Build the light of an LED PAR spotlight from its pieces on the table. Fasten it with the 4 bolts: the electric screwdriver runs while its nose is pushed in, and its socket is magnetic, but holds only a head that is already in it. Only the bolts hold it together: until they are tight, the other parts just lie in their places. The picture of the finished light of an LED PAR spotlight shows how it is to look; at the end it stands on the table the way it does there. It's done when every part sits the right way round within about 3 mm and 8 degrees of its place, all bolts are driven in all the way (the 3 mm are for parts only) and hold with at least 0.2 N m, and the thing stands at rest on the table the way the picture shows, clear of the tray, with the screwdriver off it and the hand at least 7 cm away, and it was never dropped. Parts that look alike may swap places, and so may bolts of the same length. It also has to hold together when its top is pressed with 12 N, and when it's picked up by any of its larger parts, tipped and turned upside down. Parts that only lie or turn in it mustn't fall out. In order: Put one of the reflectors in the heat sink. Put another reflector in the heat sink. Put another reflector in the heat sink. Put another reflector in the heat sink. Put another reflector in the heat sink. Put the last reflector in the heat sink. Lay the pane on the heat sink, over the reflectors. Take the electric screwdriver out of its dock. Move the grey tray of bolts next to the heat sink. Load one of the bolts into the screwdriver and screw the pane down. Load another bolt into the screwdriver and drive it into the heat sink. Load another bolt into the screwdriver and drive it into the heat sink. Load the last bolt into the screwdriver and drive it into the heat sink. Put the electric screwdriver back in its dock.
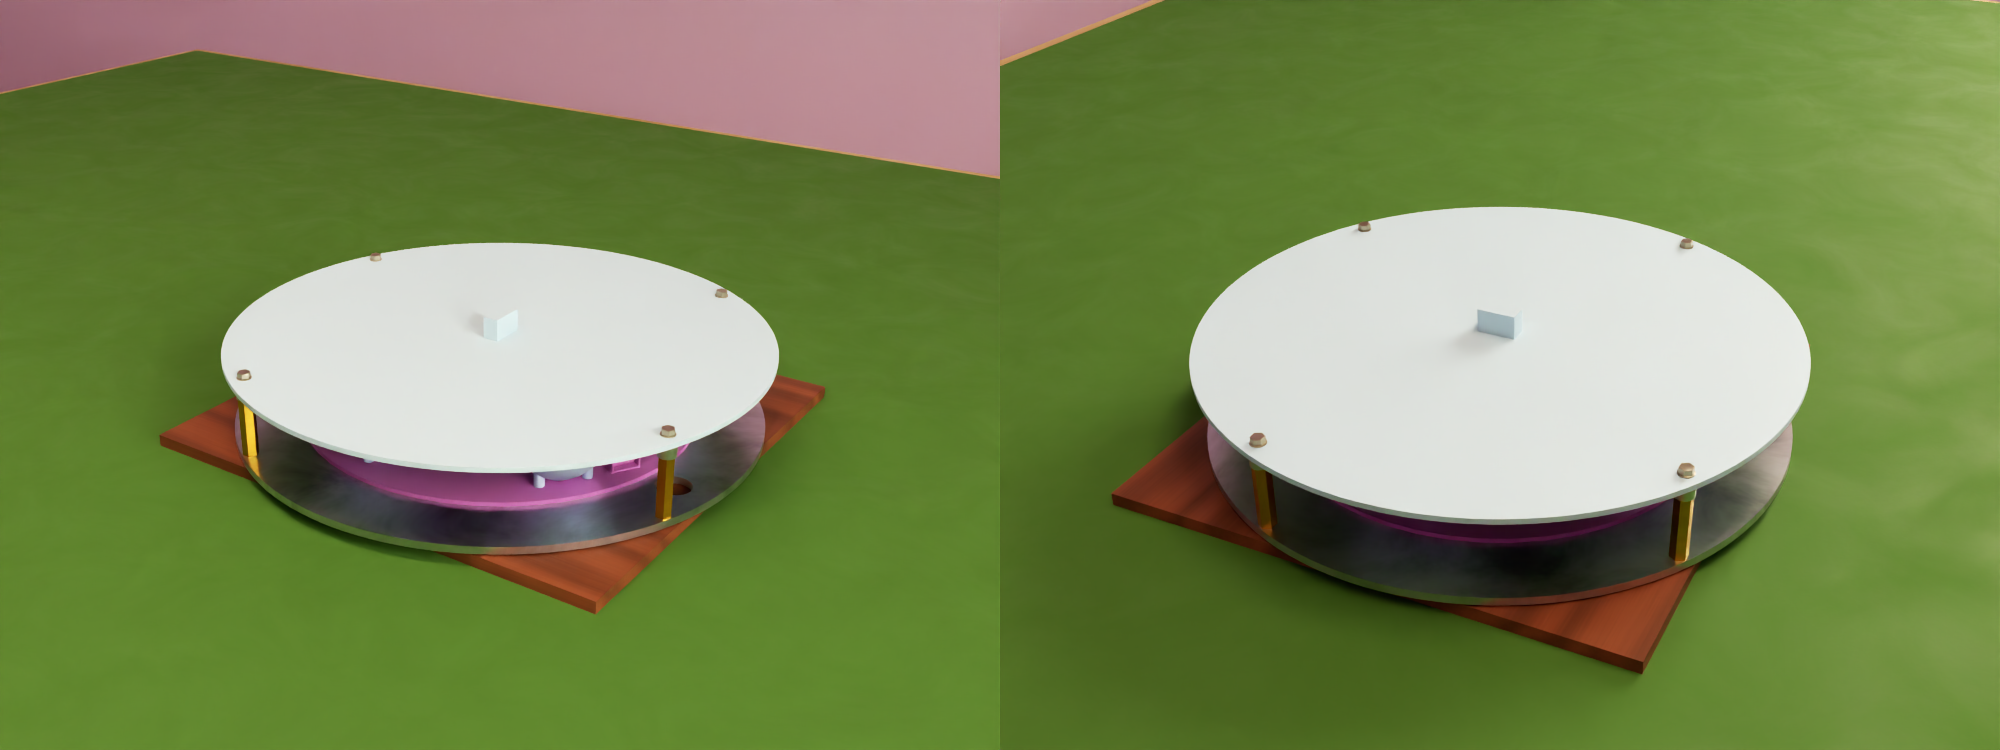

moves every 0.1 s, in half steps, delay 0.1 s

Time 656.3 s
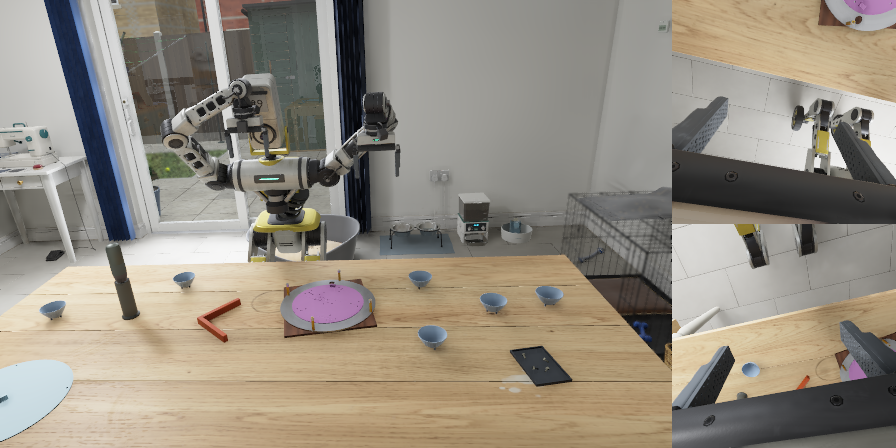C522 R423582619500600500600500492110e361561630 L527596581500600500400500508110e539565648

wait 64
R500492500 L500492500
R500480500e500480500 L500480500e500480500
R500466500e498462498 L500466500e502462500
R500454500e498450498 L500454500e502450500
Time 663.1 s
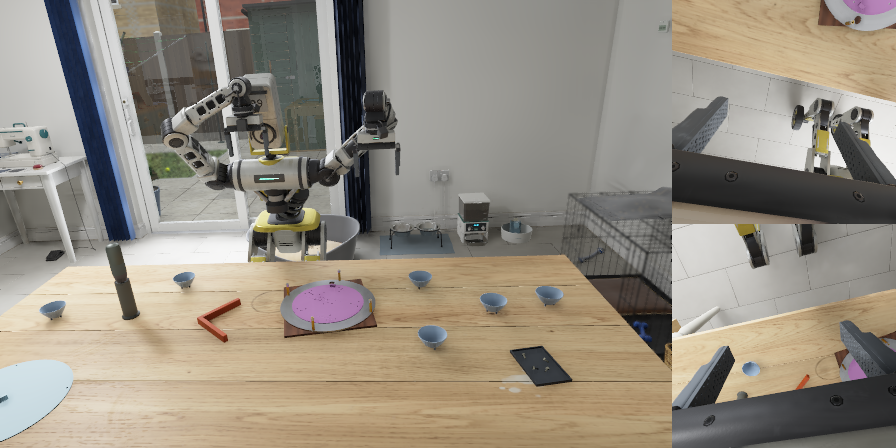C522 R423579619500600500600500492110e361557630 L527592581500600500400500508110e539561648

R500446500e498444500 L500446500e502444500
R500440500e498436500 L500438500e502438500
R500438500e498434496 L500436500e504432500
R500440500e496432492 L500440500e510432500
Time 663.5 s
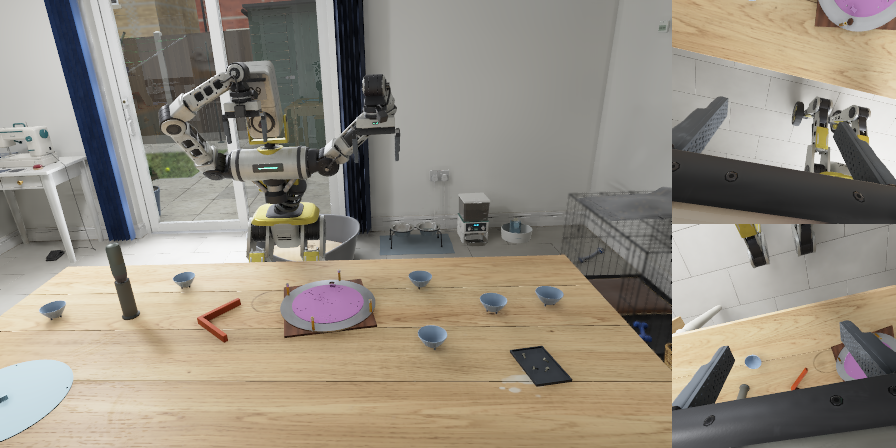C522 R423568619500600500600500492110e361548631 L527582581500600499400500508110e538552648

R500448500e494436488 L500448500e514436500
R500458500e492444484 L500458500e518444500
R500470500e492458482 L500472498e518456500
Re492474484 L500486498e516474500
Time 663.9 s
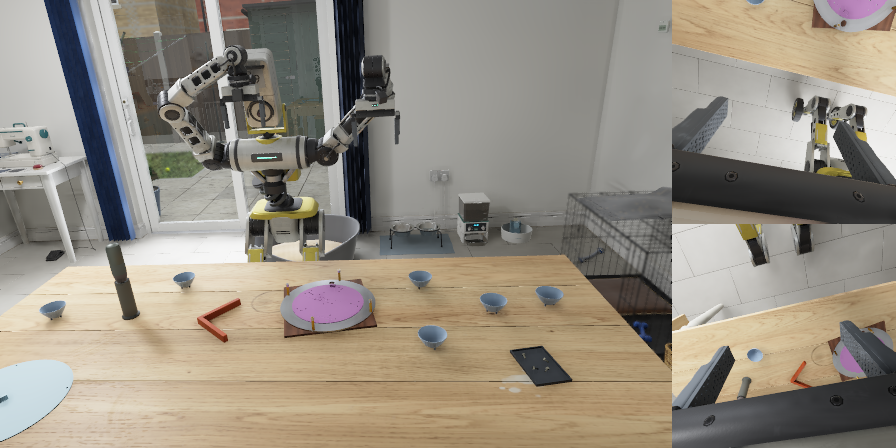C522 R423556619500600500600500492110e361535631 L527569581500600499400500508110e538539648

hold
L500502500
R500498500
hold
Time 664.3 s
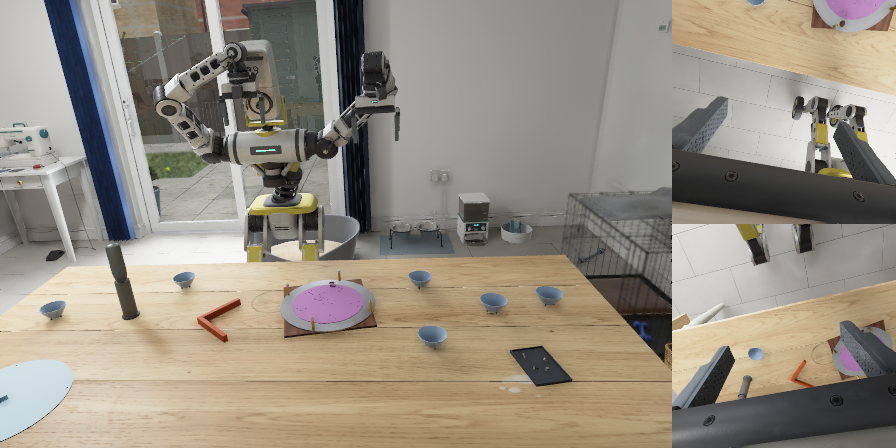C522 R423555619500600500600500492110e361534630 L527569581500600500400500508110e539538648

hold
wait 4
L500498500
L502498500496504500500
L506496500494508502500
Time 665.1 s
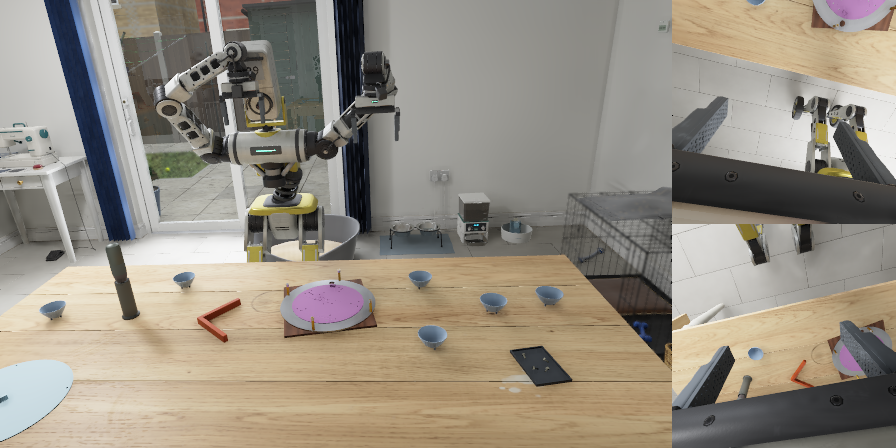C522 R423555619500600500600500492110e361534630 L527568581500600499400500508110e539538648

L510494500492510502500
L512492498488514502500
L512490496484518502500
L514488496480520502500
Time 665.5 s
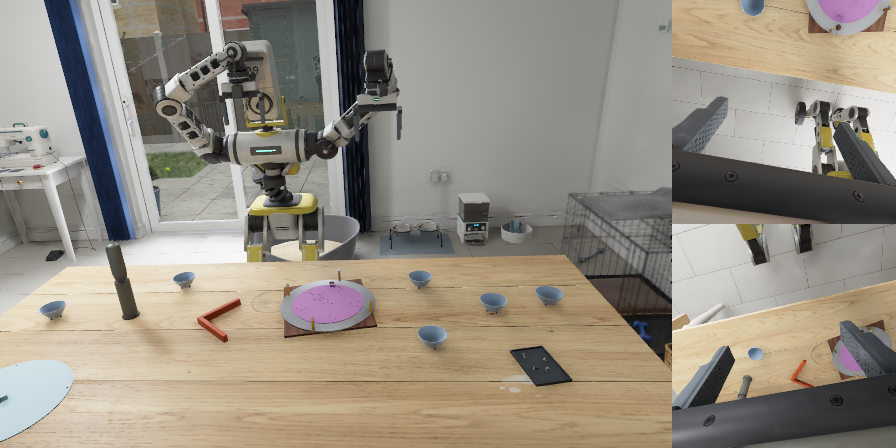C522 R423555619500600500600500492110e361534630 L528567581498600493401499516110e541539650

L516486498478524500500
L518482496474528500500
L518480496470530498500e526524532
L520478494466534496500
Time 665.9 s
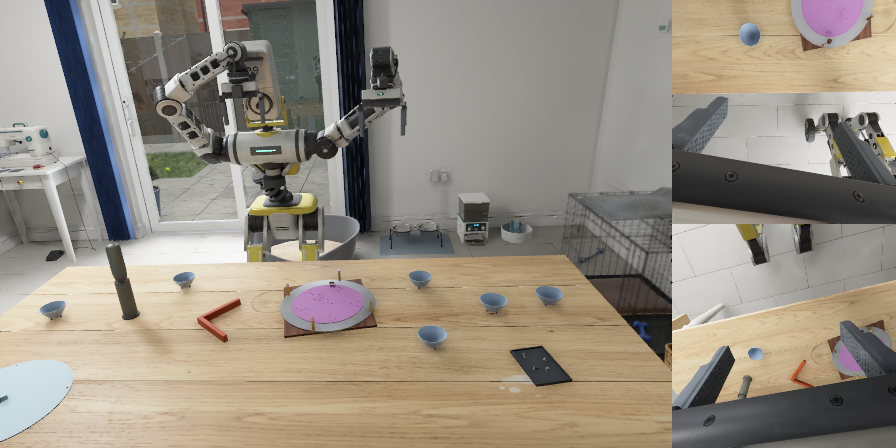C522 R423555619500600500600500492110e361534630 L532563579494596474407504536110e548545657

L520474494462536494500
L518470492458538492500
L518462492454538486500e528548528
L518458490450538483500
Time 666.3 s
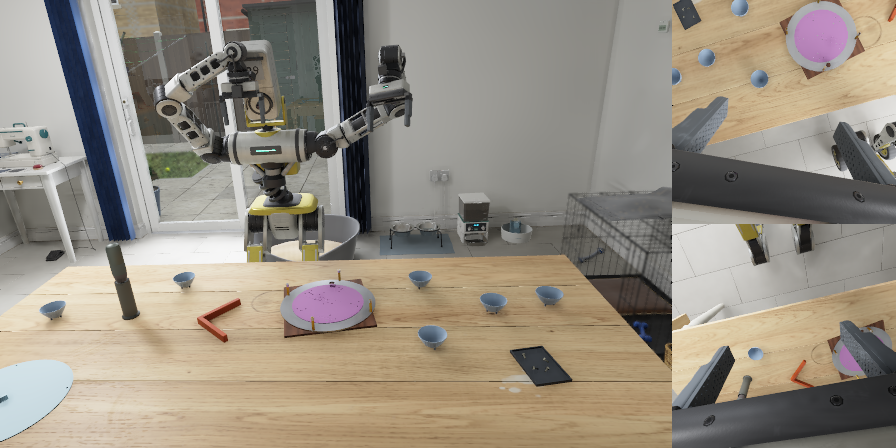C522 R423555619500600500600500492110e361534630 L537557578488585449421523557110e555555663

L516452490446536479500
L514448488442534477500e522564514
L512442486438530473500
L508436484436524471500
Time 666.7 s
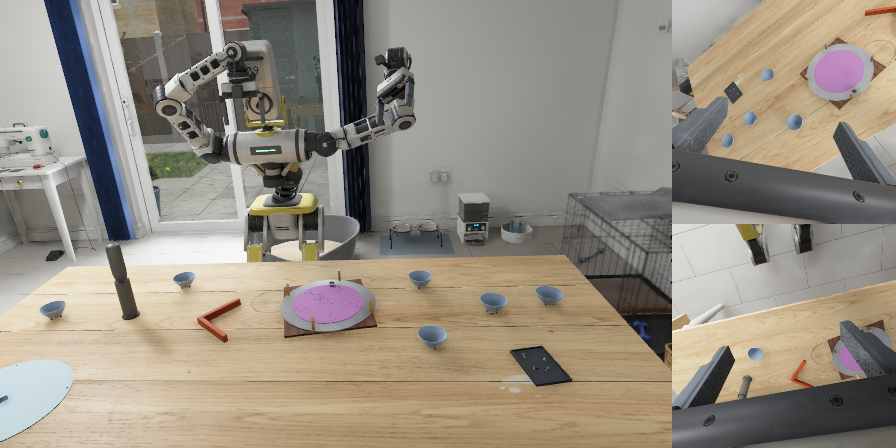C522 R423555619500600500600500492110e361534630 L540548576484564425441555559110e559566666

L504432482434516473500
L498428478434510475500
L488426474436504481500
L476430470442500489500
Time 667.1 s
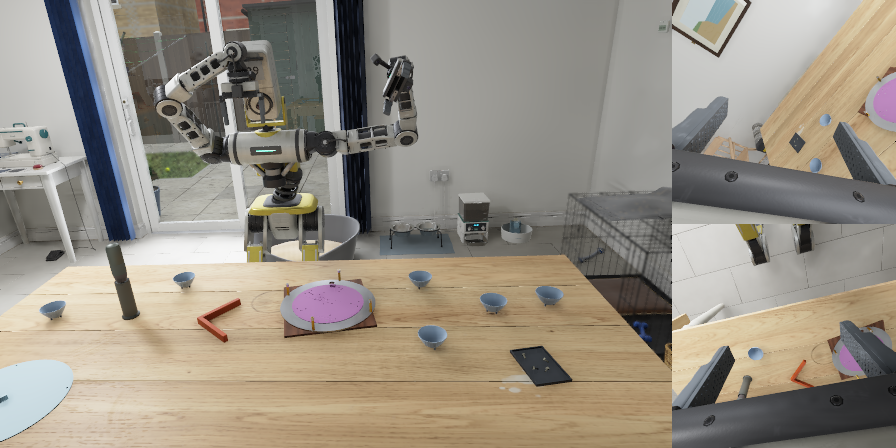C522 R423555619500600500600500492110e361534630 L540531571482519403465590524110e561582663

L468444466450500499500e500520484
Re500500500 L464460466460504506500
L464472468466506512500e498506490
Re504506502 L466478470468508512500
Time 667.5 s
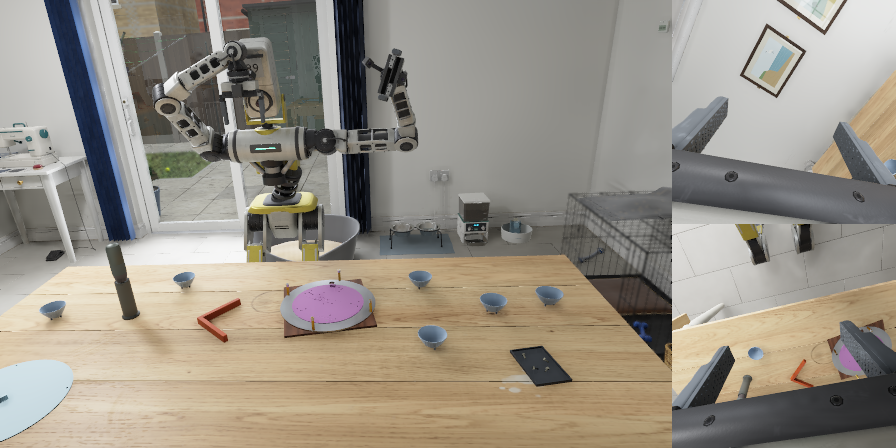C522 R423555619500600500600500492110e360533629 L533520565481484403465593492110e561584661

L466474478464512510500e498504492
Re504508502 L466482486462516506500
L460476498458518500500e498514484
Re504508504 L452480508458520492500
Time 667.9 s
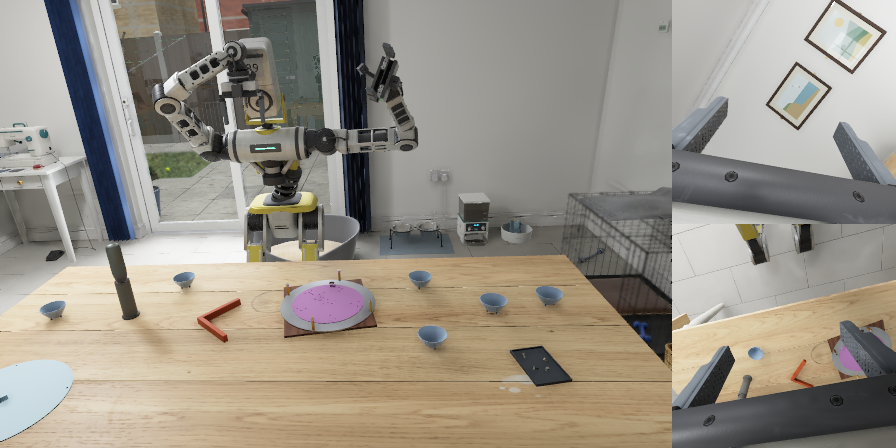C522 R423555619500600500600500492110e360533629 L527515561475460412458587473110e561582661

L440478519454524486500
L424482531448530479500
L404490547446538471500
L398522549456540466500e496496480
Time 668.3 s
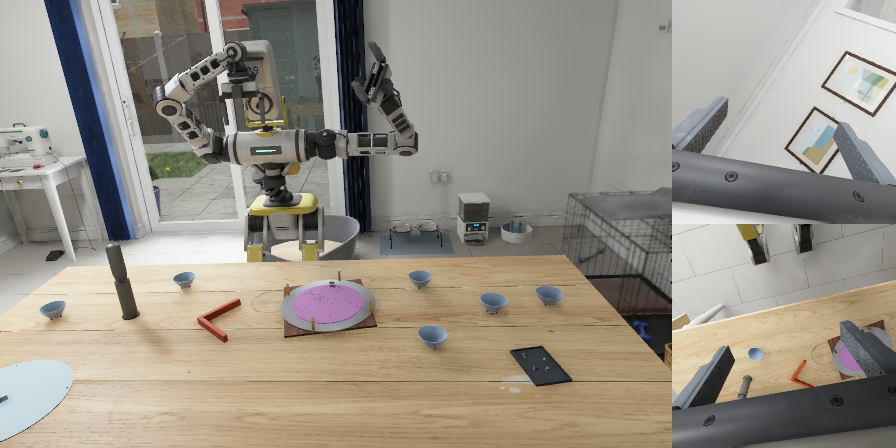C522 R423555619500600500600500492110e361534630 L516511564459439433459579453110e560587656

Re500500500 L405544551464540464500
L405560557466542462500e494496480
Re502504502 L407578559472546458500
L415590565476548454500e494488480
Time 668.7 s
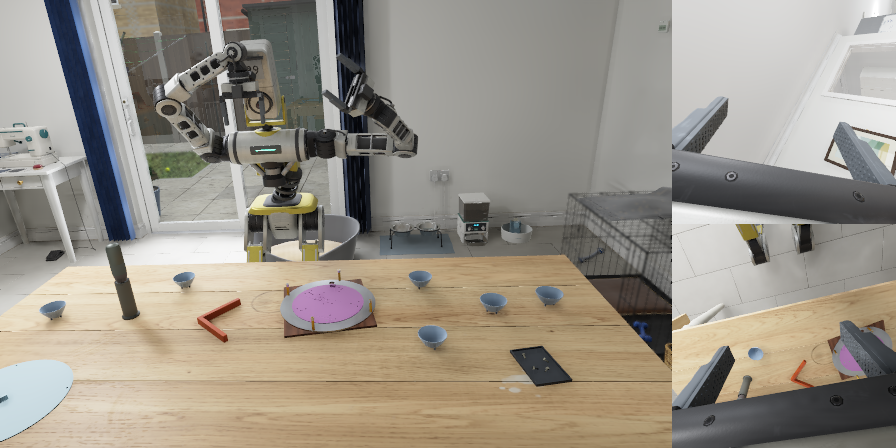C522 R423554619500600500600500492110e360533629 L491521577423441474464573442110e559587649

Re504508502 L425610565481548450500
L441614571483548448500e496480486
Re504508502 L455628566489548444500e494476484
L477626568491550442500
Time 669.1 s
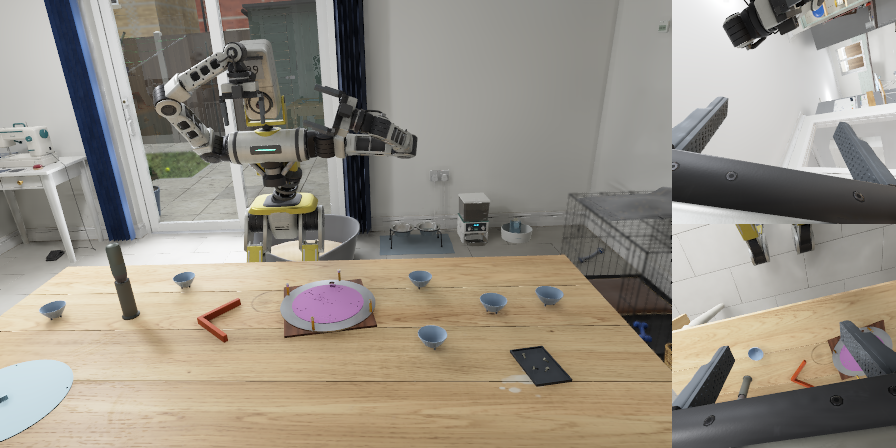C522 R423555619500600500600500492110e360533629 L477542590405468507470577443110e558586647

L493636566495550436500e492484478
Re500498502 L511632558495546434500e492474480
L525630554491542432500e490474482
L536616540485538430500e490476480
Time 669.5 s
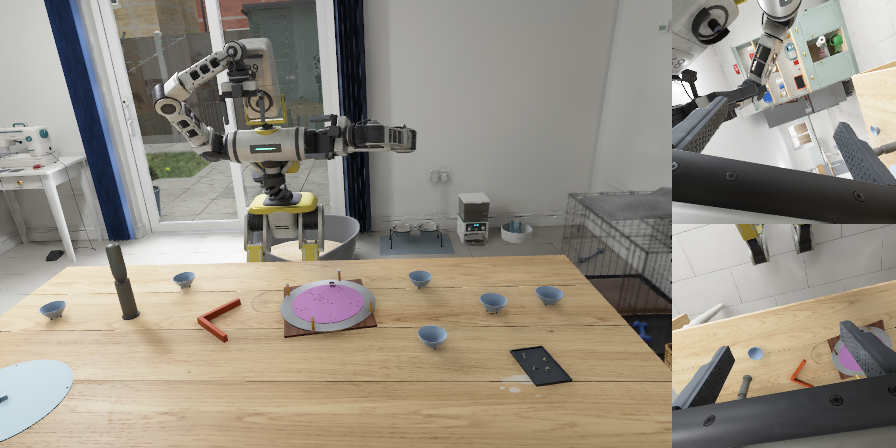C522 R423555619500600500600500492110e360533629 L475570604410512542487584447110e556581643

L542594524477532436500e488468480
L540574506471526444500e488466486
L536556492466522452500e488466488
L532538480462518458500
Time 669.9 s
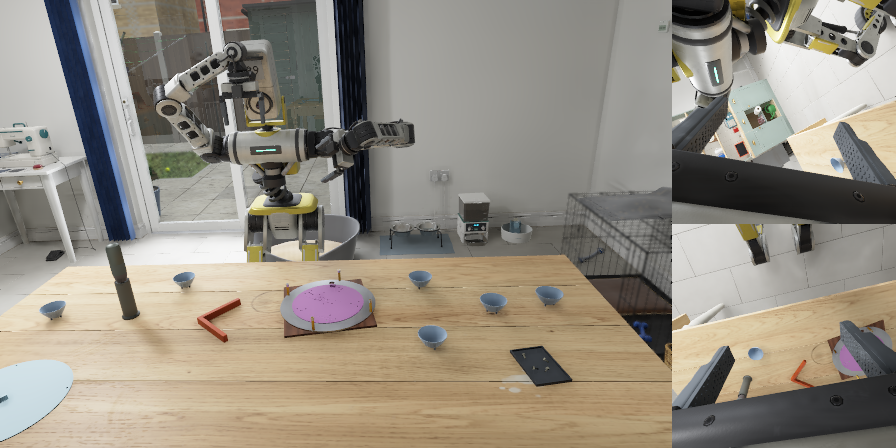C522 R423555619500600500600500492110e361534630 L484592609438557554512575435110e554575640

L530528474460516464500e490464494
L526518468460516470500
L524508466462516472500e490466500
L524502466464516474500
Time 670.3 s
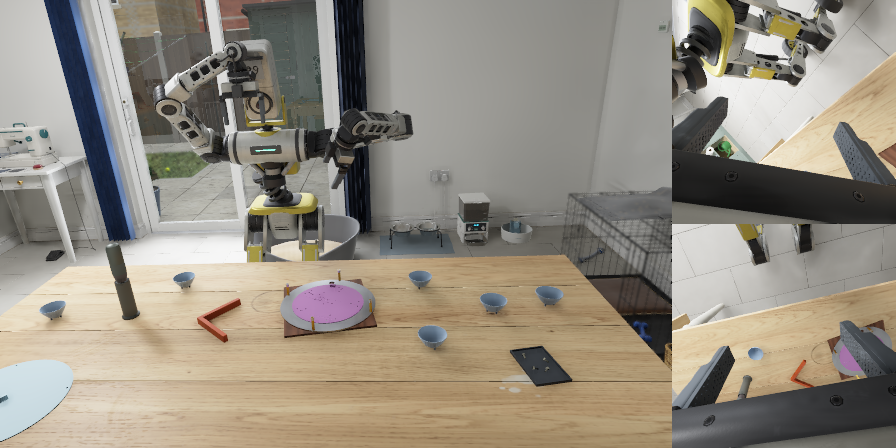C522 R423555619500600500600500492110e361533629 L490598604464585540519548415110e552568638

L524496466466514476500e492470504
L522492468470512478500
L520490472474510480500e492476506
L518490474478510482500
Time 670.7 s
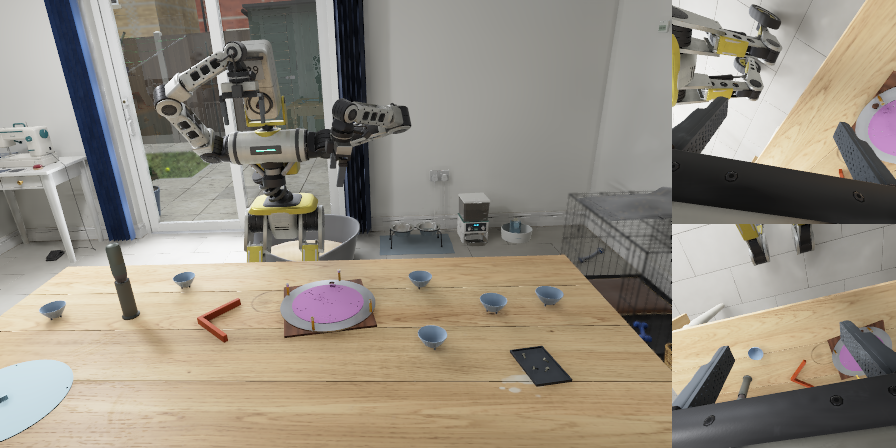C522 R423555619500600500600500492110e361534630 L496598596486598517515519403110e550561639

L518488478480508484500e496482506
L514488482484506488500
L512492486488506490500
L508494490492504492500
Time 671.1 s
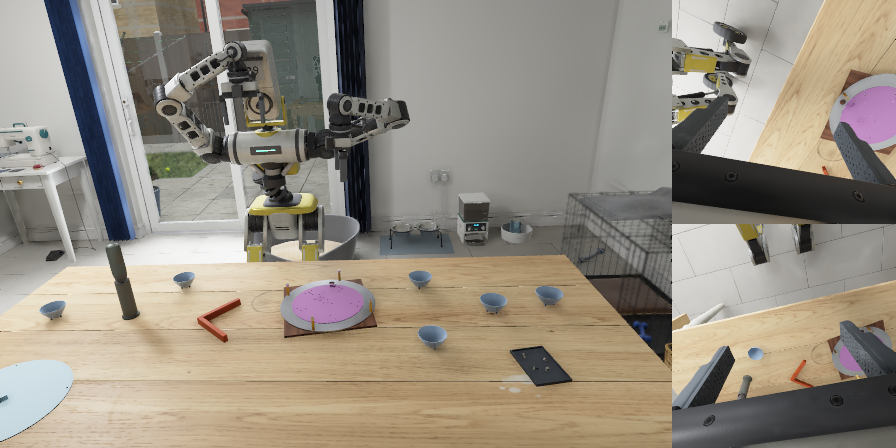C522 R423555619500600500600500492110e361534630 L499595592496600505511505401110e549558640

L504494494494502496500
Le498492504
hold
hold
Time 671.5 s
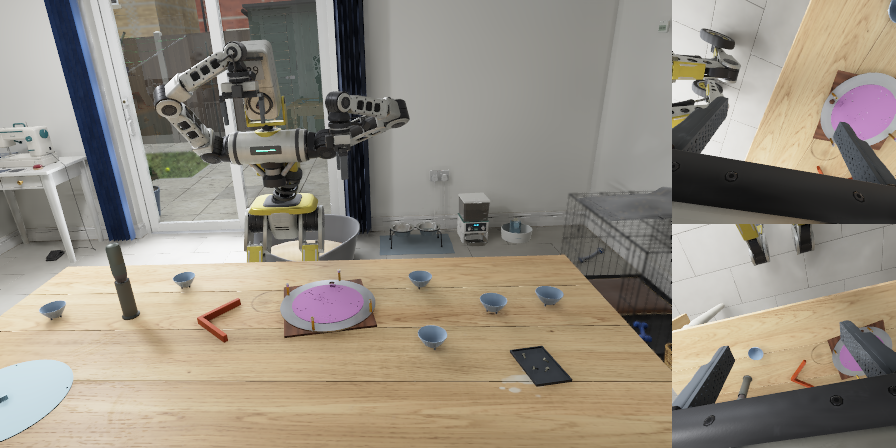C522 R423555619500600500600500492110e361534630 L500594590500600500509500400110e549557640

hold
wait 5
R502500498
R506502494498498496500
R510504488494494494500
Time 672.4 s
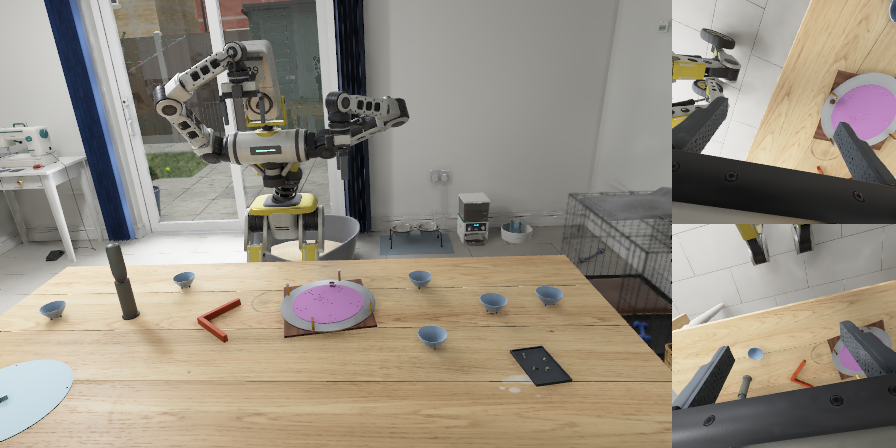C522 R424555619501600499600499493110e361534629 L500594590500600500509500400110e549557640

R514504482490492490500e494502502
R520506478488490488500
R522506472486488486500e490502500
R526504464482486484500
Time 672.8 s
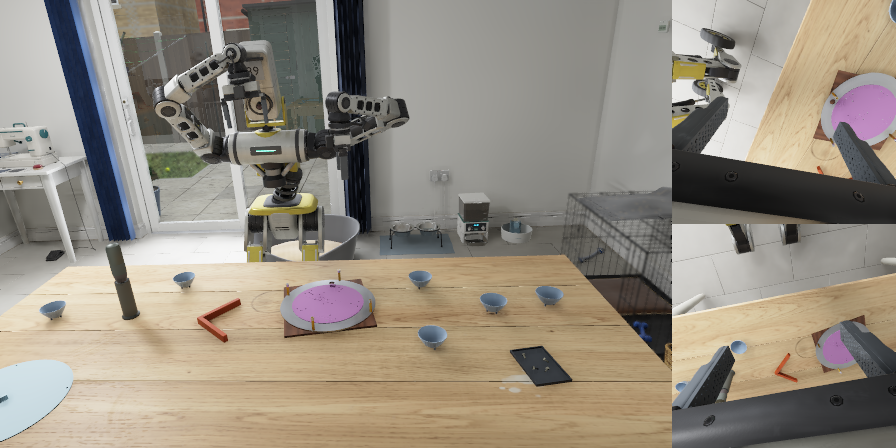C522 R428556614510599491600490501110e359535629 L500594590500600500509500400110e549557641

R530502458478482482500e488504500
R534500454474478480500
R535496448468476480500e484506500
R535490444464472480500
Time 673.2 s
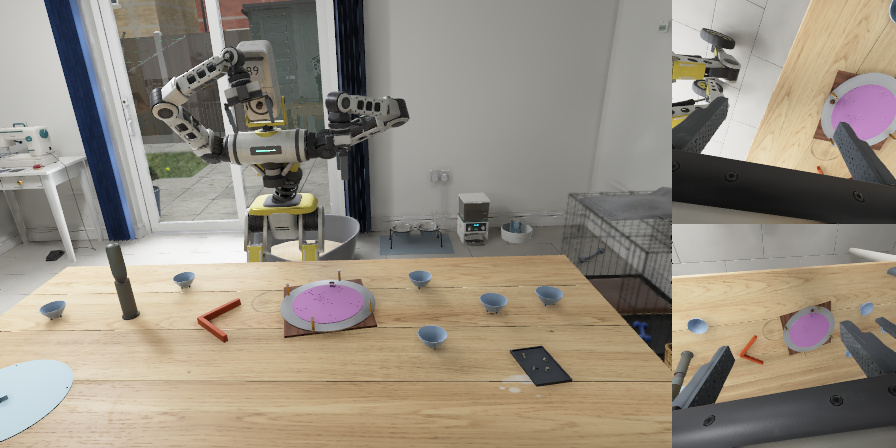C522 R434556605524594478596479517110e358536629 L500594590500600500509500400110e549557640

R537482442458470480500e482508500
R539476442452466482500e480506502
R537468442444464485500e478508502
R537460444440462487500e478512500
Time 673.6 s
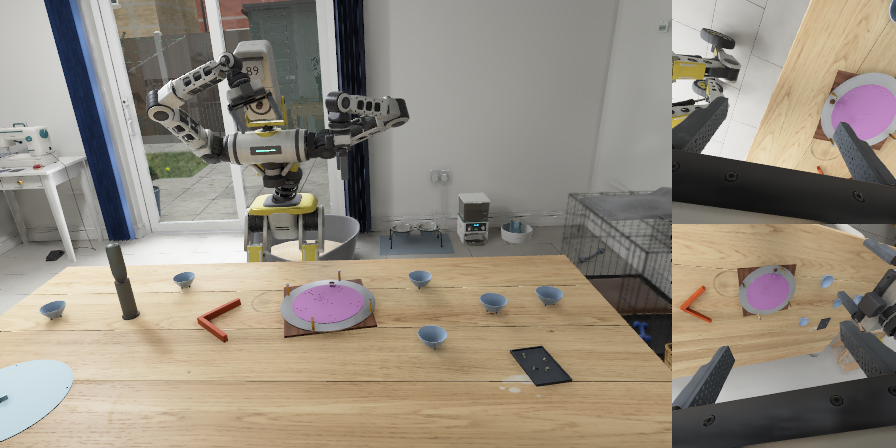C522 R443551591546576454584479551110e353538629 L500594590500600500509500400110e549557641

R535452450434460489500e478512500
R534442456428460493500e476512502
R528434464422462495500e474512504
R522426474416464497500e472512504
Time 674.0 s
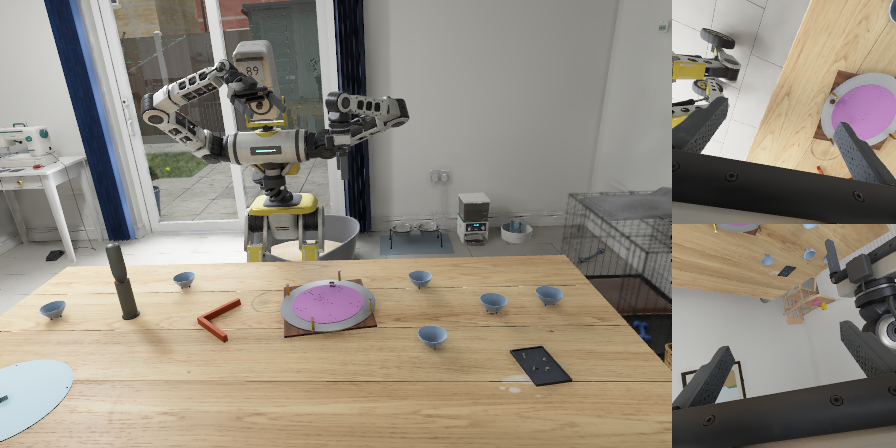C522 R451539581567543439564510576110e348540629 L500594590500600500509500400110e549557641

R514420486412466501500e470510506
R506418498408468503500e470510510
R498418512404472505500e468510514
R490424526400474509500e468508516
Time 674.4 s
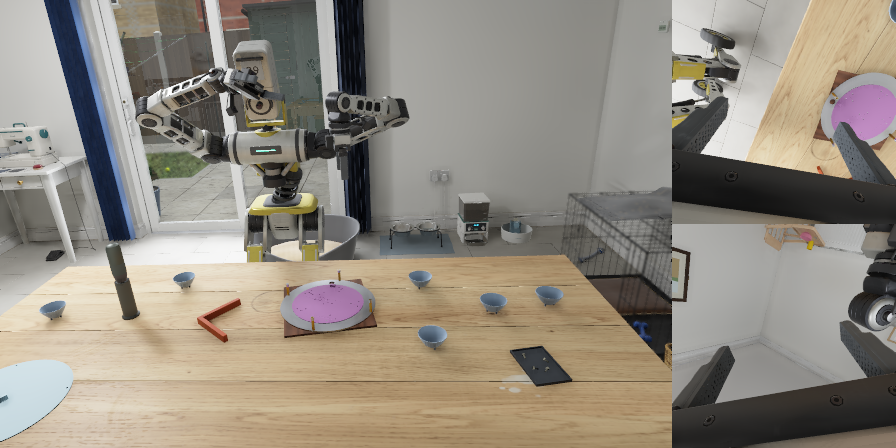C522 R452521580581502442545563564110e342542631 L500594590500600500509500400110e549557641

R484436538400476513500e466508518
R480454548400478517500
R479478554402478521500
R477504556408478529500e468506526
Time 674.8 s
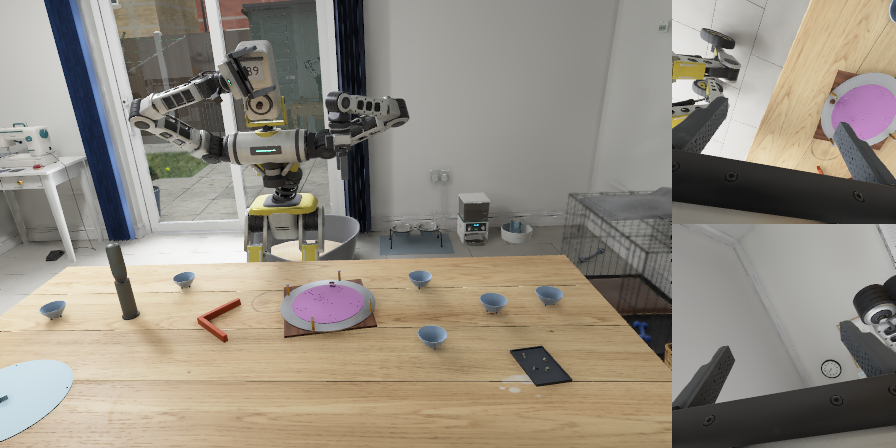C522 R449512588590478462529594515110e336544634 L500594590500600500509500400110e549557641

R473530556412478535500
R469560550418478543500
R462582542422478547500
R454598534429480551500
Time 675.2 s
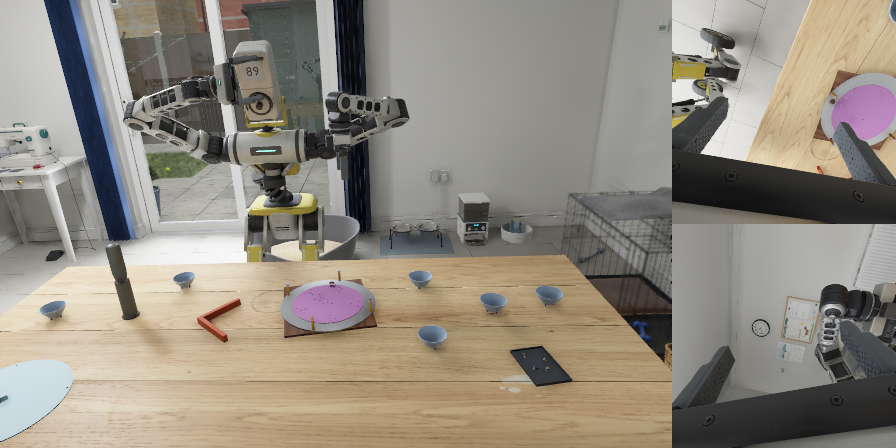C522 R441523601600494493502586449110e328546642 L500594590500600500509500400110e549557640

R444612523437480555500e472510524
R432622511445480559500
R420626501453480562500
R408624495459482564500
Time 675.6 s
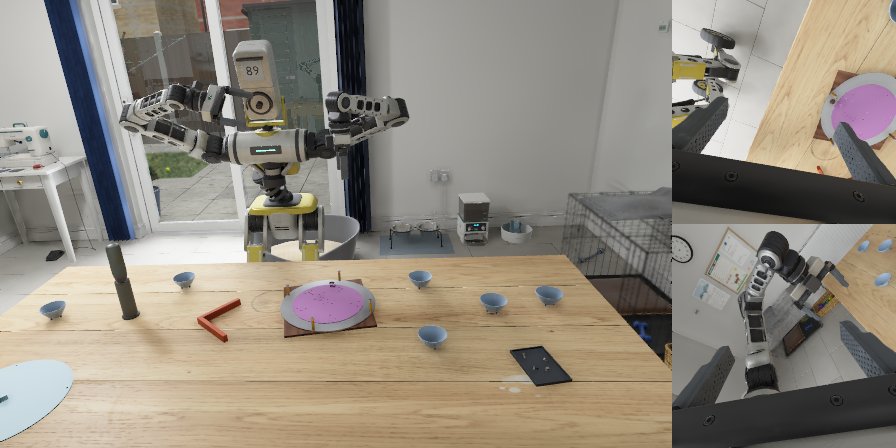C522 R427549604594535502482552417110e321548647 L500594590500600500509500400110e549557641

R398618489465484562500
R390610487473486562500
R384598487479488560500
R380586487485490558500
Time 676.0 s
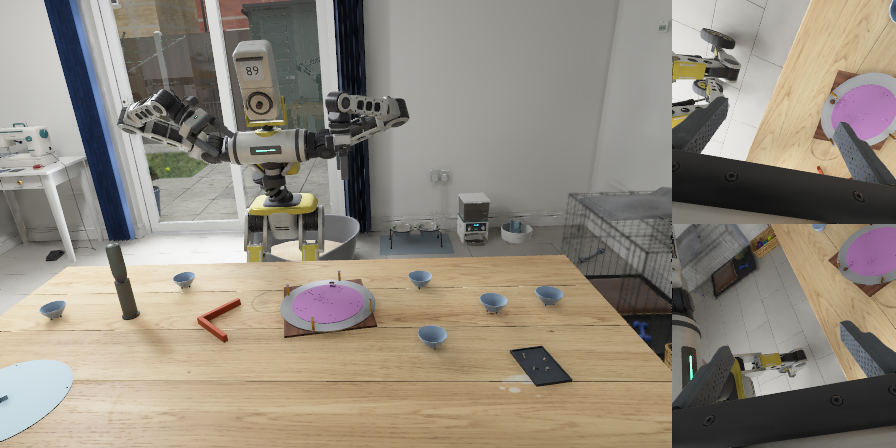C522 R406570602572569499475525406110e318550651 L500594590500600500509500400110e549557641

R380574491489492556500
R384560493493494552500
R390550497496494548500
R398540501500496544500
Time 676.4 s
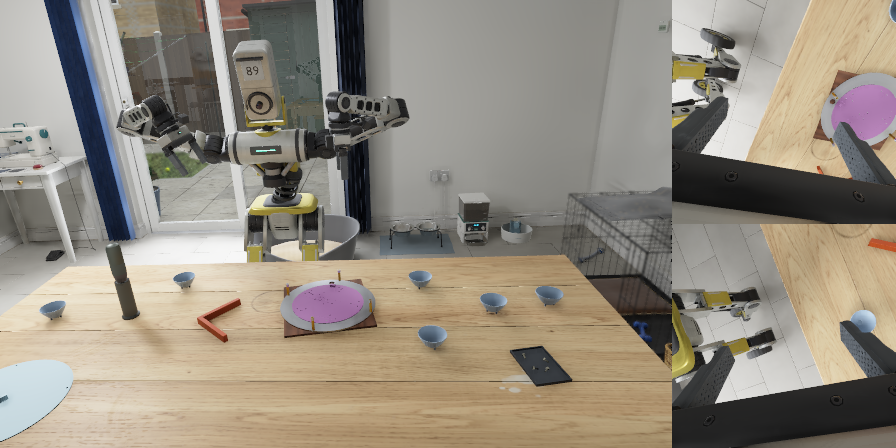C522 R380586600540592496475507403110e314553656 L500594590500600500509500400110e549557641

R408530503502498538500
R420522505502500534500
R430516507502500530500
R444512507502500524500
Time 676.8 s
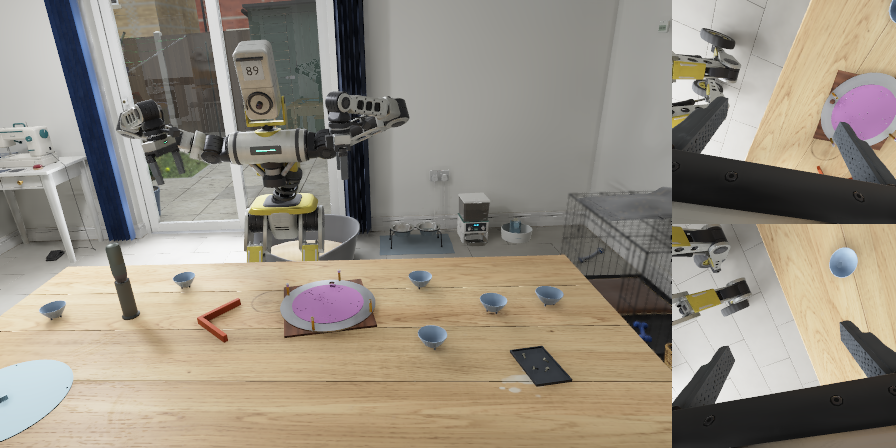C522 R359593601511599498476501403110e312555659 L500594590500600500509500400110e549557641

R456508506502502518500
R466506504502502514500
R478502502502500508500
R492500502502500504500
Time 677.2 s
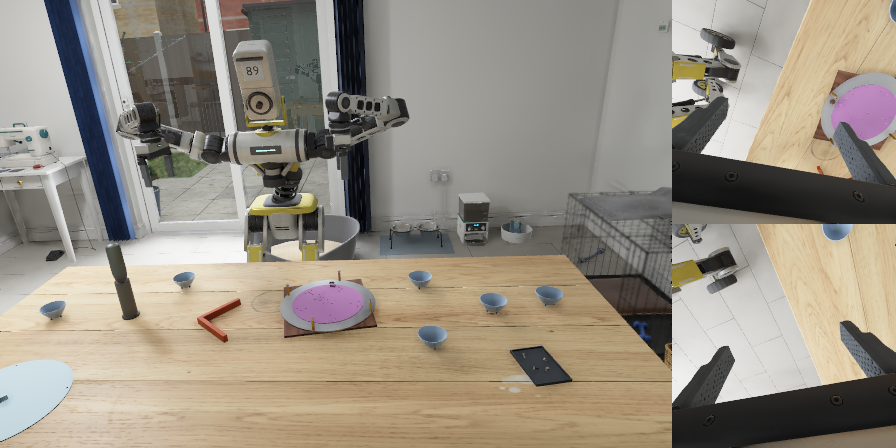C522 R351594602501600500475500403110e311556660 L500594590500600500509500400110e549557641

R498500500
hold
hold
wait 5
B508500500
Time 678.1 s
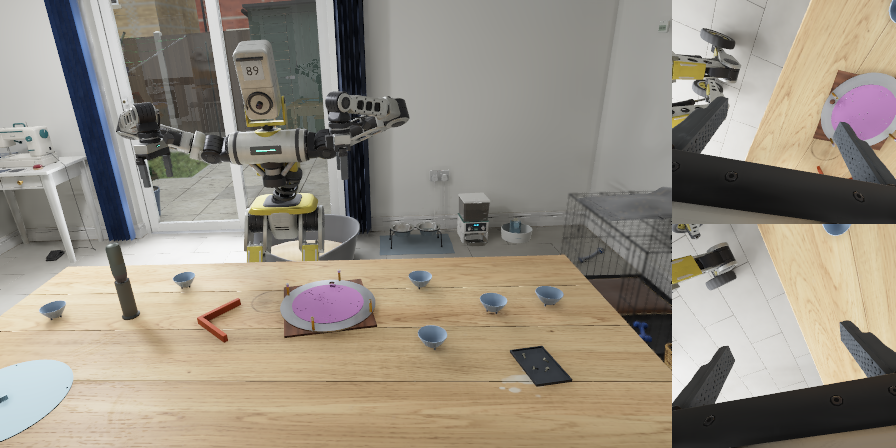C522 R351594602500600500475500403110e311556660 L500594590500600500509500400110e549557641

B522500500
B537500500
B549500500
B554500500
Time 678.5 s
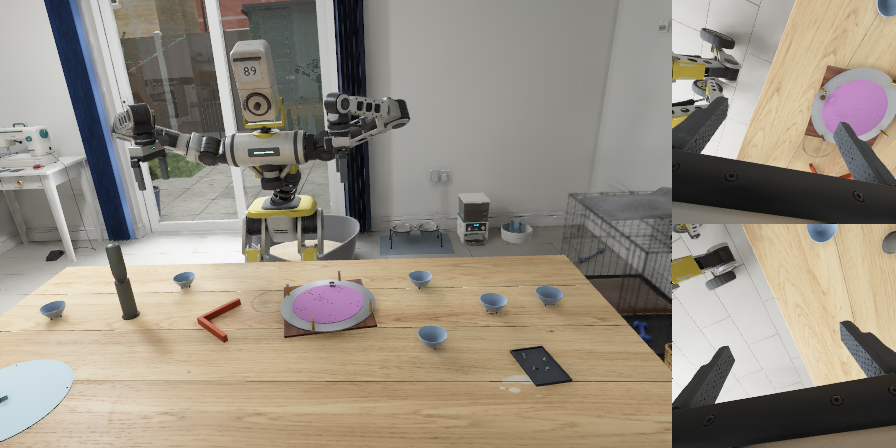C522 R350594588500600500475500403110e310556646 L499594576500600500509500400110e548557626

B553500500
B545500500
B533500500
B517500500
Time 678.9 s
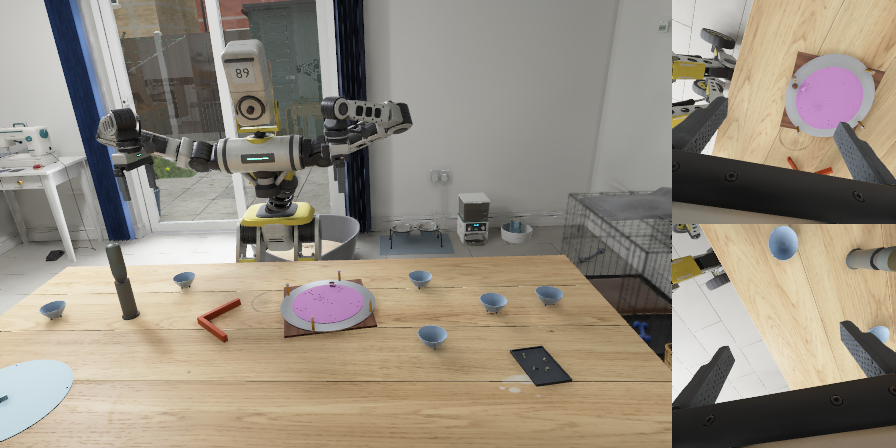C522 R348594569500600501475501403110e309556629 L498595557500600500509500400110e546557610

R502498502 L504498506 B504500505
R510498496498496500500 L512498512500496500500 B498500518
R526498482500492500500 L526500520500492500500 B498500535
R538500468500490500500 L538502526500488500500 B499500550
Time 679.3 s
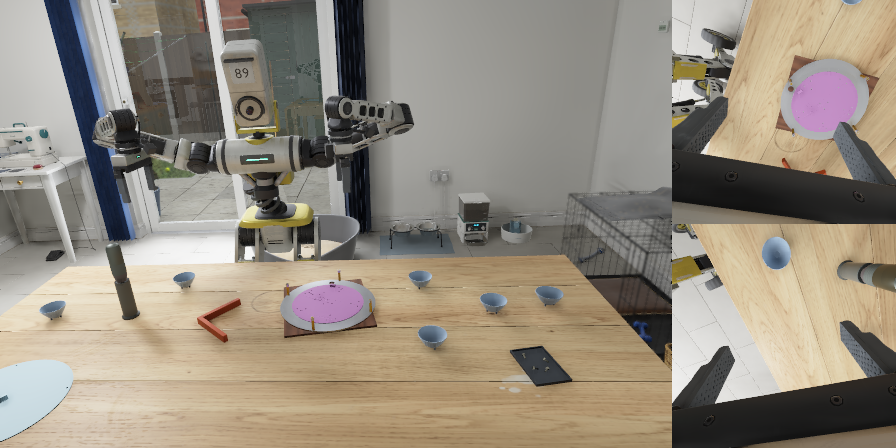C522 R352594563500600500480500402110e310556621 L502594559500600500515500401110e548557609

R544500468500488500500 L540500532500488500500 B500500560
R538500476500488500500 L532498534500490500500 B501500565
R526500484500492500500 L520500524500492498500 B501500566
L508500510 B501500560
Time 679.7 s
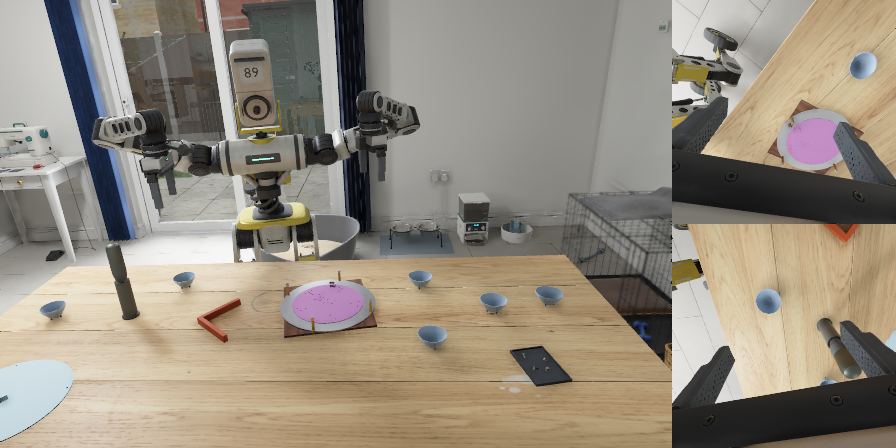C522 R383594544500600501510501400110e328551588 L527594584500600500543500410110e558564644

R494500502498502500500 L496500496500502500500 B500500550
R476500510498506500500 L486500480500506500500 B500500535
R460500514500510500500 L478500466500510500500 B500500518
R450502517500512500500 L472498456500512500500
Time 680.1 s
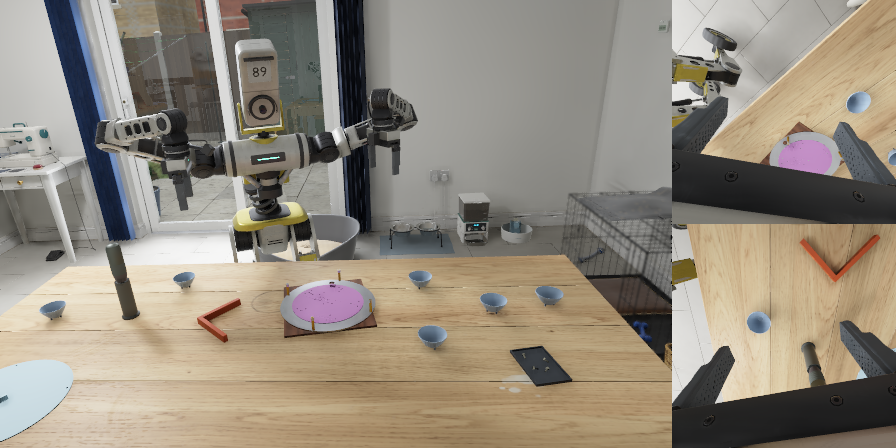C522 R391594541499600500517500401110e332553579 L532594592500600500550500413110e558562655

R452502516500512498500 L472500456500512500500
R466500514500508500500 L480500470500510500500
R484498508500504500500 L490500486
hold
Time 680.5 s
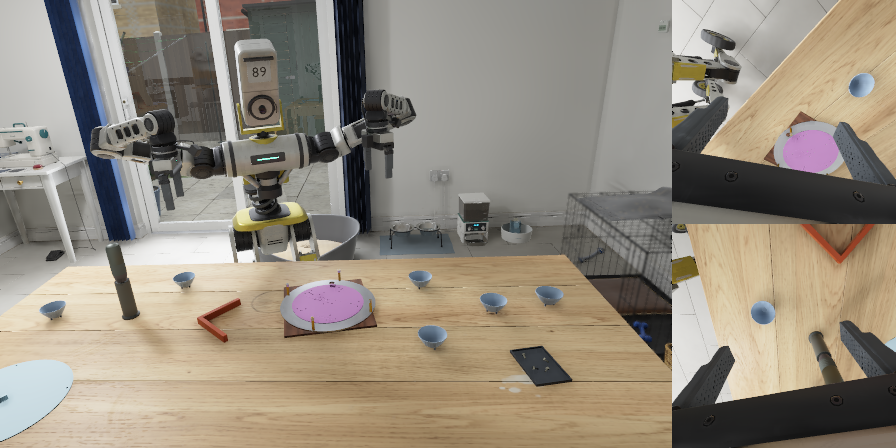C522 R383594544500600500511500401110e326557584 L528594585500600500544500410110e556558649

L500500498
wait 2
R498500500 L500500500
hold
R502500500
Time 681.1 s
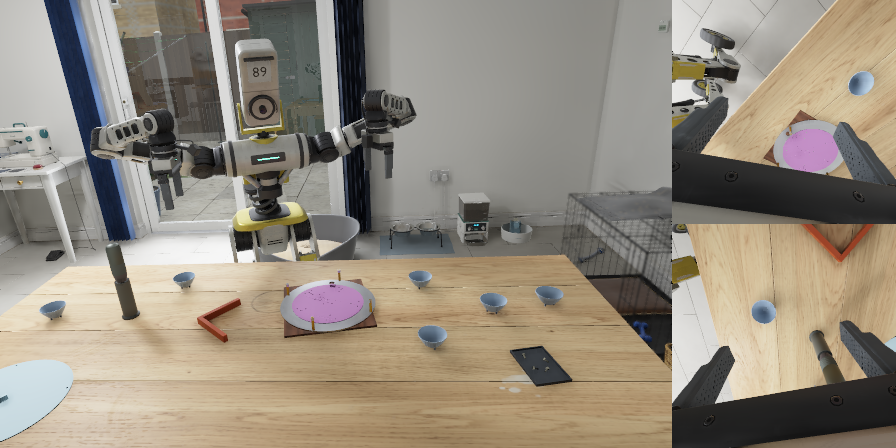C522 R383594544500600500511500401110e326557584 L528594585500600500544500410110e556558649

R502500500
hold
hold
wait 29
L504512494498506498500
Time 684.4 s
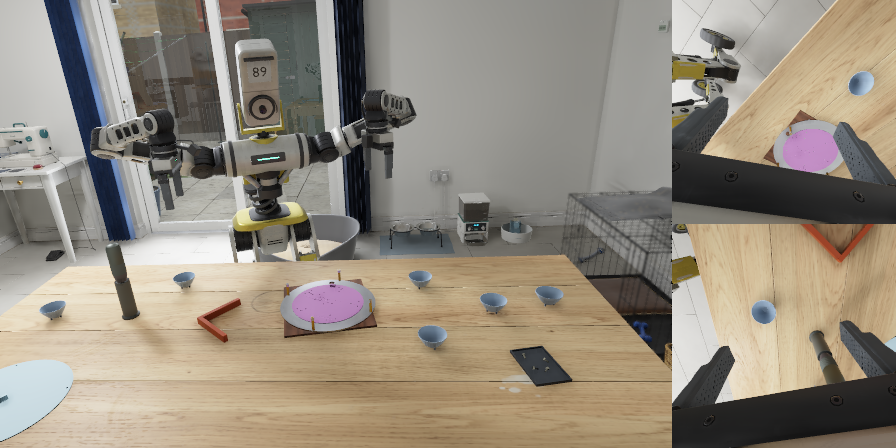C522 R383594544500600500511500401110e326557584 L528594585500600500544500410110e556558649

L510526484496512496496
L514546470496522492500
L516562458494530488497
L520570454494534484500
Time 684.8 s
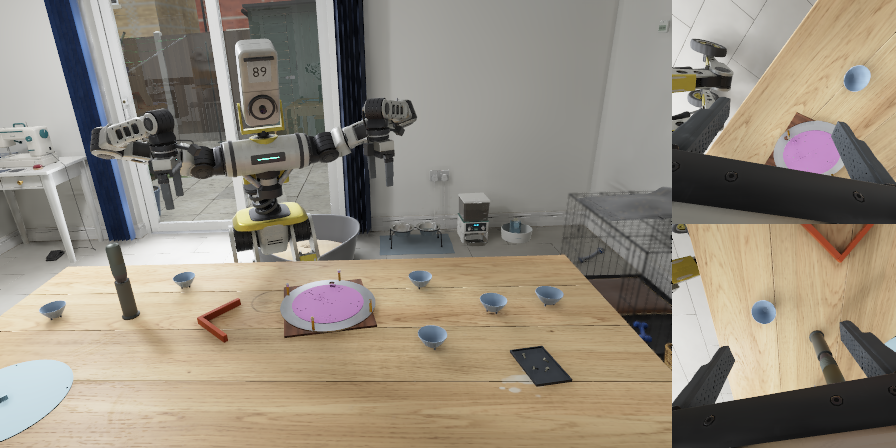C522 R383594544500600500511500401110e326557584 L530604579505600496529495405103e556560646

L524572454494536484497
L524572452494538484500e500510476
L523570448494538482497
L521570448496536482500
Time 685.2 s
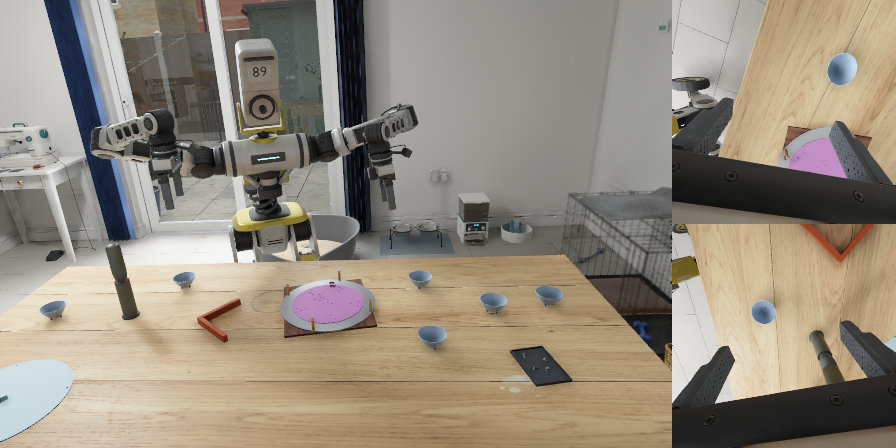C522 R384594544500600500511500401110e326557584 L535618569515598491504490401097e556562641

L521572448496536482497
L523572448498536480500
L521572448498536480497
L523570446498534480500
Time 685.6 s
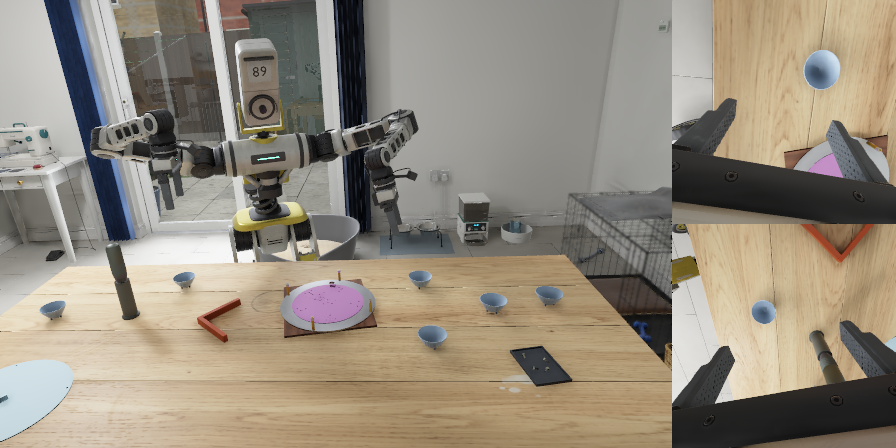C522 R383594544500600500511500401110e326557584 L540635557526595483472490404091e554567630

L525568446500534480500e490532456
L523566450502532480500
L520562456502530480497
L514546468500522484500
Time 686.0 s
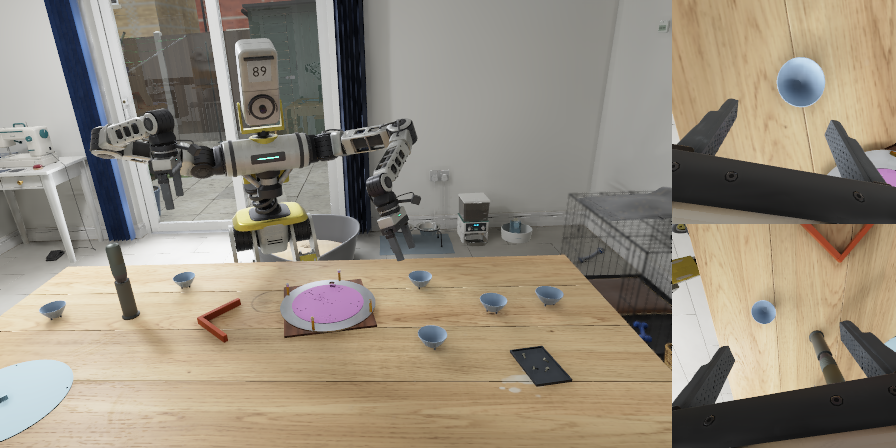C522 R384594544500600500511500401110e326557584 L545648547534591478452496413088e552572623

L510532480500514490500
L508516490
L504506498500502498500
hold
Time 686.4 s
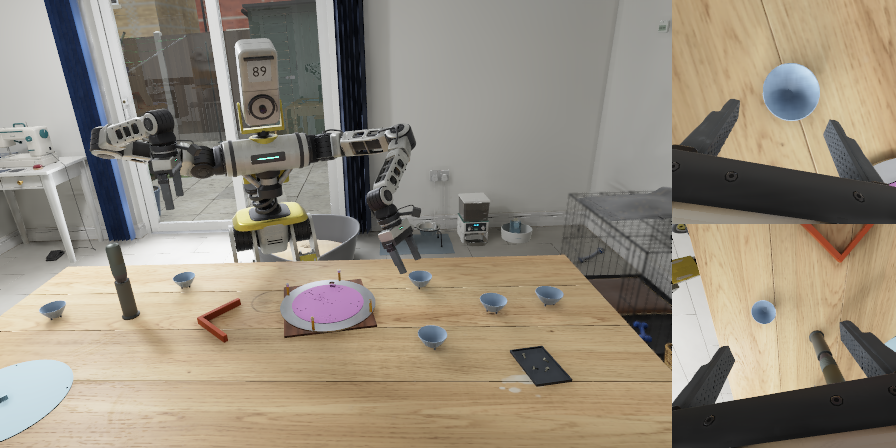C522 R383594544500600500511500401110e326557584 L547655543537589475443501418088e550575618

hold
hold
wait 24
L502502498502500504503
L508504492508500514500
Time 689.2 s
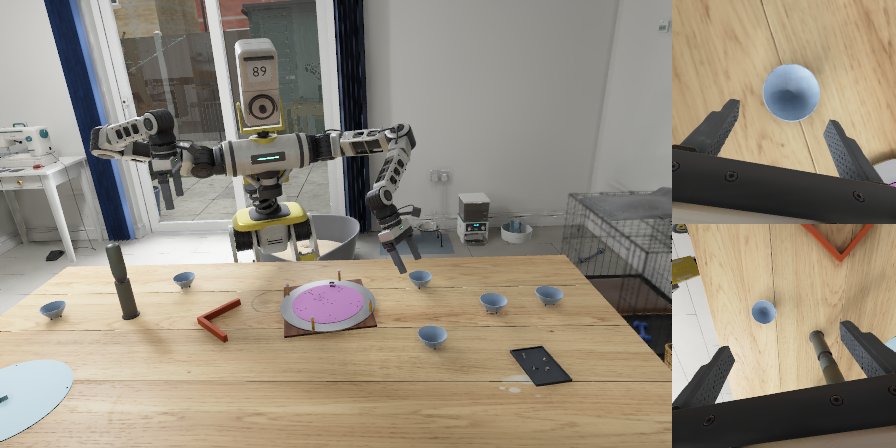C522 R383594544500600500511500401110e326557584 L547654544538589475443500418088e550575618

L514506488518500524495
L518508484526500536500
L518510482528500542497
L516512484524500538500
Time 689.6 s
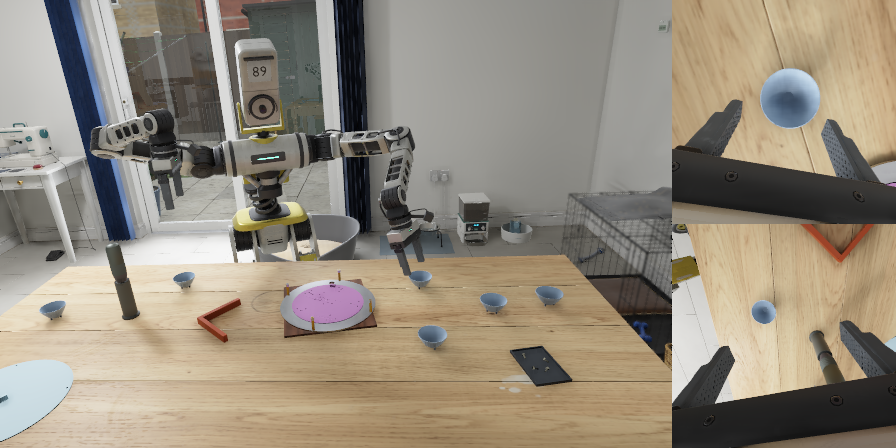C522 R383594544500600500511500401110e326557584 L550656541522597486443501418083e549578615

L510514488518502528500
L506518494508502514500
L504520498502500504500
L502518498
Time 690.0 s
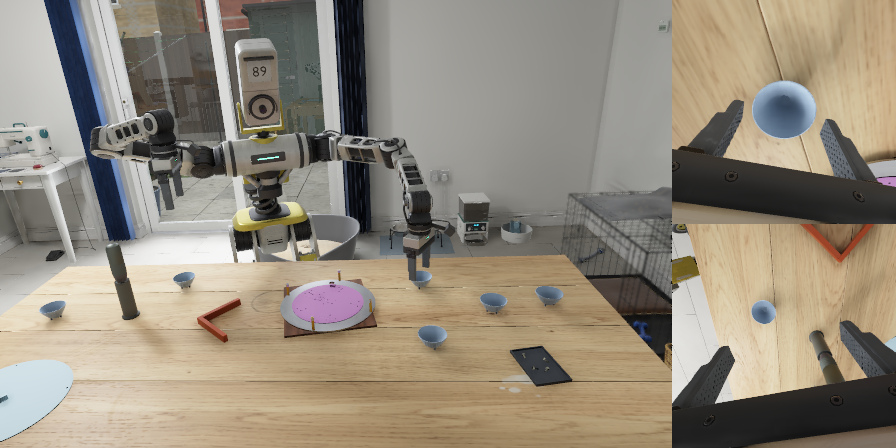C522 R383594544500600500511500401110e326557584 L552659539500600500443500418080e543585607

L500514498
hold
L500500500500500500460
L500500500500500500460
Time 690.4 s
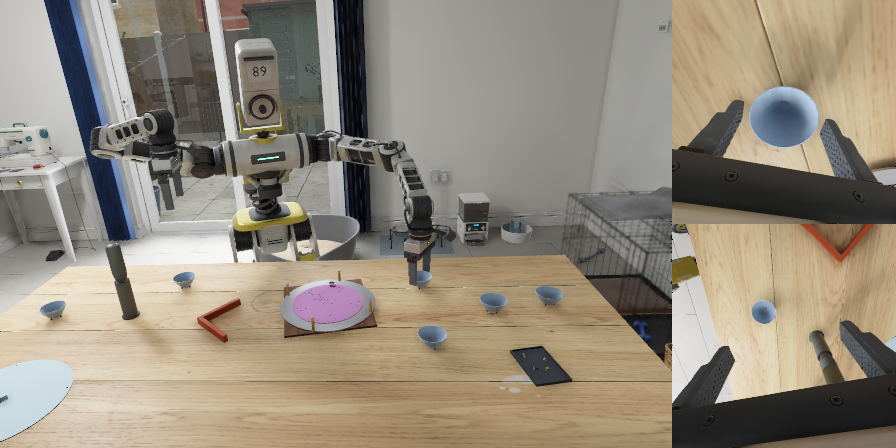C522 R383594544500600500511500401110e326557584 L552662538500600500443500418080e543586607

L500500500500500500460
L500500500500500500490
L500500500500500500490
L500500500500500500490
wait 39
L500494500
L500478500
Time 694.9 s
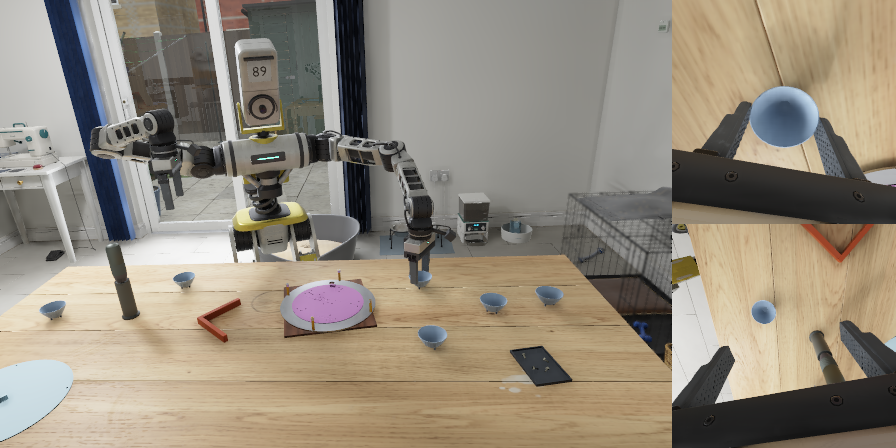C522 R383594544500600500511500401110e326557584 L552662538500600500443500418066e543586607

L498460498
L492446496500502500500
L478440494500508500500
L454442488502516500500
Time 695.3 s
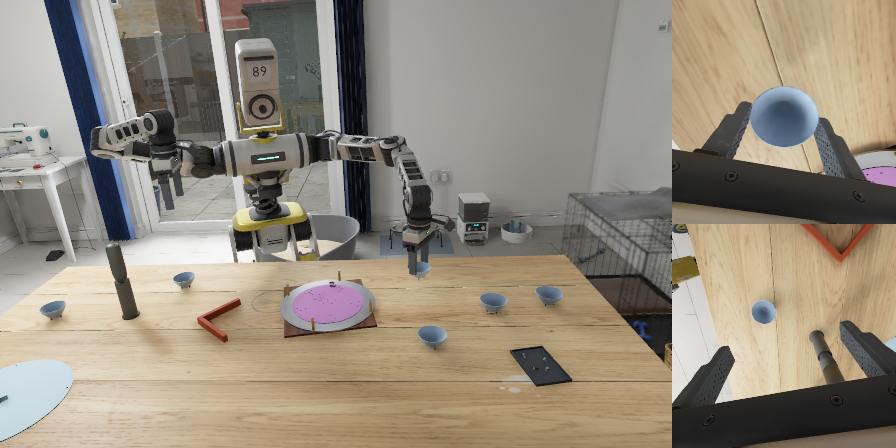C522 R383594544500600500511500401110e326557584 L550651537500600500441500419066e544581608

L432450481502522500500
L420464479500526500500
L414476481500526500500
L408490481500524500500e470486472
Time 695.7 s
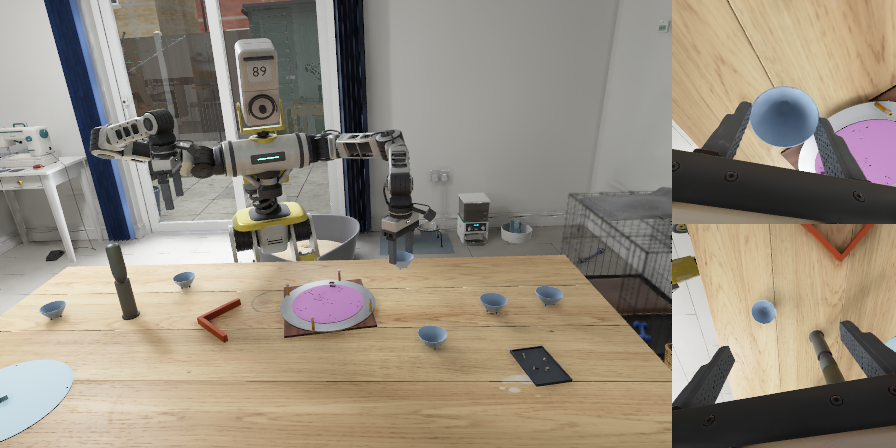C522 R383594544500600500511500401110e326557584 L536643534500600500429500430066e541577605

L404498479500524500500
L404500475500526500500
L404500473500526502500
L406500473500524502500
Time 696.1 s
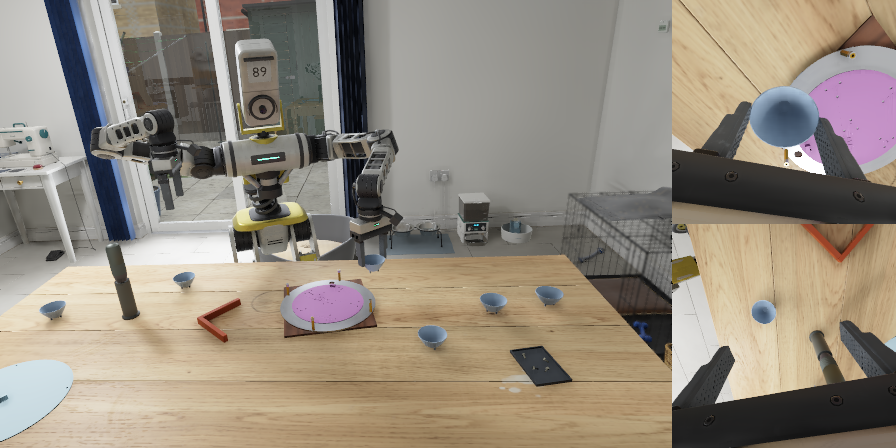C522 R383594544500600500511500401110e326557584 L515642529500600500417501445066e533575599

L406500473500524500500
L404504473500524500500
L408508475500524500500
L422512481500520500500
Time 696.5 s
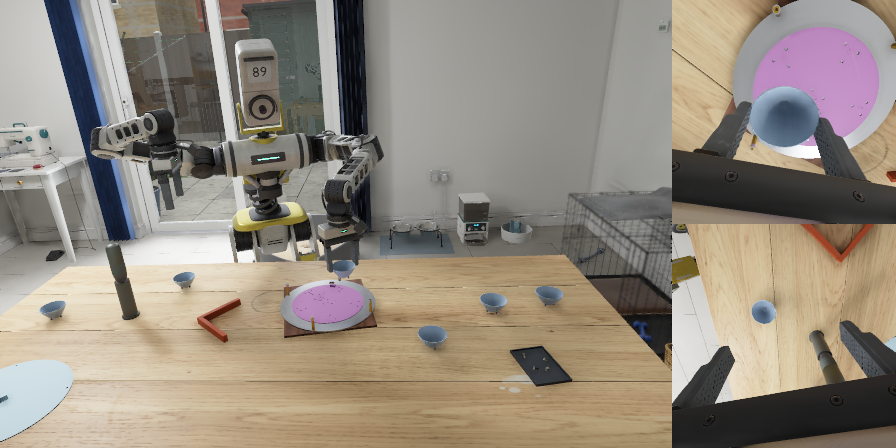C522 R383594544500600500511500401110e326557584 L494642523500600501408500461066e521577590

L444518487500514500500
L472524494500508500500
L494524498
L502514500
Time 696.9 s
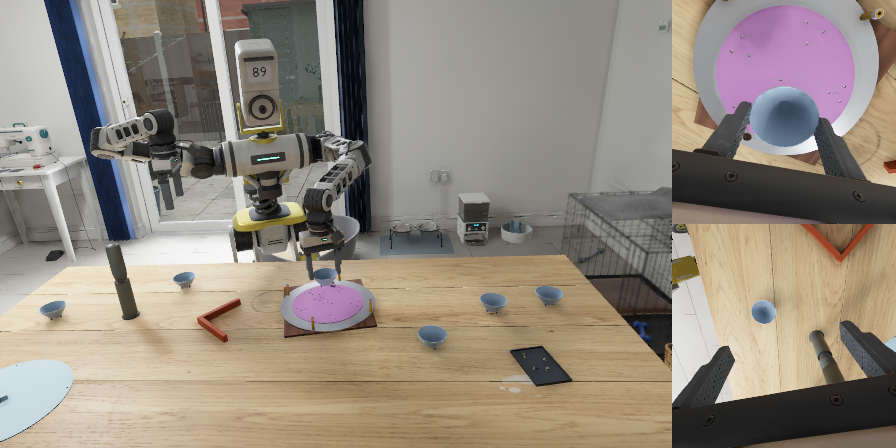C522 R383594544500600500511500401110e326557584 L484646520500600501405501470066e511580586

L502504500
hold
hold
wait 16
L500508498498500500509
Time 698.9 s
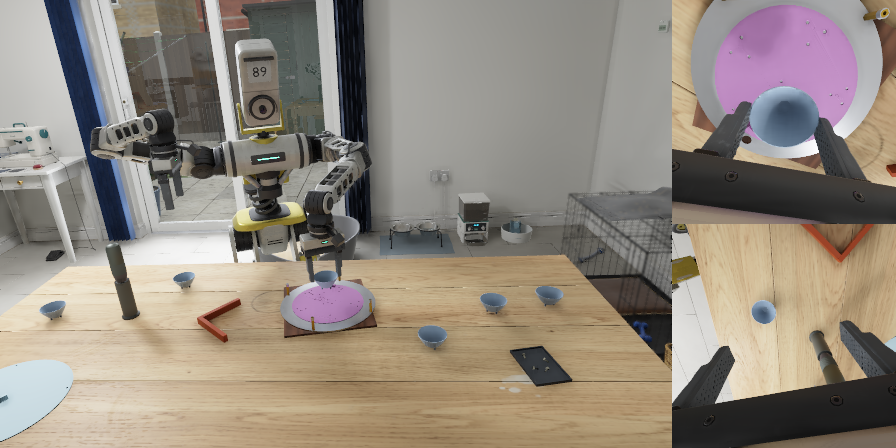C522 R383594544500600500511500401110e326557584 L484648520500600501405501469066e511581586

L500522496498498500500
L500534496
L500540496
L500538496498500500500
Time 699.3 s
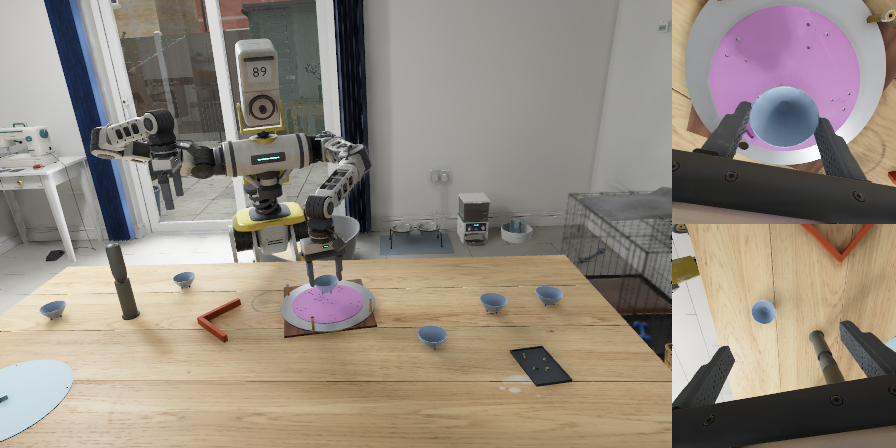C522 R383594544500600500511500401110e326557584 L484653520500600500405500469067e510585585

L500530498
L500520498
L500510496
L500504498500494500500
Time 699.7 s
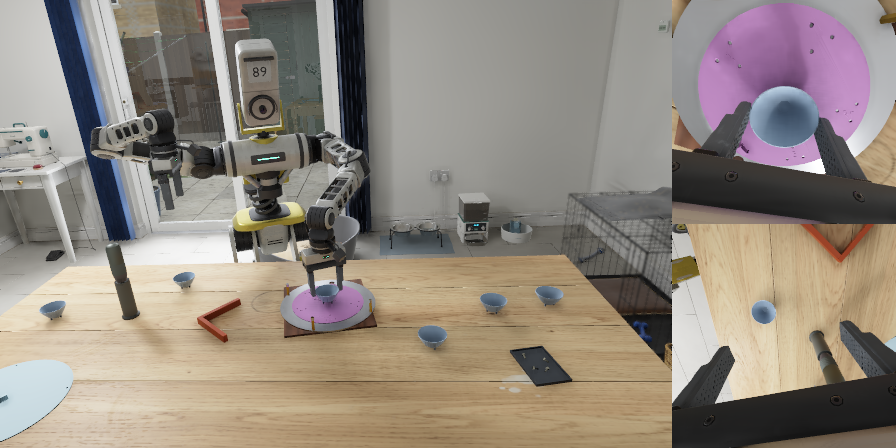C522 R383594544500600500511500401110e326557584 L484658519500600499405500469067e509587585

L502504502500488500500
L504504504500488500500e502492500
Re500500500 L502504506
L498506504500506500500e502498500
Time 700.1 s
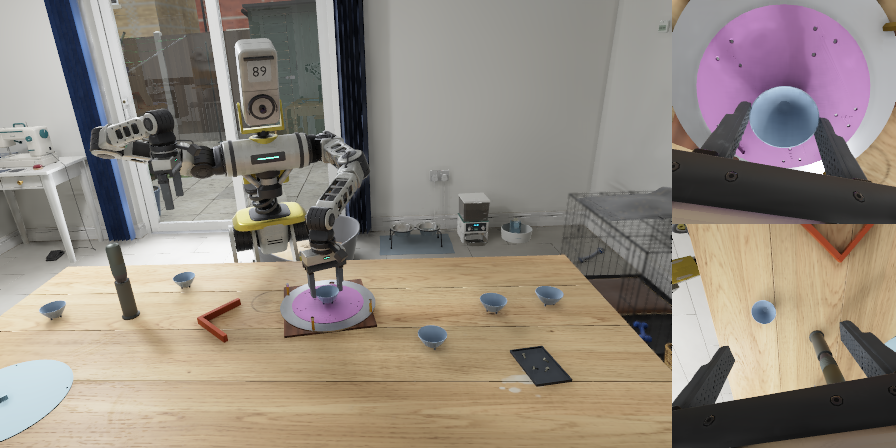C522 R383594544500600500511500401110e326556584 L485659519500600499407500462067e510587585

L494504502502516500500
L496502498500520500500
L498502496500518500500
L500502496
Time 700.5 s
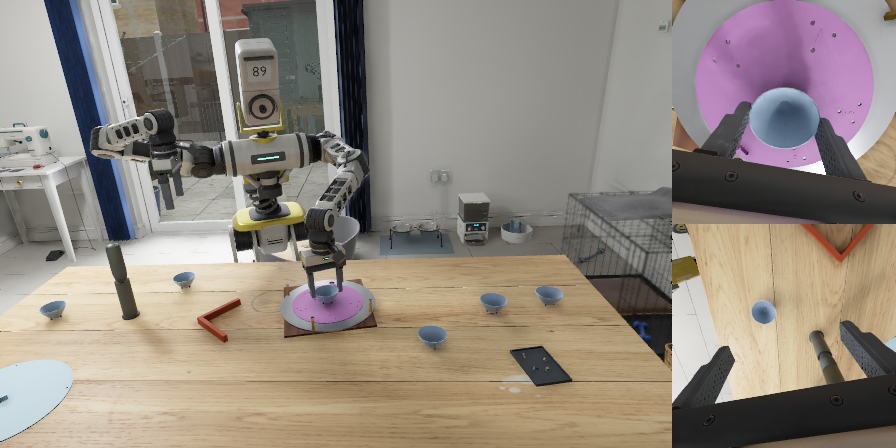C522 R384594544500600500511500401110e326557584 L484659520501600499404501473067e509587585

L504504498500496502500
L504504500500486502500
L504506504500480500500
L500506504500480500500
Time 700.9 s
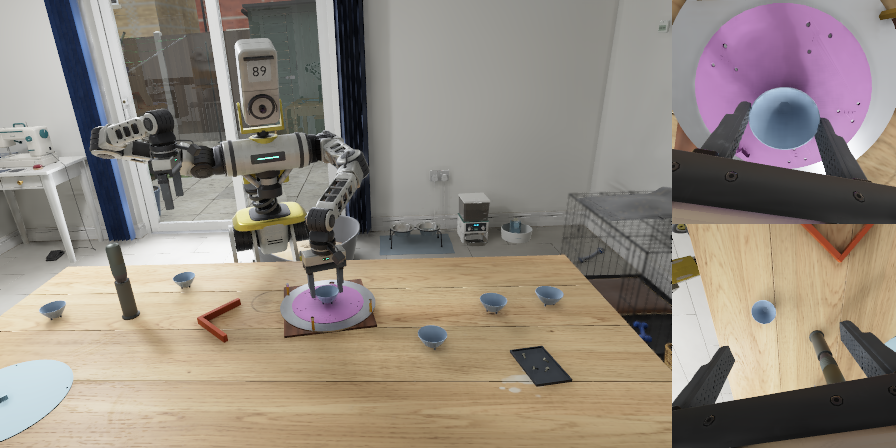C522 R383594544500600500511500401110e326557584 L484659519500600500404500471067e509587585

L498506504500486500500
L496504500500498500500
L496504498500510500500
L498506496500518500500
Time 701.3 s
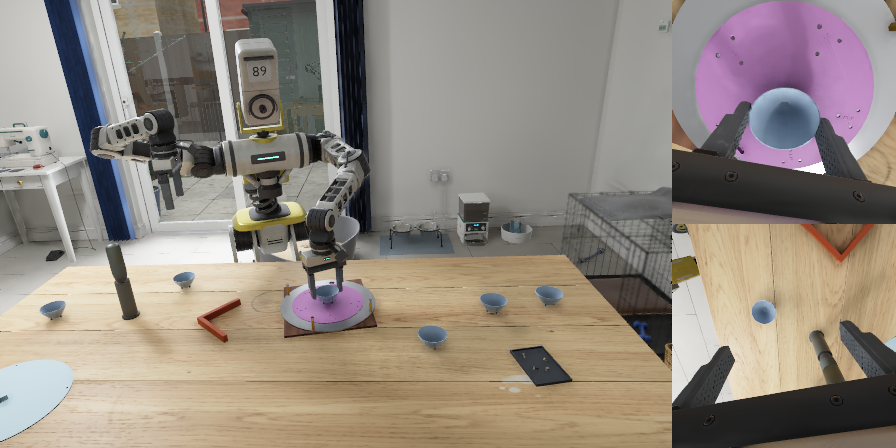C522 R384594544500600500511500401110e326557584 L484660520501600499407500463067e509587585

L500506496500520500500
L502506500500516500500
hold
L502504504502496500500
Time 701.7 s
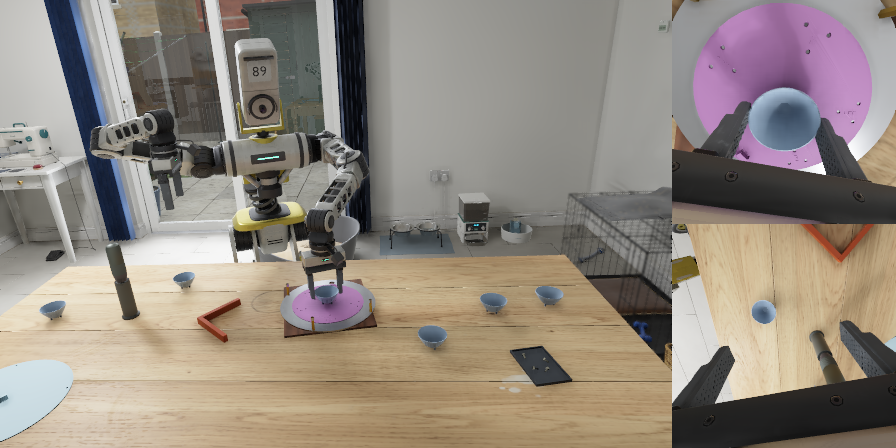C522 R383594544500600500511500401110e326557584 L484660519500600499403500475067e509587585

L500504502502488500500
L500504502500488500514
L500504500500492500505
hold
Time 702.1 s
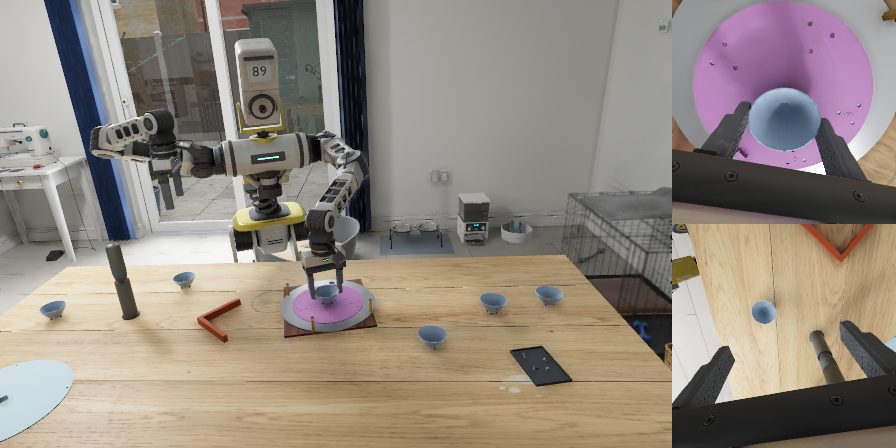C522 R383594544500600500511500401110e326557584 L484660519500600499405500470079e509587585

hold
hold
hold
hold
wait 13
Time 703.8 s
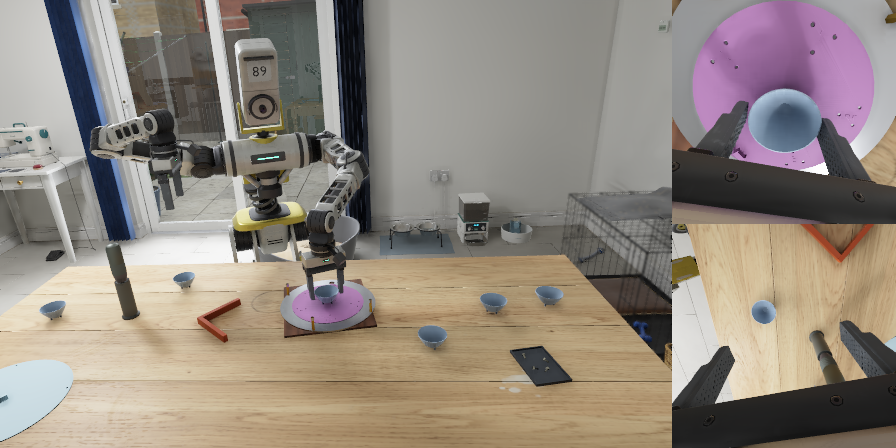C522 R383594544500600500511500401110e326557584 L484661519500600500405500468072e509588585

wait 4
L500496500
L500494498
L500494498
L500496498
hold
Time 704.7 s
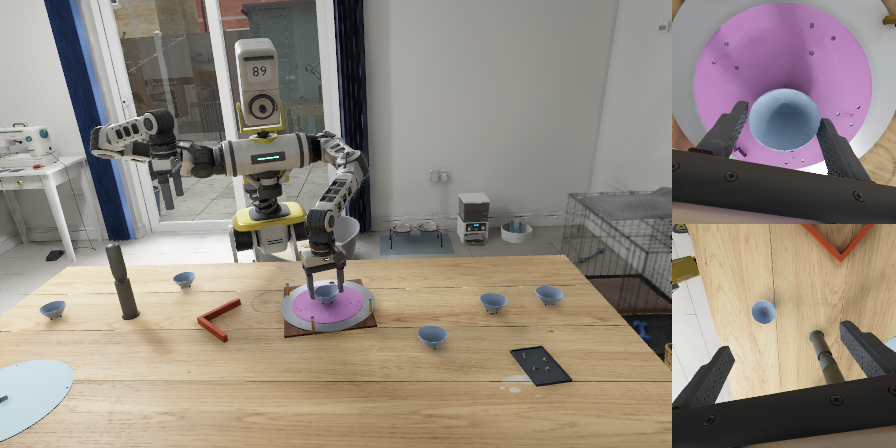C522 R383594544500600500511500401110e326557584 L484659519500600500405500468072e508587585

hold
L500500500500500500494
hold
L500498500500500500497
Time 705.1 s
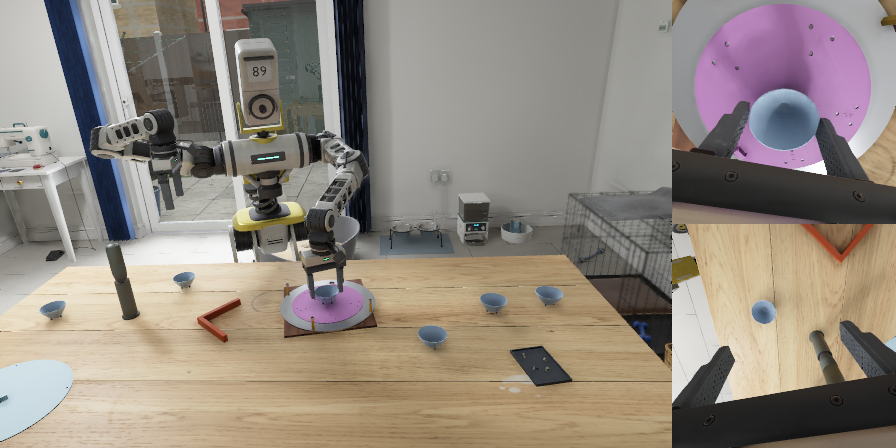C522 R383594544500600500511500401110e326557584 L484659519500600500405500468067e508587585

L500496500
L500494500
L500496500500500500496
L500498500500500500508
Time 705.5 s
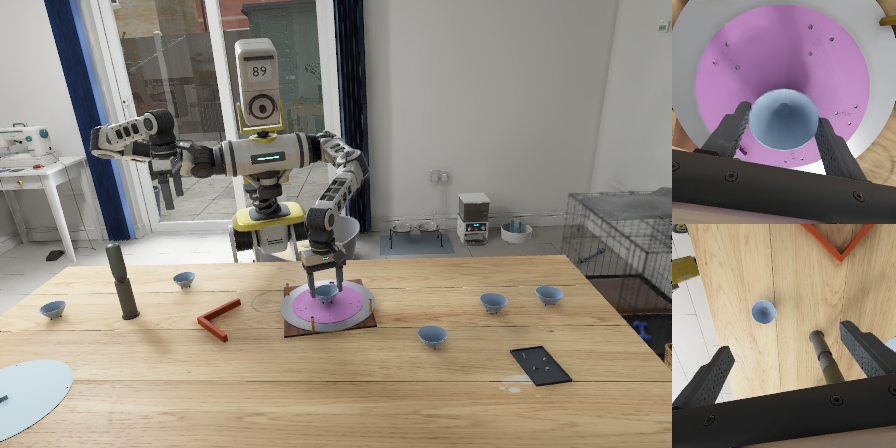C522 R383594544500600500511500401110e326557584 L484659519500600500405500468067e508587585

hold
hold
L502500502
hold
L504504502
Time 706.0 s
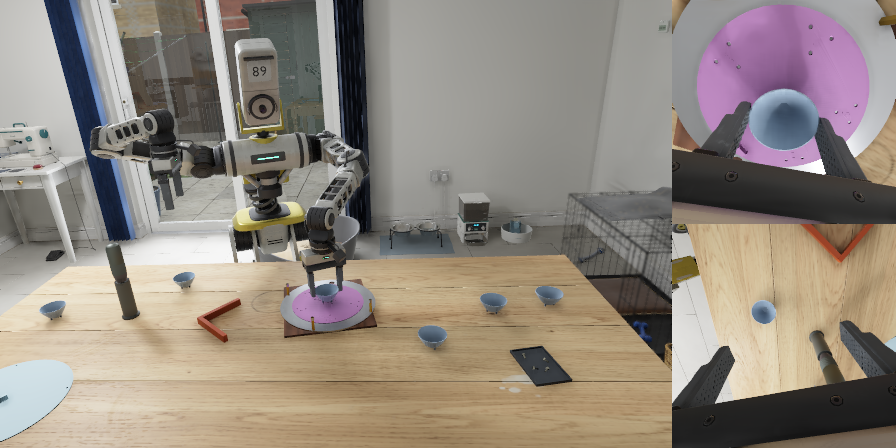C522 R383594544500600500511500401110e326557584 L484658519500600500405500468067e509587585

L504506502
L500506502500494500500
L496504502500486500500
L494502498
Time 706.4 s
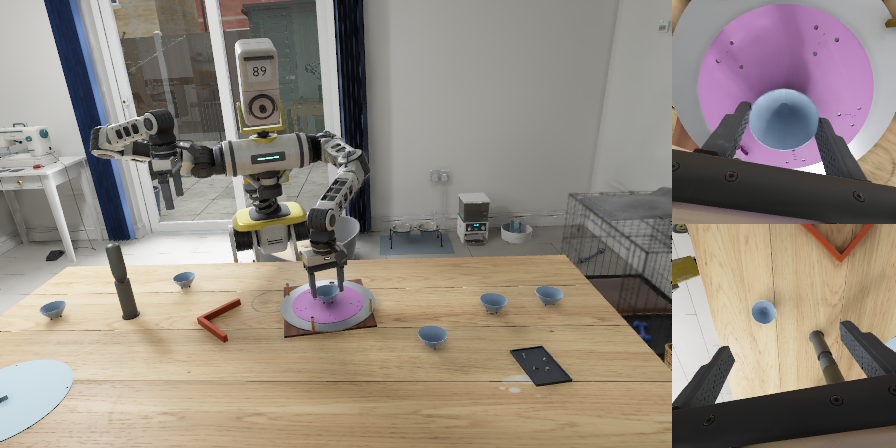C522 R383594544500600500511500401110e326557584 L485659519500600500406500465067e509587585

L496502496500500500500
L500502496500510500500
L504504496500518500500
L506504500500520500500
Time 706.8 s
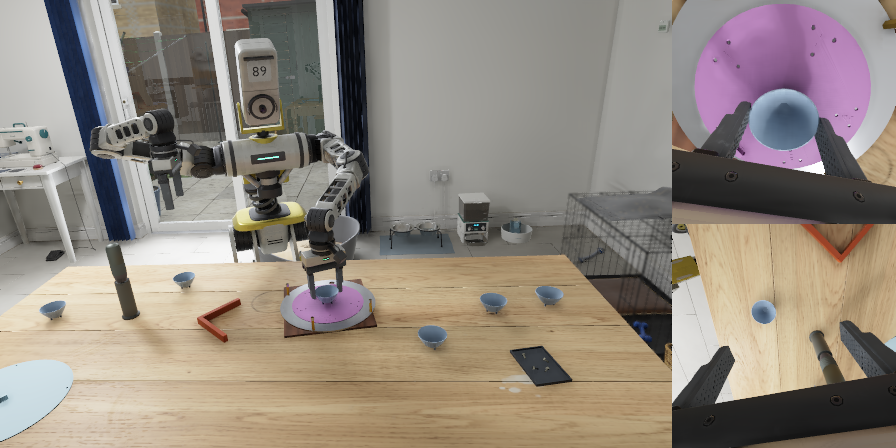C522 R383594544500600500511500401110e326557584 L484659519500600500406500467067e508587585

L504504502500514500500
L502504504500504500500
L498506504500494500500
L496506502500484500500
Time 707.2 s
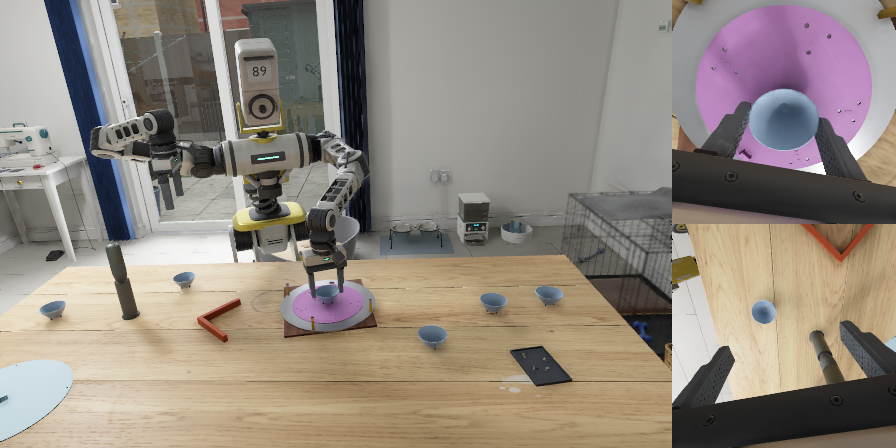C522 R383594544500600500511500401110e326557584 L485659519500600499404500474067e509587585

L496506500502480500500
L498506498502484500500
L500506496500490500500
L502506498500500500500
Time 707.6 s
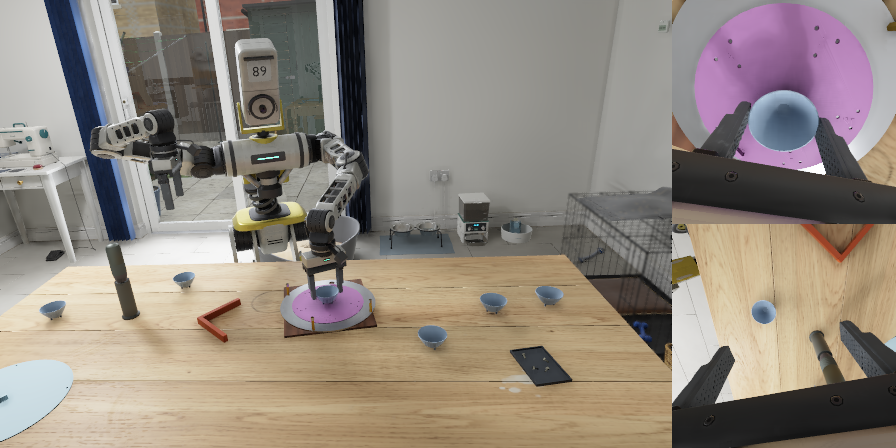C522 R383594544500600500511500401110e326557584 L484660519501600500407501462067e508588585

L502504502500512500500
L502504504500520500500
L502506504500522500500
L500504502500514500500
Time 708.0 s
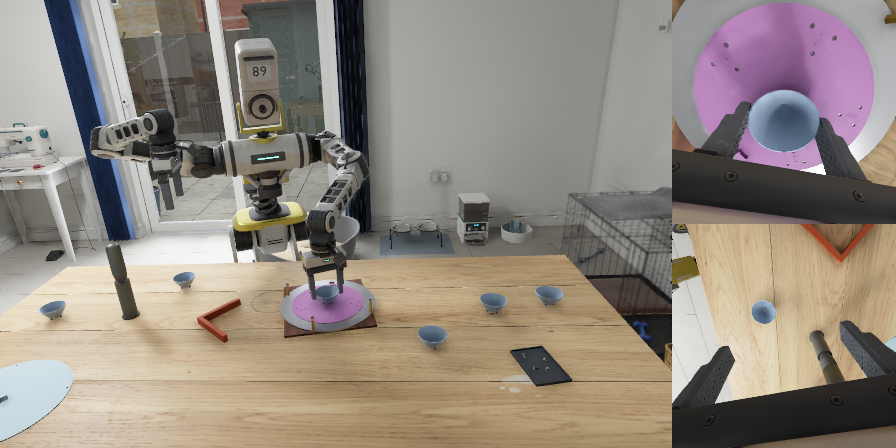C522 R383594544500600500511500401110e326557584 L484660519500600500404500471067e509588585

L498504500500504500500
L498504500500494500500
L500504498500488500514
L500504498500490500505
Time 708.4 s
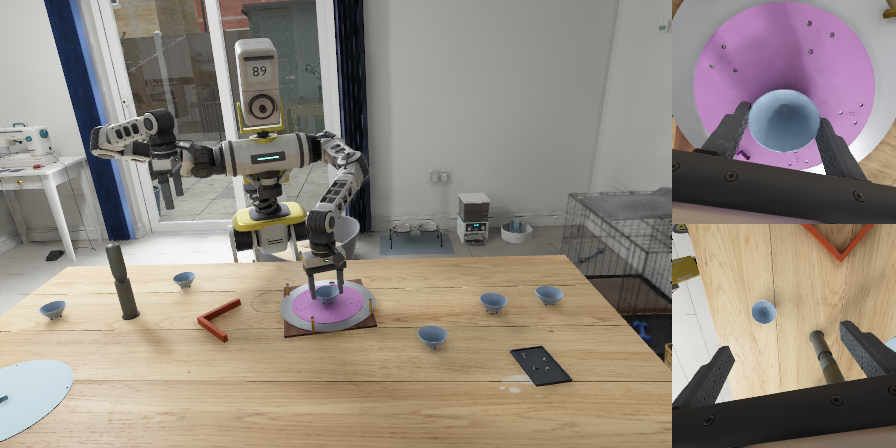C522 R383594544500600500511500401110e326557584 L484661519500600500404500470076e509588585

hold
hold
hold
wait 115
R490500498500502500494 L500490500
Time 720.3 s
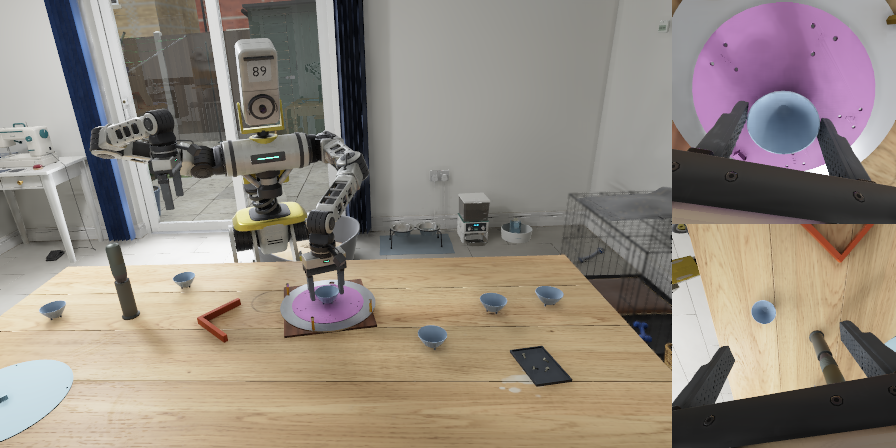C522 R383594544500600500511500401110e326557584 L484661519500600500405500468072e508588585

R470500492502506502500 L498472500
R444500485504510506487 L504456508
R424500481504512508500 L514448522
R412506479506516510497 L524452536
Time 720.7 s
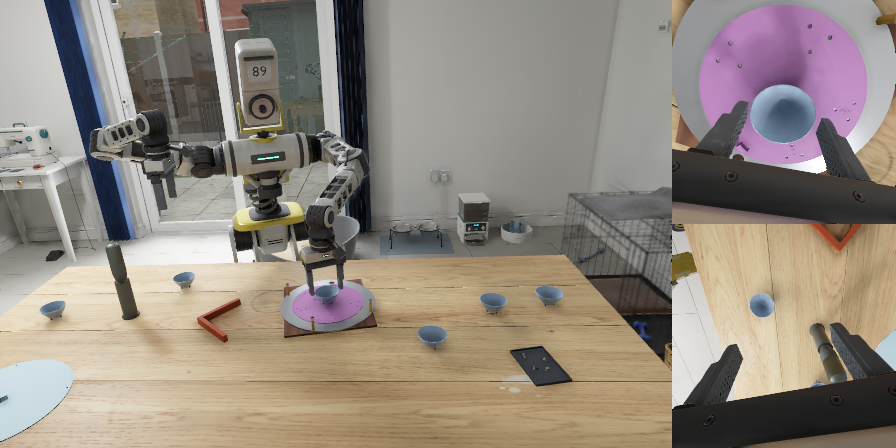C522 R377594542498600501506502400091e324559585 L485656520501600500405500468072e510585585

R410520477506518512500 L535466550
R412536477506518512500 L543480560e570464541
R414544477504518512500e484524514 L547484564
R414544477504516512500 L545484566
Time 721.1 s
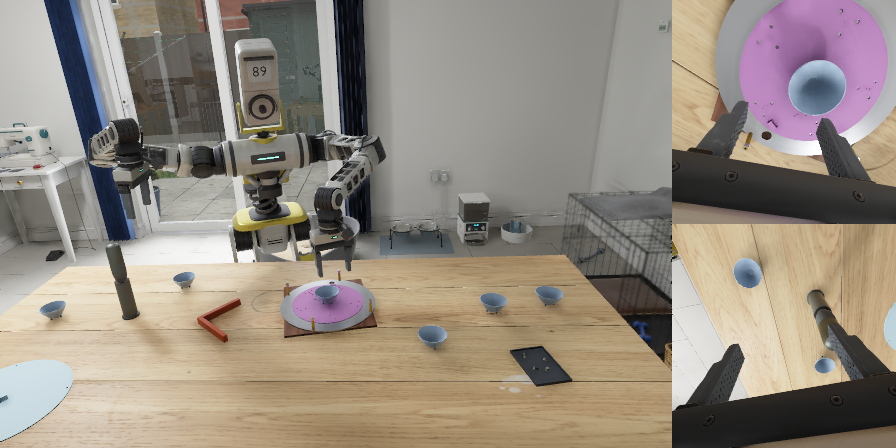C522 R358598537491599507494506400088e320565587 L492648530501600499405500469072e524577592

R414542479504516512500 L541484566
R412544477504518512500 L541484566
R412544473502518512500 L543480566
R414544473502516514500 L545480566
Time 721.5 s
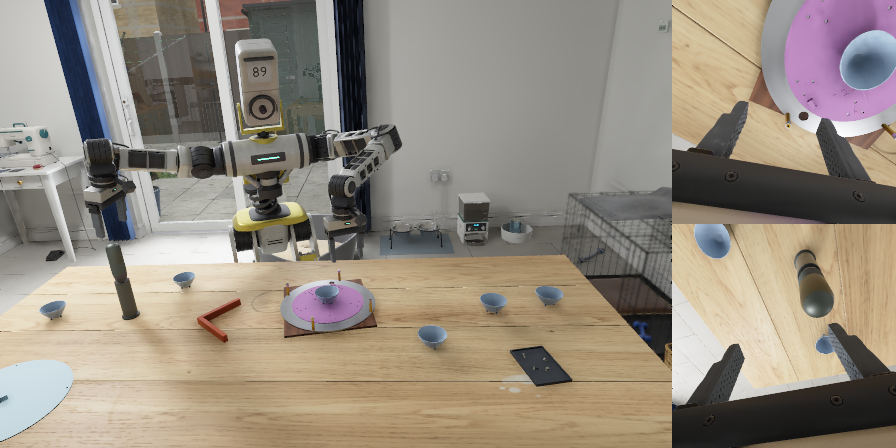C522 R336609531484598512478509403088e317571589 L502643546501600499405500469072e541571607

R418546475502516514500 L545482566
R422552479502516514500 L543482564
R426558481502516514500 L539480564
R428568481500516514500 L539480562
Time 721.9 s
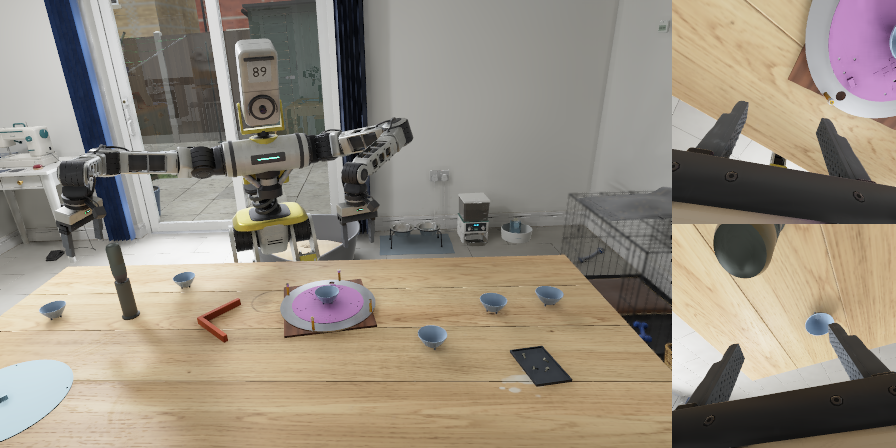C522 R319619527476596517465508407088e318573587 L511639560500600499405500468072e551569621

R430578483500516514500e510522480 L541478558
R436584485500518514500 L541480558e527500568
R446584483500516514500e518528468 L541482560502500502500
R456582482500514514500 L539484558
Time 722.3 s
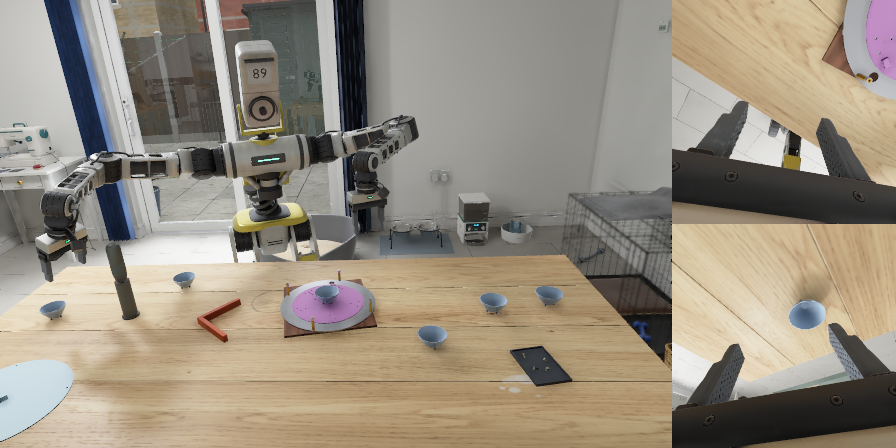C522 R304636523469593522453506412088e321578582 L520634573500600499405500469072e557570637

R462584486500514514500 L537486550502500500500
R468568488498512512500 L528488538
R476550492498508508500e516530480 L518494528
R488528494 L510498516
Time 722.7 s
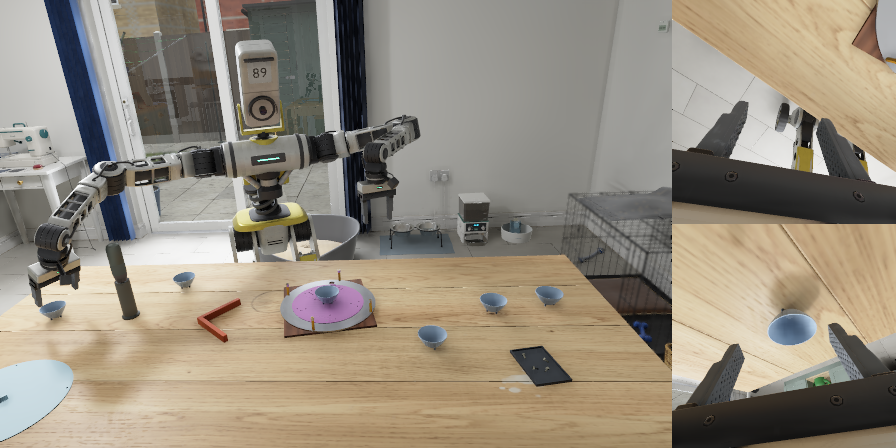C522 R296652521463589526444501417088e326584575 L527632583500600500405500468072e560574648

hold
R500502498
hold
hold
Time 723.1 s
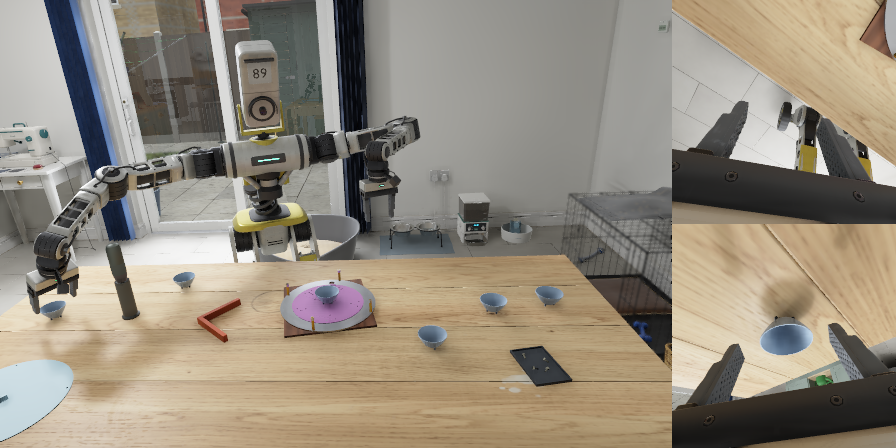C522 R295655520463589526443501418088e326585574 L528632584500600500405500469072e560574649

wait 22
R498500502498500498503
R494502504492500490500
R488504510486500480495
R480506514478500468500
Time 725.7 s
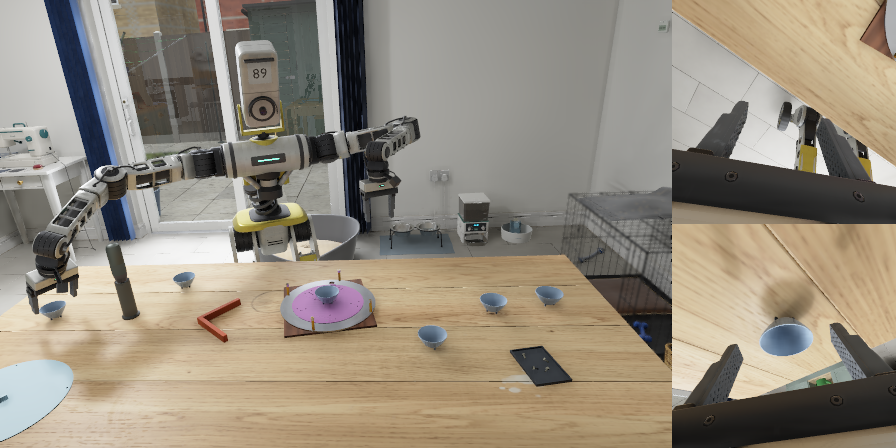C522 R294655521468592522443500418091e323585578 L528632584500600500405500468072e560574649

R476508516472500460495
R476512516474500460500
R482516514478500468500
R490522508488500482500
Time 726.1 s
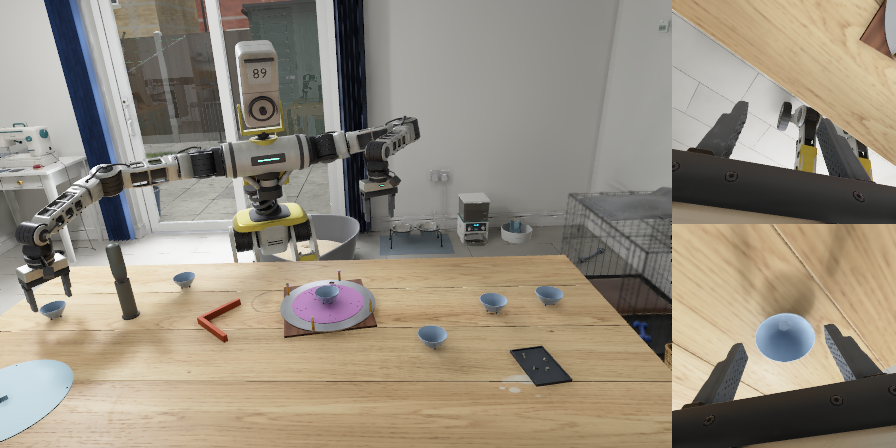C522 R289657524491599506443500418080e316586587 L528632584500600500405500468072e560574649

R494524502496500492500
R500522498498500498500
R500516500
R500508500 L500500502
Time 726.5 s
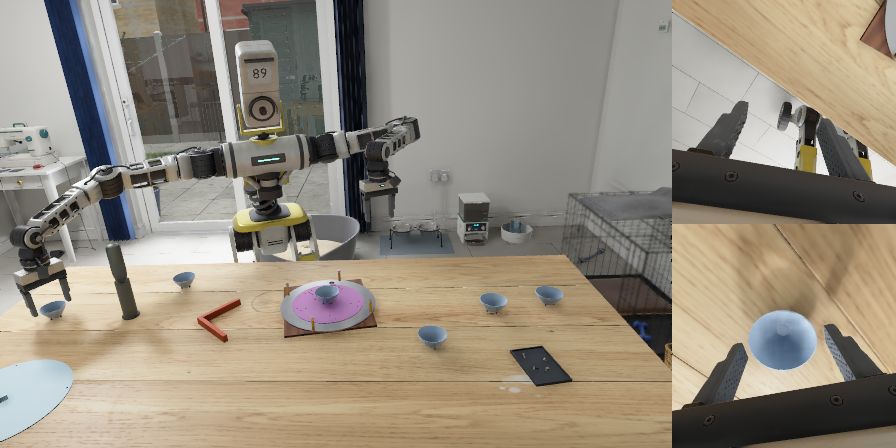C522 R288661525500600500443500418080e315588589 L528632584500600500405500468072e560574649

R500502500500500500460
R502500500500500500460
R500500500500500500460
R500500500500500500490
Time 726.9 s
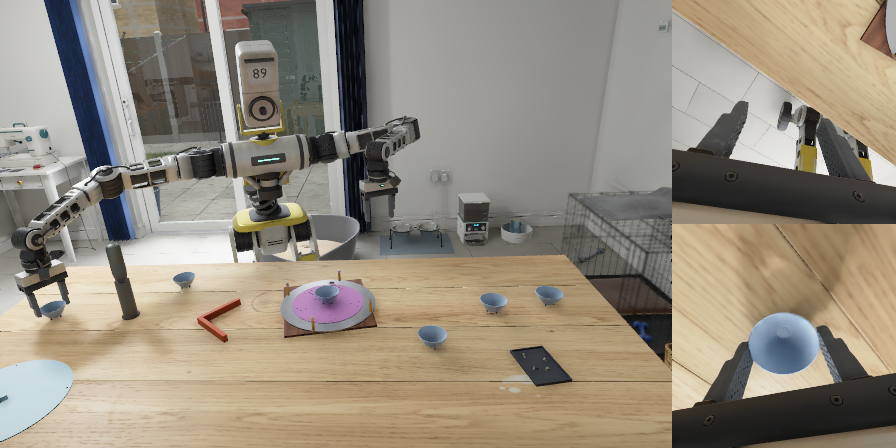C522 R288663525500600500443500418066e315588589 L528632585500600500405500468072e560574649

R500500500500500500490
R500500500500500500490
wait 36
R500490500
R500470500
R506452504
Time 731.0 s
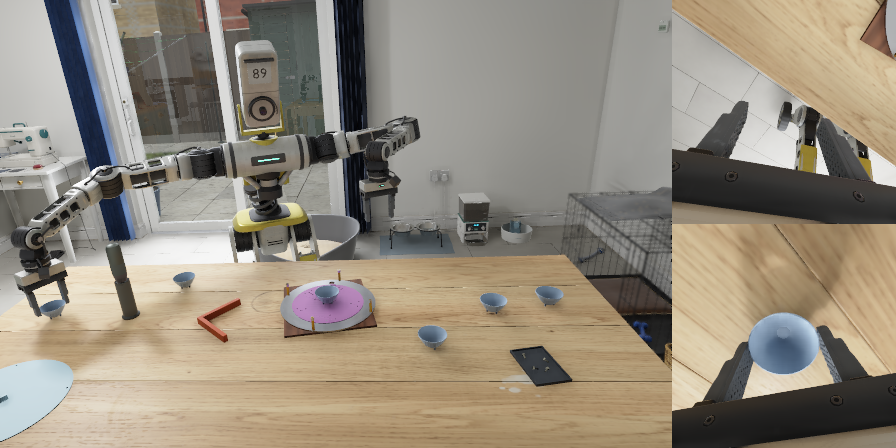C522 R288661525500600500443500418066e315588589 L528632584500600500405500468072e560574649

R518442512
R538446526
R558458543
R573468553
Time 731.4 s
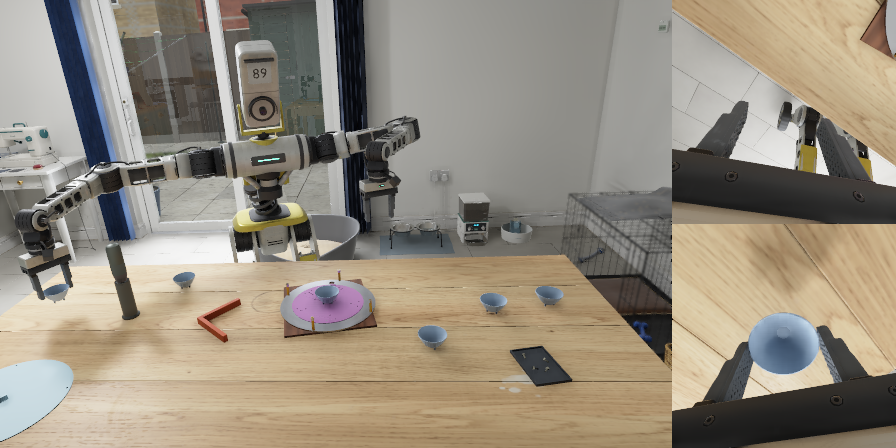C522 R294649529500600500443499418066e311587597 L528632584500600500405500468072e560574649

R581472553
R582472549
R582474549e492520542
R584476549
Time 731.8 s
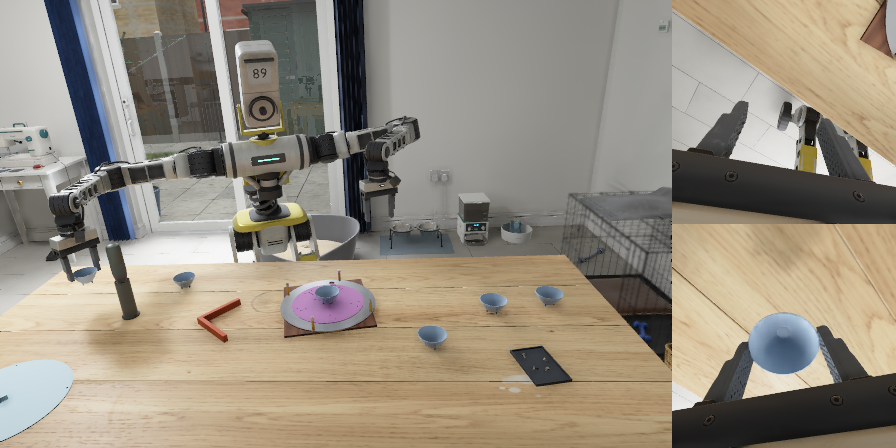C522 R311643540499600499443499418066e307590611 L528632585500600500405500468072e560574649

R588476545
R592474537
R594476525
R598480515
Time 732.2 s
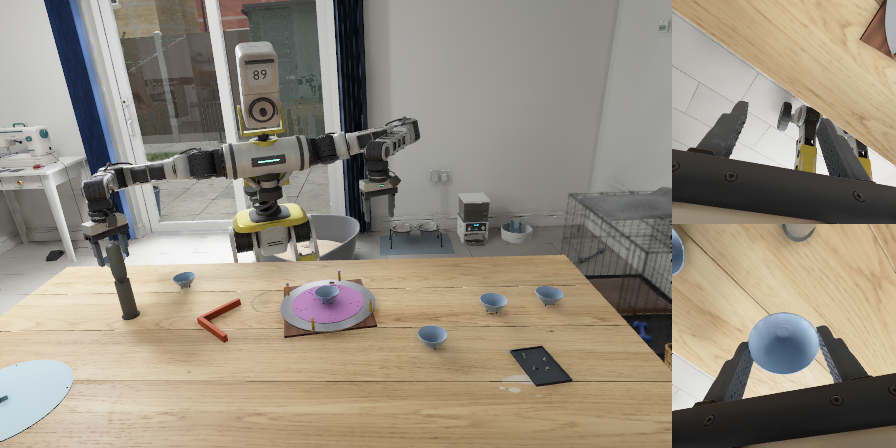C522 R330637549499600499443499418066e306593617 L528632584500600500405500468072e560575649

R604486505
R606490497
R604492489
R600492483e525468422
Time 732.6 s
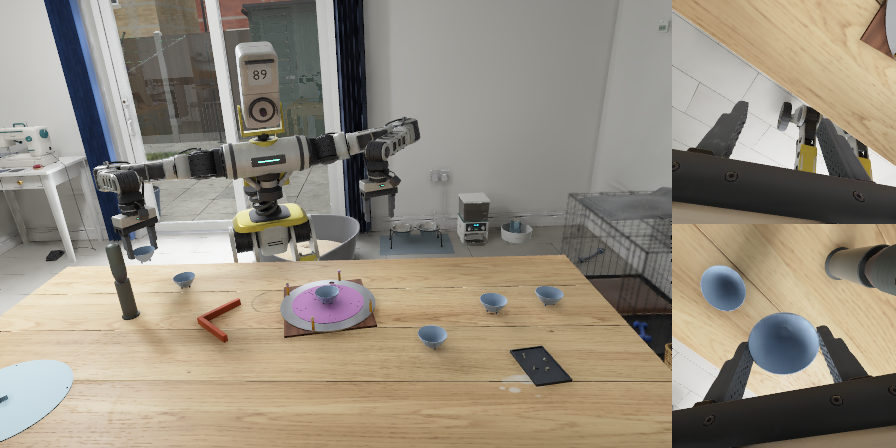C522 R355634549499600500443500418066e309588604 L528632584500600500405500468072e560575649

R598490481
R594490481e537462422
R590490483 Le500504500
R574494485e539472442
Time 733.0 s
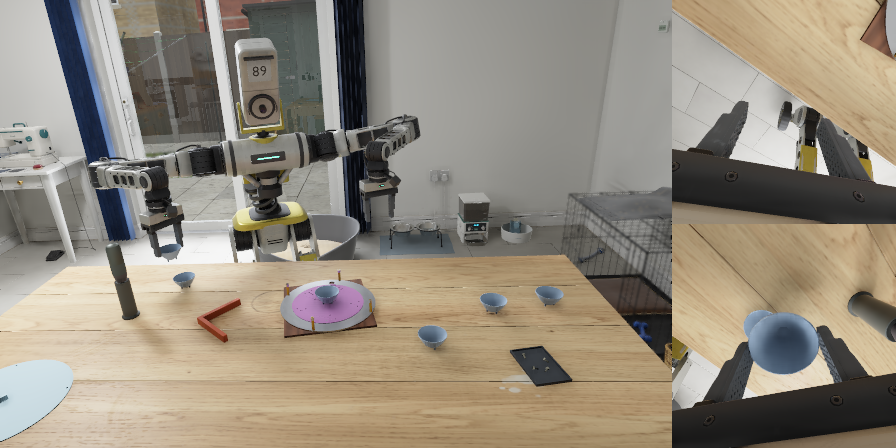C522 R373632546499600500443500418066e315582591 L528631584500600500405500468072e560573649

R550496489 L500500500
R528494494
hold
hold
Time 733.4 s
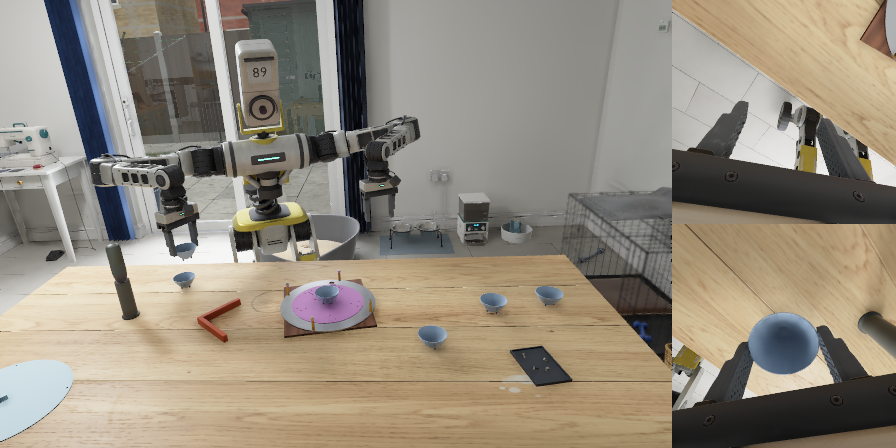C522 R383631544500600500443500418066e321578581 L528632584500600500405500468072e560574649

hold
R500500500
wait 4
B500500503
R506500498500498500500 L504500506500498500500 B500500509
R516500494500496500500 L510500514500496500500 B500500517
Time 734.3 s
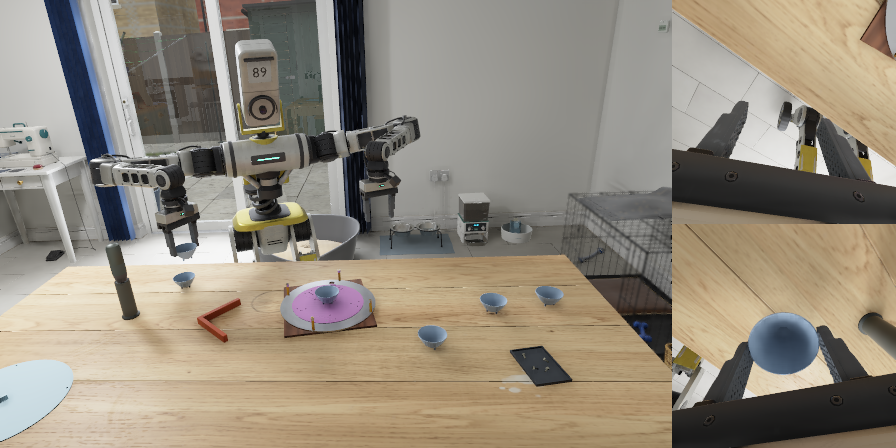C522 R384631544500600500444500417066e322578579 L528632585500600500405500468072e560574651

R524500490500494500500 L514500520500494500500 B500500526
R528500490500494500500 L516500524500492500500 B500500535
R528500490500494500500 L516500526500492500500 B500500542
R528500492500492500500 L514500526500494500500 B500500549
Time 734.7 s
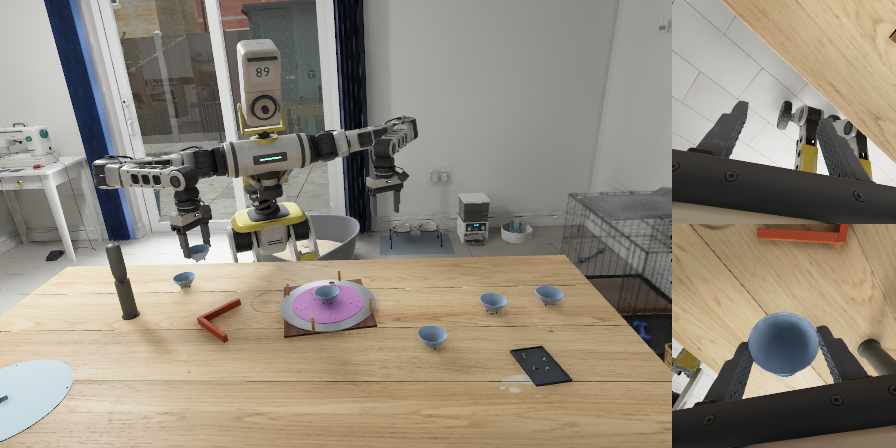C522 R396631539500600500453500412066e331577569 L535632596500600500410500457072e560576664

R526500494500492500500 L510500526500494500500 B500500555
R526500496500494500500 L510500526500494500500 B500500562
R524498498500494500500 L508500524500494500500 B500500567
R522498500 L506500522500494500500 B500500571
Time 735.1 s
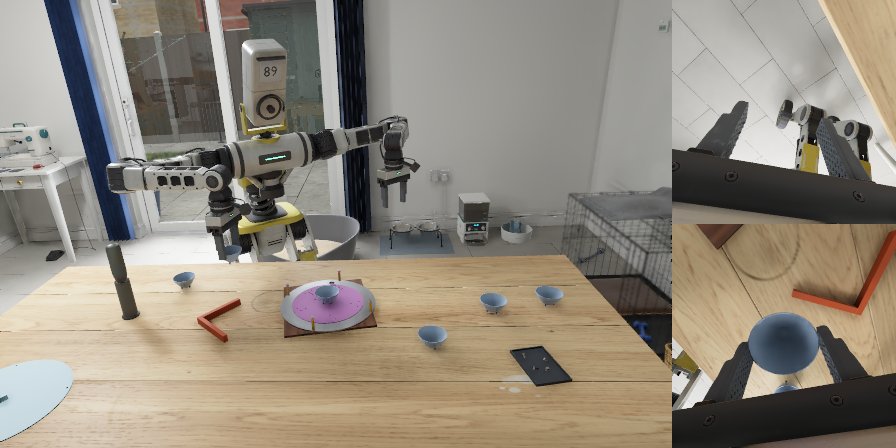C522 R422631534500600501473500404066e351576551 L545632620500600500421500439072e556579692

R520500500498496500500 L504500518 B500500575
R516500502498496500500 L502500516500496500500 B500500579
R514500502500496500500 L500500514502496500500 B500500581
R510500502 L500500510 B500500581
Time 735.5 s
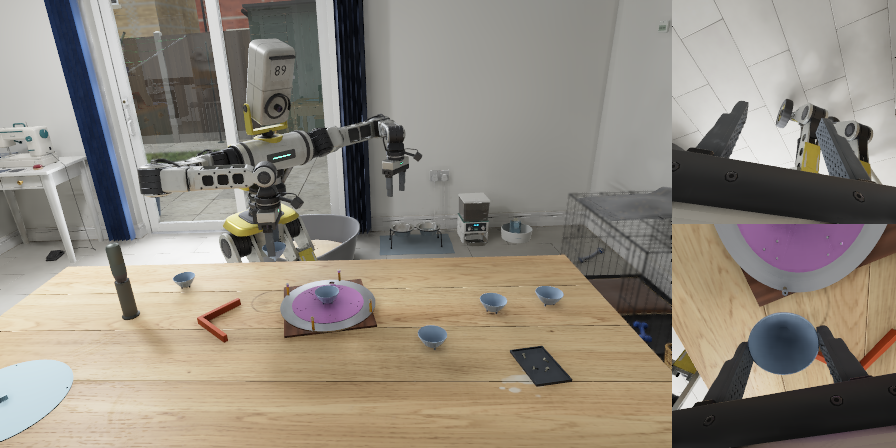C522 R453631536499600500499500400066e381575534 L550632651500600499439499420072e541582723

R506500502 L500500506500498500500 B500500582
R504500502500498498500 B500500582
B500500580
R498500498500500500500 L500500498 B500500578
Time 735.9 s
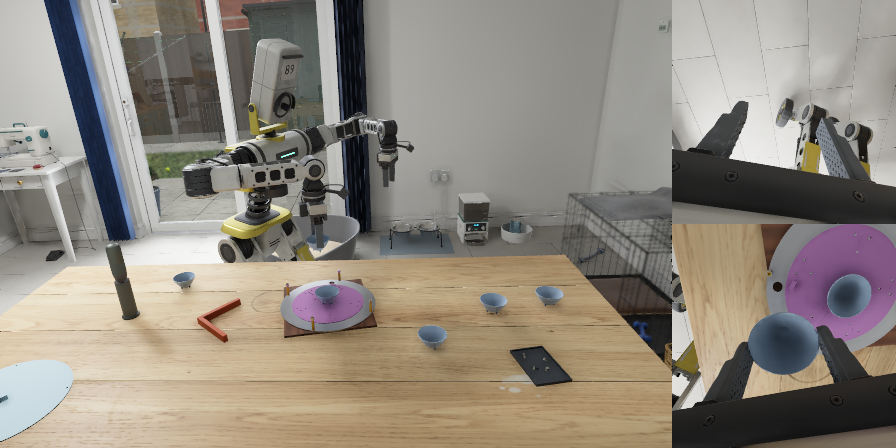C522 R483631546500600500526500403066e414575526 L546632683500600500463500407072e519583750

R494500496500502500500 L502500494500502500500 B500500575
R492500494 L504500492 B500500571
R488500492500504500500e486494500 L504500488502504500500 B500500566
R486500490 L506500486502504500500 B500500561
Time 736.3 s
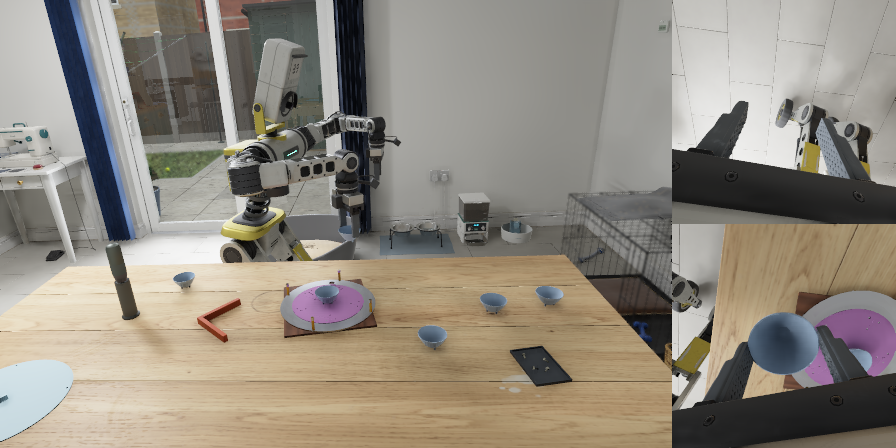C522 R507631562500600500549500413066e447575526 L535632710500600499486500401072e491582769

R486498488500504500500 L510500484500504500500 B500500555
R486498486500506500500 L512498482500504500500 B500500548
R484500482500506500500 L512500480500506500500 B500500541
R482502480500506500500 L514500478500506500500 B500500533
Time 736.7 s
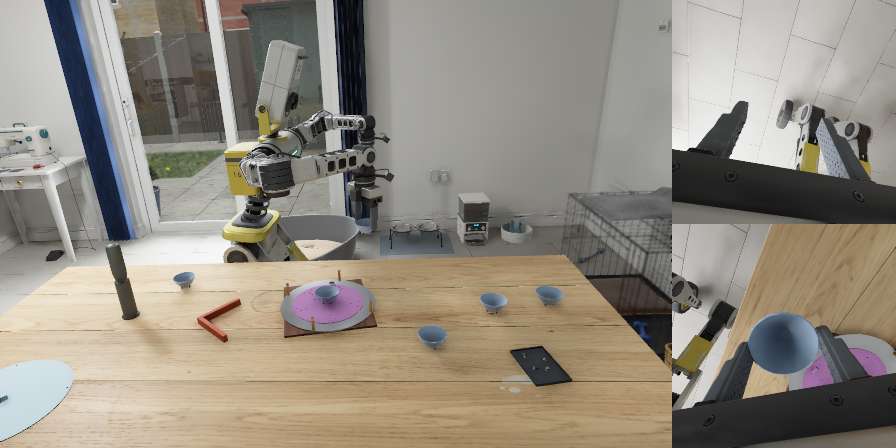C522 R518631573500600500559500419066e462575528 L527632723500600500499500400072e477580775

R480500480500506500500 L516500478500506500500 B500500525
R480500478500508500500 L518500476500508500500e526478486 B500500517
R480500478500508500500 L518500476500508500500 B500500509
R480500478500508500500 L516498476500508500500
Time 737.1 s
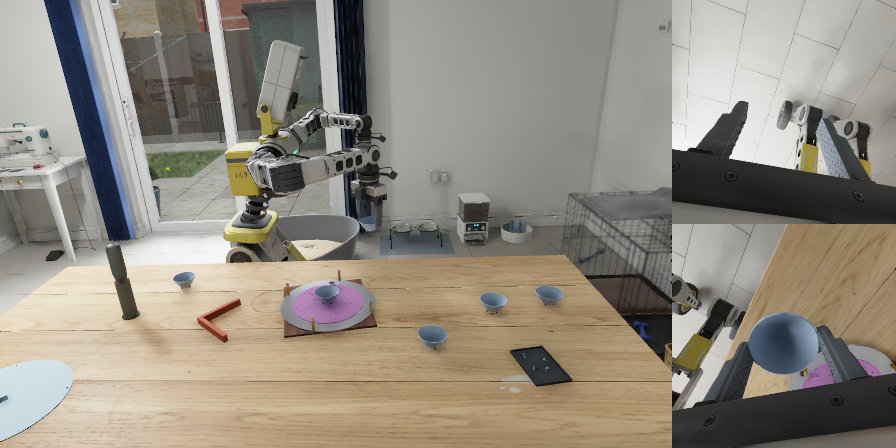C522 R519631574500600500561500420066e464577528 L526632724500600500501500400072e475577776

R484500480500506500500 L514500478500506500500
R488500486 L510500484500504500500
R492500492500502502500 L506500492
hold
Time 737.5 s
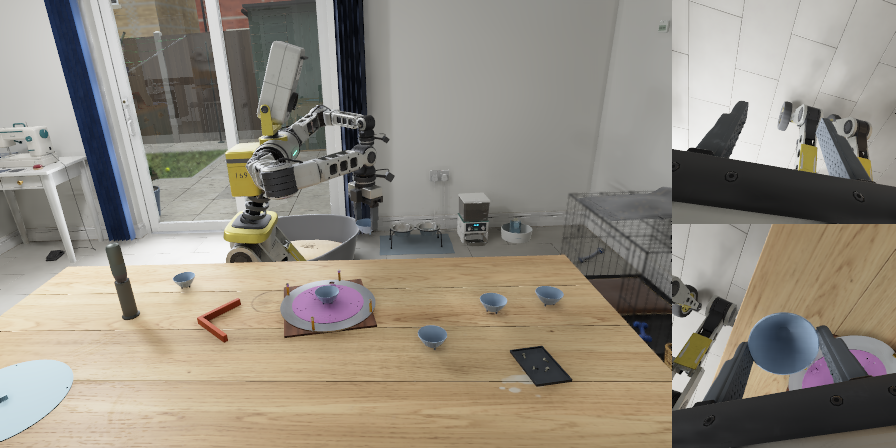C522 R516631570500600500557500418066e459579526 L529632720500600500496500400072e480574773

R500500500
hold
hold
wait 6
B504500500
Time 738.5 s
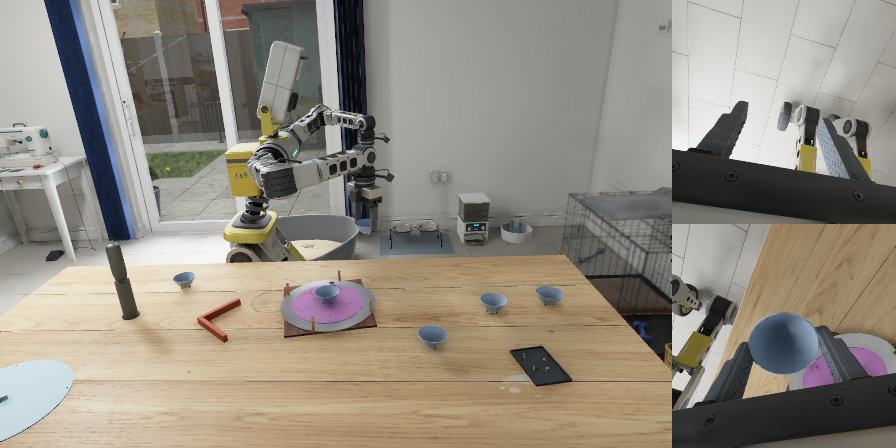C522 R516631570499600500557501418066e459579526 L529632720500600500496500400072e480574773

B514500500
B526500499
L504502498 B537500499
B546500499
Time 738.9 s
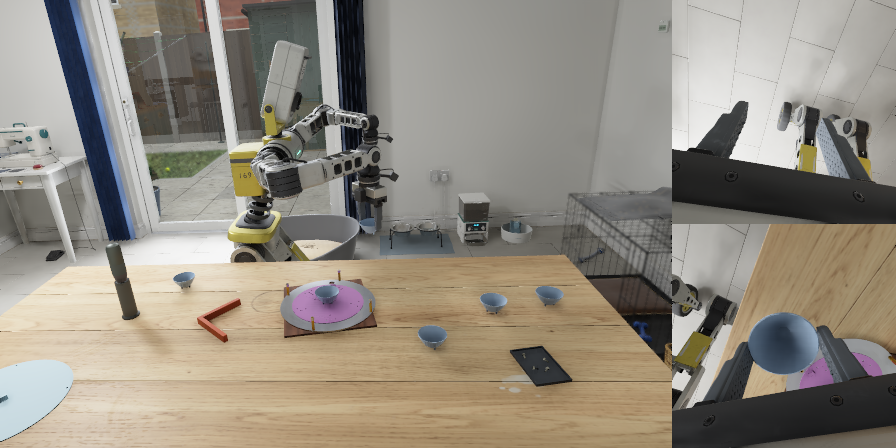C522 R521631570499600500557500418066e465579525 L534632720500600500496500400072e486574772

R500500498 B554500499
B560500499
B564500499
B565500499
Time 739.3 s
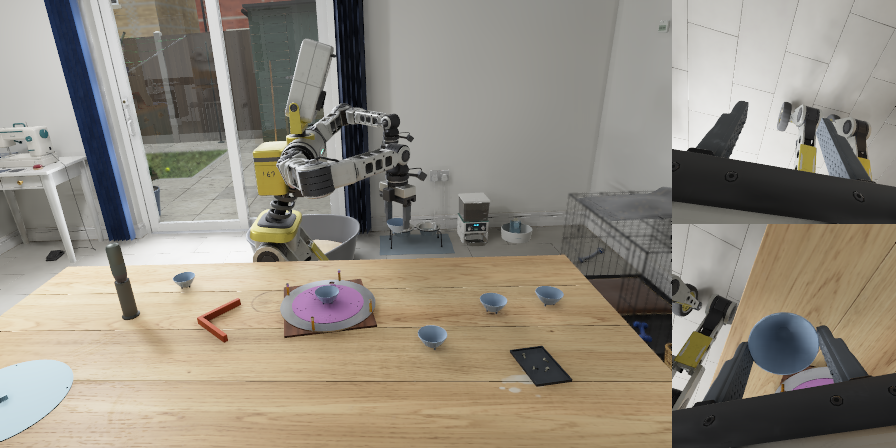C522 R543631567499600500557500418066e487579523 L557632717500600500496500400072e509574770

B564500498
B561500498
L500500500 B557500499
B550500499
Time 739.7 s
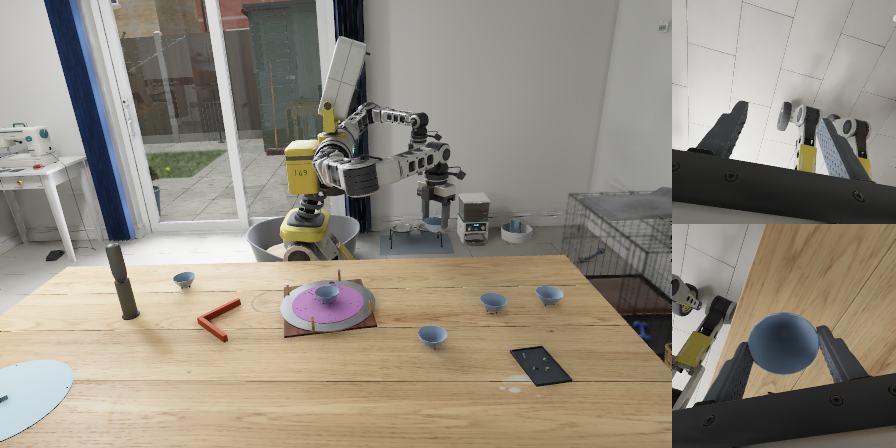C522 R571631564499600500556501417066e514579521 L586632714500600500496500400072e537574767

B541500499
B531500499
R498500502 L496498502 B521500500
R500500502 B510500500
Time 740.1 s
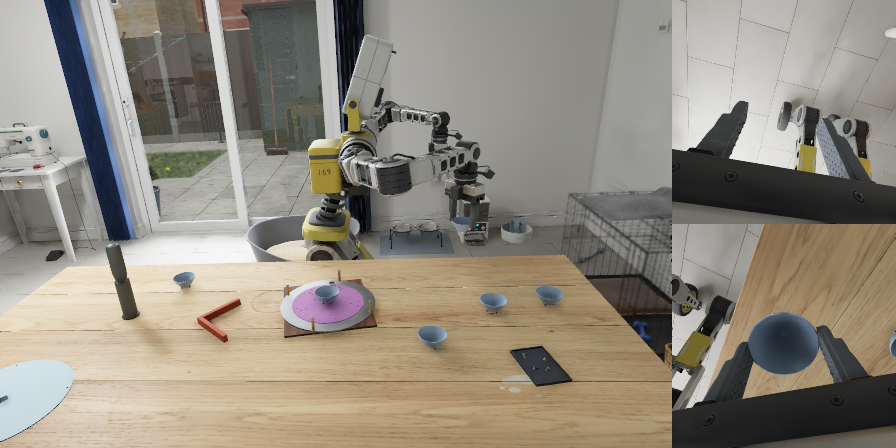C522 R591631562499600500556501417066e535579519 L606632712500600500495500400072e558574765

R498498500 L498498500 B502500498
R494498496 L502498494 B499500492
R490500490500504500500 L508500488500504500500 B499500486
R488500486500506500500 L512502484500506500500 B500500479
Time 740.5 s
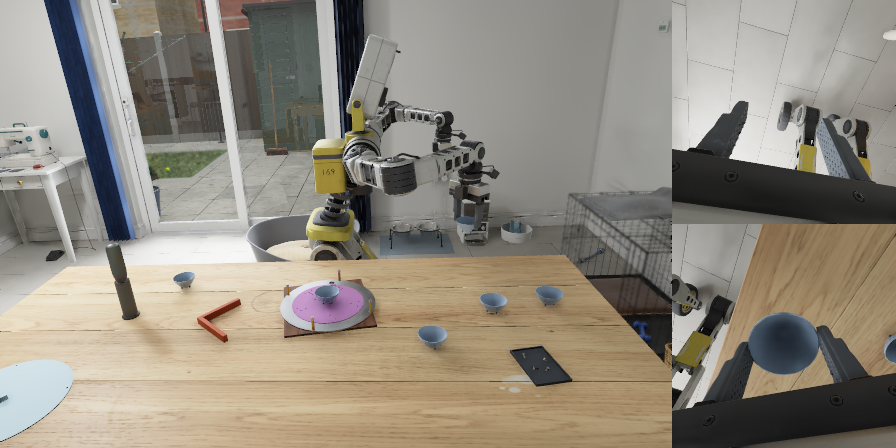C522 R590631561499600500554500416066e531579518 L608632710500600500493500400072e563574763

R484500484500506500500 L510500480500506500500 B501500473
R482500484500506500500 L510500480500504500500 B501500467
R482500486500504500500 L512500480500504500500 B500500462
R482500486500504500500 L510500480500506500500 B500500456
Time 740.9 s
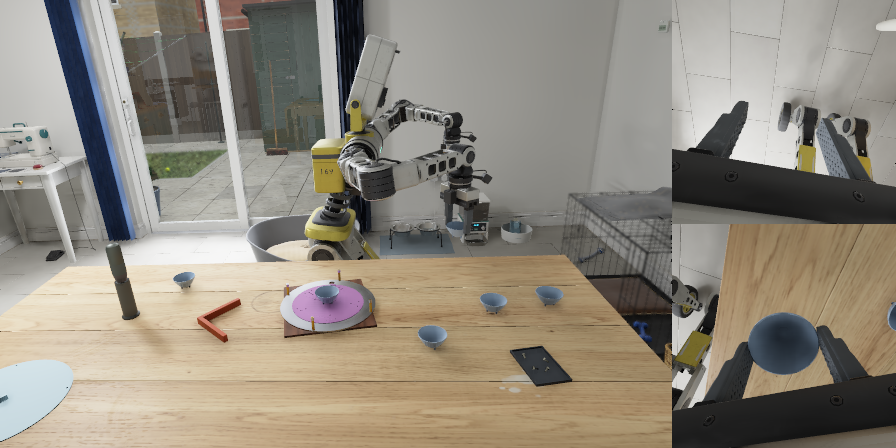C522 R581631552499600500544501410066e519580516 L615632699500600500482500402072e573572757

R482500486500506500500 L508500480500506500500 B500500450
R482500488500506500500 L508500480500506500500 B500500445
R482500490500504500500 L506500480 B500500440
R484500492500504500500 L504500482500504500500 B500500436
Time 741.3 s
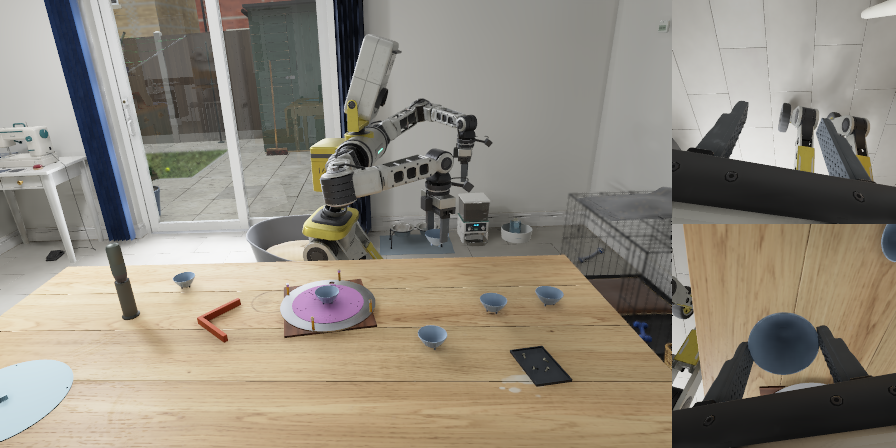C522 R558631539499600500524501403066e487583516 L624632674499600500461500408072e597571737

R484500494500504500500 L504500484500504500500 B500500432
R486500494500504502500 L502500484500504498500 B500500429
R486500496500504502500 L500500484500504498500 B500500425
R488500498500504500500 L500500486500504500500 B500500422
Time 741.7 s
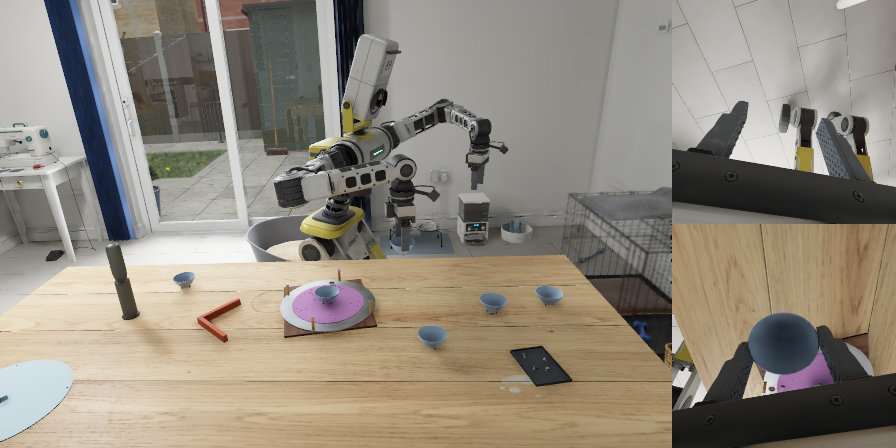C522 R535631530499600500504501400066e464584522 L627632649500600500443500418072e612570719

R488500498 L500498488 B500500420
R490498498500502500500 L498498490498502500500 B500500418
R492498500 L498500492 B500500417
R494500502500502500500 L500500494500502500500 B500500416
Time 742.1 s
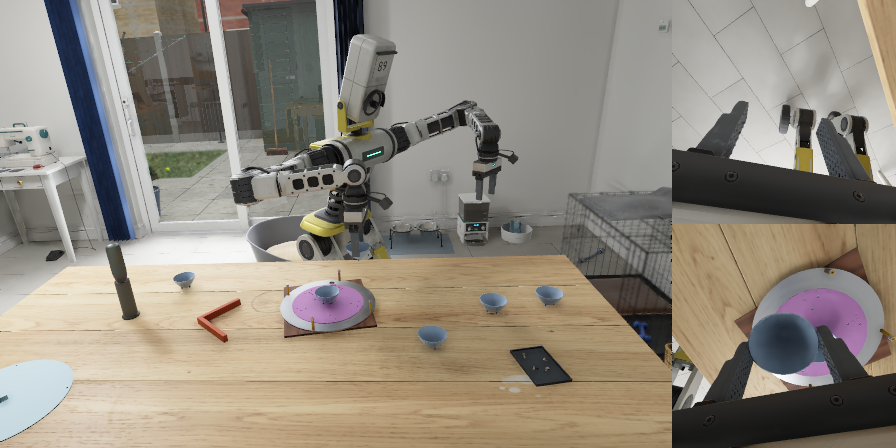C522 R500631527499600501474501403066e426585543 L622632614500600500421500438072e629569681

R494500502 L500500496 B500500415
R496500500 L498500498 B500500415
B500500416
R502500500 L502500502 B500500418
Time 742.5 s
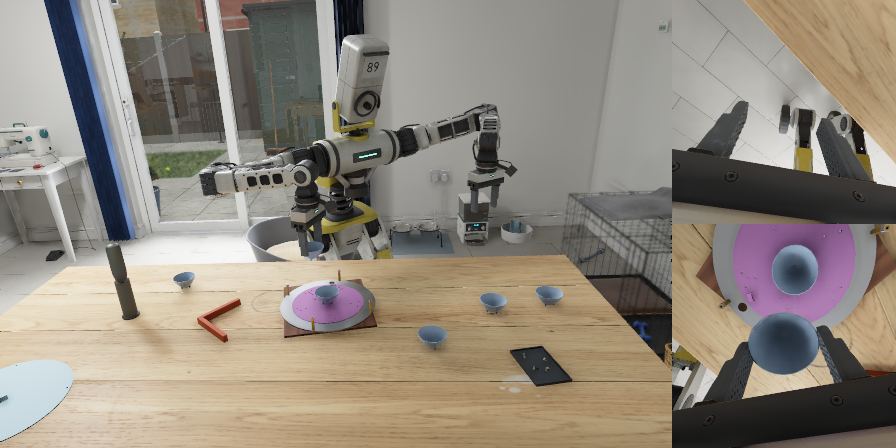C522 R468631534500600501449501414066e402585568 L610632585500600500408500461072e634569648

R504500500 B500500419
R504500498 L504500504 B500500421
R504500496500498500500 L504500506 B500500423
R508500496 L506500506500498500500 B500500426
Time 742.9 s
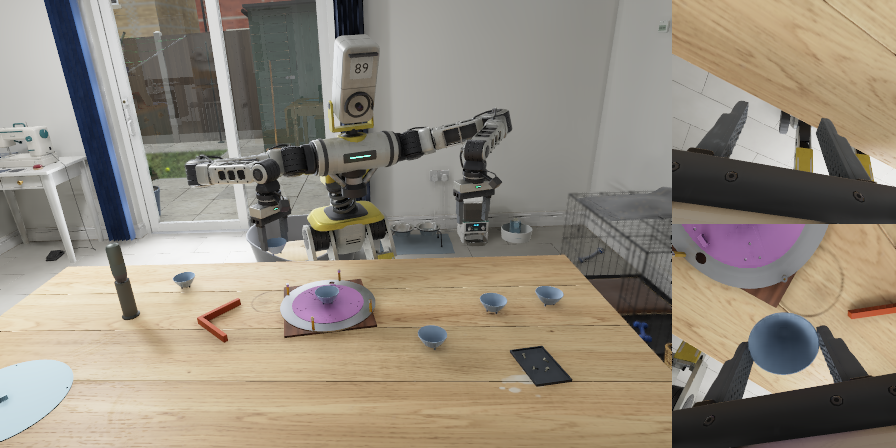C522 R443631546500600501430501428066e387585595 L593632562500600500401500484072e631570619

R510500496500498500500 L506500506 B500500430
R510500494500496500500 L508500508500496500500 B500500434
R510500492 L512500510 B500500438
R512500490500496500500 L514500510500496500500 B500500442
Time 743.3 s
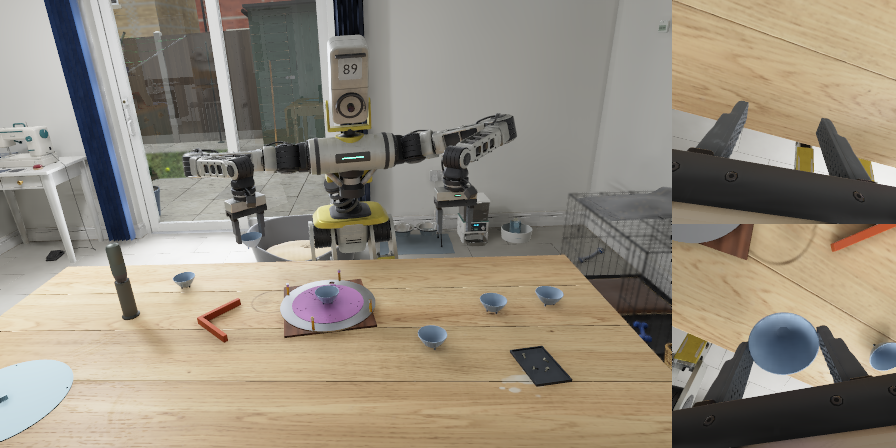C522 R425631561500600501418501443066e379584618 L575632548500600501400500503072e625570596

R512500488 L514500508500496500500 B500500447
R512500486500496500500 L514500508500496500500 B500500453
R512500486500496500500 L516500510500496500500 B500500458
R514500486500494500500 L518500510500496500500 B500500464
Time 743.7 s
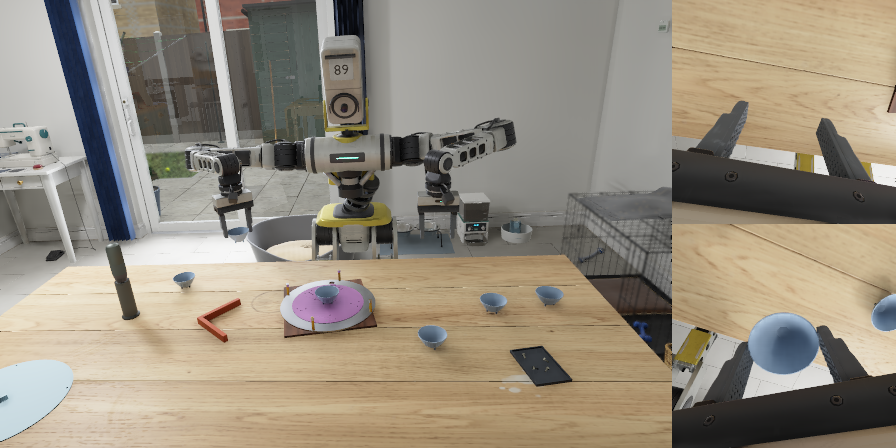C522 R415631571500600501411501454066e377583634 L562632540500600500401500516072e619571582

R514500484 L518500510500494500500 B500500469
R514500482500496500500 L520500510500494500500 B500500476
R512500482500494500500 L520500510500494500500 B500500482
R514500482500494500500 L522500510500494500500 B500500488
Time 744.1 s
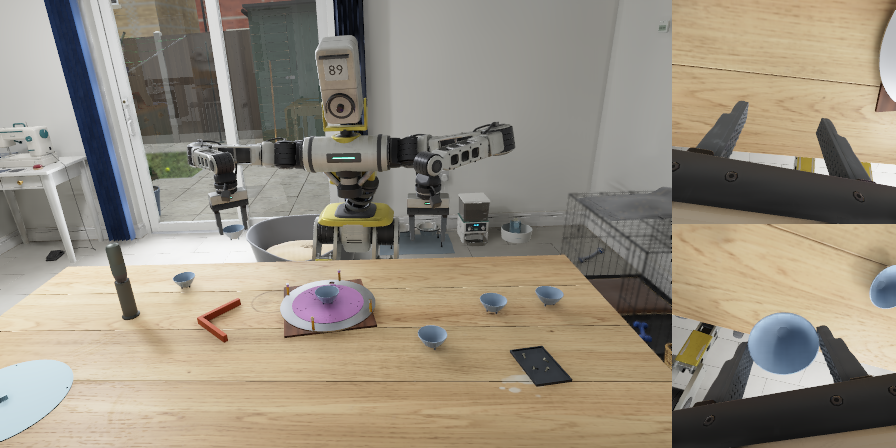C522 R412631576501600501409501458066e377581639 L557632538500600500402500521072e617573577

R514500482500494500500 L522500510500494500500e516502520
R514500482500494502500 L520500510500496500500
R512500484 L516500508500496500500
R508500490500498500500 L512502506
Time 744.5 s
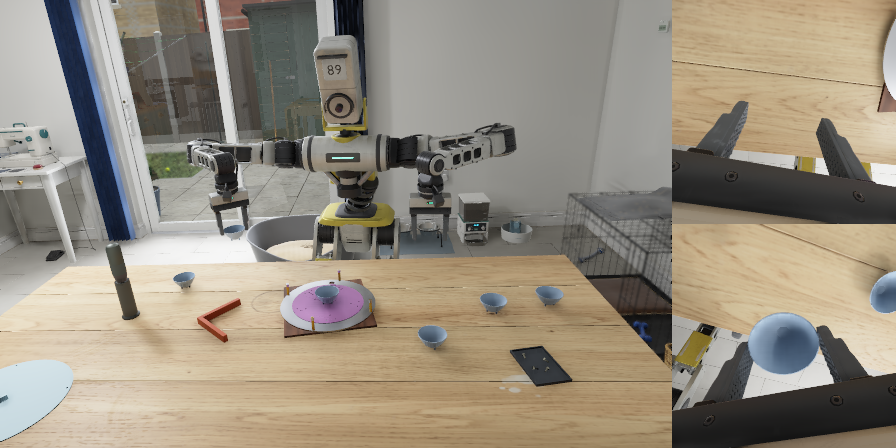C522 R414631574500600501410500456066e377580635 L560632539500600500402500518072e619574580

hold
hold
hold
hold
hold
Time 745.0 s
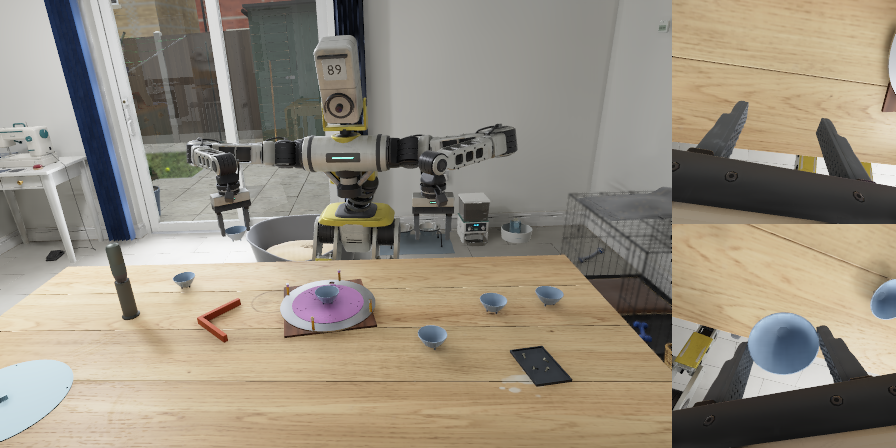C522 R414631573500600501411500455066e378579634 L561632539500600500402500517072e620574581

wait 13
R504502498
R518504488500504500500
R536506478500508500500
R554510465500510500500
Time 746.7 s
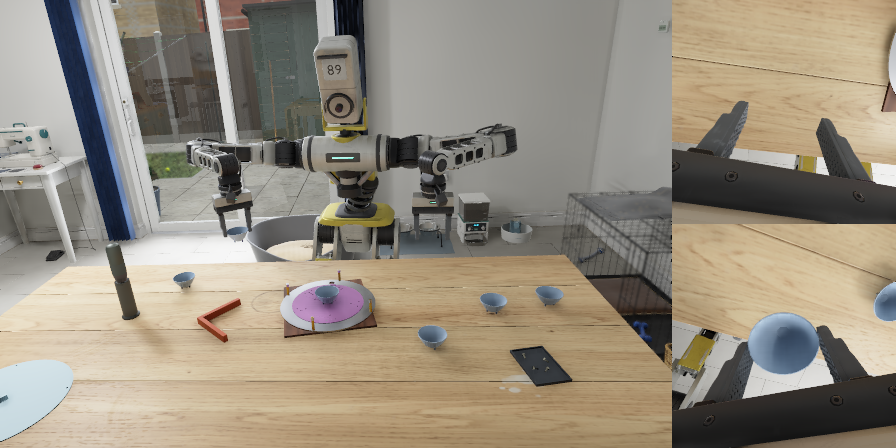C522 R417632571500600501410500457066e378579632 L561632540500600500402500517072e620574581

R566514455500512500500
R571516447500514500500
R575516445498516500500
R577518447498516500500e545488420
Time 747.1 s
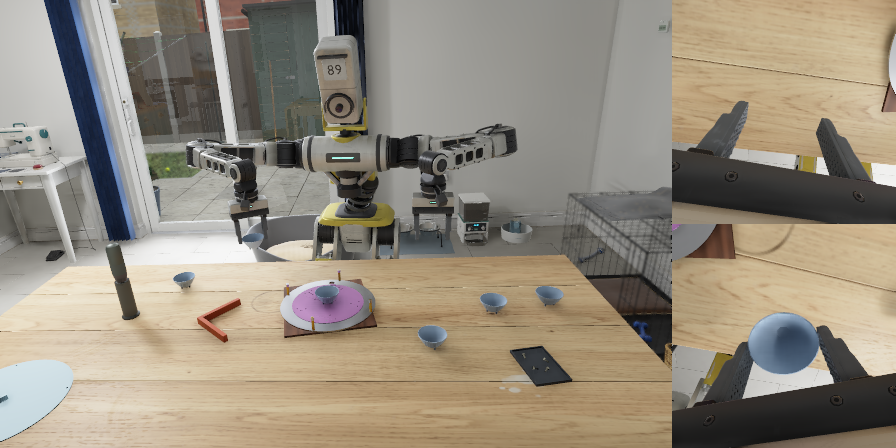C522 R431635561500600502406500466066e383577617 L561632539500600500402500517072e620574581

R577518449498516500500
R573514449498516500500
R571512447498516500500
R571514447500516500500
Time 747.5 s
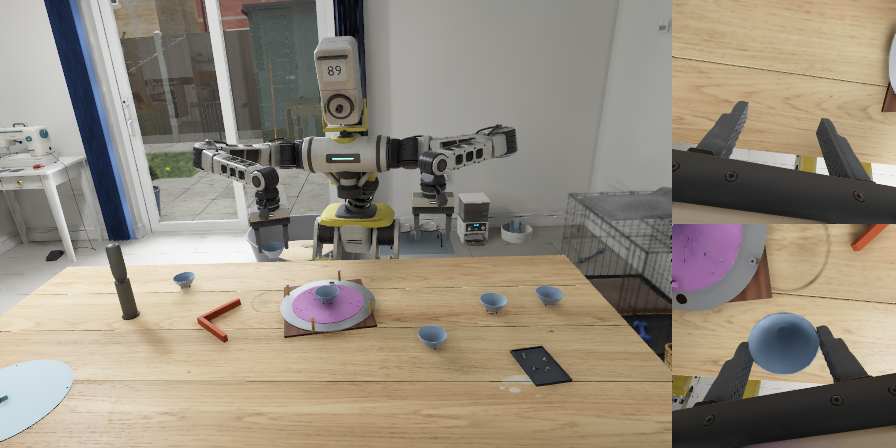C522 R450639548499600501402499480066e397576596 L561632539500600500402500517072e620575581

R573516449500514500500
R574518451498514500500
R570520455498514498500
R558524463498512498500
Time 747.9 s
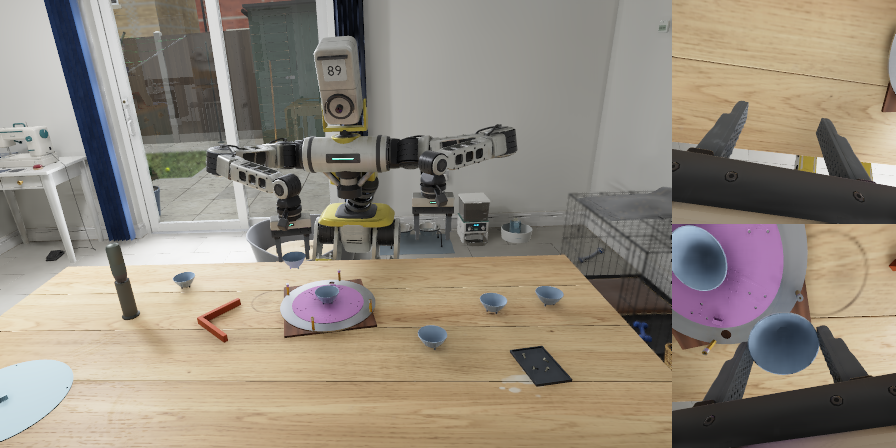C522 R464642539499600501401499489066e408577586 L561632539500600500402500517072e620575581

R540528474498508500500
R520530488
R506524496500502500500
R500512500
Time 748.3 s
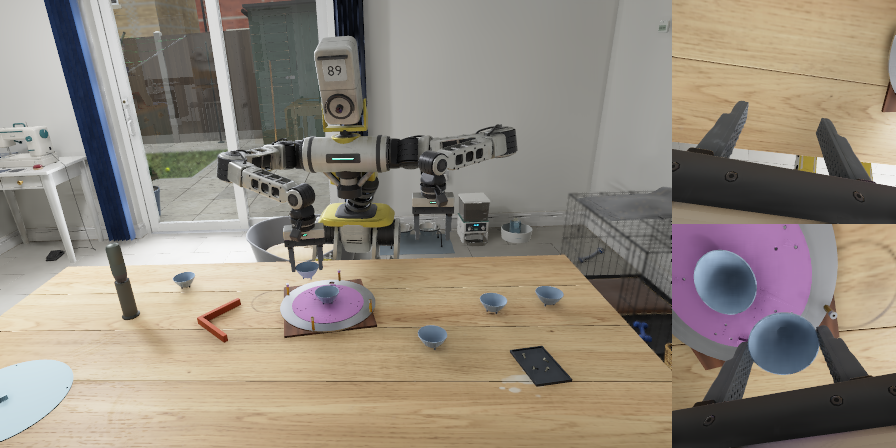C522 R471649534499600501400499495066e417581580 L561632539500600500402500517072e620575581

hold
hold
hold
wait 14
R500502500500500500509
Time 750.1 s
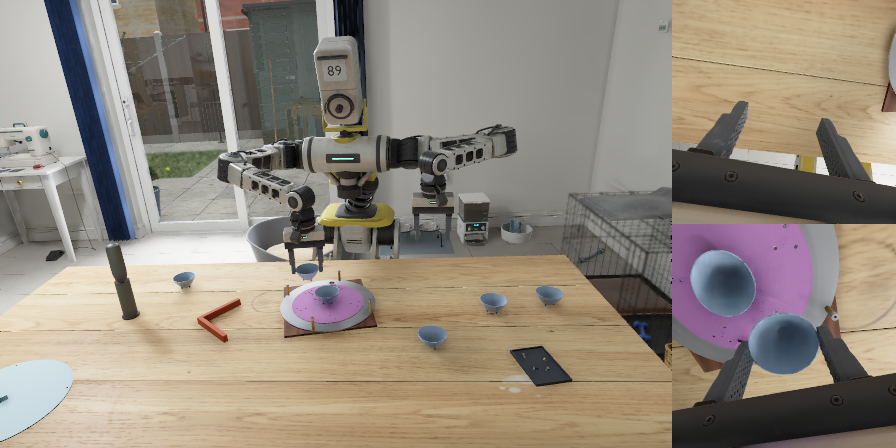C522 R471649534499600501400499495066e417582580 L561632539500600500402500517072e620575581

R502512500
R502524500
R502536500
R500540500
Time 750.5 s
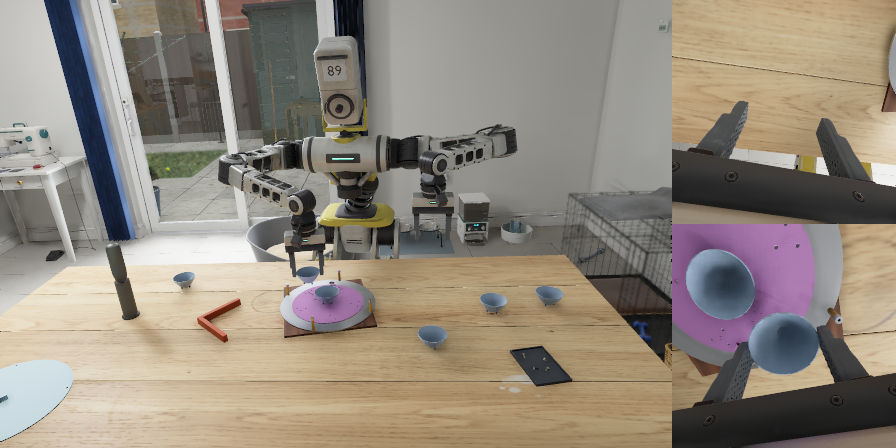C522 R471654534499600501400499495067e418584579 L561632539500600500402500517072e620575581

R500534500
R500526500
R500516498
R500508496
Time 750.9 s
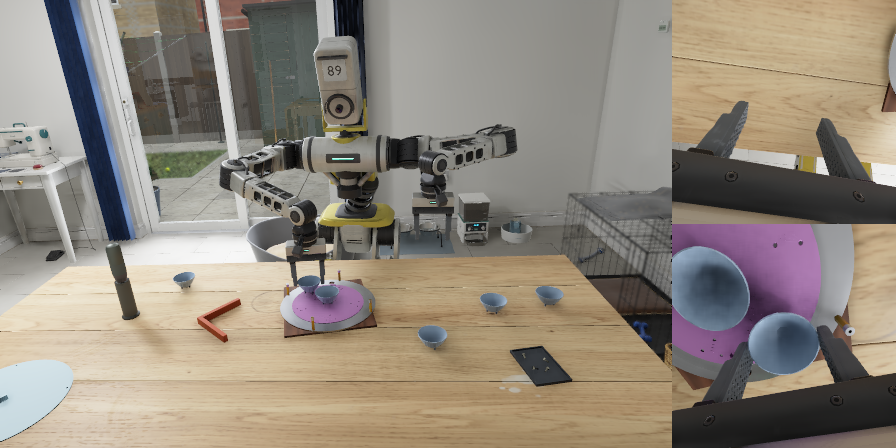C522 R471659534499600501400499495067e418587579 L561632539500600500402500517072e620575581

R500504498500494500500
R504504500500486500500
R502504504
R500504506500498500500
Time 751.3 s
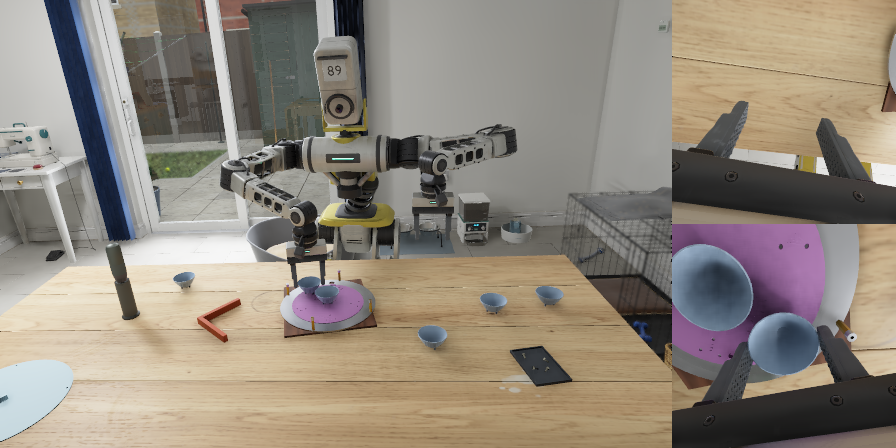C522 R472660534499600500401499489067e419587579 L561632539500600500402500517072e620575581

R496504504500508500500
R494504502500518500500e498494502
R494504498500520500500 Le500496500
R498504496502516500500e502500498
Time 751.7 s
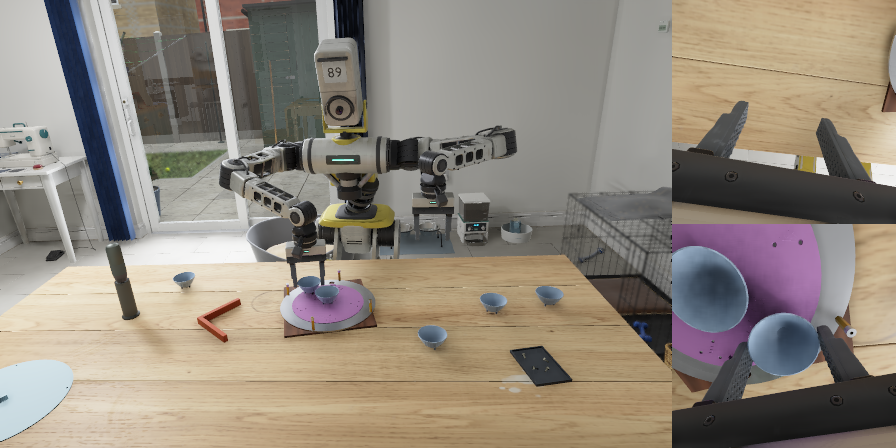C522 R471660534500600500400500497067e418587579 L561632540500600500402500517072e620576581

R502504496500506500500 Le500490498
R504506500500494500500
R504502502500484500500
R502502506500478500500
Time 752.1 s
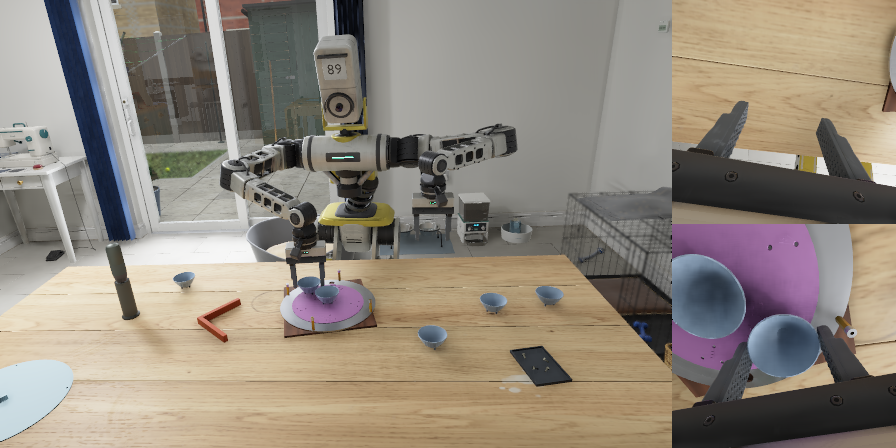C522 R472660534500600500400500496067e419587579 L561632539500600500402500517072e620574580

R498502504500482500500
R496502502500490500500
R494504498500502500500
R496504496500512500500
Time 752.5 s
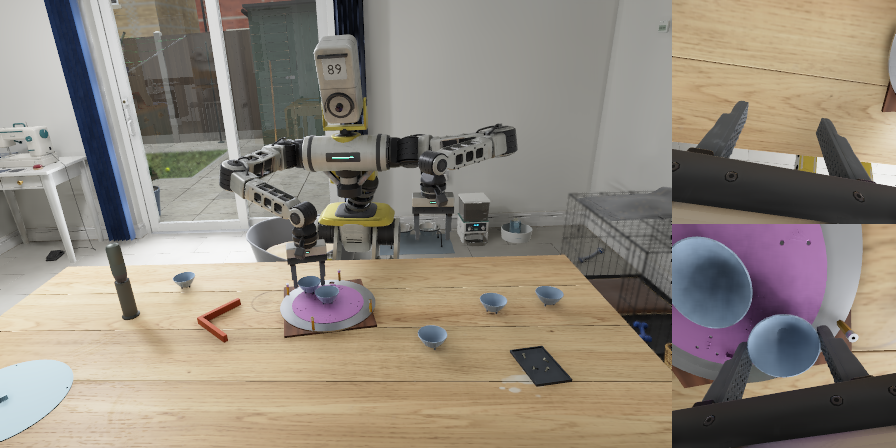C522 R471661534500600500401500489067e418587579 L561632540500600500402500517072e620574580

R498504496500520500500
R502504498500522502500
R504504500
R502502504500504500500
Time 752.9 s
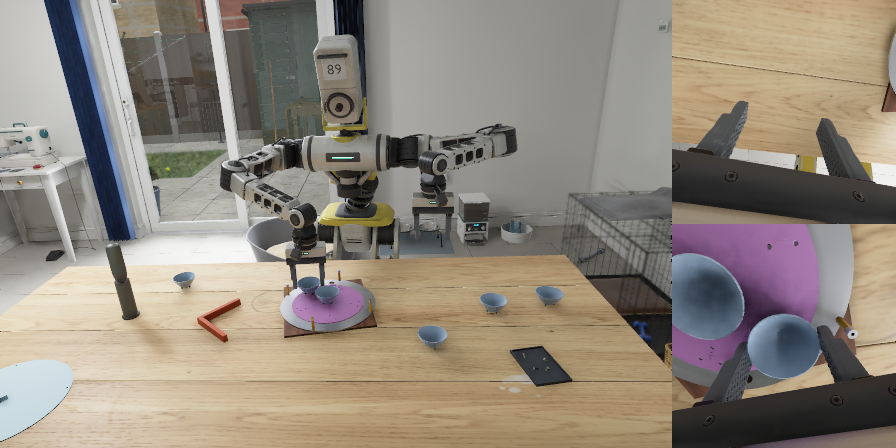C522 R471661534499600500400499501067e419587579 L561632539500600500402500517072e620574580

R500502502500494498500
R500502500500488498514
R500502498500490500505
hold
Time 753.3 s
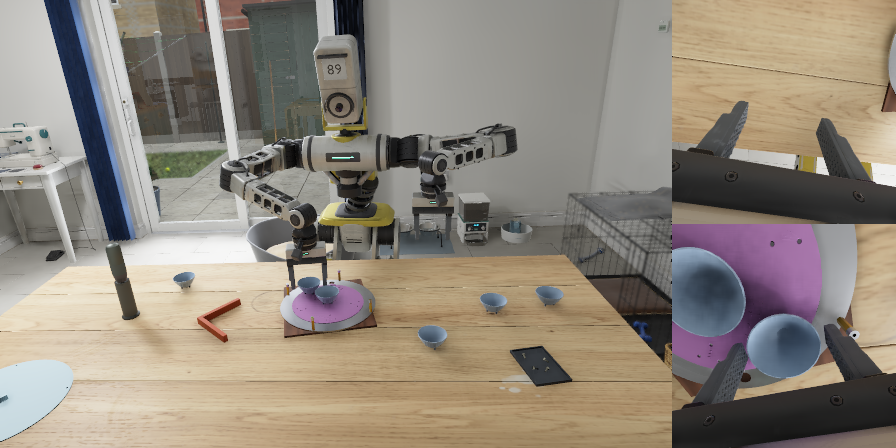C522 R471662534500600500400500496081e418588579 L561632539500600500402500517072e620574580

hold
hold
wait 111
R498492500
R498476498
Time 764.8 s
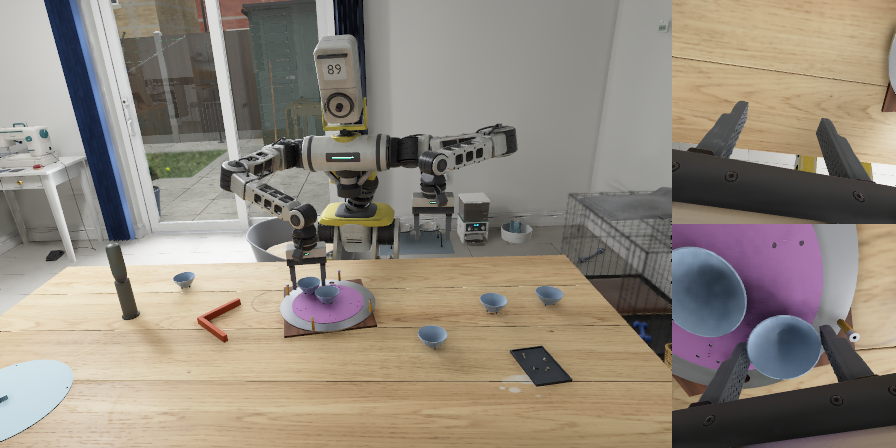C522 R471661534499600500400499495072e418587579 L561632539500600500402500517072e620574580

R494458500500498500505
R486446504500494502500
R470442510502486504505
R444446517502474508500
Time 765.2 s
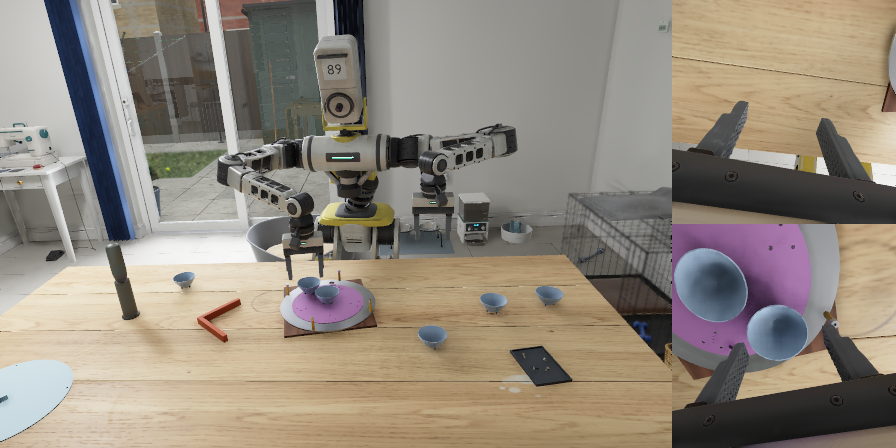C522 R469652534498600500400498491082e416583580 L561632539500600500402500517072e620574580

R422454521504464512506
R412464523504460514500
R410474523506460512500e454476538
R410484523506460512500
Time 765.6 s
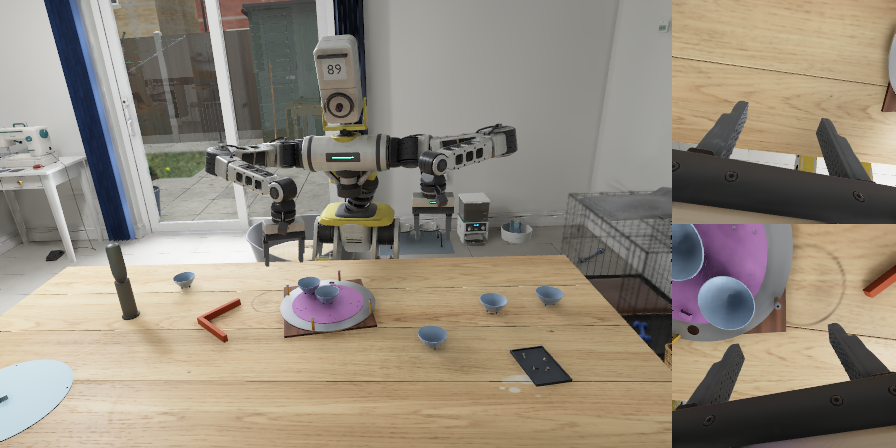C522 R450642539489599501408490462088e405576589 L561632539500600500402500517072e620574580

R412492525508460514500
R412498527508462514500
R410500525508462512500
R406498525510462512500
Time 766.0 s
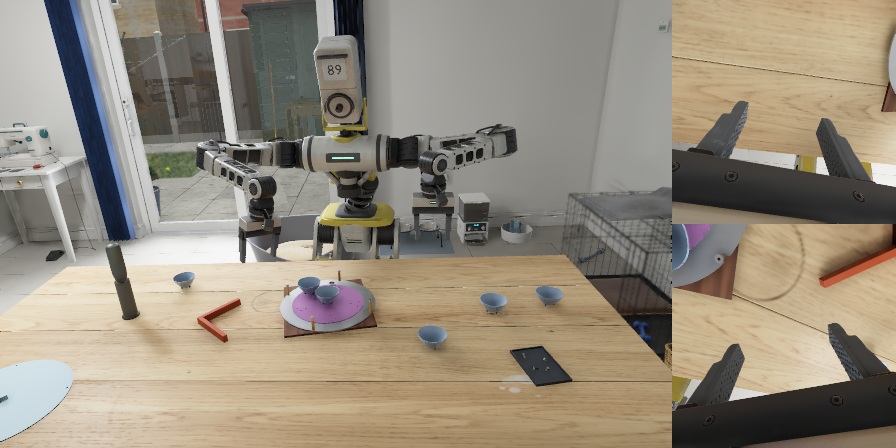C522 R433641544480598502422485439088e397575595 L561632539500600500402500517072e620574581

R406496523512462512500
R406498523512462512500
R406504525512462514500e470498546
R406510527514462514500
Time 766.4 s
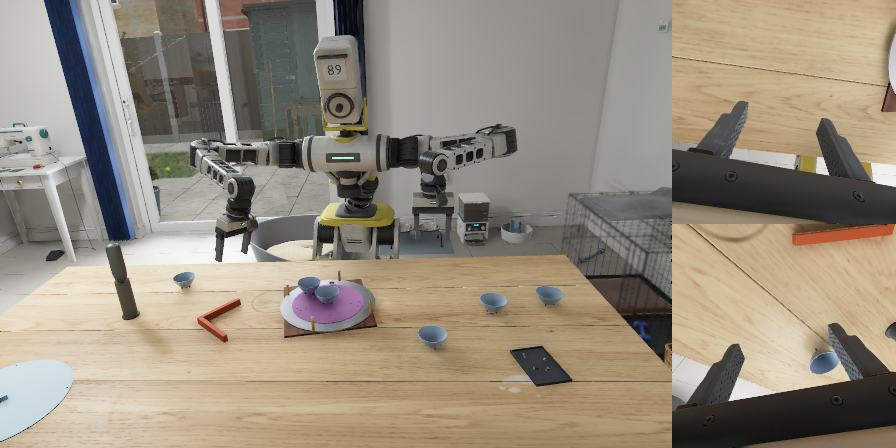C522 R409641550470595503448486416088e388575608 L561632539500600500402500517072e620574580

R408518527514460512500
R412532525516462512500
R420544523516464512500
R428548521516466512500
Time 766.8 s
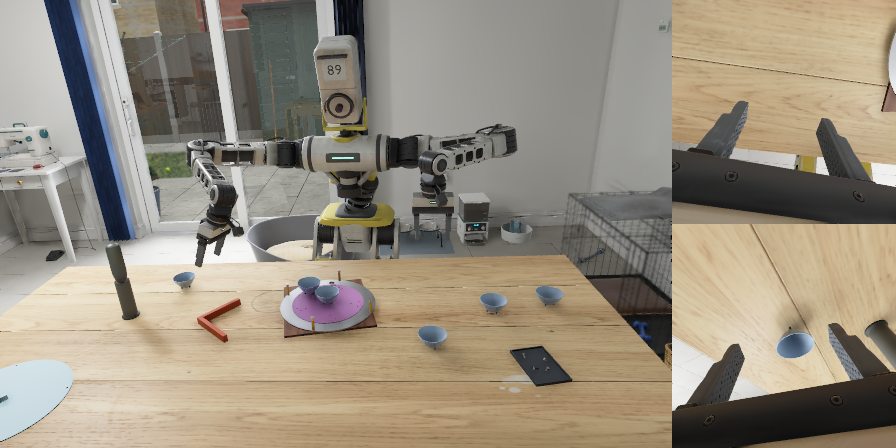C522 R390647556461592504475493403088e383578617 L561632539500600500402500517072e620574581

R438542517514470510500
R456530510510480506500
R474518506506490504500
hold
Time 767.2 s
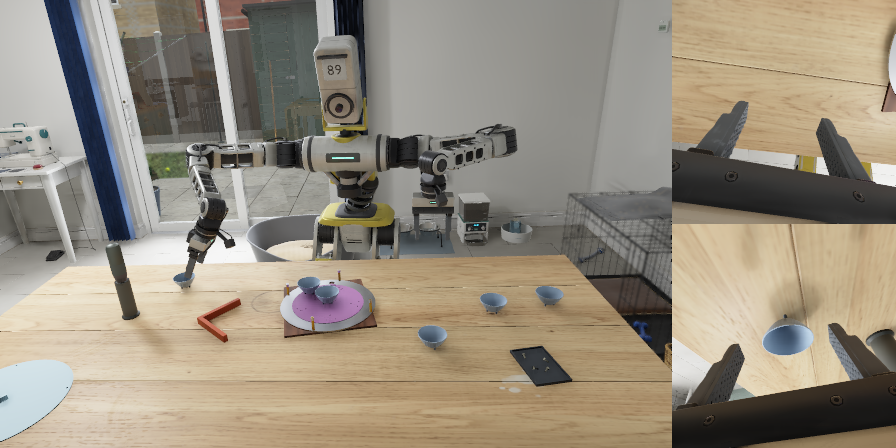C522 R380654558456590504491500400088e381581620 L561632539500600500402500517072e620574580

R498502500500498502500
hold
hold
hold
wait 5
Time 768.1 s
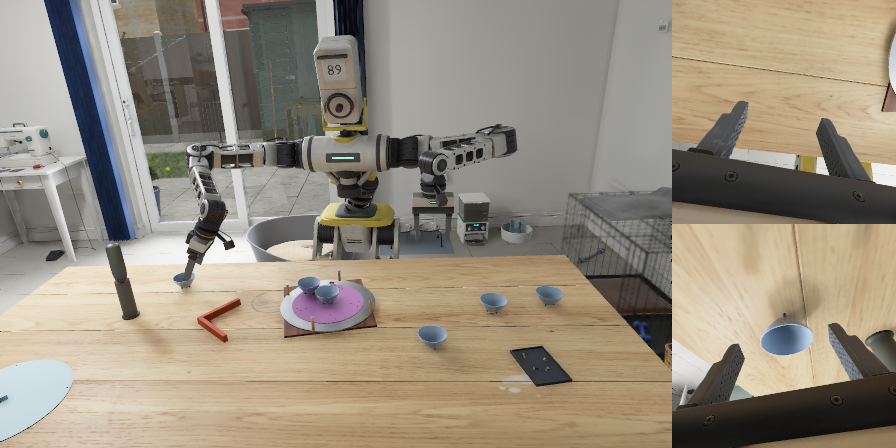C522 R380655558455589504492500400088e381581620 L561632539500600500402500517072e620574580

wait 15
R500500500500500500503
R496502500500500492500
R488504500498500480492
R480506500498500466500
R472506502498500454497e488504536
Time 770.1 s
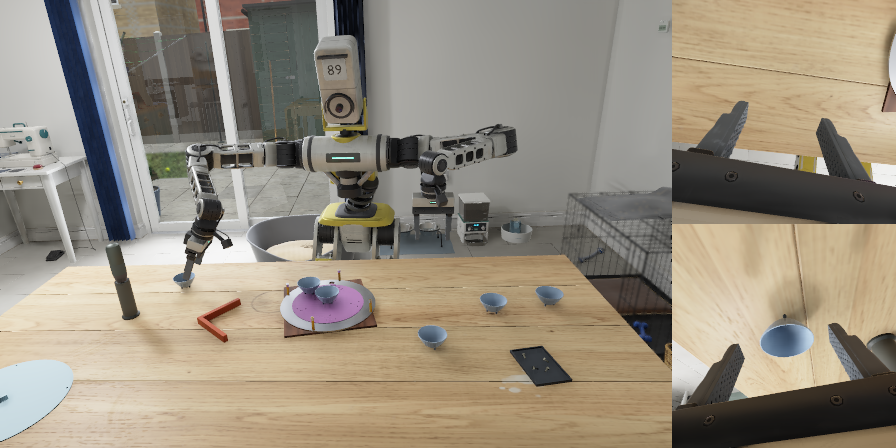C522 R378655558464593503492500400083e380582624 L561632539500600500402500517072e620574580

R470508504496500452500
R474510502494500456500
R482518500496500470500
R490524500500500486500
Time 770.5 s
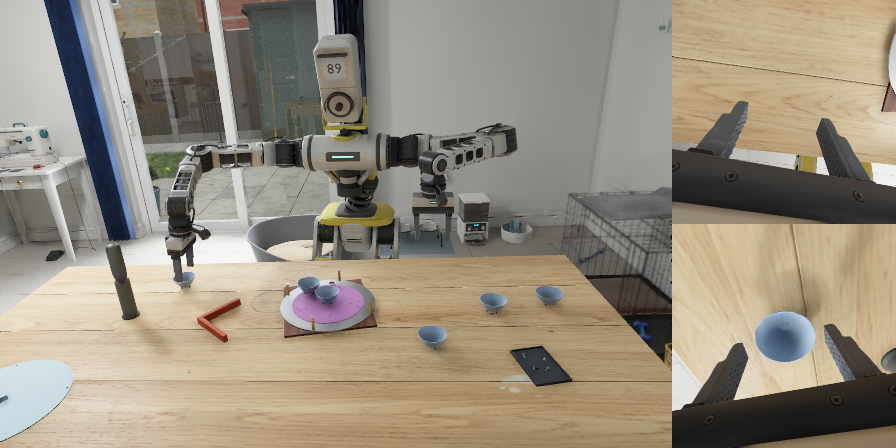C522 R372657559497600500492500400080e378584628 L561632539500600500402500517072e620574580

R496526500500500496500
R500520500
R500510502
R500504500500500500460
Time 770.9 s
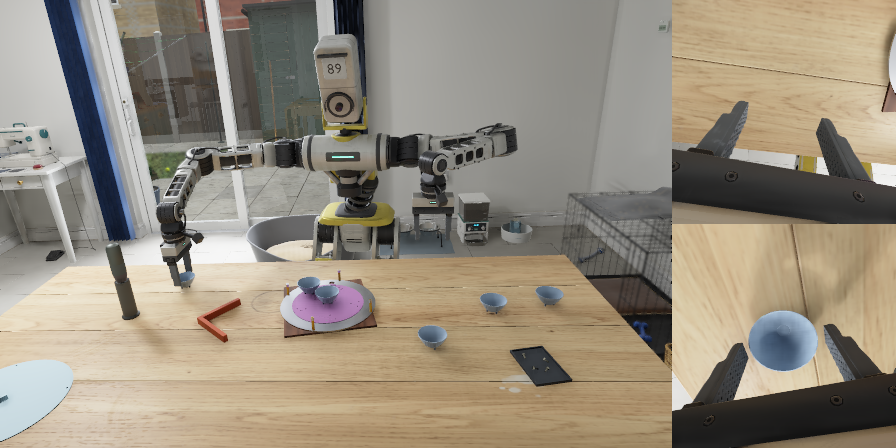C522 R372662559501600500492500400080e379586627 L561632539500600500402500517072e620574580

R500500500500500500460
R500500500500500500460
R500500500500500500490
R500500500500500500490
R500500500500500500490
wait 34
R500498500
R502484500
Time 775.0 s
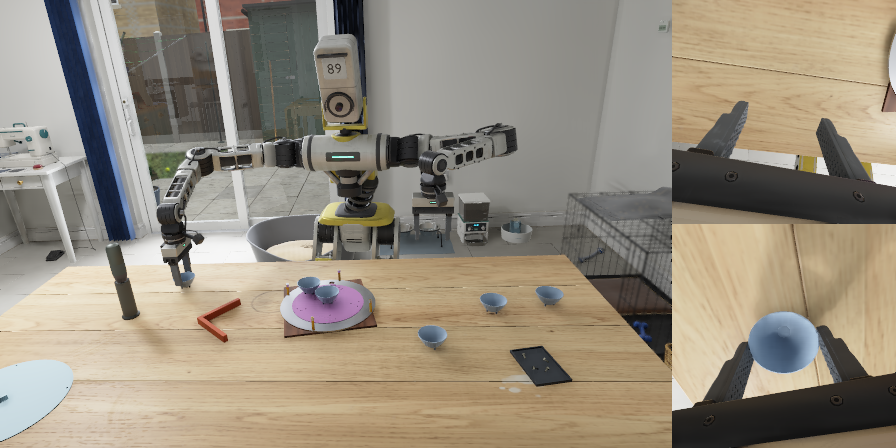C522 R372662559501600500492500400066e378586627 L561632539500600500402500517072e620574580

R502464498
R510448498500504500500
R522440498500510500500
R544444494500520500500
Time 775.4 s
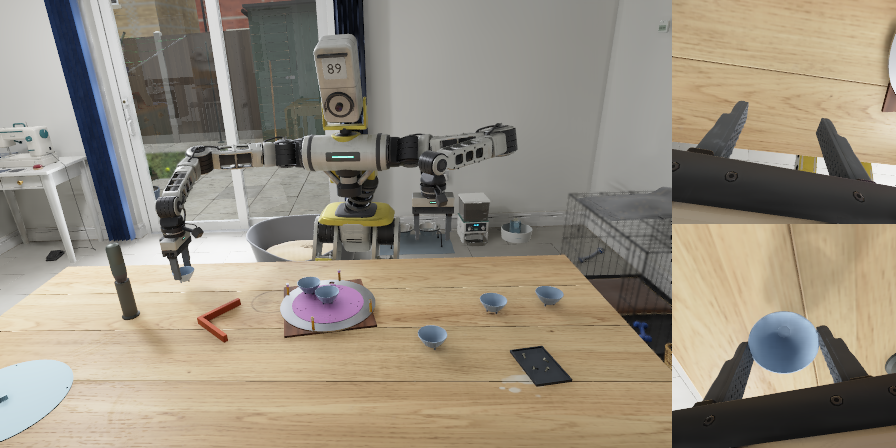C522 R373656559501600500491500400066e378584629 L561632539500600500402500517072e620574580

R568456489502532500500e504478492
R586468485502538500500
R594474485500540500500
R596478483500540498500
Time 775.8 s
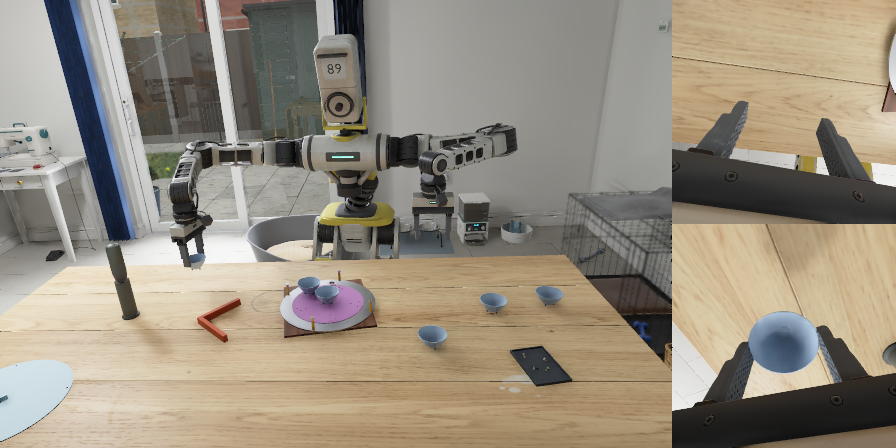C522 R386645557500600500470500405066e379580627 L561632539500600500402500517072e620574580

R596482483500540498500
R596492481500540500500e518482458
R596498481500542500500
R594500483500542498500
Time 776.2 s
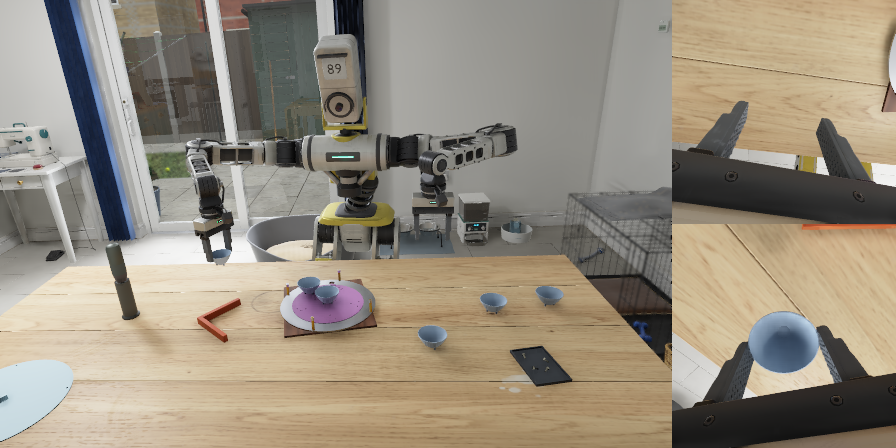C522 R410642552500600500440500420066e383576617 L561632539500600500402500517072e620574580

R592498485500540498500
R592498483500540498500e533484446
R596498481500540498500
R596498479500540500500
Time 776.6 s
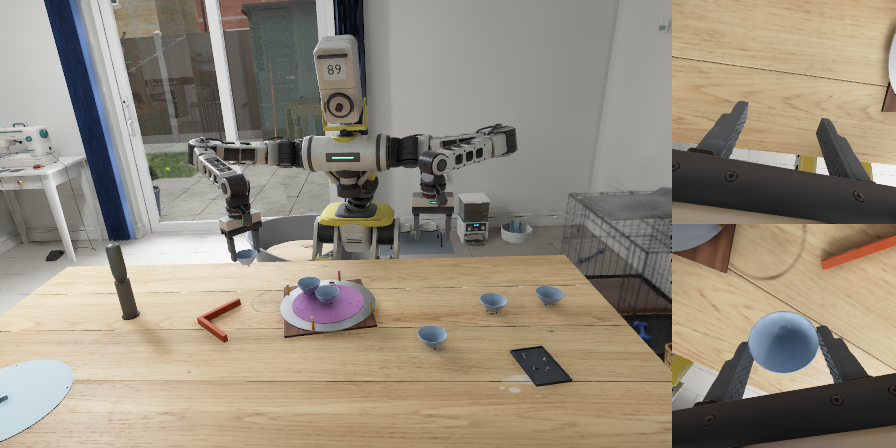C522 R430642549501600500418501442066e390573605 L561632539500600500402500517072e620574580

R592500479500540500500
R594500479500540498500
R598500483500540498500e559488443
R596500485500540500500
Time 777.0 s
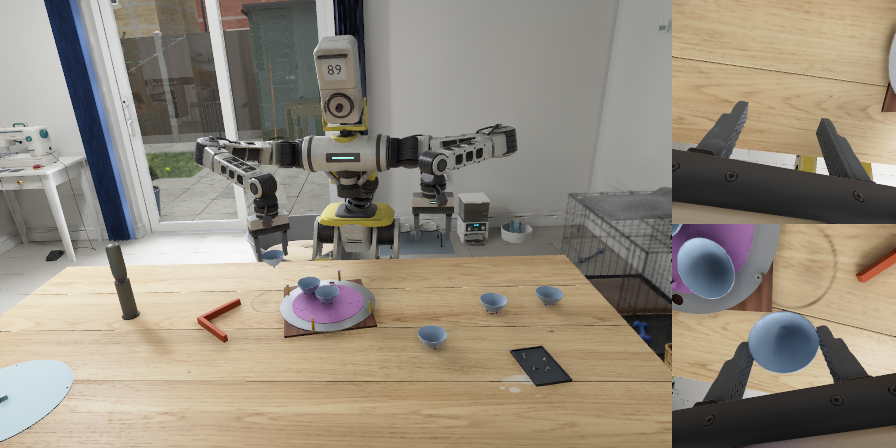C522 R448641545501600500406501465066e398572595 L561632539500600500402500517072e620574580

R594500485500540500500
R596502483500540498500
R596504479500540500500
R596504479500540500500
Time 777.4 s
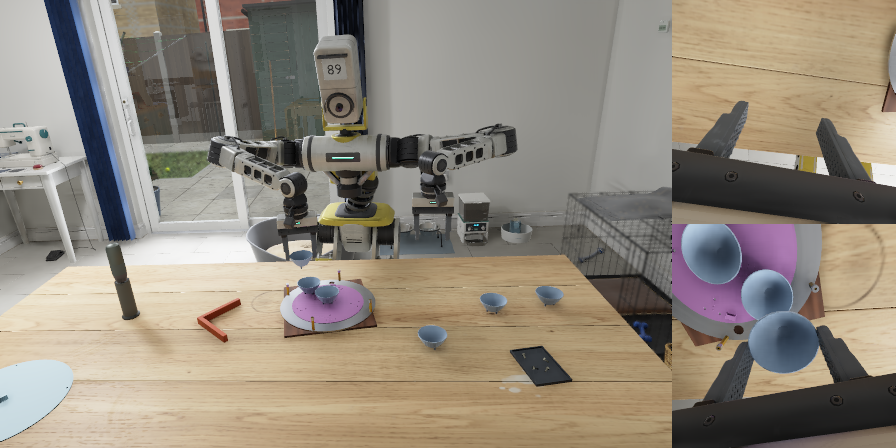C522 R472642541501600501400501499066e418570581 L561632539500600500402500517072e620574580

R594504483500540500500
R582512487500536498500
R566520491500528498500
R540524496500518500500
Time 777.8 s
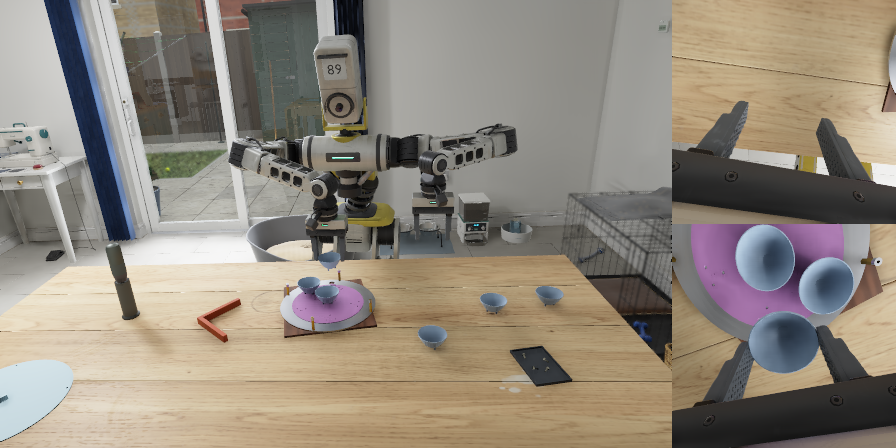C522 R489643537501600501403501524066e430571576 L561632539500600500402500517072e620574580

R516524498
R502518498
hold
hold
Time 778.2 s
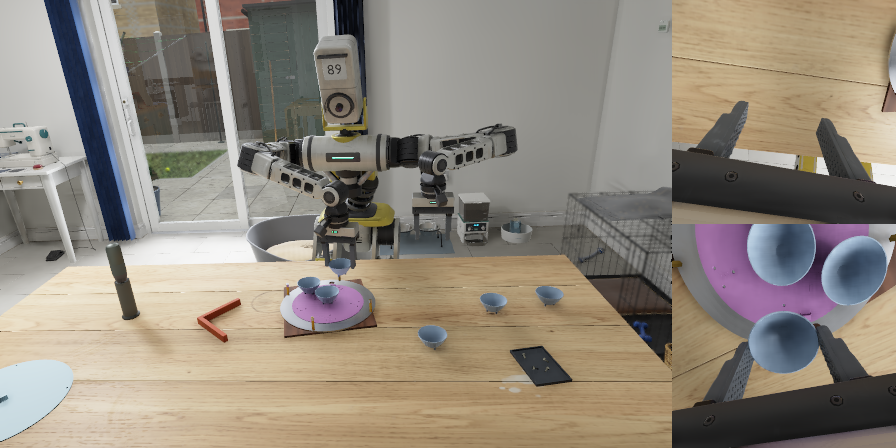C522 R495648537501600501405501532066e436574574 L561632539500600500402500517072e620574580

hold
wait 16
R500508500498500500500
R500522500e502502500
R500536500
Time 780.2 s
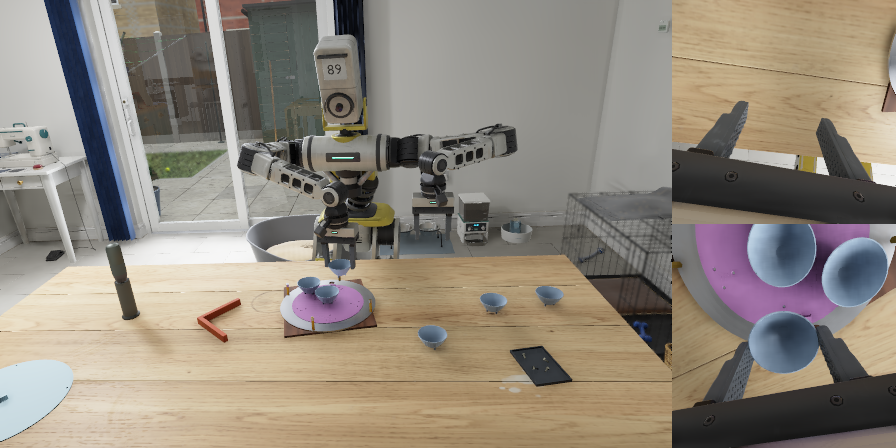C522 R495649537501600500405501532066e435574574 L561632539500600500402500517072e620574580

R500542500
R500540500
R500530500498500500500
R500518498
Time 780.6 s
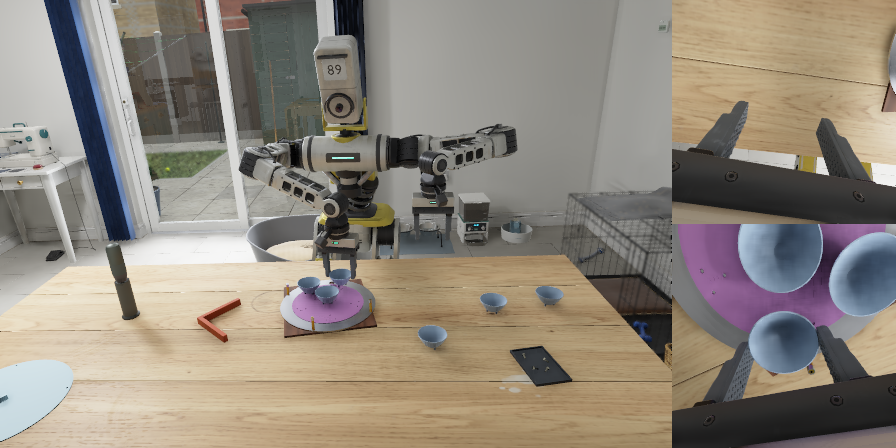C522 R495657537501600500405501532066e437578573 L561632539500600500402500517072e620574580

R500508496
R500504498500494500500
R504504502500486500500
R502504504500488500500
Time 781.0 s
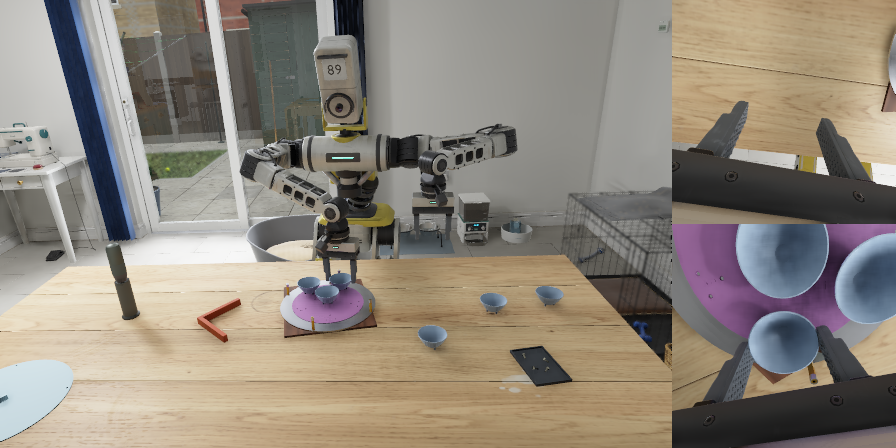C522 R495659536501600499405501530066e437579573 L561632539500600500402500517072e620574580

R500506506
R496506504502508500500
R494506502502518500500
R496506498500520500500
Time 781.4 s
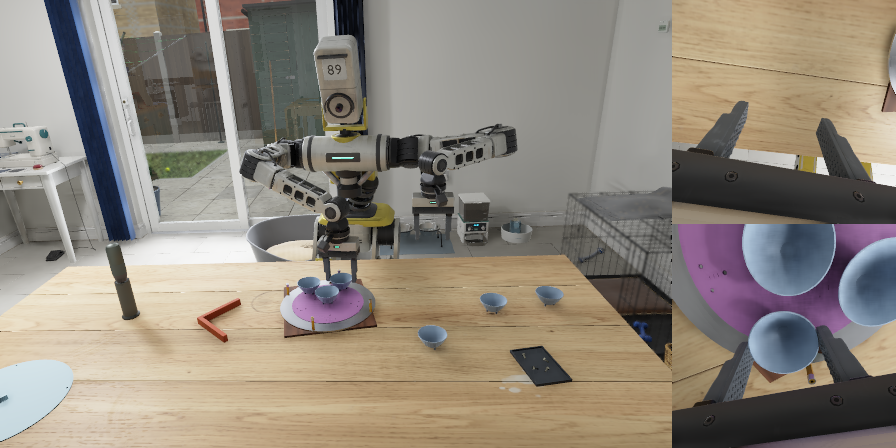C522 R495659537501600499404501527066e437579573 L561632539500600500402500517072e620574580

R500508498500516500500
R502508498
R506510498500498500500
R506510500500488498500
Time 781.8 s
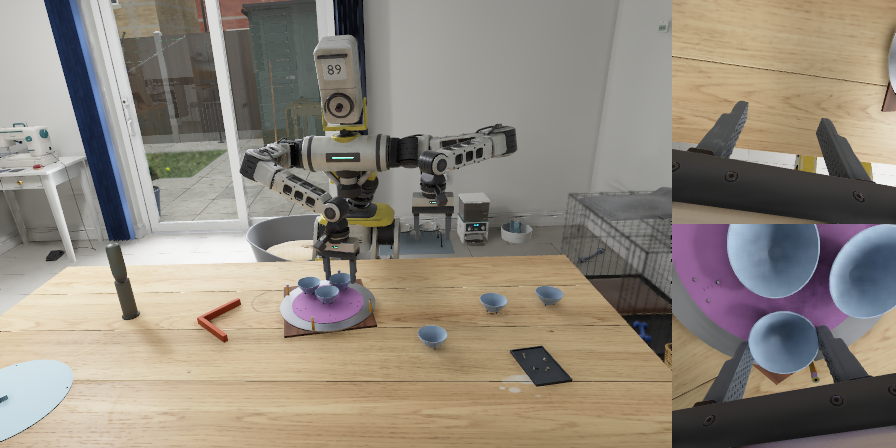C522 R494659536500600499407501537066e437579573 L561632540500600500402500517072e620574580

R504510504500480498500
R500510506500480498500
R496510504502486500500
R496510502502498500500
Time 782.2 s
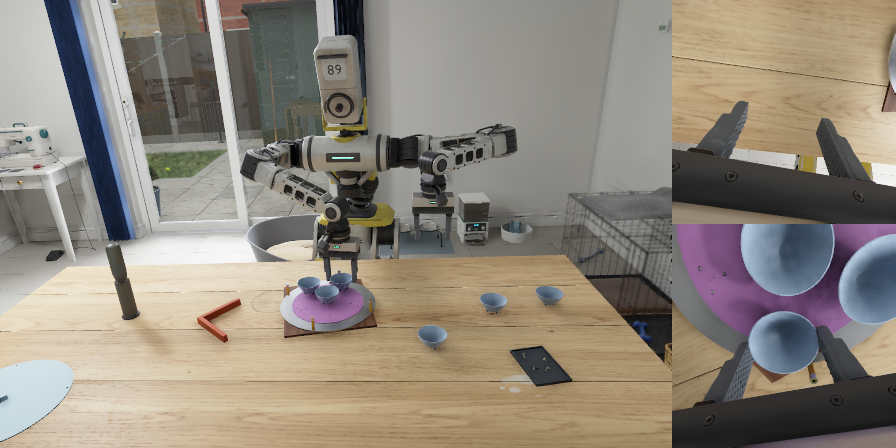C522 R495659536501600499404501526066e437579573 L561632540500600500402500517072e620574580

R496510500500512500500
R498510498500520500500
R500512498502522500500
R502512500500514500500
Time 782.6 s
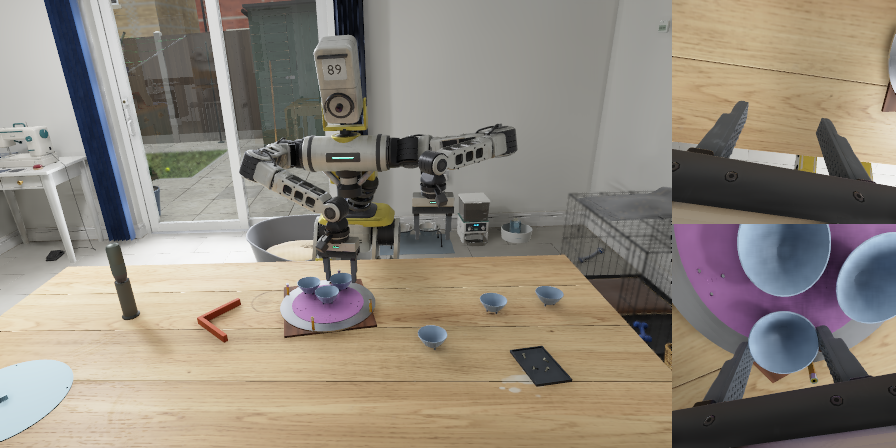C522 R495659536502600499405502532066e437580573 L561632540500600500402500517072e620574580

R500514502
R498514502502496500500
R498514502502488500514
R498514502500488500506
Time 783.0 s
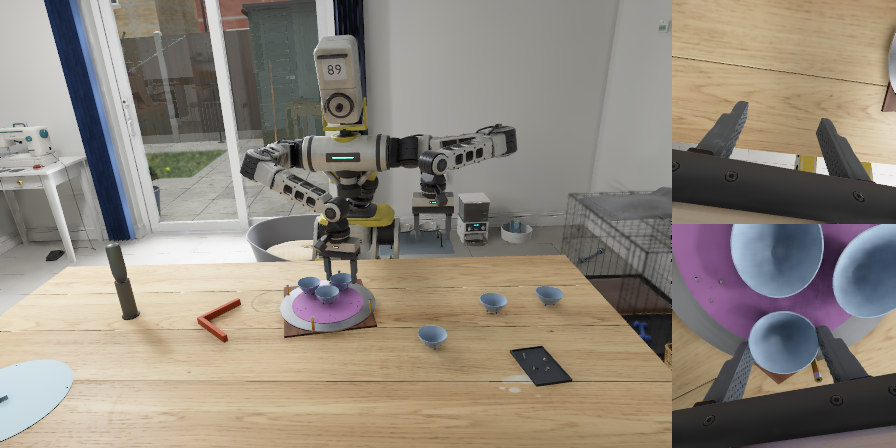C522 R495659536501600499407501536069e437580573 L561632540500600500402500517072e620574580

R498508500500494500500
hold
hold
hold
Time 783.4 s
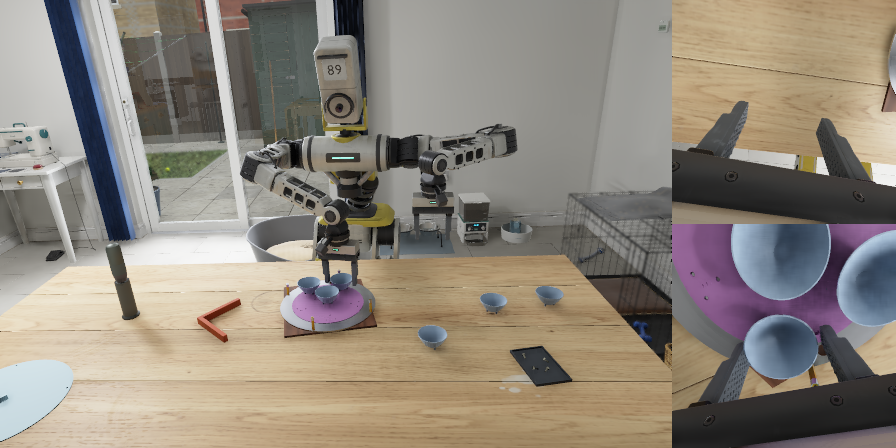C522 R495661536501600499405501532072e437581573 L561632539500600500402500517072e620574580

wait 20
R502498500
R502494498
R502492498
R502492498
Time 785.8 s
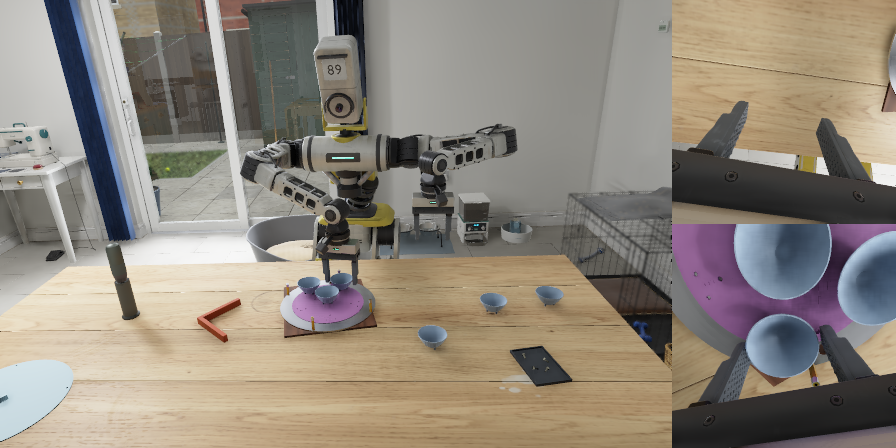C522 R495660536501600499405501532072e437580573 L561632539500600500402500517072e620574580

R502492498
hold
hold
R500500500500500500494
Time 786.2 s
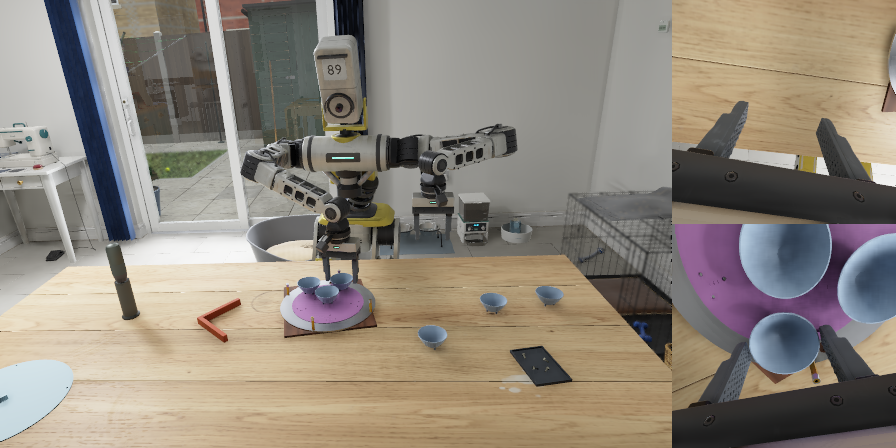C522 R495659536501600499405501532072e437580573 L561632539500600500402500517072e620574580

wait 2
R500500500500500500497
hold
R500500500500500500496
R500500500500500500508
R500498500
R500494500
hold
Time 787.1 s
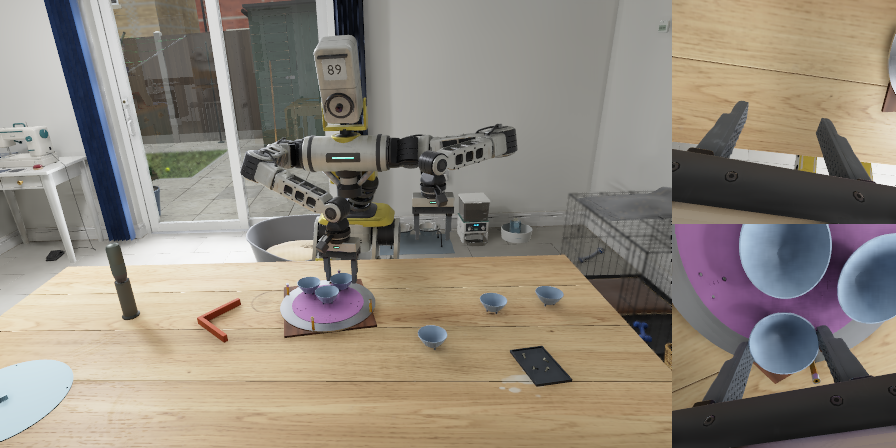C522 R495659536501600499405501532067e438580573 L561632539500600500402500517072e620574580

hold
hold
R498500500
hold
R498500502
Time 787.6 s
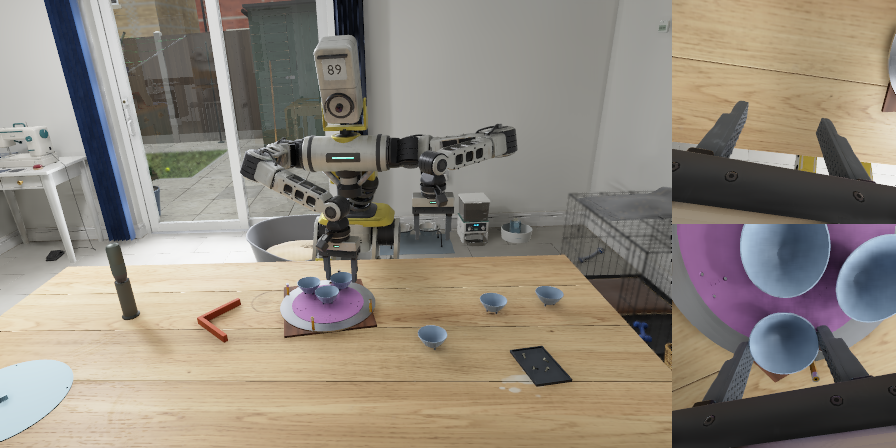C522 R495658536501600499405501532067e437579573 L561632539500600500402500517072e620574580

R500504502
R502506502
R500506502500492500500
R496504504500486500500
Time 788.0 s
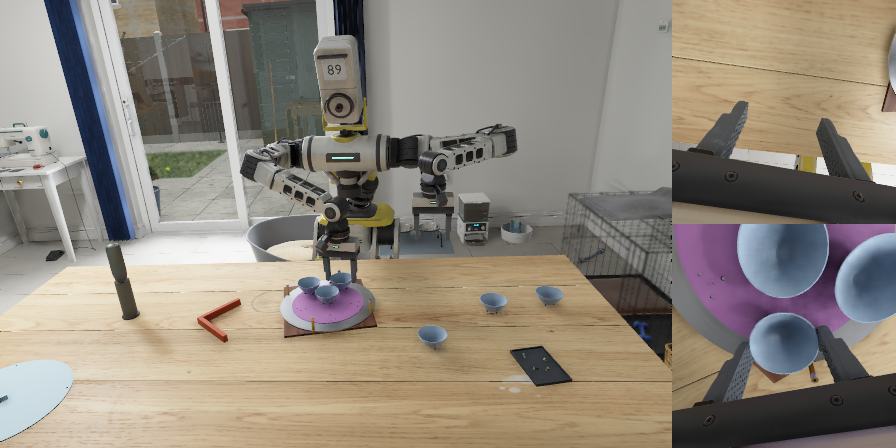C522 R495659536501600499405501532067e437580573 L561632539500600500402500517072e620574580

R494504502500490500500
R494504498500500500500
R498504494500510500500
R502504494500518500500
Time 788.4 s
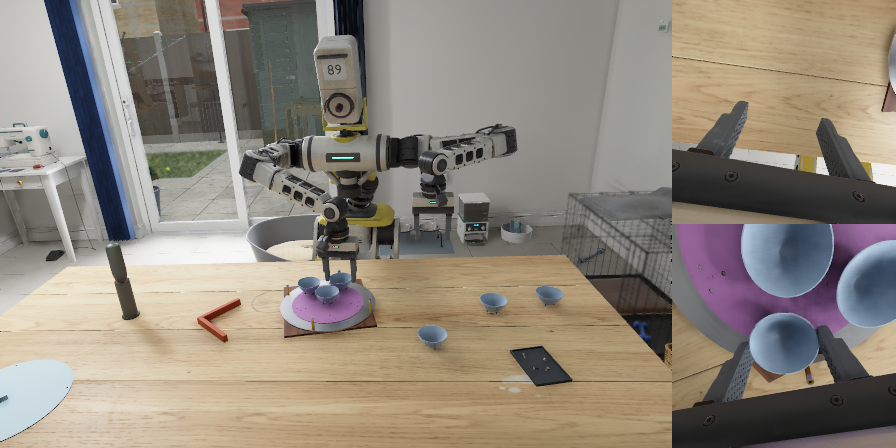C522 R494659536501600499404502527067e436580573 L561632540500600500402500517072e620574580

R504504500500520500500
R502504504500516500500
R500506506500504500500
R498506504502492500500
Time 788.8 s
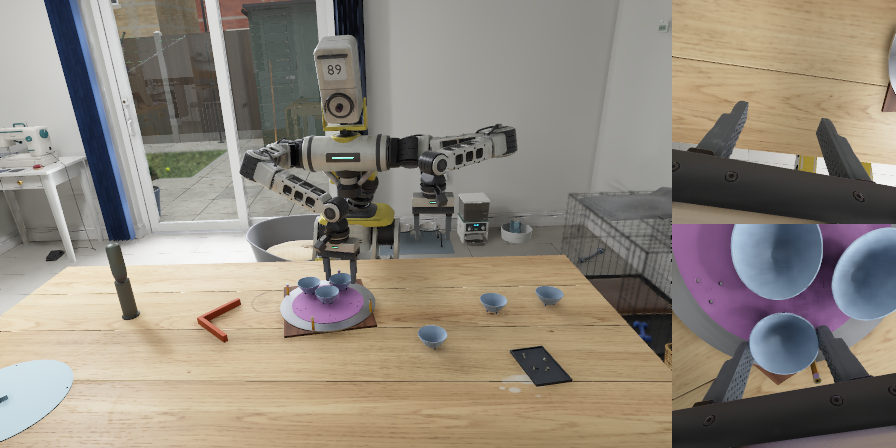C522 R495659536501600499407502538067e437579573 L561632539500600500402500517072e620574580

R496506502502484500500
R494508500500480500500
R496508498500484500500
R498508496500490502500
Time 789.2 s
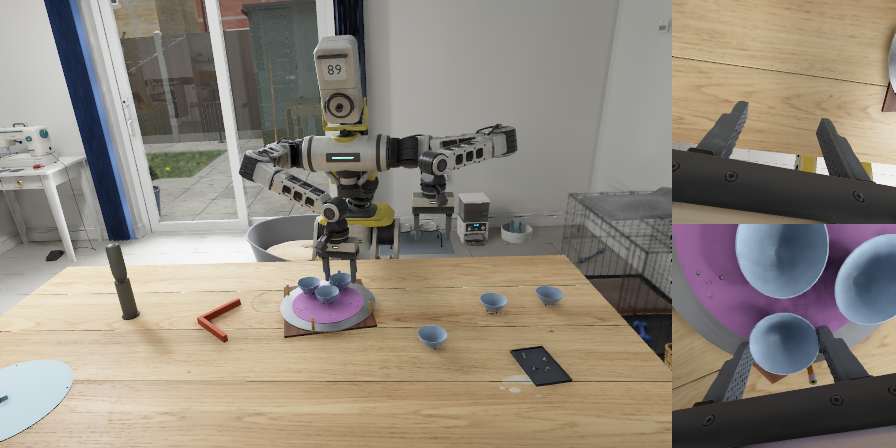C522 R494659536502600499404502528067e436580573 L561632540500600500402500517072e620574580

R500506498500502502500
R502506502500514500500
R500506504500520500500
R498506504500520500500
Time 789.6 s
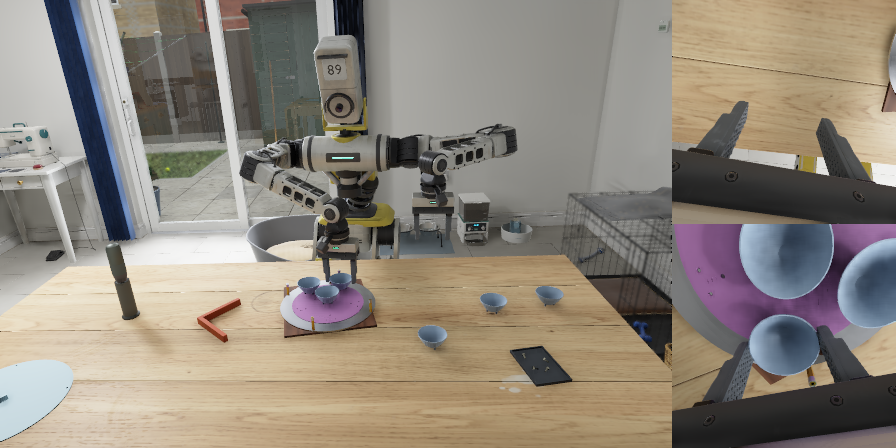C522 R495660536502600499405502531067e436580573 L561632540500600500402500517072e620574580

R496506502502514500500
R494506500502504502500
R494506498500496502500
R496506498500488502514
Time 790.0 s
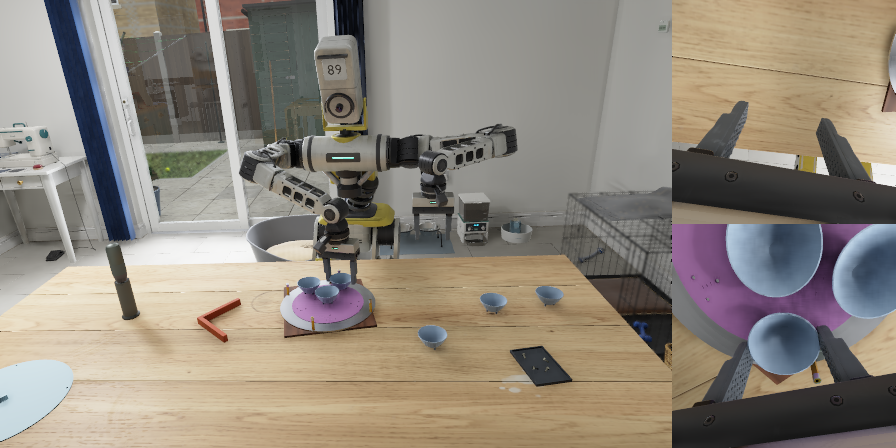C522 R495660537502600499407502537067e436580573 L561632540500600500402500517072e620574580

R496506498500490502505
hold
hold
hold
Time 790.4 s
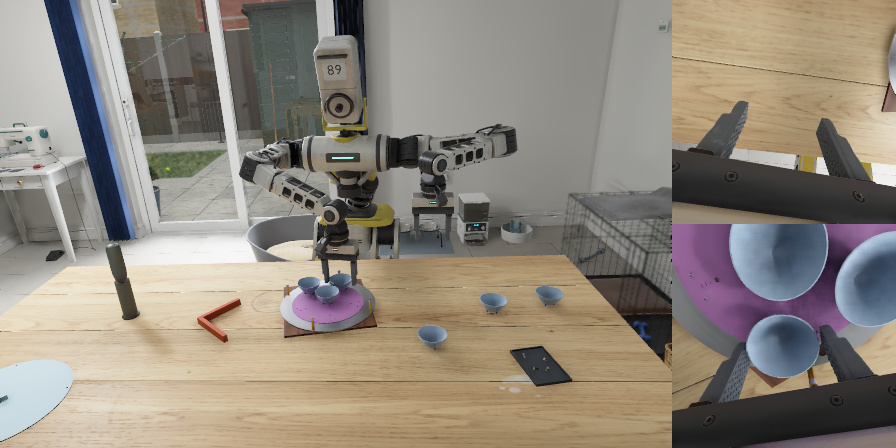C522 R494661536501600499405501532072e436581573 L561632539500600500402500517072e620574580

R500500500
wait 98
R500498500 L502500500500498500504
R498482500 L512504494500490498500
R496464502 L526510486500480494500
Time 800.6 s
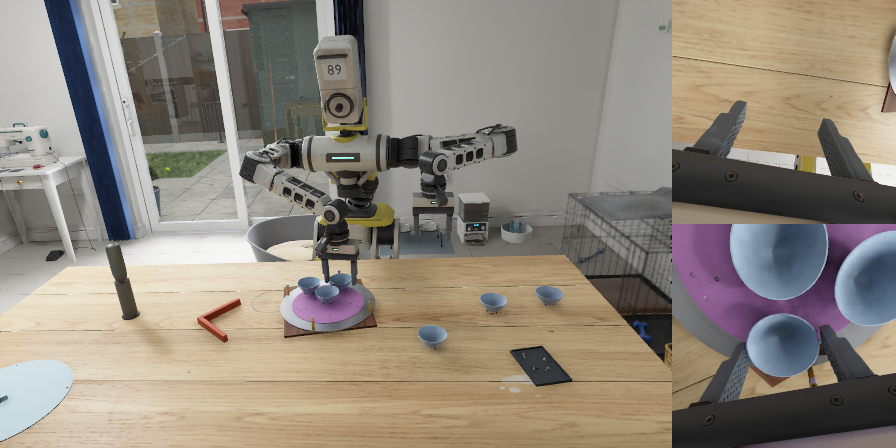C522 R494659536501600499405501532072e436580573 L562632539501600500401501514076e620575581

R486452508 L546518476498464490500
R474448518 L564526467496452486500
R452452536e446456525 L576528461494446484500
R435462551 L580528457492444484503
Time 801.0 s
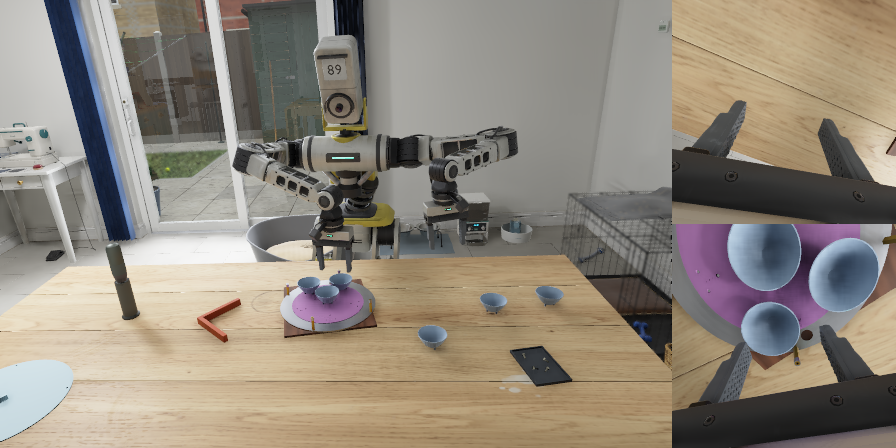C522 R490650539501600499405501532072e432575575 L572636533509600500401509487076e621576582

R427470557 L578526457490442484500e500502500
R429474557 L576526459488442484500
R429476557502500502500 L576526457486442484500
R427476557 L580530459486444484505
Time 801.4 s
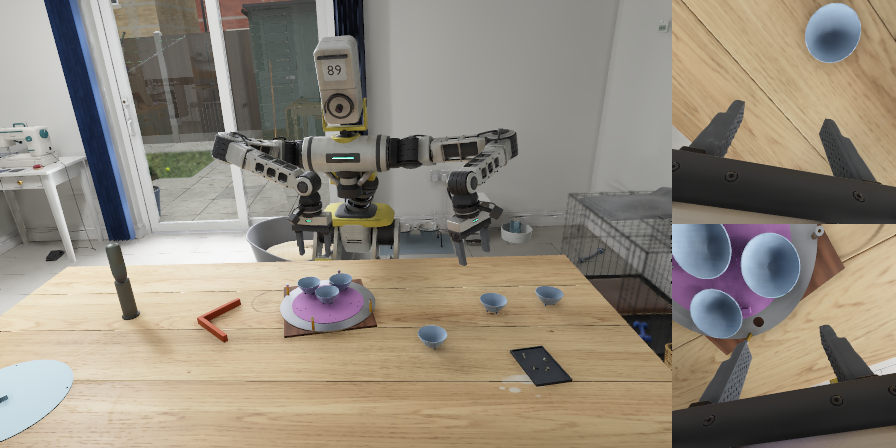C522 R475643551501600499405502532072e415567584 L589642524521598499418517445079e621578582

R425476557 L580530461484444484500
R425476557 L578530461480444484500
R423476555 L576526459478446484500
R421476555e437494581 L578524457478448484504e490516482
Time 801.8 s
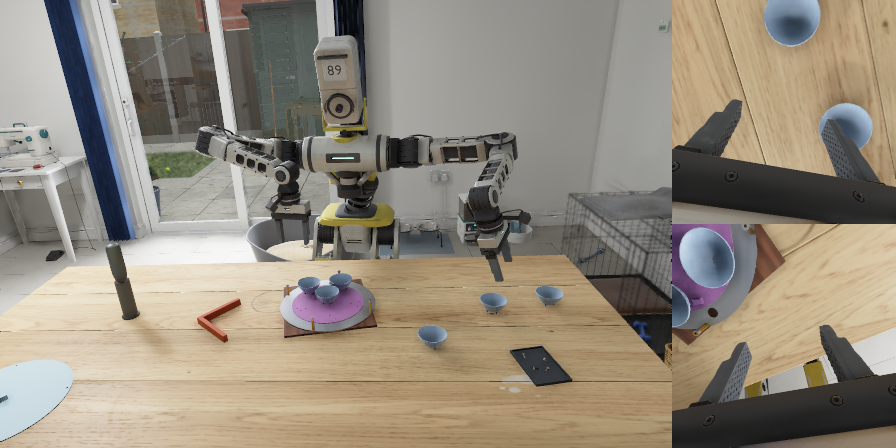C522 R458638564501600499405501532072e400564597 L607649516533594498451515414084e620580580

R427476555 L572524459478450486500
R437476551502500502500 L564526463478456488500
R450484539 L546520474482468490500
R468488524 L528512486488480492500
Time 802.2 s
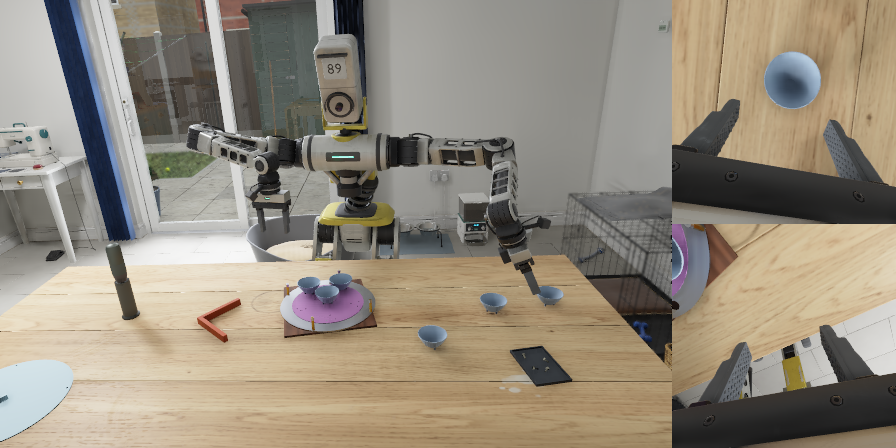C522 R443632575500600499405501532072e385565618 L623654507544590497488503401088e617583575

R486494510 L514504494494490496500
R496498502
hold
L498500500
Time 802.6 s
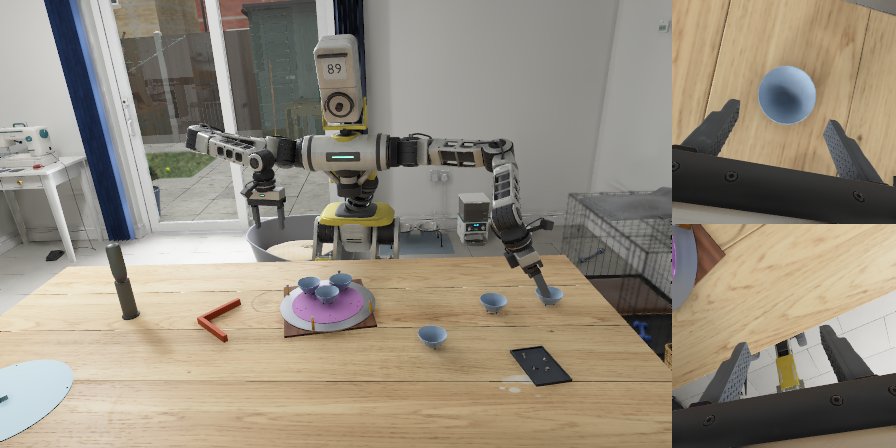C522 R441631577500600500405500532072e384565621 L625655506546589497493500400088e616583574

hold
hold
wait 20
L502500500500500502503
L506502500500500512500
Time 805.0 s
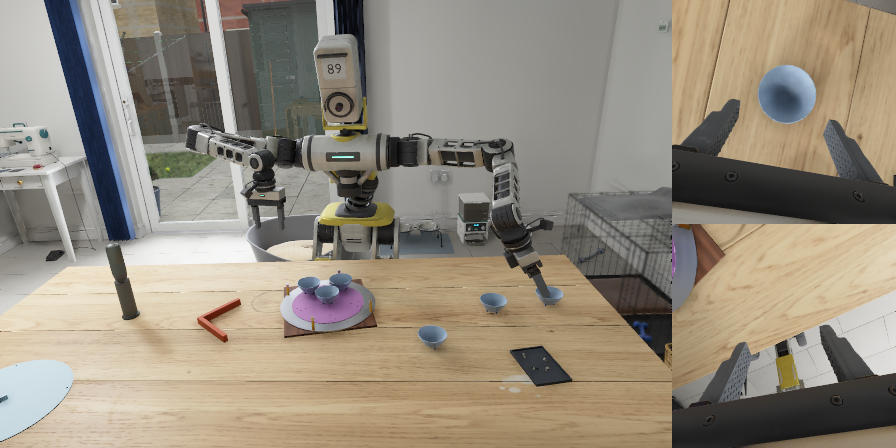C522 R441631577500600500405500532072e384565621 L625655506545589497492500400088e617583574

L514504500502500524495
L520506500504500538500
L524508498504500548497
L524510498502500548500
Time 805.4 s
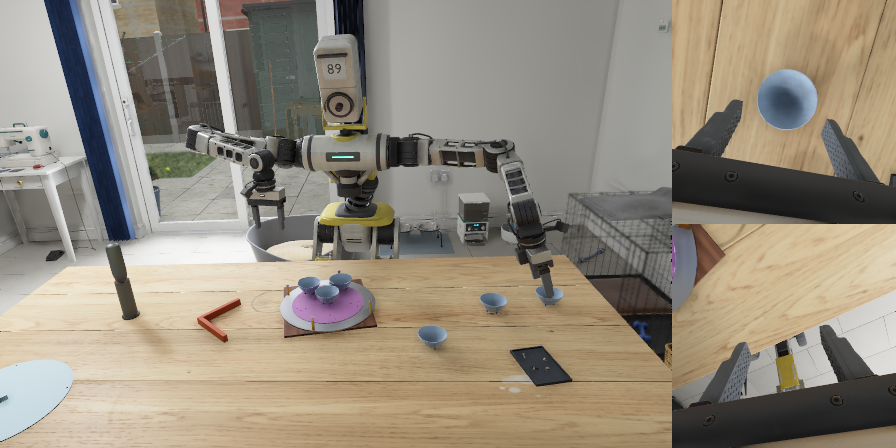C522 R441631577500600500405500532072e384565621 L629656506520598499492501400080e618585576

L520512496502500540500
L512520498500500524500
L504524500500500510500
L500522500
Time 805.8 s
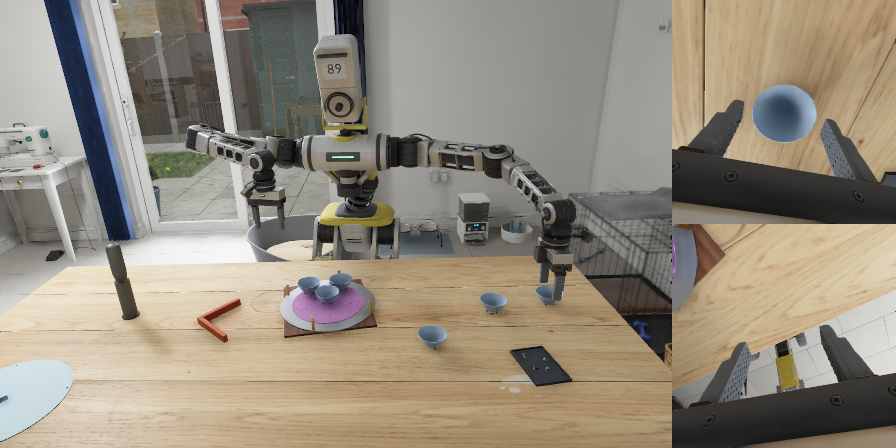C522 R441631577500600500405500532072e384565621 L632660506500600500492500400080e616588574

L498516498
L500508500
L502502500500500500460
L502500500500500500460
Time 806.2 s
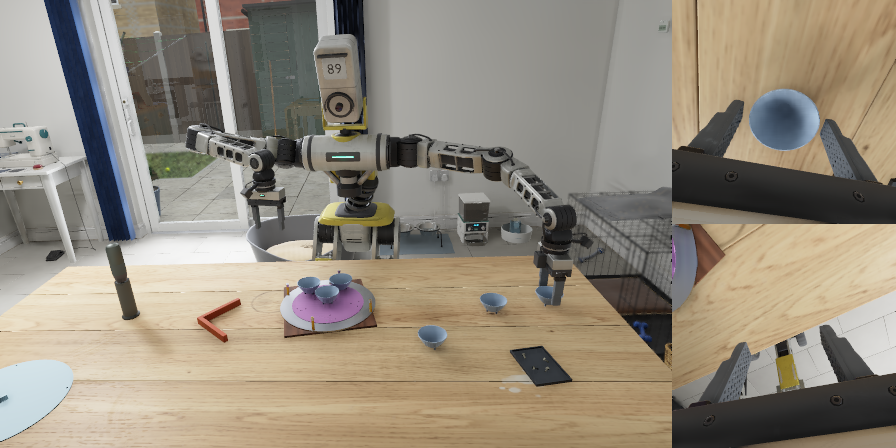C522 R441631577500600500405500532072e384565621 L632662506500600500492500400066e616589573

L500500500500500500460
L500500500500500500490
L500500500500500500490
L500500500500500500490
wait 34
L500492500
L500474500
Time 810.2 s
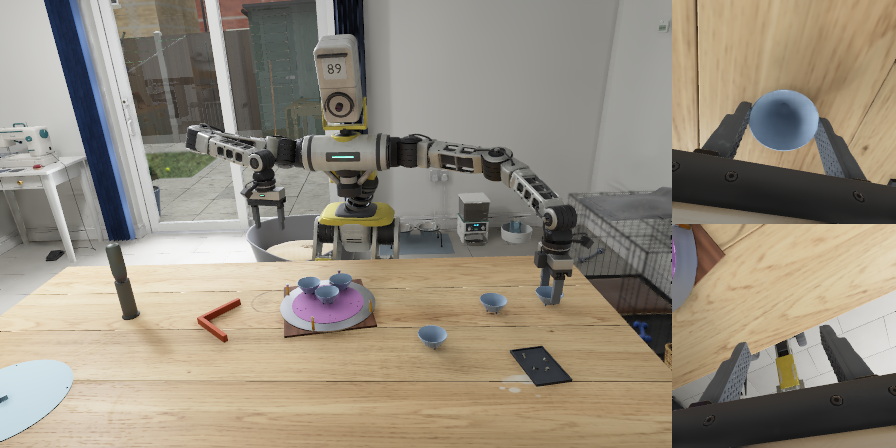C522 R441631577500600500405500532072e384565621 L632662506500600500492500400066e616589573

L494454500
L482440500500504500500
L460438502500508500500
L434450505500512500500
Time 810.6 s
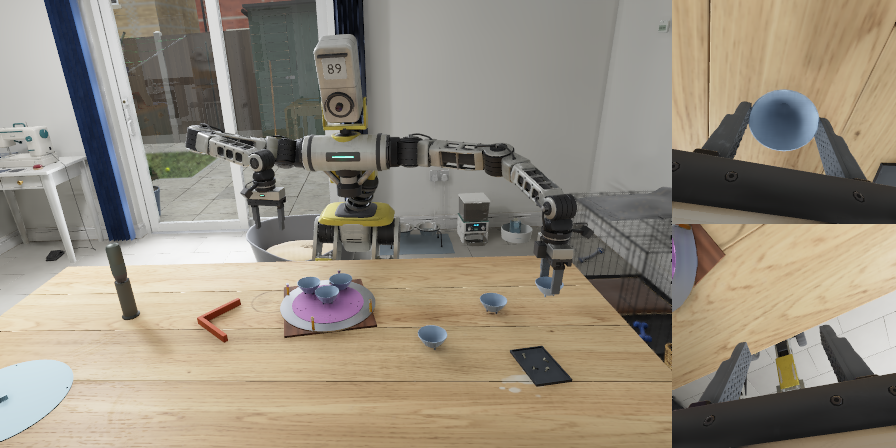C522 R441631577500600500405500532072e384565621 L629652506500600500490500400066e618585577

L416464507500516500500
L410474509502518500500
L408480509502520500500
L404484507500520500500e492486492
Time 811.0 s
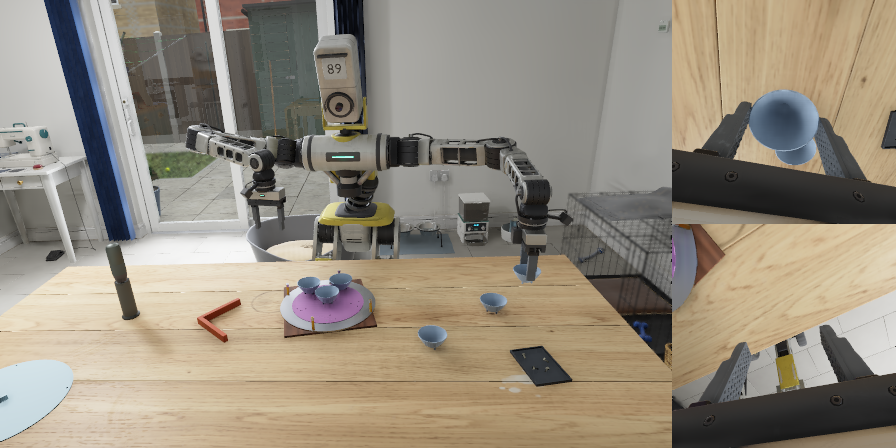C522 R441631577500600500405500532072e384565621 L611644507501600500478500402066e619583578

L402488507500520502500
L402488509502518502500
L400494509502518500500
L400500509500520500500
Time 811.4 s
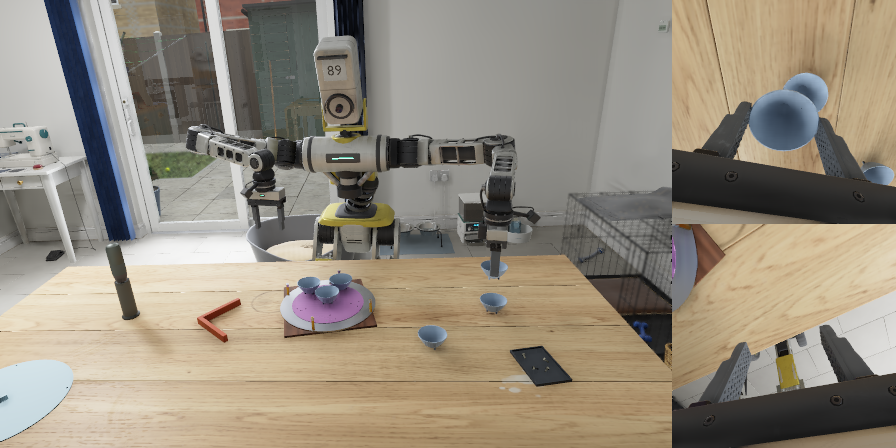C522 R441631577500600500405500532072e384566621 L589641509500600500464501407066e616580574

L400502509500520502500
L400502509500518502500e466488466
L400502507500518500500
L400500505500518500500
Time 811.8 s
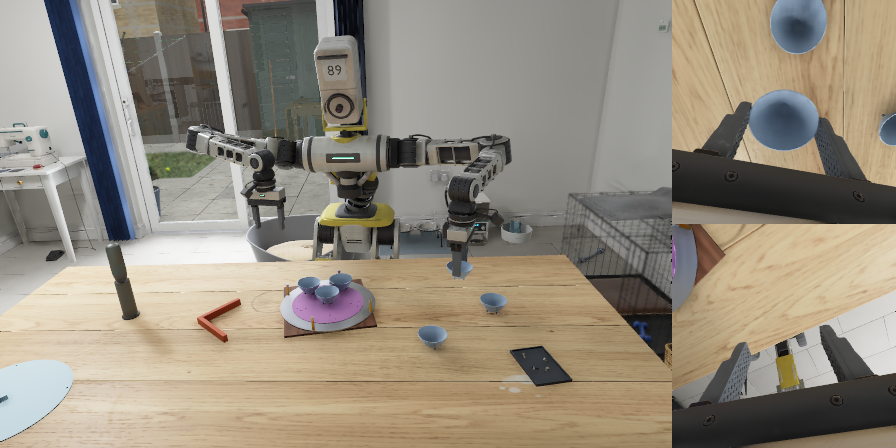C522 R441631577500600500405500532072e384566621 L568642511501600500451501413066e609578567

L402500507500518500500
L404498507500520500500
L404498507500520500500
L402498507500518502500e438490465
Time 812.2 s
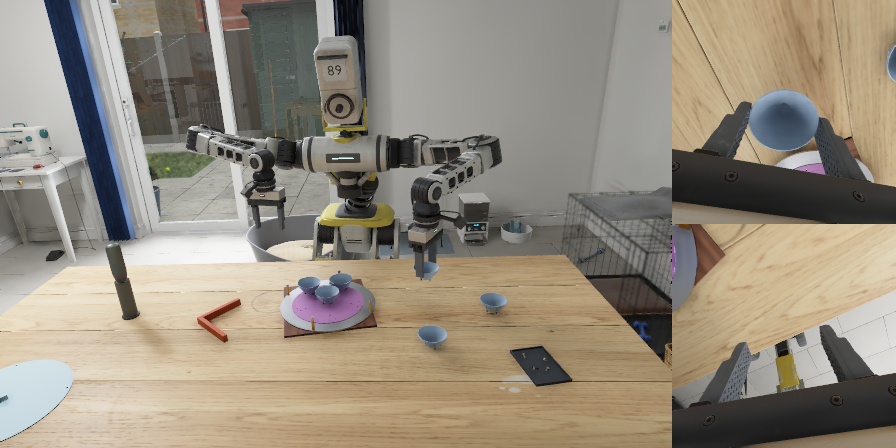C522 R441631577500600500405500532072e384566621 L549642512501600500440501420066e600577561

L402500507500518502500
L402504507500518500500
L400508509500518500500
L400506509500520500500
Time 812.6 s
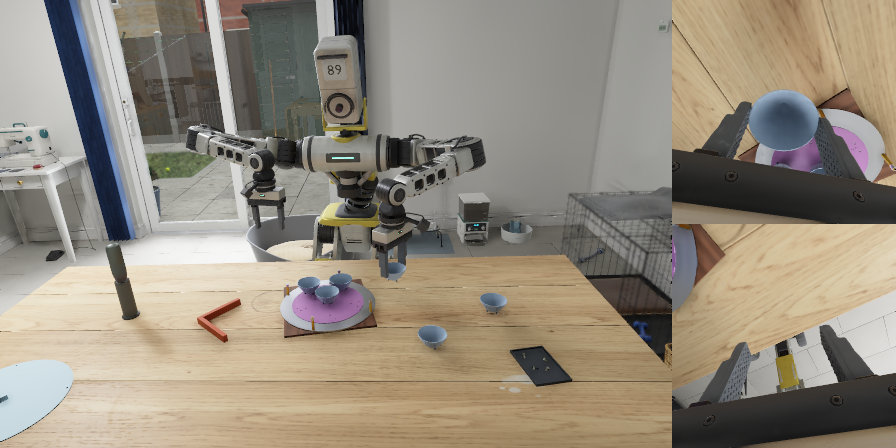C522 R441631577500600500405500532072e384566621 L527642513501600500430501429066e586576553

L408506507500518502500
L422512505500516502500
L444518503500512500500
L474524500
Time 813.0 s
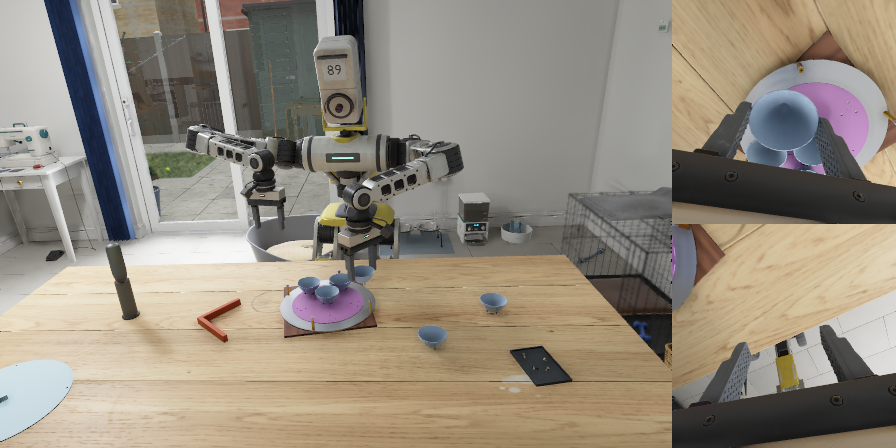C522 R441631577500600500405500532072e384566621 L507644515501600501421501439066e569578549

L494524498
hold
L500504500
hold
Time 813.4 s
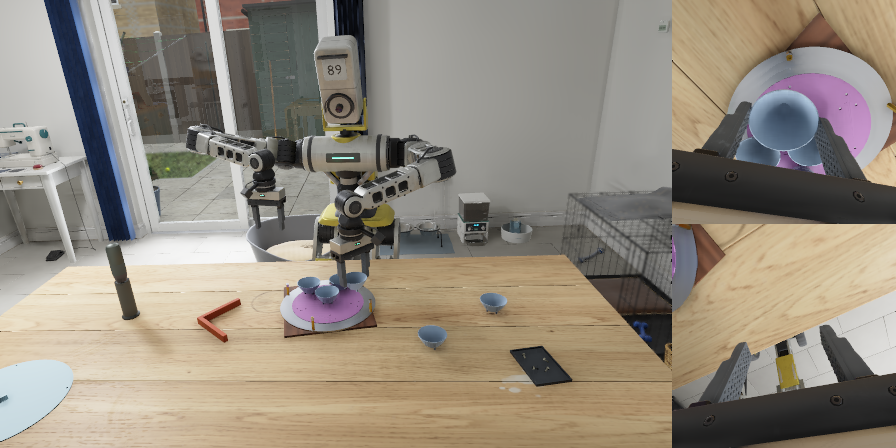C522 R441631577500600500405500532072e384566621 L504648515501600501419501441066e566580548

L502500500
hold
hold
hold
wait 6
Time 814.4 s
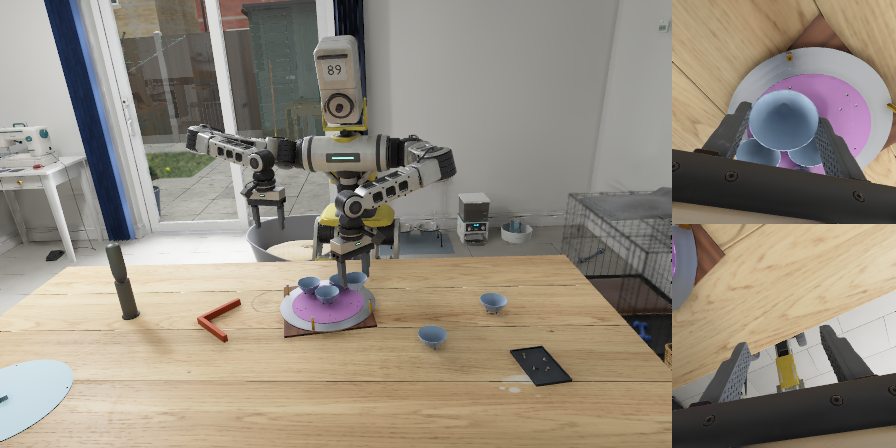C522 R441631577500600500405500532072e384566621 L504648515501600501420501441066e566580548

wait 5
L500502500
L498514500500500502500
L496528502500498502500
L498538502e496512498
L498540500
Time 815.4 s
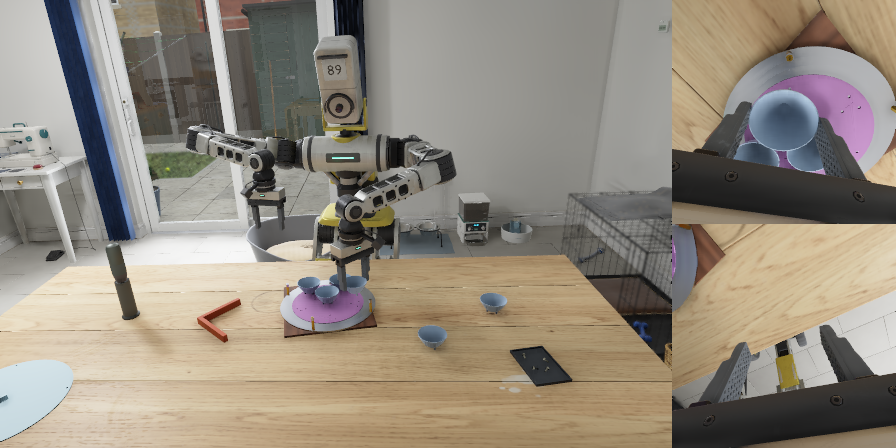C522 R441631577500600500405500532072e384566621 L504652515500600501420501440066e566582548

L500534500
L500526500
L500512496
L500506496500498500500
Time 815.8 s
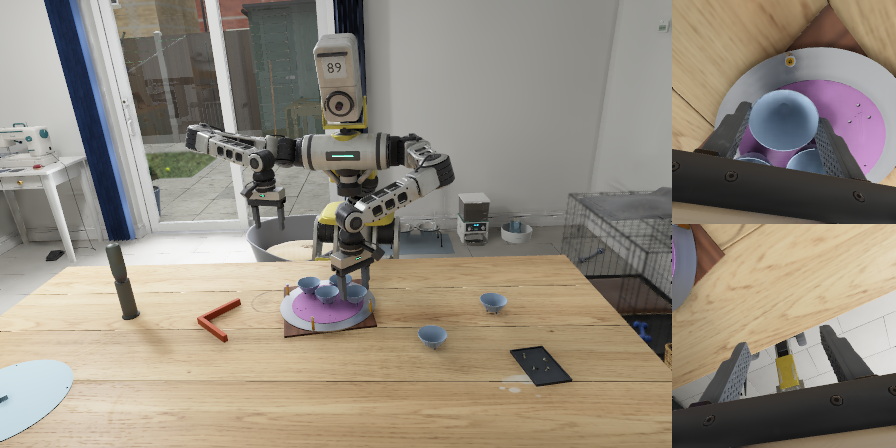C522 R441631577500600500405500532072e384565620 L503659515500600501420501440066e565585547

L502504500500492500500
L504502504500486500500
L502502506
L500502504500502500500
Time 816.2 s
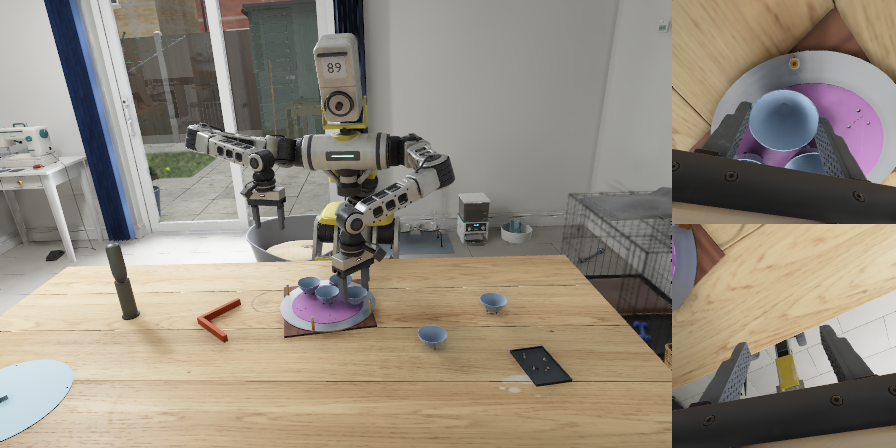C522 R441631577500600500405500532072e384565620 L504659515500600500424500435066e565585547

L498504502500512500500
L496504498500518500500
L498504496500520500500
L500504496500514500500
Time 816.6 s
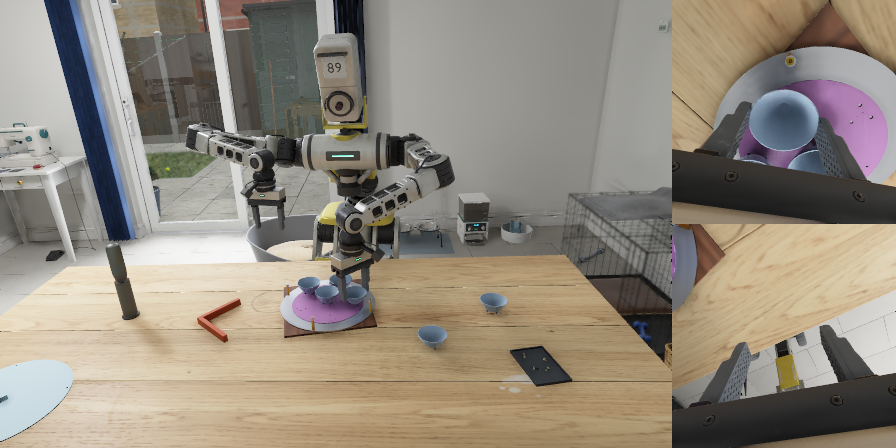C522 R441631577500600500405500532072e384565620 L503659515500600500417500444066e565586547

L504506498500502500500
L504506500500492500500
L504508502502484500500
L502508504502480500500
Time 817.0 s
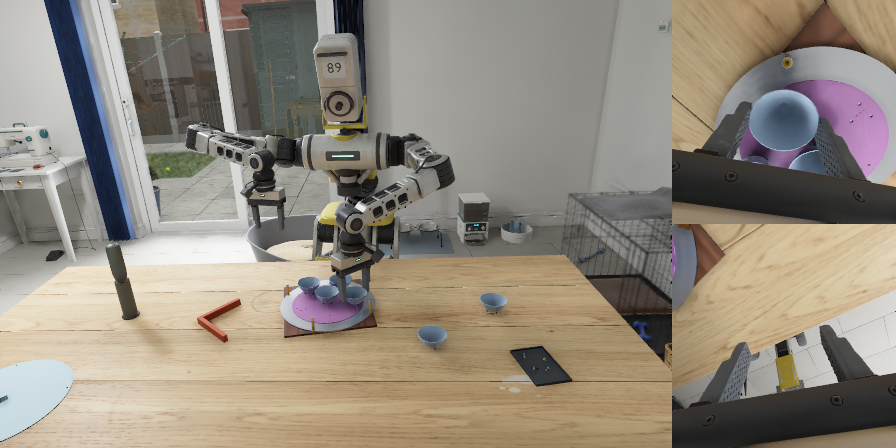C522 R441631577500600500405500532072e384565620 L504659515500600500419500442066e565586547

L500510504500484500500
L498510502
L498510500502504500500
L500510498502514500500
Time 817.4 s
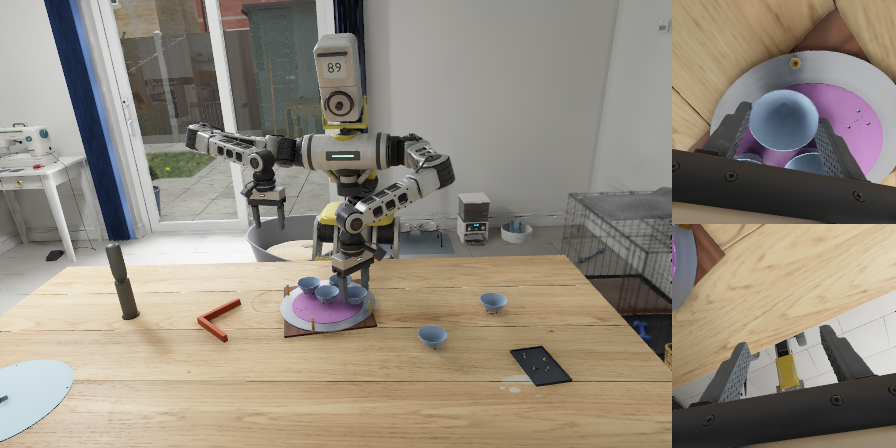C522 R441631577500600500405500532072e384565620 L504659515500600500424500435066e565586547

L500510498500520500500
L502512498500520500500
L502512502
L502514504500500500500
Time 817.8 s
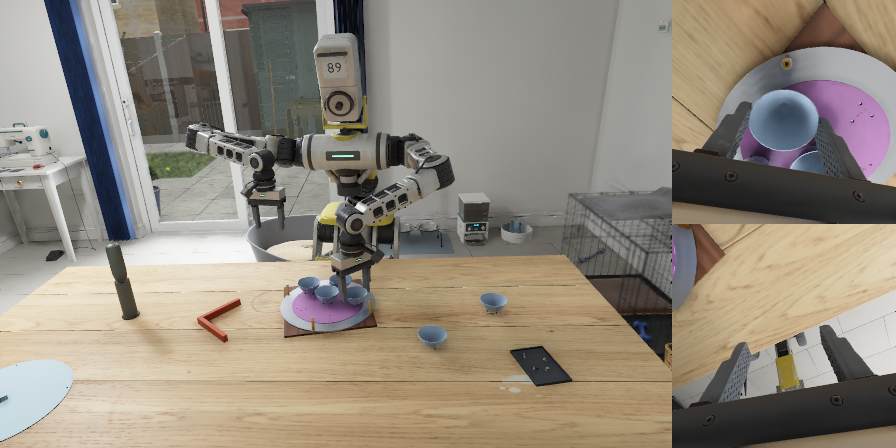C522 R441631577500600500405500532072e384565620 L504659515500600501416501445066e565586547

L500514504500488500500
L498516504502482500500
L496516502502480502500
L496516500502486502500
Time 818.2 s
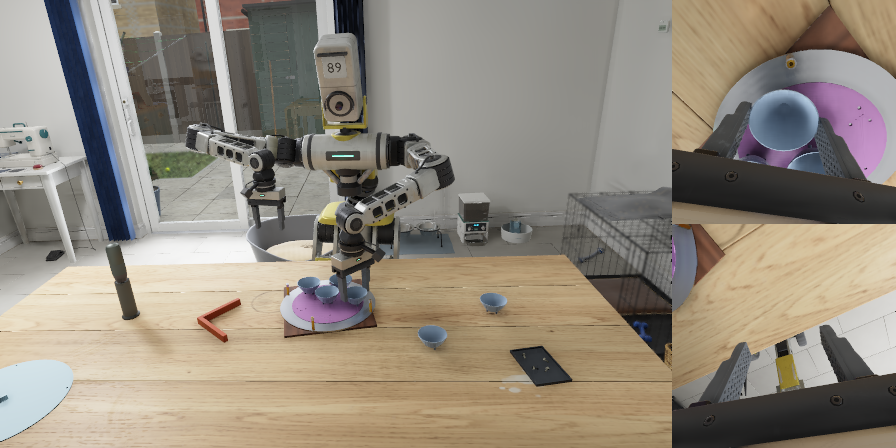C522 R441631577500600500405500532072e384565620 L504659515500600501422501437066e565586547

L498516500500500500500
L500518500500512500504
L502518500500508500500
L502518500500500500500
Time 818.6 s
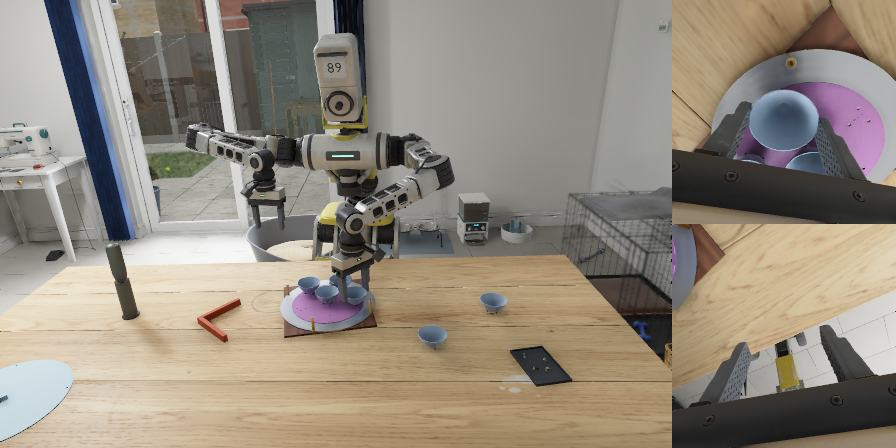C522 R441631577500600500405500532072e384565620 L503659515500600500421500439066e565586547

L502520502
L504522502
L502522504502506500500
L502524504502510498500
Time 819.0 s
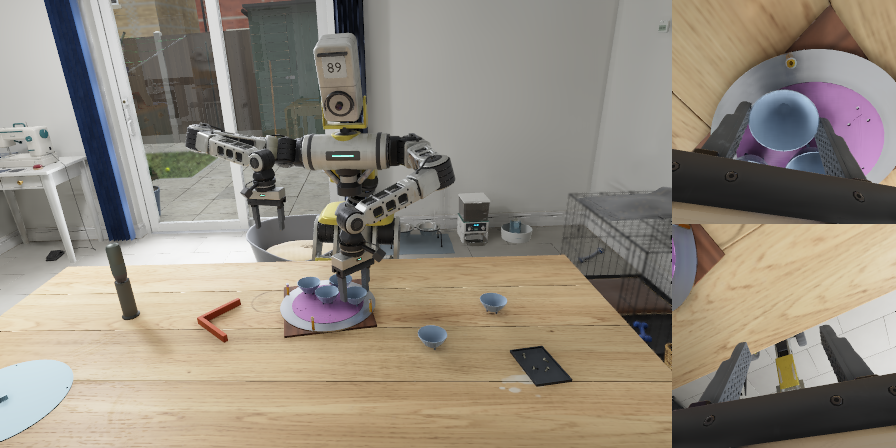C522 R441631577500600500405500532072e384565620 L503660515499600500421499439066e565586547

L502526502502508498500
L502526502
L502524502502498500500
L502524502502496500500
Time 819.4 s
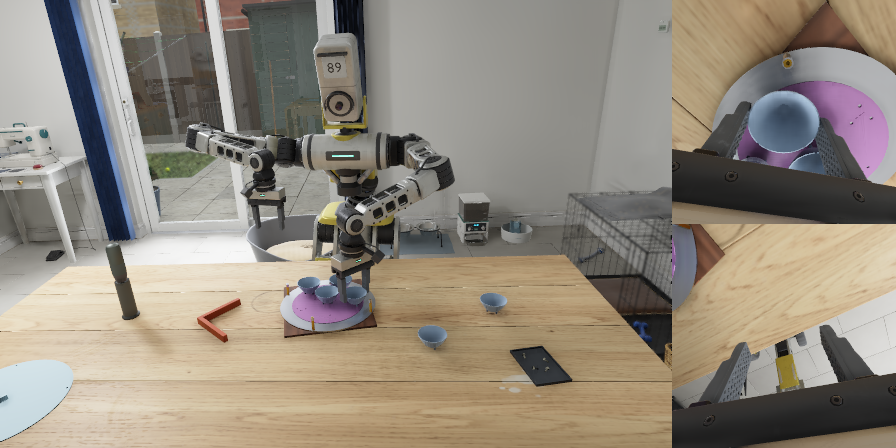C522 R441631577500600500405500532072e384565620 L503660515500600500419500442066e565587547

L502522502502496498500
L502520502502498498514
L502520502502498498506
hold
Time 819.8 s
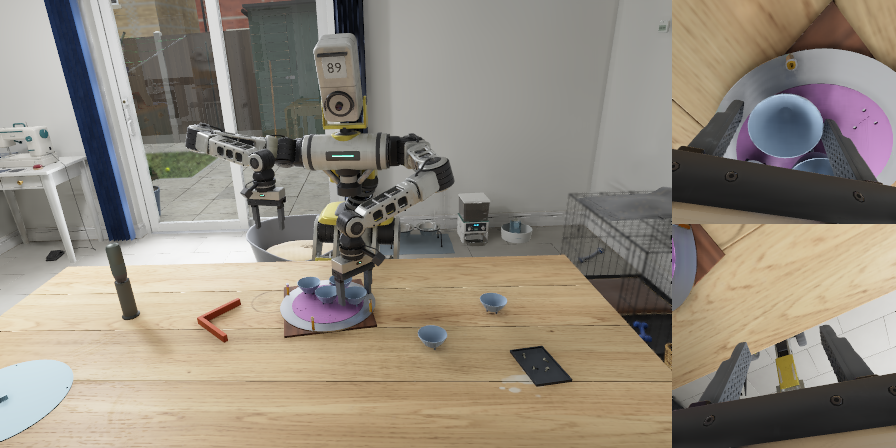C522 R441631577500600500405500532072e384565620 L504663515500600501420501440079e565587547

hold
hold
hold
hold
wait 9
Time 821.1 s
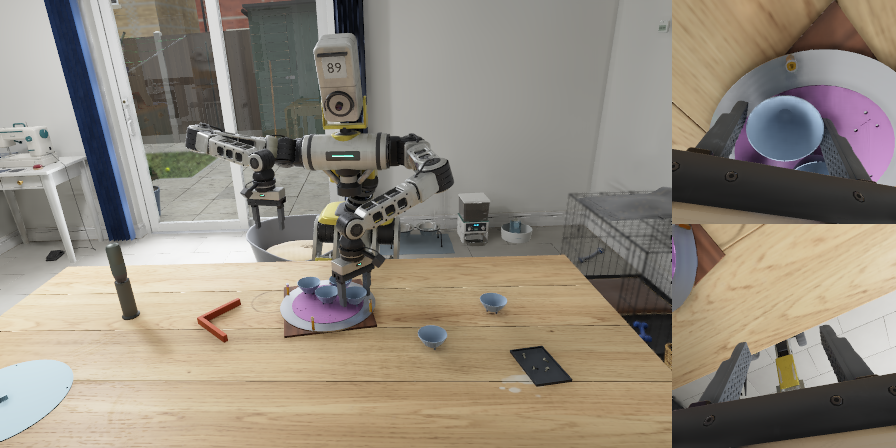C522 R441631577500600500405500532072e384565620 L504663515500600501420501440072e564588547

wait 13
L500494500
L498486500
L498482498
L498482500
L500488500
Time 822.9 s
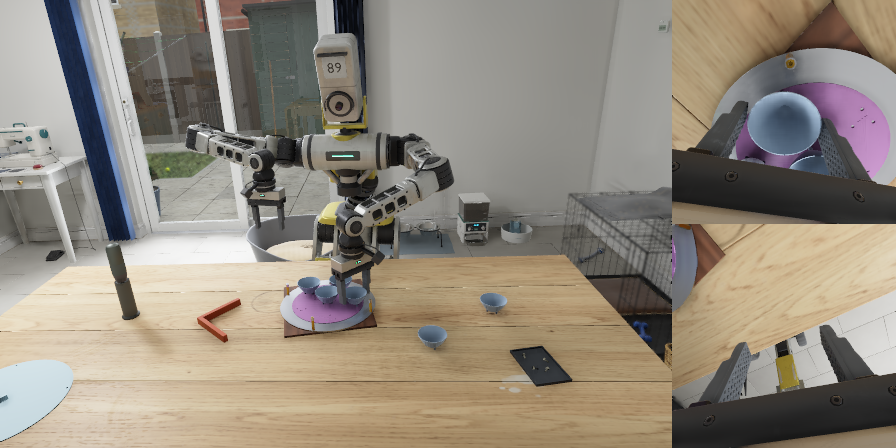C522 R441631577500600500405500532072e384565620 L503661515500600501420501440072e564587547

L500494500
hold
L500500500500500500493
hold
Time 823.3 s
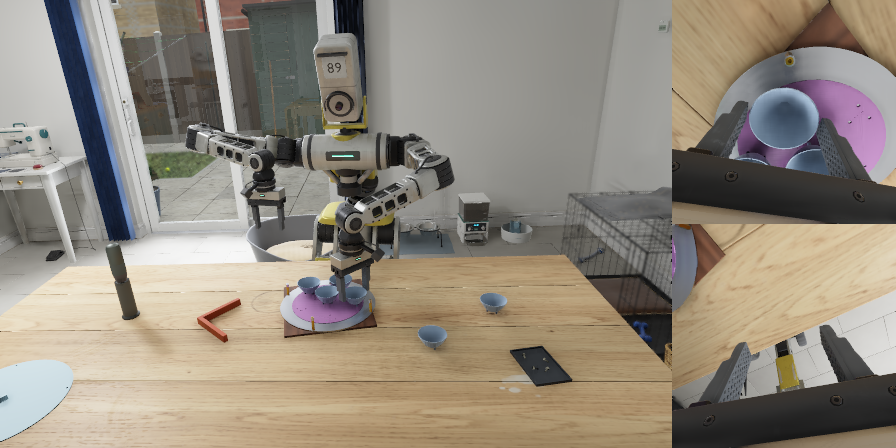C522 R441631577500600500405500532072e384565620 L503659515500600501420501440072e565586547

hold
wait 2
L500498500
L500496500
L500496500
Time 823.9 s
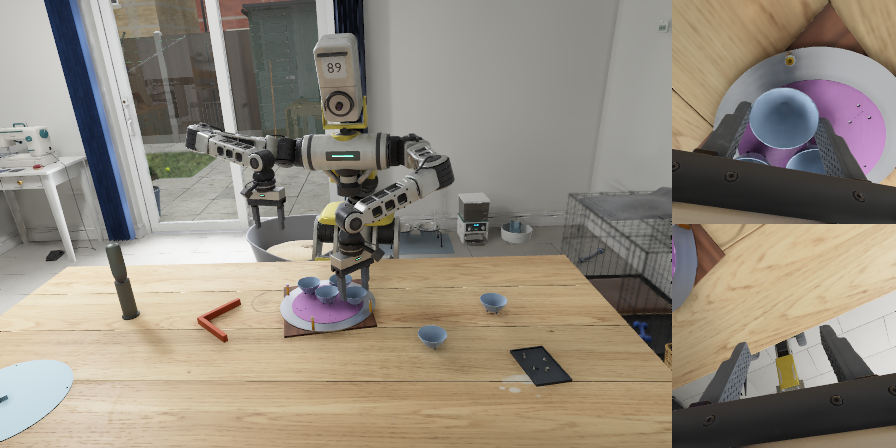C522 R441631577500600500405500532072e384565620 L503659515500600501420501440067e565586547

hold
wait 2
L502500500
L502502500
L504504502
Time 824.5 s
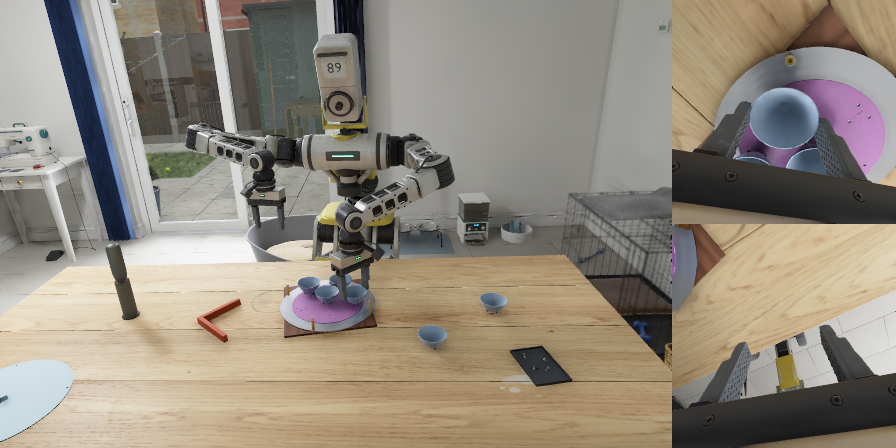C522 R441631577500600500405500532072e384565620 L503658515500600501420501440067e565586547

L502506504500498500500
L498504504500492500500
L496504502500488500500
L496504498
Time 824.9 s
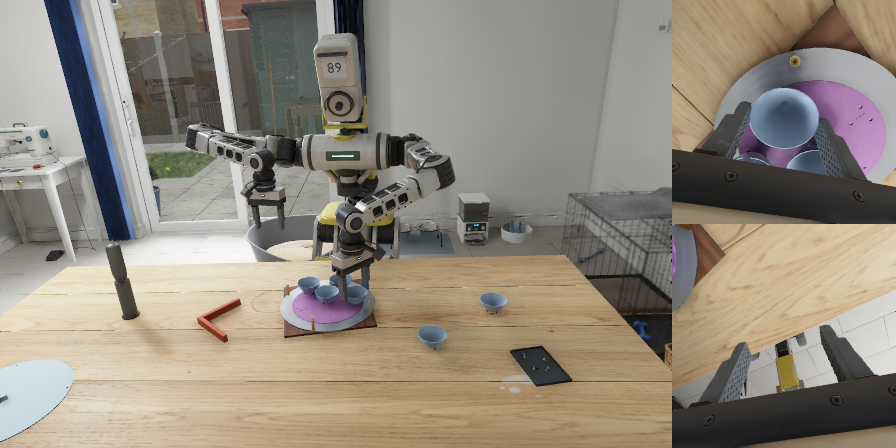C522 R441631577500600500405500532072e384565620 L504659516500600501423501437067e565586547

L498506494500502500500
L500506494500512502500
L504506496500518502500
L506506498500518500500
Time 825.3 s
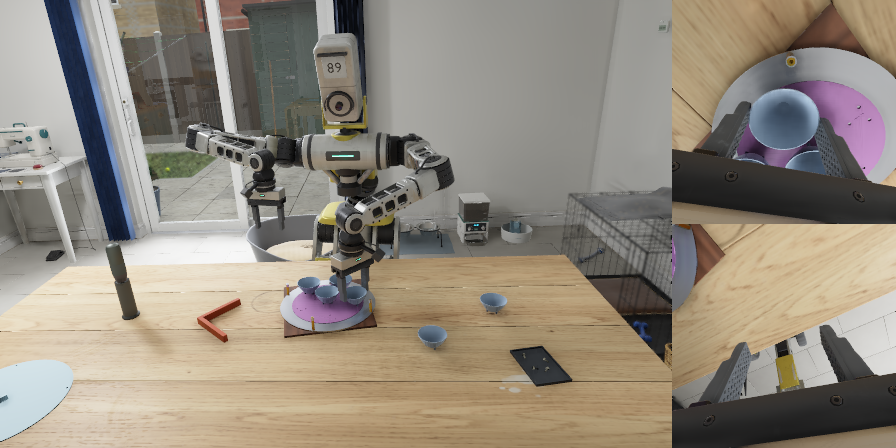C522 R441631577500600500405500532072e384565620 L503659515500600501419500441067e565586547

L504506502500512500500
L500504504500502500500
L498504504500492500500
L494504502500482498500
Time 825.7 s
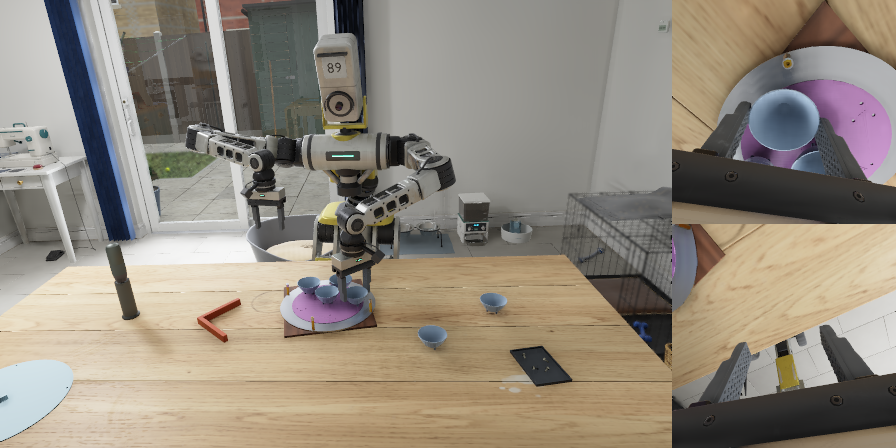C522 R441631577500600500405500532072e384565620 L504660515500600501418500443067e566586547

L494504498500480500500
L498504496500486500500
L502504496
L504504498500506500500
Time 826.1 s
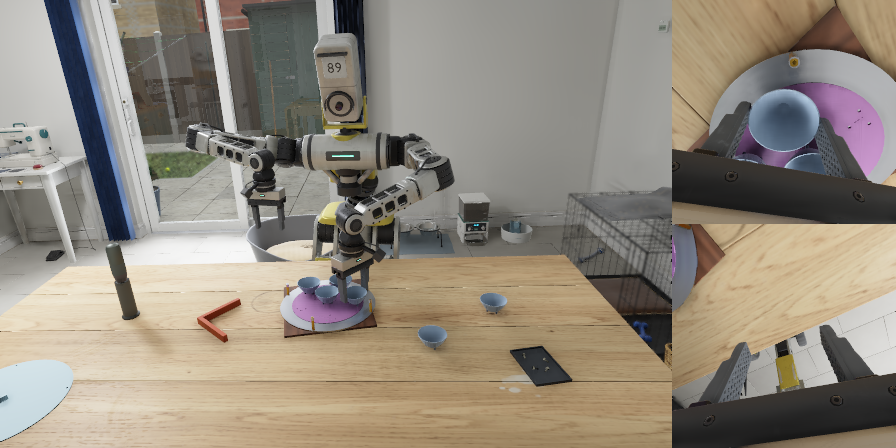C522 R441631577500600500405500532072e384565620 L503660515500600501424501435067e565587547

L504504502500516500500
L502504504500520500500
L500504504500518500500
L498504504
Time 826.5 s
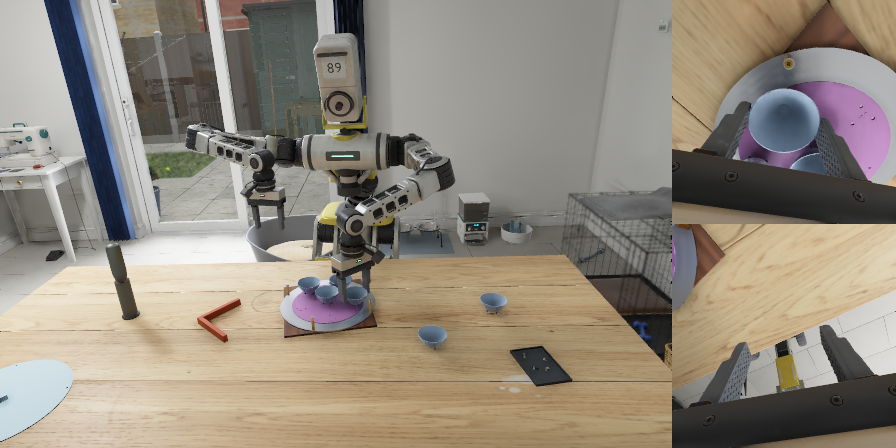C522 R441631577500600500405500532072e384565620 L504660515500600500417500445067e565587547

L498504502500498500500
L498504498500488500500
L500506496502480500500
L500504498500480500500
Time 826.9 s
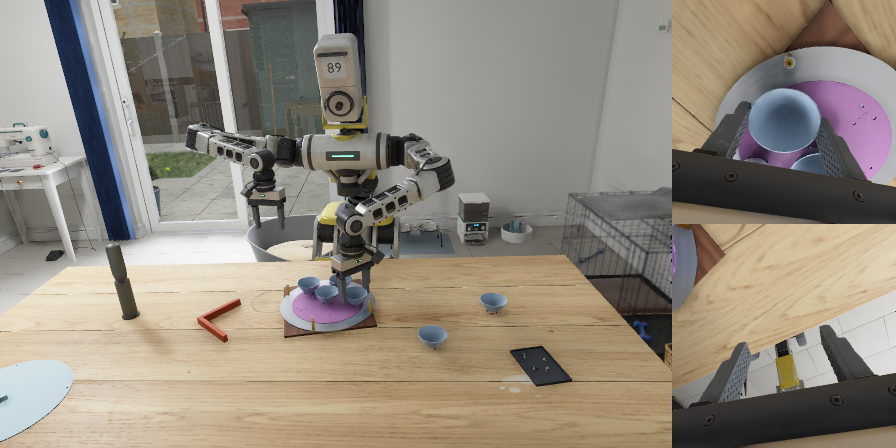C522 R441631577500600500405500532072e384565620 L504661515500600501419500441067e565587547

L500504500500486500500
L500502502500502500500
L498502502500512500493
L500504500500506500500
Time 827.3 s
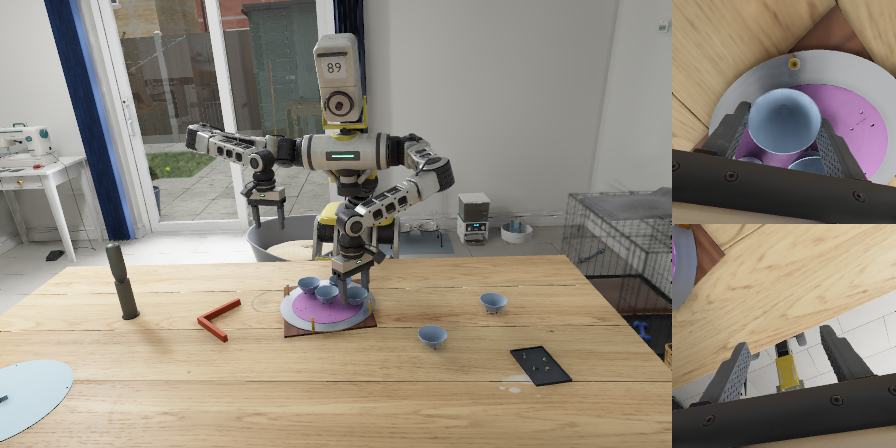C522 R441631577500600500405500532072e384565620 L503661515500600501421501438066e565587547

hold
L502506500
L502508500
L502510502500506500500
L500512502500510500500
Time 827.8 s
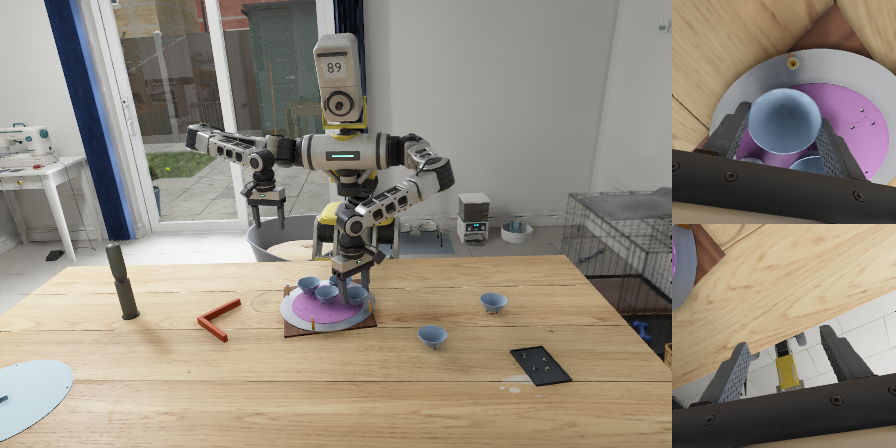C522 R441631577500600500405500532072e384565620 L503661515500600500421500439066e565587547

L500512500502510500500
L500514498502506500500
L502514498500502500500
L502512500500498500500
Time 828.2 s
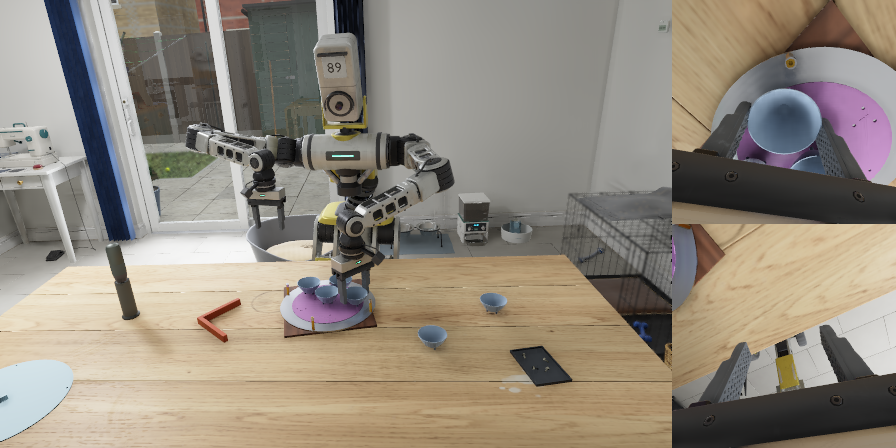C522 R441631577500600500405500532072e384565620 L503661515500600501420500441066e565588547

hold
L502512500500500500514
L502512500500500500506
L500506498
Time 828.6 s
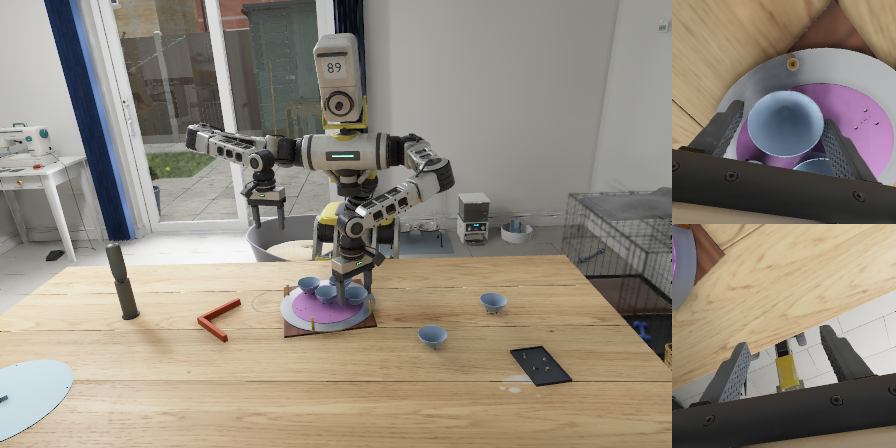C522 R441631577500600500405500532072e384565620 L504663515500600501420500440073e565588547

hold
hold
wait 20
L500498500
L500494498
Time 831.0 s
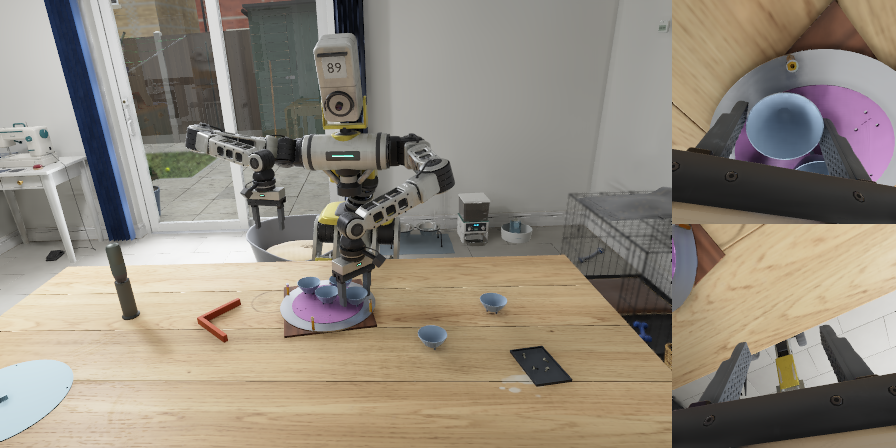C522 R441631577500600500405500532072e384565620 L504663515500600501420500440072e565588547

L500488498
L500484496
L500484496
L500490498
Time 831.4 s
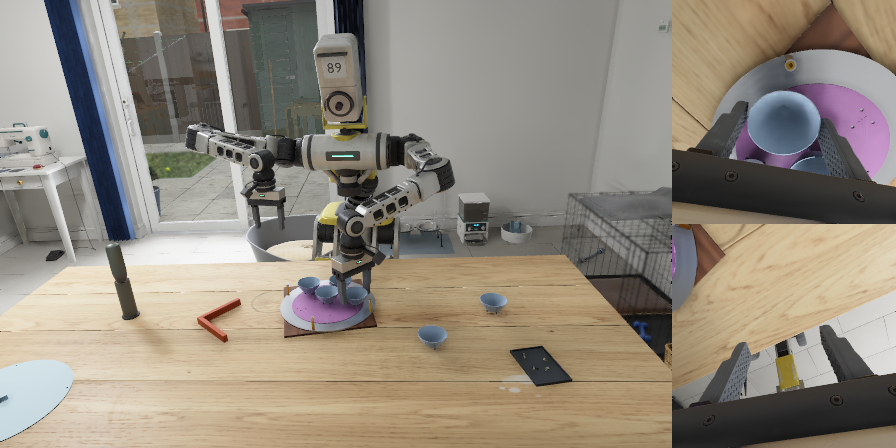C522 R441631577500600500405500532072e384565620 L504661515500600501420500440072e565587547

hold
hold
L500500500500500500493
hold
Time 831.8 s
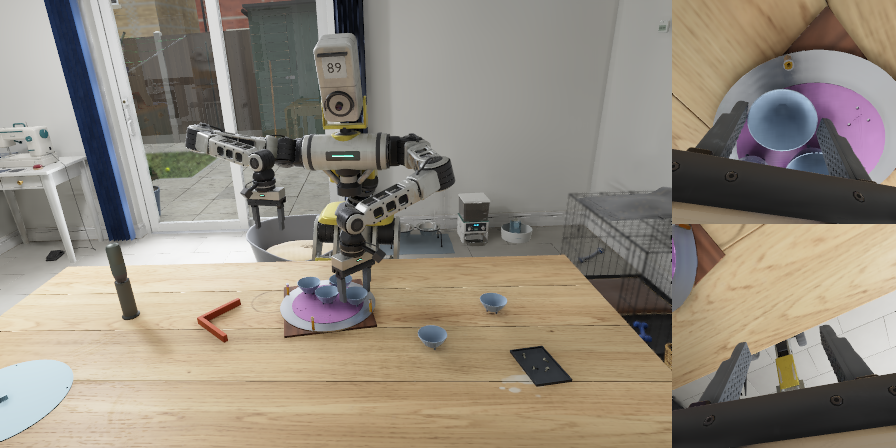C522 R441631577500600500405500532072e384565620 L504659515500600501420500440067e565587547

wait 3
L498502500
hold
L498504500500496500500
L498504500500492500500
L500504500
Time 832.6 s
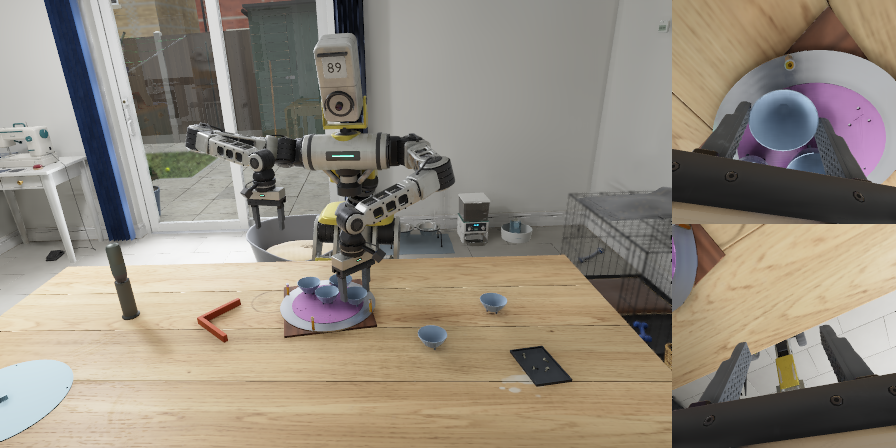C522 R441631577500600500405500532072e384565620 L504659515500600501421501438067e565587547

L502504502500500500500
L500504502500506500500
L500504504500510500500
L500504502500506500500
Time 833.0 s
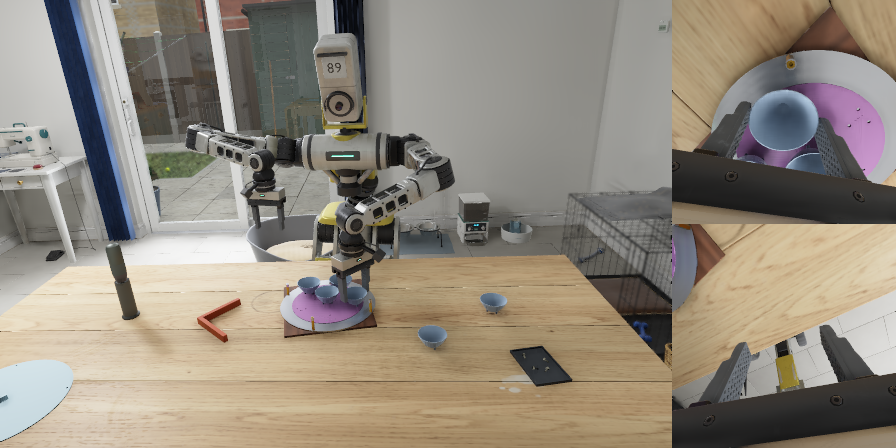C522 R441631577500600500405500532072e384565620 L504660515500600501420501439067e565587547

L500504500500500500493
L500506498500496500500
L500506498500494500500
L502508500
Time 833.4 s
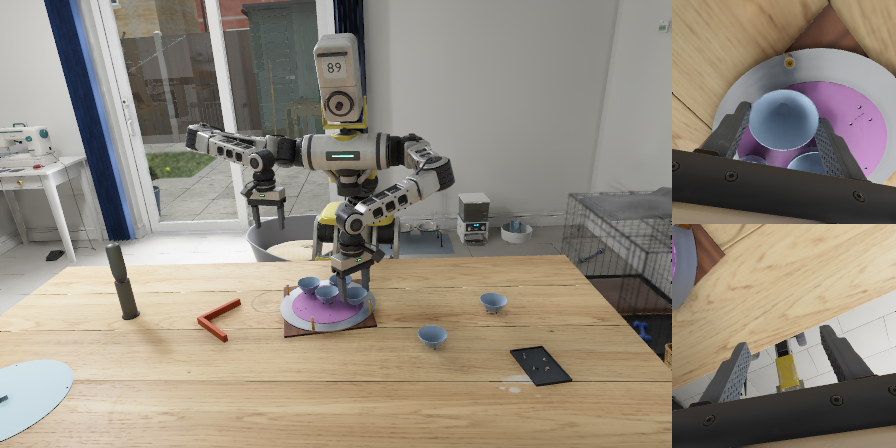C522 R441631577500600500405500532072e384565620 L504660515500600501421500439066e565587547

hold
L502510502500504500500
L500512502500508500500
hold
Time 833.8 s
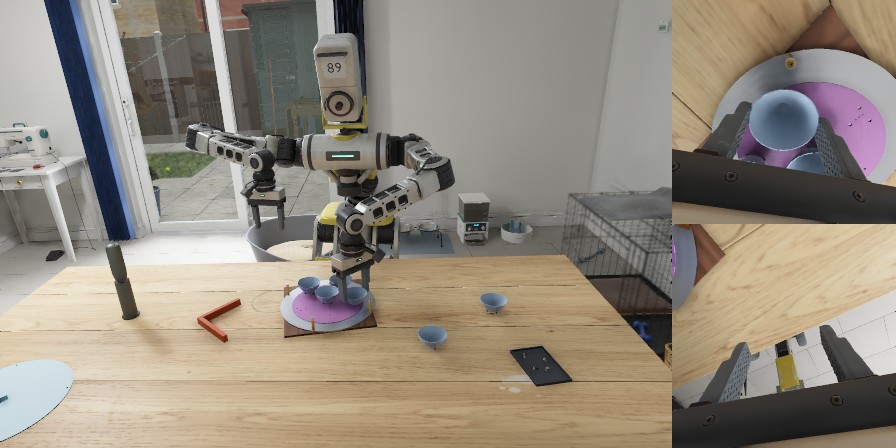C522 R441631577500600500405500532072e384565620 L504660515500600500420500440066e565587547

L500514500
L502516500502500500500
L502516500502498500500
hold
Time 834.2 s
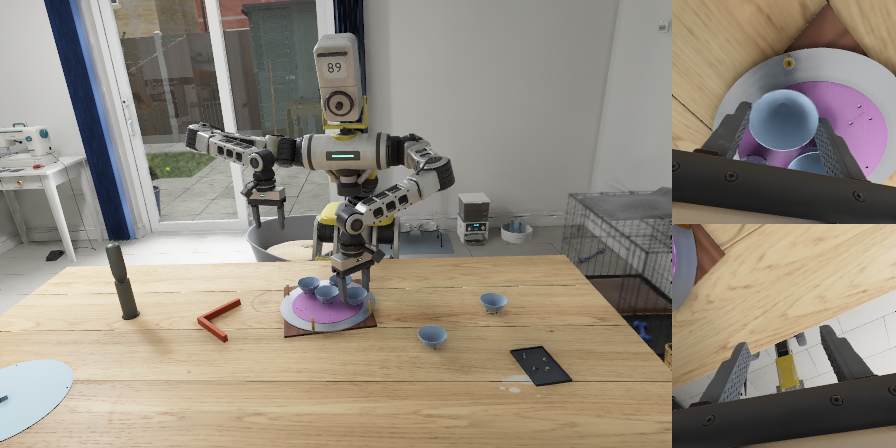C522 R441631577500600500405500532072e384565620 L504660515500600500419500441066e565587547

L502516500500498498514
L502516500500498498506
hold
hold
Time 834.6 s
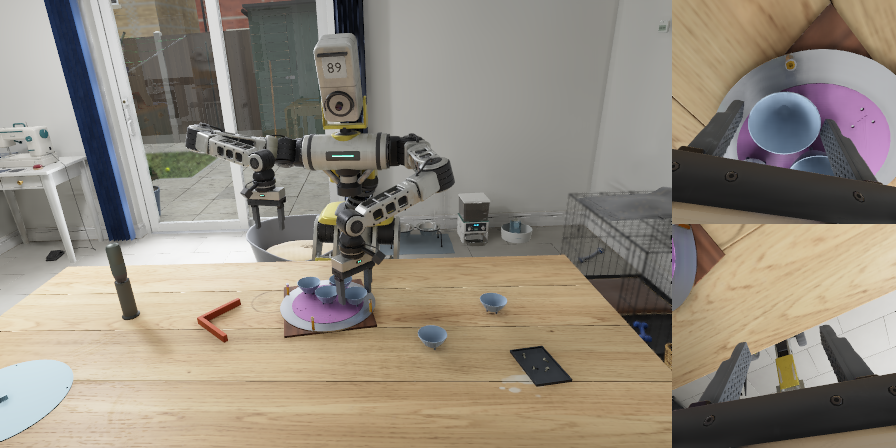C522 R441631577500600500405500532072e384565620 L504662515500600501420501440073e565588547

hold
hold
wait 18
L500498502
L498492502
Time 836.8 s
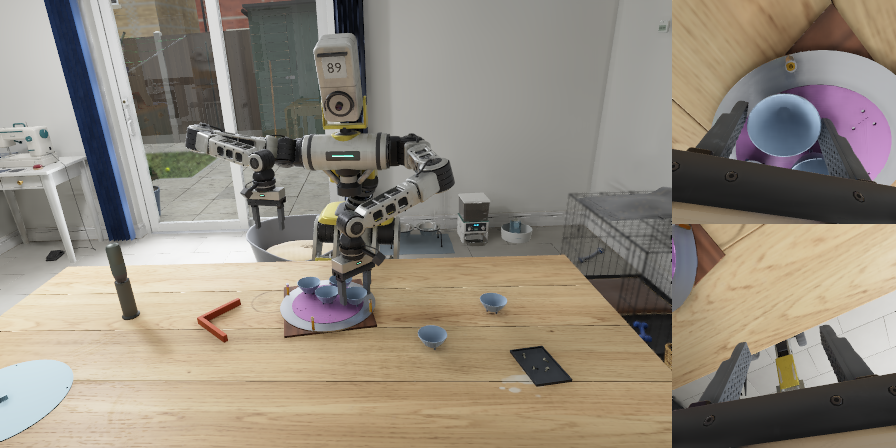C522 R441631577500600500405500532072e384565620 L504662515500600501420501440072e565588547

L498490500
L498490500
L500492500
hold
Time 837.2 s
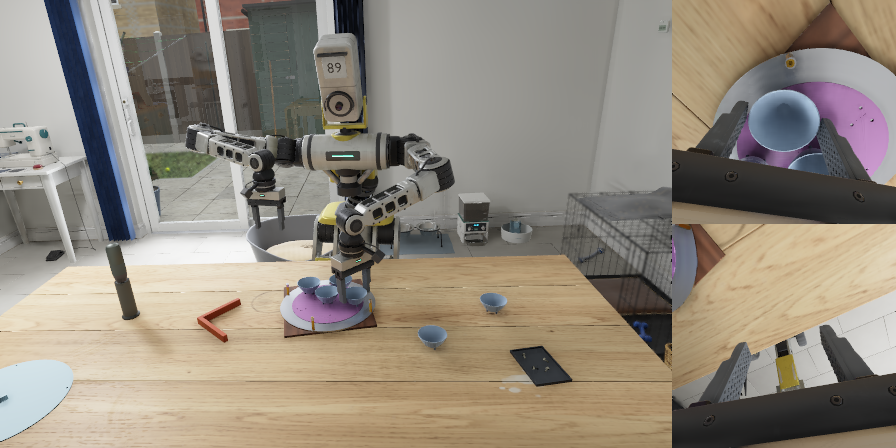C522 R441631577500600500405500532072e384565620 L503660515500600501420501440072e565587547

L500498500
L500500500500500500493
hold
hold
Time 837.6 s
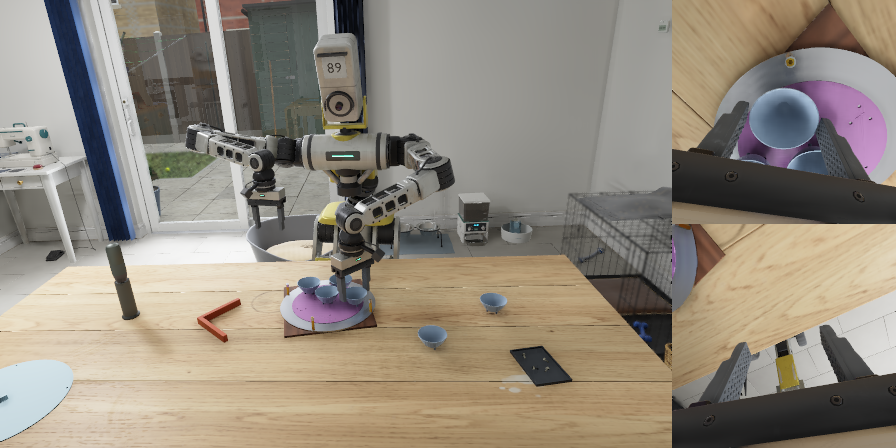C522 R441631577500600500405500532072e384565620 L503659515500600501420501440066e565587547

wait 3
L500504500
L502504500500496500500
L502506502500492500500
hold
L500506502500500500500
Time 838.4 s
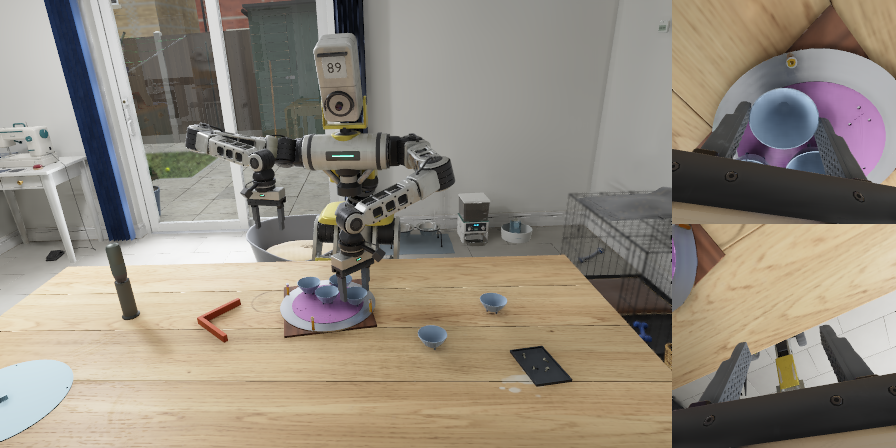C522 R441631577500600500405500532072e384565620 L503659515500600500422500438067e565587547

L500506500500506500500
L500506500502508500500
L500506500
L502506500500500500493
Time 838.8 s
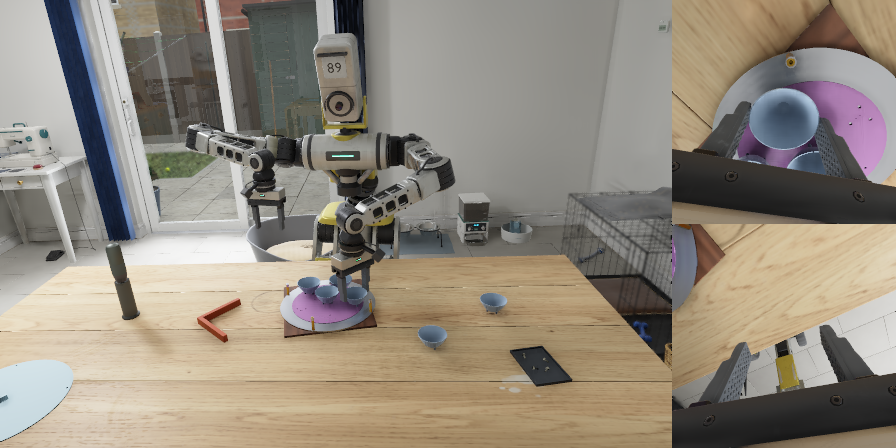C522 R441631577500600500405500532072e384565620 L503660515500600501420500440067e565587548

L500508500500496500500
L500508498500494500500
L500510500
L500512500
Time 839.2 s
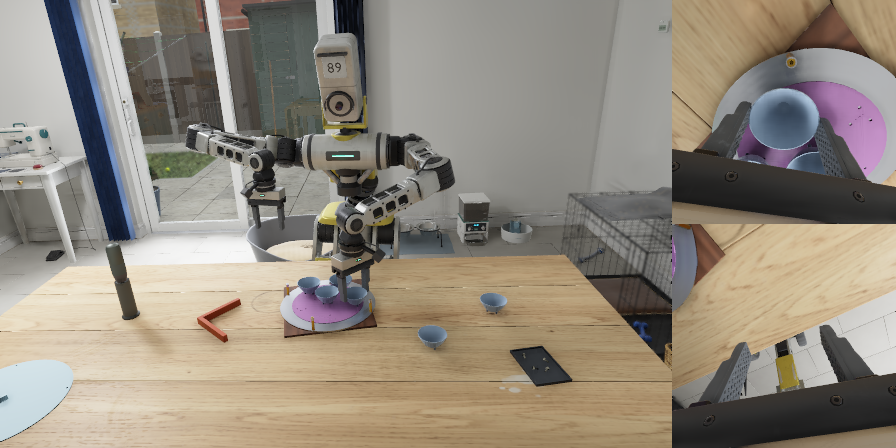C522 R441631577500600500405500532072e384565620 L503660515500600501421500439066e565587547

L500514500500504500500
L500516500500508500500
L500516500500508500500
L500518500
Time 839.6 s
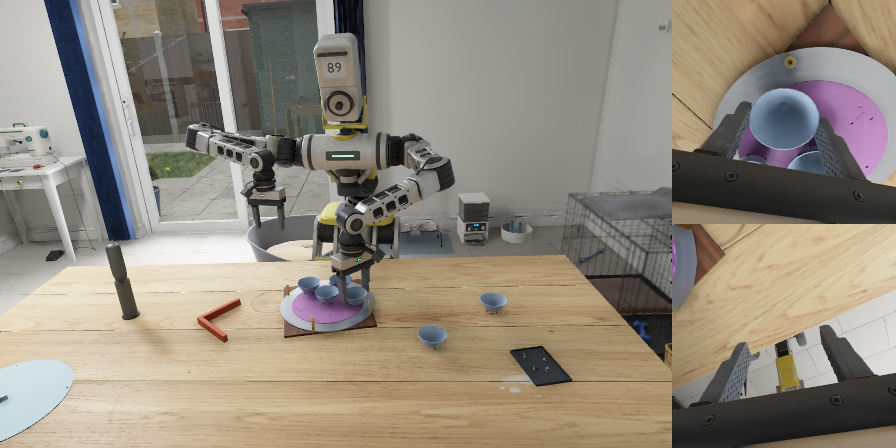C522 R441631577500600500405500532072e384565620 L503660515500600500419500441066e565587548

L500516500500500500500
L500516500500496500500
Le494500500
Re500500500 L500516500502498500514
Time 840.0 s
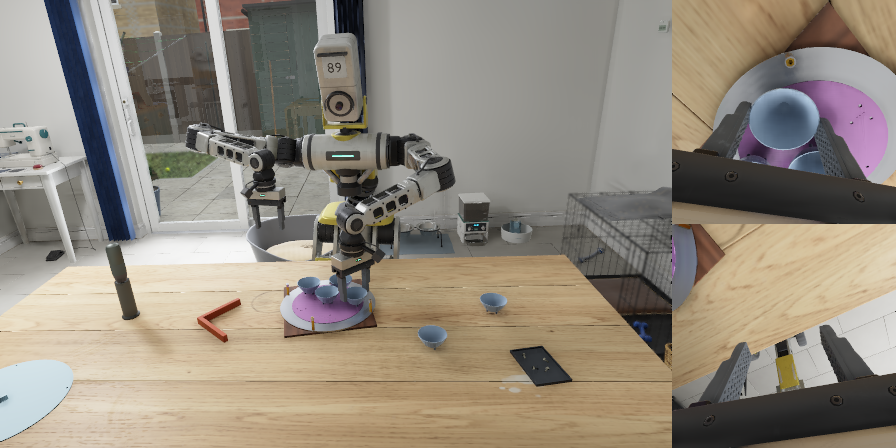C522 R441631577500600500405500532072e384564620 L503660515500600500420500440066e565587547

L500516500502498500506e494504500
Re500508502
L498498498498500500500e498494500
hold
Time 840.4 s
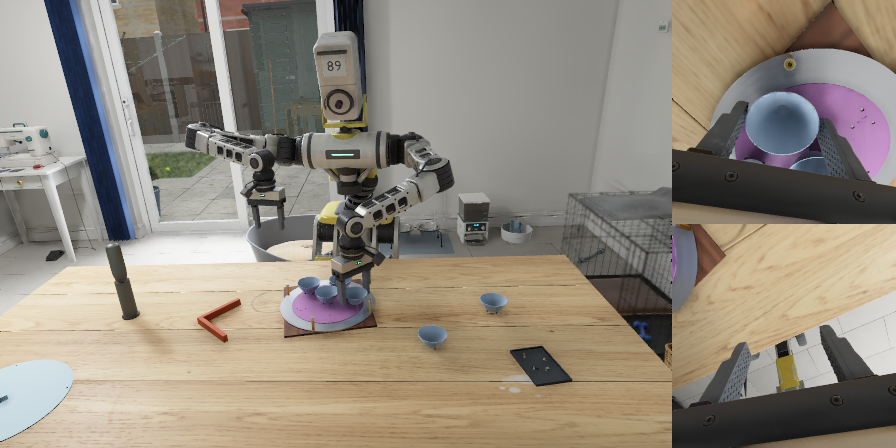C522 R441632577500600500405500532072e384564620 L504662515500600501420501440072e565588547

hold
hold
hold
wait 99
L500492500
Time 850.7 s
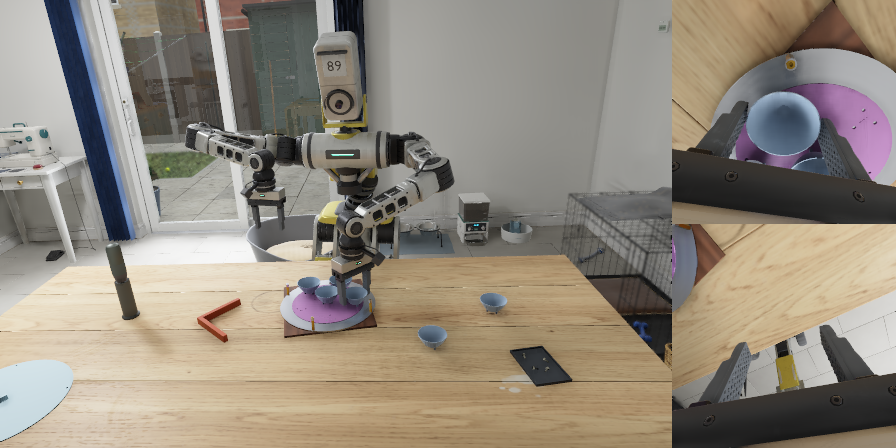C522 R441631577500600500405500532072e384564620 L503662515500600501420501440072e565587547

L500474502
L504456500500498500505
L512442496500496498500
L530438492500490494506
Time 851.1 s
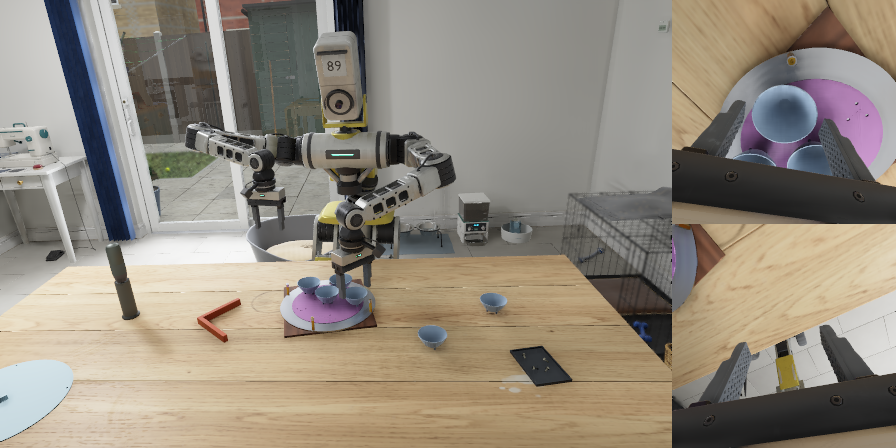C522 R441631577500600500405500532072e384564620 L505653515501600501421501439077e567583548

L556444489498482490500
L578456487498476486505
L586468485498474486500
L590478485496474486500
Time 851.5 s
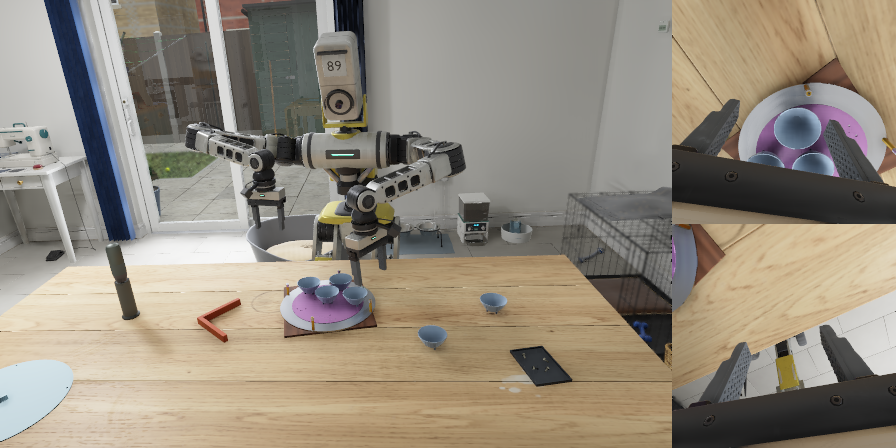C522 R441631577500600500405500532072e384564620 L517644513508600500430506428088e573578549

L596486485496474484500
L598492485496474484500
L598498487494474484500e544488518
L598498485492474486500
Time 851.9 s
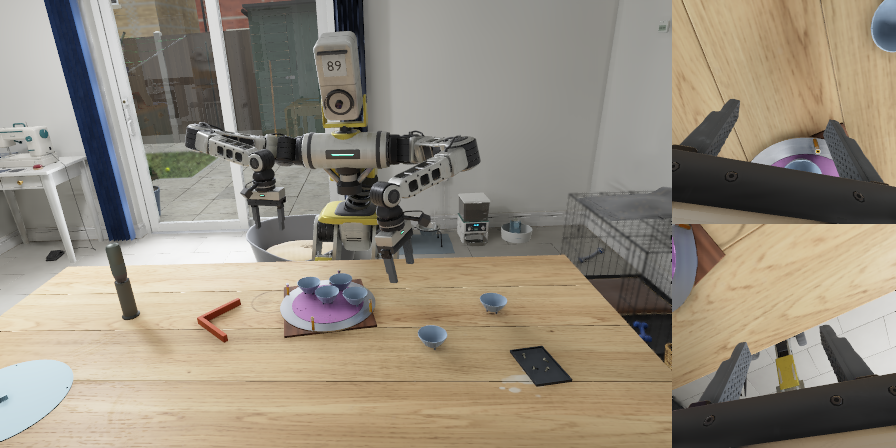C522 R441631577500600500405500532072e384564620 L538641509519598499447509416088e583575552

L596498485494476486500
L594500485492476486500
L592508483490474484500
L592518483490474484500
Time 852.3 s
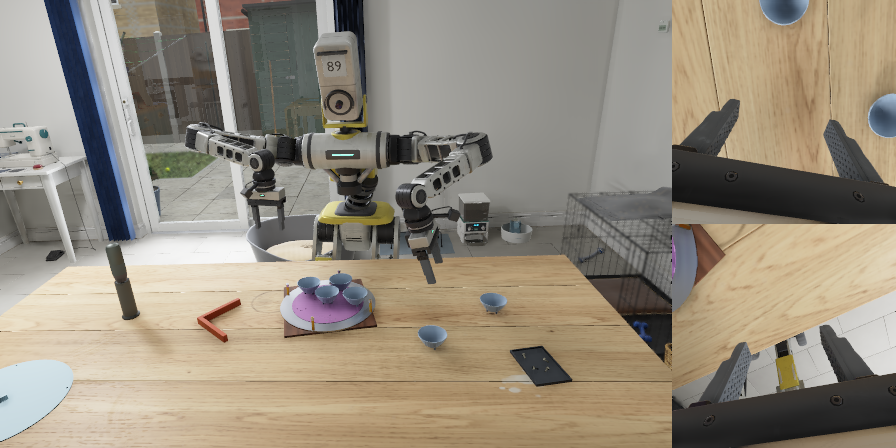C522 R441631577500600500405500532072e384564620 L562641506531595497467508406088e594574557

L592534483490474484500
L584546485490476486500
L572550487490478488500
L556544489490482490500
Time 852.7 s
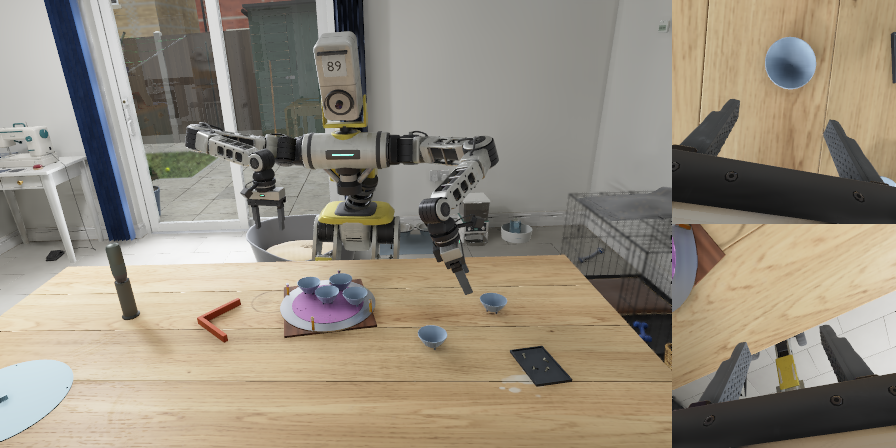C522 R441631577500600500405500532072e384564620 L578649503540591497484504401088e598577559

L538532494492488492500e502508500
L522518498496494494500
L508506500498498498500
hold
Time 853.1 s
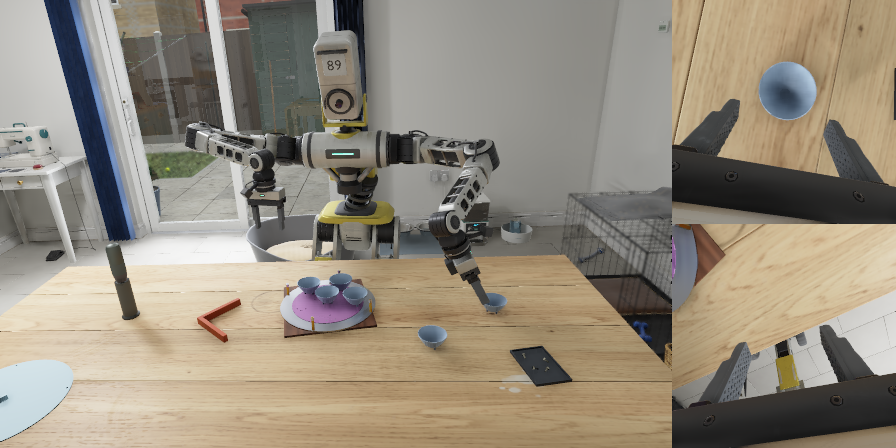C522 R441631577500600500405500532072e384564620 L585655502546589497492500400088e599580559

hold
hold
hold
L500500500
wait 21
L504500500500500506503
L510502498500500518500
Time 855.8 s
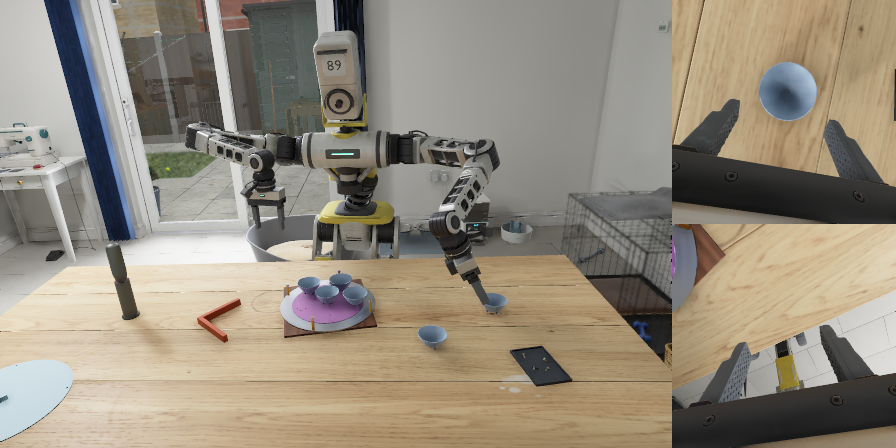C522 R441631577500600500405500532072e384564620 L585655502545589496492500400088e599580559

L518504498502500532492
L528506498504500544500
L532508496504500548495
L528512496502500544500
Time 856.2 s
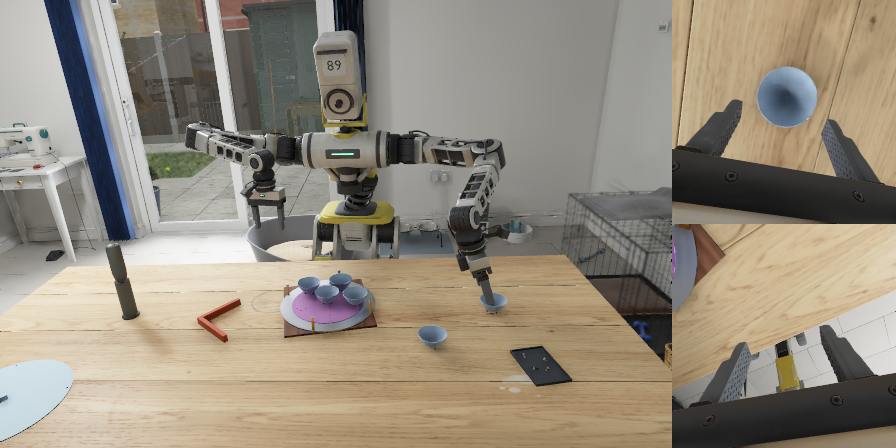C522 R441631577500600500405500532072e384564620 L589656501525597498492500400083e606581564

L518516498502500532500
L508522500502500516500
L500524500500500506500
L498522500
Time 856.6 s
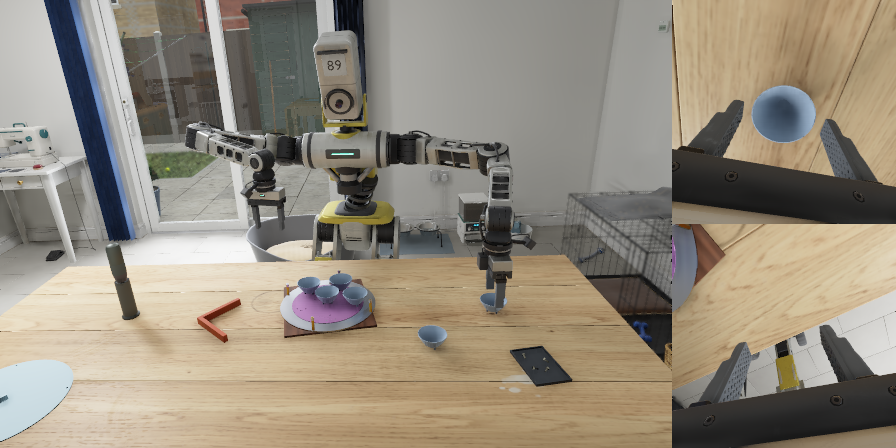C522 R441631577500600500405500532072e384564620 L593660501500600500492500400080e610585568

L500514500
hold
L500502500500500500460
L500500500500500500460
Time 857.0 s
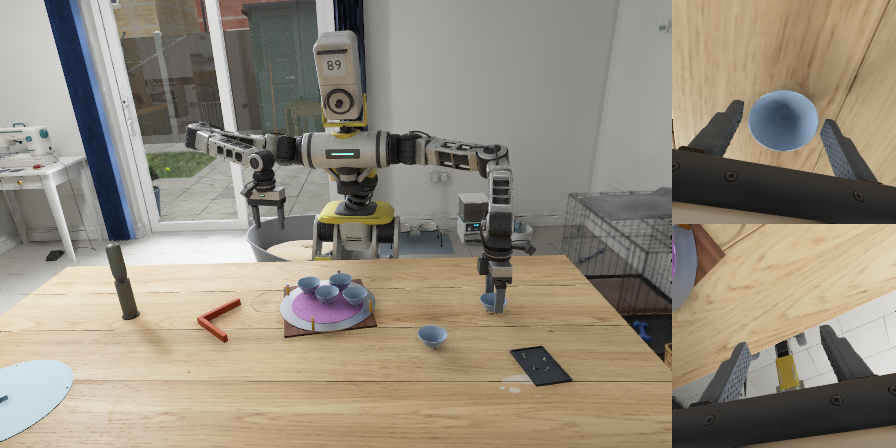C522 R441631577500600500405500532072e384564620 L593662501500600500492500400080e610586568

L500500500500500500460
L500500500500500500490
L500500500500500500490
L500500500500500500490
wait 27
L500486500
L500470500
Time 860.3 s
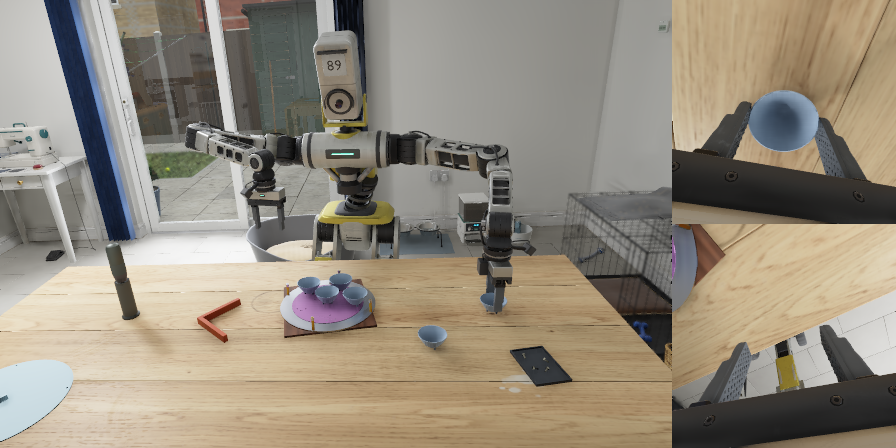C522 R441631577500600500405500532072e384564620 L593663501500600500492500400066e610586568

L496452506
L494440514
L488438532
L479440552
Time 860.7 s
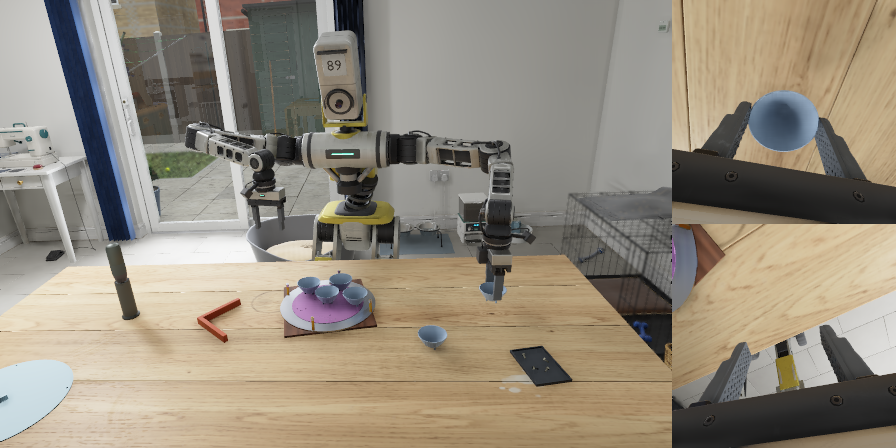C522 R441631577500600500405500532072e384564620 L592651503500600499492499400066e614582572

L473442562
L473442564502500500500
L473448562
L475454558
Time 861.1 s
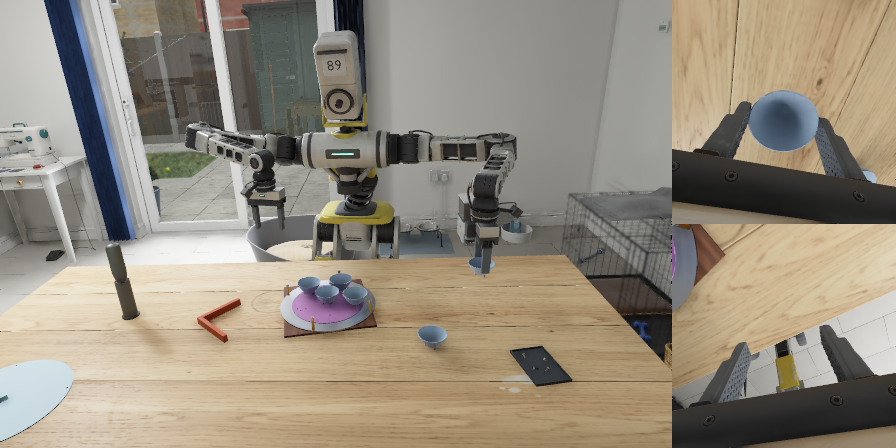C522 R441631577500600500405500532072e384564620 L587640515500600499492499400066e620579579

L480464544
L486476530
L492490516
hold
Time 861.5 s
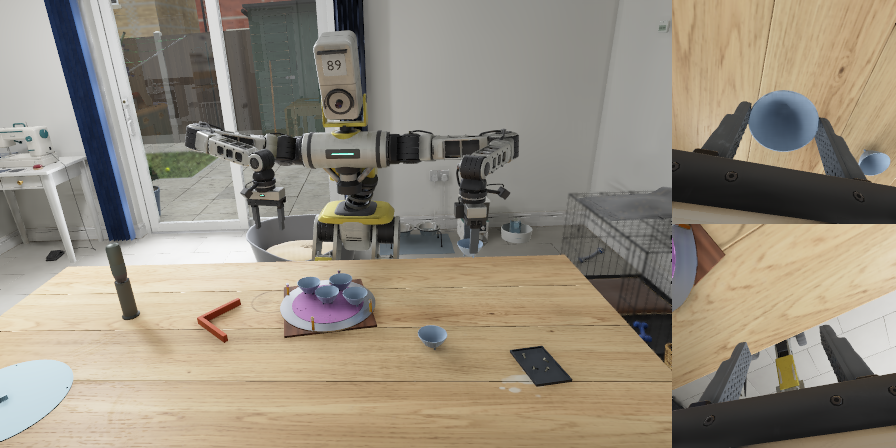C522 R441631577500600500405500532072e384564620 L583632525500600500492500400066e623579584

hold
hold
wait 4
B500500499
R496500504 L494500496500502500500 B500500490
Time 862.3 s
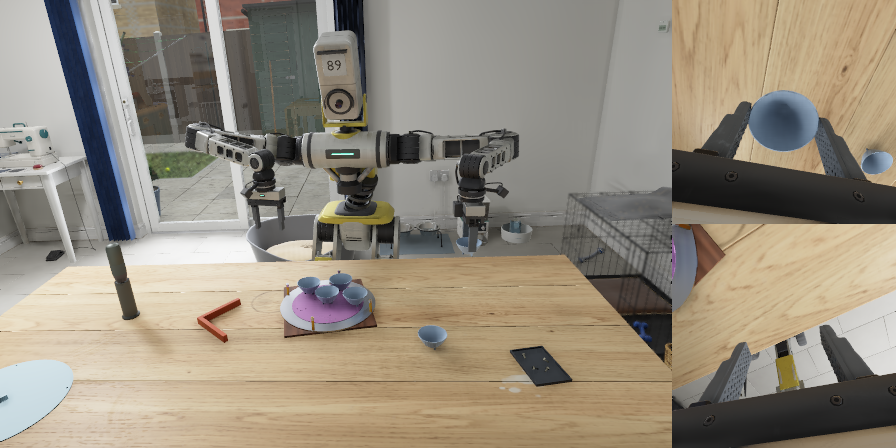C522 R441631577500600500405500532072e384564620 L583632525500600500492500400066e623579584

R488500512500504500500 L478500486500504500500e486486482 B500500474
R476500522500510500500 L458498476500510498500 B500500458
R472500530500512498500 L444496473500512498500 B500500445
R476500532500512500500e486510544 L444500479500512500500 B500500437
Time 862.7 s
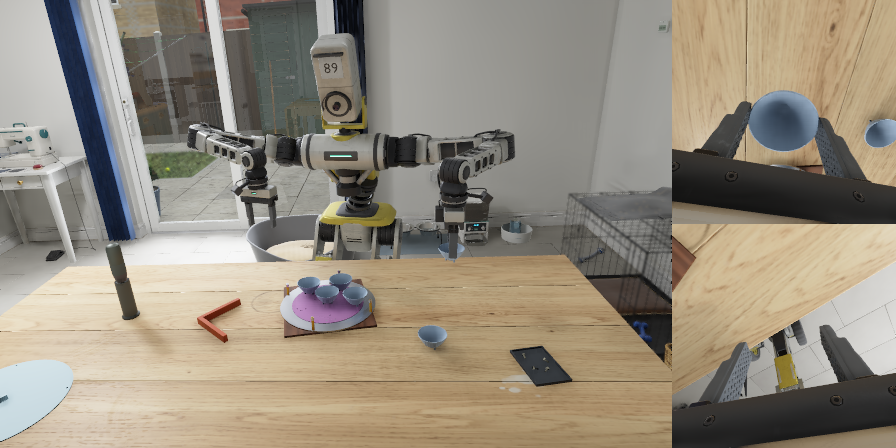C522 R431631587500600500410500545072e381566633 L565632515501600500478500402066e615577573

R482502528502510500500 L456500484498510500500 B500500433
R488500518502506500500 L472500490498506502500 B500500434
R496500506 L490500496 B500500440
R504498494500498502500 L510500502500498500500 B500500451
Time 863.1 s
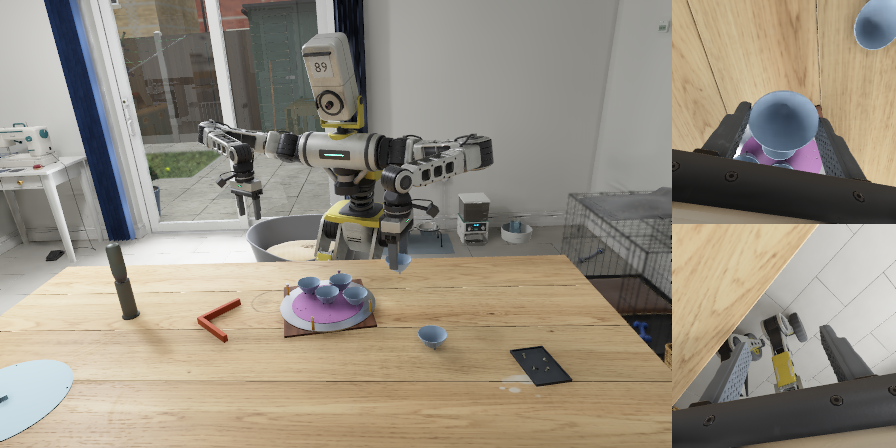C522 R418631611501600500426500568072e381569673 L526632505500600500452500412066e587574544

R510498480500494500500 L532500506500494500500 B500500464
R512500468500490500500 L550500505500490500500 B500500480
R516500462500488500500 L560500505500488500500
R516500462500488500500 L560500507500488500500
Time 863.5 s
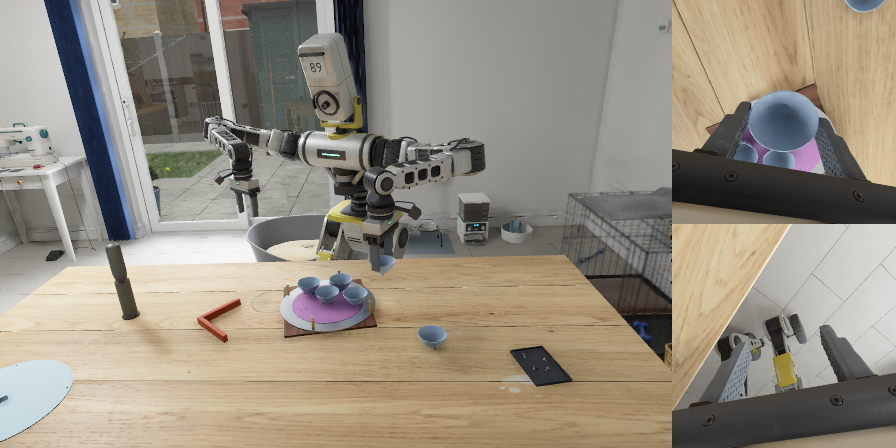C522 R417631612500600500428500569072e383567676 L523632505501600500450500413066e584575541

R512500472500490500500 L544500508500492500500
R506500486 L522500504500496500500
L508500502
R500500498
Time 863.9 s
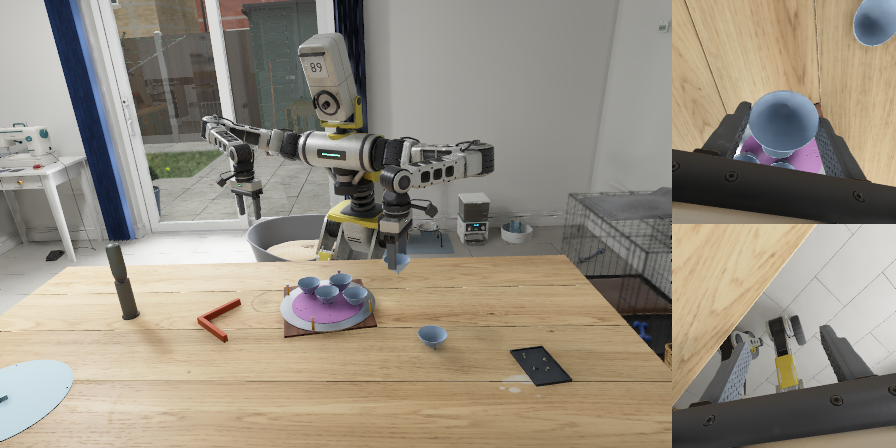C522 R420631607500600500424500565072e383565668 L532632506500600499455500411066e592578546

hold
hold
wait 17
L492500500
L474504502500502500500
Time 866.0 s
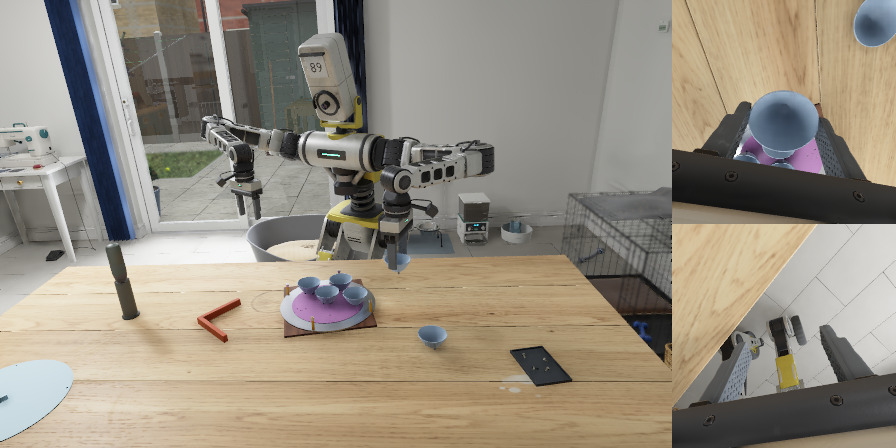C522 R420631607500600500424500565072e383565668 L532632506500600500455500411066e592578546

L452508504500504500500
L428514507500506500500
L412520507500506500500
L404520507500508500500
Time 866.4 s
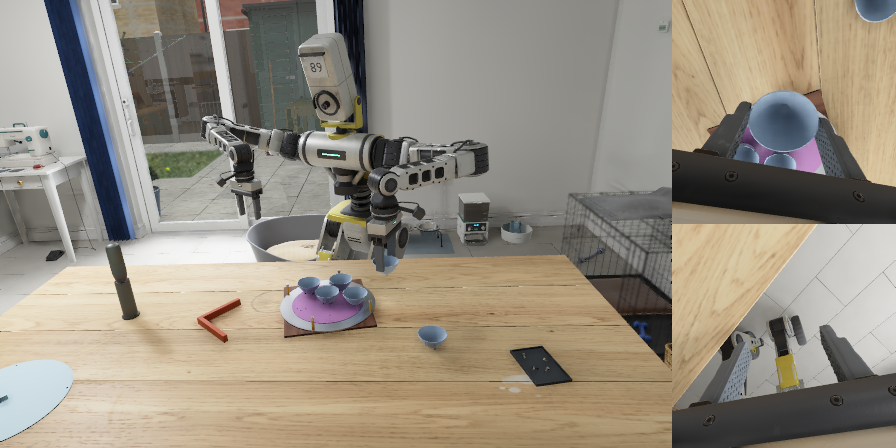C522 R420631607500600500424500565072e383565668 L520634507501600500452500412066e581576539

L402518509500508502500
L400516511500506502500e418490471
L400516511500506502500
L400516509500508502500
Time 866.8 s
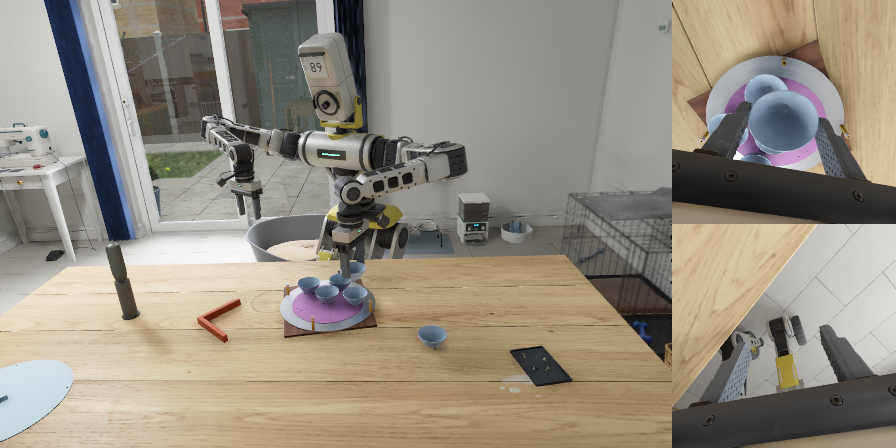C522 R420631607500600500424500565072e383564668 L501638509500600500448500415066e568574534

L400516509500508500500
L402514509500508500500
L410516509498508502500
L424520507498506502500
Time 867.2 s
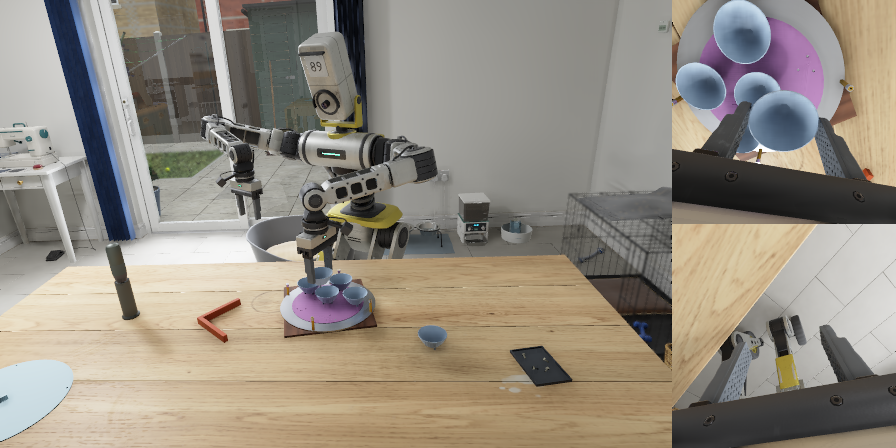C522 R420631607500600500424500565072e383564668 L476641511500600501442501418066e543576530

L444524505
L470528502500502502500
L492526500e488506502
L502514498500500500500
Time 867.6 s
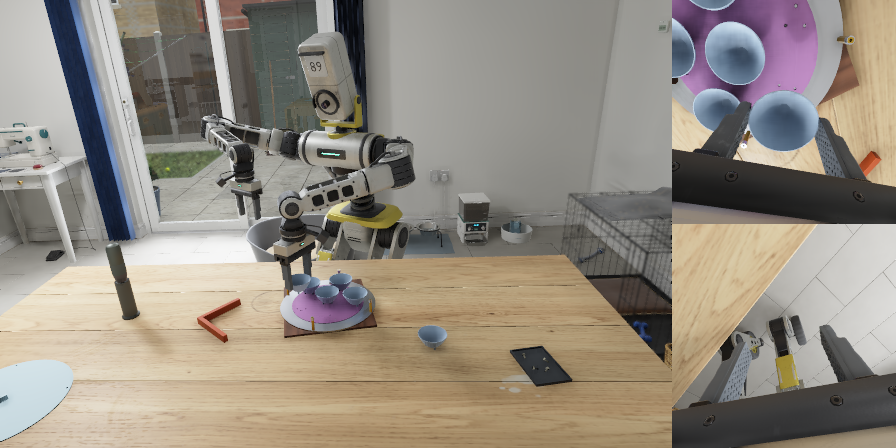C522 R420631607500600500424500565072e383564668 L466646512500600500441500420066e535579531

hold
hold
hold
hold
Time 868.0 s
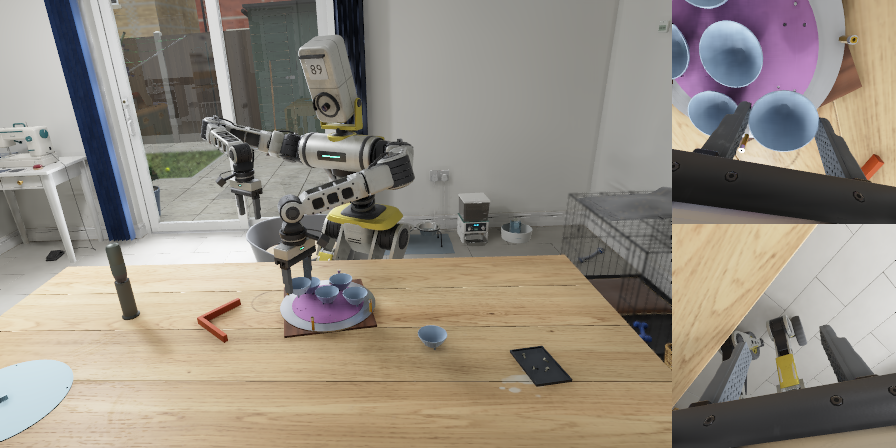C522 R420631607500600500424500565072e383566669 L467648512500600500441500420066e535578531

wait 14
L500502500500500500509
L498512500
L498524498
L500536498
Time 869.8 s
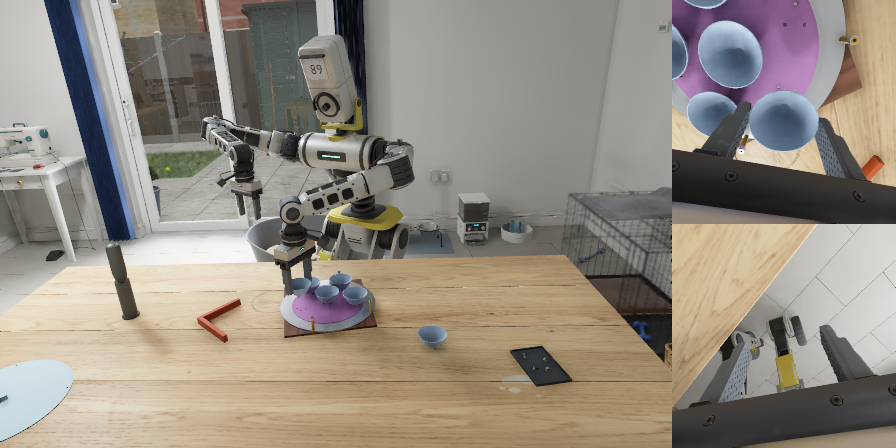C522 R420631607500600500424500565072e383566669 L466650511500600500441500420067e534580531

L500542500500498500500
L500538500
L500528498
L500516494
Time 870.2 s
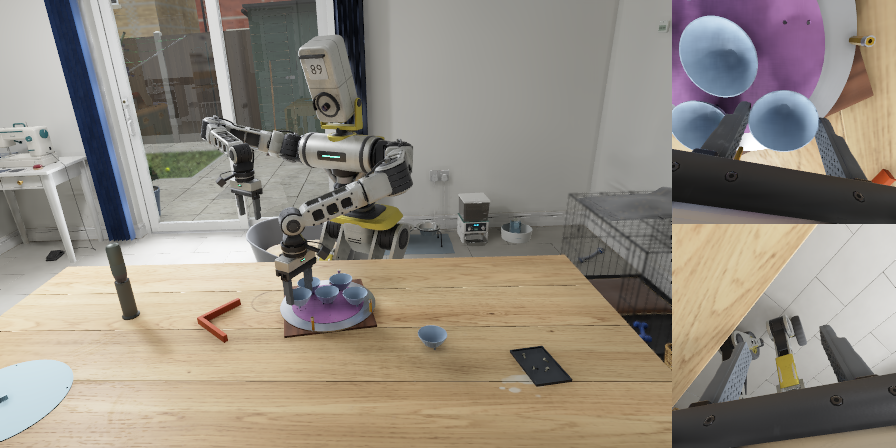C522 R420631607500600500424500565072e383566669 L466658511500600500441500419067e533584531

L500508494
L502502498500494500500
L502502502500486500500
L500502504
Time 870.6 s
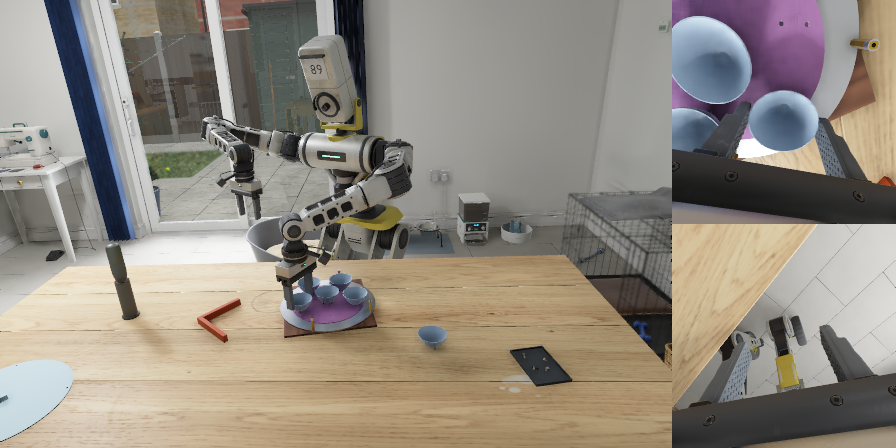C522 R420631607500600500424500565072e383566669 L467660510500600500443500418067e533584531

L498502504500500500500
L496504502500510500500
L496504500500518500500
L498504498500520500500
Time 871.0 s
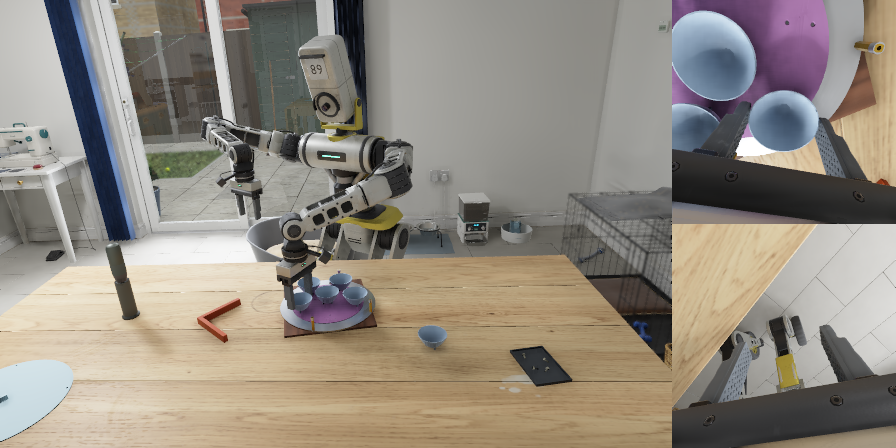C522 R420631607500600500424500565072e383566669 L466660511500600500444500417067e533584531

L500504498500516500500
L504506498500504500500
L506508498500492500500
L506508500500484500500
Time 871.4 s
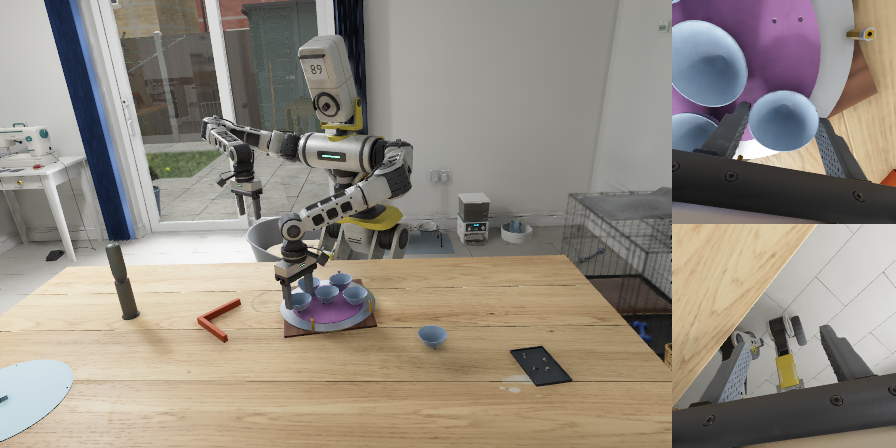C522 R420631607500600500424500565072e383566669 L466660511499600500437499423067e533585531

L506508502500480498500
L502508504502484498500
L498508502502490500500
L498506500500502500500
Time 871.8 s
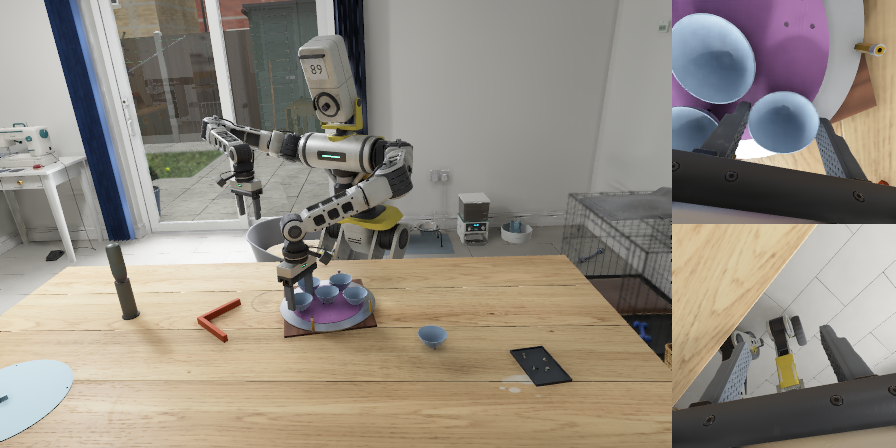C522 R420631607500600500424500565072e383566669 L467660511500600500446500416067e533585531

L498506498500514500500
L500506498500520500500
L502506498500520500500
L504504500
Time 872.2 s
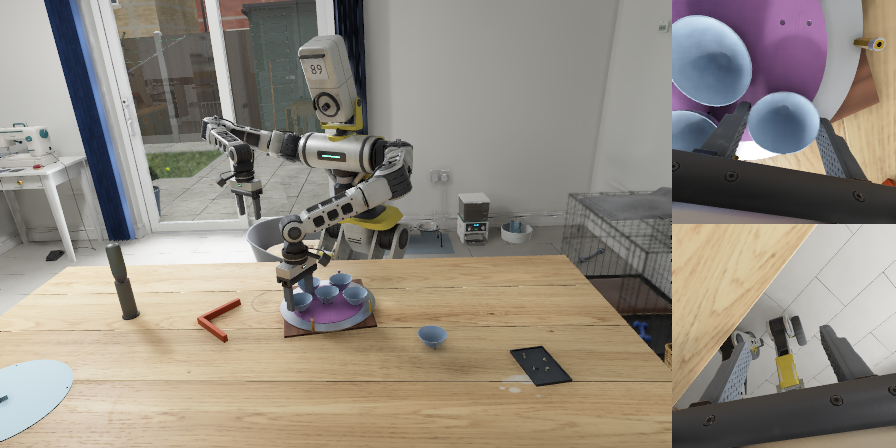C522 R420631607500600500424500565072e383566669 L466661511500600500440500420067e533585531

L504502502
L502502502500494500500
L500502502500488498514
L500502500502490498505
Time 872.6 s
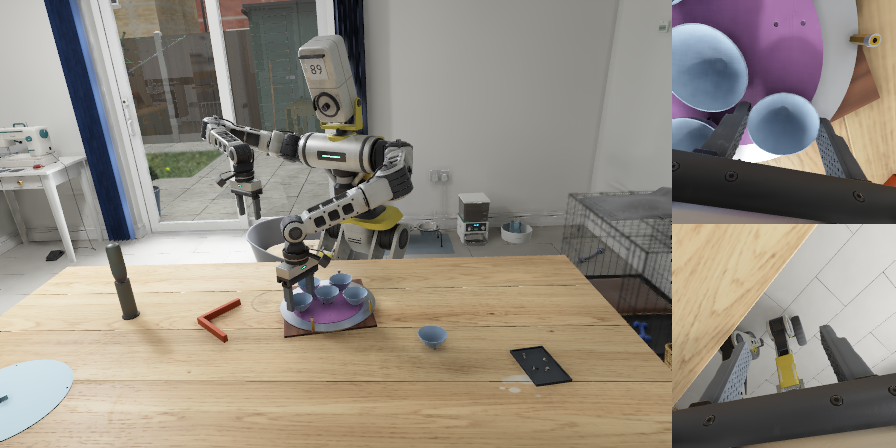C522 R420631607500600500424500565072e383566669 L467661511499600500439499421067e533586531

hold
hold
hold
hold
hold
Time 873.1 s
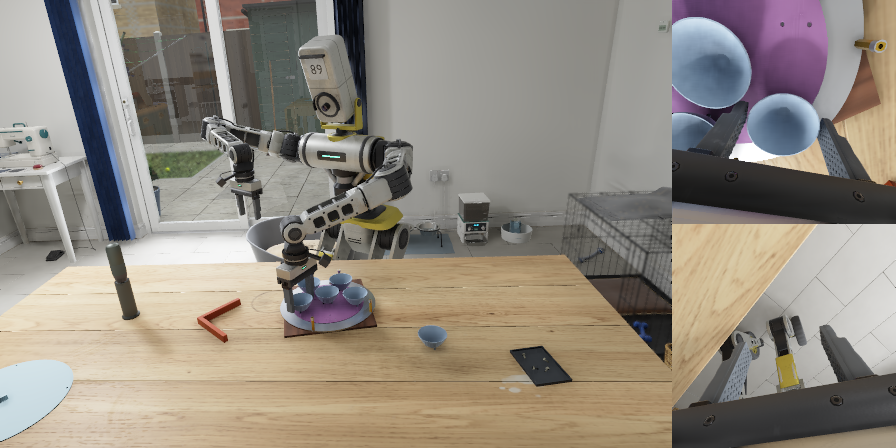C522 R420631607500600500424500565072e383566669 L467661511500600500441500419072e533586531

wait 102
L500490500
L500474502
L504456500498500500505
L512444496498500498500
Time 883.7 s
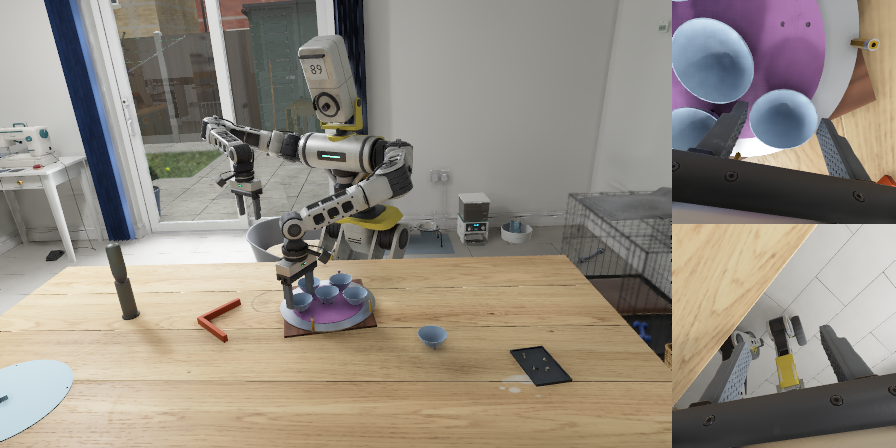C522 R420631607500600500424500565072e383566669 L467658511500600500441500419074e533585531

L530444486496500496506
L554450473494500492500e536464500
L574458461494498488505
L580466455492498486500
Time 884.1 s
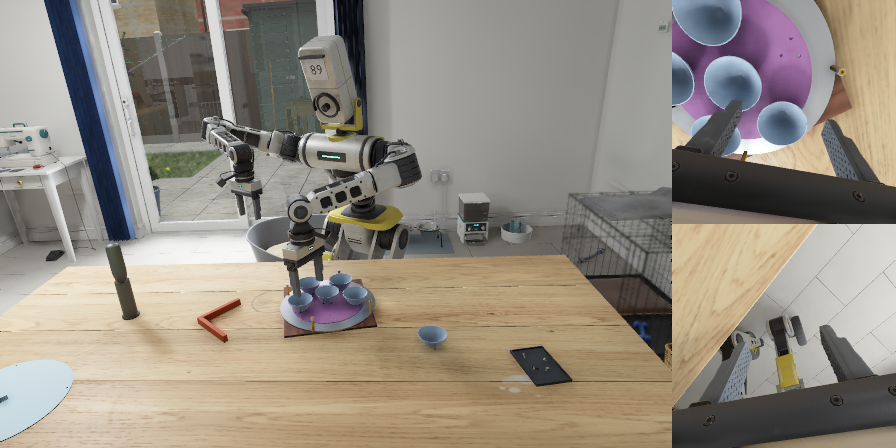C522 R420631607500600500424500565072e383566669 L478645505505600496442500419088e542576531

L582476453492500486500
L584488455492500486500
L586494457492500488500
L582498459492500488500
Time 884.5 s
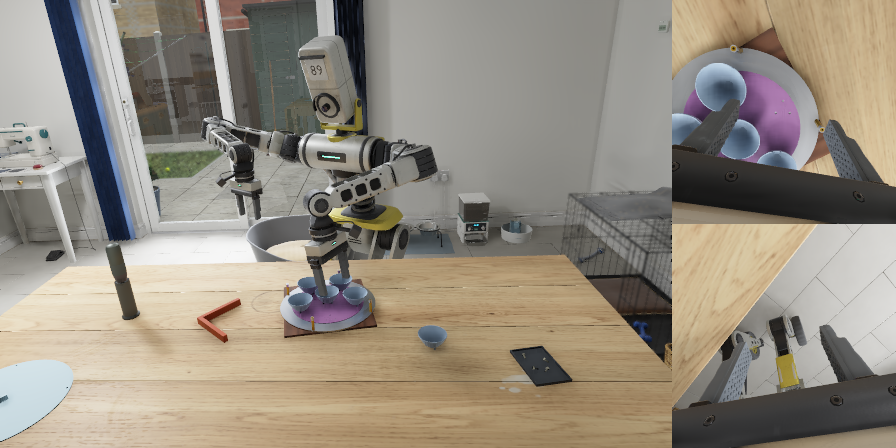C522 R420631607500600500424500565072e383566669 L496641496515598489442500419088e552574531

L582500457492498488500
L586500453492498486500e538494506
L590502453490498486500
L588506453490500488500
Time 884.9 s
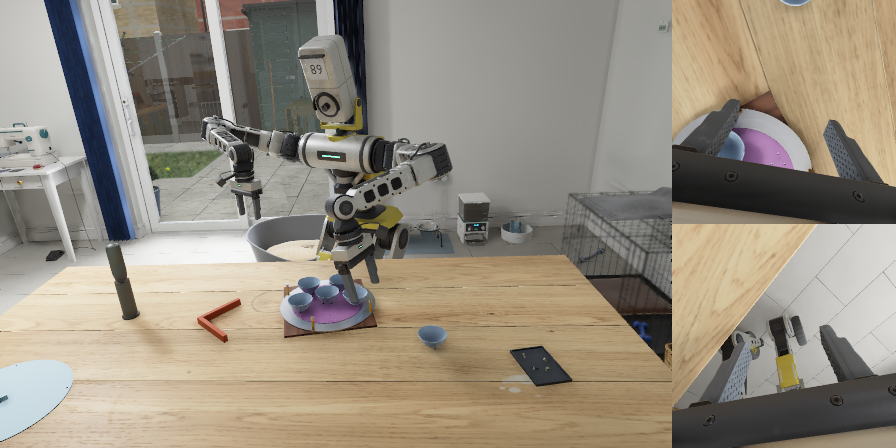C522 R420631607500600500424500565072e383566669 L512641487523596484442501418088e559574532

L586518457492500488500
L582532459492498486500
L574544463492500488500
L562550467492500488500
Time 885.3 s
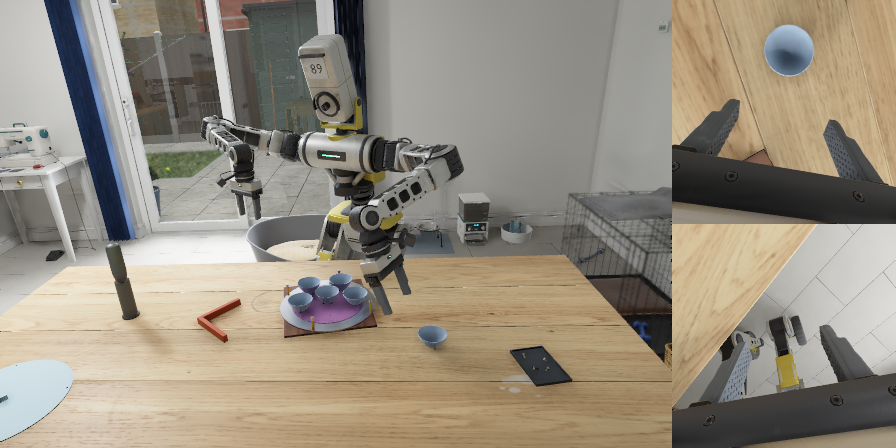C522 R420631607500600500424500565072e383565669 L530647478532592479443501418088e566576533

L548544478492500490500
L530530486494500494500
L516516492
hold
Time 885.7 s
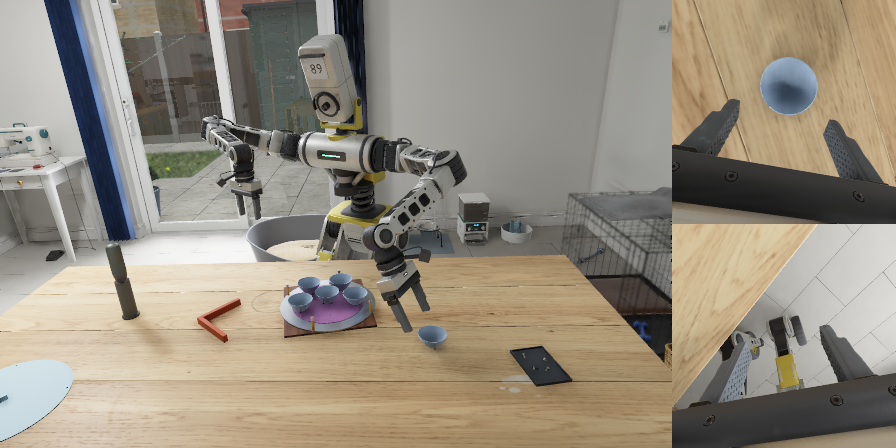C522 R420631607500600500424500565072e383565669 L540655473537589474443500418088e568580533

hold
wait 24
L502500498500500502503
L508502494506500510500
L514502492514500520492
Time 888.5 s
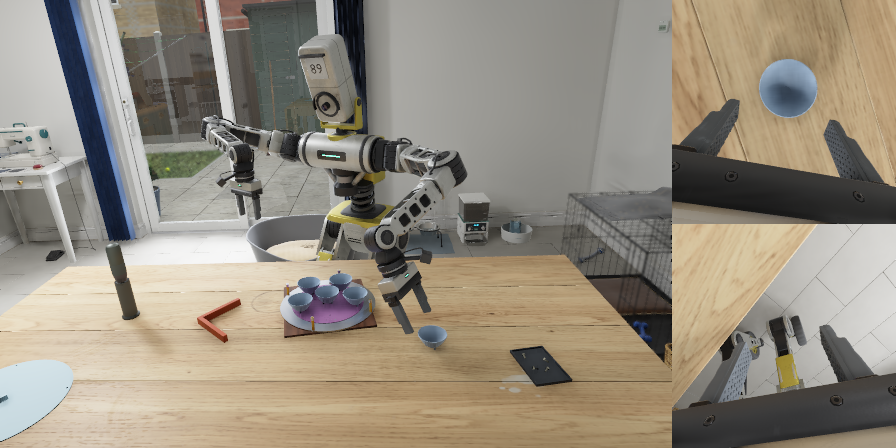C522 R420631607500600500424500565072e383565669 L540655473537589474443500418091e569580533

L522504488524500532500
L526506484528500540497
L524510482526500540500
L518514486520500532500
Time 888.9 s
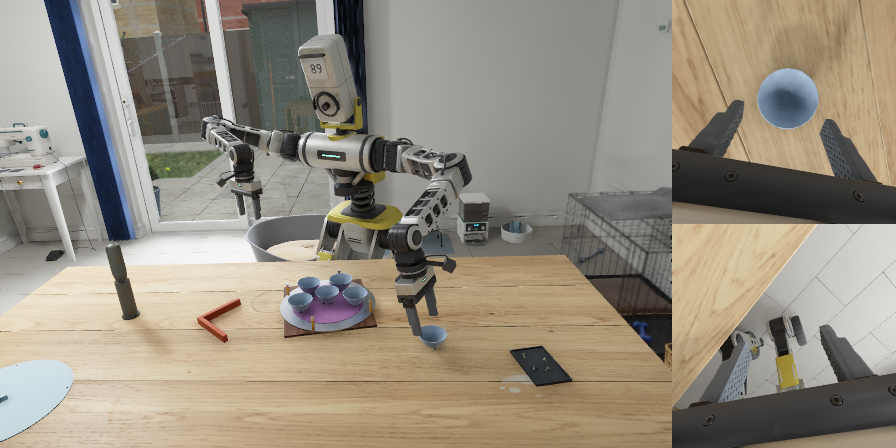C522 R420631607500600500424500565072e383565669 L544656471516598490443501418080e573583535

L510520492512500518500
L504524496
L500522498500500502500
L498514498
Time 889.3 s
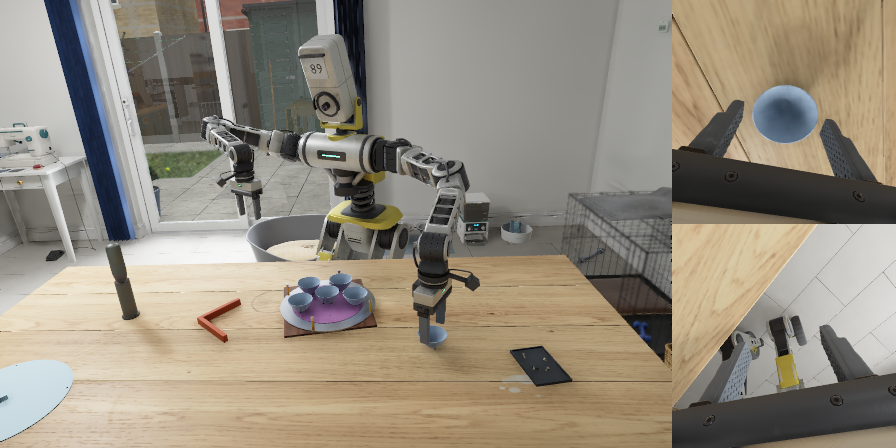C522 R420631607500600500424500565072e383565669 L547660468501600500443500418080e571587534

L500506498500500500500
L500502500500500500460
L500500500500500500460
L500500500500500500460
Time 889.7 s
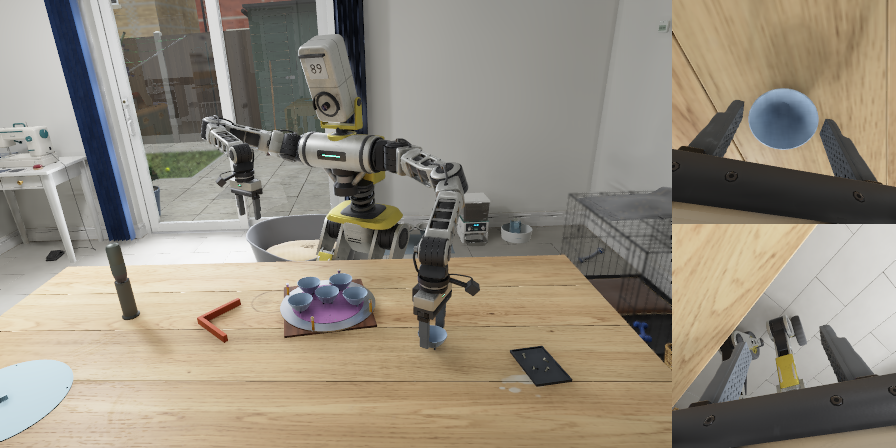C522 R420631607500600500424500565072e383565669 L547662468500600500443500418068e570588534

L500500500500500498490
L500500500500500498490
L500500500500500500490
hold
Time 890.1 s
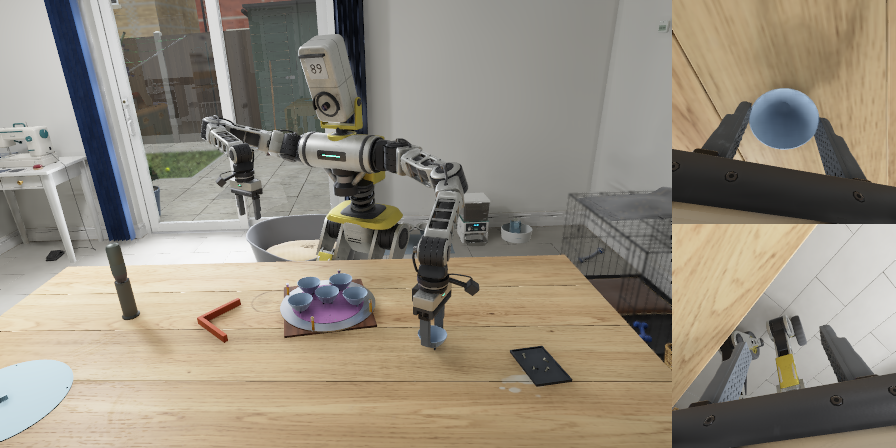C522 R420631607500600500424500565072e383565669 L547662468501600500443500418066e570588534

hold
hold
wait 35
L502486500
L502468502
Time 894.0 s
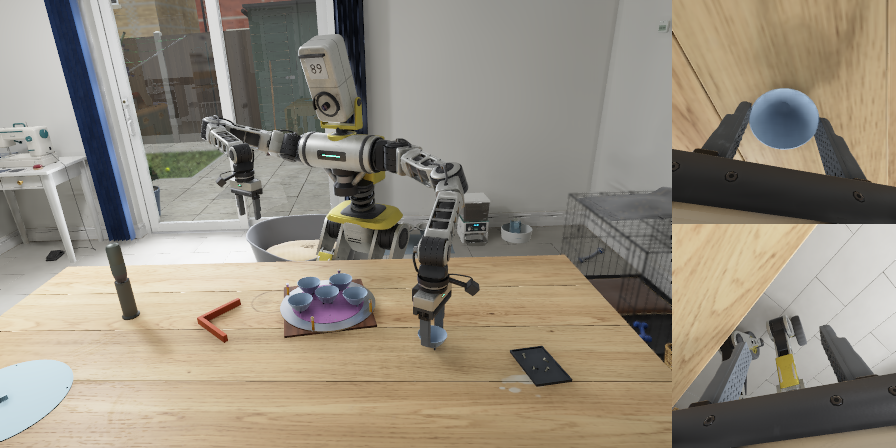C522 R420631607500600500424500565072e383565669 L547662468500600500443500418066e570588534

L494448504500504500500
L484438506500510500500
L464438512500522500500
L442446523502534500500
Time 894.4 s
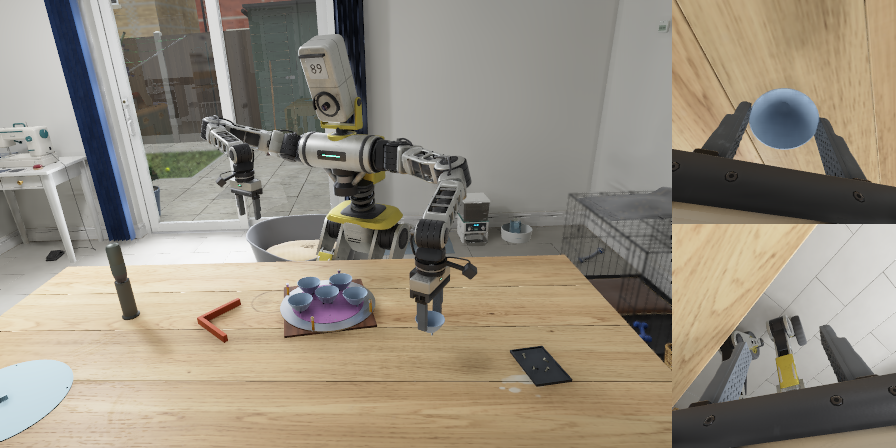C522 R420631607500600500424500565072e383565668 L544650469500600499439500421066e572584534

L428460533500542500500
L422472539500544500500
L420484543500546500500
L416492545502546500500e476486494
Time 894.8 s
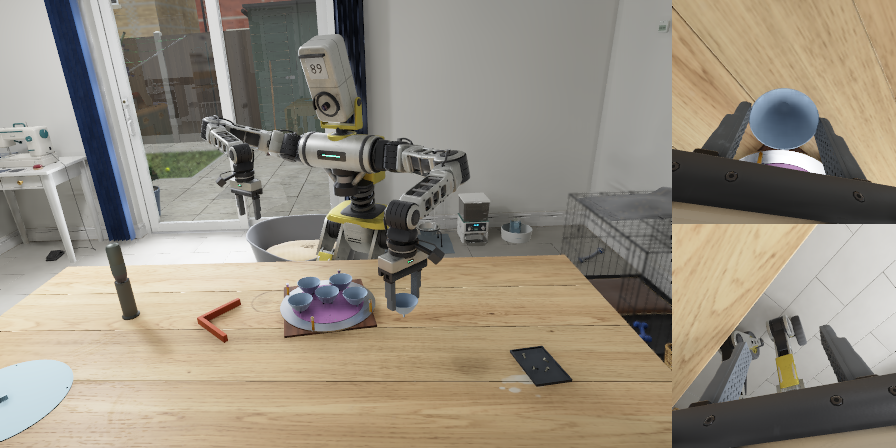C522 R420631607500600500424500565072e383565668 L529642476500600499417500444066e572580534

L414496547502544500500
L414498547500544500500
L418500547500544500500
L422502543500544500500
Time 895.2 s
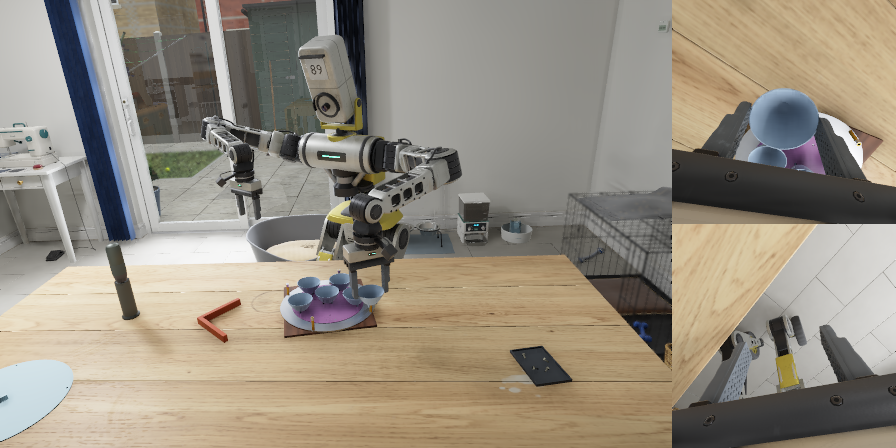C522 R420631607500600500424500565072e383566669 L510642487501600500403501475066e566578533

L420504543502544500500
L418504545502544500500
L426510539500538502500
L440518531500530502500e460500496
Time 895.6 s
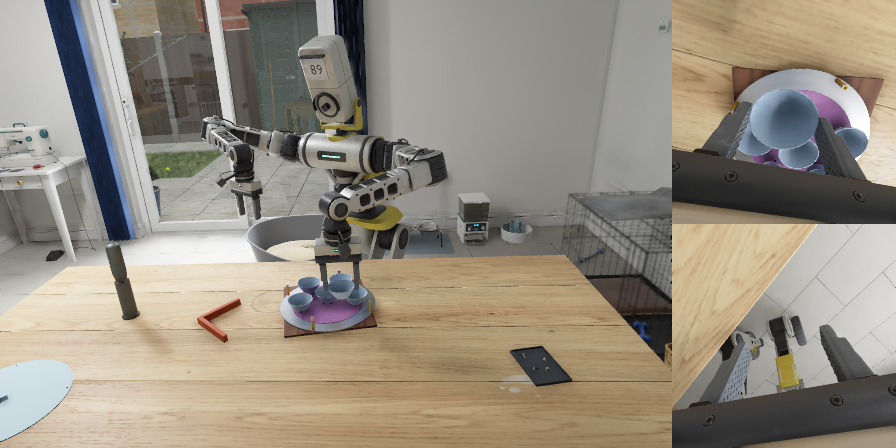C522 R420631607500600500424500565072e383566669 L491643497501600500401501511066e554578531

L466526518500518500500
L490526506
L500518502
L502506500
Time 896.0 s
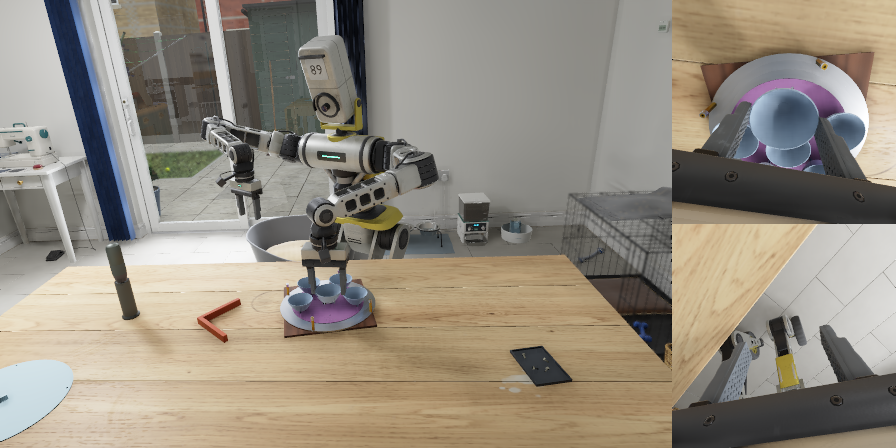C522 R420631607500600500424500565072e383566669 L487648499501600500402501519066e550579530

hold
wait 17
L500506500
L500518500
L500532500
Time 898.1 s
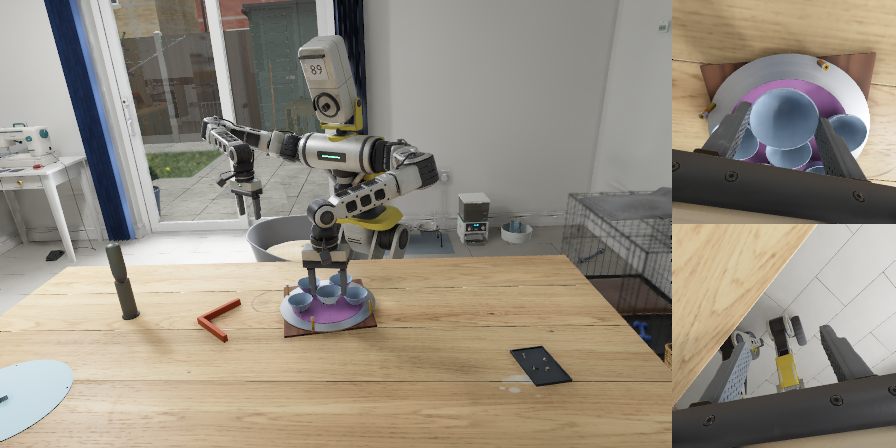C522 R420631607500600500424500565072e383566669 L487649499501600500402501519066e550580530

L500540500
L502540500
L500532502
L500522502
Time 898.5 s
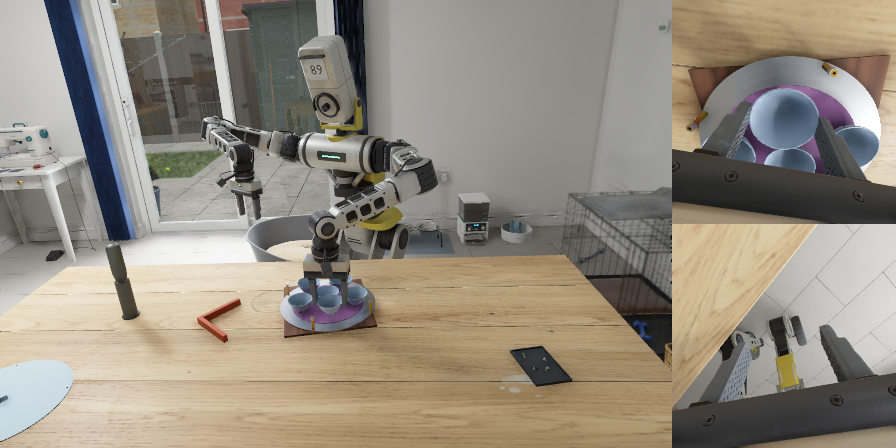C522 R420631607500600500424500565072e383566669 L487656499501600500402501519066e549583530

L498510498
L498504496500498500500
L500502500500490500500
L502502504500488500500
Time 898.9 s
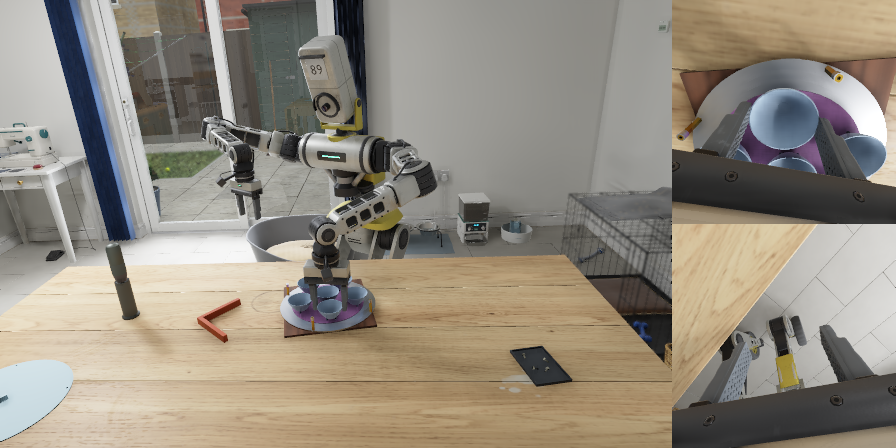C522 R420631607500600500424500565072e383566669 L487659499501600500402501518066e549584530

L500502506
L498502506500504500500
L496502502500514500500
L496504500502520500500
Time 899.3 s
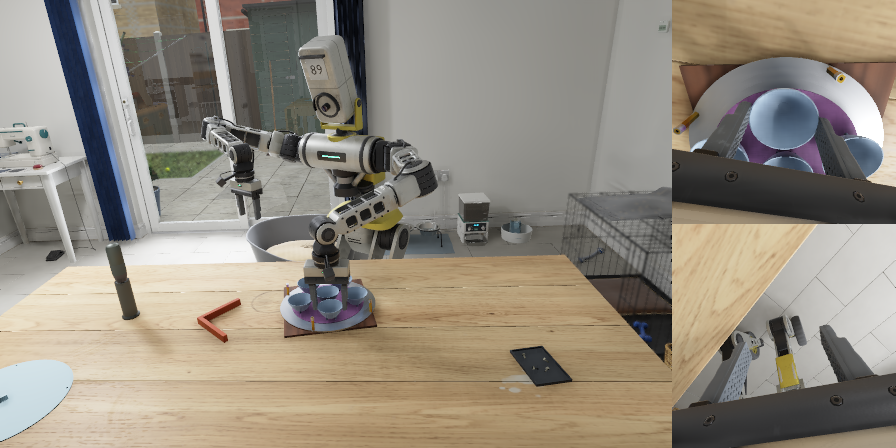C522 R420631607500600500424500565072e383566669 L487659500500600499401501516066e549584530

L498504496502518500500
L500504496500512500500
L502506498500500500500
L504506500500490500500
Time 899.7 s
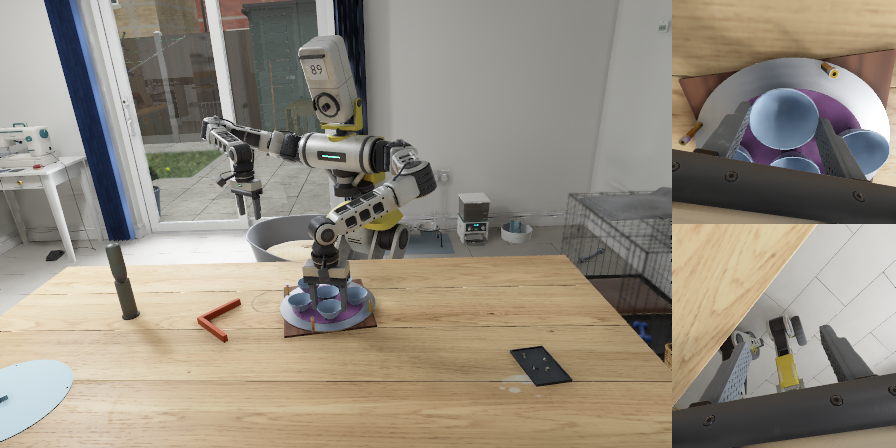C522 R420631607500600500424500565072e383566669 L486659499501600500403501526066e548585530

L504506502500482500500
L502506502500480500500
L498508502500486500500
L496508500
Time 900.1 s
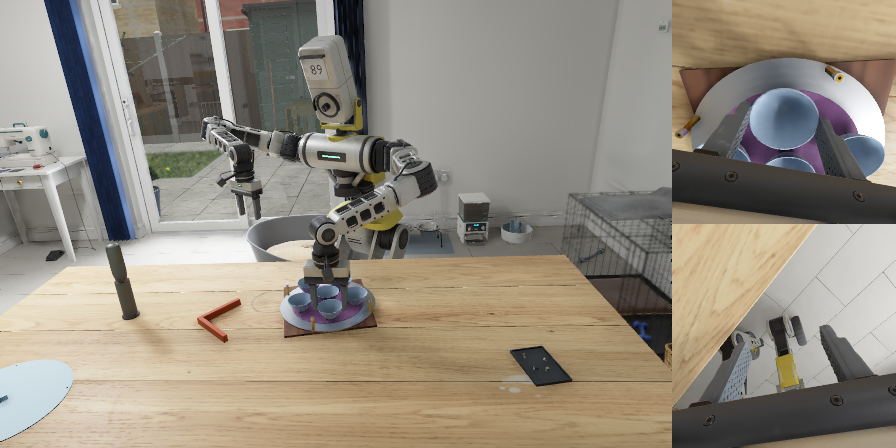C522 R420631607500600500424500565072e383566669 L487659500500600500401500514066e549585530

L498510498500506500500
L498510496502516500500
L500510496500522500500
L502512498500520500500
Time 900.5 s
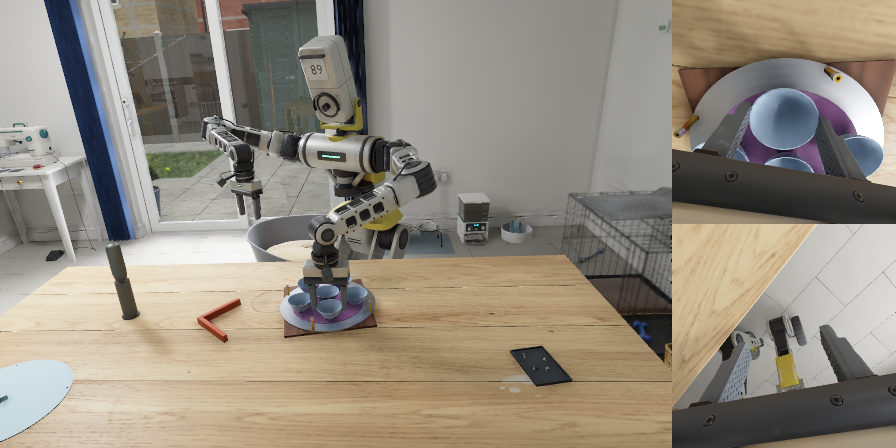C522 R420631607500600500424500565072e383566669 L486659499501600500402501518066e548585530

L502512500
L502512502500502500500
L500514502500494500500
L500514502500490500514
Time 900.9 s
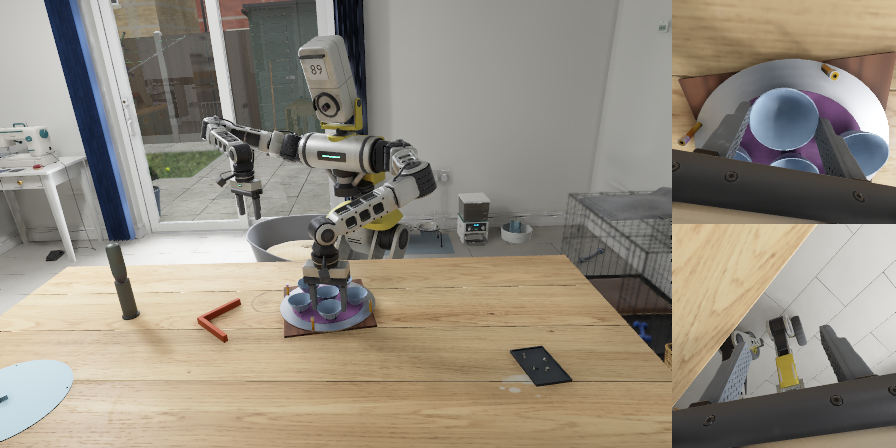C522 R420631607500600500424500565072e383566669 L486659499500600499403501523066e548585530

L500514502502494500506
hold
hold
hold
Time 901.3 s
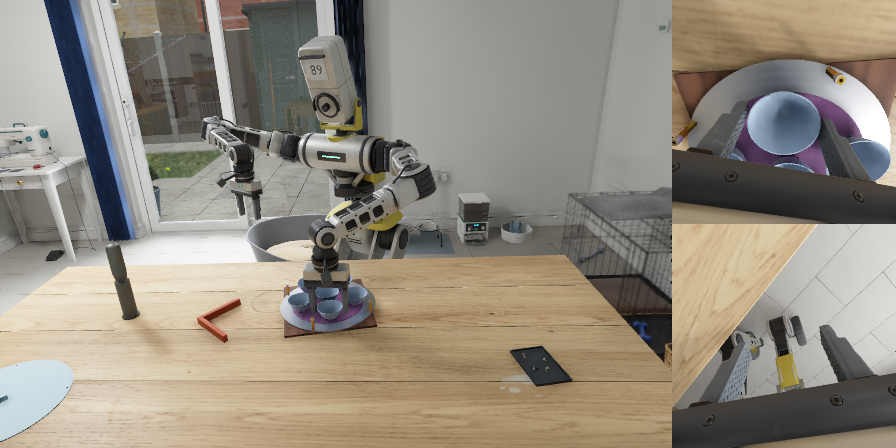C522 R420631607500600500424500565072e383566669 L486661499501600500402501519072e548586530

hold
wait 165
L500498500
L500488498
L498472498
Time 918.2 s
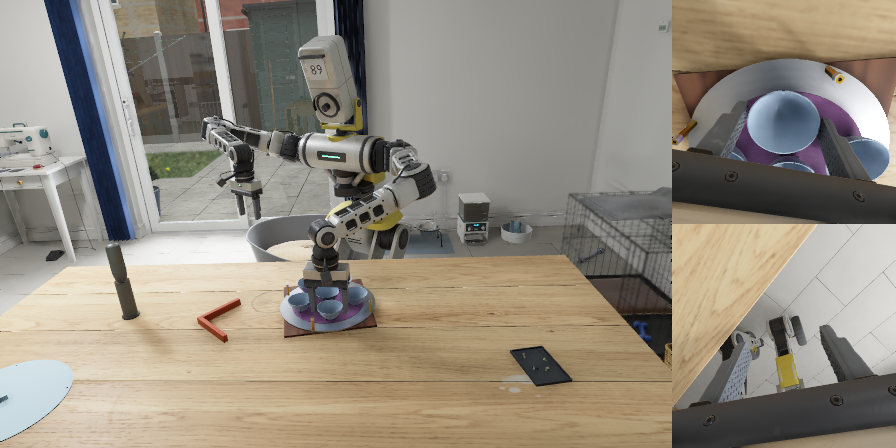C522 R420631607500600500424500565072e383566669 L486661499501600500402501520072e548585530

L498456498e504474502
L498446500
L500440500
L500440502
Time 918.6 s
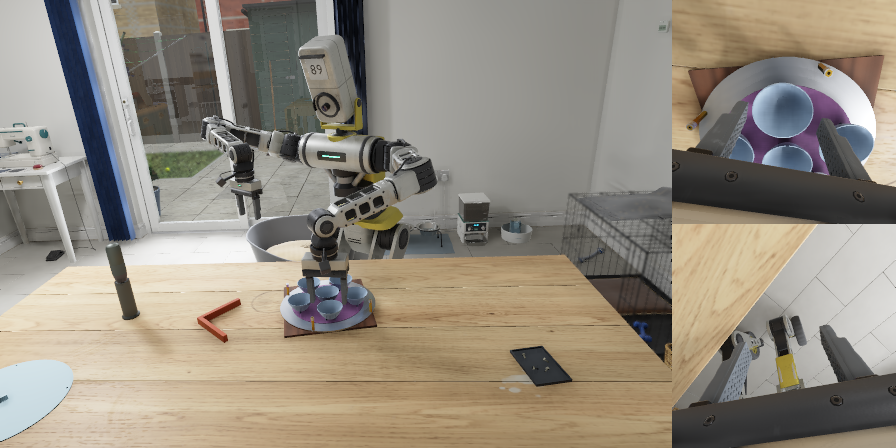C522 R420631607500600500424500565072e383566669 L486652499500600500402500520072e549581530

L502454502
L502472500
L502486498
L500496500500500502500
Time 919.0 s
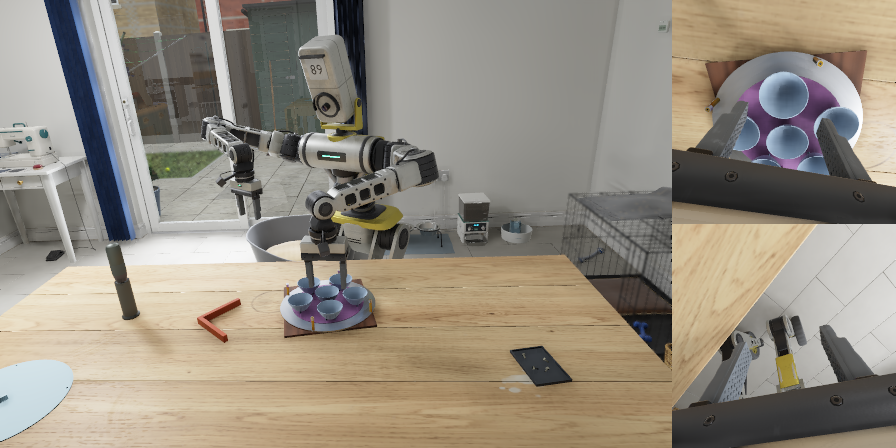C522 R420631607500600500424500565072e383566669 L486642499500600500402500520072e550577531

hold
L500502500500500500500
hold
hold
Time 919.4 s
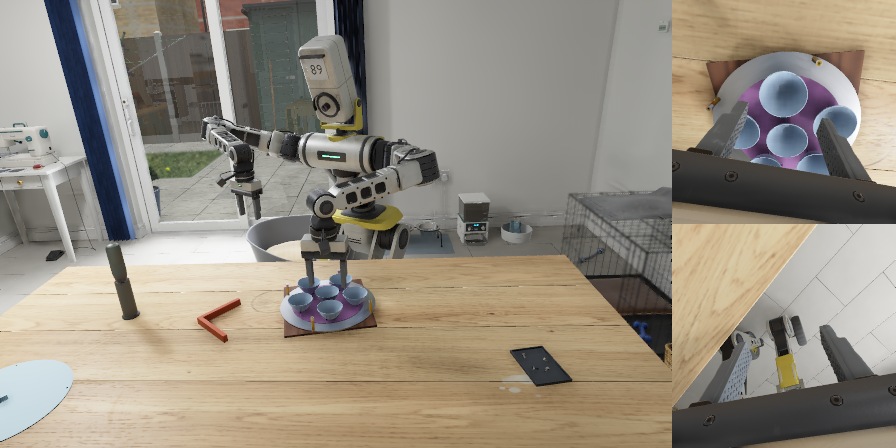C522 R420631607500600500424500565072e383566669 L486642499500600500402500520072e551577531

L500500500
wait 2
R500500498 L502500500 B500500503
R502500494500498500500 L508500498500498500500 B500500508
R506500490500496500500 L516500498500496500500 B500500514
R508500488500496500500 L522500498500496500500 B500500519
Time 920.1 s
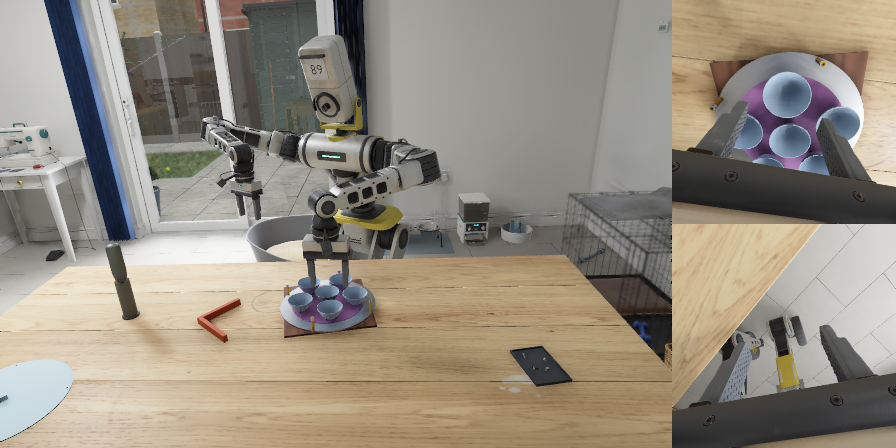C522 R420631605500600500422500563072e383565664 L490642499500600500401500517072e555577532

R508500486500496500500 L524500498500496500500 B500500524
R506500486500496500500 L524500498500496500500 B500500529
R508500486500496500500 L524500498500496500500 B500500534
R508500488500496500500 L524500500500496500500 B500500538
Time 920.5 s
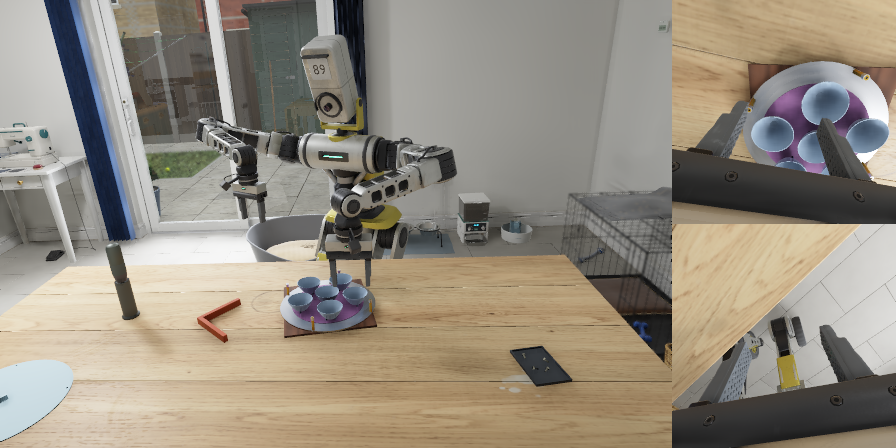C522 R425631597500600500417500555072e383565654 L504642498500600500400500508072e565577535

R508500488500496500500 L522500500500496500500 B500500542
R508500488500496500500 L520500500500496500500 B500500547
R508500490500496500500 L520500502500496500500 B500500552
R510500490500494500500 L522500504500494500500 B500500556
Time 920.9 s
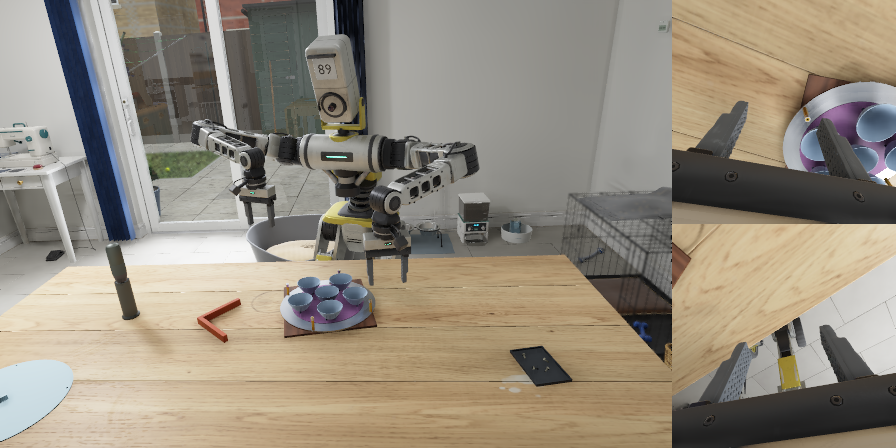C522 R435631582500600500408500539072e385564629 L531642500500600500401500490072e588577549

R510500492 L520500504 B500500559
R508500492500496500500 L518500504500496500500 B500500563
R508498492 L516500506 B500500567
R510498492498496500500 L516500506500496500500 B500500570
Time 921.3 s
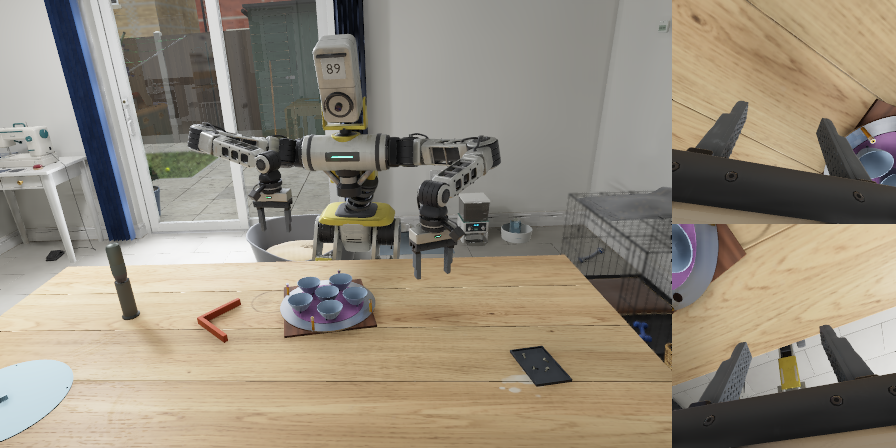C522 R448631570500600501402500521072e390564610 L558642507500600500404500471072e603578562

R510500494 L516500506 B500500572
R508500496500498500500 L512500508500498500500 B500500575
R506500496500498500500 L512500508500498500500 B500500578
R506500498500498500500 L510500508 B500500580
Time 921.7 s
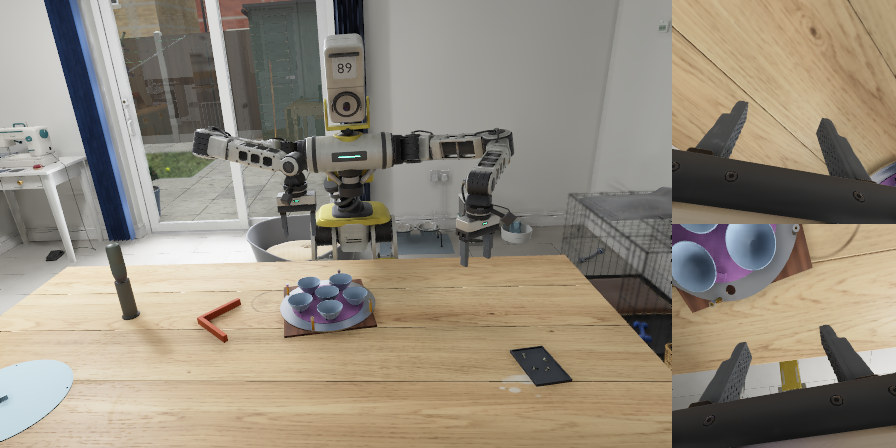C522 R472631557500600500400500494072e407563577 L594642526500600500416500446072e625578595

R508500498500498500500 L508500506502498500500 B500500581
R506500498500498500500 L508500506 B500500583
R504500498 L506500506500498500500 B500500584
R504500500500498500500 L504500506 B500500585
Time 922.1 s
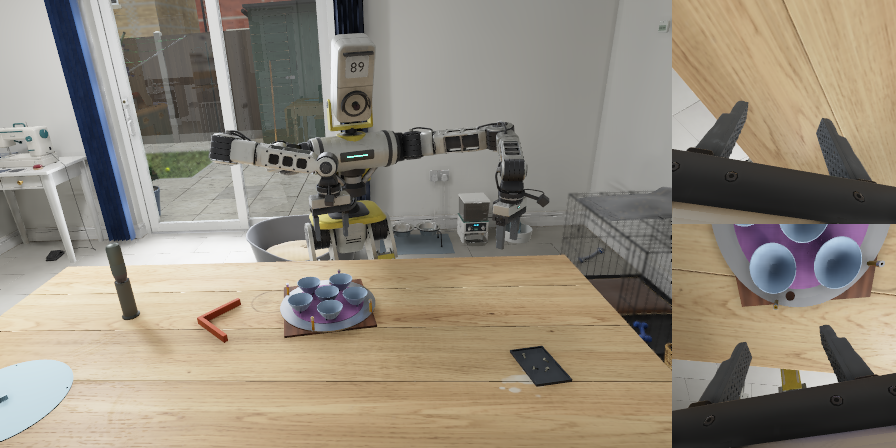C522 R496631550500600500405500468072e429563553 L623642553500600500433500426072e634578628

R504500502 L502498504 B500500586
L502500504500498500500 B500500586
R502500500 B500500586
L500500500 B500500585
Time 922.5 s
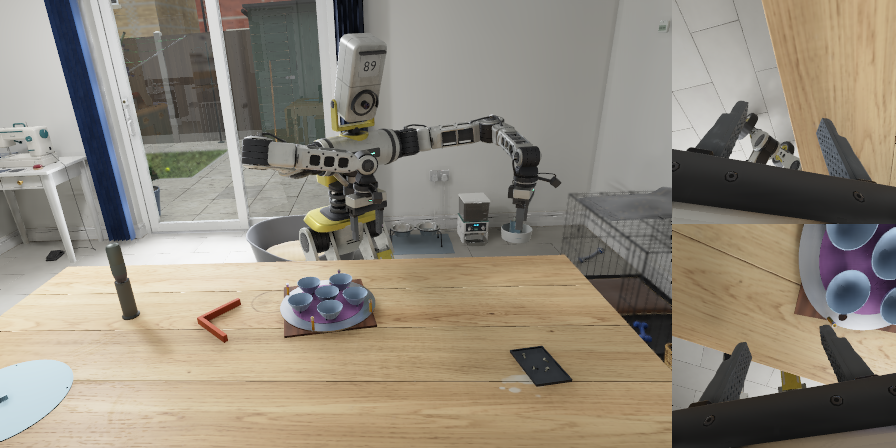C522 R522631551500600500417500444072e456563535 L644642587500600500455499410072e635578663

B500500585
R498500500 L500500498 B500500584
R496500500 L500500496 B500500582
R496500498 L498500494502502500500 B500500580
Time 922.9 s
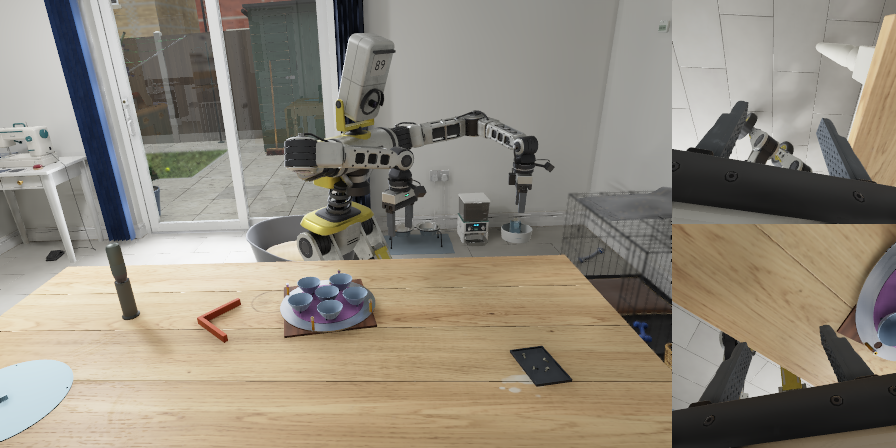C522 R546631558500600500435500424072e486563526 L654642624500600499480499402072e627578694

R496500498500502500500 L498500492 B500500579
R496500498 L500500492500502500500 B500500577
R494500496 L500500492 B500500574
R494500496500502498500 L500500490500502500500 B500500571
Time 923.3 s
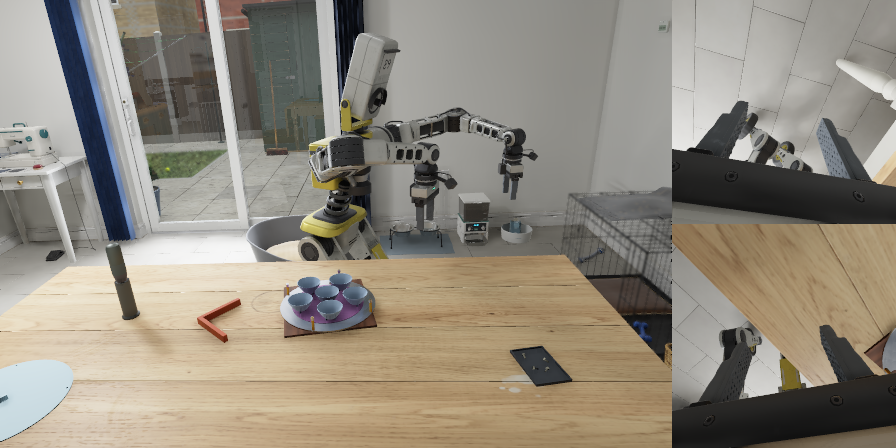C522 R565631569499600500453500411072e513563524 L656642657500600500502500400072e613578719

R494500494 L500500488e504492488 B500500569
R494500494500504500500 L502500488500502500500 B500500566
R492500494 L504498486500504500500 B500500562
R492500492500504500500 L504498484500504500500 B500500557
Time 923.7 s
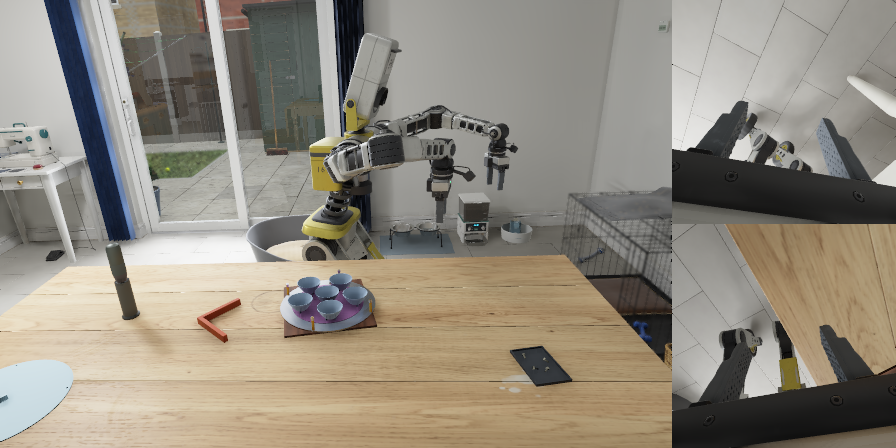C522 R579631581500600500471500404072e536564526 L651642685500600500521500402072e597577736

R492500490 L504500482500504500500 B500500553
R492500490500504500500 L506500482 B500500550
R494500490 L506500484500504500500 B500500546
R494500490500504500500 L506500482 B500500541
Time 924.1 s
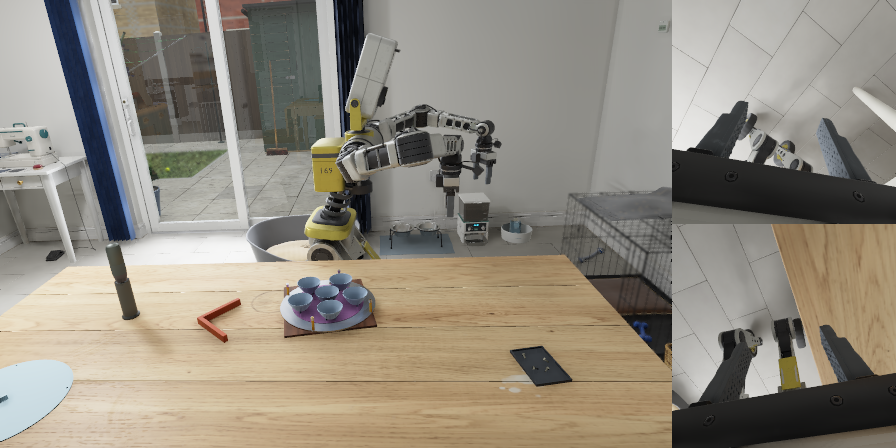C522 R587631591500600500484500401072e552564530 L644642704500600500534500406072e585577746

R492500490500504500500 L508500480500504500500 B500500536
R492500488500504500500 L510500480500504500500 B500500532
R492500488500504500500 L510500480500504500500 B500500527
R492500488500504500500e486496490 L510500480500504500500 B500500521
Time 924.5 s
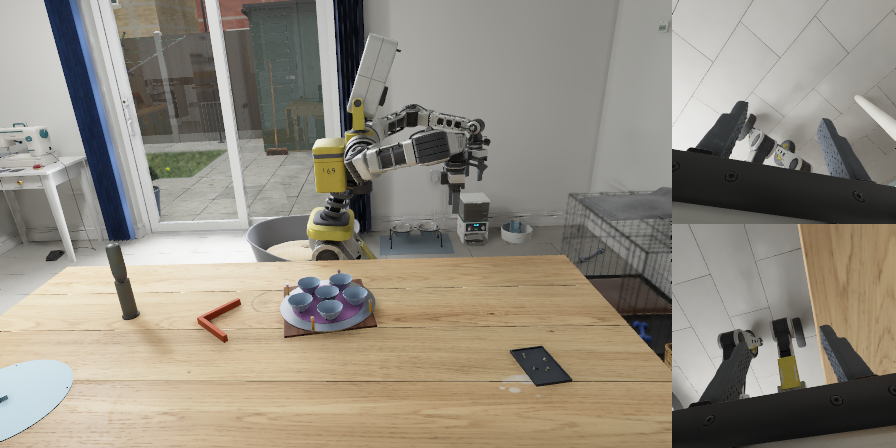C522 R591631597500600500492500400072e561565533 L639642714500600500541500409072e577577750

R492500486500504500500 L512500478500506500500 B500500516
R492500486500504500500 L512500478 B500500512
R492500486500506500500 L510500480500504500500 B500500507
R494500488 L510500480500504498500
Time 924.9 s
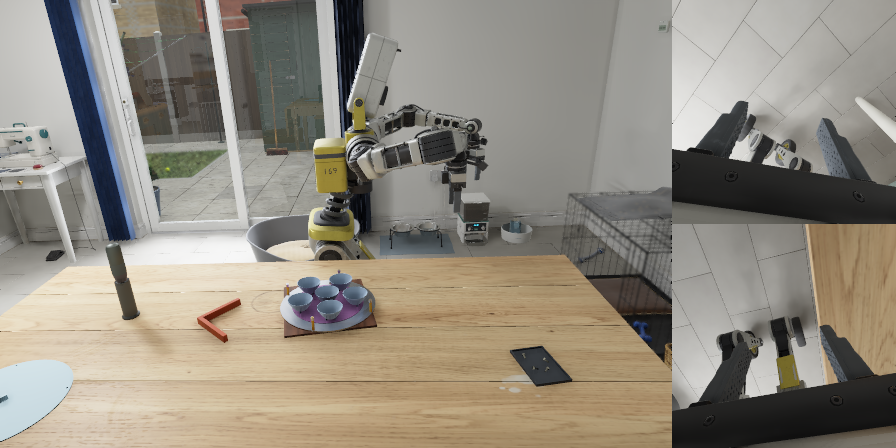C522 R591631598500600500493500400072e562565533 L639642715500600500542500409072e576577750

R494500488500504500500 L510500480500504500500
R494500490 L508500486502504500500
L504500492
hold
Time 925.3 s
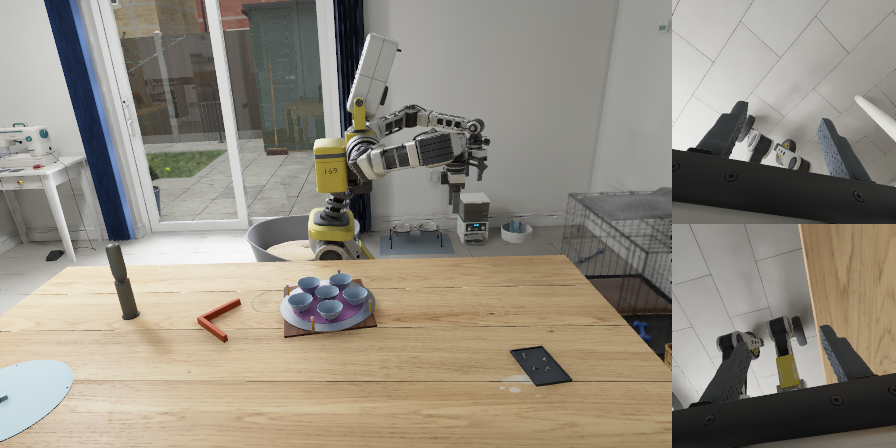C522 R590631596500600500490500400072e560566531 L640642712500600500540500408072e578577747

hold
hold
hold
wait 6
B496500500
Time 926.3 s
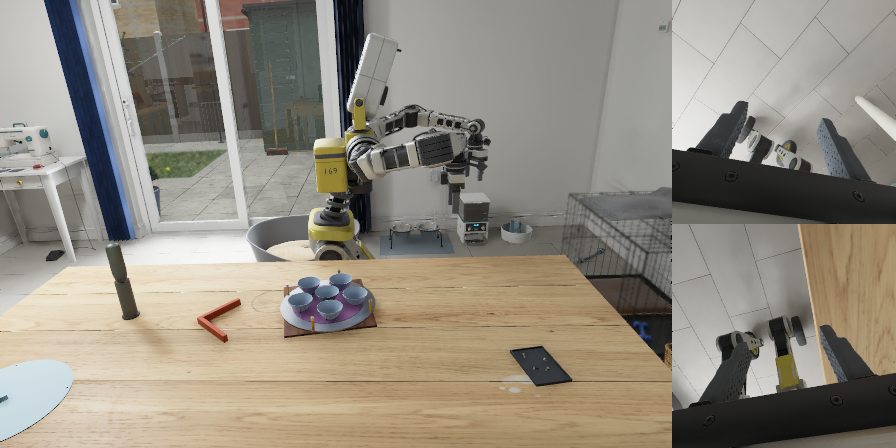C522 R590631596500600500490500400072e560566531 L640642712500600500540500408072e578577747

B489500499
L498498498 B481500499
B474500499
R498500498 L500500498 B467500499
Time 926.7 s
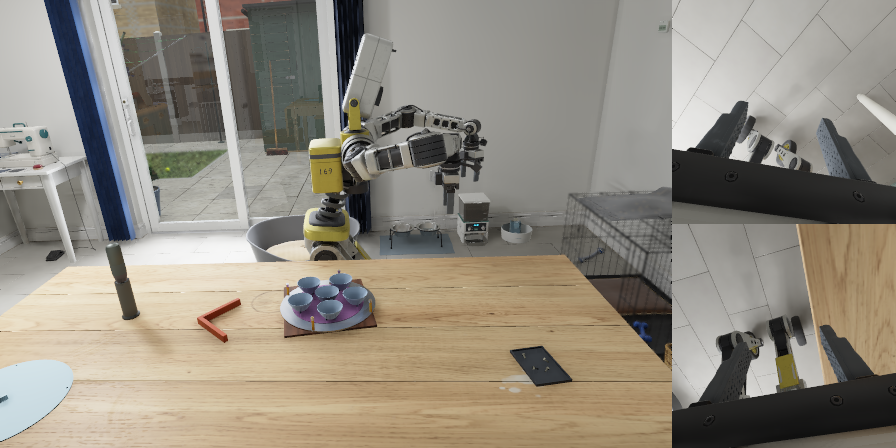C522 R584631596500600500490500400072e555566531 L635642711500600500539500408072e574577747

B460500498
L500498498 B453500497
R498498498 L500498498 B448500497
B443500497
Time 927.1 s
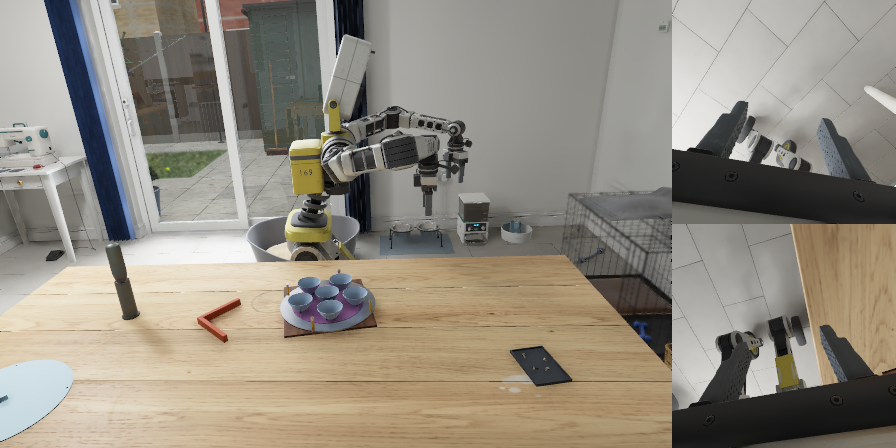C522 R565631595500600500489500401072e538566531 L617642710500600500539500408072e558577746

B439500497
B435500497
B432501497
R500500500500502500500 L500500498500502500500 B430501497
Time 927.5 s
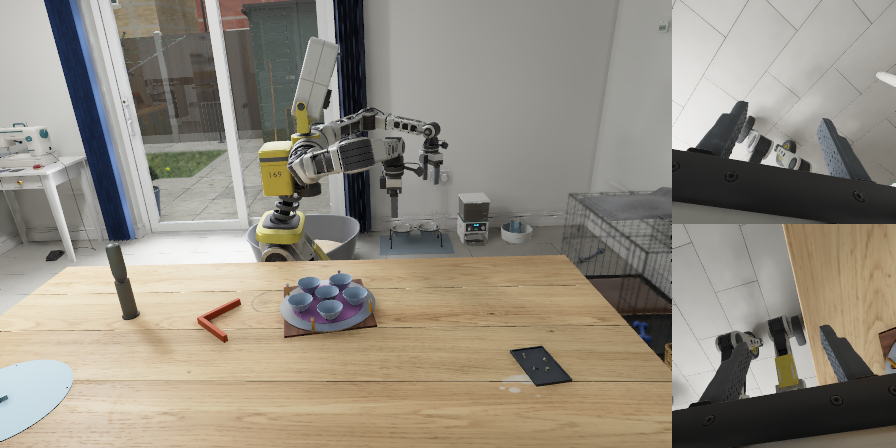C522 R537631594500600500489500401072e510566530 L590642709500600500538500407072e533577746

B429500496
B429500496
R498500498 L500500498 B430500497
R500500500 L500500500 B431500497
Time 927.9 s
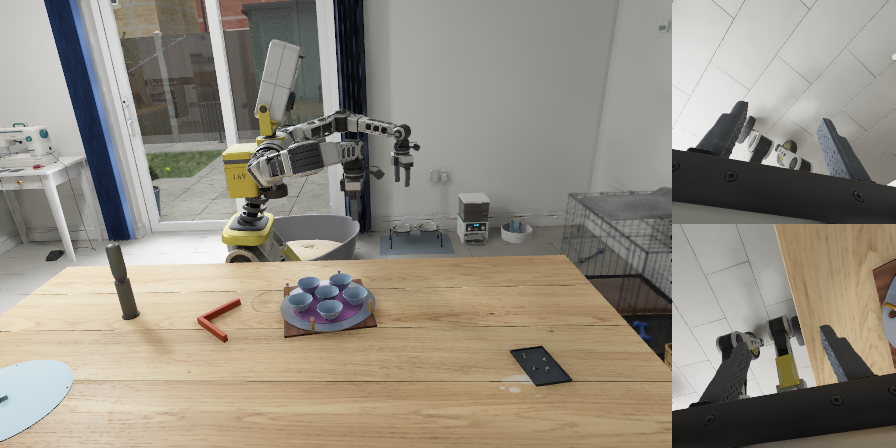C522 R506631594500600500487500401072e477566530 L560642708500600500536500407072e503577745

B433500497
B436500496
B441500497
B445500497
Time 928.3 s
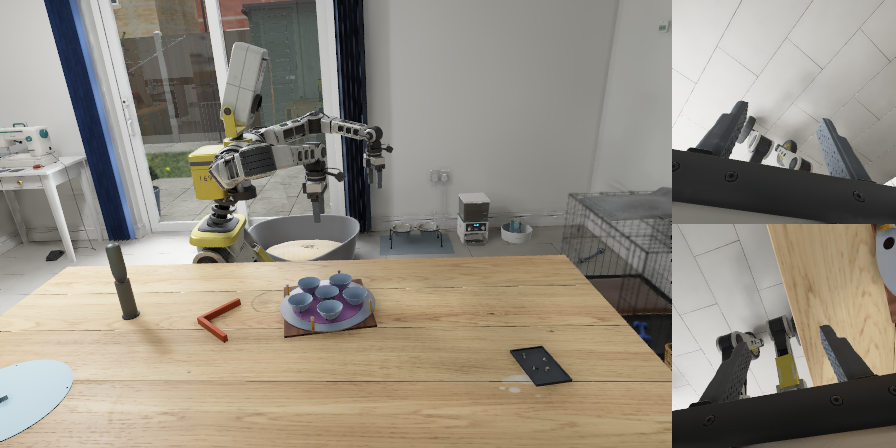C522 R473631594500600500486500401072e440566531 L528641708500600500535500406072e468577745

R500500502 L502502502 B450501498
R500500502 L500500504 B456501498
B462500498
B469500498
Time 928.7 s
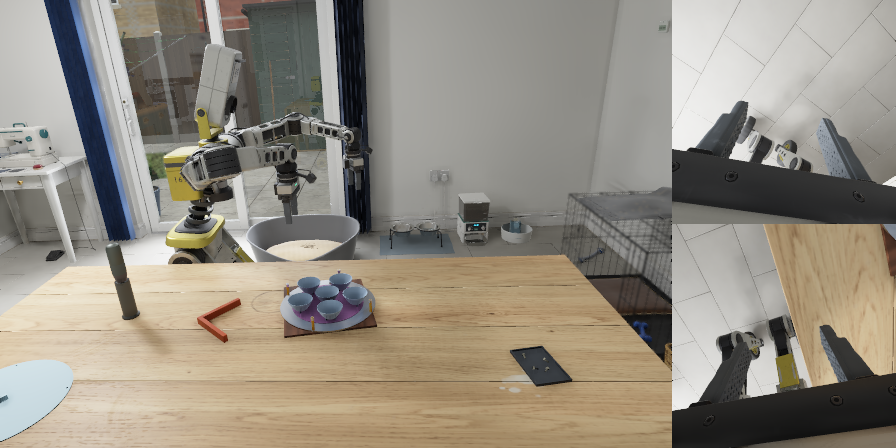C522 R453631595500600500485500401072e420566532 L509642708500600500535500406072e449577746

B476500499
R502500500500498500500 L500502500500498500500 B484500499
L500502502 B492500500
L502500500 B498500497
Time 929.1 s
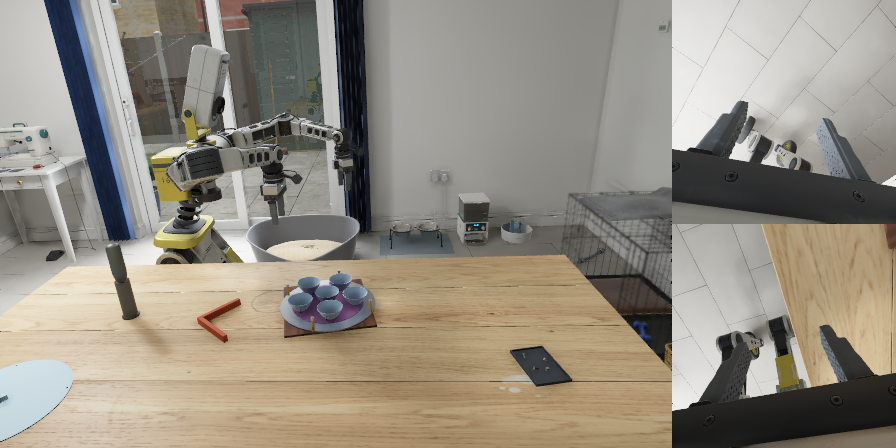C522 R445631595500600500485500401072e412566532 L501641708500600500535500406072e441577747

R498502496500502500500 L506502492500502500500 B500500487
R490502486500506500500 L512500472500506500500 B500500472
R482500474500510500500 L516498454500510500500 B500500459
R478500470500512500500 L517500444500512500500 B500500447
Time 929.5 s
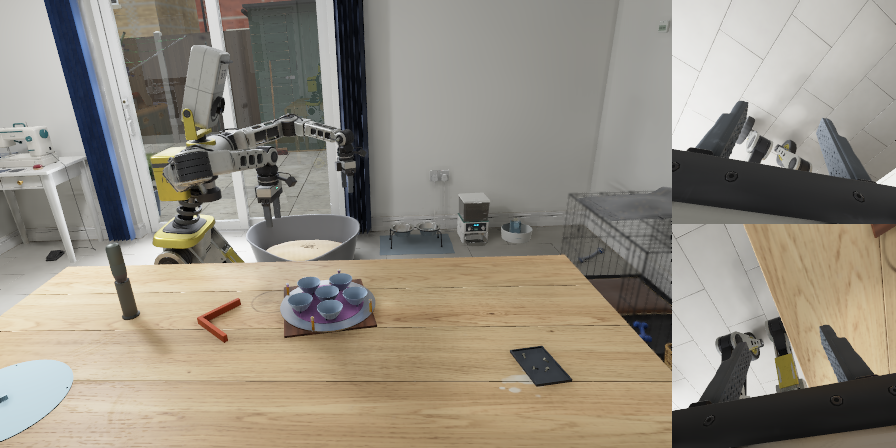C522 R440631589500600500477500403072e405567529 L506642697500600500527500404072e447577741

R476500472500510500500 L515500444500510500500 B500500438
R476500476500508500500 L509500450500510500500 B499500431
R480500484500508500500 L504500462500508500500 B499500428
R486500490 L500500476 B500500428
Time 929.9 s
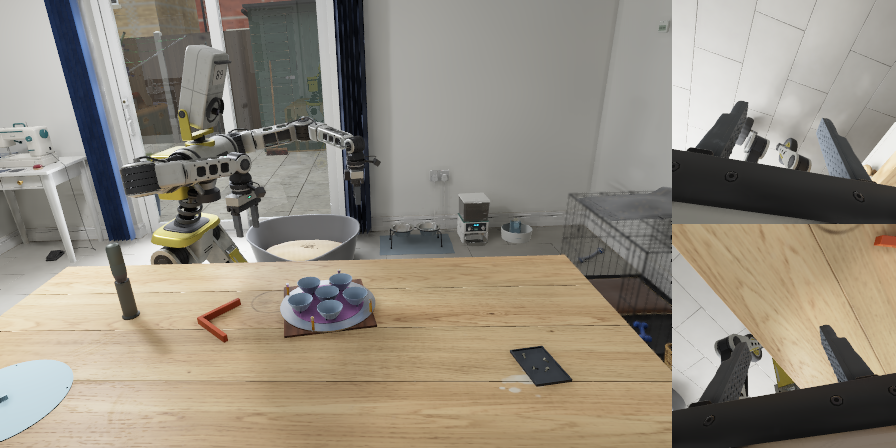C522 R419631569501600500449501414072e365571520 L514642652500600500496500400072e469578707

R494500496500502502500 L502498488500502498500 B500500430
R500500500 L502500500 B500500435
R508500504500498500500 L502500514500498500500 B500500443
R518500510500494500500 L504500530500494500500 B500500454
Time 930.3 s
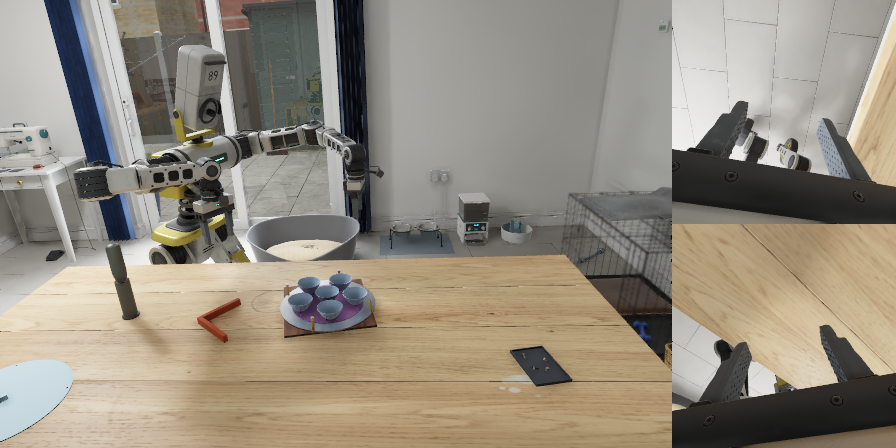C522 R403631560500600500434500425072e344571522 L512642625500600500478500402072e476578689

R526500512500492500500 L506500542500492500500 B500500467
R530500514500490500500 L511500554500490500500 B500500481
R536498516500488500500 L513500560500488500500
R536498516500488500500 L511502556500488500500
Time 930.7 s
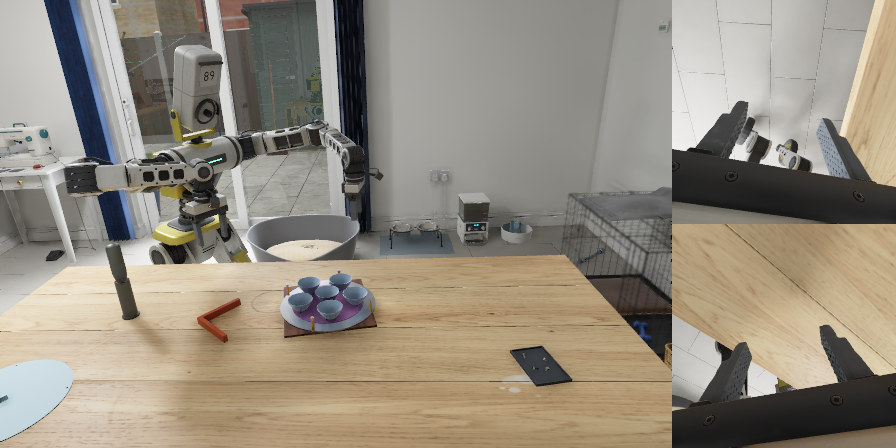C522 R402631560500600501433500426072e339568525 L511642623501600501477501403072e481578688

R526500512500492500500 L506500542500492500500
R512502506 L502500522500496500500
R506500502 L502500510
L502500504
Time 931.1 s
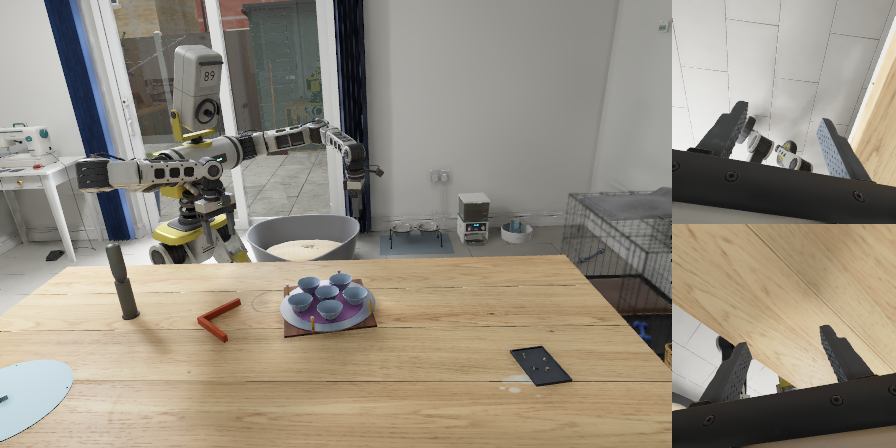C522 R406631562500600501436500423072e345567525 L512642630501600500481500402072e481578694

hold
hold
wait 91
R500500498
R496500484500504500500
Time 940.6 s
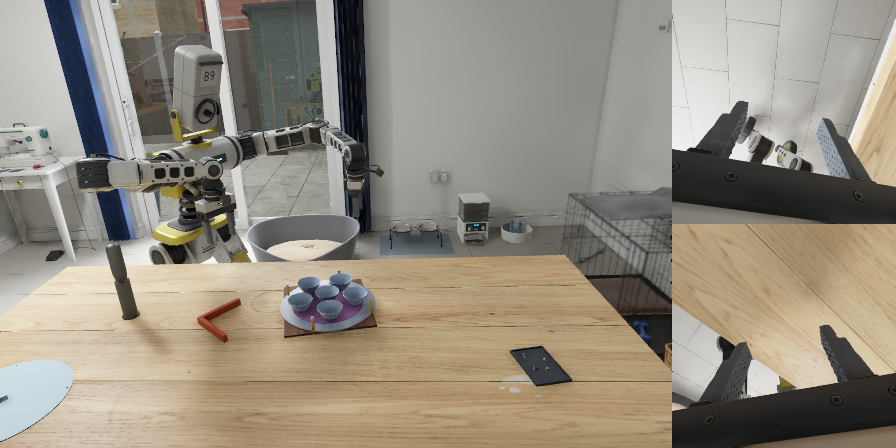C522 R406631562500600501436500423072e344567525 L512642630501600500481501402072e481578694

R492500462498510502505
R487502436496518504500
R483504416496524504503
R479506406496526504500
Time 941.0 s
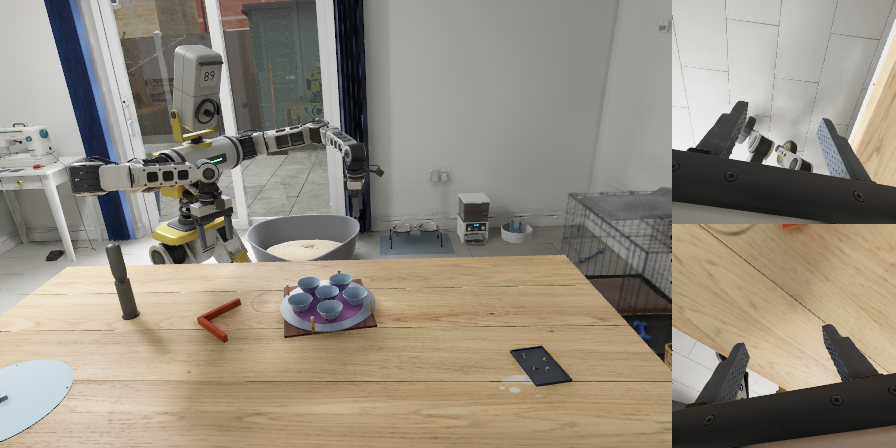C522 R403632549498600499427498432075e337570524 L513642630500600500481500402072e481578694

R477504404494526504500
R477500406494528504500
R477498408494528502500e472506504
R477498404492526502500
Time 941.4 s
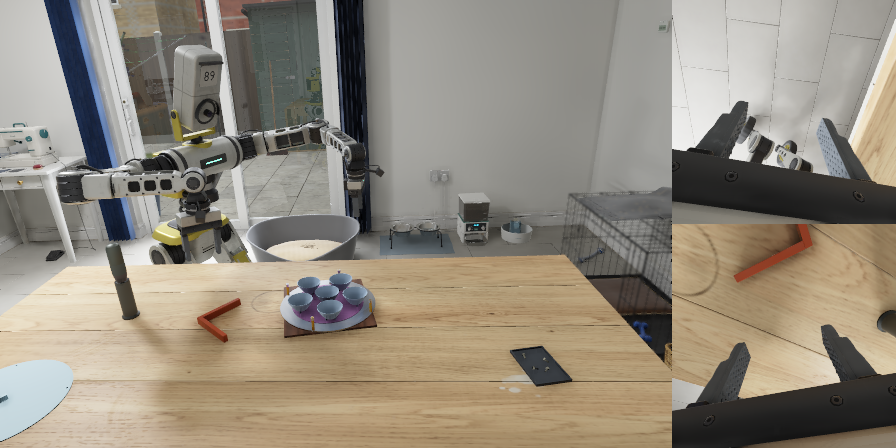C522 R398632529495600496415494448075e329574525 L512642630500600500481500402072e481578694

R479498400492528502503
R479500400494528504500
R481498400492526504500
R479498402492526502500
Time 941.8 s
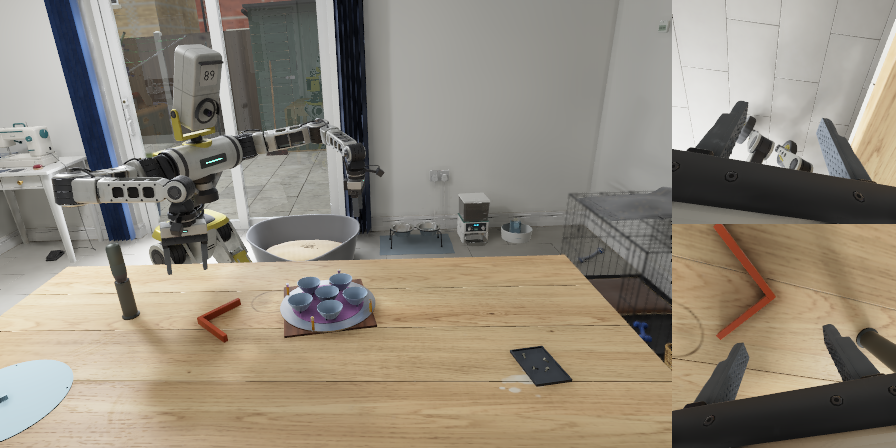C522 R394632509492599493407490465078e327575525 L512642630501600500481501402072e481578694

R473498406492528502500
R465500406492528502500
R459502408490528500505e502498500
R449504417490530500500
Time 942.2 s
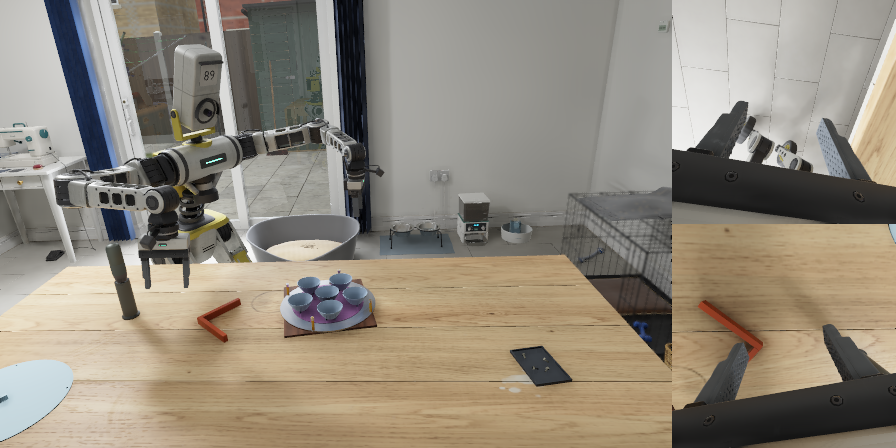C522 R386632486488599490401487489083e328576525 L512642630501600500481501402072e481578694

R439504425490530502497
R425508435490530502500
R415510441490528500500
R411510449490528500500
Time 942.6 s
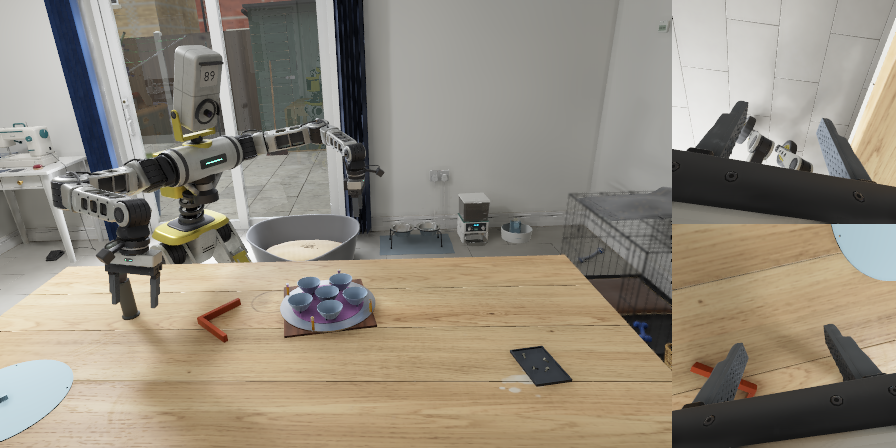C522 R370633471485598486402487512080e323578526 L512642630501600500481500402072e481578694

R412512457490528500500
R412514463490526500500
R412514465490526500500
R412512463490526500500
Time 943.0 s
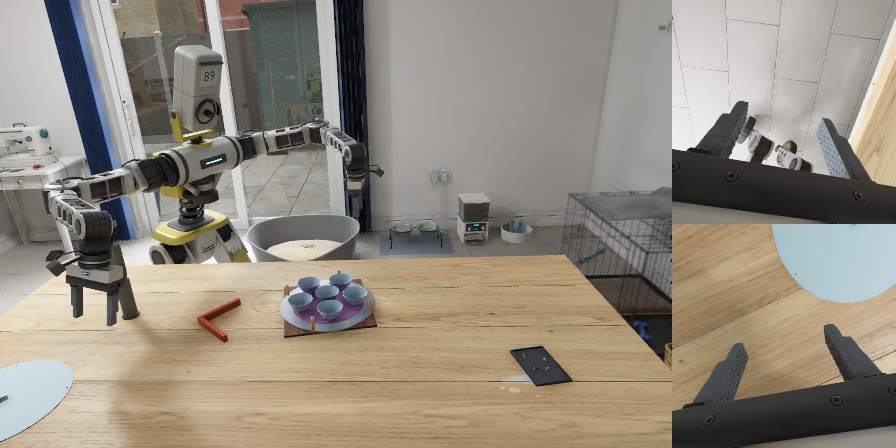C522 R353636463482597483405488530080e317582527 L512642630501600500481500402072e481578694

R410510461490526500500
R406510461490526500500
R406510461488526500500
R406508461488526498500
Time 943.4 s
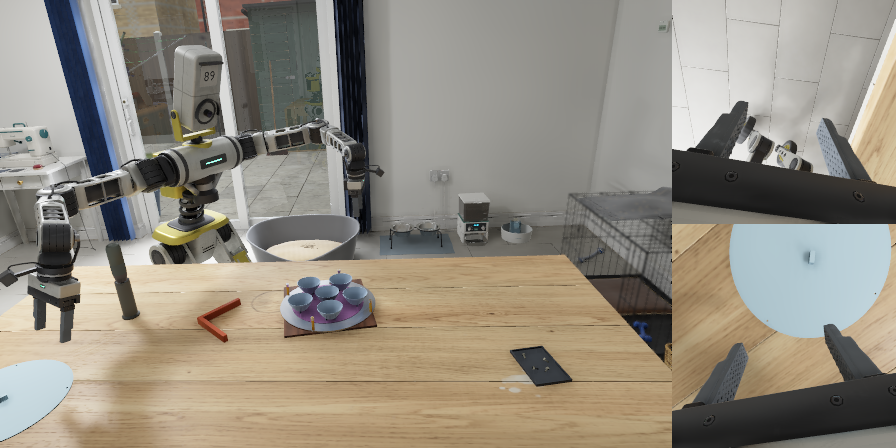C522 R333638455479596480414492549080e311585530 L512642630501600500481500402072e481578694

R408506461490526498500
R414506463490524498500
R424508465490522500500
R442508475492516500500
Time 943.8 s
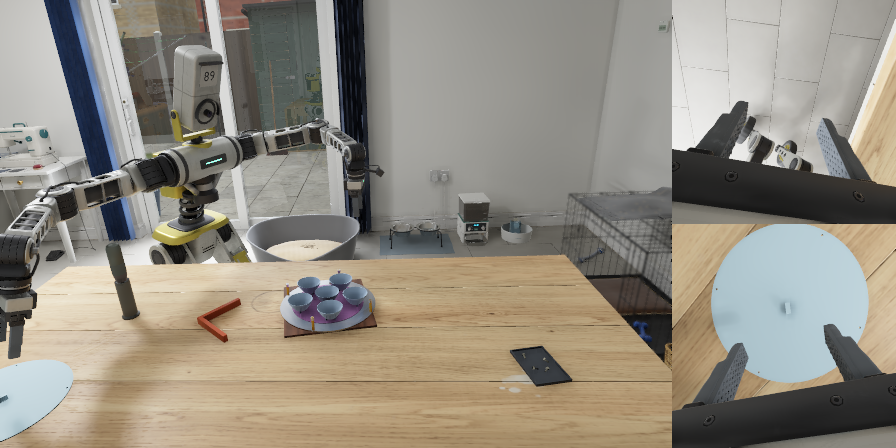C522 R311640446476594477426498567080e312586530 L512642630501600500481501402072e481578694

R464504484494510500500
R482502492496506500500
hold
hold
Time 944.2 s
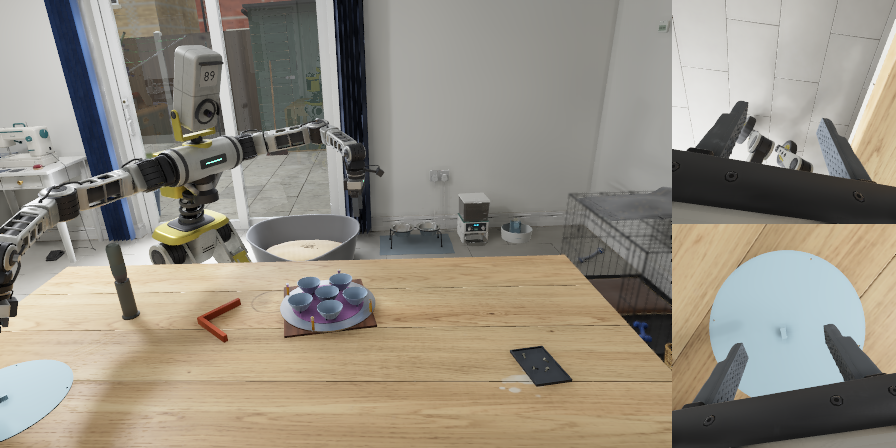C522 R306641444475594475429500571080e313586529 L512642630501600500481501402072e481578694

hold
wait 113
R500500500500500500491
R500508500
R500522498498500502482
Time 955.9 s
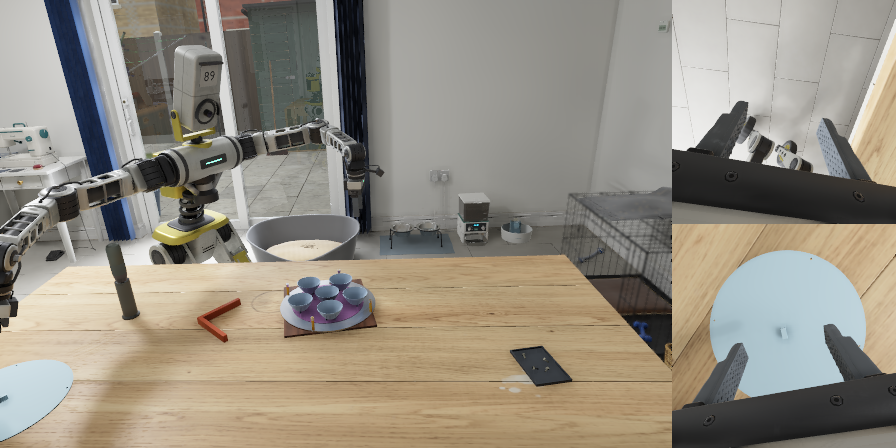C522 R306641443475593475429500571071e313586529 L512642630501600500481501402072e481578694

R498540492496500504500
R498556486496500504483
R498564486494500504500
R498564492494498506490
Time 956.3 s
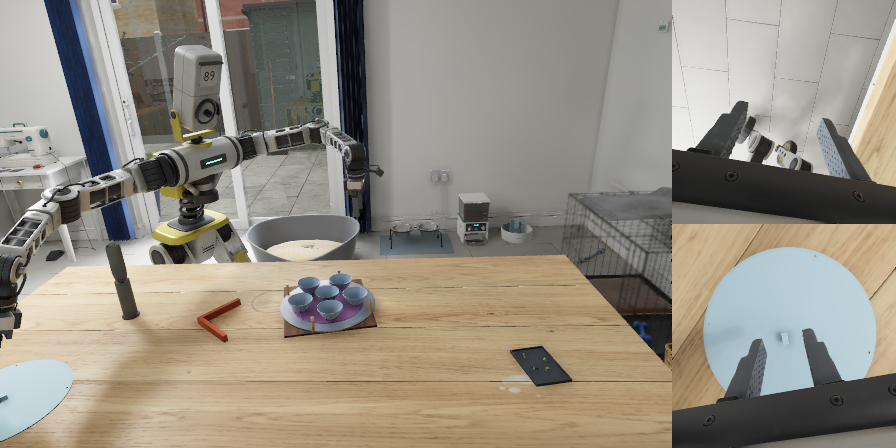C522 R306649442473592473429500571036e315587528 L512642630501600500481501402072e481578694

R498556496494498506500
R500548496
R500540498
R500532500
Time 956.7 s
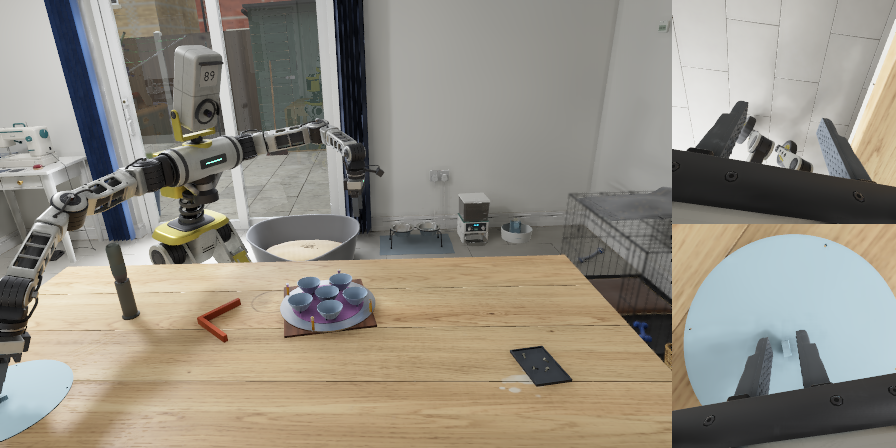C522 R306662441469590469429500570026e320590526 L512642630501600500481501402072e481578694

R502524500498500500500
R502516500
R502510500
hold
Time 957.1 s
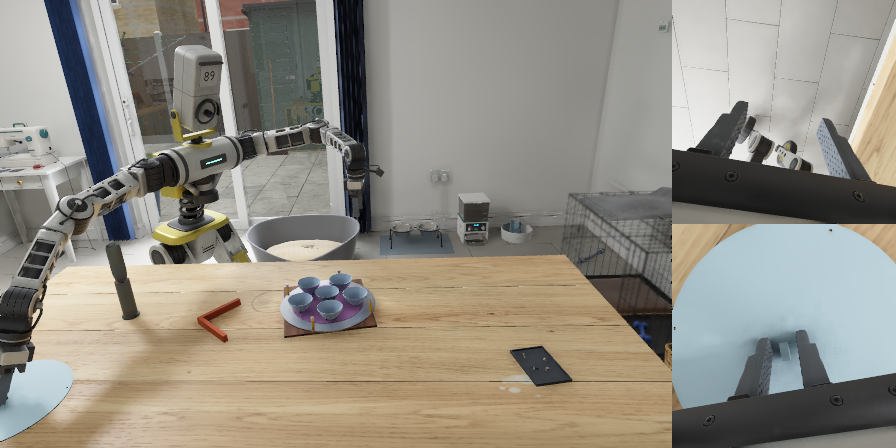C522 R306667440469590469429500570026e322593526 L512642630501600500481501402072e481578694

hold
R500504500502500500474
hold
hold
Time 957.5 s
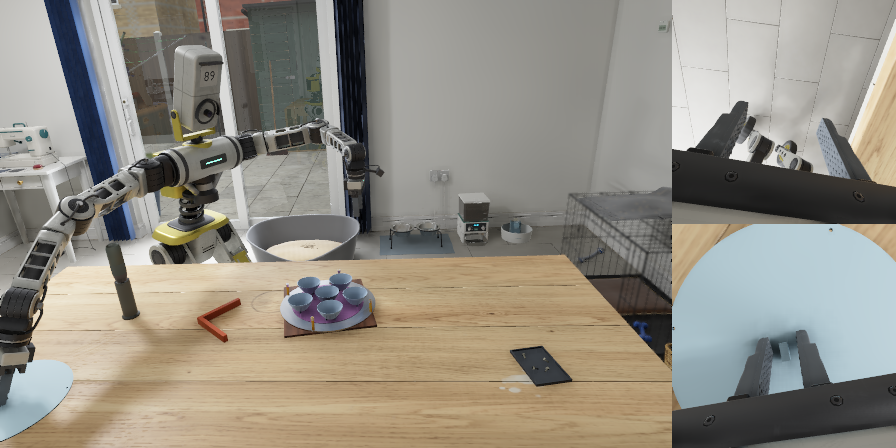C522 R306667440469590469429500570007e323594525 L513642630501600500481500402072e481578694

R500504500
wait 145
R500498500
R500480500 L496496494500502500500
R502456502 L492494488498504498505
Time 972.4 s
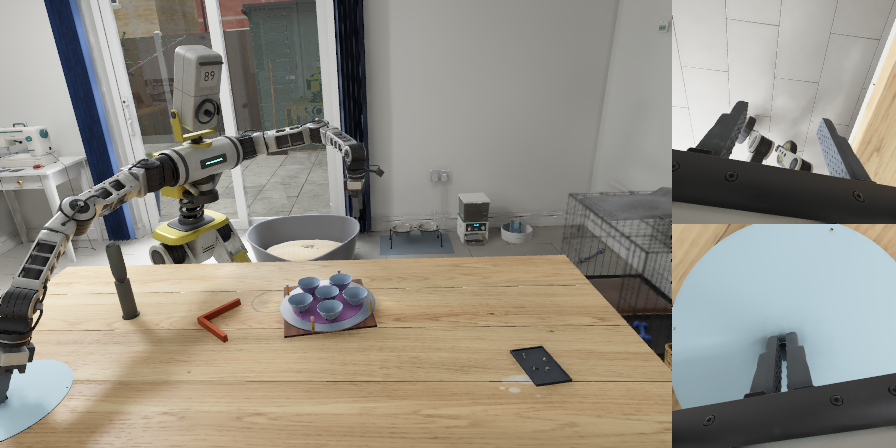C522 R306667440469590469429500570007e323593526 L512642630501600500481501402072e481578694

R506436504500498500500 L488494480496506498500
R518434506500494500500 L484494476496508498500
R546444510500484498500 L478492470496510498500
R572454515500474498500 L476490466496510496500
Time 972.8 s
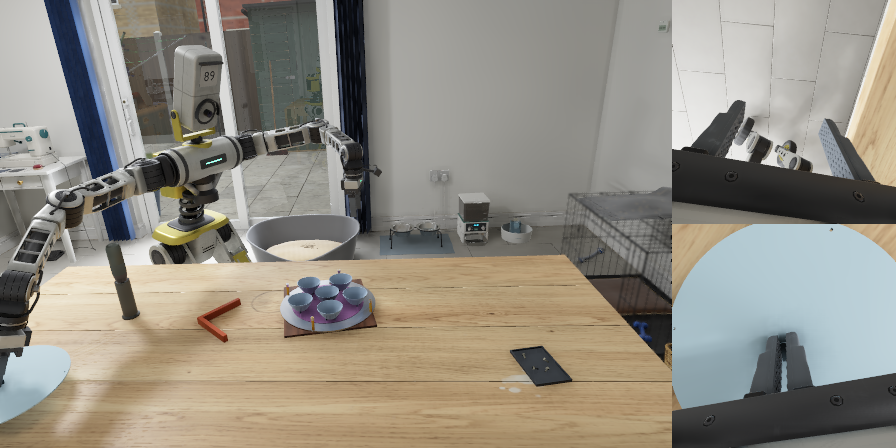C522 R308656441470590469427500569007e315588528 L510640626502600498477499403077e481577692

R590466519500468500500 L476488464494512496500
R598474519500466500500 L474488464494512496503
R600478517500464500500 L472488464494512496500
R598478515502464500500 L472488462494512496500
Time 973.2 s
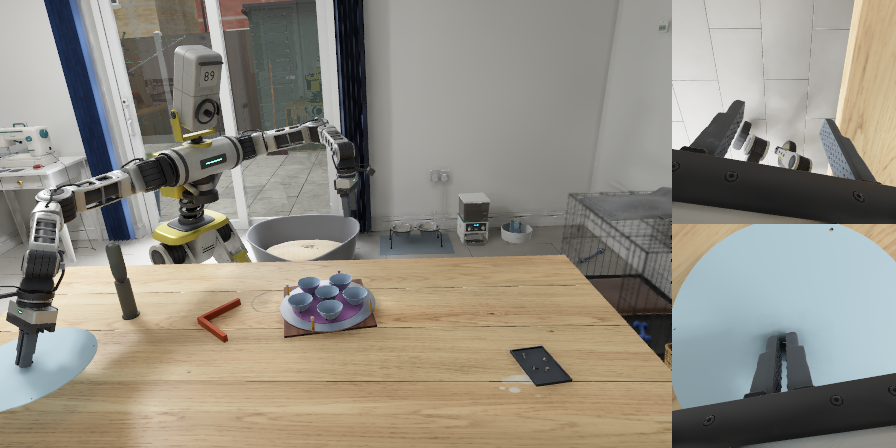C522 R329647445479590462412500548007e309587531 L504638617505600494468496405080e481576689

R596476513502464500500 L472488460494512496500
R596476513500464500500 L472488460496512496504
R596474513500466498500 L470490462496514496500
R596474515500466498500 L470490462494514496500
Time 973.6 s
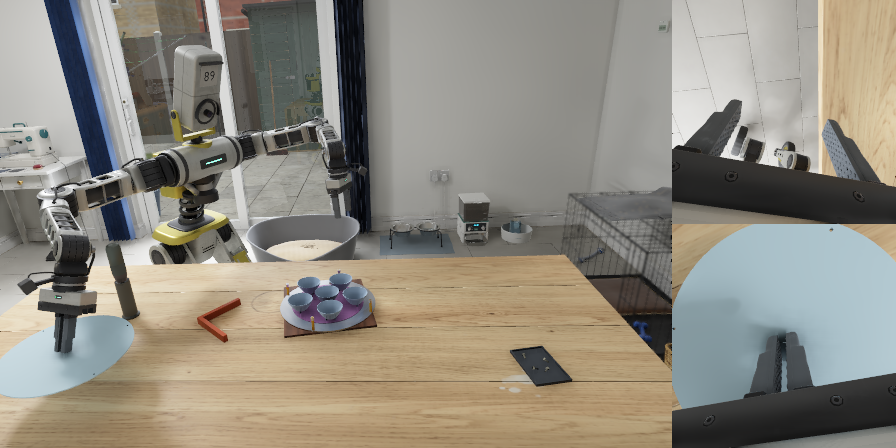C522 R347643448489590458403499525007e312586530 L498635610507599490460493409084e480575686

R598474519500464500500 L470490464494512496500e496488480
R600476521500464500500 L468490466494512494504
R600476519500464500500 L468490464496512494500
R598478519500464500500 L474488462496512496500
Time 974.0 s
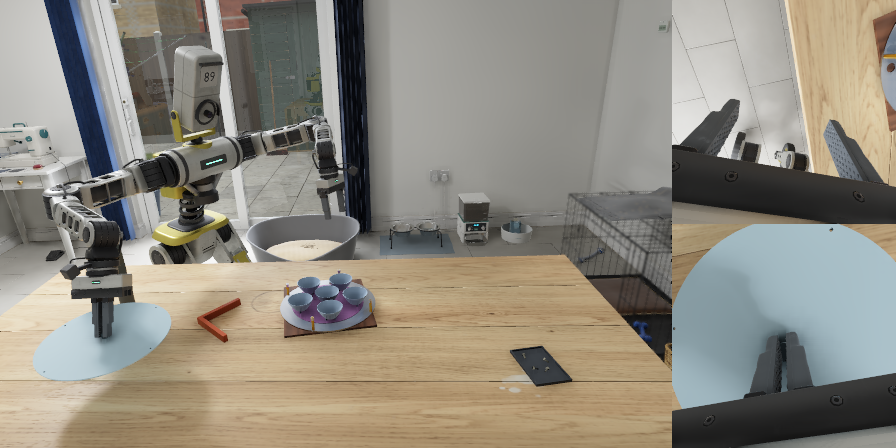C522 R372636452502590457400500495007e320584526 L490633601510598485450491414088e479573680

R598480523500466500500 L474486462496512496500
R596480527500466498500 L474486462494512494504
R596478531500464500500 L472488460494512494500
R594478533500464500500 L472490460496512494500
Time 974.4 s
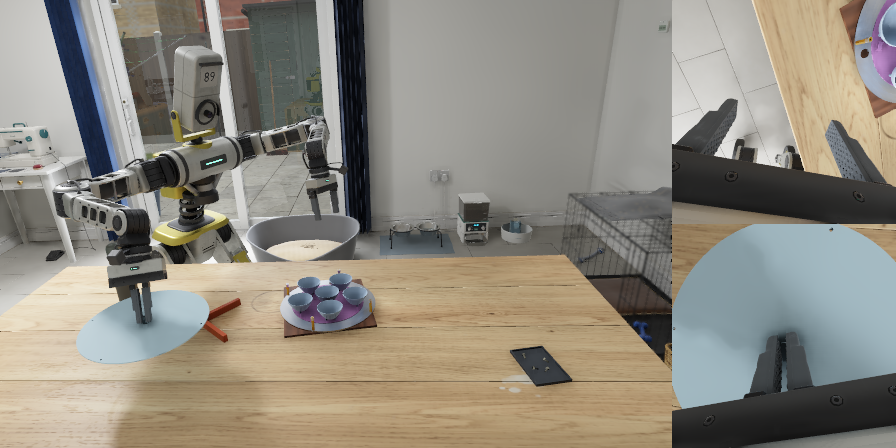C522 R390633457512590459404500472007e327582524 L485630594512598481443491418092e479572676

R594476537500464500500e546482494 L474490464496512494500
R592476543500464498500 L474488466494512494504
R590474547500464498500 L472486466494512494500
R589478551500464500500 L472486464496512494500
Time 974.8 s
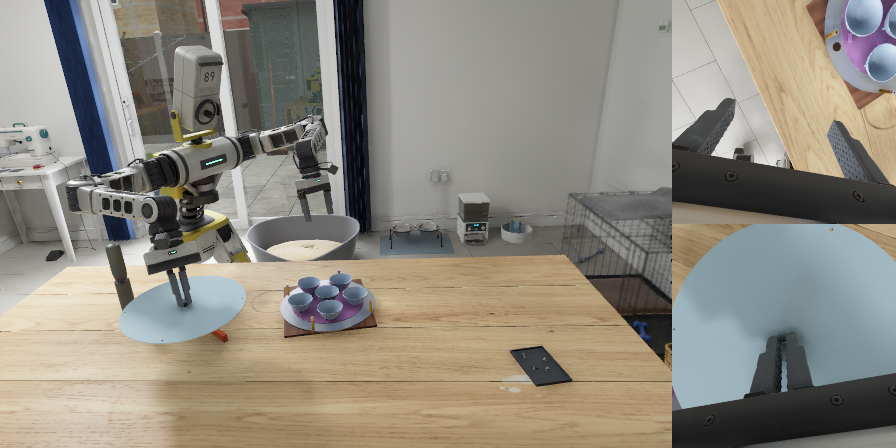C522 R414627467524590464417500444007e339578523 L479627584514596476434491425096e477570669

R587482555500466500500 L472486460496512494500
R585484559500466500500 L472488460496512492505
R583486563500464500500 L472488460496512492500
R585486563500464500500 L472486462496512494500
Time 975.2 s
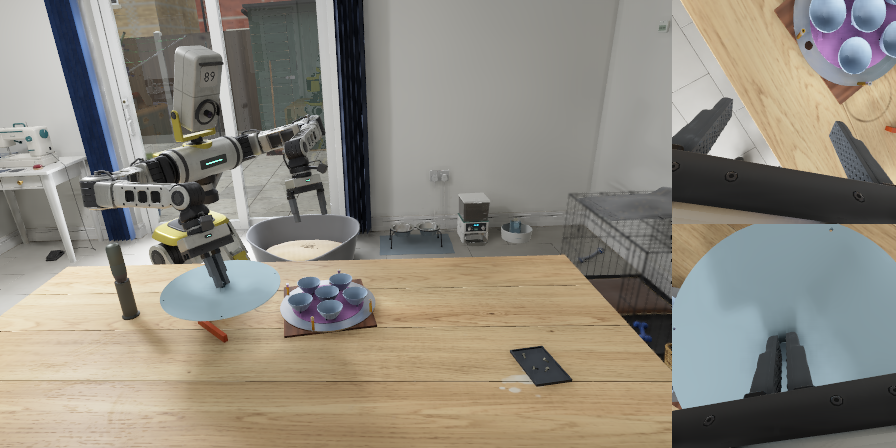C522 R433623479532590472435500424007e350577523 L472625576517594472427493432101e474569662

R585486561500464500500e556488507 L472486464496510494500
R585486559500466498500 L470486464496510492504
R583486559500466498500 L470486464496512492500
R581486559500464500500 L472486462496512492500
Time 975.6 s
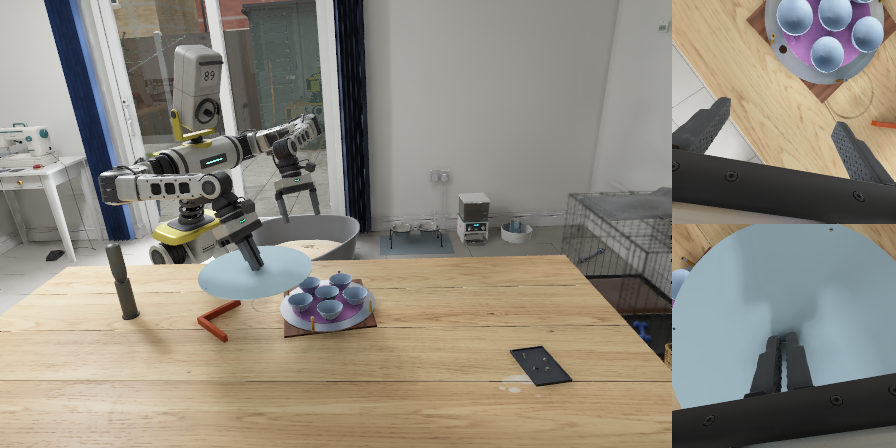C522 R449621491538590480454500411007e359575524 L467622569519593468422494437105e471567657

R581484561500464500500 L472486460496512492500
R581488559500466500500 L472486462496512494503
R581488559500466500500 L476488466496510494500
R581488559500466500500 L482490470498508494500
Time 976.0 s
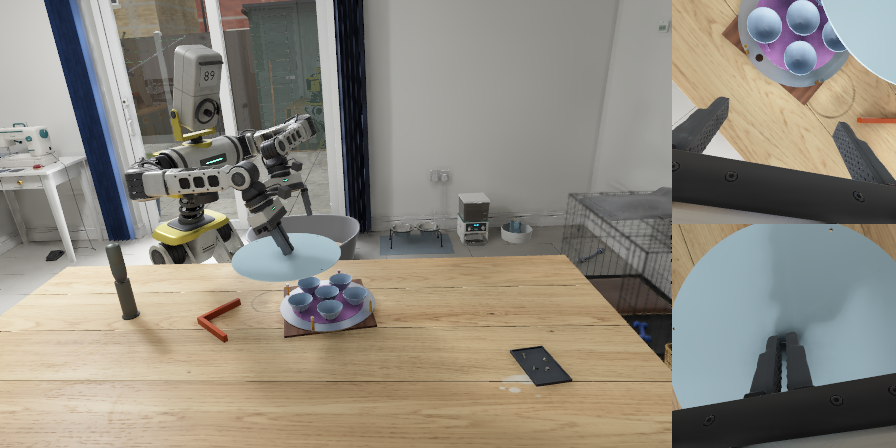C522 R469618506542590493483500401007e379575531 L460619559521591463416498446108e466566649

R577484557500466498500 L484494476498506494500
R567482551498470498500 L486496482498506496500
R546486538498480498500 L490498488
R526492524500488498500 L496498492
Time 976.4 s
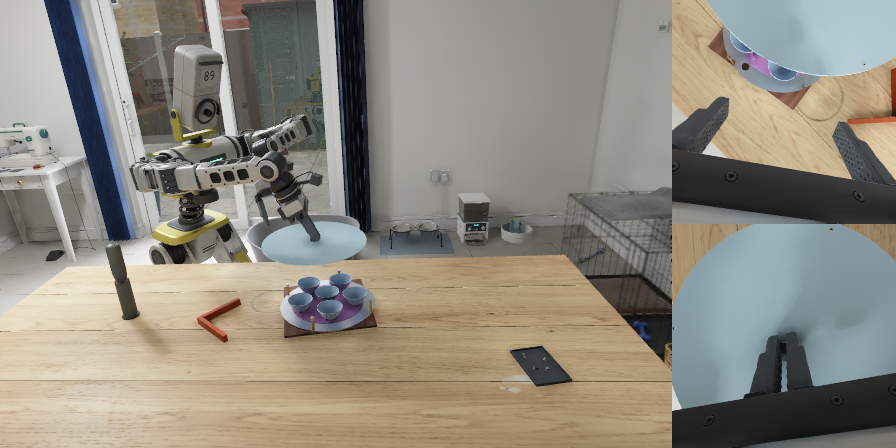C522 R484615518543590503507500400007e395575542 L457617555523589461414500450108e464566645

R510496508
L498500500
R500498500
hold
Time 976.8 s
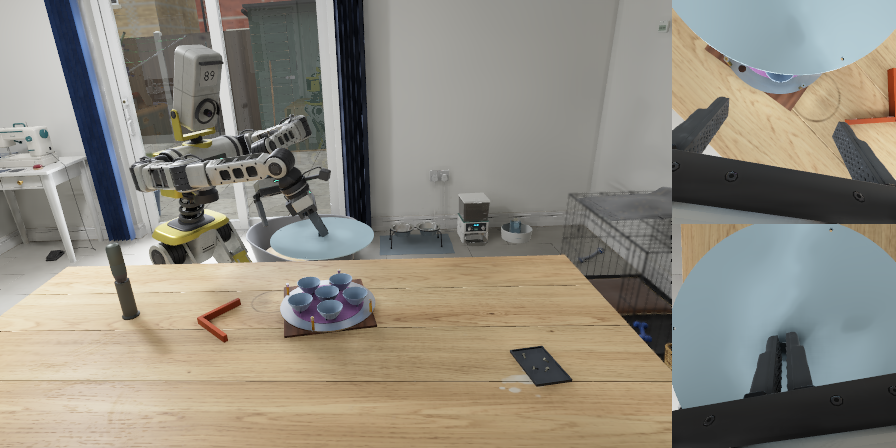C522 R486614519544590505511500401007e396575544 L456617554522589461413500450108e463566645

hold
hold
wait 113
R500510500
R500526498
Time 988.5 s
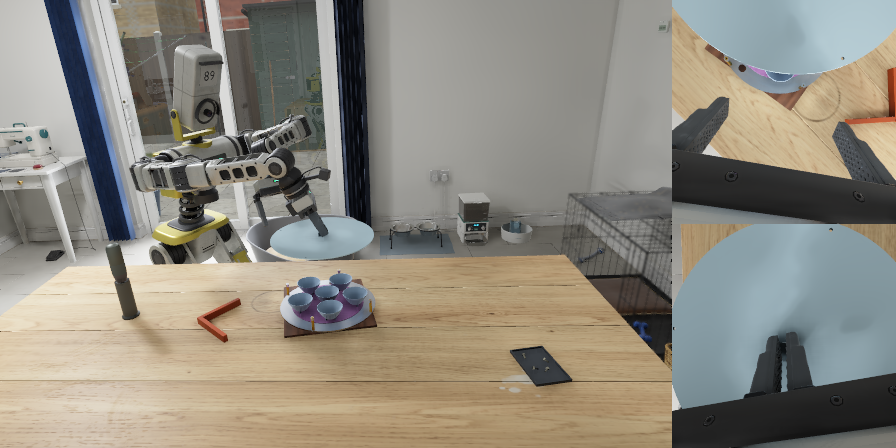C522 R486614519544590504510500401007e396576543 L456617554522589461414500450108e463566645

R500548496
R500566498
R498576500
R498576498
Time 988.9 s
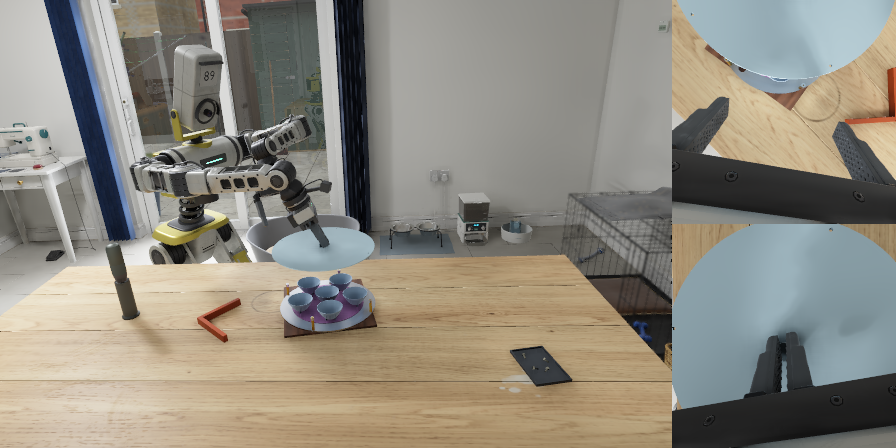C522 R486624519544590504510500401007e395580542 L456617554522589461414500450108e463566645

R502576498
R504576500
R502574500
R500568496
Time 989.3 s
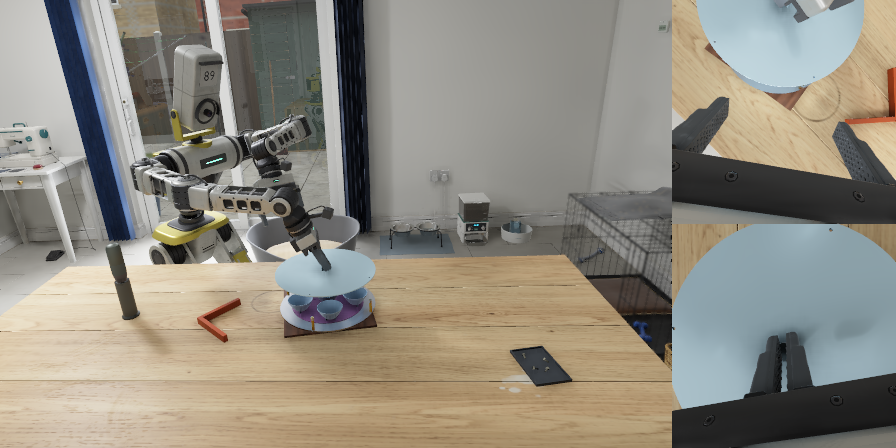C522 R487641519544590505510500401007e395589541 L456617554522589461414500450108e463566645

R500554496
R500534500
R498516502
R498504500
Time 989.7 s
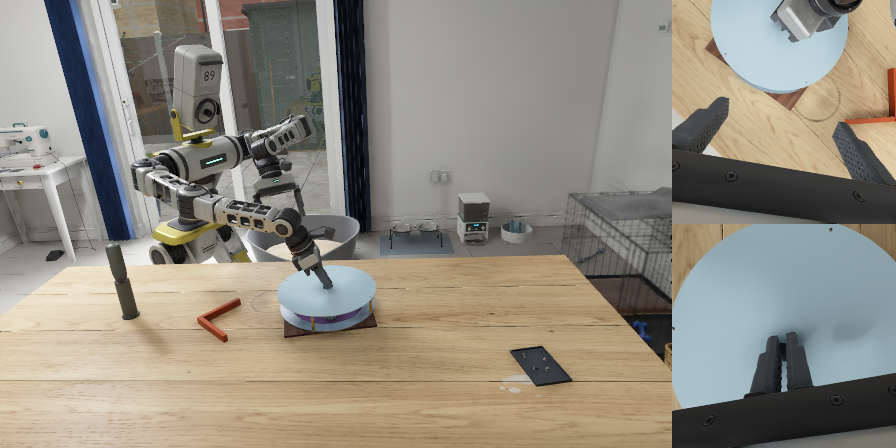C522 R487653518544590505510500401007e397595543 L456617554522589461414500450108e463566645

hold
hold
hold
hold
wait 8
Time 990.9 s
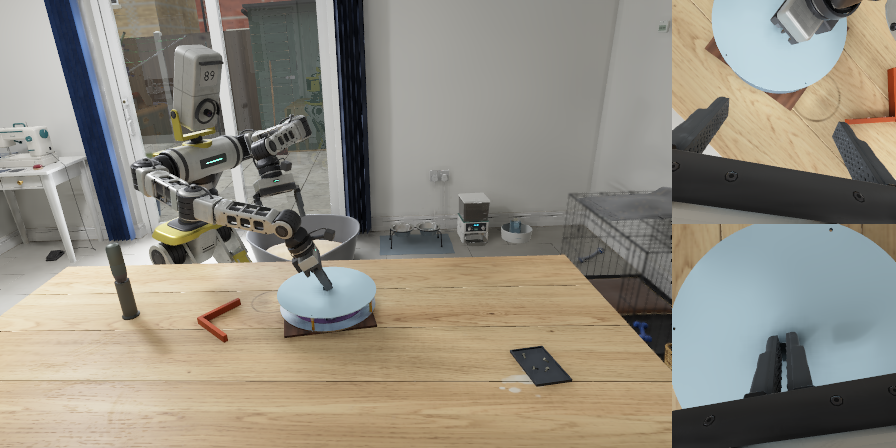C522 R487654518544590504510500401007e396595543 L456617554522589461414500450108e463566645

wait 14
R500500502
R500504504500498500500
R500506504
R502504504
R500502504
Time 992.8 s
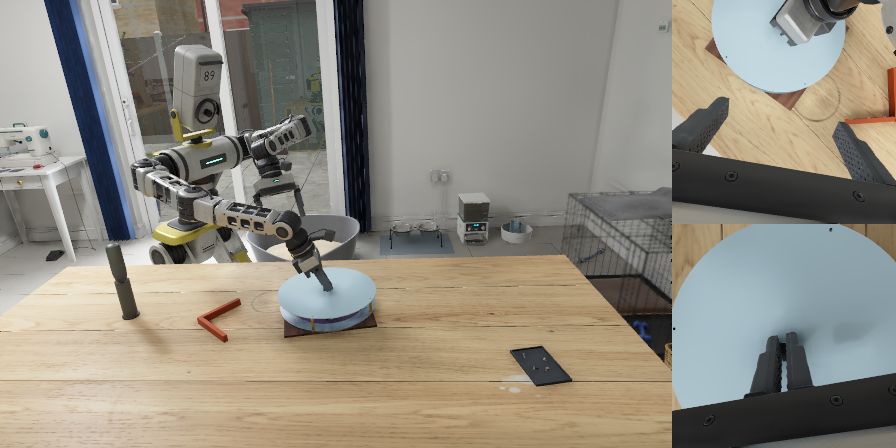C522 R487655519544590505511500401007e396596543 L456617554522589461414500450108e463566645

R500502502
hold
R500500500
hold
hold
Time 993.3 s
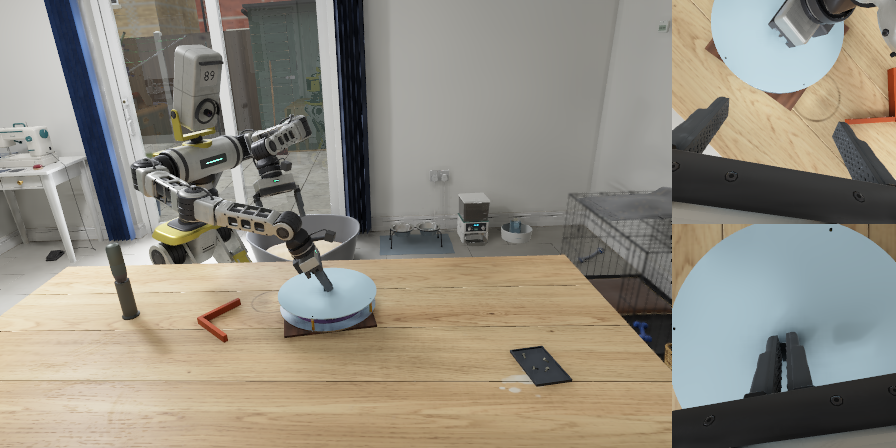C522 R487655519544590505511500401007e396596543 L456617554522589461414500450108e463566645

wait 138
R500500500500500500514
hold
hold
hold
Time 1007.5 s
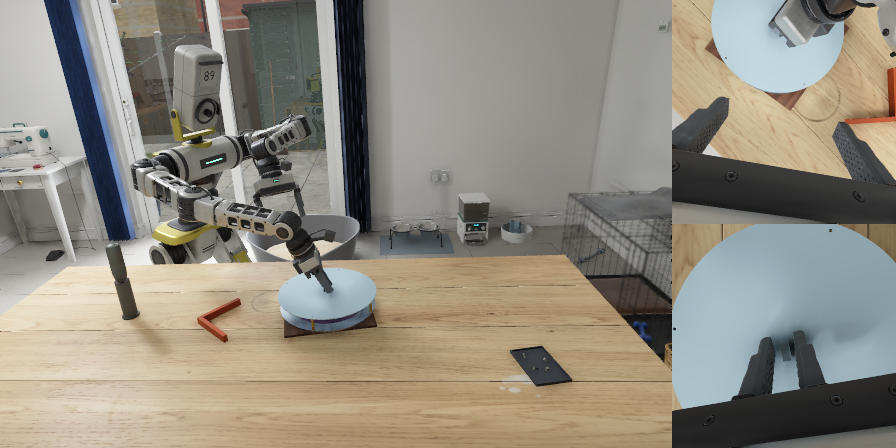C522 R487655519544590505511500401021e396596543 L456617554522589461414500450108e463566645

R500500500
R500486500 L500502512
R500466500 L502504530504500500500
R492450504 L505506554508500504500
R482442508500500502500 L503510572510500506500
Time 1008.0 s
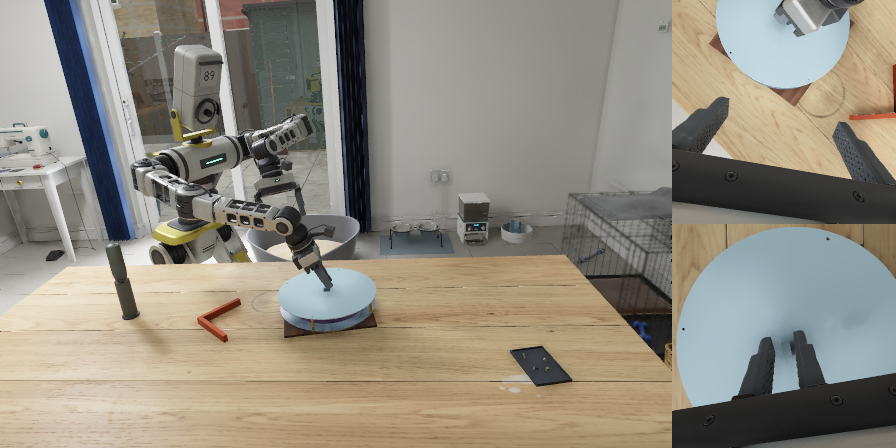C522 R486649520544590505511500401021e394593541 L456618560521591464414500450108e466565649

R458454518498500508500e454458460 L503512580510500506500
R434472535498500512500 L503516584510500506500
R416484543500500514500 L505516586512500508500
R408490547500500514500 L507518586514500508500
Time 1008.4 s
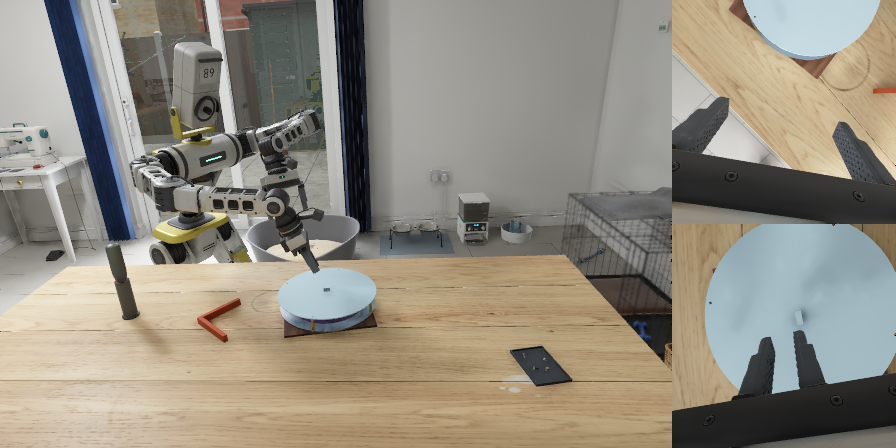C522 R473642526537593504511499401021e381585531 L457621579517594471414500450108e473564662

R408488549500500514500e434470471 L509514584512500506500
R411486551500498516500 L509512586512500506500e515504566
R412486549500498516500 L509512588512500508500
R414484545498500516500 L509512590512500508500
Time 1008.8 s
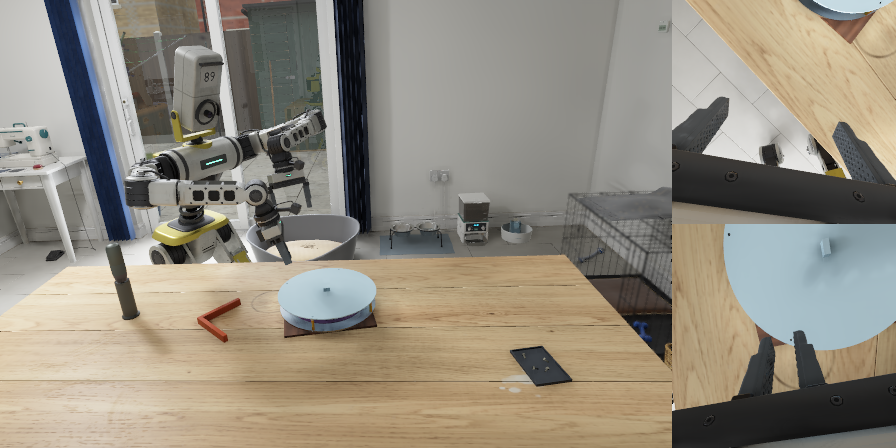C522 R456639535528596503512499401021e371580527 L459624595513597478413500450108e476566673

R412490545500500516500 L503516590512500506500
R410490547500500516500 L499512588512500506500
R406490547500500516500 L501510588514500506500
R410488549498500516500 L507510590514500506500e497504572
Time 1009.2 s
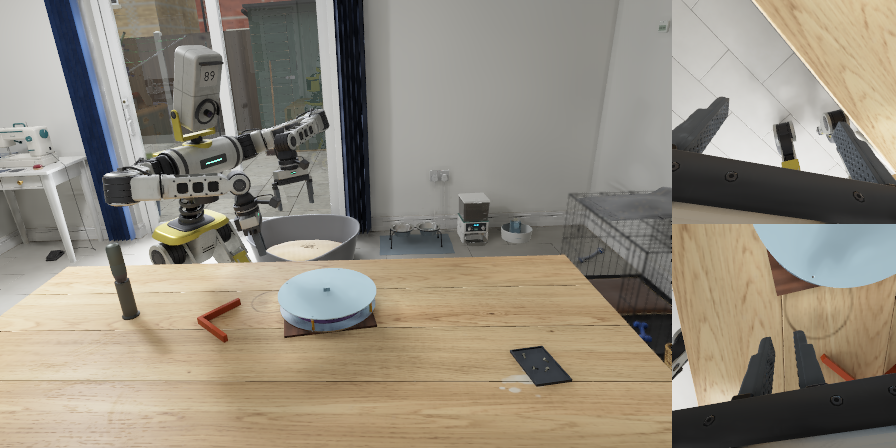C522 R437636545518598502511500401021e359576524 L459627615508599486413500450108e479567688

R414486549498500516500 L507514592512500508500
R414484547500500516500e466484498 L507516592512500508500
R418484545500500516500 L507516584512500506500
R420488545500500514500 L505514574510500506500
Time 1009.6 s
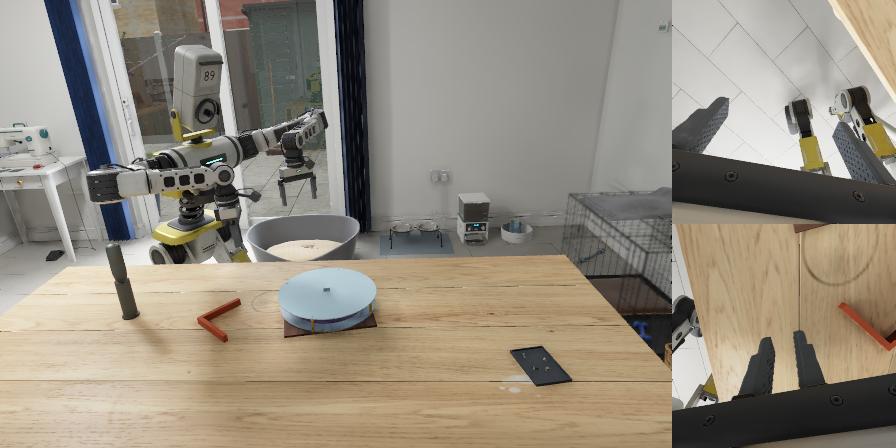C522 R416633557506600500511499401021e349573523 L461630637503600496413500450108e477570709

R438492535500500512500 L505512556508500504500
R464494522500500508500 L504506536506500502500
R484498510 L502502516
L500500504
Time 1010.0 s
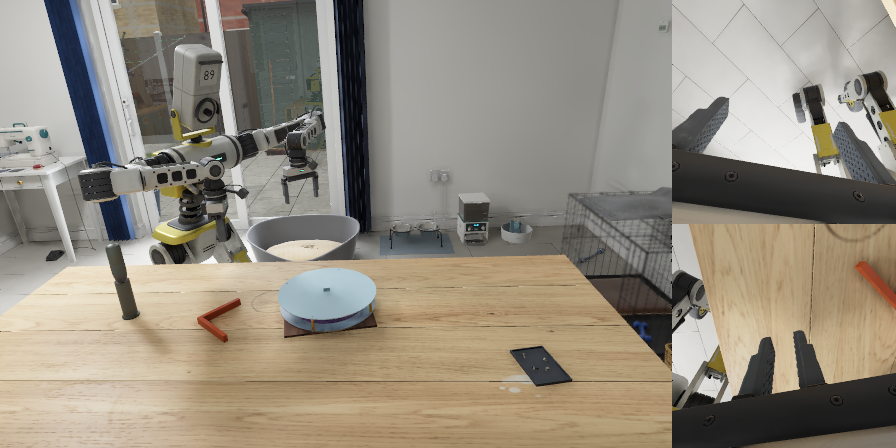C522 R407631562501600500511500401021e346573523 L462632645500600500413500450108e475572716

R498500500
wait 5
B500500499
R498500500 L500500496 B500500493
R490500496500504500500 L500500488500504500500 B500500481
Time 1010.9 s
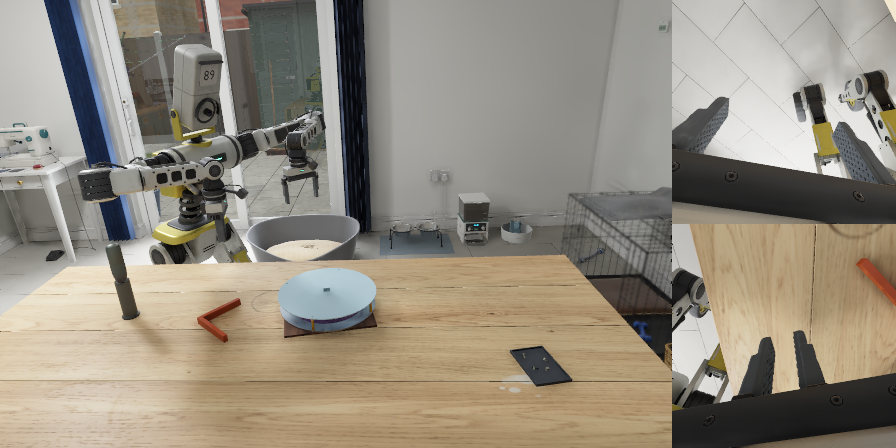C522 R406631562500600500511500401021e345573523 L461632645500600500413500450108e475572716

R478500490500508500500 L498500476500508500500 B500500468
R470500486500510500500 L496500468500510500500 B500500456
R468500488500510500500 L494500466500510500500 B500500447
R468500490500508500500 L494500468500510500500 B500500438
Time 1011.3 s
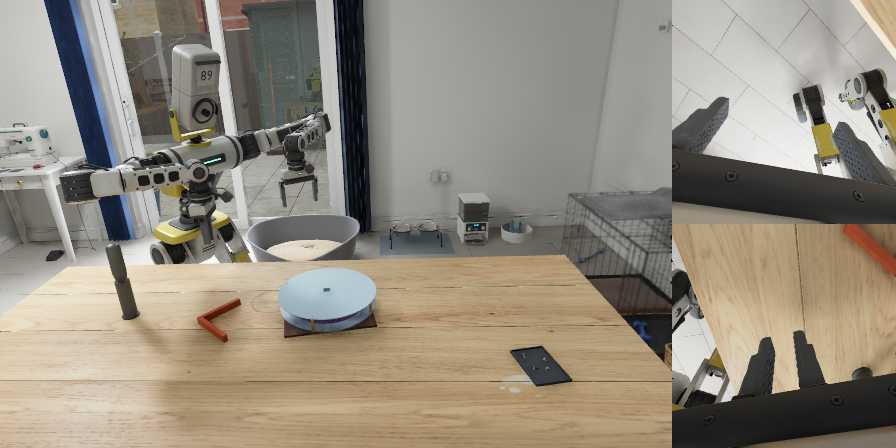C522 R394631557500600500497500400021e329574526 L460632632500600500407500463108e481572701

R470500492500508500500 L492500472500508500500 B500500431
R476500496500508502500 L492500478500506500500 B500500427
R482500500500506502500 L494500484500506500500 B500500425
R488500500 L494500490 B500500424
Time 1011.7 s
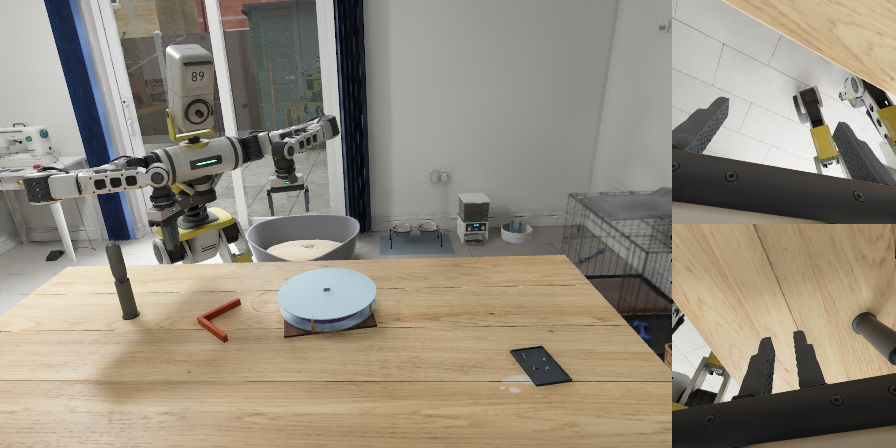C522 R368631553500600500471500404021e298576538 L452632608500600500401500488108e489571669

R494500500 B500500426
R500500500 L500498500 B500500430
R508500500500498500500 L506500506500498500500 B500500437
R516500496500496500500 L510500510500496500500 B500500445
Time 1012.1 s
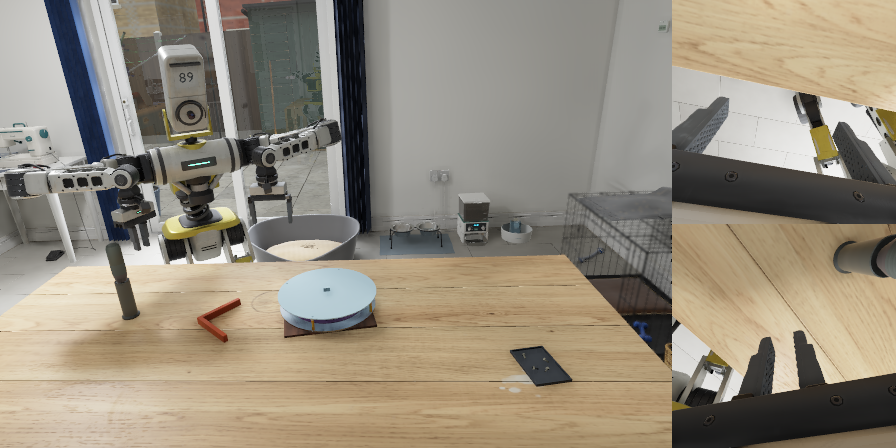C522 R343631556500600500448500415021e269576561 L438632587500600500401500515108e489571634

R522500494500494500500 L514500516500494500500 B500500455
R526500494500492500500 L518500520500492500500 B500500466
R530500492500492500500 L522500522500492500500 B500500478
R534500490500490500500e530484476 L524500524500490500500 B499500490
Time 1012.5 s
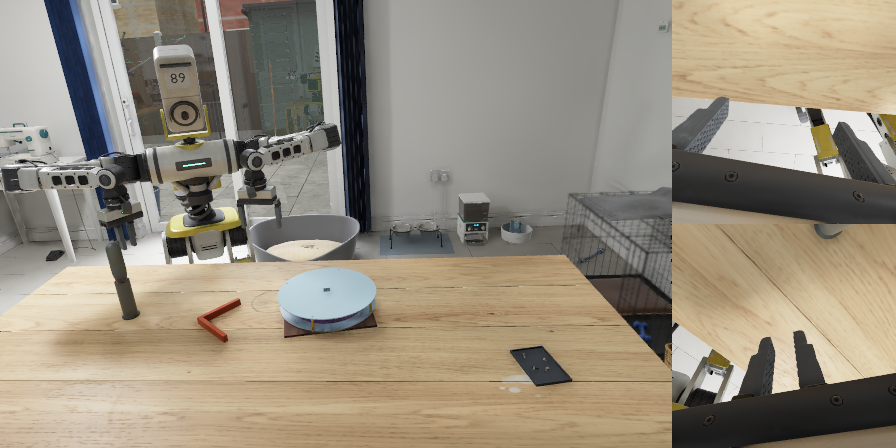C522 R336632558500600500441500419021e265575568 L433632581500600500403500522108e490572626

R534500492500490500500 L524500526500490500500e514502540 B492500498
R528498494500492500500 L520500522500492500500 B482500501
R516496498500494500500 L510498516498494500500 B475500501
R508498500 L506498508 B480500500
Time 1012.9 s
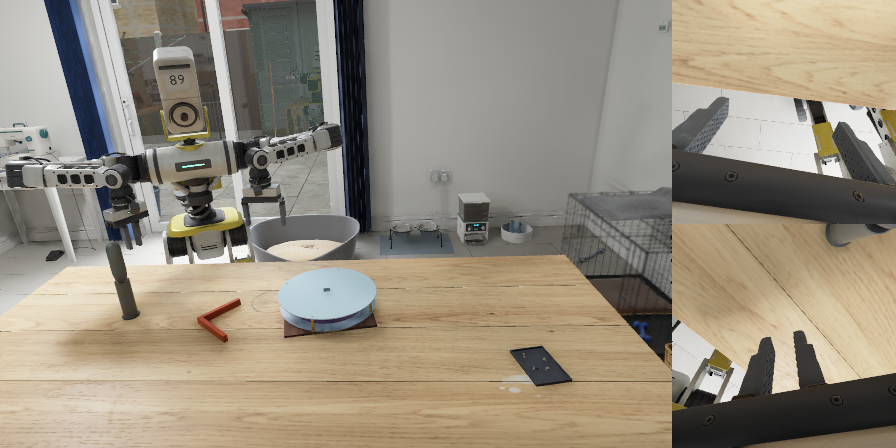C522 R340632559499600501445500416021e269573568 L436632588500600500402500517108e491572635

R502502500 L502500502 B492500497
R494502498500502500500 L496502492502502500500 B500500488
R482502500500506500500 L488502484502506500500 B502500475
R470500508500508498500 L478500480500508500500 B501500461
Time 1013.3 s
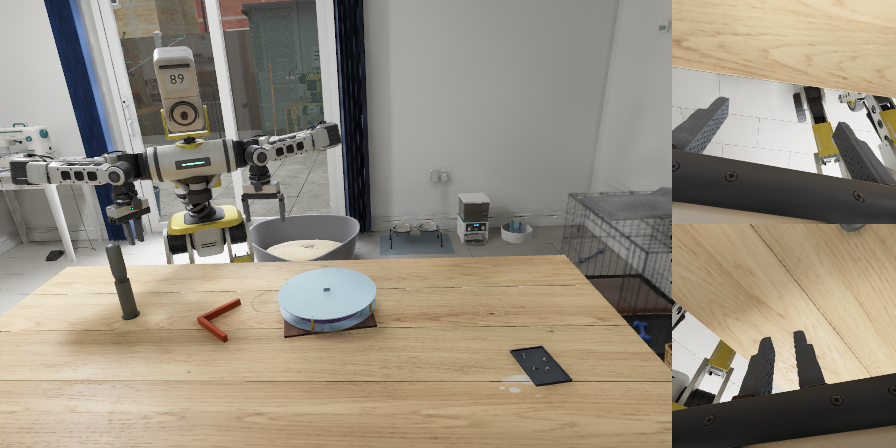C522 R338631565499600501445500417021e267573574 L434632593500600500402500518108e489573639

R464500512500510498500 L474500474500510500500 B500500449
R466500512500512500500 L472500474500512500500 B500500439
R470500514500510502500 L472500480500510500500 B500500432
R476500514500508500500 L478500486500508500500 B500500428
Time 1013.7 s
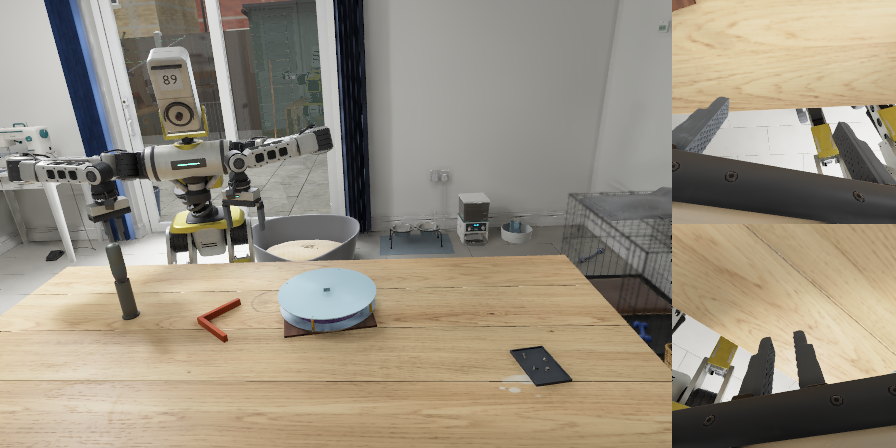C522 R318631572500600500428500431021e250575595 L418632579500600500408500539108e481571613

R484500510500506500500 L484500490 B500500427
R492500506 L490500496500502500500 B500500428
L498500500 B500500432
R504500496500498500500 L508500502 B500500440
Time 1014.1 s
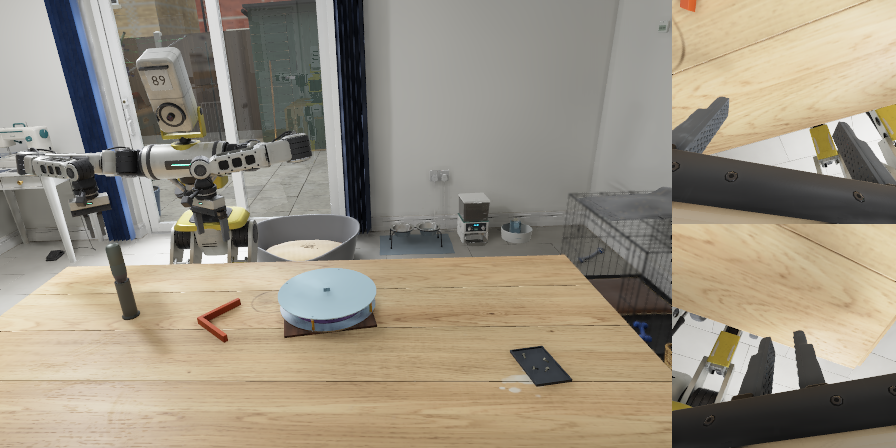C522 R295632589500600500411500454021e235577633 L393632566500600500423500564108e461571580

R512500488500496500500 L516500504498496500500 B500500449
R518500482500492500500 L524500506498492500500 B500500461
R522500478500490500500 L530500508500490500500 B500500474
R524500474500490500500 L536500508500490500500e534500524 B500500488
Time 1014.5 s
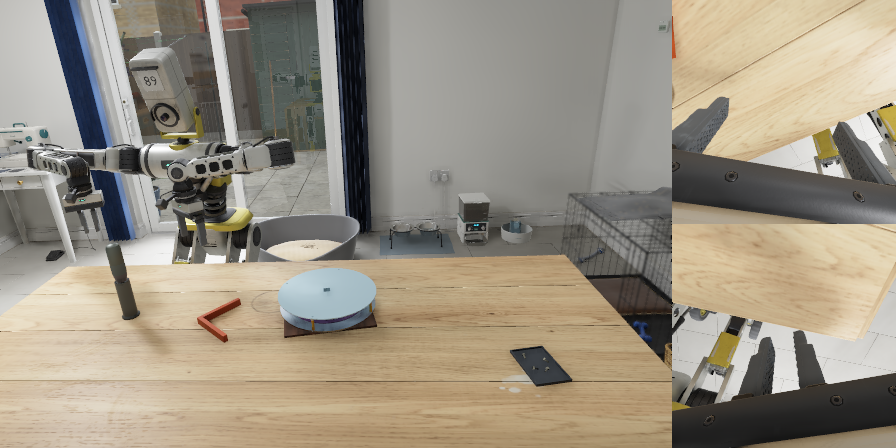C522 R289632596500600500407500463021e234575643 L383632564500600500430501571108e455572571

R526500472500490500500 L538500508500490500500
R522500474500490500500 L532500508500490502500
R514500484 L520500506502492500500
R506500494500498500500 L508500504
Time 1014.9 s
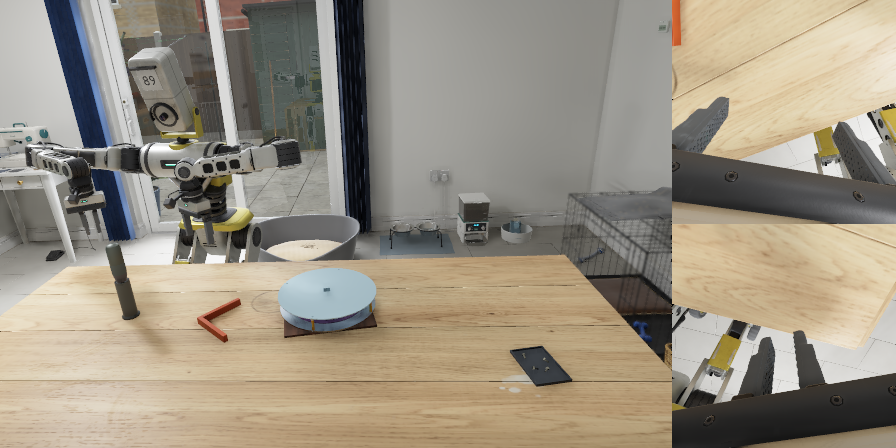C522 R293632592500600500409500458021e236574637 L389632565500600500426500567108e460572575

R502500498500498500500e504490496 L502500502
hold
hold
R500500500
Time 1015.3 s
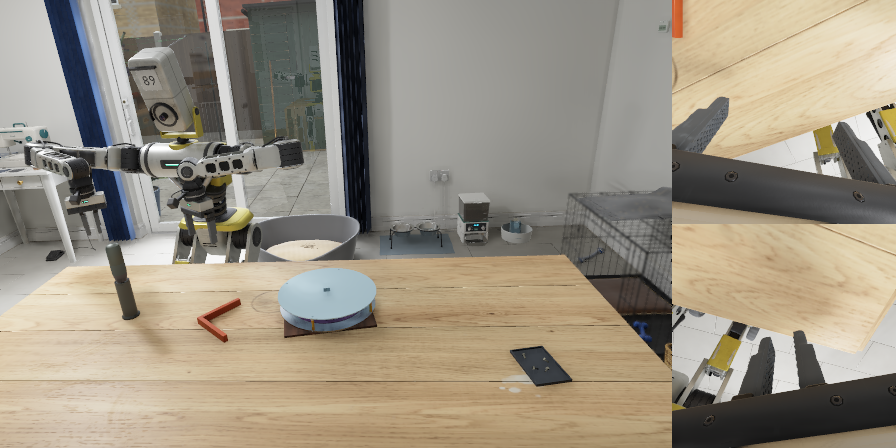C522 R293631591500600500410500457021e237572636 L390632565500600500425500566108e461573576

hold
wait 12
L490494490
L476486476500498500493
L460478460500496500500
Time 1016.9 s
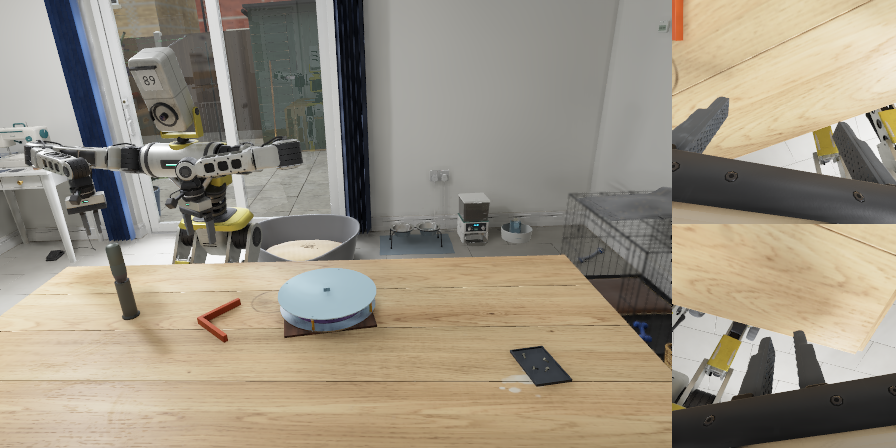C522 R294631591500600500410500457021e237572636 L389631564500600500425500566108e460572575

L447472447500496500492
L439468441500496500500
L437464441500496500494
L439462441500496500500e432476475
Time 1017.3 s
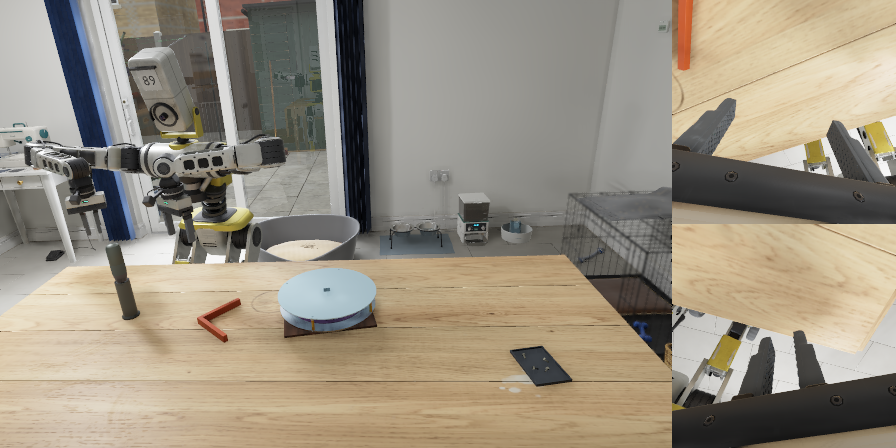C522 R293631591500600500410500457021e237572636 L375623551501600501422500563089e445568566

L437460439498496502494
L435460441498494502500
L433462445498494500494
L433466445498496500500
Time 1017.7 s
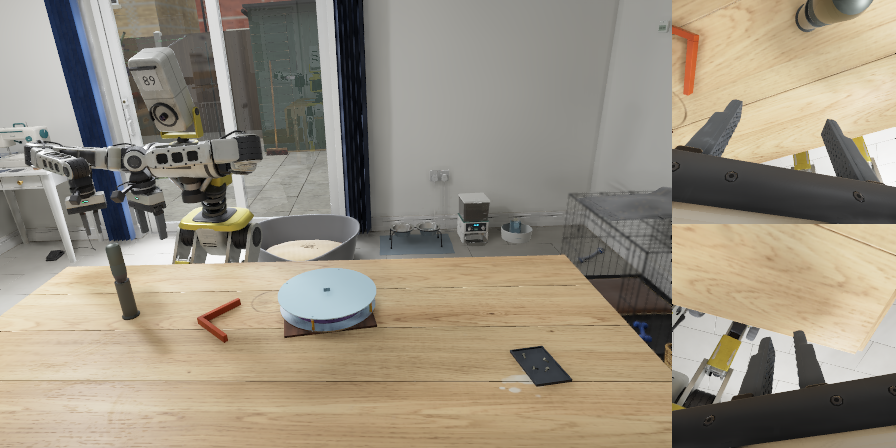C522 R294631591500600500410500457021e237572636 L361615538500600501420500560077e429564562

L433468443498496500495
L435468445498496500500
L439466447498496500500
L454472458
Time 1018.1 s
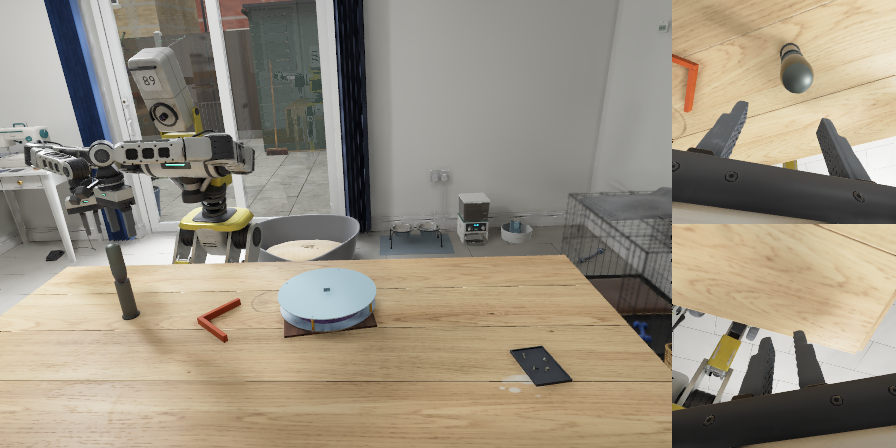C522 R293631591500600500410500457021e237572636 L347607526500600501418500558072e409562561

L472484474500498502500
L488494486
L496498496498500500503
hold
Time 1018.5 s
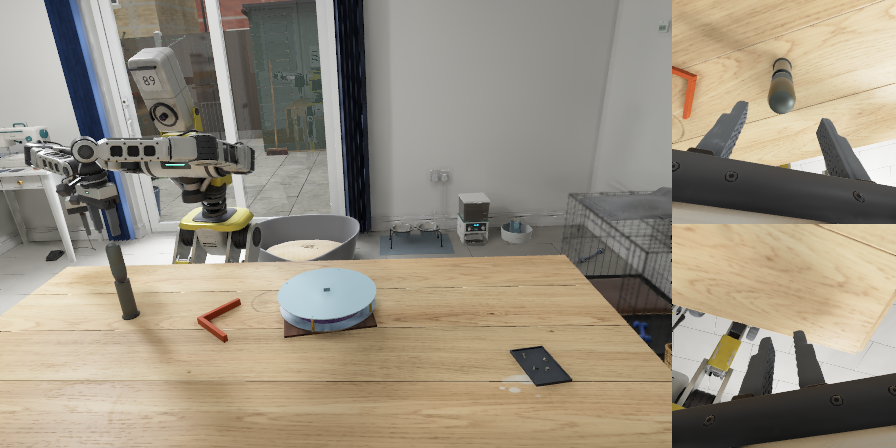C522 R294631591500600500410500457021e237572636 L343605522500600501418499557072e402562562

L500500500498500500495
hold
hold
hold
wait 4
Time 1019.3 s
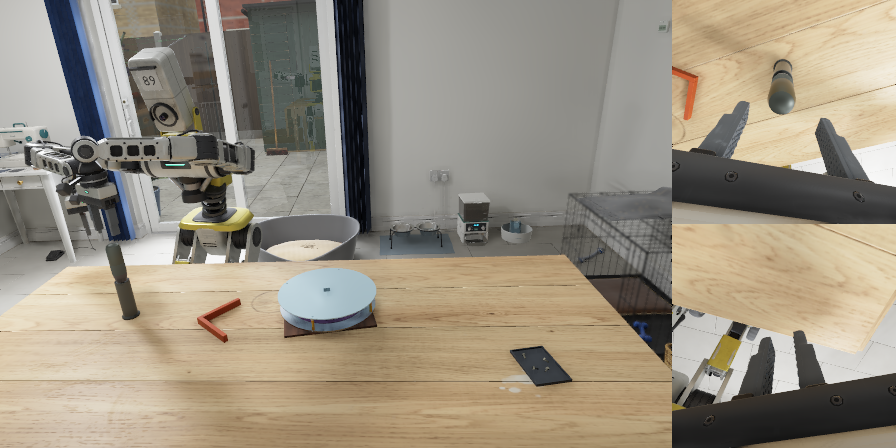C522 R293631591500600500410500457021e237572636 L343605522500600500418500557069e402562562

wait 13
L500506500500500500496
L502522500
L502540500500500500496
L504552498
L504558498e510520492
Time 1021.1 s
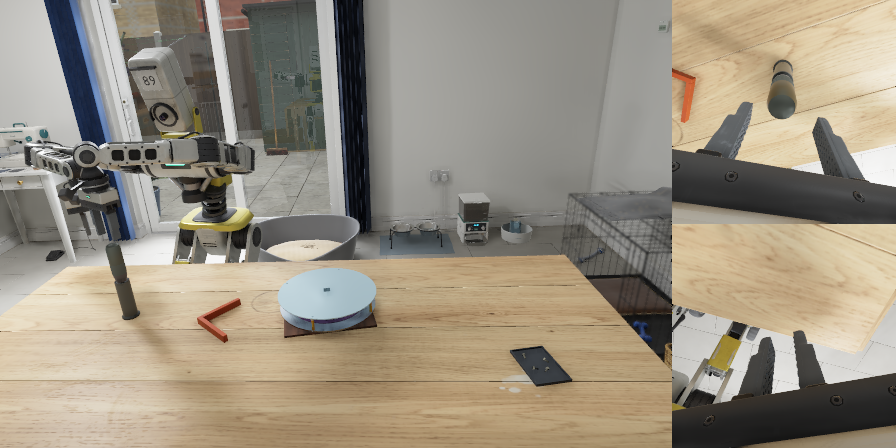C522 R293631591500600500410500457021e237572636 L343610523500600500418500557063e404564561

L502562498
L500564498
L500564500
L500558502
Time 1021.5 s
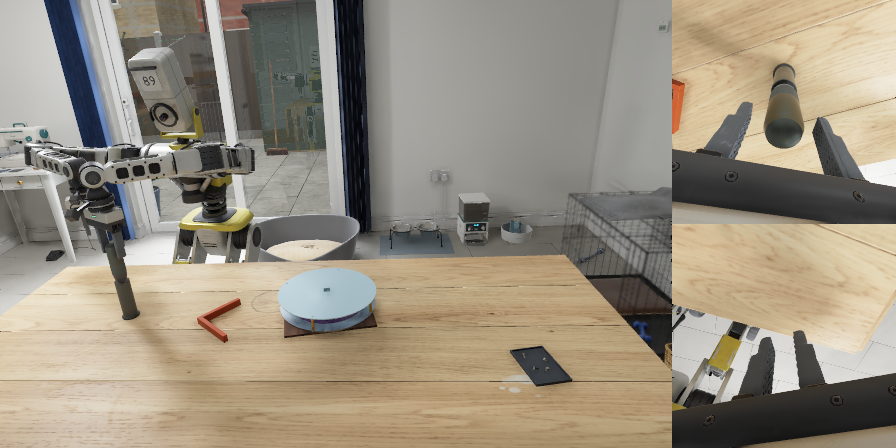C522 R293631591500600500410500457021e237572636 L344625522500600500418500557063e406571559

L500544502
L500528502
L500512502
L500504500
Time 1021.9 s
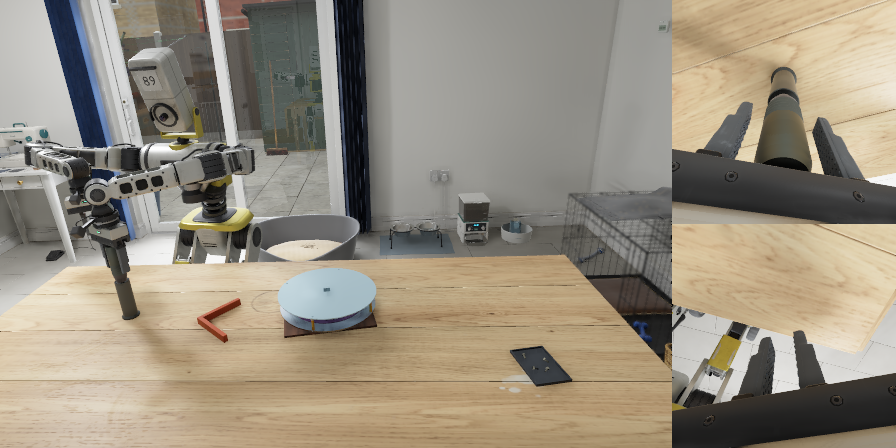C522 R293631591500600500410500457021e237572636 L344633522500600500418500557063e407574558

hold
L500500500502500500460
L500500500502500500460
L500500500500500500460
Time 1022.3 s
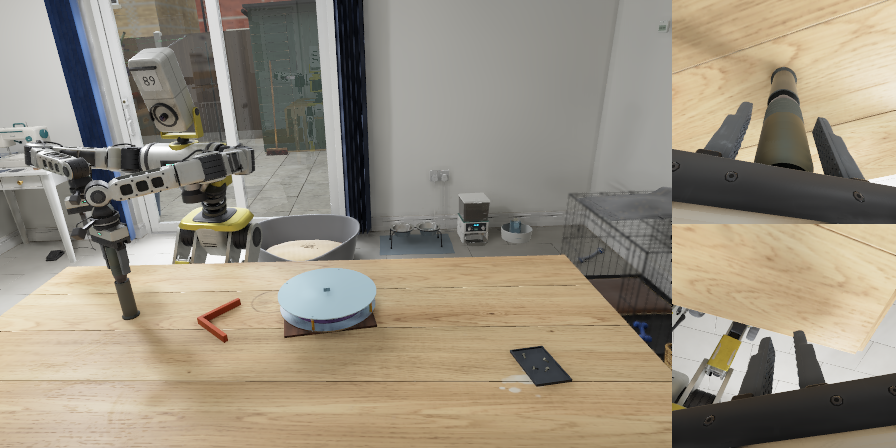C522 R293631591500600500410500457021e237572636 L344633522500600501418500557045e406575558

L498500502500500500490
L498500502500500500490
L498500502500500500490
hold
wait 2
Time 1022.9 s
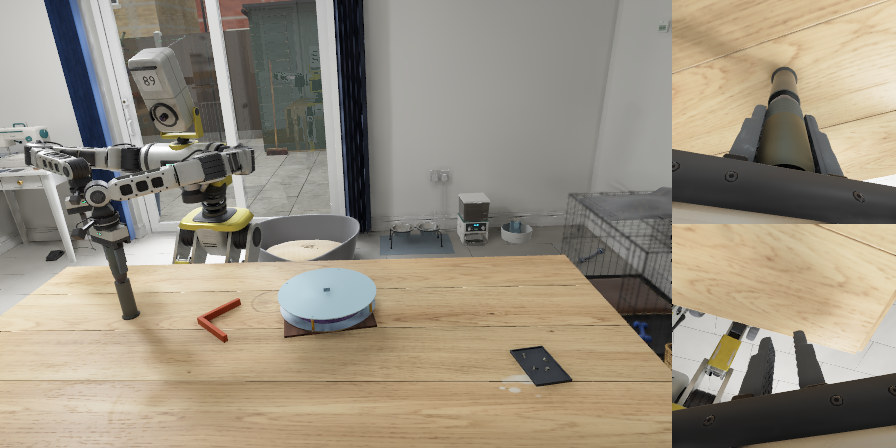C522 R294631591500600500410500457021e237572636 L344633522500600500418500557037e406575558

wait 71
L498490500
L498474498
L498452498
L498436500
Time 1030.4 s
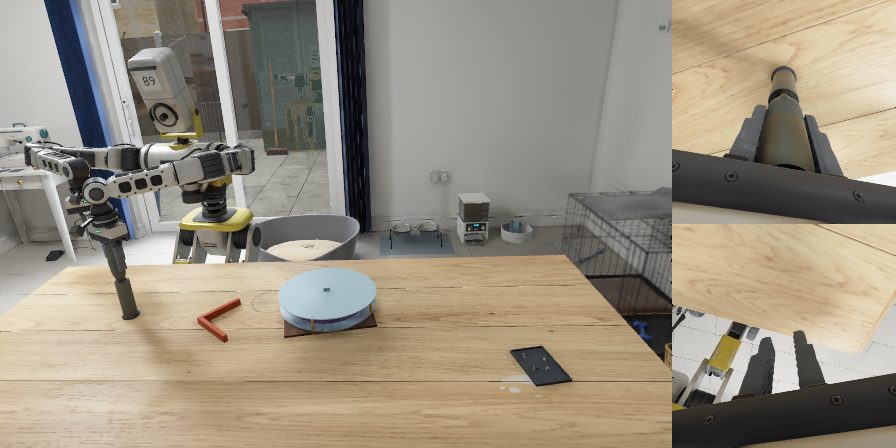C522 R293632591500600500410500457021e237572636 L344630522500600500418500557037e406574558

L498428502
L500428502
L502428502
L502426500
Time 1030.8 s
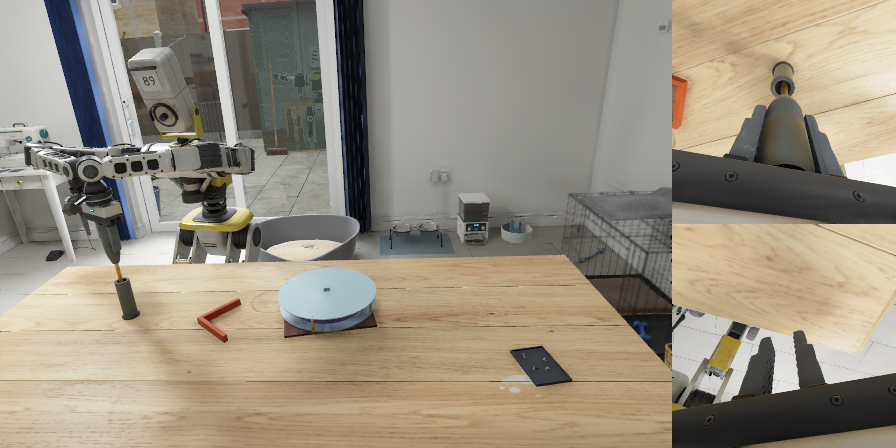C522 R293631591500600500410500457021e237572636 L344613523500600500418500557037e404566560

L500426500
L500426500e484462516
L502434500
L502450498
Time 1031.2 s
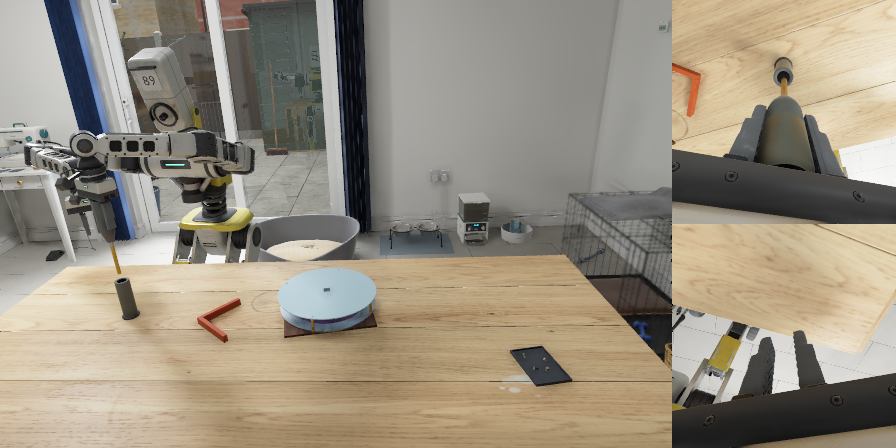C522 R293631591500600500410500457021e237572636 L344598522500600500418500557037e401559563

L500470500
L500486500
hold
L500498500
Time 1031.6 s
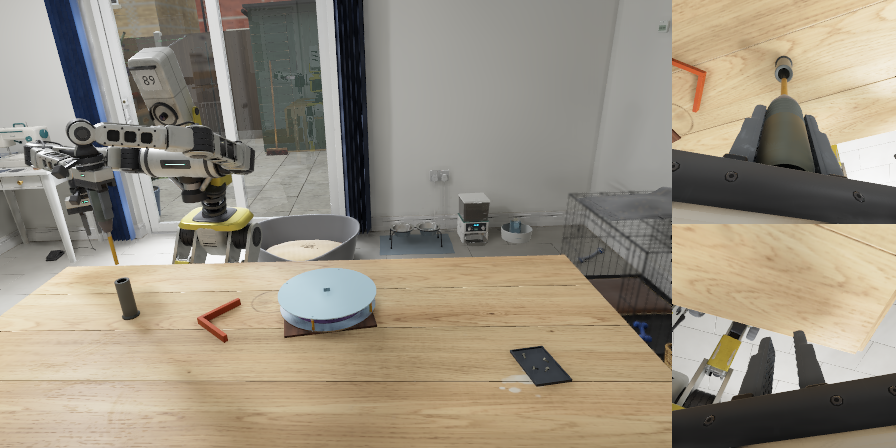C522 R293632591500600500410500457021e237572636 L344594522500600500418500557037e400557564

hold
hold
L500498500
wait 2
B500500502
R502500498 L506498500 B500500506
R506500494500498500500 L514498498500498500500 B500500512
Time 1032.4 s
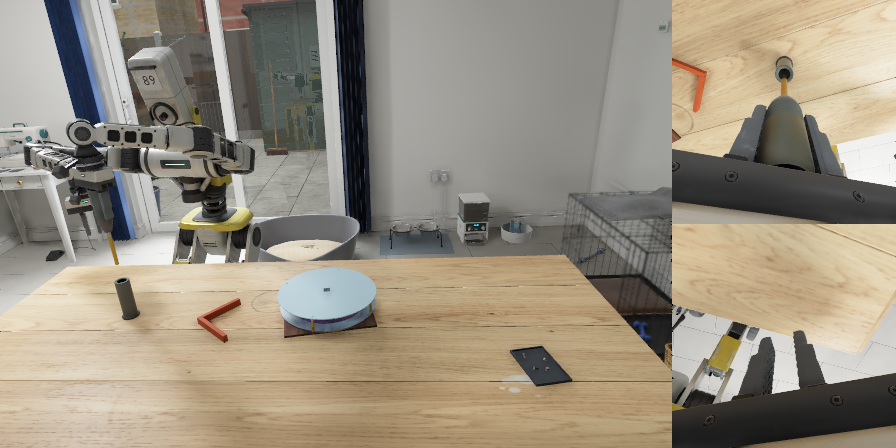C522 R294632590500600500410500456021e237572635 L344594522500600500418500557037e400557564

R512500490500496500500 L520496498500494500500 B500500519
R514500488500494500500 L524496498500494500500 B500500525
R514500488500494500500 L528498498500494500500 B500500531
R514500488500494500500 L528498500500494500500 B500500536
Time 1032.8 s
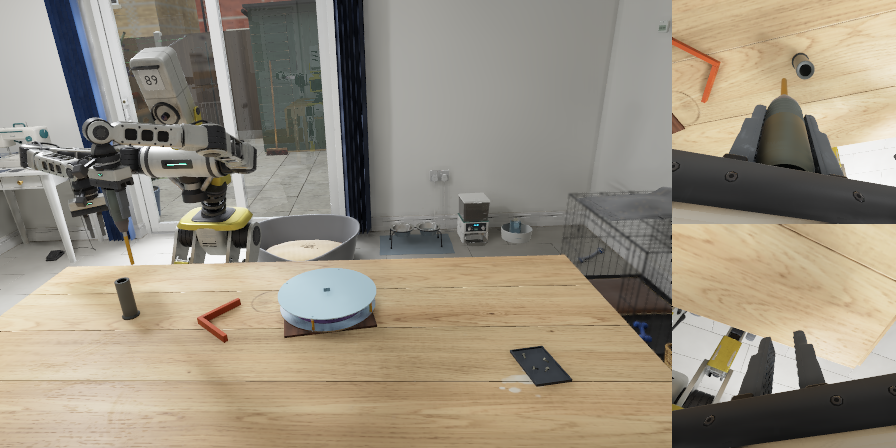C522 R300632584500600501415500448021e240572626 L357594521500600500412500548037e409557566

R514500490500494500500 L526496500500494500500 B500500542
R514498490500494500500 L524496502500496500500 B500500548
R516500490 L524498504500496500500 B500500553
R516500492500496500500 L524498504500496500500 B500500557
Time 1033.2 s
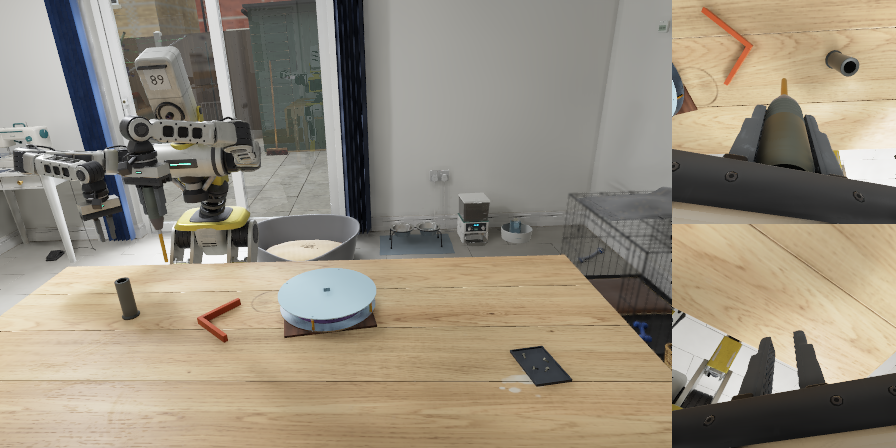C522 R317632573500600501427500432021e251571601 L385594523500600500405500530037e430557576

R512500494500496500500 L520496504500496500500 B500500561
R512500496498496500500 L518496504500496500500 B500500566
R512500496498496500500 L518498506500496500500 B500500570
R512498496500496500500 L518498508500496500500 B500500573
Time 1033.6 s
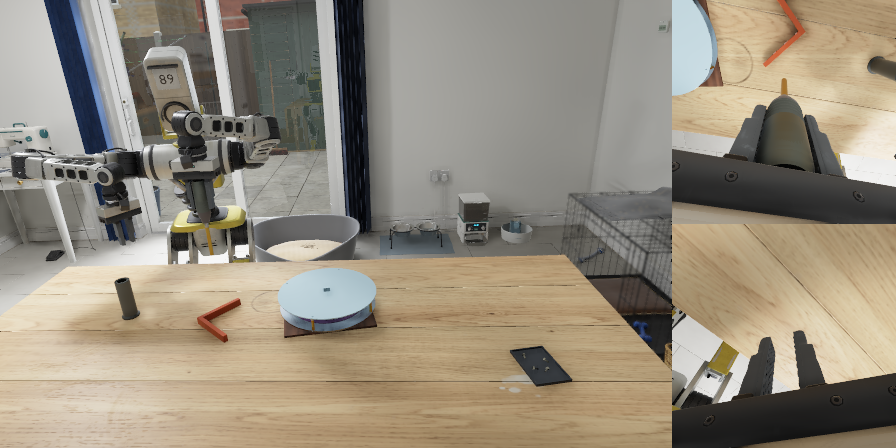C522 R337632565500600500444500417021e267571578 L415594531500600500400500507037e449557592

R510498498500496500500 L514496508500496500500 B500500576
R510500498500496500500 L512496506500496500500 B500500579
R510500498 L510498506 B500500581
R508500500500498500500 L510498508500498500500 B500500582
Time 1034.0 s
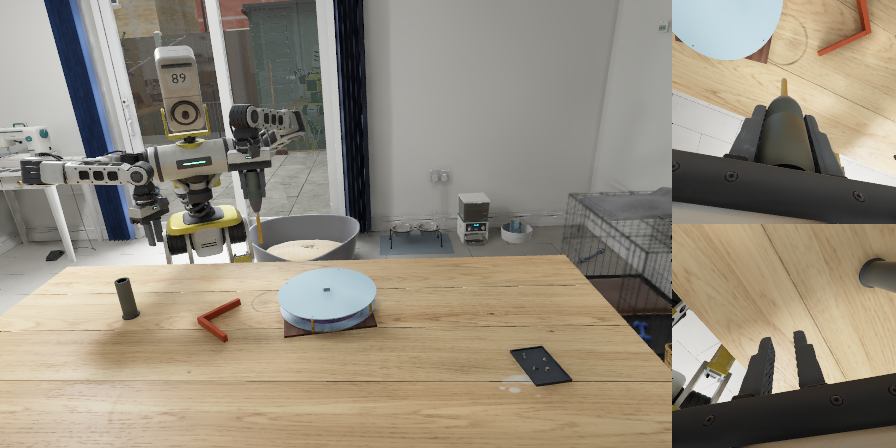C522 R359632561499600501465500406021e284570561 L443594546500600500401500484037e461557610

R504500502 L506498508 B500500583
R504500502 L504496506500498500500 B500500584
B500500585
R502500500500498500500 L502498502 B500500585
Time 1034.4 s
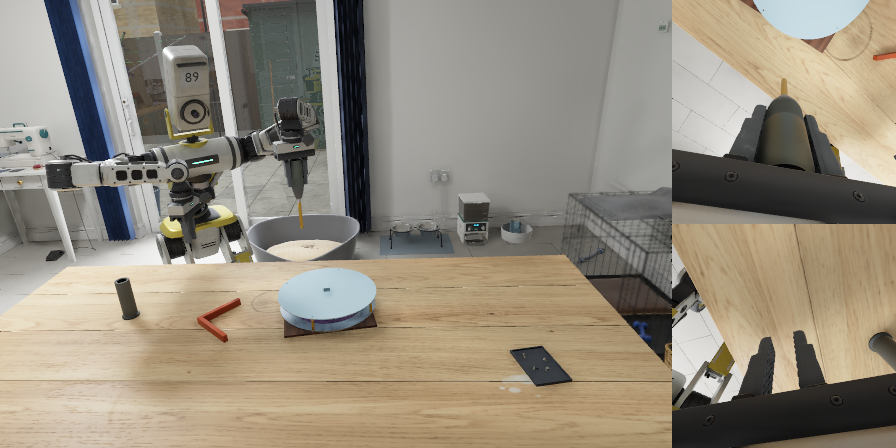C522 R385632564499600500490500400021e312570544 L469594572500600500409500458037e471557638

B500500584
B500500583
R498500500 L498496498 B500500582
R496500498500502498500 L496496496 B500500580
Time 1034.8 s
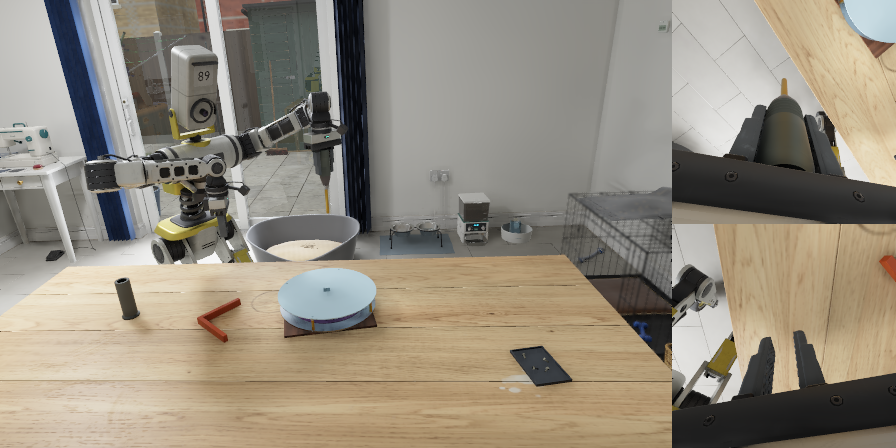C522 R408632572499600500517500401021e343570535 L488594602500600500423500437037e473557667

R494500498 L496498492500502500500 B500500577
R492498496500502500500 L496498490 B500500574
R492498494500502500500 L496498488500502500500 B500500571
R492500494500504500500 L496496488500504500500 B500500567
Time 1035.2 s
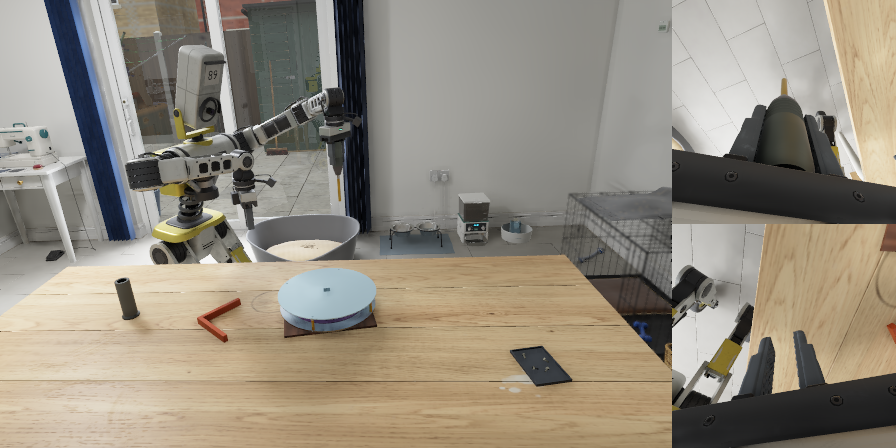C522 R426631584499600500538500407021e371570534 L497594630500600500439500421037e467557691

R492500494 L496496486 B500500563
R492500492500504500500 L496496484500504500500 B500500559
R492500490 L498498482 B500500555
R490500490500504500500 L498498482500504500500 B500500550
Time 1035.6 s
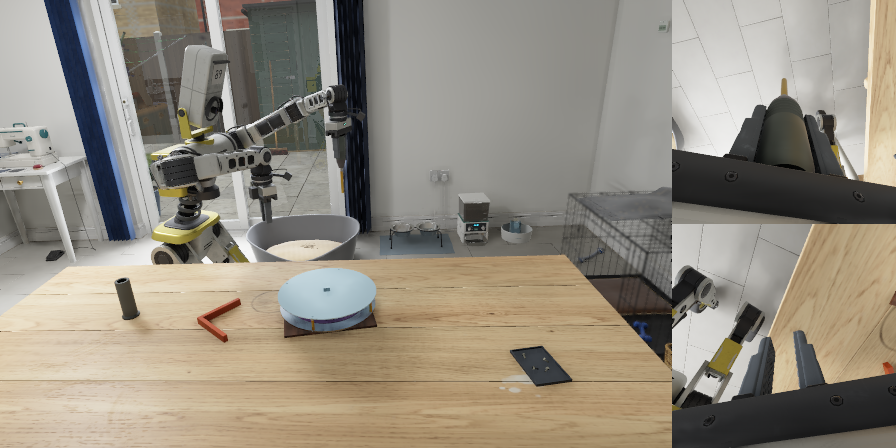C522 R438632597499600500554501416021e397571537 L500594655500600500454500411037e457557710

R490500488500504500500 L498498478500504500500 B500500544
R490500486500504500500 L500496476500504500500 B500500538
R490500486500504500500 L500496476500506500500 B500500533
R490500486500506500500 L500498476500506500500 B500500527
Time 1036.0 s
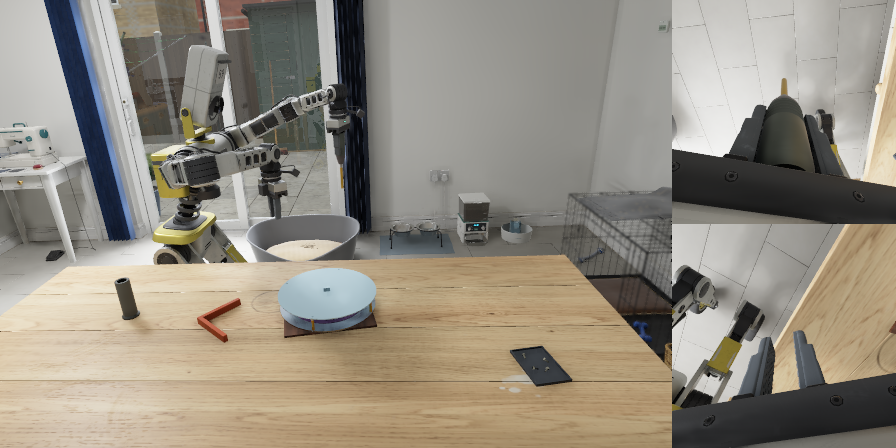C522 R443632603499600500561500421021e407571539 L499594666499600500461499408037e452557716

R490500486500506500500 L502498476500504498500 B500500521
R490500486500506500500 L502498474500504498500 B500500515
R490500484500506500500 L502498474500506500500 B500500509
R488500484500506500500 L502498474500506500500
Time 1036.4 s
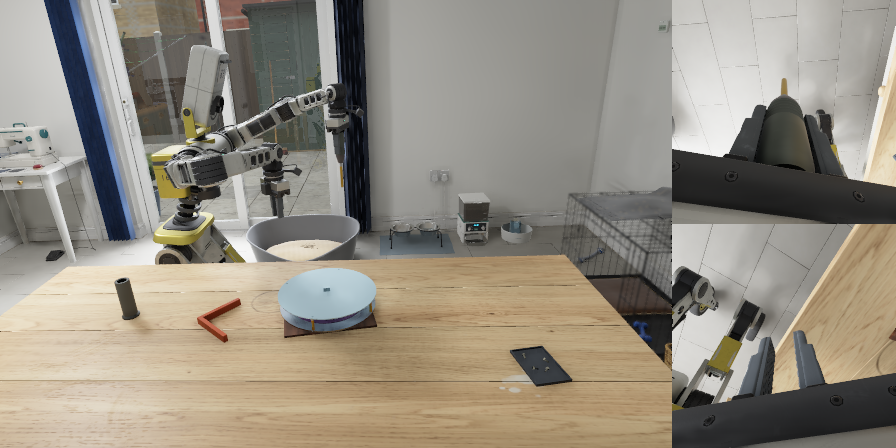C522 R444632605499600500562500421021e411572540 L499594669500600499463499407037e448557717

R490500486 L500498476500506500500
R492500490500502500500 L500498482
R496500494500502500500 L500498490
R498500496 L500496496
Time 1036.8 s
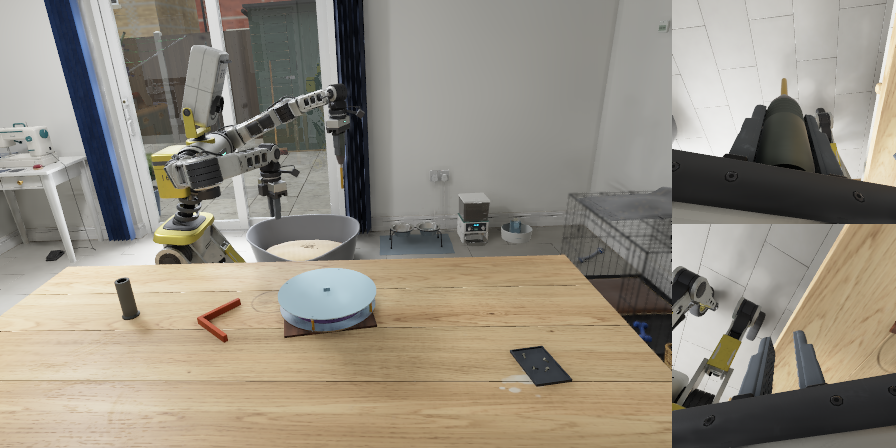C522 R442632602499600500560500420021e408573538 L499594664500600500460499408037e448558711

L500496498
hold
hold
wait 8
B503500500
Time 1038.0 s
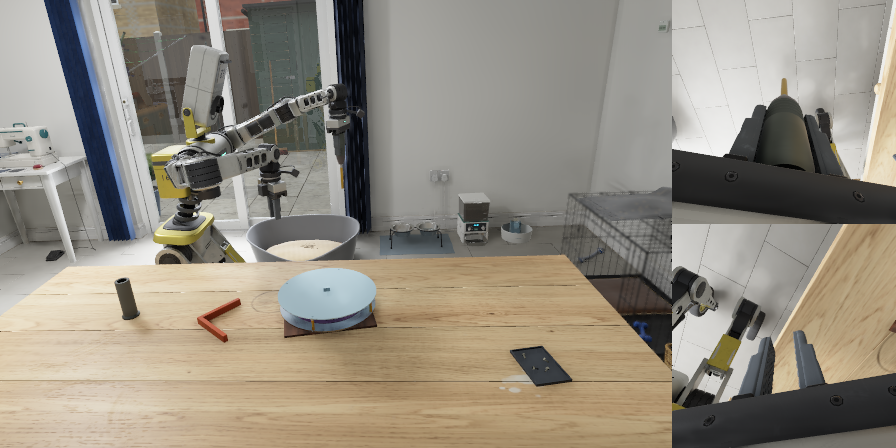C522 R442632602499600500559500420021e408573538 L500594664500600499460499408037e448558711

B508500500
B514500500
B520500500
B525500500
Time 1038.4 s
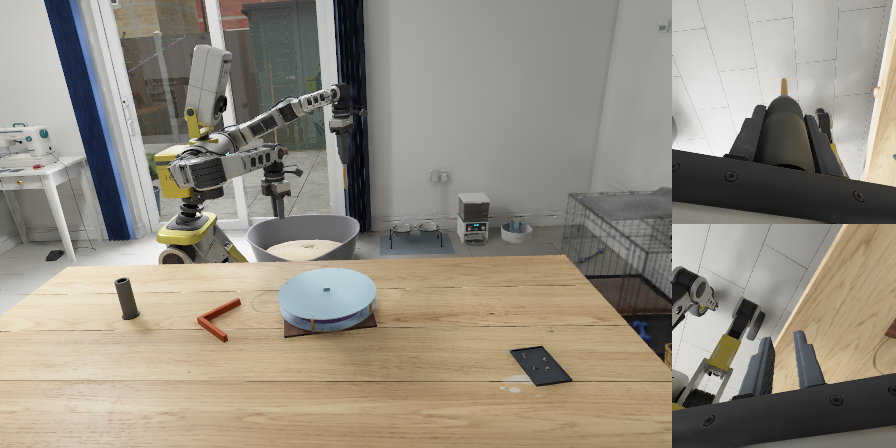C522 R447632601499600500560500420021e414573537 L505594663500600499460499408037e454558711

B530500500
B535500500
B541500499
B545500499
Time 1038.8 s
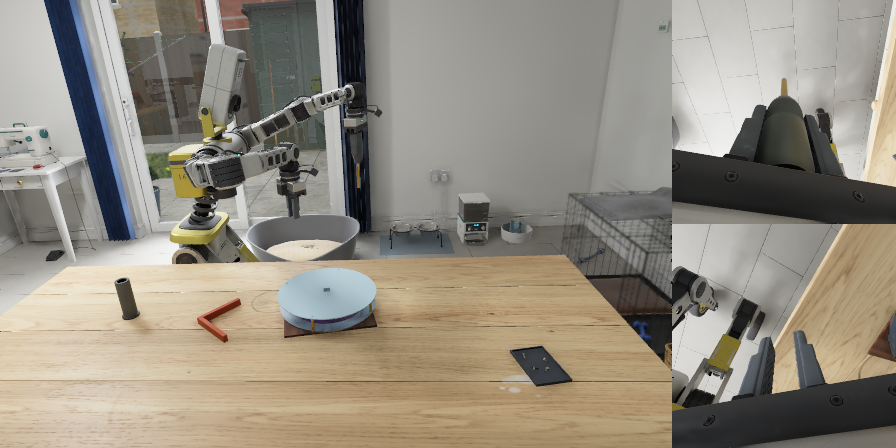C522 R460631600499600500559500420021e424573537 L518594663500600499460499408037e464558710

B549500500
B553500500
B558500500
B561500500
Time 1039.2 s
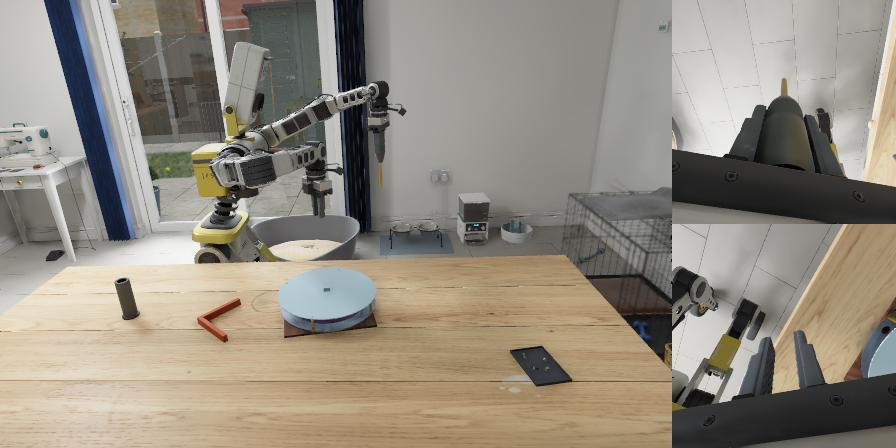C522 R485631598499600500559500420021e452573534 L543594660500600499460499408037e492558708

B564500500
B566500499
L500498498 B568500499
R500500498 B570500500
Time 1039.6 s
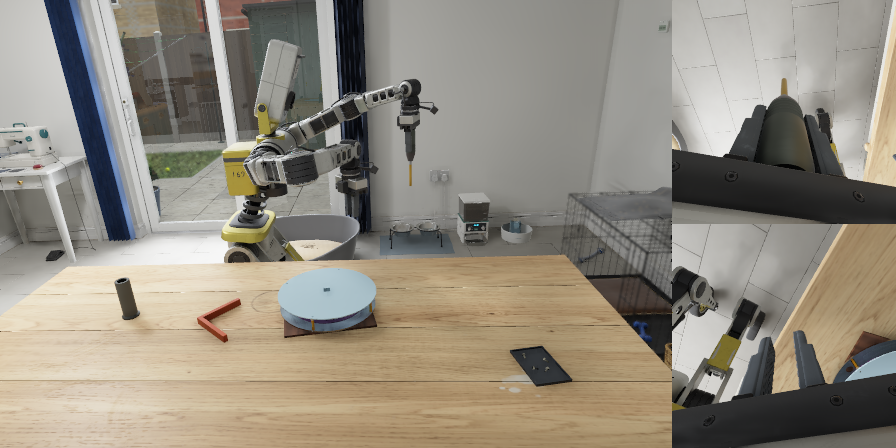C522 R510632596499600500559500419021e473573533 L568594658500600499460499409037e513558706

R500500500 L500498500 B572500500
L500498502 B573500499
R500500500 L500498500 B574500499
B574500500
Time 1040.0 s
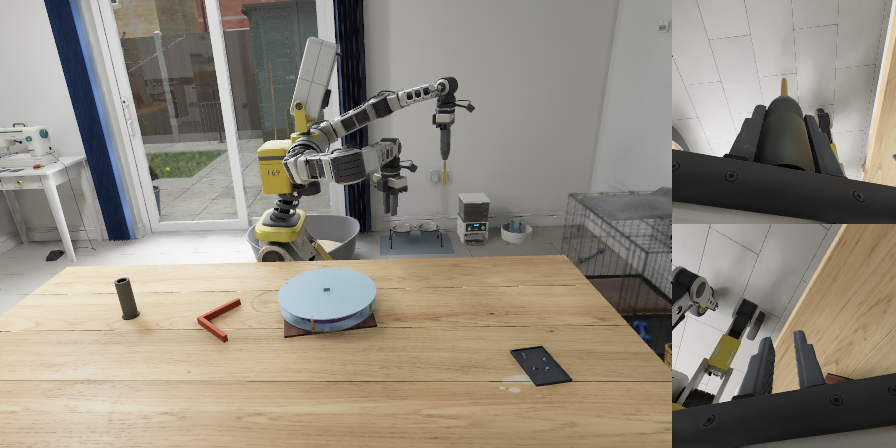C522 R546632593499600500559500419021e512573530 L604594655500600499459499409037e553558703

L500498500 B573500500
B572500500
B571500499
B570500499
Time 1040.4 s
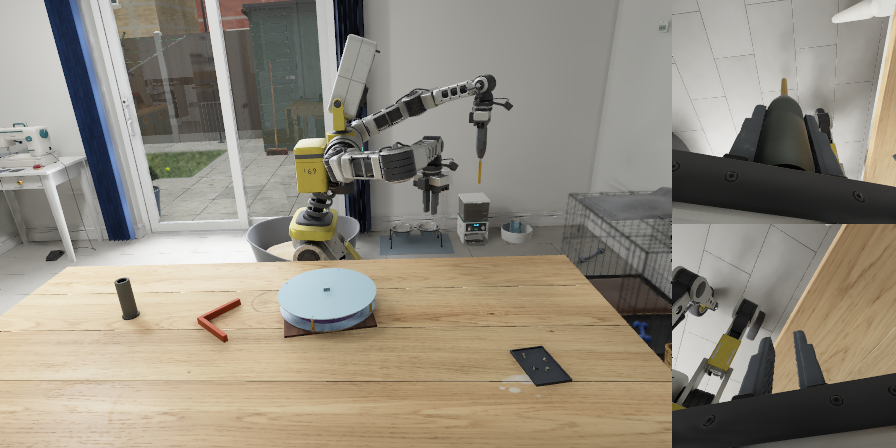C522 R574632591499600500559500419021e536573528 L632594653500600499459499409037e577558701

B567500500
B565500500
B562500500
B559500499
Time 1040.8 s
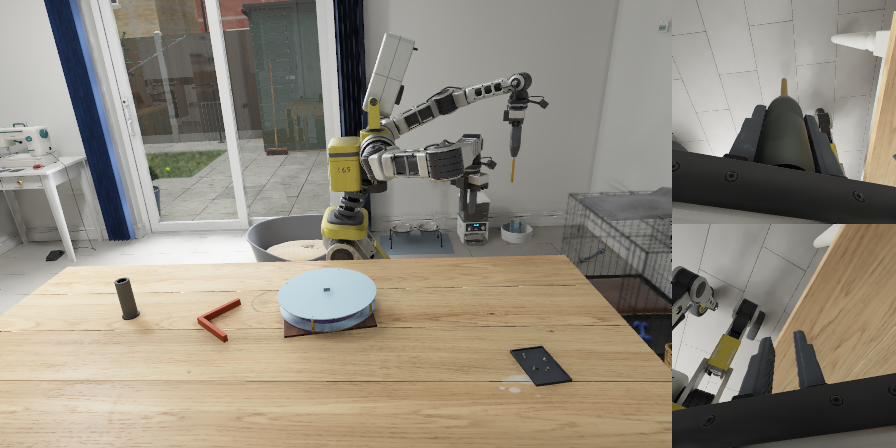C522 R606632588499600500559501419021e572573525 L664594650500600499459499409037e613558697

B555500499
B551500500
B546500500
B542500500
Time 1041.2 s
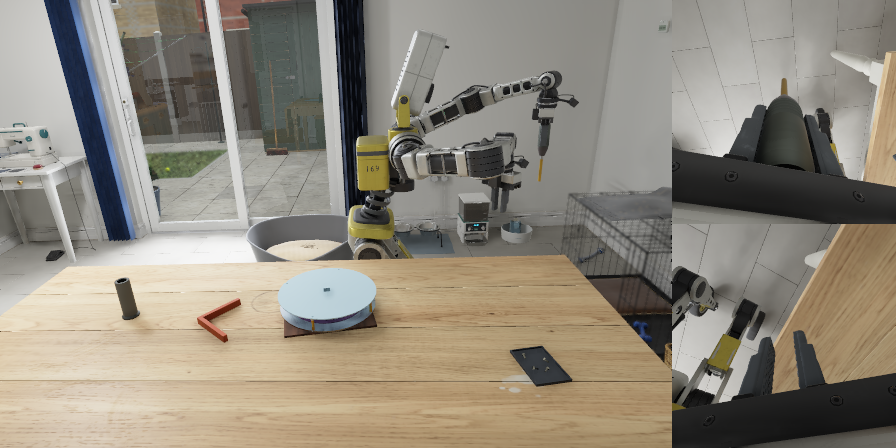C522 R629632586499600500559501419021e594573523 L687594648500600499459499409037e636558696

B537500500
B532500500
B527500500
B521500500
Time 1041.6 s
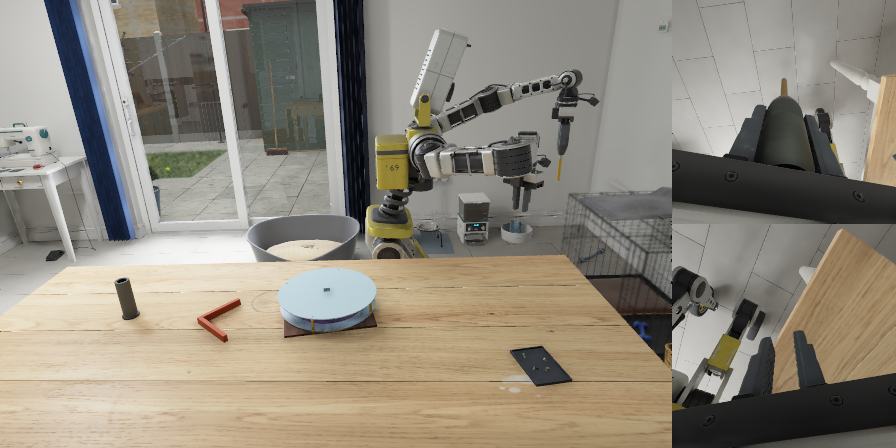C522 R642632585499600500559501419021e606573522 L700594647500600499459499409037e648558695

B516500500
B510500500
B505500499
R496500496 L498496494 B501500491
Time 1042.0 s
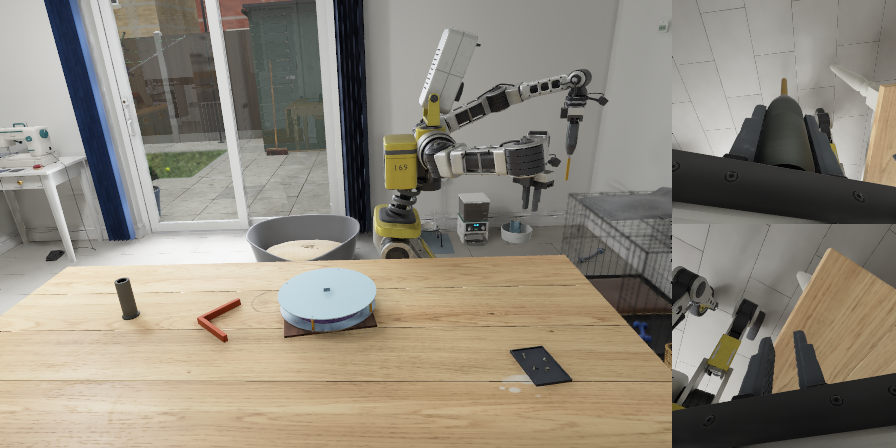C522 R648632584499600500559501419021e613573521 L706594646500600499459499409037e655558694

R490500488500504500500 L498496478500504500500 B500500475
R480500474500510500500 L498498454500510500500 B500500459
R474500468500512500500 L495498442500512500500 B500500451
R478500476500510500500 L494496454500510498500 B500500453
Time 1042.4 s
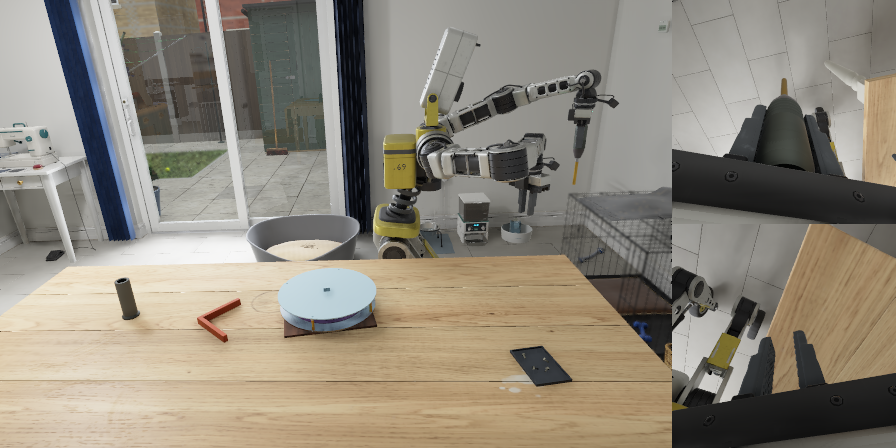C522 R640632574499600500547500412021e602574517 L706594628499600499447499415037e658558683

R492500494500504500500 L498496488500504498500 B500500466
R512498512500496500500 L506498526500496500500 B500500485
R528498526500488500500 L513498554500488500500
R528500528500488500500 L511498556498488500500
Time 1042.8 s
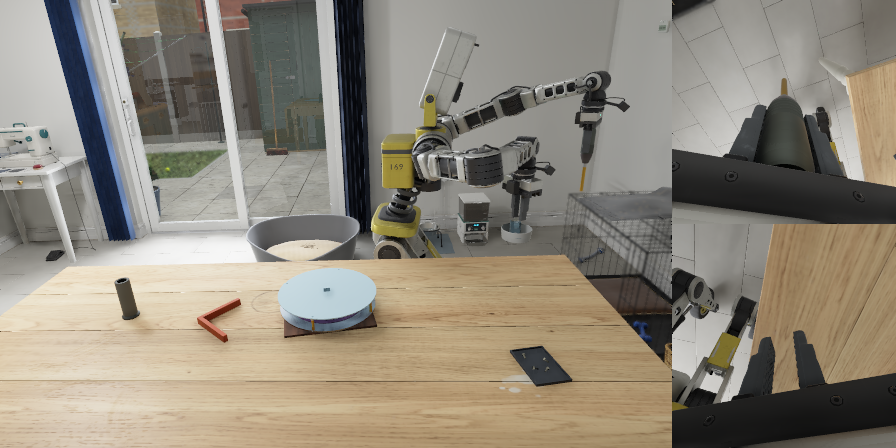C522 R635631569499600501541501409021e588574514 L704594618500600500441500419037e662558673

R518500518500492500500 L504496536500492500500
R508500506 L500496514
R502500502 L500498504
hold
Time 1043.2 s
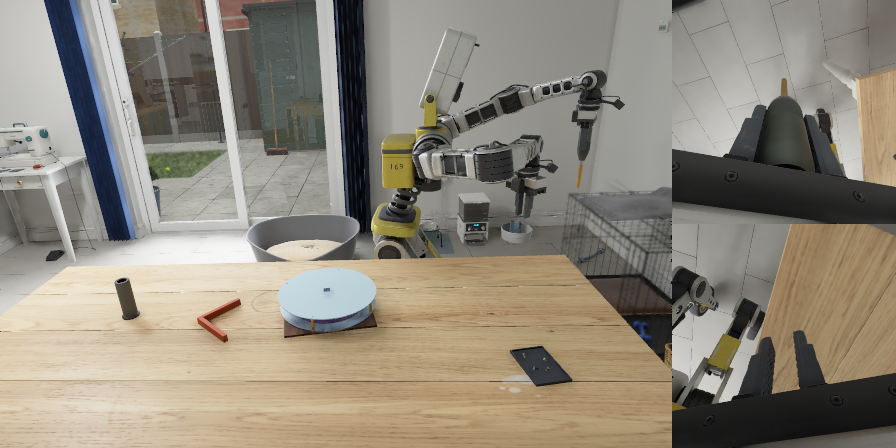C522 R637632572499600501544501410021e593574515 L705594623500600500444500417037e663558678

L500498502
hold
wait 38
R500500494500502500506
R498502476500510500500
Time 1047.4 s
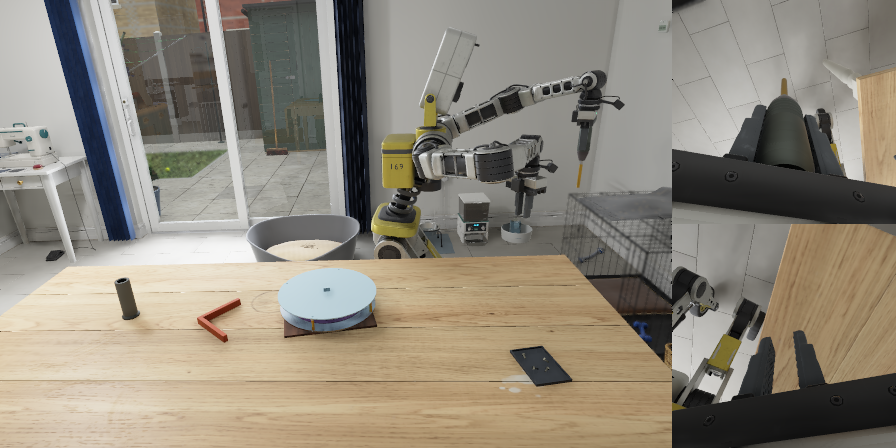C522 R637632572499600501544501410021e592574515 L705594623500600500444500417037e663558679

R498506454498520500519
R497508428498530500500
R497508408498538500532
R499510396496542500500
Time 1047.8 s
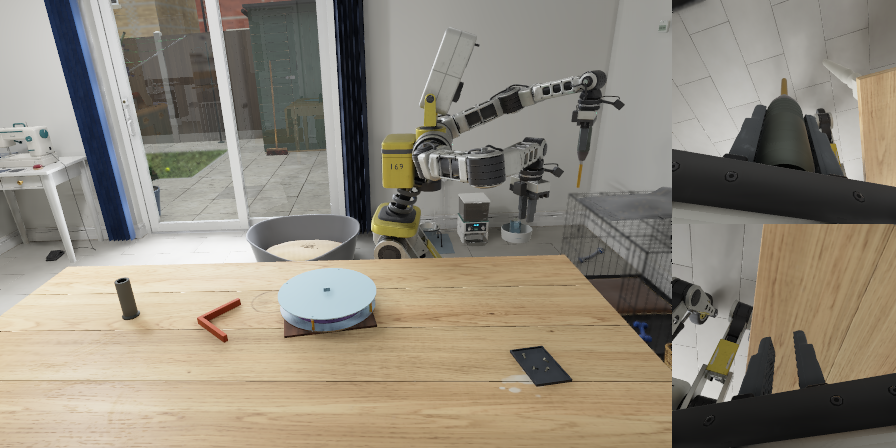C522 R637633563500600500531500405021e585576512 L705594623500600500444500417037e663558679

R499512394496542500518
R497510398496542500500
R495508402496542498513
R497504400496542498500
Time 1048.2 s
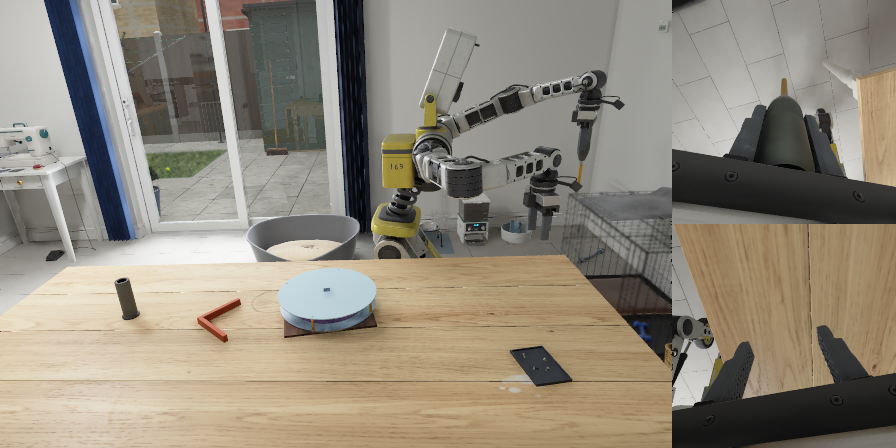C522 R637635540499600498500498400067e572581510 L705594623500600500444500417037e663558679

R499504400496544498513
R499504402496544498500
R495506404496542498512
R487512404496542498500
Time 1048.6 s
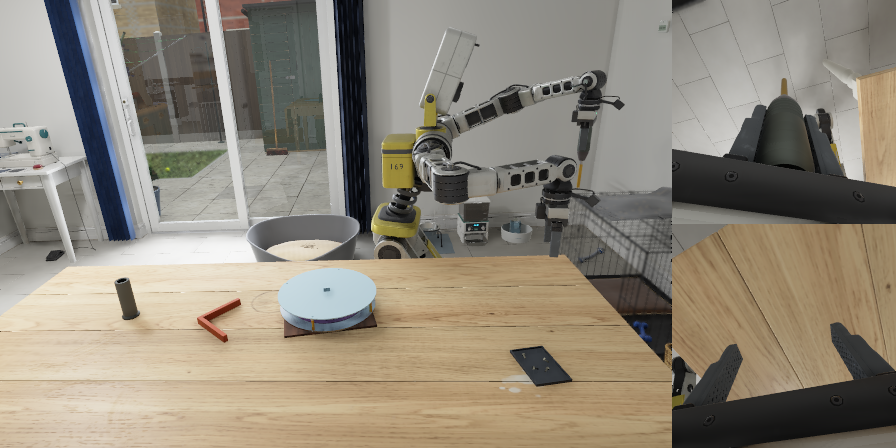C522 R636636518499600496467496406093e565584510 L705594623500600500444500417037e663558679

R479518406496544498500
R471518408496544498500
R465518410496544496500
R459520410496544496500
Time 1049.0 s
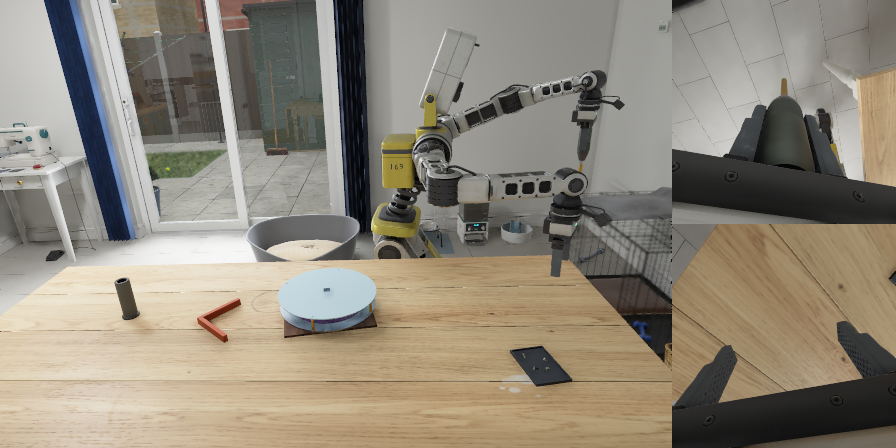C522 R632639498499600494438495421105e561585510 L705594623500600500444500417037e663558679

R453522410496544496500
R449524415496542496500
R445524419496542498500
R445522421496542498500
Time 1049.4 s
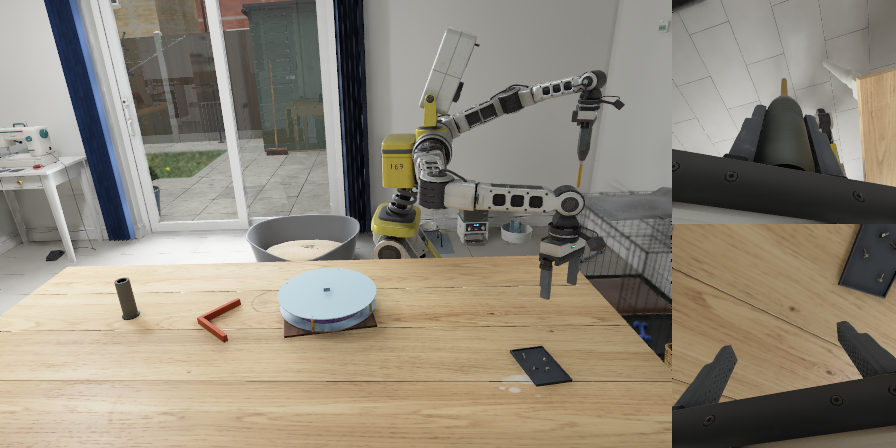C522 R622644478500600492416496446105e556587511 L705594623500600500444500417037e663558679

R443520421496542496500
R441520421496542494500
R443520421496540496500
R447522423496538496500
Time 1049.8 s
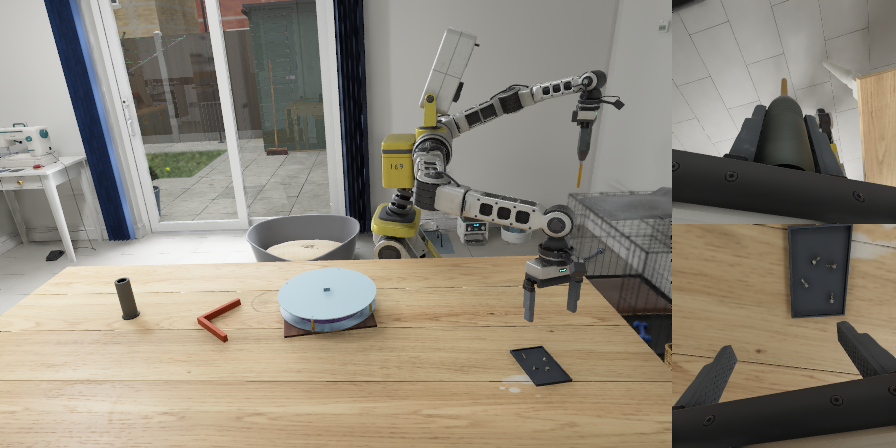C522 R608650458500600490402498480105e554588511 L705594623500600500444500417037e663558679

R455520430496534496500
R467514450498526498500
R484506470498516498500
R496502486
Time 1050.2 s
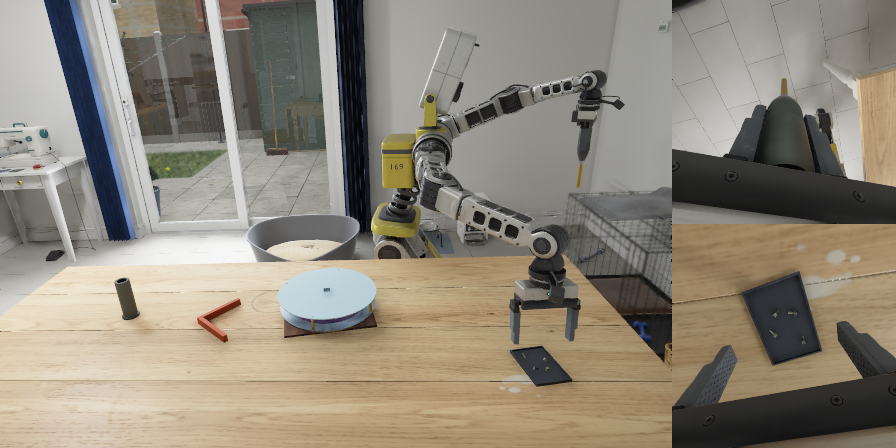C522 R600653445499599489400500502105e559588510 L705594623500600500444500417037e663558679

R500500496
hold
hold
hold
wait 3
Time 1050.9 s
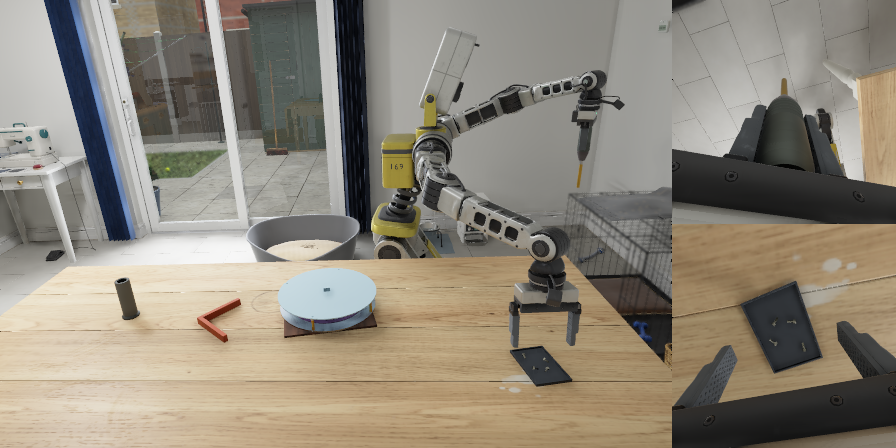C522 R599653444500599488400500504105e560588510 L705594623500600500444500417037e663558679

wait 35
R500500500500500500497
R500510502504496500507
R502524506510488500497
R504538506514482502500 L500498500
R506548506516480502500
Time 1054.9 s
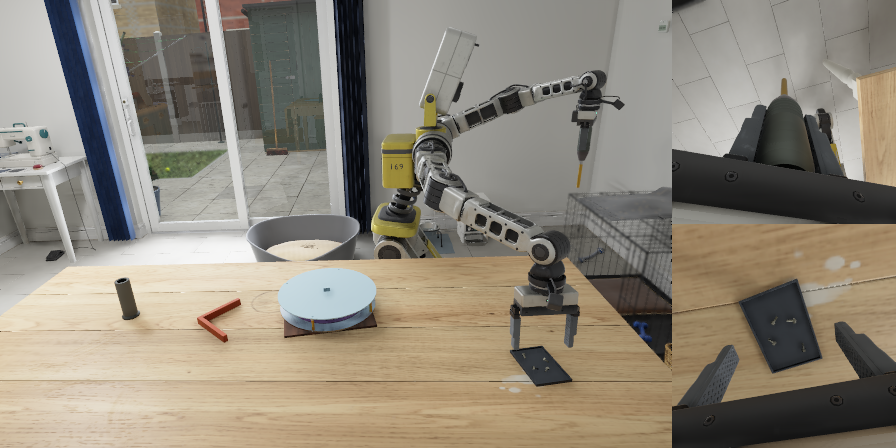C522 R600656445500600491400500500099e562589510 L705594623500600500444500417037e663558679

R504548504512484500500
R502540502506492500500
R500530502
R500522500
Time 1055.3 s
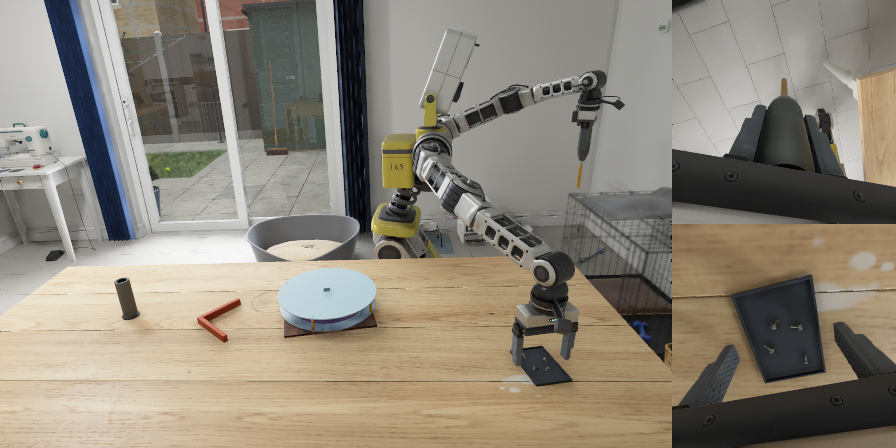C522 R601666446500600500401500489099e574594510 L705594623500600500444500417037e663558679

R498514498
hold
hold
R500498500500500500460
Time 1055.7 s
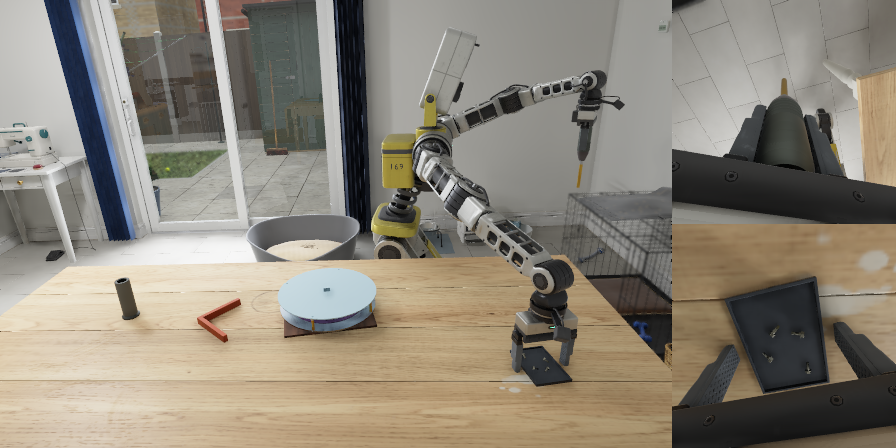C522 R601669446500600500401500489099e575596511 L705594623500600500444500417037e663558679

R500498500500500500460
R500500500500500500460
R500500500500500500490
R500500500500500500490
R500500500500500500490
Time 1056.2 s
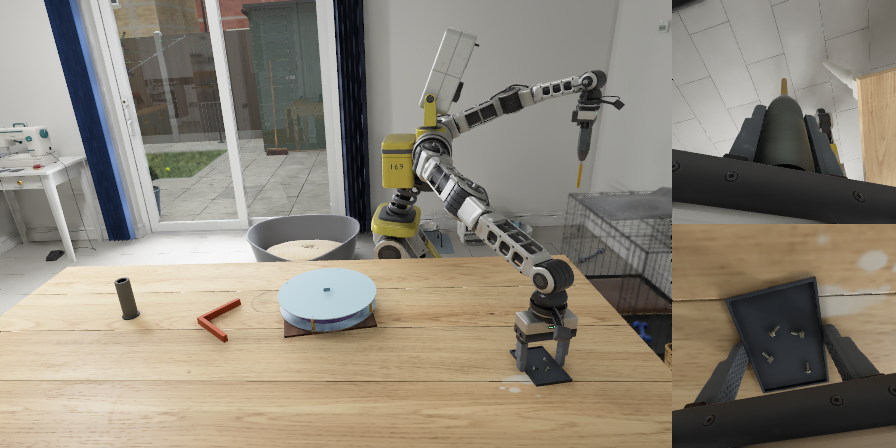C522 R600669446500600500401500489078e575596511 L705594623500600500444500417037e663558679

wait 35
R500496500
R498480500
R500460500
R502438506
R514426516
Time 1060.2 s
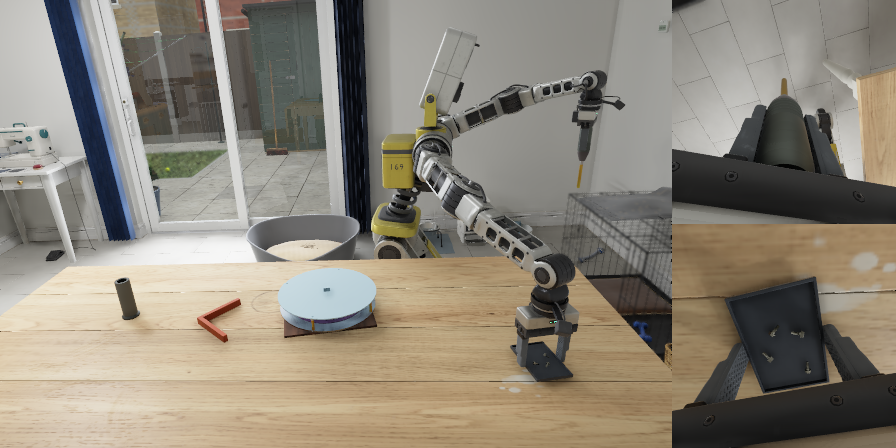C522 R601662446499600500401499488078e571592510 L705594623500600500444500417037e663558679

R532438534
R551454551
R561464563
R563464571
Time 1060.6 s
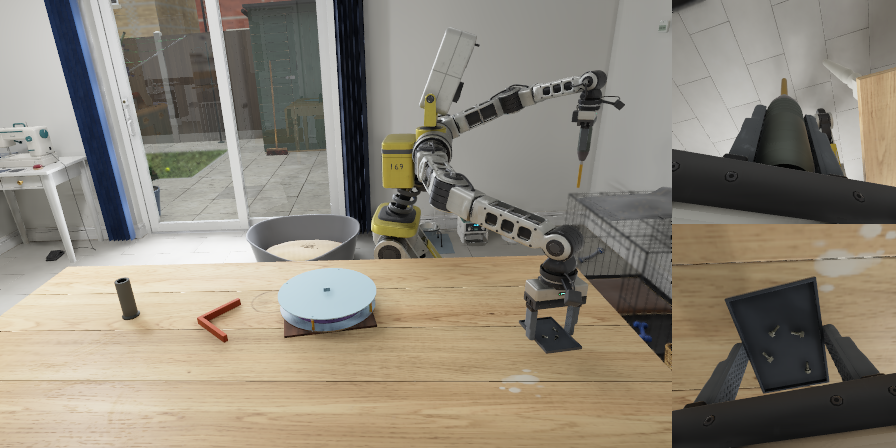C522 R610652456499600500401499489078e563588510 L705594623500600500444500417037e663558679

R563466573
R561466569
R561468567
R563468567
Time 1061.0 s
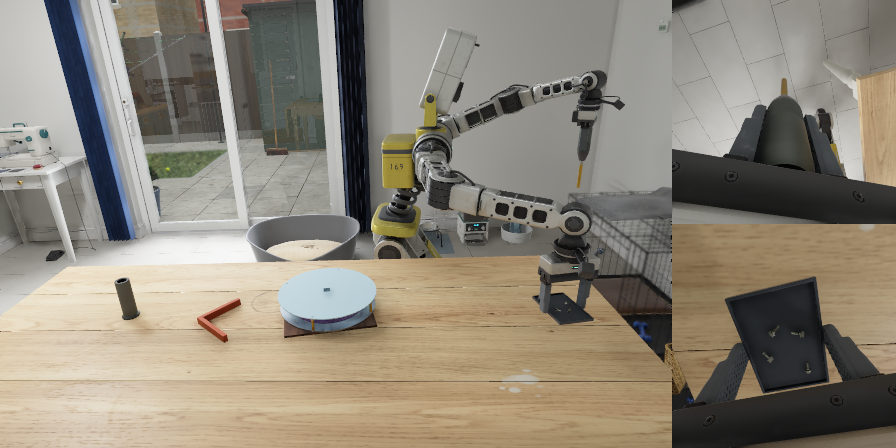C522 R624646471499600500401500489078e563587510 L705594623500600500444500417037e663558679

R565466569
R565464573
R553464581e520488500
R537468588
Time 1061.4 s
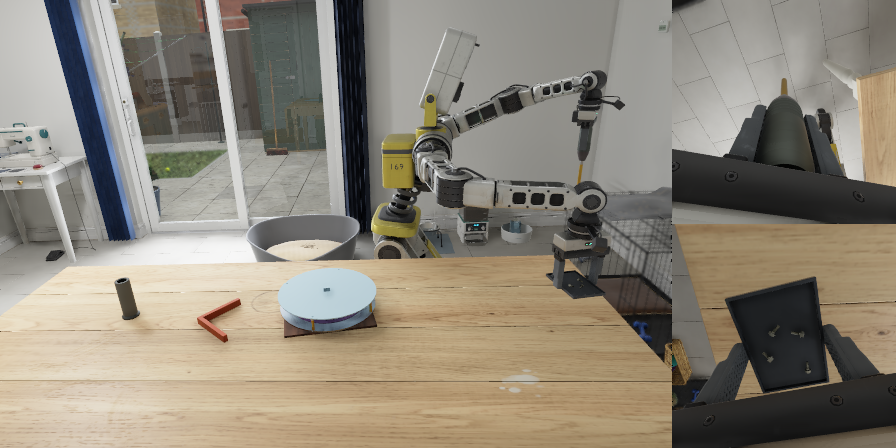C522 R636641485499600500401499489078e567586510 L705594623500600500444500417037e663558679

R519472588
R507478590
R501480590
R501482592
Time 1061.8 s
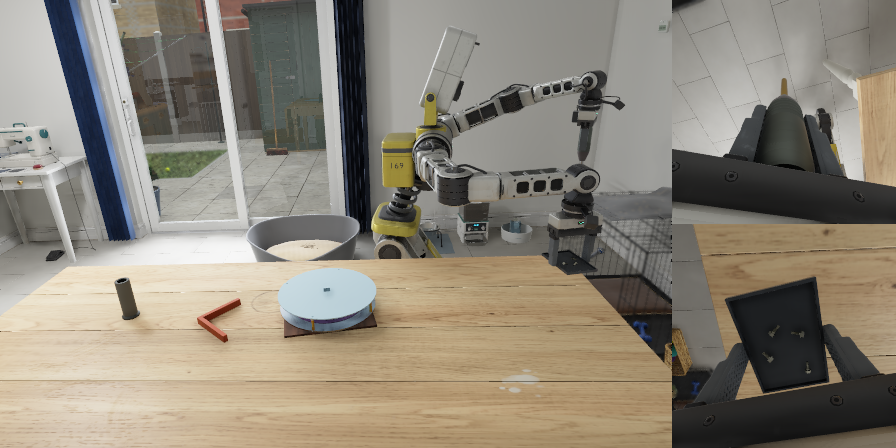C522 R639636507500600500401500489078e567585510 L705594623500600500444500417037e663558679

R501484594
R501486596
R503484594e520488502
R503484592
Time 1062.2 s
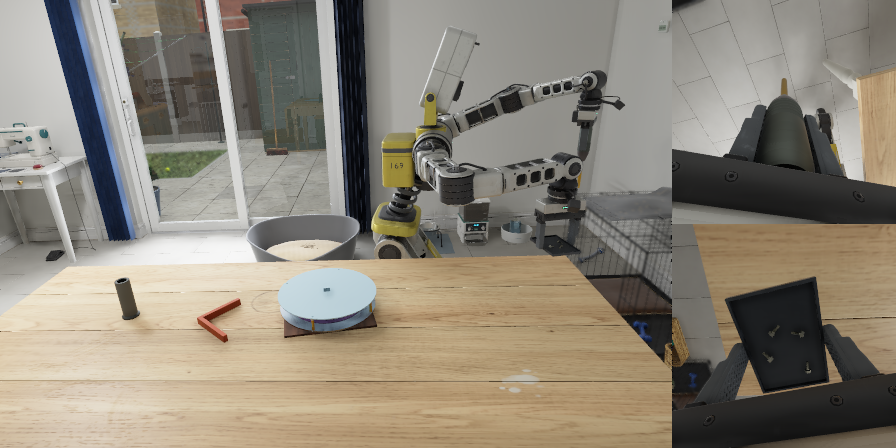C522 R640634527500600500401500489078e570584510 L705594623500600500444500417037e663557679

R503484588
R501488580
R501488556
R498490532e512490502
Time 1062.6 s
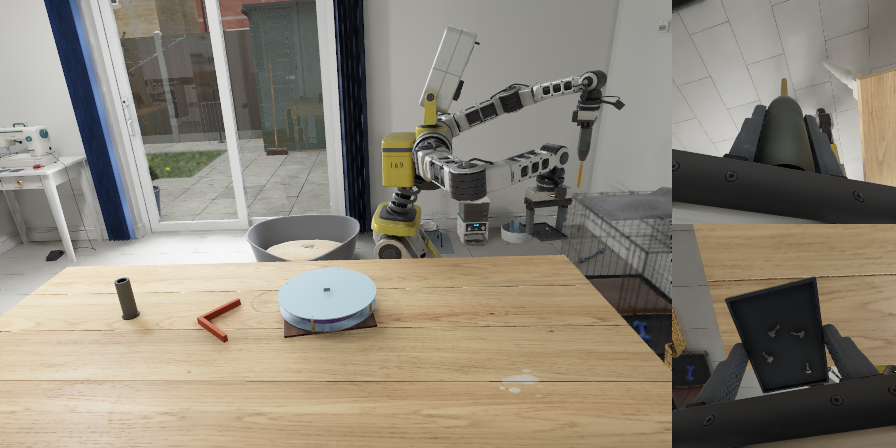C522 R640632544499600500401499489078e577582510 L705594623500600500444500417037e663557679

R498492512
R500494504
hold
hold
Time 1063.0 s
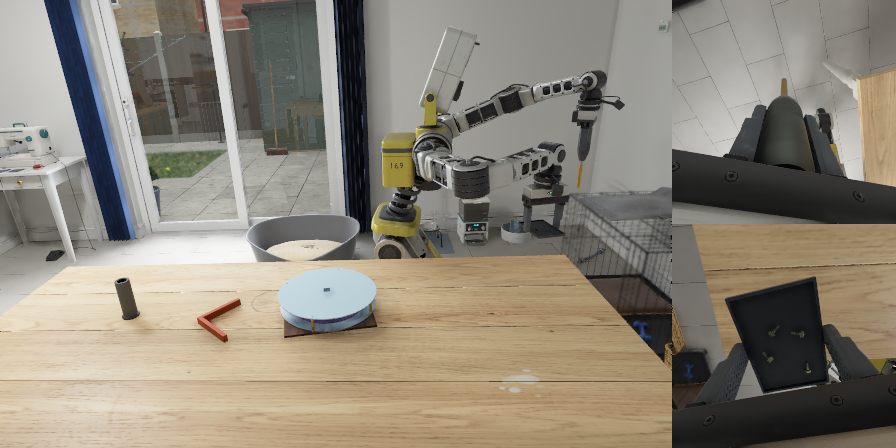C522 R640632545499600500401499489078e577581510 L705594623500600500444500417037e663557679

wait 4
R502494502 L500498504 B500500506
R510494510500496500500 L500498518500496500500 B500500521
R526494524500492500500 L504498542500490500500 B500500538
R538492534500488500500 L505496560498488500500 B500500549
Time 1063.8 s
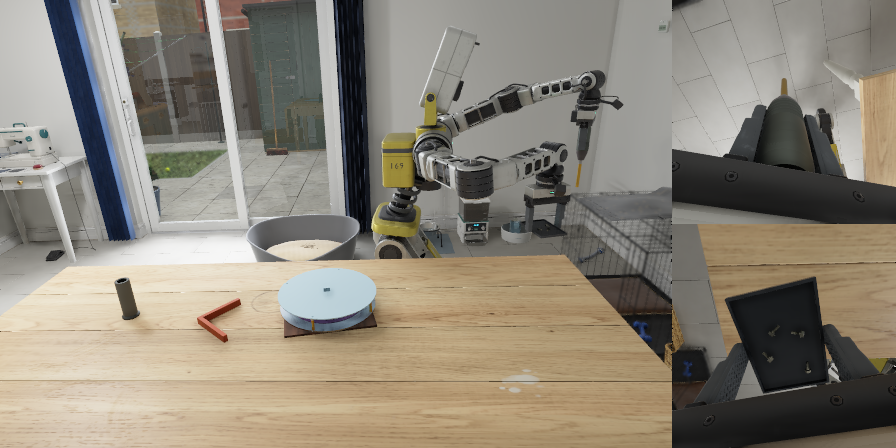C522 R644632547499600500401500485078e582581511 L705594628500600500447500415037e662557683

R532492532500490500500 L501496554498490500500 B500500549
B500500538
R490494490500502498500 L498496484502504500500 B500500520
R472496466500508498500 L501496450502510500500 B497500505
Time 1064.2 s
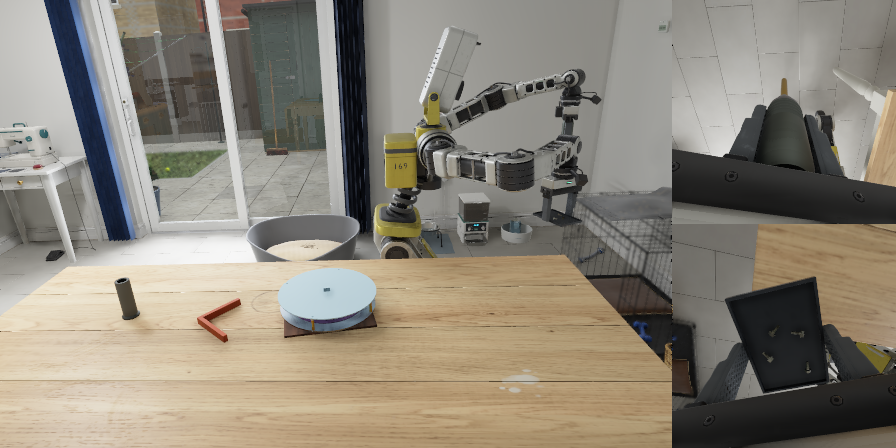C522 R661632565499600500406499465078e608580517 L706595657500600499466499406037e655557705

R466496460500512500500 L501496440502512500500 B491500499
R472494472500510500500 L500496456500510500500 B482500499
R484490488 L498496482 B473500501
B465500501
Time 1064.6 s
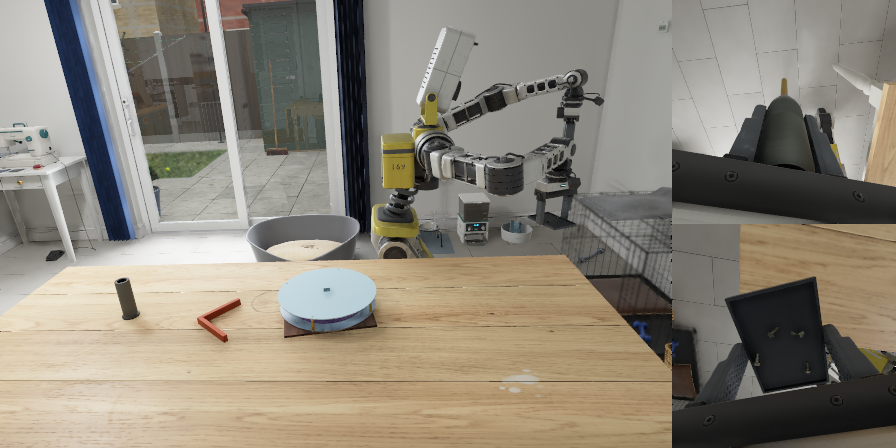C522 R651632559500600500404500471078e593582514 L701595648499600500459500409037e648558695

B458500501
B452500501
R498494502 B446500502
B441500502
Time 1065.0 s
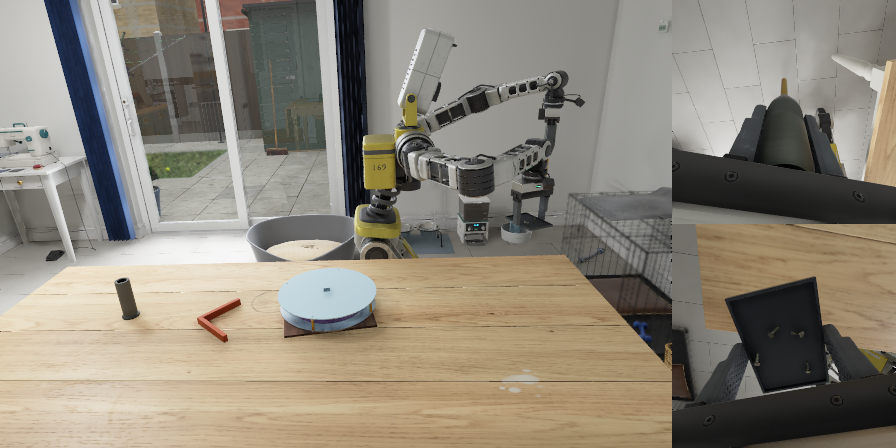C522 R635632561500600500404500471078e579582516 L685595649499600500460500408037e634558697

B437500501
B434500501
L498496500 B431500502
B430500502
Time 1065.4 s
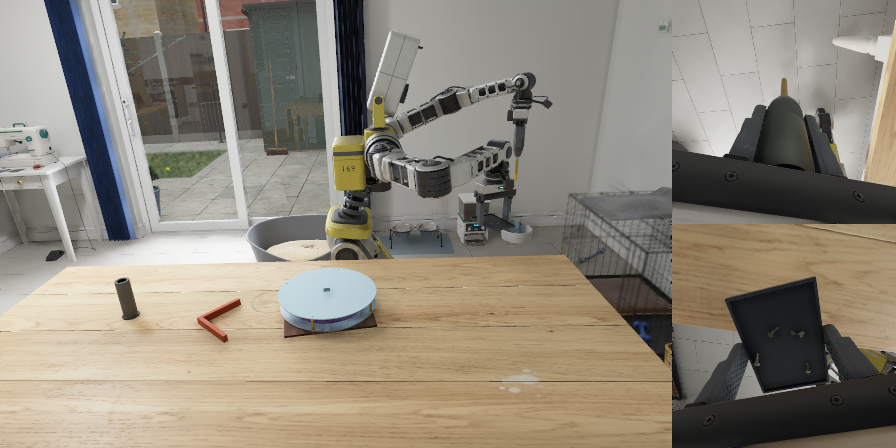C522 R608632563500600500404500471078e552582518 L658595652500600500460500408037e606558699

B430500502
B431500501
R500494500 B433500501
B436500502
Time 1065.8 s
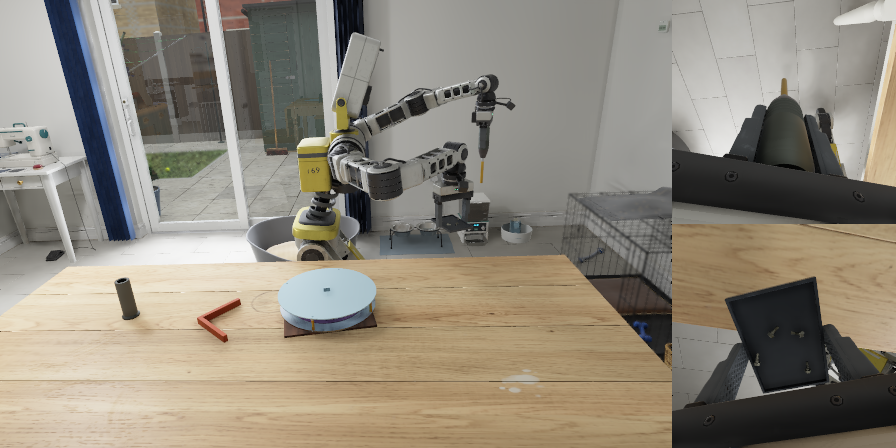C522 R578632566500600500405500470078e522582520 L627594655500600500461500408037e575558702

B440499502
B445499501
B451500501
B458500501
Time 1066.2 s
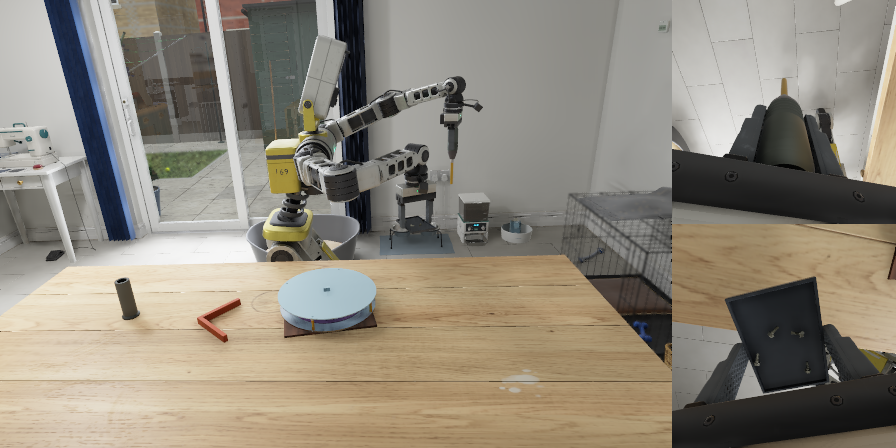C522 R549632568500600500405500470078e491582522 L597594657500600500461500408037e543558704

B465500501
B472500501
B480500500
R498494500 L500498498 B489500500
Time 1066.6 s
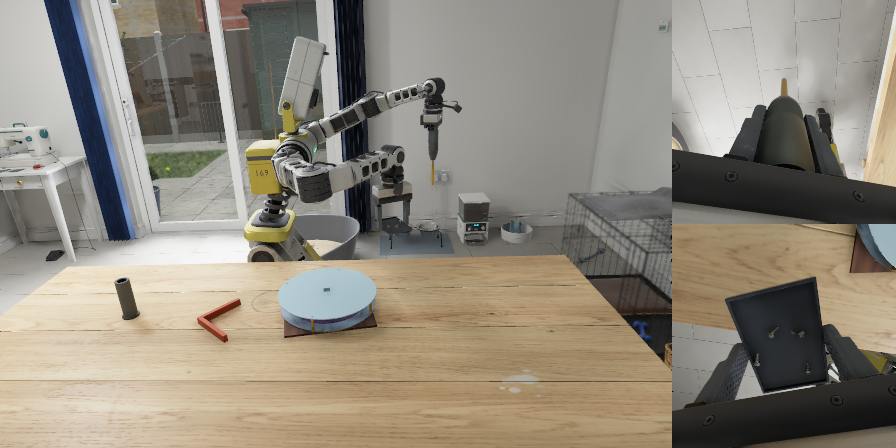C522 R536632569500600500405500469078e480582523 L584594658500600500461500408037e532558705

B497500499
R500496498500502500500 L502498498 B500500496
R496494494 L502498492500502500500 B500500490
R488494488500504500500 L498496482500504500500 B500500483
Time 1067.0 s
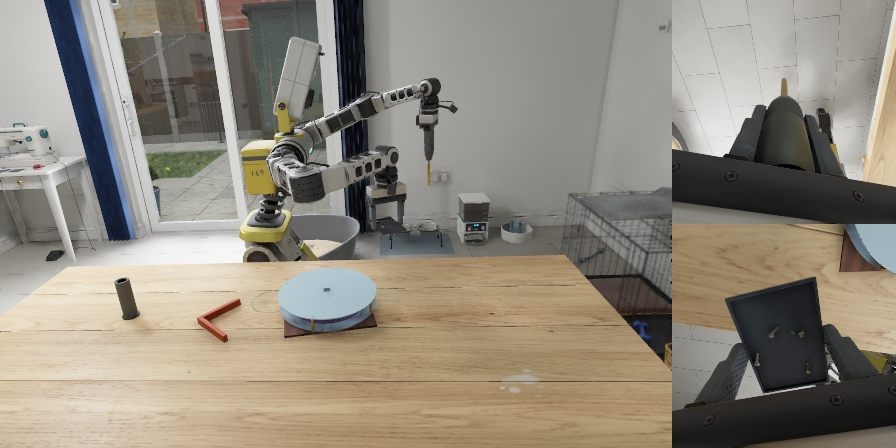C522 R532632568500600500404500471078e475582522 L582595657499600500460500408037e530558703

R482494484500506500500 L498496476500506498500 B500500477
R482494484500506500500 L500498474500506498500 B500500471
R482494486500506500500 L498498474500506500500 B499500465
R482494486 L496496474500506500500 B499500459
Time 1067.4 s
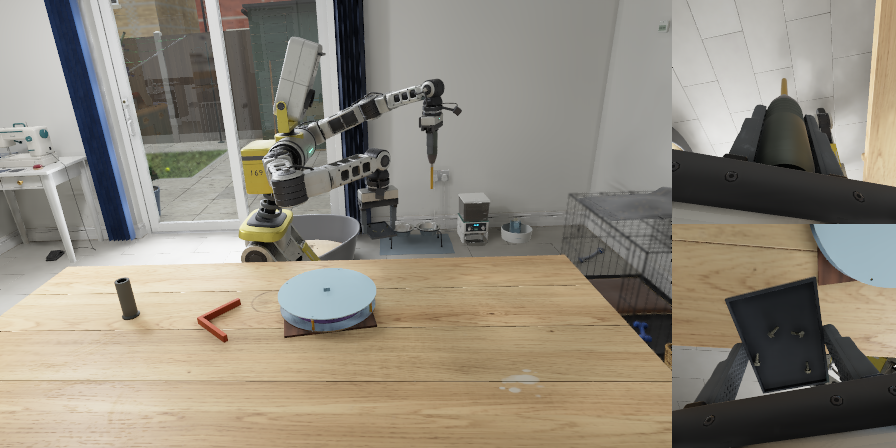C522 R522632559499600500402499482078e459583519 L582594641500600500450500413037e534558689

R482494486500504500500 L496496476500504500500 B500500454
R484494488500506500500 L496498478500504500500 B500500449
R484494490500506500500 L496498480500506500500 B500500445
R482492492500504500500 L492496480 B500500440
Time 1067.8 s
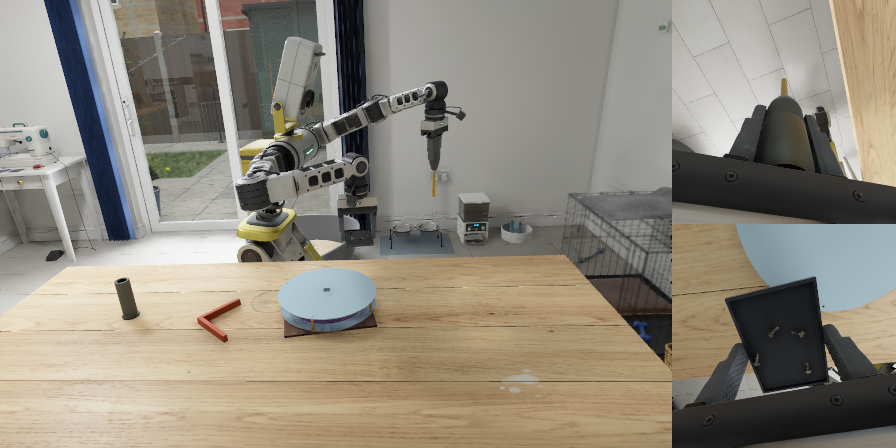C522 R507632548499600500400499498078e441583518 L578594619499600500437499422037e536559675

R482492492500504500500 L492496482500504498500 B500500435
R484494494500504500500 L492498482500504498500 B500500431
R484494494500504500500 L492496484500504500500 B500500428
R486494496 L492496486500504500500 B500500425
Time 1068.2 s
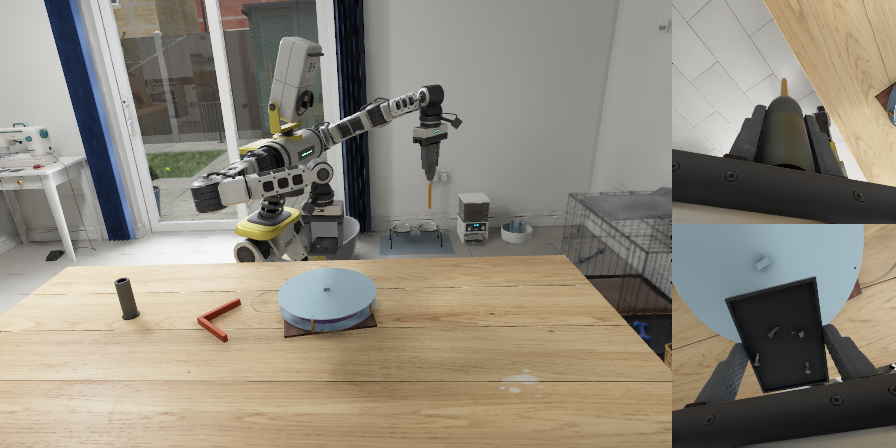C522 R478632535500600500403499524078e403584525 L566594586500600500419500441037e535559645

R488494498500502500500 L492496488 B500500423
R488494500500504500500 L492498492498502500500e484504488 B500500420
R490494502 L494498494498502500500 B500500418
R492494502500502500500 L494496494500502498500 B500500417
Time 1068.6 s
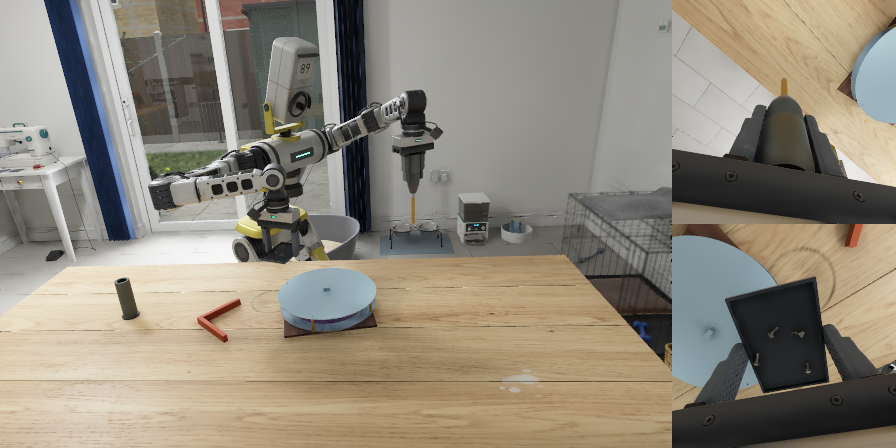C522 R447632531499600500412499548078e372586540 L545595557499600500407499464037e527560621

R494492500 L494494496500502498500 B500500416
R494494500 L494496498 B500500415
R496494502 B500500415
B500500416
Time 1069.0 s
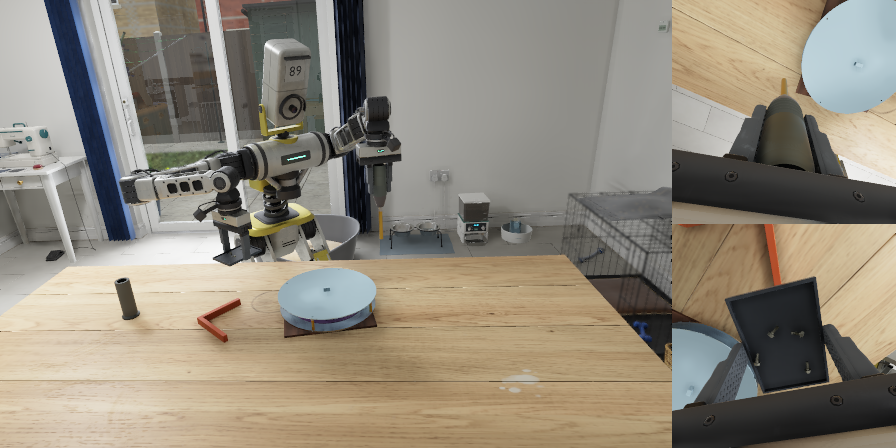C522 R419632533500600501426499567078e352586557 L521594536500600500401500487037e517561605

R502494502 B500500417
R504494500 L504498502 B500500418
R504494500 L506498504 B500500420
R506494498 L506496504 B500500422
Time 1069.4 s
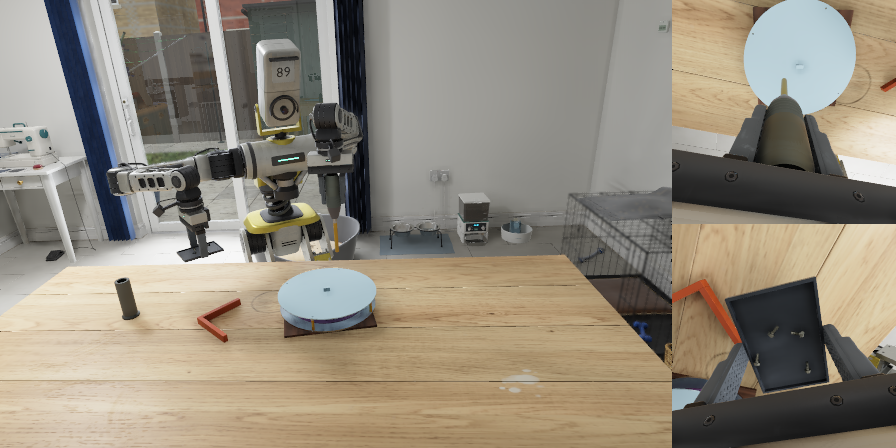C522 R391632544500600501445499584078e331586584 L489594520500600500401500513037e504561588

R508494498500498500500 L508496504500498502500 B500500425
R508494496 L510496504 B500500428
R510494494500498500500 L514498504500498500500 B500500432
R510494492500496500500 L516496504498496500500 B500500436
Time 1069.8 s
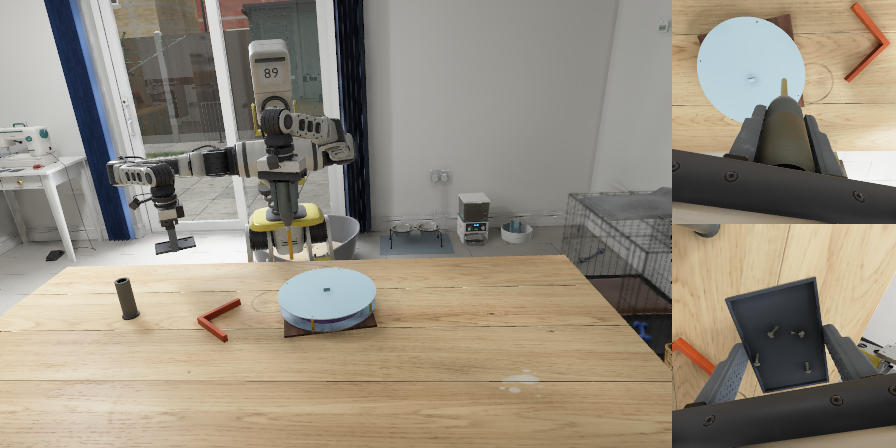C522 R367632560500600501467499595078e318585616 L457594514500600501407500536037e488560573

R510494492 L516496502 B500500440
R512492492498496500500 L518496502500496500500 B500500444
R512494490e504490486 L518498502500496500500 B500500449
R512494488500496500500 L522498500500496500500 B500500454
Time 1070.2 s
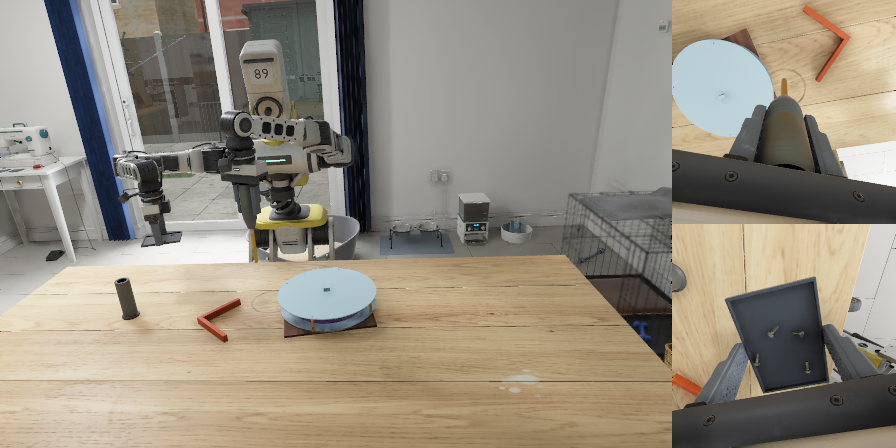C522 R355632571500600500480500598078e315585631 L438594513500600500413500549037e482559567

R514492486500496500500 L524498498500496500500 B500500460
R514494486500494500500 L524498498500494500500 B500500465
R514494484500494500500 L524496500500494500500 B500500471
R514494484500496500500 L526496498500496502500 B500500477
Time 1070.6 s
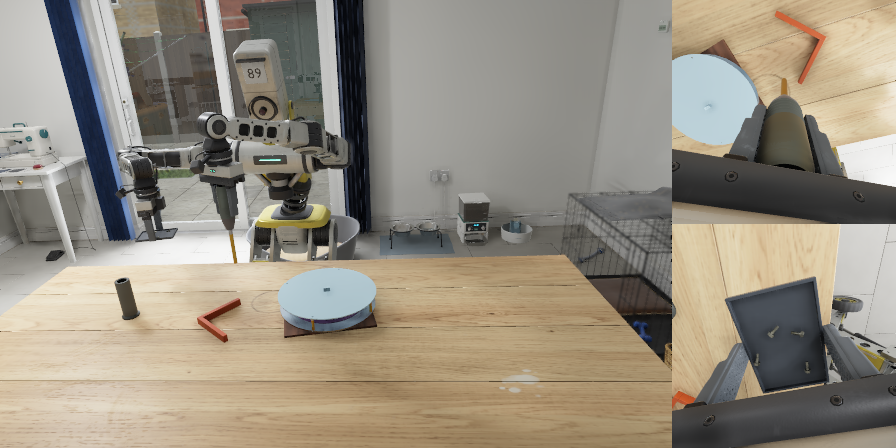C522 R348632580500600500489500599078e313583643 L425595514500600500417500556037e477558561

R514494482500496500500 L528496498500496502500 B500500483
R514494482500494500500 L528496498500494500500 B500500490
R514494482500494500500 L526496498500494500500 B500500496
R514492482500494500500 L526496496500494500500
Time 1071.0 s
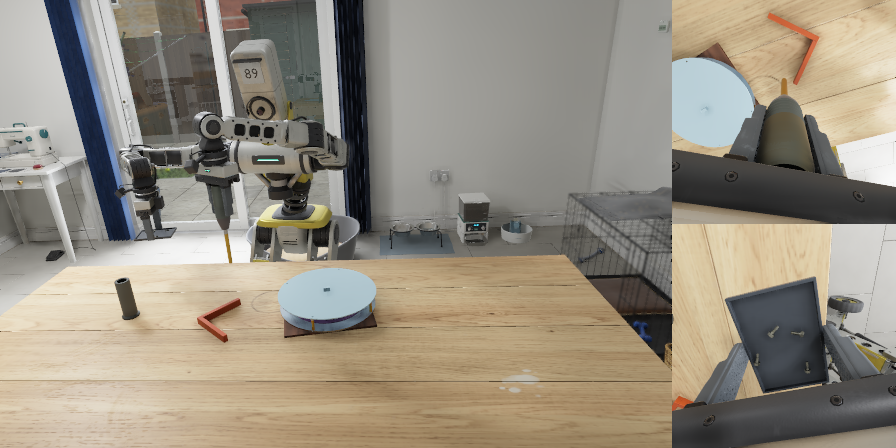C522 R347632581500600501490499600078e314582644 L424594515500600500418500557037e480558557

R512492486 L522498498
R508494492498498500500 L514498500500498500500
hold
L502496502
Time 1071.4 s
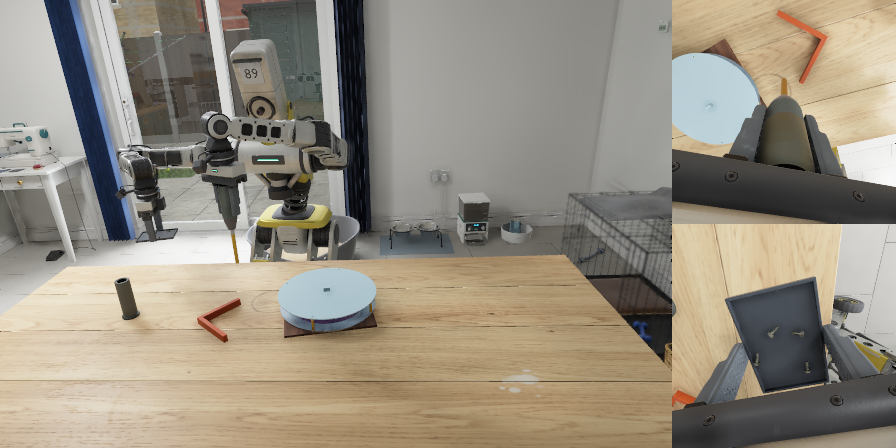C522 R349632578500600500488500599078e314582641 L428595514500600500417500555037e483558557

hold
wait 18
R502494500
R516502498500498500500
R532510496500494500500
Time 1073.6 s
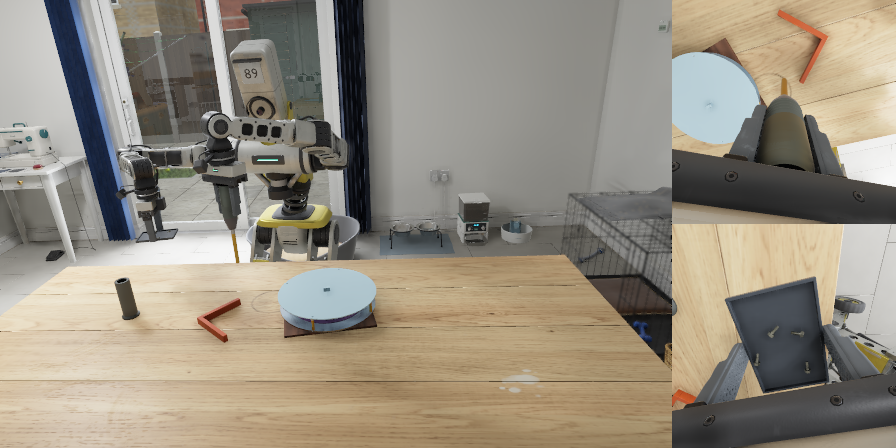C522 R351633578500600500487500599078e314582640 L428594514500600500417500555037e483558557

R550516493500490500500
R564520491500488500500
R572522489500486500500
R574524487500486500500
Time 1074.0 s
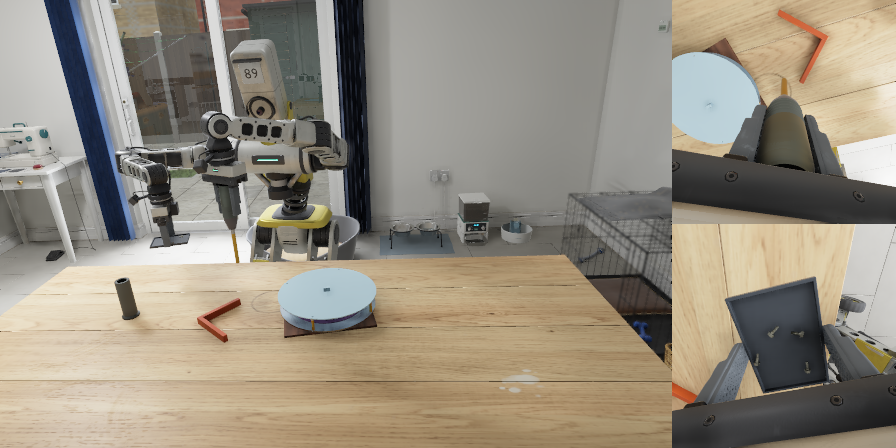C522 R361638576500600500480500598078e315583634 L428594514500600500417500555037e483558557

R574524487500486500500
R576526489500486498500e525504436
R576526489500486498500 Le500500500
R576526489500486500500e535508434
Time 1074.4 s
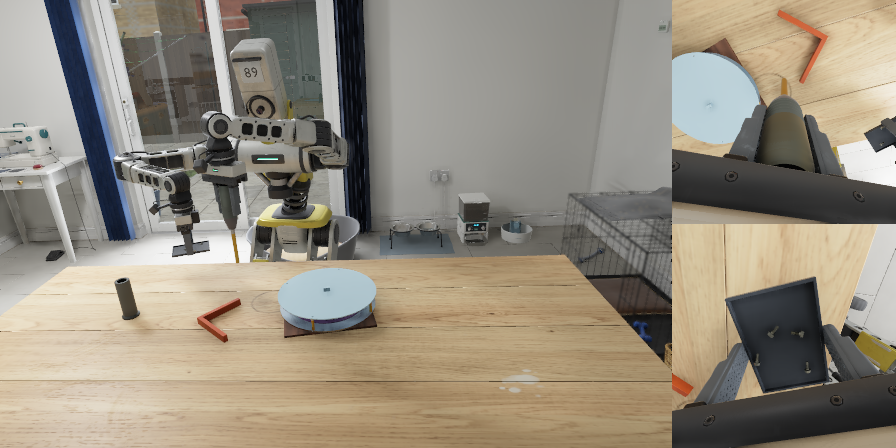C522 R380645573500600500468500595078e322585616 L428594514500600500417500555037e484557556

R572526489500486500500
R570522489498486500500
R570522491500484500500
R570522487500486498500
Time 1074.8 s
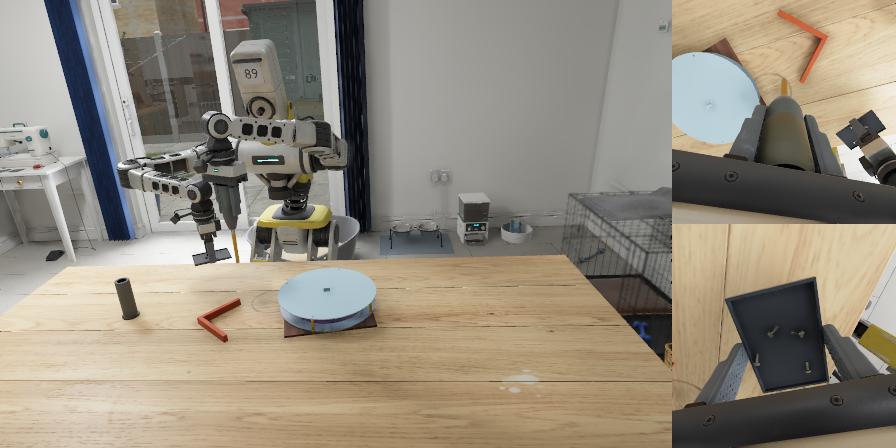C522 R394651571500600500460500591078e329587606 L428594514500600500417500555037e483558557

R570522485500486498500
R570524487500486500500e555512449
R572524487498486500500
R574526489498486500500
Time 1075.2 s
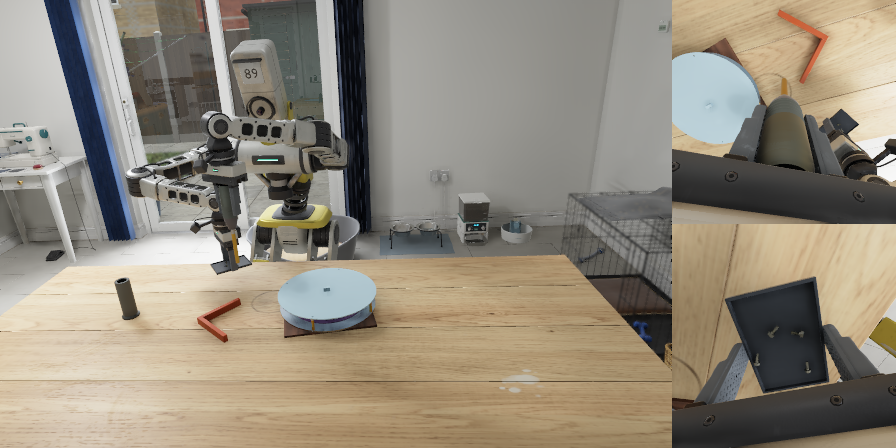C522 R409658568500600500450500587078e340591594 L428594514500600500417500555037e483558557

R572526491500486500500
R570522493500488500500
R554514495500490498500
R536504496500492498500
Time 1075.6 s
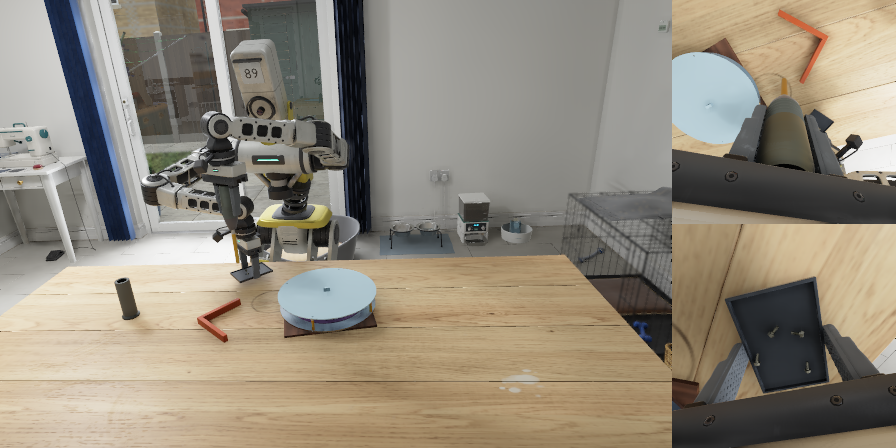C522 R425665566500600500441500581078e357597584 L428594514500600500417500555037e483558557

R516498498
hold
R500494500
hold
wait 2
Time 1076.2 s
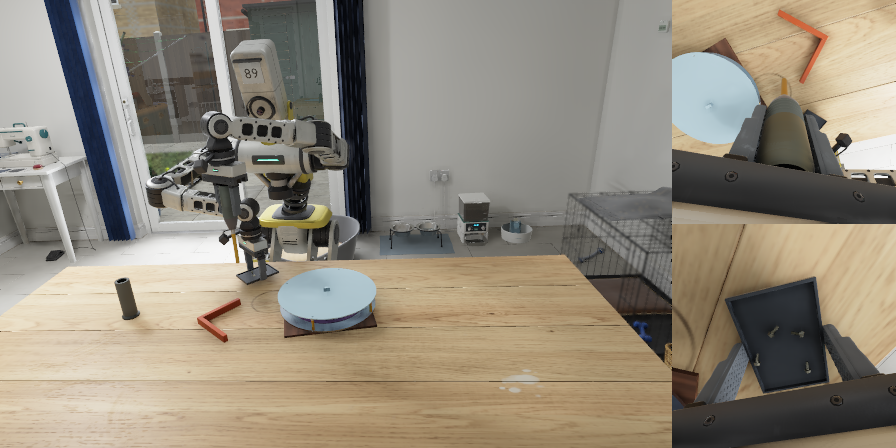C522 R428665566500600500440500580078e359597583 L428594514500600500417500555037e483558557

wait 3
R500500502
R500504502
R502506502
R502506502
R502506502
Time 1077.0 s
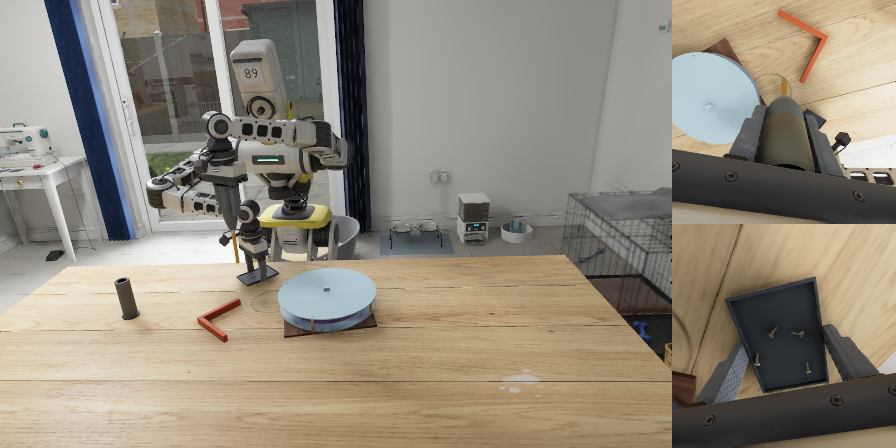C522 R428667566500600500440500580078e359598583 L428594514500600500417500555037e483558557

R500506502
hold
hold
hold
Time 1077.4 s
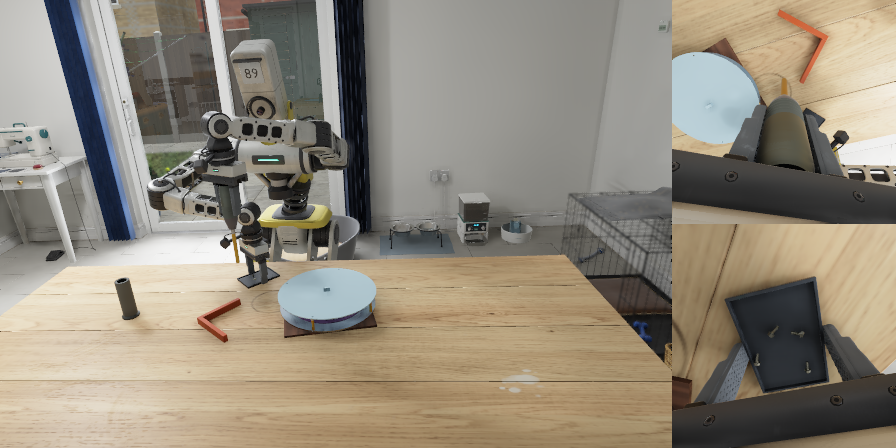C522 R428669566500600500440500580078e359599583 L428594514500600500417500555037e483558557

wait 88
R498502502498500500518
hold
hold
hold
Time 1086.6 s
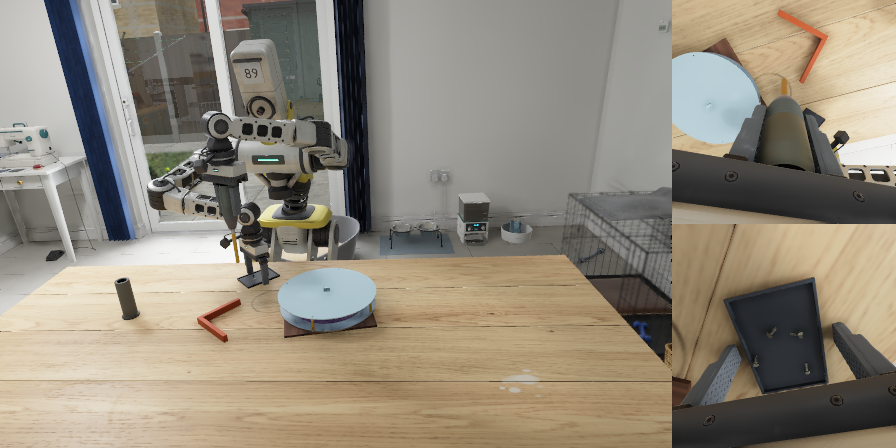C522 R428669566500600500440501580096e359599584 L428594514500600500417500555037e483558557

R500498500
R500484500
R500466500500502500478
R504448502500514500500e500468494
R508440502500526500485 Le500500500
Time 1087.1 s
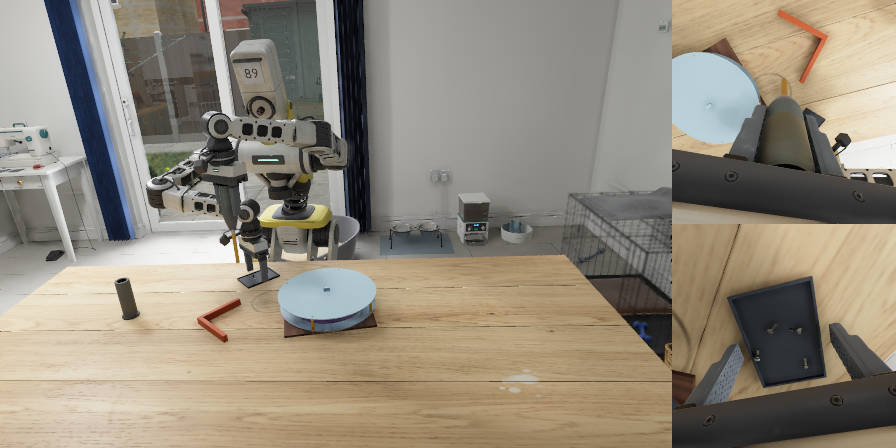C522 R428664566500600500441501581074e358595583 L428594514500600500417500555037e483558557

R510450504502528502500
R508466504502522502500
R504486502500512500500
hold
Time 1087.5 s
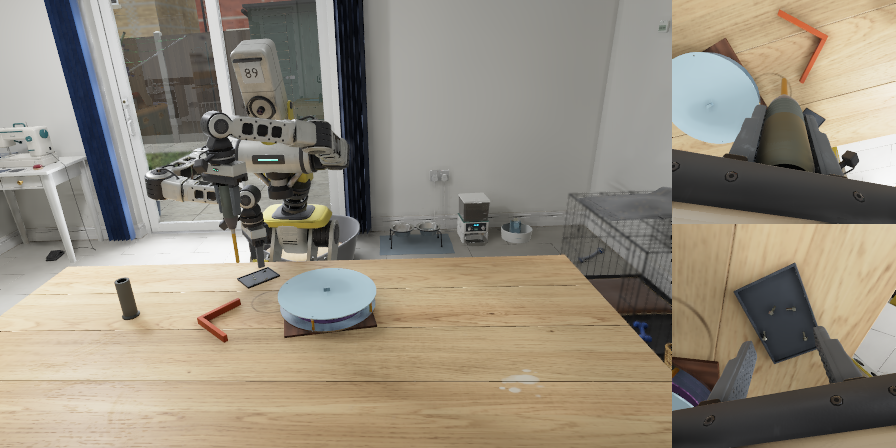C522 R429655567500600500457500590060e360591582 L428594514500600500417500555037e484558557

hold
hold
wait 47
R500500500500500500503
R500500502500490500500
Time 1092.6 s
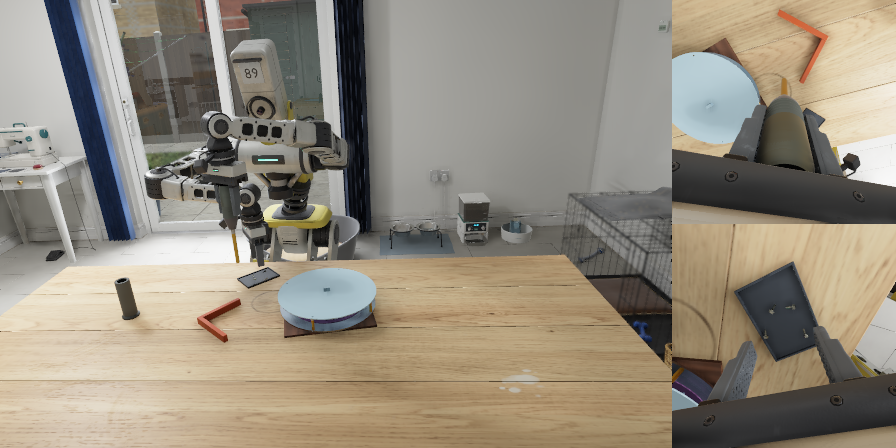C522 R429654567500600500457500590060e360591582 L428594514500600500417500555037e484558557

R500502502500474500491
R500504504500454500500
R500504504500434500495
R500506506500420500500
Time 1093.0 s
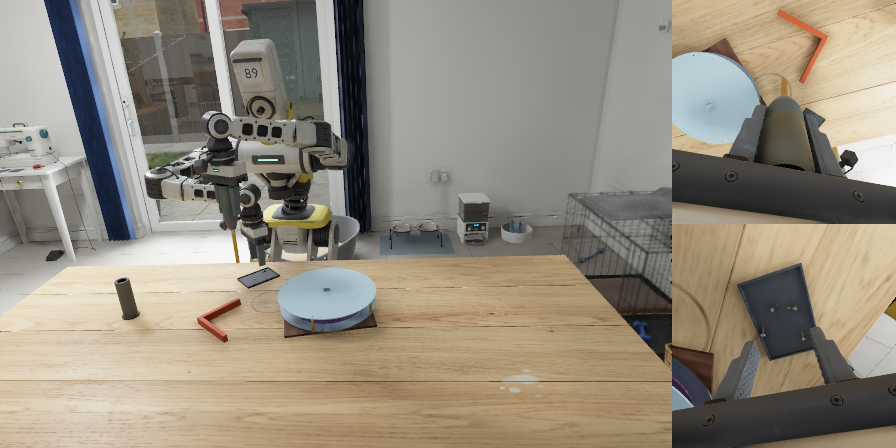C522 R430655567500600500436500576049e360591582 L428594514500600500417500555037e484558557

R502506506500414500495
R502506506500412500500
R500504506500412500496
R500506506500412500500
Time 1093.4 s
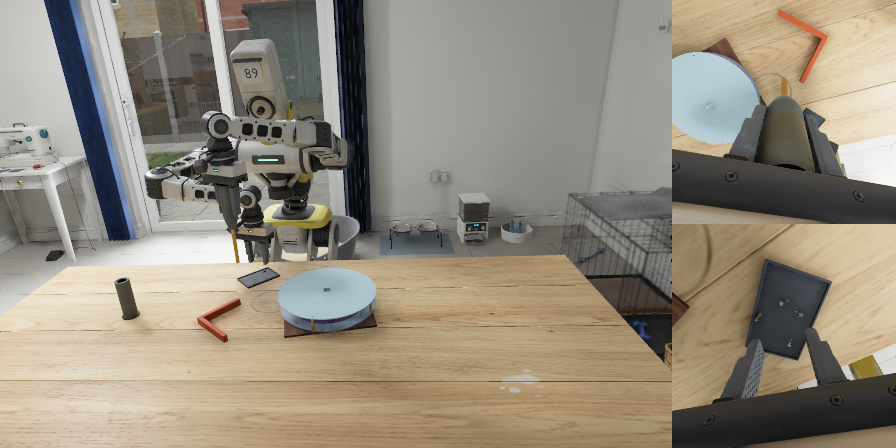C522 R430656568500600500405500530044e360591582 L428594514500600500417500555037e484558557

R500506506500412500495
R502506506500412500500
R502504504500412500495
R502504506500412500500
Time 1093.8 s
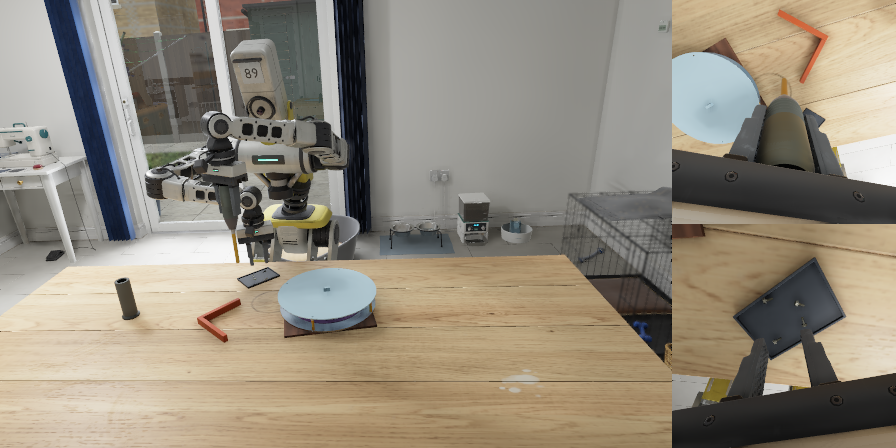C522 R430658570500600500410500457030e360590582 L428594514500600500417500555037e484558557

R502504506500412500495
R502506506500412500500
R500506506500412500495
R500506506500412500500
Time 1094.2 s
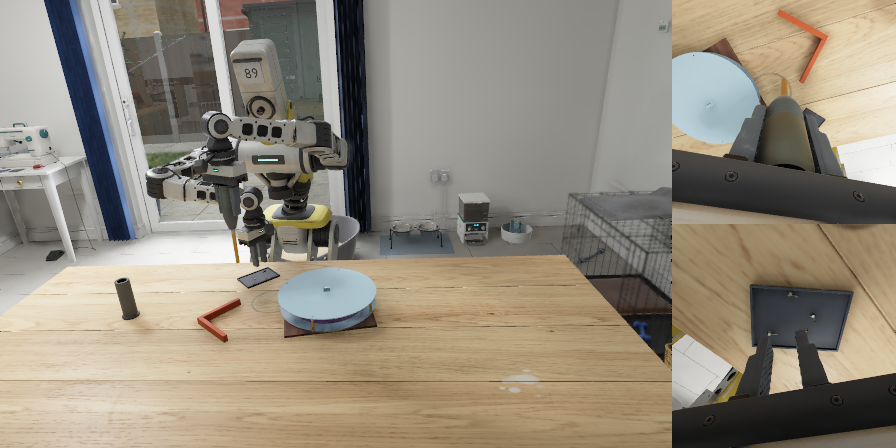C522 R430659571500600500455500411020e360590582 L428594514500600500417500555037e484558557

R500506504500412500496
R500506504500412500500
R498506506500412500496
R498506506500416500500
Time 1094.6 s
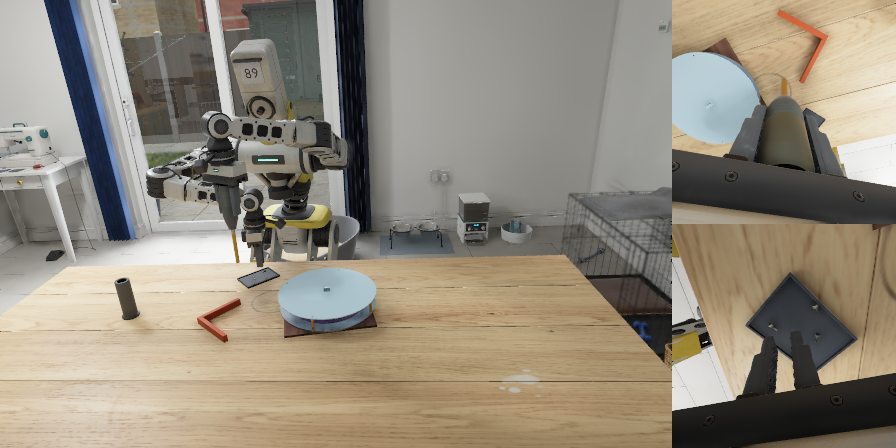C522 R430660572500600500512500401016e361590582 L428594514500600500417500555037e484558557

R498506504500424498500e500492500
R500512504500442500500
R500518502500462500500
R502524500500480500500
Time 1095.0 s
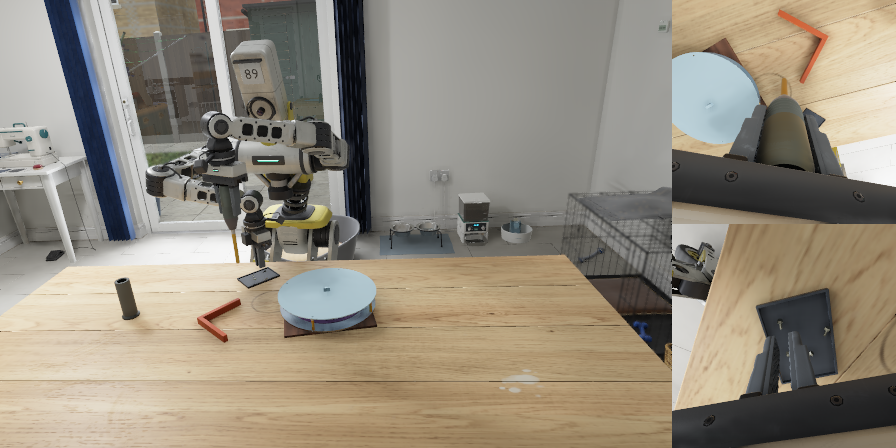C522 R430662573500600500562500422012e361589582 L428594514500600500417500555037e483558557

R502528500500494500503
R502526502
R500520502500500500497
R498510502
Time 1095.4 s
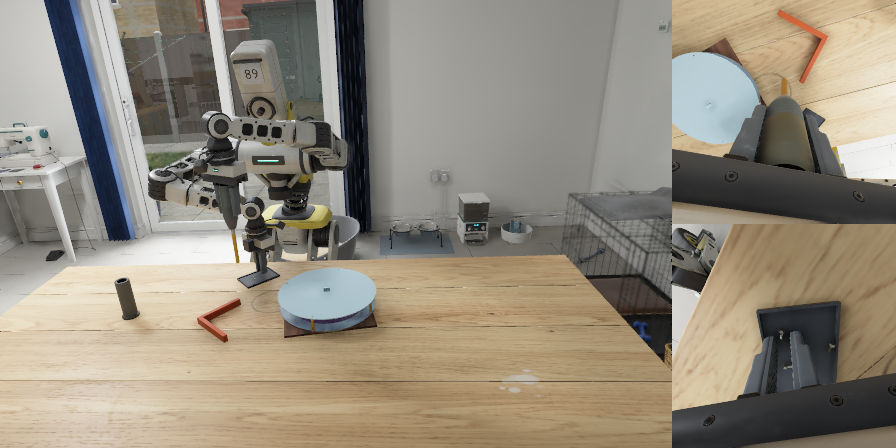C522 R430668573500600500569500428015e362592581 L428594514500600500417500555037e483558557

R498504502500500500496
hold
hold
hold
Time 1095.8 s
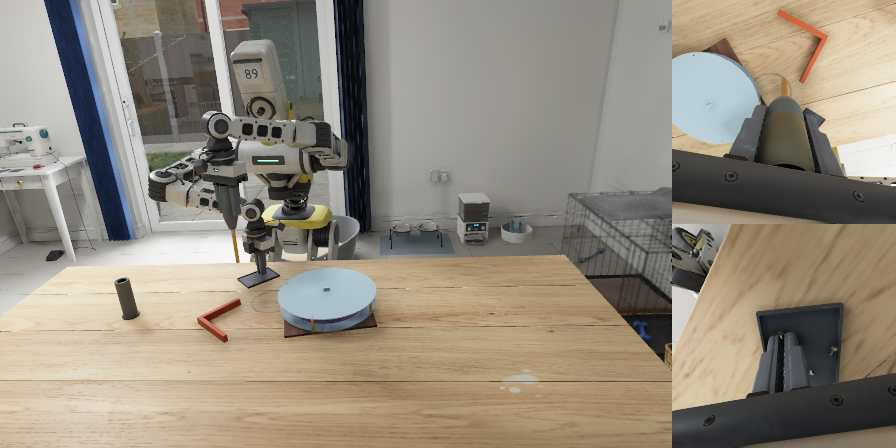C522 R430668573500600500569500428004e362592582 L428594514500600500417500555037e483558557

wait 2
R500502500
R502500502
hold
R504500504
R504500506
R504500504
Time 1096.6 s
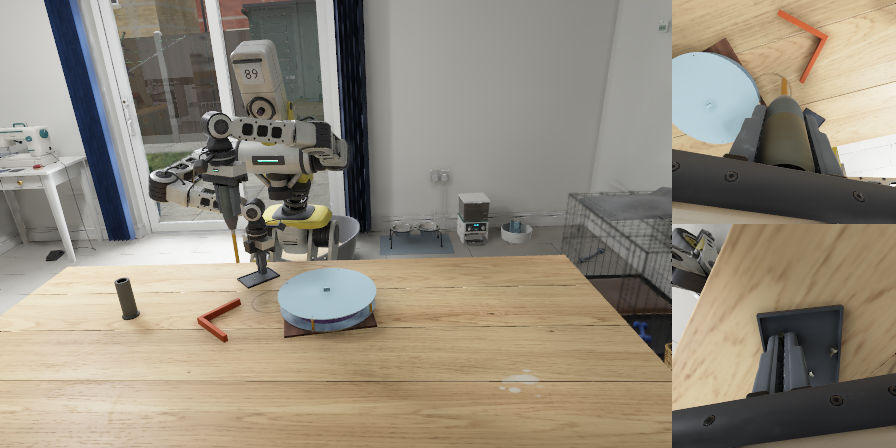C522 R431668574500600500569500428004e362592581 L428594514500600500417500555037e483558557

R502502502500500500495
hold
hold
hold
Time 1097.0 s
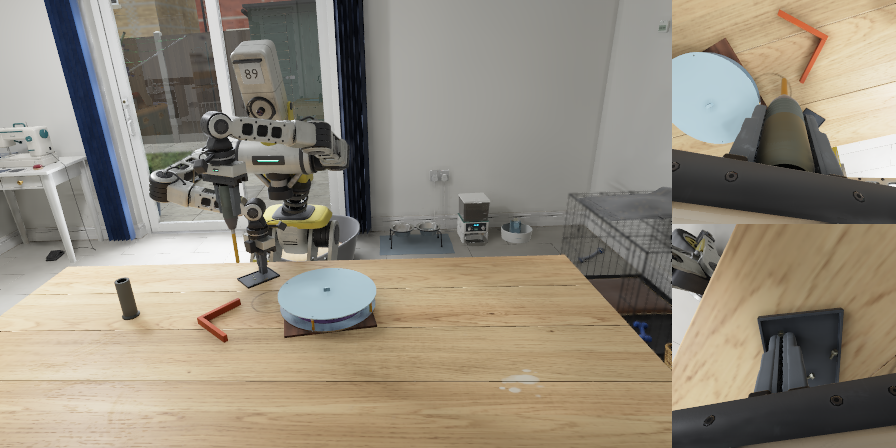C522 R431668574500600500569500428002e362592581 L428594514500600500417500555037e483558557

hold
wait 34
R500500500500500500504 L500498502500500500504
R500486500 L504500506500496500500
R502470498502502498500 L506500514500494500500
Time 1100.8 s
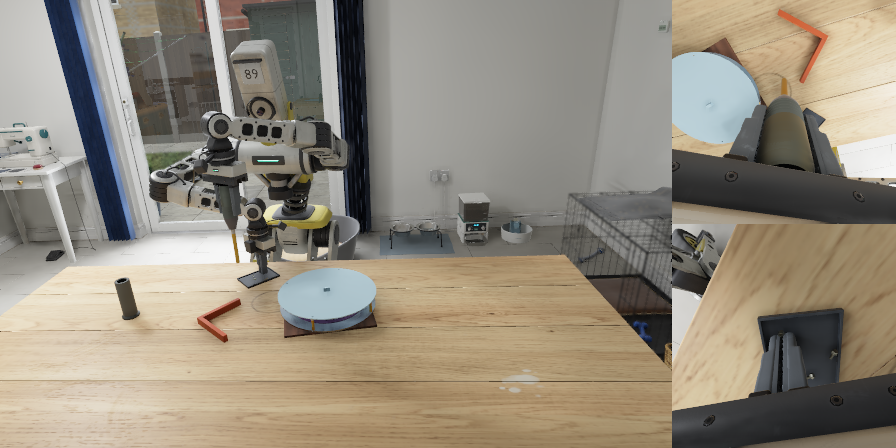C522 R431667574500600500569500428002e362592581 L428595515500600500416500554037e484558557

R506460490506508482500 L510500524500490500500
R512458480512512462500 L512502532500484500500
R516464470519516450500 L514504542500480500500
R518472462523520444500 L519506550500478500500
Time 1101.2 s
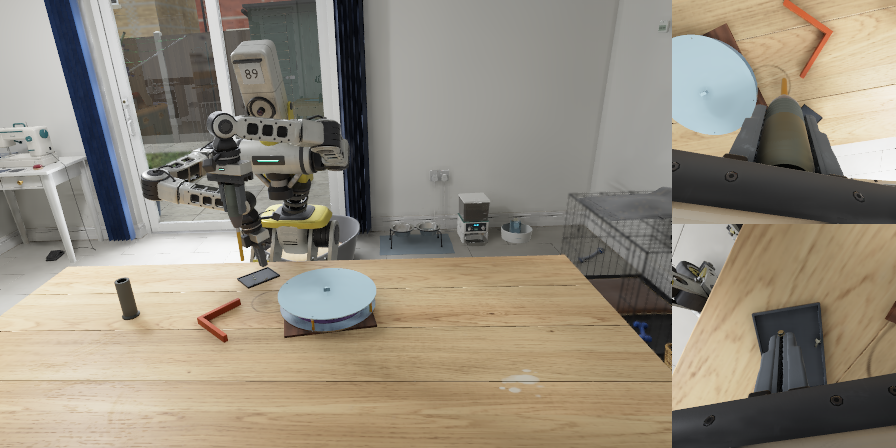C522 R433660571519598506564492423002e356592584 L430595520500600500411500546037e490558556

R520474460523520442500 L519508554500476500500e548488504
R518474460525520442500 L519510556502476500500
R518474462527518444500 L519508554502476500500
R516474464529516444500 L521506552500476500500
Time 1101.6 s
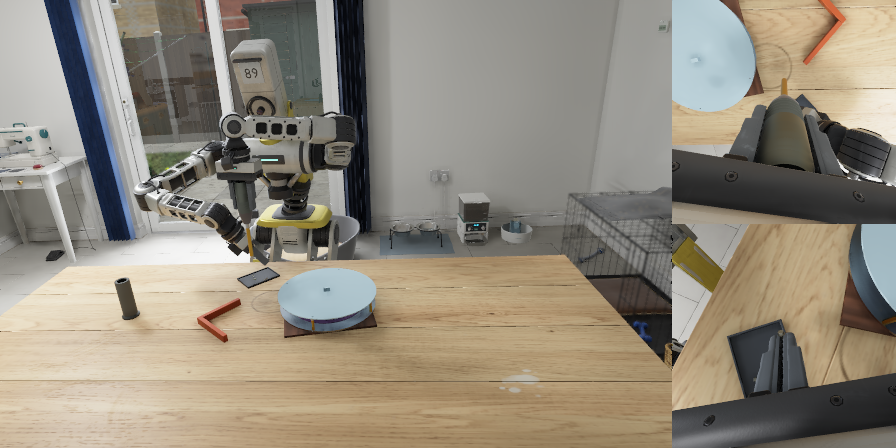C522 R437653562564574519544485411002e344606594 L435598533500600499404500528037e502556557

R514470466531514444500 L521504550500476500500
R512466464533512446500 L518504548500478500500
R512466462535508448500 L514504540502482500500
R510470462533506450500 L512504530502486500500
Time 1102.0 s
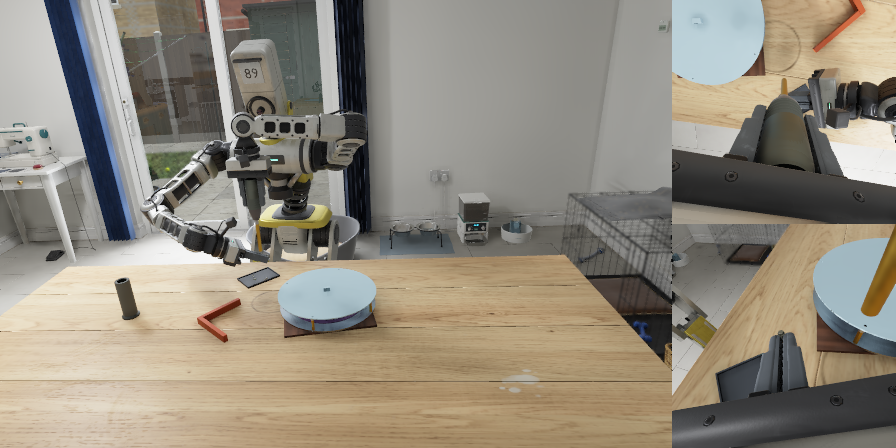C522 R440646553589537526531493405002e349619597 L439600543500600499401500512037e509555558

R508478470526504460500 L508502518500490500500
R504486482518502474500 L504500514500494500500
R502492492508502486500 Le504492506
hold
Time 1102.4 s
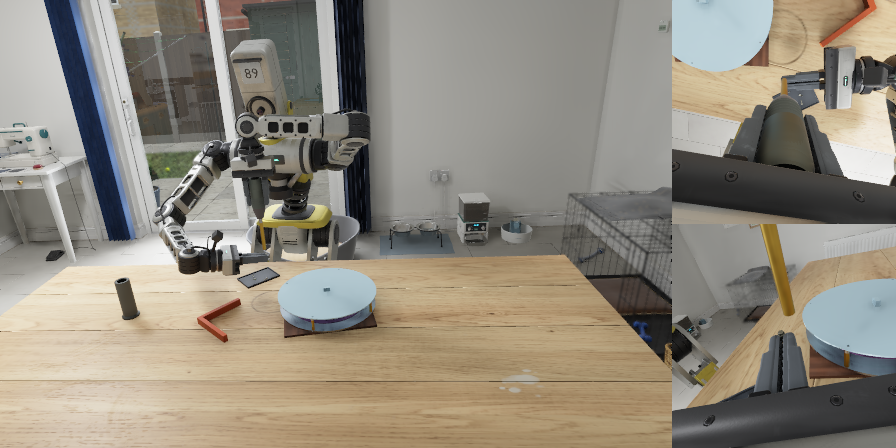C522 R441643549595513528528500404002e355625596 L440600546500600500400500507037e510555559

hold
hold
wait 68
L500500502
L502506510
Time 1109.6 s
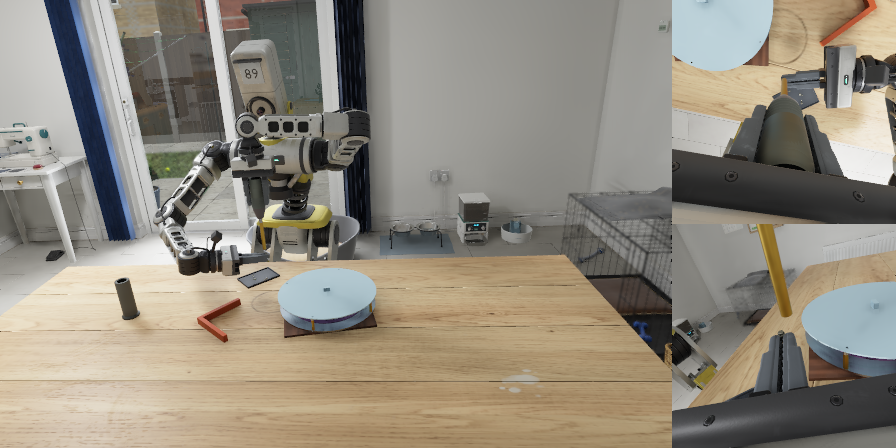C522 R441642549595512527528500404002e355626597 L440600546500600500400500507037e511554559

L502514516
L502516512
L502514504
L500506500
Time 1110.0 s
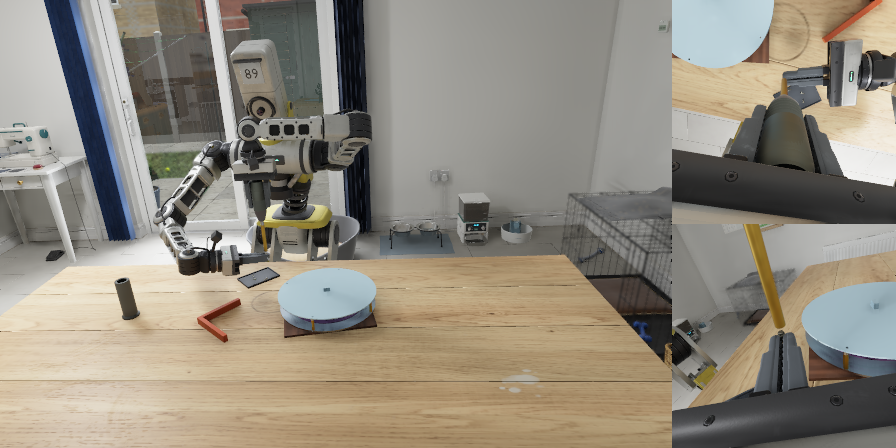C522 R441642549595512527528500404002e355626597 L441604549500600499400500507037e511555559

L498502498
L500498502
L502498506
R500498500 L498498504
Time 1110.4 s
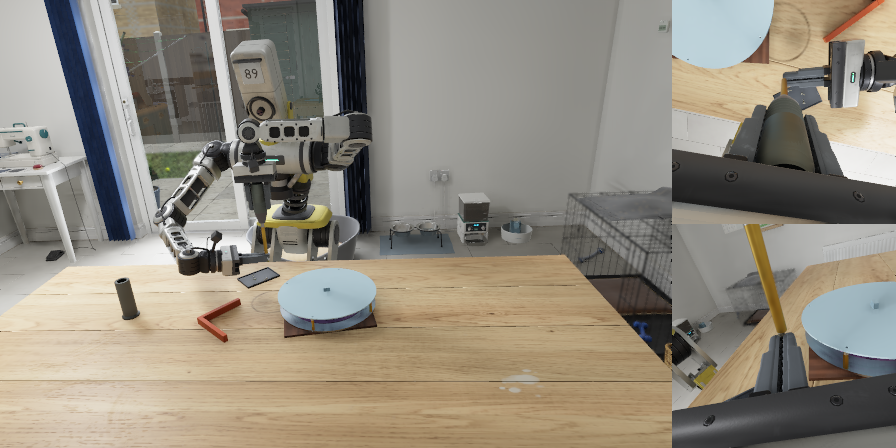C522 R441642549595512527528500404002e355626597 L441604549500600500400500507037e512555559

L494498500
L496498496
L500498496
L504498502
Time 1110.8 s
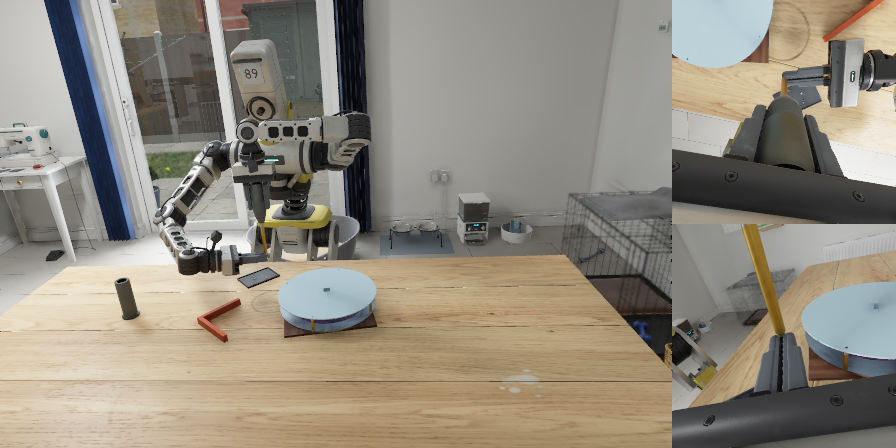C522 R441642549595512527528500404002e355626597 L440604549501600500400501507037e511555559

R500500502 L502498506498498502500
L498498504
L494500500
L498500496
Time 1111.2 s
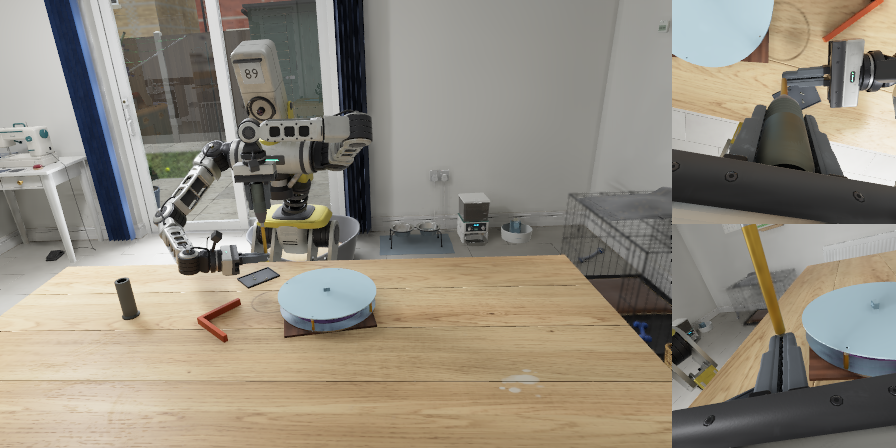C522 R441642549595512527528500404002e355626597 L440605549500600499400500506037e511555559

L504498496
L506498500
L504498506
L496500504
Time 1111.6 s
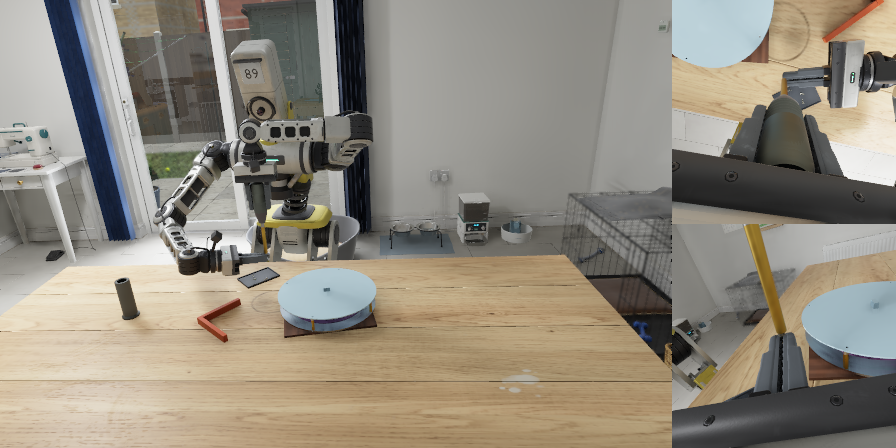C522 R441642549595512527528500404002e355626597 L441605549500600499400500506037e512555559

L492500496
L500500492
L508500494
L506500502
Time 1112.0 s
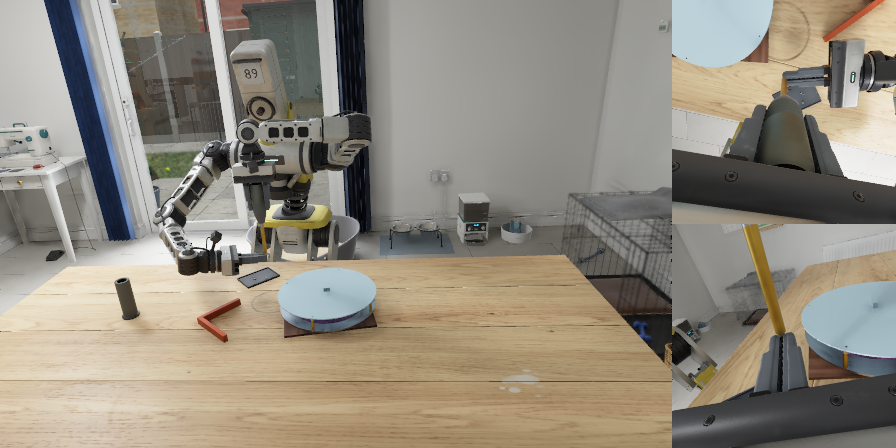C522 R441642549596512527527500404002e355626597 L440605549500600500400500506037e511556558

L500500506
hold
L498500500
hold
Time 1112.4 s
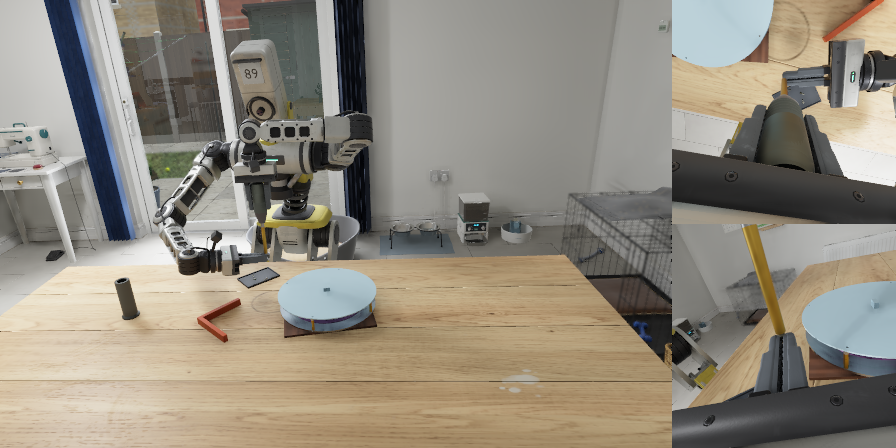C522 R441642549595512527528500404002e355626597 L440605549500600499400500506037e512556559

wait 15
R500498500
hold
hold
hold
hold
L500502500
L502506500
L502508500
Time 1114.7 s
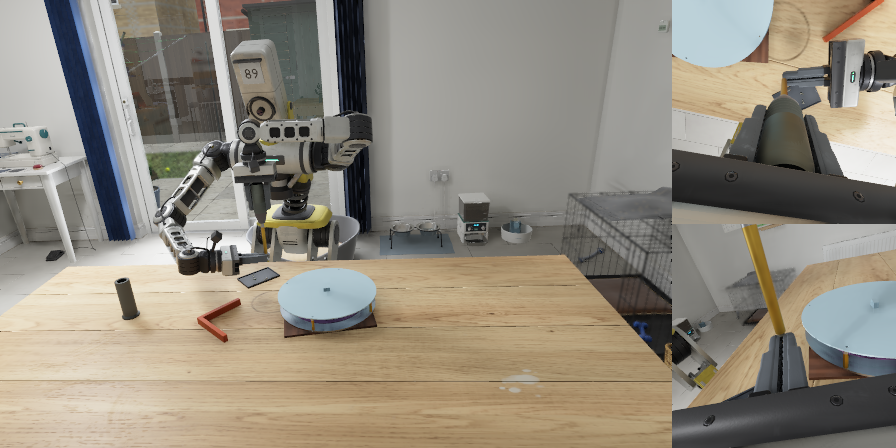C522 R441643549595513527528500404002e355626597 L440605549500600499400500506037e512556558

L500508498
L498508498
L498510500
hold
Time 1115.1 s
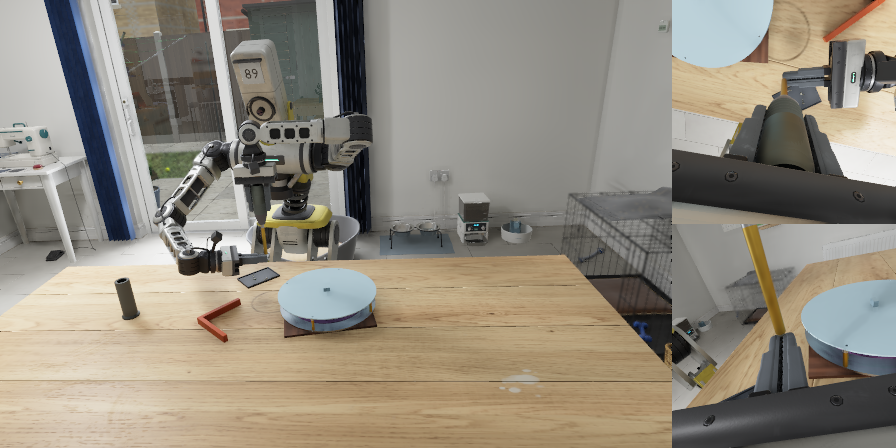C522 R441643549595513527527500404001e355626597 L440606549500600499400500506037e512556558

hold
L500502500
L500498502
L500498502
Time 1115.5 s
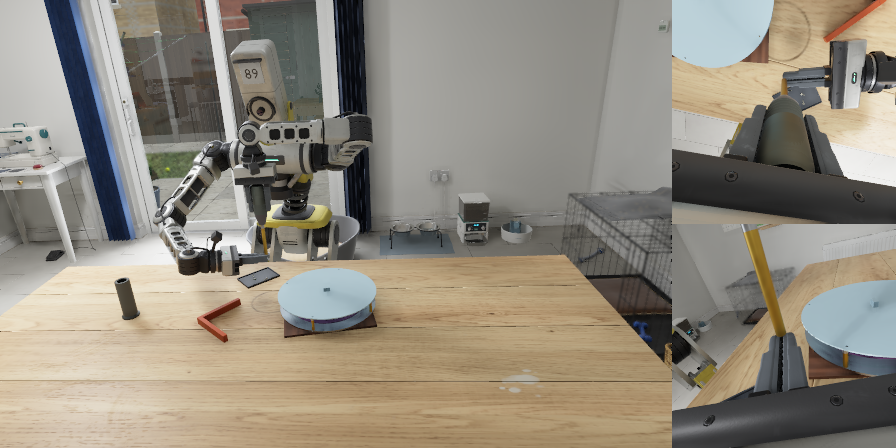C522 R441643549595513527528500404002e355626597 L440606549500600499400500506037e512556558

R500496500502500498500
hold
L500502500
hold
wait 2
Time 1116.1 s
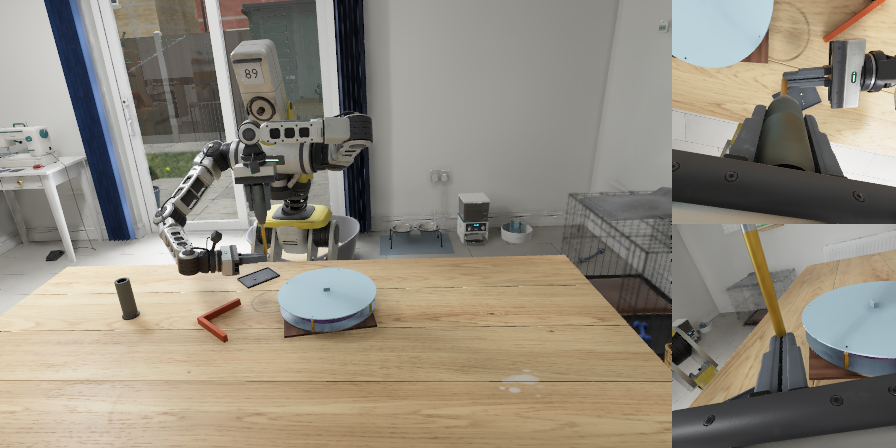C522 R441642549595512527528500404001e355626597 L440606549500600499400500506037e512556558

hold
hold
hold
hold
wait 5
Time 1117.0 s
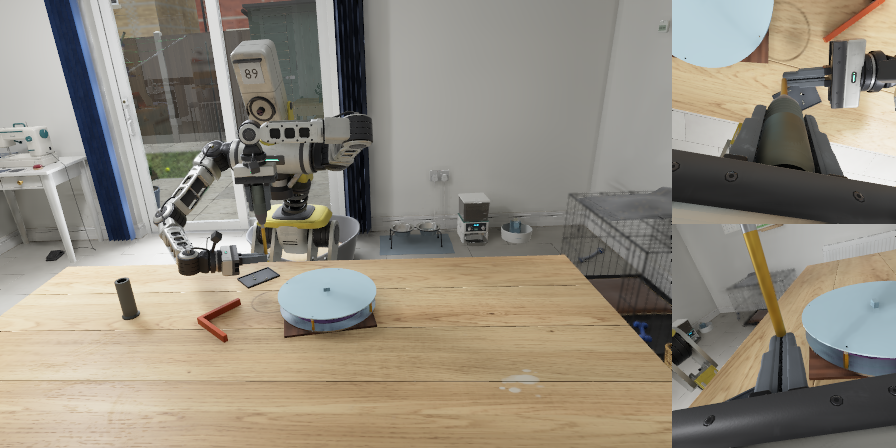C522 R441643549595512527528500404002e355626597 L440606549500600499400500506037e512556558

hold
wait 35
R500498500500500500514
R500498500500500500508
hold
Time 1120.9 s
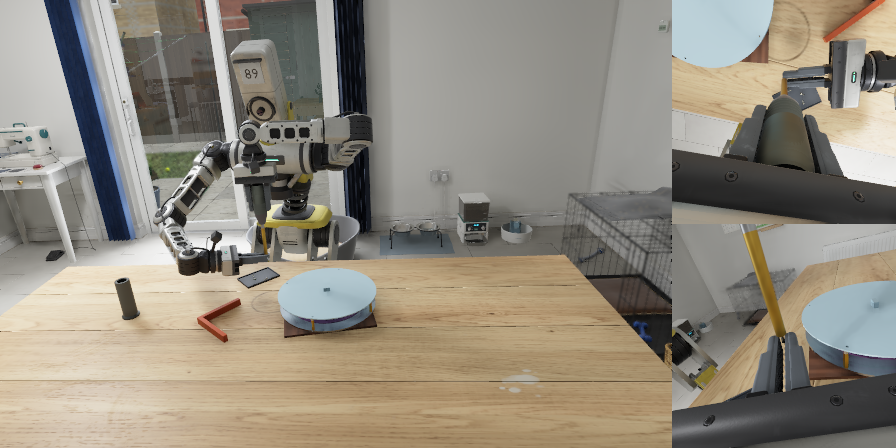C522 R441642549595512527528500404016e355626597 L440606549500600499400500506037e512556558

R500504500 L500498500
R492502498500500500497 L500488502
R476498494 L500472502
R462500494496500510505 L506464496500506498500
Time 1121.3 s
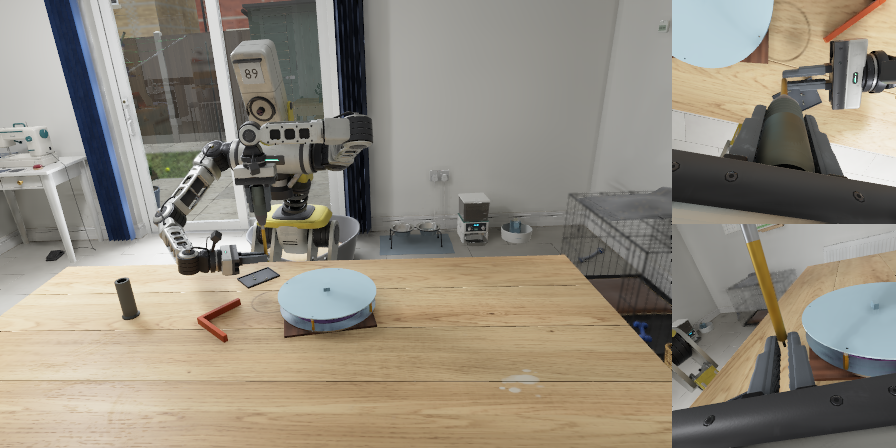C522 R440642549595512528528500404010e355626597 L440606549500600499400500506037e512556558

R456514502490500528500 L522478482502518496500e508494504
R466514514484498540509 L526502468502528498500
R482522522479498552500 L528520464502528500500
R492526528477498558508 L528526468500526500500
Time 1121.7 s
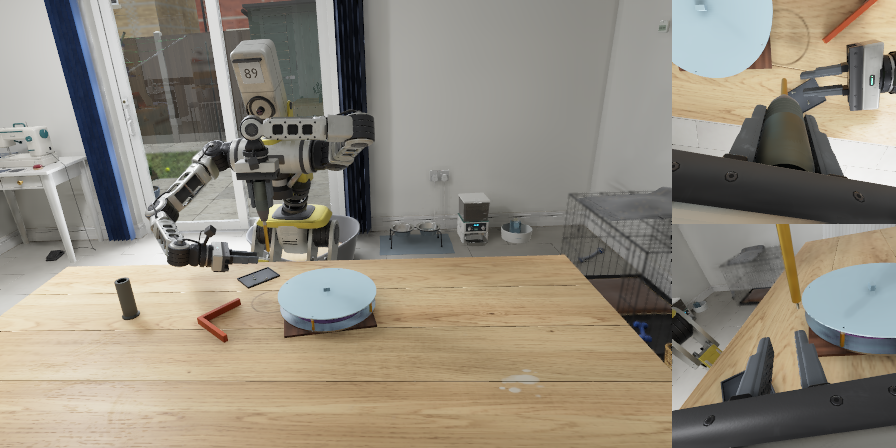C522 R433643549592530527529498404024e348619597 L444603545500600499402500518037e514556559

R492526530477496560500 L528526470500526500500
R492526528477496560509 L528526470500526500500
R492524528479494560500e502424474 L524526470500526498500
R492520530479494560509 L522526472500524498500
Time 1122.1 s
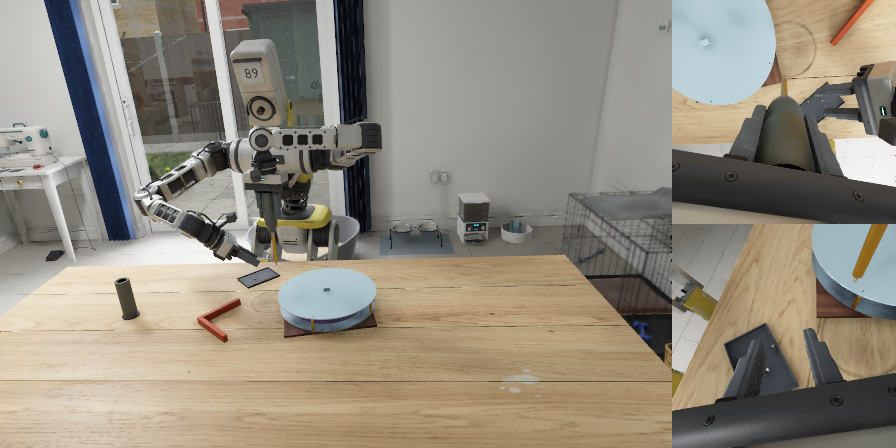C522 R431650556564575518533495406041e343602594 L450610538500600500408500540037e519563558

R488518530479494560500 L522524474500522500500
R488516530481494560507 L518522480500518500500
R488512528483494558500 L512518484500512500500
R488508524485494550503 L506514490500508500500
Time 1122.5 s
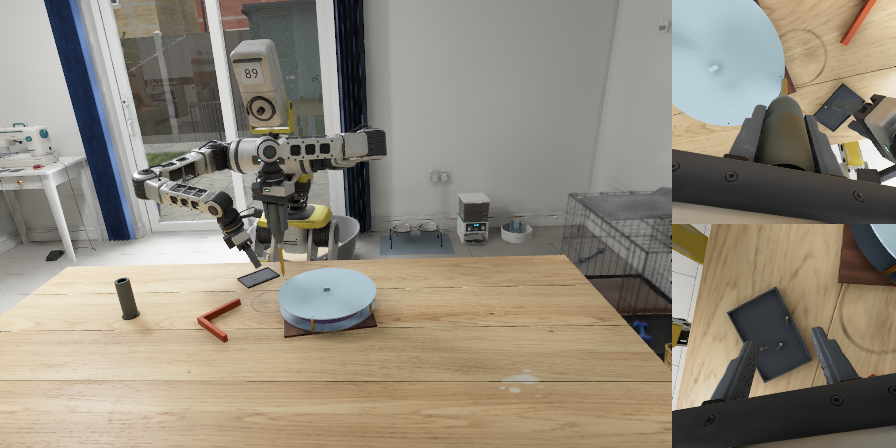C522 R429654563524597507540497408057e352587586 L454616532501600500415500553037e521567557

R490506516490496536500 L504508494
R494502510494498522500 L500504498
R496500504
hold
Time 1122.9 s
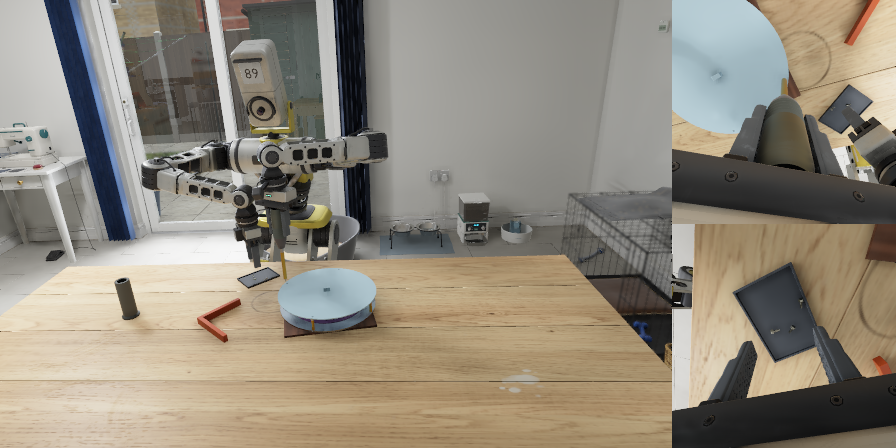C522 R427655566501600500542500409060e358583583 L455618531501600500417500555037e522567557

hold
hold
hold
hold
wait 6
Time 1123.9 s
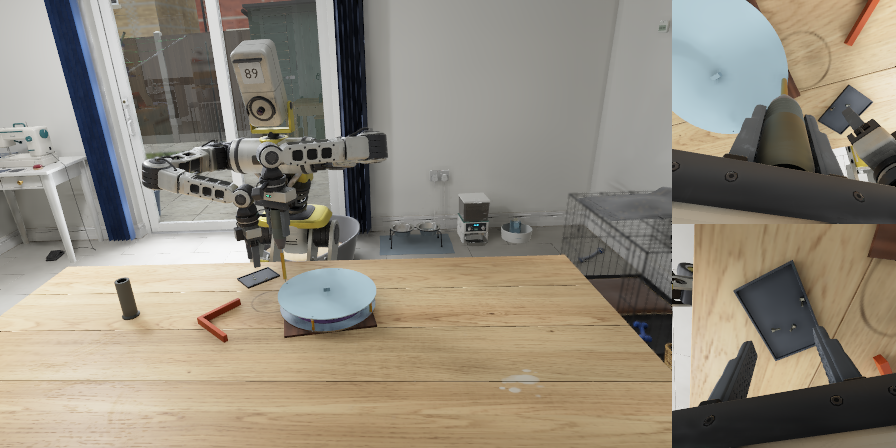C522 R427655566500600500542500409060e359583583 L455618531501600500417500555037e521567557

hold
hold
hold
hold
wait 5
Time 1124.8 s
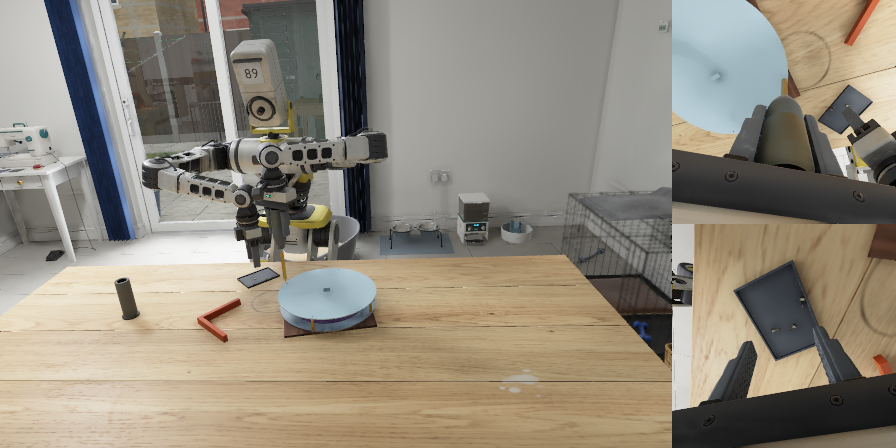C522 R427655566500600500542500409060e359583583 L455618531501600500417500555037e521567557

hold
hold
hold
hold
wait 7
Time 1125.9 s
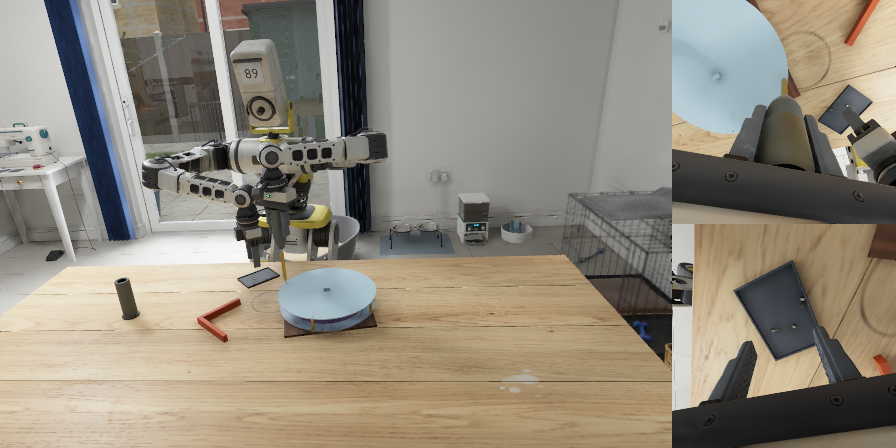C522 R427655566500600500542500409060e359583583 L455618531501600500417500555037e521567557

hold
hold
hold
hold
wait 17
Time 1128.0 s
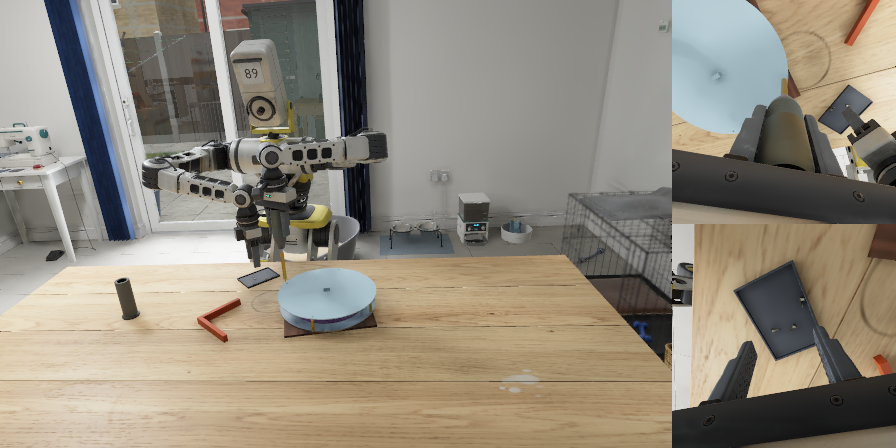C522 R427655566500600500542500409060e359583583 L455618531501600500417500555037e521567557

hold
hold
hold
hold
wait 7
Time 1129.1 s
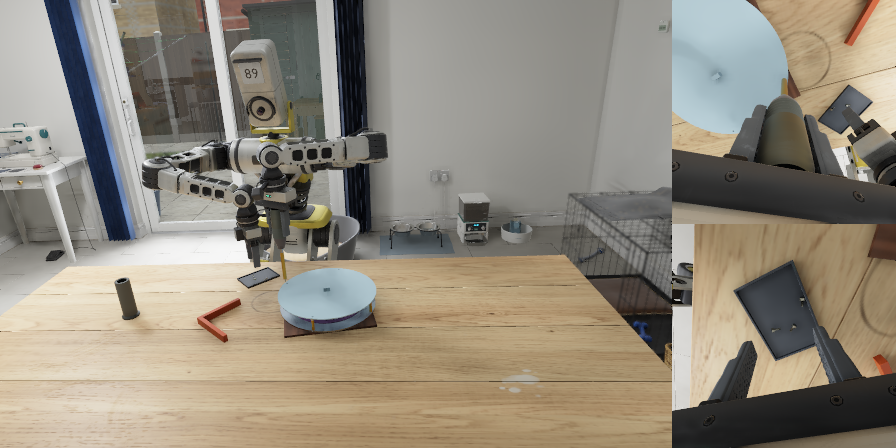C522 R427655566500600500542500409060e359583583 L455618531501600500417500555037e521567557

L502500504
L504504508
L504508508
L502508506
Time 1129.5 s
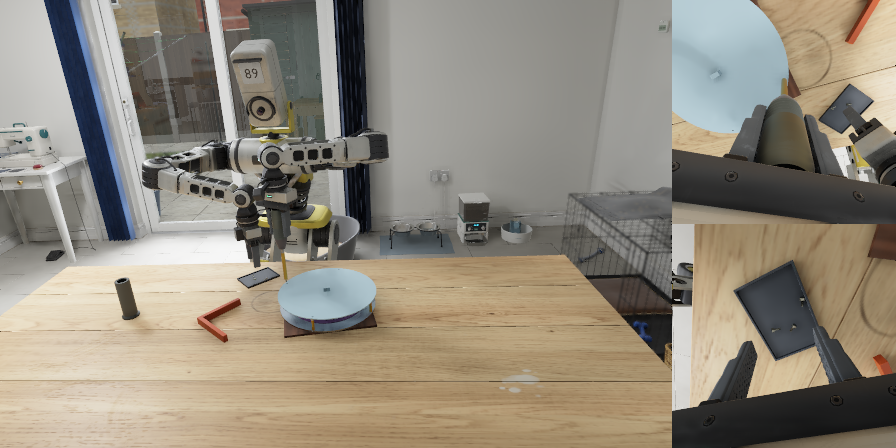C522 R427654566500600500542500409060e359583583 L456619532501600500417500555037e523568557

L502504504
L500502500
hold
L500498502
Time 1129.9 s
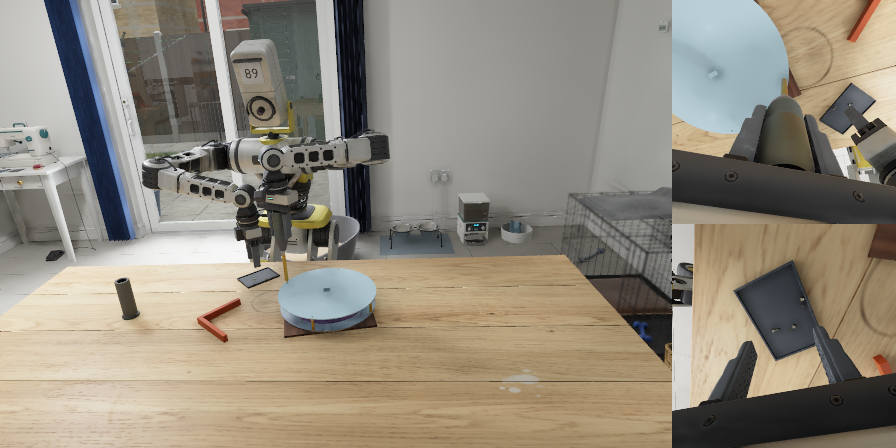C522 R427654566500600500542500409060e359583583 L456620533501600500417500555037e523569557

L500498504
L496500504
L496500500
L500500498
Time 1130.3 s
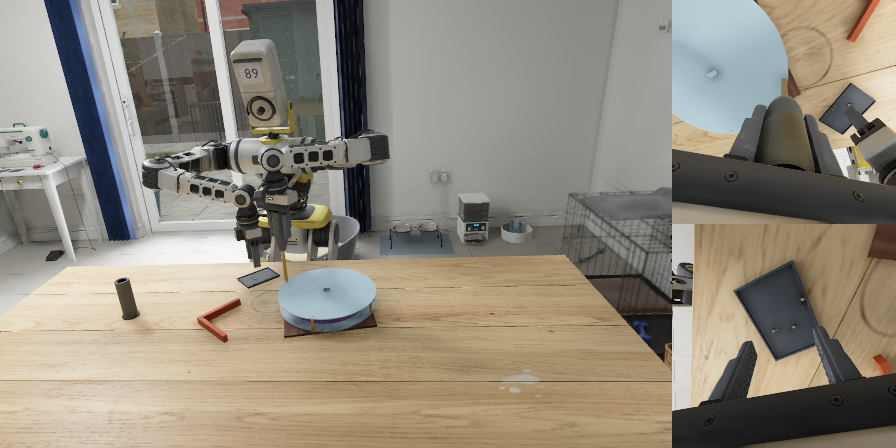C522 R427654566500600500542500409060e359583583 L455620533501600500417500555037e523569557

hold
L504498502
L502498504
L496498502e498492502
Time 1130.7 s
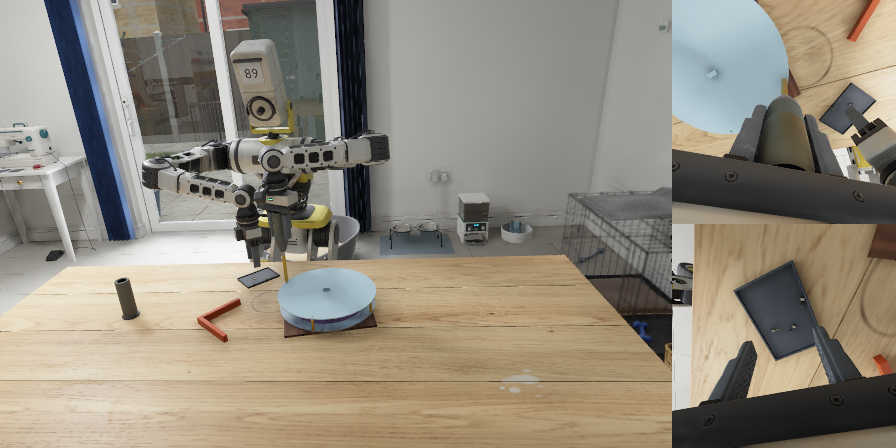C522 R427655566500600500542500409060e359583583 L456621533500600500417500555037e523569557

L496498498
L500498496
hold
L502502500
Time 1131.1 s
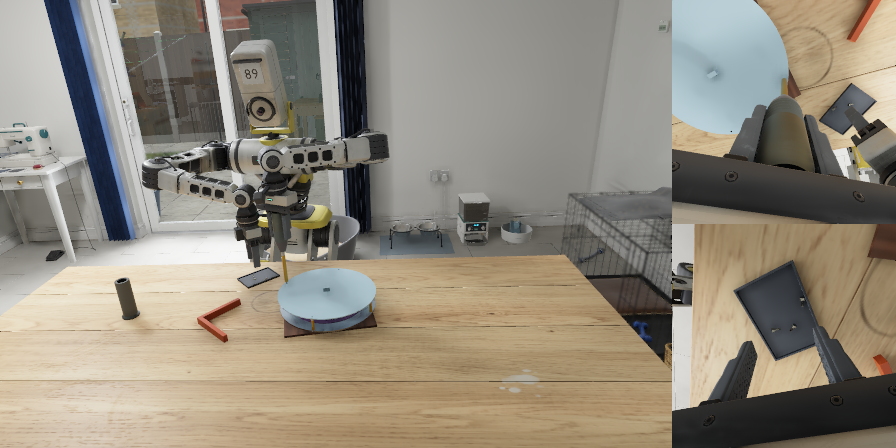C522 R427654566500600500542500409060e359583583 L455621533501600501417500555037e522568557

L500502504
L502502504
L502500504
L502500504
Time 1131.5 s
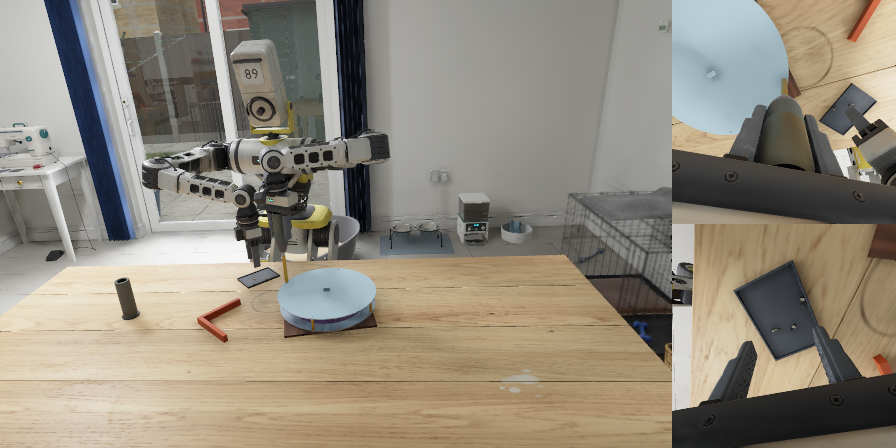C522 R427654566500600500542500409060e358583583 L456621533500600500417500555037e523568557

hold
L498500502
L498500500
L498500496
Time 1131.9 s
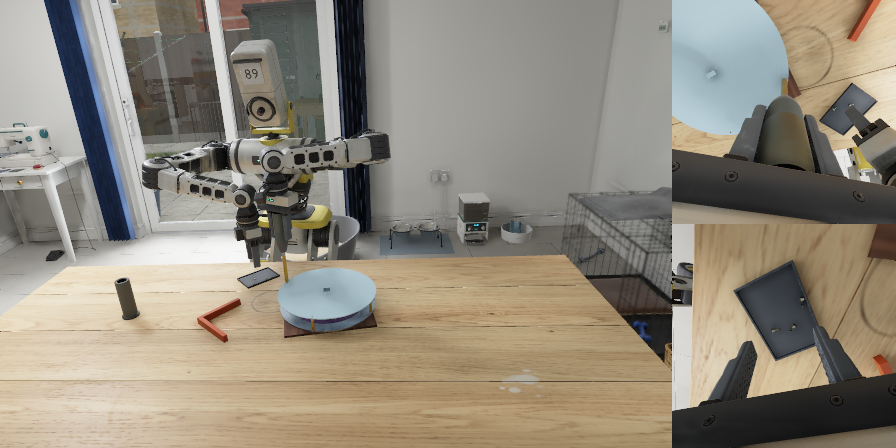C522 R427654566500600500542500409060e358583583 L456621534501600500417501555037e523568558

L500500496
L502500498
L504500500
L504500502
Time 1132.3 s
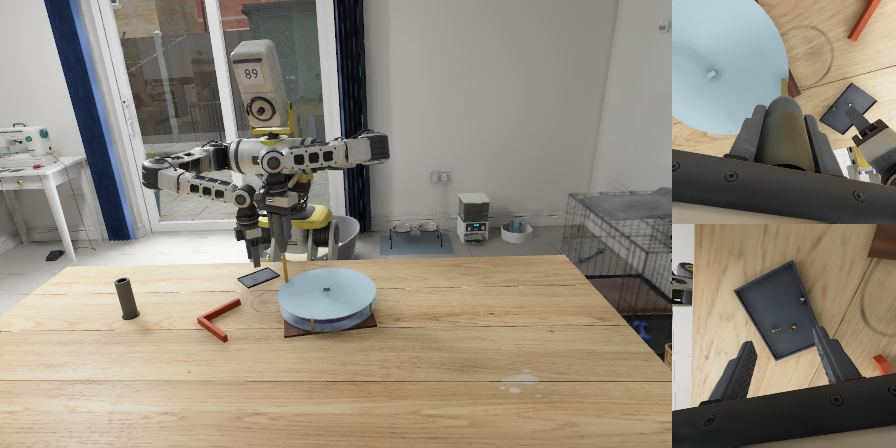C522 R427655566500600500542500409060e358583583 L456621533500600501417500555037e523569557

L502500504
L498502504
L496502502
L494502498
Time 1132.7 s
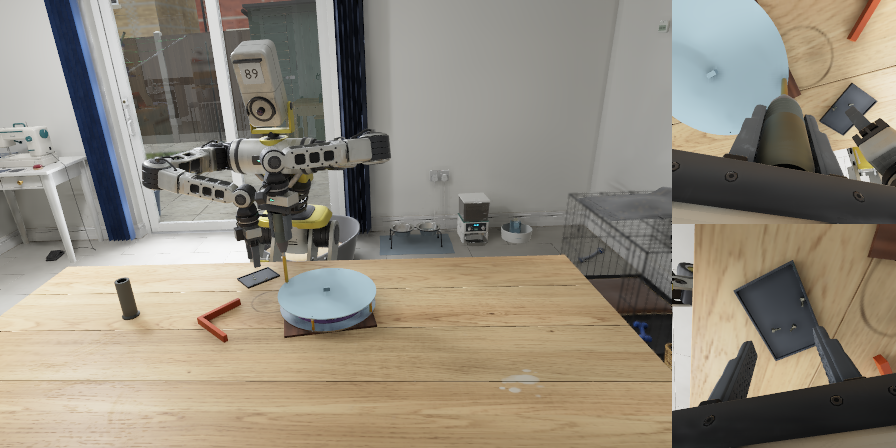C522 R427654566500600500542500409060e359583583 L456621534500600500417501555037e524569558

L496502496
L500504494
L502504496
L504502500
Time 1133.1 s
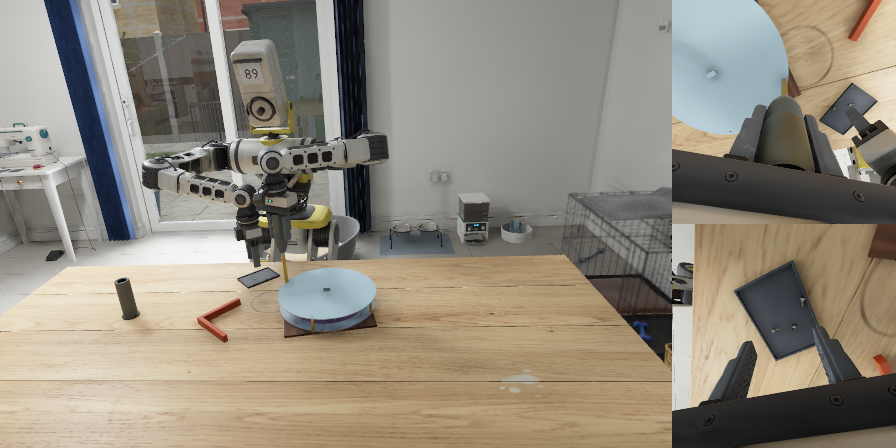C522 R427654566500600500542500409060e359583583 L455622533501600501417500555037e522569557

L502502502
L498502502
L496502500
hold
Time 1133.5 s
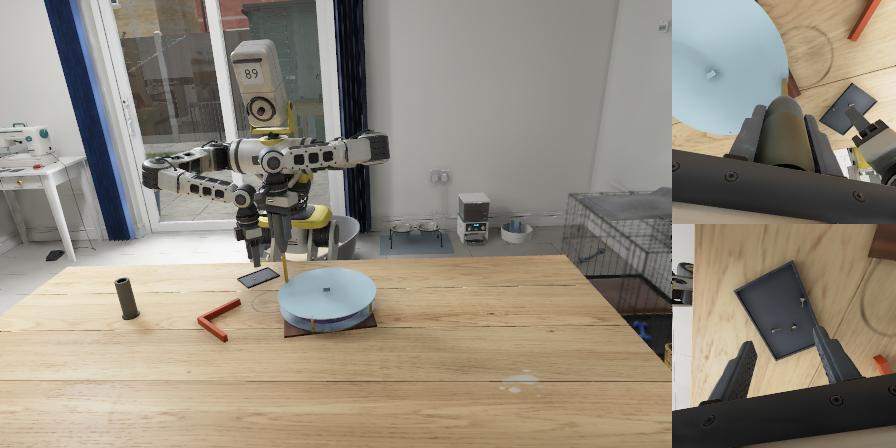C522 R427654566500600500542500409060e359583583 L455622533501600500417501555037e522569557

L498502500
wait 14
L500506498
hold
L504506500
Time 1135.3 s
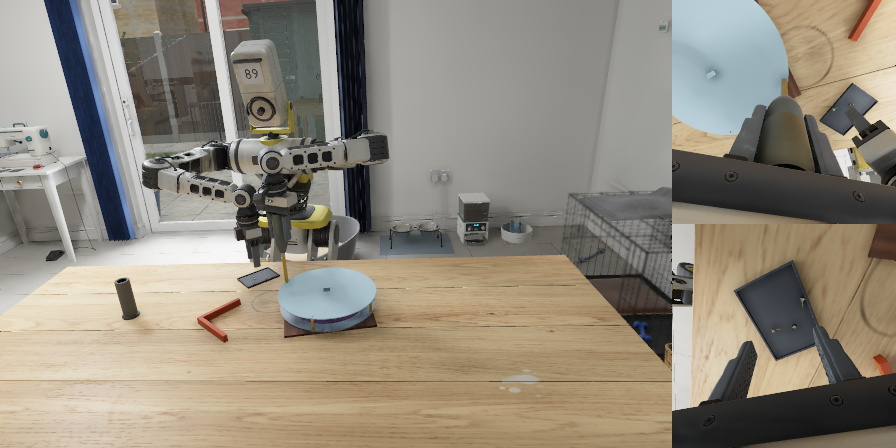C522 R427654566500600500542500409060e359583583 L455622533501600501417501555037e522569557

L502506504
L500508506
L496508504
L496508498
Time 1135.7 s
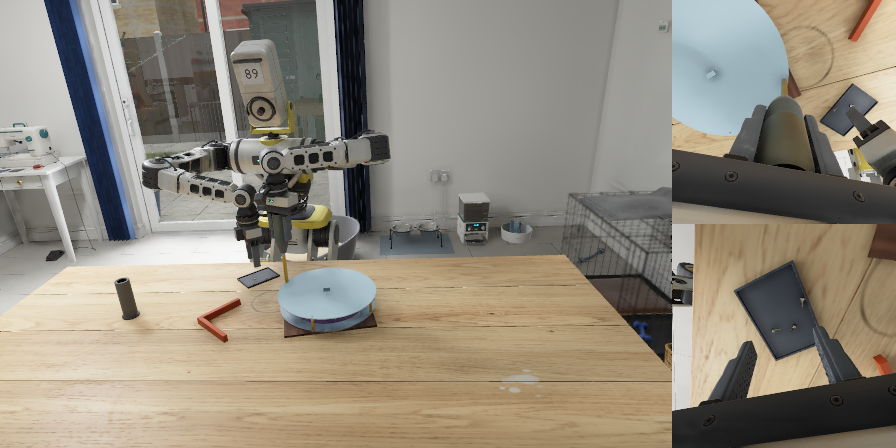C522 R427654566500600500542500409060e359583583 L455622534501600499417501555037e523569557

L498508496
L504506496
L506506498
L504506504
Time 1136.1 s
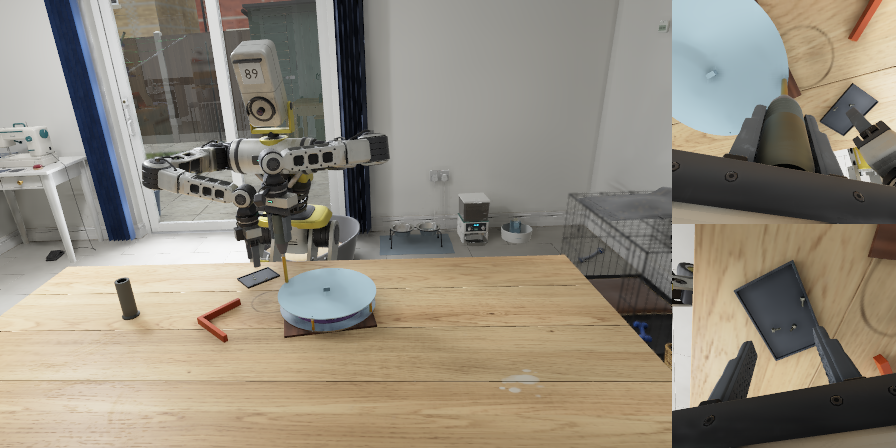C522 R427654566500600500542500409060e358583583 L456622533501600501417500555037e523569557

hold
L496506504
L496506500
L498508496
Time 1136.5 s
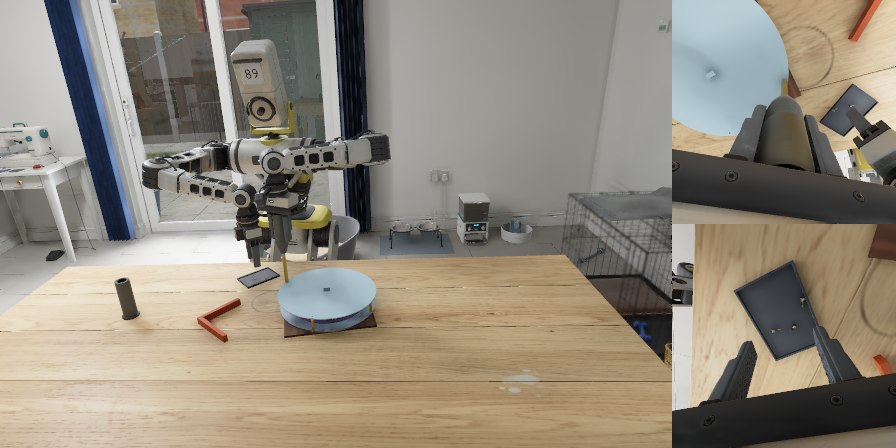C522 R427654566500600500542500409060e359583583 L455622534501600499417501555037e523569557

hold
L504506498
hold
L502506504
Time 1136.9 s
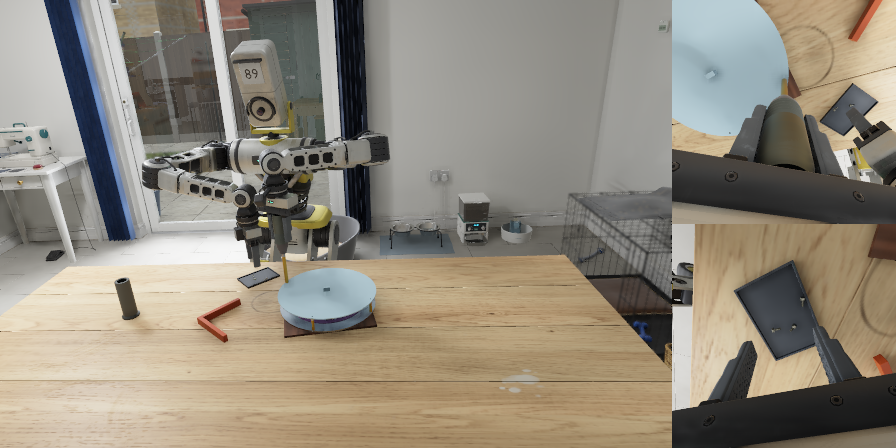C522 R427654566500600500542500409060e359583583 L456622533500600501417500555037e523569557

L498506504
L496506500
hold
L500504500
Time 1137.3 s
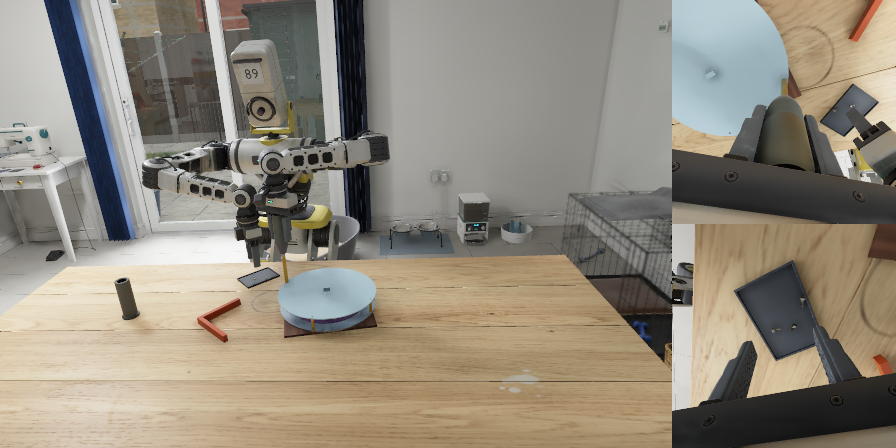C522 R427654566500600500542500409060e359583583 L455623533501600500417501555037e523569557

hold
hold
L500506500
hold
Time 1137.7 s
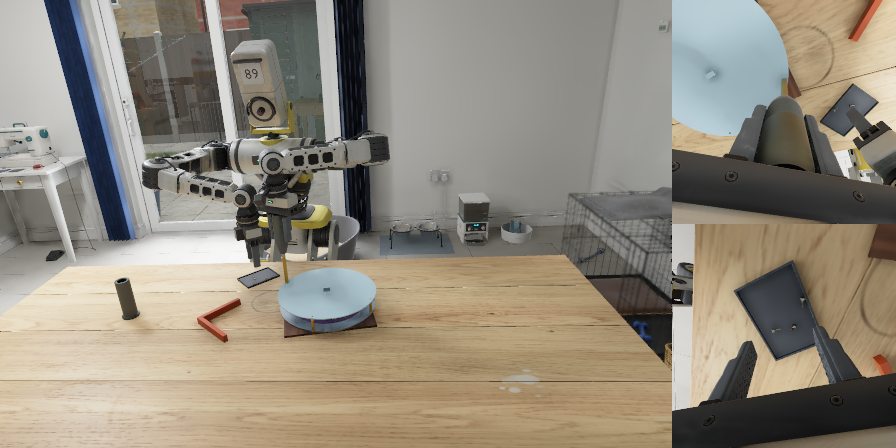C522 R427654566500600500542500409060e359583583 L455623533501600500417501555037e523569557

hold
hold
L500504500
hold
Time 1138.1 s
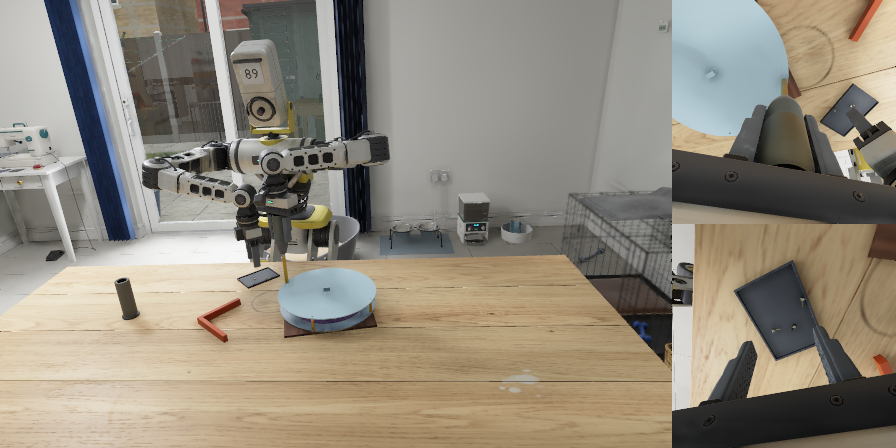C522 R427654566500600500542500409060e358583583 L455623533501600500417501555037e523569557

hold
hold
hold
hold
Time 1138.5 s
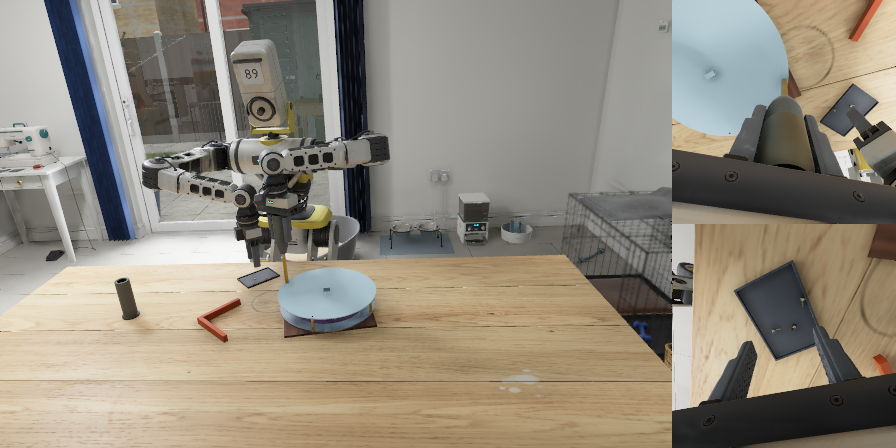C522 R427654566500600500542500409060e359583583 L455623533501600500417501555037e523569557

hold
hold
hold
hold
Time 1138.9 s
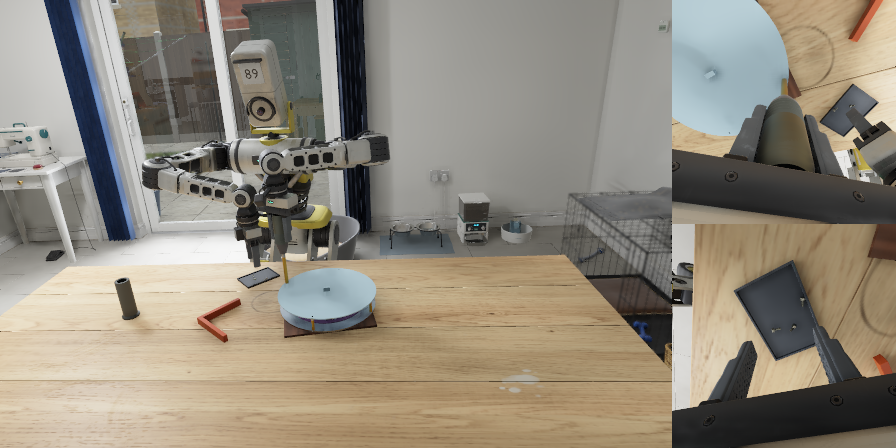C522 R427654566500600500542500409060e358583583 L455623533501600500417501555037e523569557

hold
L500500500
hold
L500500500
L500504500
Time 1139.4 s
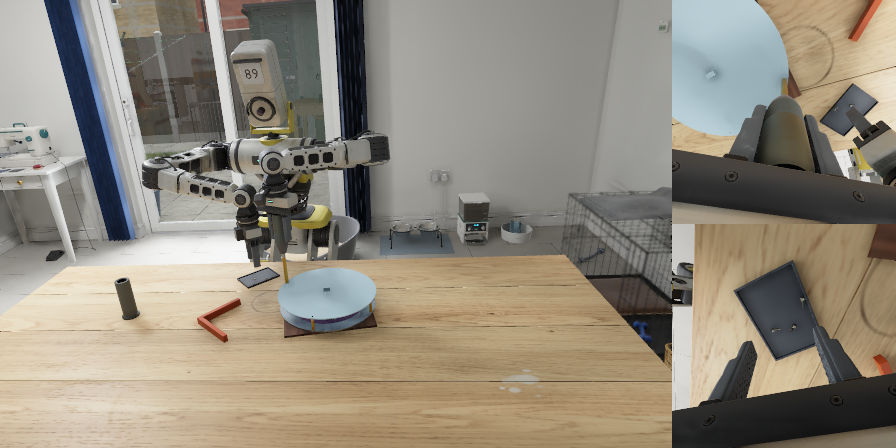C522 R427654566500600500542500409060e358583583 L455622533501600500417501555037e523569557

L500508502
L500512502
L500514500
L500516498
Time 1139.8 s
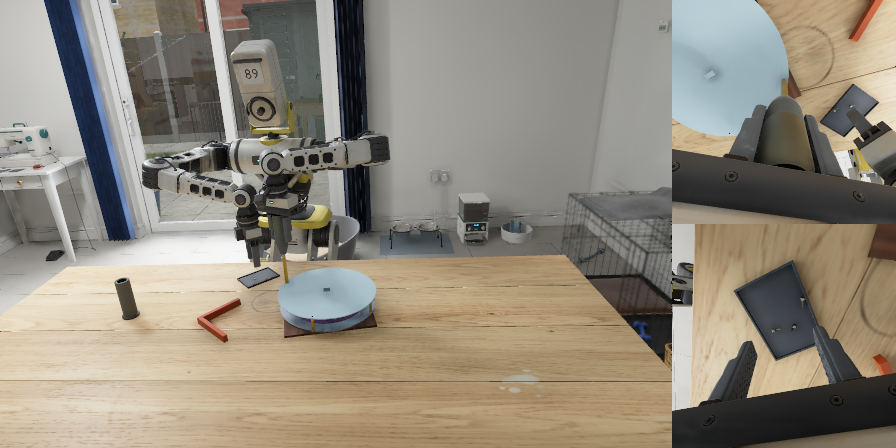C522 R427654566500600500542500409060e359583583 L455623534501600500416501554037e523570557

R500502500
hold
hold
hold
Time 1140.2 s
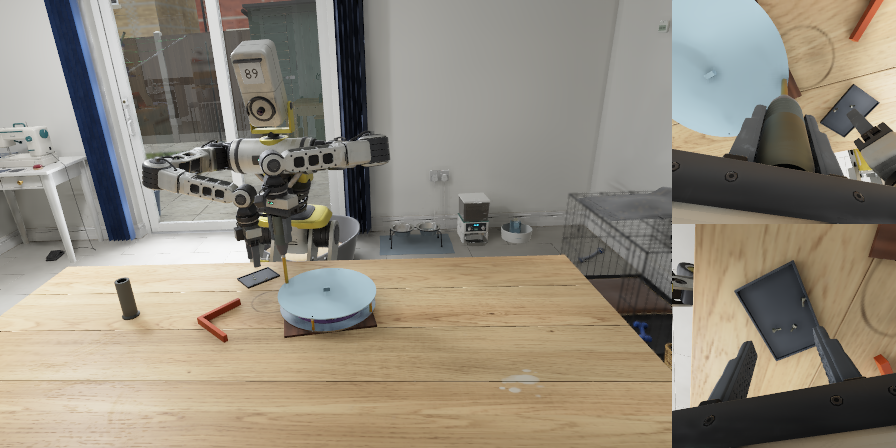C522 R427655566500600500542500409060e359583583 L455623533501600500417501555037e523570557

hold
hold
hold
hold
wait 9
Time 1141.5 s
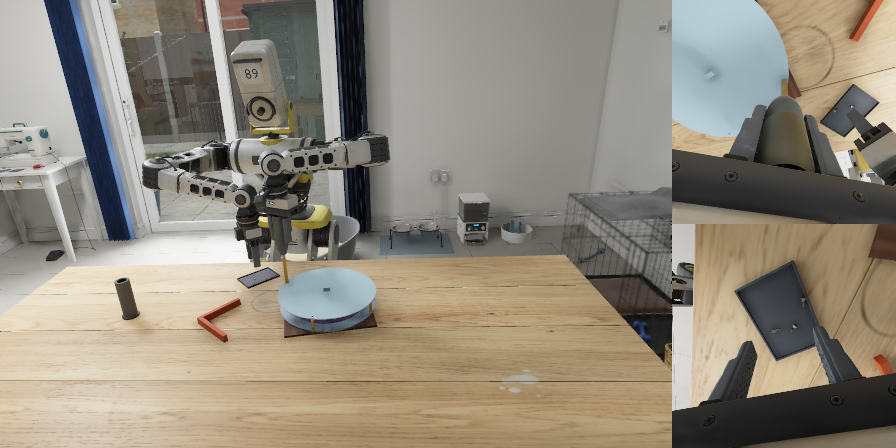C522 R427655566500600500542500409060e359583583 L455623533501600500417501555037e523570557

hold
hold
hold
hold
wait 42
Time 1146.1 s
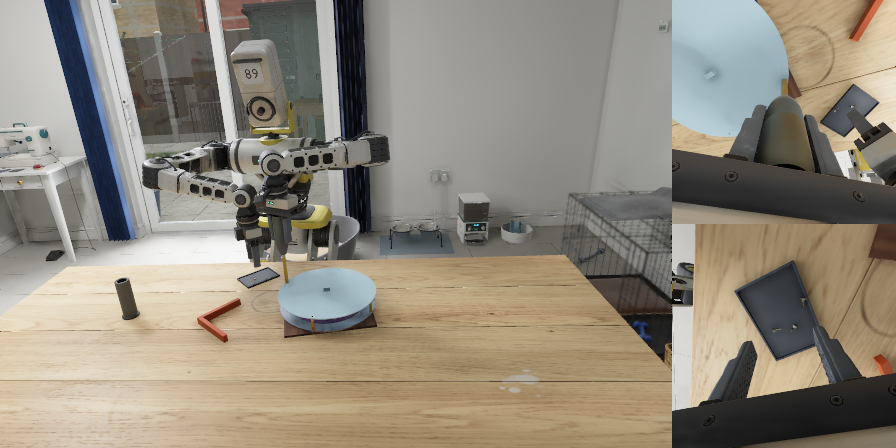C522 R427655566500600500542500409060e359583583 L455623533501600500417501555037e523570557

hold
hold
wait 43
R500502498500504500492 L500512500500500502490
R500506496500518500500 L500508500
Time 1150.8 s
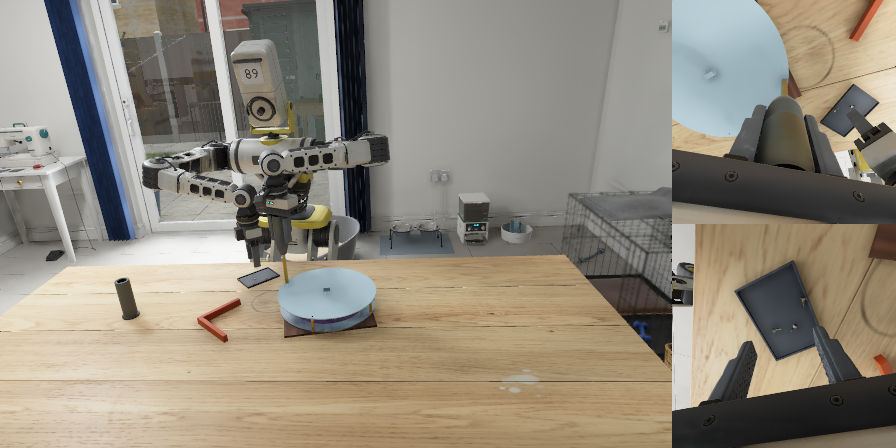C522 R427655566500600500541500409057e359583583 L455623534501600500417501555037e523570557

R500514494500538500475 L500502498
R500520490500558500500 L498494498
R498522488500570500483 L498488498
R498522488500570500500 L498484498
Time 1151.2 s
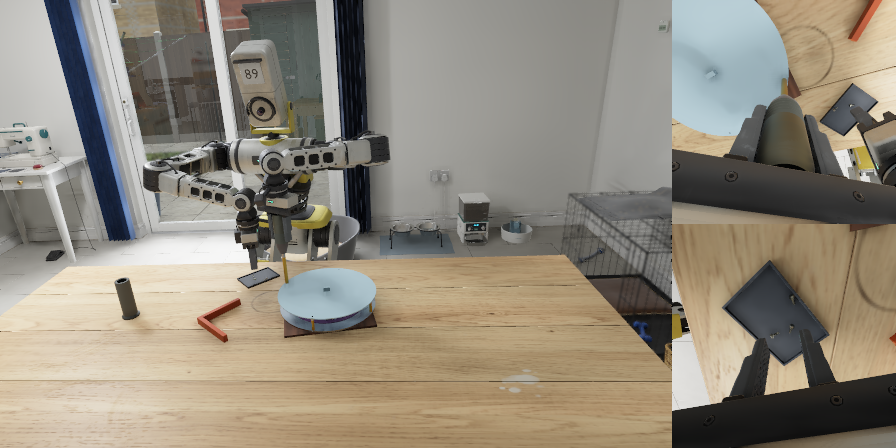C522 R427658564500600500510500400018e359585582 L455622533501600500417500555037e523570557

R500522492500560500495 L500478498e500484502
R502524496500540500500 L500476498
R500526496500522500500 L502482500500500500500
R500528498500510500500 L500486500
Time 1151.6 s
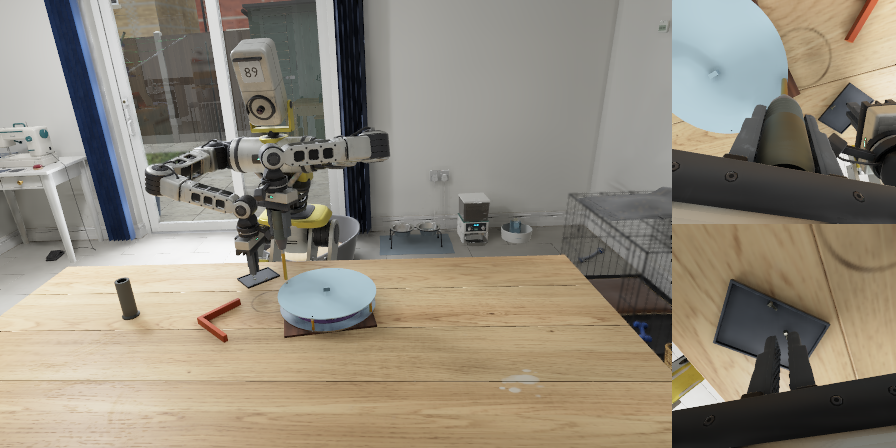C522 R427663563500600501472501404010e360588582 L455619533500600500417500555037e523567557

R498524500 L498488500
R500520500 L500490502
R500514500 L500492502
hold
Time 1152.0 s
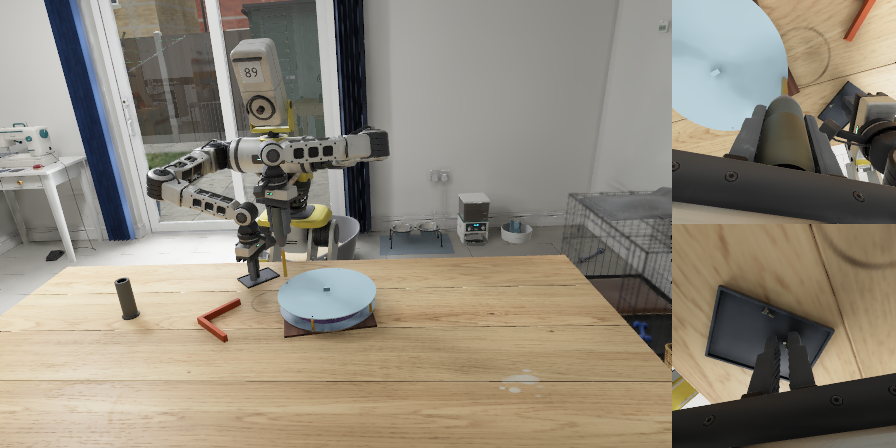C522 R427668562500600500469500405010e361591582 L455617533500600500417500555037e523566558

hold
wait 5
R500500500500500500497
hold
R500500500500500500508
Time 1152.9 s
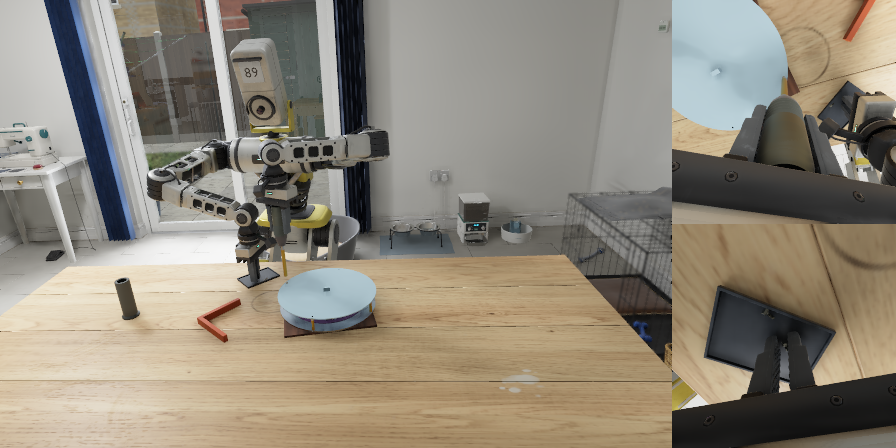C522 R427668563500600500469500405006e361591582 L455617533500600500417500555037e523566558

R500500500500500500497
R500500500500500500497
hold
hold
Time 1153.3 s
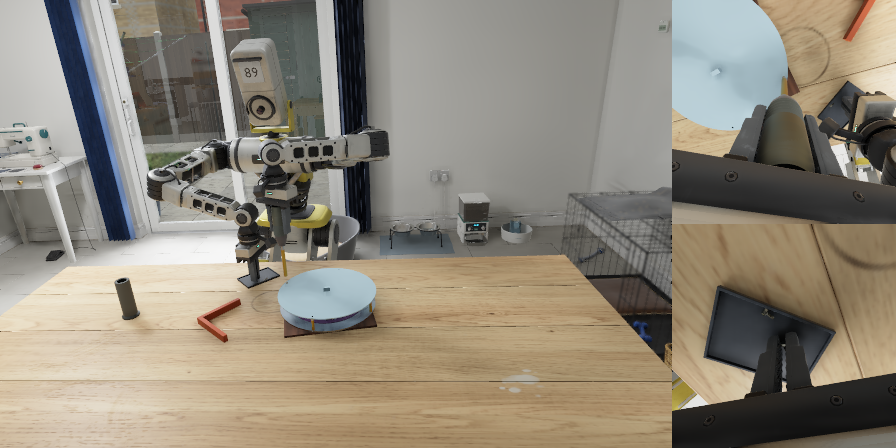C522 R427668563500600500469500405006e361591582 L455617533500600500417500555037e523566558

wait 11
R500496500
R500490500500496500500
R498486498500484500500
R500492498500468500500
R500498498500456500500
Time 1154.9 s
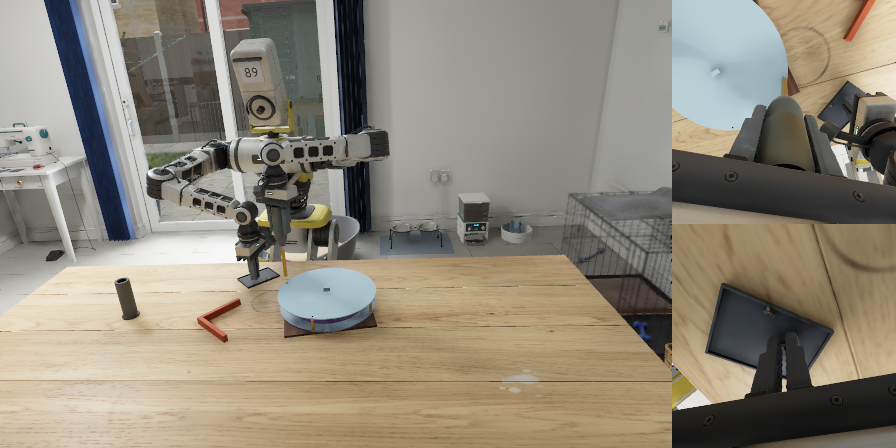C522 R427666562500600500475500403006e360590582 L455617533500600500417500555037e523566558

R502502500500448500500
R502502500500450500500
R500504500500462500500
R500506498500476500500
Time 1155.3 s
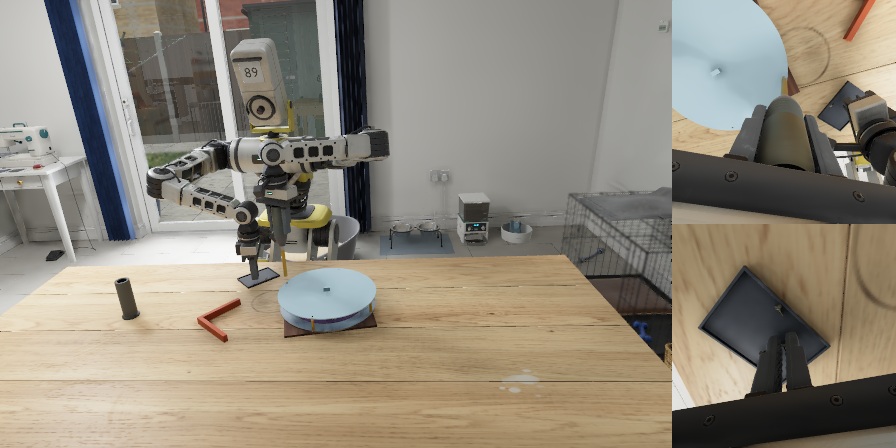C522 R427666562500600500510500401006e361590582 L455617533500600500417500555037e523566558

R500510498
R500512500500498500500
hold
R500502500500500500504
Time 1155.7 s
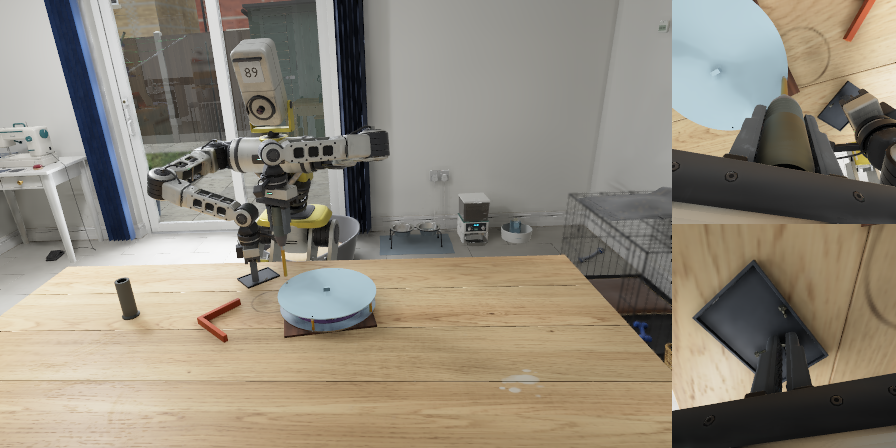C522 R427668562500600500521500402006e361591582 L455617533500600500417500555037e523566558

hold
hold
hold
hold
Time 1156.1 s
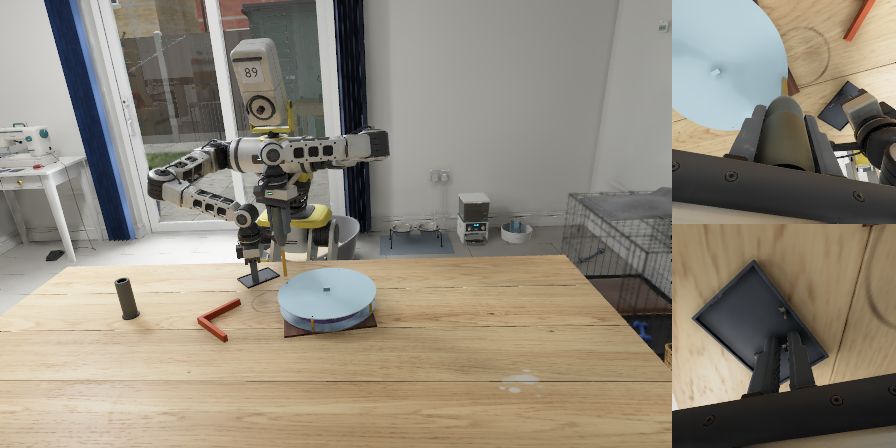C522 R427668562500600500521501402010e361591582 L455617533500600500417500555037e523566558

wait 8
R494498500
R484496498
R482500496
R486504496
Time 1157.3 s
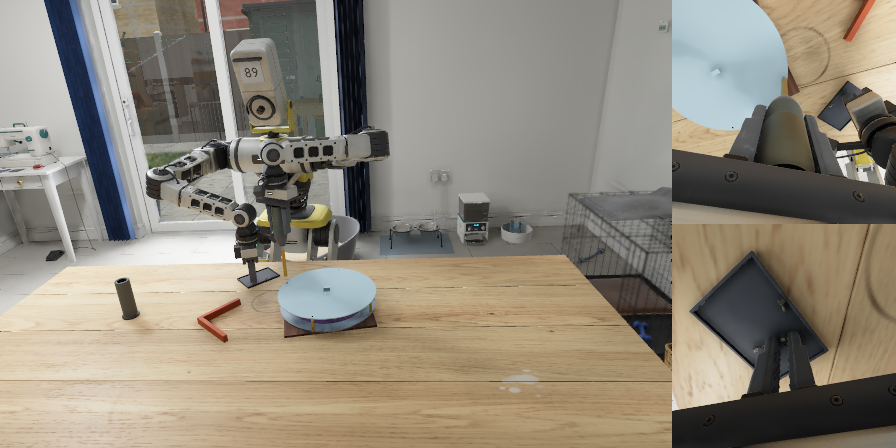C522 R424668561500600500521500402010e359591582 L455617533500600500417500555037e523566558

R492506498
hold
hold
R496504500500500500497
hold
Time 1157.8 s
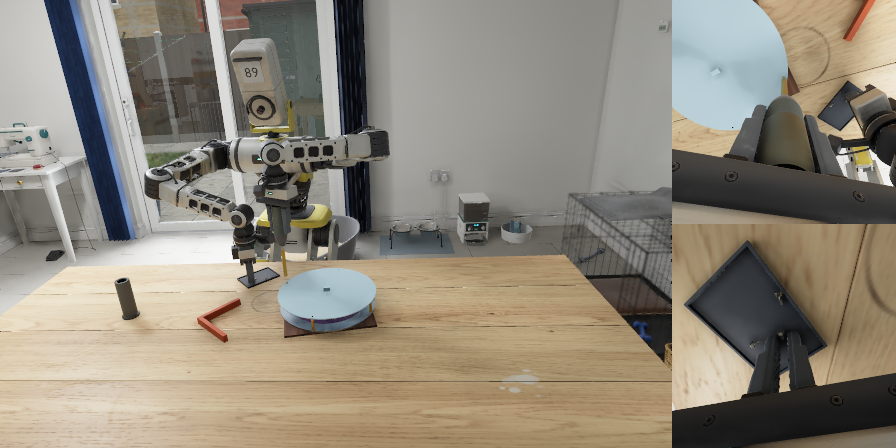C522 R423668561500600500521500402010e358591583 L455617533500600500417500555037e523566558

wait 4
R498502502
hold
R500500502
R502500502
R504500502
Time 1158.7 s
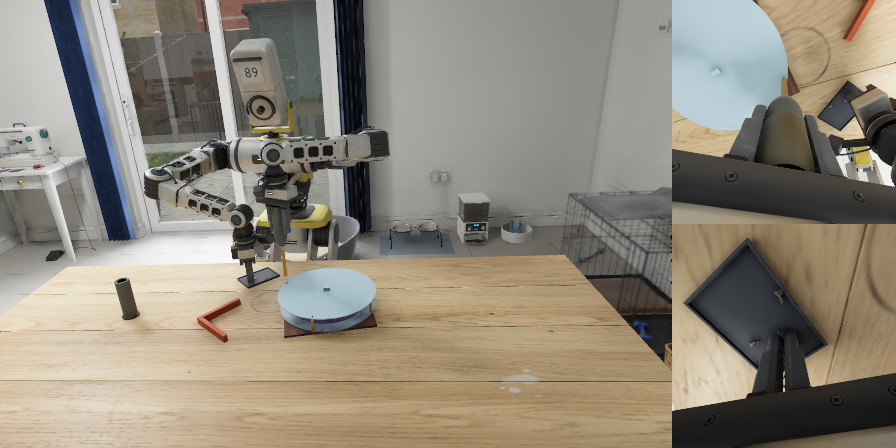C522 R423668561500600500521500402004e358591583 L455617533500600500417500555037e523566558

R506500502
R506500502
hold
R502502500
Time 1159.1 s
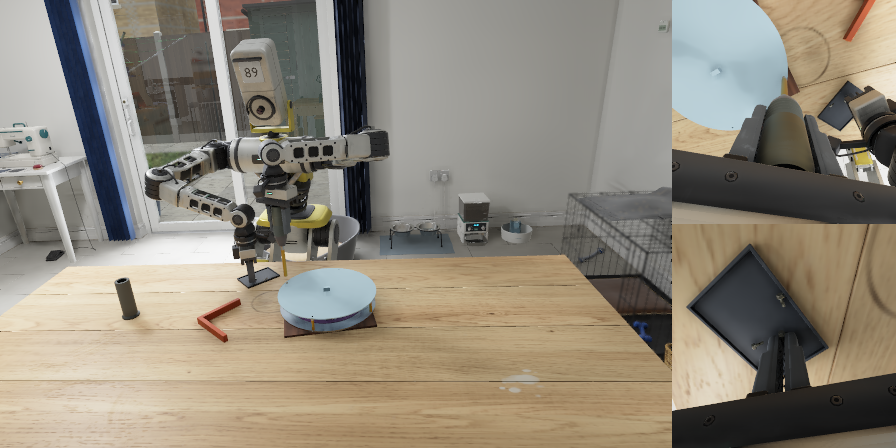C522 R424668562500600500521500402004e359591583 L455617533500600500417500555037e523566558

R500502500500500500495
hold
hold
hold
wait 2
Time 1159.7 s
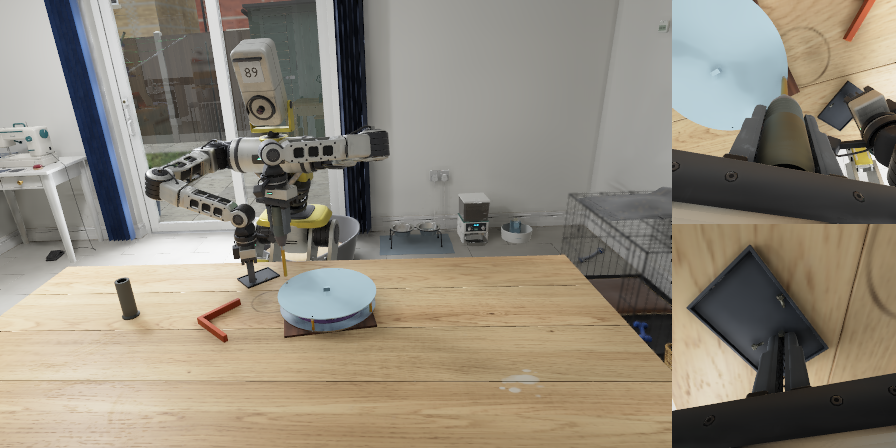C522 R424668562500600500521500402004e359591583 L455617533500600500417500555037e523566558

hold
hold
hold
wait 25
R500494500500500500504 L498496502500498500504
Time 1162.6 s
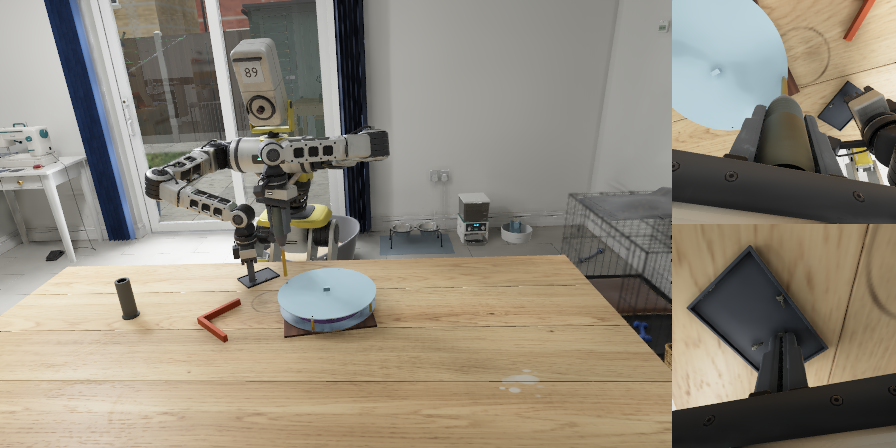C522 R424668561500600500521500402002e359591583 L455617533500600500417500555037e523566558

R500478500 L496492504500496500500
R504464498502500492500 L492488508500492500500
R516458494508498474500 L486484512500488500500
R522460486514498456500 L482480516500484500500
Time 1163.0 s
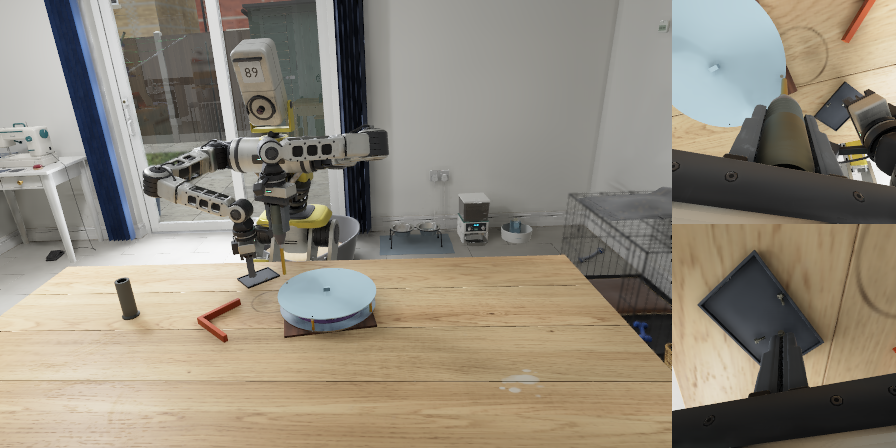C522 R425663561505600502521501402002e358589583 L454615534500600500414500551037e522566558

R524468482515498444500 L478476520500478500500
R526472482515498440500 L476472520500476500500
R528474482515498438500 L472470520500474500500
R528474482515498438500 L472468522500474500500
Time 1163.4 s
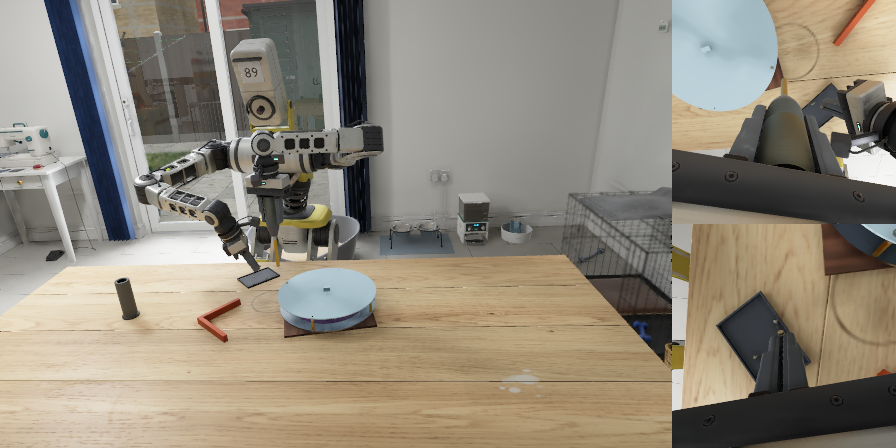C522 R431656557545588513524503403002e348596589 L449610538500600500407500537037e519563557

R526472482515498438500 L474468524500474500500
R526468480515498438500 L476470522500474500500
R524468480513498440500 L476474520502478500500e478476506
R522468480513498440500 L478478516500482500500
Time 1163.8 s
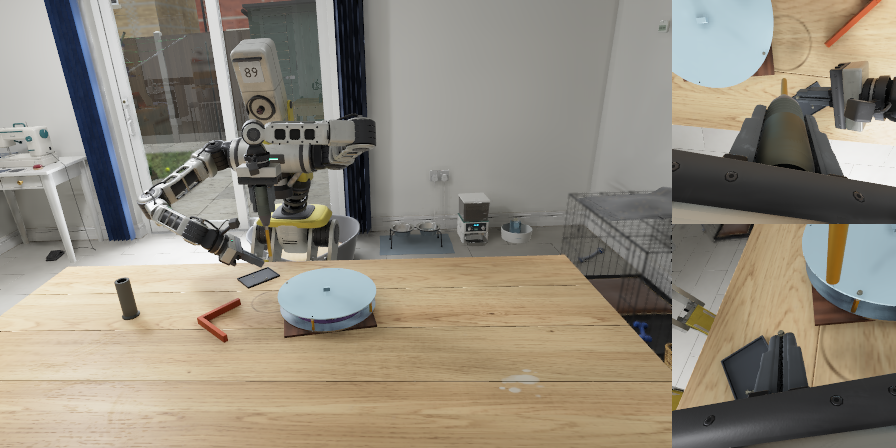C522 R437648552582552524527502404002e347614595 L443603544500600501401500516037e513557558

R520468482513498442500 L484482514500486500500
R516472484511500450500 L490486512500488500500
R512480488508500464500 L494490508500492500500
R506488494506500478500 L496492504500496500500
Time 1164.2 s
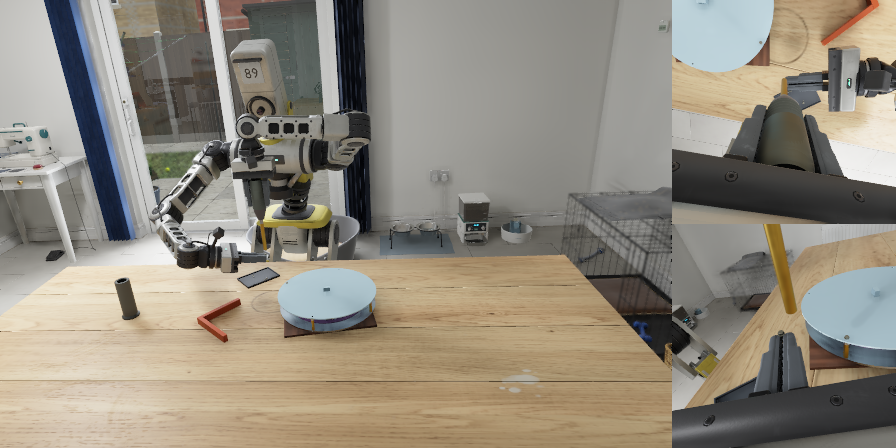C522 R440642549595516527528500404002e354625597 L440601546501600501400500507037e510554559

R504494498
R502498500500500498500
hold
hold
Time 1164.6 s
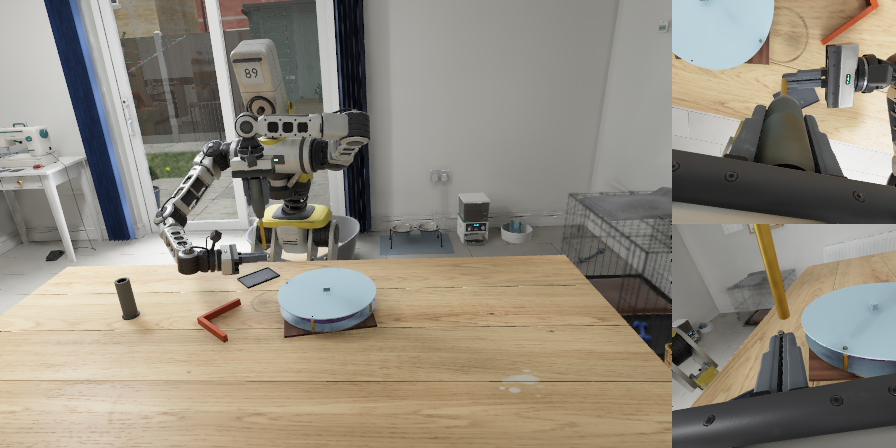C522 R441642549595512527528500404002e355626597 L440600546500600501400500506037e510554559

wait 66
L500502506
L500508512
L500512512
L502512506
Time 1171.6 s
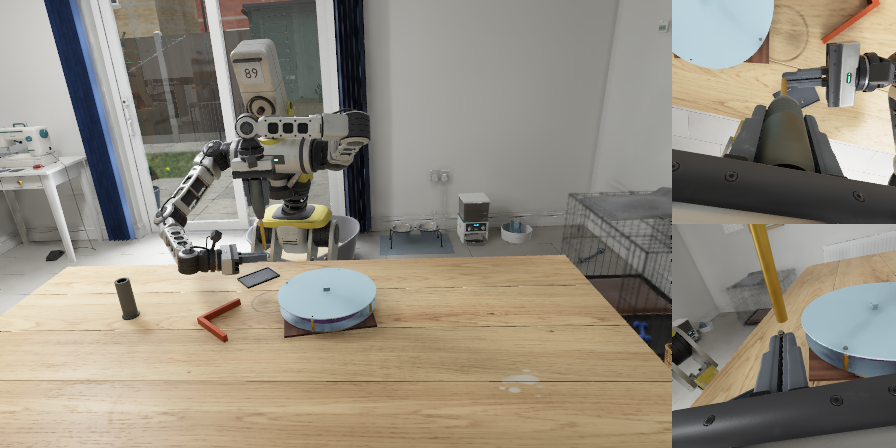C522 R441642549595512528528500404002e355626597 L440602548500600501400500506037e511555559

L500508502
L500504500
hold
L504498502
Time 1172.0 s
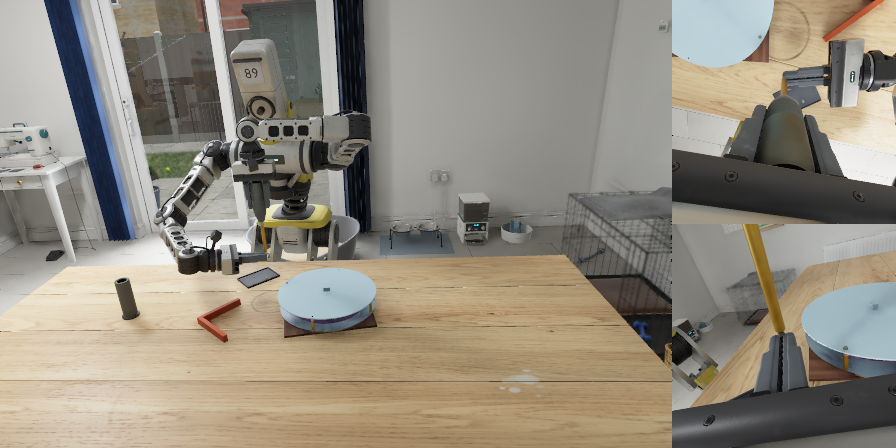C522 R441642549595512528528500404002e355626597 L440604548500600501400500506037e511555558

L502498504
L496498502
L494500498
L500500494
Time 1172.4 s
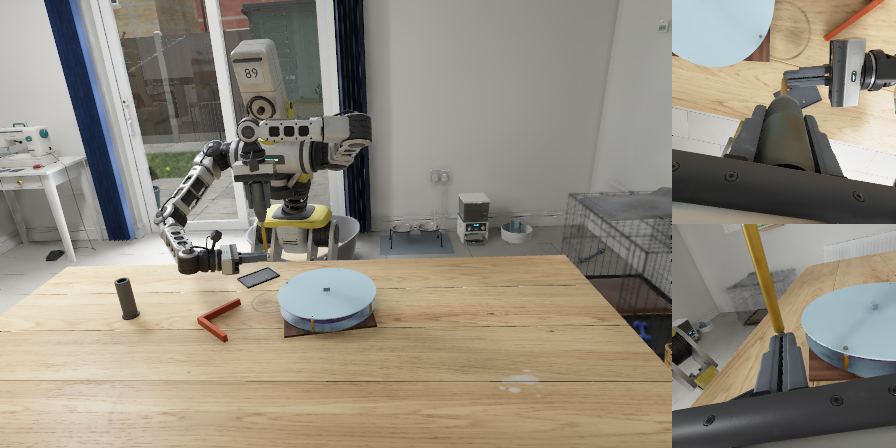C522 R441642549595512528528500404002e355626597 L440604549500600501400500506037e511555558

R500498500
L504498504
L500500506
L494500504
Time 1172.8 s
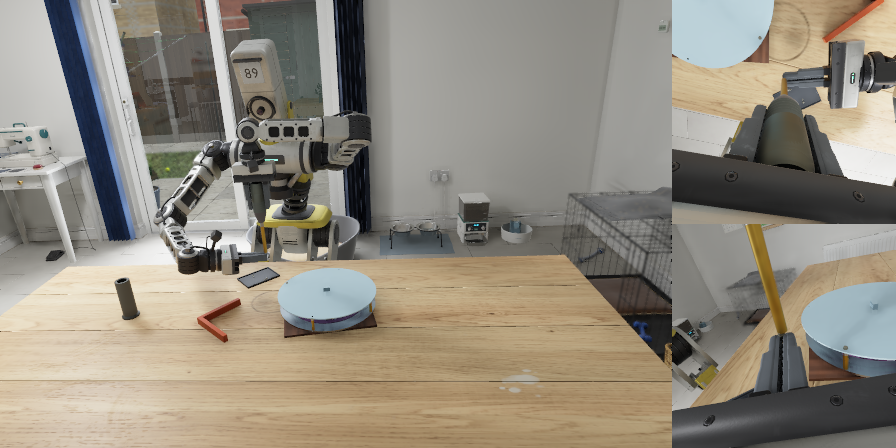C522 R441642549595512528528500404002e355626597 L440604548500600501400500506037e511555558

L496500498
L502500496
L506502500
L504502506
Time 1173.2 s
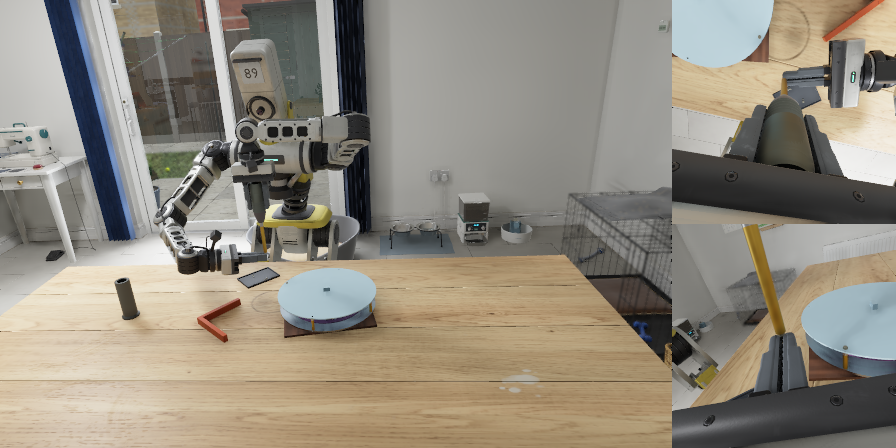C522 R440642548595512527528500404002e355626597 L440604548500600501400500506037e511556558

L498502506
L492502500
L496502494
L504502494
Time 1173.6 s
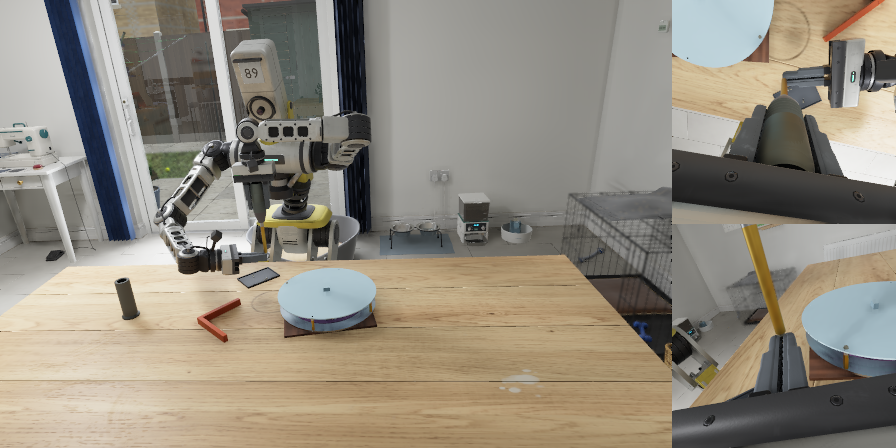C522 R441642549595513528528500404002e355626597 L440604549501600500400501506037e510555558

L508502500
L502502506
hold
hold
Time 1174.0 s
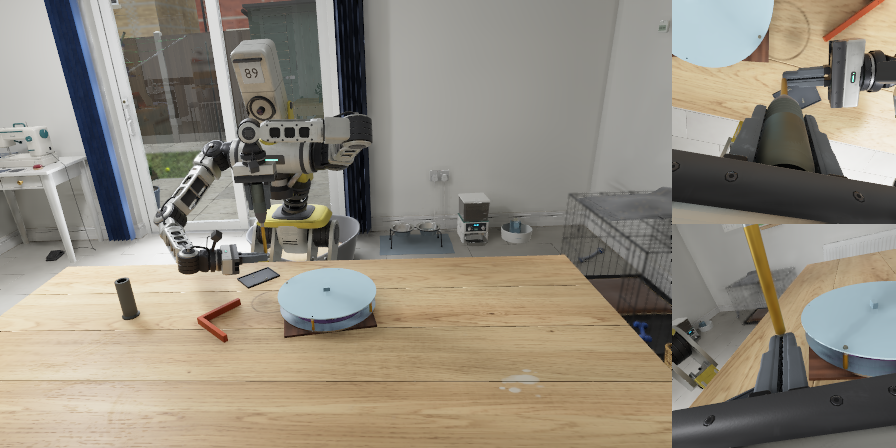C522 R441642549595513528528500404002e355626597 L440604549500600501400500506037e511556558

L500502500
hold
L500502500
hold
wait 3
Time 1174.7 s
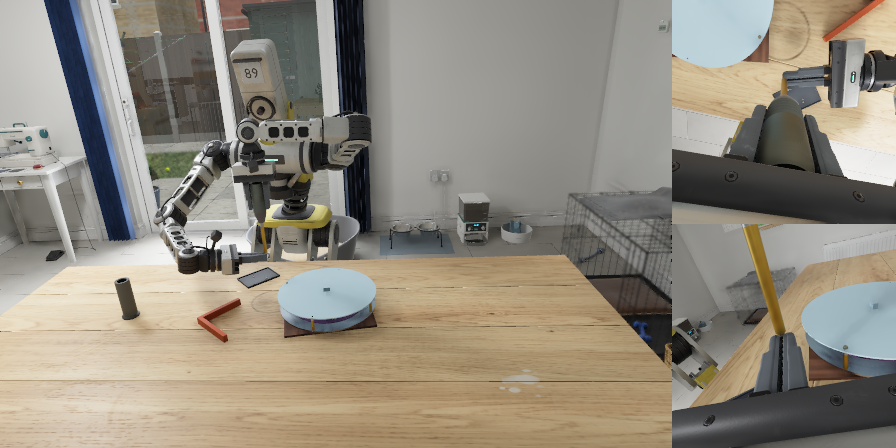C522 R441642549595513528528500404002e355626597 L440604549500600500400500506037e511556558

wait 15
L500504500
L502508500
L502510500
L502510500
L500508500
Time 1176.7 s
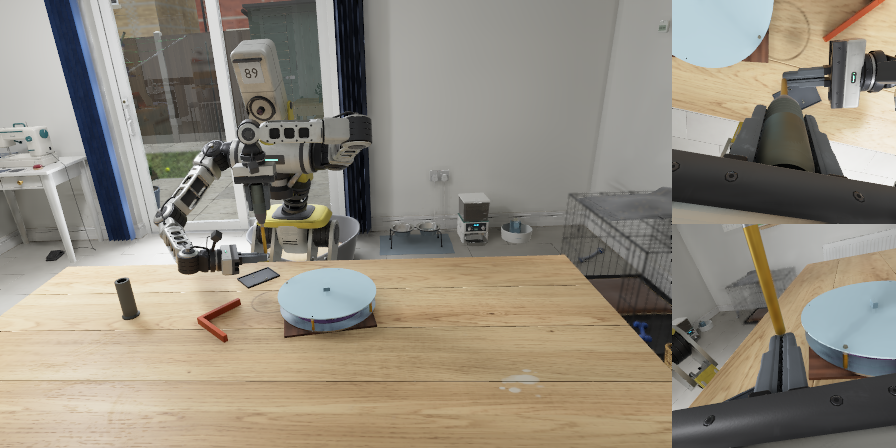C522 R441642549595513527528500404001e355626597 L440605548500600501400500506037e512557558

L500508500
hold
L500504500
L500500500
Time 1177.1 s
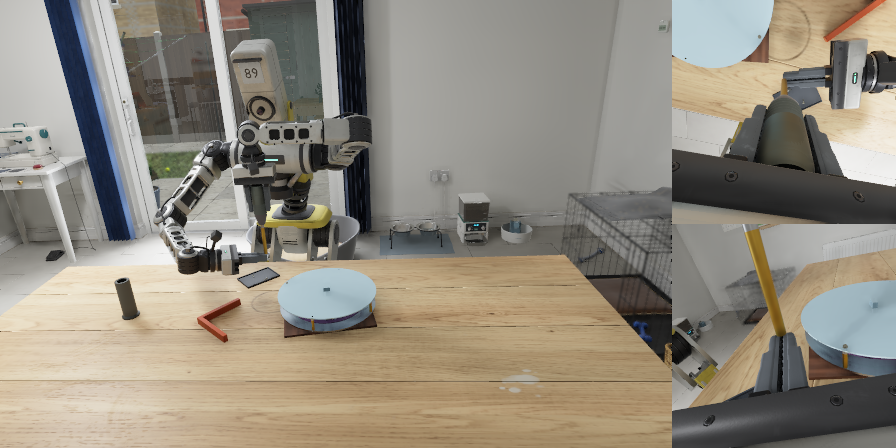C522 R441642548595513527527500404002e355626597 L440606548500600501400500506037e511557558

L500498500
L500498500
hold
L498502500
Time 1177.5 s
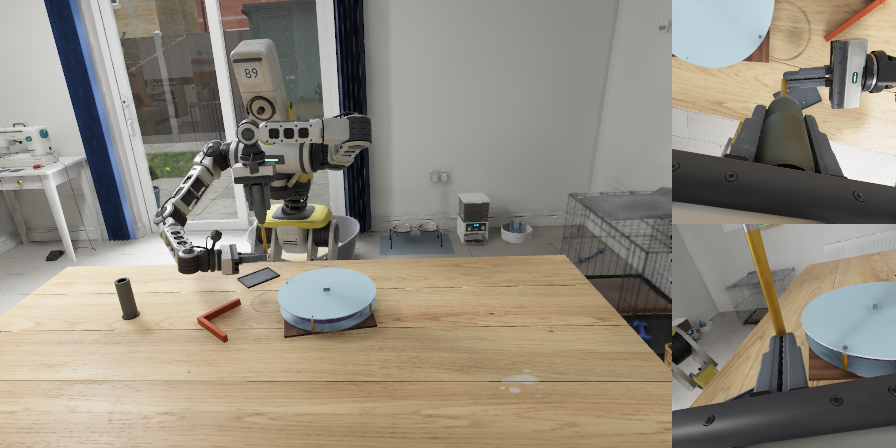C522 R441642548595513527528500404002e355626597 L440605548500600501400500506037e511556558

hold
hold
L500502500
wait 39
R500498500500500498514
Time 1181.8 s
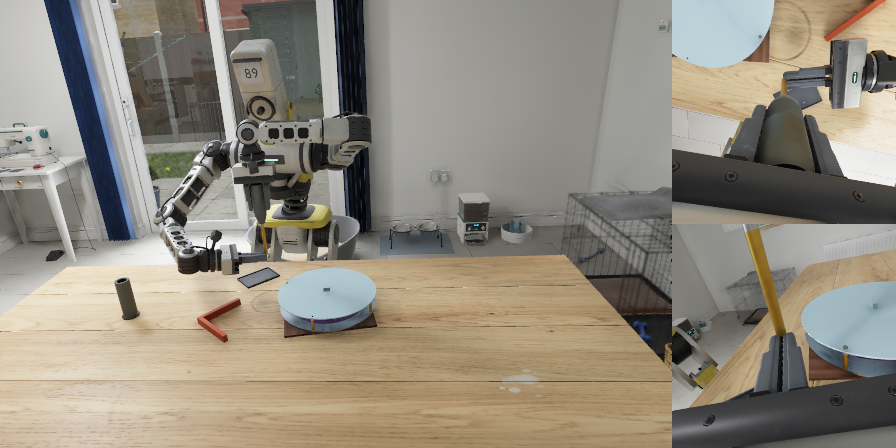C522 R441642549595513527528500404002e355626597 L440605548501600501400501506037e511556558

R500498500500500498508
hold
R498504502500500502497 L500498500
hold
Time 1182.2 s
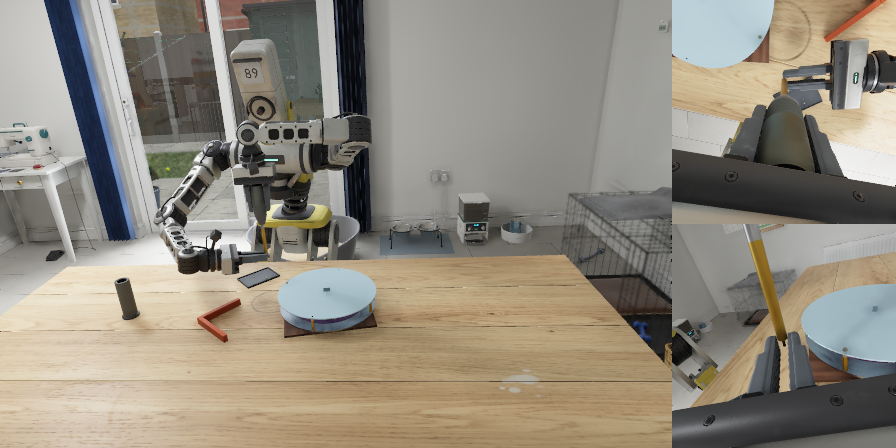C522 R441641548595512527528500404010e355626597 L440606548501600501400501506037e511557558

hold
R494500498 L500490500
R480498494500500500495 L500474500
R464500490494500504514 L510462496500492500500e504478512
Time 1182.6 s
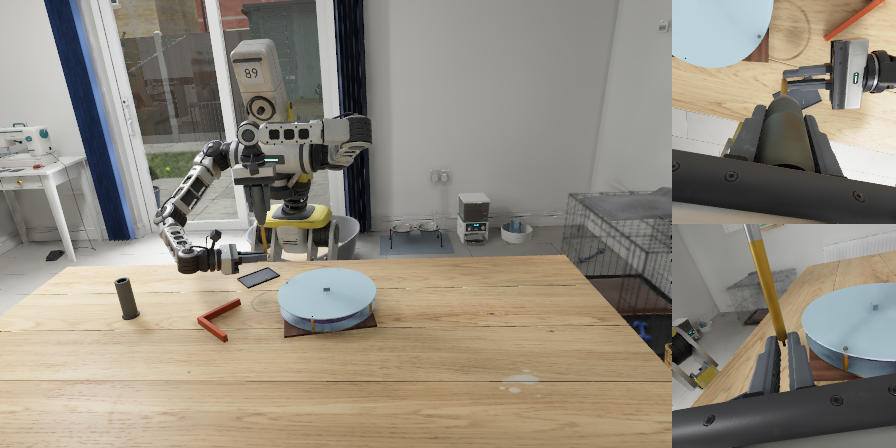C522 R440641549595512528528500404010e355626597 L440606548500600501400500506037e511557558

R454512494480498512503e472478502 L534466486500474498500
R464510502464494518495 L552484473500456496500
R480512512452490524500 L568506461500446498500
R492516518446484527506 L576514455500440500500
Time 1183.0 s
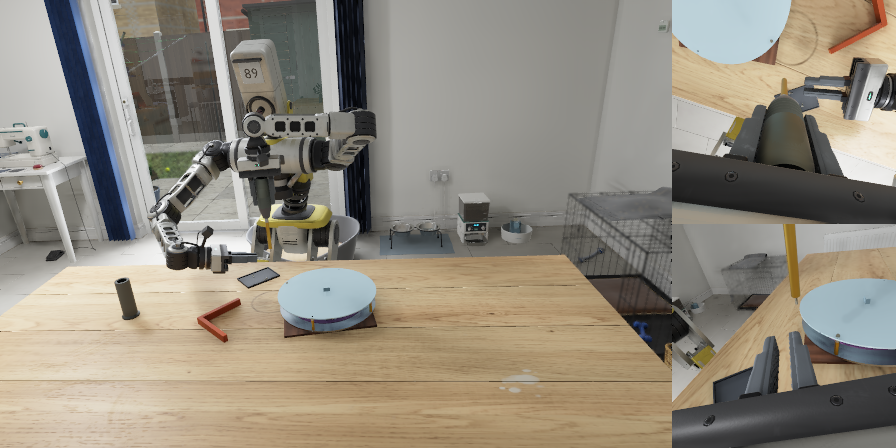C522 R432642548593527527532484406019e348620598 L448601544500600501402501483037e519555561

R494518522446480529500 L578518455500438500500
R494518522448478531506 L578516455498436500500
R494516520450474531500 L576514455498436500500e548510522
R492514520452472530506 L574512455500438500500
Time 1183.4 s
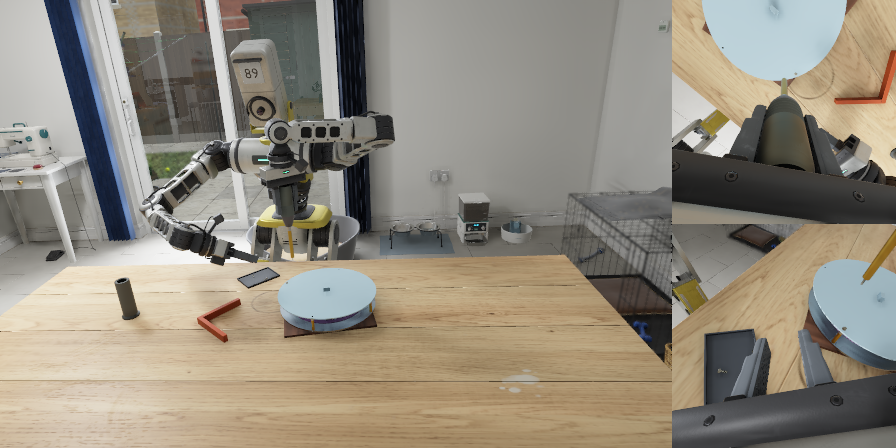C522 R431646552582553524548461422030e345616598 L463604535500600500417500444037e529558564

R492514518454468530500 L576512453500438500500
R492514518456466530505 L578514451500438500500
R492514520460462532500 L580516451500438500500
R490514520464460534506 L582516453500438498500
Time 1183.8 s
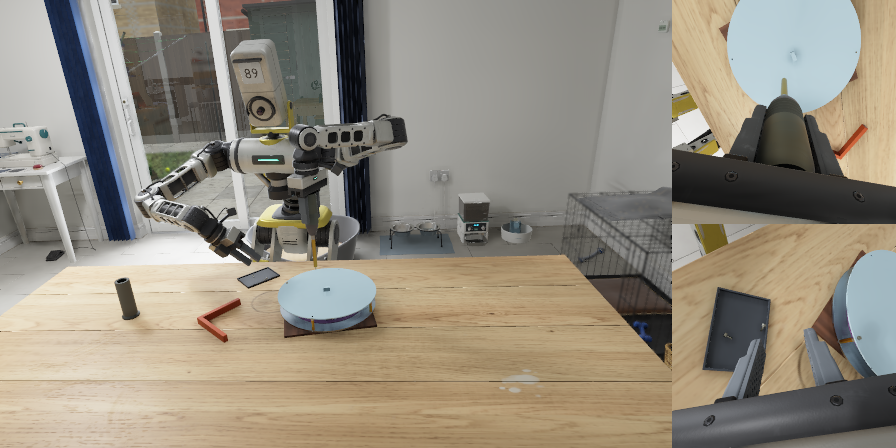C522 R429649556561577518574452452041e343609596 L480608525499600500452500412037e537561568

R490512520466460534500e514460478 L582514457500436498500e524508516
R490508520468458534506 L580514457498436500500
R488508520472456536500 L578514455498438500500
R490510520476454536505 L576516455500440500500
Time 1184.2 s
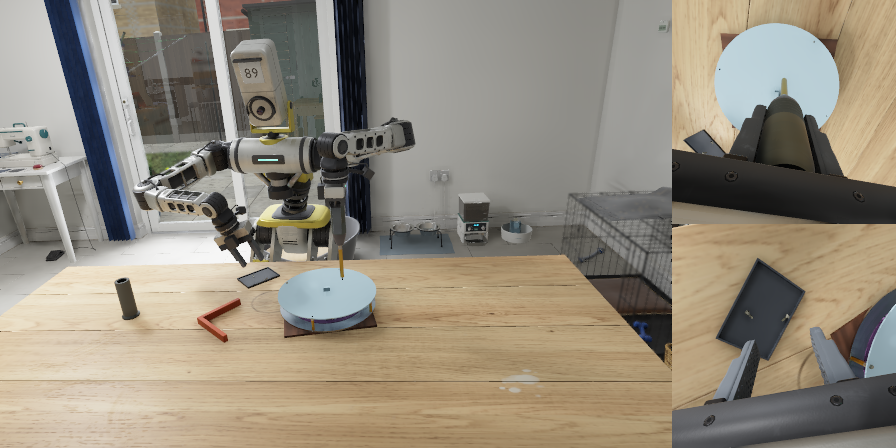C522 R427652560535593510594466490053e346601591 L497611515500600500499500400037e543564571

R492510518480456536500 L570514457500444500500
R492508516486460532500 L558512465500454500500
R494504512492472524500 L536514478500472498500
R496502506494484516500 L514512490498488498500
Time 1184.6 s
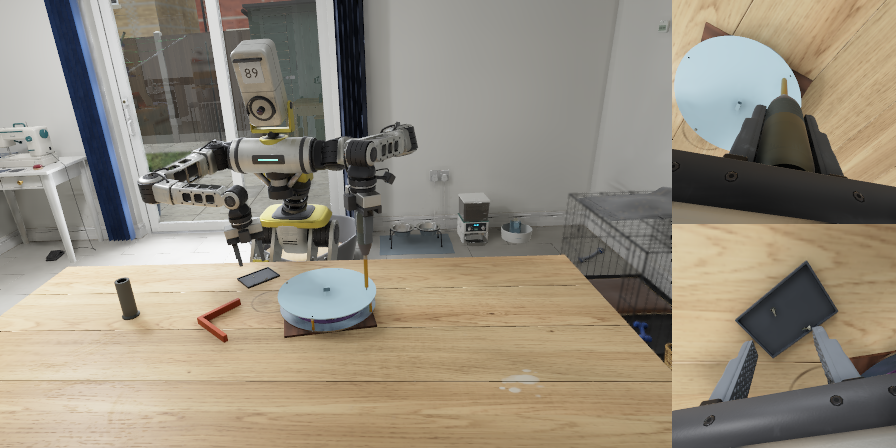C522 R425654564507600502596493525058e353594586 L513615506499600501539501408037e544567571

R496502502498492508500 L502506498498496500500
R500500502500498502505
R500500500
R500500500500500498497
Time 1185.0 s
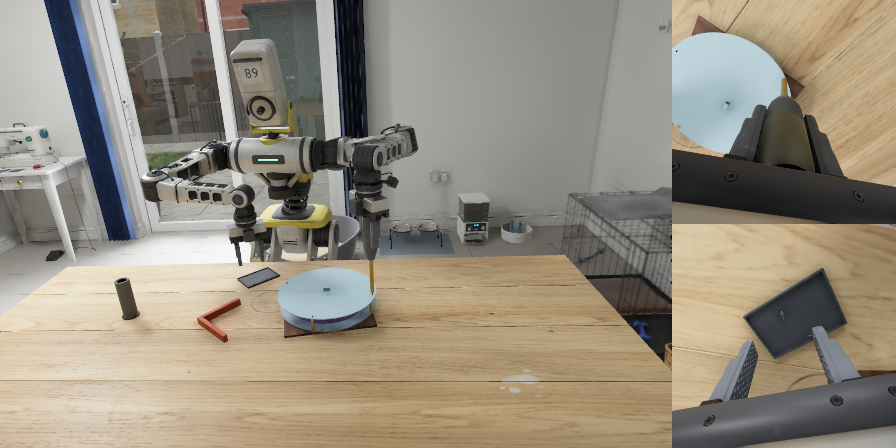C522 R425654565499600500594501533063e356593584 L515617505500600500545500411037e544568571

hold
hold
hold
hold
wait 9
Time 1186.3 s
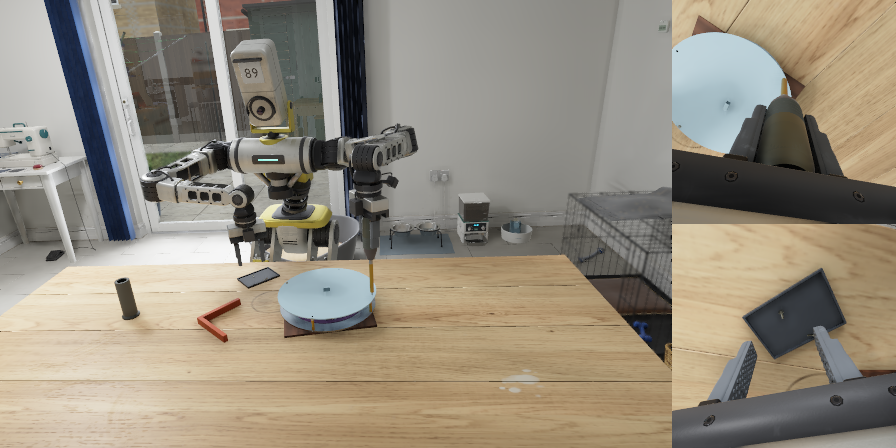C522 R425654565500600500594500533060e355593584 L514617505500600500545500411037e544568571

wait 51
L496500500
L494506500
L494508500
L496506500
L498504500
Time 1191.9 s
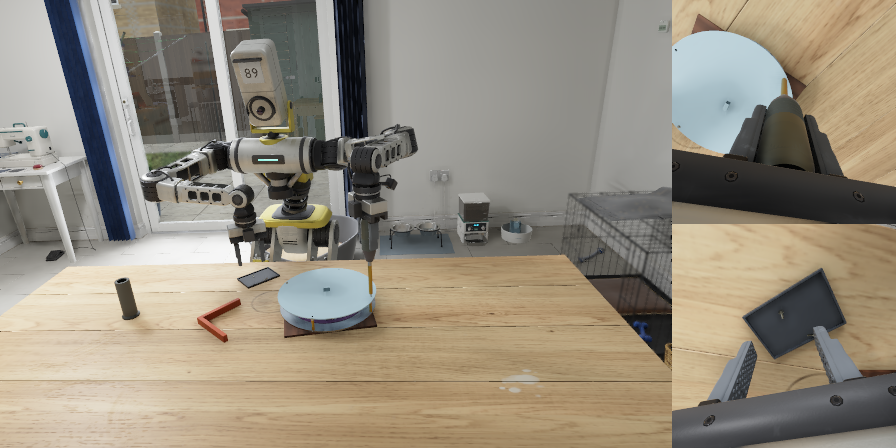C522 R425654565500600500594500533060e355593584 L513619505500600500545500411037e544568570

L498502498
L500500500
L500498502
L498498502
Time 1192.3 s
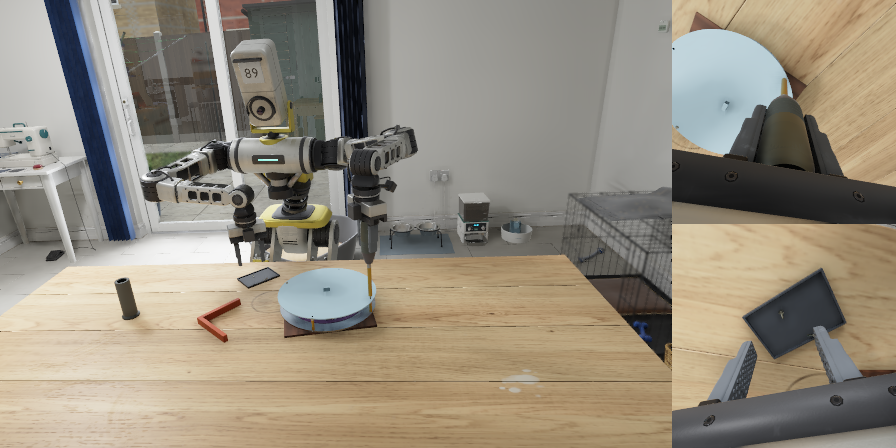C522 R425654565500600500594500533060e355593584 L513620505500600500545500410037e544569570

L496498500
hold
L500498498
L502498500
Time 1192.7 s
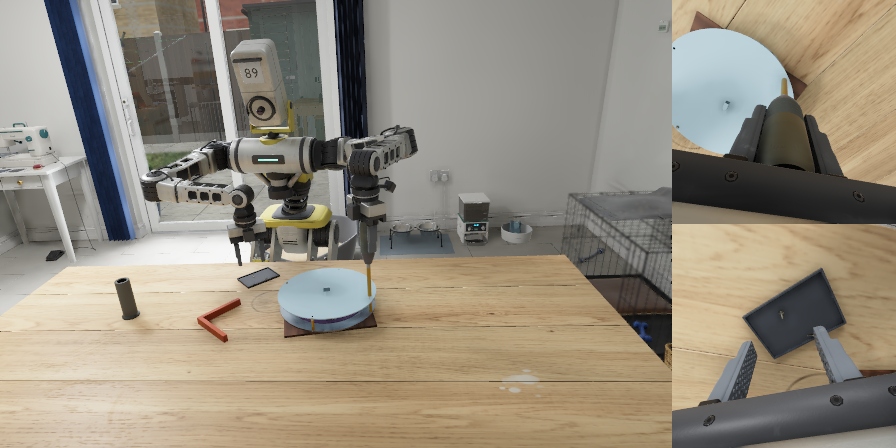C522 R425654565500600500594500533060e355593584 L513620505500600500545500410037e544569570

L502500504
L500500504
L496500500
L496498498
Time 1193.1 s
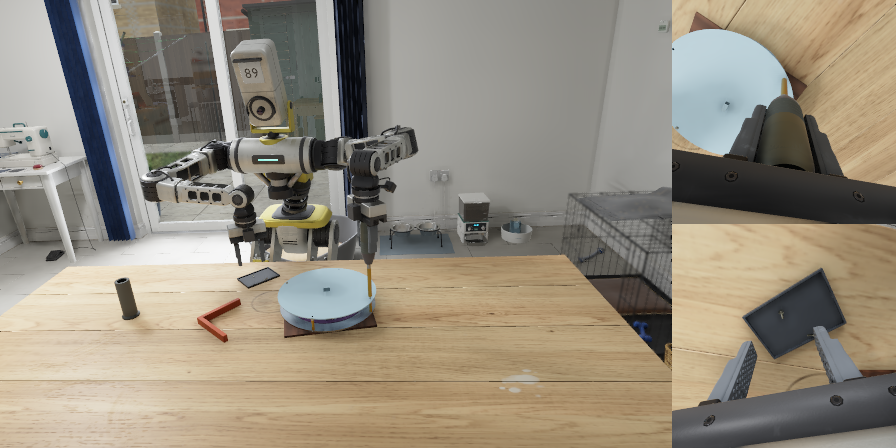C522 R425654565500600500594500533060e355593584 L513620505500600500545500411037e544569570

L500498496
L502500498
L502502500
L502502500
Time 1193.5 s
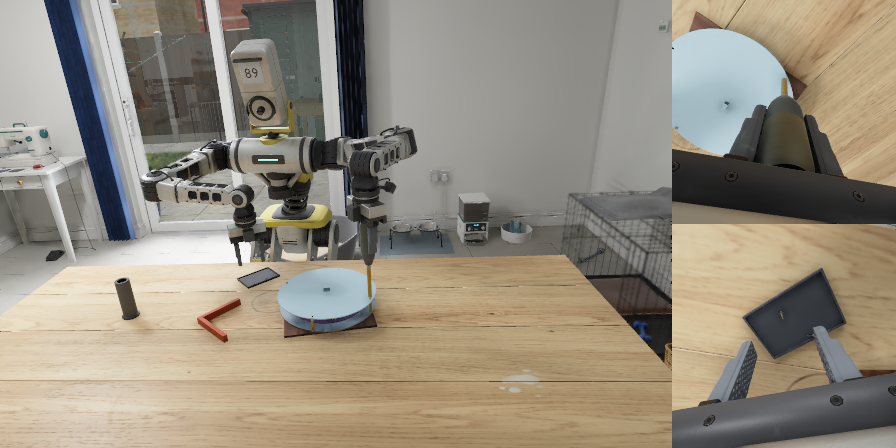C522 R425654565500600500594500533060e355593584 L513621505500600500545500411037e544569570

L502500502
hold
L500498504
L498498504
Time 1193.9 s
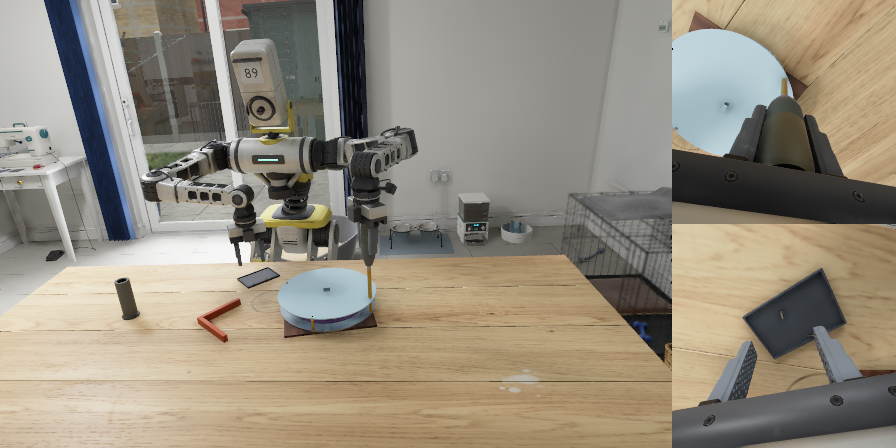C522 R425654565500600500594500533060e355593584 L513621505499600500545500411037e544569570

hold
L498500500
L498500496
L500500496
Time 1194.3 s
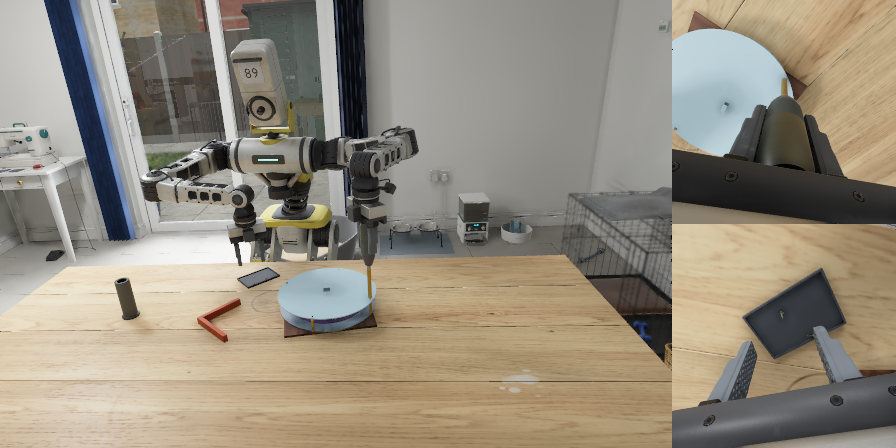C522 R425654565500600500594500533060e355593584 L513621505500600499545500411037e544569570

L504500496
L506500500
L504500502e504494506
L500502504
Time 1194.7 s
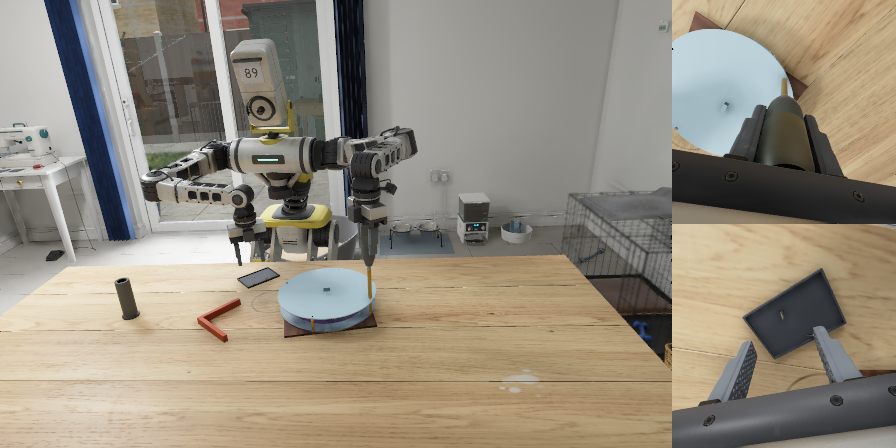C522 R425654565500600500594500533060e355593584 L513621505499600501545501410037e544569570

L496502504
L496502500
L494500496
L496500494
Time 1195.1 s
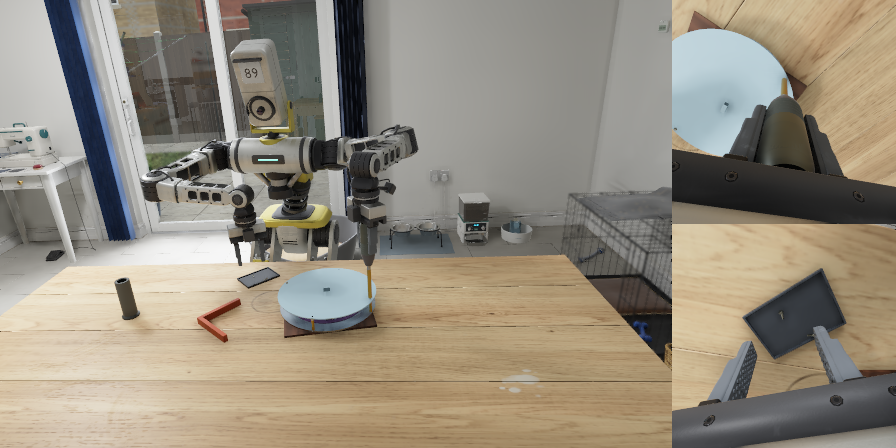C522 R425654565500600500594500533060e355593584 L513621505500600500545500411037e543568570

L500502494
L504502496
L504502500
hold
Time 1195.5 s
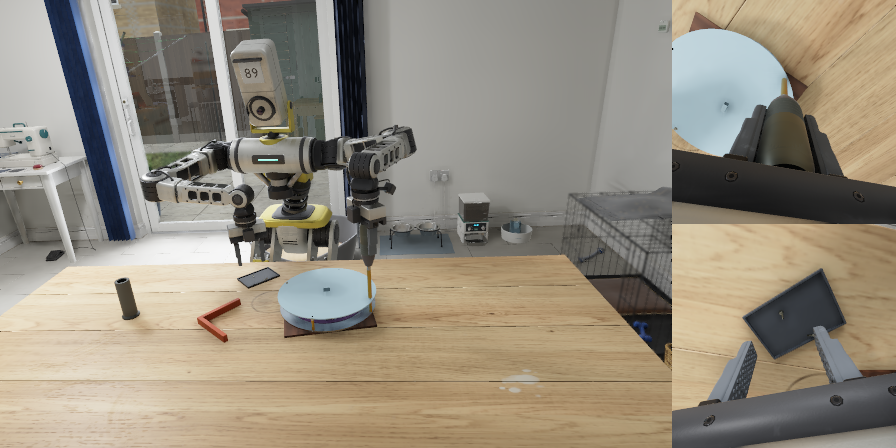C522 R425654565500600500594500533060e355593584 L513621504500600501545501411037e543568569

L498502500
L498502500
hold
hold
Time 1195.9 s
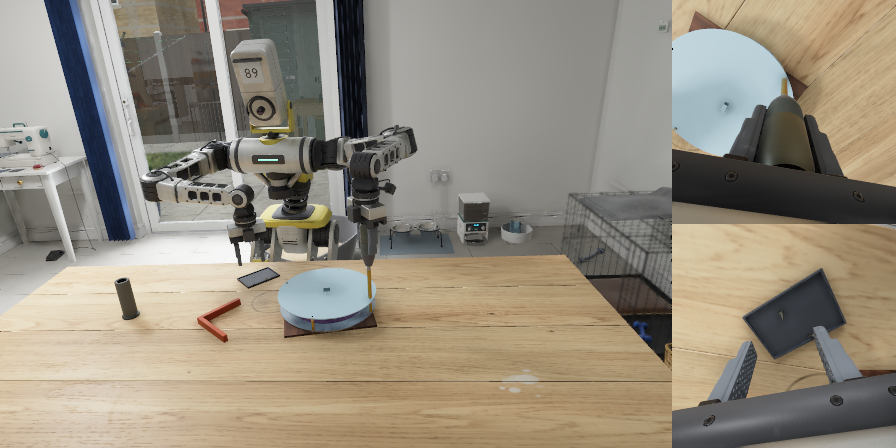C522 R425654565500600500594500533060e355593584 L513621505500600500545500411037e543568570

hold
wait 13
L500506498
L500510498
L500510500
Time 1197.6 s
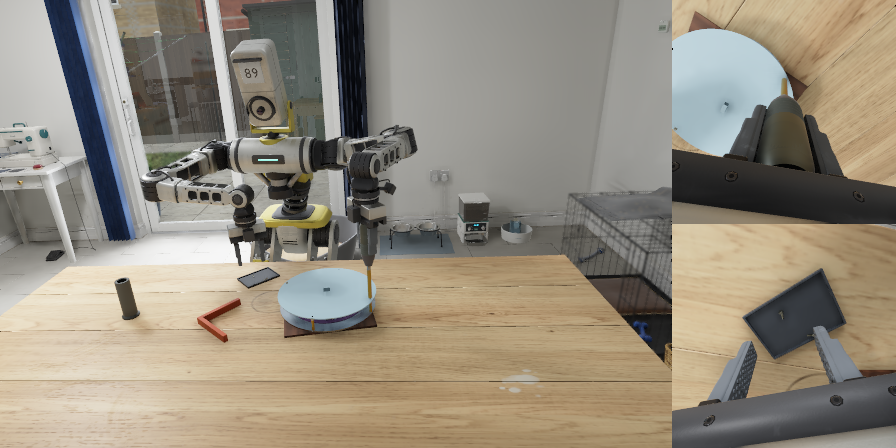C522 R425654565500600500594500533060e355593584 L513622505500600500545500411037e543569570

L500508502
L500506504
L498506502
L498508500
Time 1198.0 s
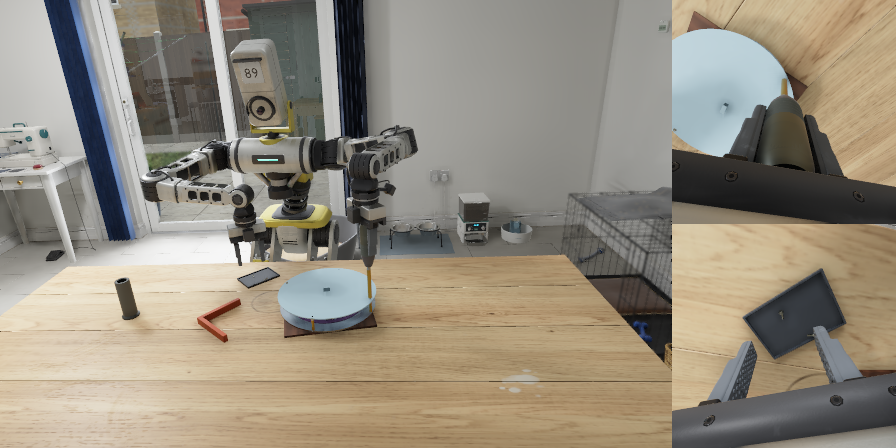C522 R425654565500600500594500533060e355593584 L513622505500600499545499411037e544569570

L498508498
L500508498
L504508498
hold
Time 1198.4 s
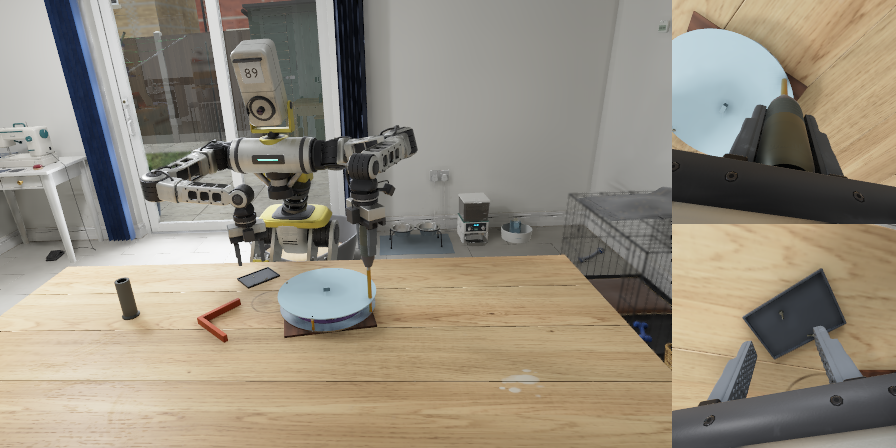C522 R425654565500600500594500533060e355593584 L513622505500600500545500411037e544569570

L502510500
hold
L502510500
L502510500
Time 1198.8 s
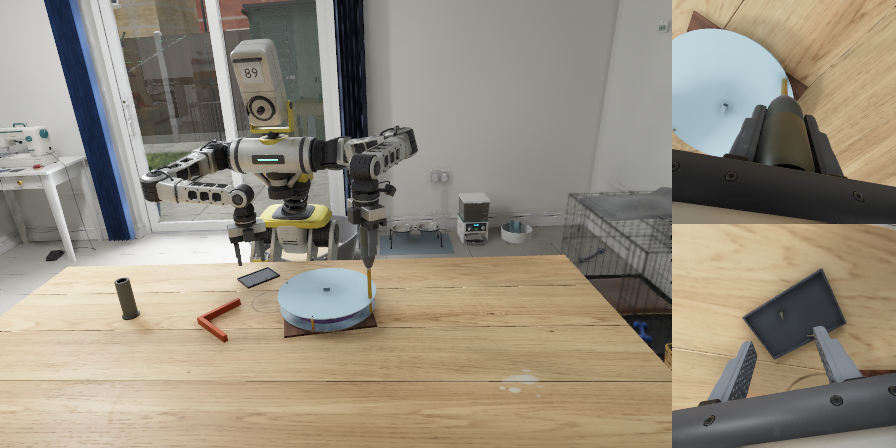C522 R425654565500600500594500533060e355593584 L513623505500600500545500410036e544569570

hold
L500510500
L502512500
hold
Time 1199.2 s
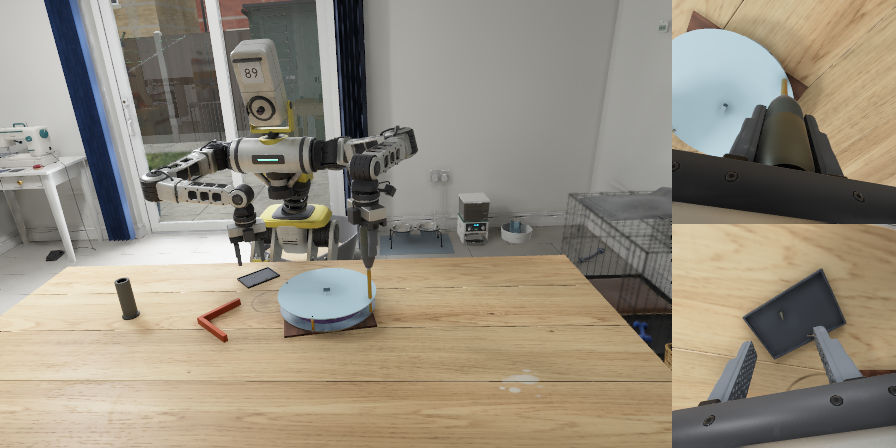C522 R425654565500600500594500533060e355593584 L513623505500600500545500410037e544569570

L502512500
hold
hold
L502512500
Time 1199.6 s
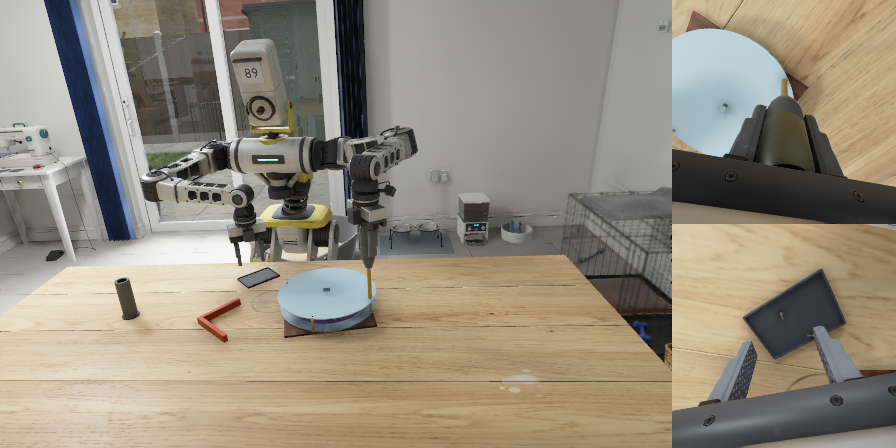C522 R425654565500600500594500533060e355593584 L513623505500600500545500410037e544569570

hold
L502514500
hold
L504516498
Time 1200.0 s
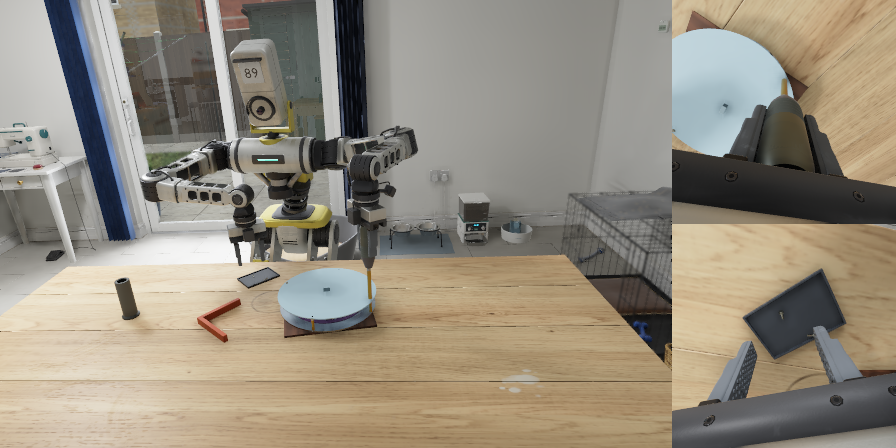C522 R425654565500600500594500533060e355593584 L513623505500600500545500410037e544569570

hold
hold
hold
hold
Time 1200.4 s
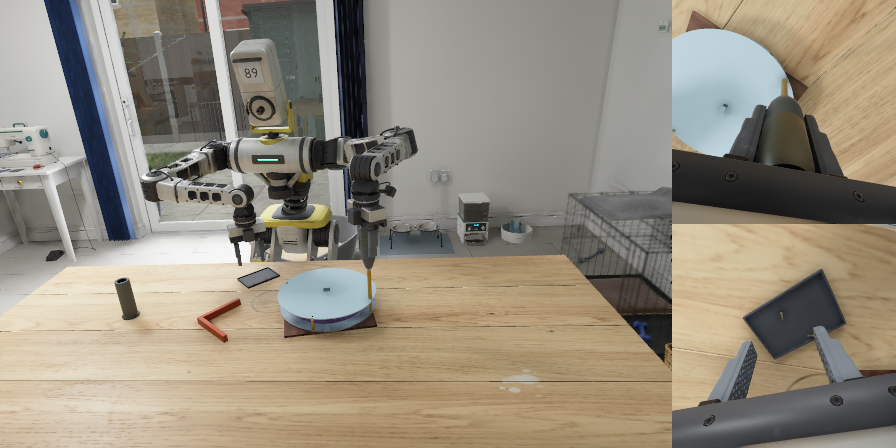C522 R425654565500600500594500533060e355593584 L513623505499600500545500410037e544569570

hold
hold
hold
hold
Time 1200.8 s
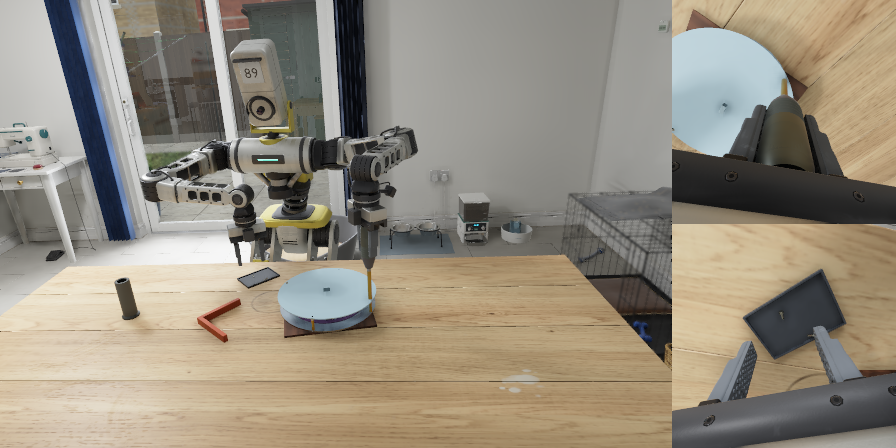C522 R425654565500600500594500533060e355593584 L513623505499600500545500411037e544569570

hold
hold
hold
hold
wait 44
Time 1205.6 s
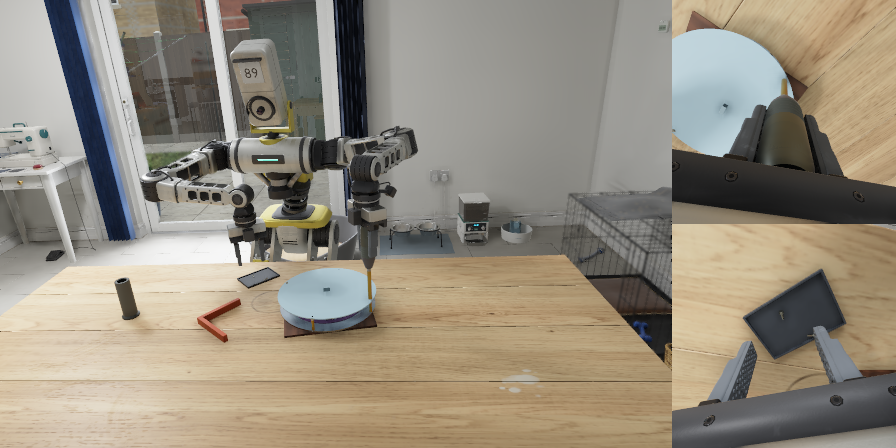C522 R425654565500600500594500533060e355593584 L513623505499600500545500410037e544569570

hold
hold
hold
hold
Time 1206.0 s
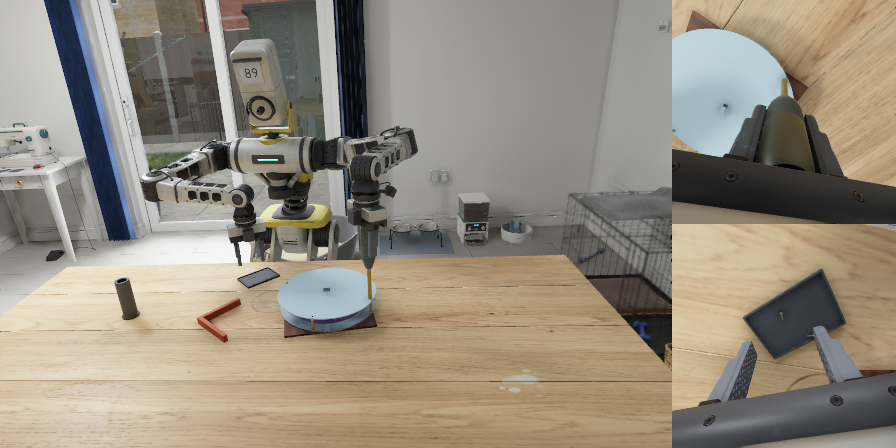C522 R425654565500600500594500533060e355593584 L513623505499600500545500410037e544569570

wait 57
R502508498500500500475 L502510500500500500490
R502522500 L502504500
R500532502500500500460 L502494498
R498536502500500502479 L502486500
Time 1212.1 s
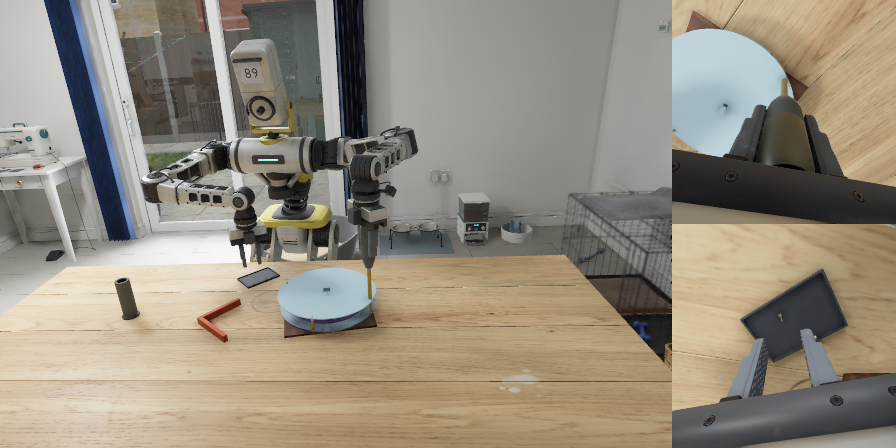C522 R425658565500600500594500533020e356595584 L513622505499600500544500410037e544569570

R498534500 L502482500
R500528502 L502474500500500498500
R498526502 L500472498
R498526500 L498480498
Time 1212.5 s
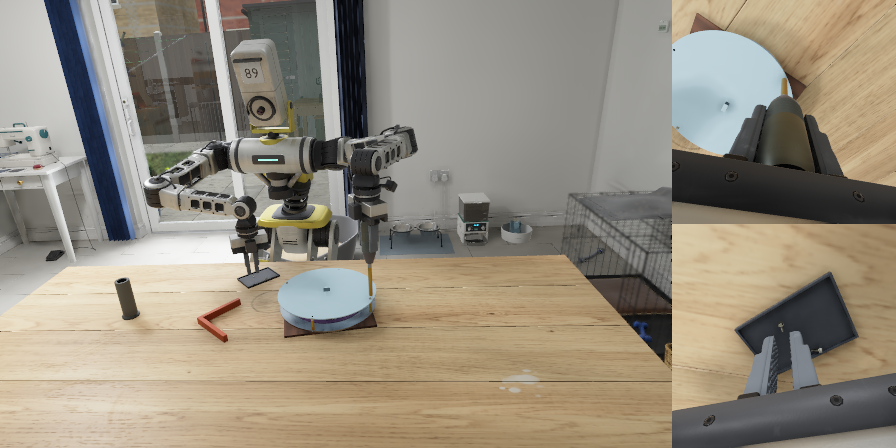C522 R425664566499600500594501533014e356598584 L513619505500600500545500410037e544568570

R500522498 L498484500
R502518500 L498488502
R502512500 L500492502
hold
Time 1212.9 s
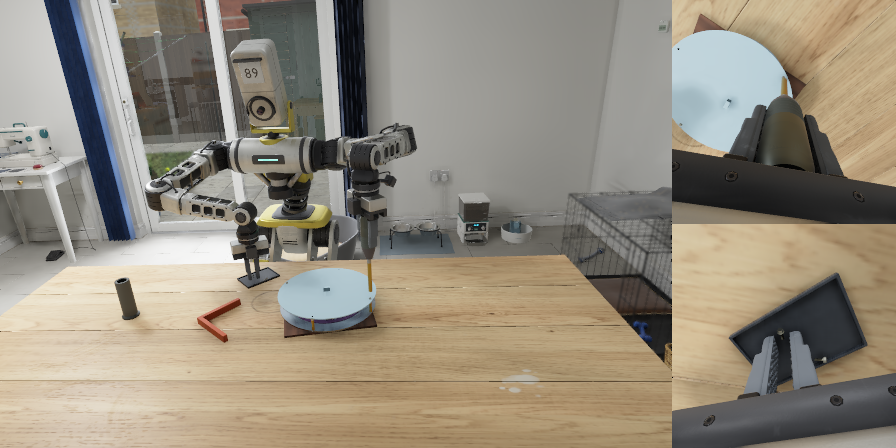C522 R425668565499600500594501533014e357600585 L513616505500600500545500410037e543567570

hold
R502504500500500498493
hold
R500504500500500500500
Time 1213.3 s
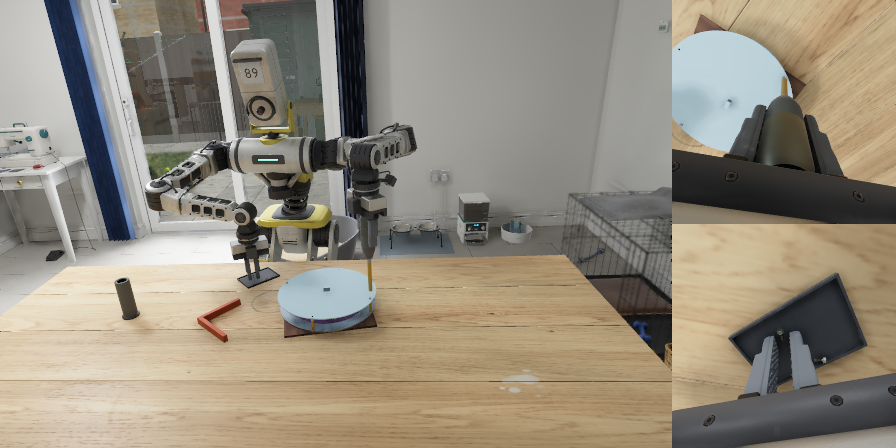C522 R425668565500600500594500533005e357600585 L513616505500600500544500410037e543567570

hold
hold
hold
hold
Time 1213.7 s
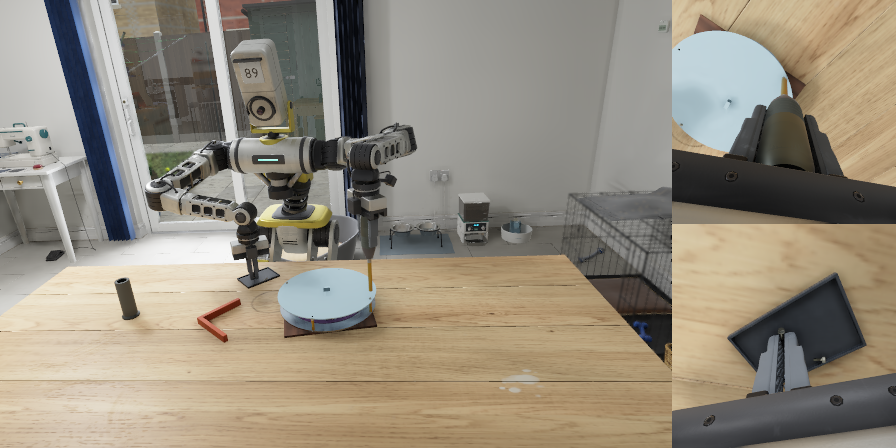C522 R425668565500600500594500533004e357600585 L513616505500600500545500410037e543567570

R500502500
hold
R498500502
R498500504
R498500506
R498500506
R498500504
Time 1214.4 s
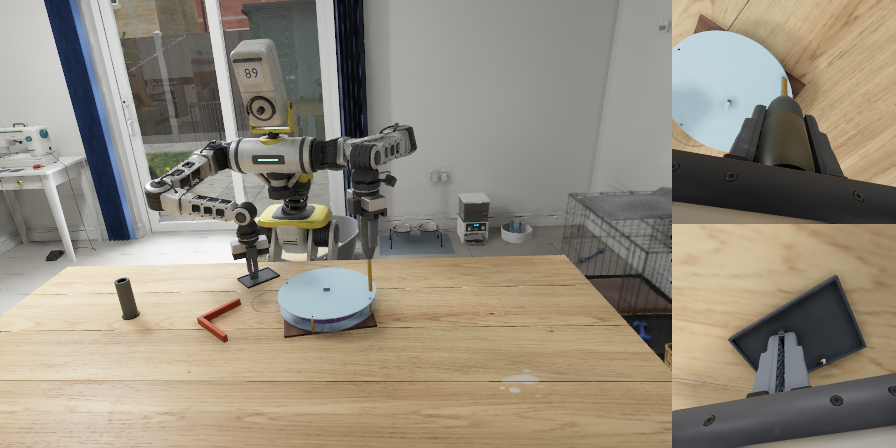C522 R425668566500600500594500533004e356600585 L513616505500600500545500410037e543567570

R498502502
hold
R498502500500500500495
hold
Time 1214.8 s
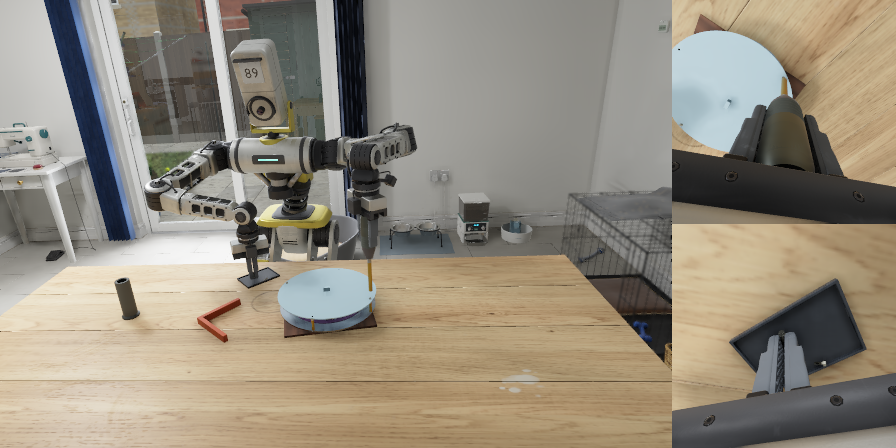C522 R424668566500600500594500533004e356600585 L513616505500600500545500410037e543567570

hold
R500502500
hold
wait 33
R500502500500500500504 L498496500500500500504
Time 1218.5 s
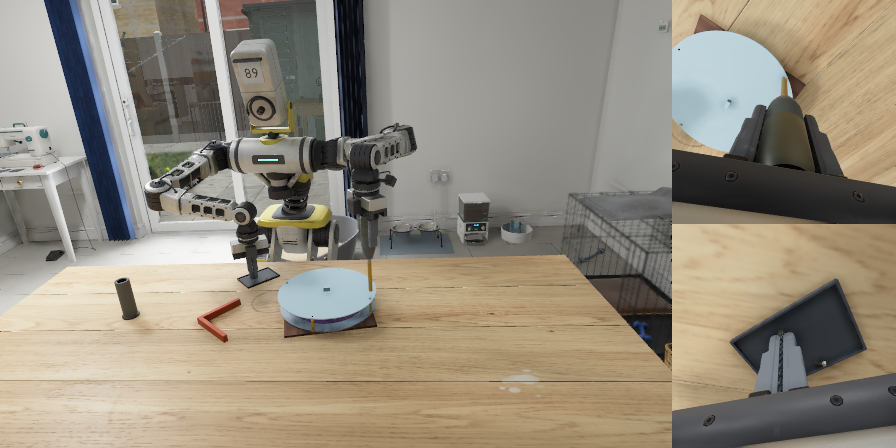C522 R424668567500600500594500533002e356600585 L513616505500600500545500410037e543567570

R500490500 L492490504500502500500
R498474500 L484478508500504500500
R502462496504512490500 L472462516500508500500
R510458492508526478500 L458452524500512500500
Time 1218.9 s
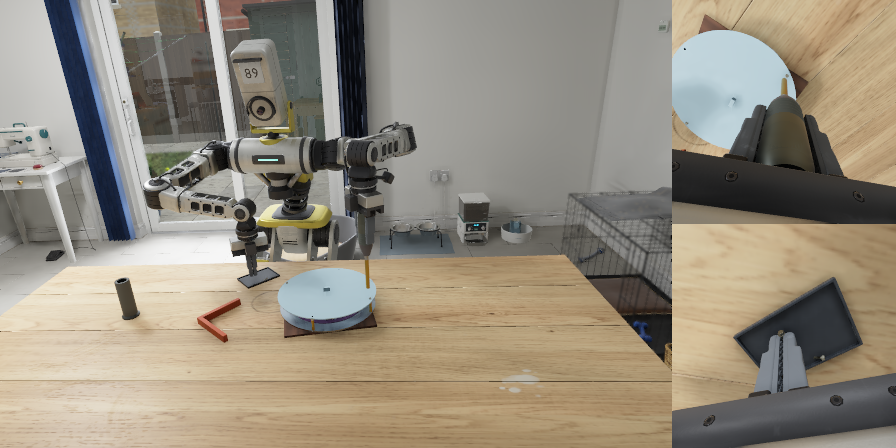C522 R424664566502600501595497530002e355598586 L510612507500600500541500409037e543566570

R516466486514538468500 L448446531500514500500e490472504
R518478482520544464500 L442444535500514500500
R520484482522546464500 L434454539500514500500
R522484482526544464500 L428468543500514500500
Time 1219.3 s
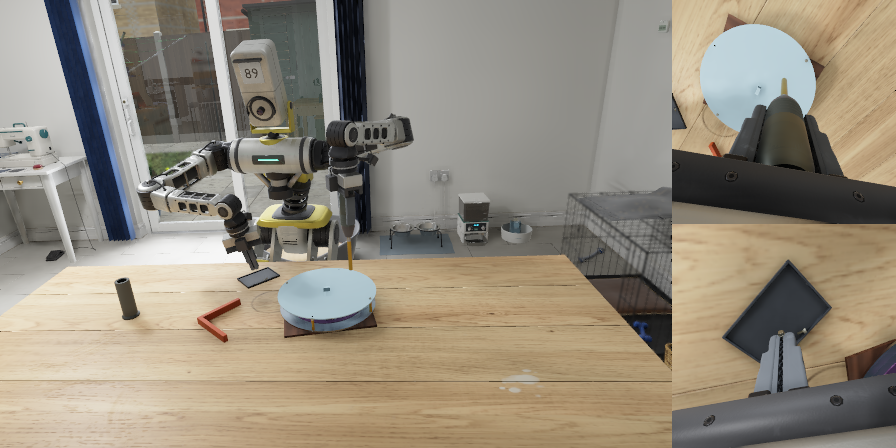C522 R428658563525596508597474501002e349601589 L499602513500600500533500406037e541561571

R522484484530544464500 L428482547500516500500
R520482484532542466500 L428492549500516502500
R518482484534540468500 L428496549500514502500e482482496
R518482482538538468500 L428496547502514500500
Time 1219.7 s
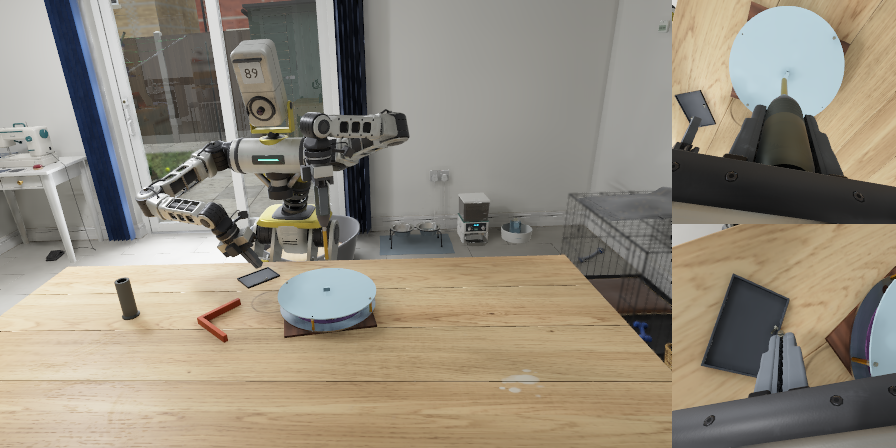C522 R432654559553583516581455463002e346608593 L484599523500600500522500402037e538558570

R516482482542534468500 L428496543502514500500
R516482482544532468500 L430500541500514500500
R516482482546530470500 L430502545500514500500
R516480482548528472500 L426500549500514502500
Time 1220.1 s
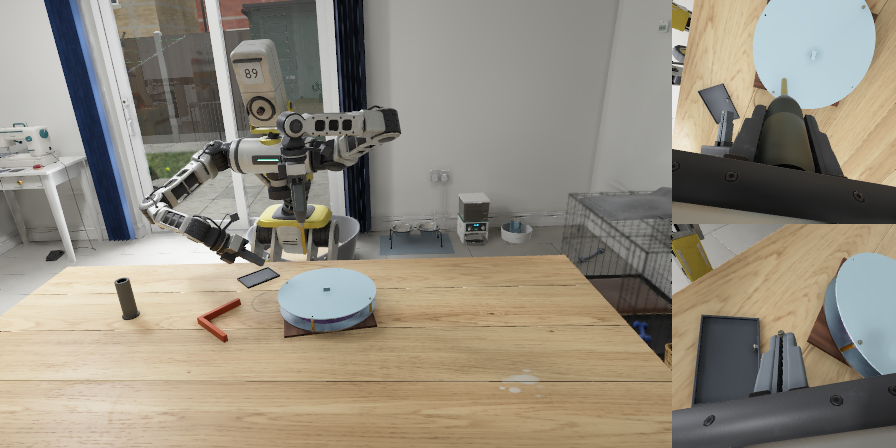C522 R436650555578558523553458427002e346617597 L466600534500600500510500400037e530554567

R514478482550524471500 L426498547500514502500e458480488
R514478482552520471500 L428500543500514500500
R514478482552516471500 L432502539500514500500
R512480484552514473500 L434506535502512500500
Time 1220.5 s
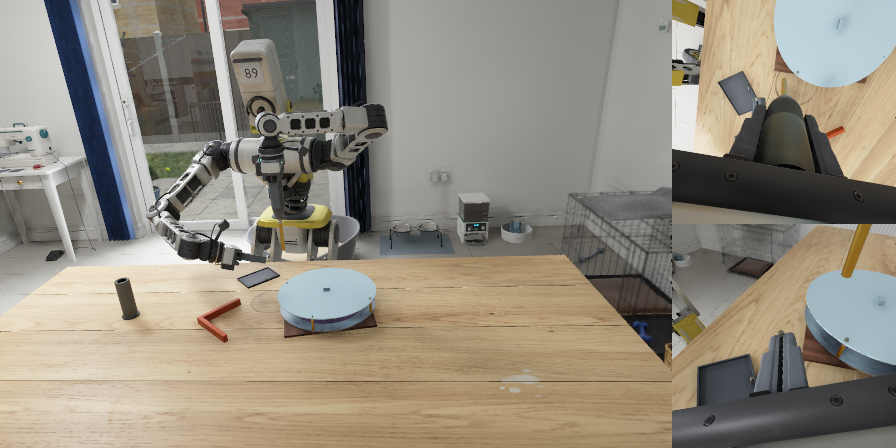C522 R439645551592530527533481408002e352623597 L450600543500600500499500400037e520550564

R508484486542508480500 L448504529500510502500
R504490490528504486500 L466500520500506502500
R502494496514502492500 L484498510
hold
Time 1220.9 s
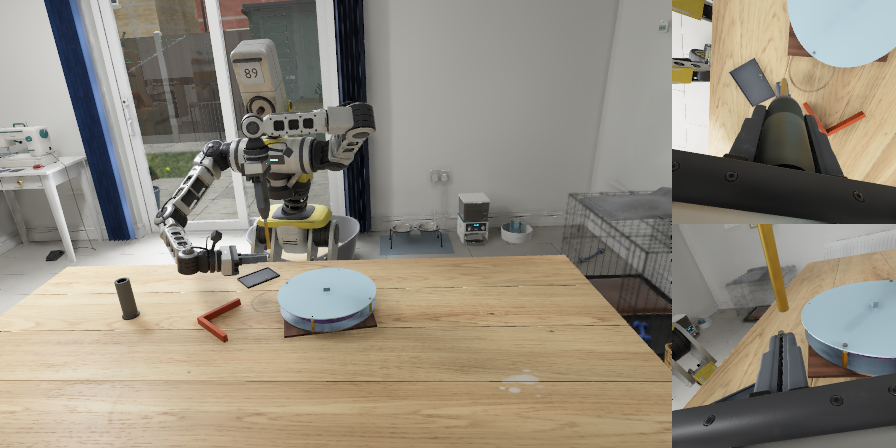C522 R440642549595512528528500404002e356627597 L442601548499600500494500400037e513549562

hold
hold
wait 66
L498500500e496494504
L492506502
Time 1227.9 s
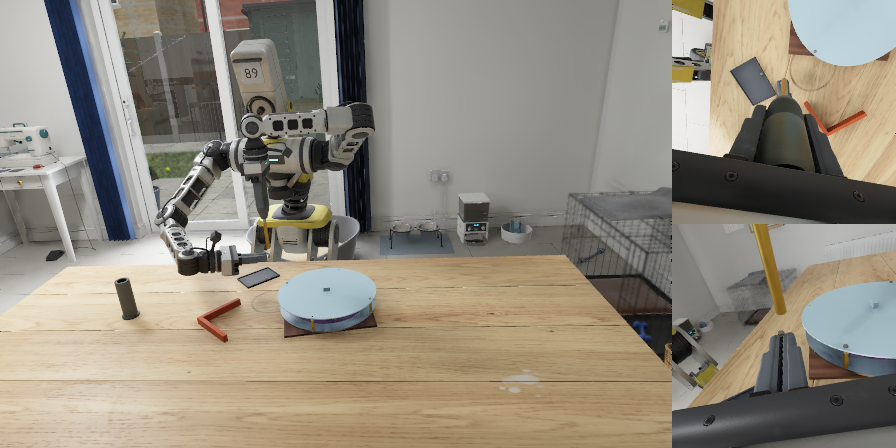C522 R440642549595512528528500404002e356627597 L442601548499600500494500400037e513549562

L486510504
L490512502
L494510500
hold
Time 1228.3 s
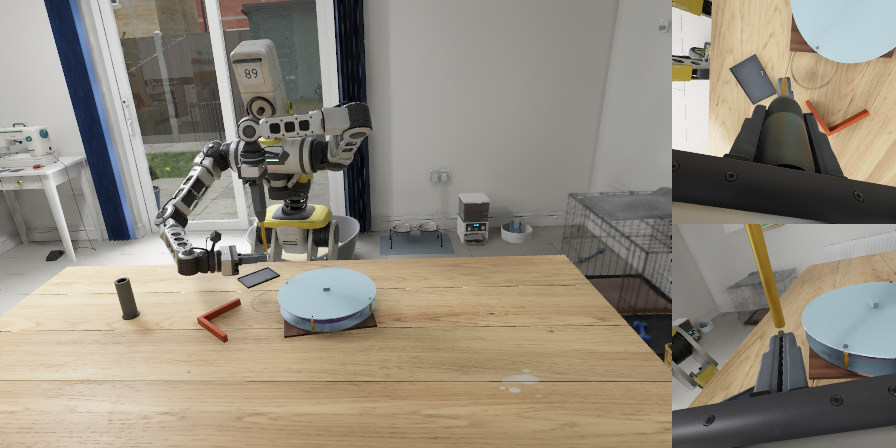C522 R440642549595512528528500404002e356627597 L440604548499600500494500400037e511550562

L498500500
L500500502
L500500504
L498498502
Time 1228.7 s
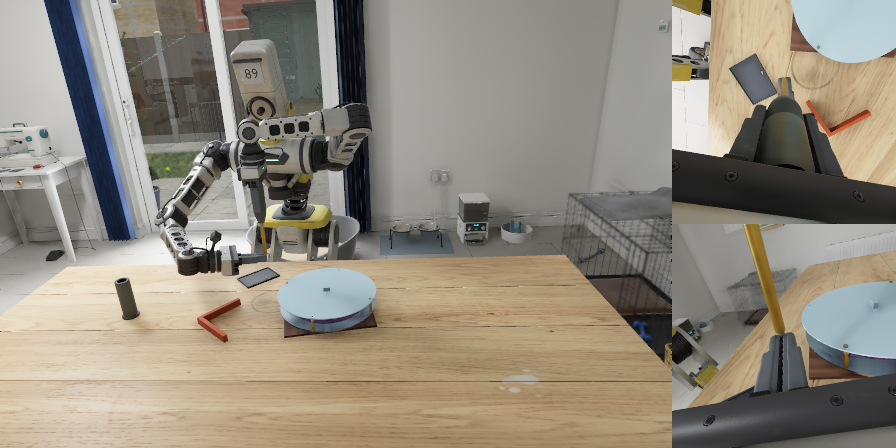C522 R440642549595512528528500404002e356627597 L440605548499600500494500400037e511550561

L494496498
L498498496
L504498496
L506500500
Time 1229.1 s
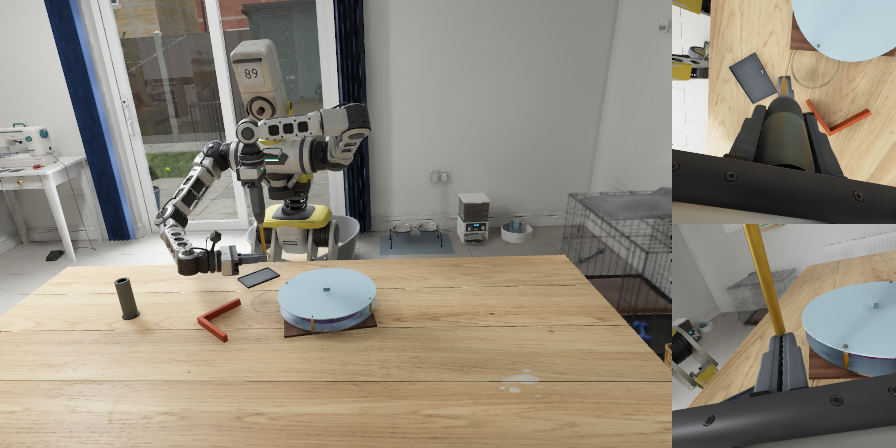C522 R440642549595512528528500404002e356627597 L439605548499600500494500400037e511550561

L502500506
R500498500 L494500504
L490498498
L496498494
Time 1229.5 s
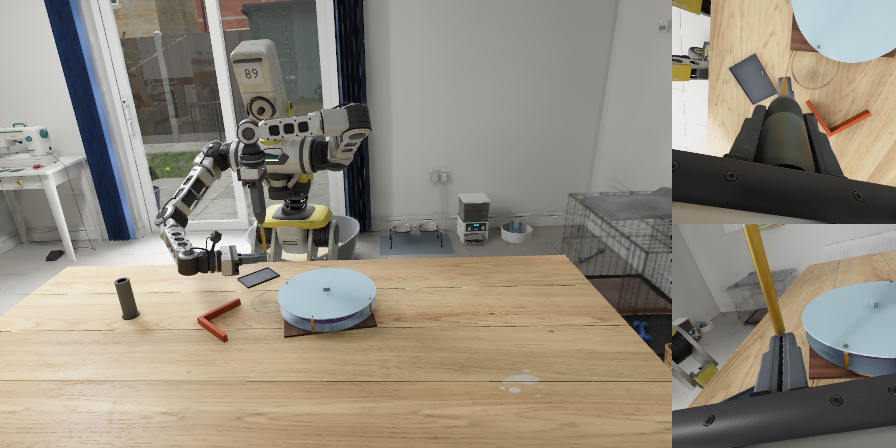C522 R440642549595512528528500404002e356627597 L439605548500600500494500400037e511550561

L502498496
L506500502498500502500
L502500508
L494502504
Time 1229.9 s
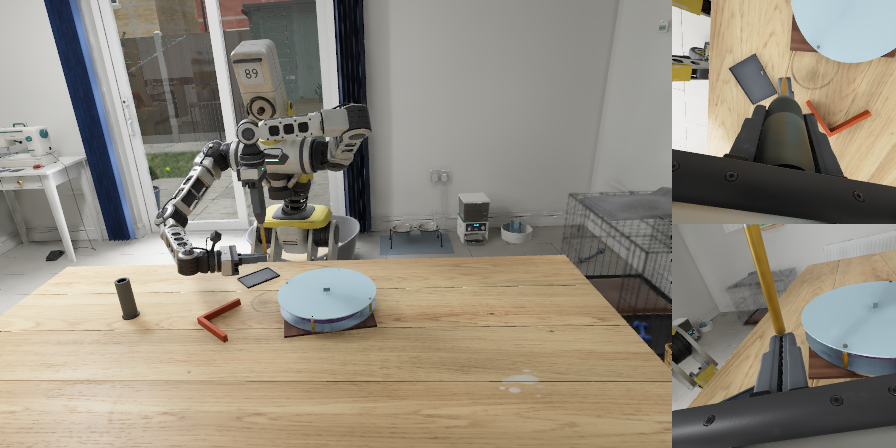C522 R440642549595512528528500404002e356627597 L440605548500600500494500400037e511550561

L492502496
L500502492
L508500494
L506500500
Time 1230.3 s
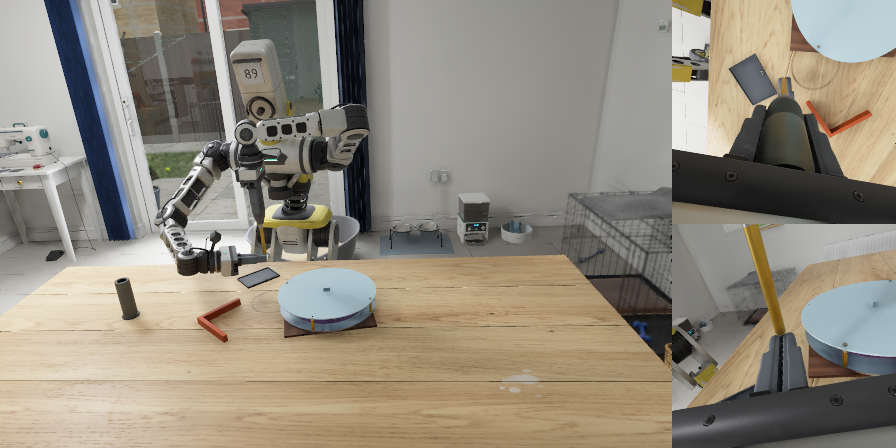C522 R440643548595512528528500404002e356627597 L439605548500600501494501400037e510550561

L500502506
hold
L498500502
hold
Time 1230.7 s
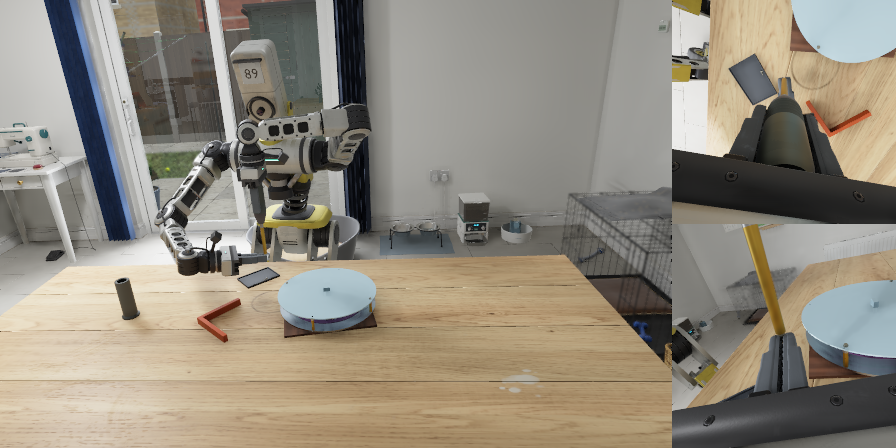C522 R440643549595512528528500404002e356627597 L439605548500600500494500400037e511550561

hold
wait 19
L500502500
L500506500
L500508500
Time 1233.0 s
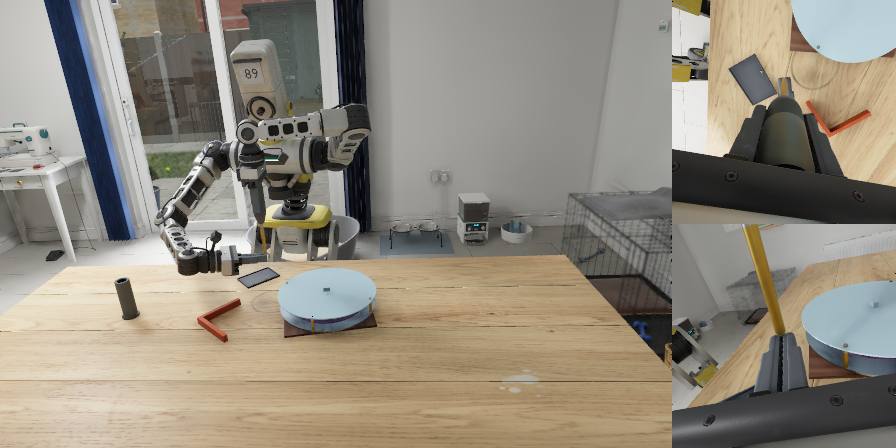C522 R440643549595512528528500404002e356627597 L439605548500600500494500400037e510550561

L500508500
L500508500
L500510500
hold
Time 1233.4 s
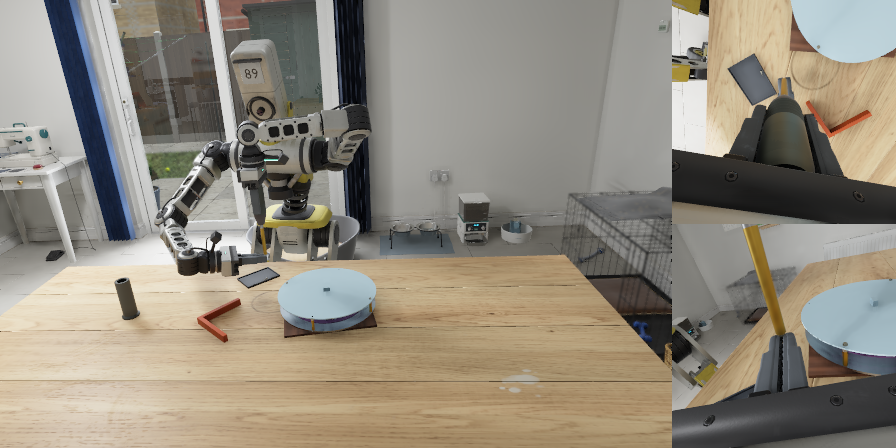C522 R440643549595513528528500404002e356627597 L439606548500600500494500400037e511551561

hold
L500502500
L500498500
L500498500
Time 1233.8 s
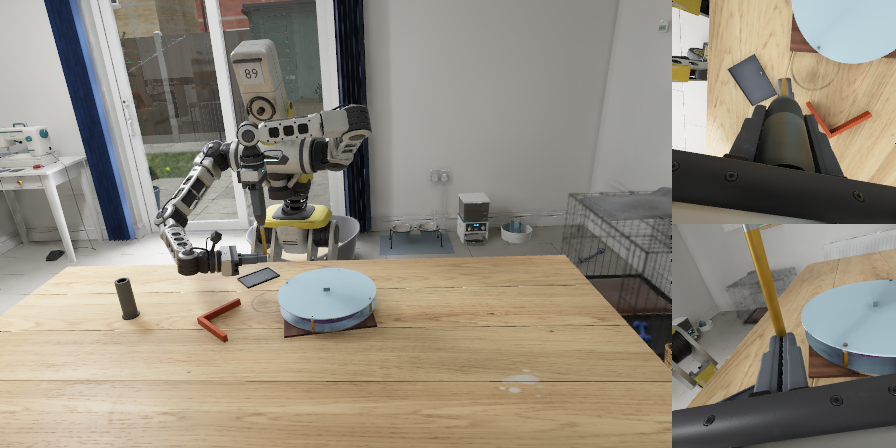C522 R440643549595513528528500404002e356627597 L440606548500600500494500400037e511550561

hold
hold
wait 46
R500498500500500500514
R500498500500500500508
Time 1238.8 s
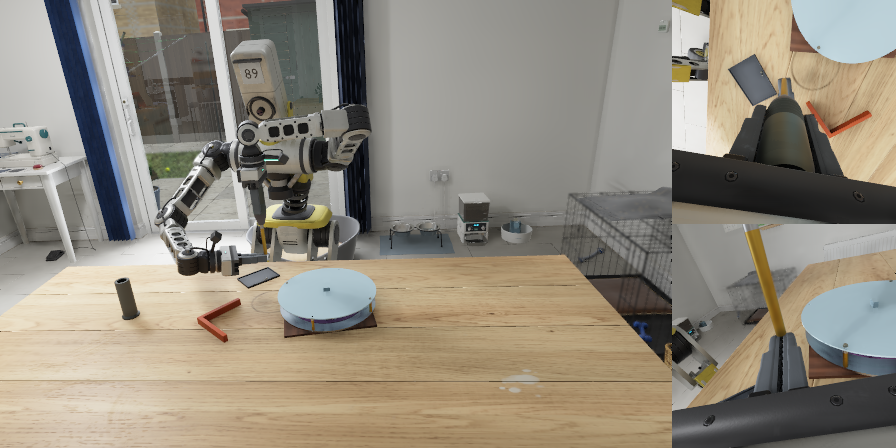C522 R440643549595513528528500404002e356627597 L440606548500600500494500400037e511550561

hold
hold
R492502498502500500497e494494500 L498488500
R476498494 L498472502
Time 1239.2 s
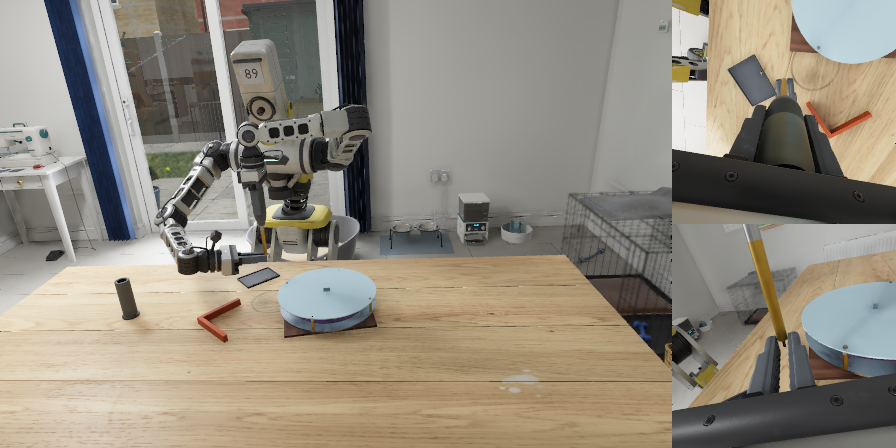C522 R440642548595512528528500404010e355626597 L440606548500600500494500400037e511551561

R464502494496500508506 L512462504500494500500
R458514500490502526500 L542468506502480496500e532482518
R468514512484500542519 L564488501500466498500
R484520522479498552500 L582506501500456500500
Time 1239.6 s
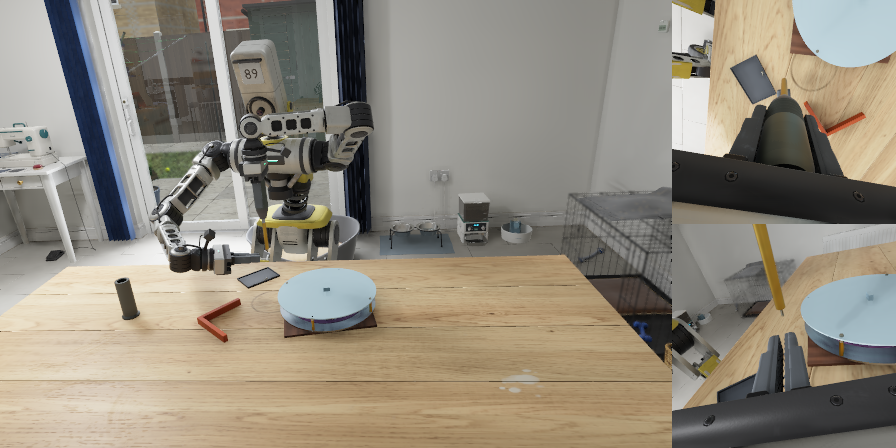C522 R433643548593525527528499404004e348620597 L445601549500600500504500400037e518548564

R494524528477496558528 L588518503500452500500
R494526530477496560500 L588524505500452500500
R490524530477496560521 L588526505500452500500e576522537
R488520532479494560500 L586526505500452500500
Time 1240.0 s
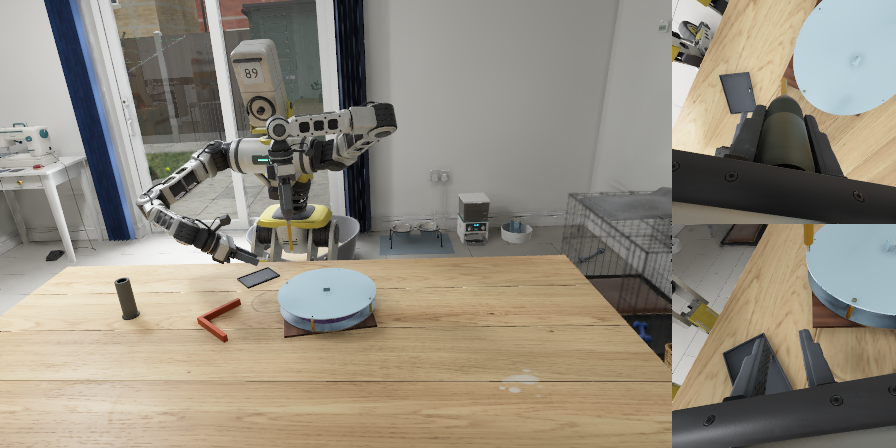C522 R432647554576561522531495405032e343610596 L461605549500600500535500406037e531552569

R486518532479494560509 L586526505500452498500
R488518532479494560500 L586524503502452498500
R488516532481494560508 L582524503502454500500
R488514528483494558500 L578524503500458500500
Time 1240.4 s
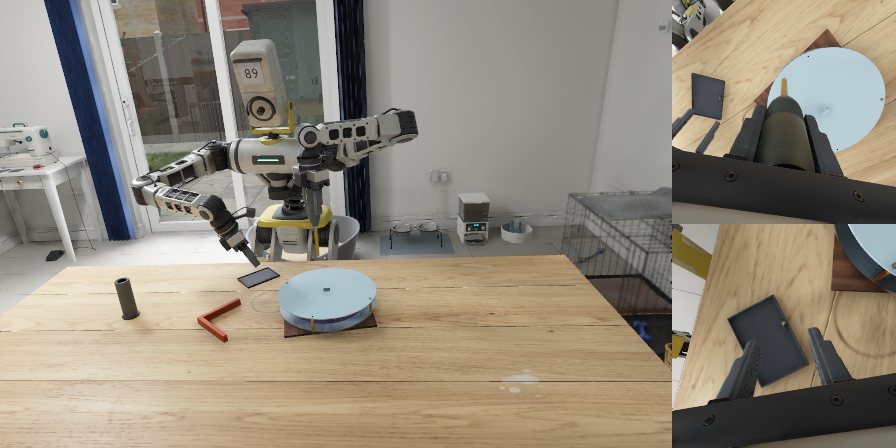C522 R429652561540591511538495407049e345596591 L480611550500600500566500425037e547559578

R490512522485494550503 L562522503500466498500
R492508514488496536500 L534520504500480498500e522520524
R494504508494498522500e532478486 L512516502
R496502504 L502506500500498500500e504502504
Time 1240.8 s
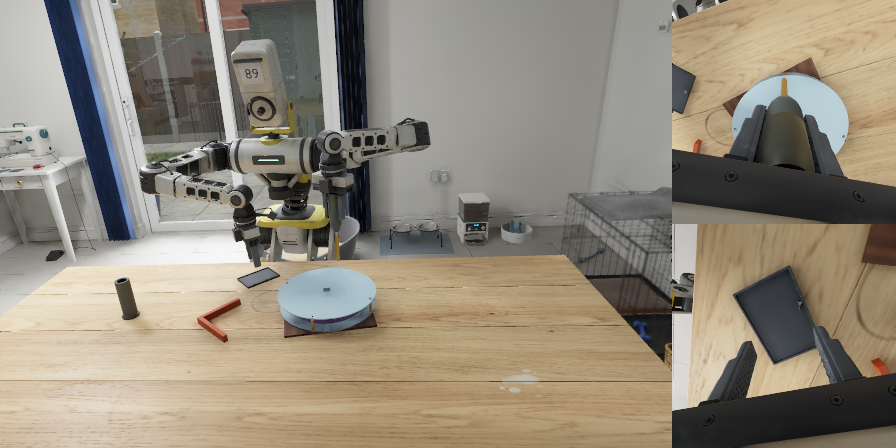C522 R427654565504600501542499409060e356587584 L493617551500600500583500444037e556567586

hold
hold
hold
hold
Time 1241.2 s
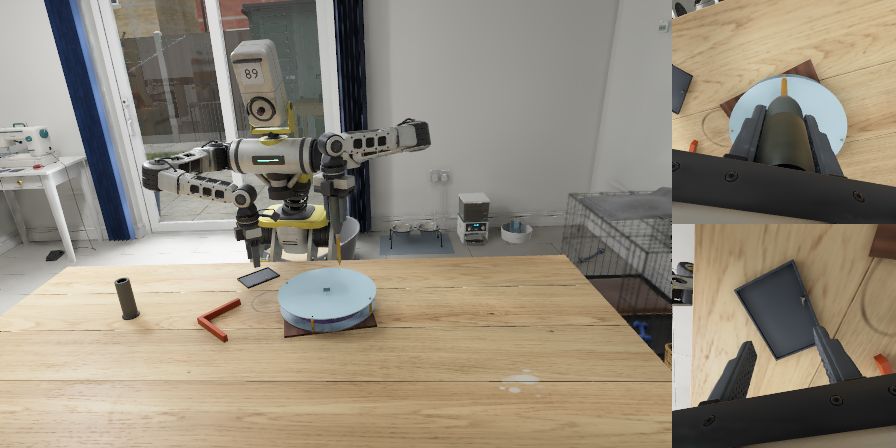C522 R427655566500600500542500409060e358584583 L494618551500600500584500445037e557568586

hold
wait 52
L498500498
L496504494
L496508492
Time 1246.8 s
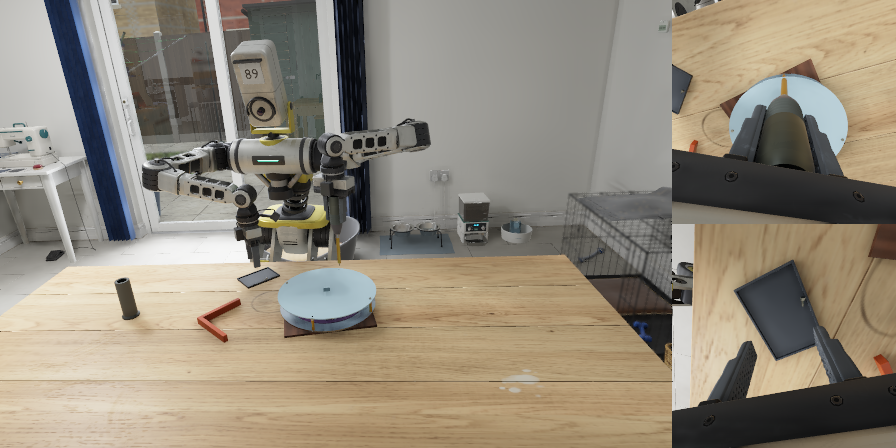C522 R427655566500600500542500409060e358584583 L493618551500600500583500445037e557568586

L500508496
L500504498
L500500498
hold
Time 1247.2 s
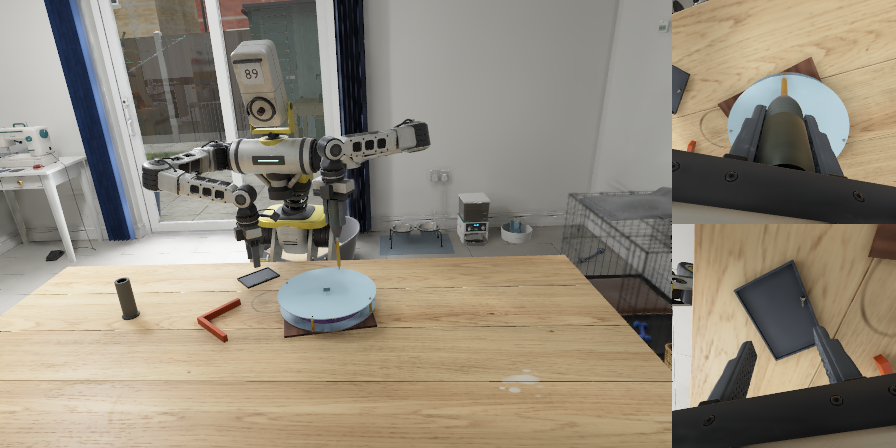C522 R427655566500600500542500409060e358584583 L493620550500600500583500445037e556568585

L502498502
L500500504
L496500502
L496500498
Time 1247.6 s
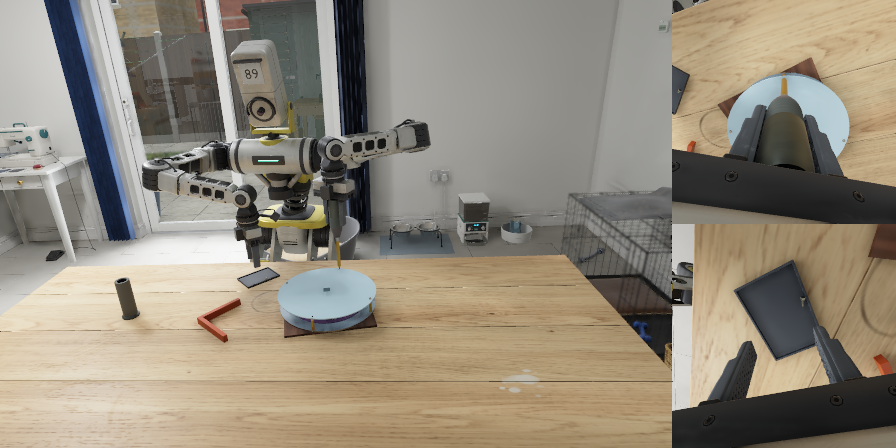C522 R427655566500600500542500409060e358584583 L493620550500600500583500445037e556568585

L500498496
L502500498
L502500502
L500498504
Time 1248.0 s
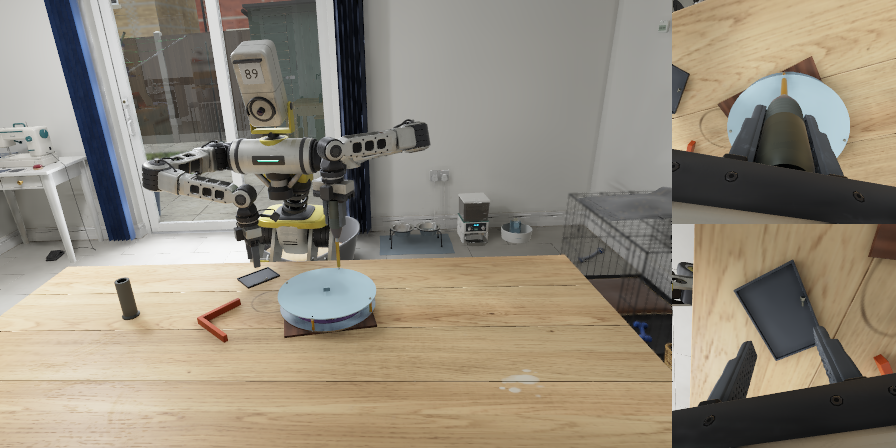C522 R427655566500600500542500409060e358584583 L493620549500600500583500445037e556568585

L496498502
L498498500
L502500496
L504500496
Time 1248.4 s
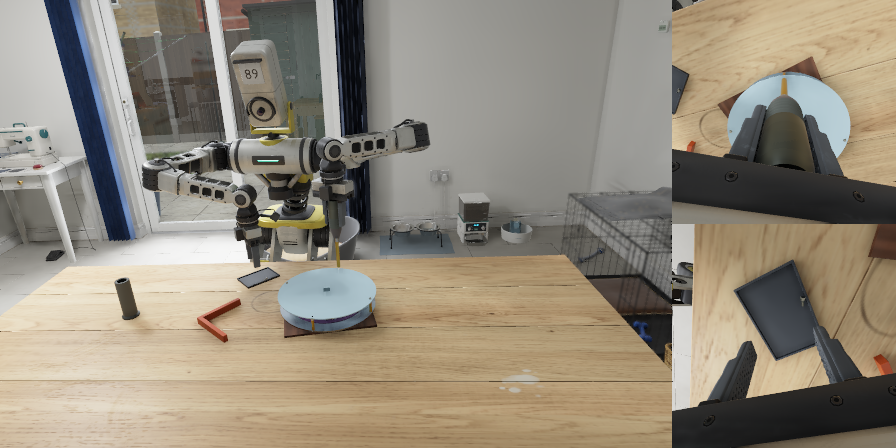C522 R427655566500600500542500409060e358584583 L493620550500600500583500445037e556568585

L502500498
L500500502
L502502506
L500502504
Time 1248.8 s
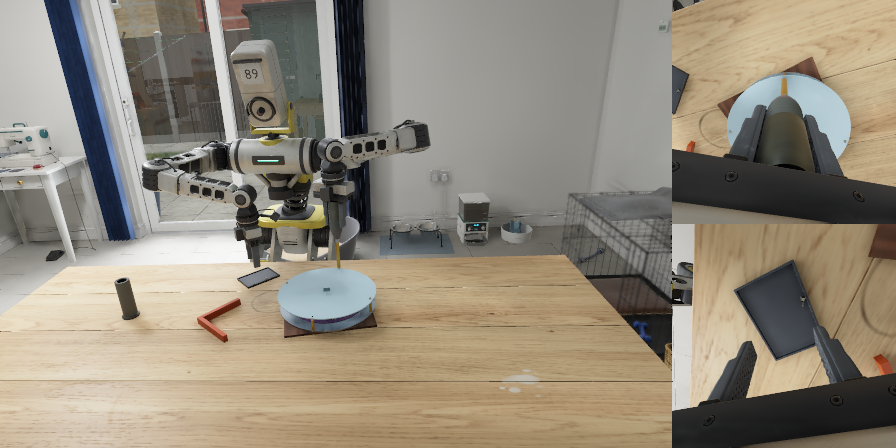C522 R427655566500600500542500409060e358584583 L493621550500600500583500445037e556569585

L498502502
hold
L500500498
L502500498500500500500
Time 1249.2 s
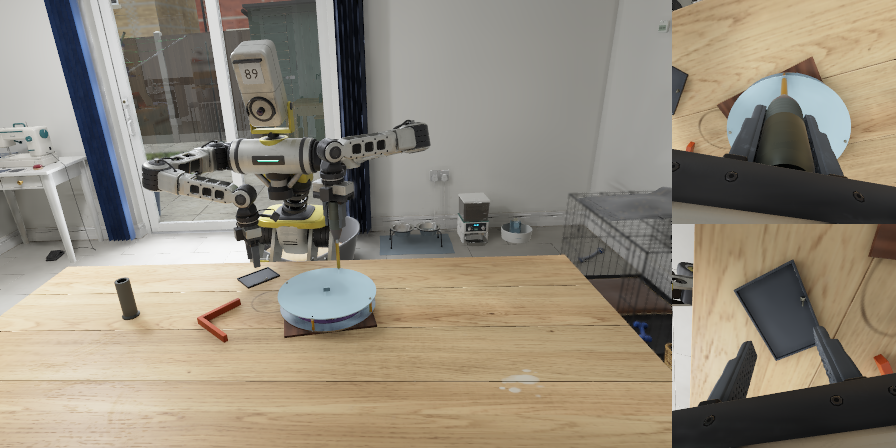C522 R427655566500600500542500409060e358584583 L493621550500600500583500445037e556568585

hold
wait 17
L500504498
L500506500
L502506500
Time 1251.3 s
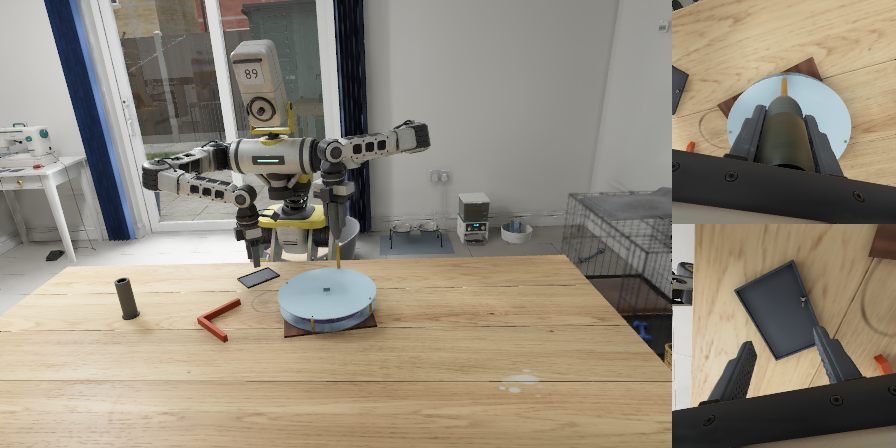C522 R427655566500600500542500409060e358584583 L493622550500600500583500445037e556568585

hold
L502506502
L500506500
L500506498
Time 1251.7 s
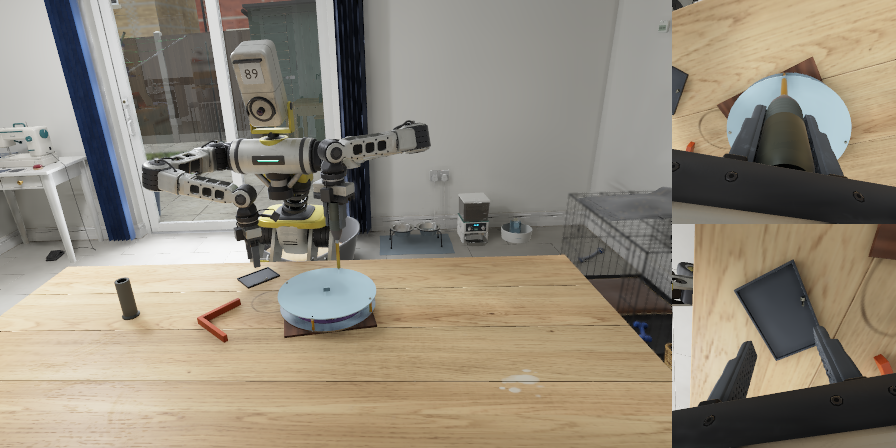C522 R427655566500600500542500409060e358584583 L493622550500600500583500445037e556569585

hold
L502508498
hold
L502508500
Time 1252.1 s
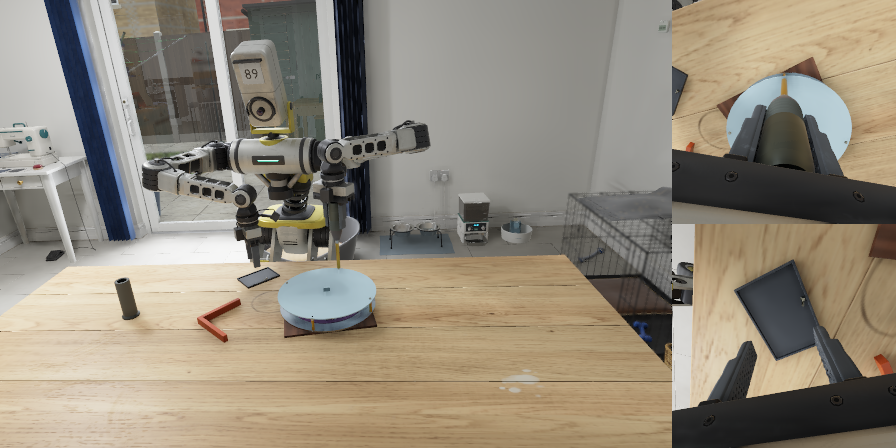C522 R427655566500600500542500409060e358584583 L493622550500600500583500445037e556569585

hold
hold
L500508500
hold
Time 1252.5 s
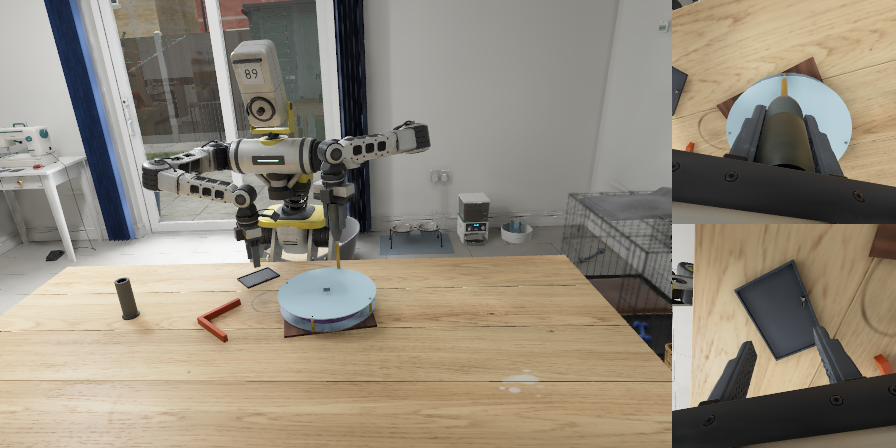C522 R427655566500600500542500409060e358584583 L493622550500600500583500445037e556569585

L500508500
hold
L502508500
L500510500
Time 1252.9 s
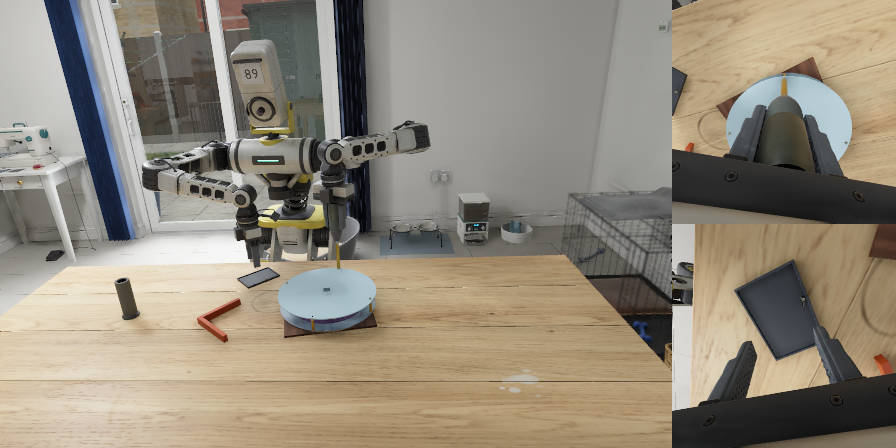C522 R427655566500600500542500409060e358584583 L493623550500600500583500445037e556569585

hold
hold
hold
L502510500
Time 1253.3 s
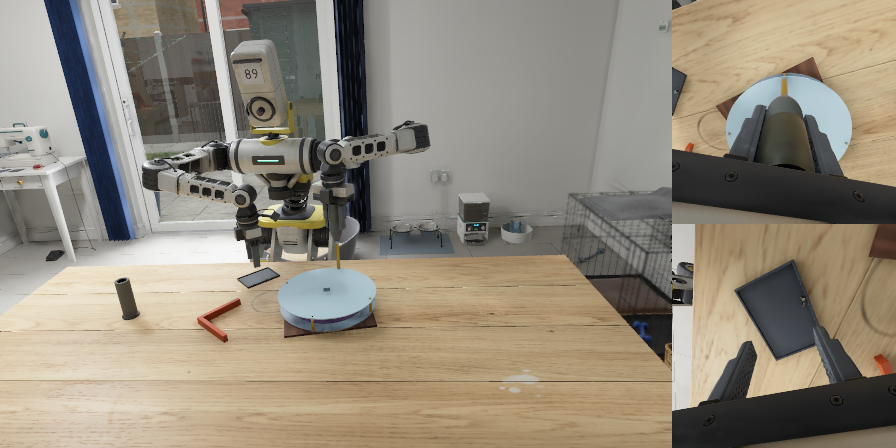C522 R427655566500600500542500409060e358584583 L493623550500600500583500445037e556569585

hold
L500512500
hold
hold
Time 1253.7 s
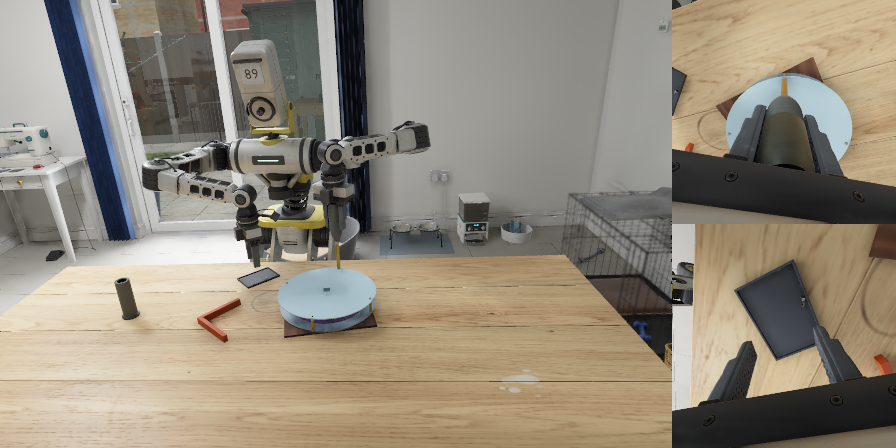C522 R427655566500600500542500409060e358584583 L493623550500600500583500445037e556569585

L502512500
hold
hold
hold
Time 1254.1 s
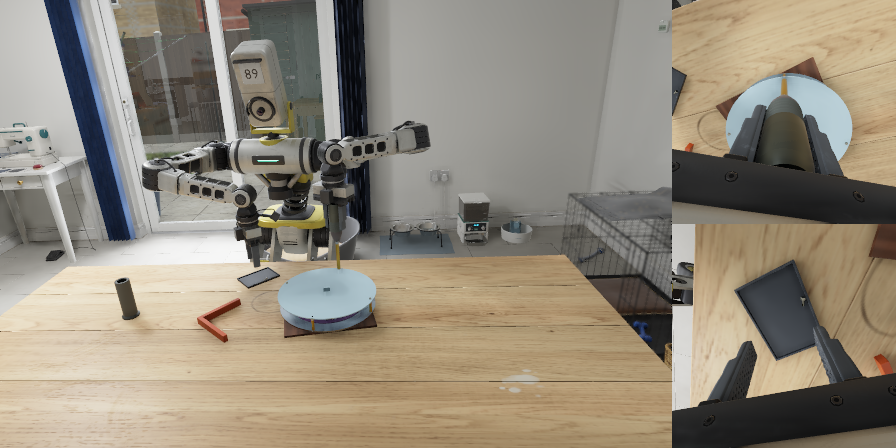C522 R427655566500600500542500409060e358584583 L493623550500600499583500445037e556569585

hold
hold
hold
hold
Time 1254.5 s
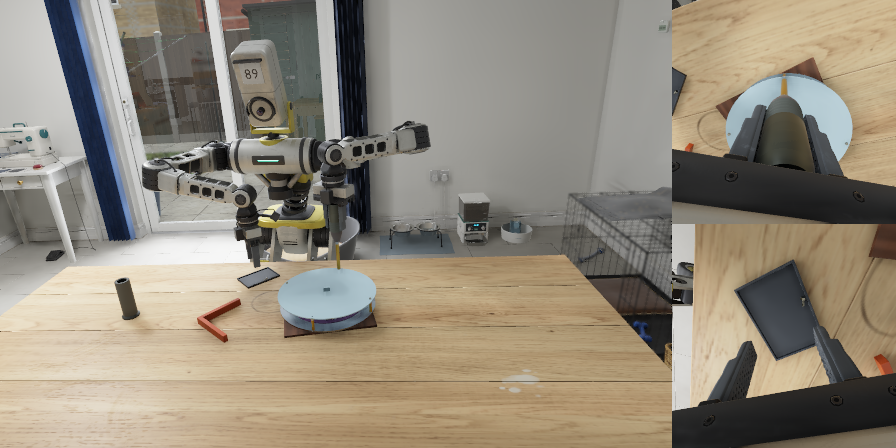C522 R427655566500600500542500409060e358584583 L493623550500600500583500445037e556569585

L500510500
hold
hold
hold
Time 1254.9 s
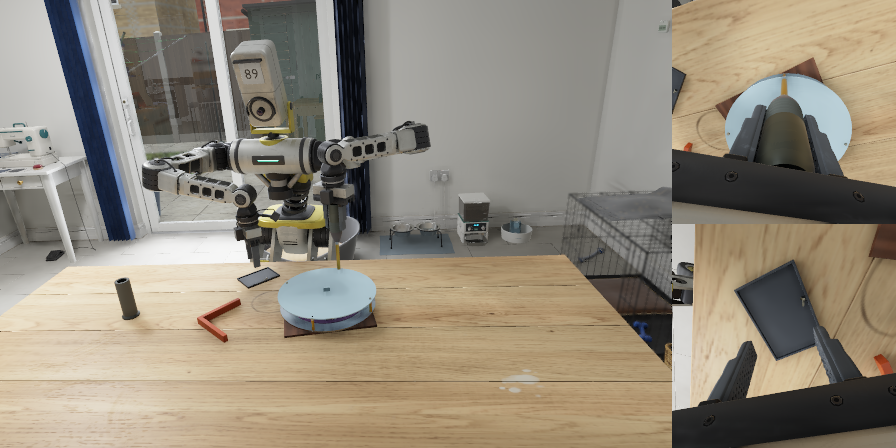C522 R427655566500600500542500409060e358584583 L493623550500600500584500446037e556569585

hold
hold
hold
hold
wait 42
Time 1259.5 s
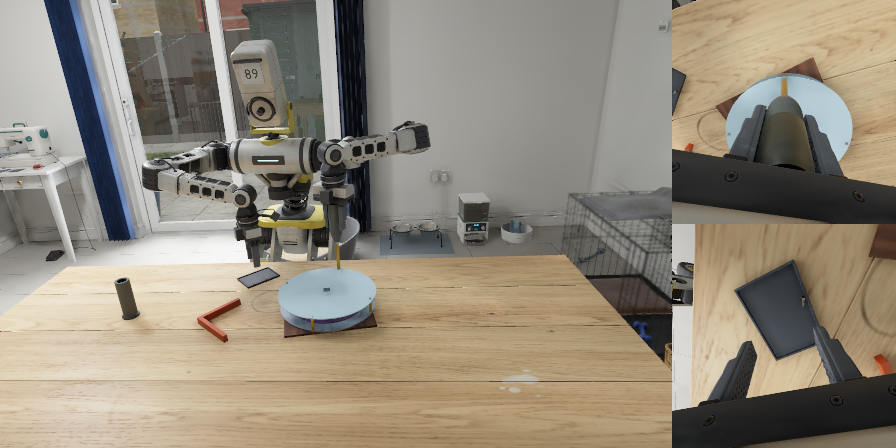C522 R427655566500600500542500409060e358584583 L493623550500600500583500445037e556569585

hold
hold
hold
hold
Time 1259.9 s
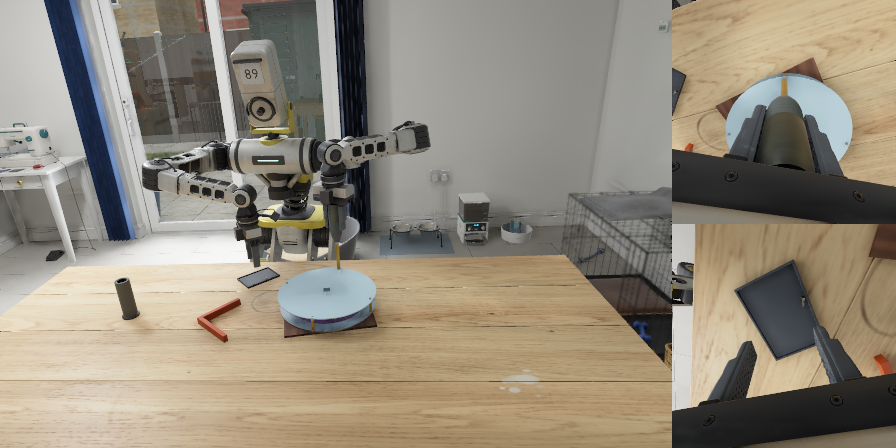C522 R427655566500600500542500409060e358584583 L493623550500600500583500445037e556569585

hold
hold
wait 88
R502502500500504500495 L500508500500500500490
R504504498500518500500 L500506500
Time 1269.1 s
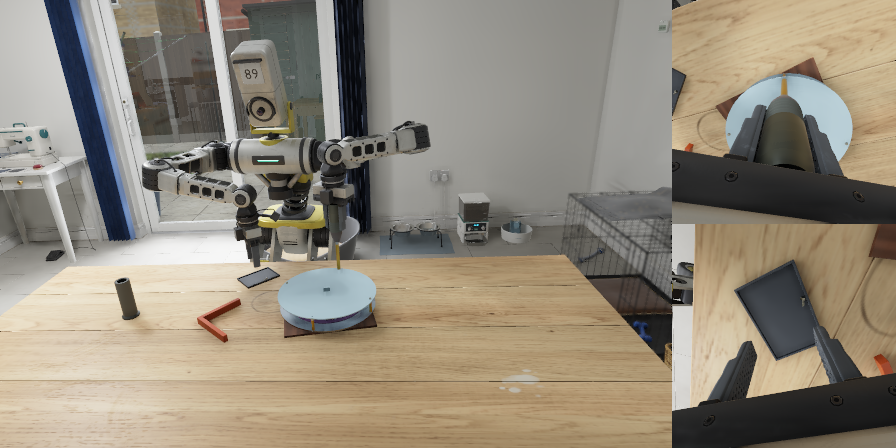C522 R427655566500600500542500409058e358584583 L493623550500600500583500445037e556569585

R508506496500534500491 L500500500
R512510496500556500500 L502494500
R514512496500574500489 L502492500
R516514494500584500500 L502488500
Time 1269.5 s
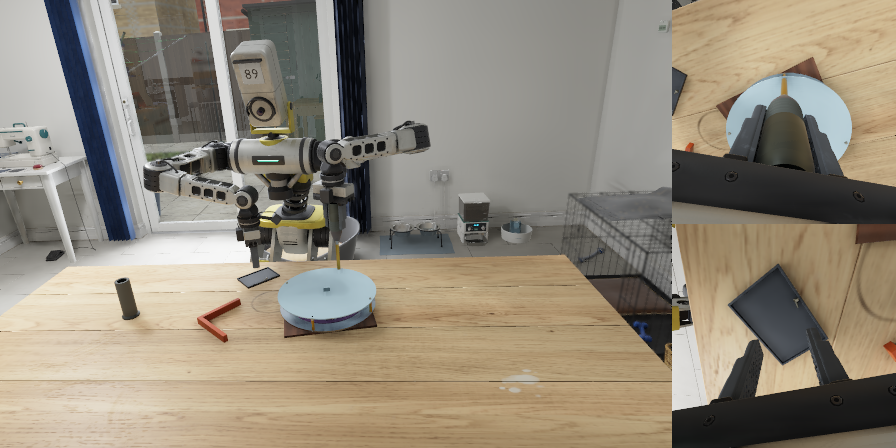C522 R428656565500600500518500402046e360585582 L493622550500600500583500445037e556569585

R516514494500588500490 L500482500
R516514496500588500500 L500480500
R512514494500584500492 L498484500
R512514496500572500500 L498486500
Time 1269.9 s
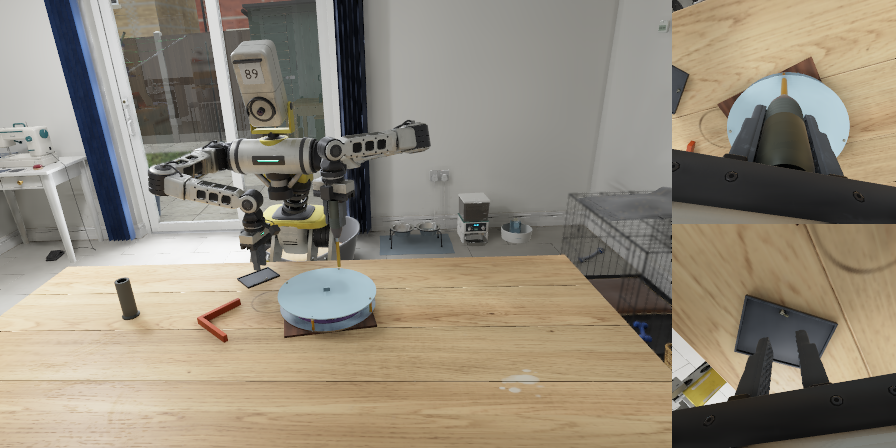C522 R432659564500600500448500415017e364589580 L493619550500600499583500445037e556568585

R510516498500556500500 L498486500
R506522500500534500500 L500488502
R502528502500518500500 L502490502
R500530502 L502492500
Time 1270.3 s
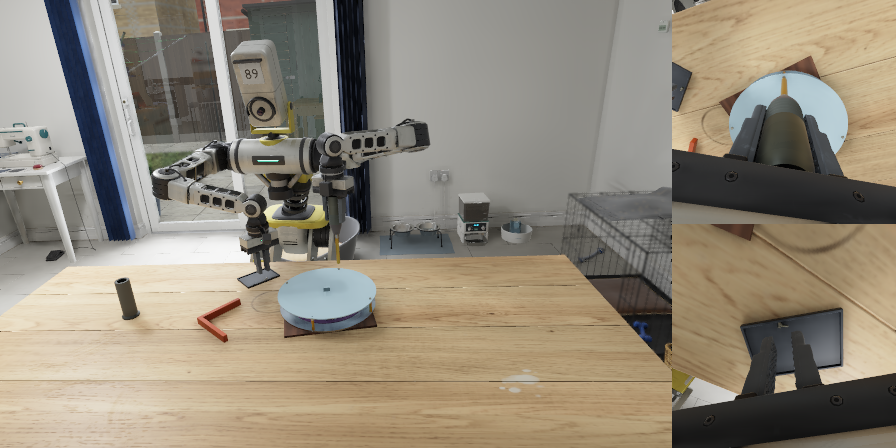C522 R434663564500600501421500438017e366592580 L493617550500600500583500445037e556568585

R500526500 L500492500
R502520498 L500492500
R502512496
hold
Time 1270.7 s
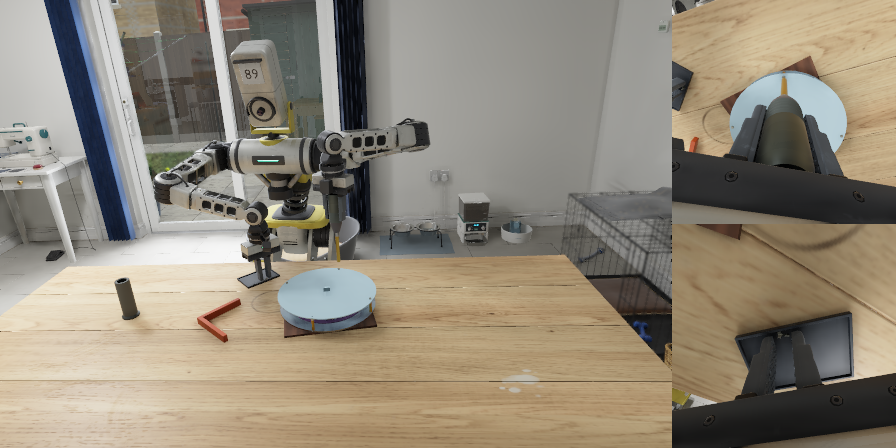C522 R434668563500600501420500440017e367594580 L493616550500600500583500445037e556567585

hold
hold
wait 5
R500502498500500500497
hold
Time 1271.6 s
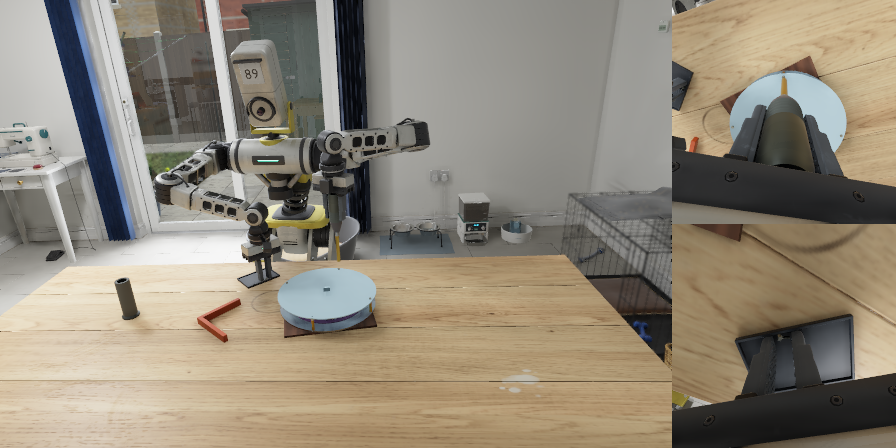C522 R434668563500600500420500440016e367594580 L493616550500600500583500445037e556567585

R500502498500500500497
hold
R500502500500500500497
hold
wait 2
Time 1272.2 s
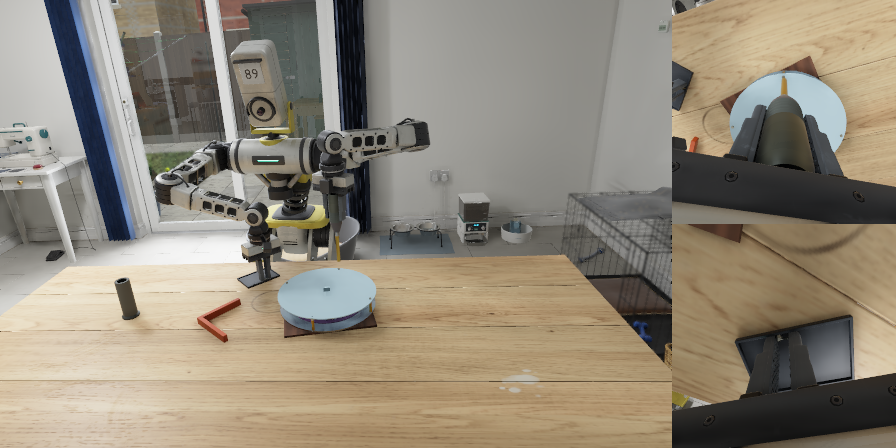C522 R434668563500600500420500440012e367594580 L493616550500600500583500445037e556567585

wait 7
R498498502
R498488504
R494488508
R490496516
R490506516
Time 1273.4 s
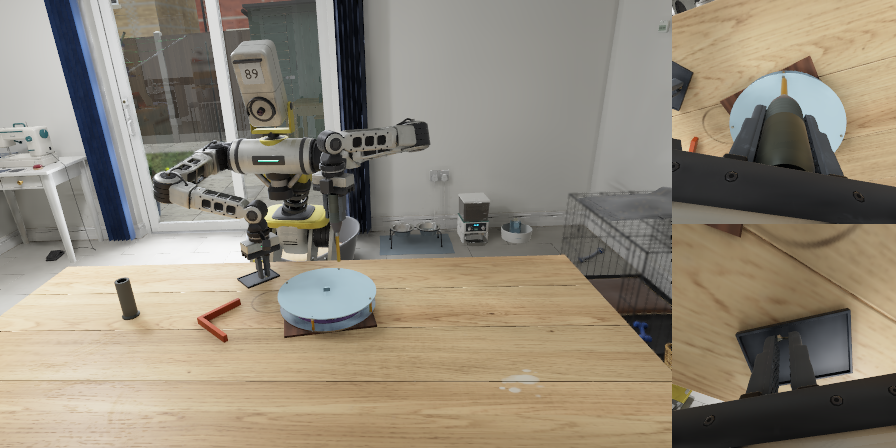C522 R433667565500600500420500440012e365593580 L493616550500600500583500445037e556567585

R496510508
R498508502
R500504498500500500505
hold
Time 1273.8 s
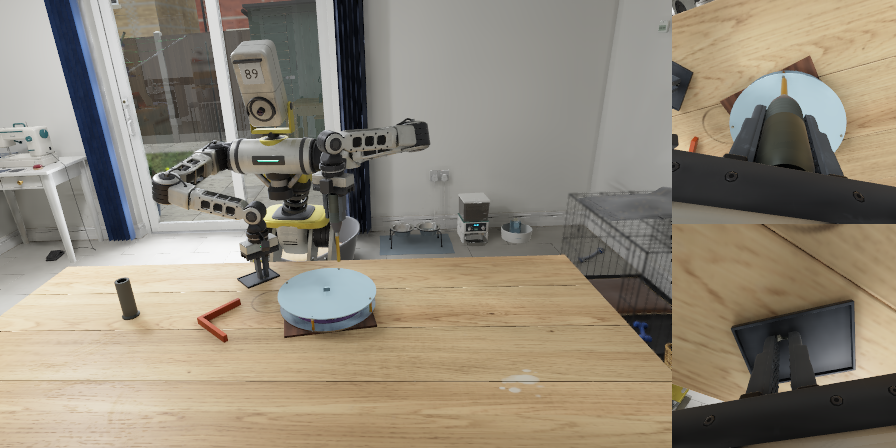C522 R432668566500600500420500440017e364594581 L493616550500600500583500445037e556567585

hold
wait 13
R498492502
R498478502
R500466500500490500506
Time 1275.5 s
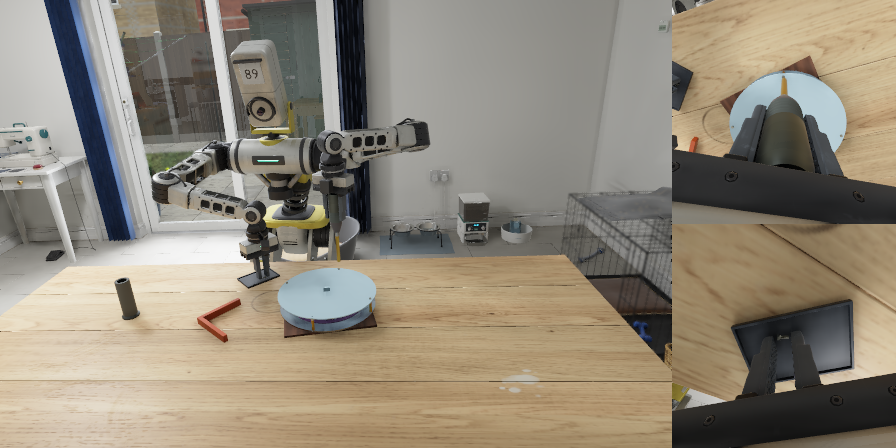C522 R432667566500600500420500440017e364594581 L493616550500600500583500445037e556567585

R500462498500470500500
R498468498500454500509
R496478498500444500500
R498484496500440500509
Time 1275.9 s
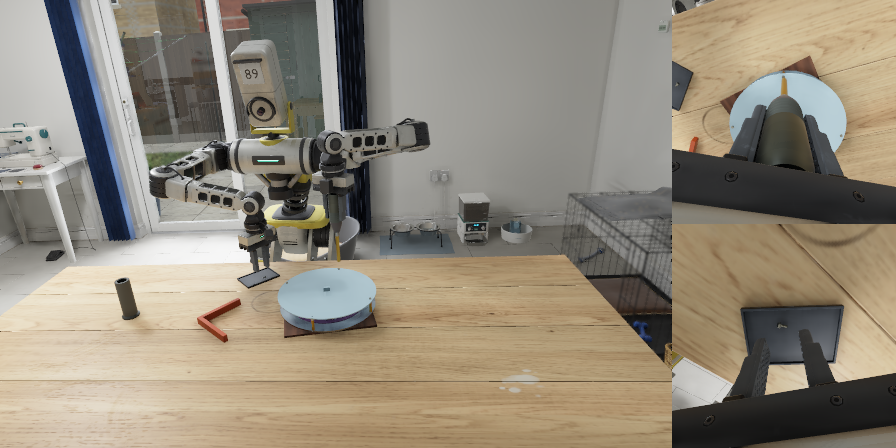C522 R432660566500600500438500422032e363589581 L493616550500600500583500445037e556567585

R498486496500440500500
R498488498500438500508
R498488498500438500500
R498488496500440500509
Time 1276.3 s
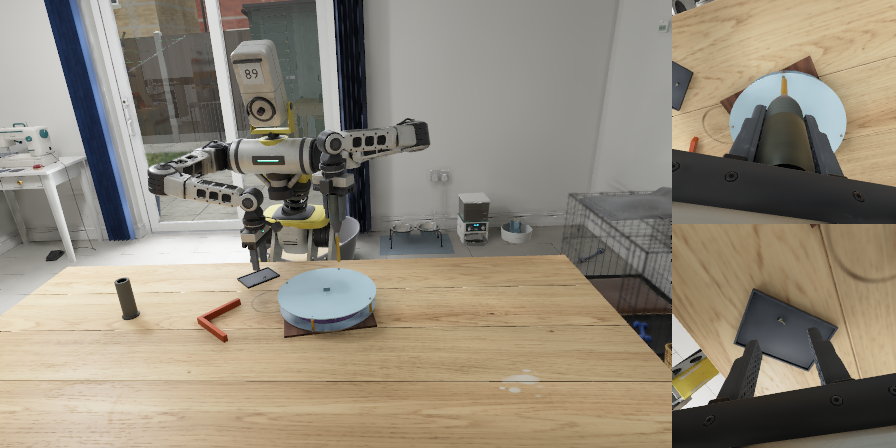C522 R431657565500600500485500401049e363587581 L493616550500600500583500445037e556567585

R496488498500442500500
R496490498500452500500
R498494498500466500500
R498498498500480500500
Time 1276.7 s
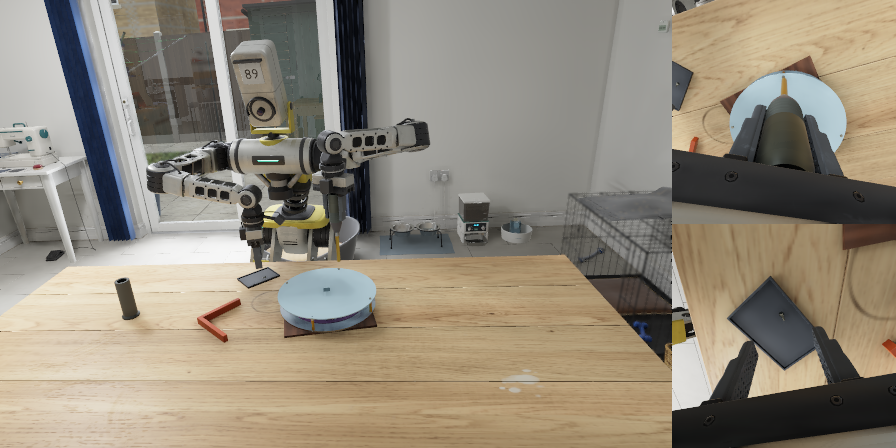C522 R431655564500600500521500402058e362586581 L493616550500600500583500445037e556567585

hold
R500500500500500500505
R500500502
hold
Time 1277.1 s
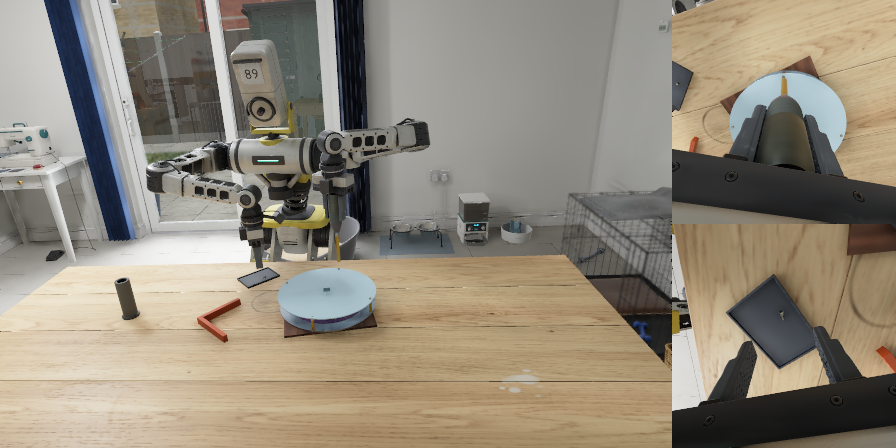C522 R431654564500600500524500403063e362586581 L493616550500600500583500445037e556567585

R500500500500500500497
hold
R500500500
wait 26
R500500500500500500475
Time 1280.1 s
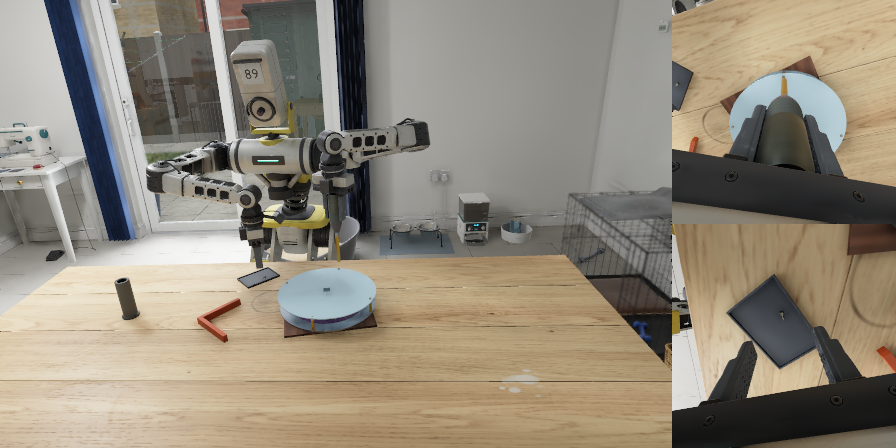C522 R430655564500600500524500403060e362586581 L493616550500600500583500445037e556567585

R500512500500498500500
R500526500500494500471
R502534500500494500500
R502534498500494500500
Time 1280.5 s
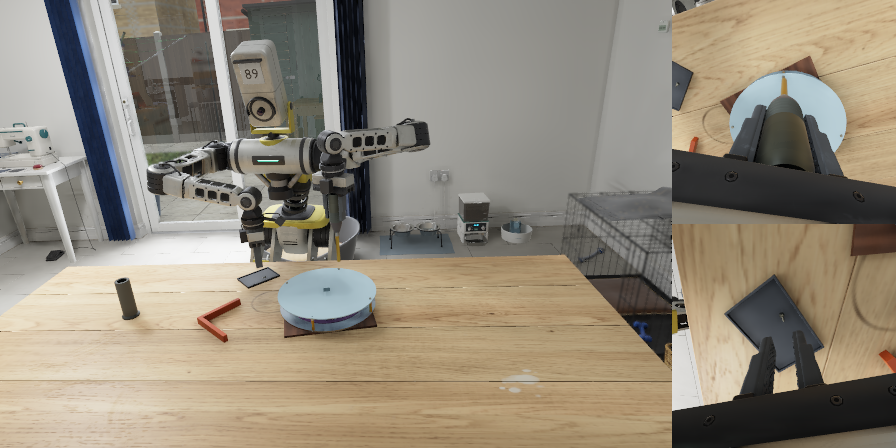C522 R430657564500600500526500403013e362587581 L493616550500600500583500445037e556567585

R502532500
R500526500500498500500
R500524500
R498524500
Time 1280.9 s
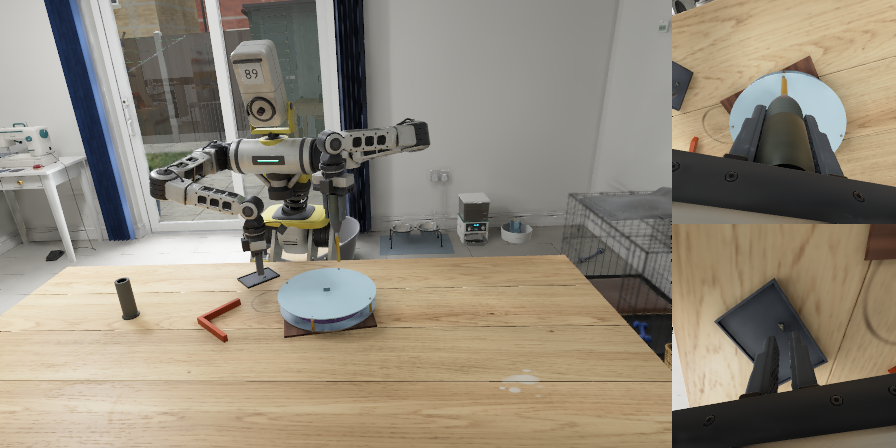C522 R431664564500600500529500404013e363591581 L493616550500600500583500445037e556567585

R498520500
R500514500
R500508502
hold
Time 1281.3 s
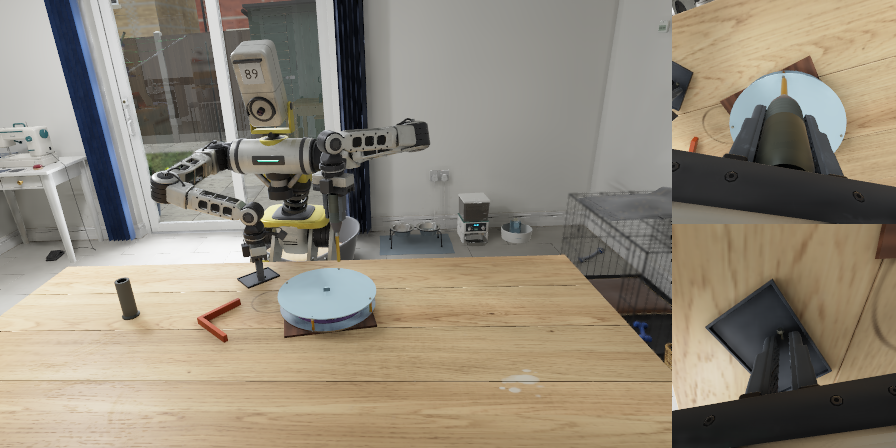C522 R431668564500600500529500404012e363594581 L493616550500600499583500445037e556567585

R500504502500500500495
hold
hold
hold
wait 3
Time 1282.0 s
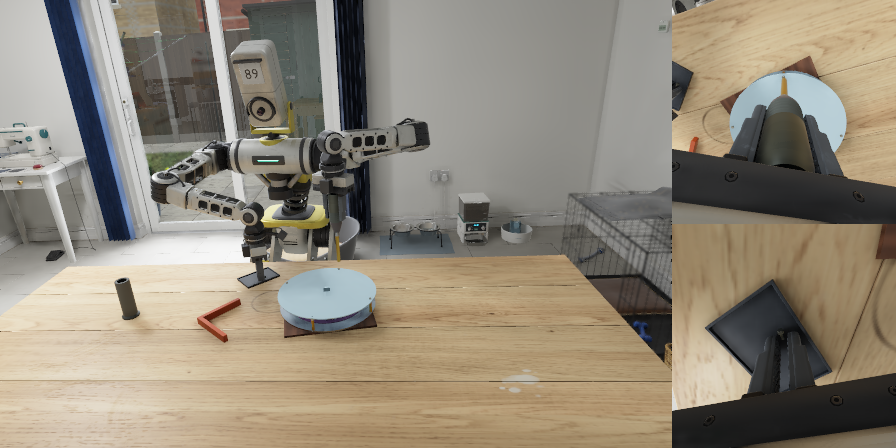C522 R431668564500600500529500404005e363594581 L493616550500600500583500445037e556567585

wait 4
R500502500
R502500500
R504500500
R506500500
R506500502
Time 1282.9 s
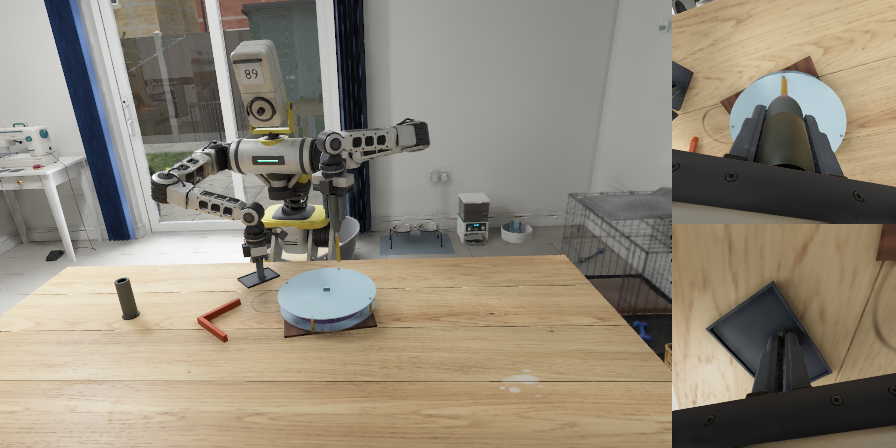C522 R431668564500600500529500404005e364594581 L493616550500600500583500445037e556567585

R504500502
R502502500
R500504500500500500495
hold
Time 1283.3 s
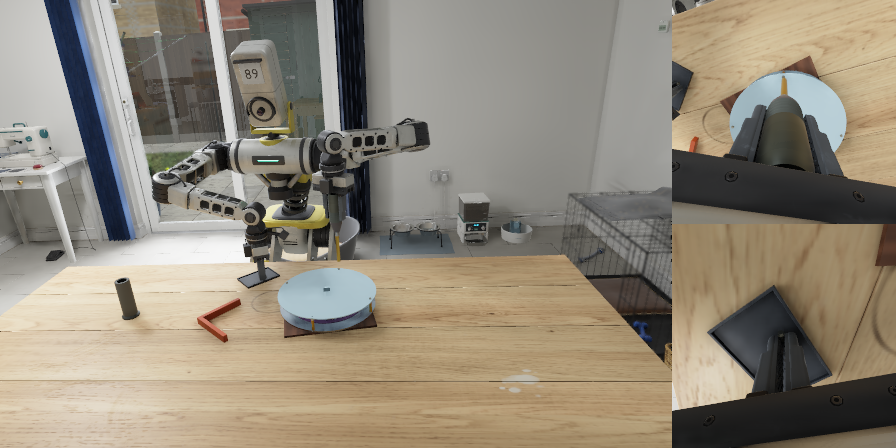C522 R432668564500600500529500404004e364594581 L493616550500600499583500445037e556567585

hold
hold
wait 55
R500500500500500500504 L496496500500502500504e498490500
R500484502 L486492500500508500500
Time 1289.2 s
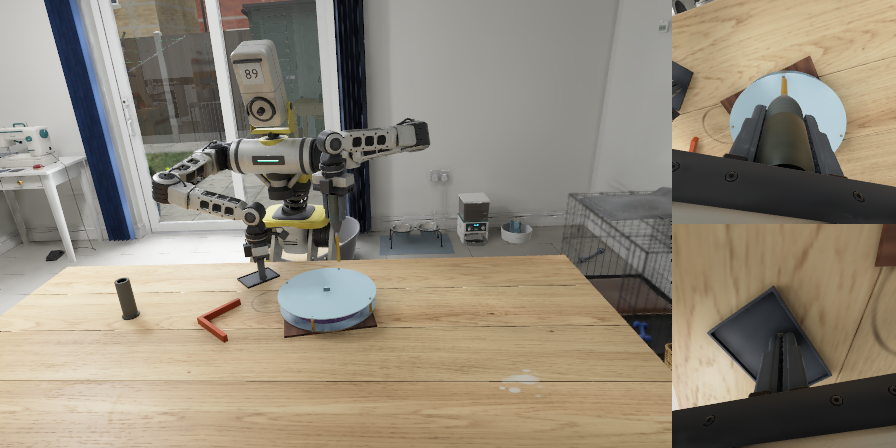C522 R432668564500600500529500404002e364594581 L493616550500600500583500445037e556567585

R502466500502500496500 L472488500500516500500
R506456494508500478500 L454484498500526500500
R510456486512500460500 L440480497500536500500
R514464480515500448500 L430480499500542500500
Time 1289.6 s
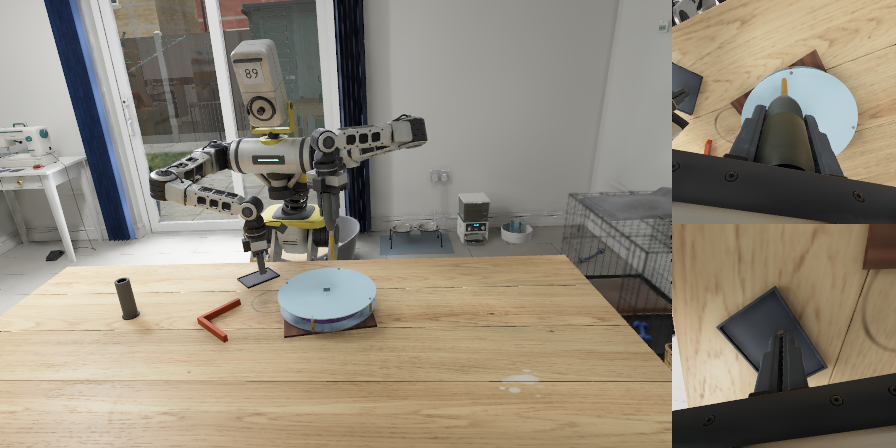C522 R433662564507600502529500404002e361592582 L488614550500600500576500435037e552563582

R518472478517500442500 L426480499500542500500e442462461
R516474476517502438500 L424474495500544500500
R514474476517502438500 L424470495500544502500
R514474476517500440500 L426472497500544502500
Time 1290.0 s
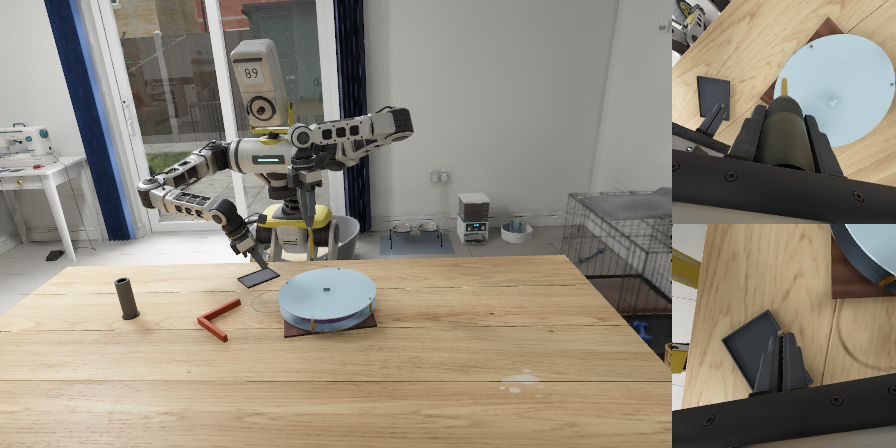C522 R436655559547587514529500404002e349601589 L472609549501600500552500414037e539555573

R516472476517500440500 L428474497500544500500e436476475
R512468476517502440500 L428474495500542500500
R508468478517502440500 L428474495500542500500
R510468478515500440500 L436478497500538502500
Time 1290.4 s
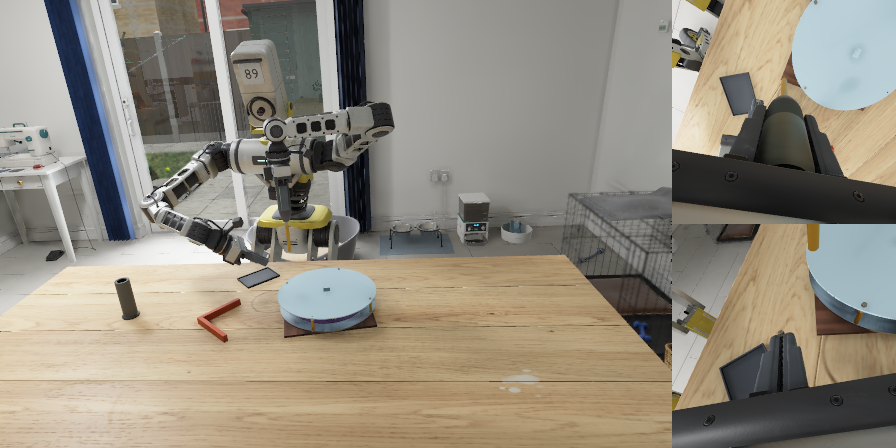C522 R439648553583550524528500404002e348619596 L453603548500600500517500401037e521549565

R510472478515500446500 L446484499500532502500
R506478482512500460500 L464488500500522500500
R502486490508500476500 L478492502500514500500
R502494496504500488500 L490496502
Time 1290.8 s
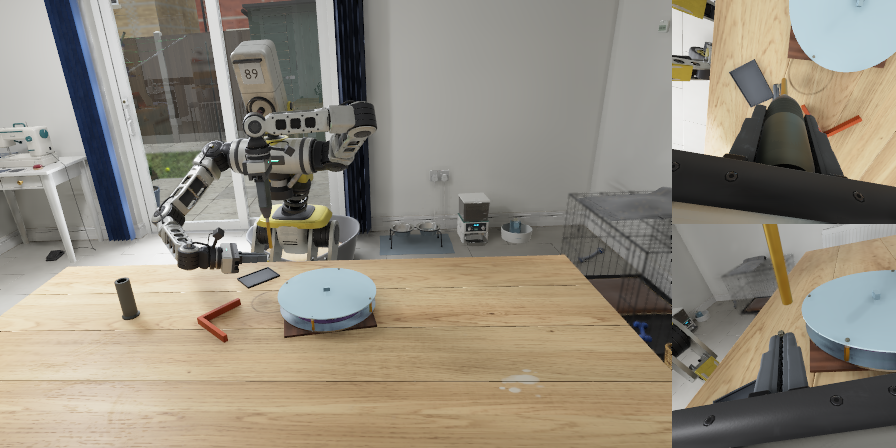C522 R440642549595515527528500404002e355627597 L443600547500600501495501400037e513549563

hold
L500498500
hold
hold
hold
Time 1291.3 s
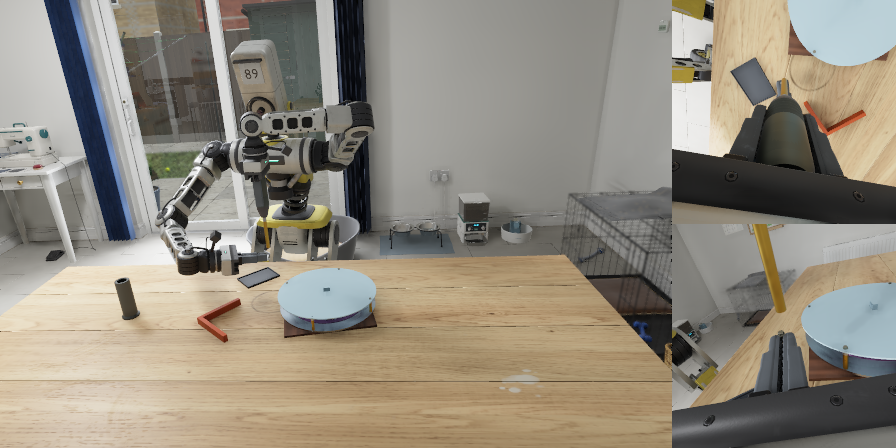C522 R440642549595512527528500404002e356627597 L442600547500600501494500400037e513549563

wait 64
L498500500
L490506502
L484514502
L488516502e490498498
L494512500
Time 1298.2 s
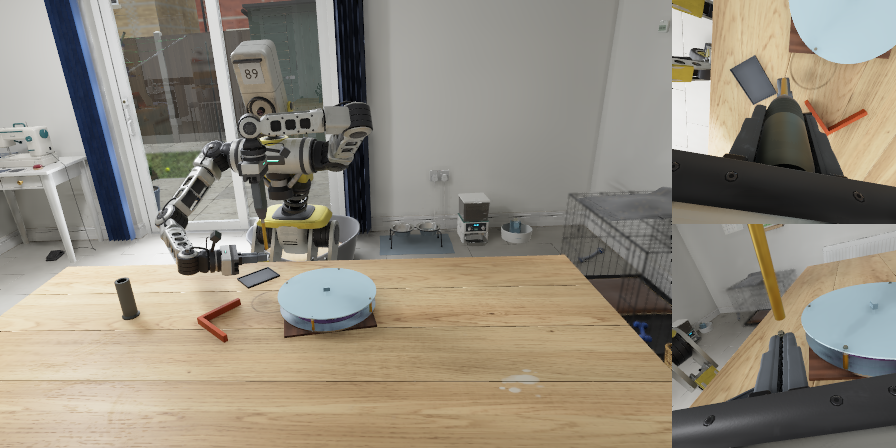C522 R440642549595512527528500404002e356627597 L440602548500600500494500400037e511549562

R500498500 L498504500
hold
L502498502
L502498504
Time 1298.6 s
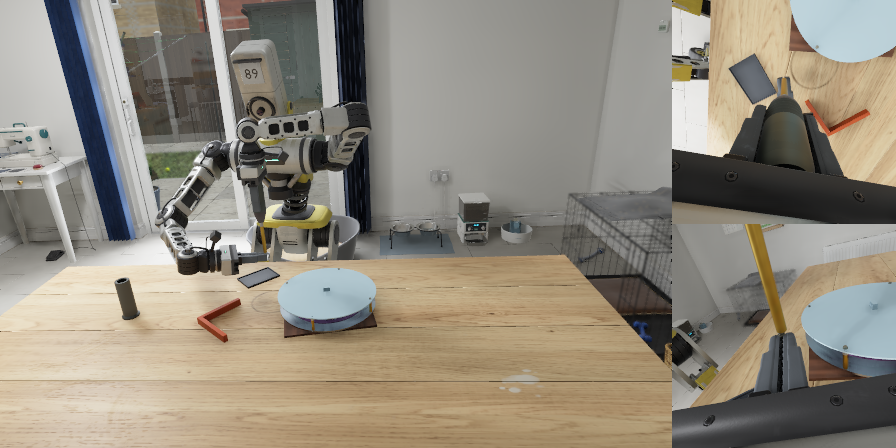C522 R440642548595512527528500404002e356627597 L440604548500600500494500400037e511549562

L498498504
L496498502
L498498496
L502498496
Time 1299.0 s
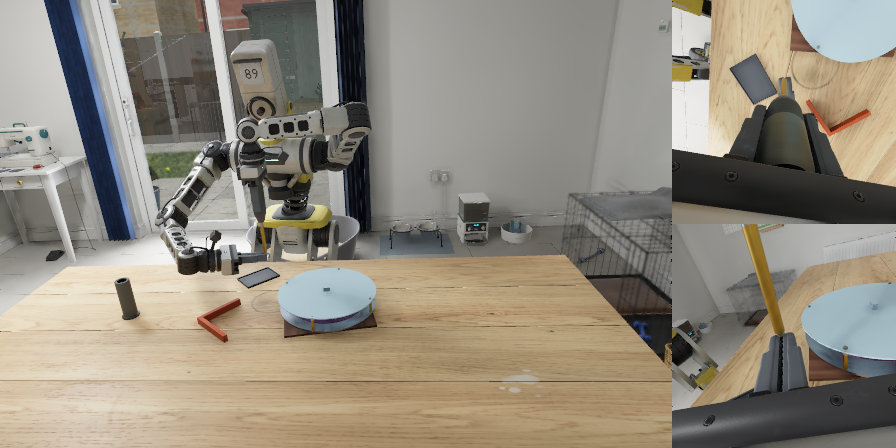C522 R440642548595512527528500404002e356627597 L439604548500600500494500400037e511549562

L504500502
L502500506
L496498504
L492500500
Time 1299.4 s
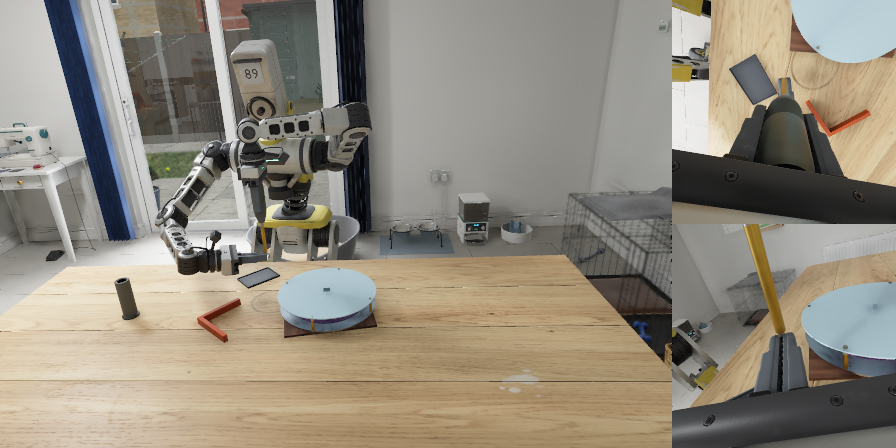C522 R440642548595512527528500404002e356627597 L440604548500600500494500400037e511549562

L498500496
L506500496
L508500502
L502500506
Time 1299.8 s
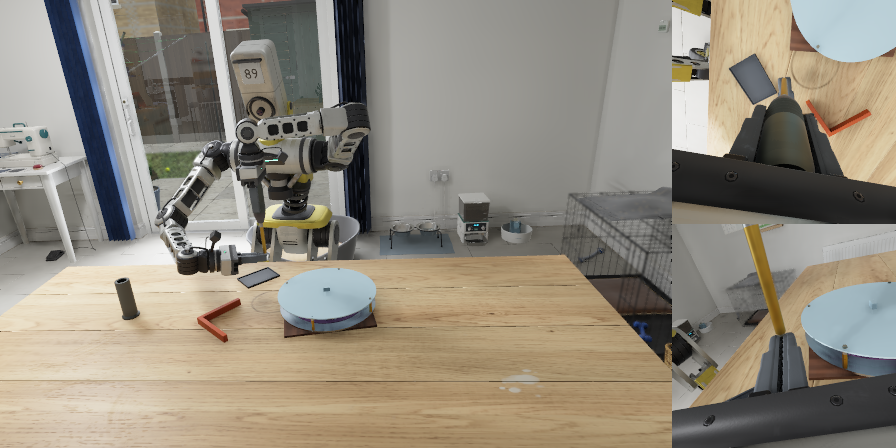C522 R440642548595512527527500404002e356627597 L439604548499600501494501400037e511550562

L494500504
L494502498
L500502494
L508502496
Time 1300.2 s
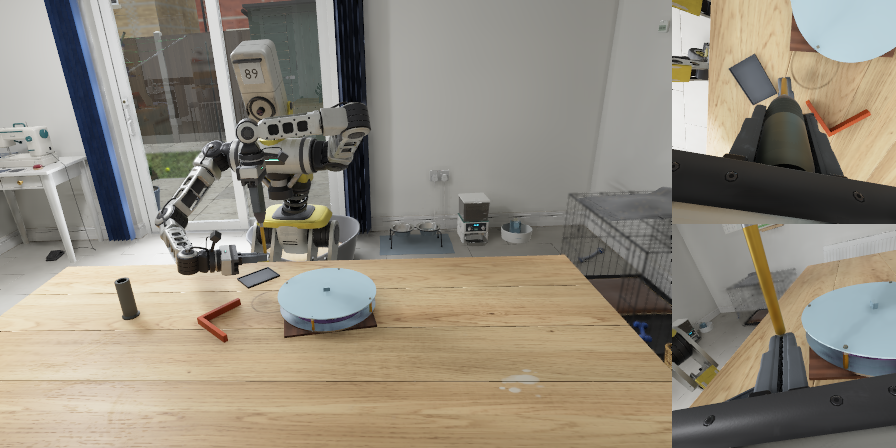C522 R440642548595512527528500404002e356627597 L439604548500600500494501400037e510550561

L506502502
L500502508
L496502504
hold
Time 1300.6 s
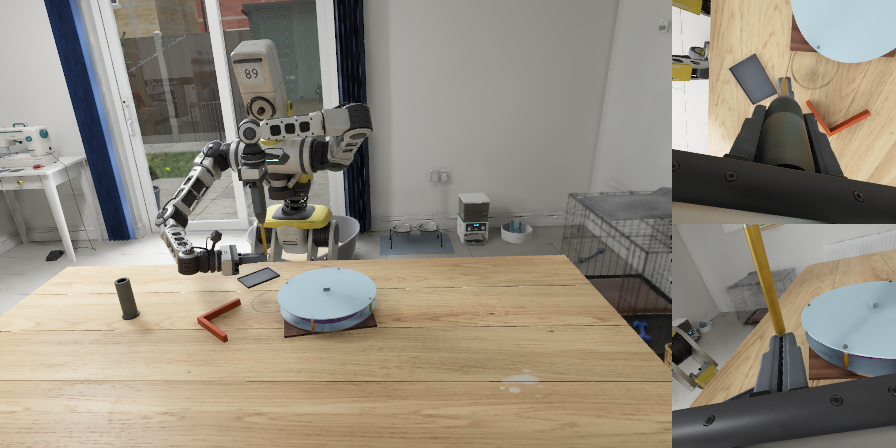C522 R440642549595512528528500404002e356627597 L440605548499600500494500400037e511550562

hold
L500502500
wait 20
L500506500
L500508500
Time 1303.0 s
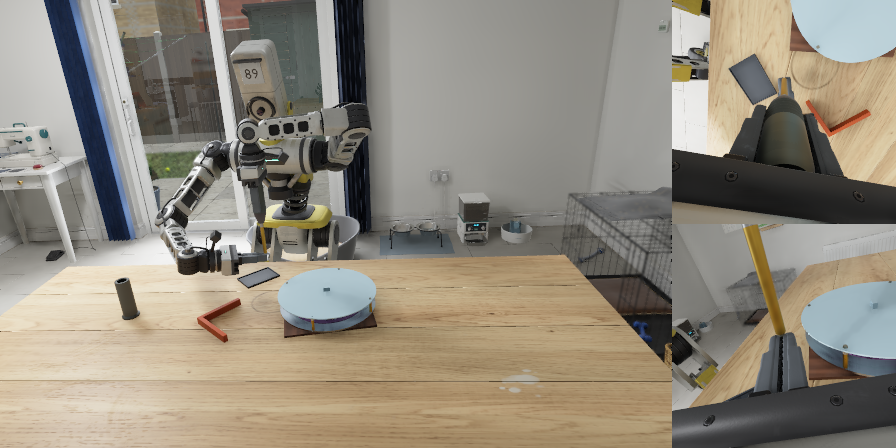C522 R440642548595512527528500404002e356627597 L440605548500600500494500400037e511550561

L500508500
L500508500
L498510500
hold
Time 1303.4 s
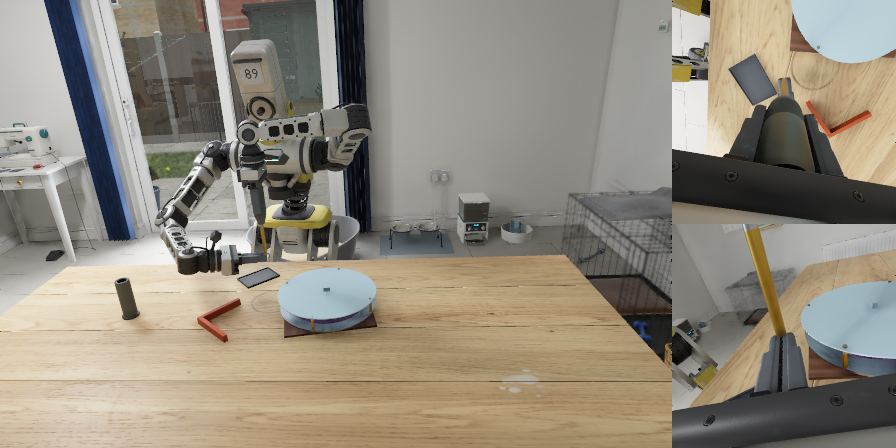C522 R440642548595513527527500404001e356627597 L440606548500600500494500400037e511550561

hold
L500502500
L500498500
L500498500
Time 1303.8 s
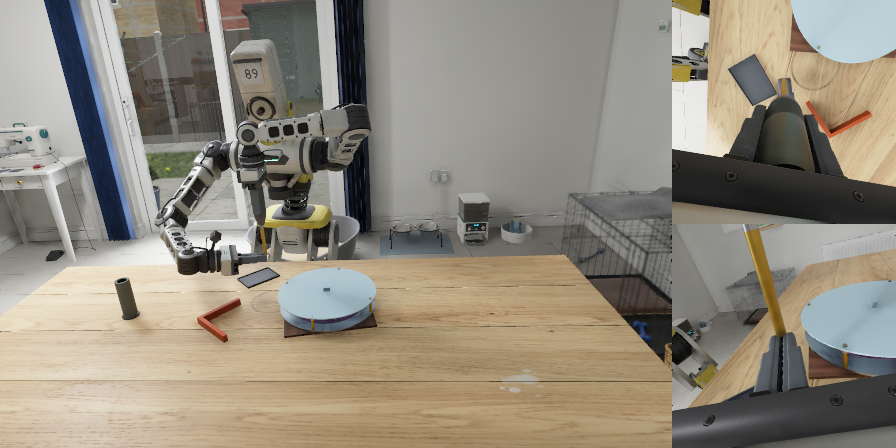C522 R440642548595512527527500404002e356627597 L440606548500600500494500400037e510550561

hold
hold
hold
hold
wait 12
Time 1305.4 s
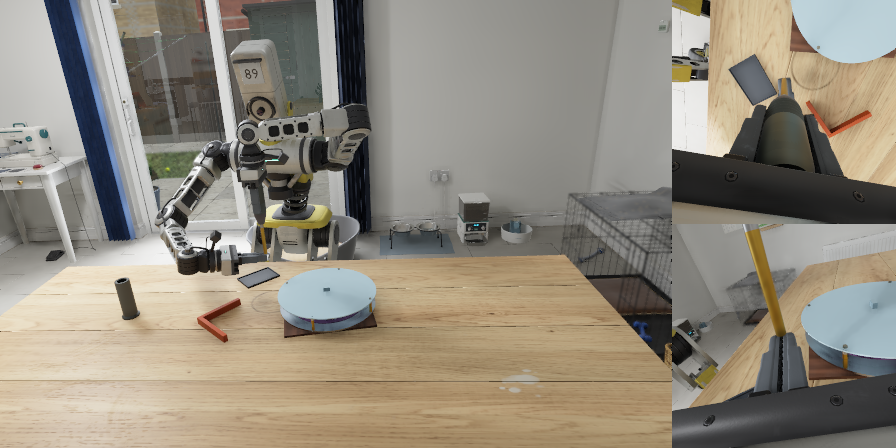C522 R440642548595512527528500404002e356627597 L440605548500600501494501400037e511550561

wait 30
R500498500500500500514
R500498500500500500508
hold
R500504502500500500497
hold
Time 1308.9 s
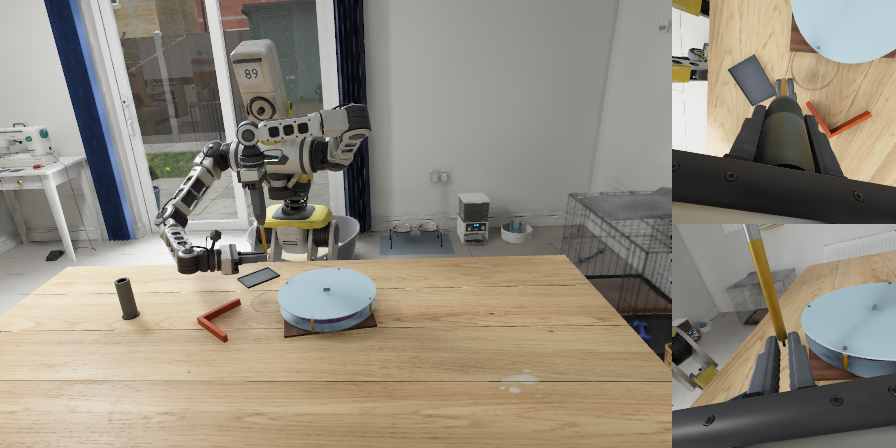C522 R440642548595512527528500404010e356627597 L440606548500600500494500400037e511550561

R500502500500500500495
R496502498 L498492500
R482500494 L498474500
R464498492500500502500 L504460494500494500500
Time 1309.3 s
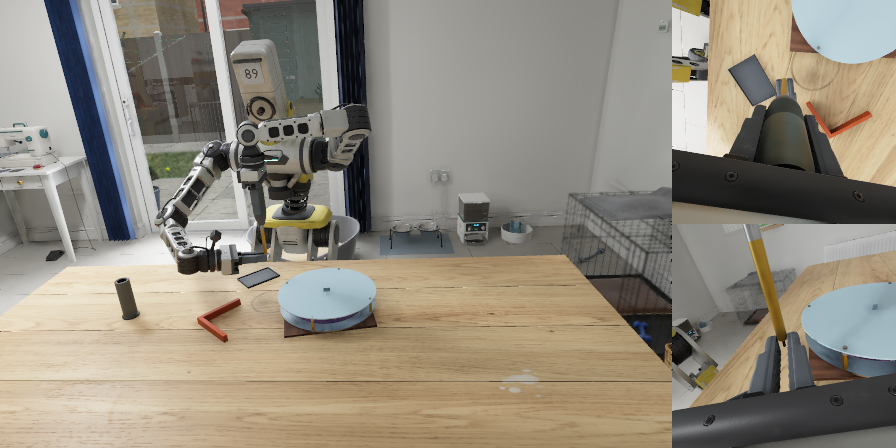C522 R440642548595512528528500404009e356627597 L439606548500600500494500400037e510550561

R444502499498500512500 L526464470500476498500
R432498511494500524510 L541478446502458498500
R426494529488502540500e420446527 L549502432502446500500e524502504
R420494545485500550500 L553514425500440500500
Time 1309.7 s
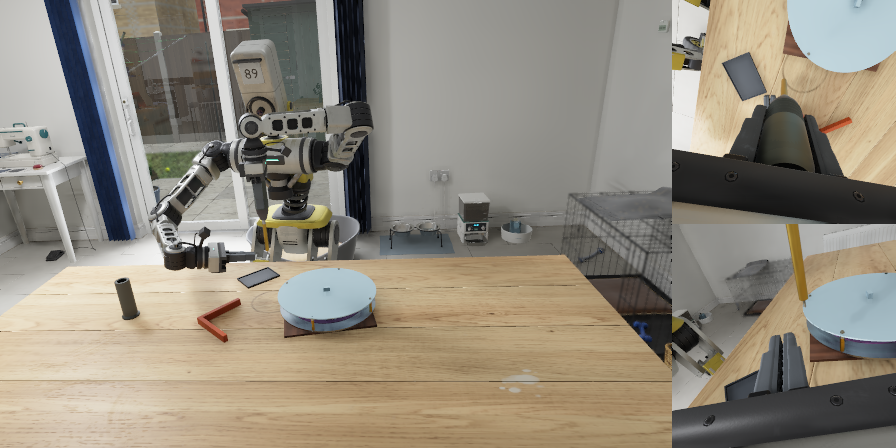C522 R428641549593525527528500404010e344620601 L445600540500600501516501401037e514549563

R419492553485500556500 L551520425498440500500
R423490553485500556500 L547524426498440498500
R425490553485498556500 L545522424500440498500
R425490553485498558500 L545518420500440500500
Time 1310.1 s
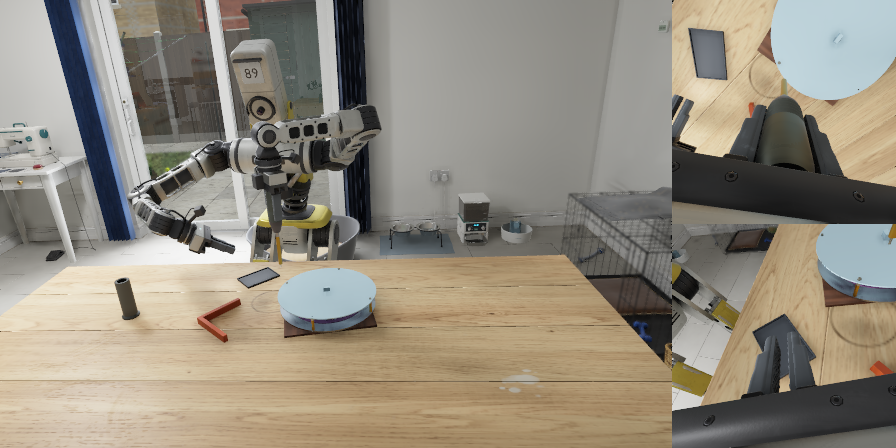C522 R413639559578559522527500404010e331608608 L455605525500600500554500416037e517552562

R421488553485500558500 L549518420498440500500
R419484553485500556500 L551520419498440500500
R421482551485498556500 L545518422498440500500
R422484547485498556500 L541518424500440500500
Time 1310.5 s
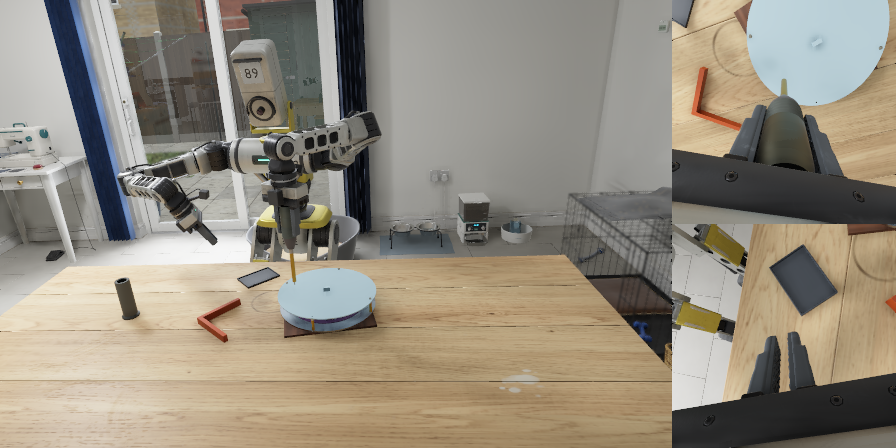C522 R393636572541590511527500404010e321593619 L467610506500600500588500453037e515557558

R424486545487500554500e484458528 L539520426500444498500
R432486539488500546500 L535522434498452498500
R450488527492500532500 L524522458498470500500
R472492516496500520500 L512520482498486500500
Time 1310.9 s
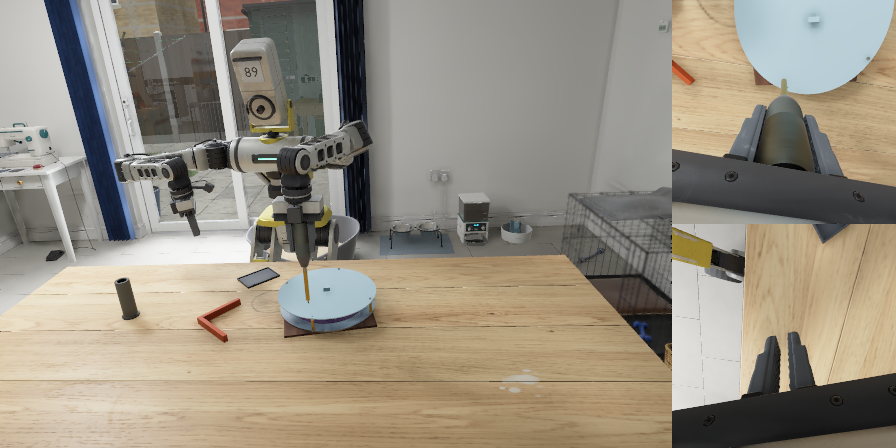C522 R380633580509600502527500404010e319587623 L474614492500600500599500488037e509561555

R488496508
L498500500500500500500
R500500500
hold
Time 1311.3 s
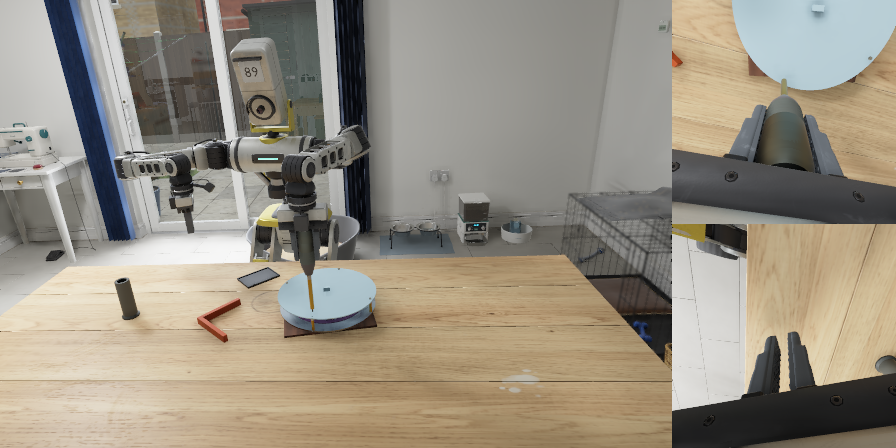C522 R376632582500600500527500404010e318585625 L476617489500600500600500494037e508563554

hold
hold
hold
hold
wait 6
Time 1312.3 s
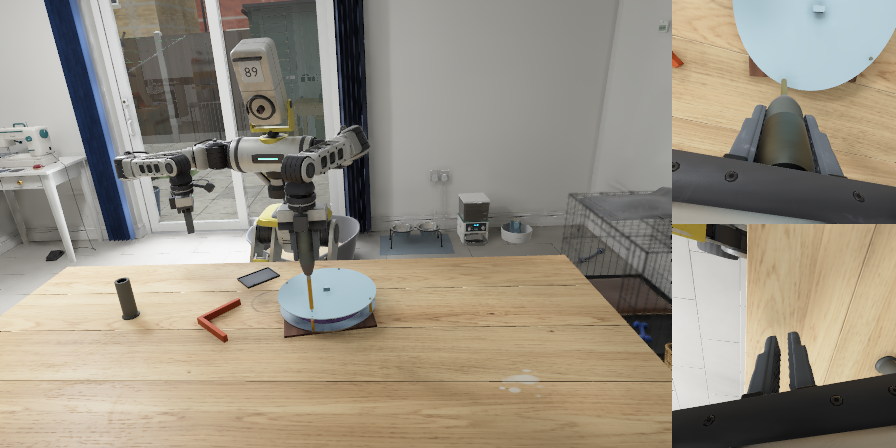C522 R376632582500600500527500404010e318586624 L476617489500600500600500494037e508563554

hold
hold
hold
hold
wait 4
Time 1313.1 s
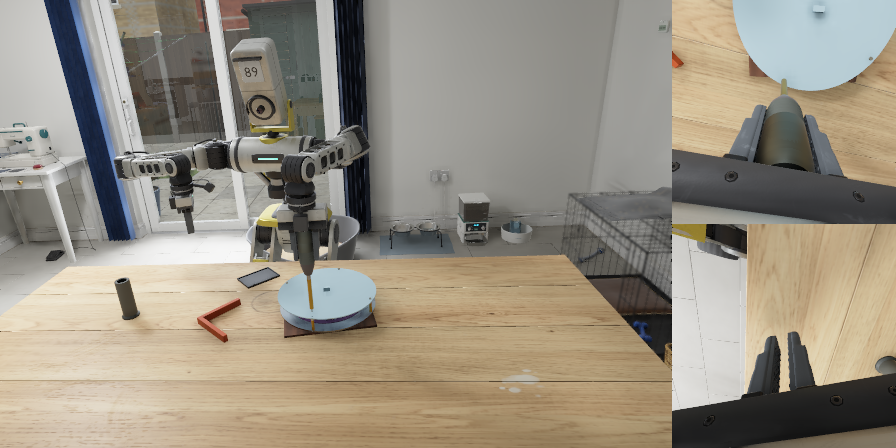C522 R376632582500600500527500404010e318586624 L476617489500600500600500494037e508563554

hold
hold
hold
hold
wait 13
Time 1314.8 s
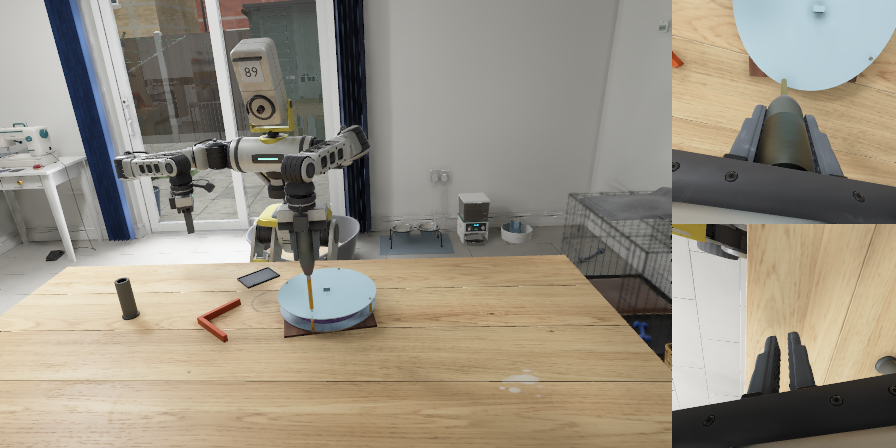C522 R376632582500600500527500404010e318586624 L476617489500600500600500494037e508563554

hold
hold
hold
hold
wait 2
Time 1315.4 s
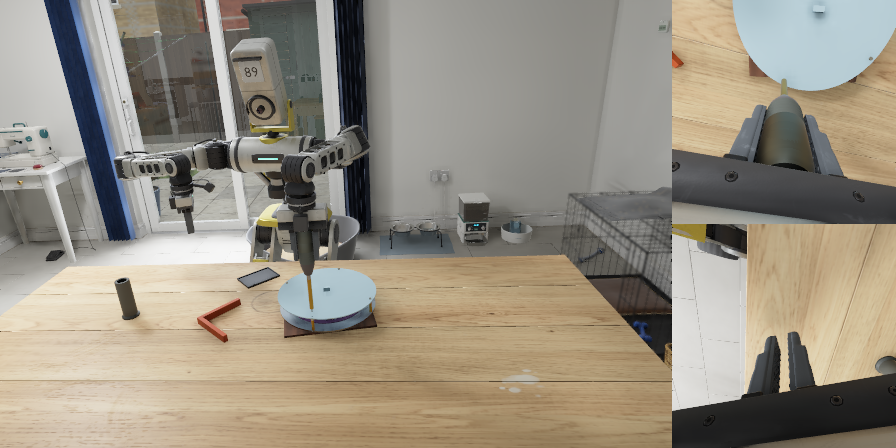C522 R376632582500600500527500404010e318586624 L476617489500600500600500494037e508563554

hold
hold
hold
hold
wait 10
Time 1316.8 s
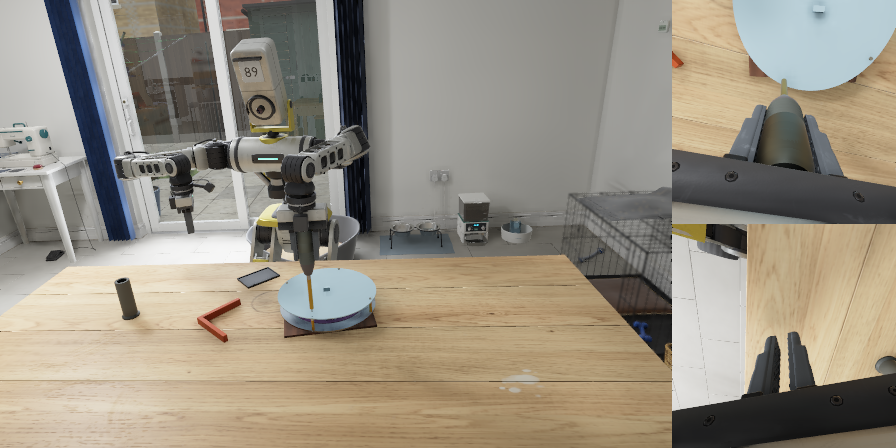C522 R376632582500600500527500404010e318586624 L476617489500600500600500494037e508563554

L500500498
L500508494
L500512492
L500510494
hold
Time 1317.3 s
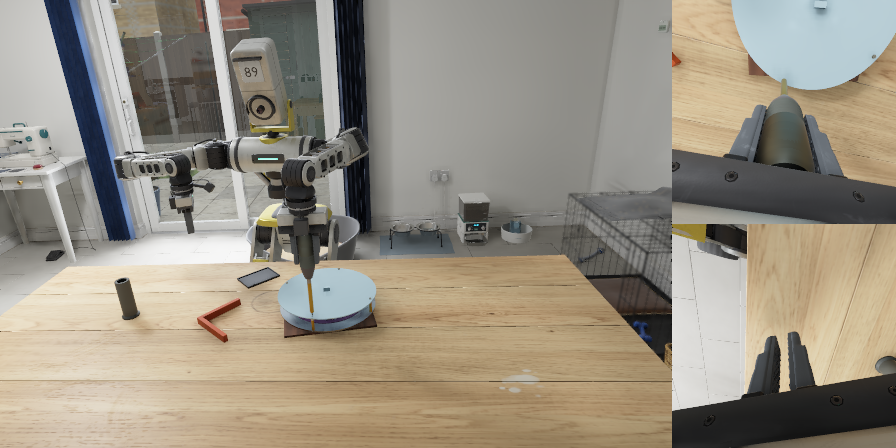C522 R376632582500600500527500404010e318586624 L476620488500600500600500494037e506565553

L502498502
hold
L498498502
L496498500
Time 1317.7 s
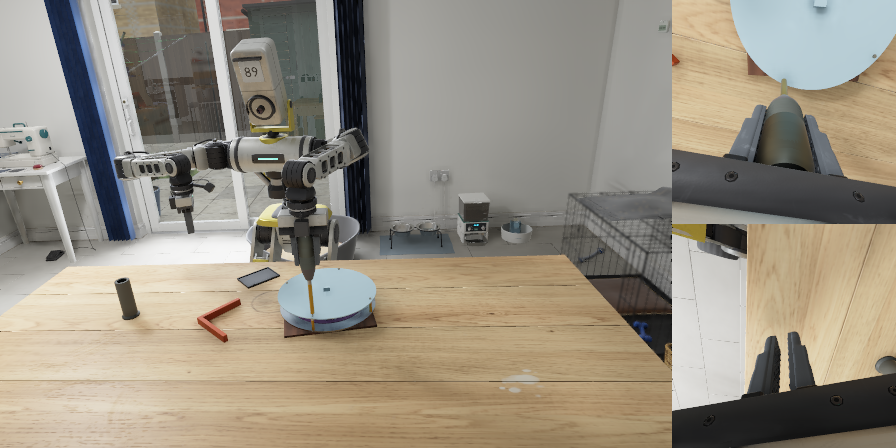C522 R376632582500600500527500404010e318586624 L476620488500600500600500494037e507565553

L498498498
L502498498
L502498502
L500498504
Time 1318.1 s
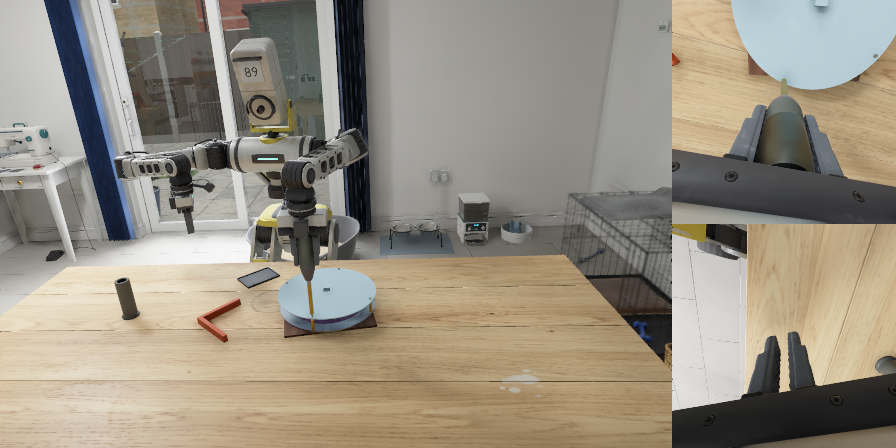C522 R376632582500600500527500404010e318586624 L476620488500600500600500494037e506565553

L496498502
L496500498
L500500496
hold
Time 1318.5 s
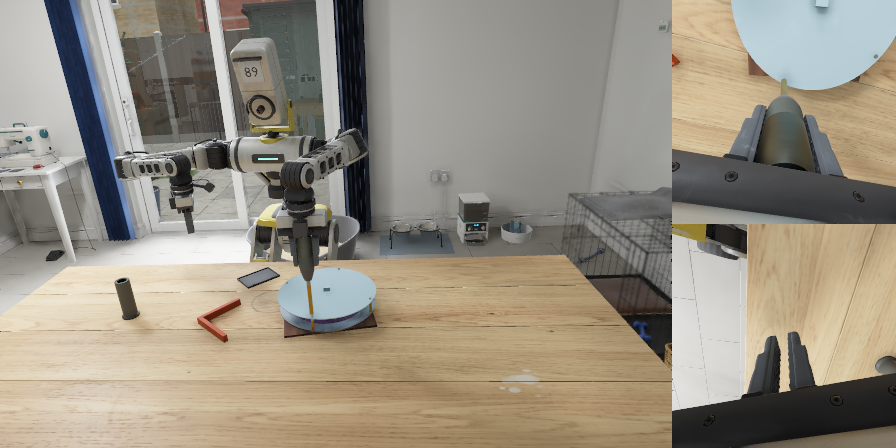C522 R376632582500600500527500404010e318586624 L475620488501600500600499494037e506565553

L502500498
L502500500
L502502504498500500500
hold
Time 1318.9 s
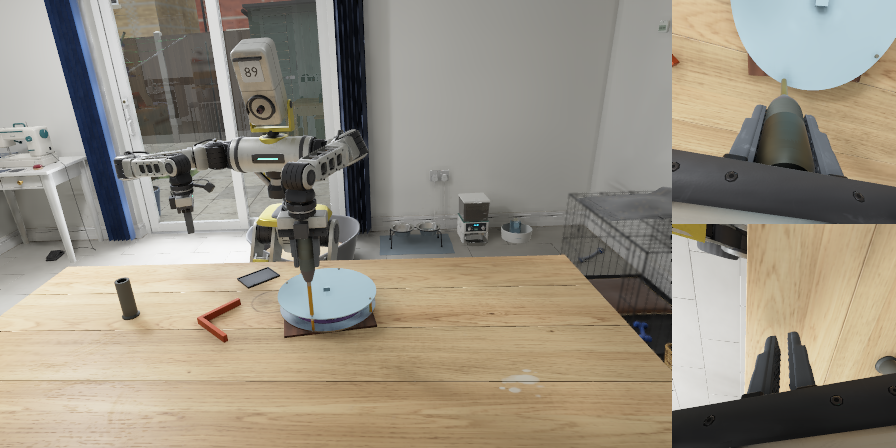C522 R376632582500600500527500404010e318586624 L476621488500600500600500494037e506566553

L498500502
L496500498
L498500498
hold
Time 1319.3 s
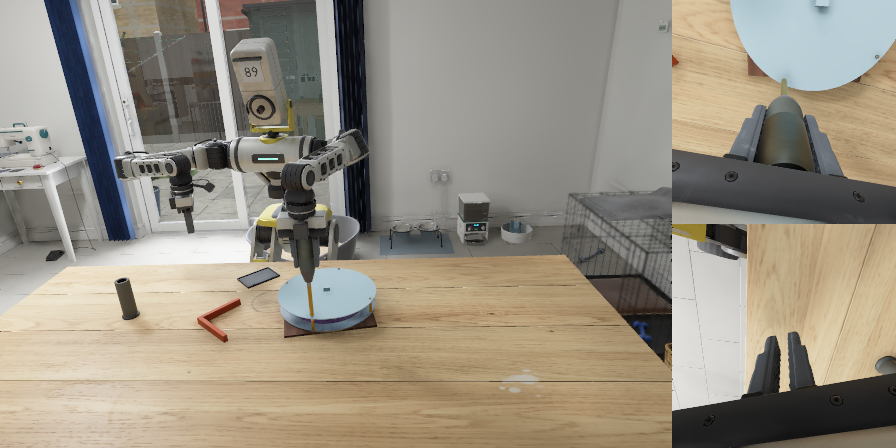C522 R376632582500600500527500404010e318586624 L476621488500600500600500494037e507566553

hold
hold
L500500500
hold
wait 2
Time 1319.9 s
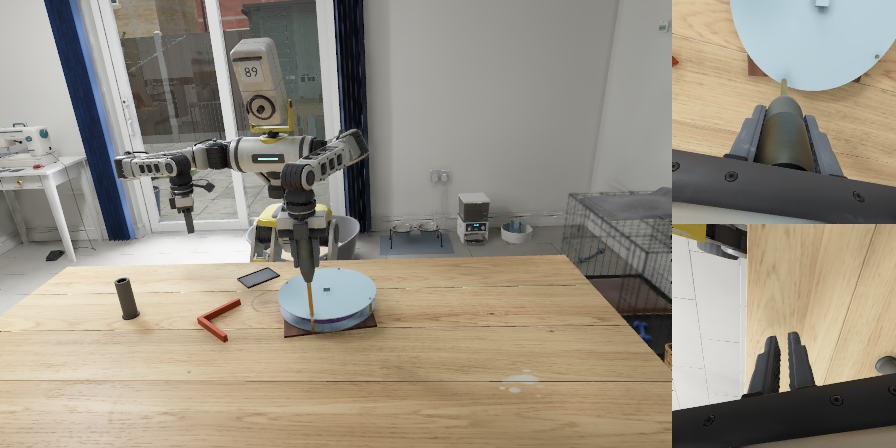C522 R376632582500600500527500404010e318586624 L476621488500600500600500494037e507566553

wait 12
L500504498
L500508498
L500510500
hold
hold
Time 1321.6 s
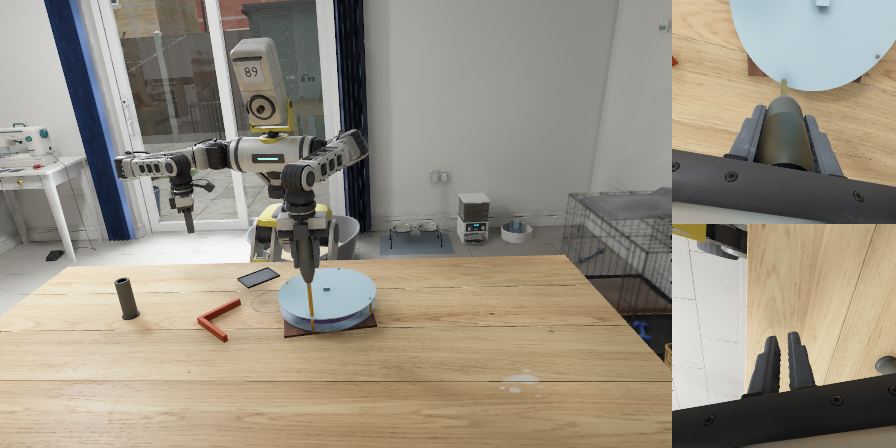C522 R376632582500600500527500404010e318585624 L476622488500600500600500494037e507566553

L500506500
L498508498
L498508496
L500510496
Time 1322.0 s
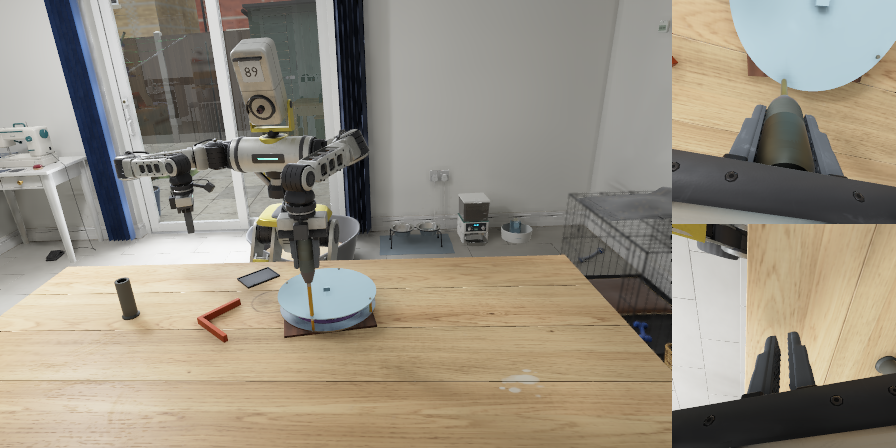C522 R376632582500600500527500404010e318586624 L476622488500600500600499494037e507566553

hold
L502508498
hold
L500510500
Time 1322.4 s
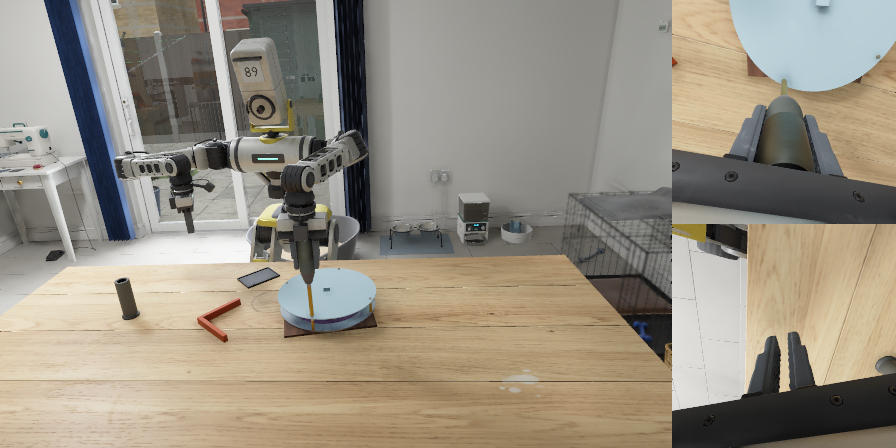C522 R376632582500600500527500404010e318586624 L476622488500600500600500494037e506566553

hold
L500510498
L502510498
L500512500
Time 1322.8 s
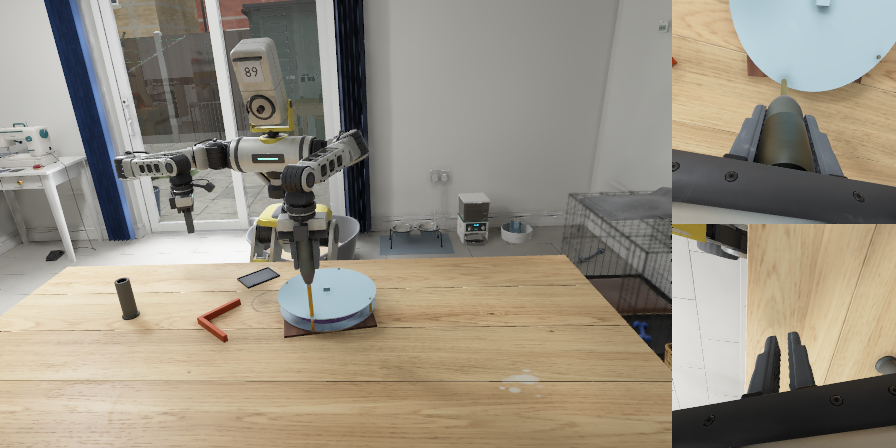C522 R376632582500600500527500404010e318586624 L476623488500600500600500494037e507566553

hold
hold
L500512498
hold
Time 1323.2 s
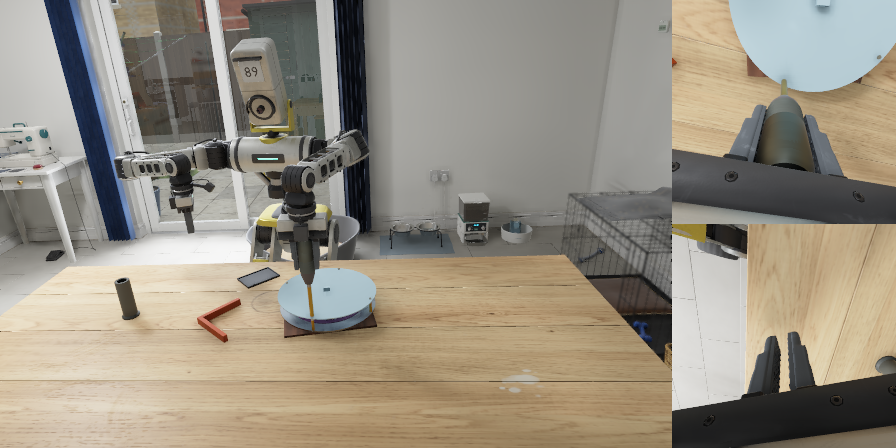C522 R376632582500600500527500404010e318586624 L476623488500600500600500494037e507566553

L500512498
L500514498
hold
L500516498
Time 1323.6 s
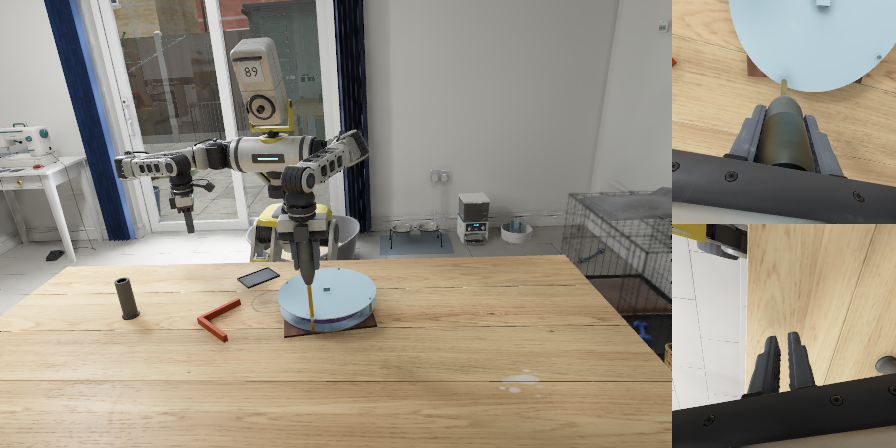C522 R376632582500600500527500404010e318586624 L476623488500600500600500494037e507567553

hold
hold
R500500498
hold
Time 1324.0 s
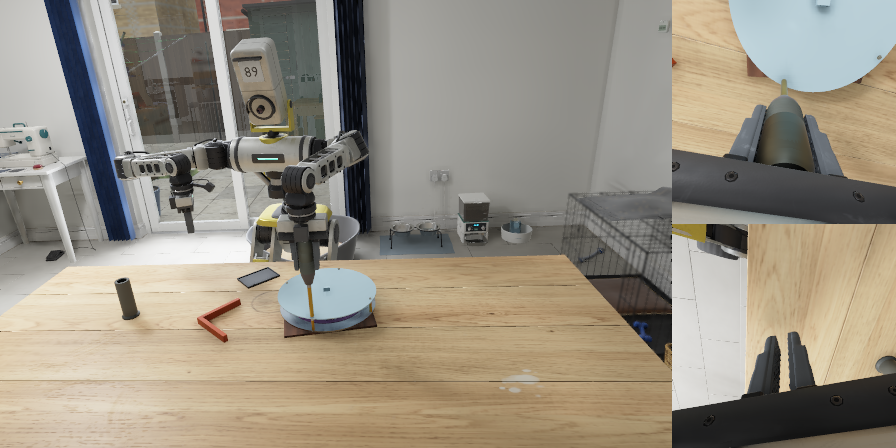C522 R376632582500600500527500404010e318586624 L476623488500600500600500494037e507567553

hold
hold
hold
hold
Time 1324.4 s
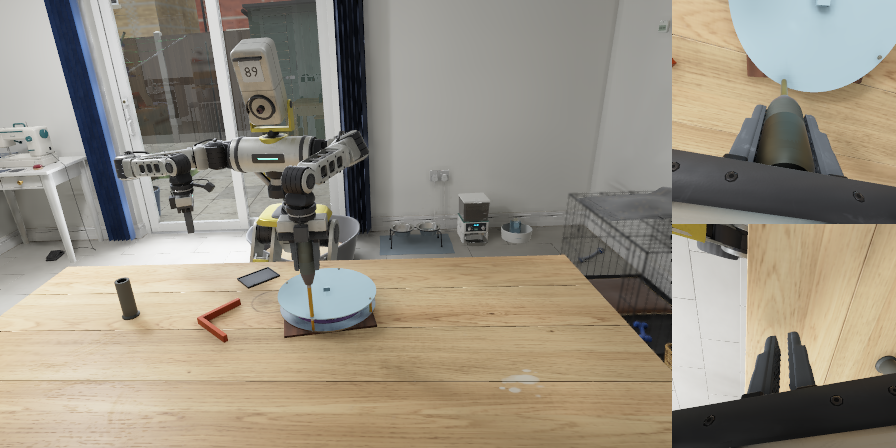C522 R376632582500600500527500404010e318585624 L476623488500600500600500494037e507567553

hold
hold
L498514498
hold
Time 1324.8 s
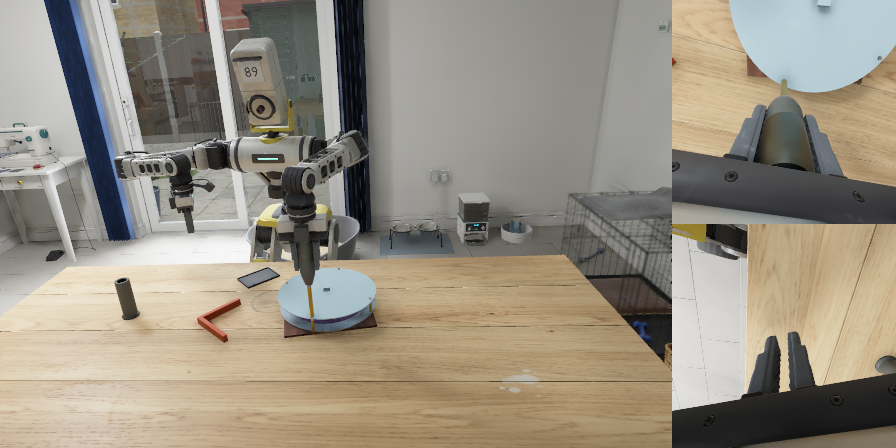C522 R376632582500600500527500404010e318585624 L476623488500600500600500494037e507567553

hold
hold
hold
hold
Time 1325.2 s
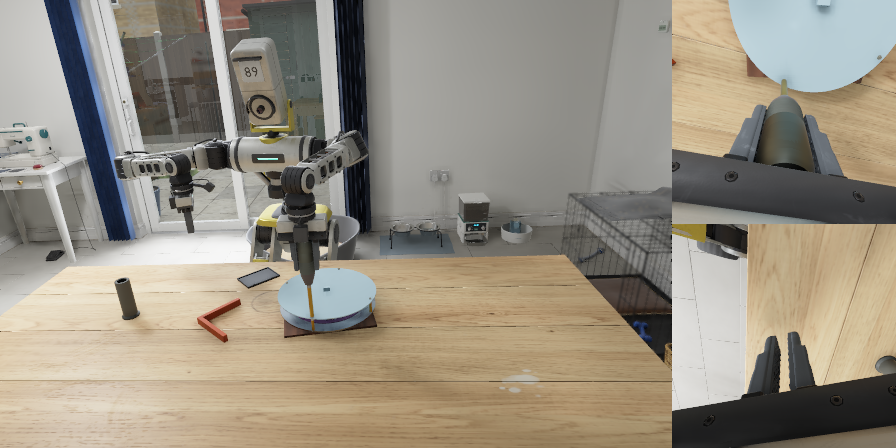C522 R376632582500600500527500404010e318585624 L475623488501600500600499494037e506567553

hold
hold
hold
hold
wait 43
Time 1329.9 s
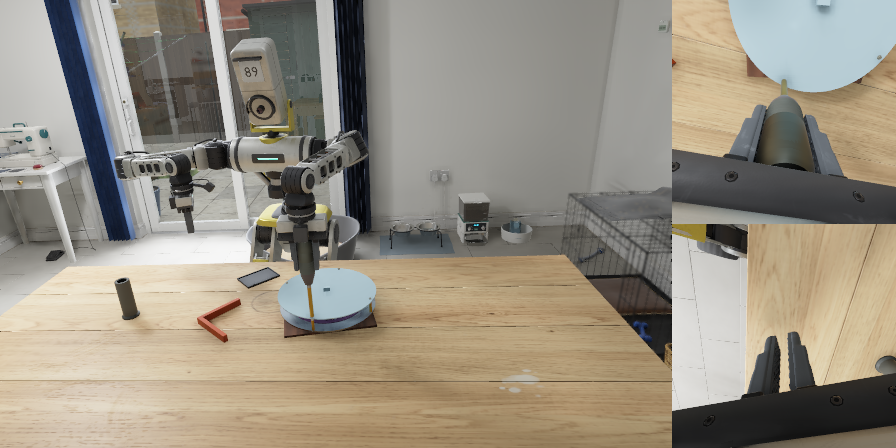C522 R376632582500600500527500404010e318585624 L475623488501600500600499494037e506567553

hold
hold
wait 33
L500512498500500502490
L500500498
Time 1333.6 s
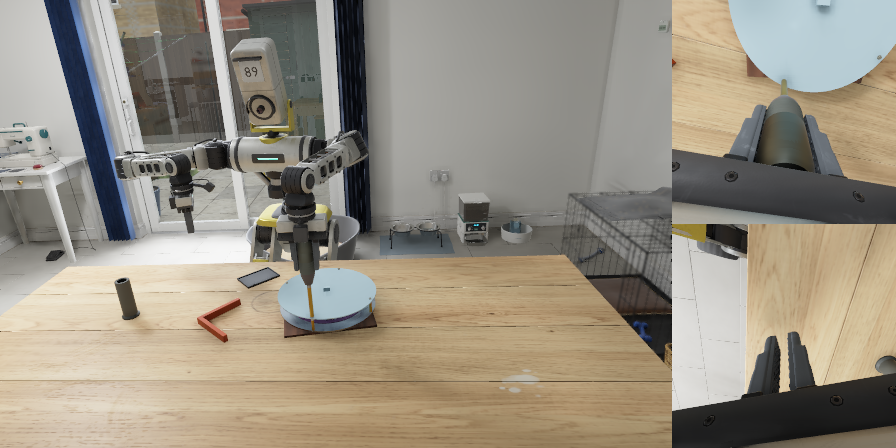C522 R376632582500600500527500404010e318585624 L475623488501600500600499494037e506567553

L502482498
L504458502
L508436506
L516420512
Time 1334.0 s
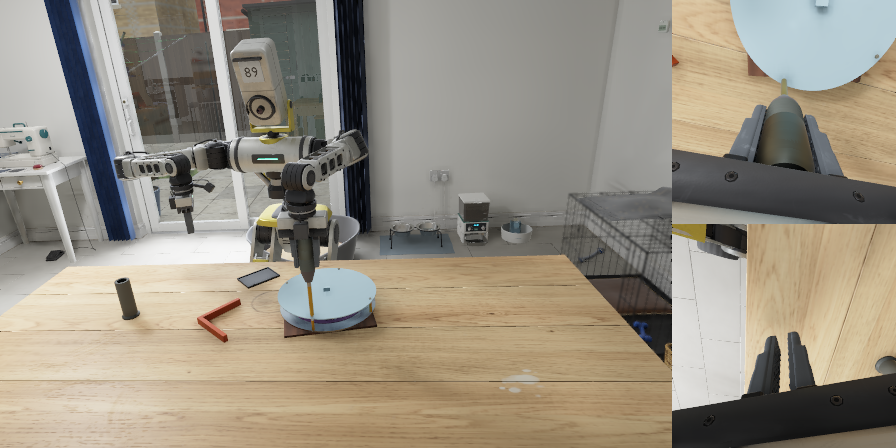C522 R376632582500600501527501404010e318586624 L476620488500600500600500494037e507565553

L522416512
L524418514
L524428516
L518446512
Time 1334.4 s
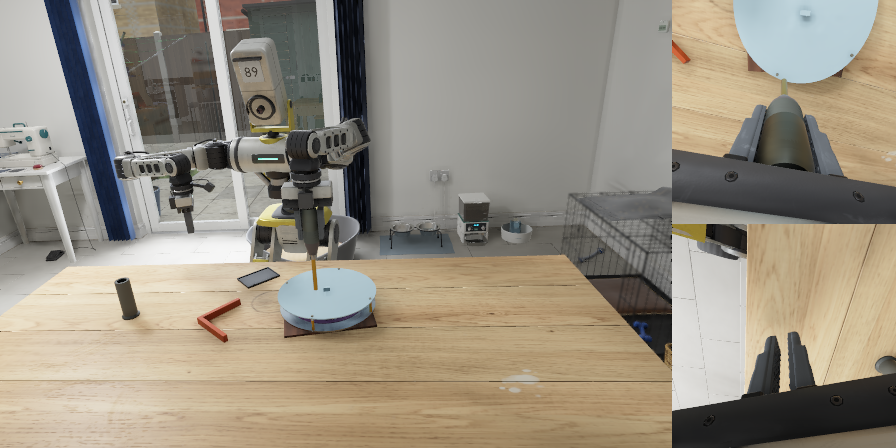C522 R376632582500600500527500404010e318585624 L481600491500600500600500494037e509556557

L512466508502500498500
L506484504
L502492502500500500500
hold
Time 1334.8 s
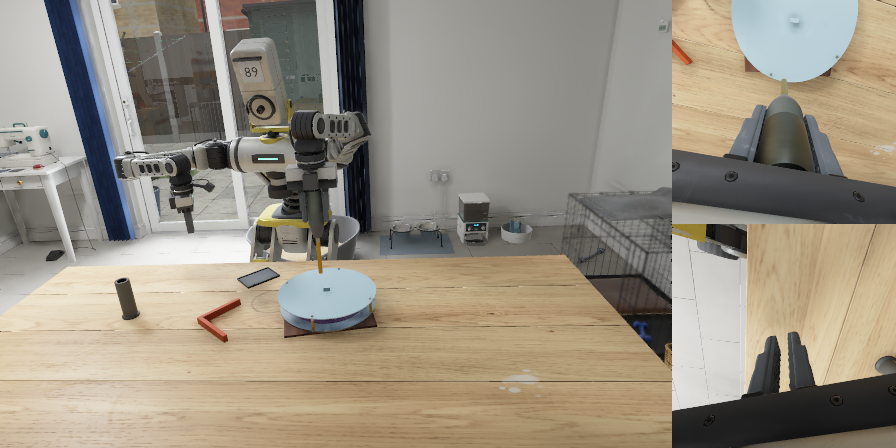C522 R376632582500600500527500404010e318585624 L483594492501600501600499494037e509555558

L500498500
hold
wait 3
B500500499
R498500502 L494498500 B500500494
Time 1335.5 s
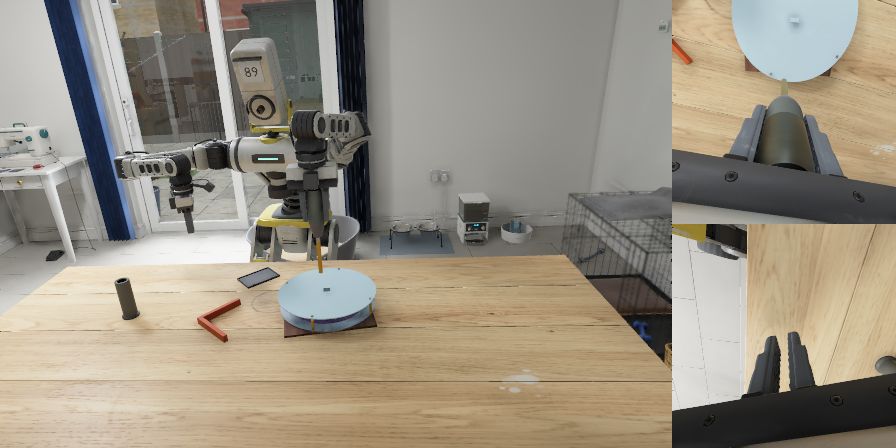C522 R376632582500600500527500404010e318585624 L483594492500600500600500494037e509555558

R492500508500502500500 L484498498500504500500 B500500485
R486500516500506500500 L466498494500506500500 B500500473
R480500520500508500500 L452496492500508500500 B500500463
R478500524500510500500 L448498493500510498500 B500500454
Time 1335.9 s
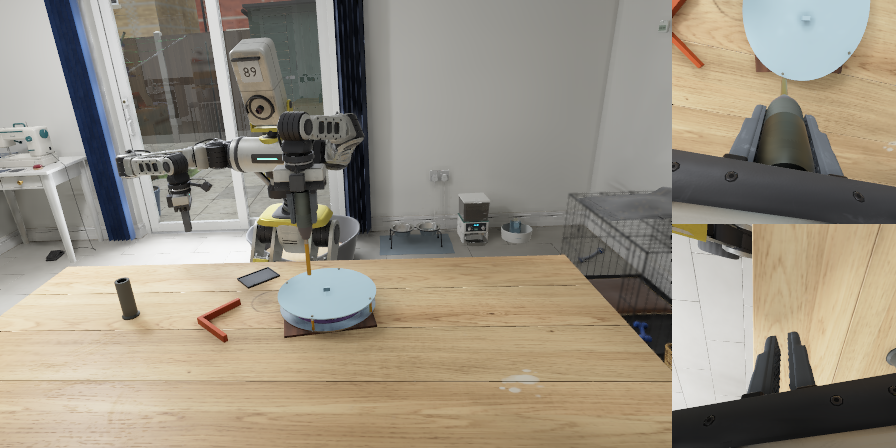C522 R372632587500600501521501402010e316585632 L473594490500600501599500487037e501555554

R482500524500510500500 L450498497500508498500 B500500446
R486500522500508500500 L454498500500508500500 B500500438
R488500522500506500500 L458496500498508500500 B500500432
R490500520500506500500 L464498502498506500500 B500500427
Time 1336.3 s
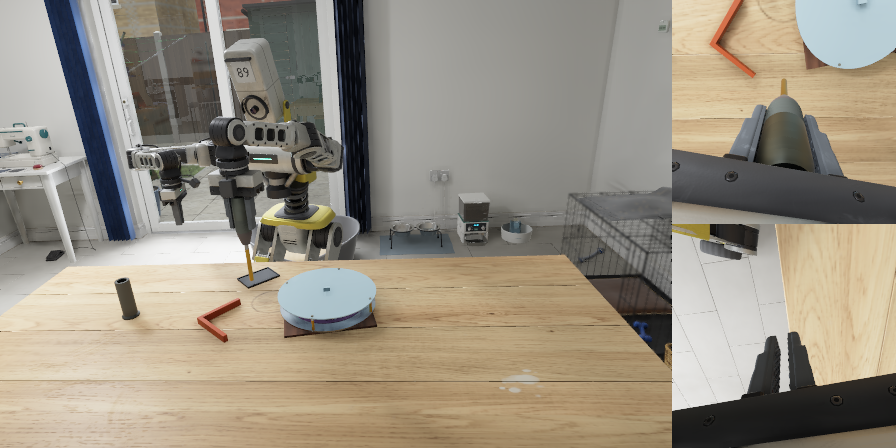C522 R359632605500600500498500400010e315585661 L436594488500600501594500465037e471558548

R492502518500506500500 L431536553510534484500 B500500424
R496502514500504500500 L437542565510538482500e436528527 B500500422
R496500510 L464520536 B500500421
R502498506500502500500 L498496504498502502500 B500500422
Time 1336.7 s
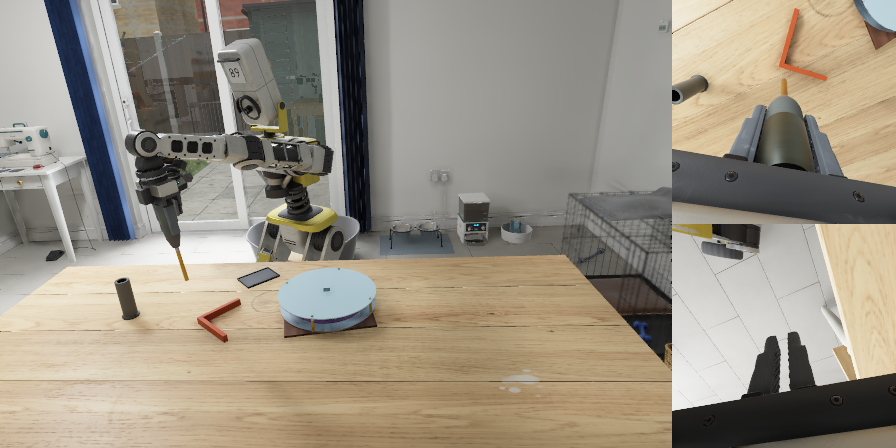C522 R350632630500600500472500404010e322585695 L388600504510599503571495430037e432564552

R502498500 L502496498e506496498 B500500424
R500500496500500500500 L504494496500500500500 B500500427
R498500494500498500500 L516480470498486506500e512492490 B500500432
R500500488500496500500 L537456422498464520500 B500500439
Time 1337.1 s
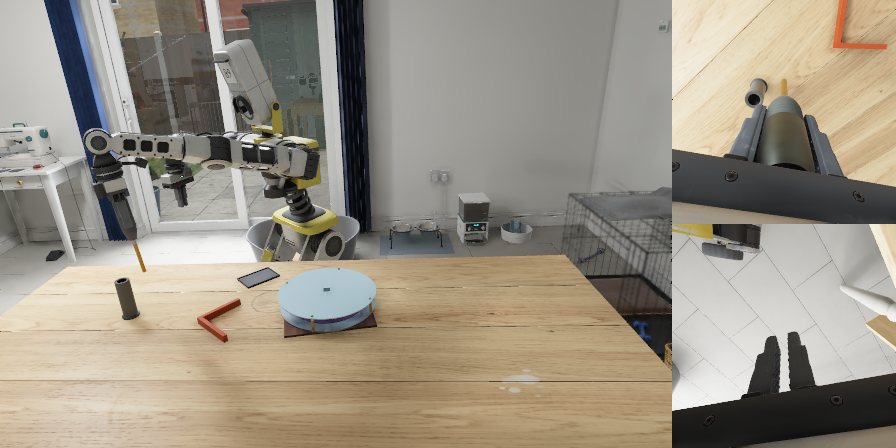C522 R348632655500600500448500415010e340586728 L352599524509600500551495414037e406563558

R502500482500494500500 L539462426500468518500 B500500447
R500500478500494500500 L534486460500484506500 B500500456
R496500478500492500500 L530500480500492500500 B500500464
R496500474500492500500 L536498474500492500500e546480460 B500500474
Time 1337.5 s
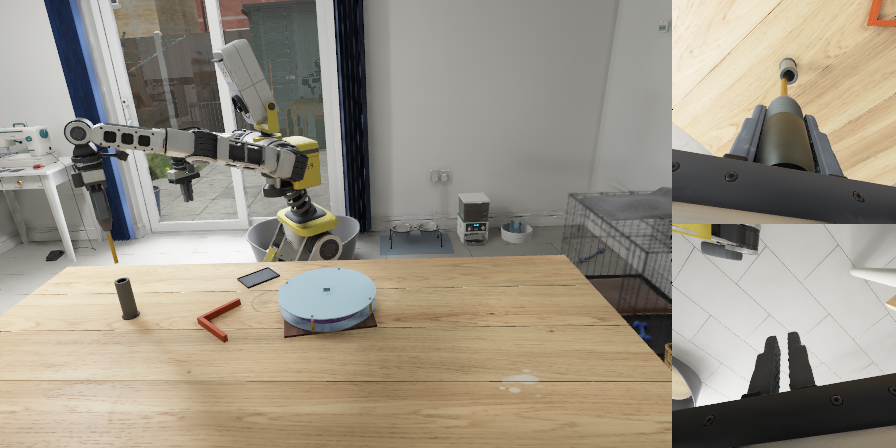C522 R349632666501600500438500421010e348586738 L340594526501600500554499416037e405558551

R498500470502492500500 L540496468500492500500 B500500485
R496500470502492500500 L542496466500492500500
R496500472500492502500 L538498470500492500500
R498500478500492502500 L530498478502494500500
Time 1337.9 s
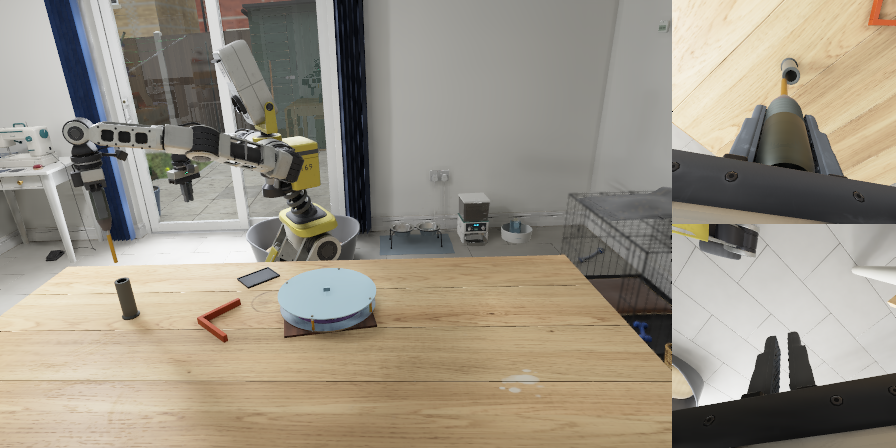C522 R349632664501600501440501420010e347586735 L342594524501600500555499417037e409555546

R500500488 L516496490500496500500
L506496498500498500500
R500500500498500500500 L502498500
hold
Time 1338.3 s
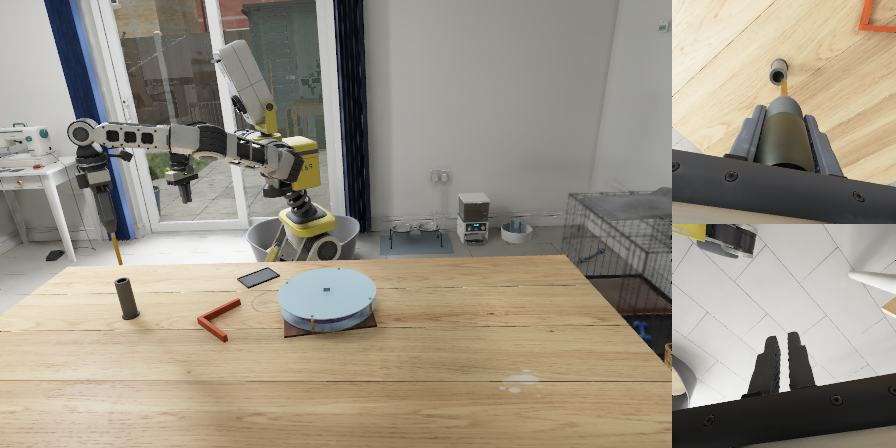C522 R349632661500600501443501418010e345586732 L347594521500600500558500419037e414554542

hold
hold
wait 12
L500502502
L498516508
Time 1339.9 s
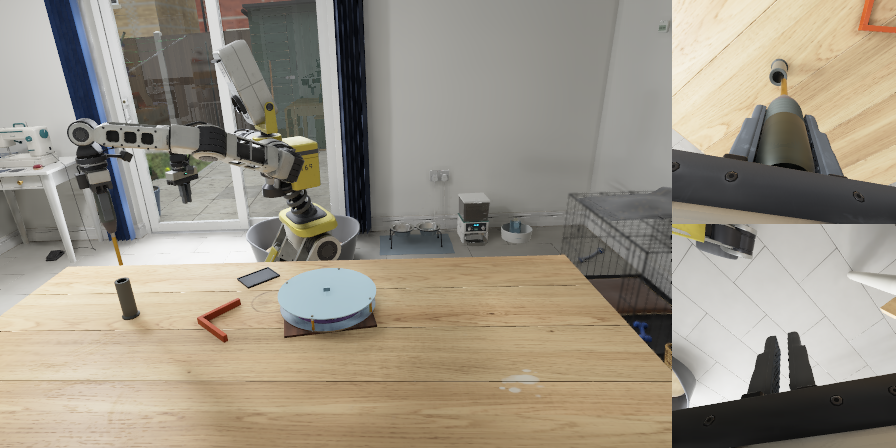C522 R349632661500600500443500418010e345586732 L347595521501600500558500419037e414555542

L496528512
L496528510
L496520508
L498510504
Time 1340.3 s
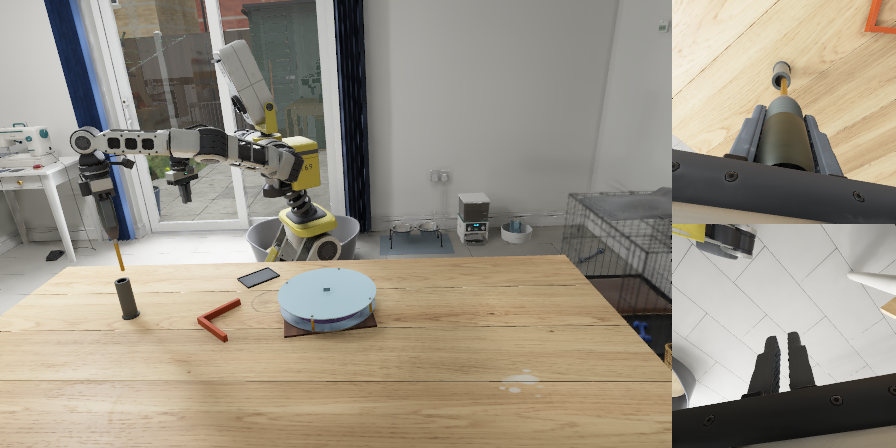C522 R349632661500600500443500418010e345586732 L346601523501600500558500419037e415556540

hold
hold
hold
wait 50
L496510500
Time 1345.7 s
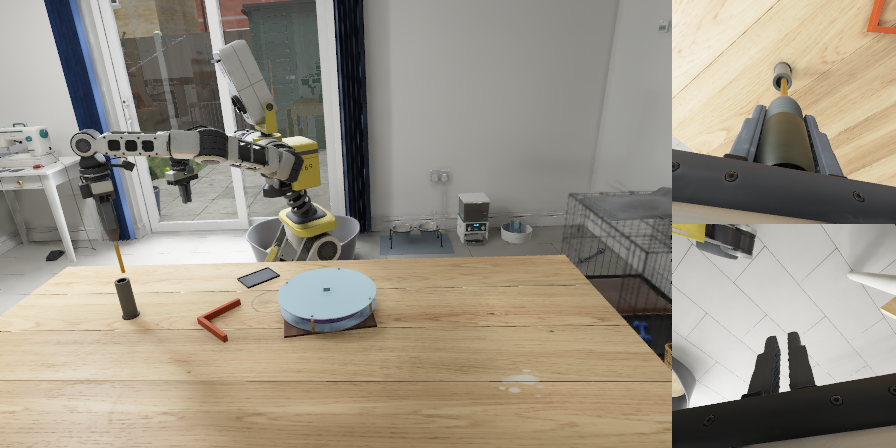C522 R349632661500600500443500418010e345586732 L346601523501600500558500419037e415556540

L490524496
L488538494
L490546496
L496550500
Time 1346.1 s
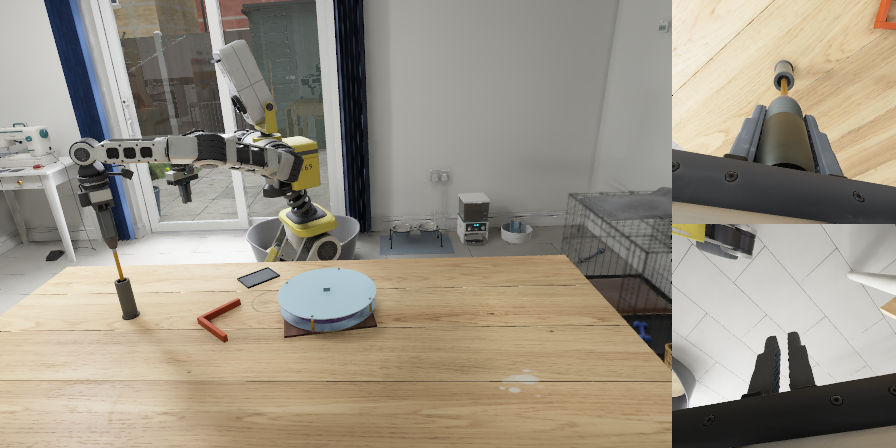C522 R349632661500600500443500418010e345586732 L343609522501600500558500419037e413560540

L500550500
L504550500
L504552500
L504552500
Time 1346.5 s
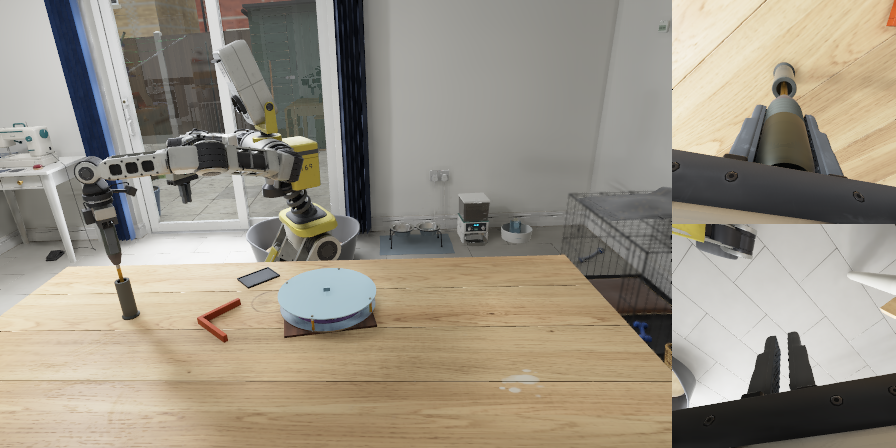C522 R349632661500600500443500418010e345586732 L344619522501600500558500419037e414564538

L504550498
L502542498
L498532498
L498522500
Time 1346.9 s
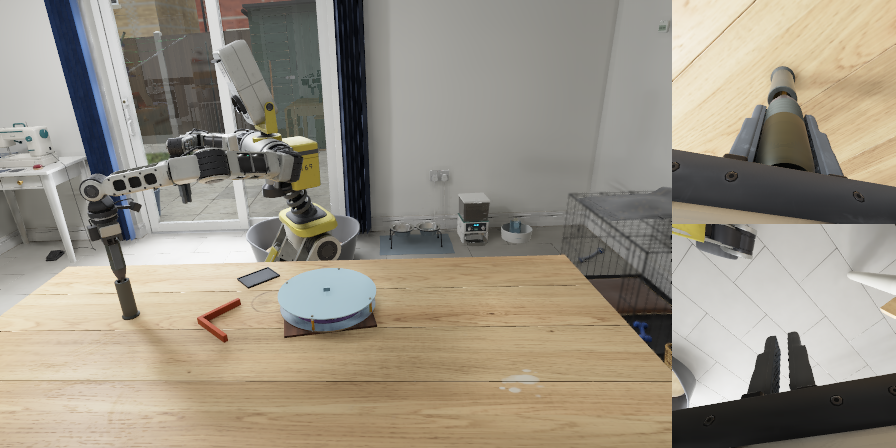C522 R349632661500600500443500418010e345586732 L344630522501600500558500419037e414568536

L498514502
L500508502
hold
hold
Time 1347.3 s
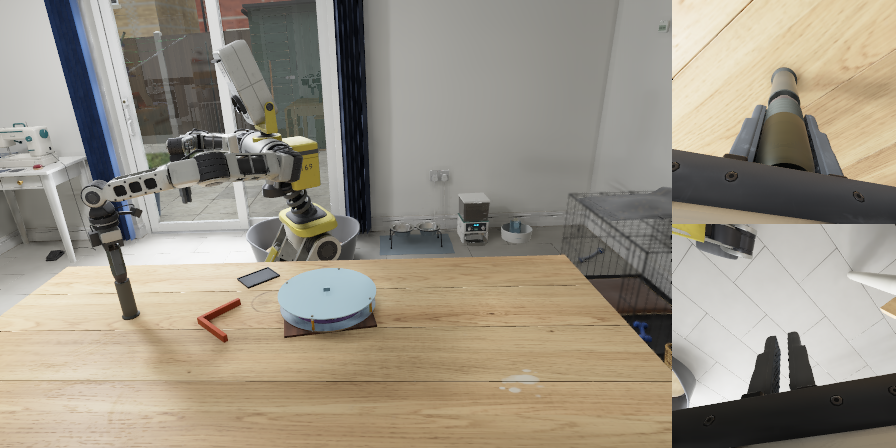C522 R349632661500600500443500418010e345586732 L344633522500600500558500419037e414570535

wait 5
L500500500500500500527
hold
hold
hold
R500500500500500500509 L500498500
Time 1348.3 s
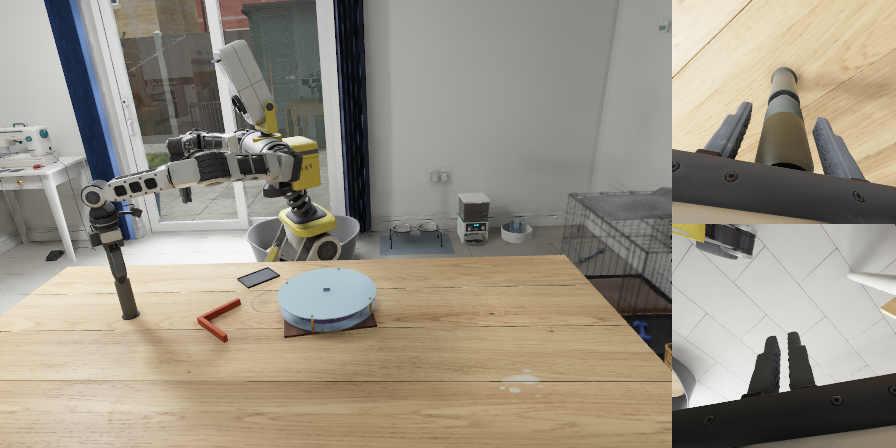C522 R349632661500600500443500418010e345586732 L344633522500600500558500419064e414570535

L500484502
R500500500500500500510 L500466502
L500446502
R500500500500500500511 L500430500
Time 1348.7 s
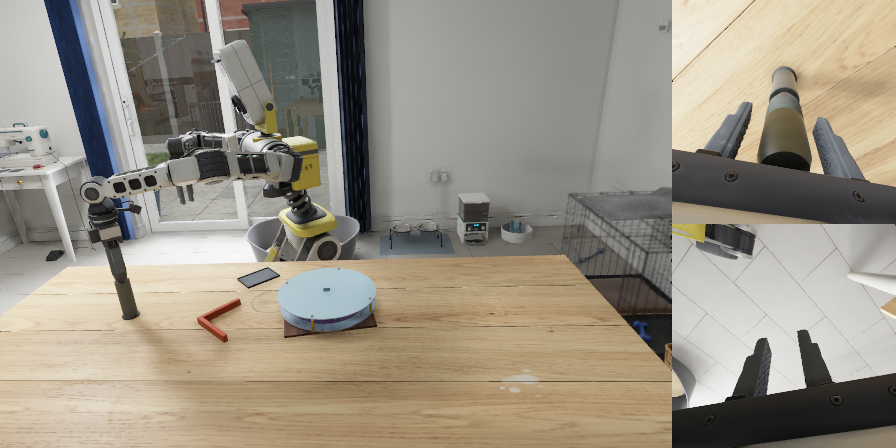C522 R349632661500600500443500418029e345586732 L344630522500600500558500419064e414568536

L500420498
R500500500500500500510 L500420498
L500424498e492466522
R500500500500500500510 L500434498
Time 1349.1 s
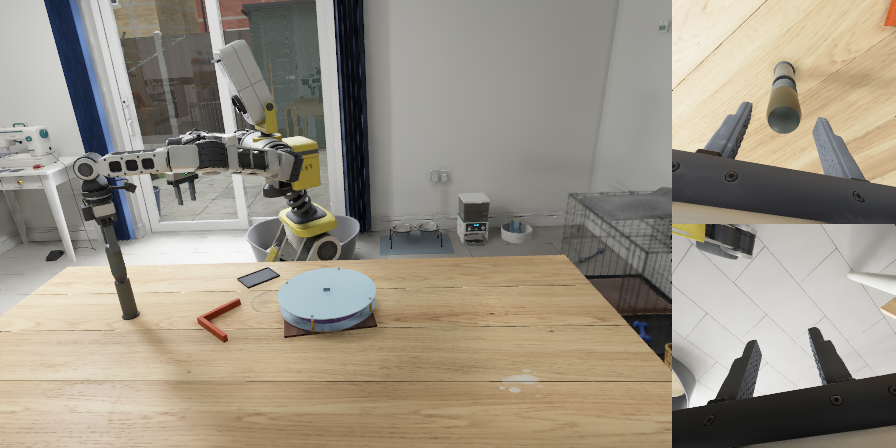C522 R349632661500600500443500418050e345586732 L344613522500600500558500419064e414562538

L500452500
L498474502
L498490500
hold
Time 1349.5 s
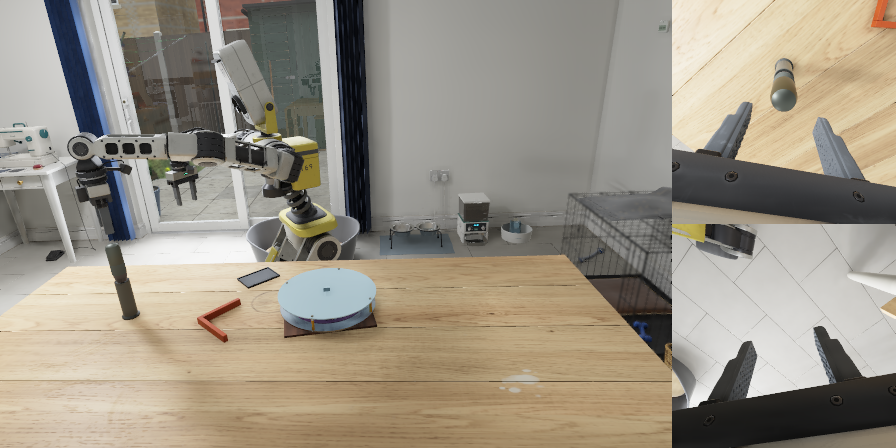C522 R349632661500600500443500418060e345586732 L344603522500600500558500419064e412558542

hold
hold
hold
hold
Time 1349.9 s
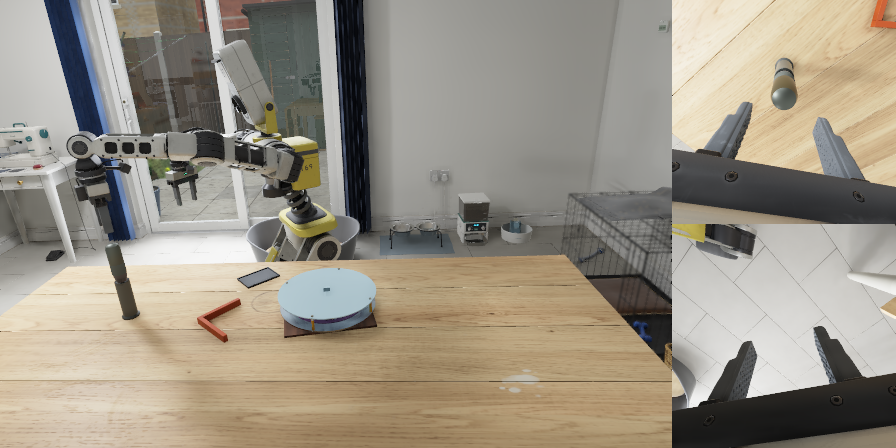C522 R349632661500600500443500418060e345586732 L343602522500600500558500419064e412558542

hold
hold
hold
hold
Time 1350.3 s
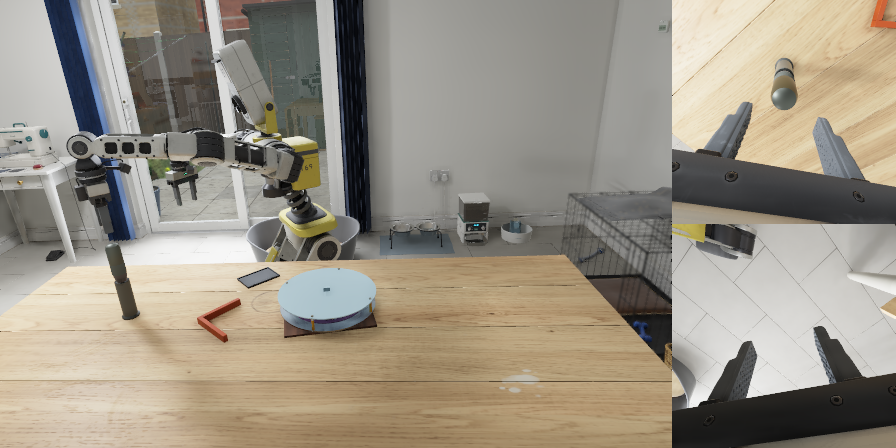C522 R349632661500600500443500418060e345586732 L343602522500600500558500419064e412558542

done
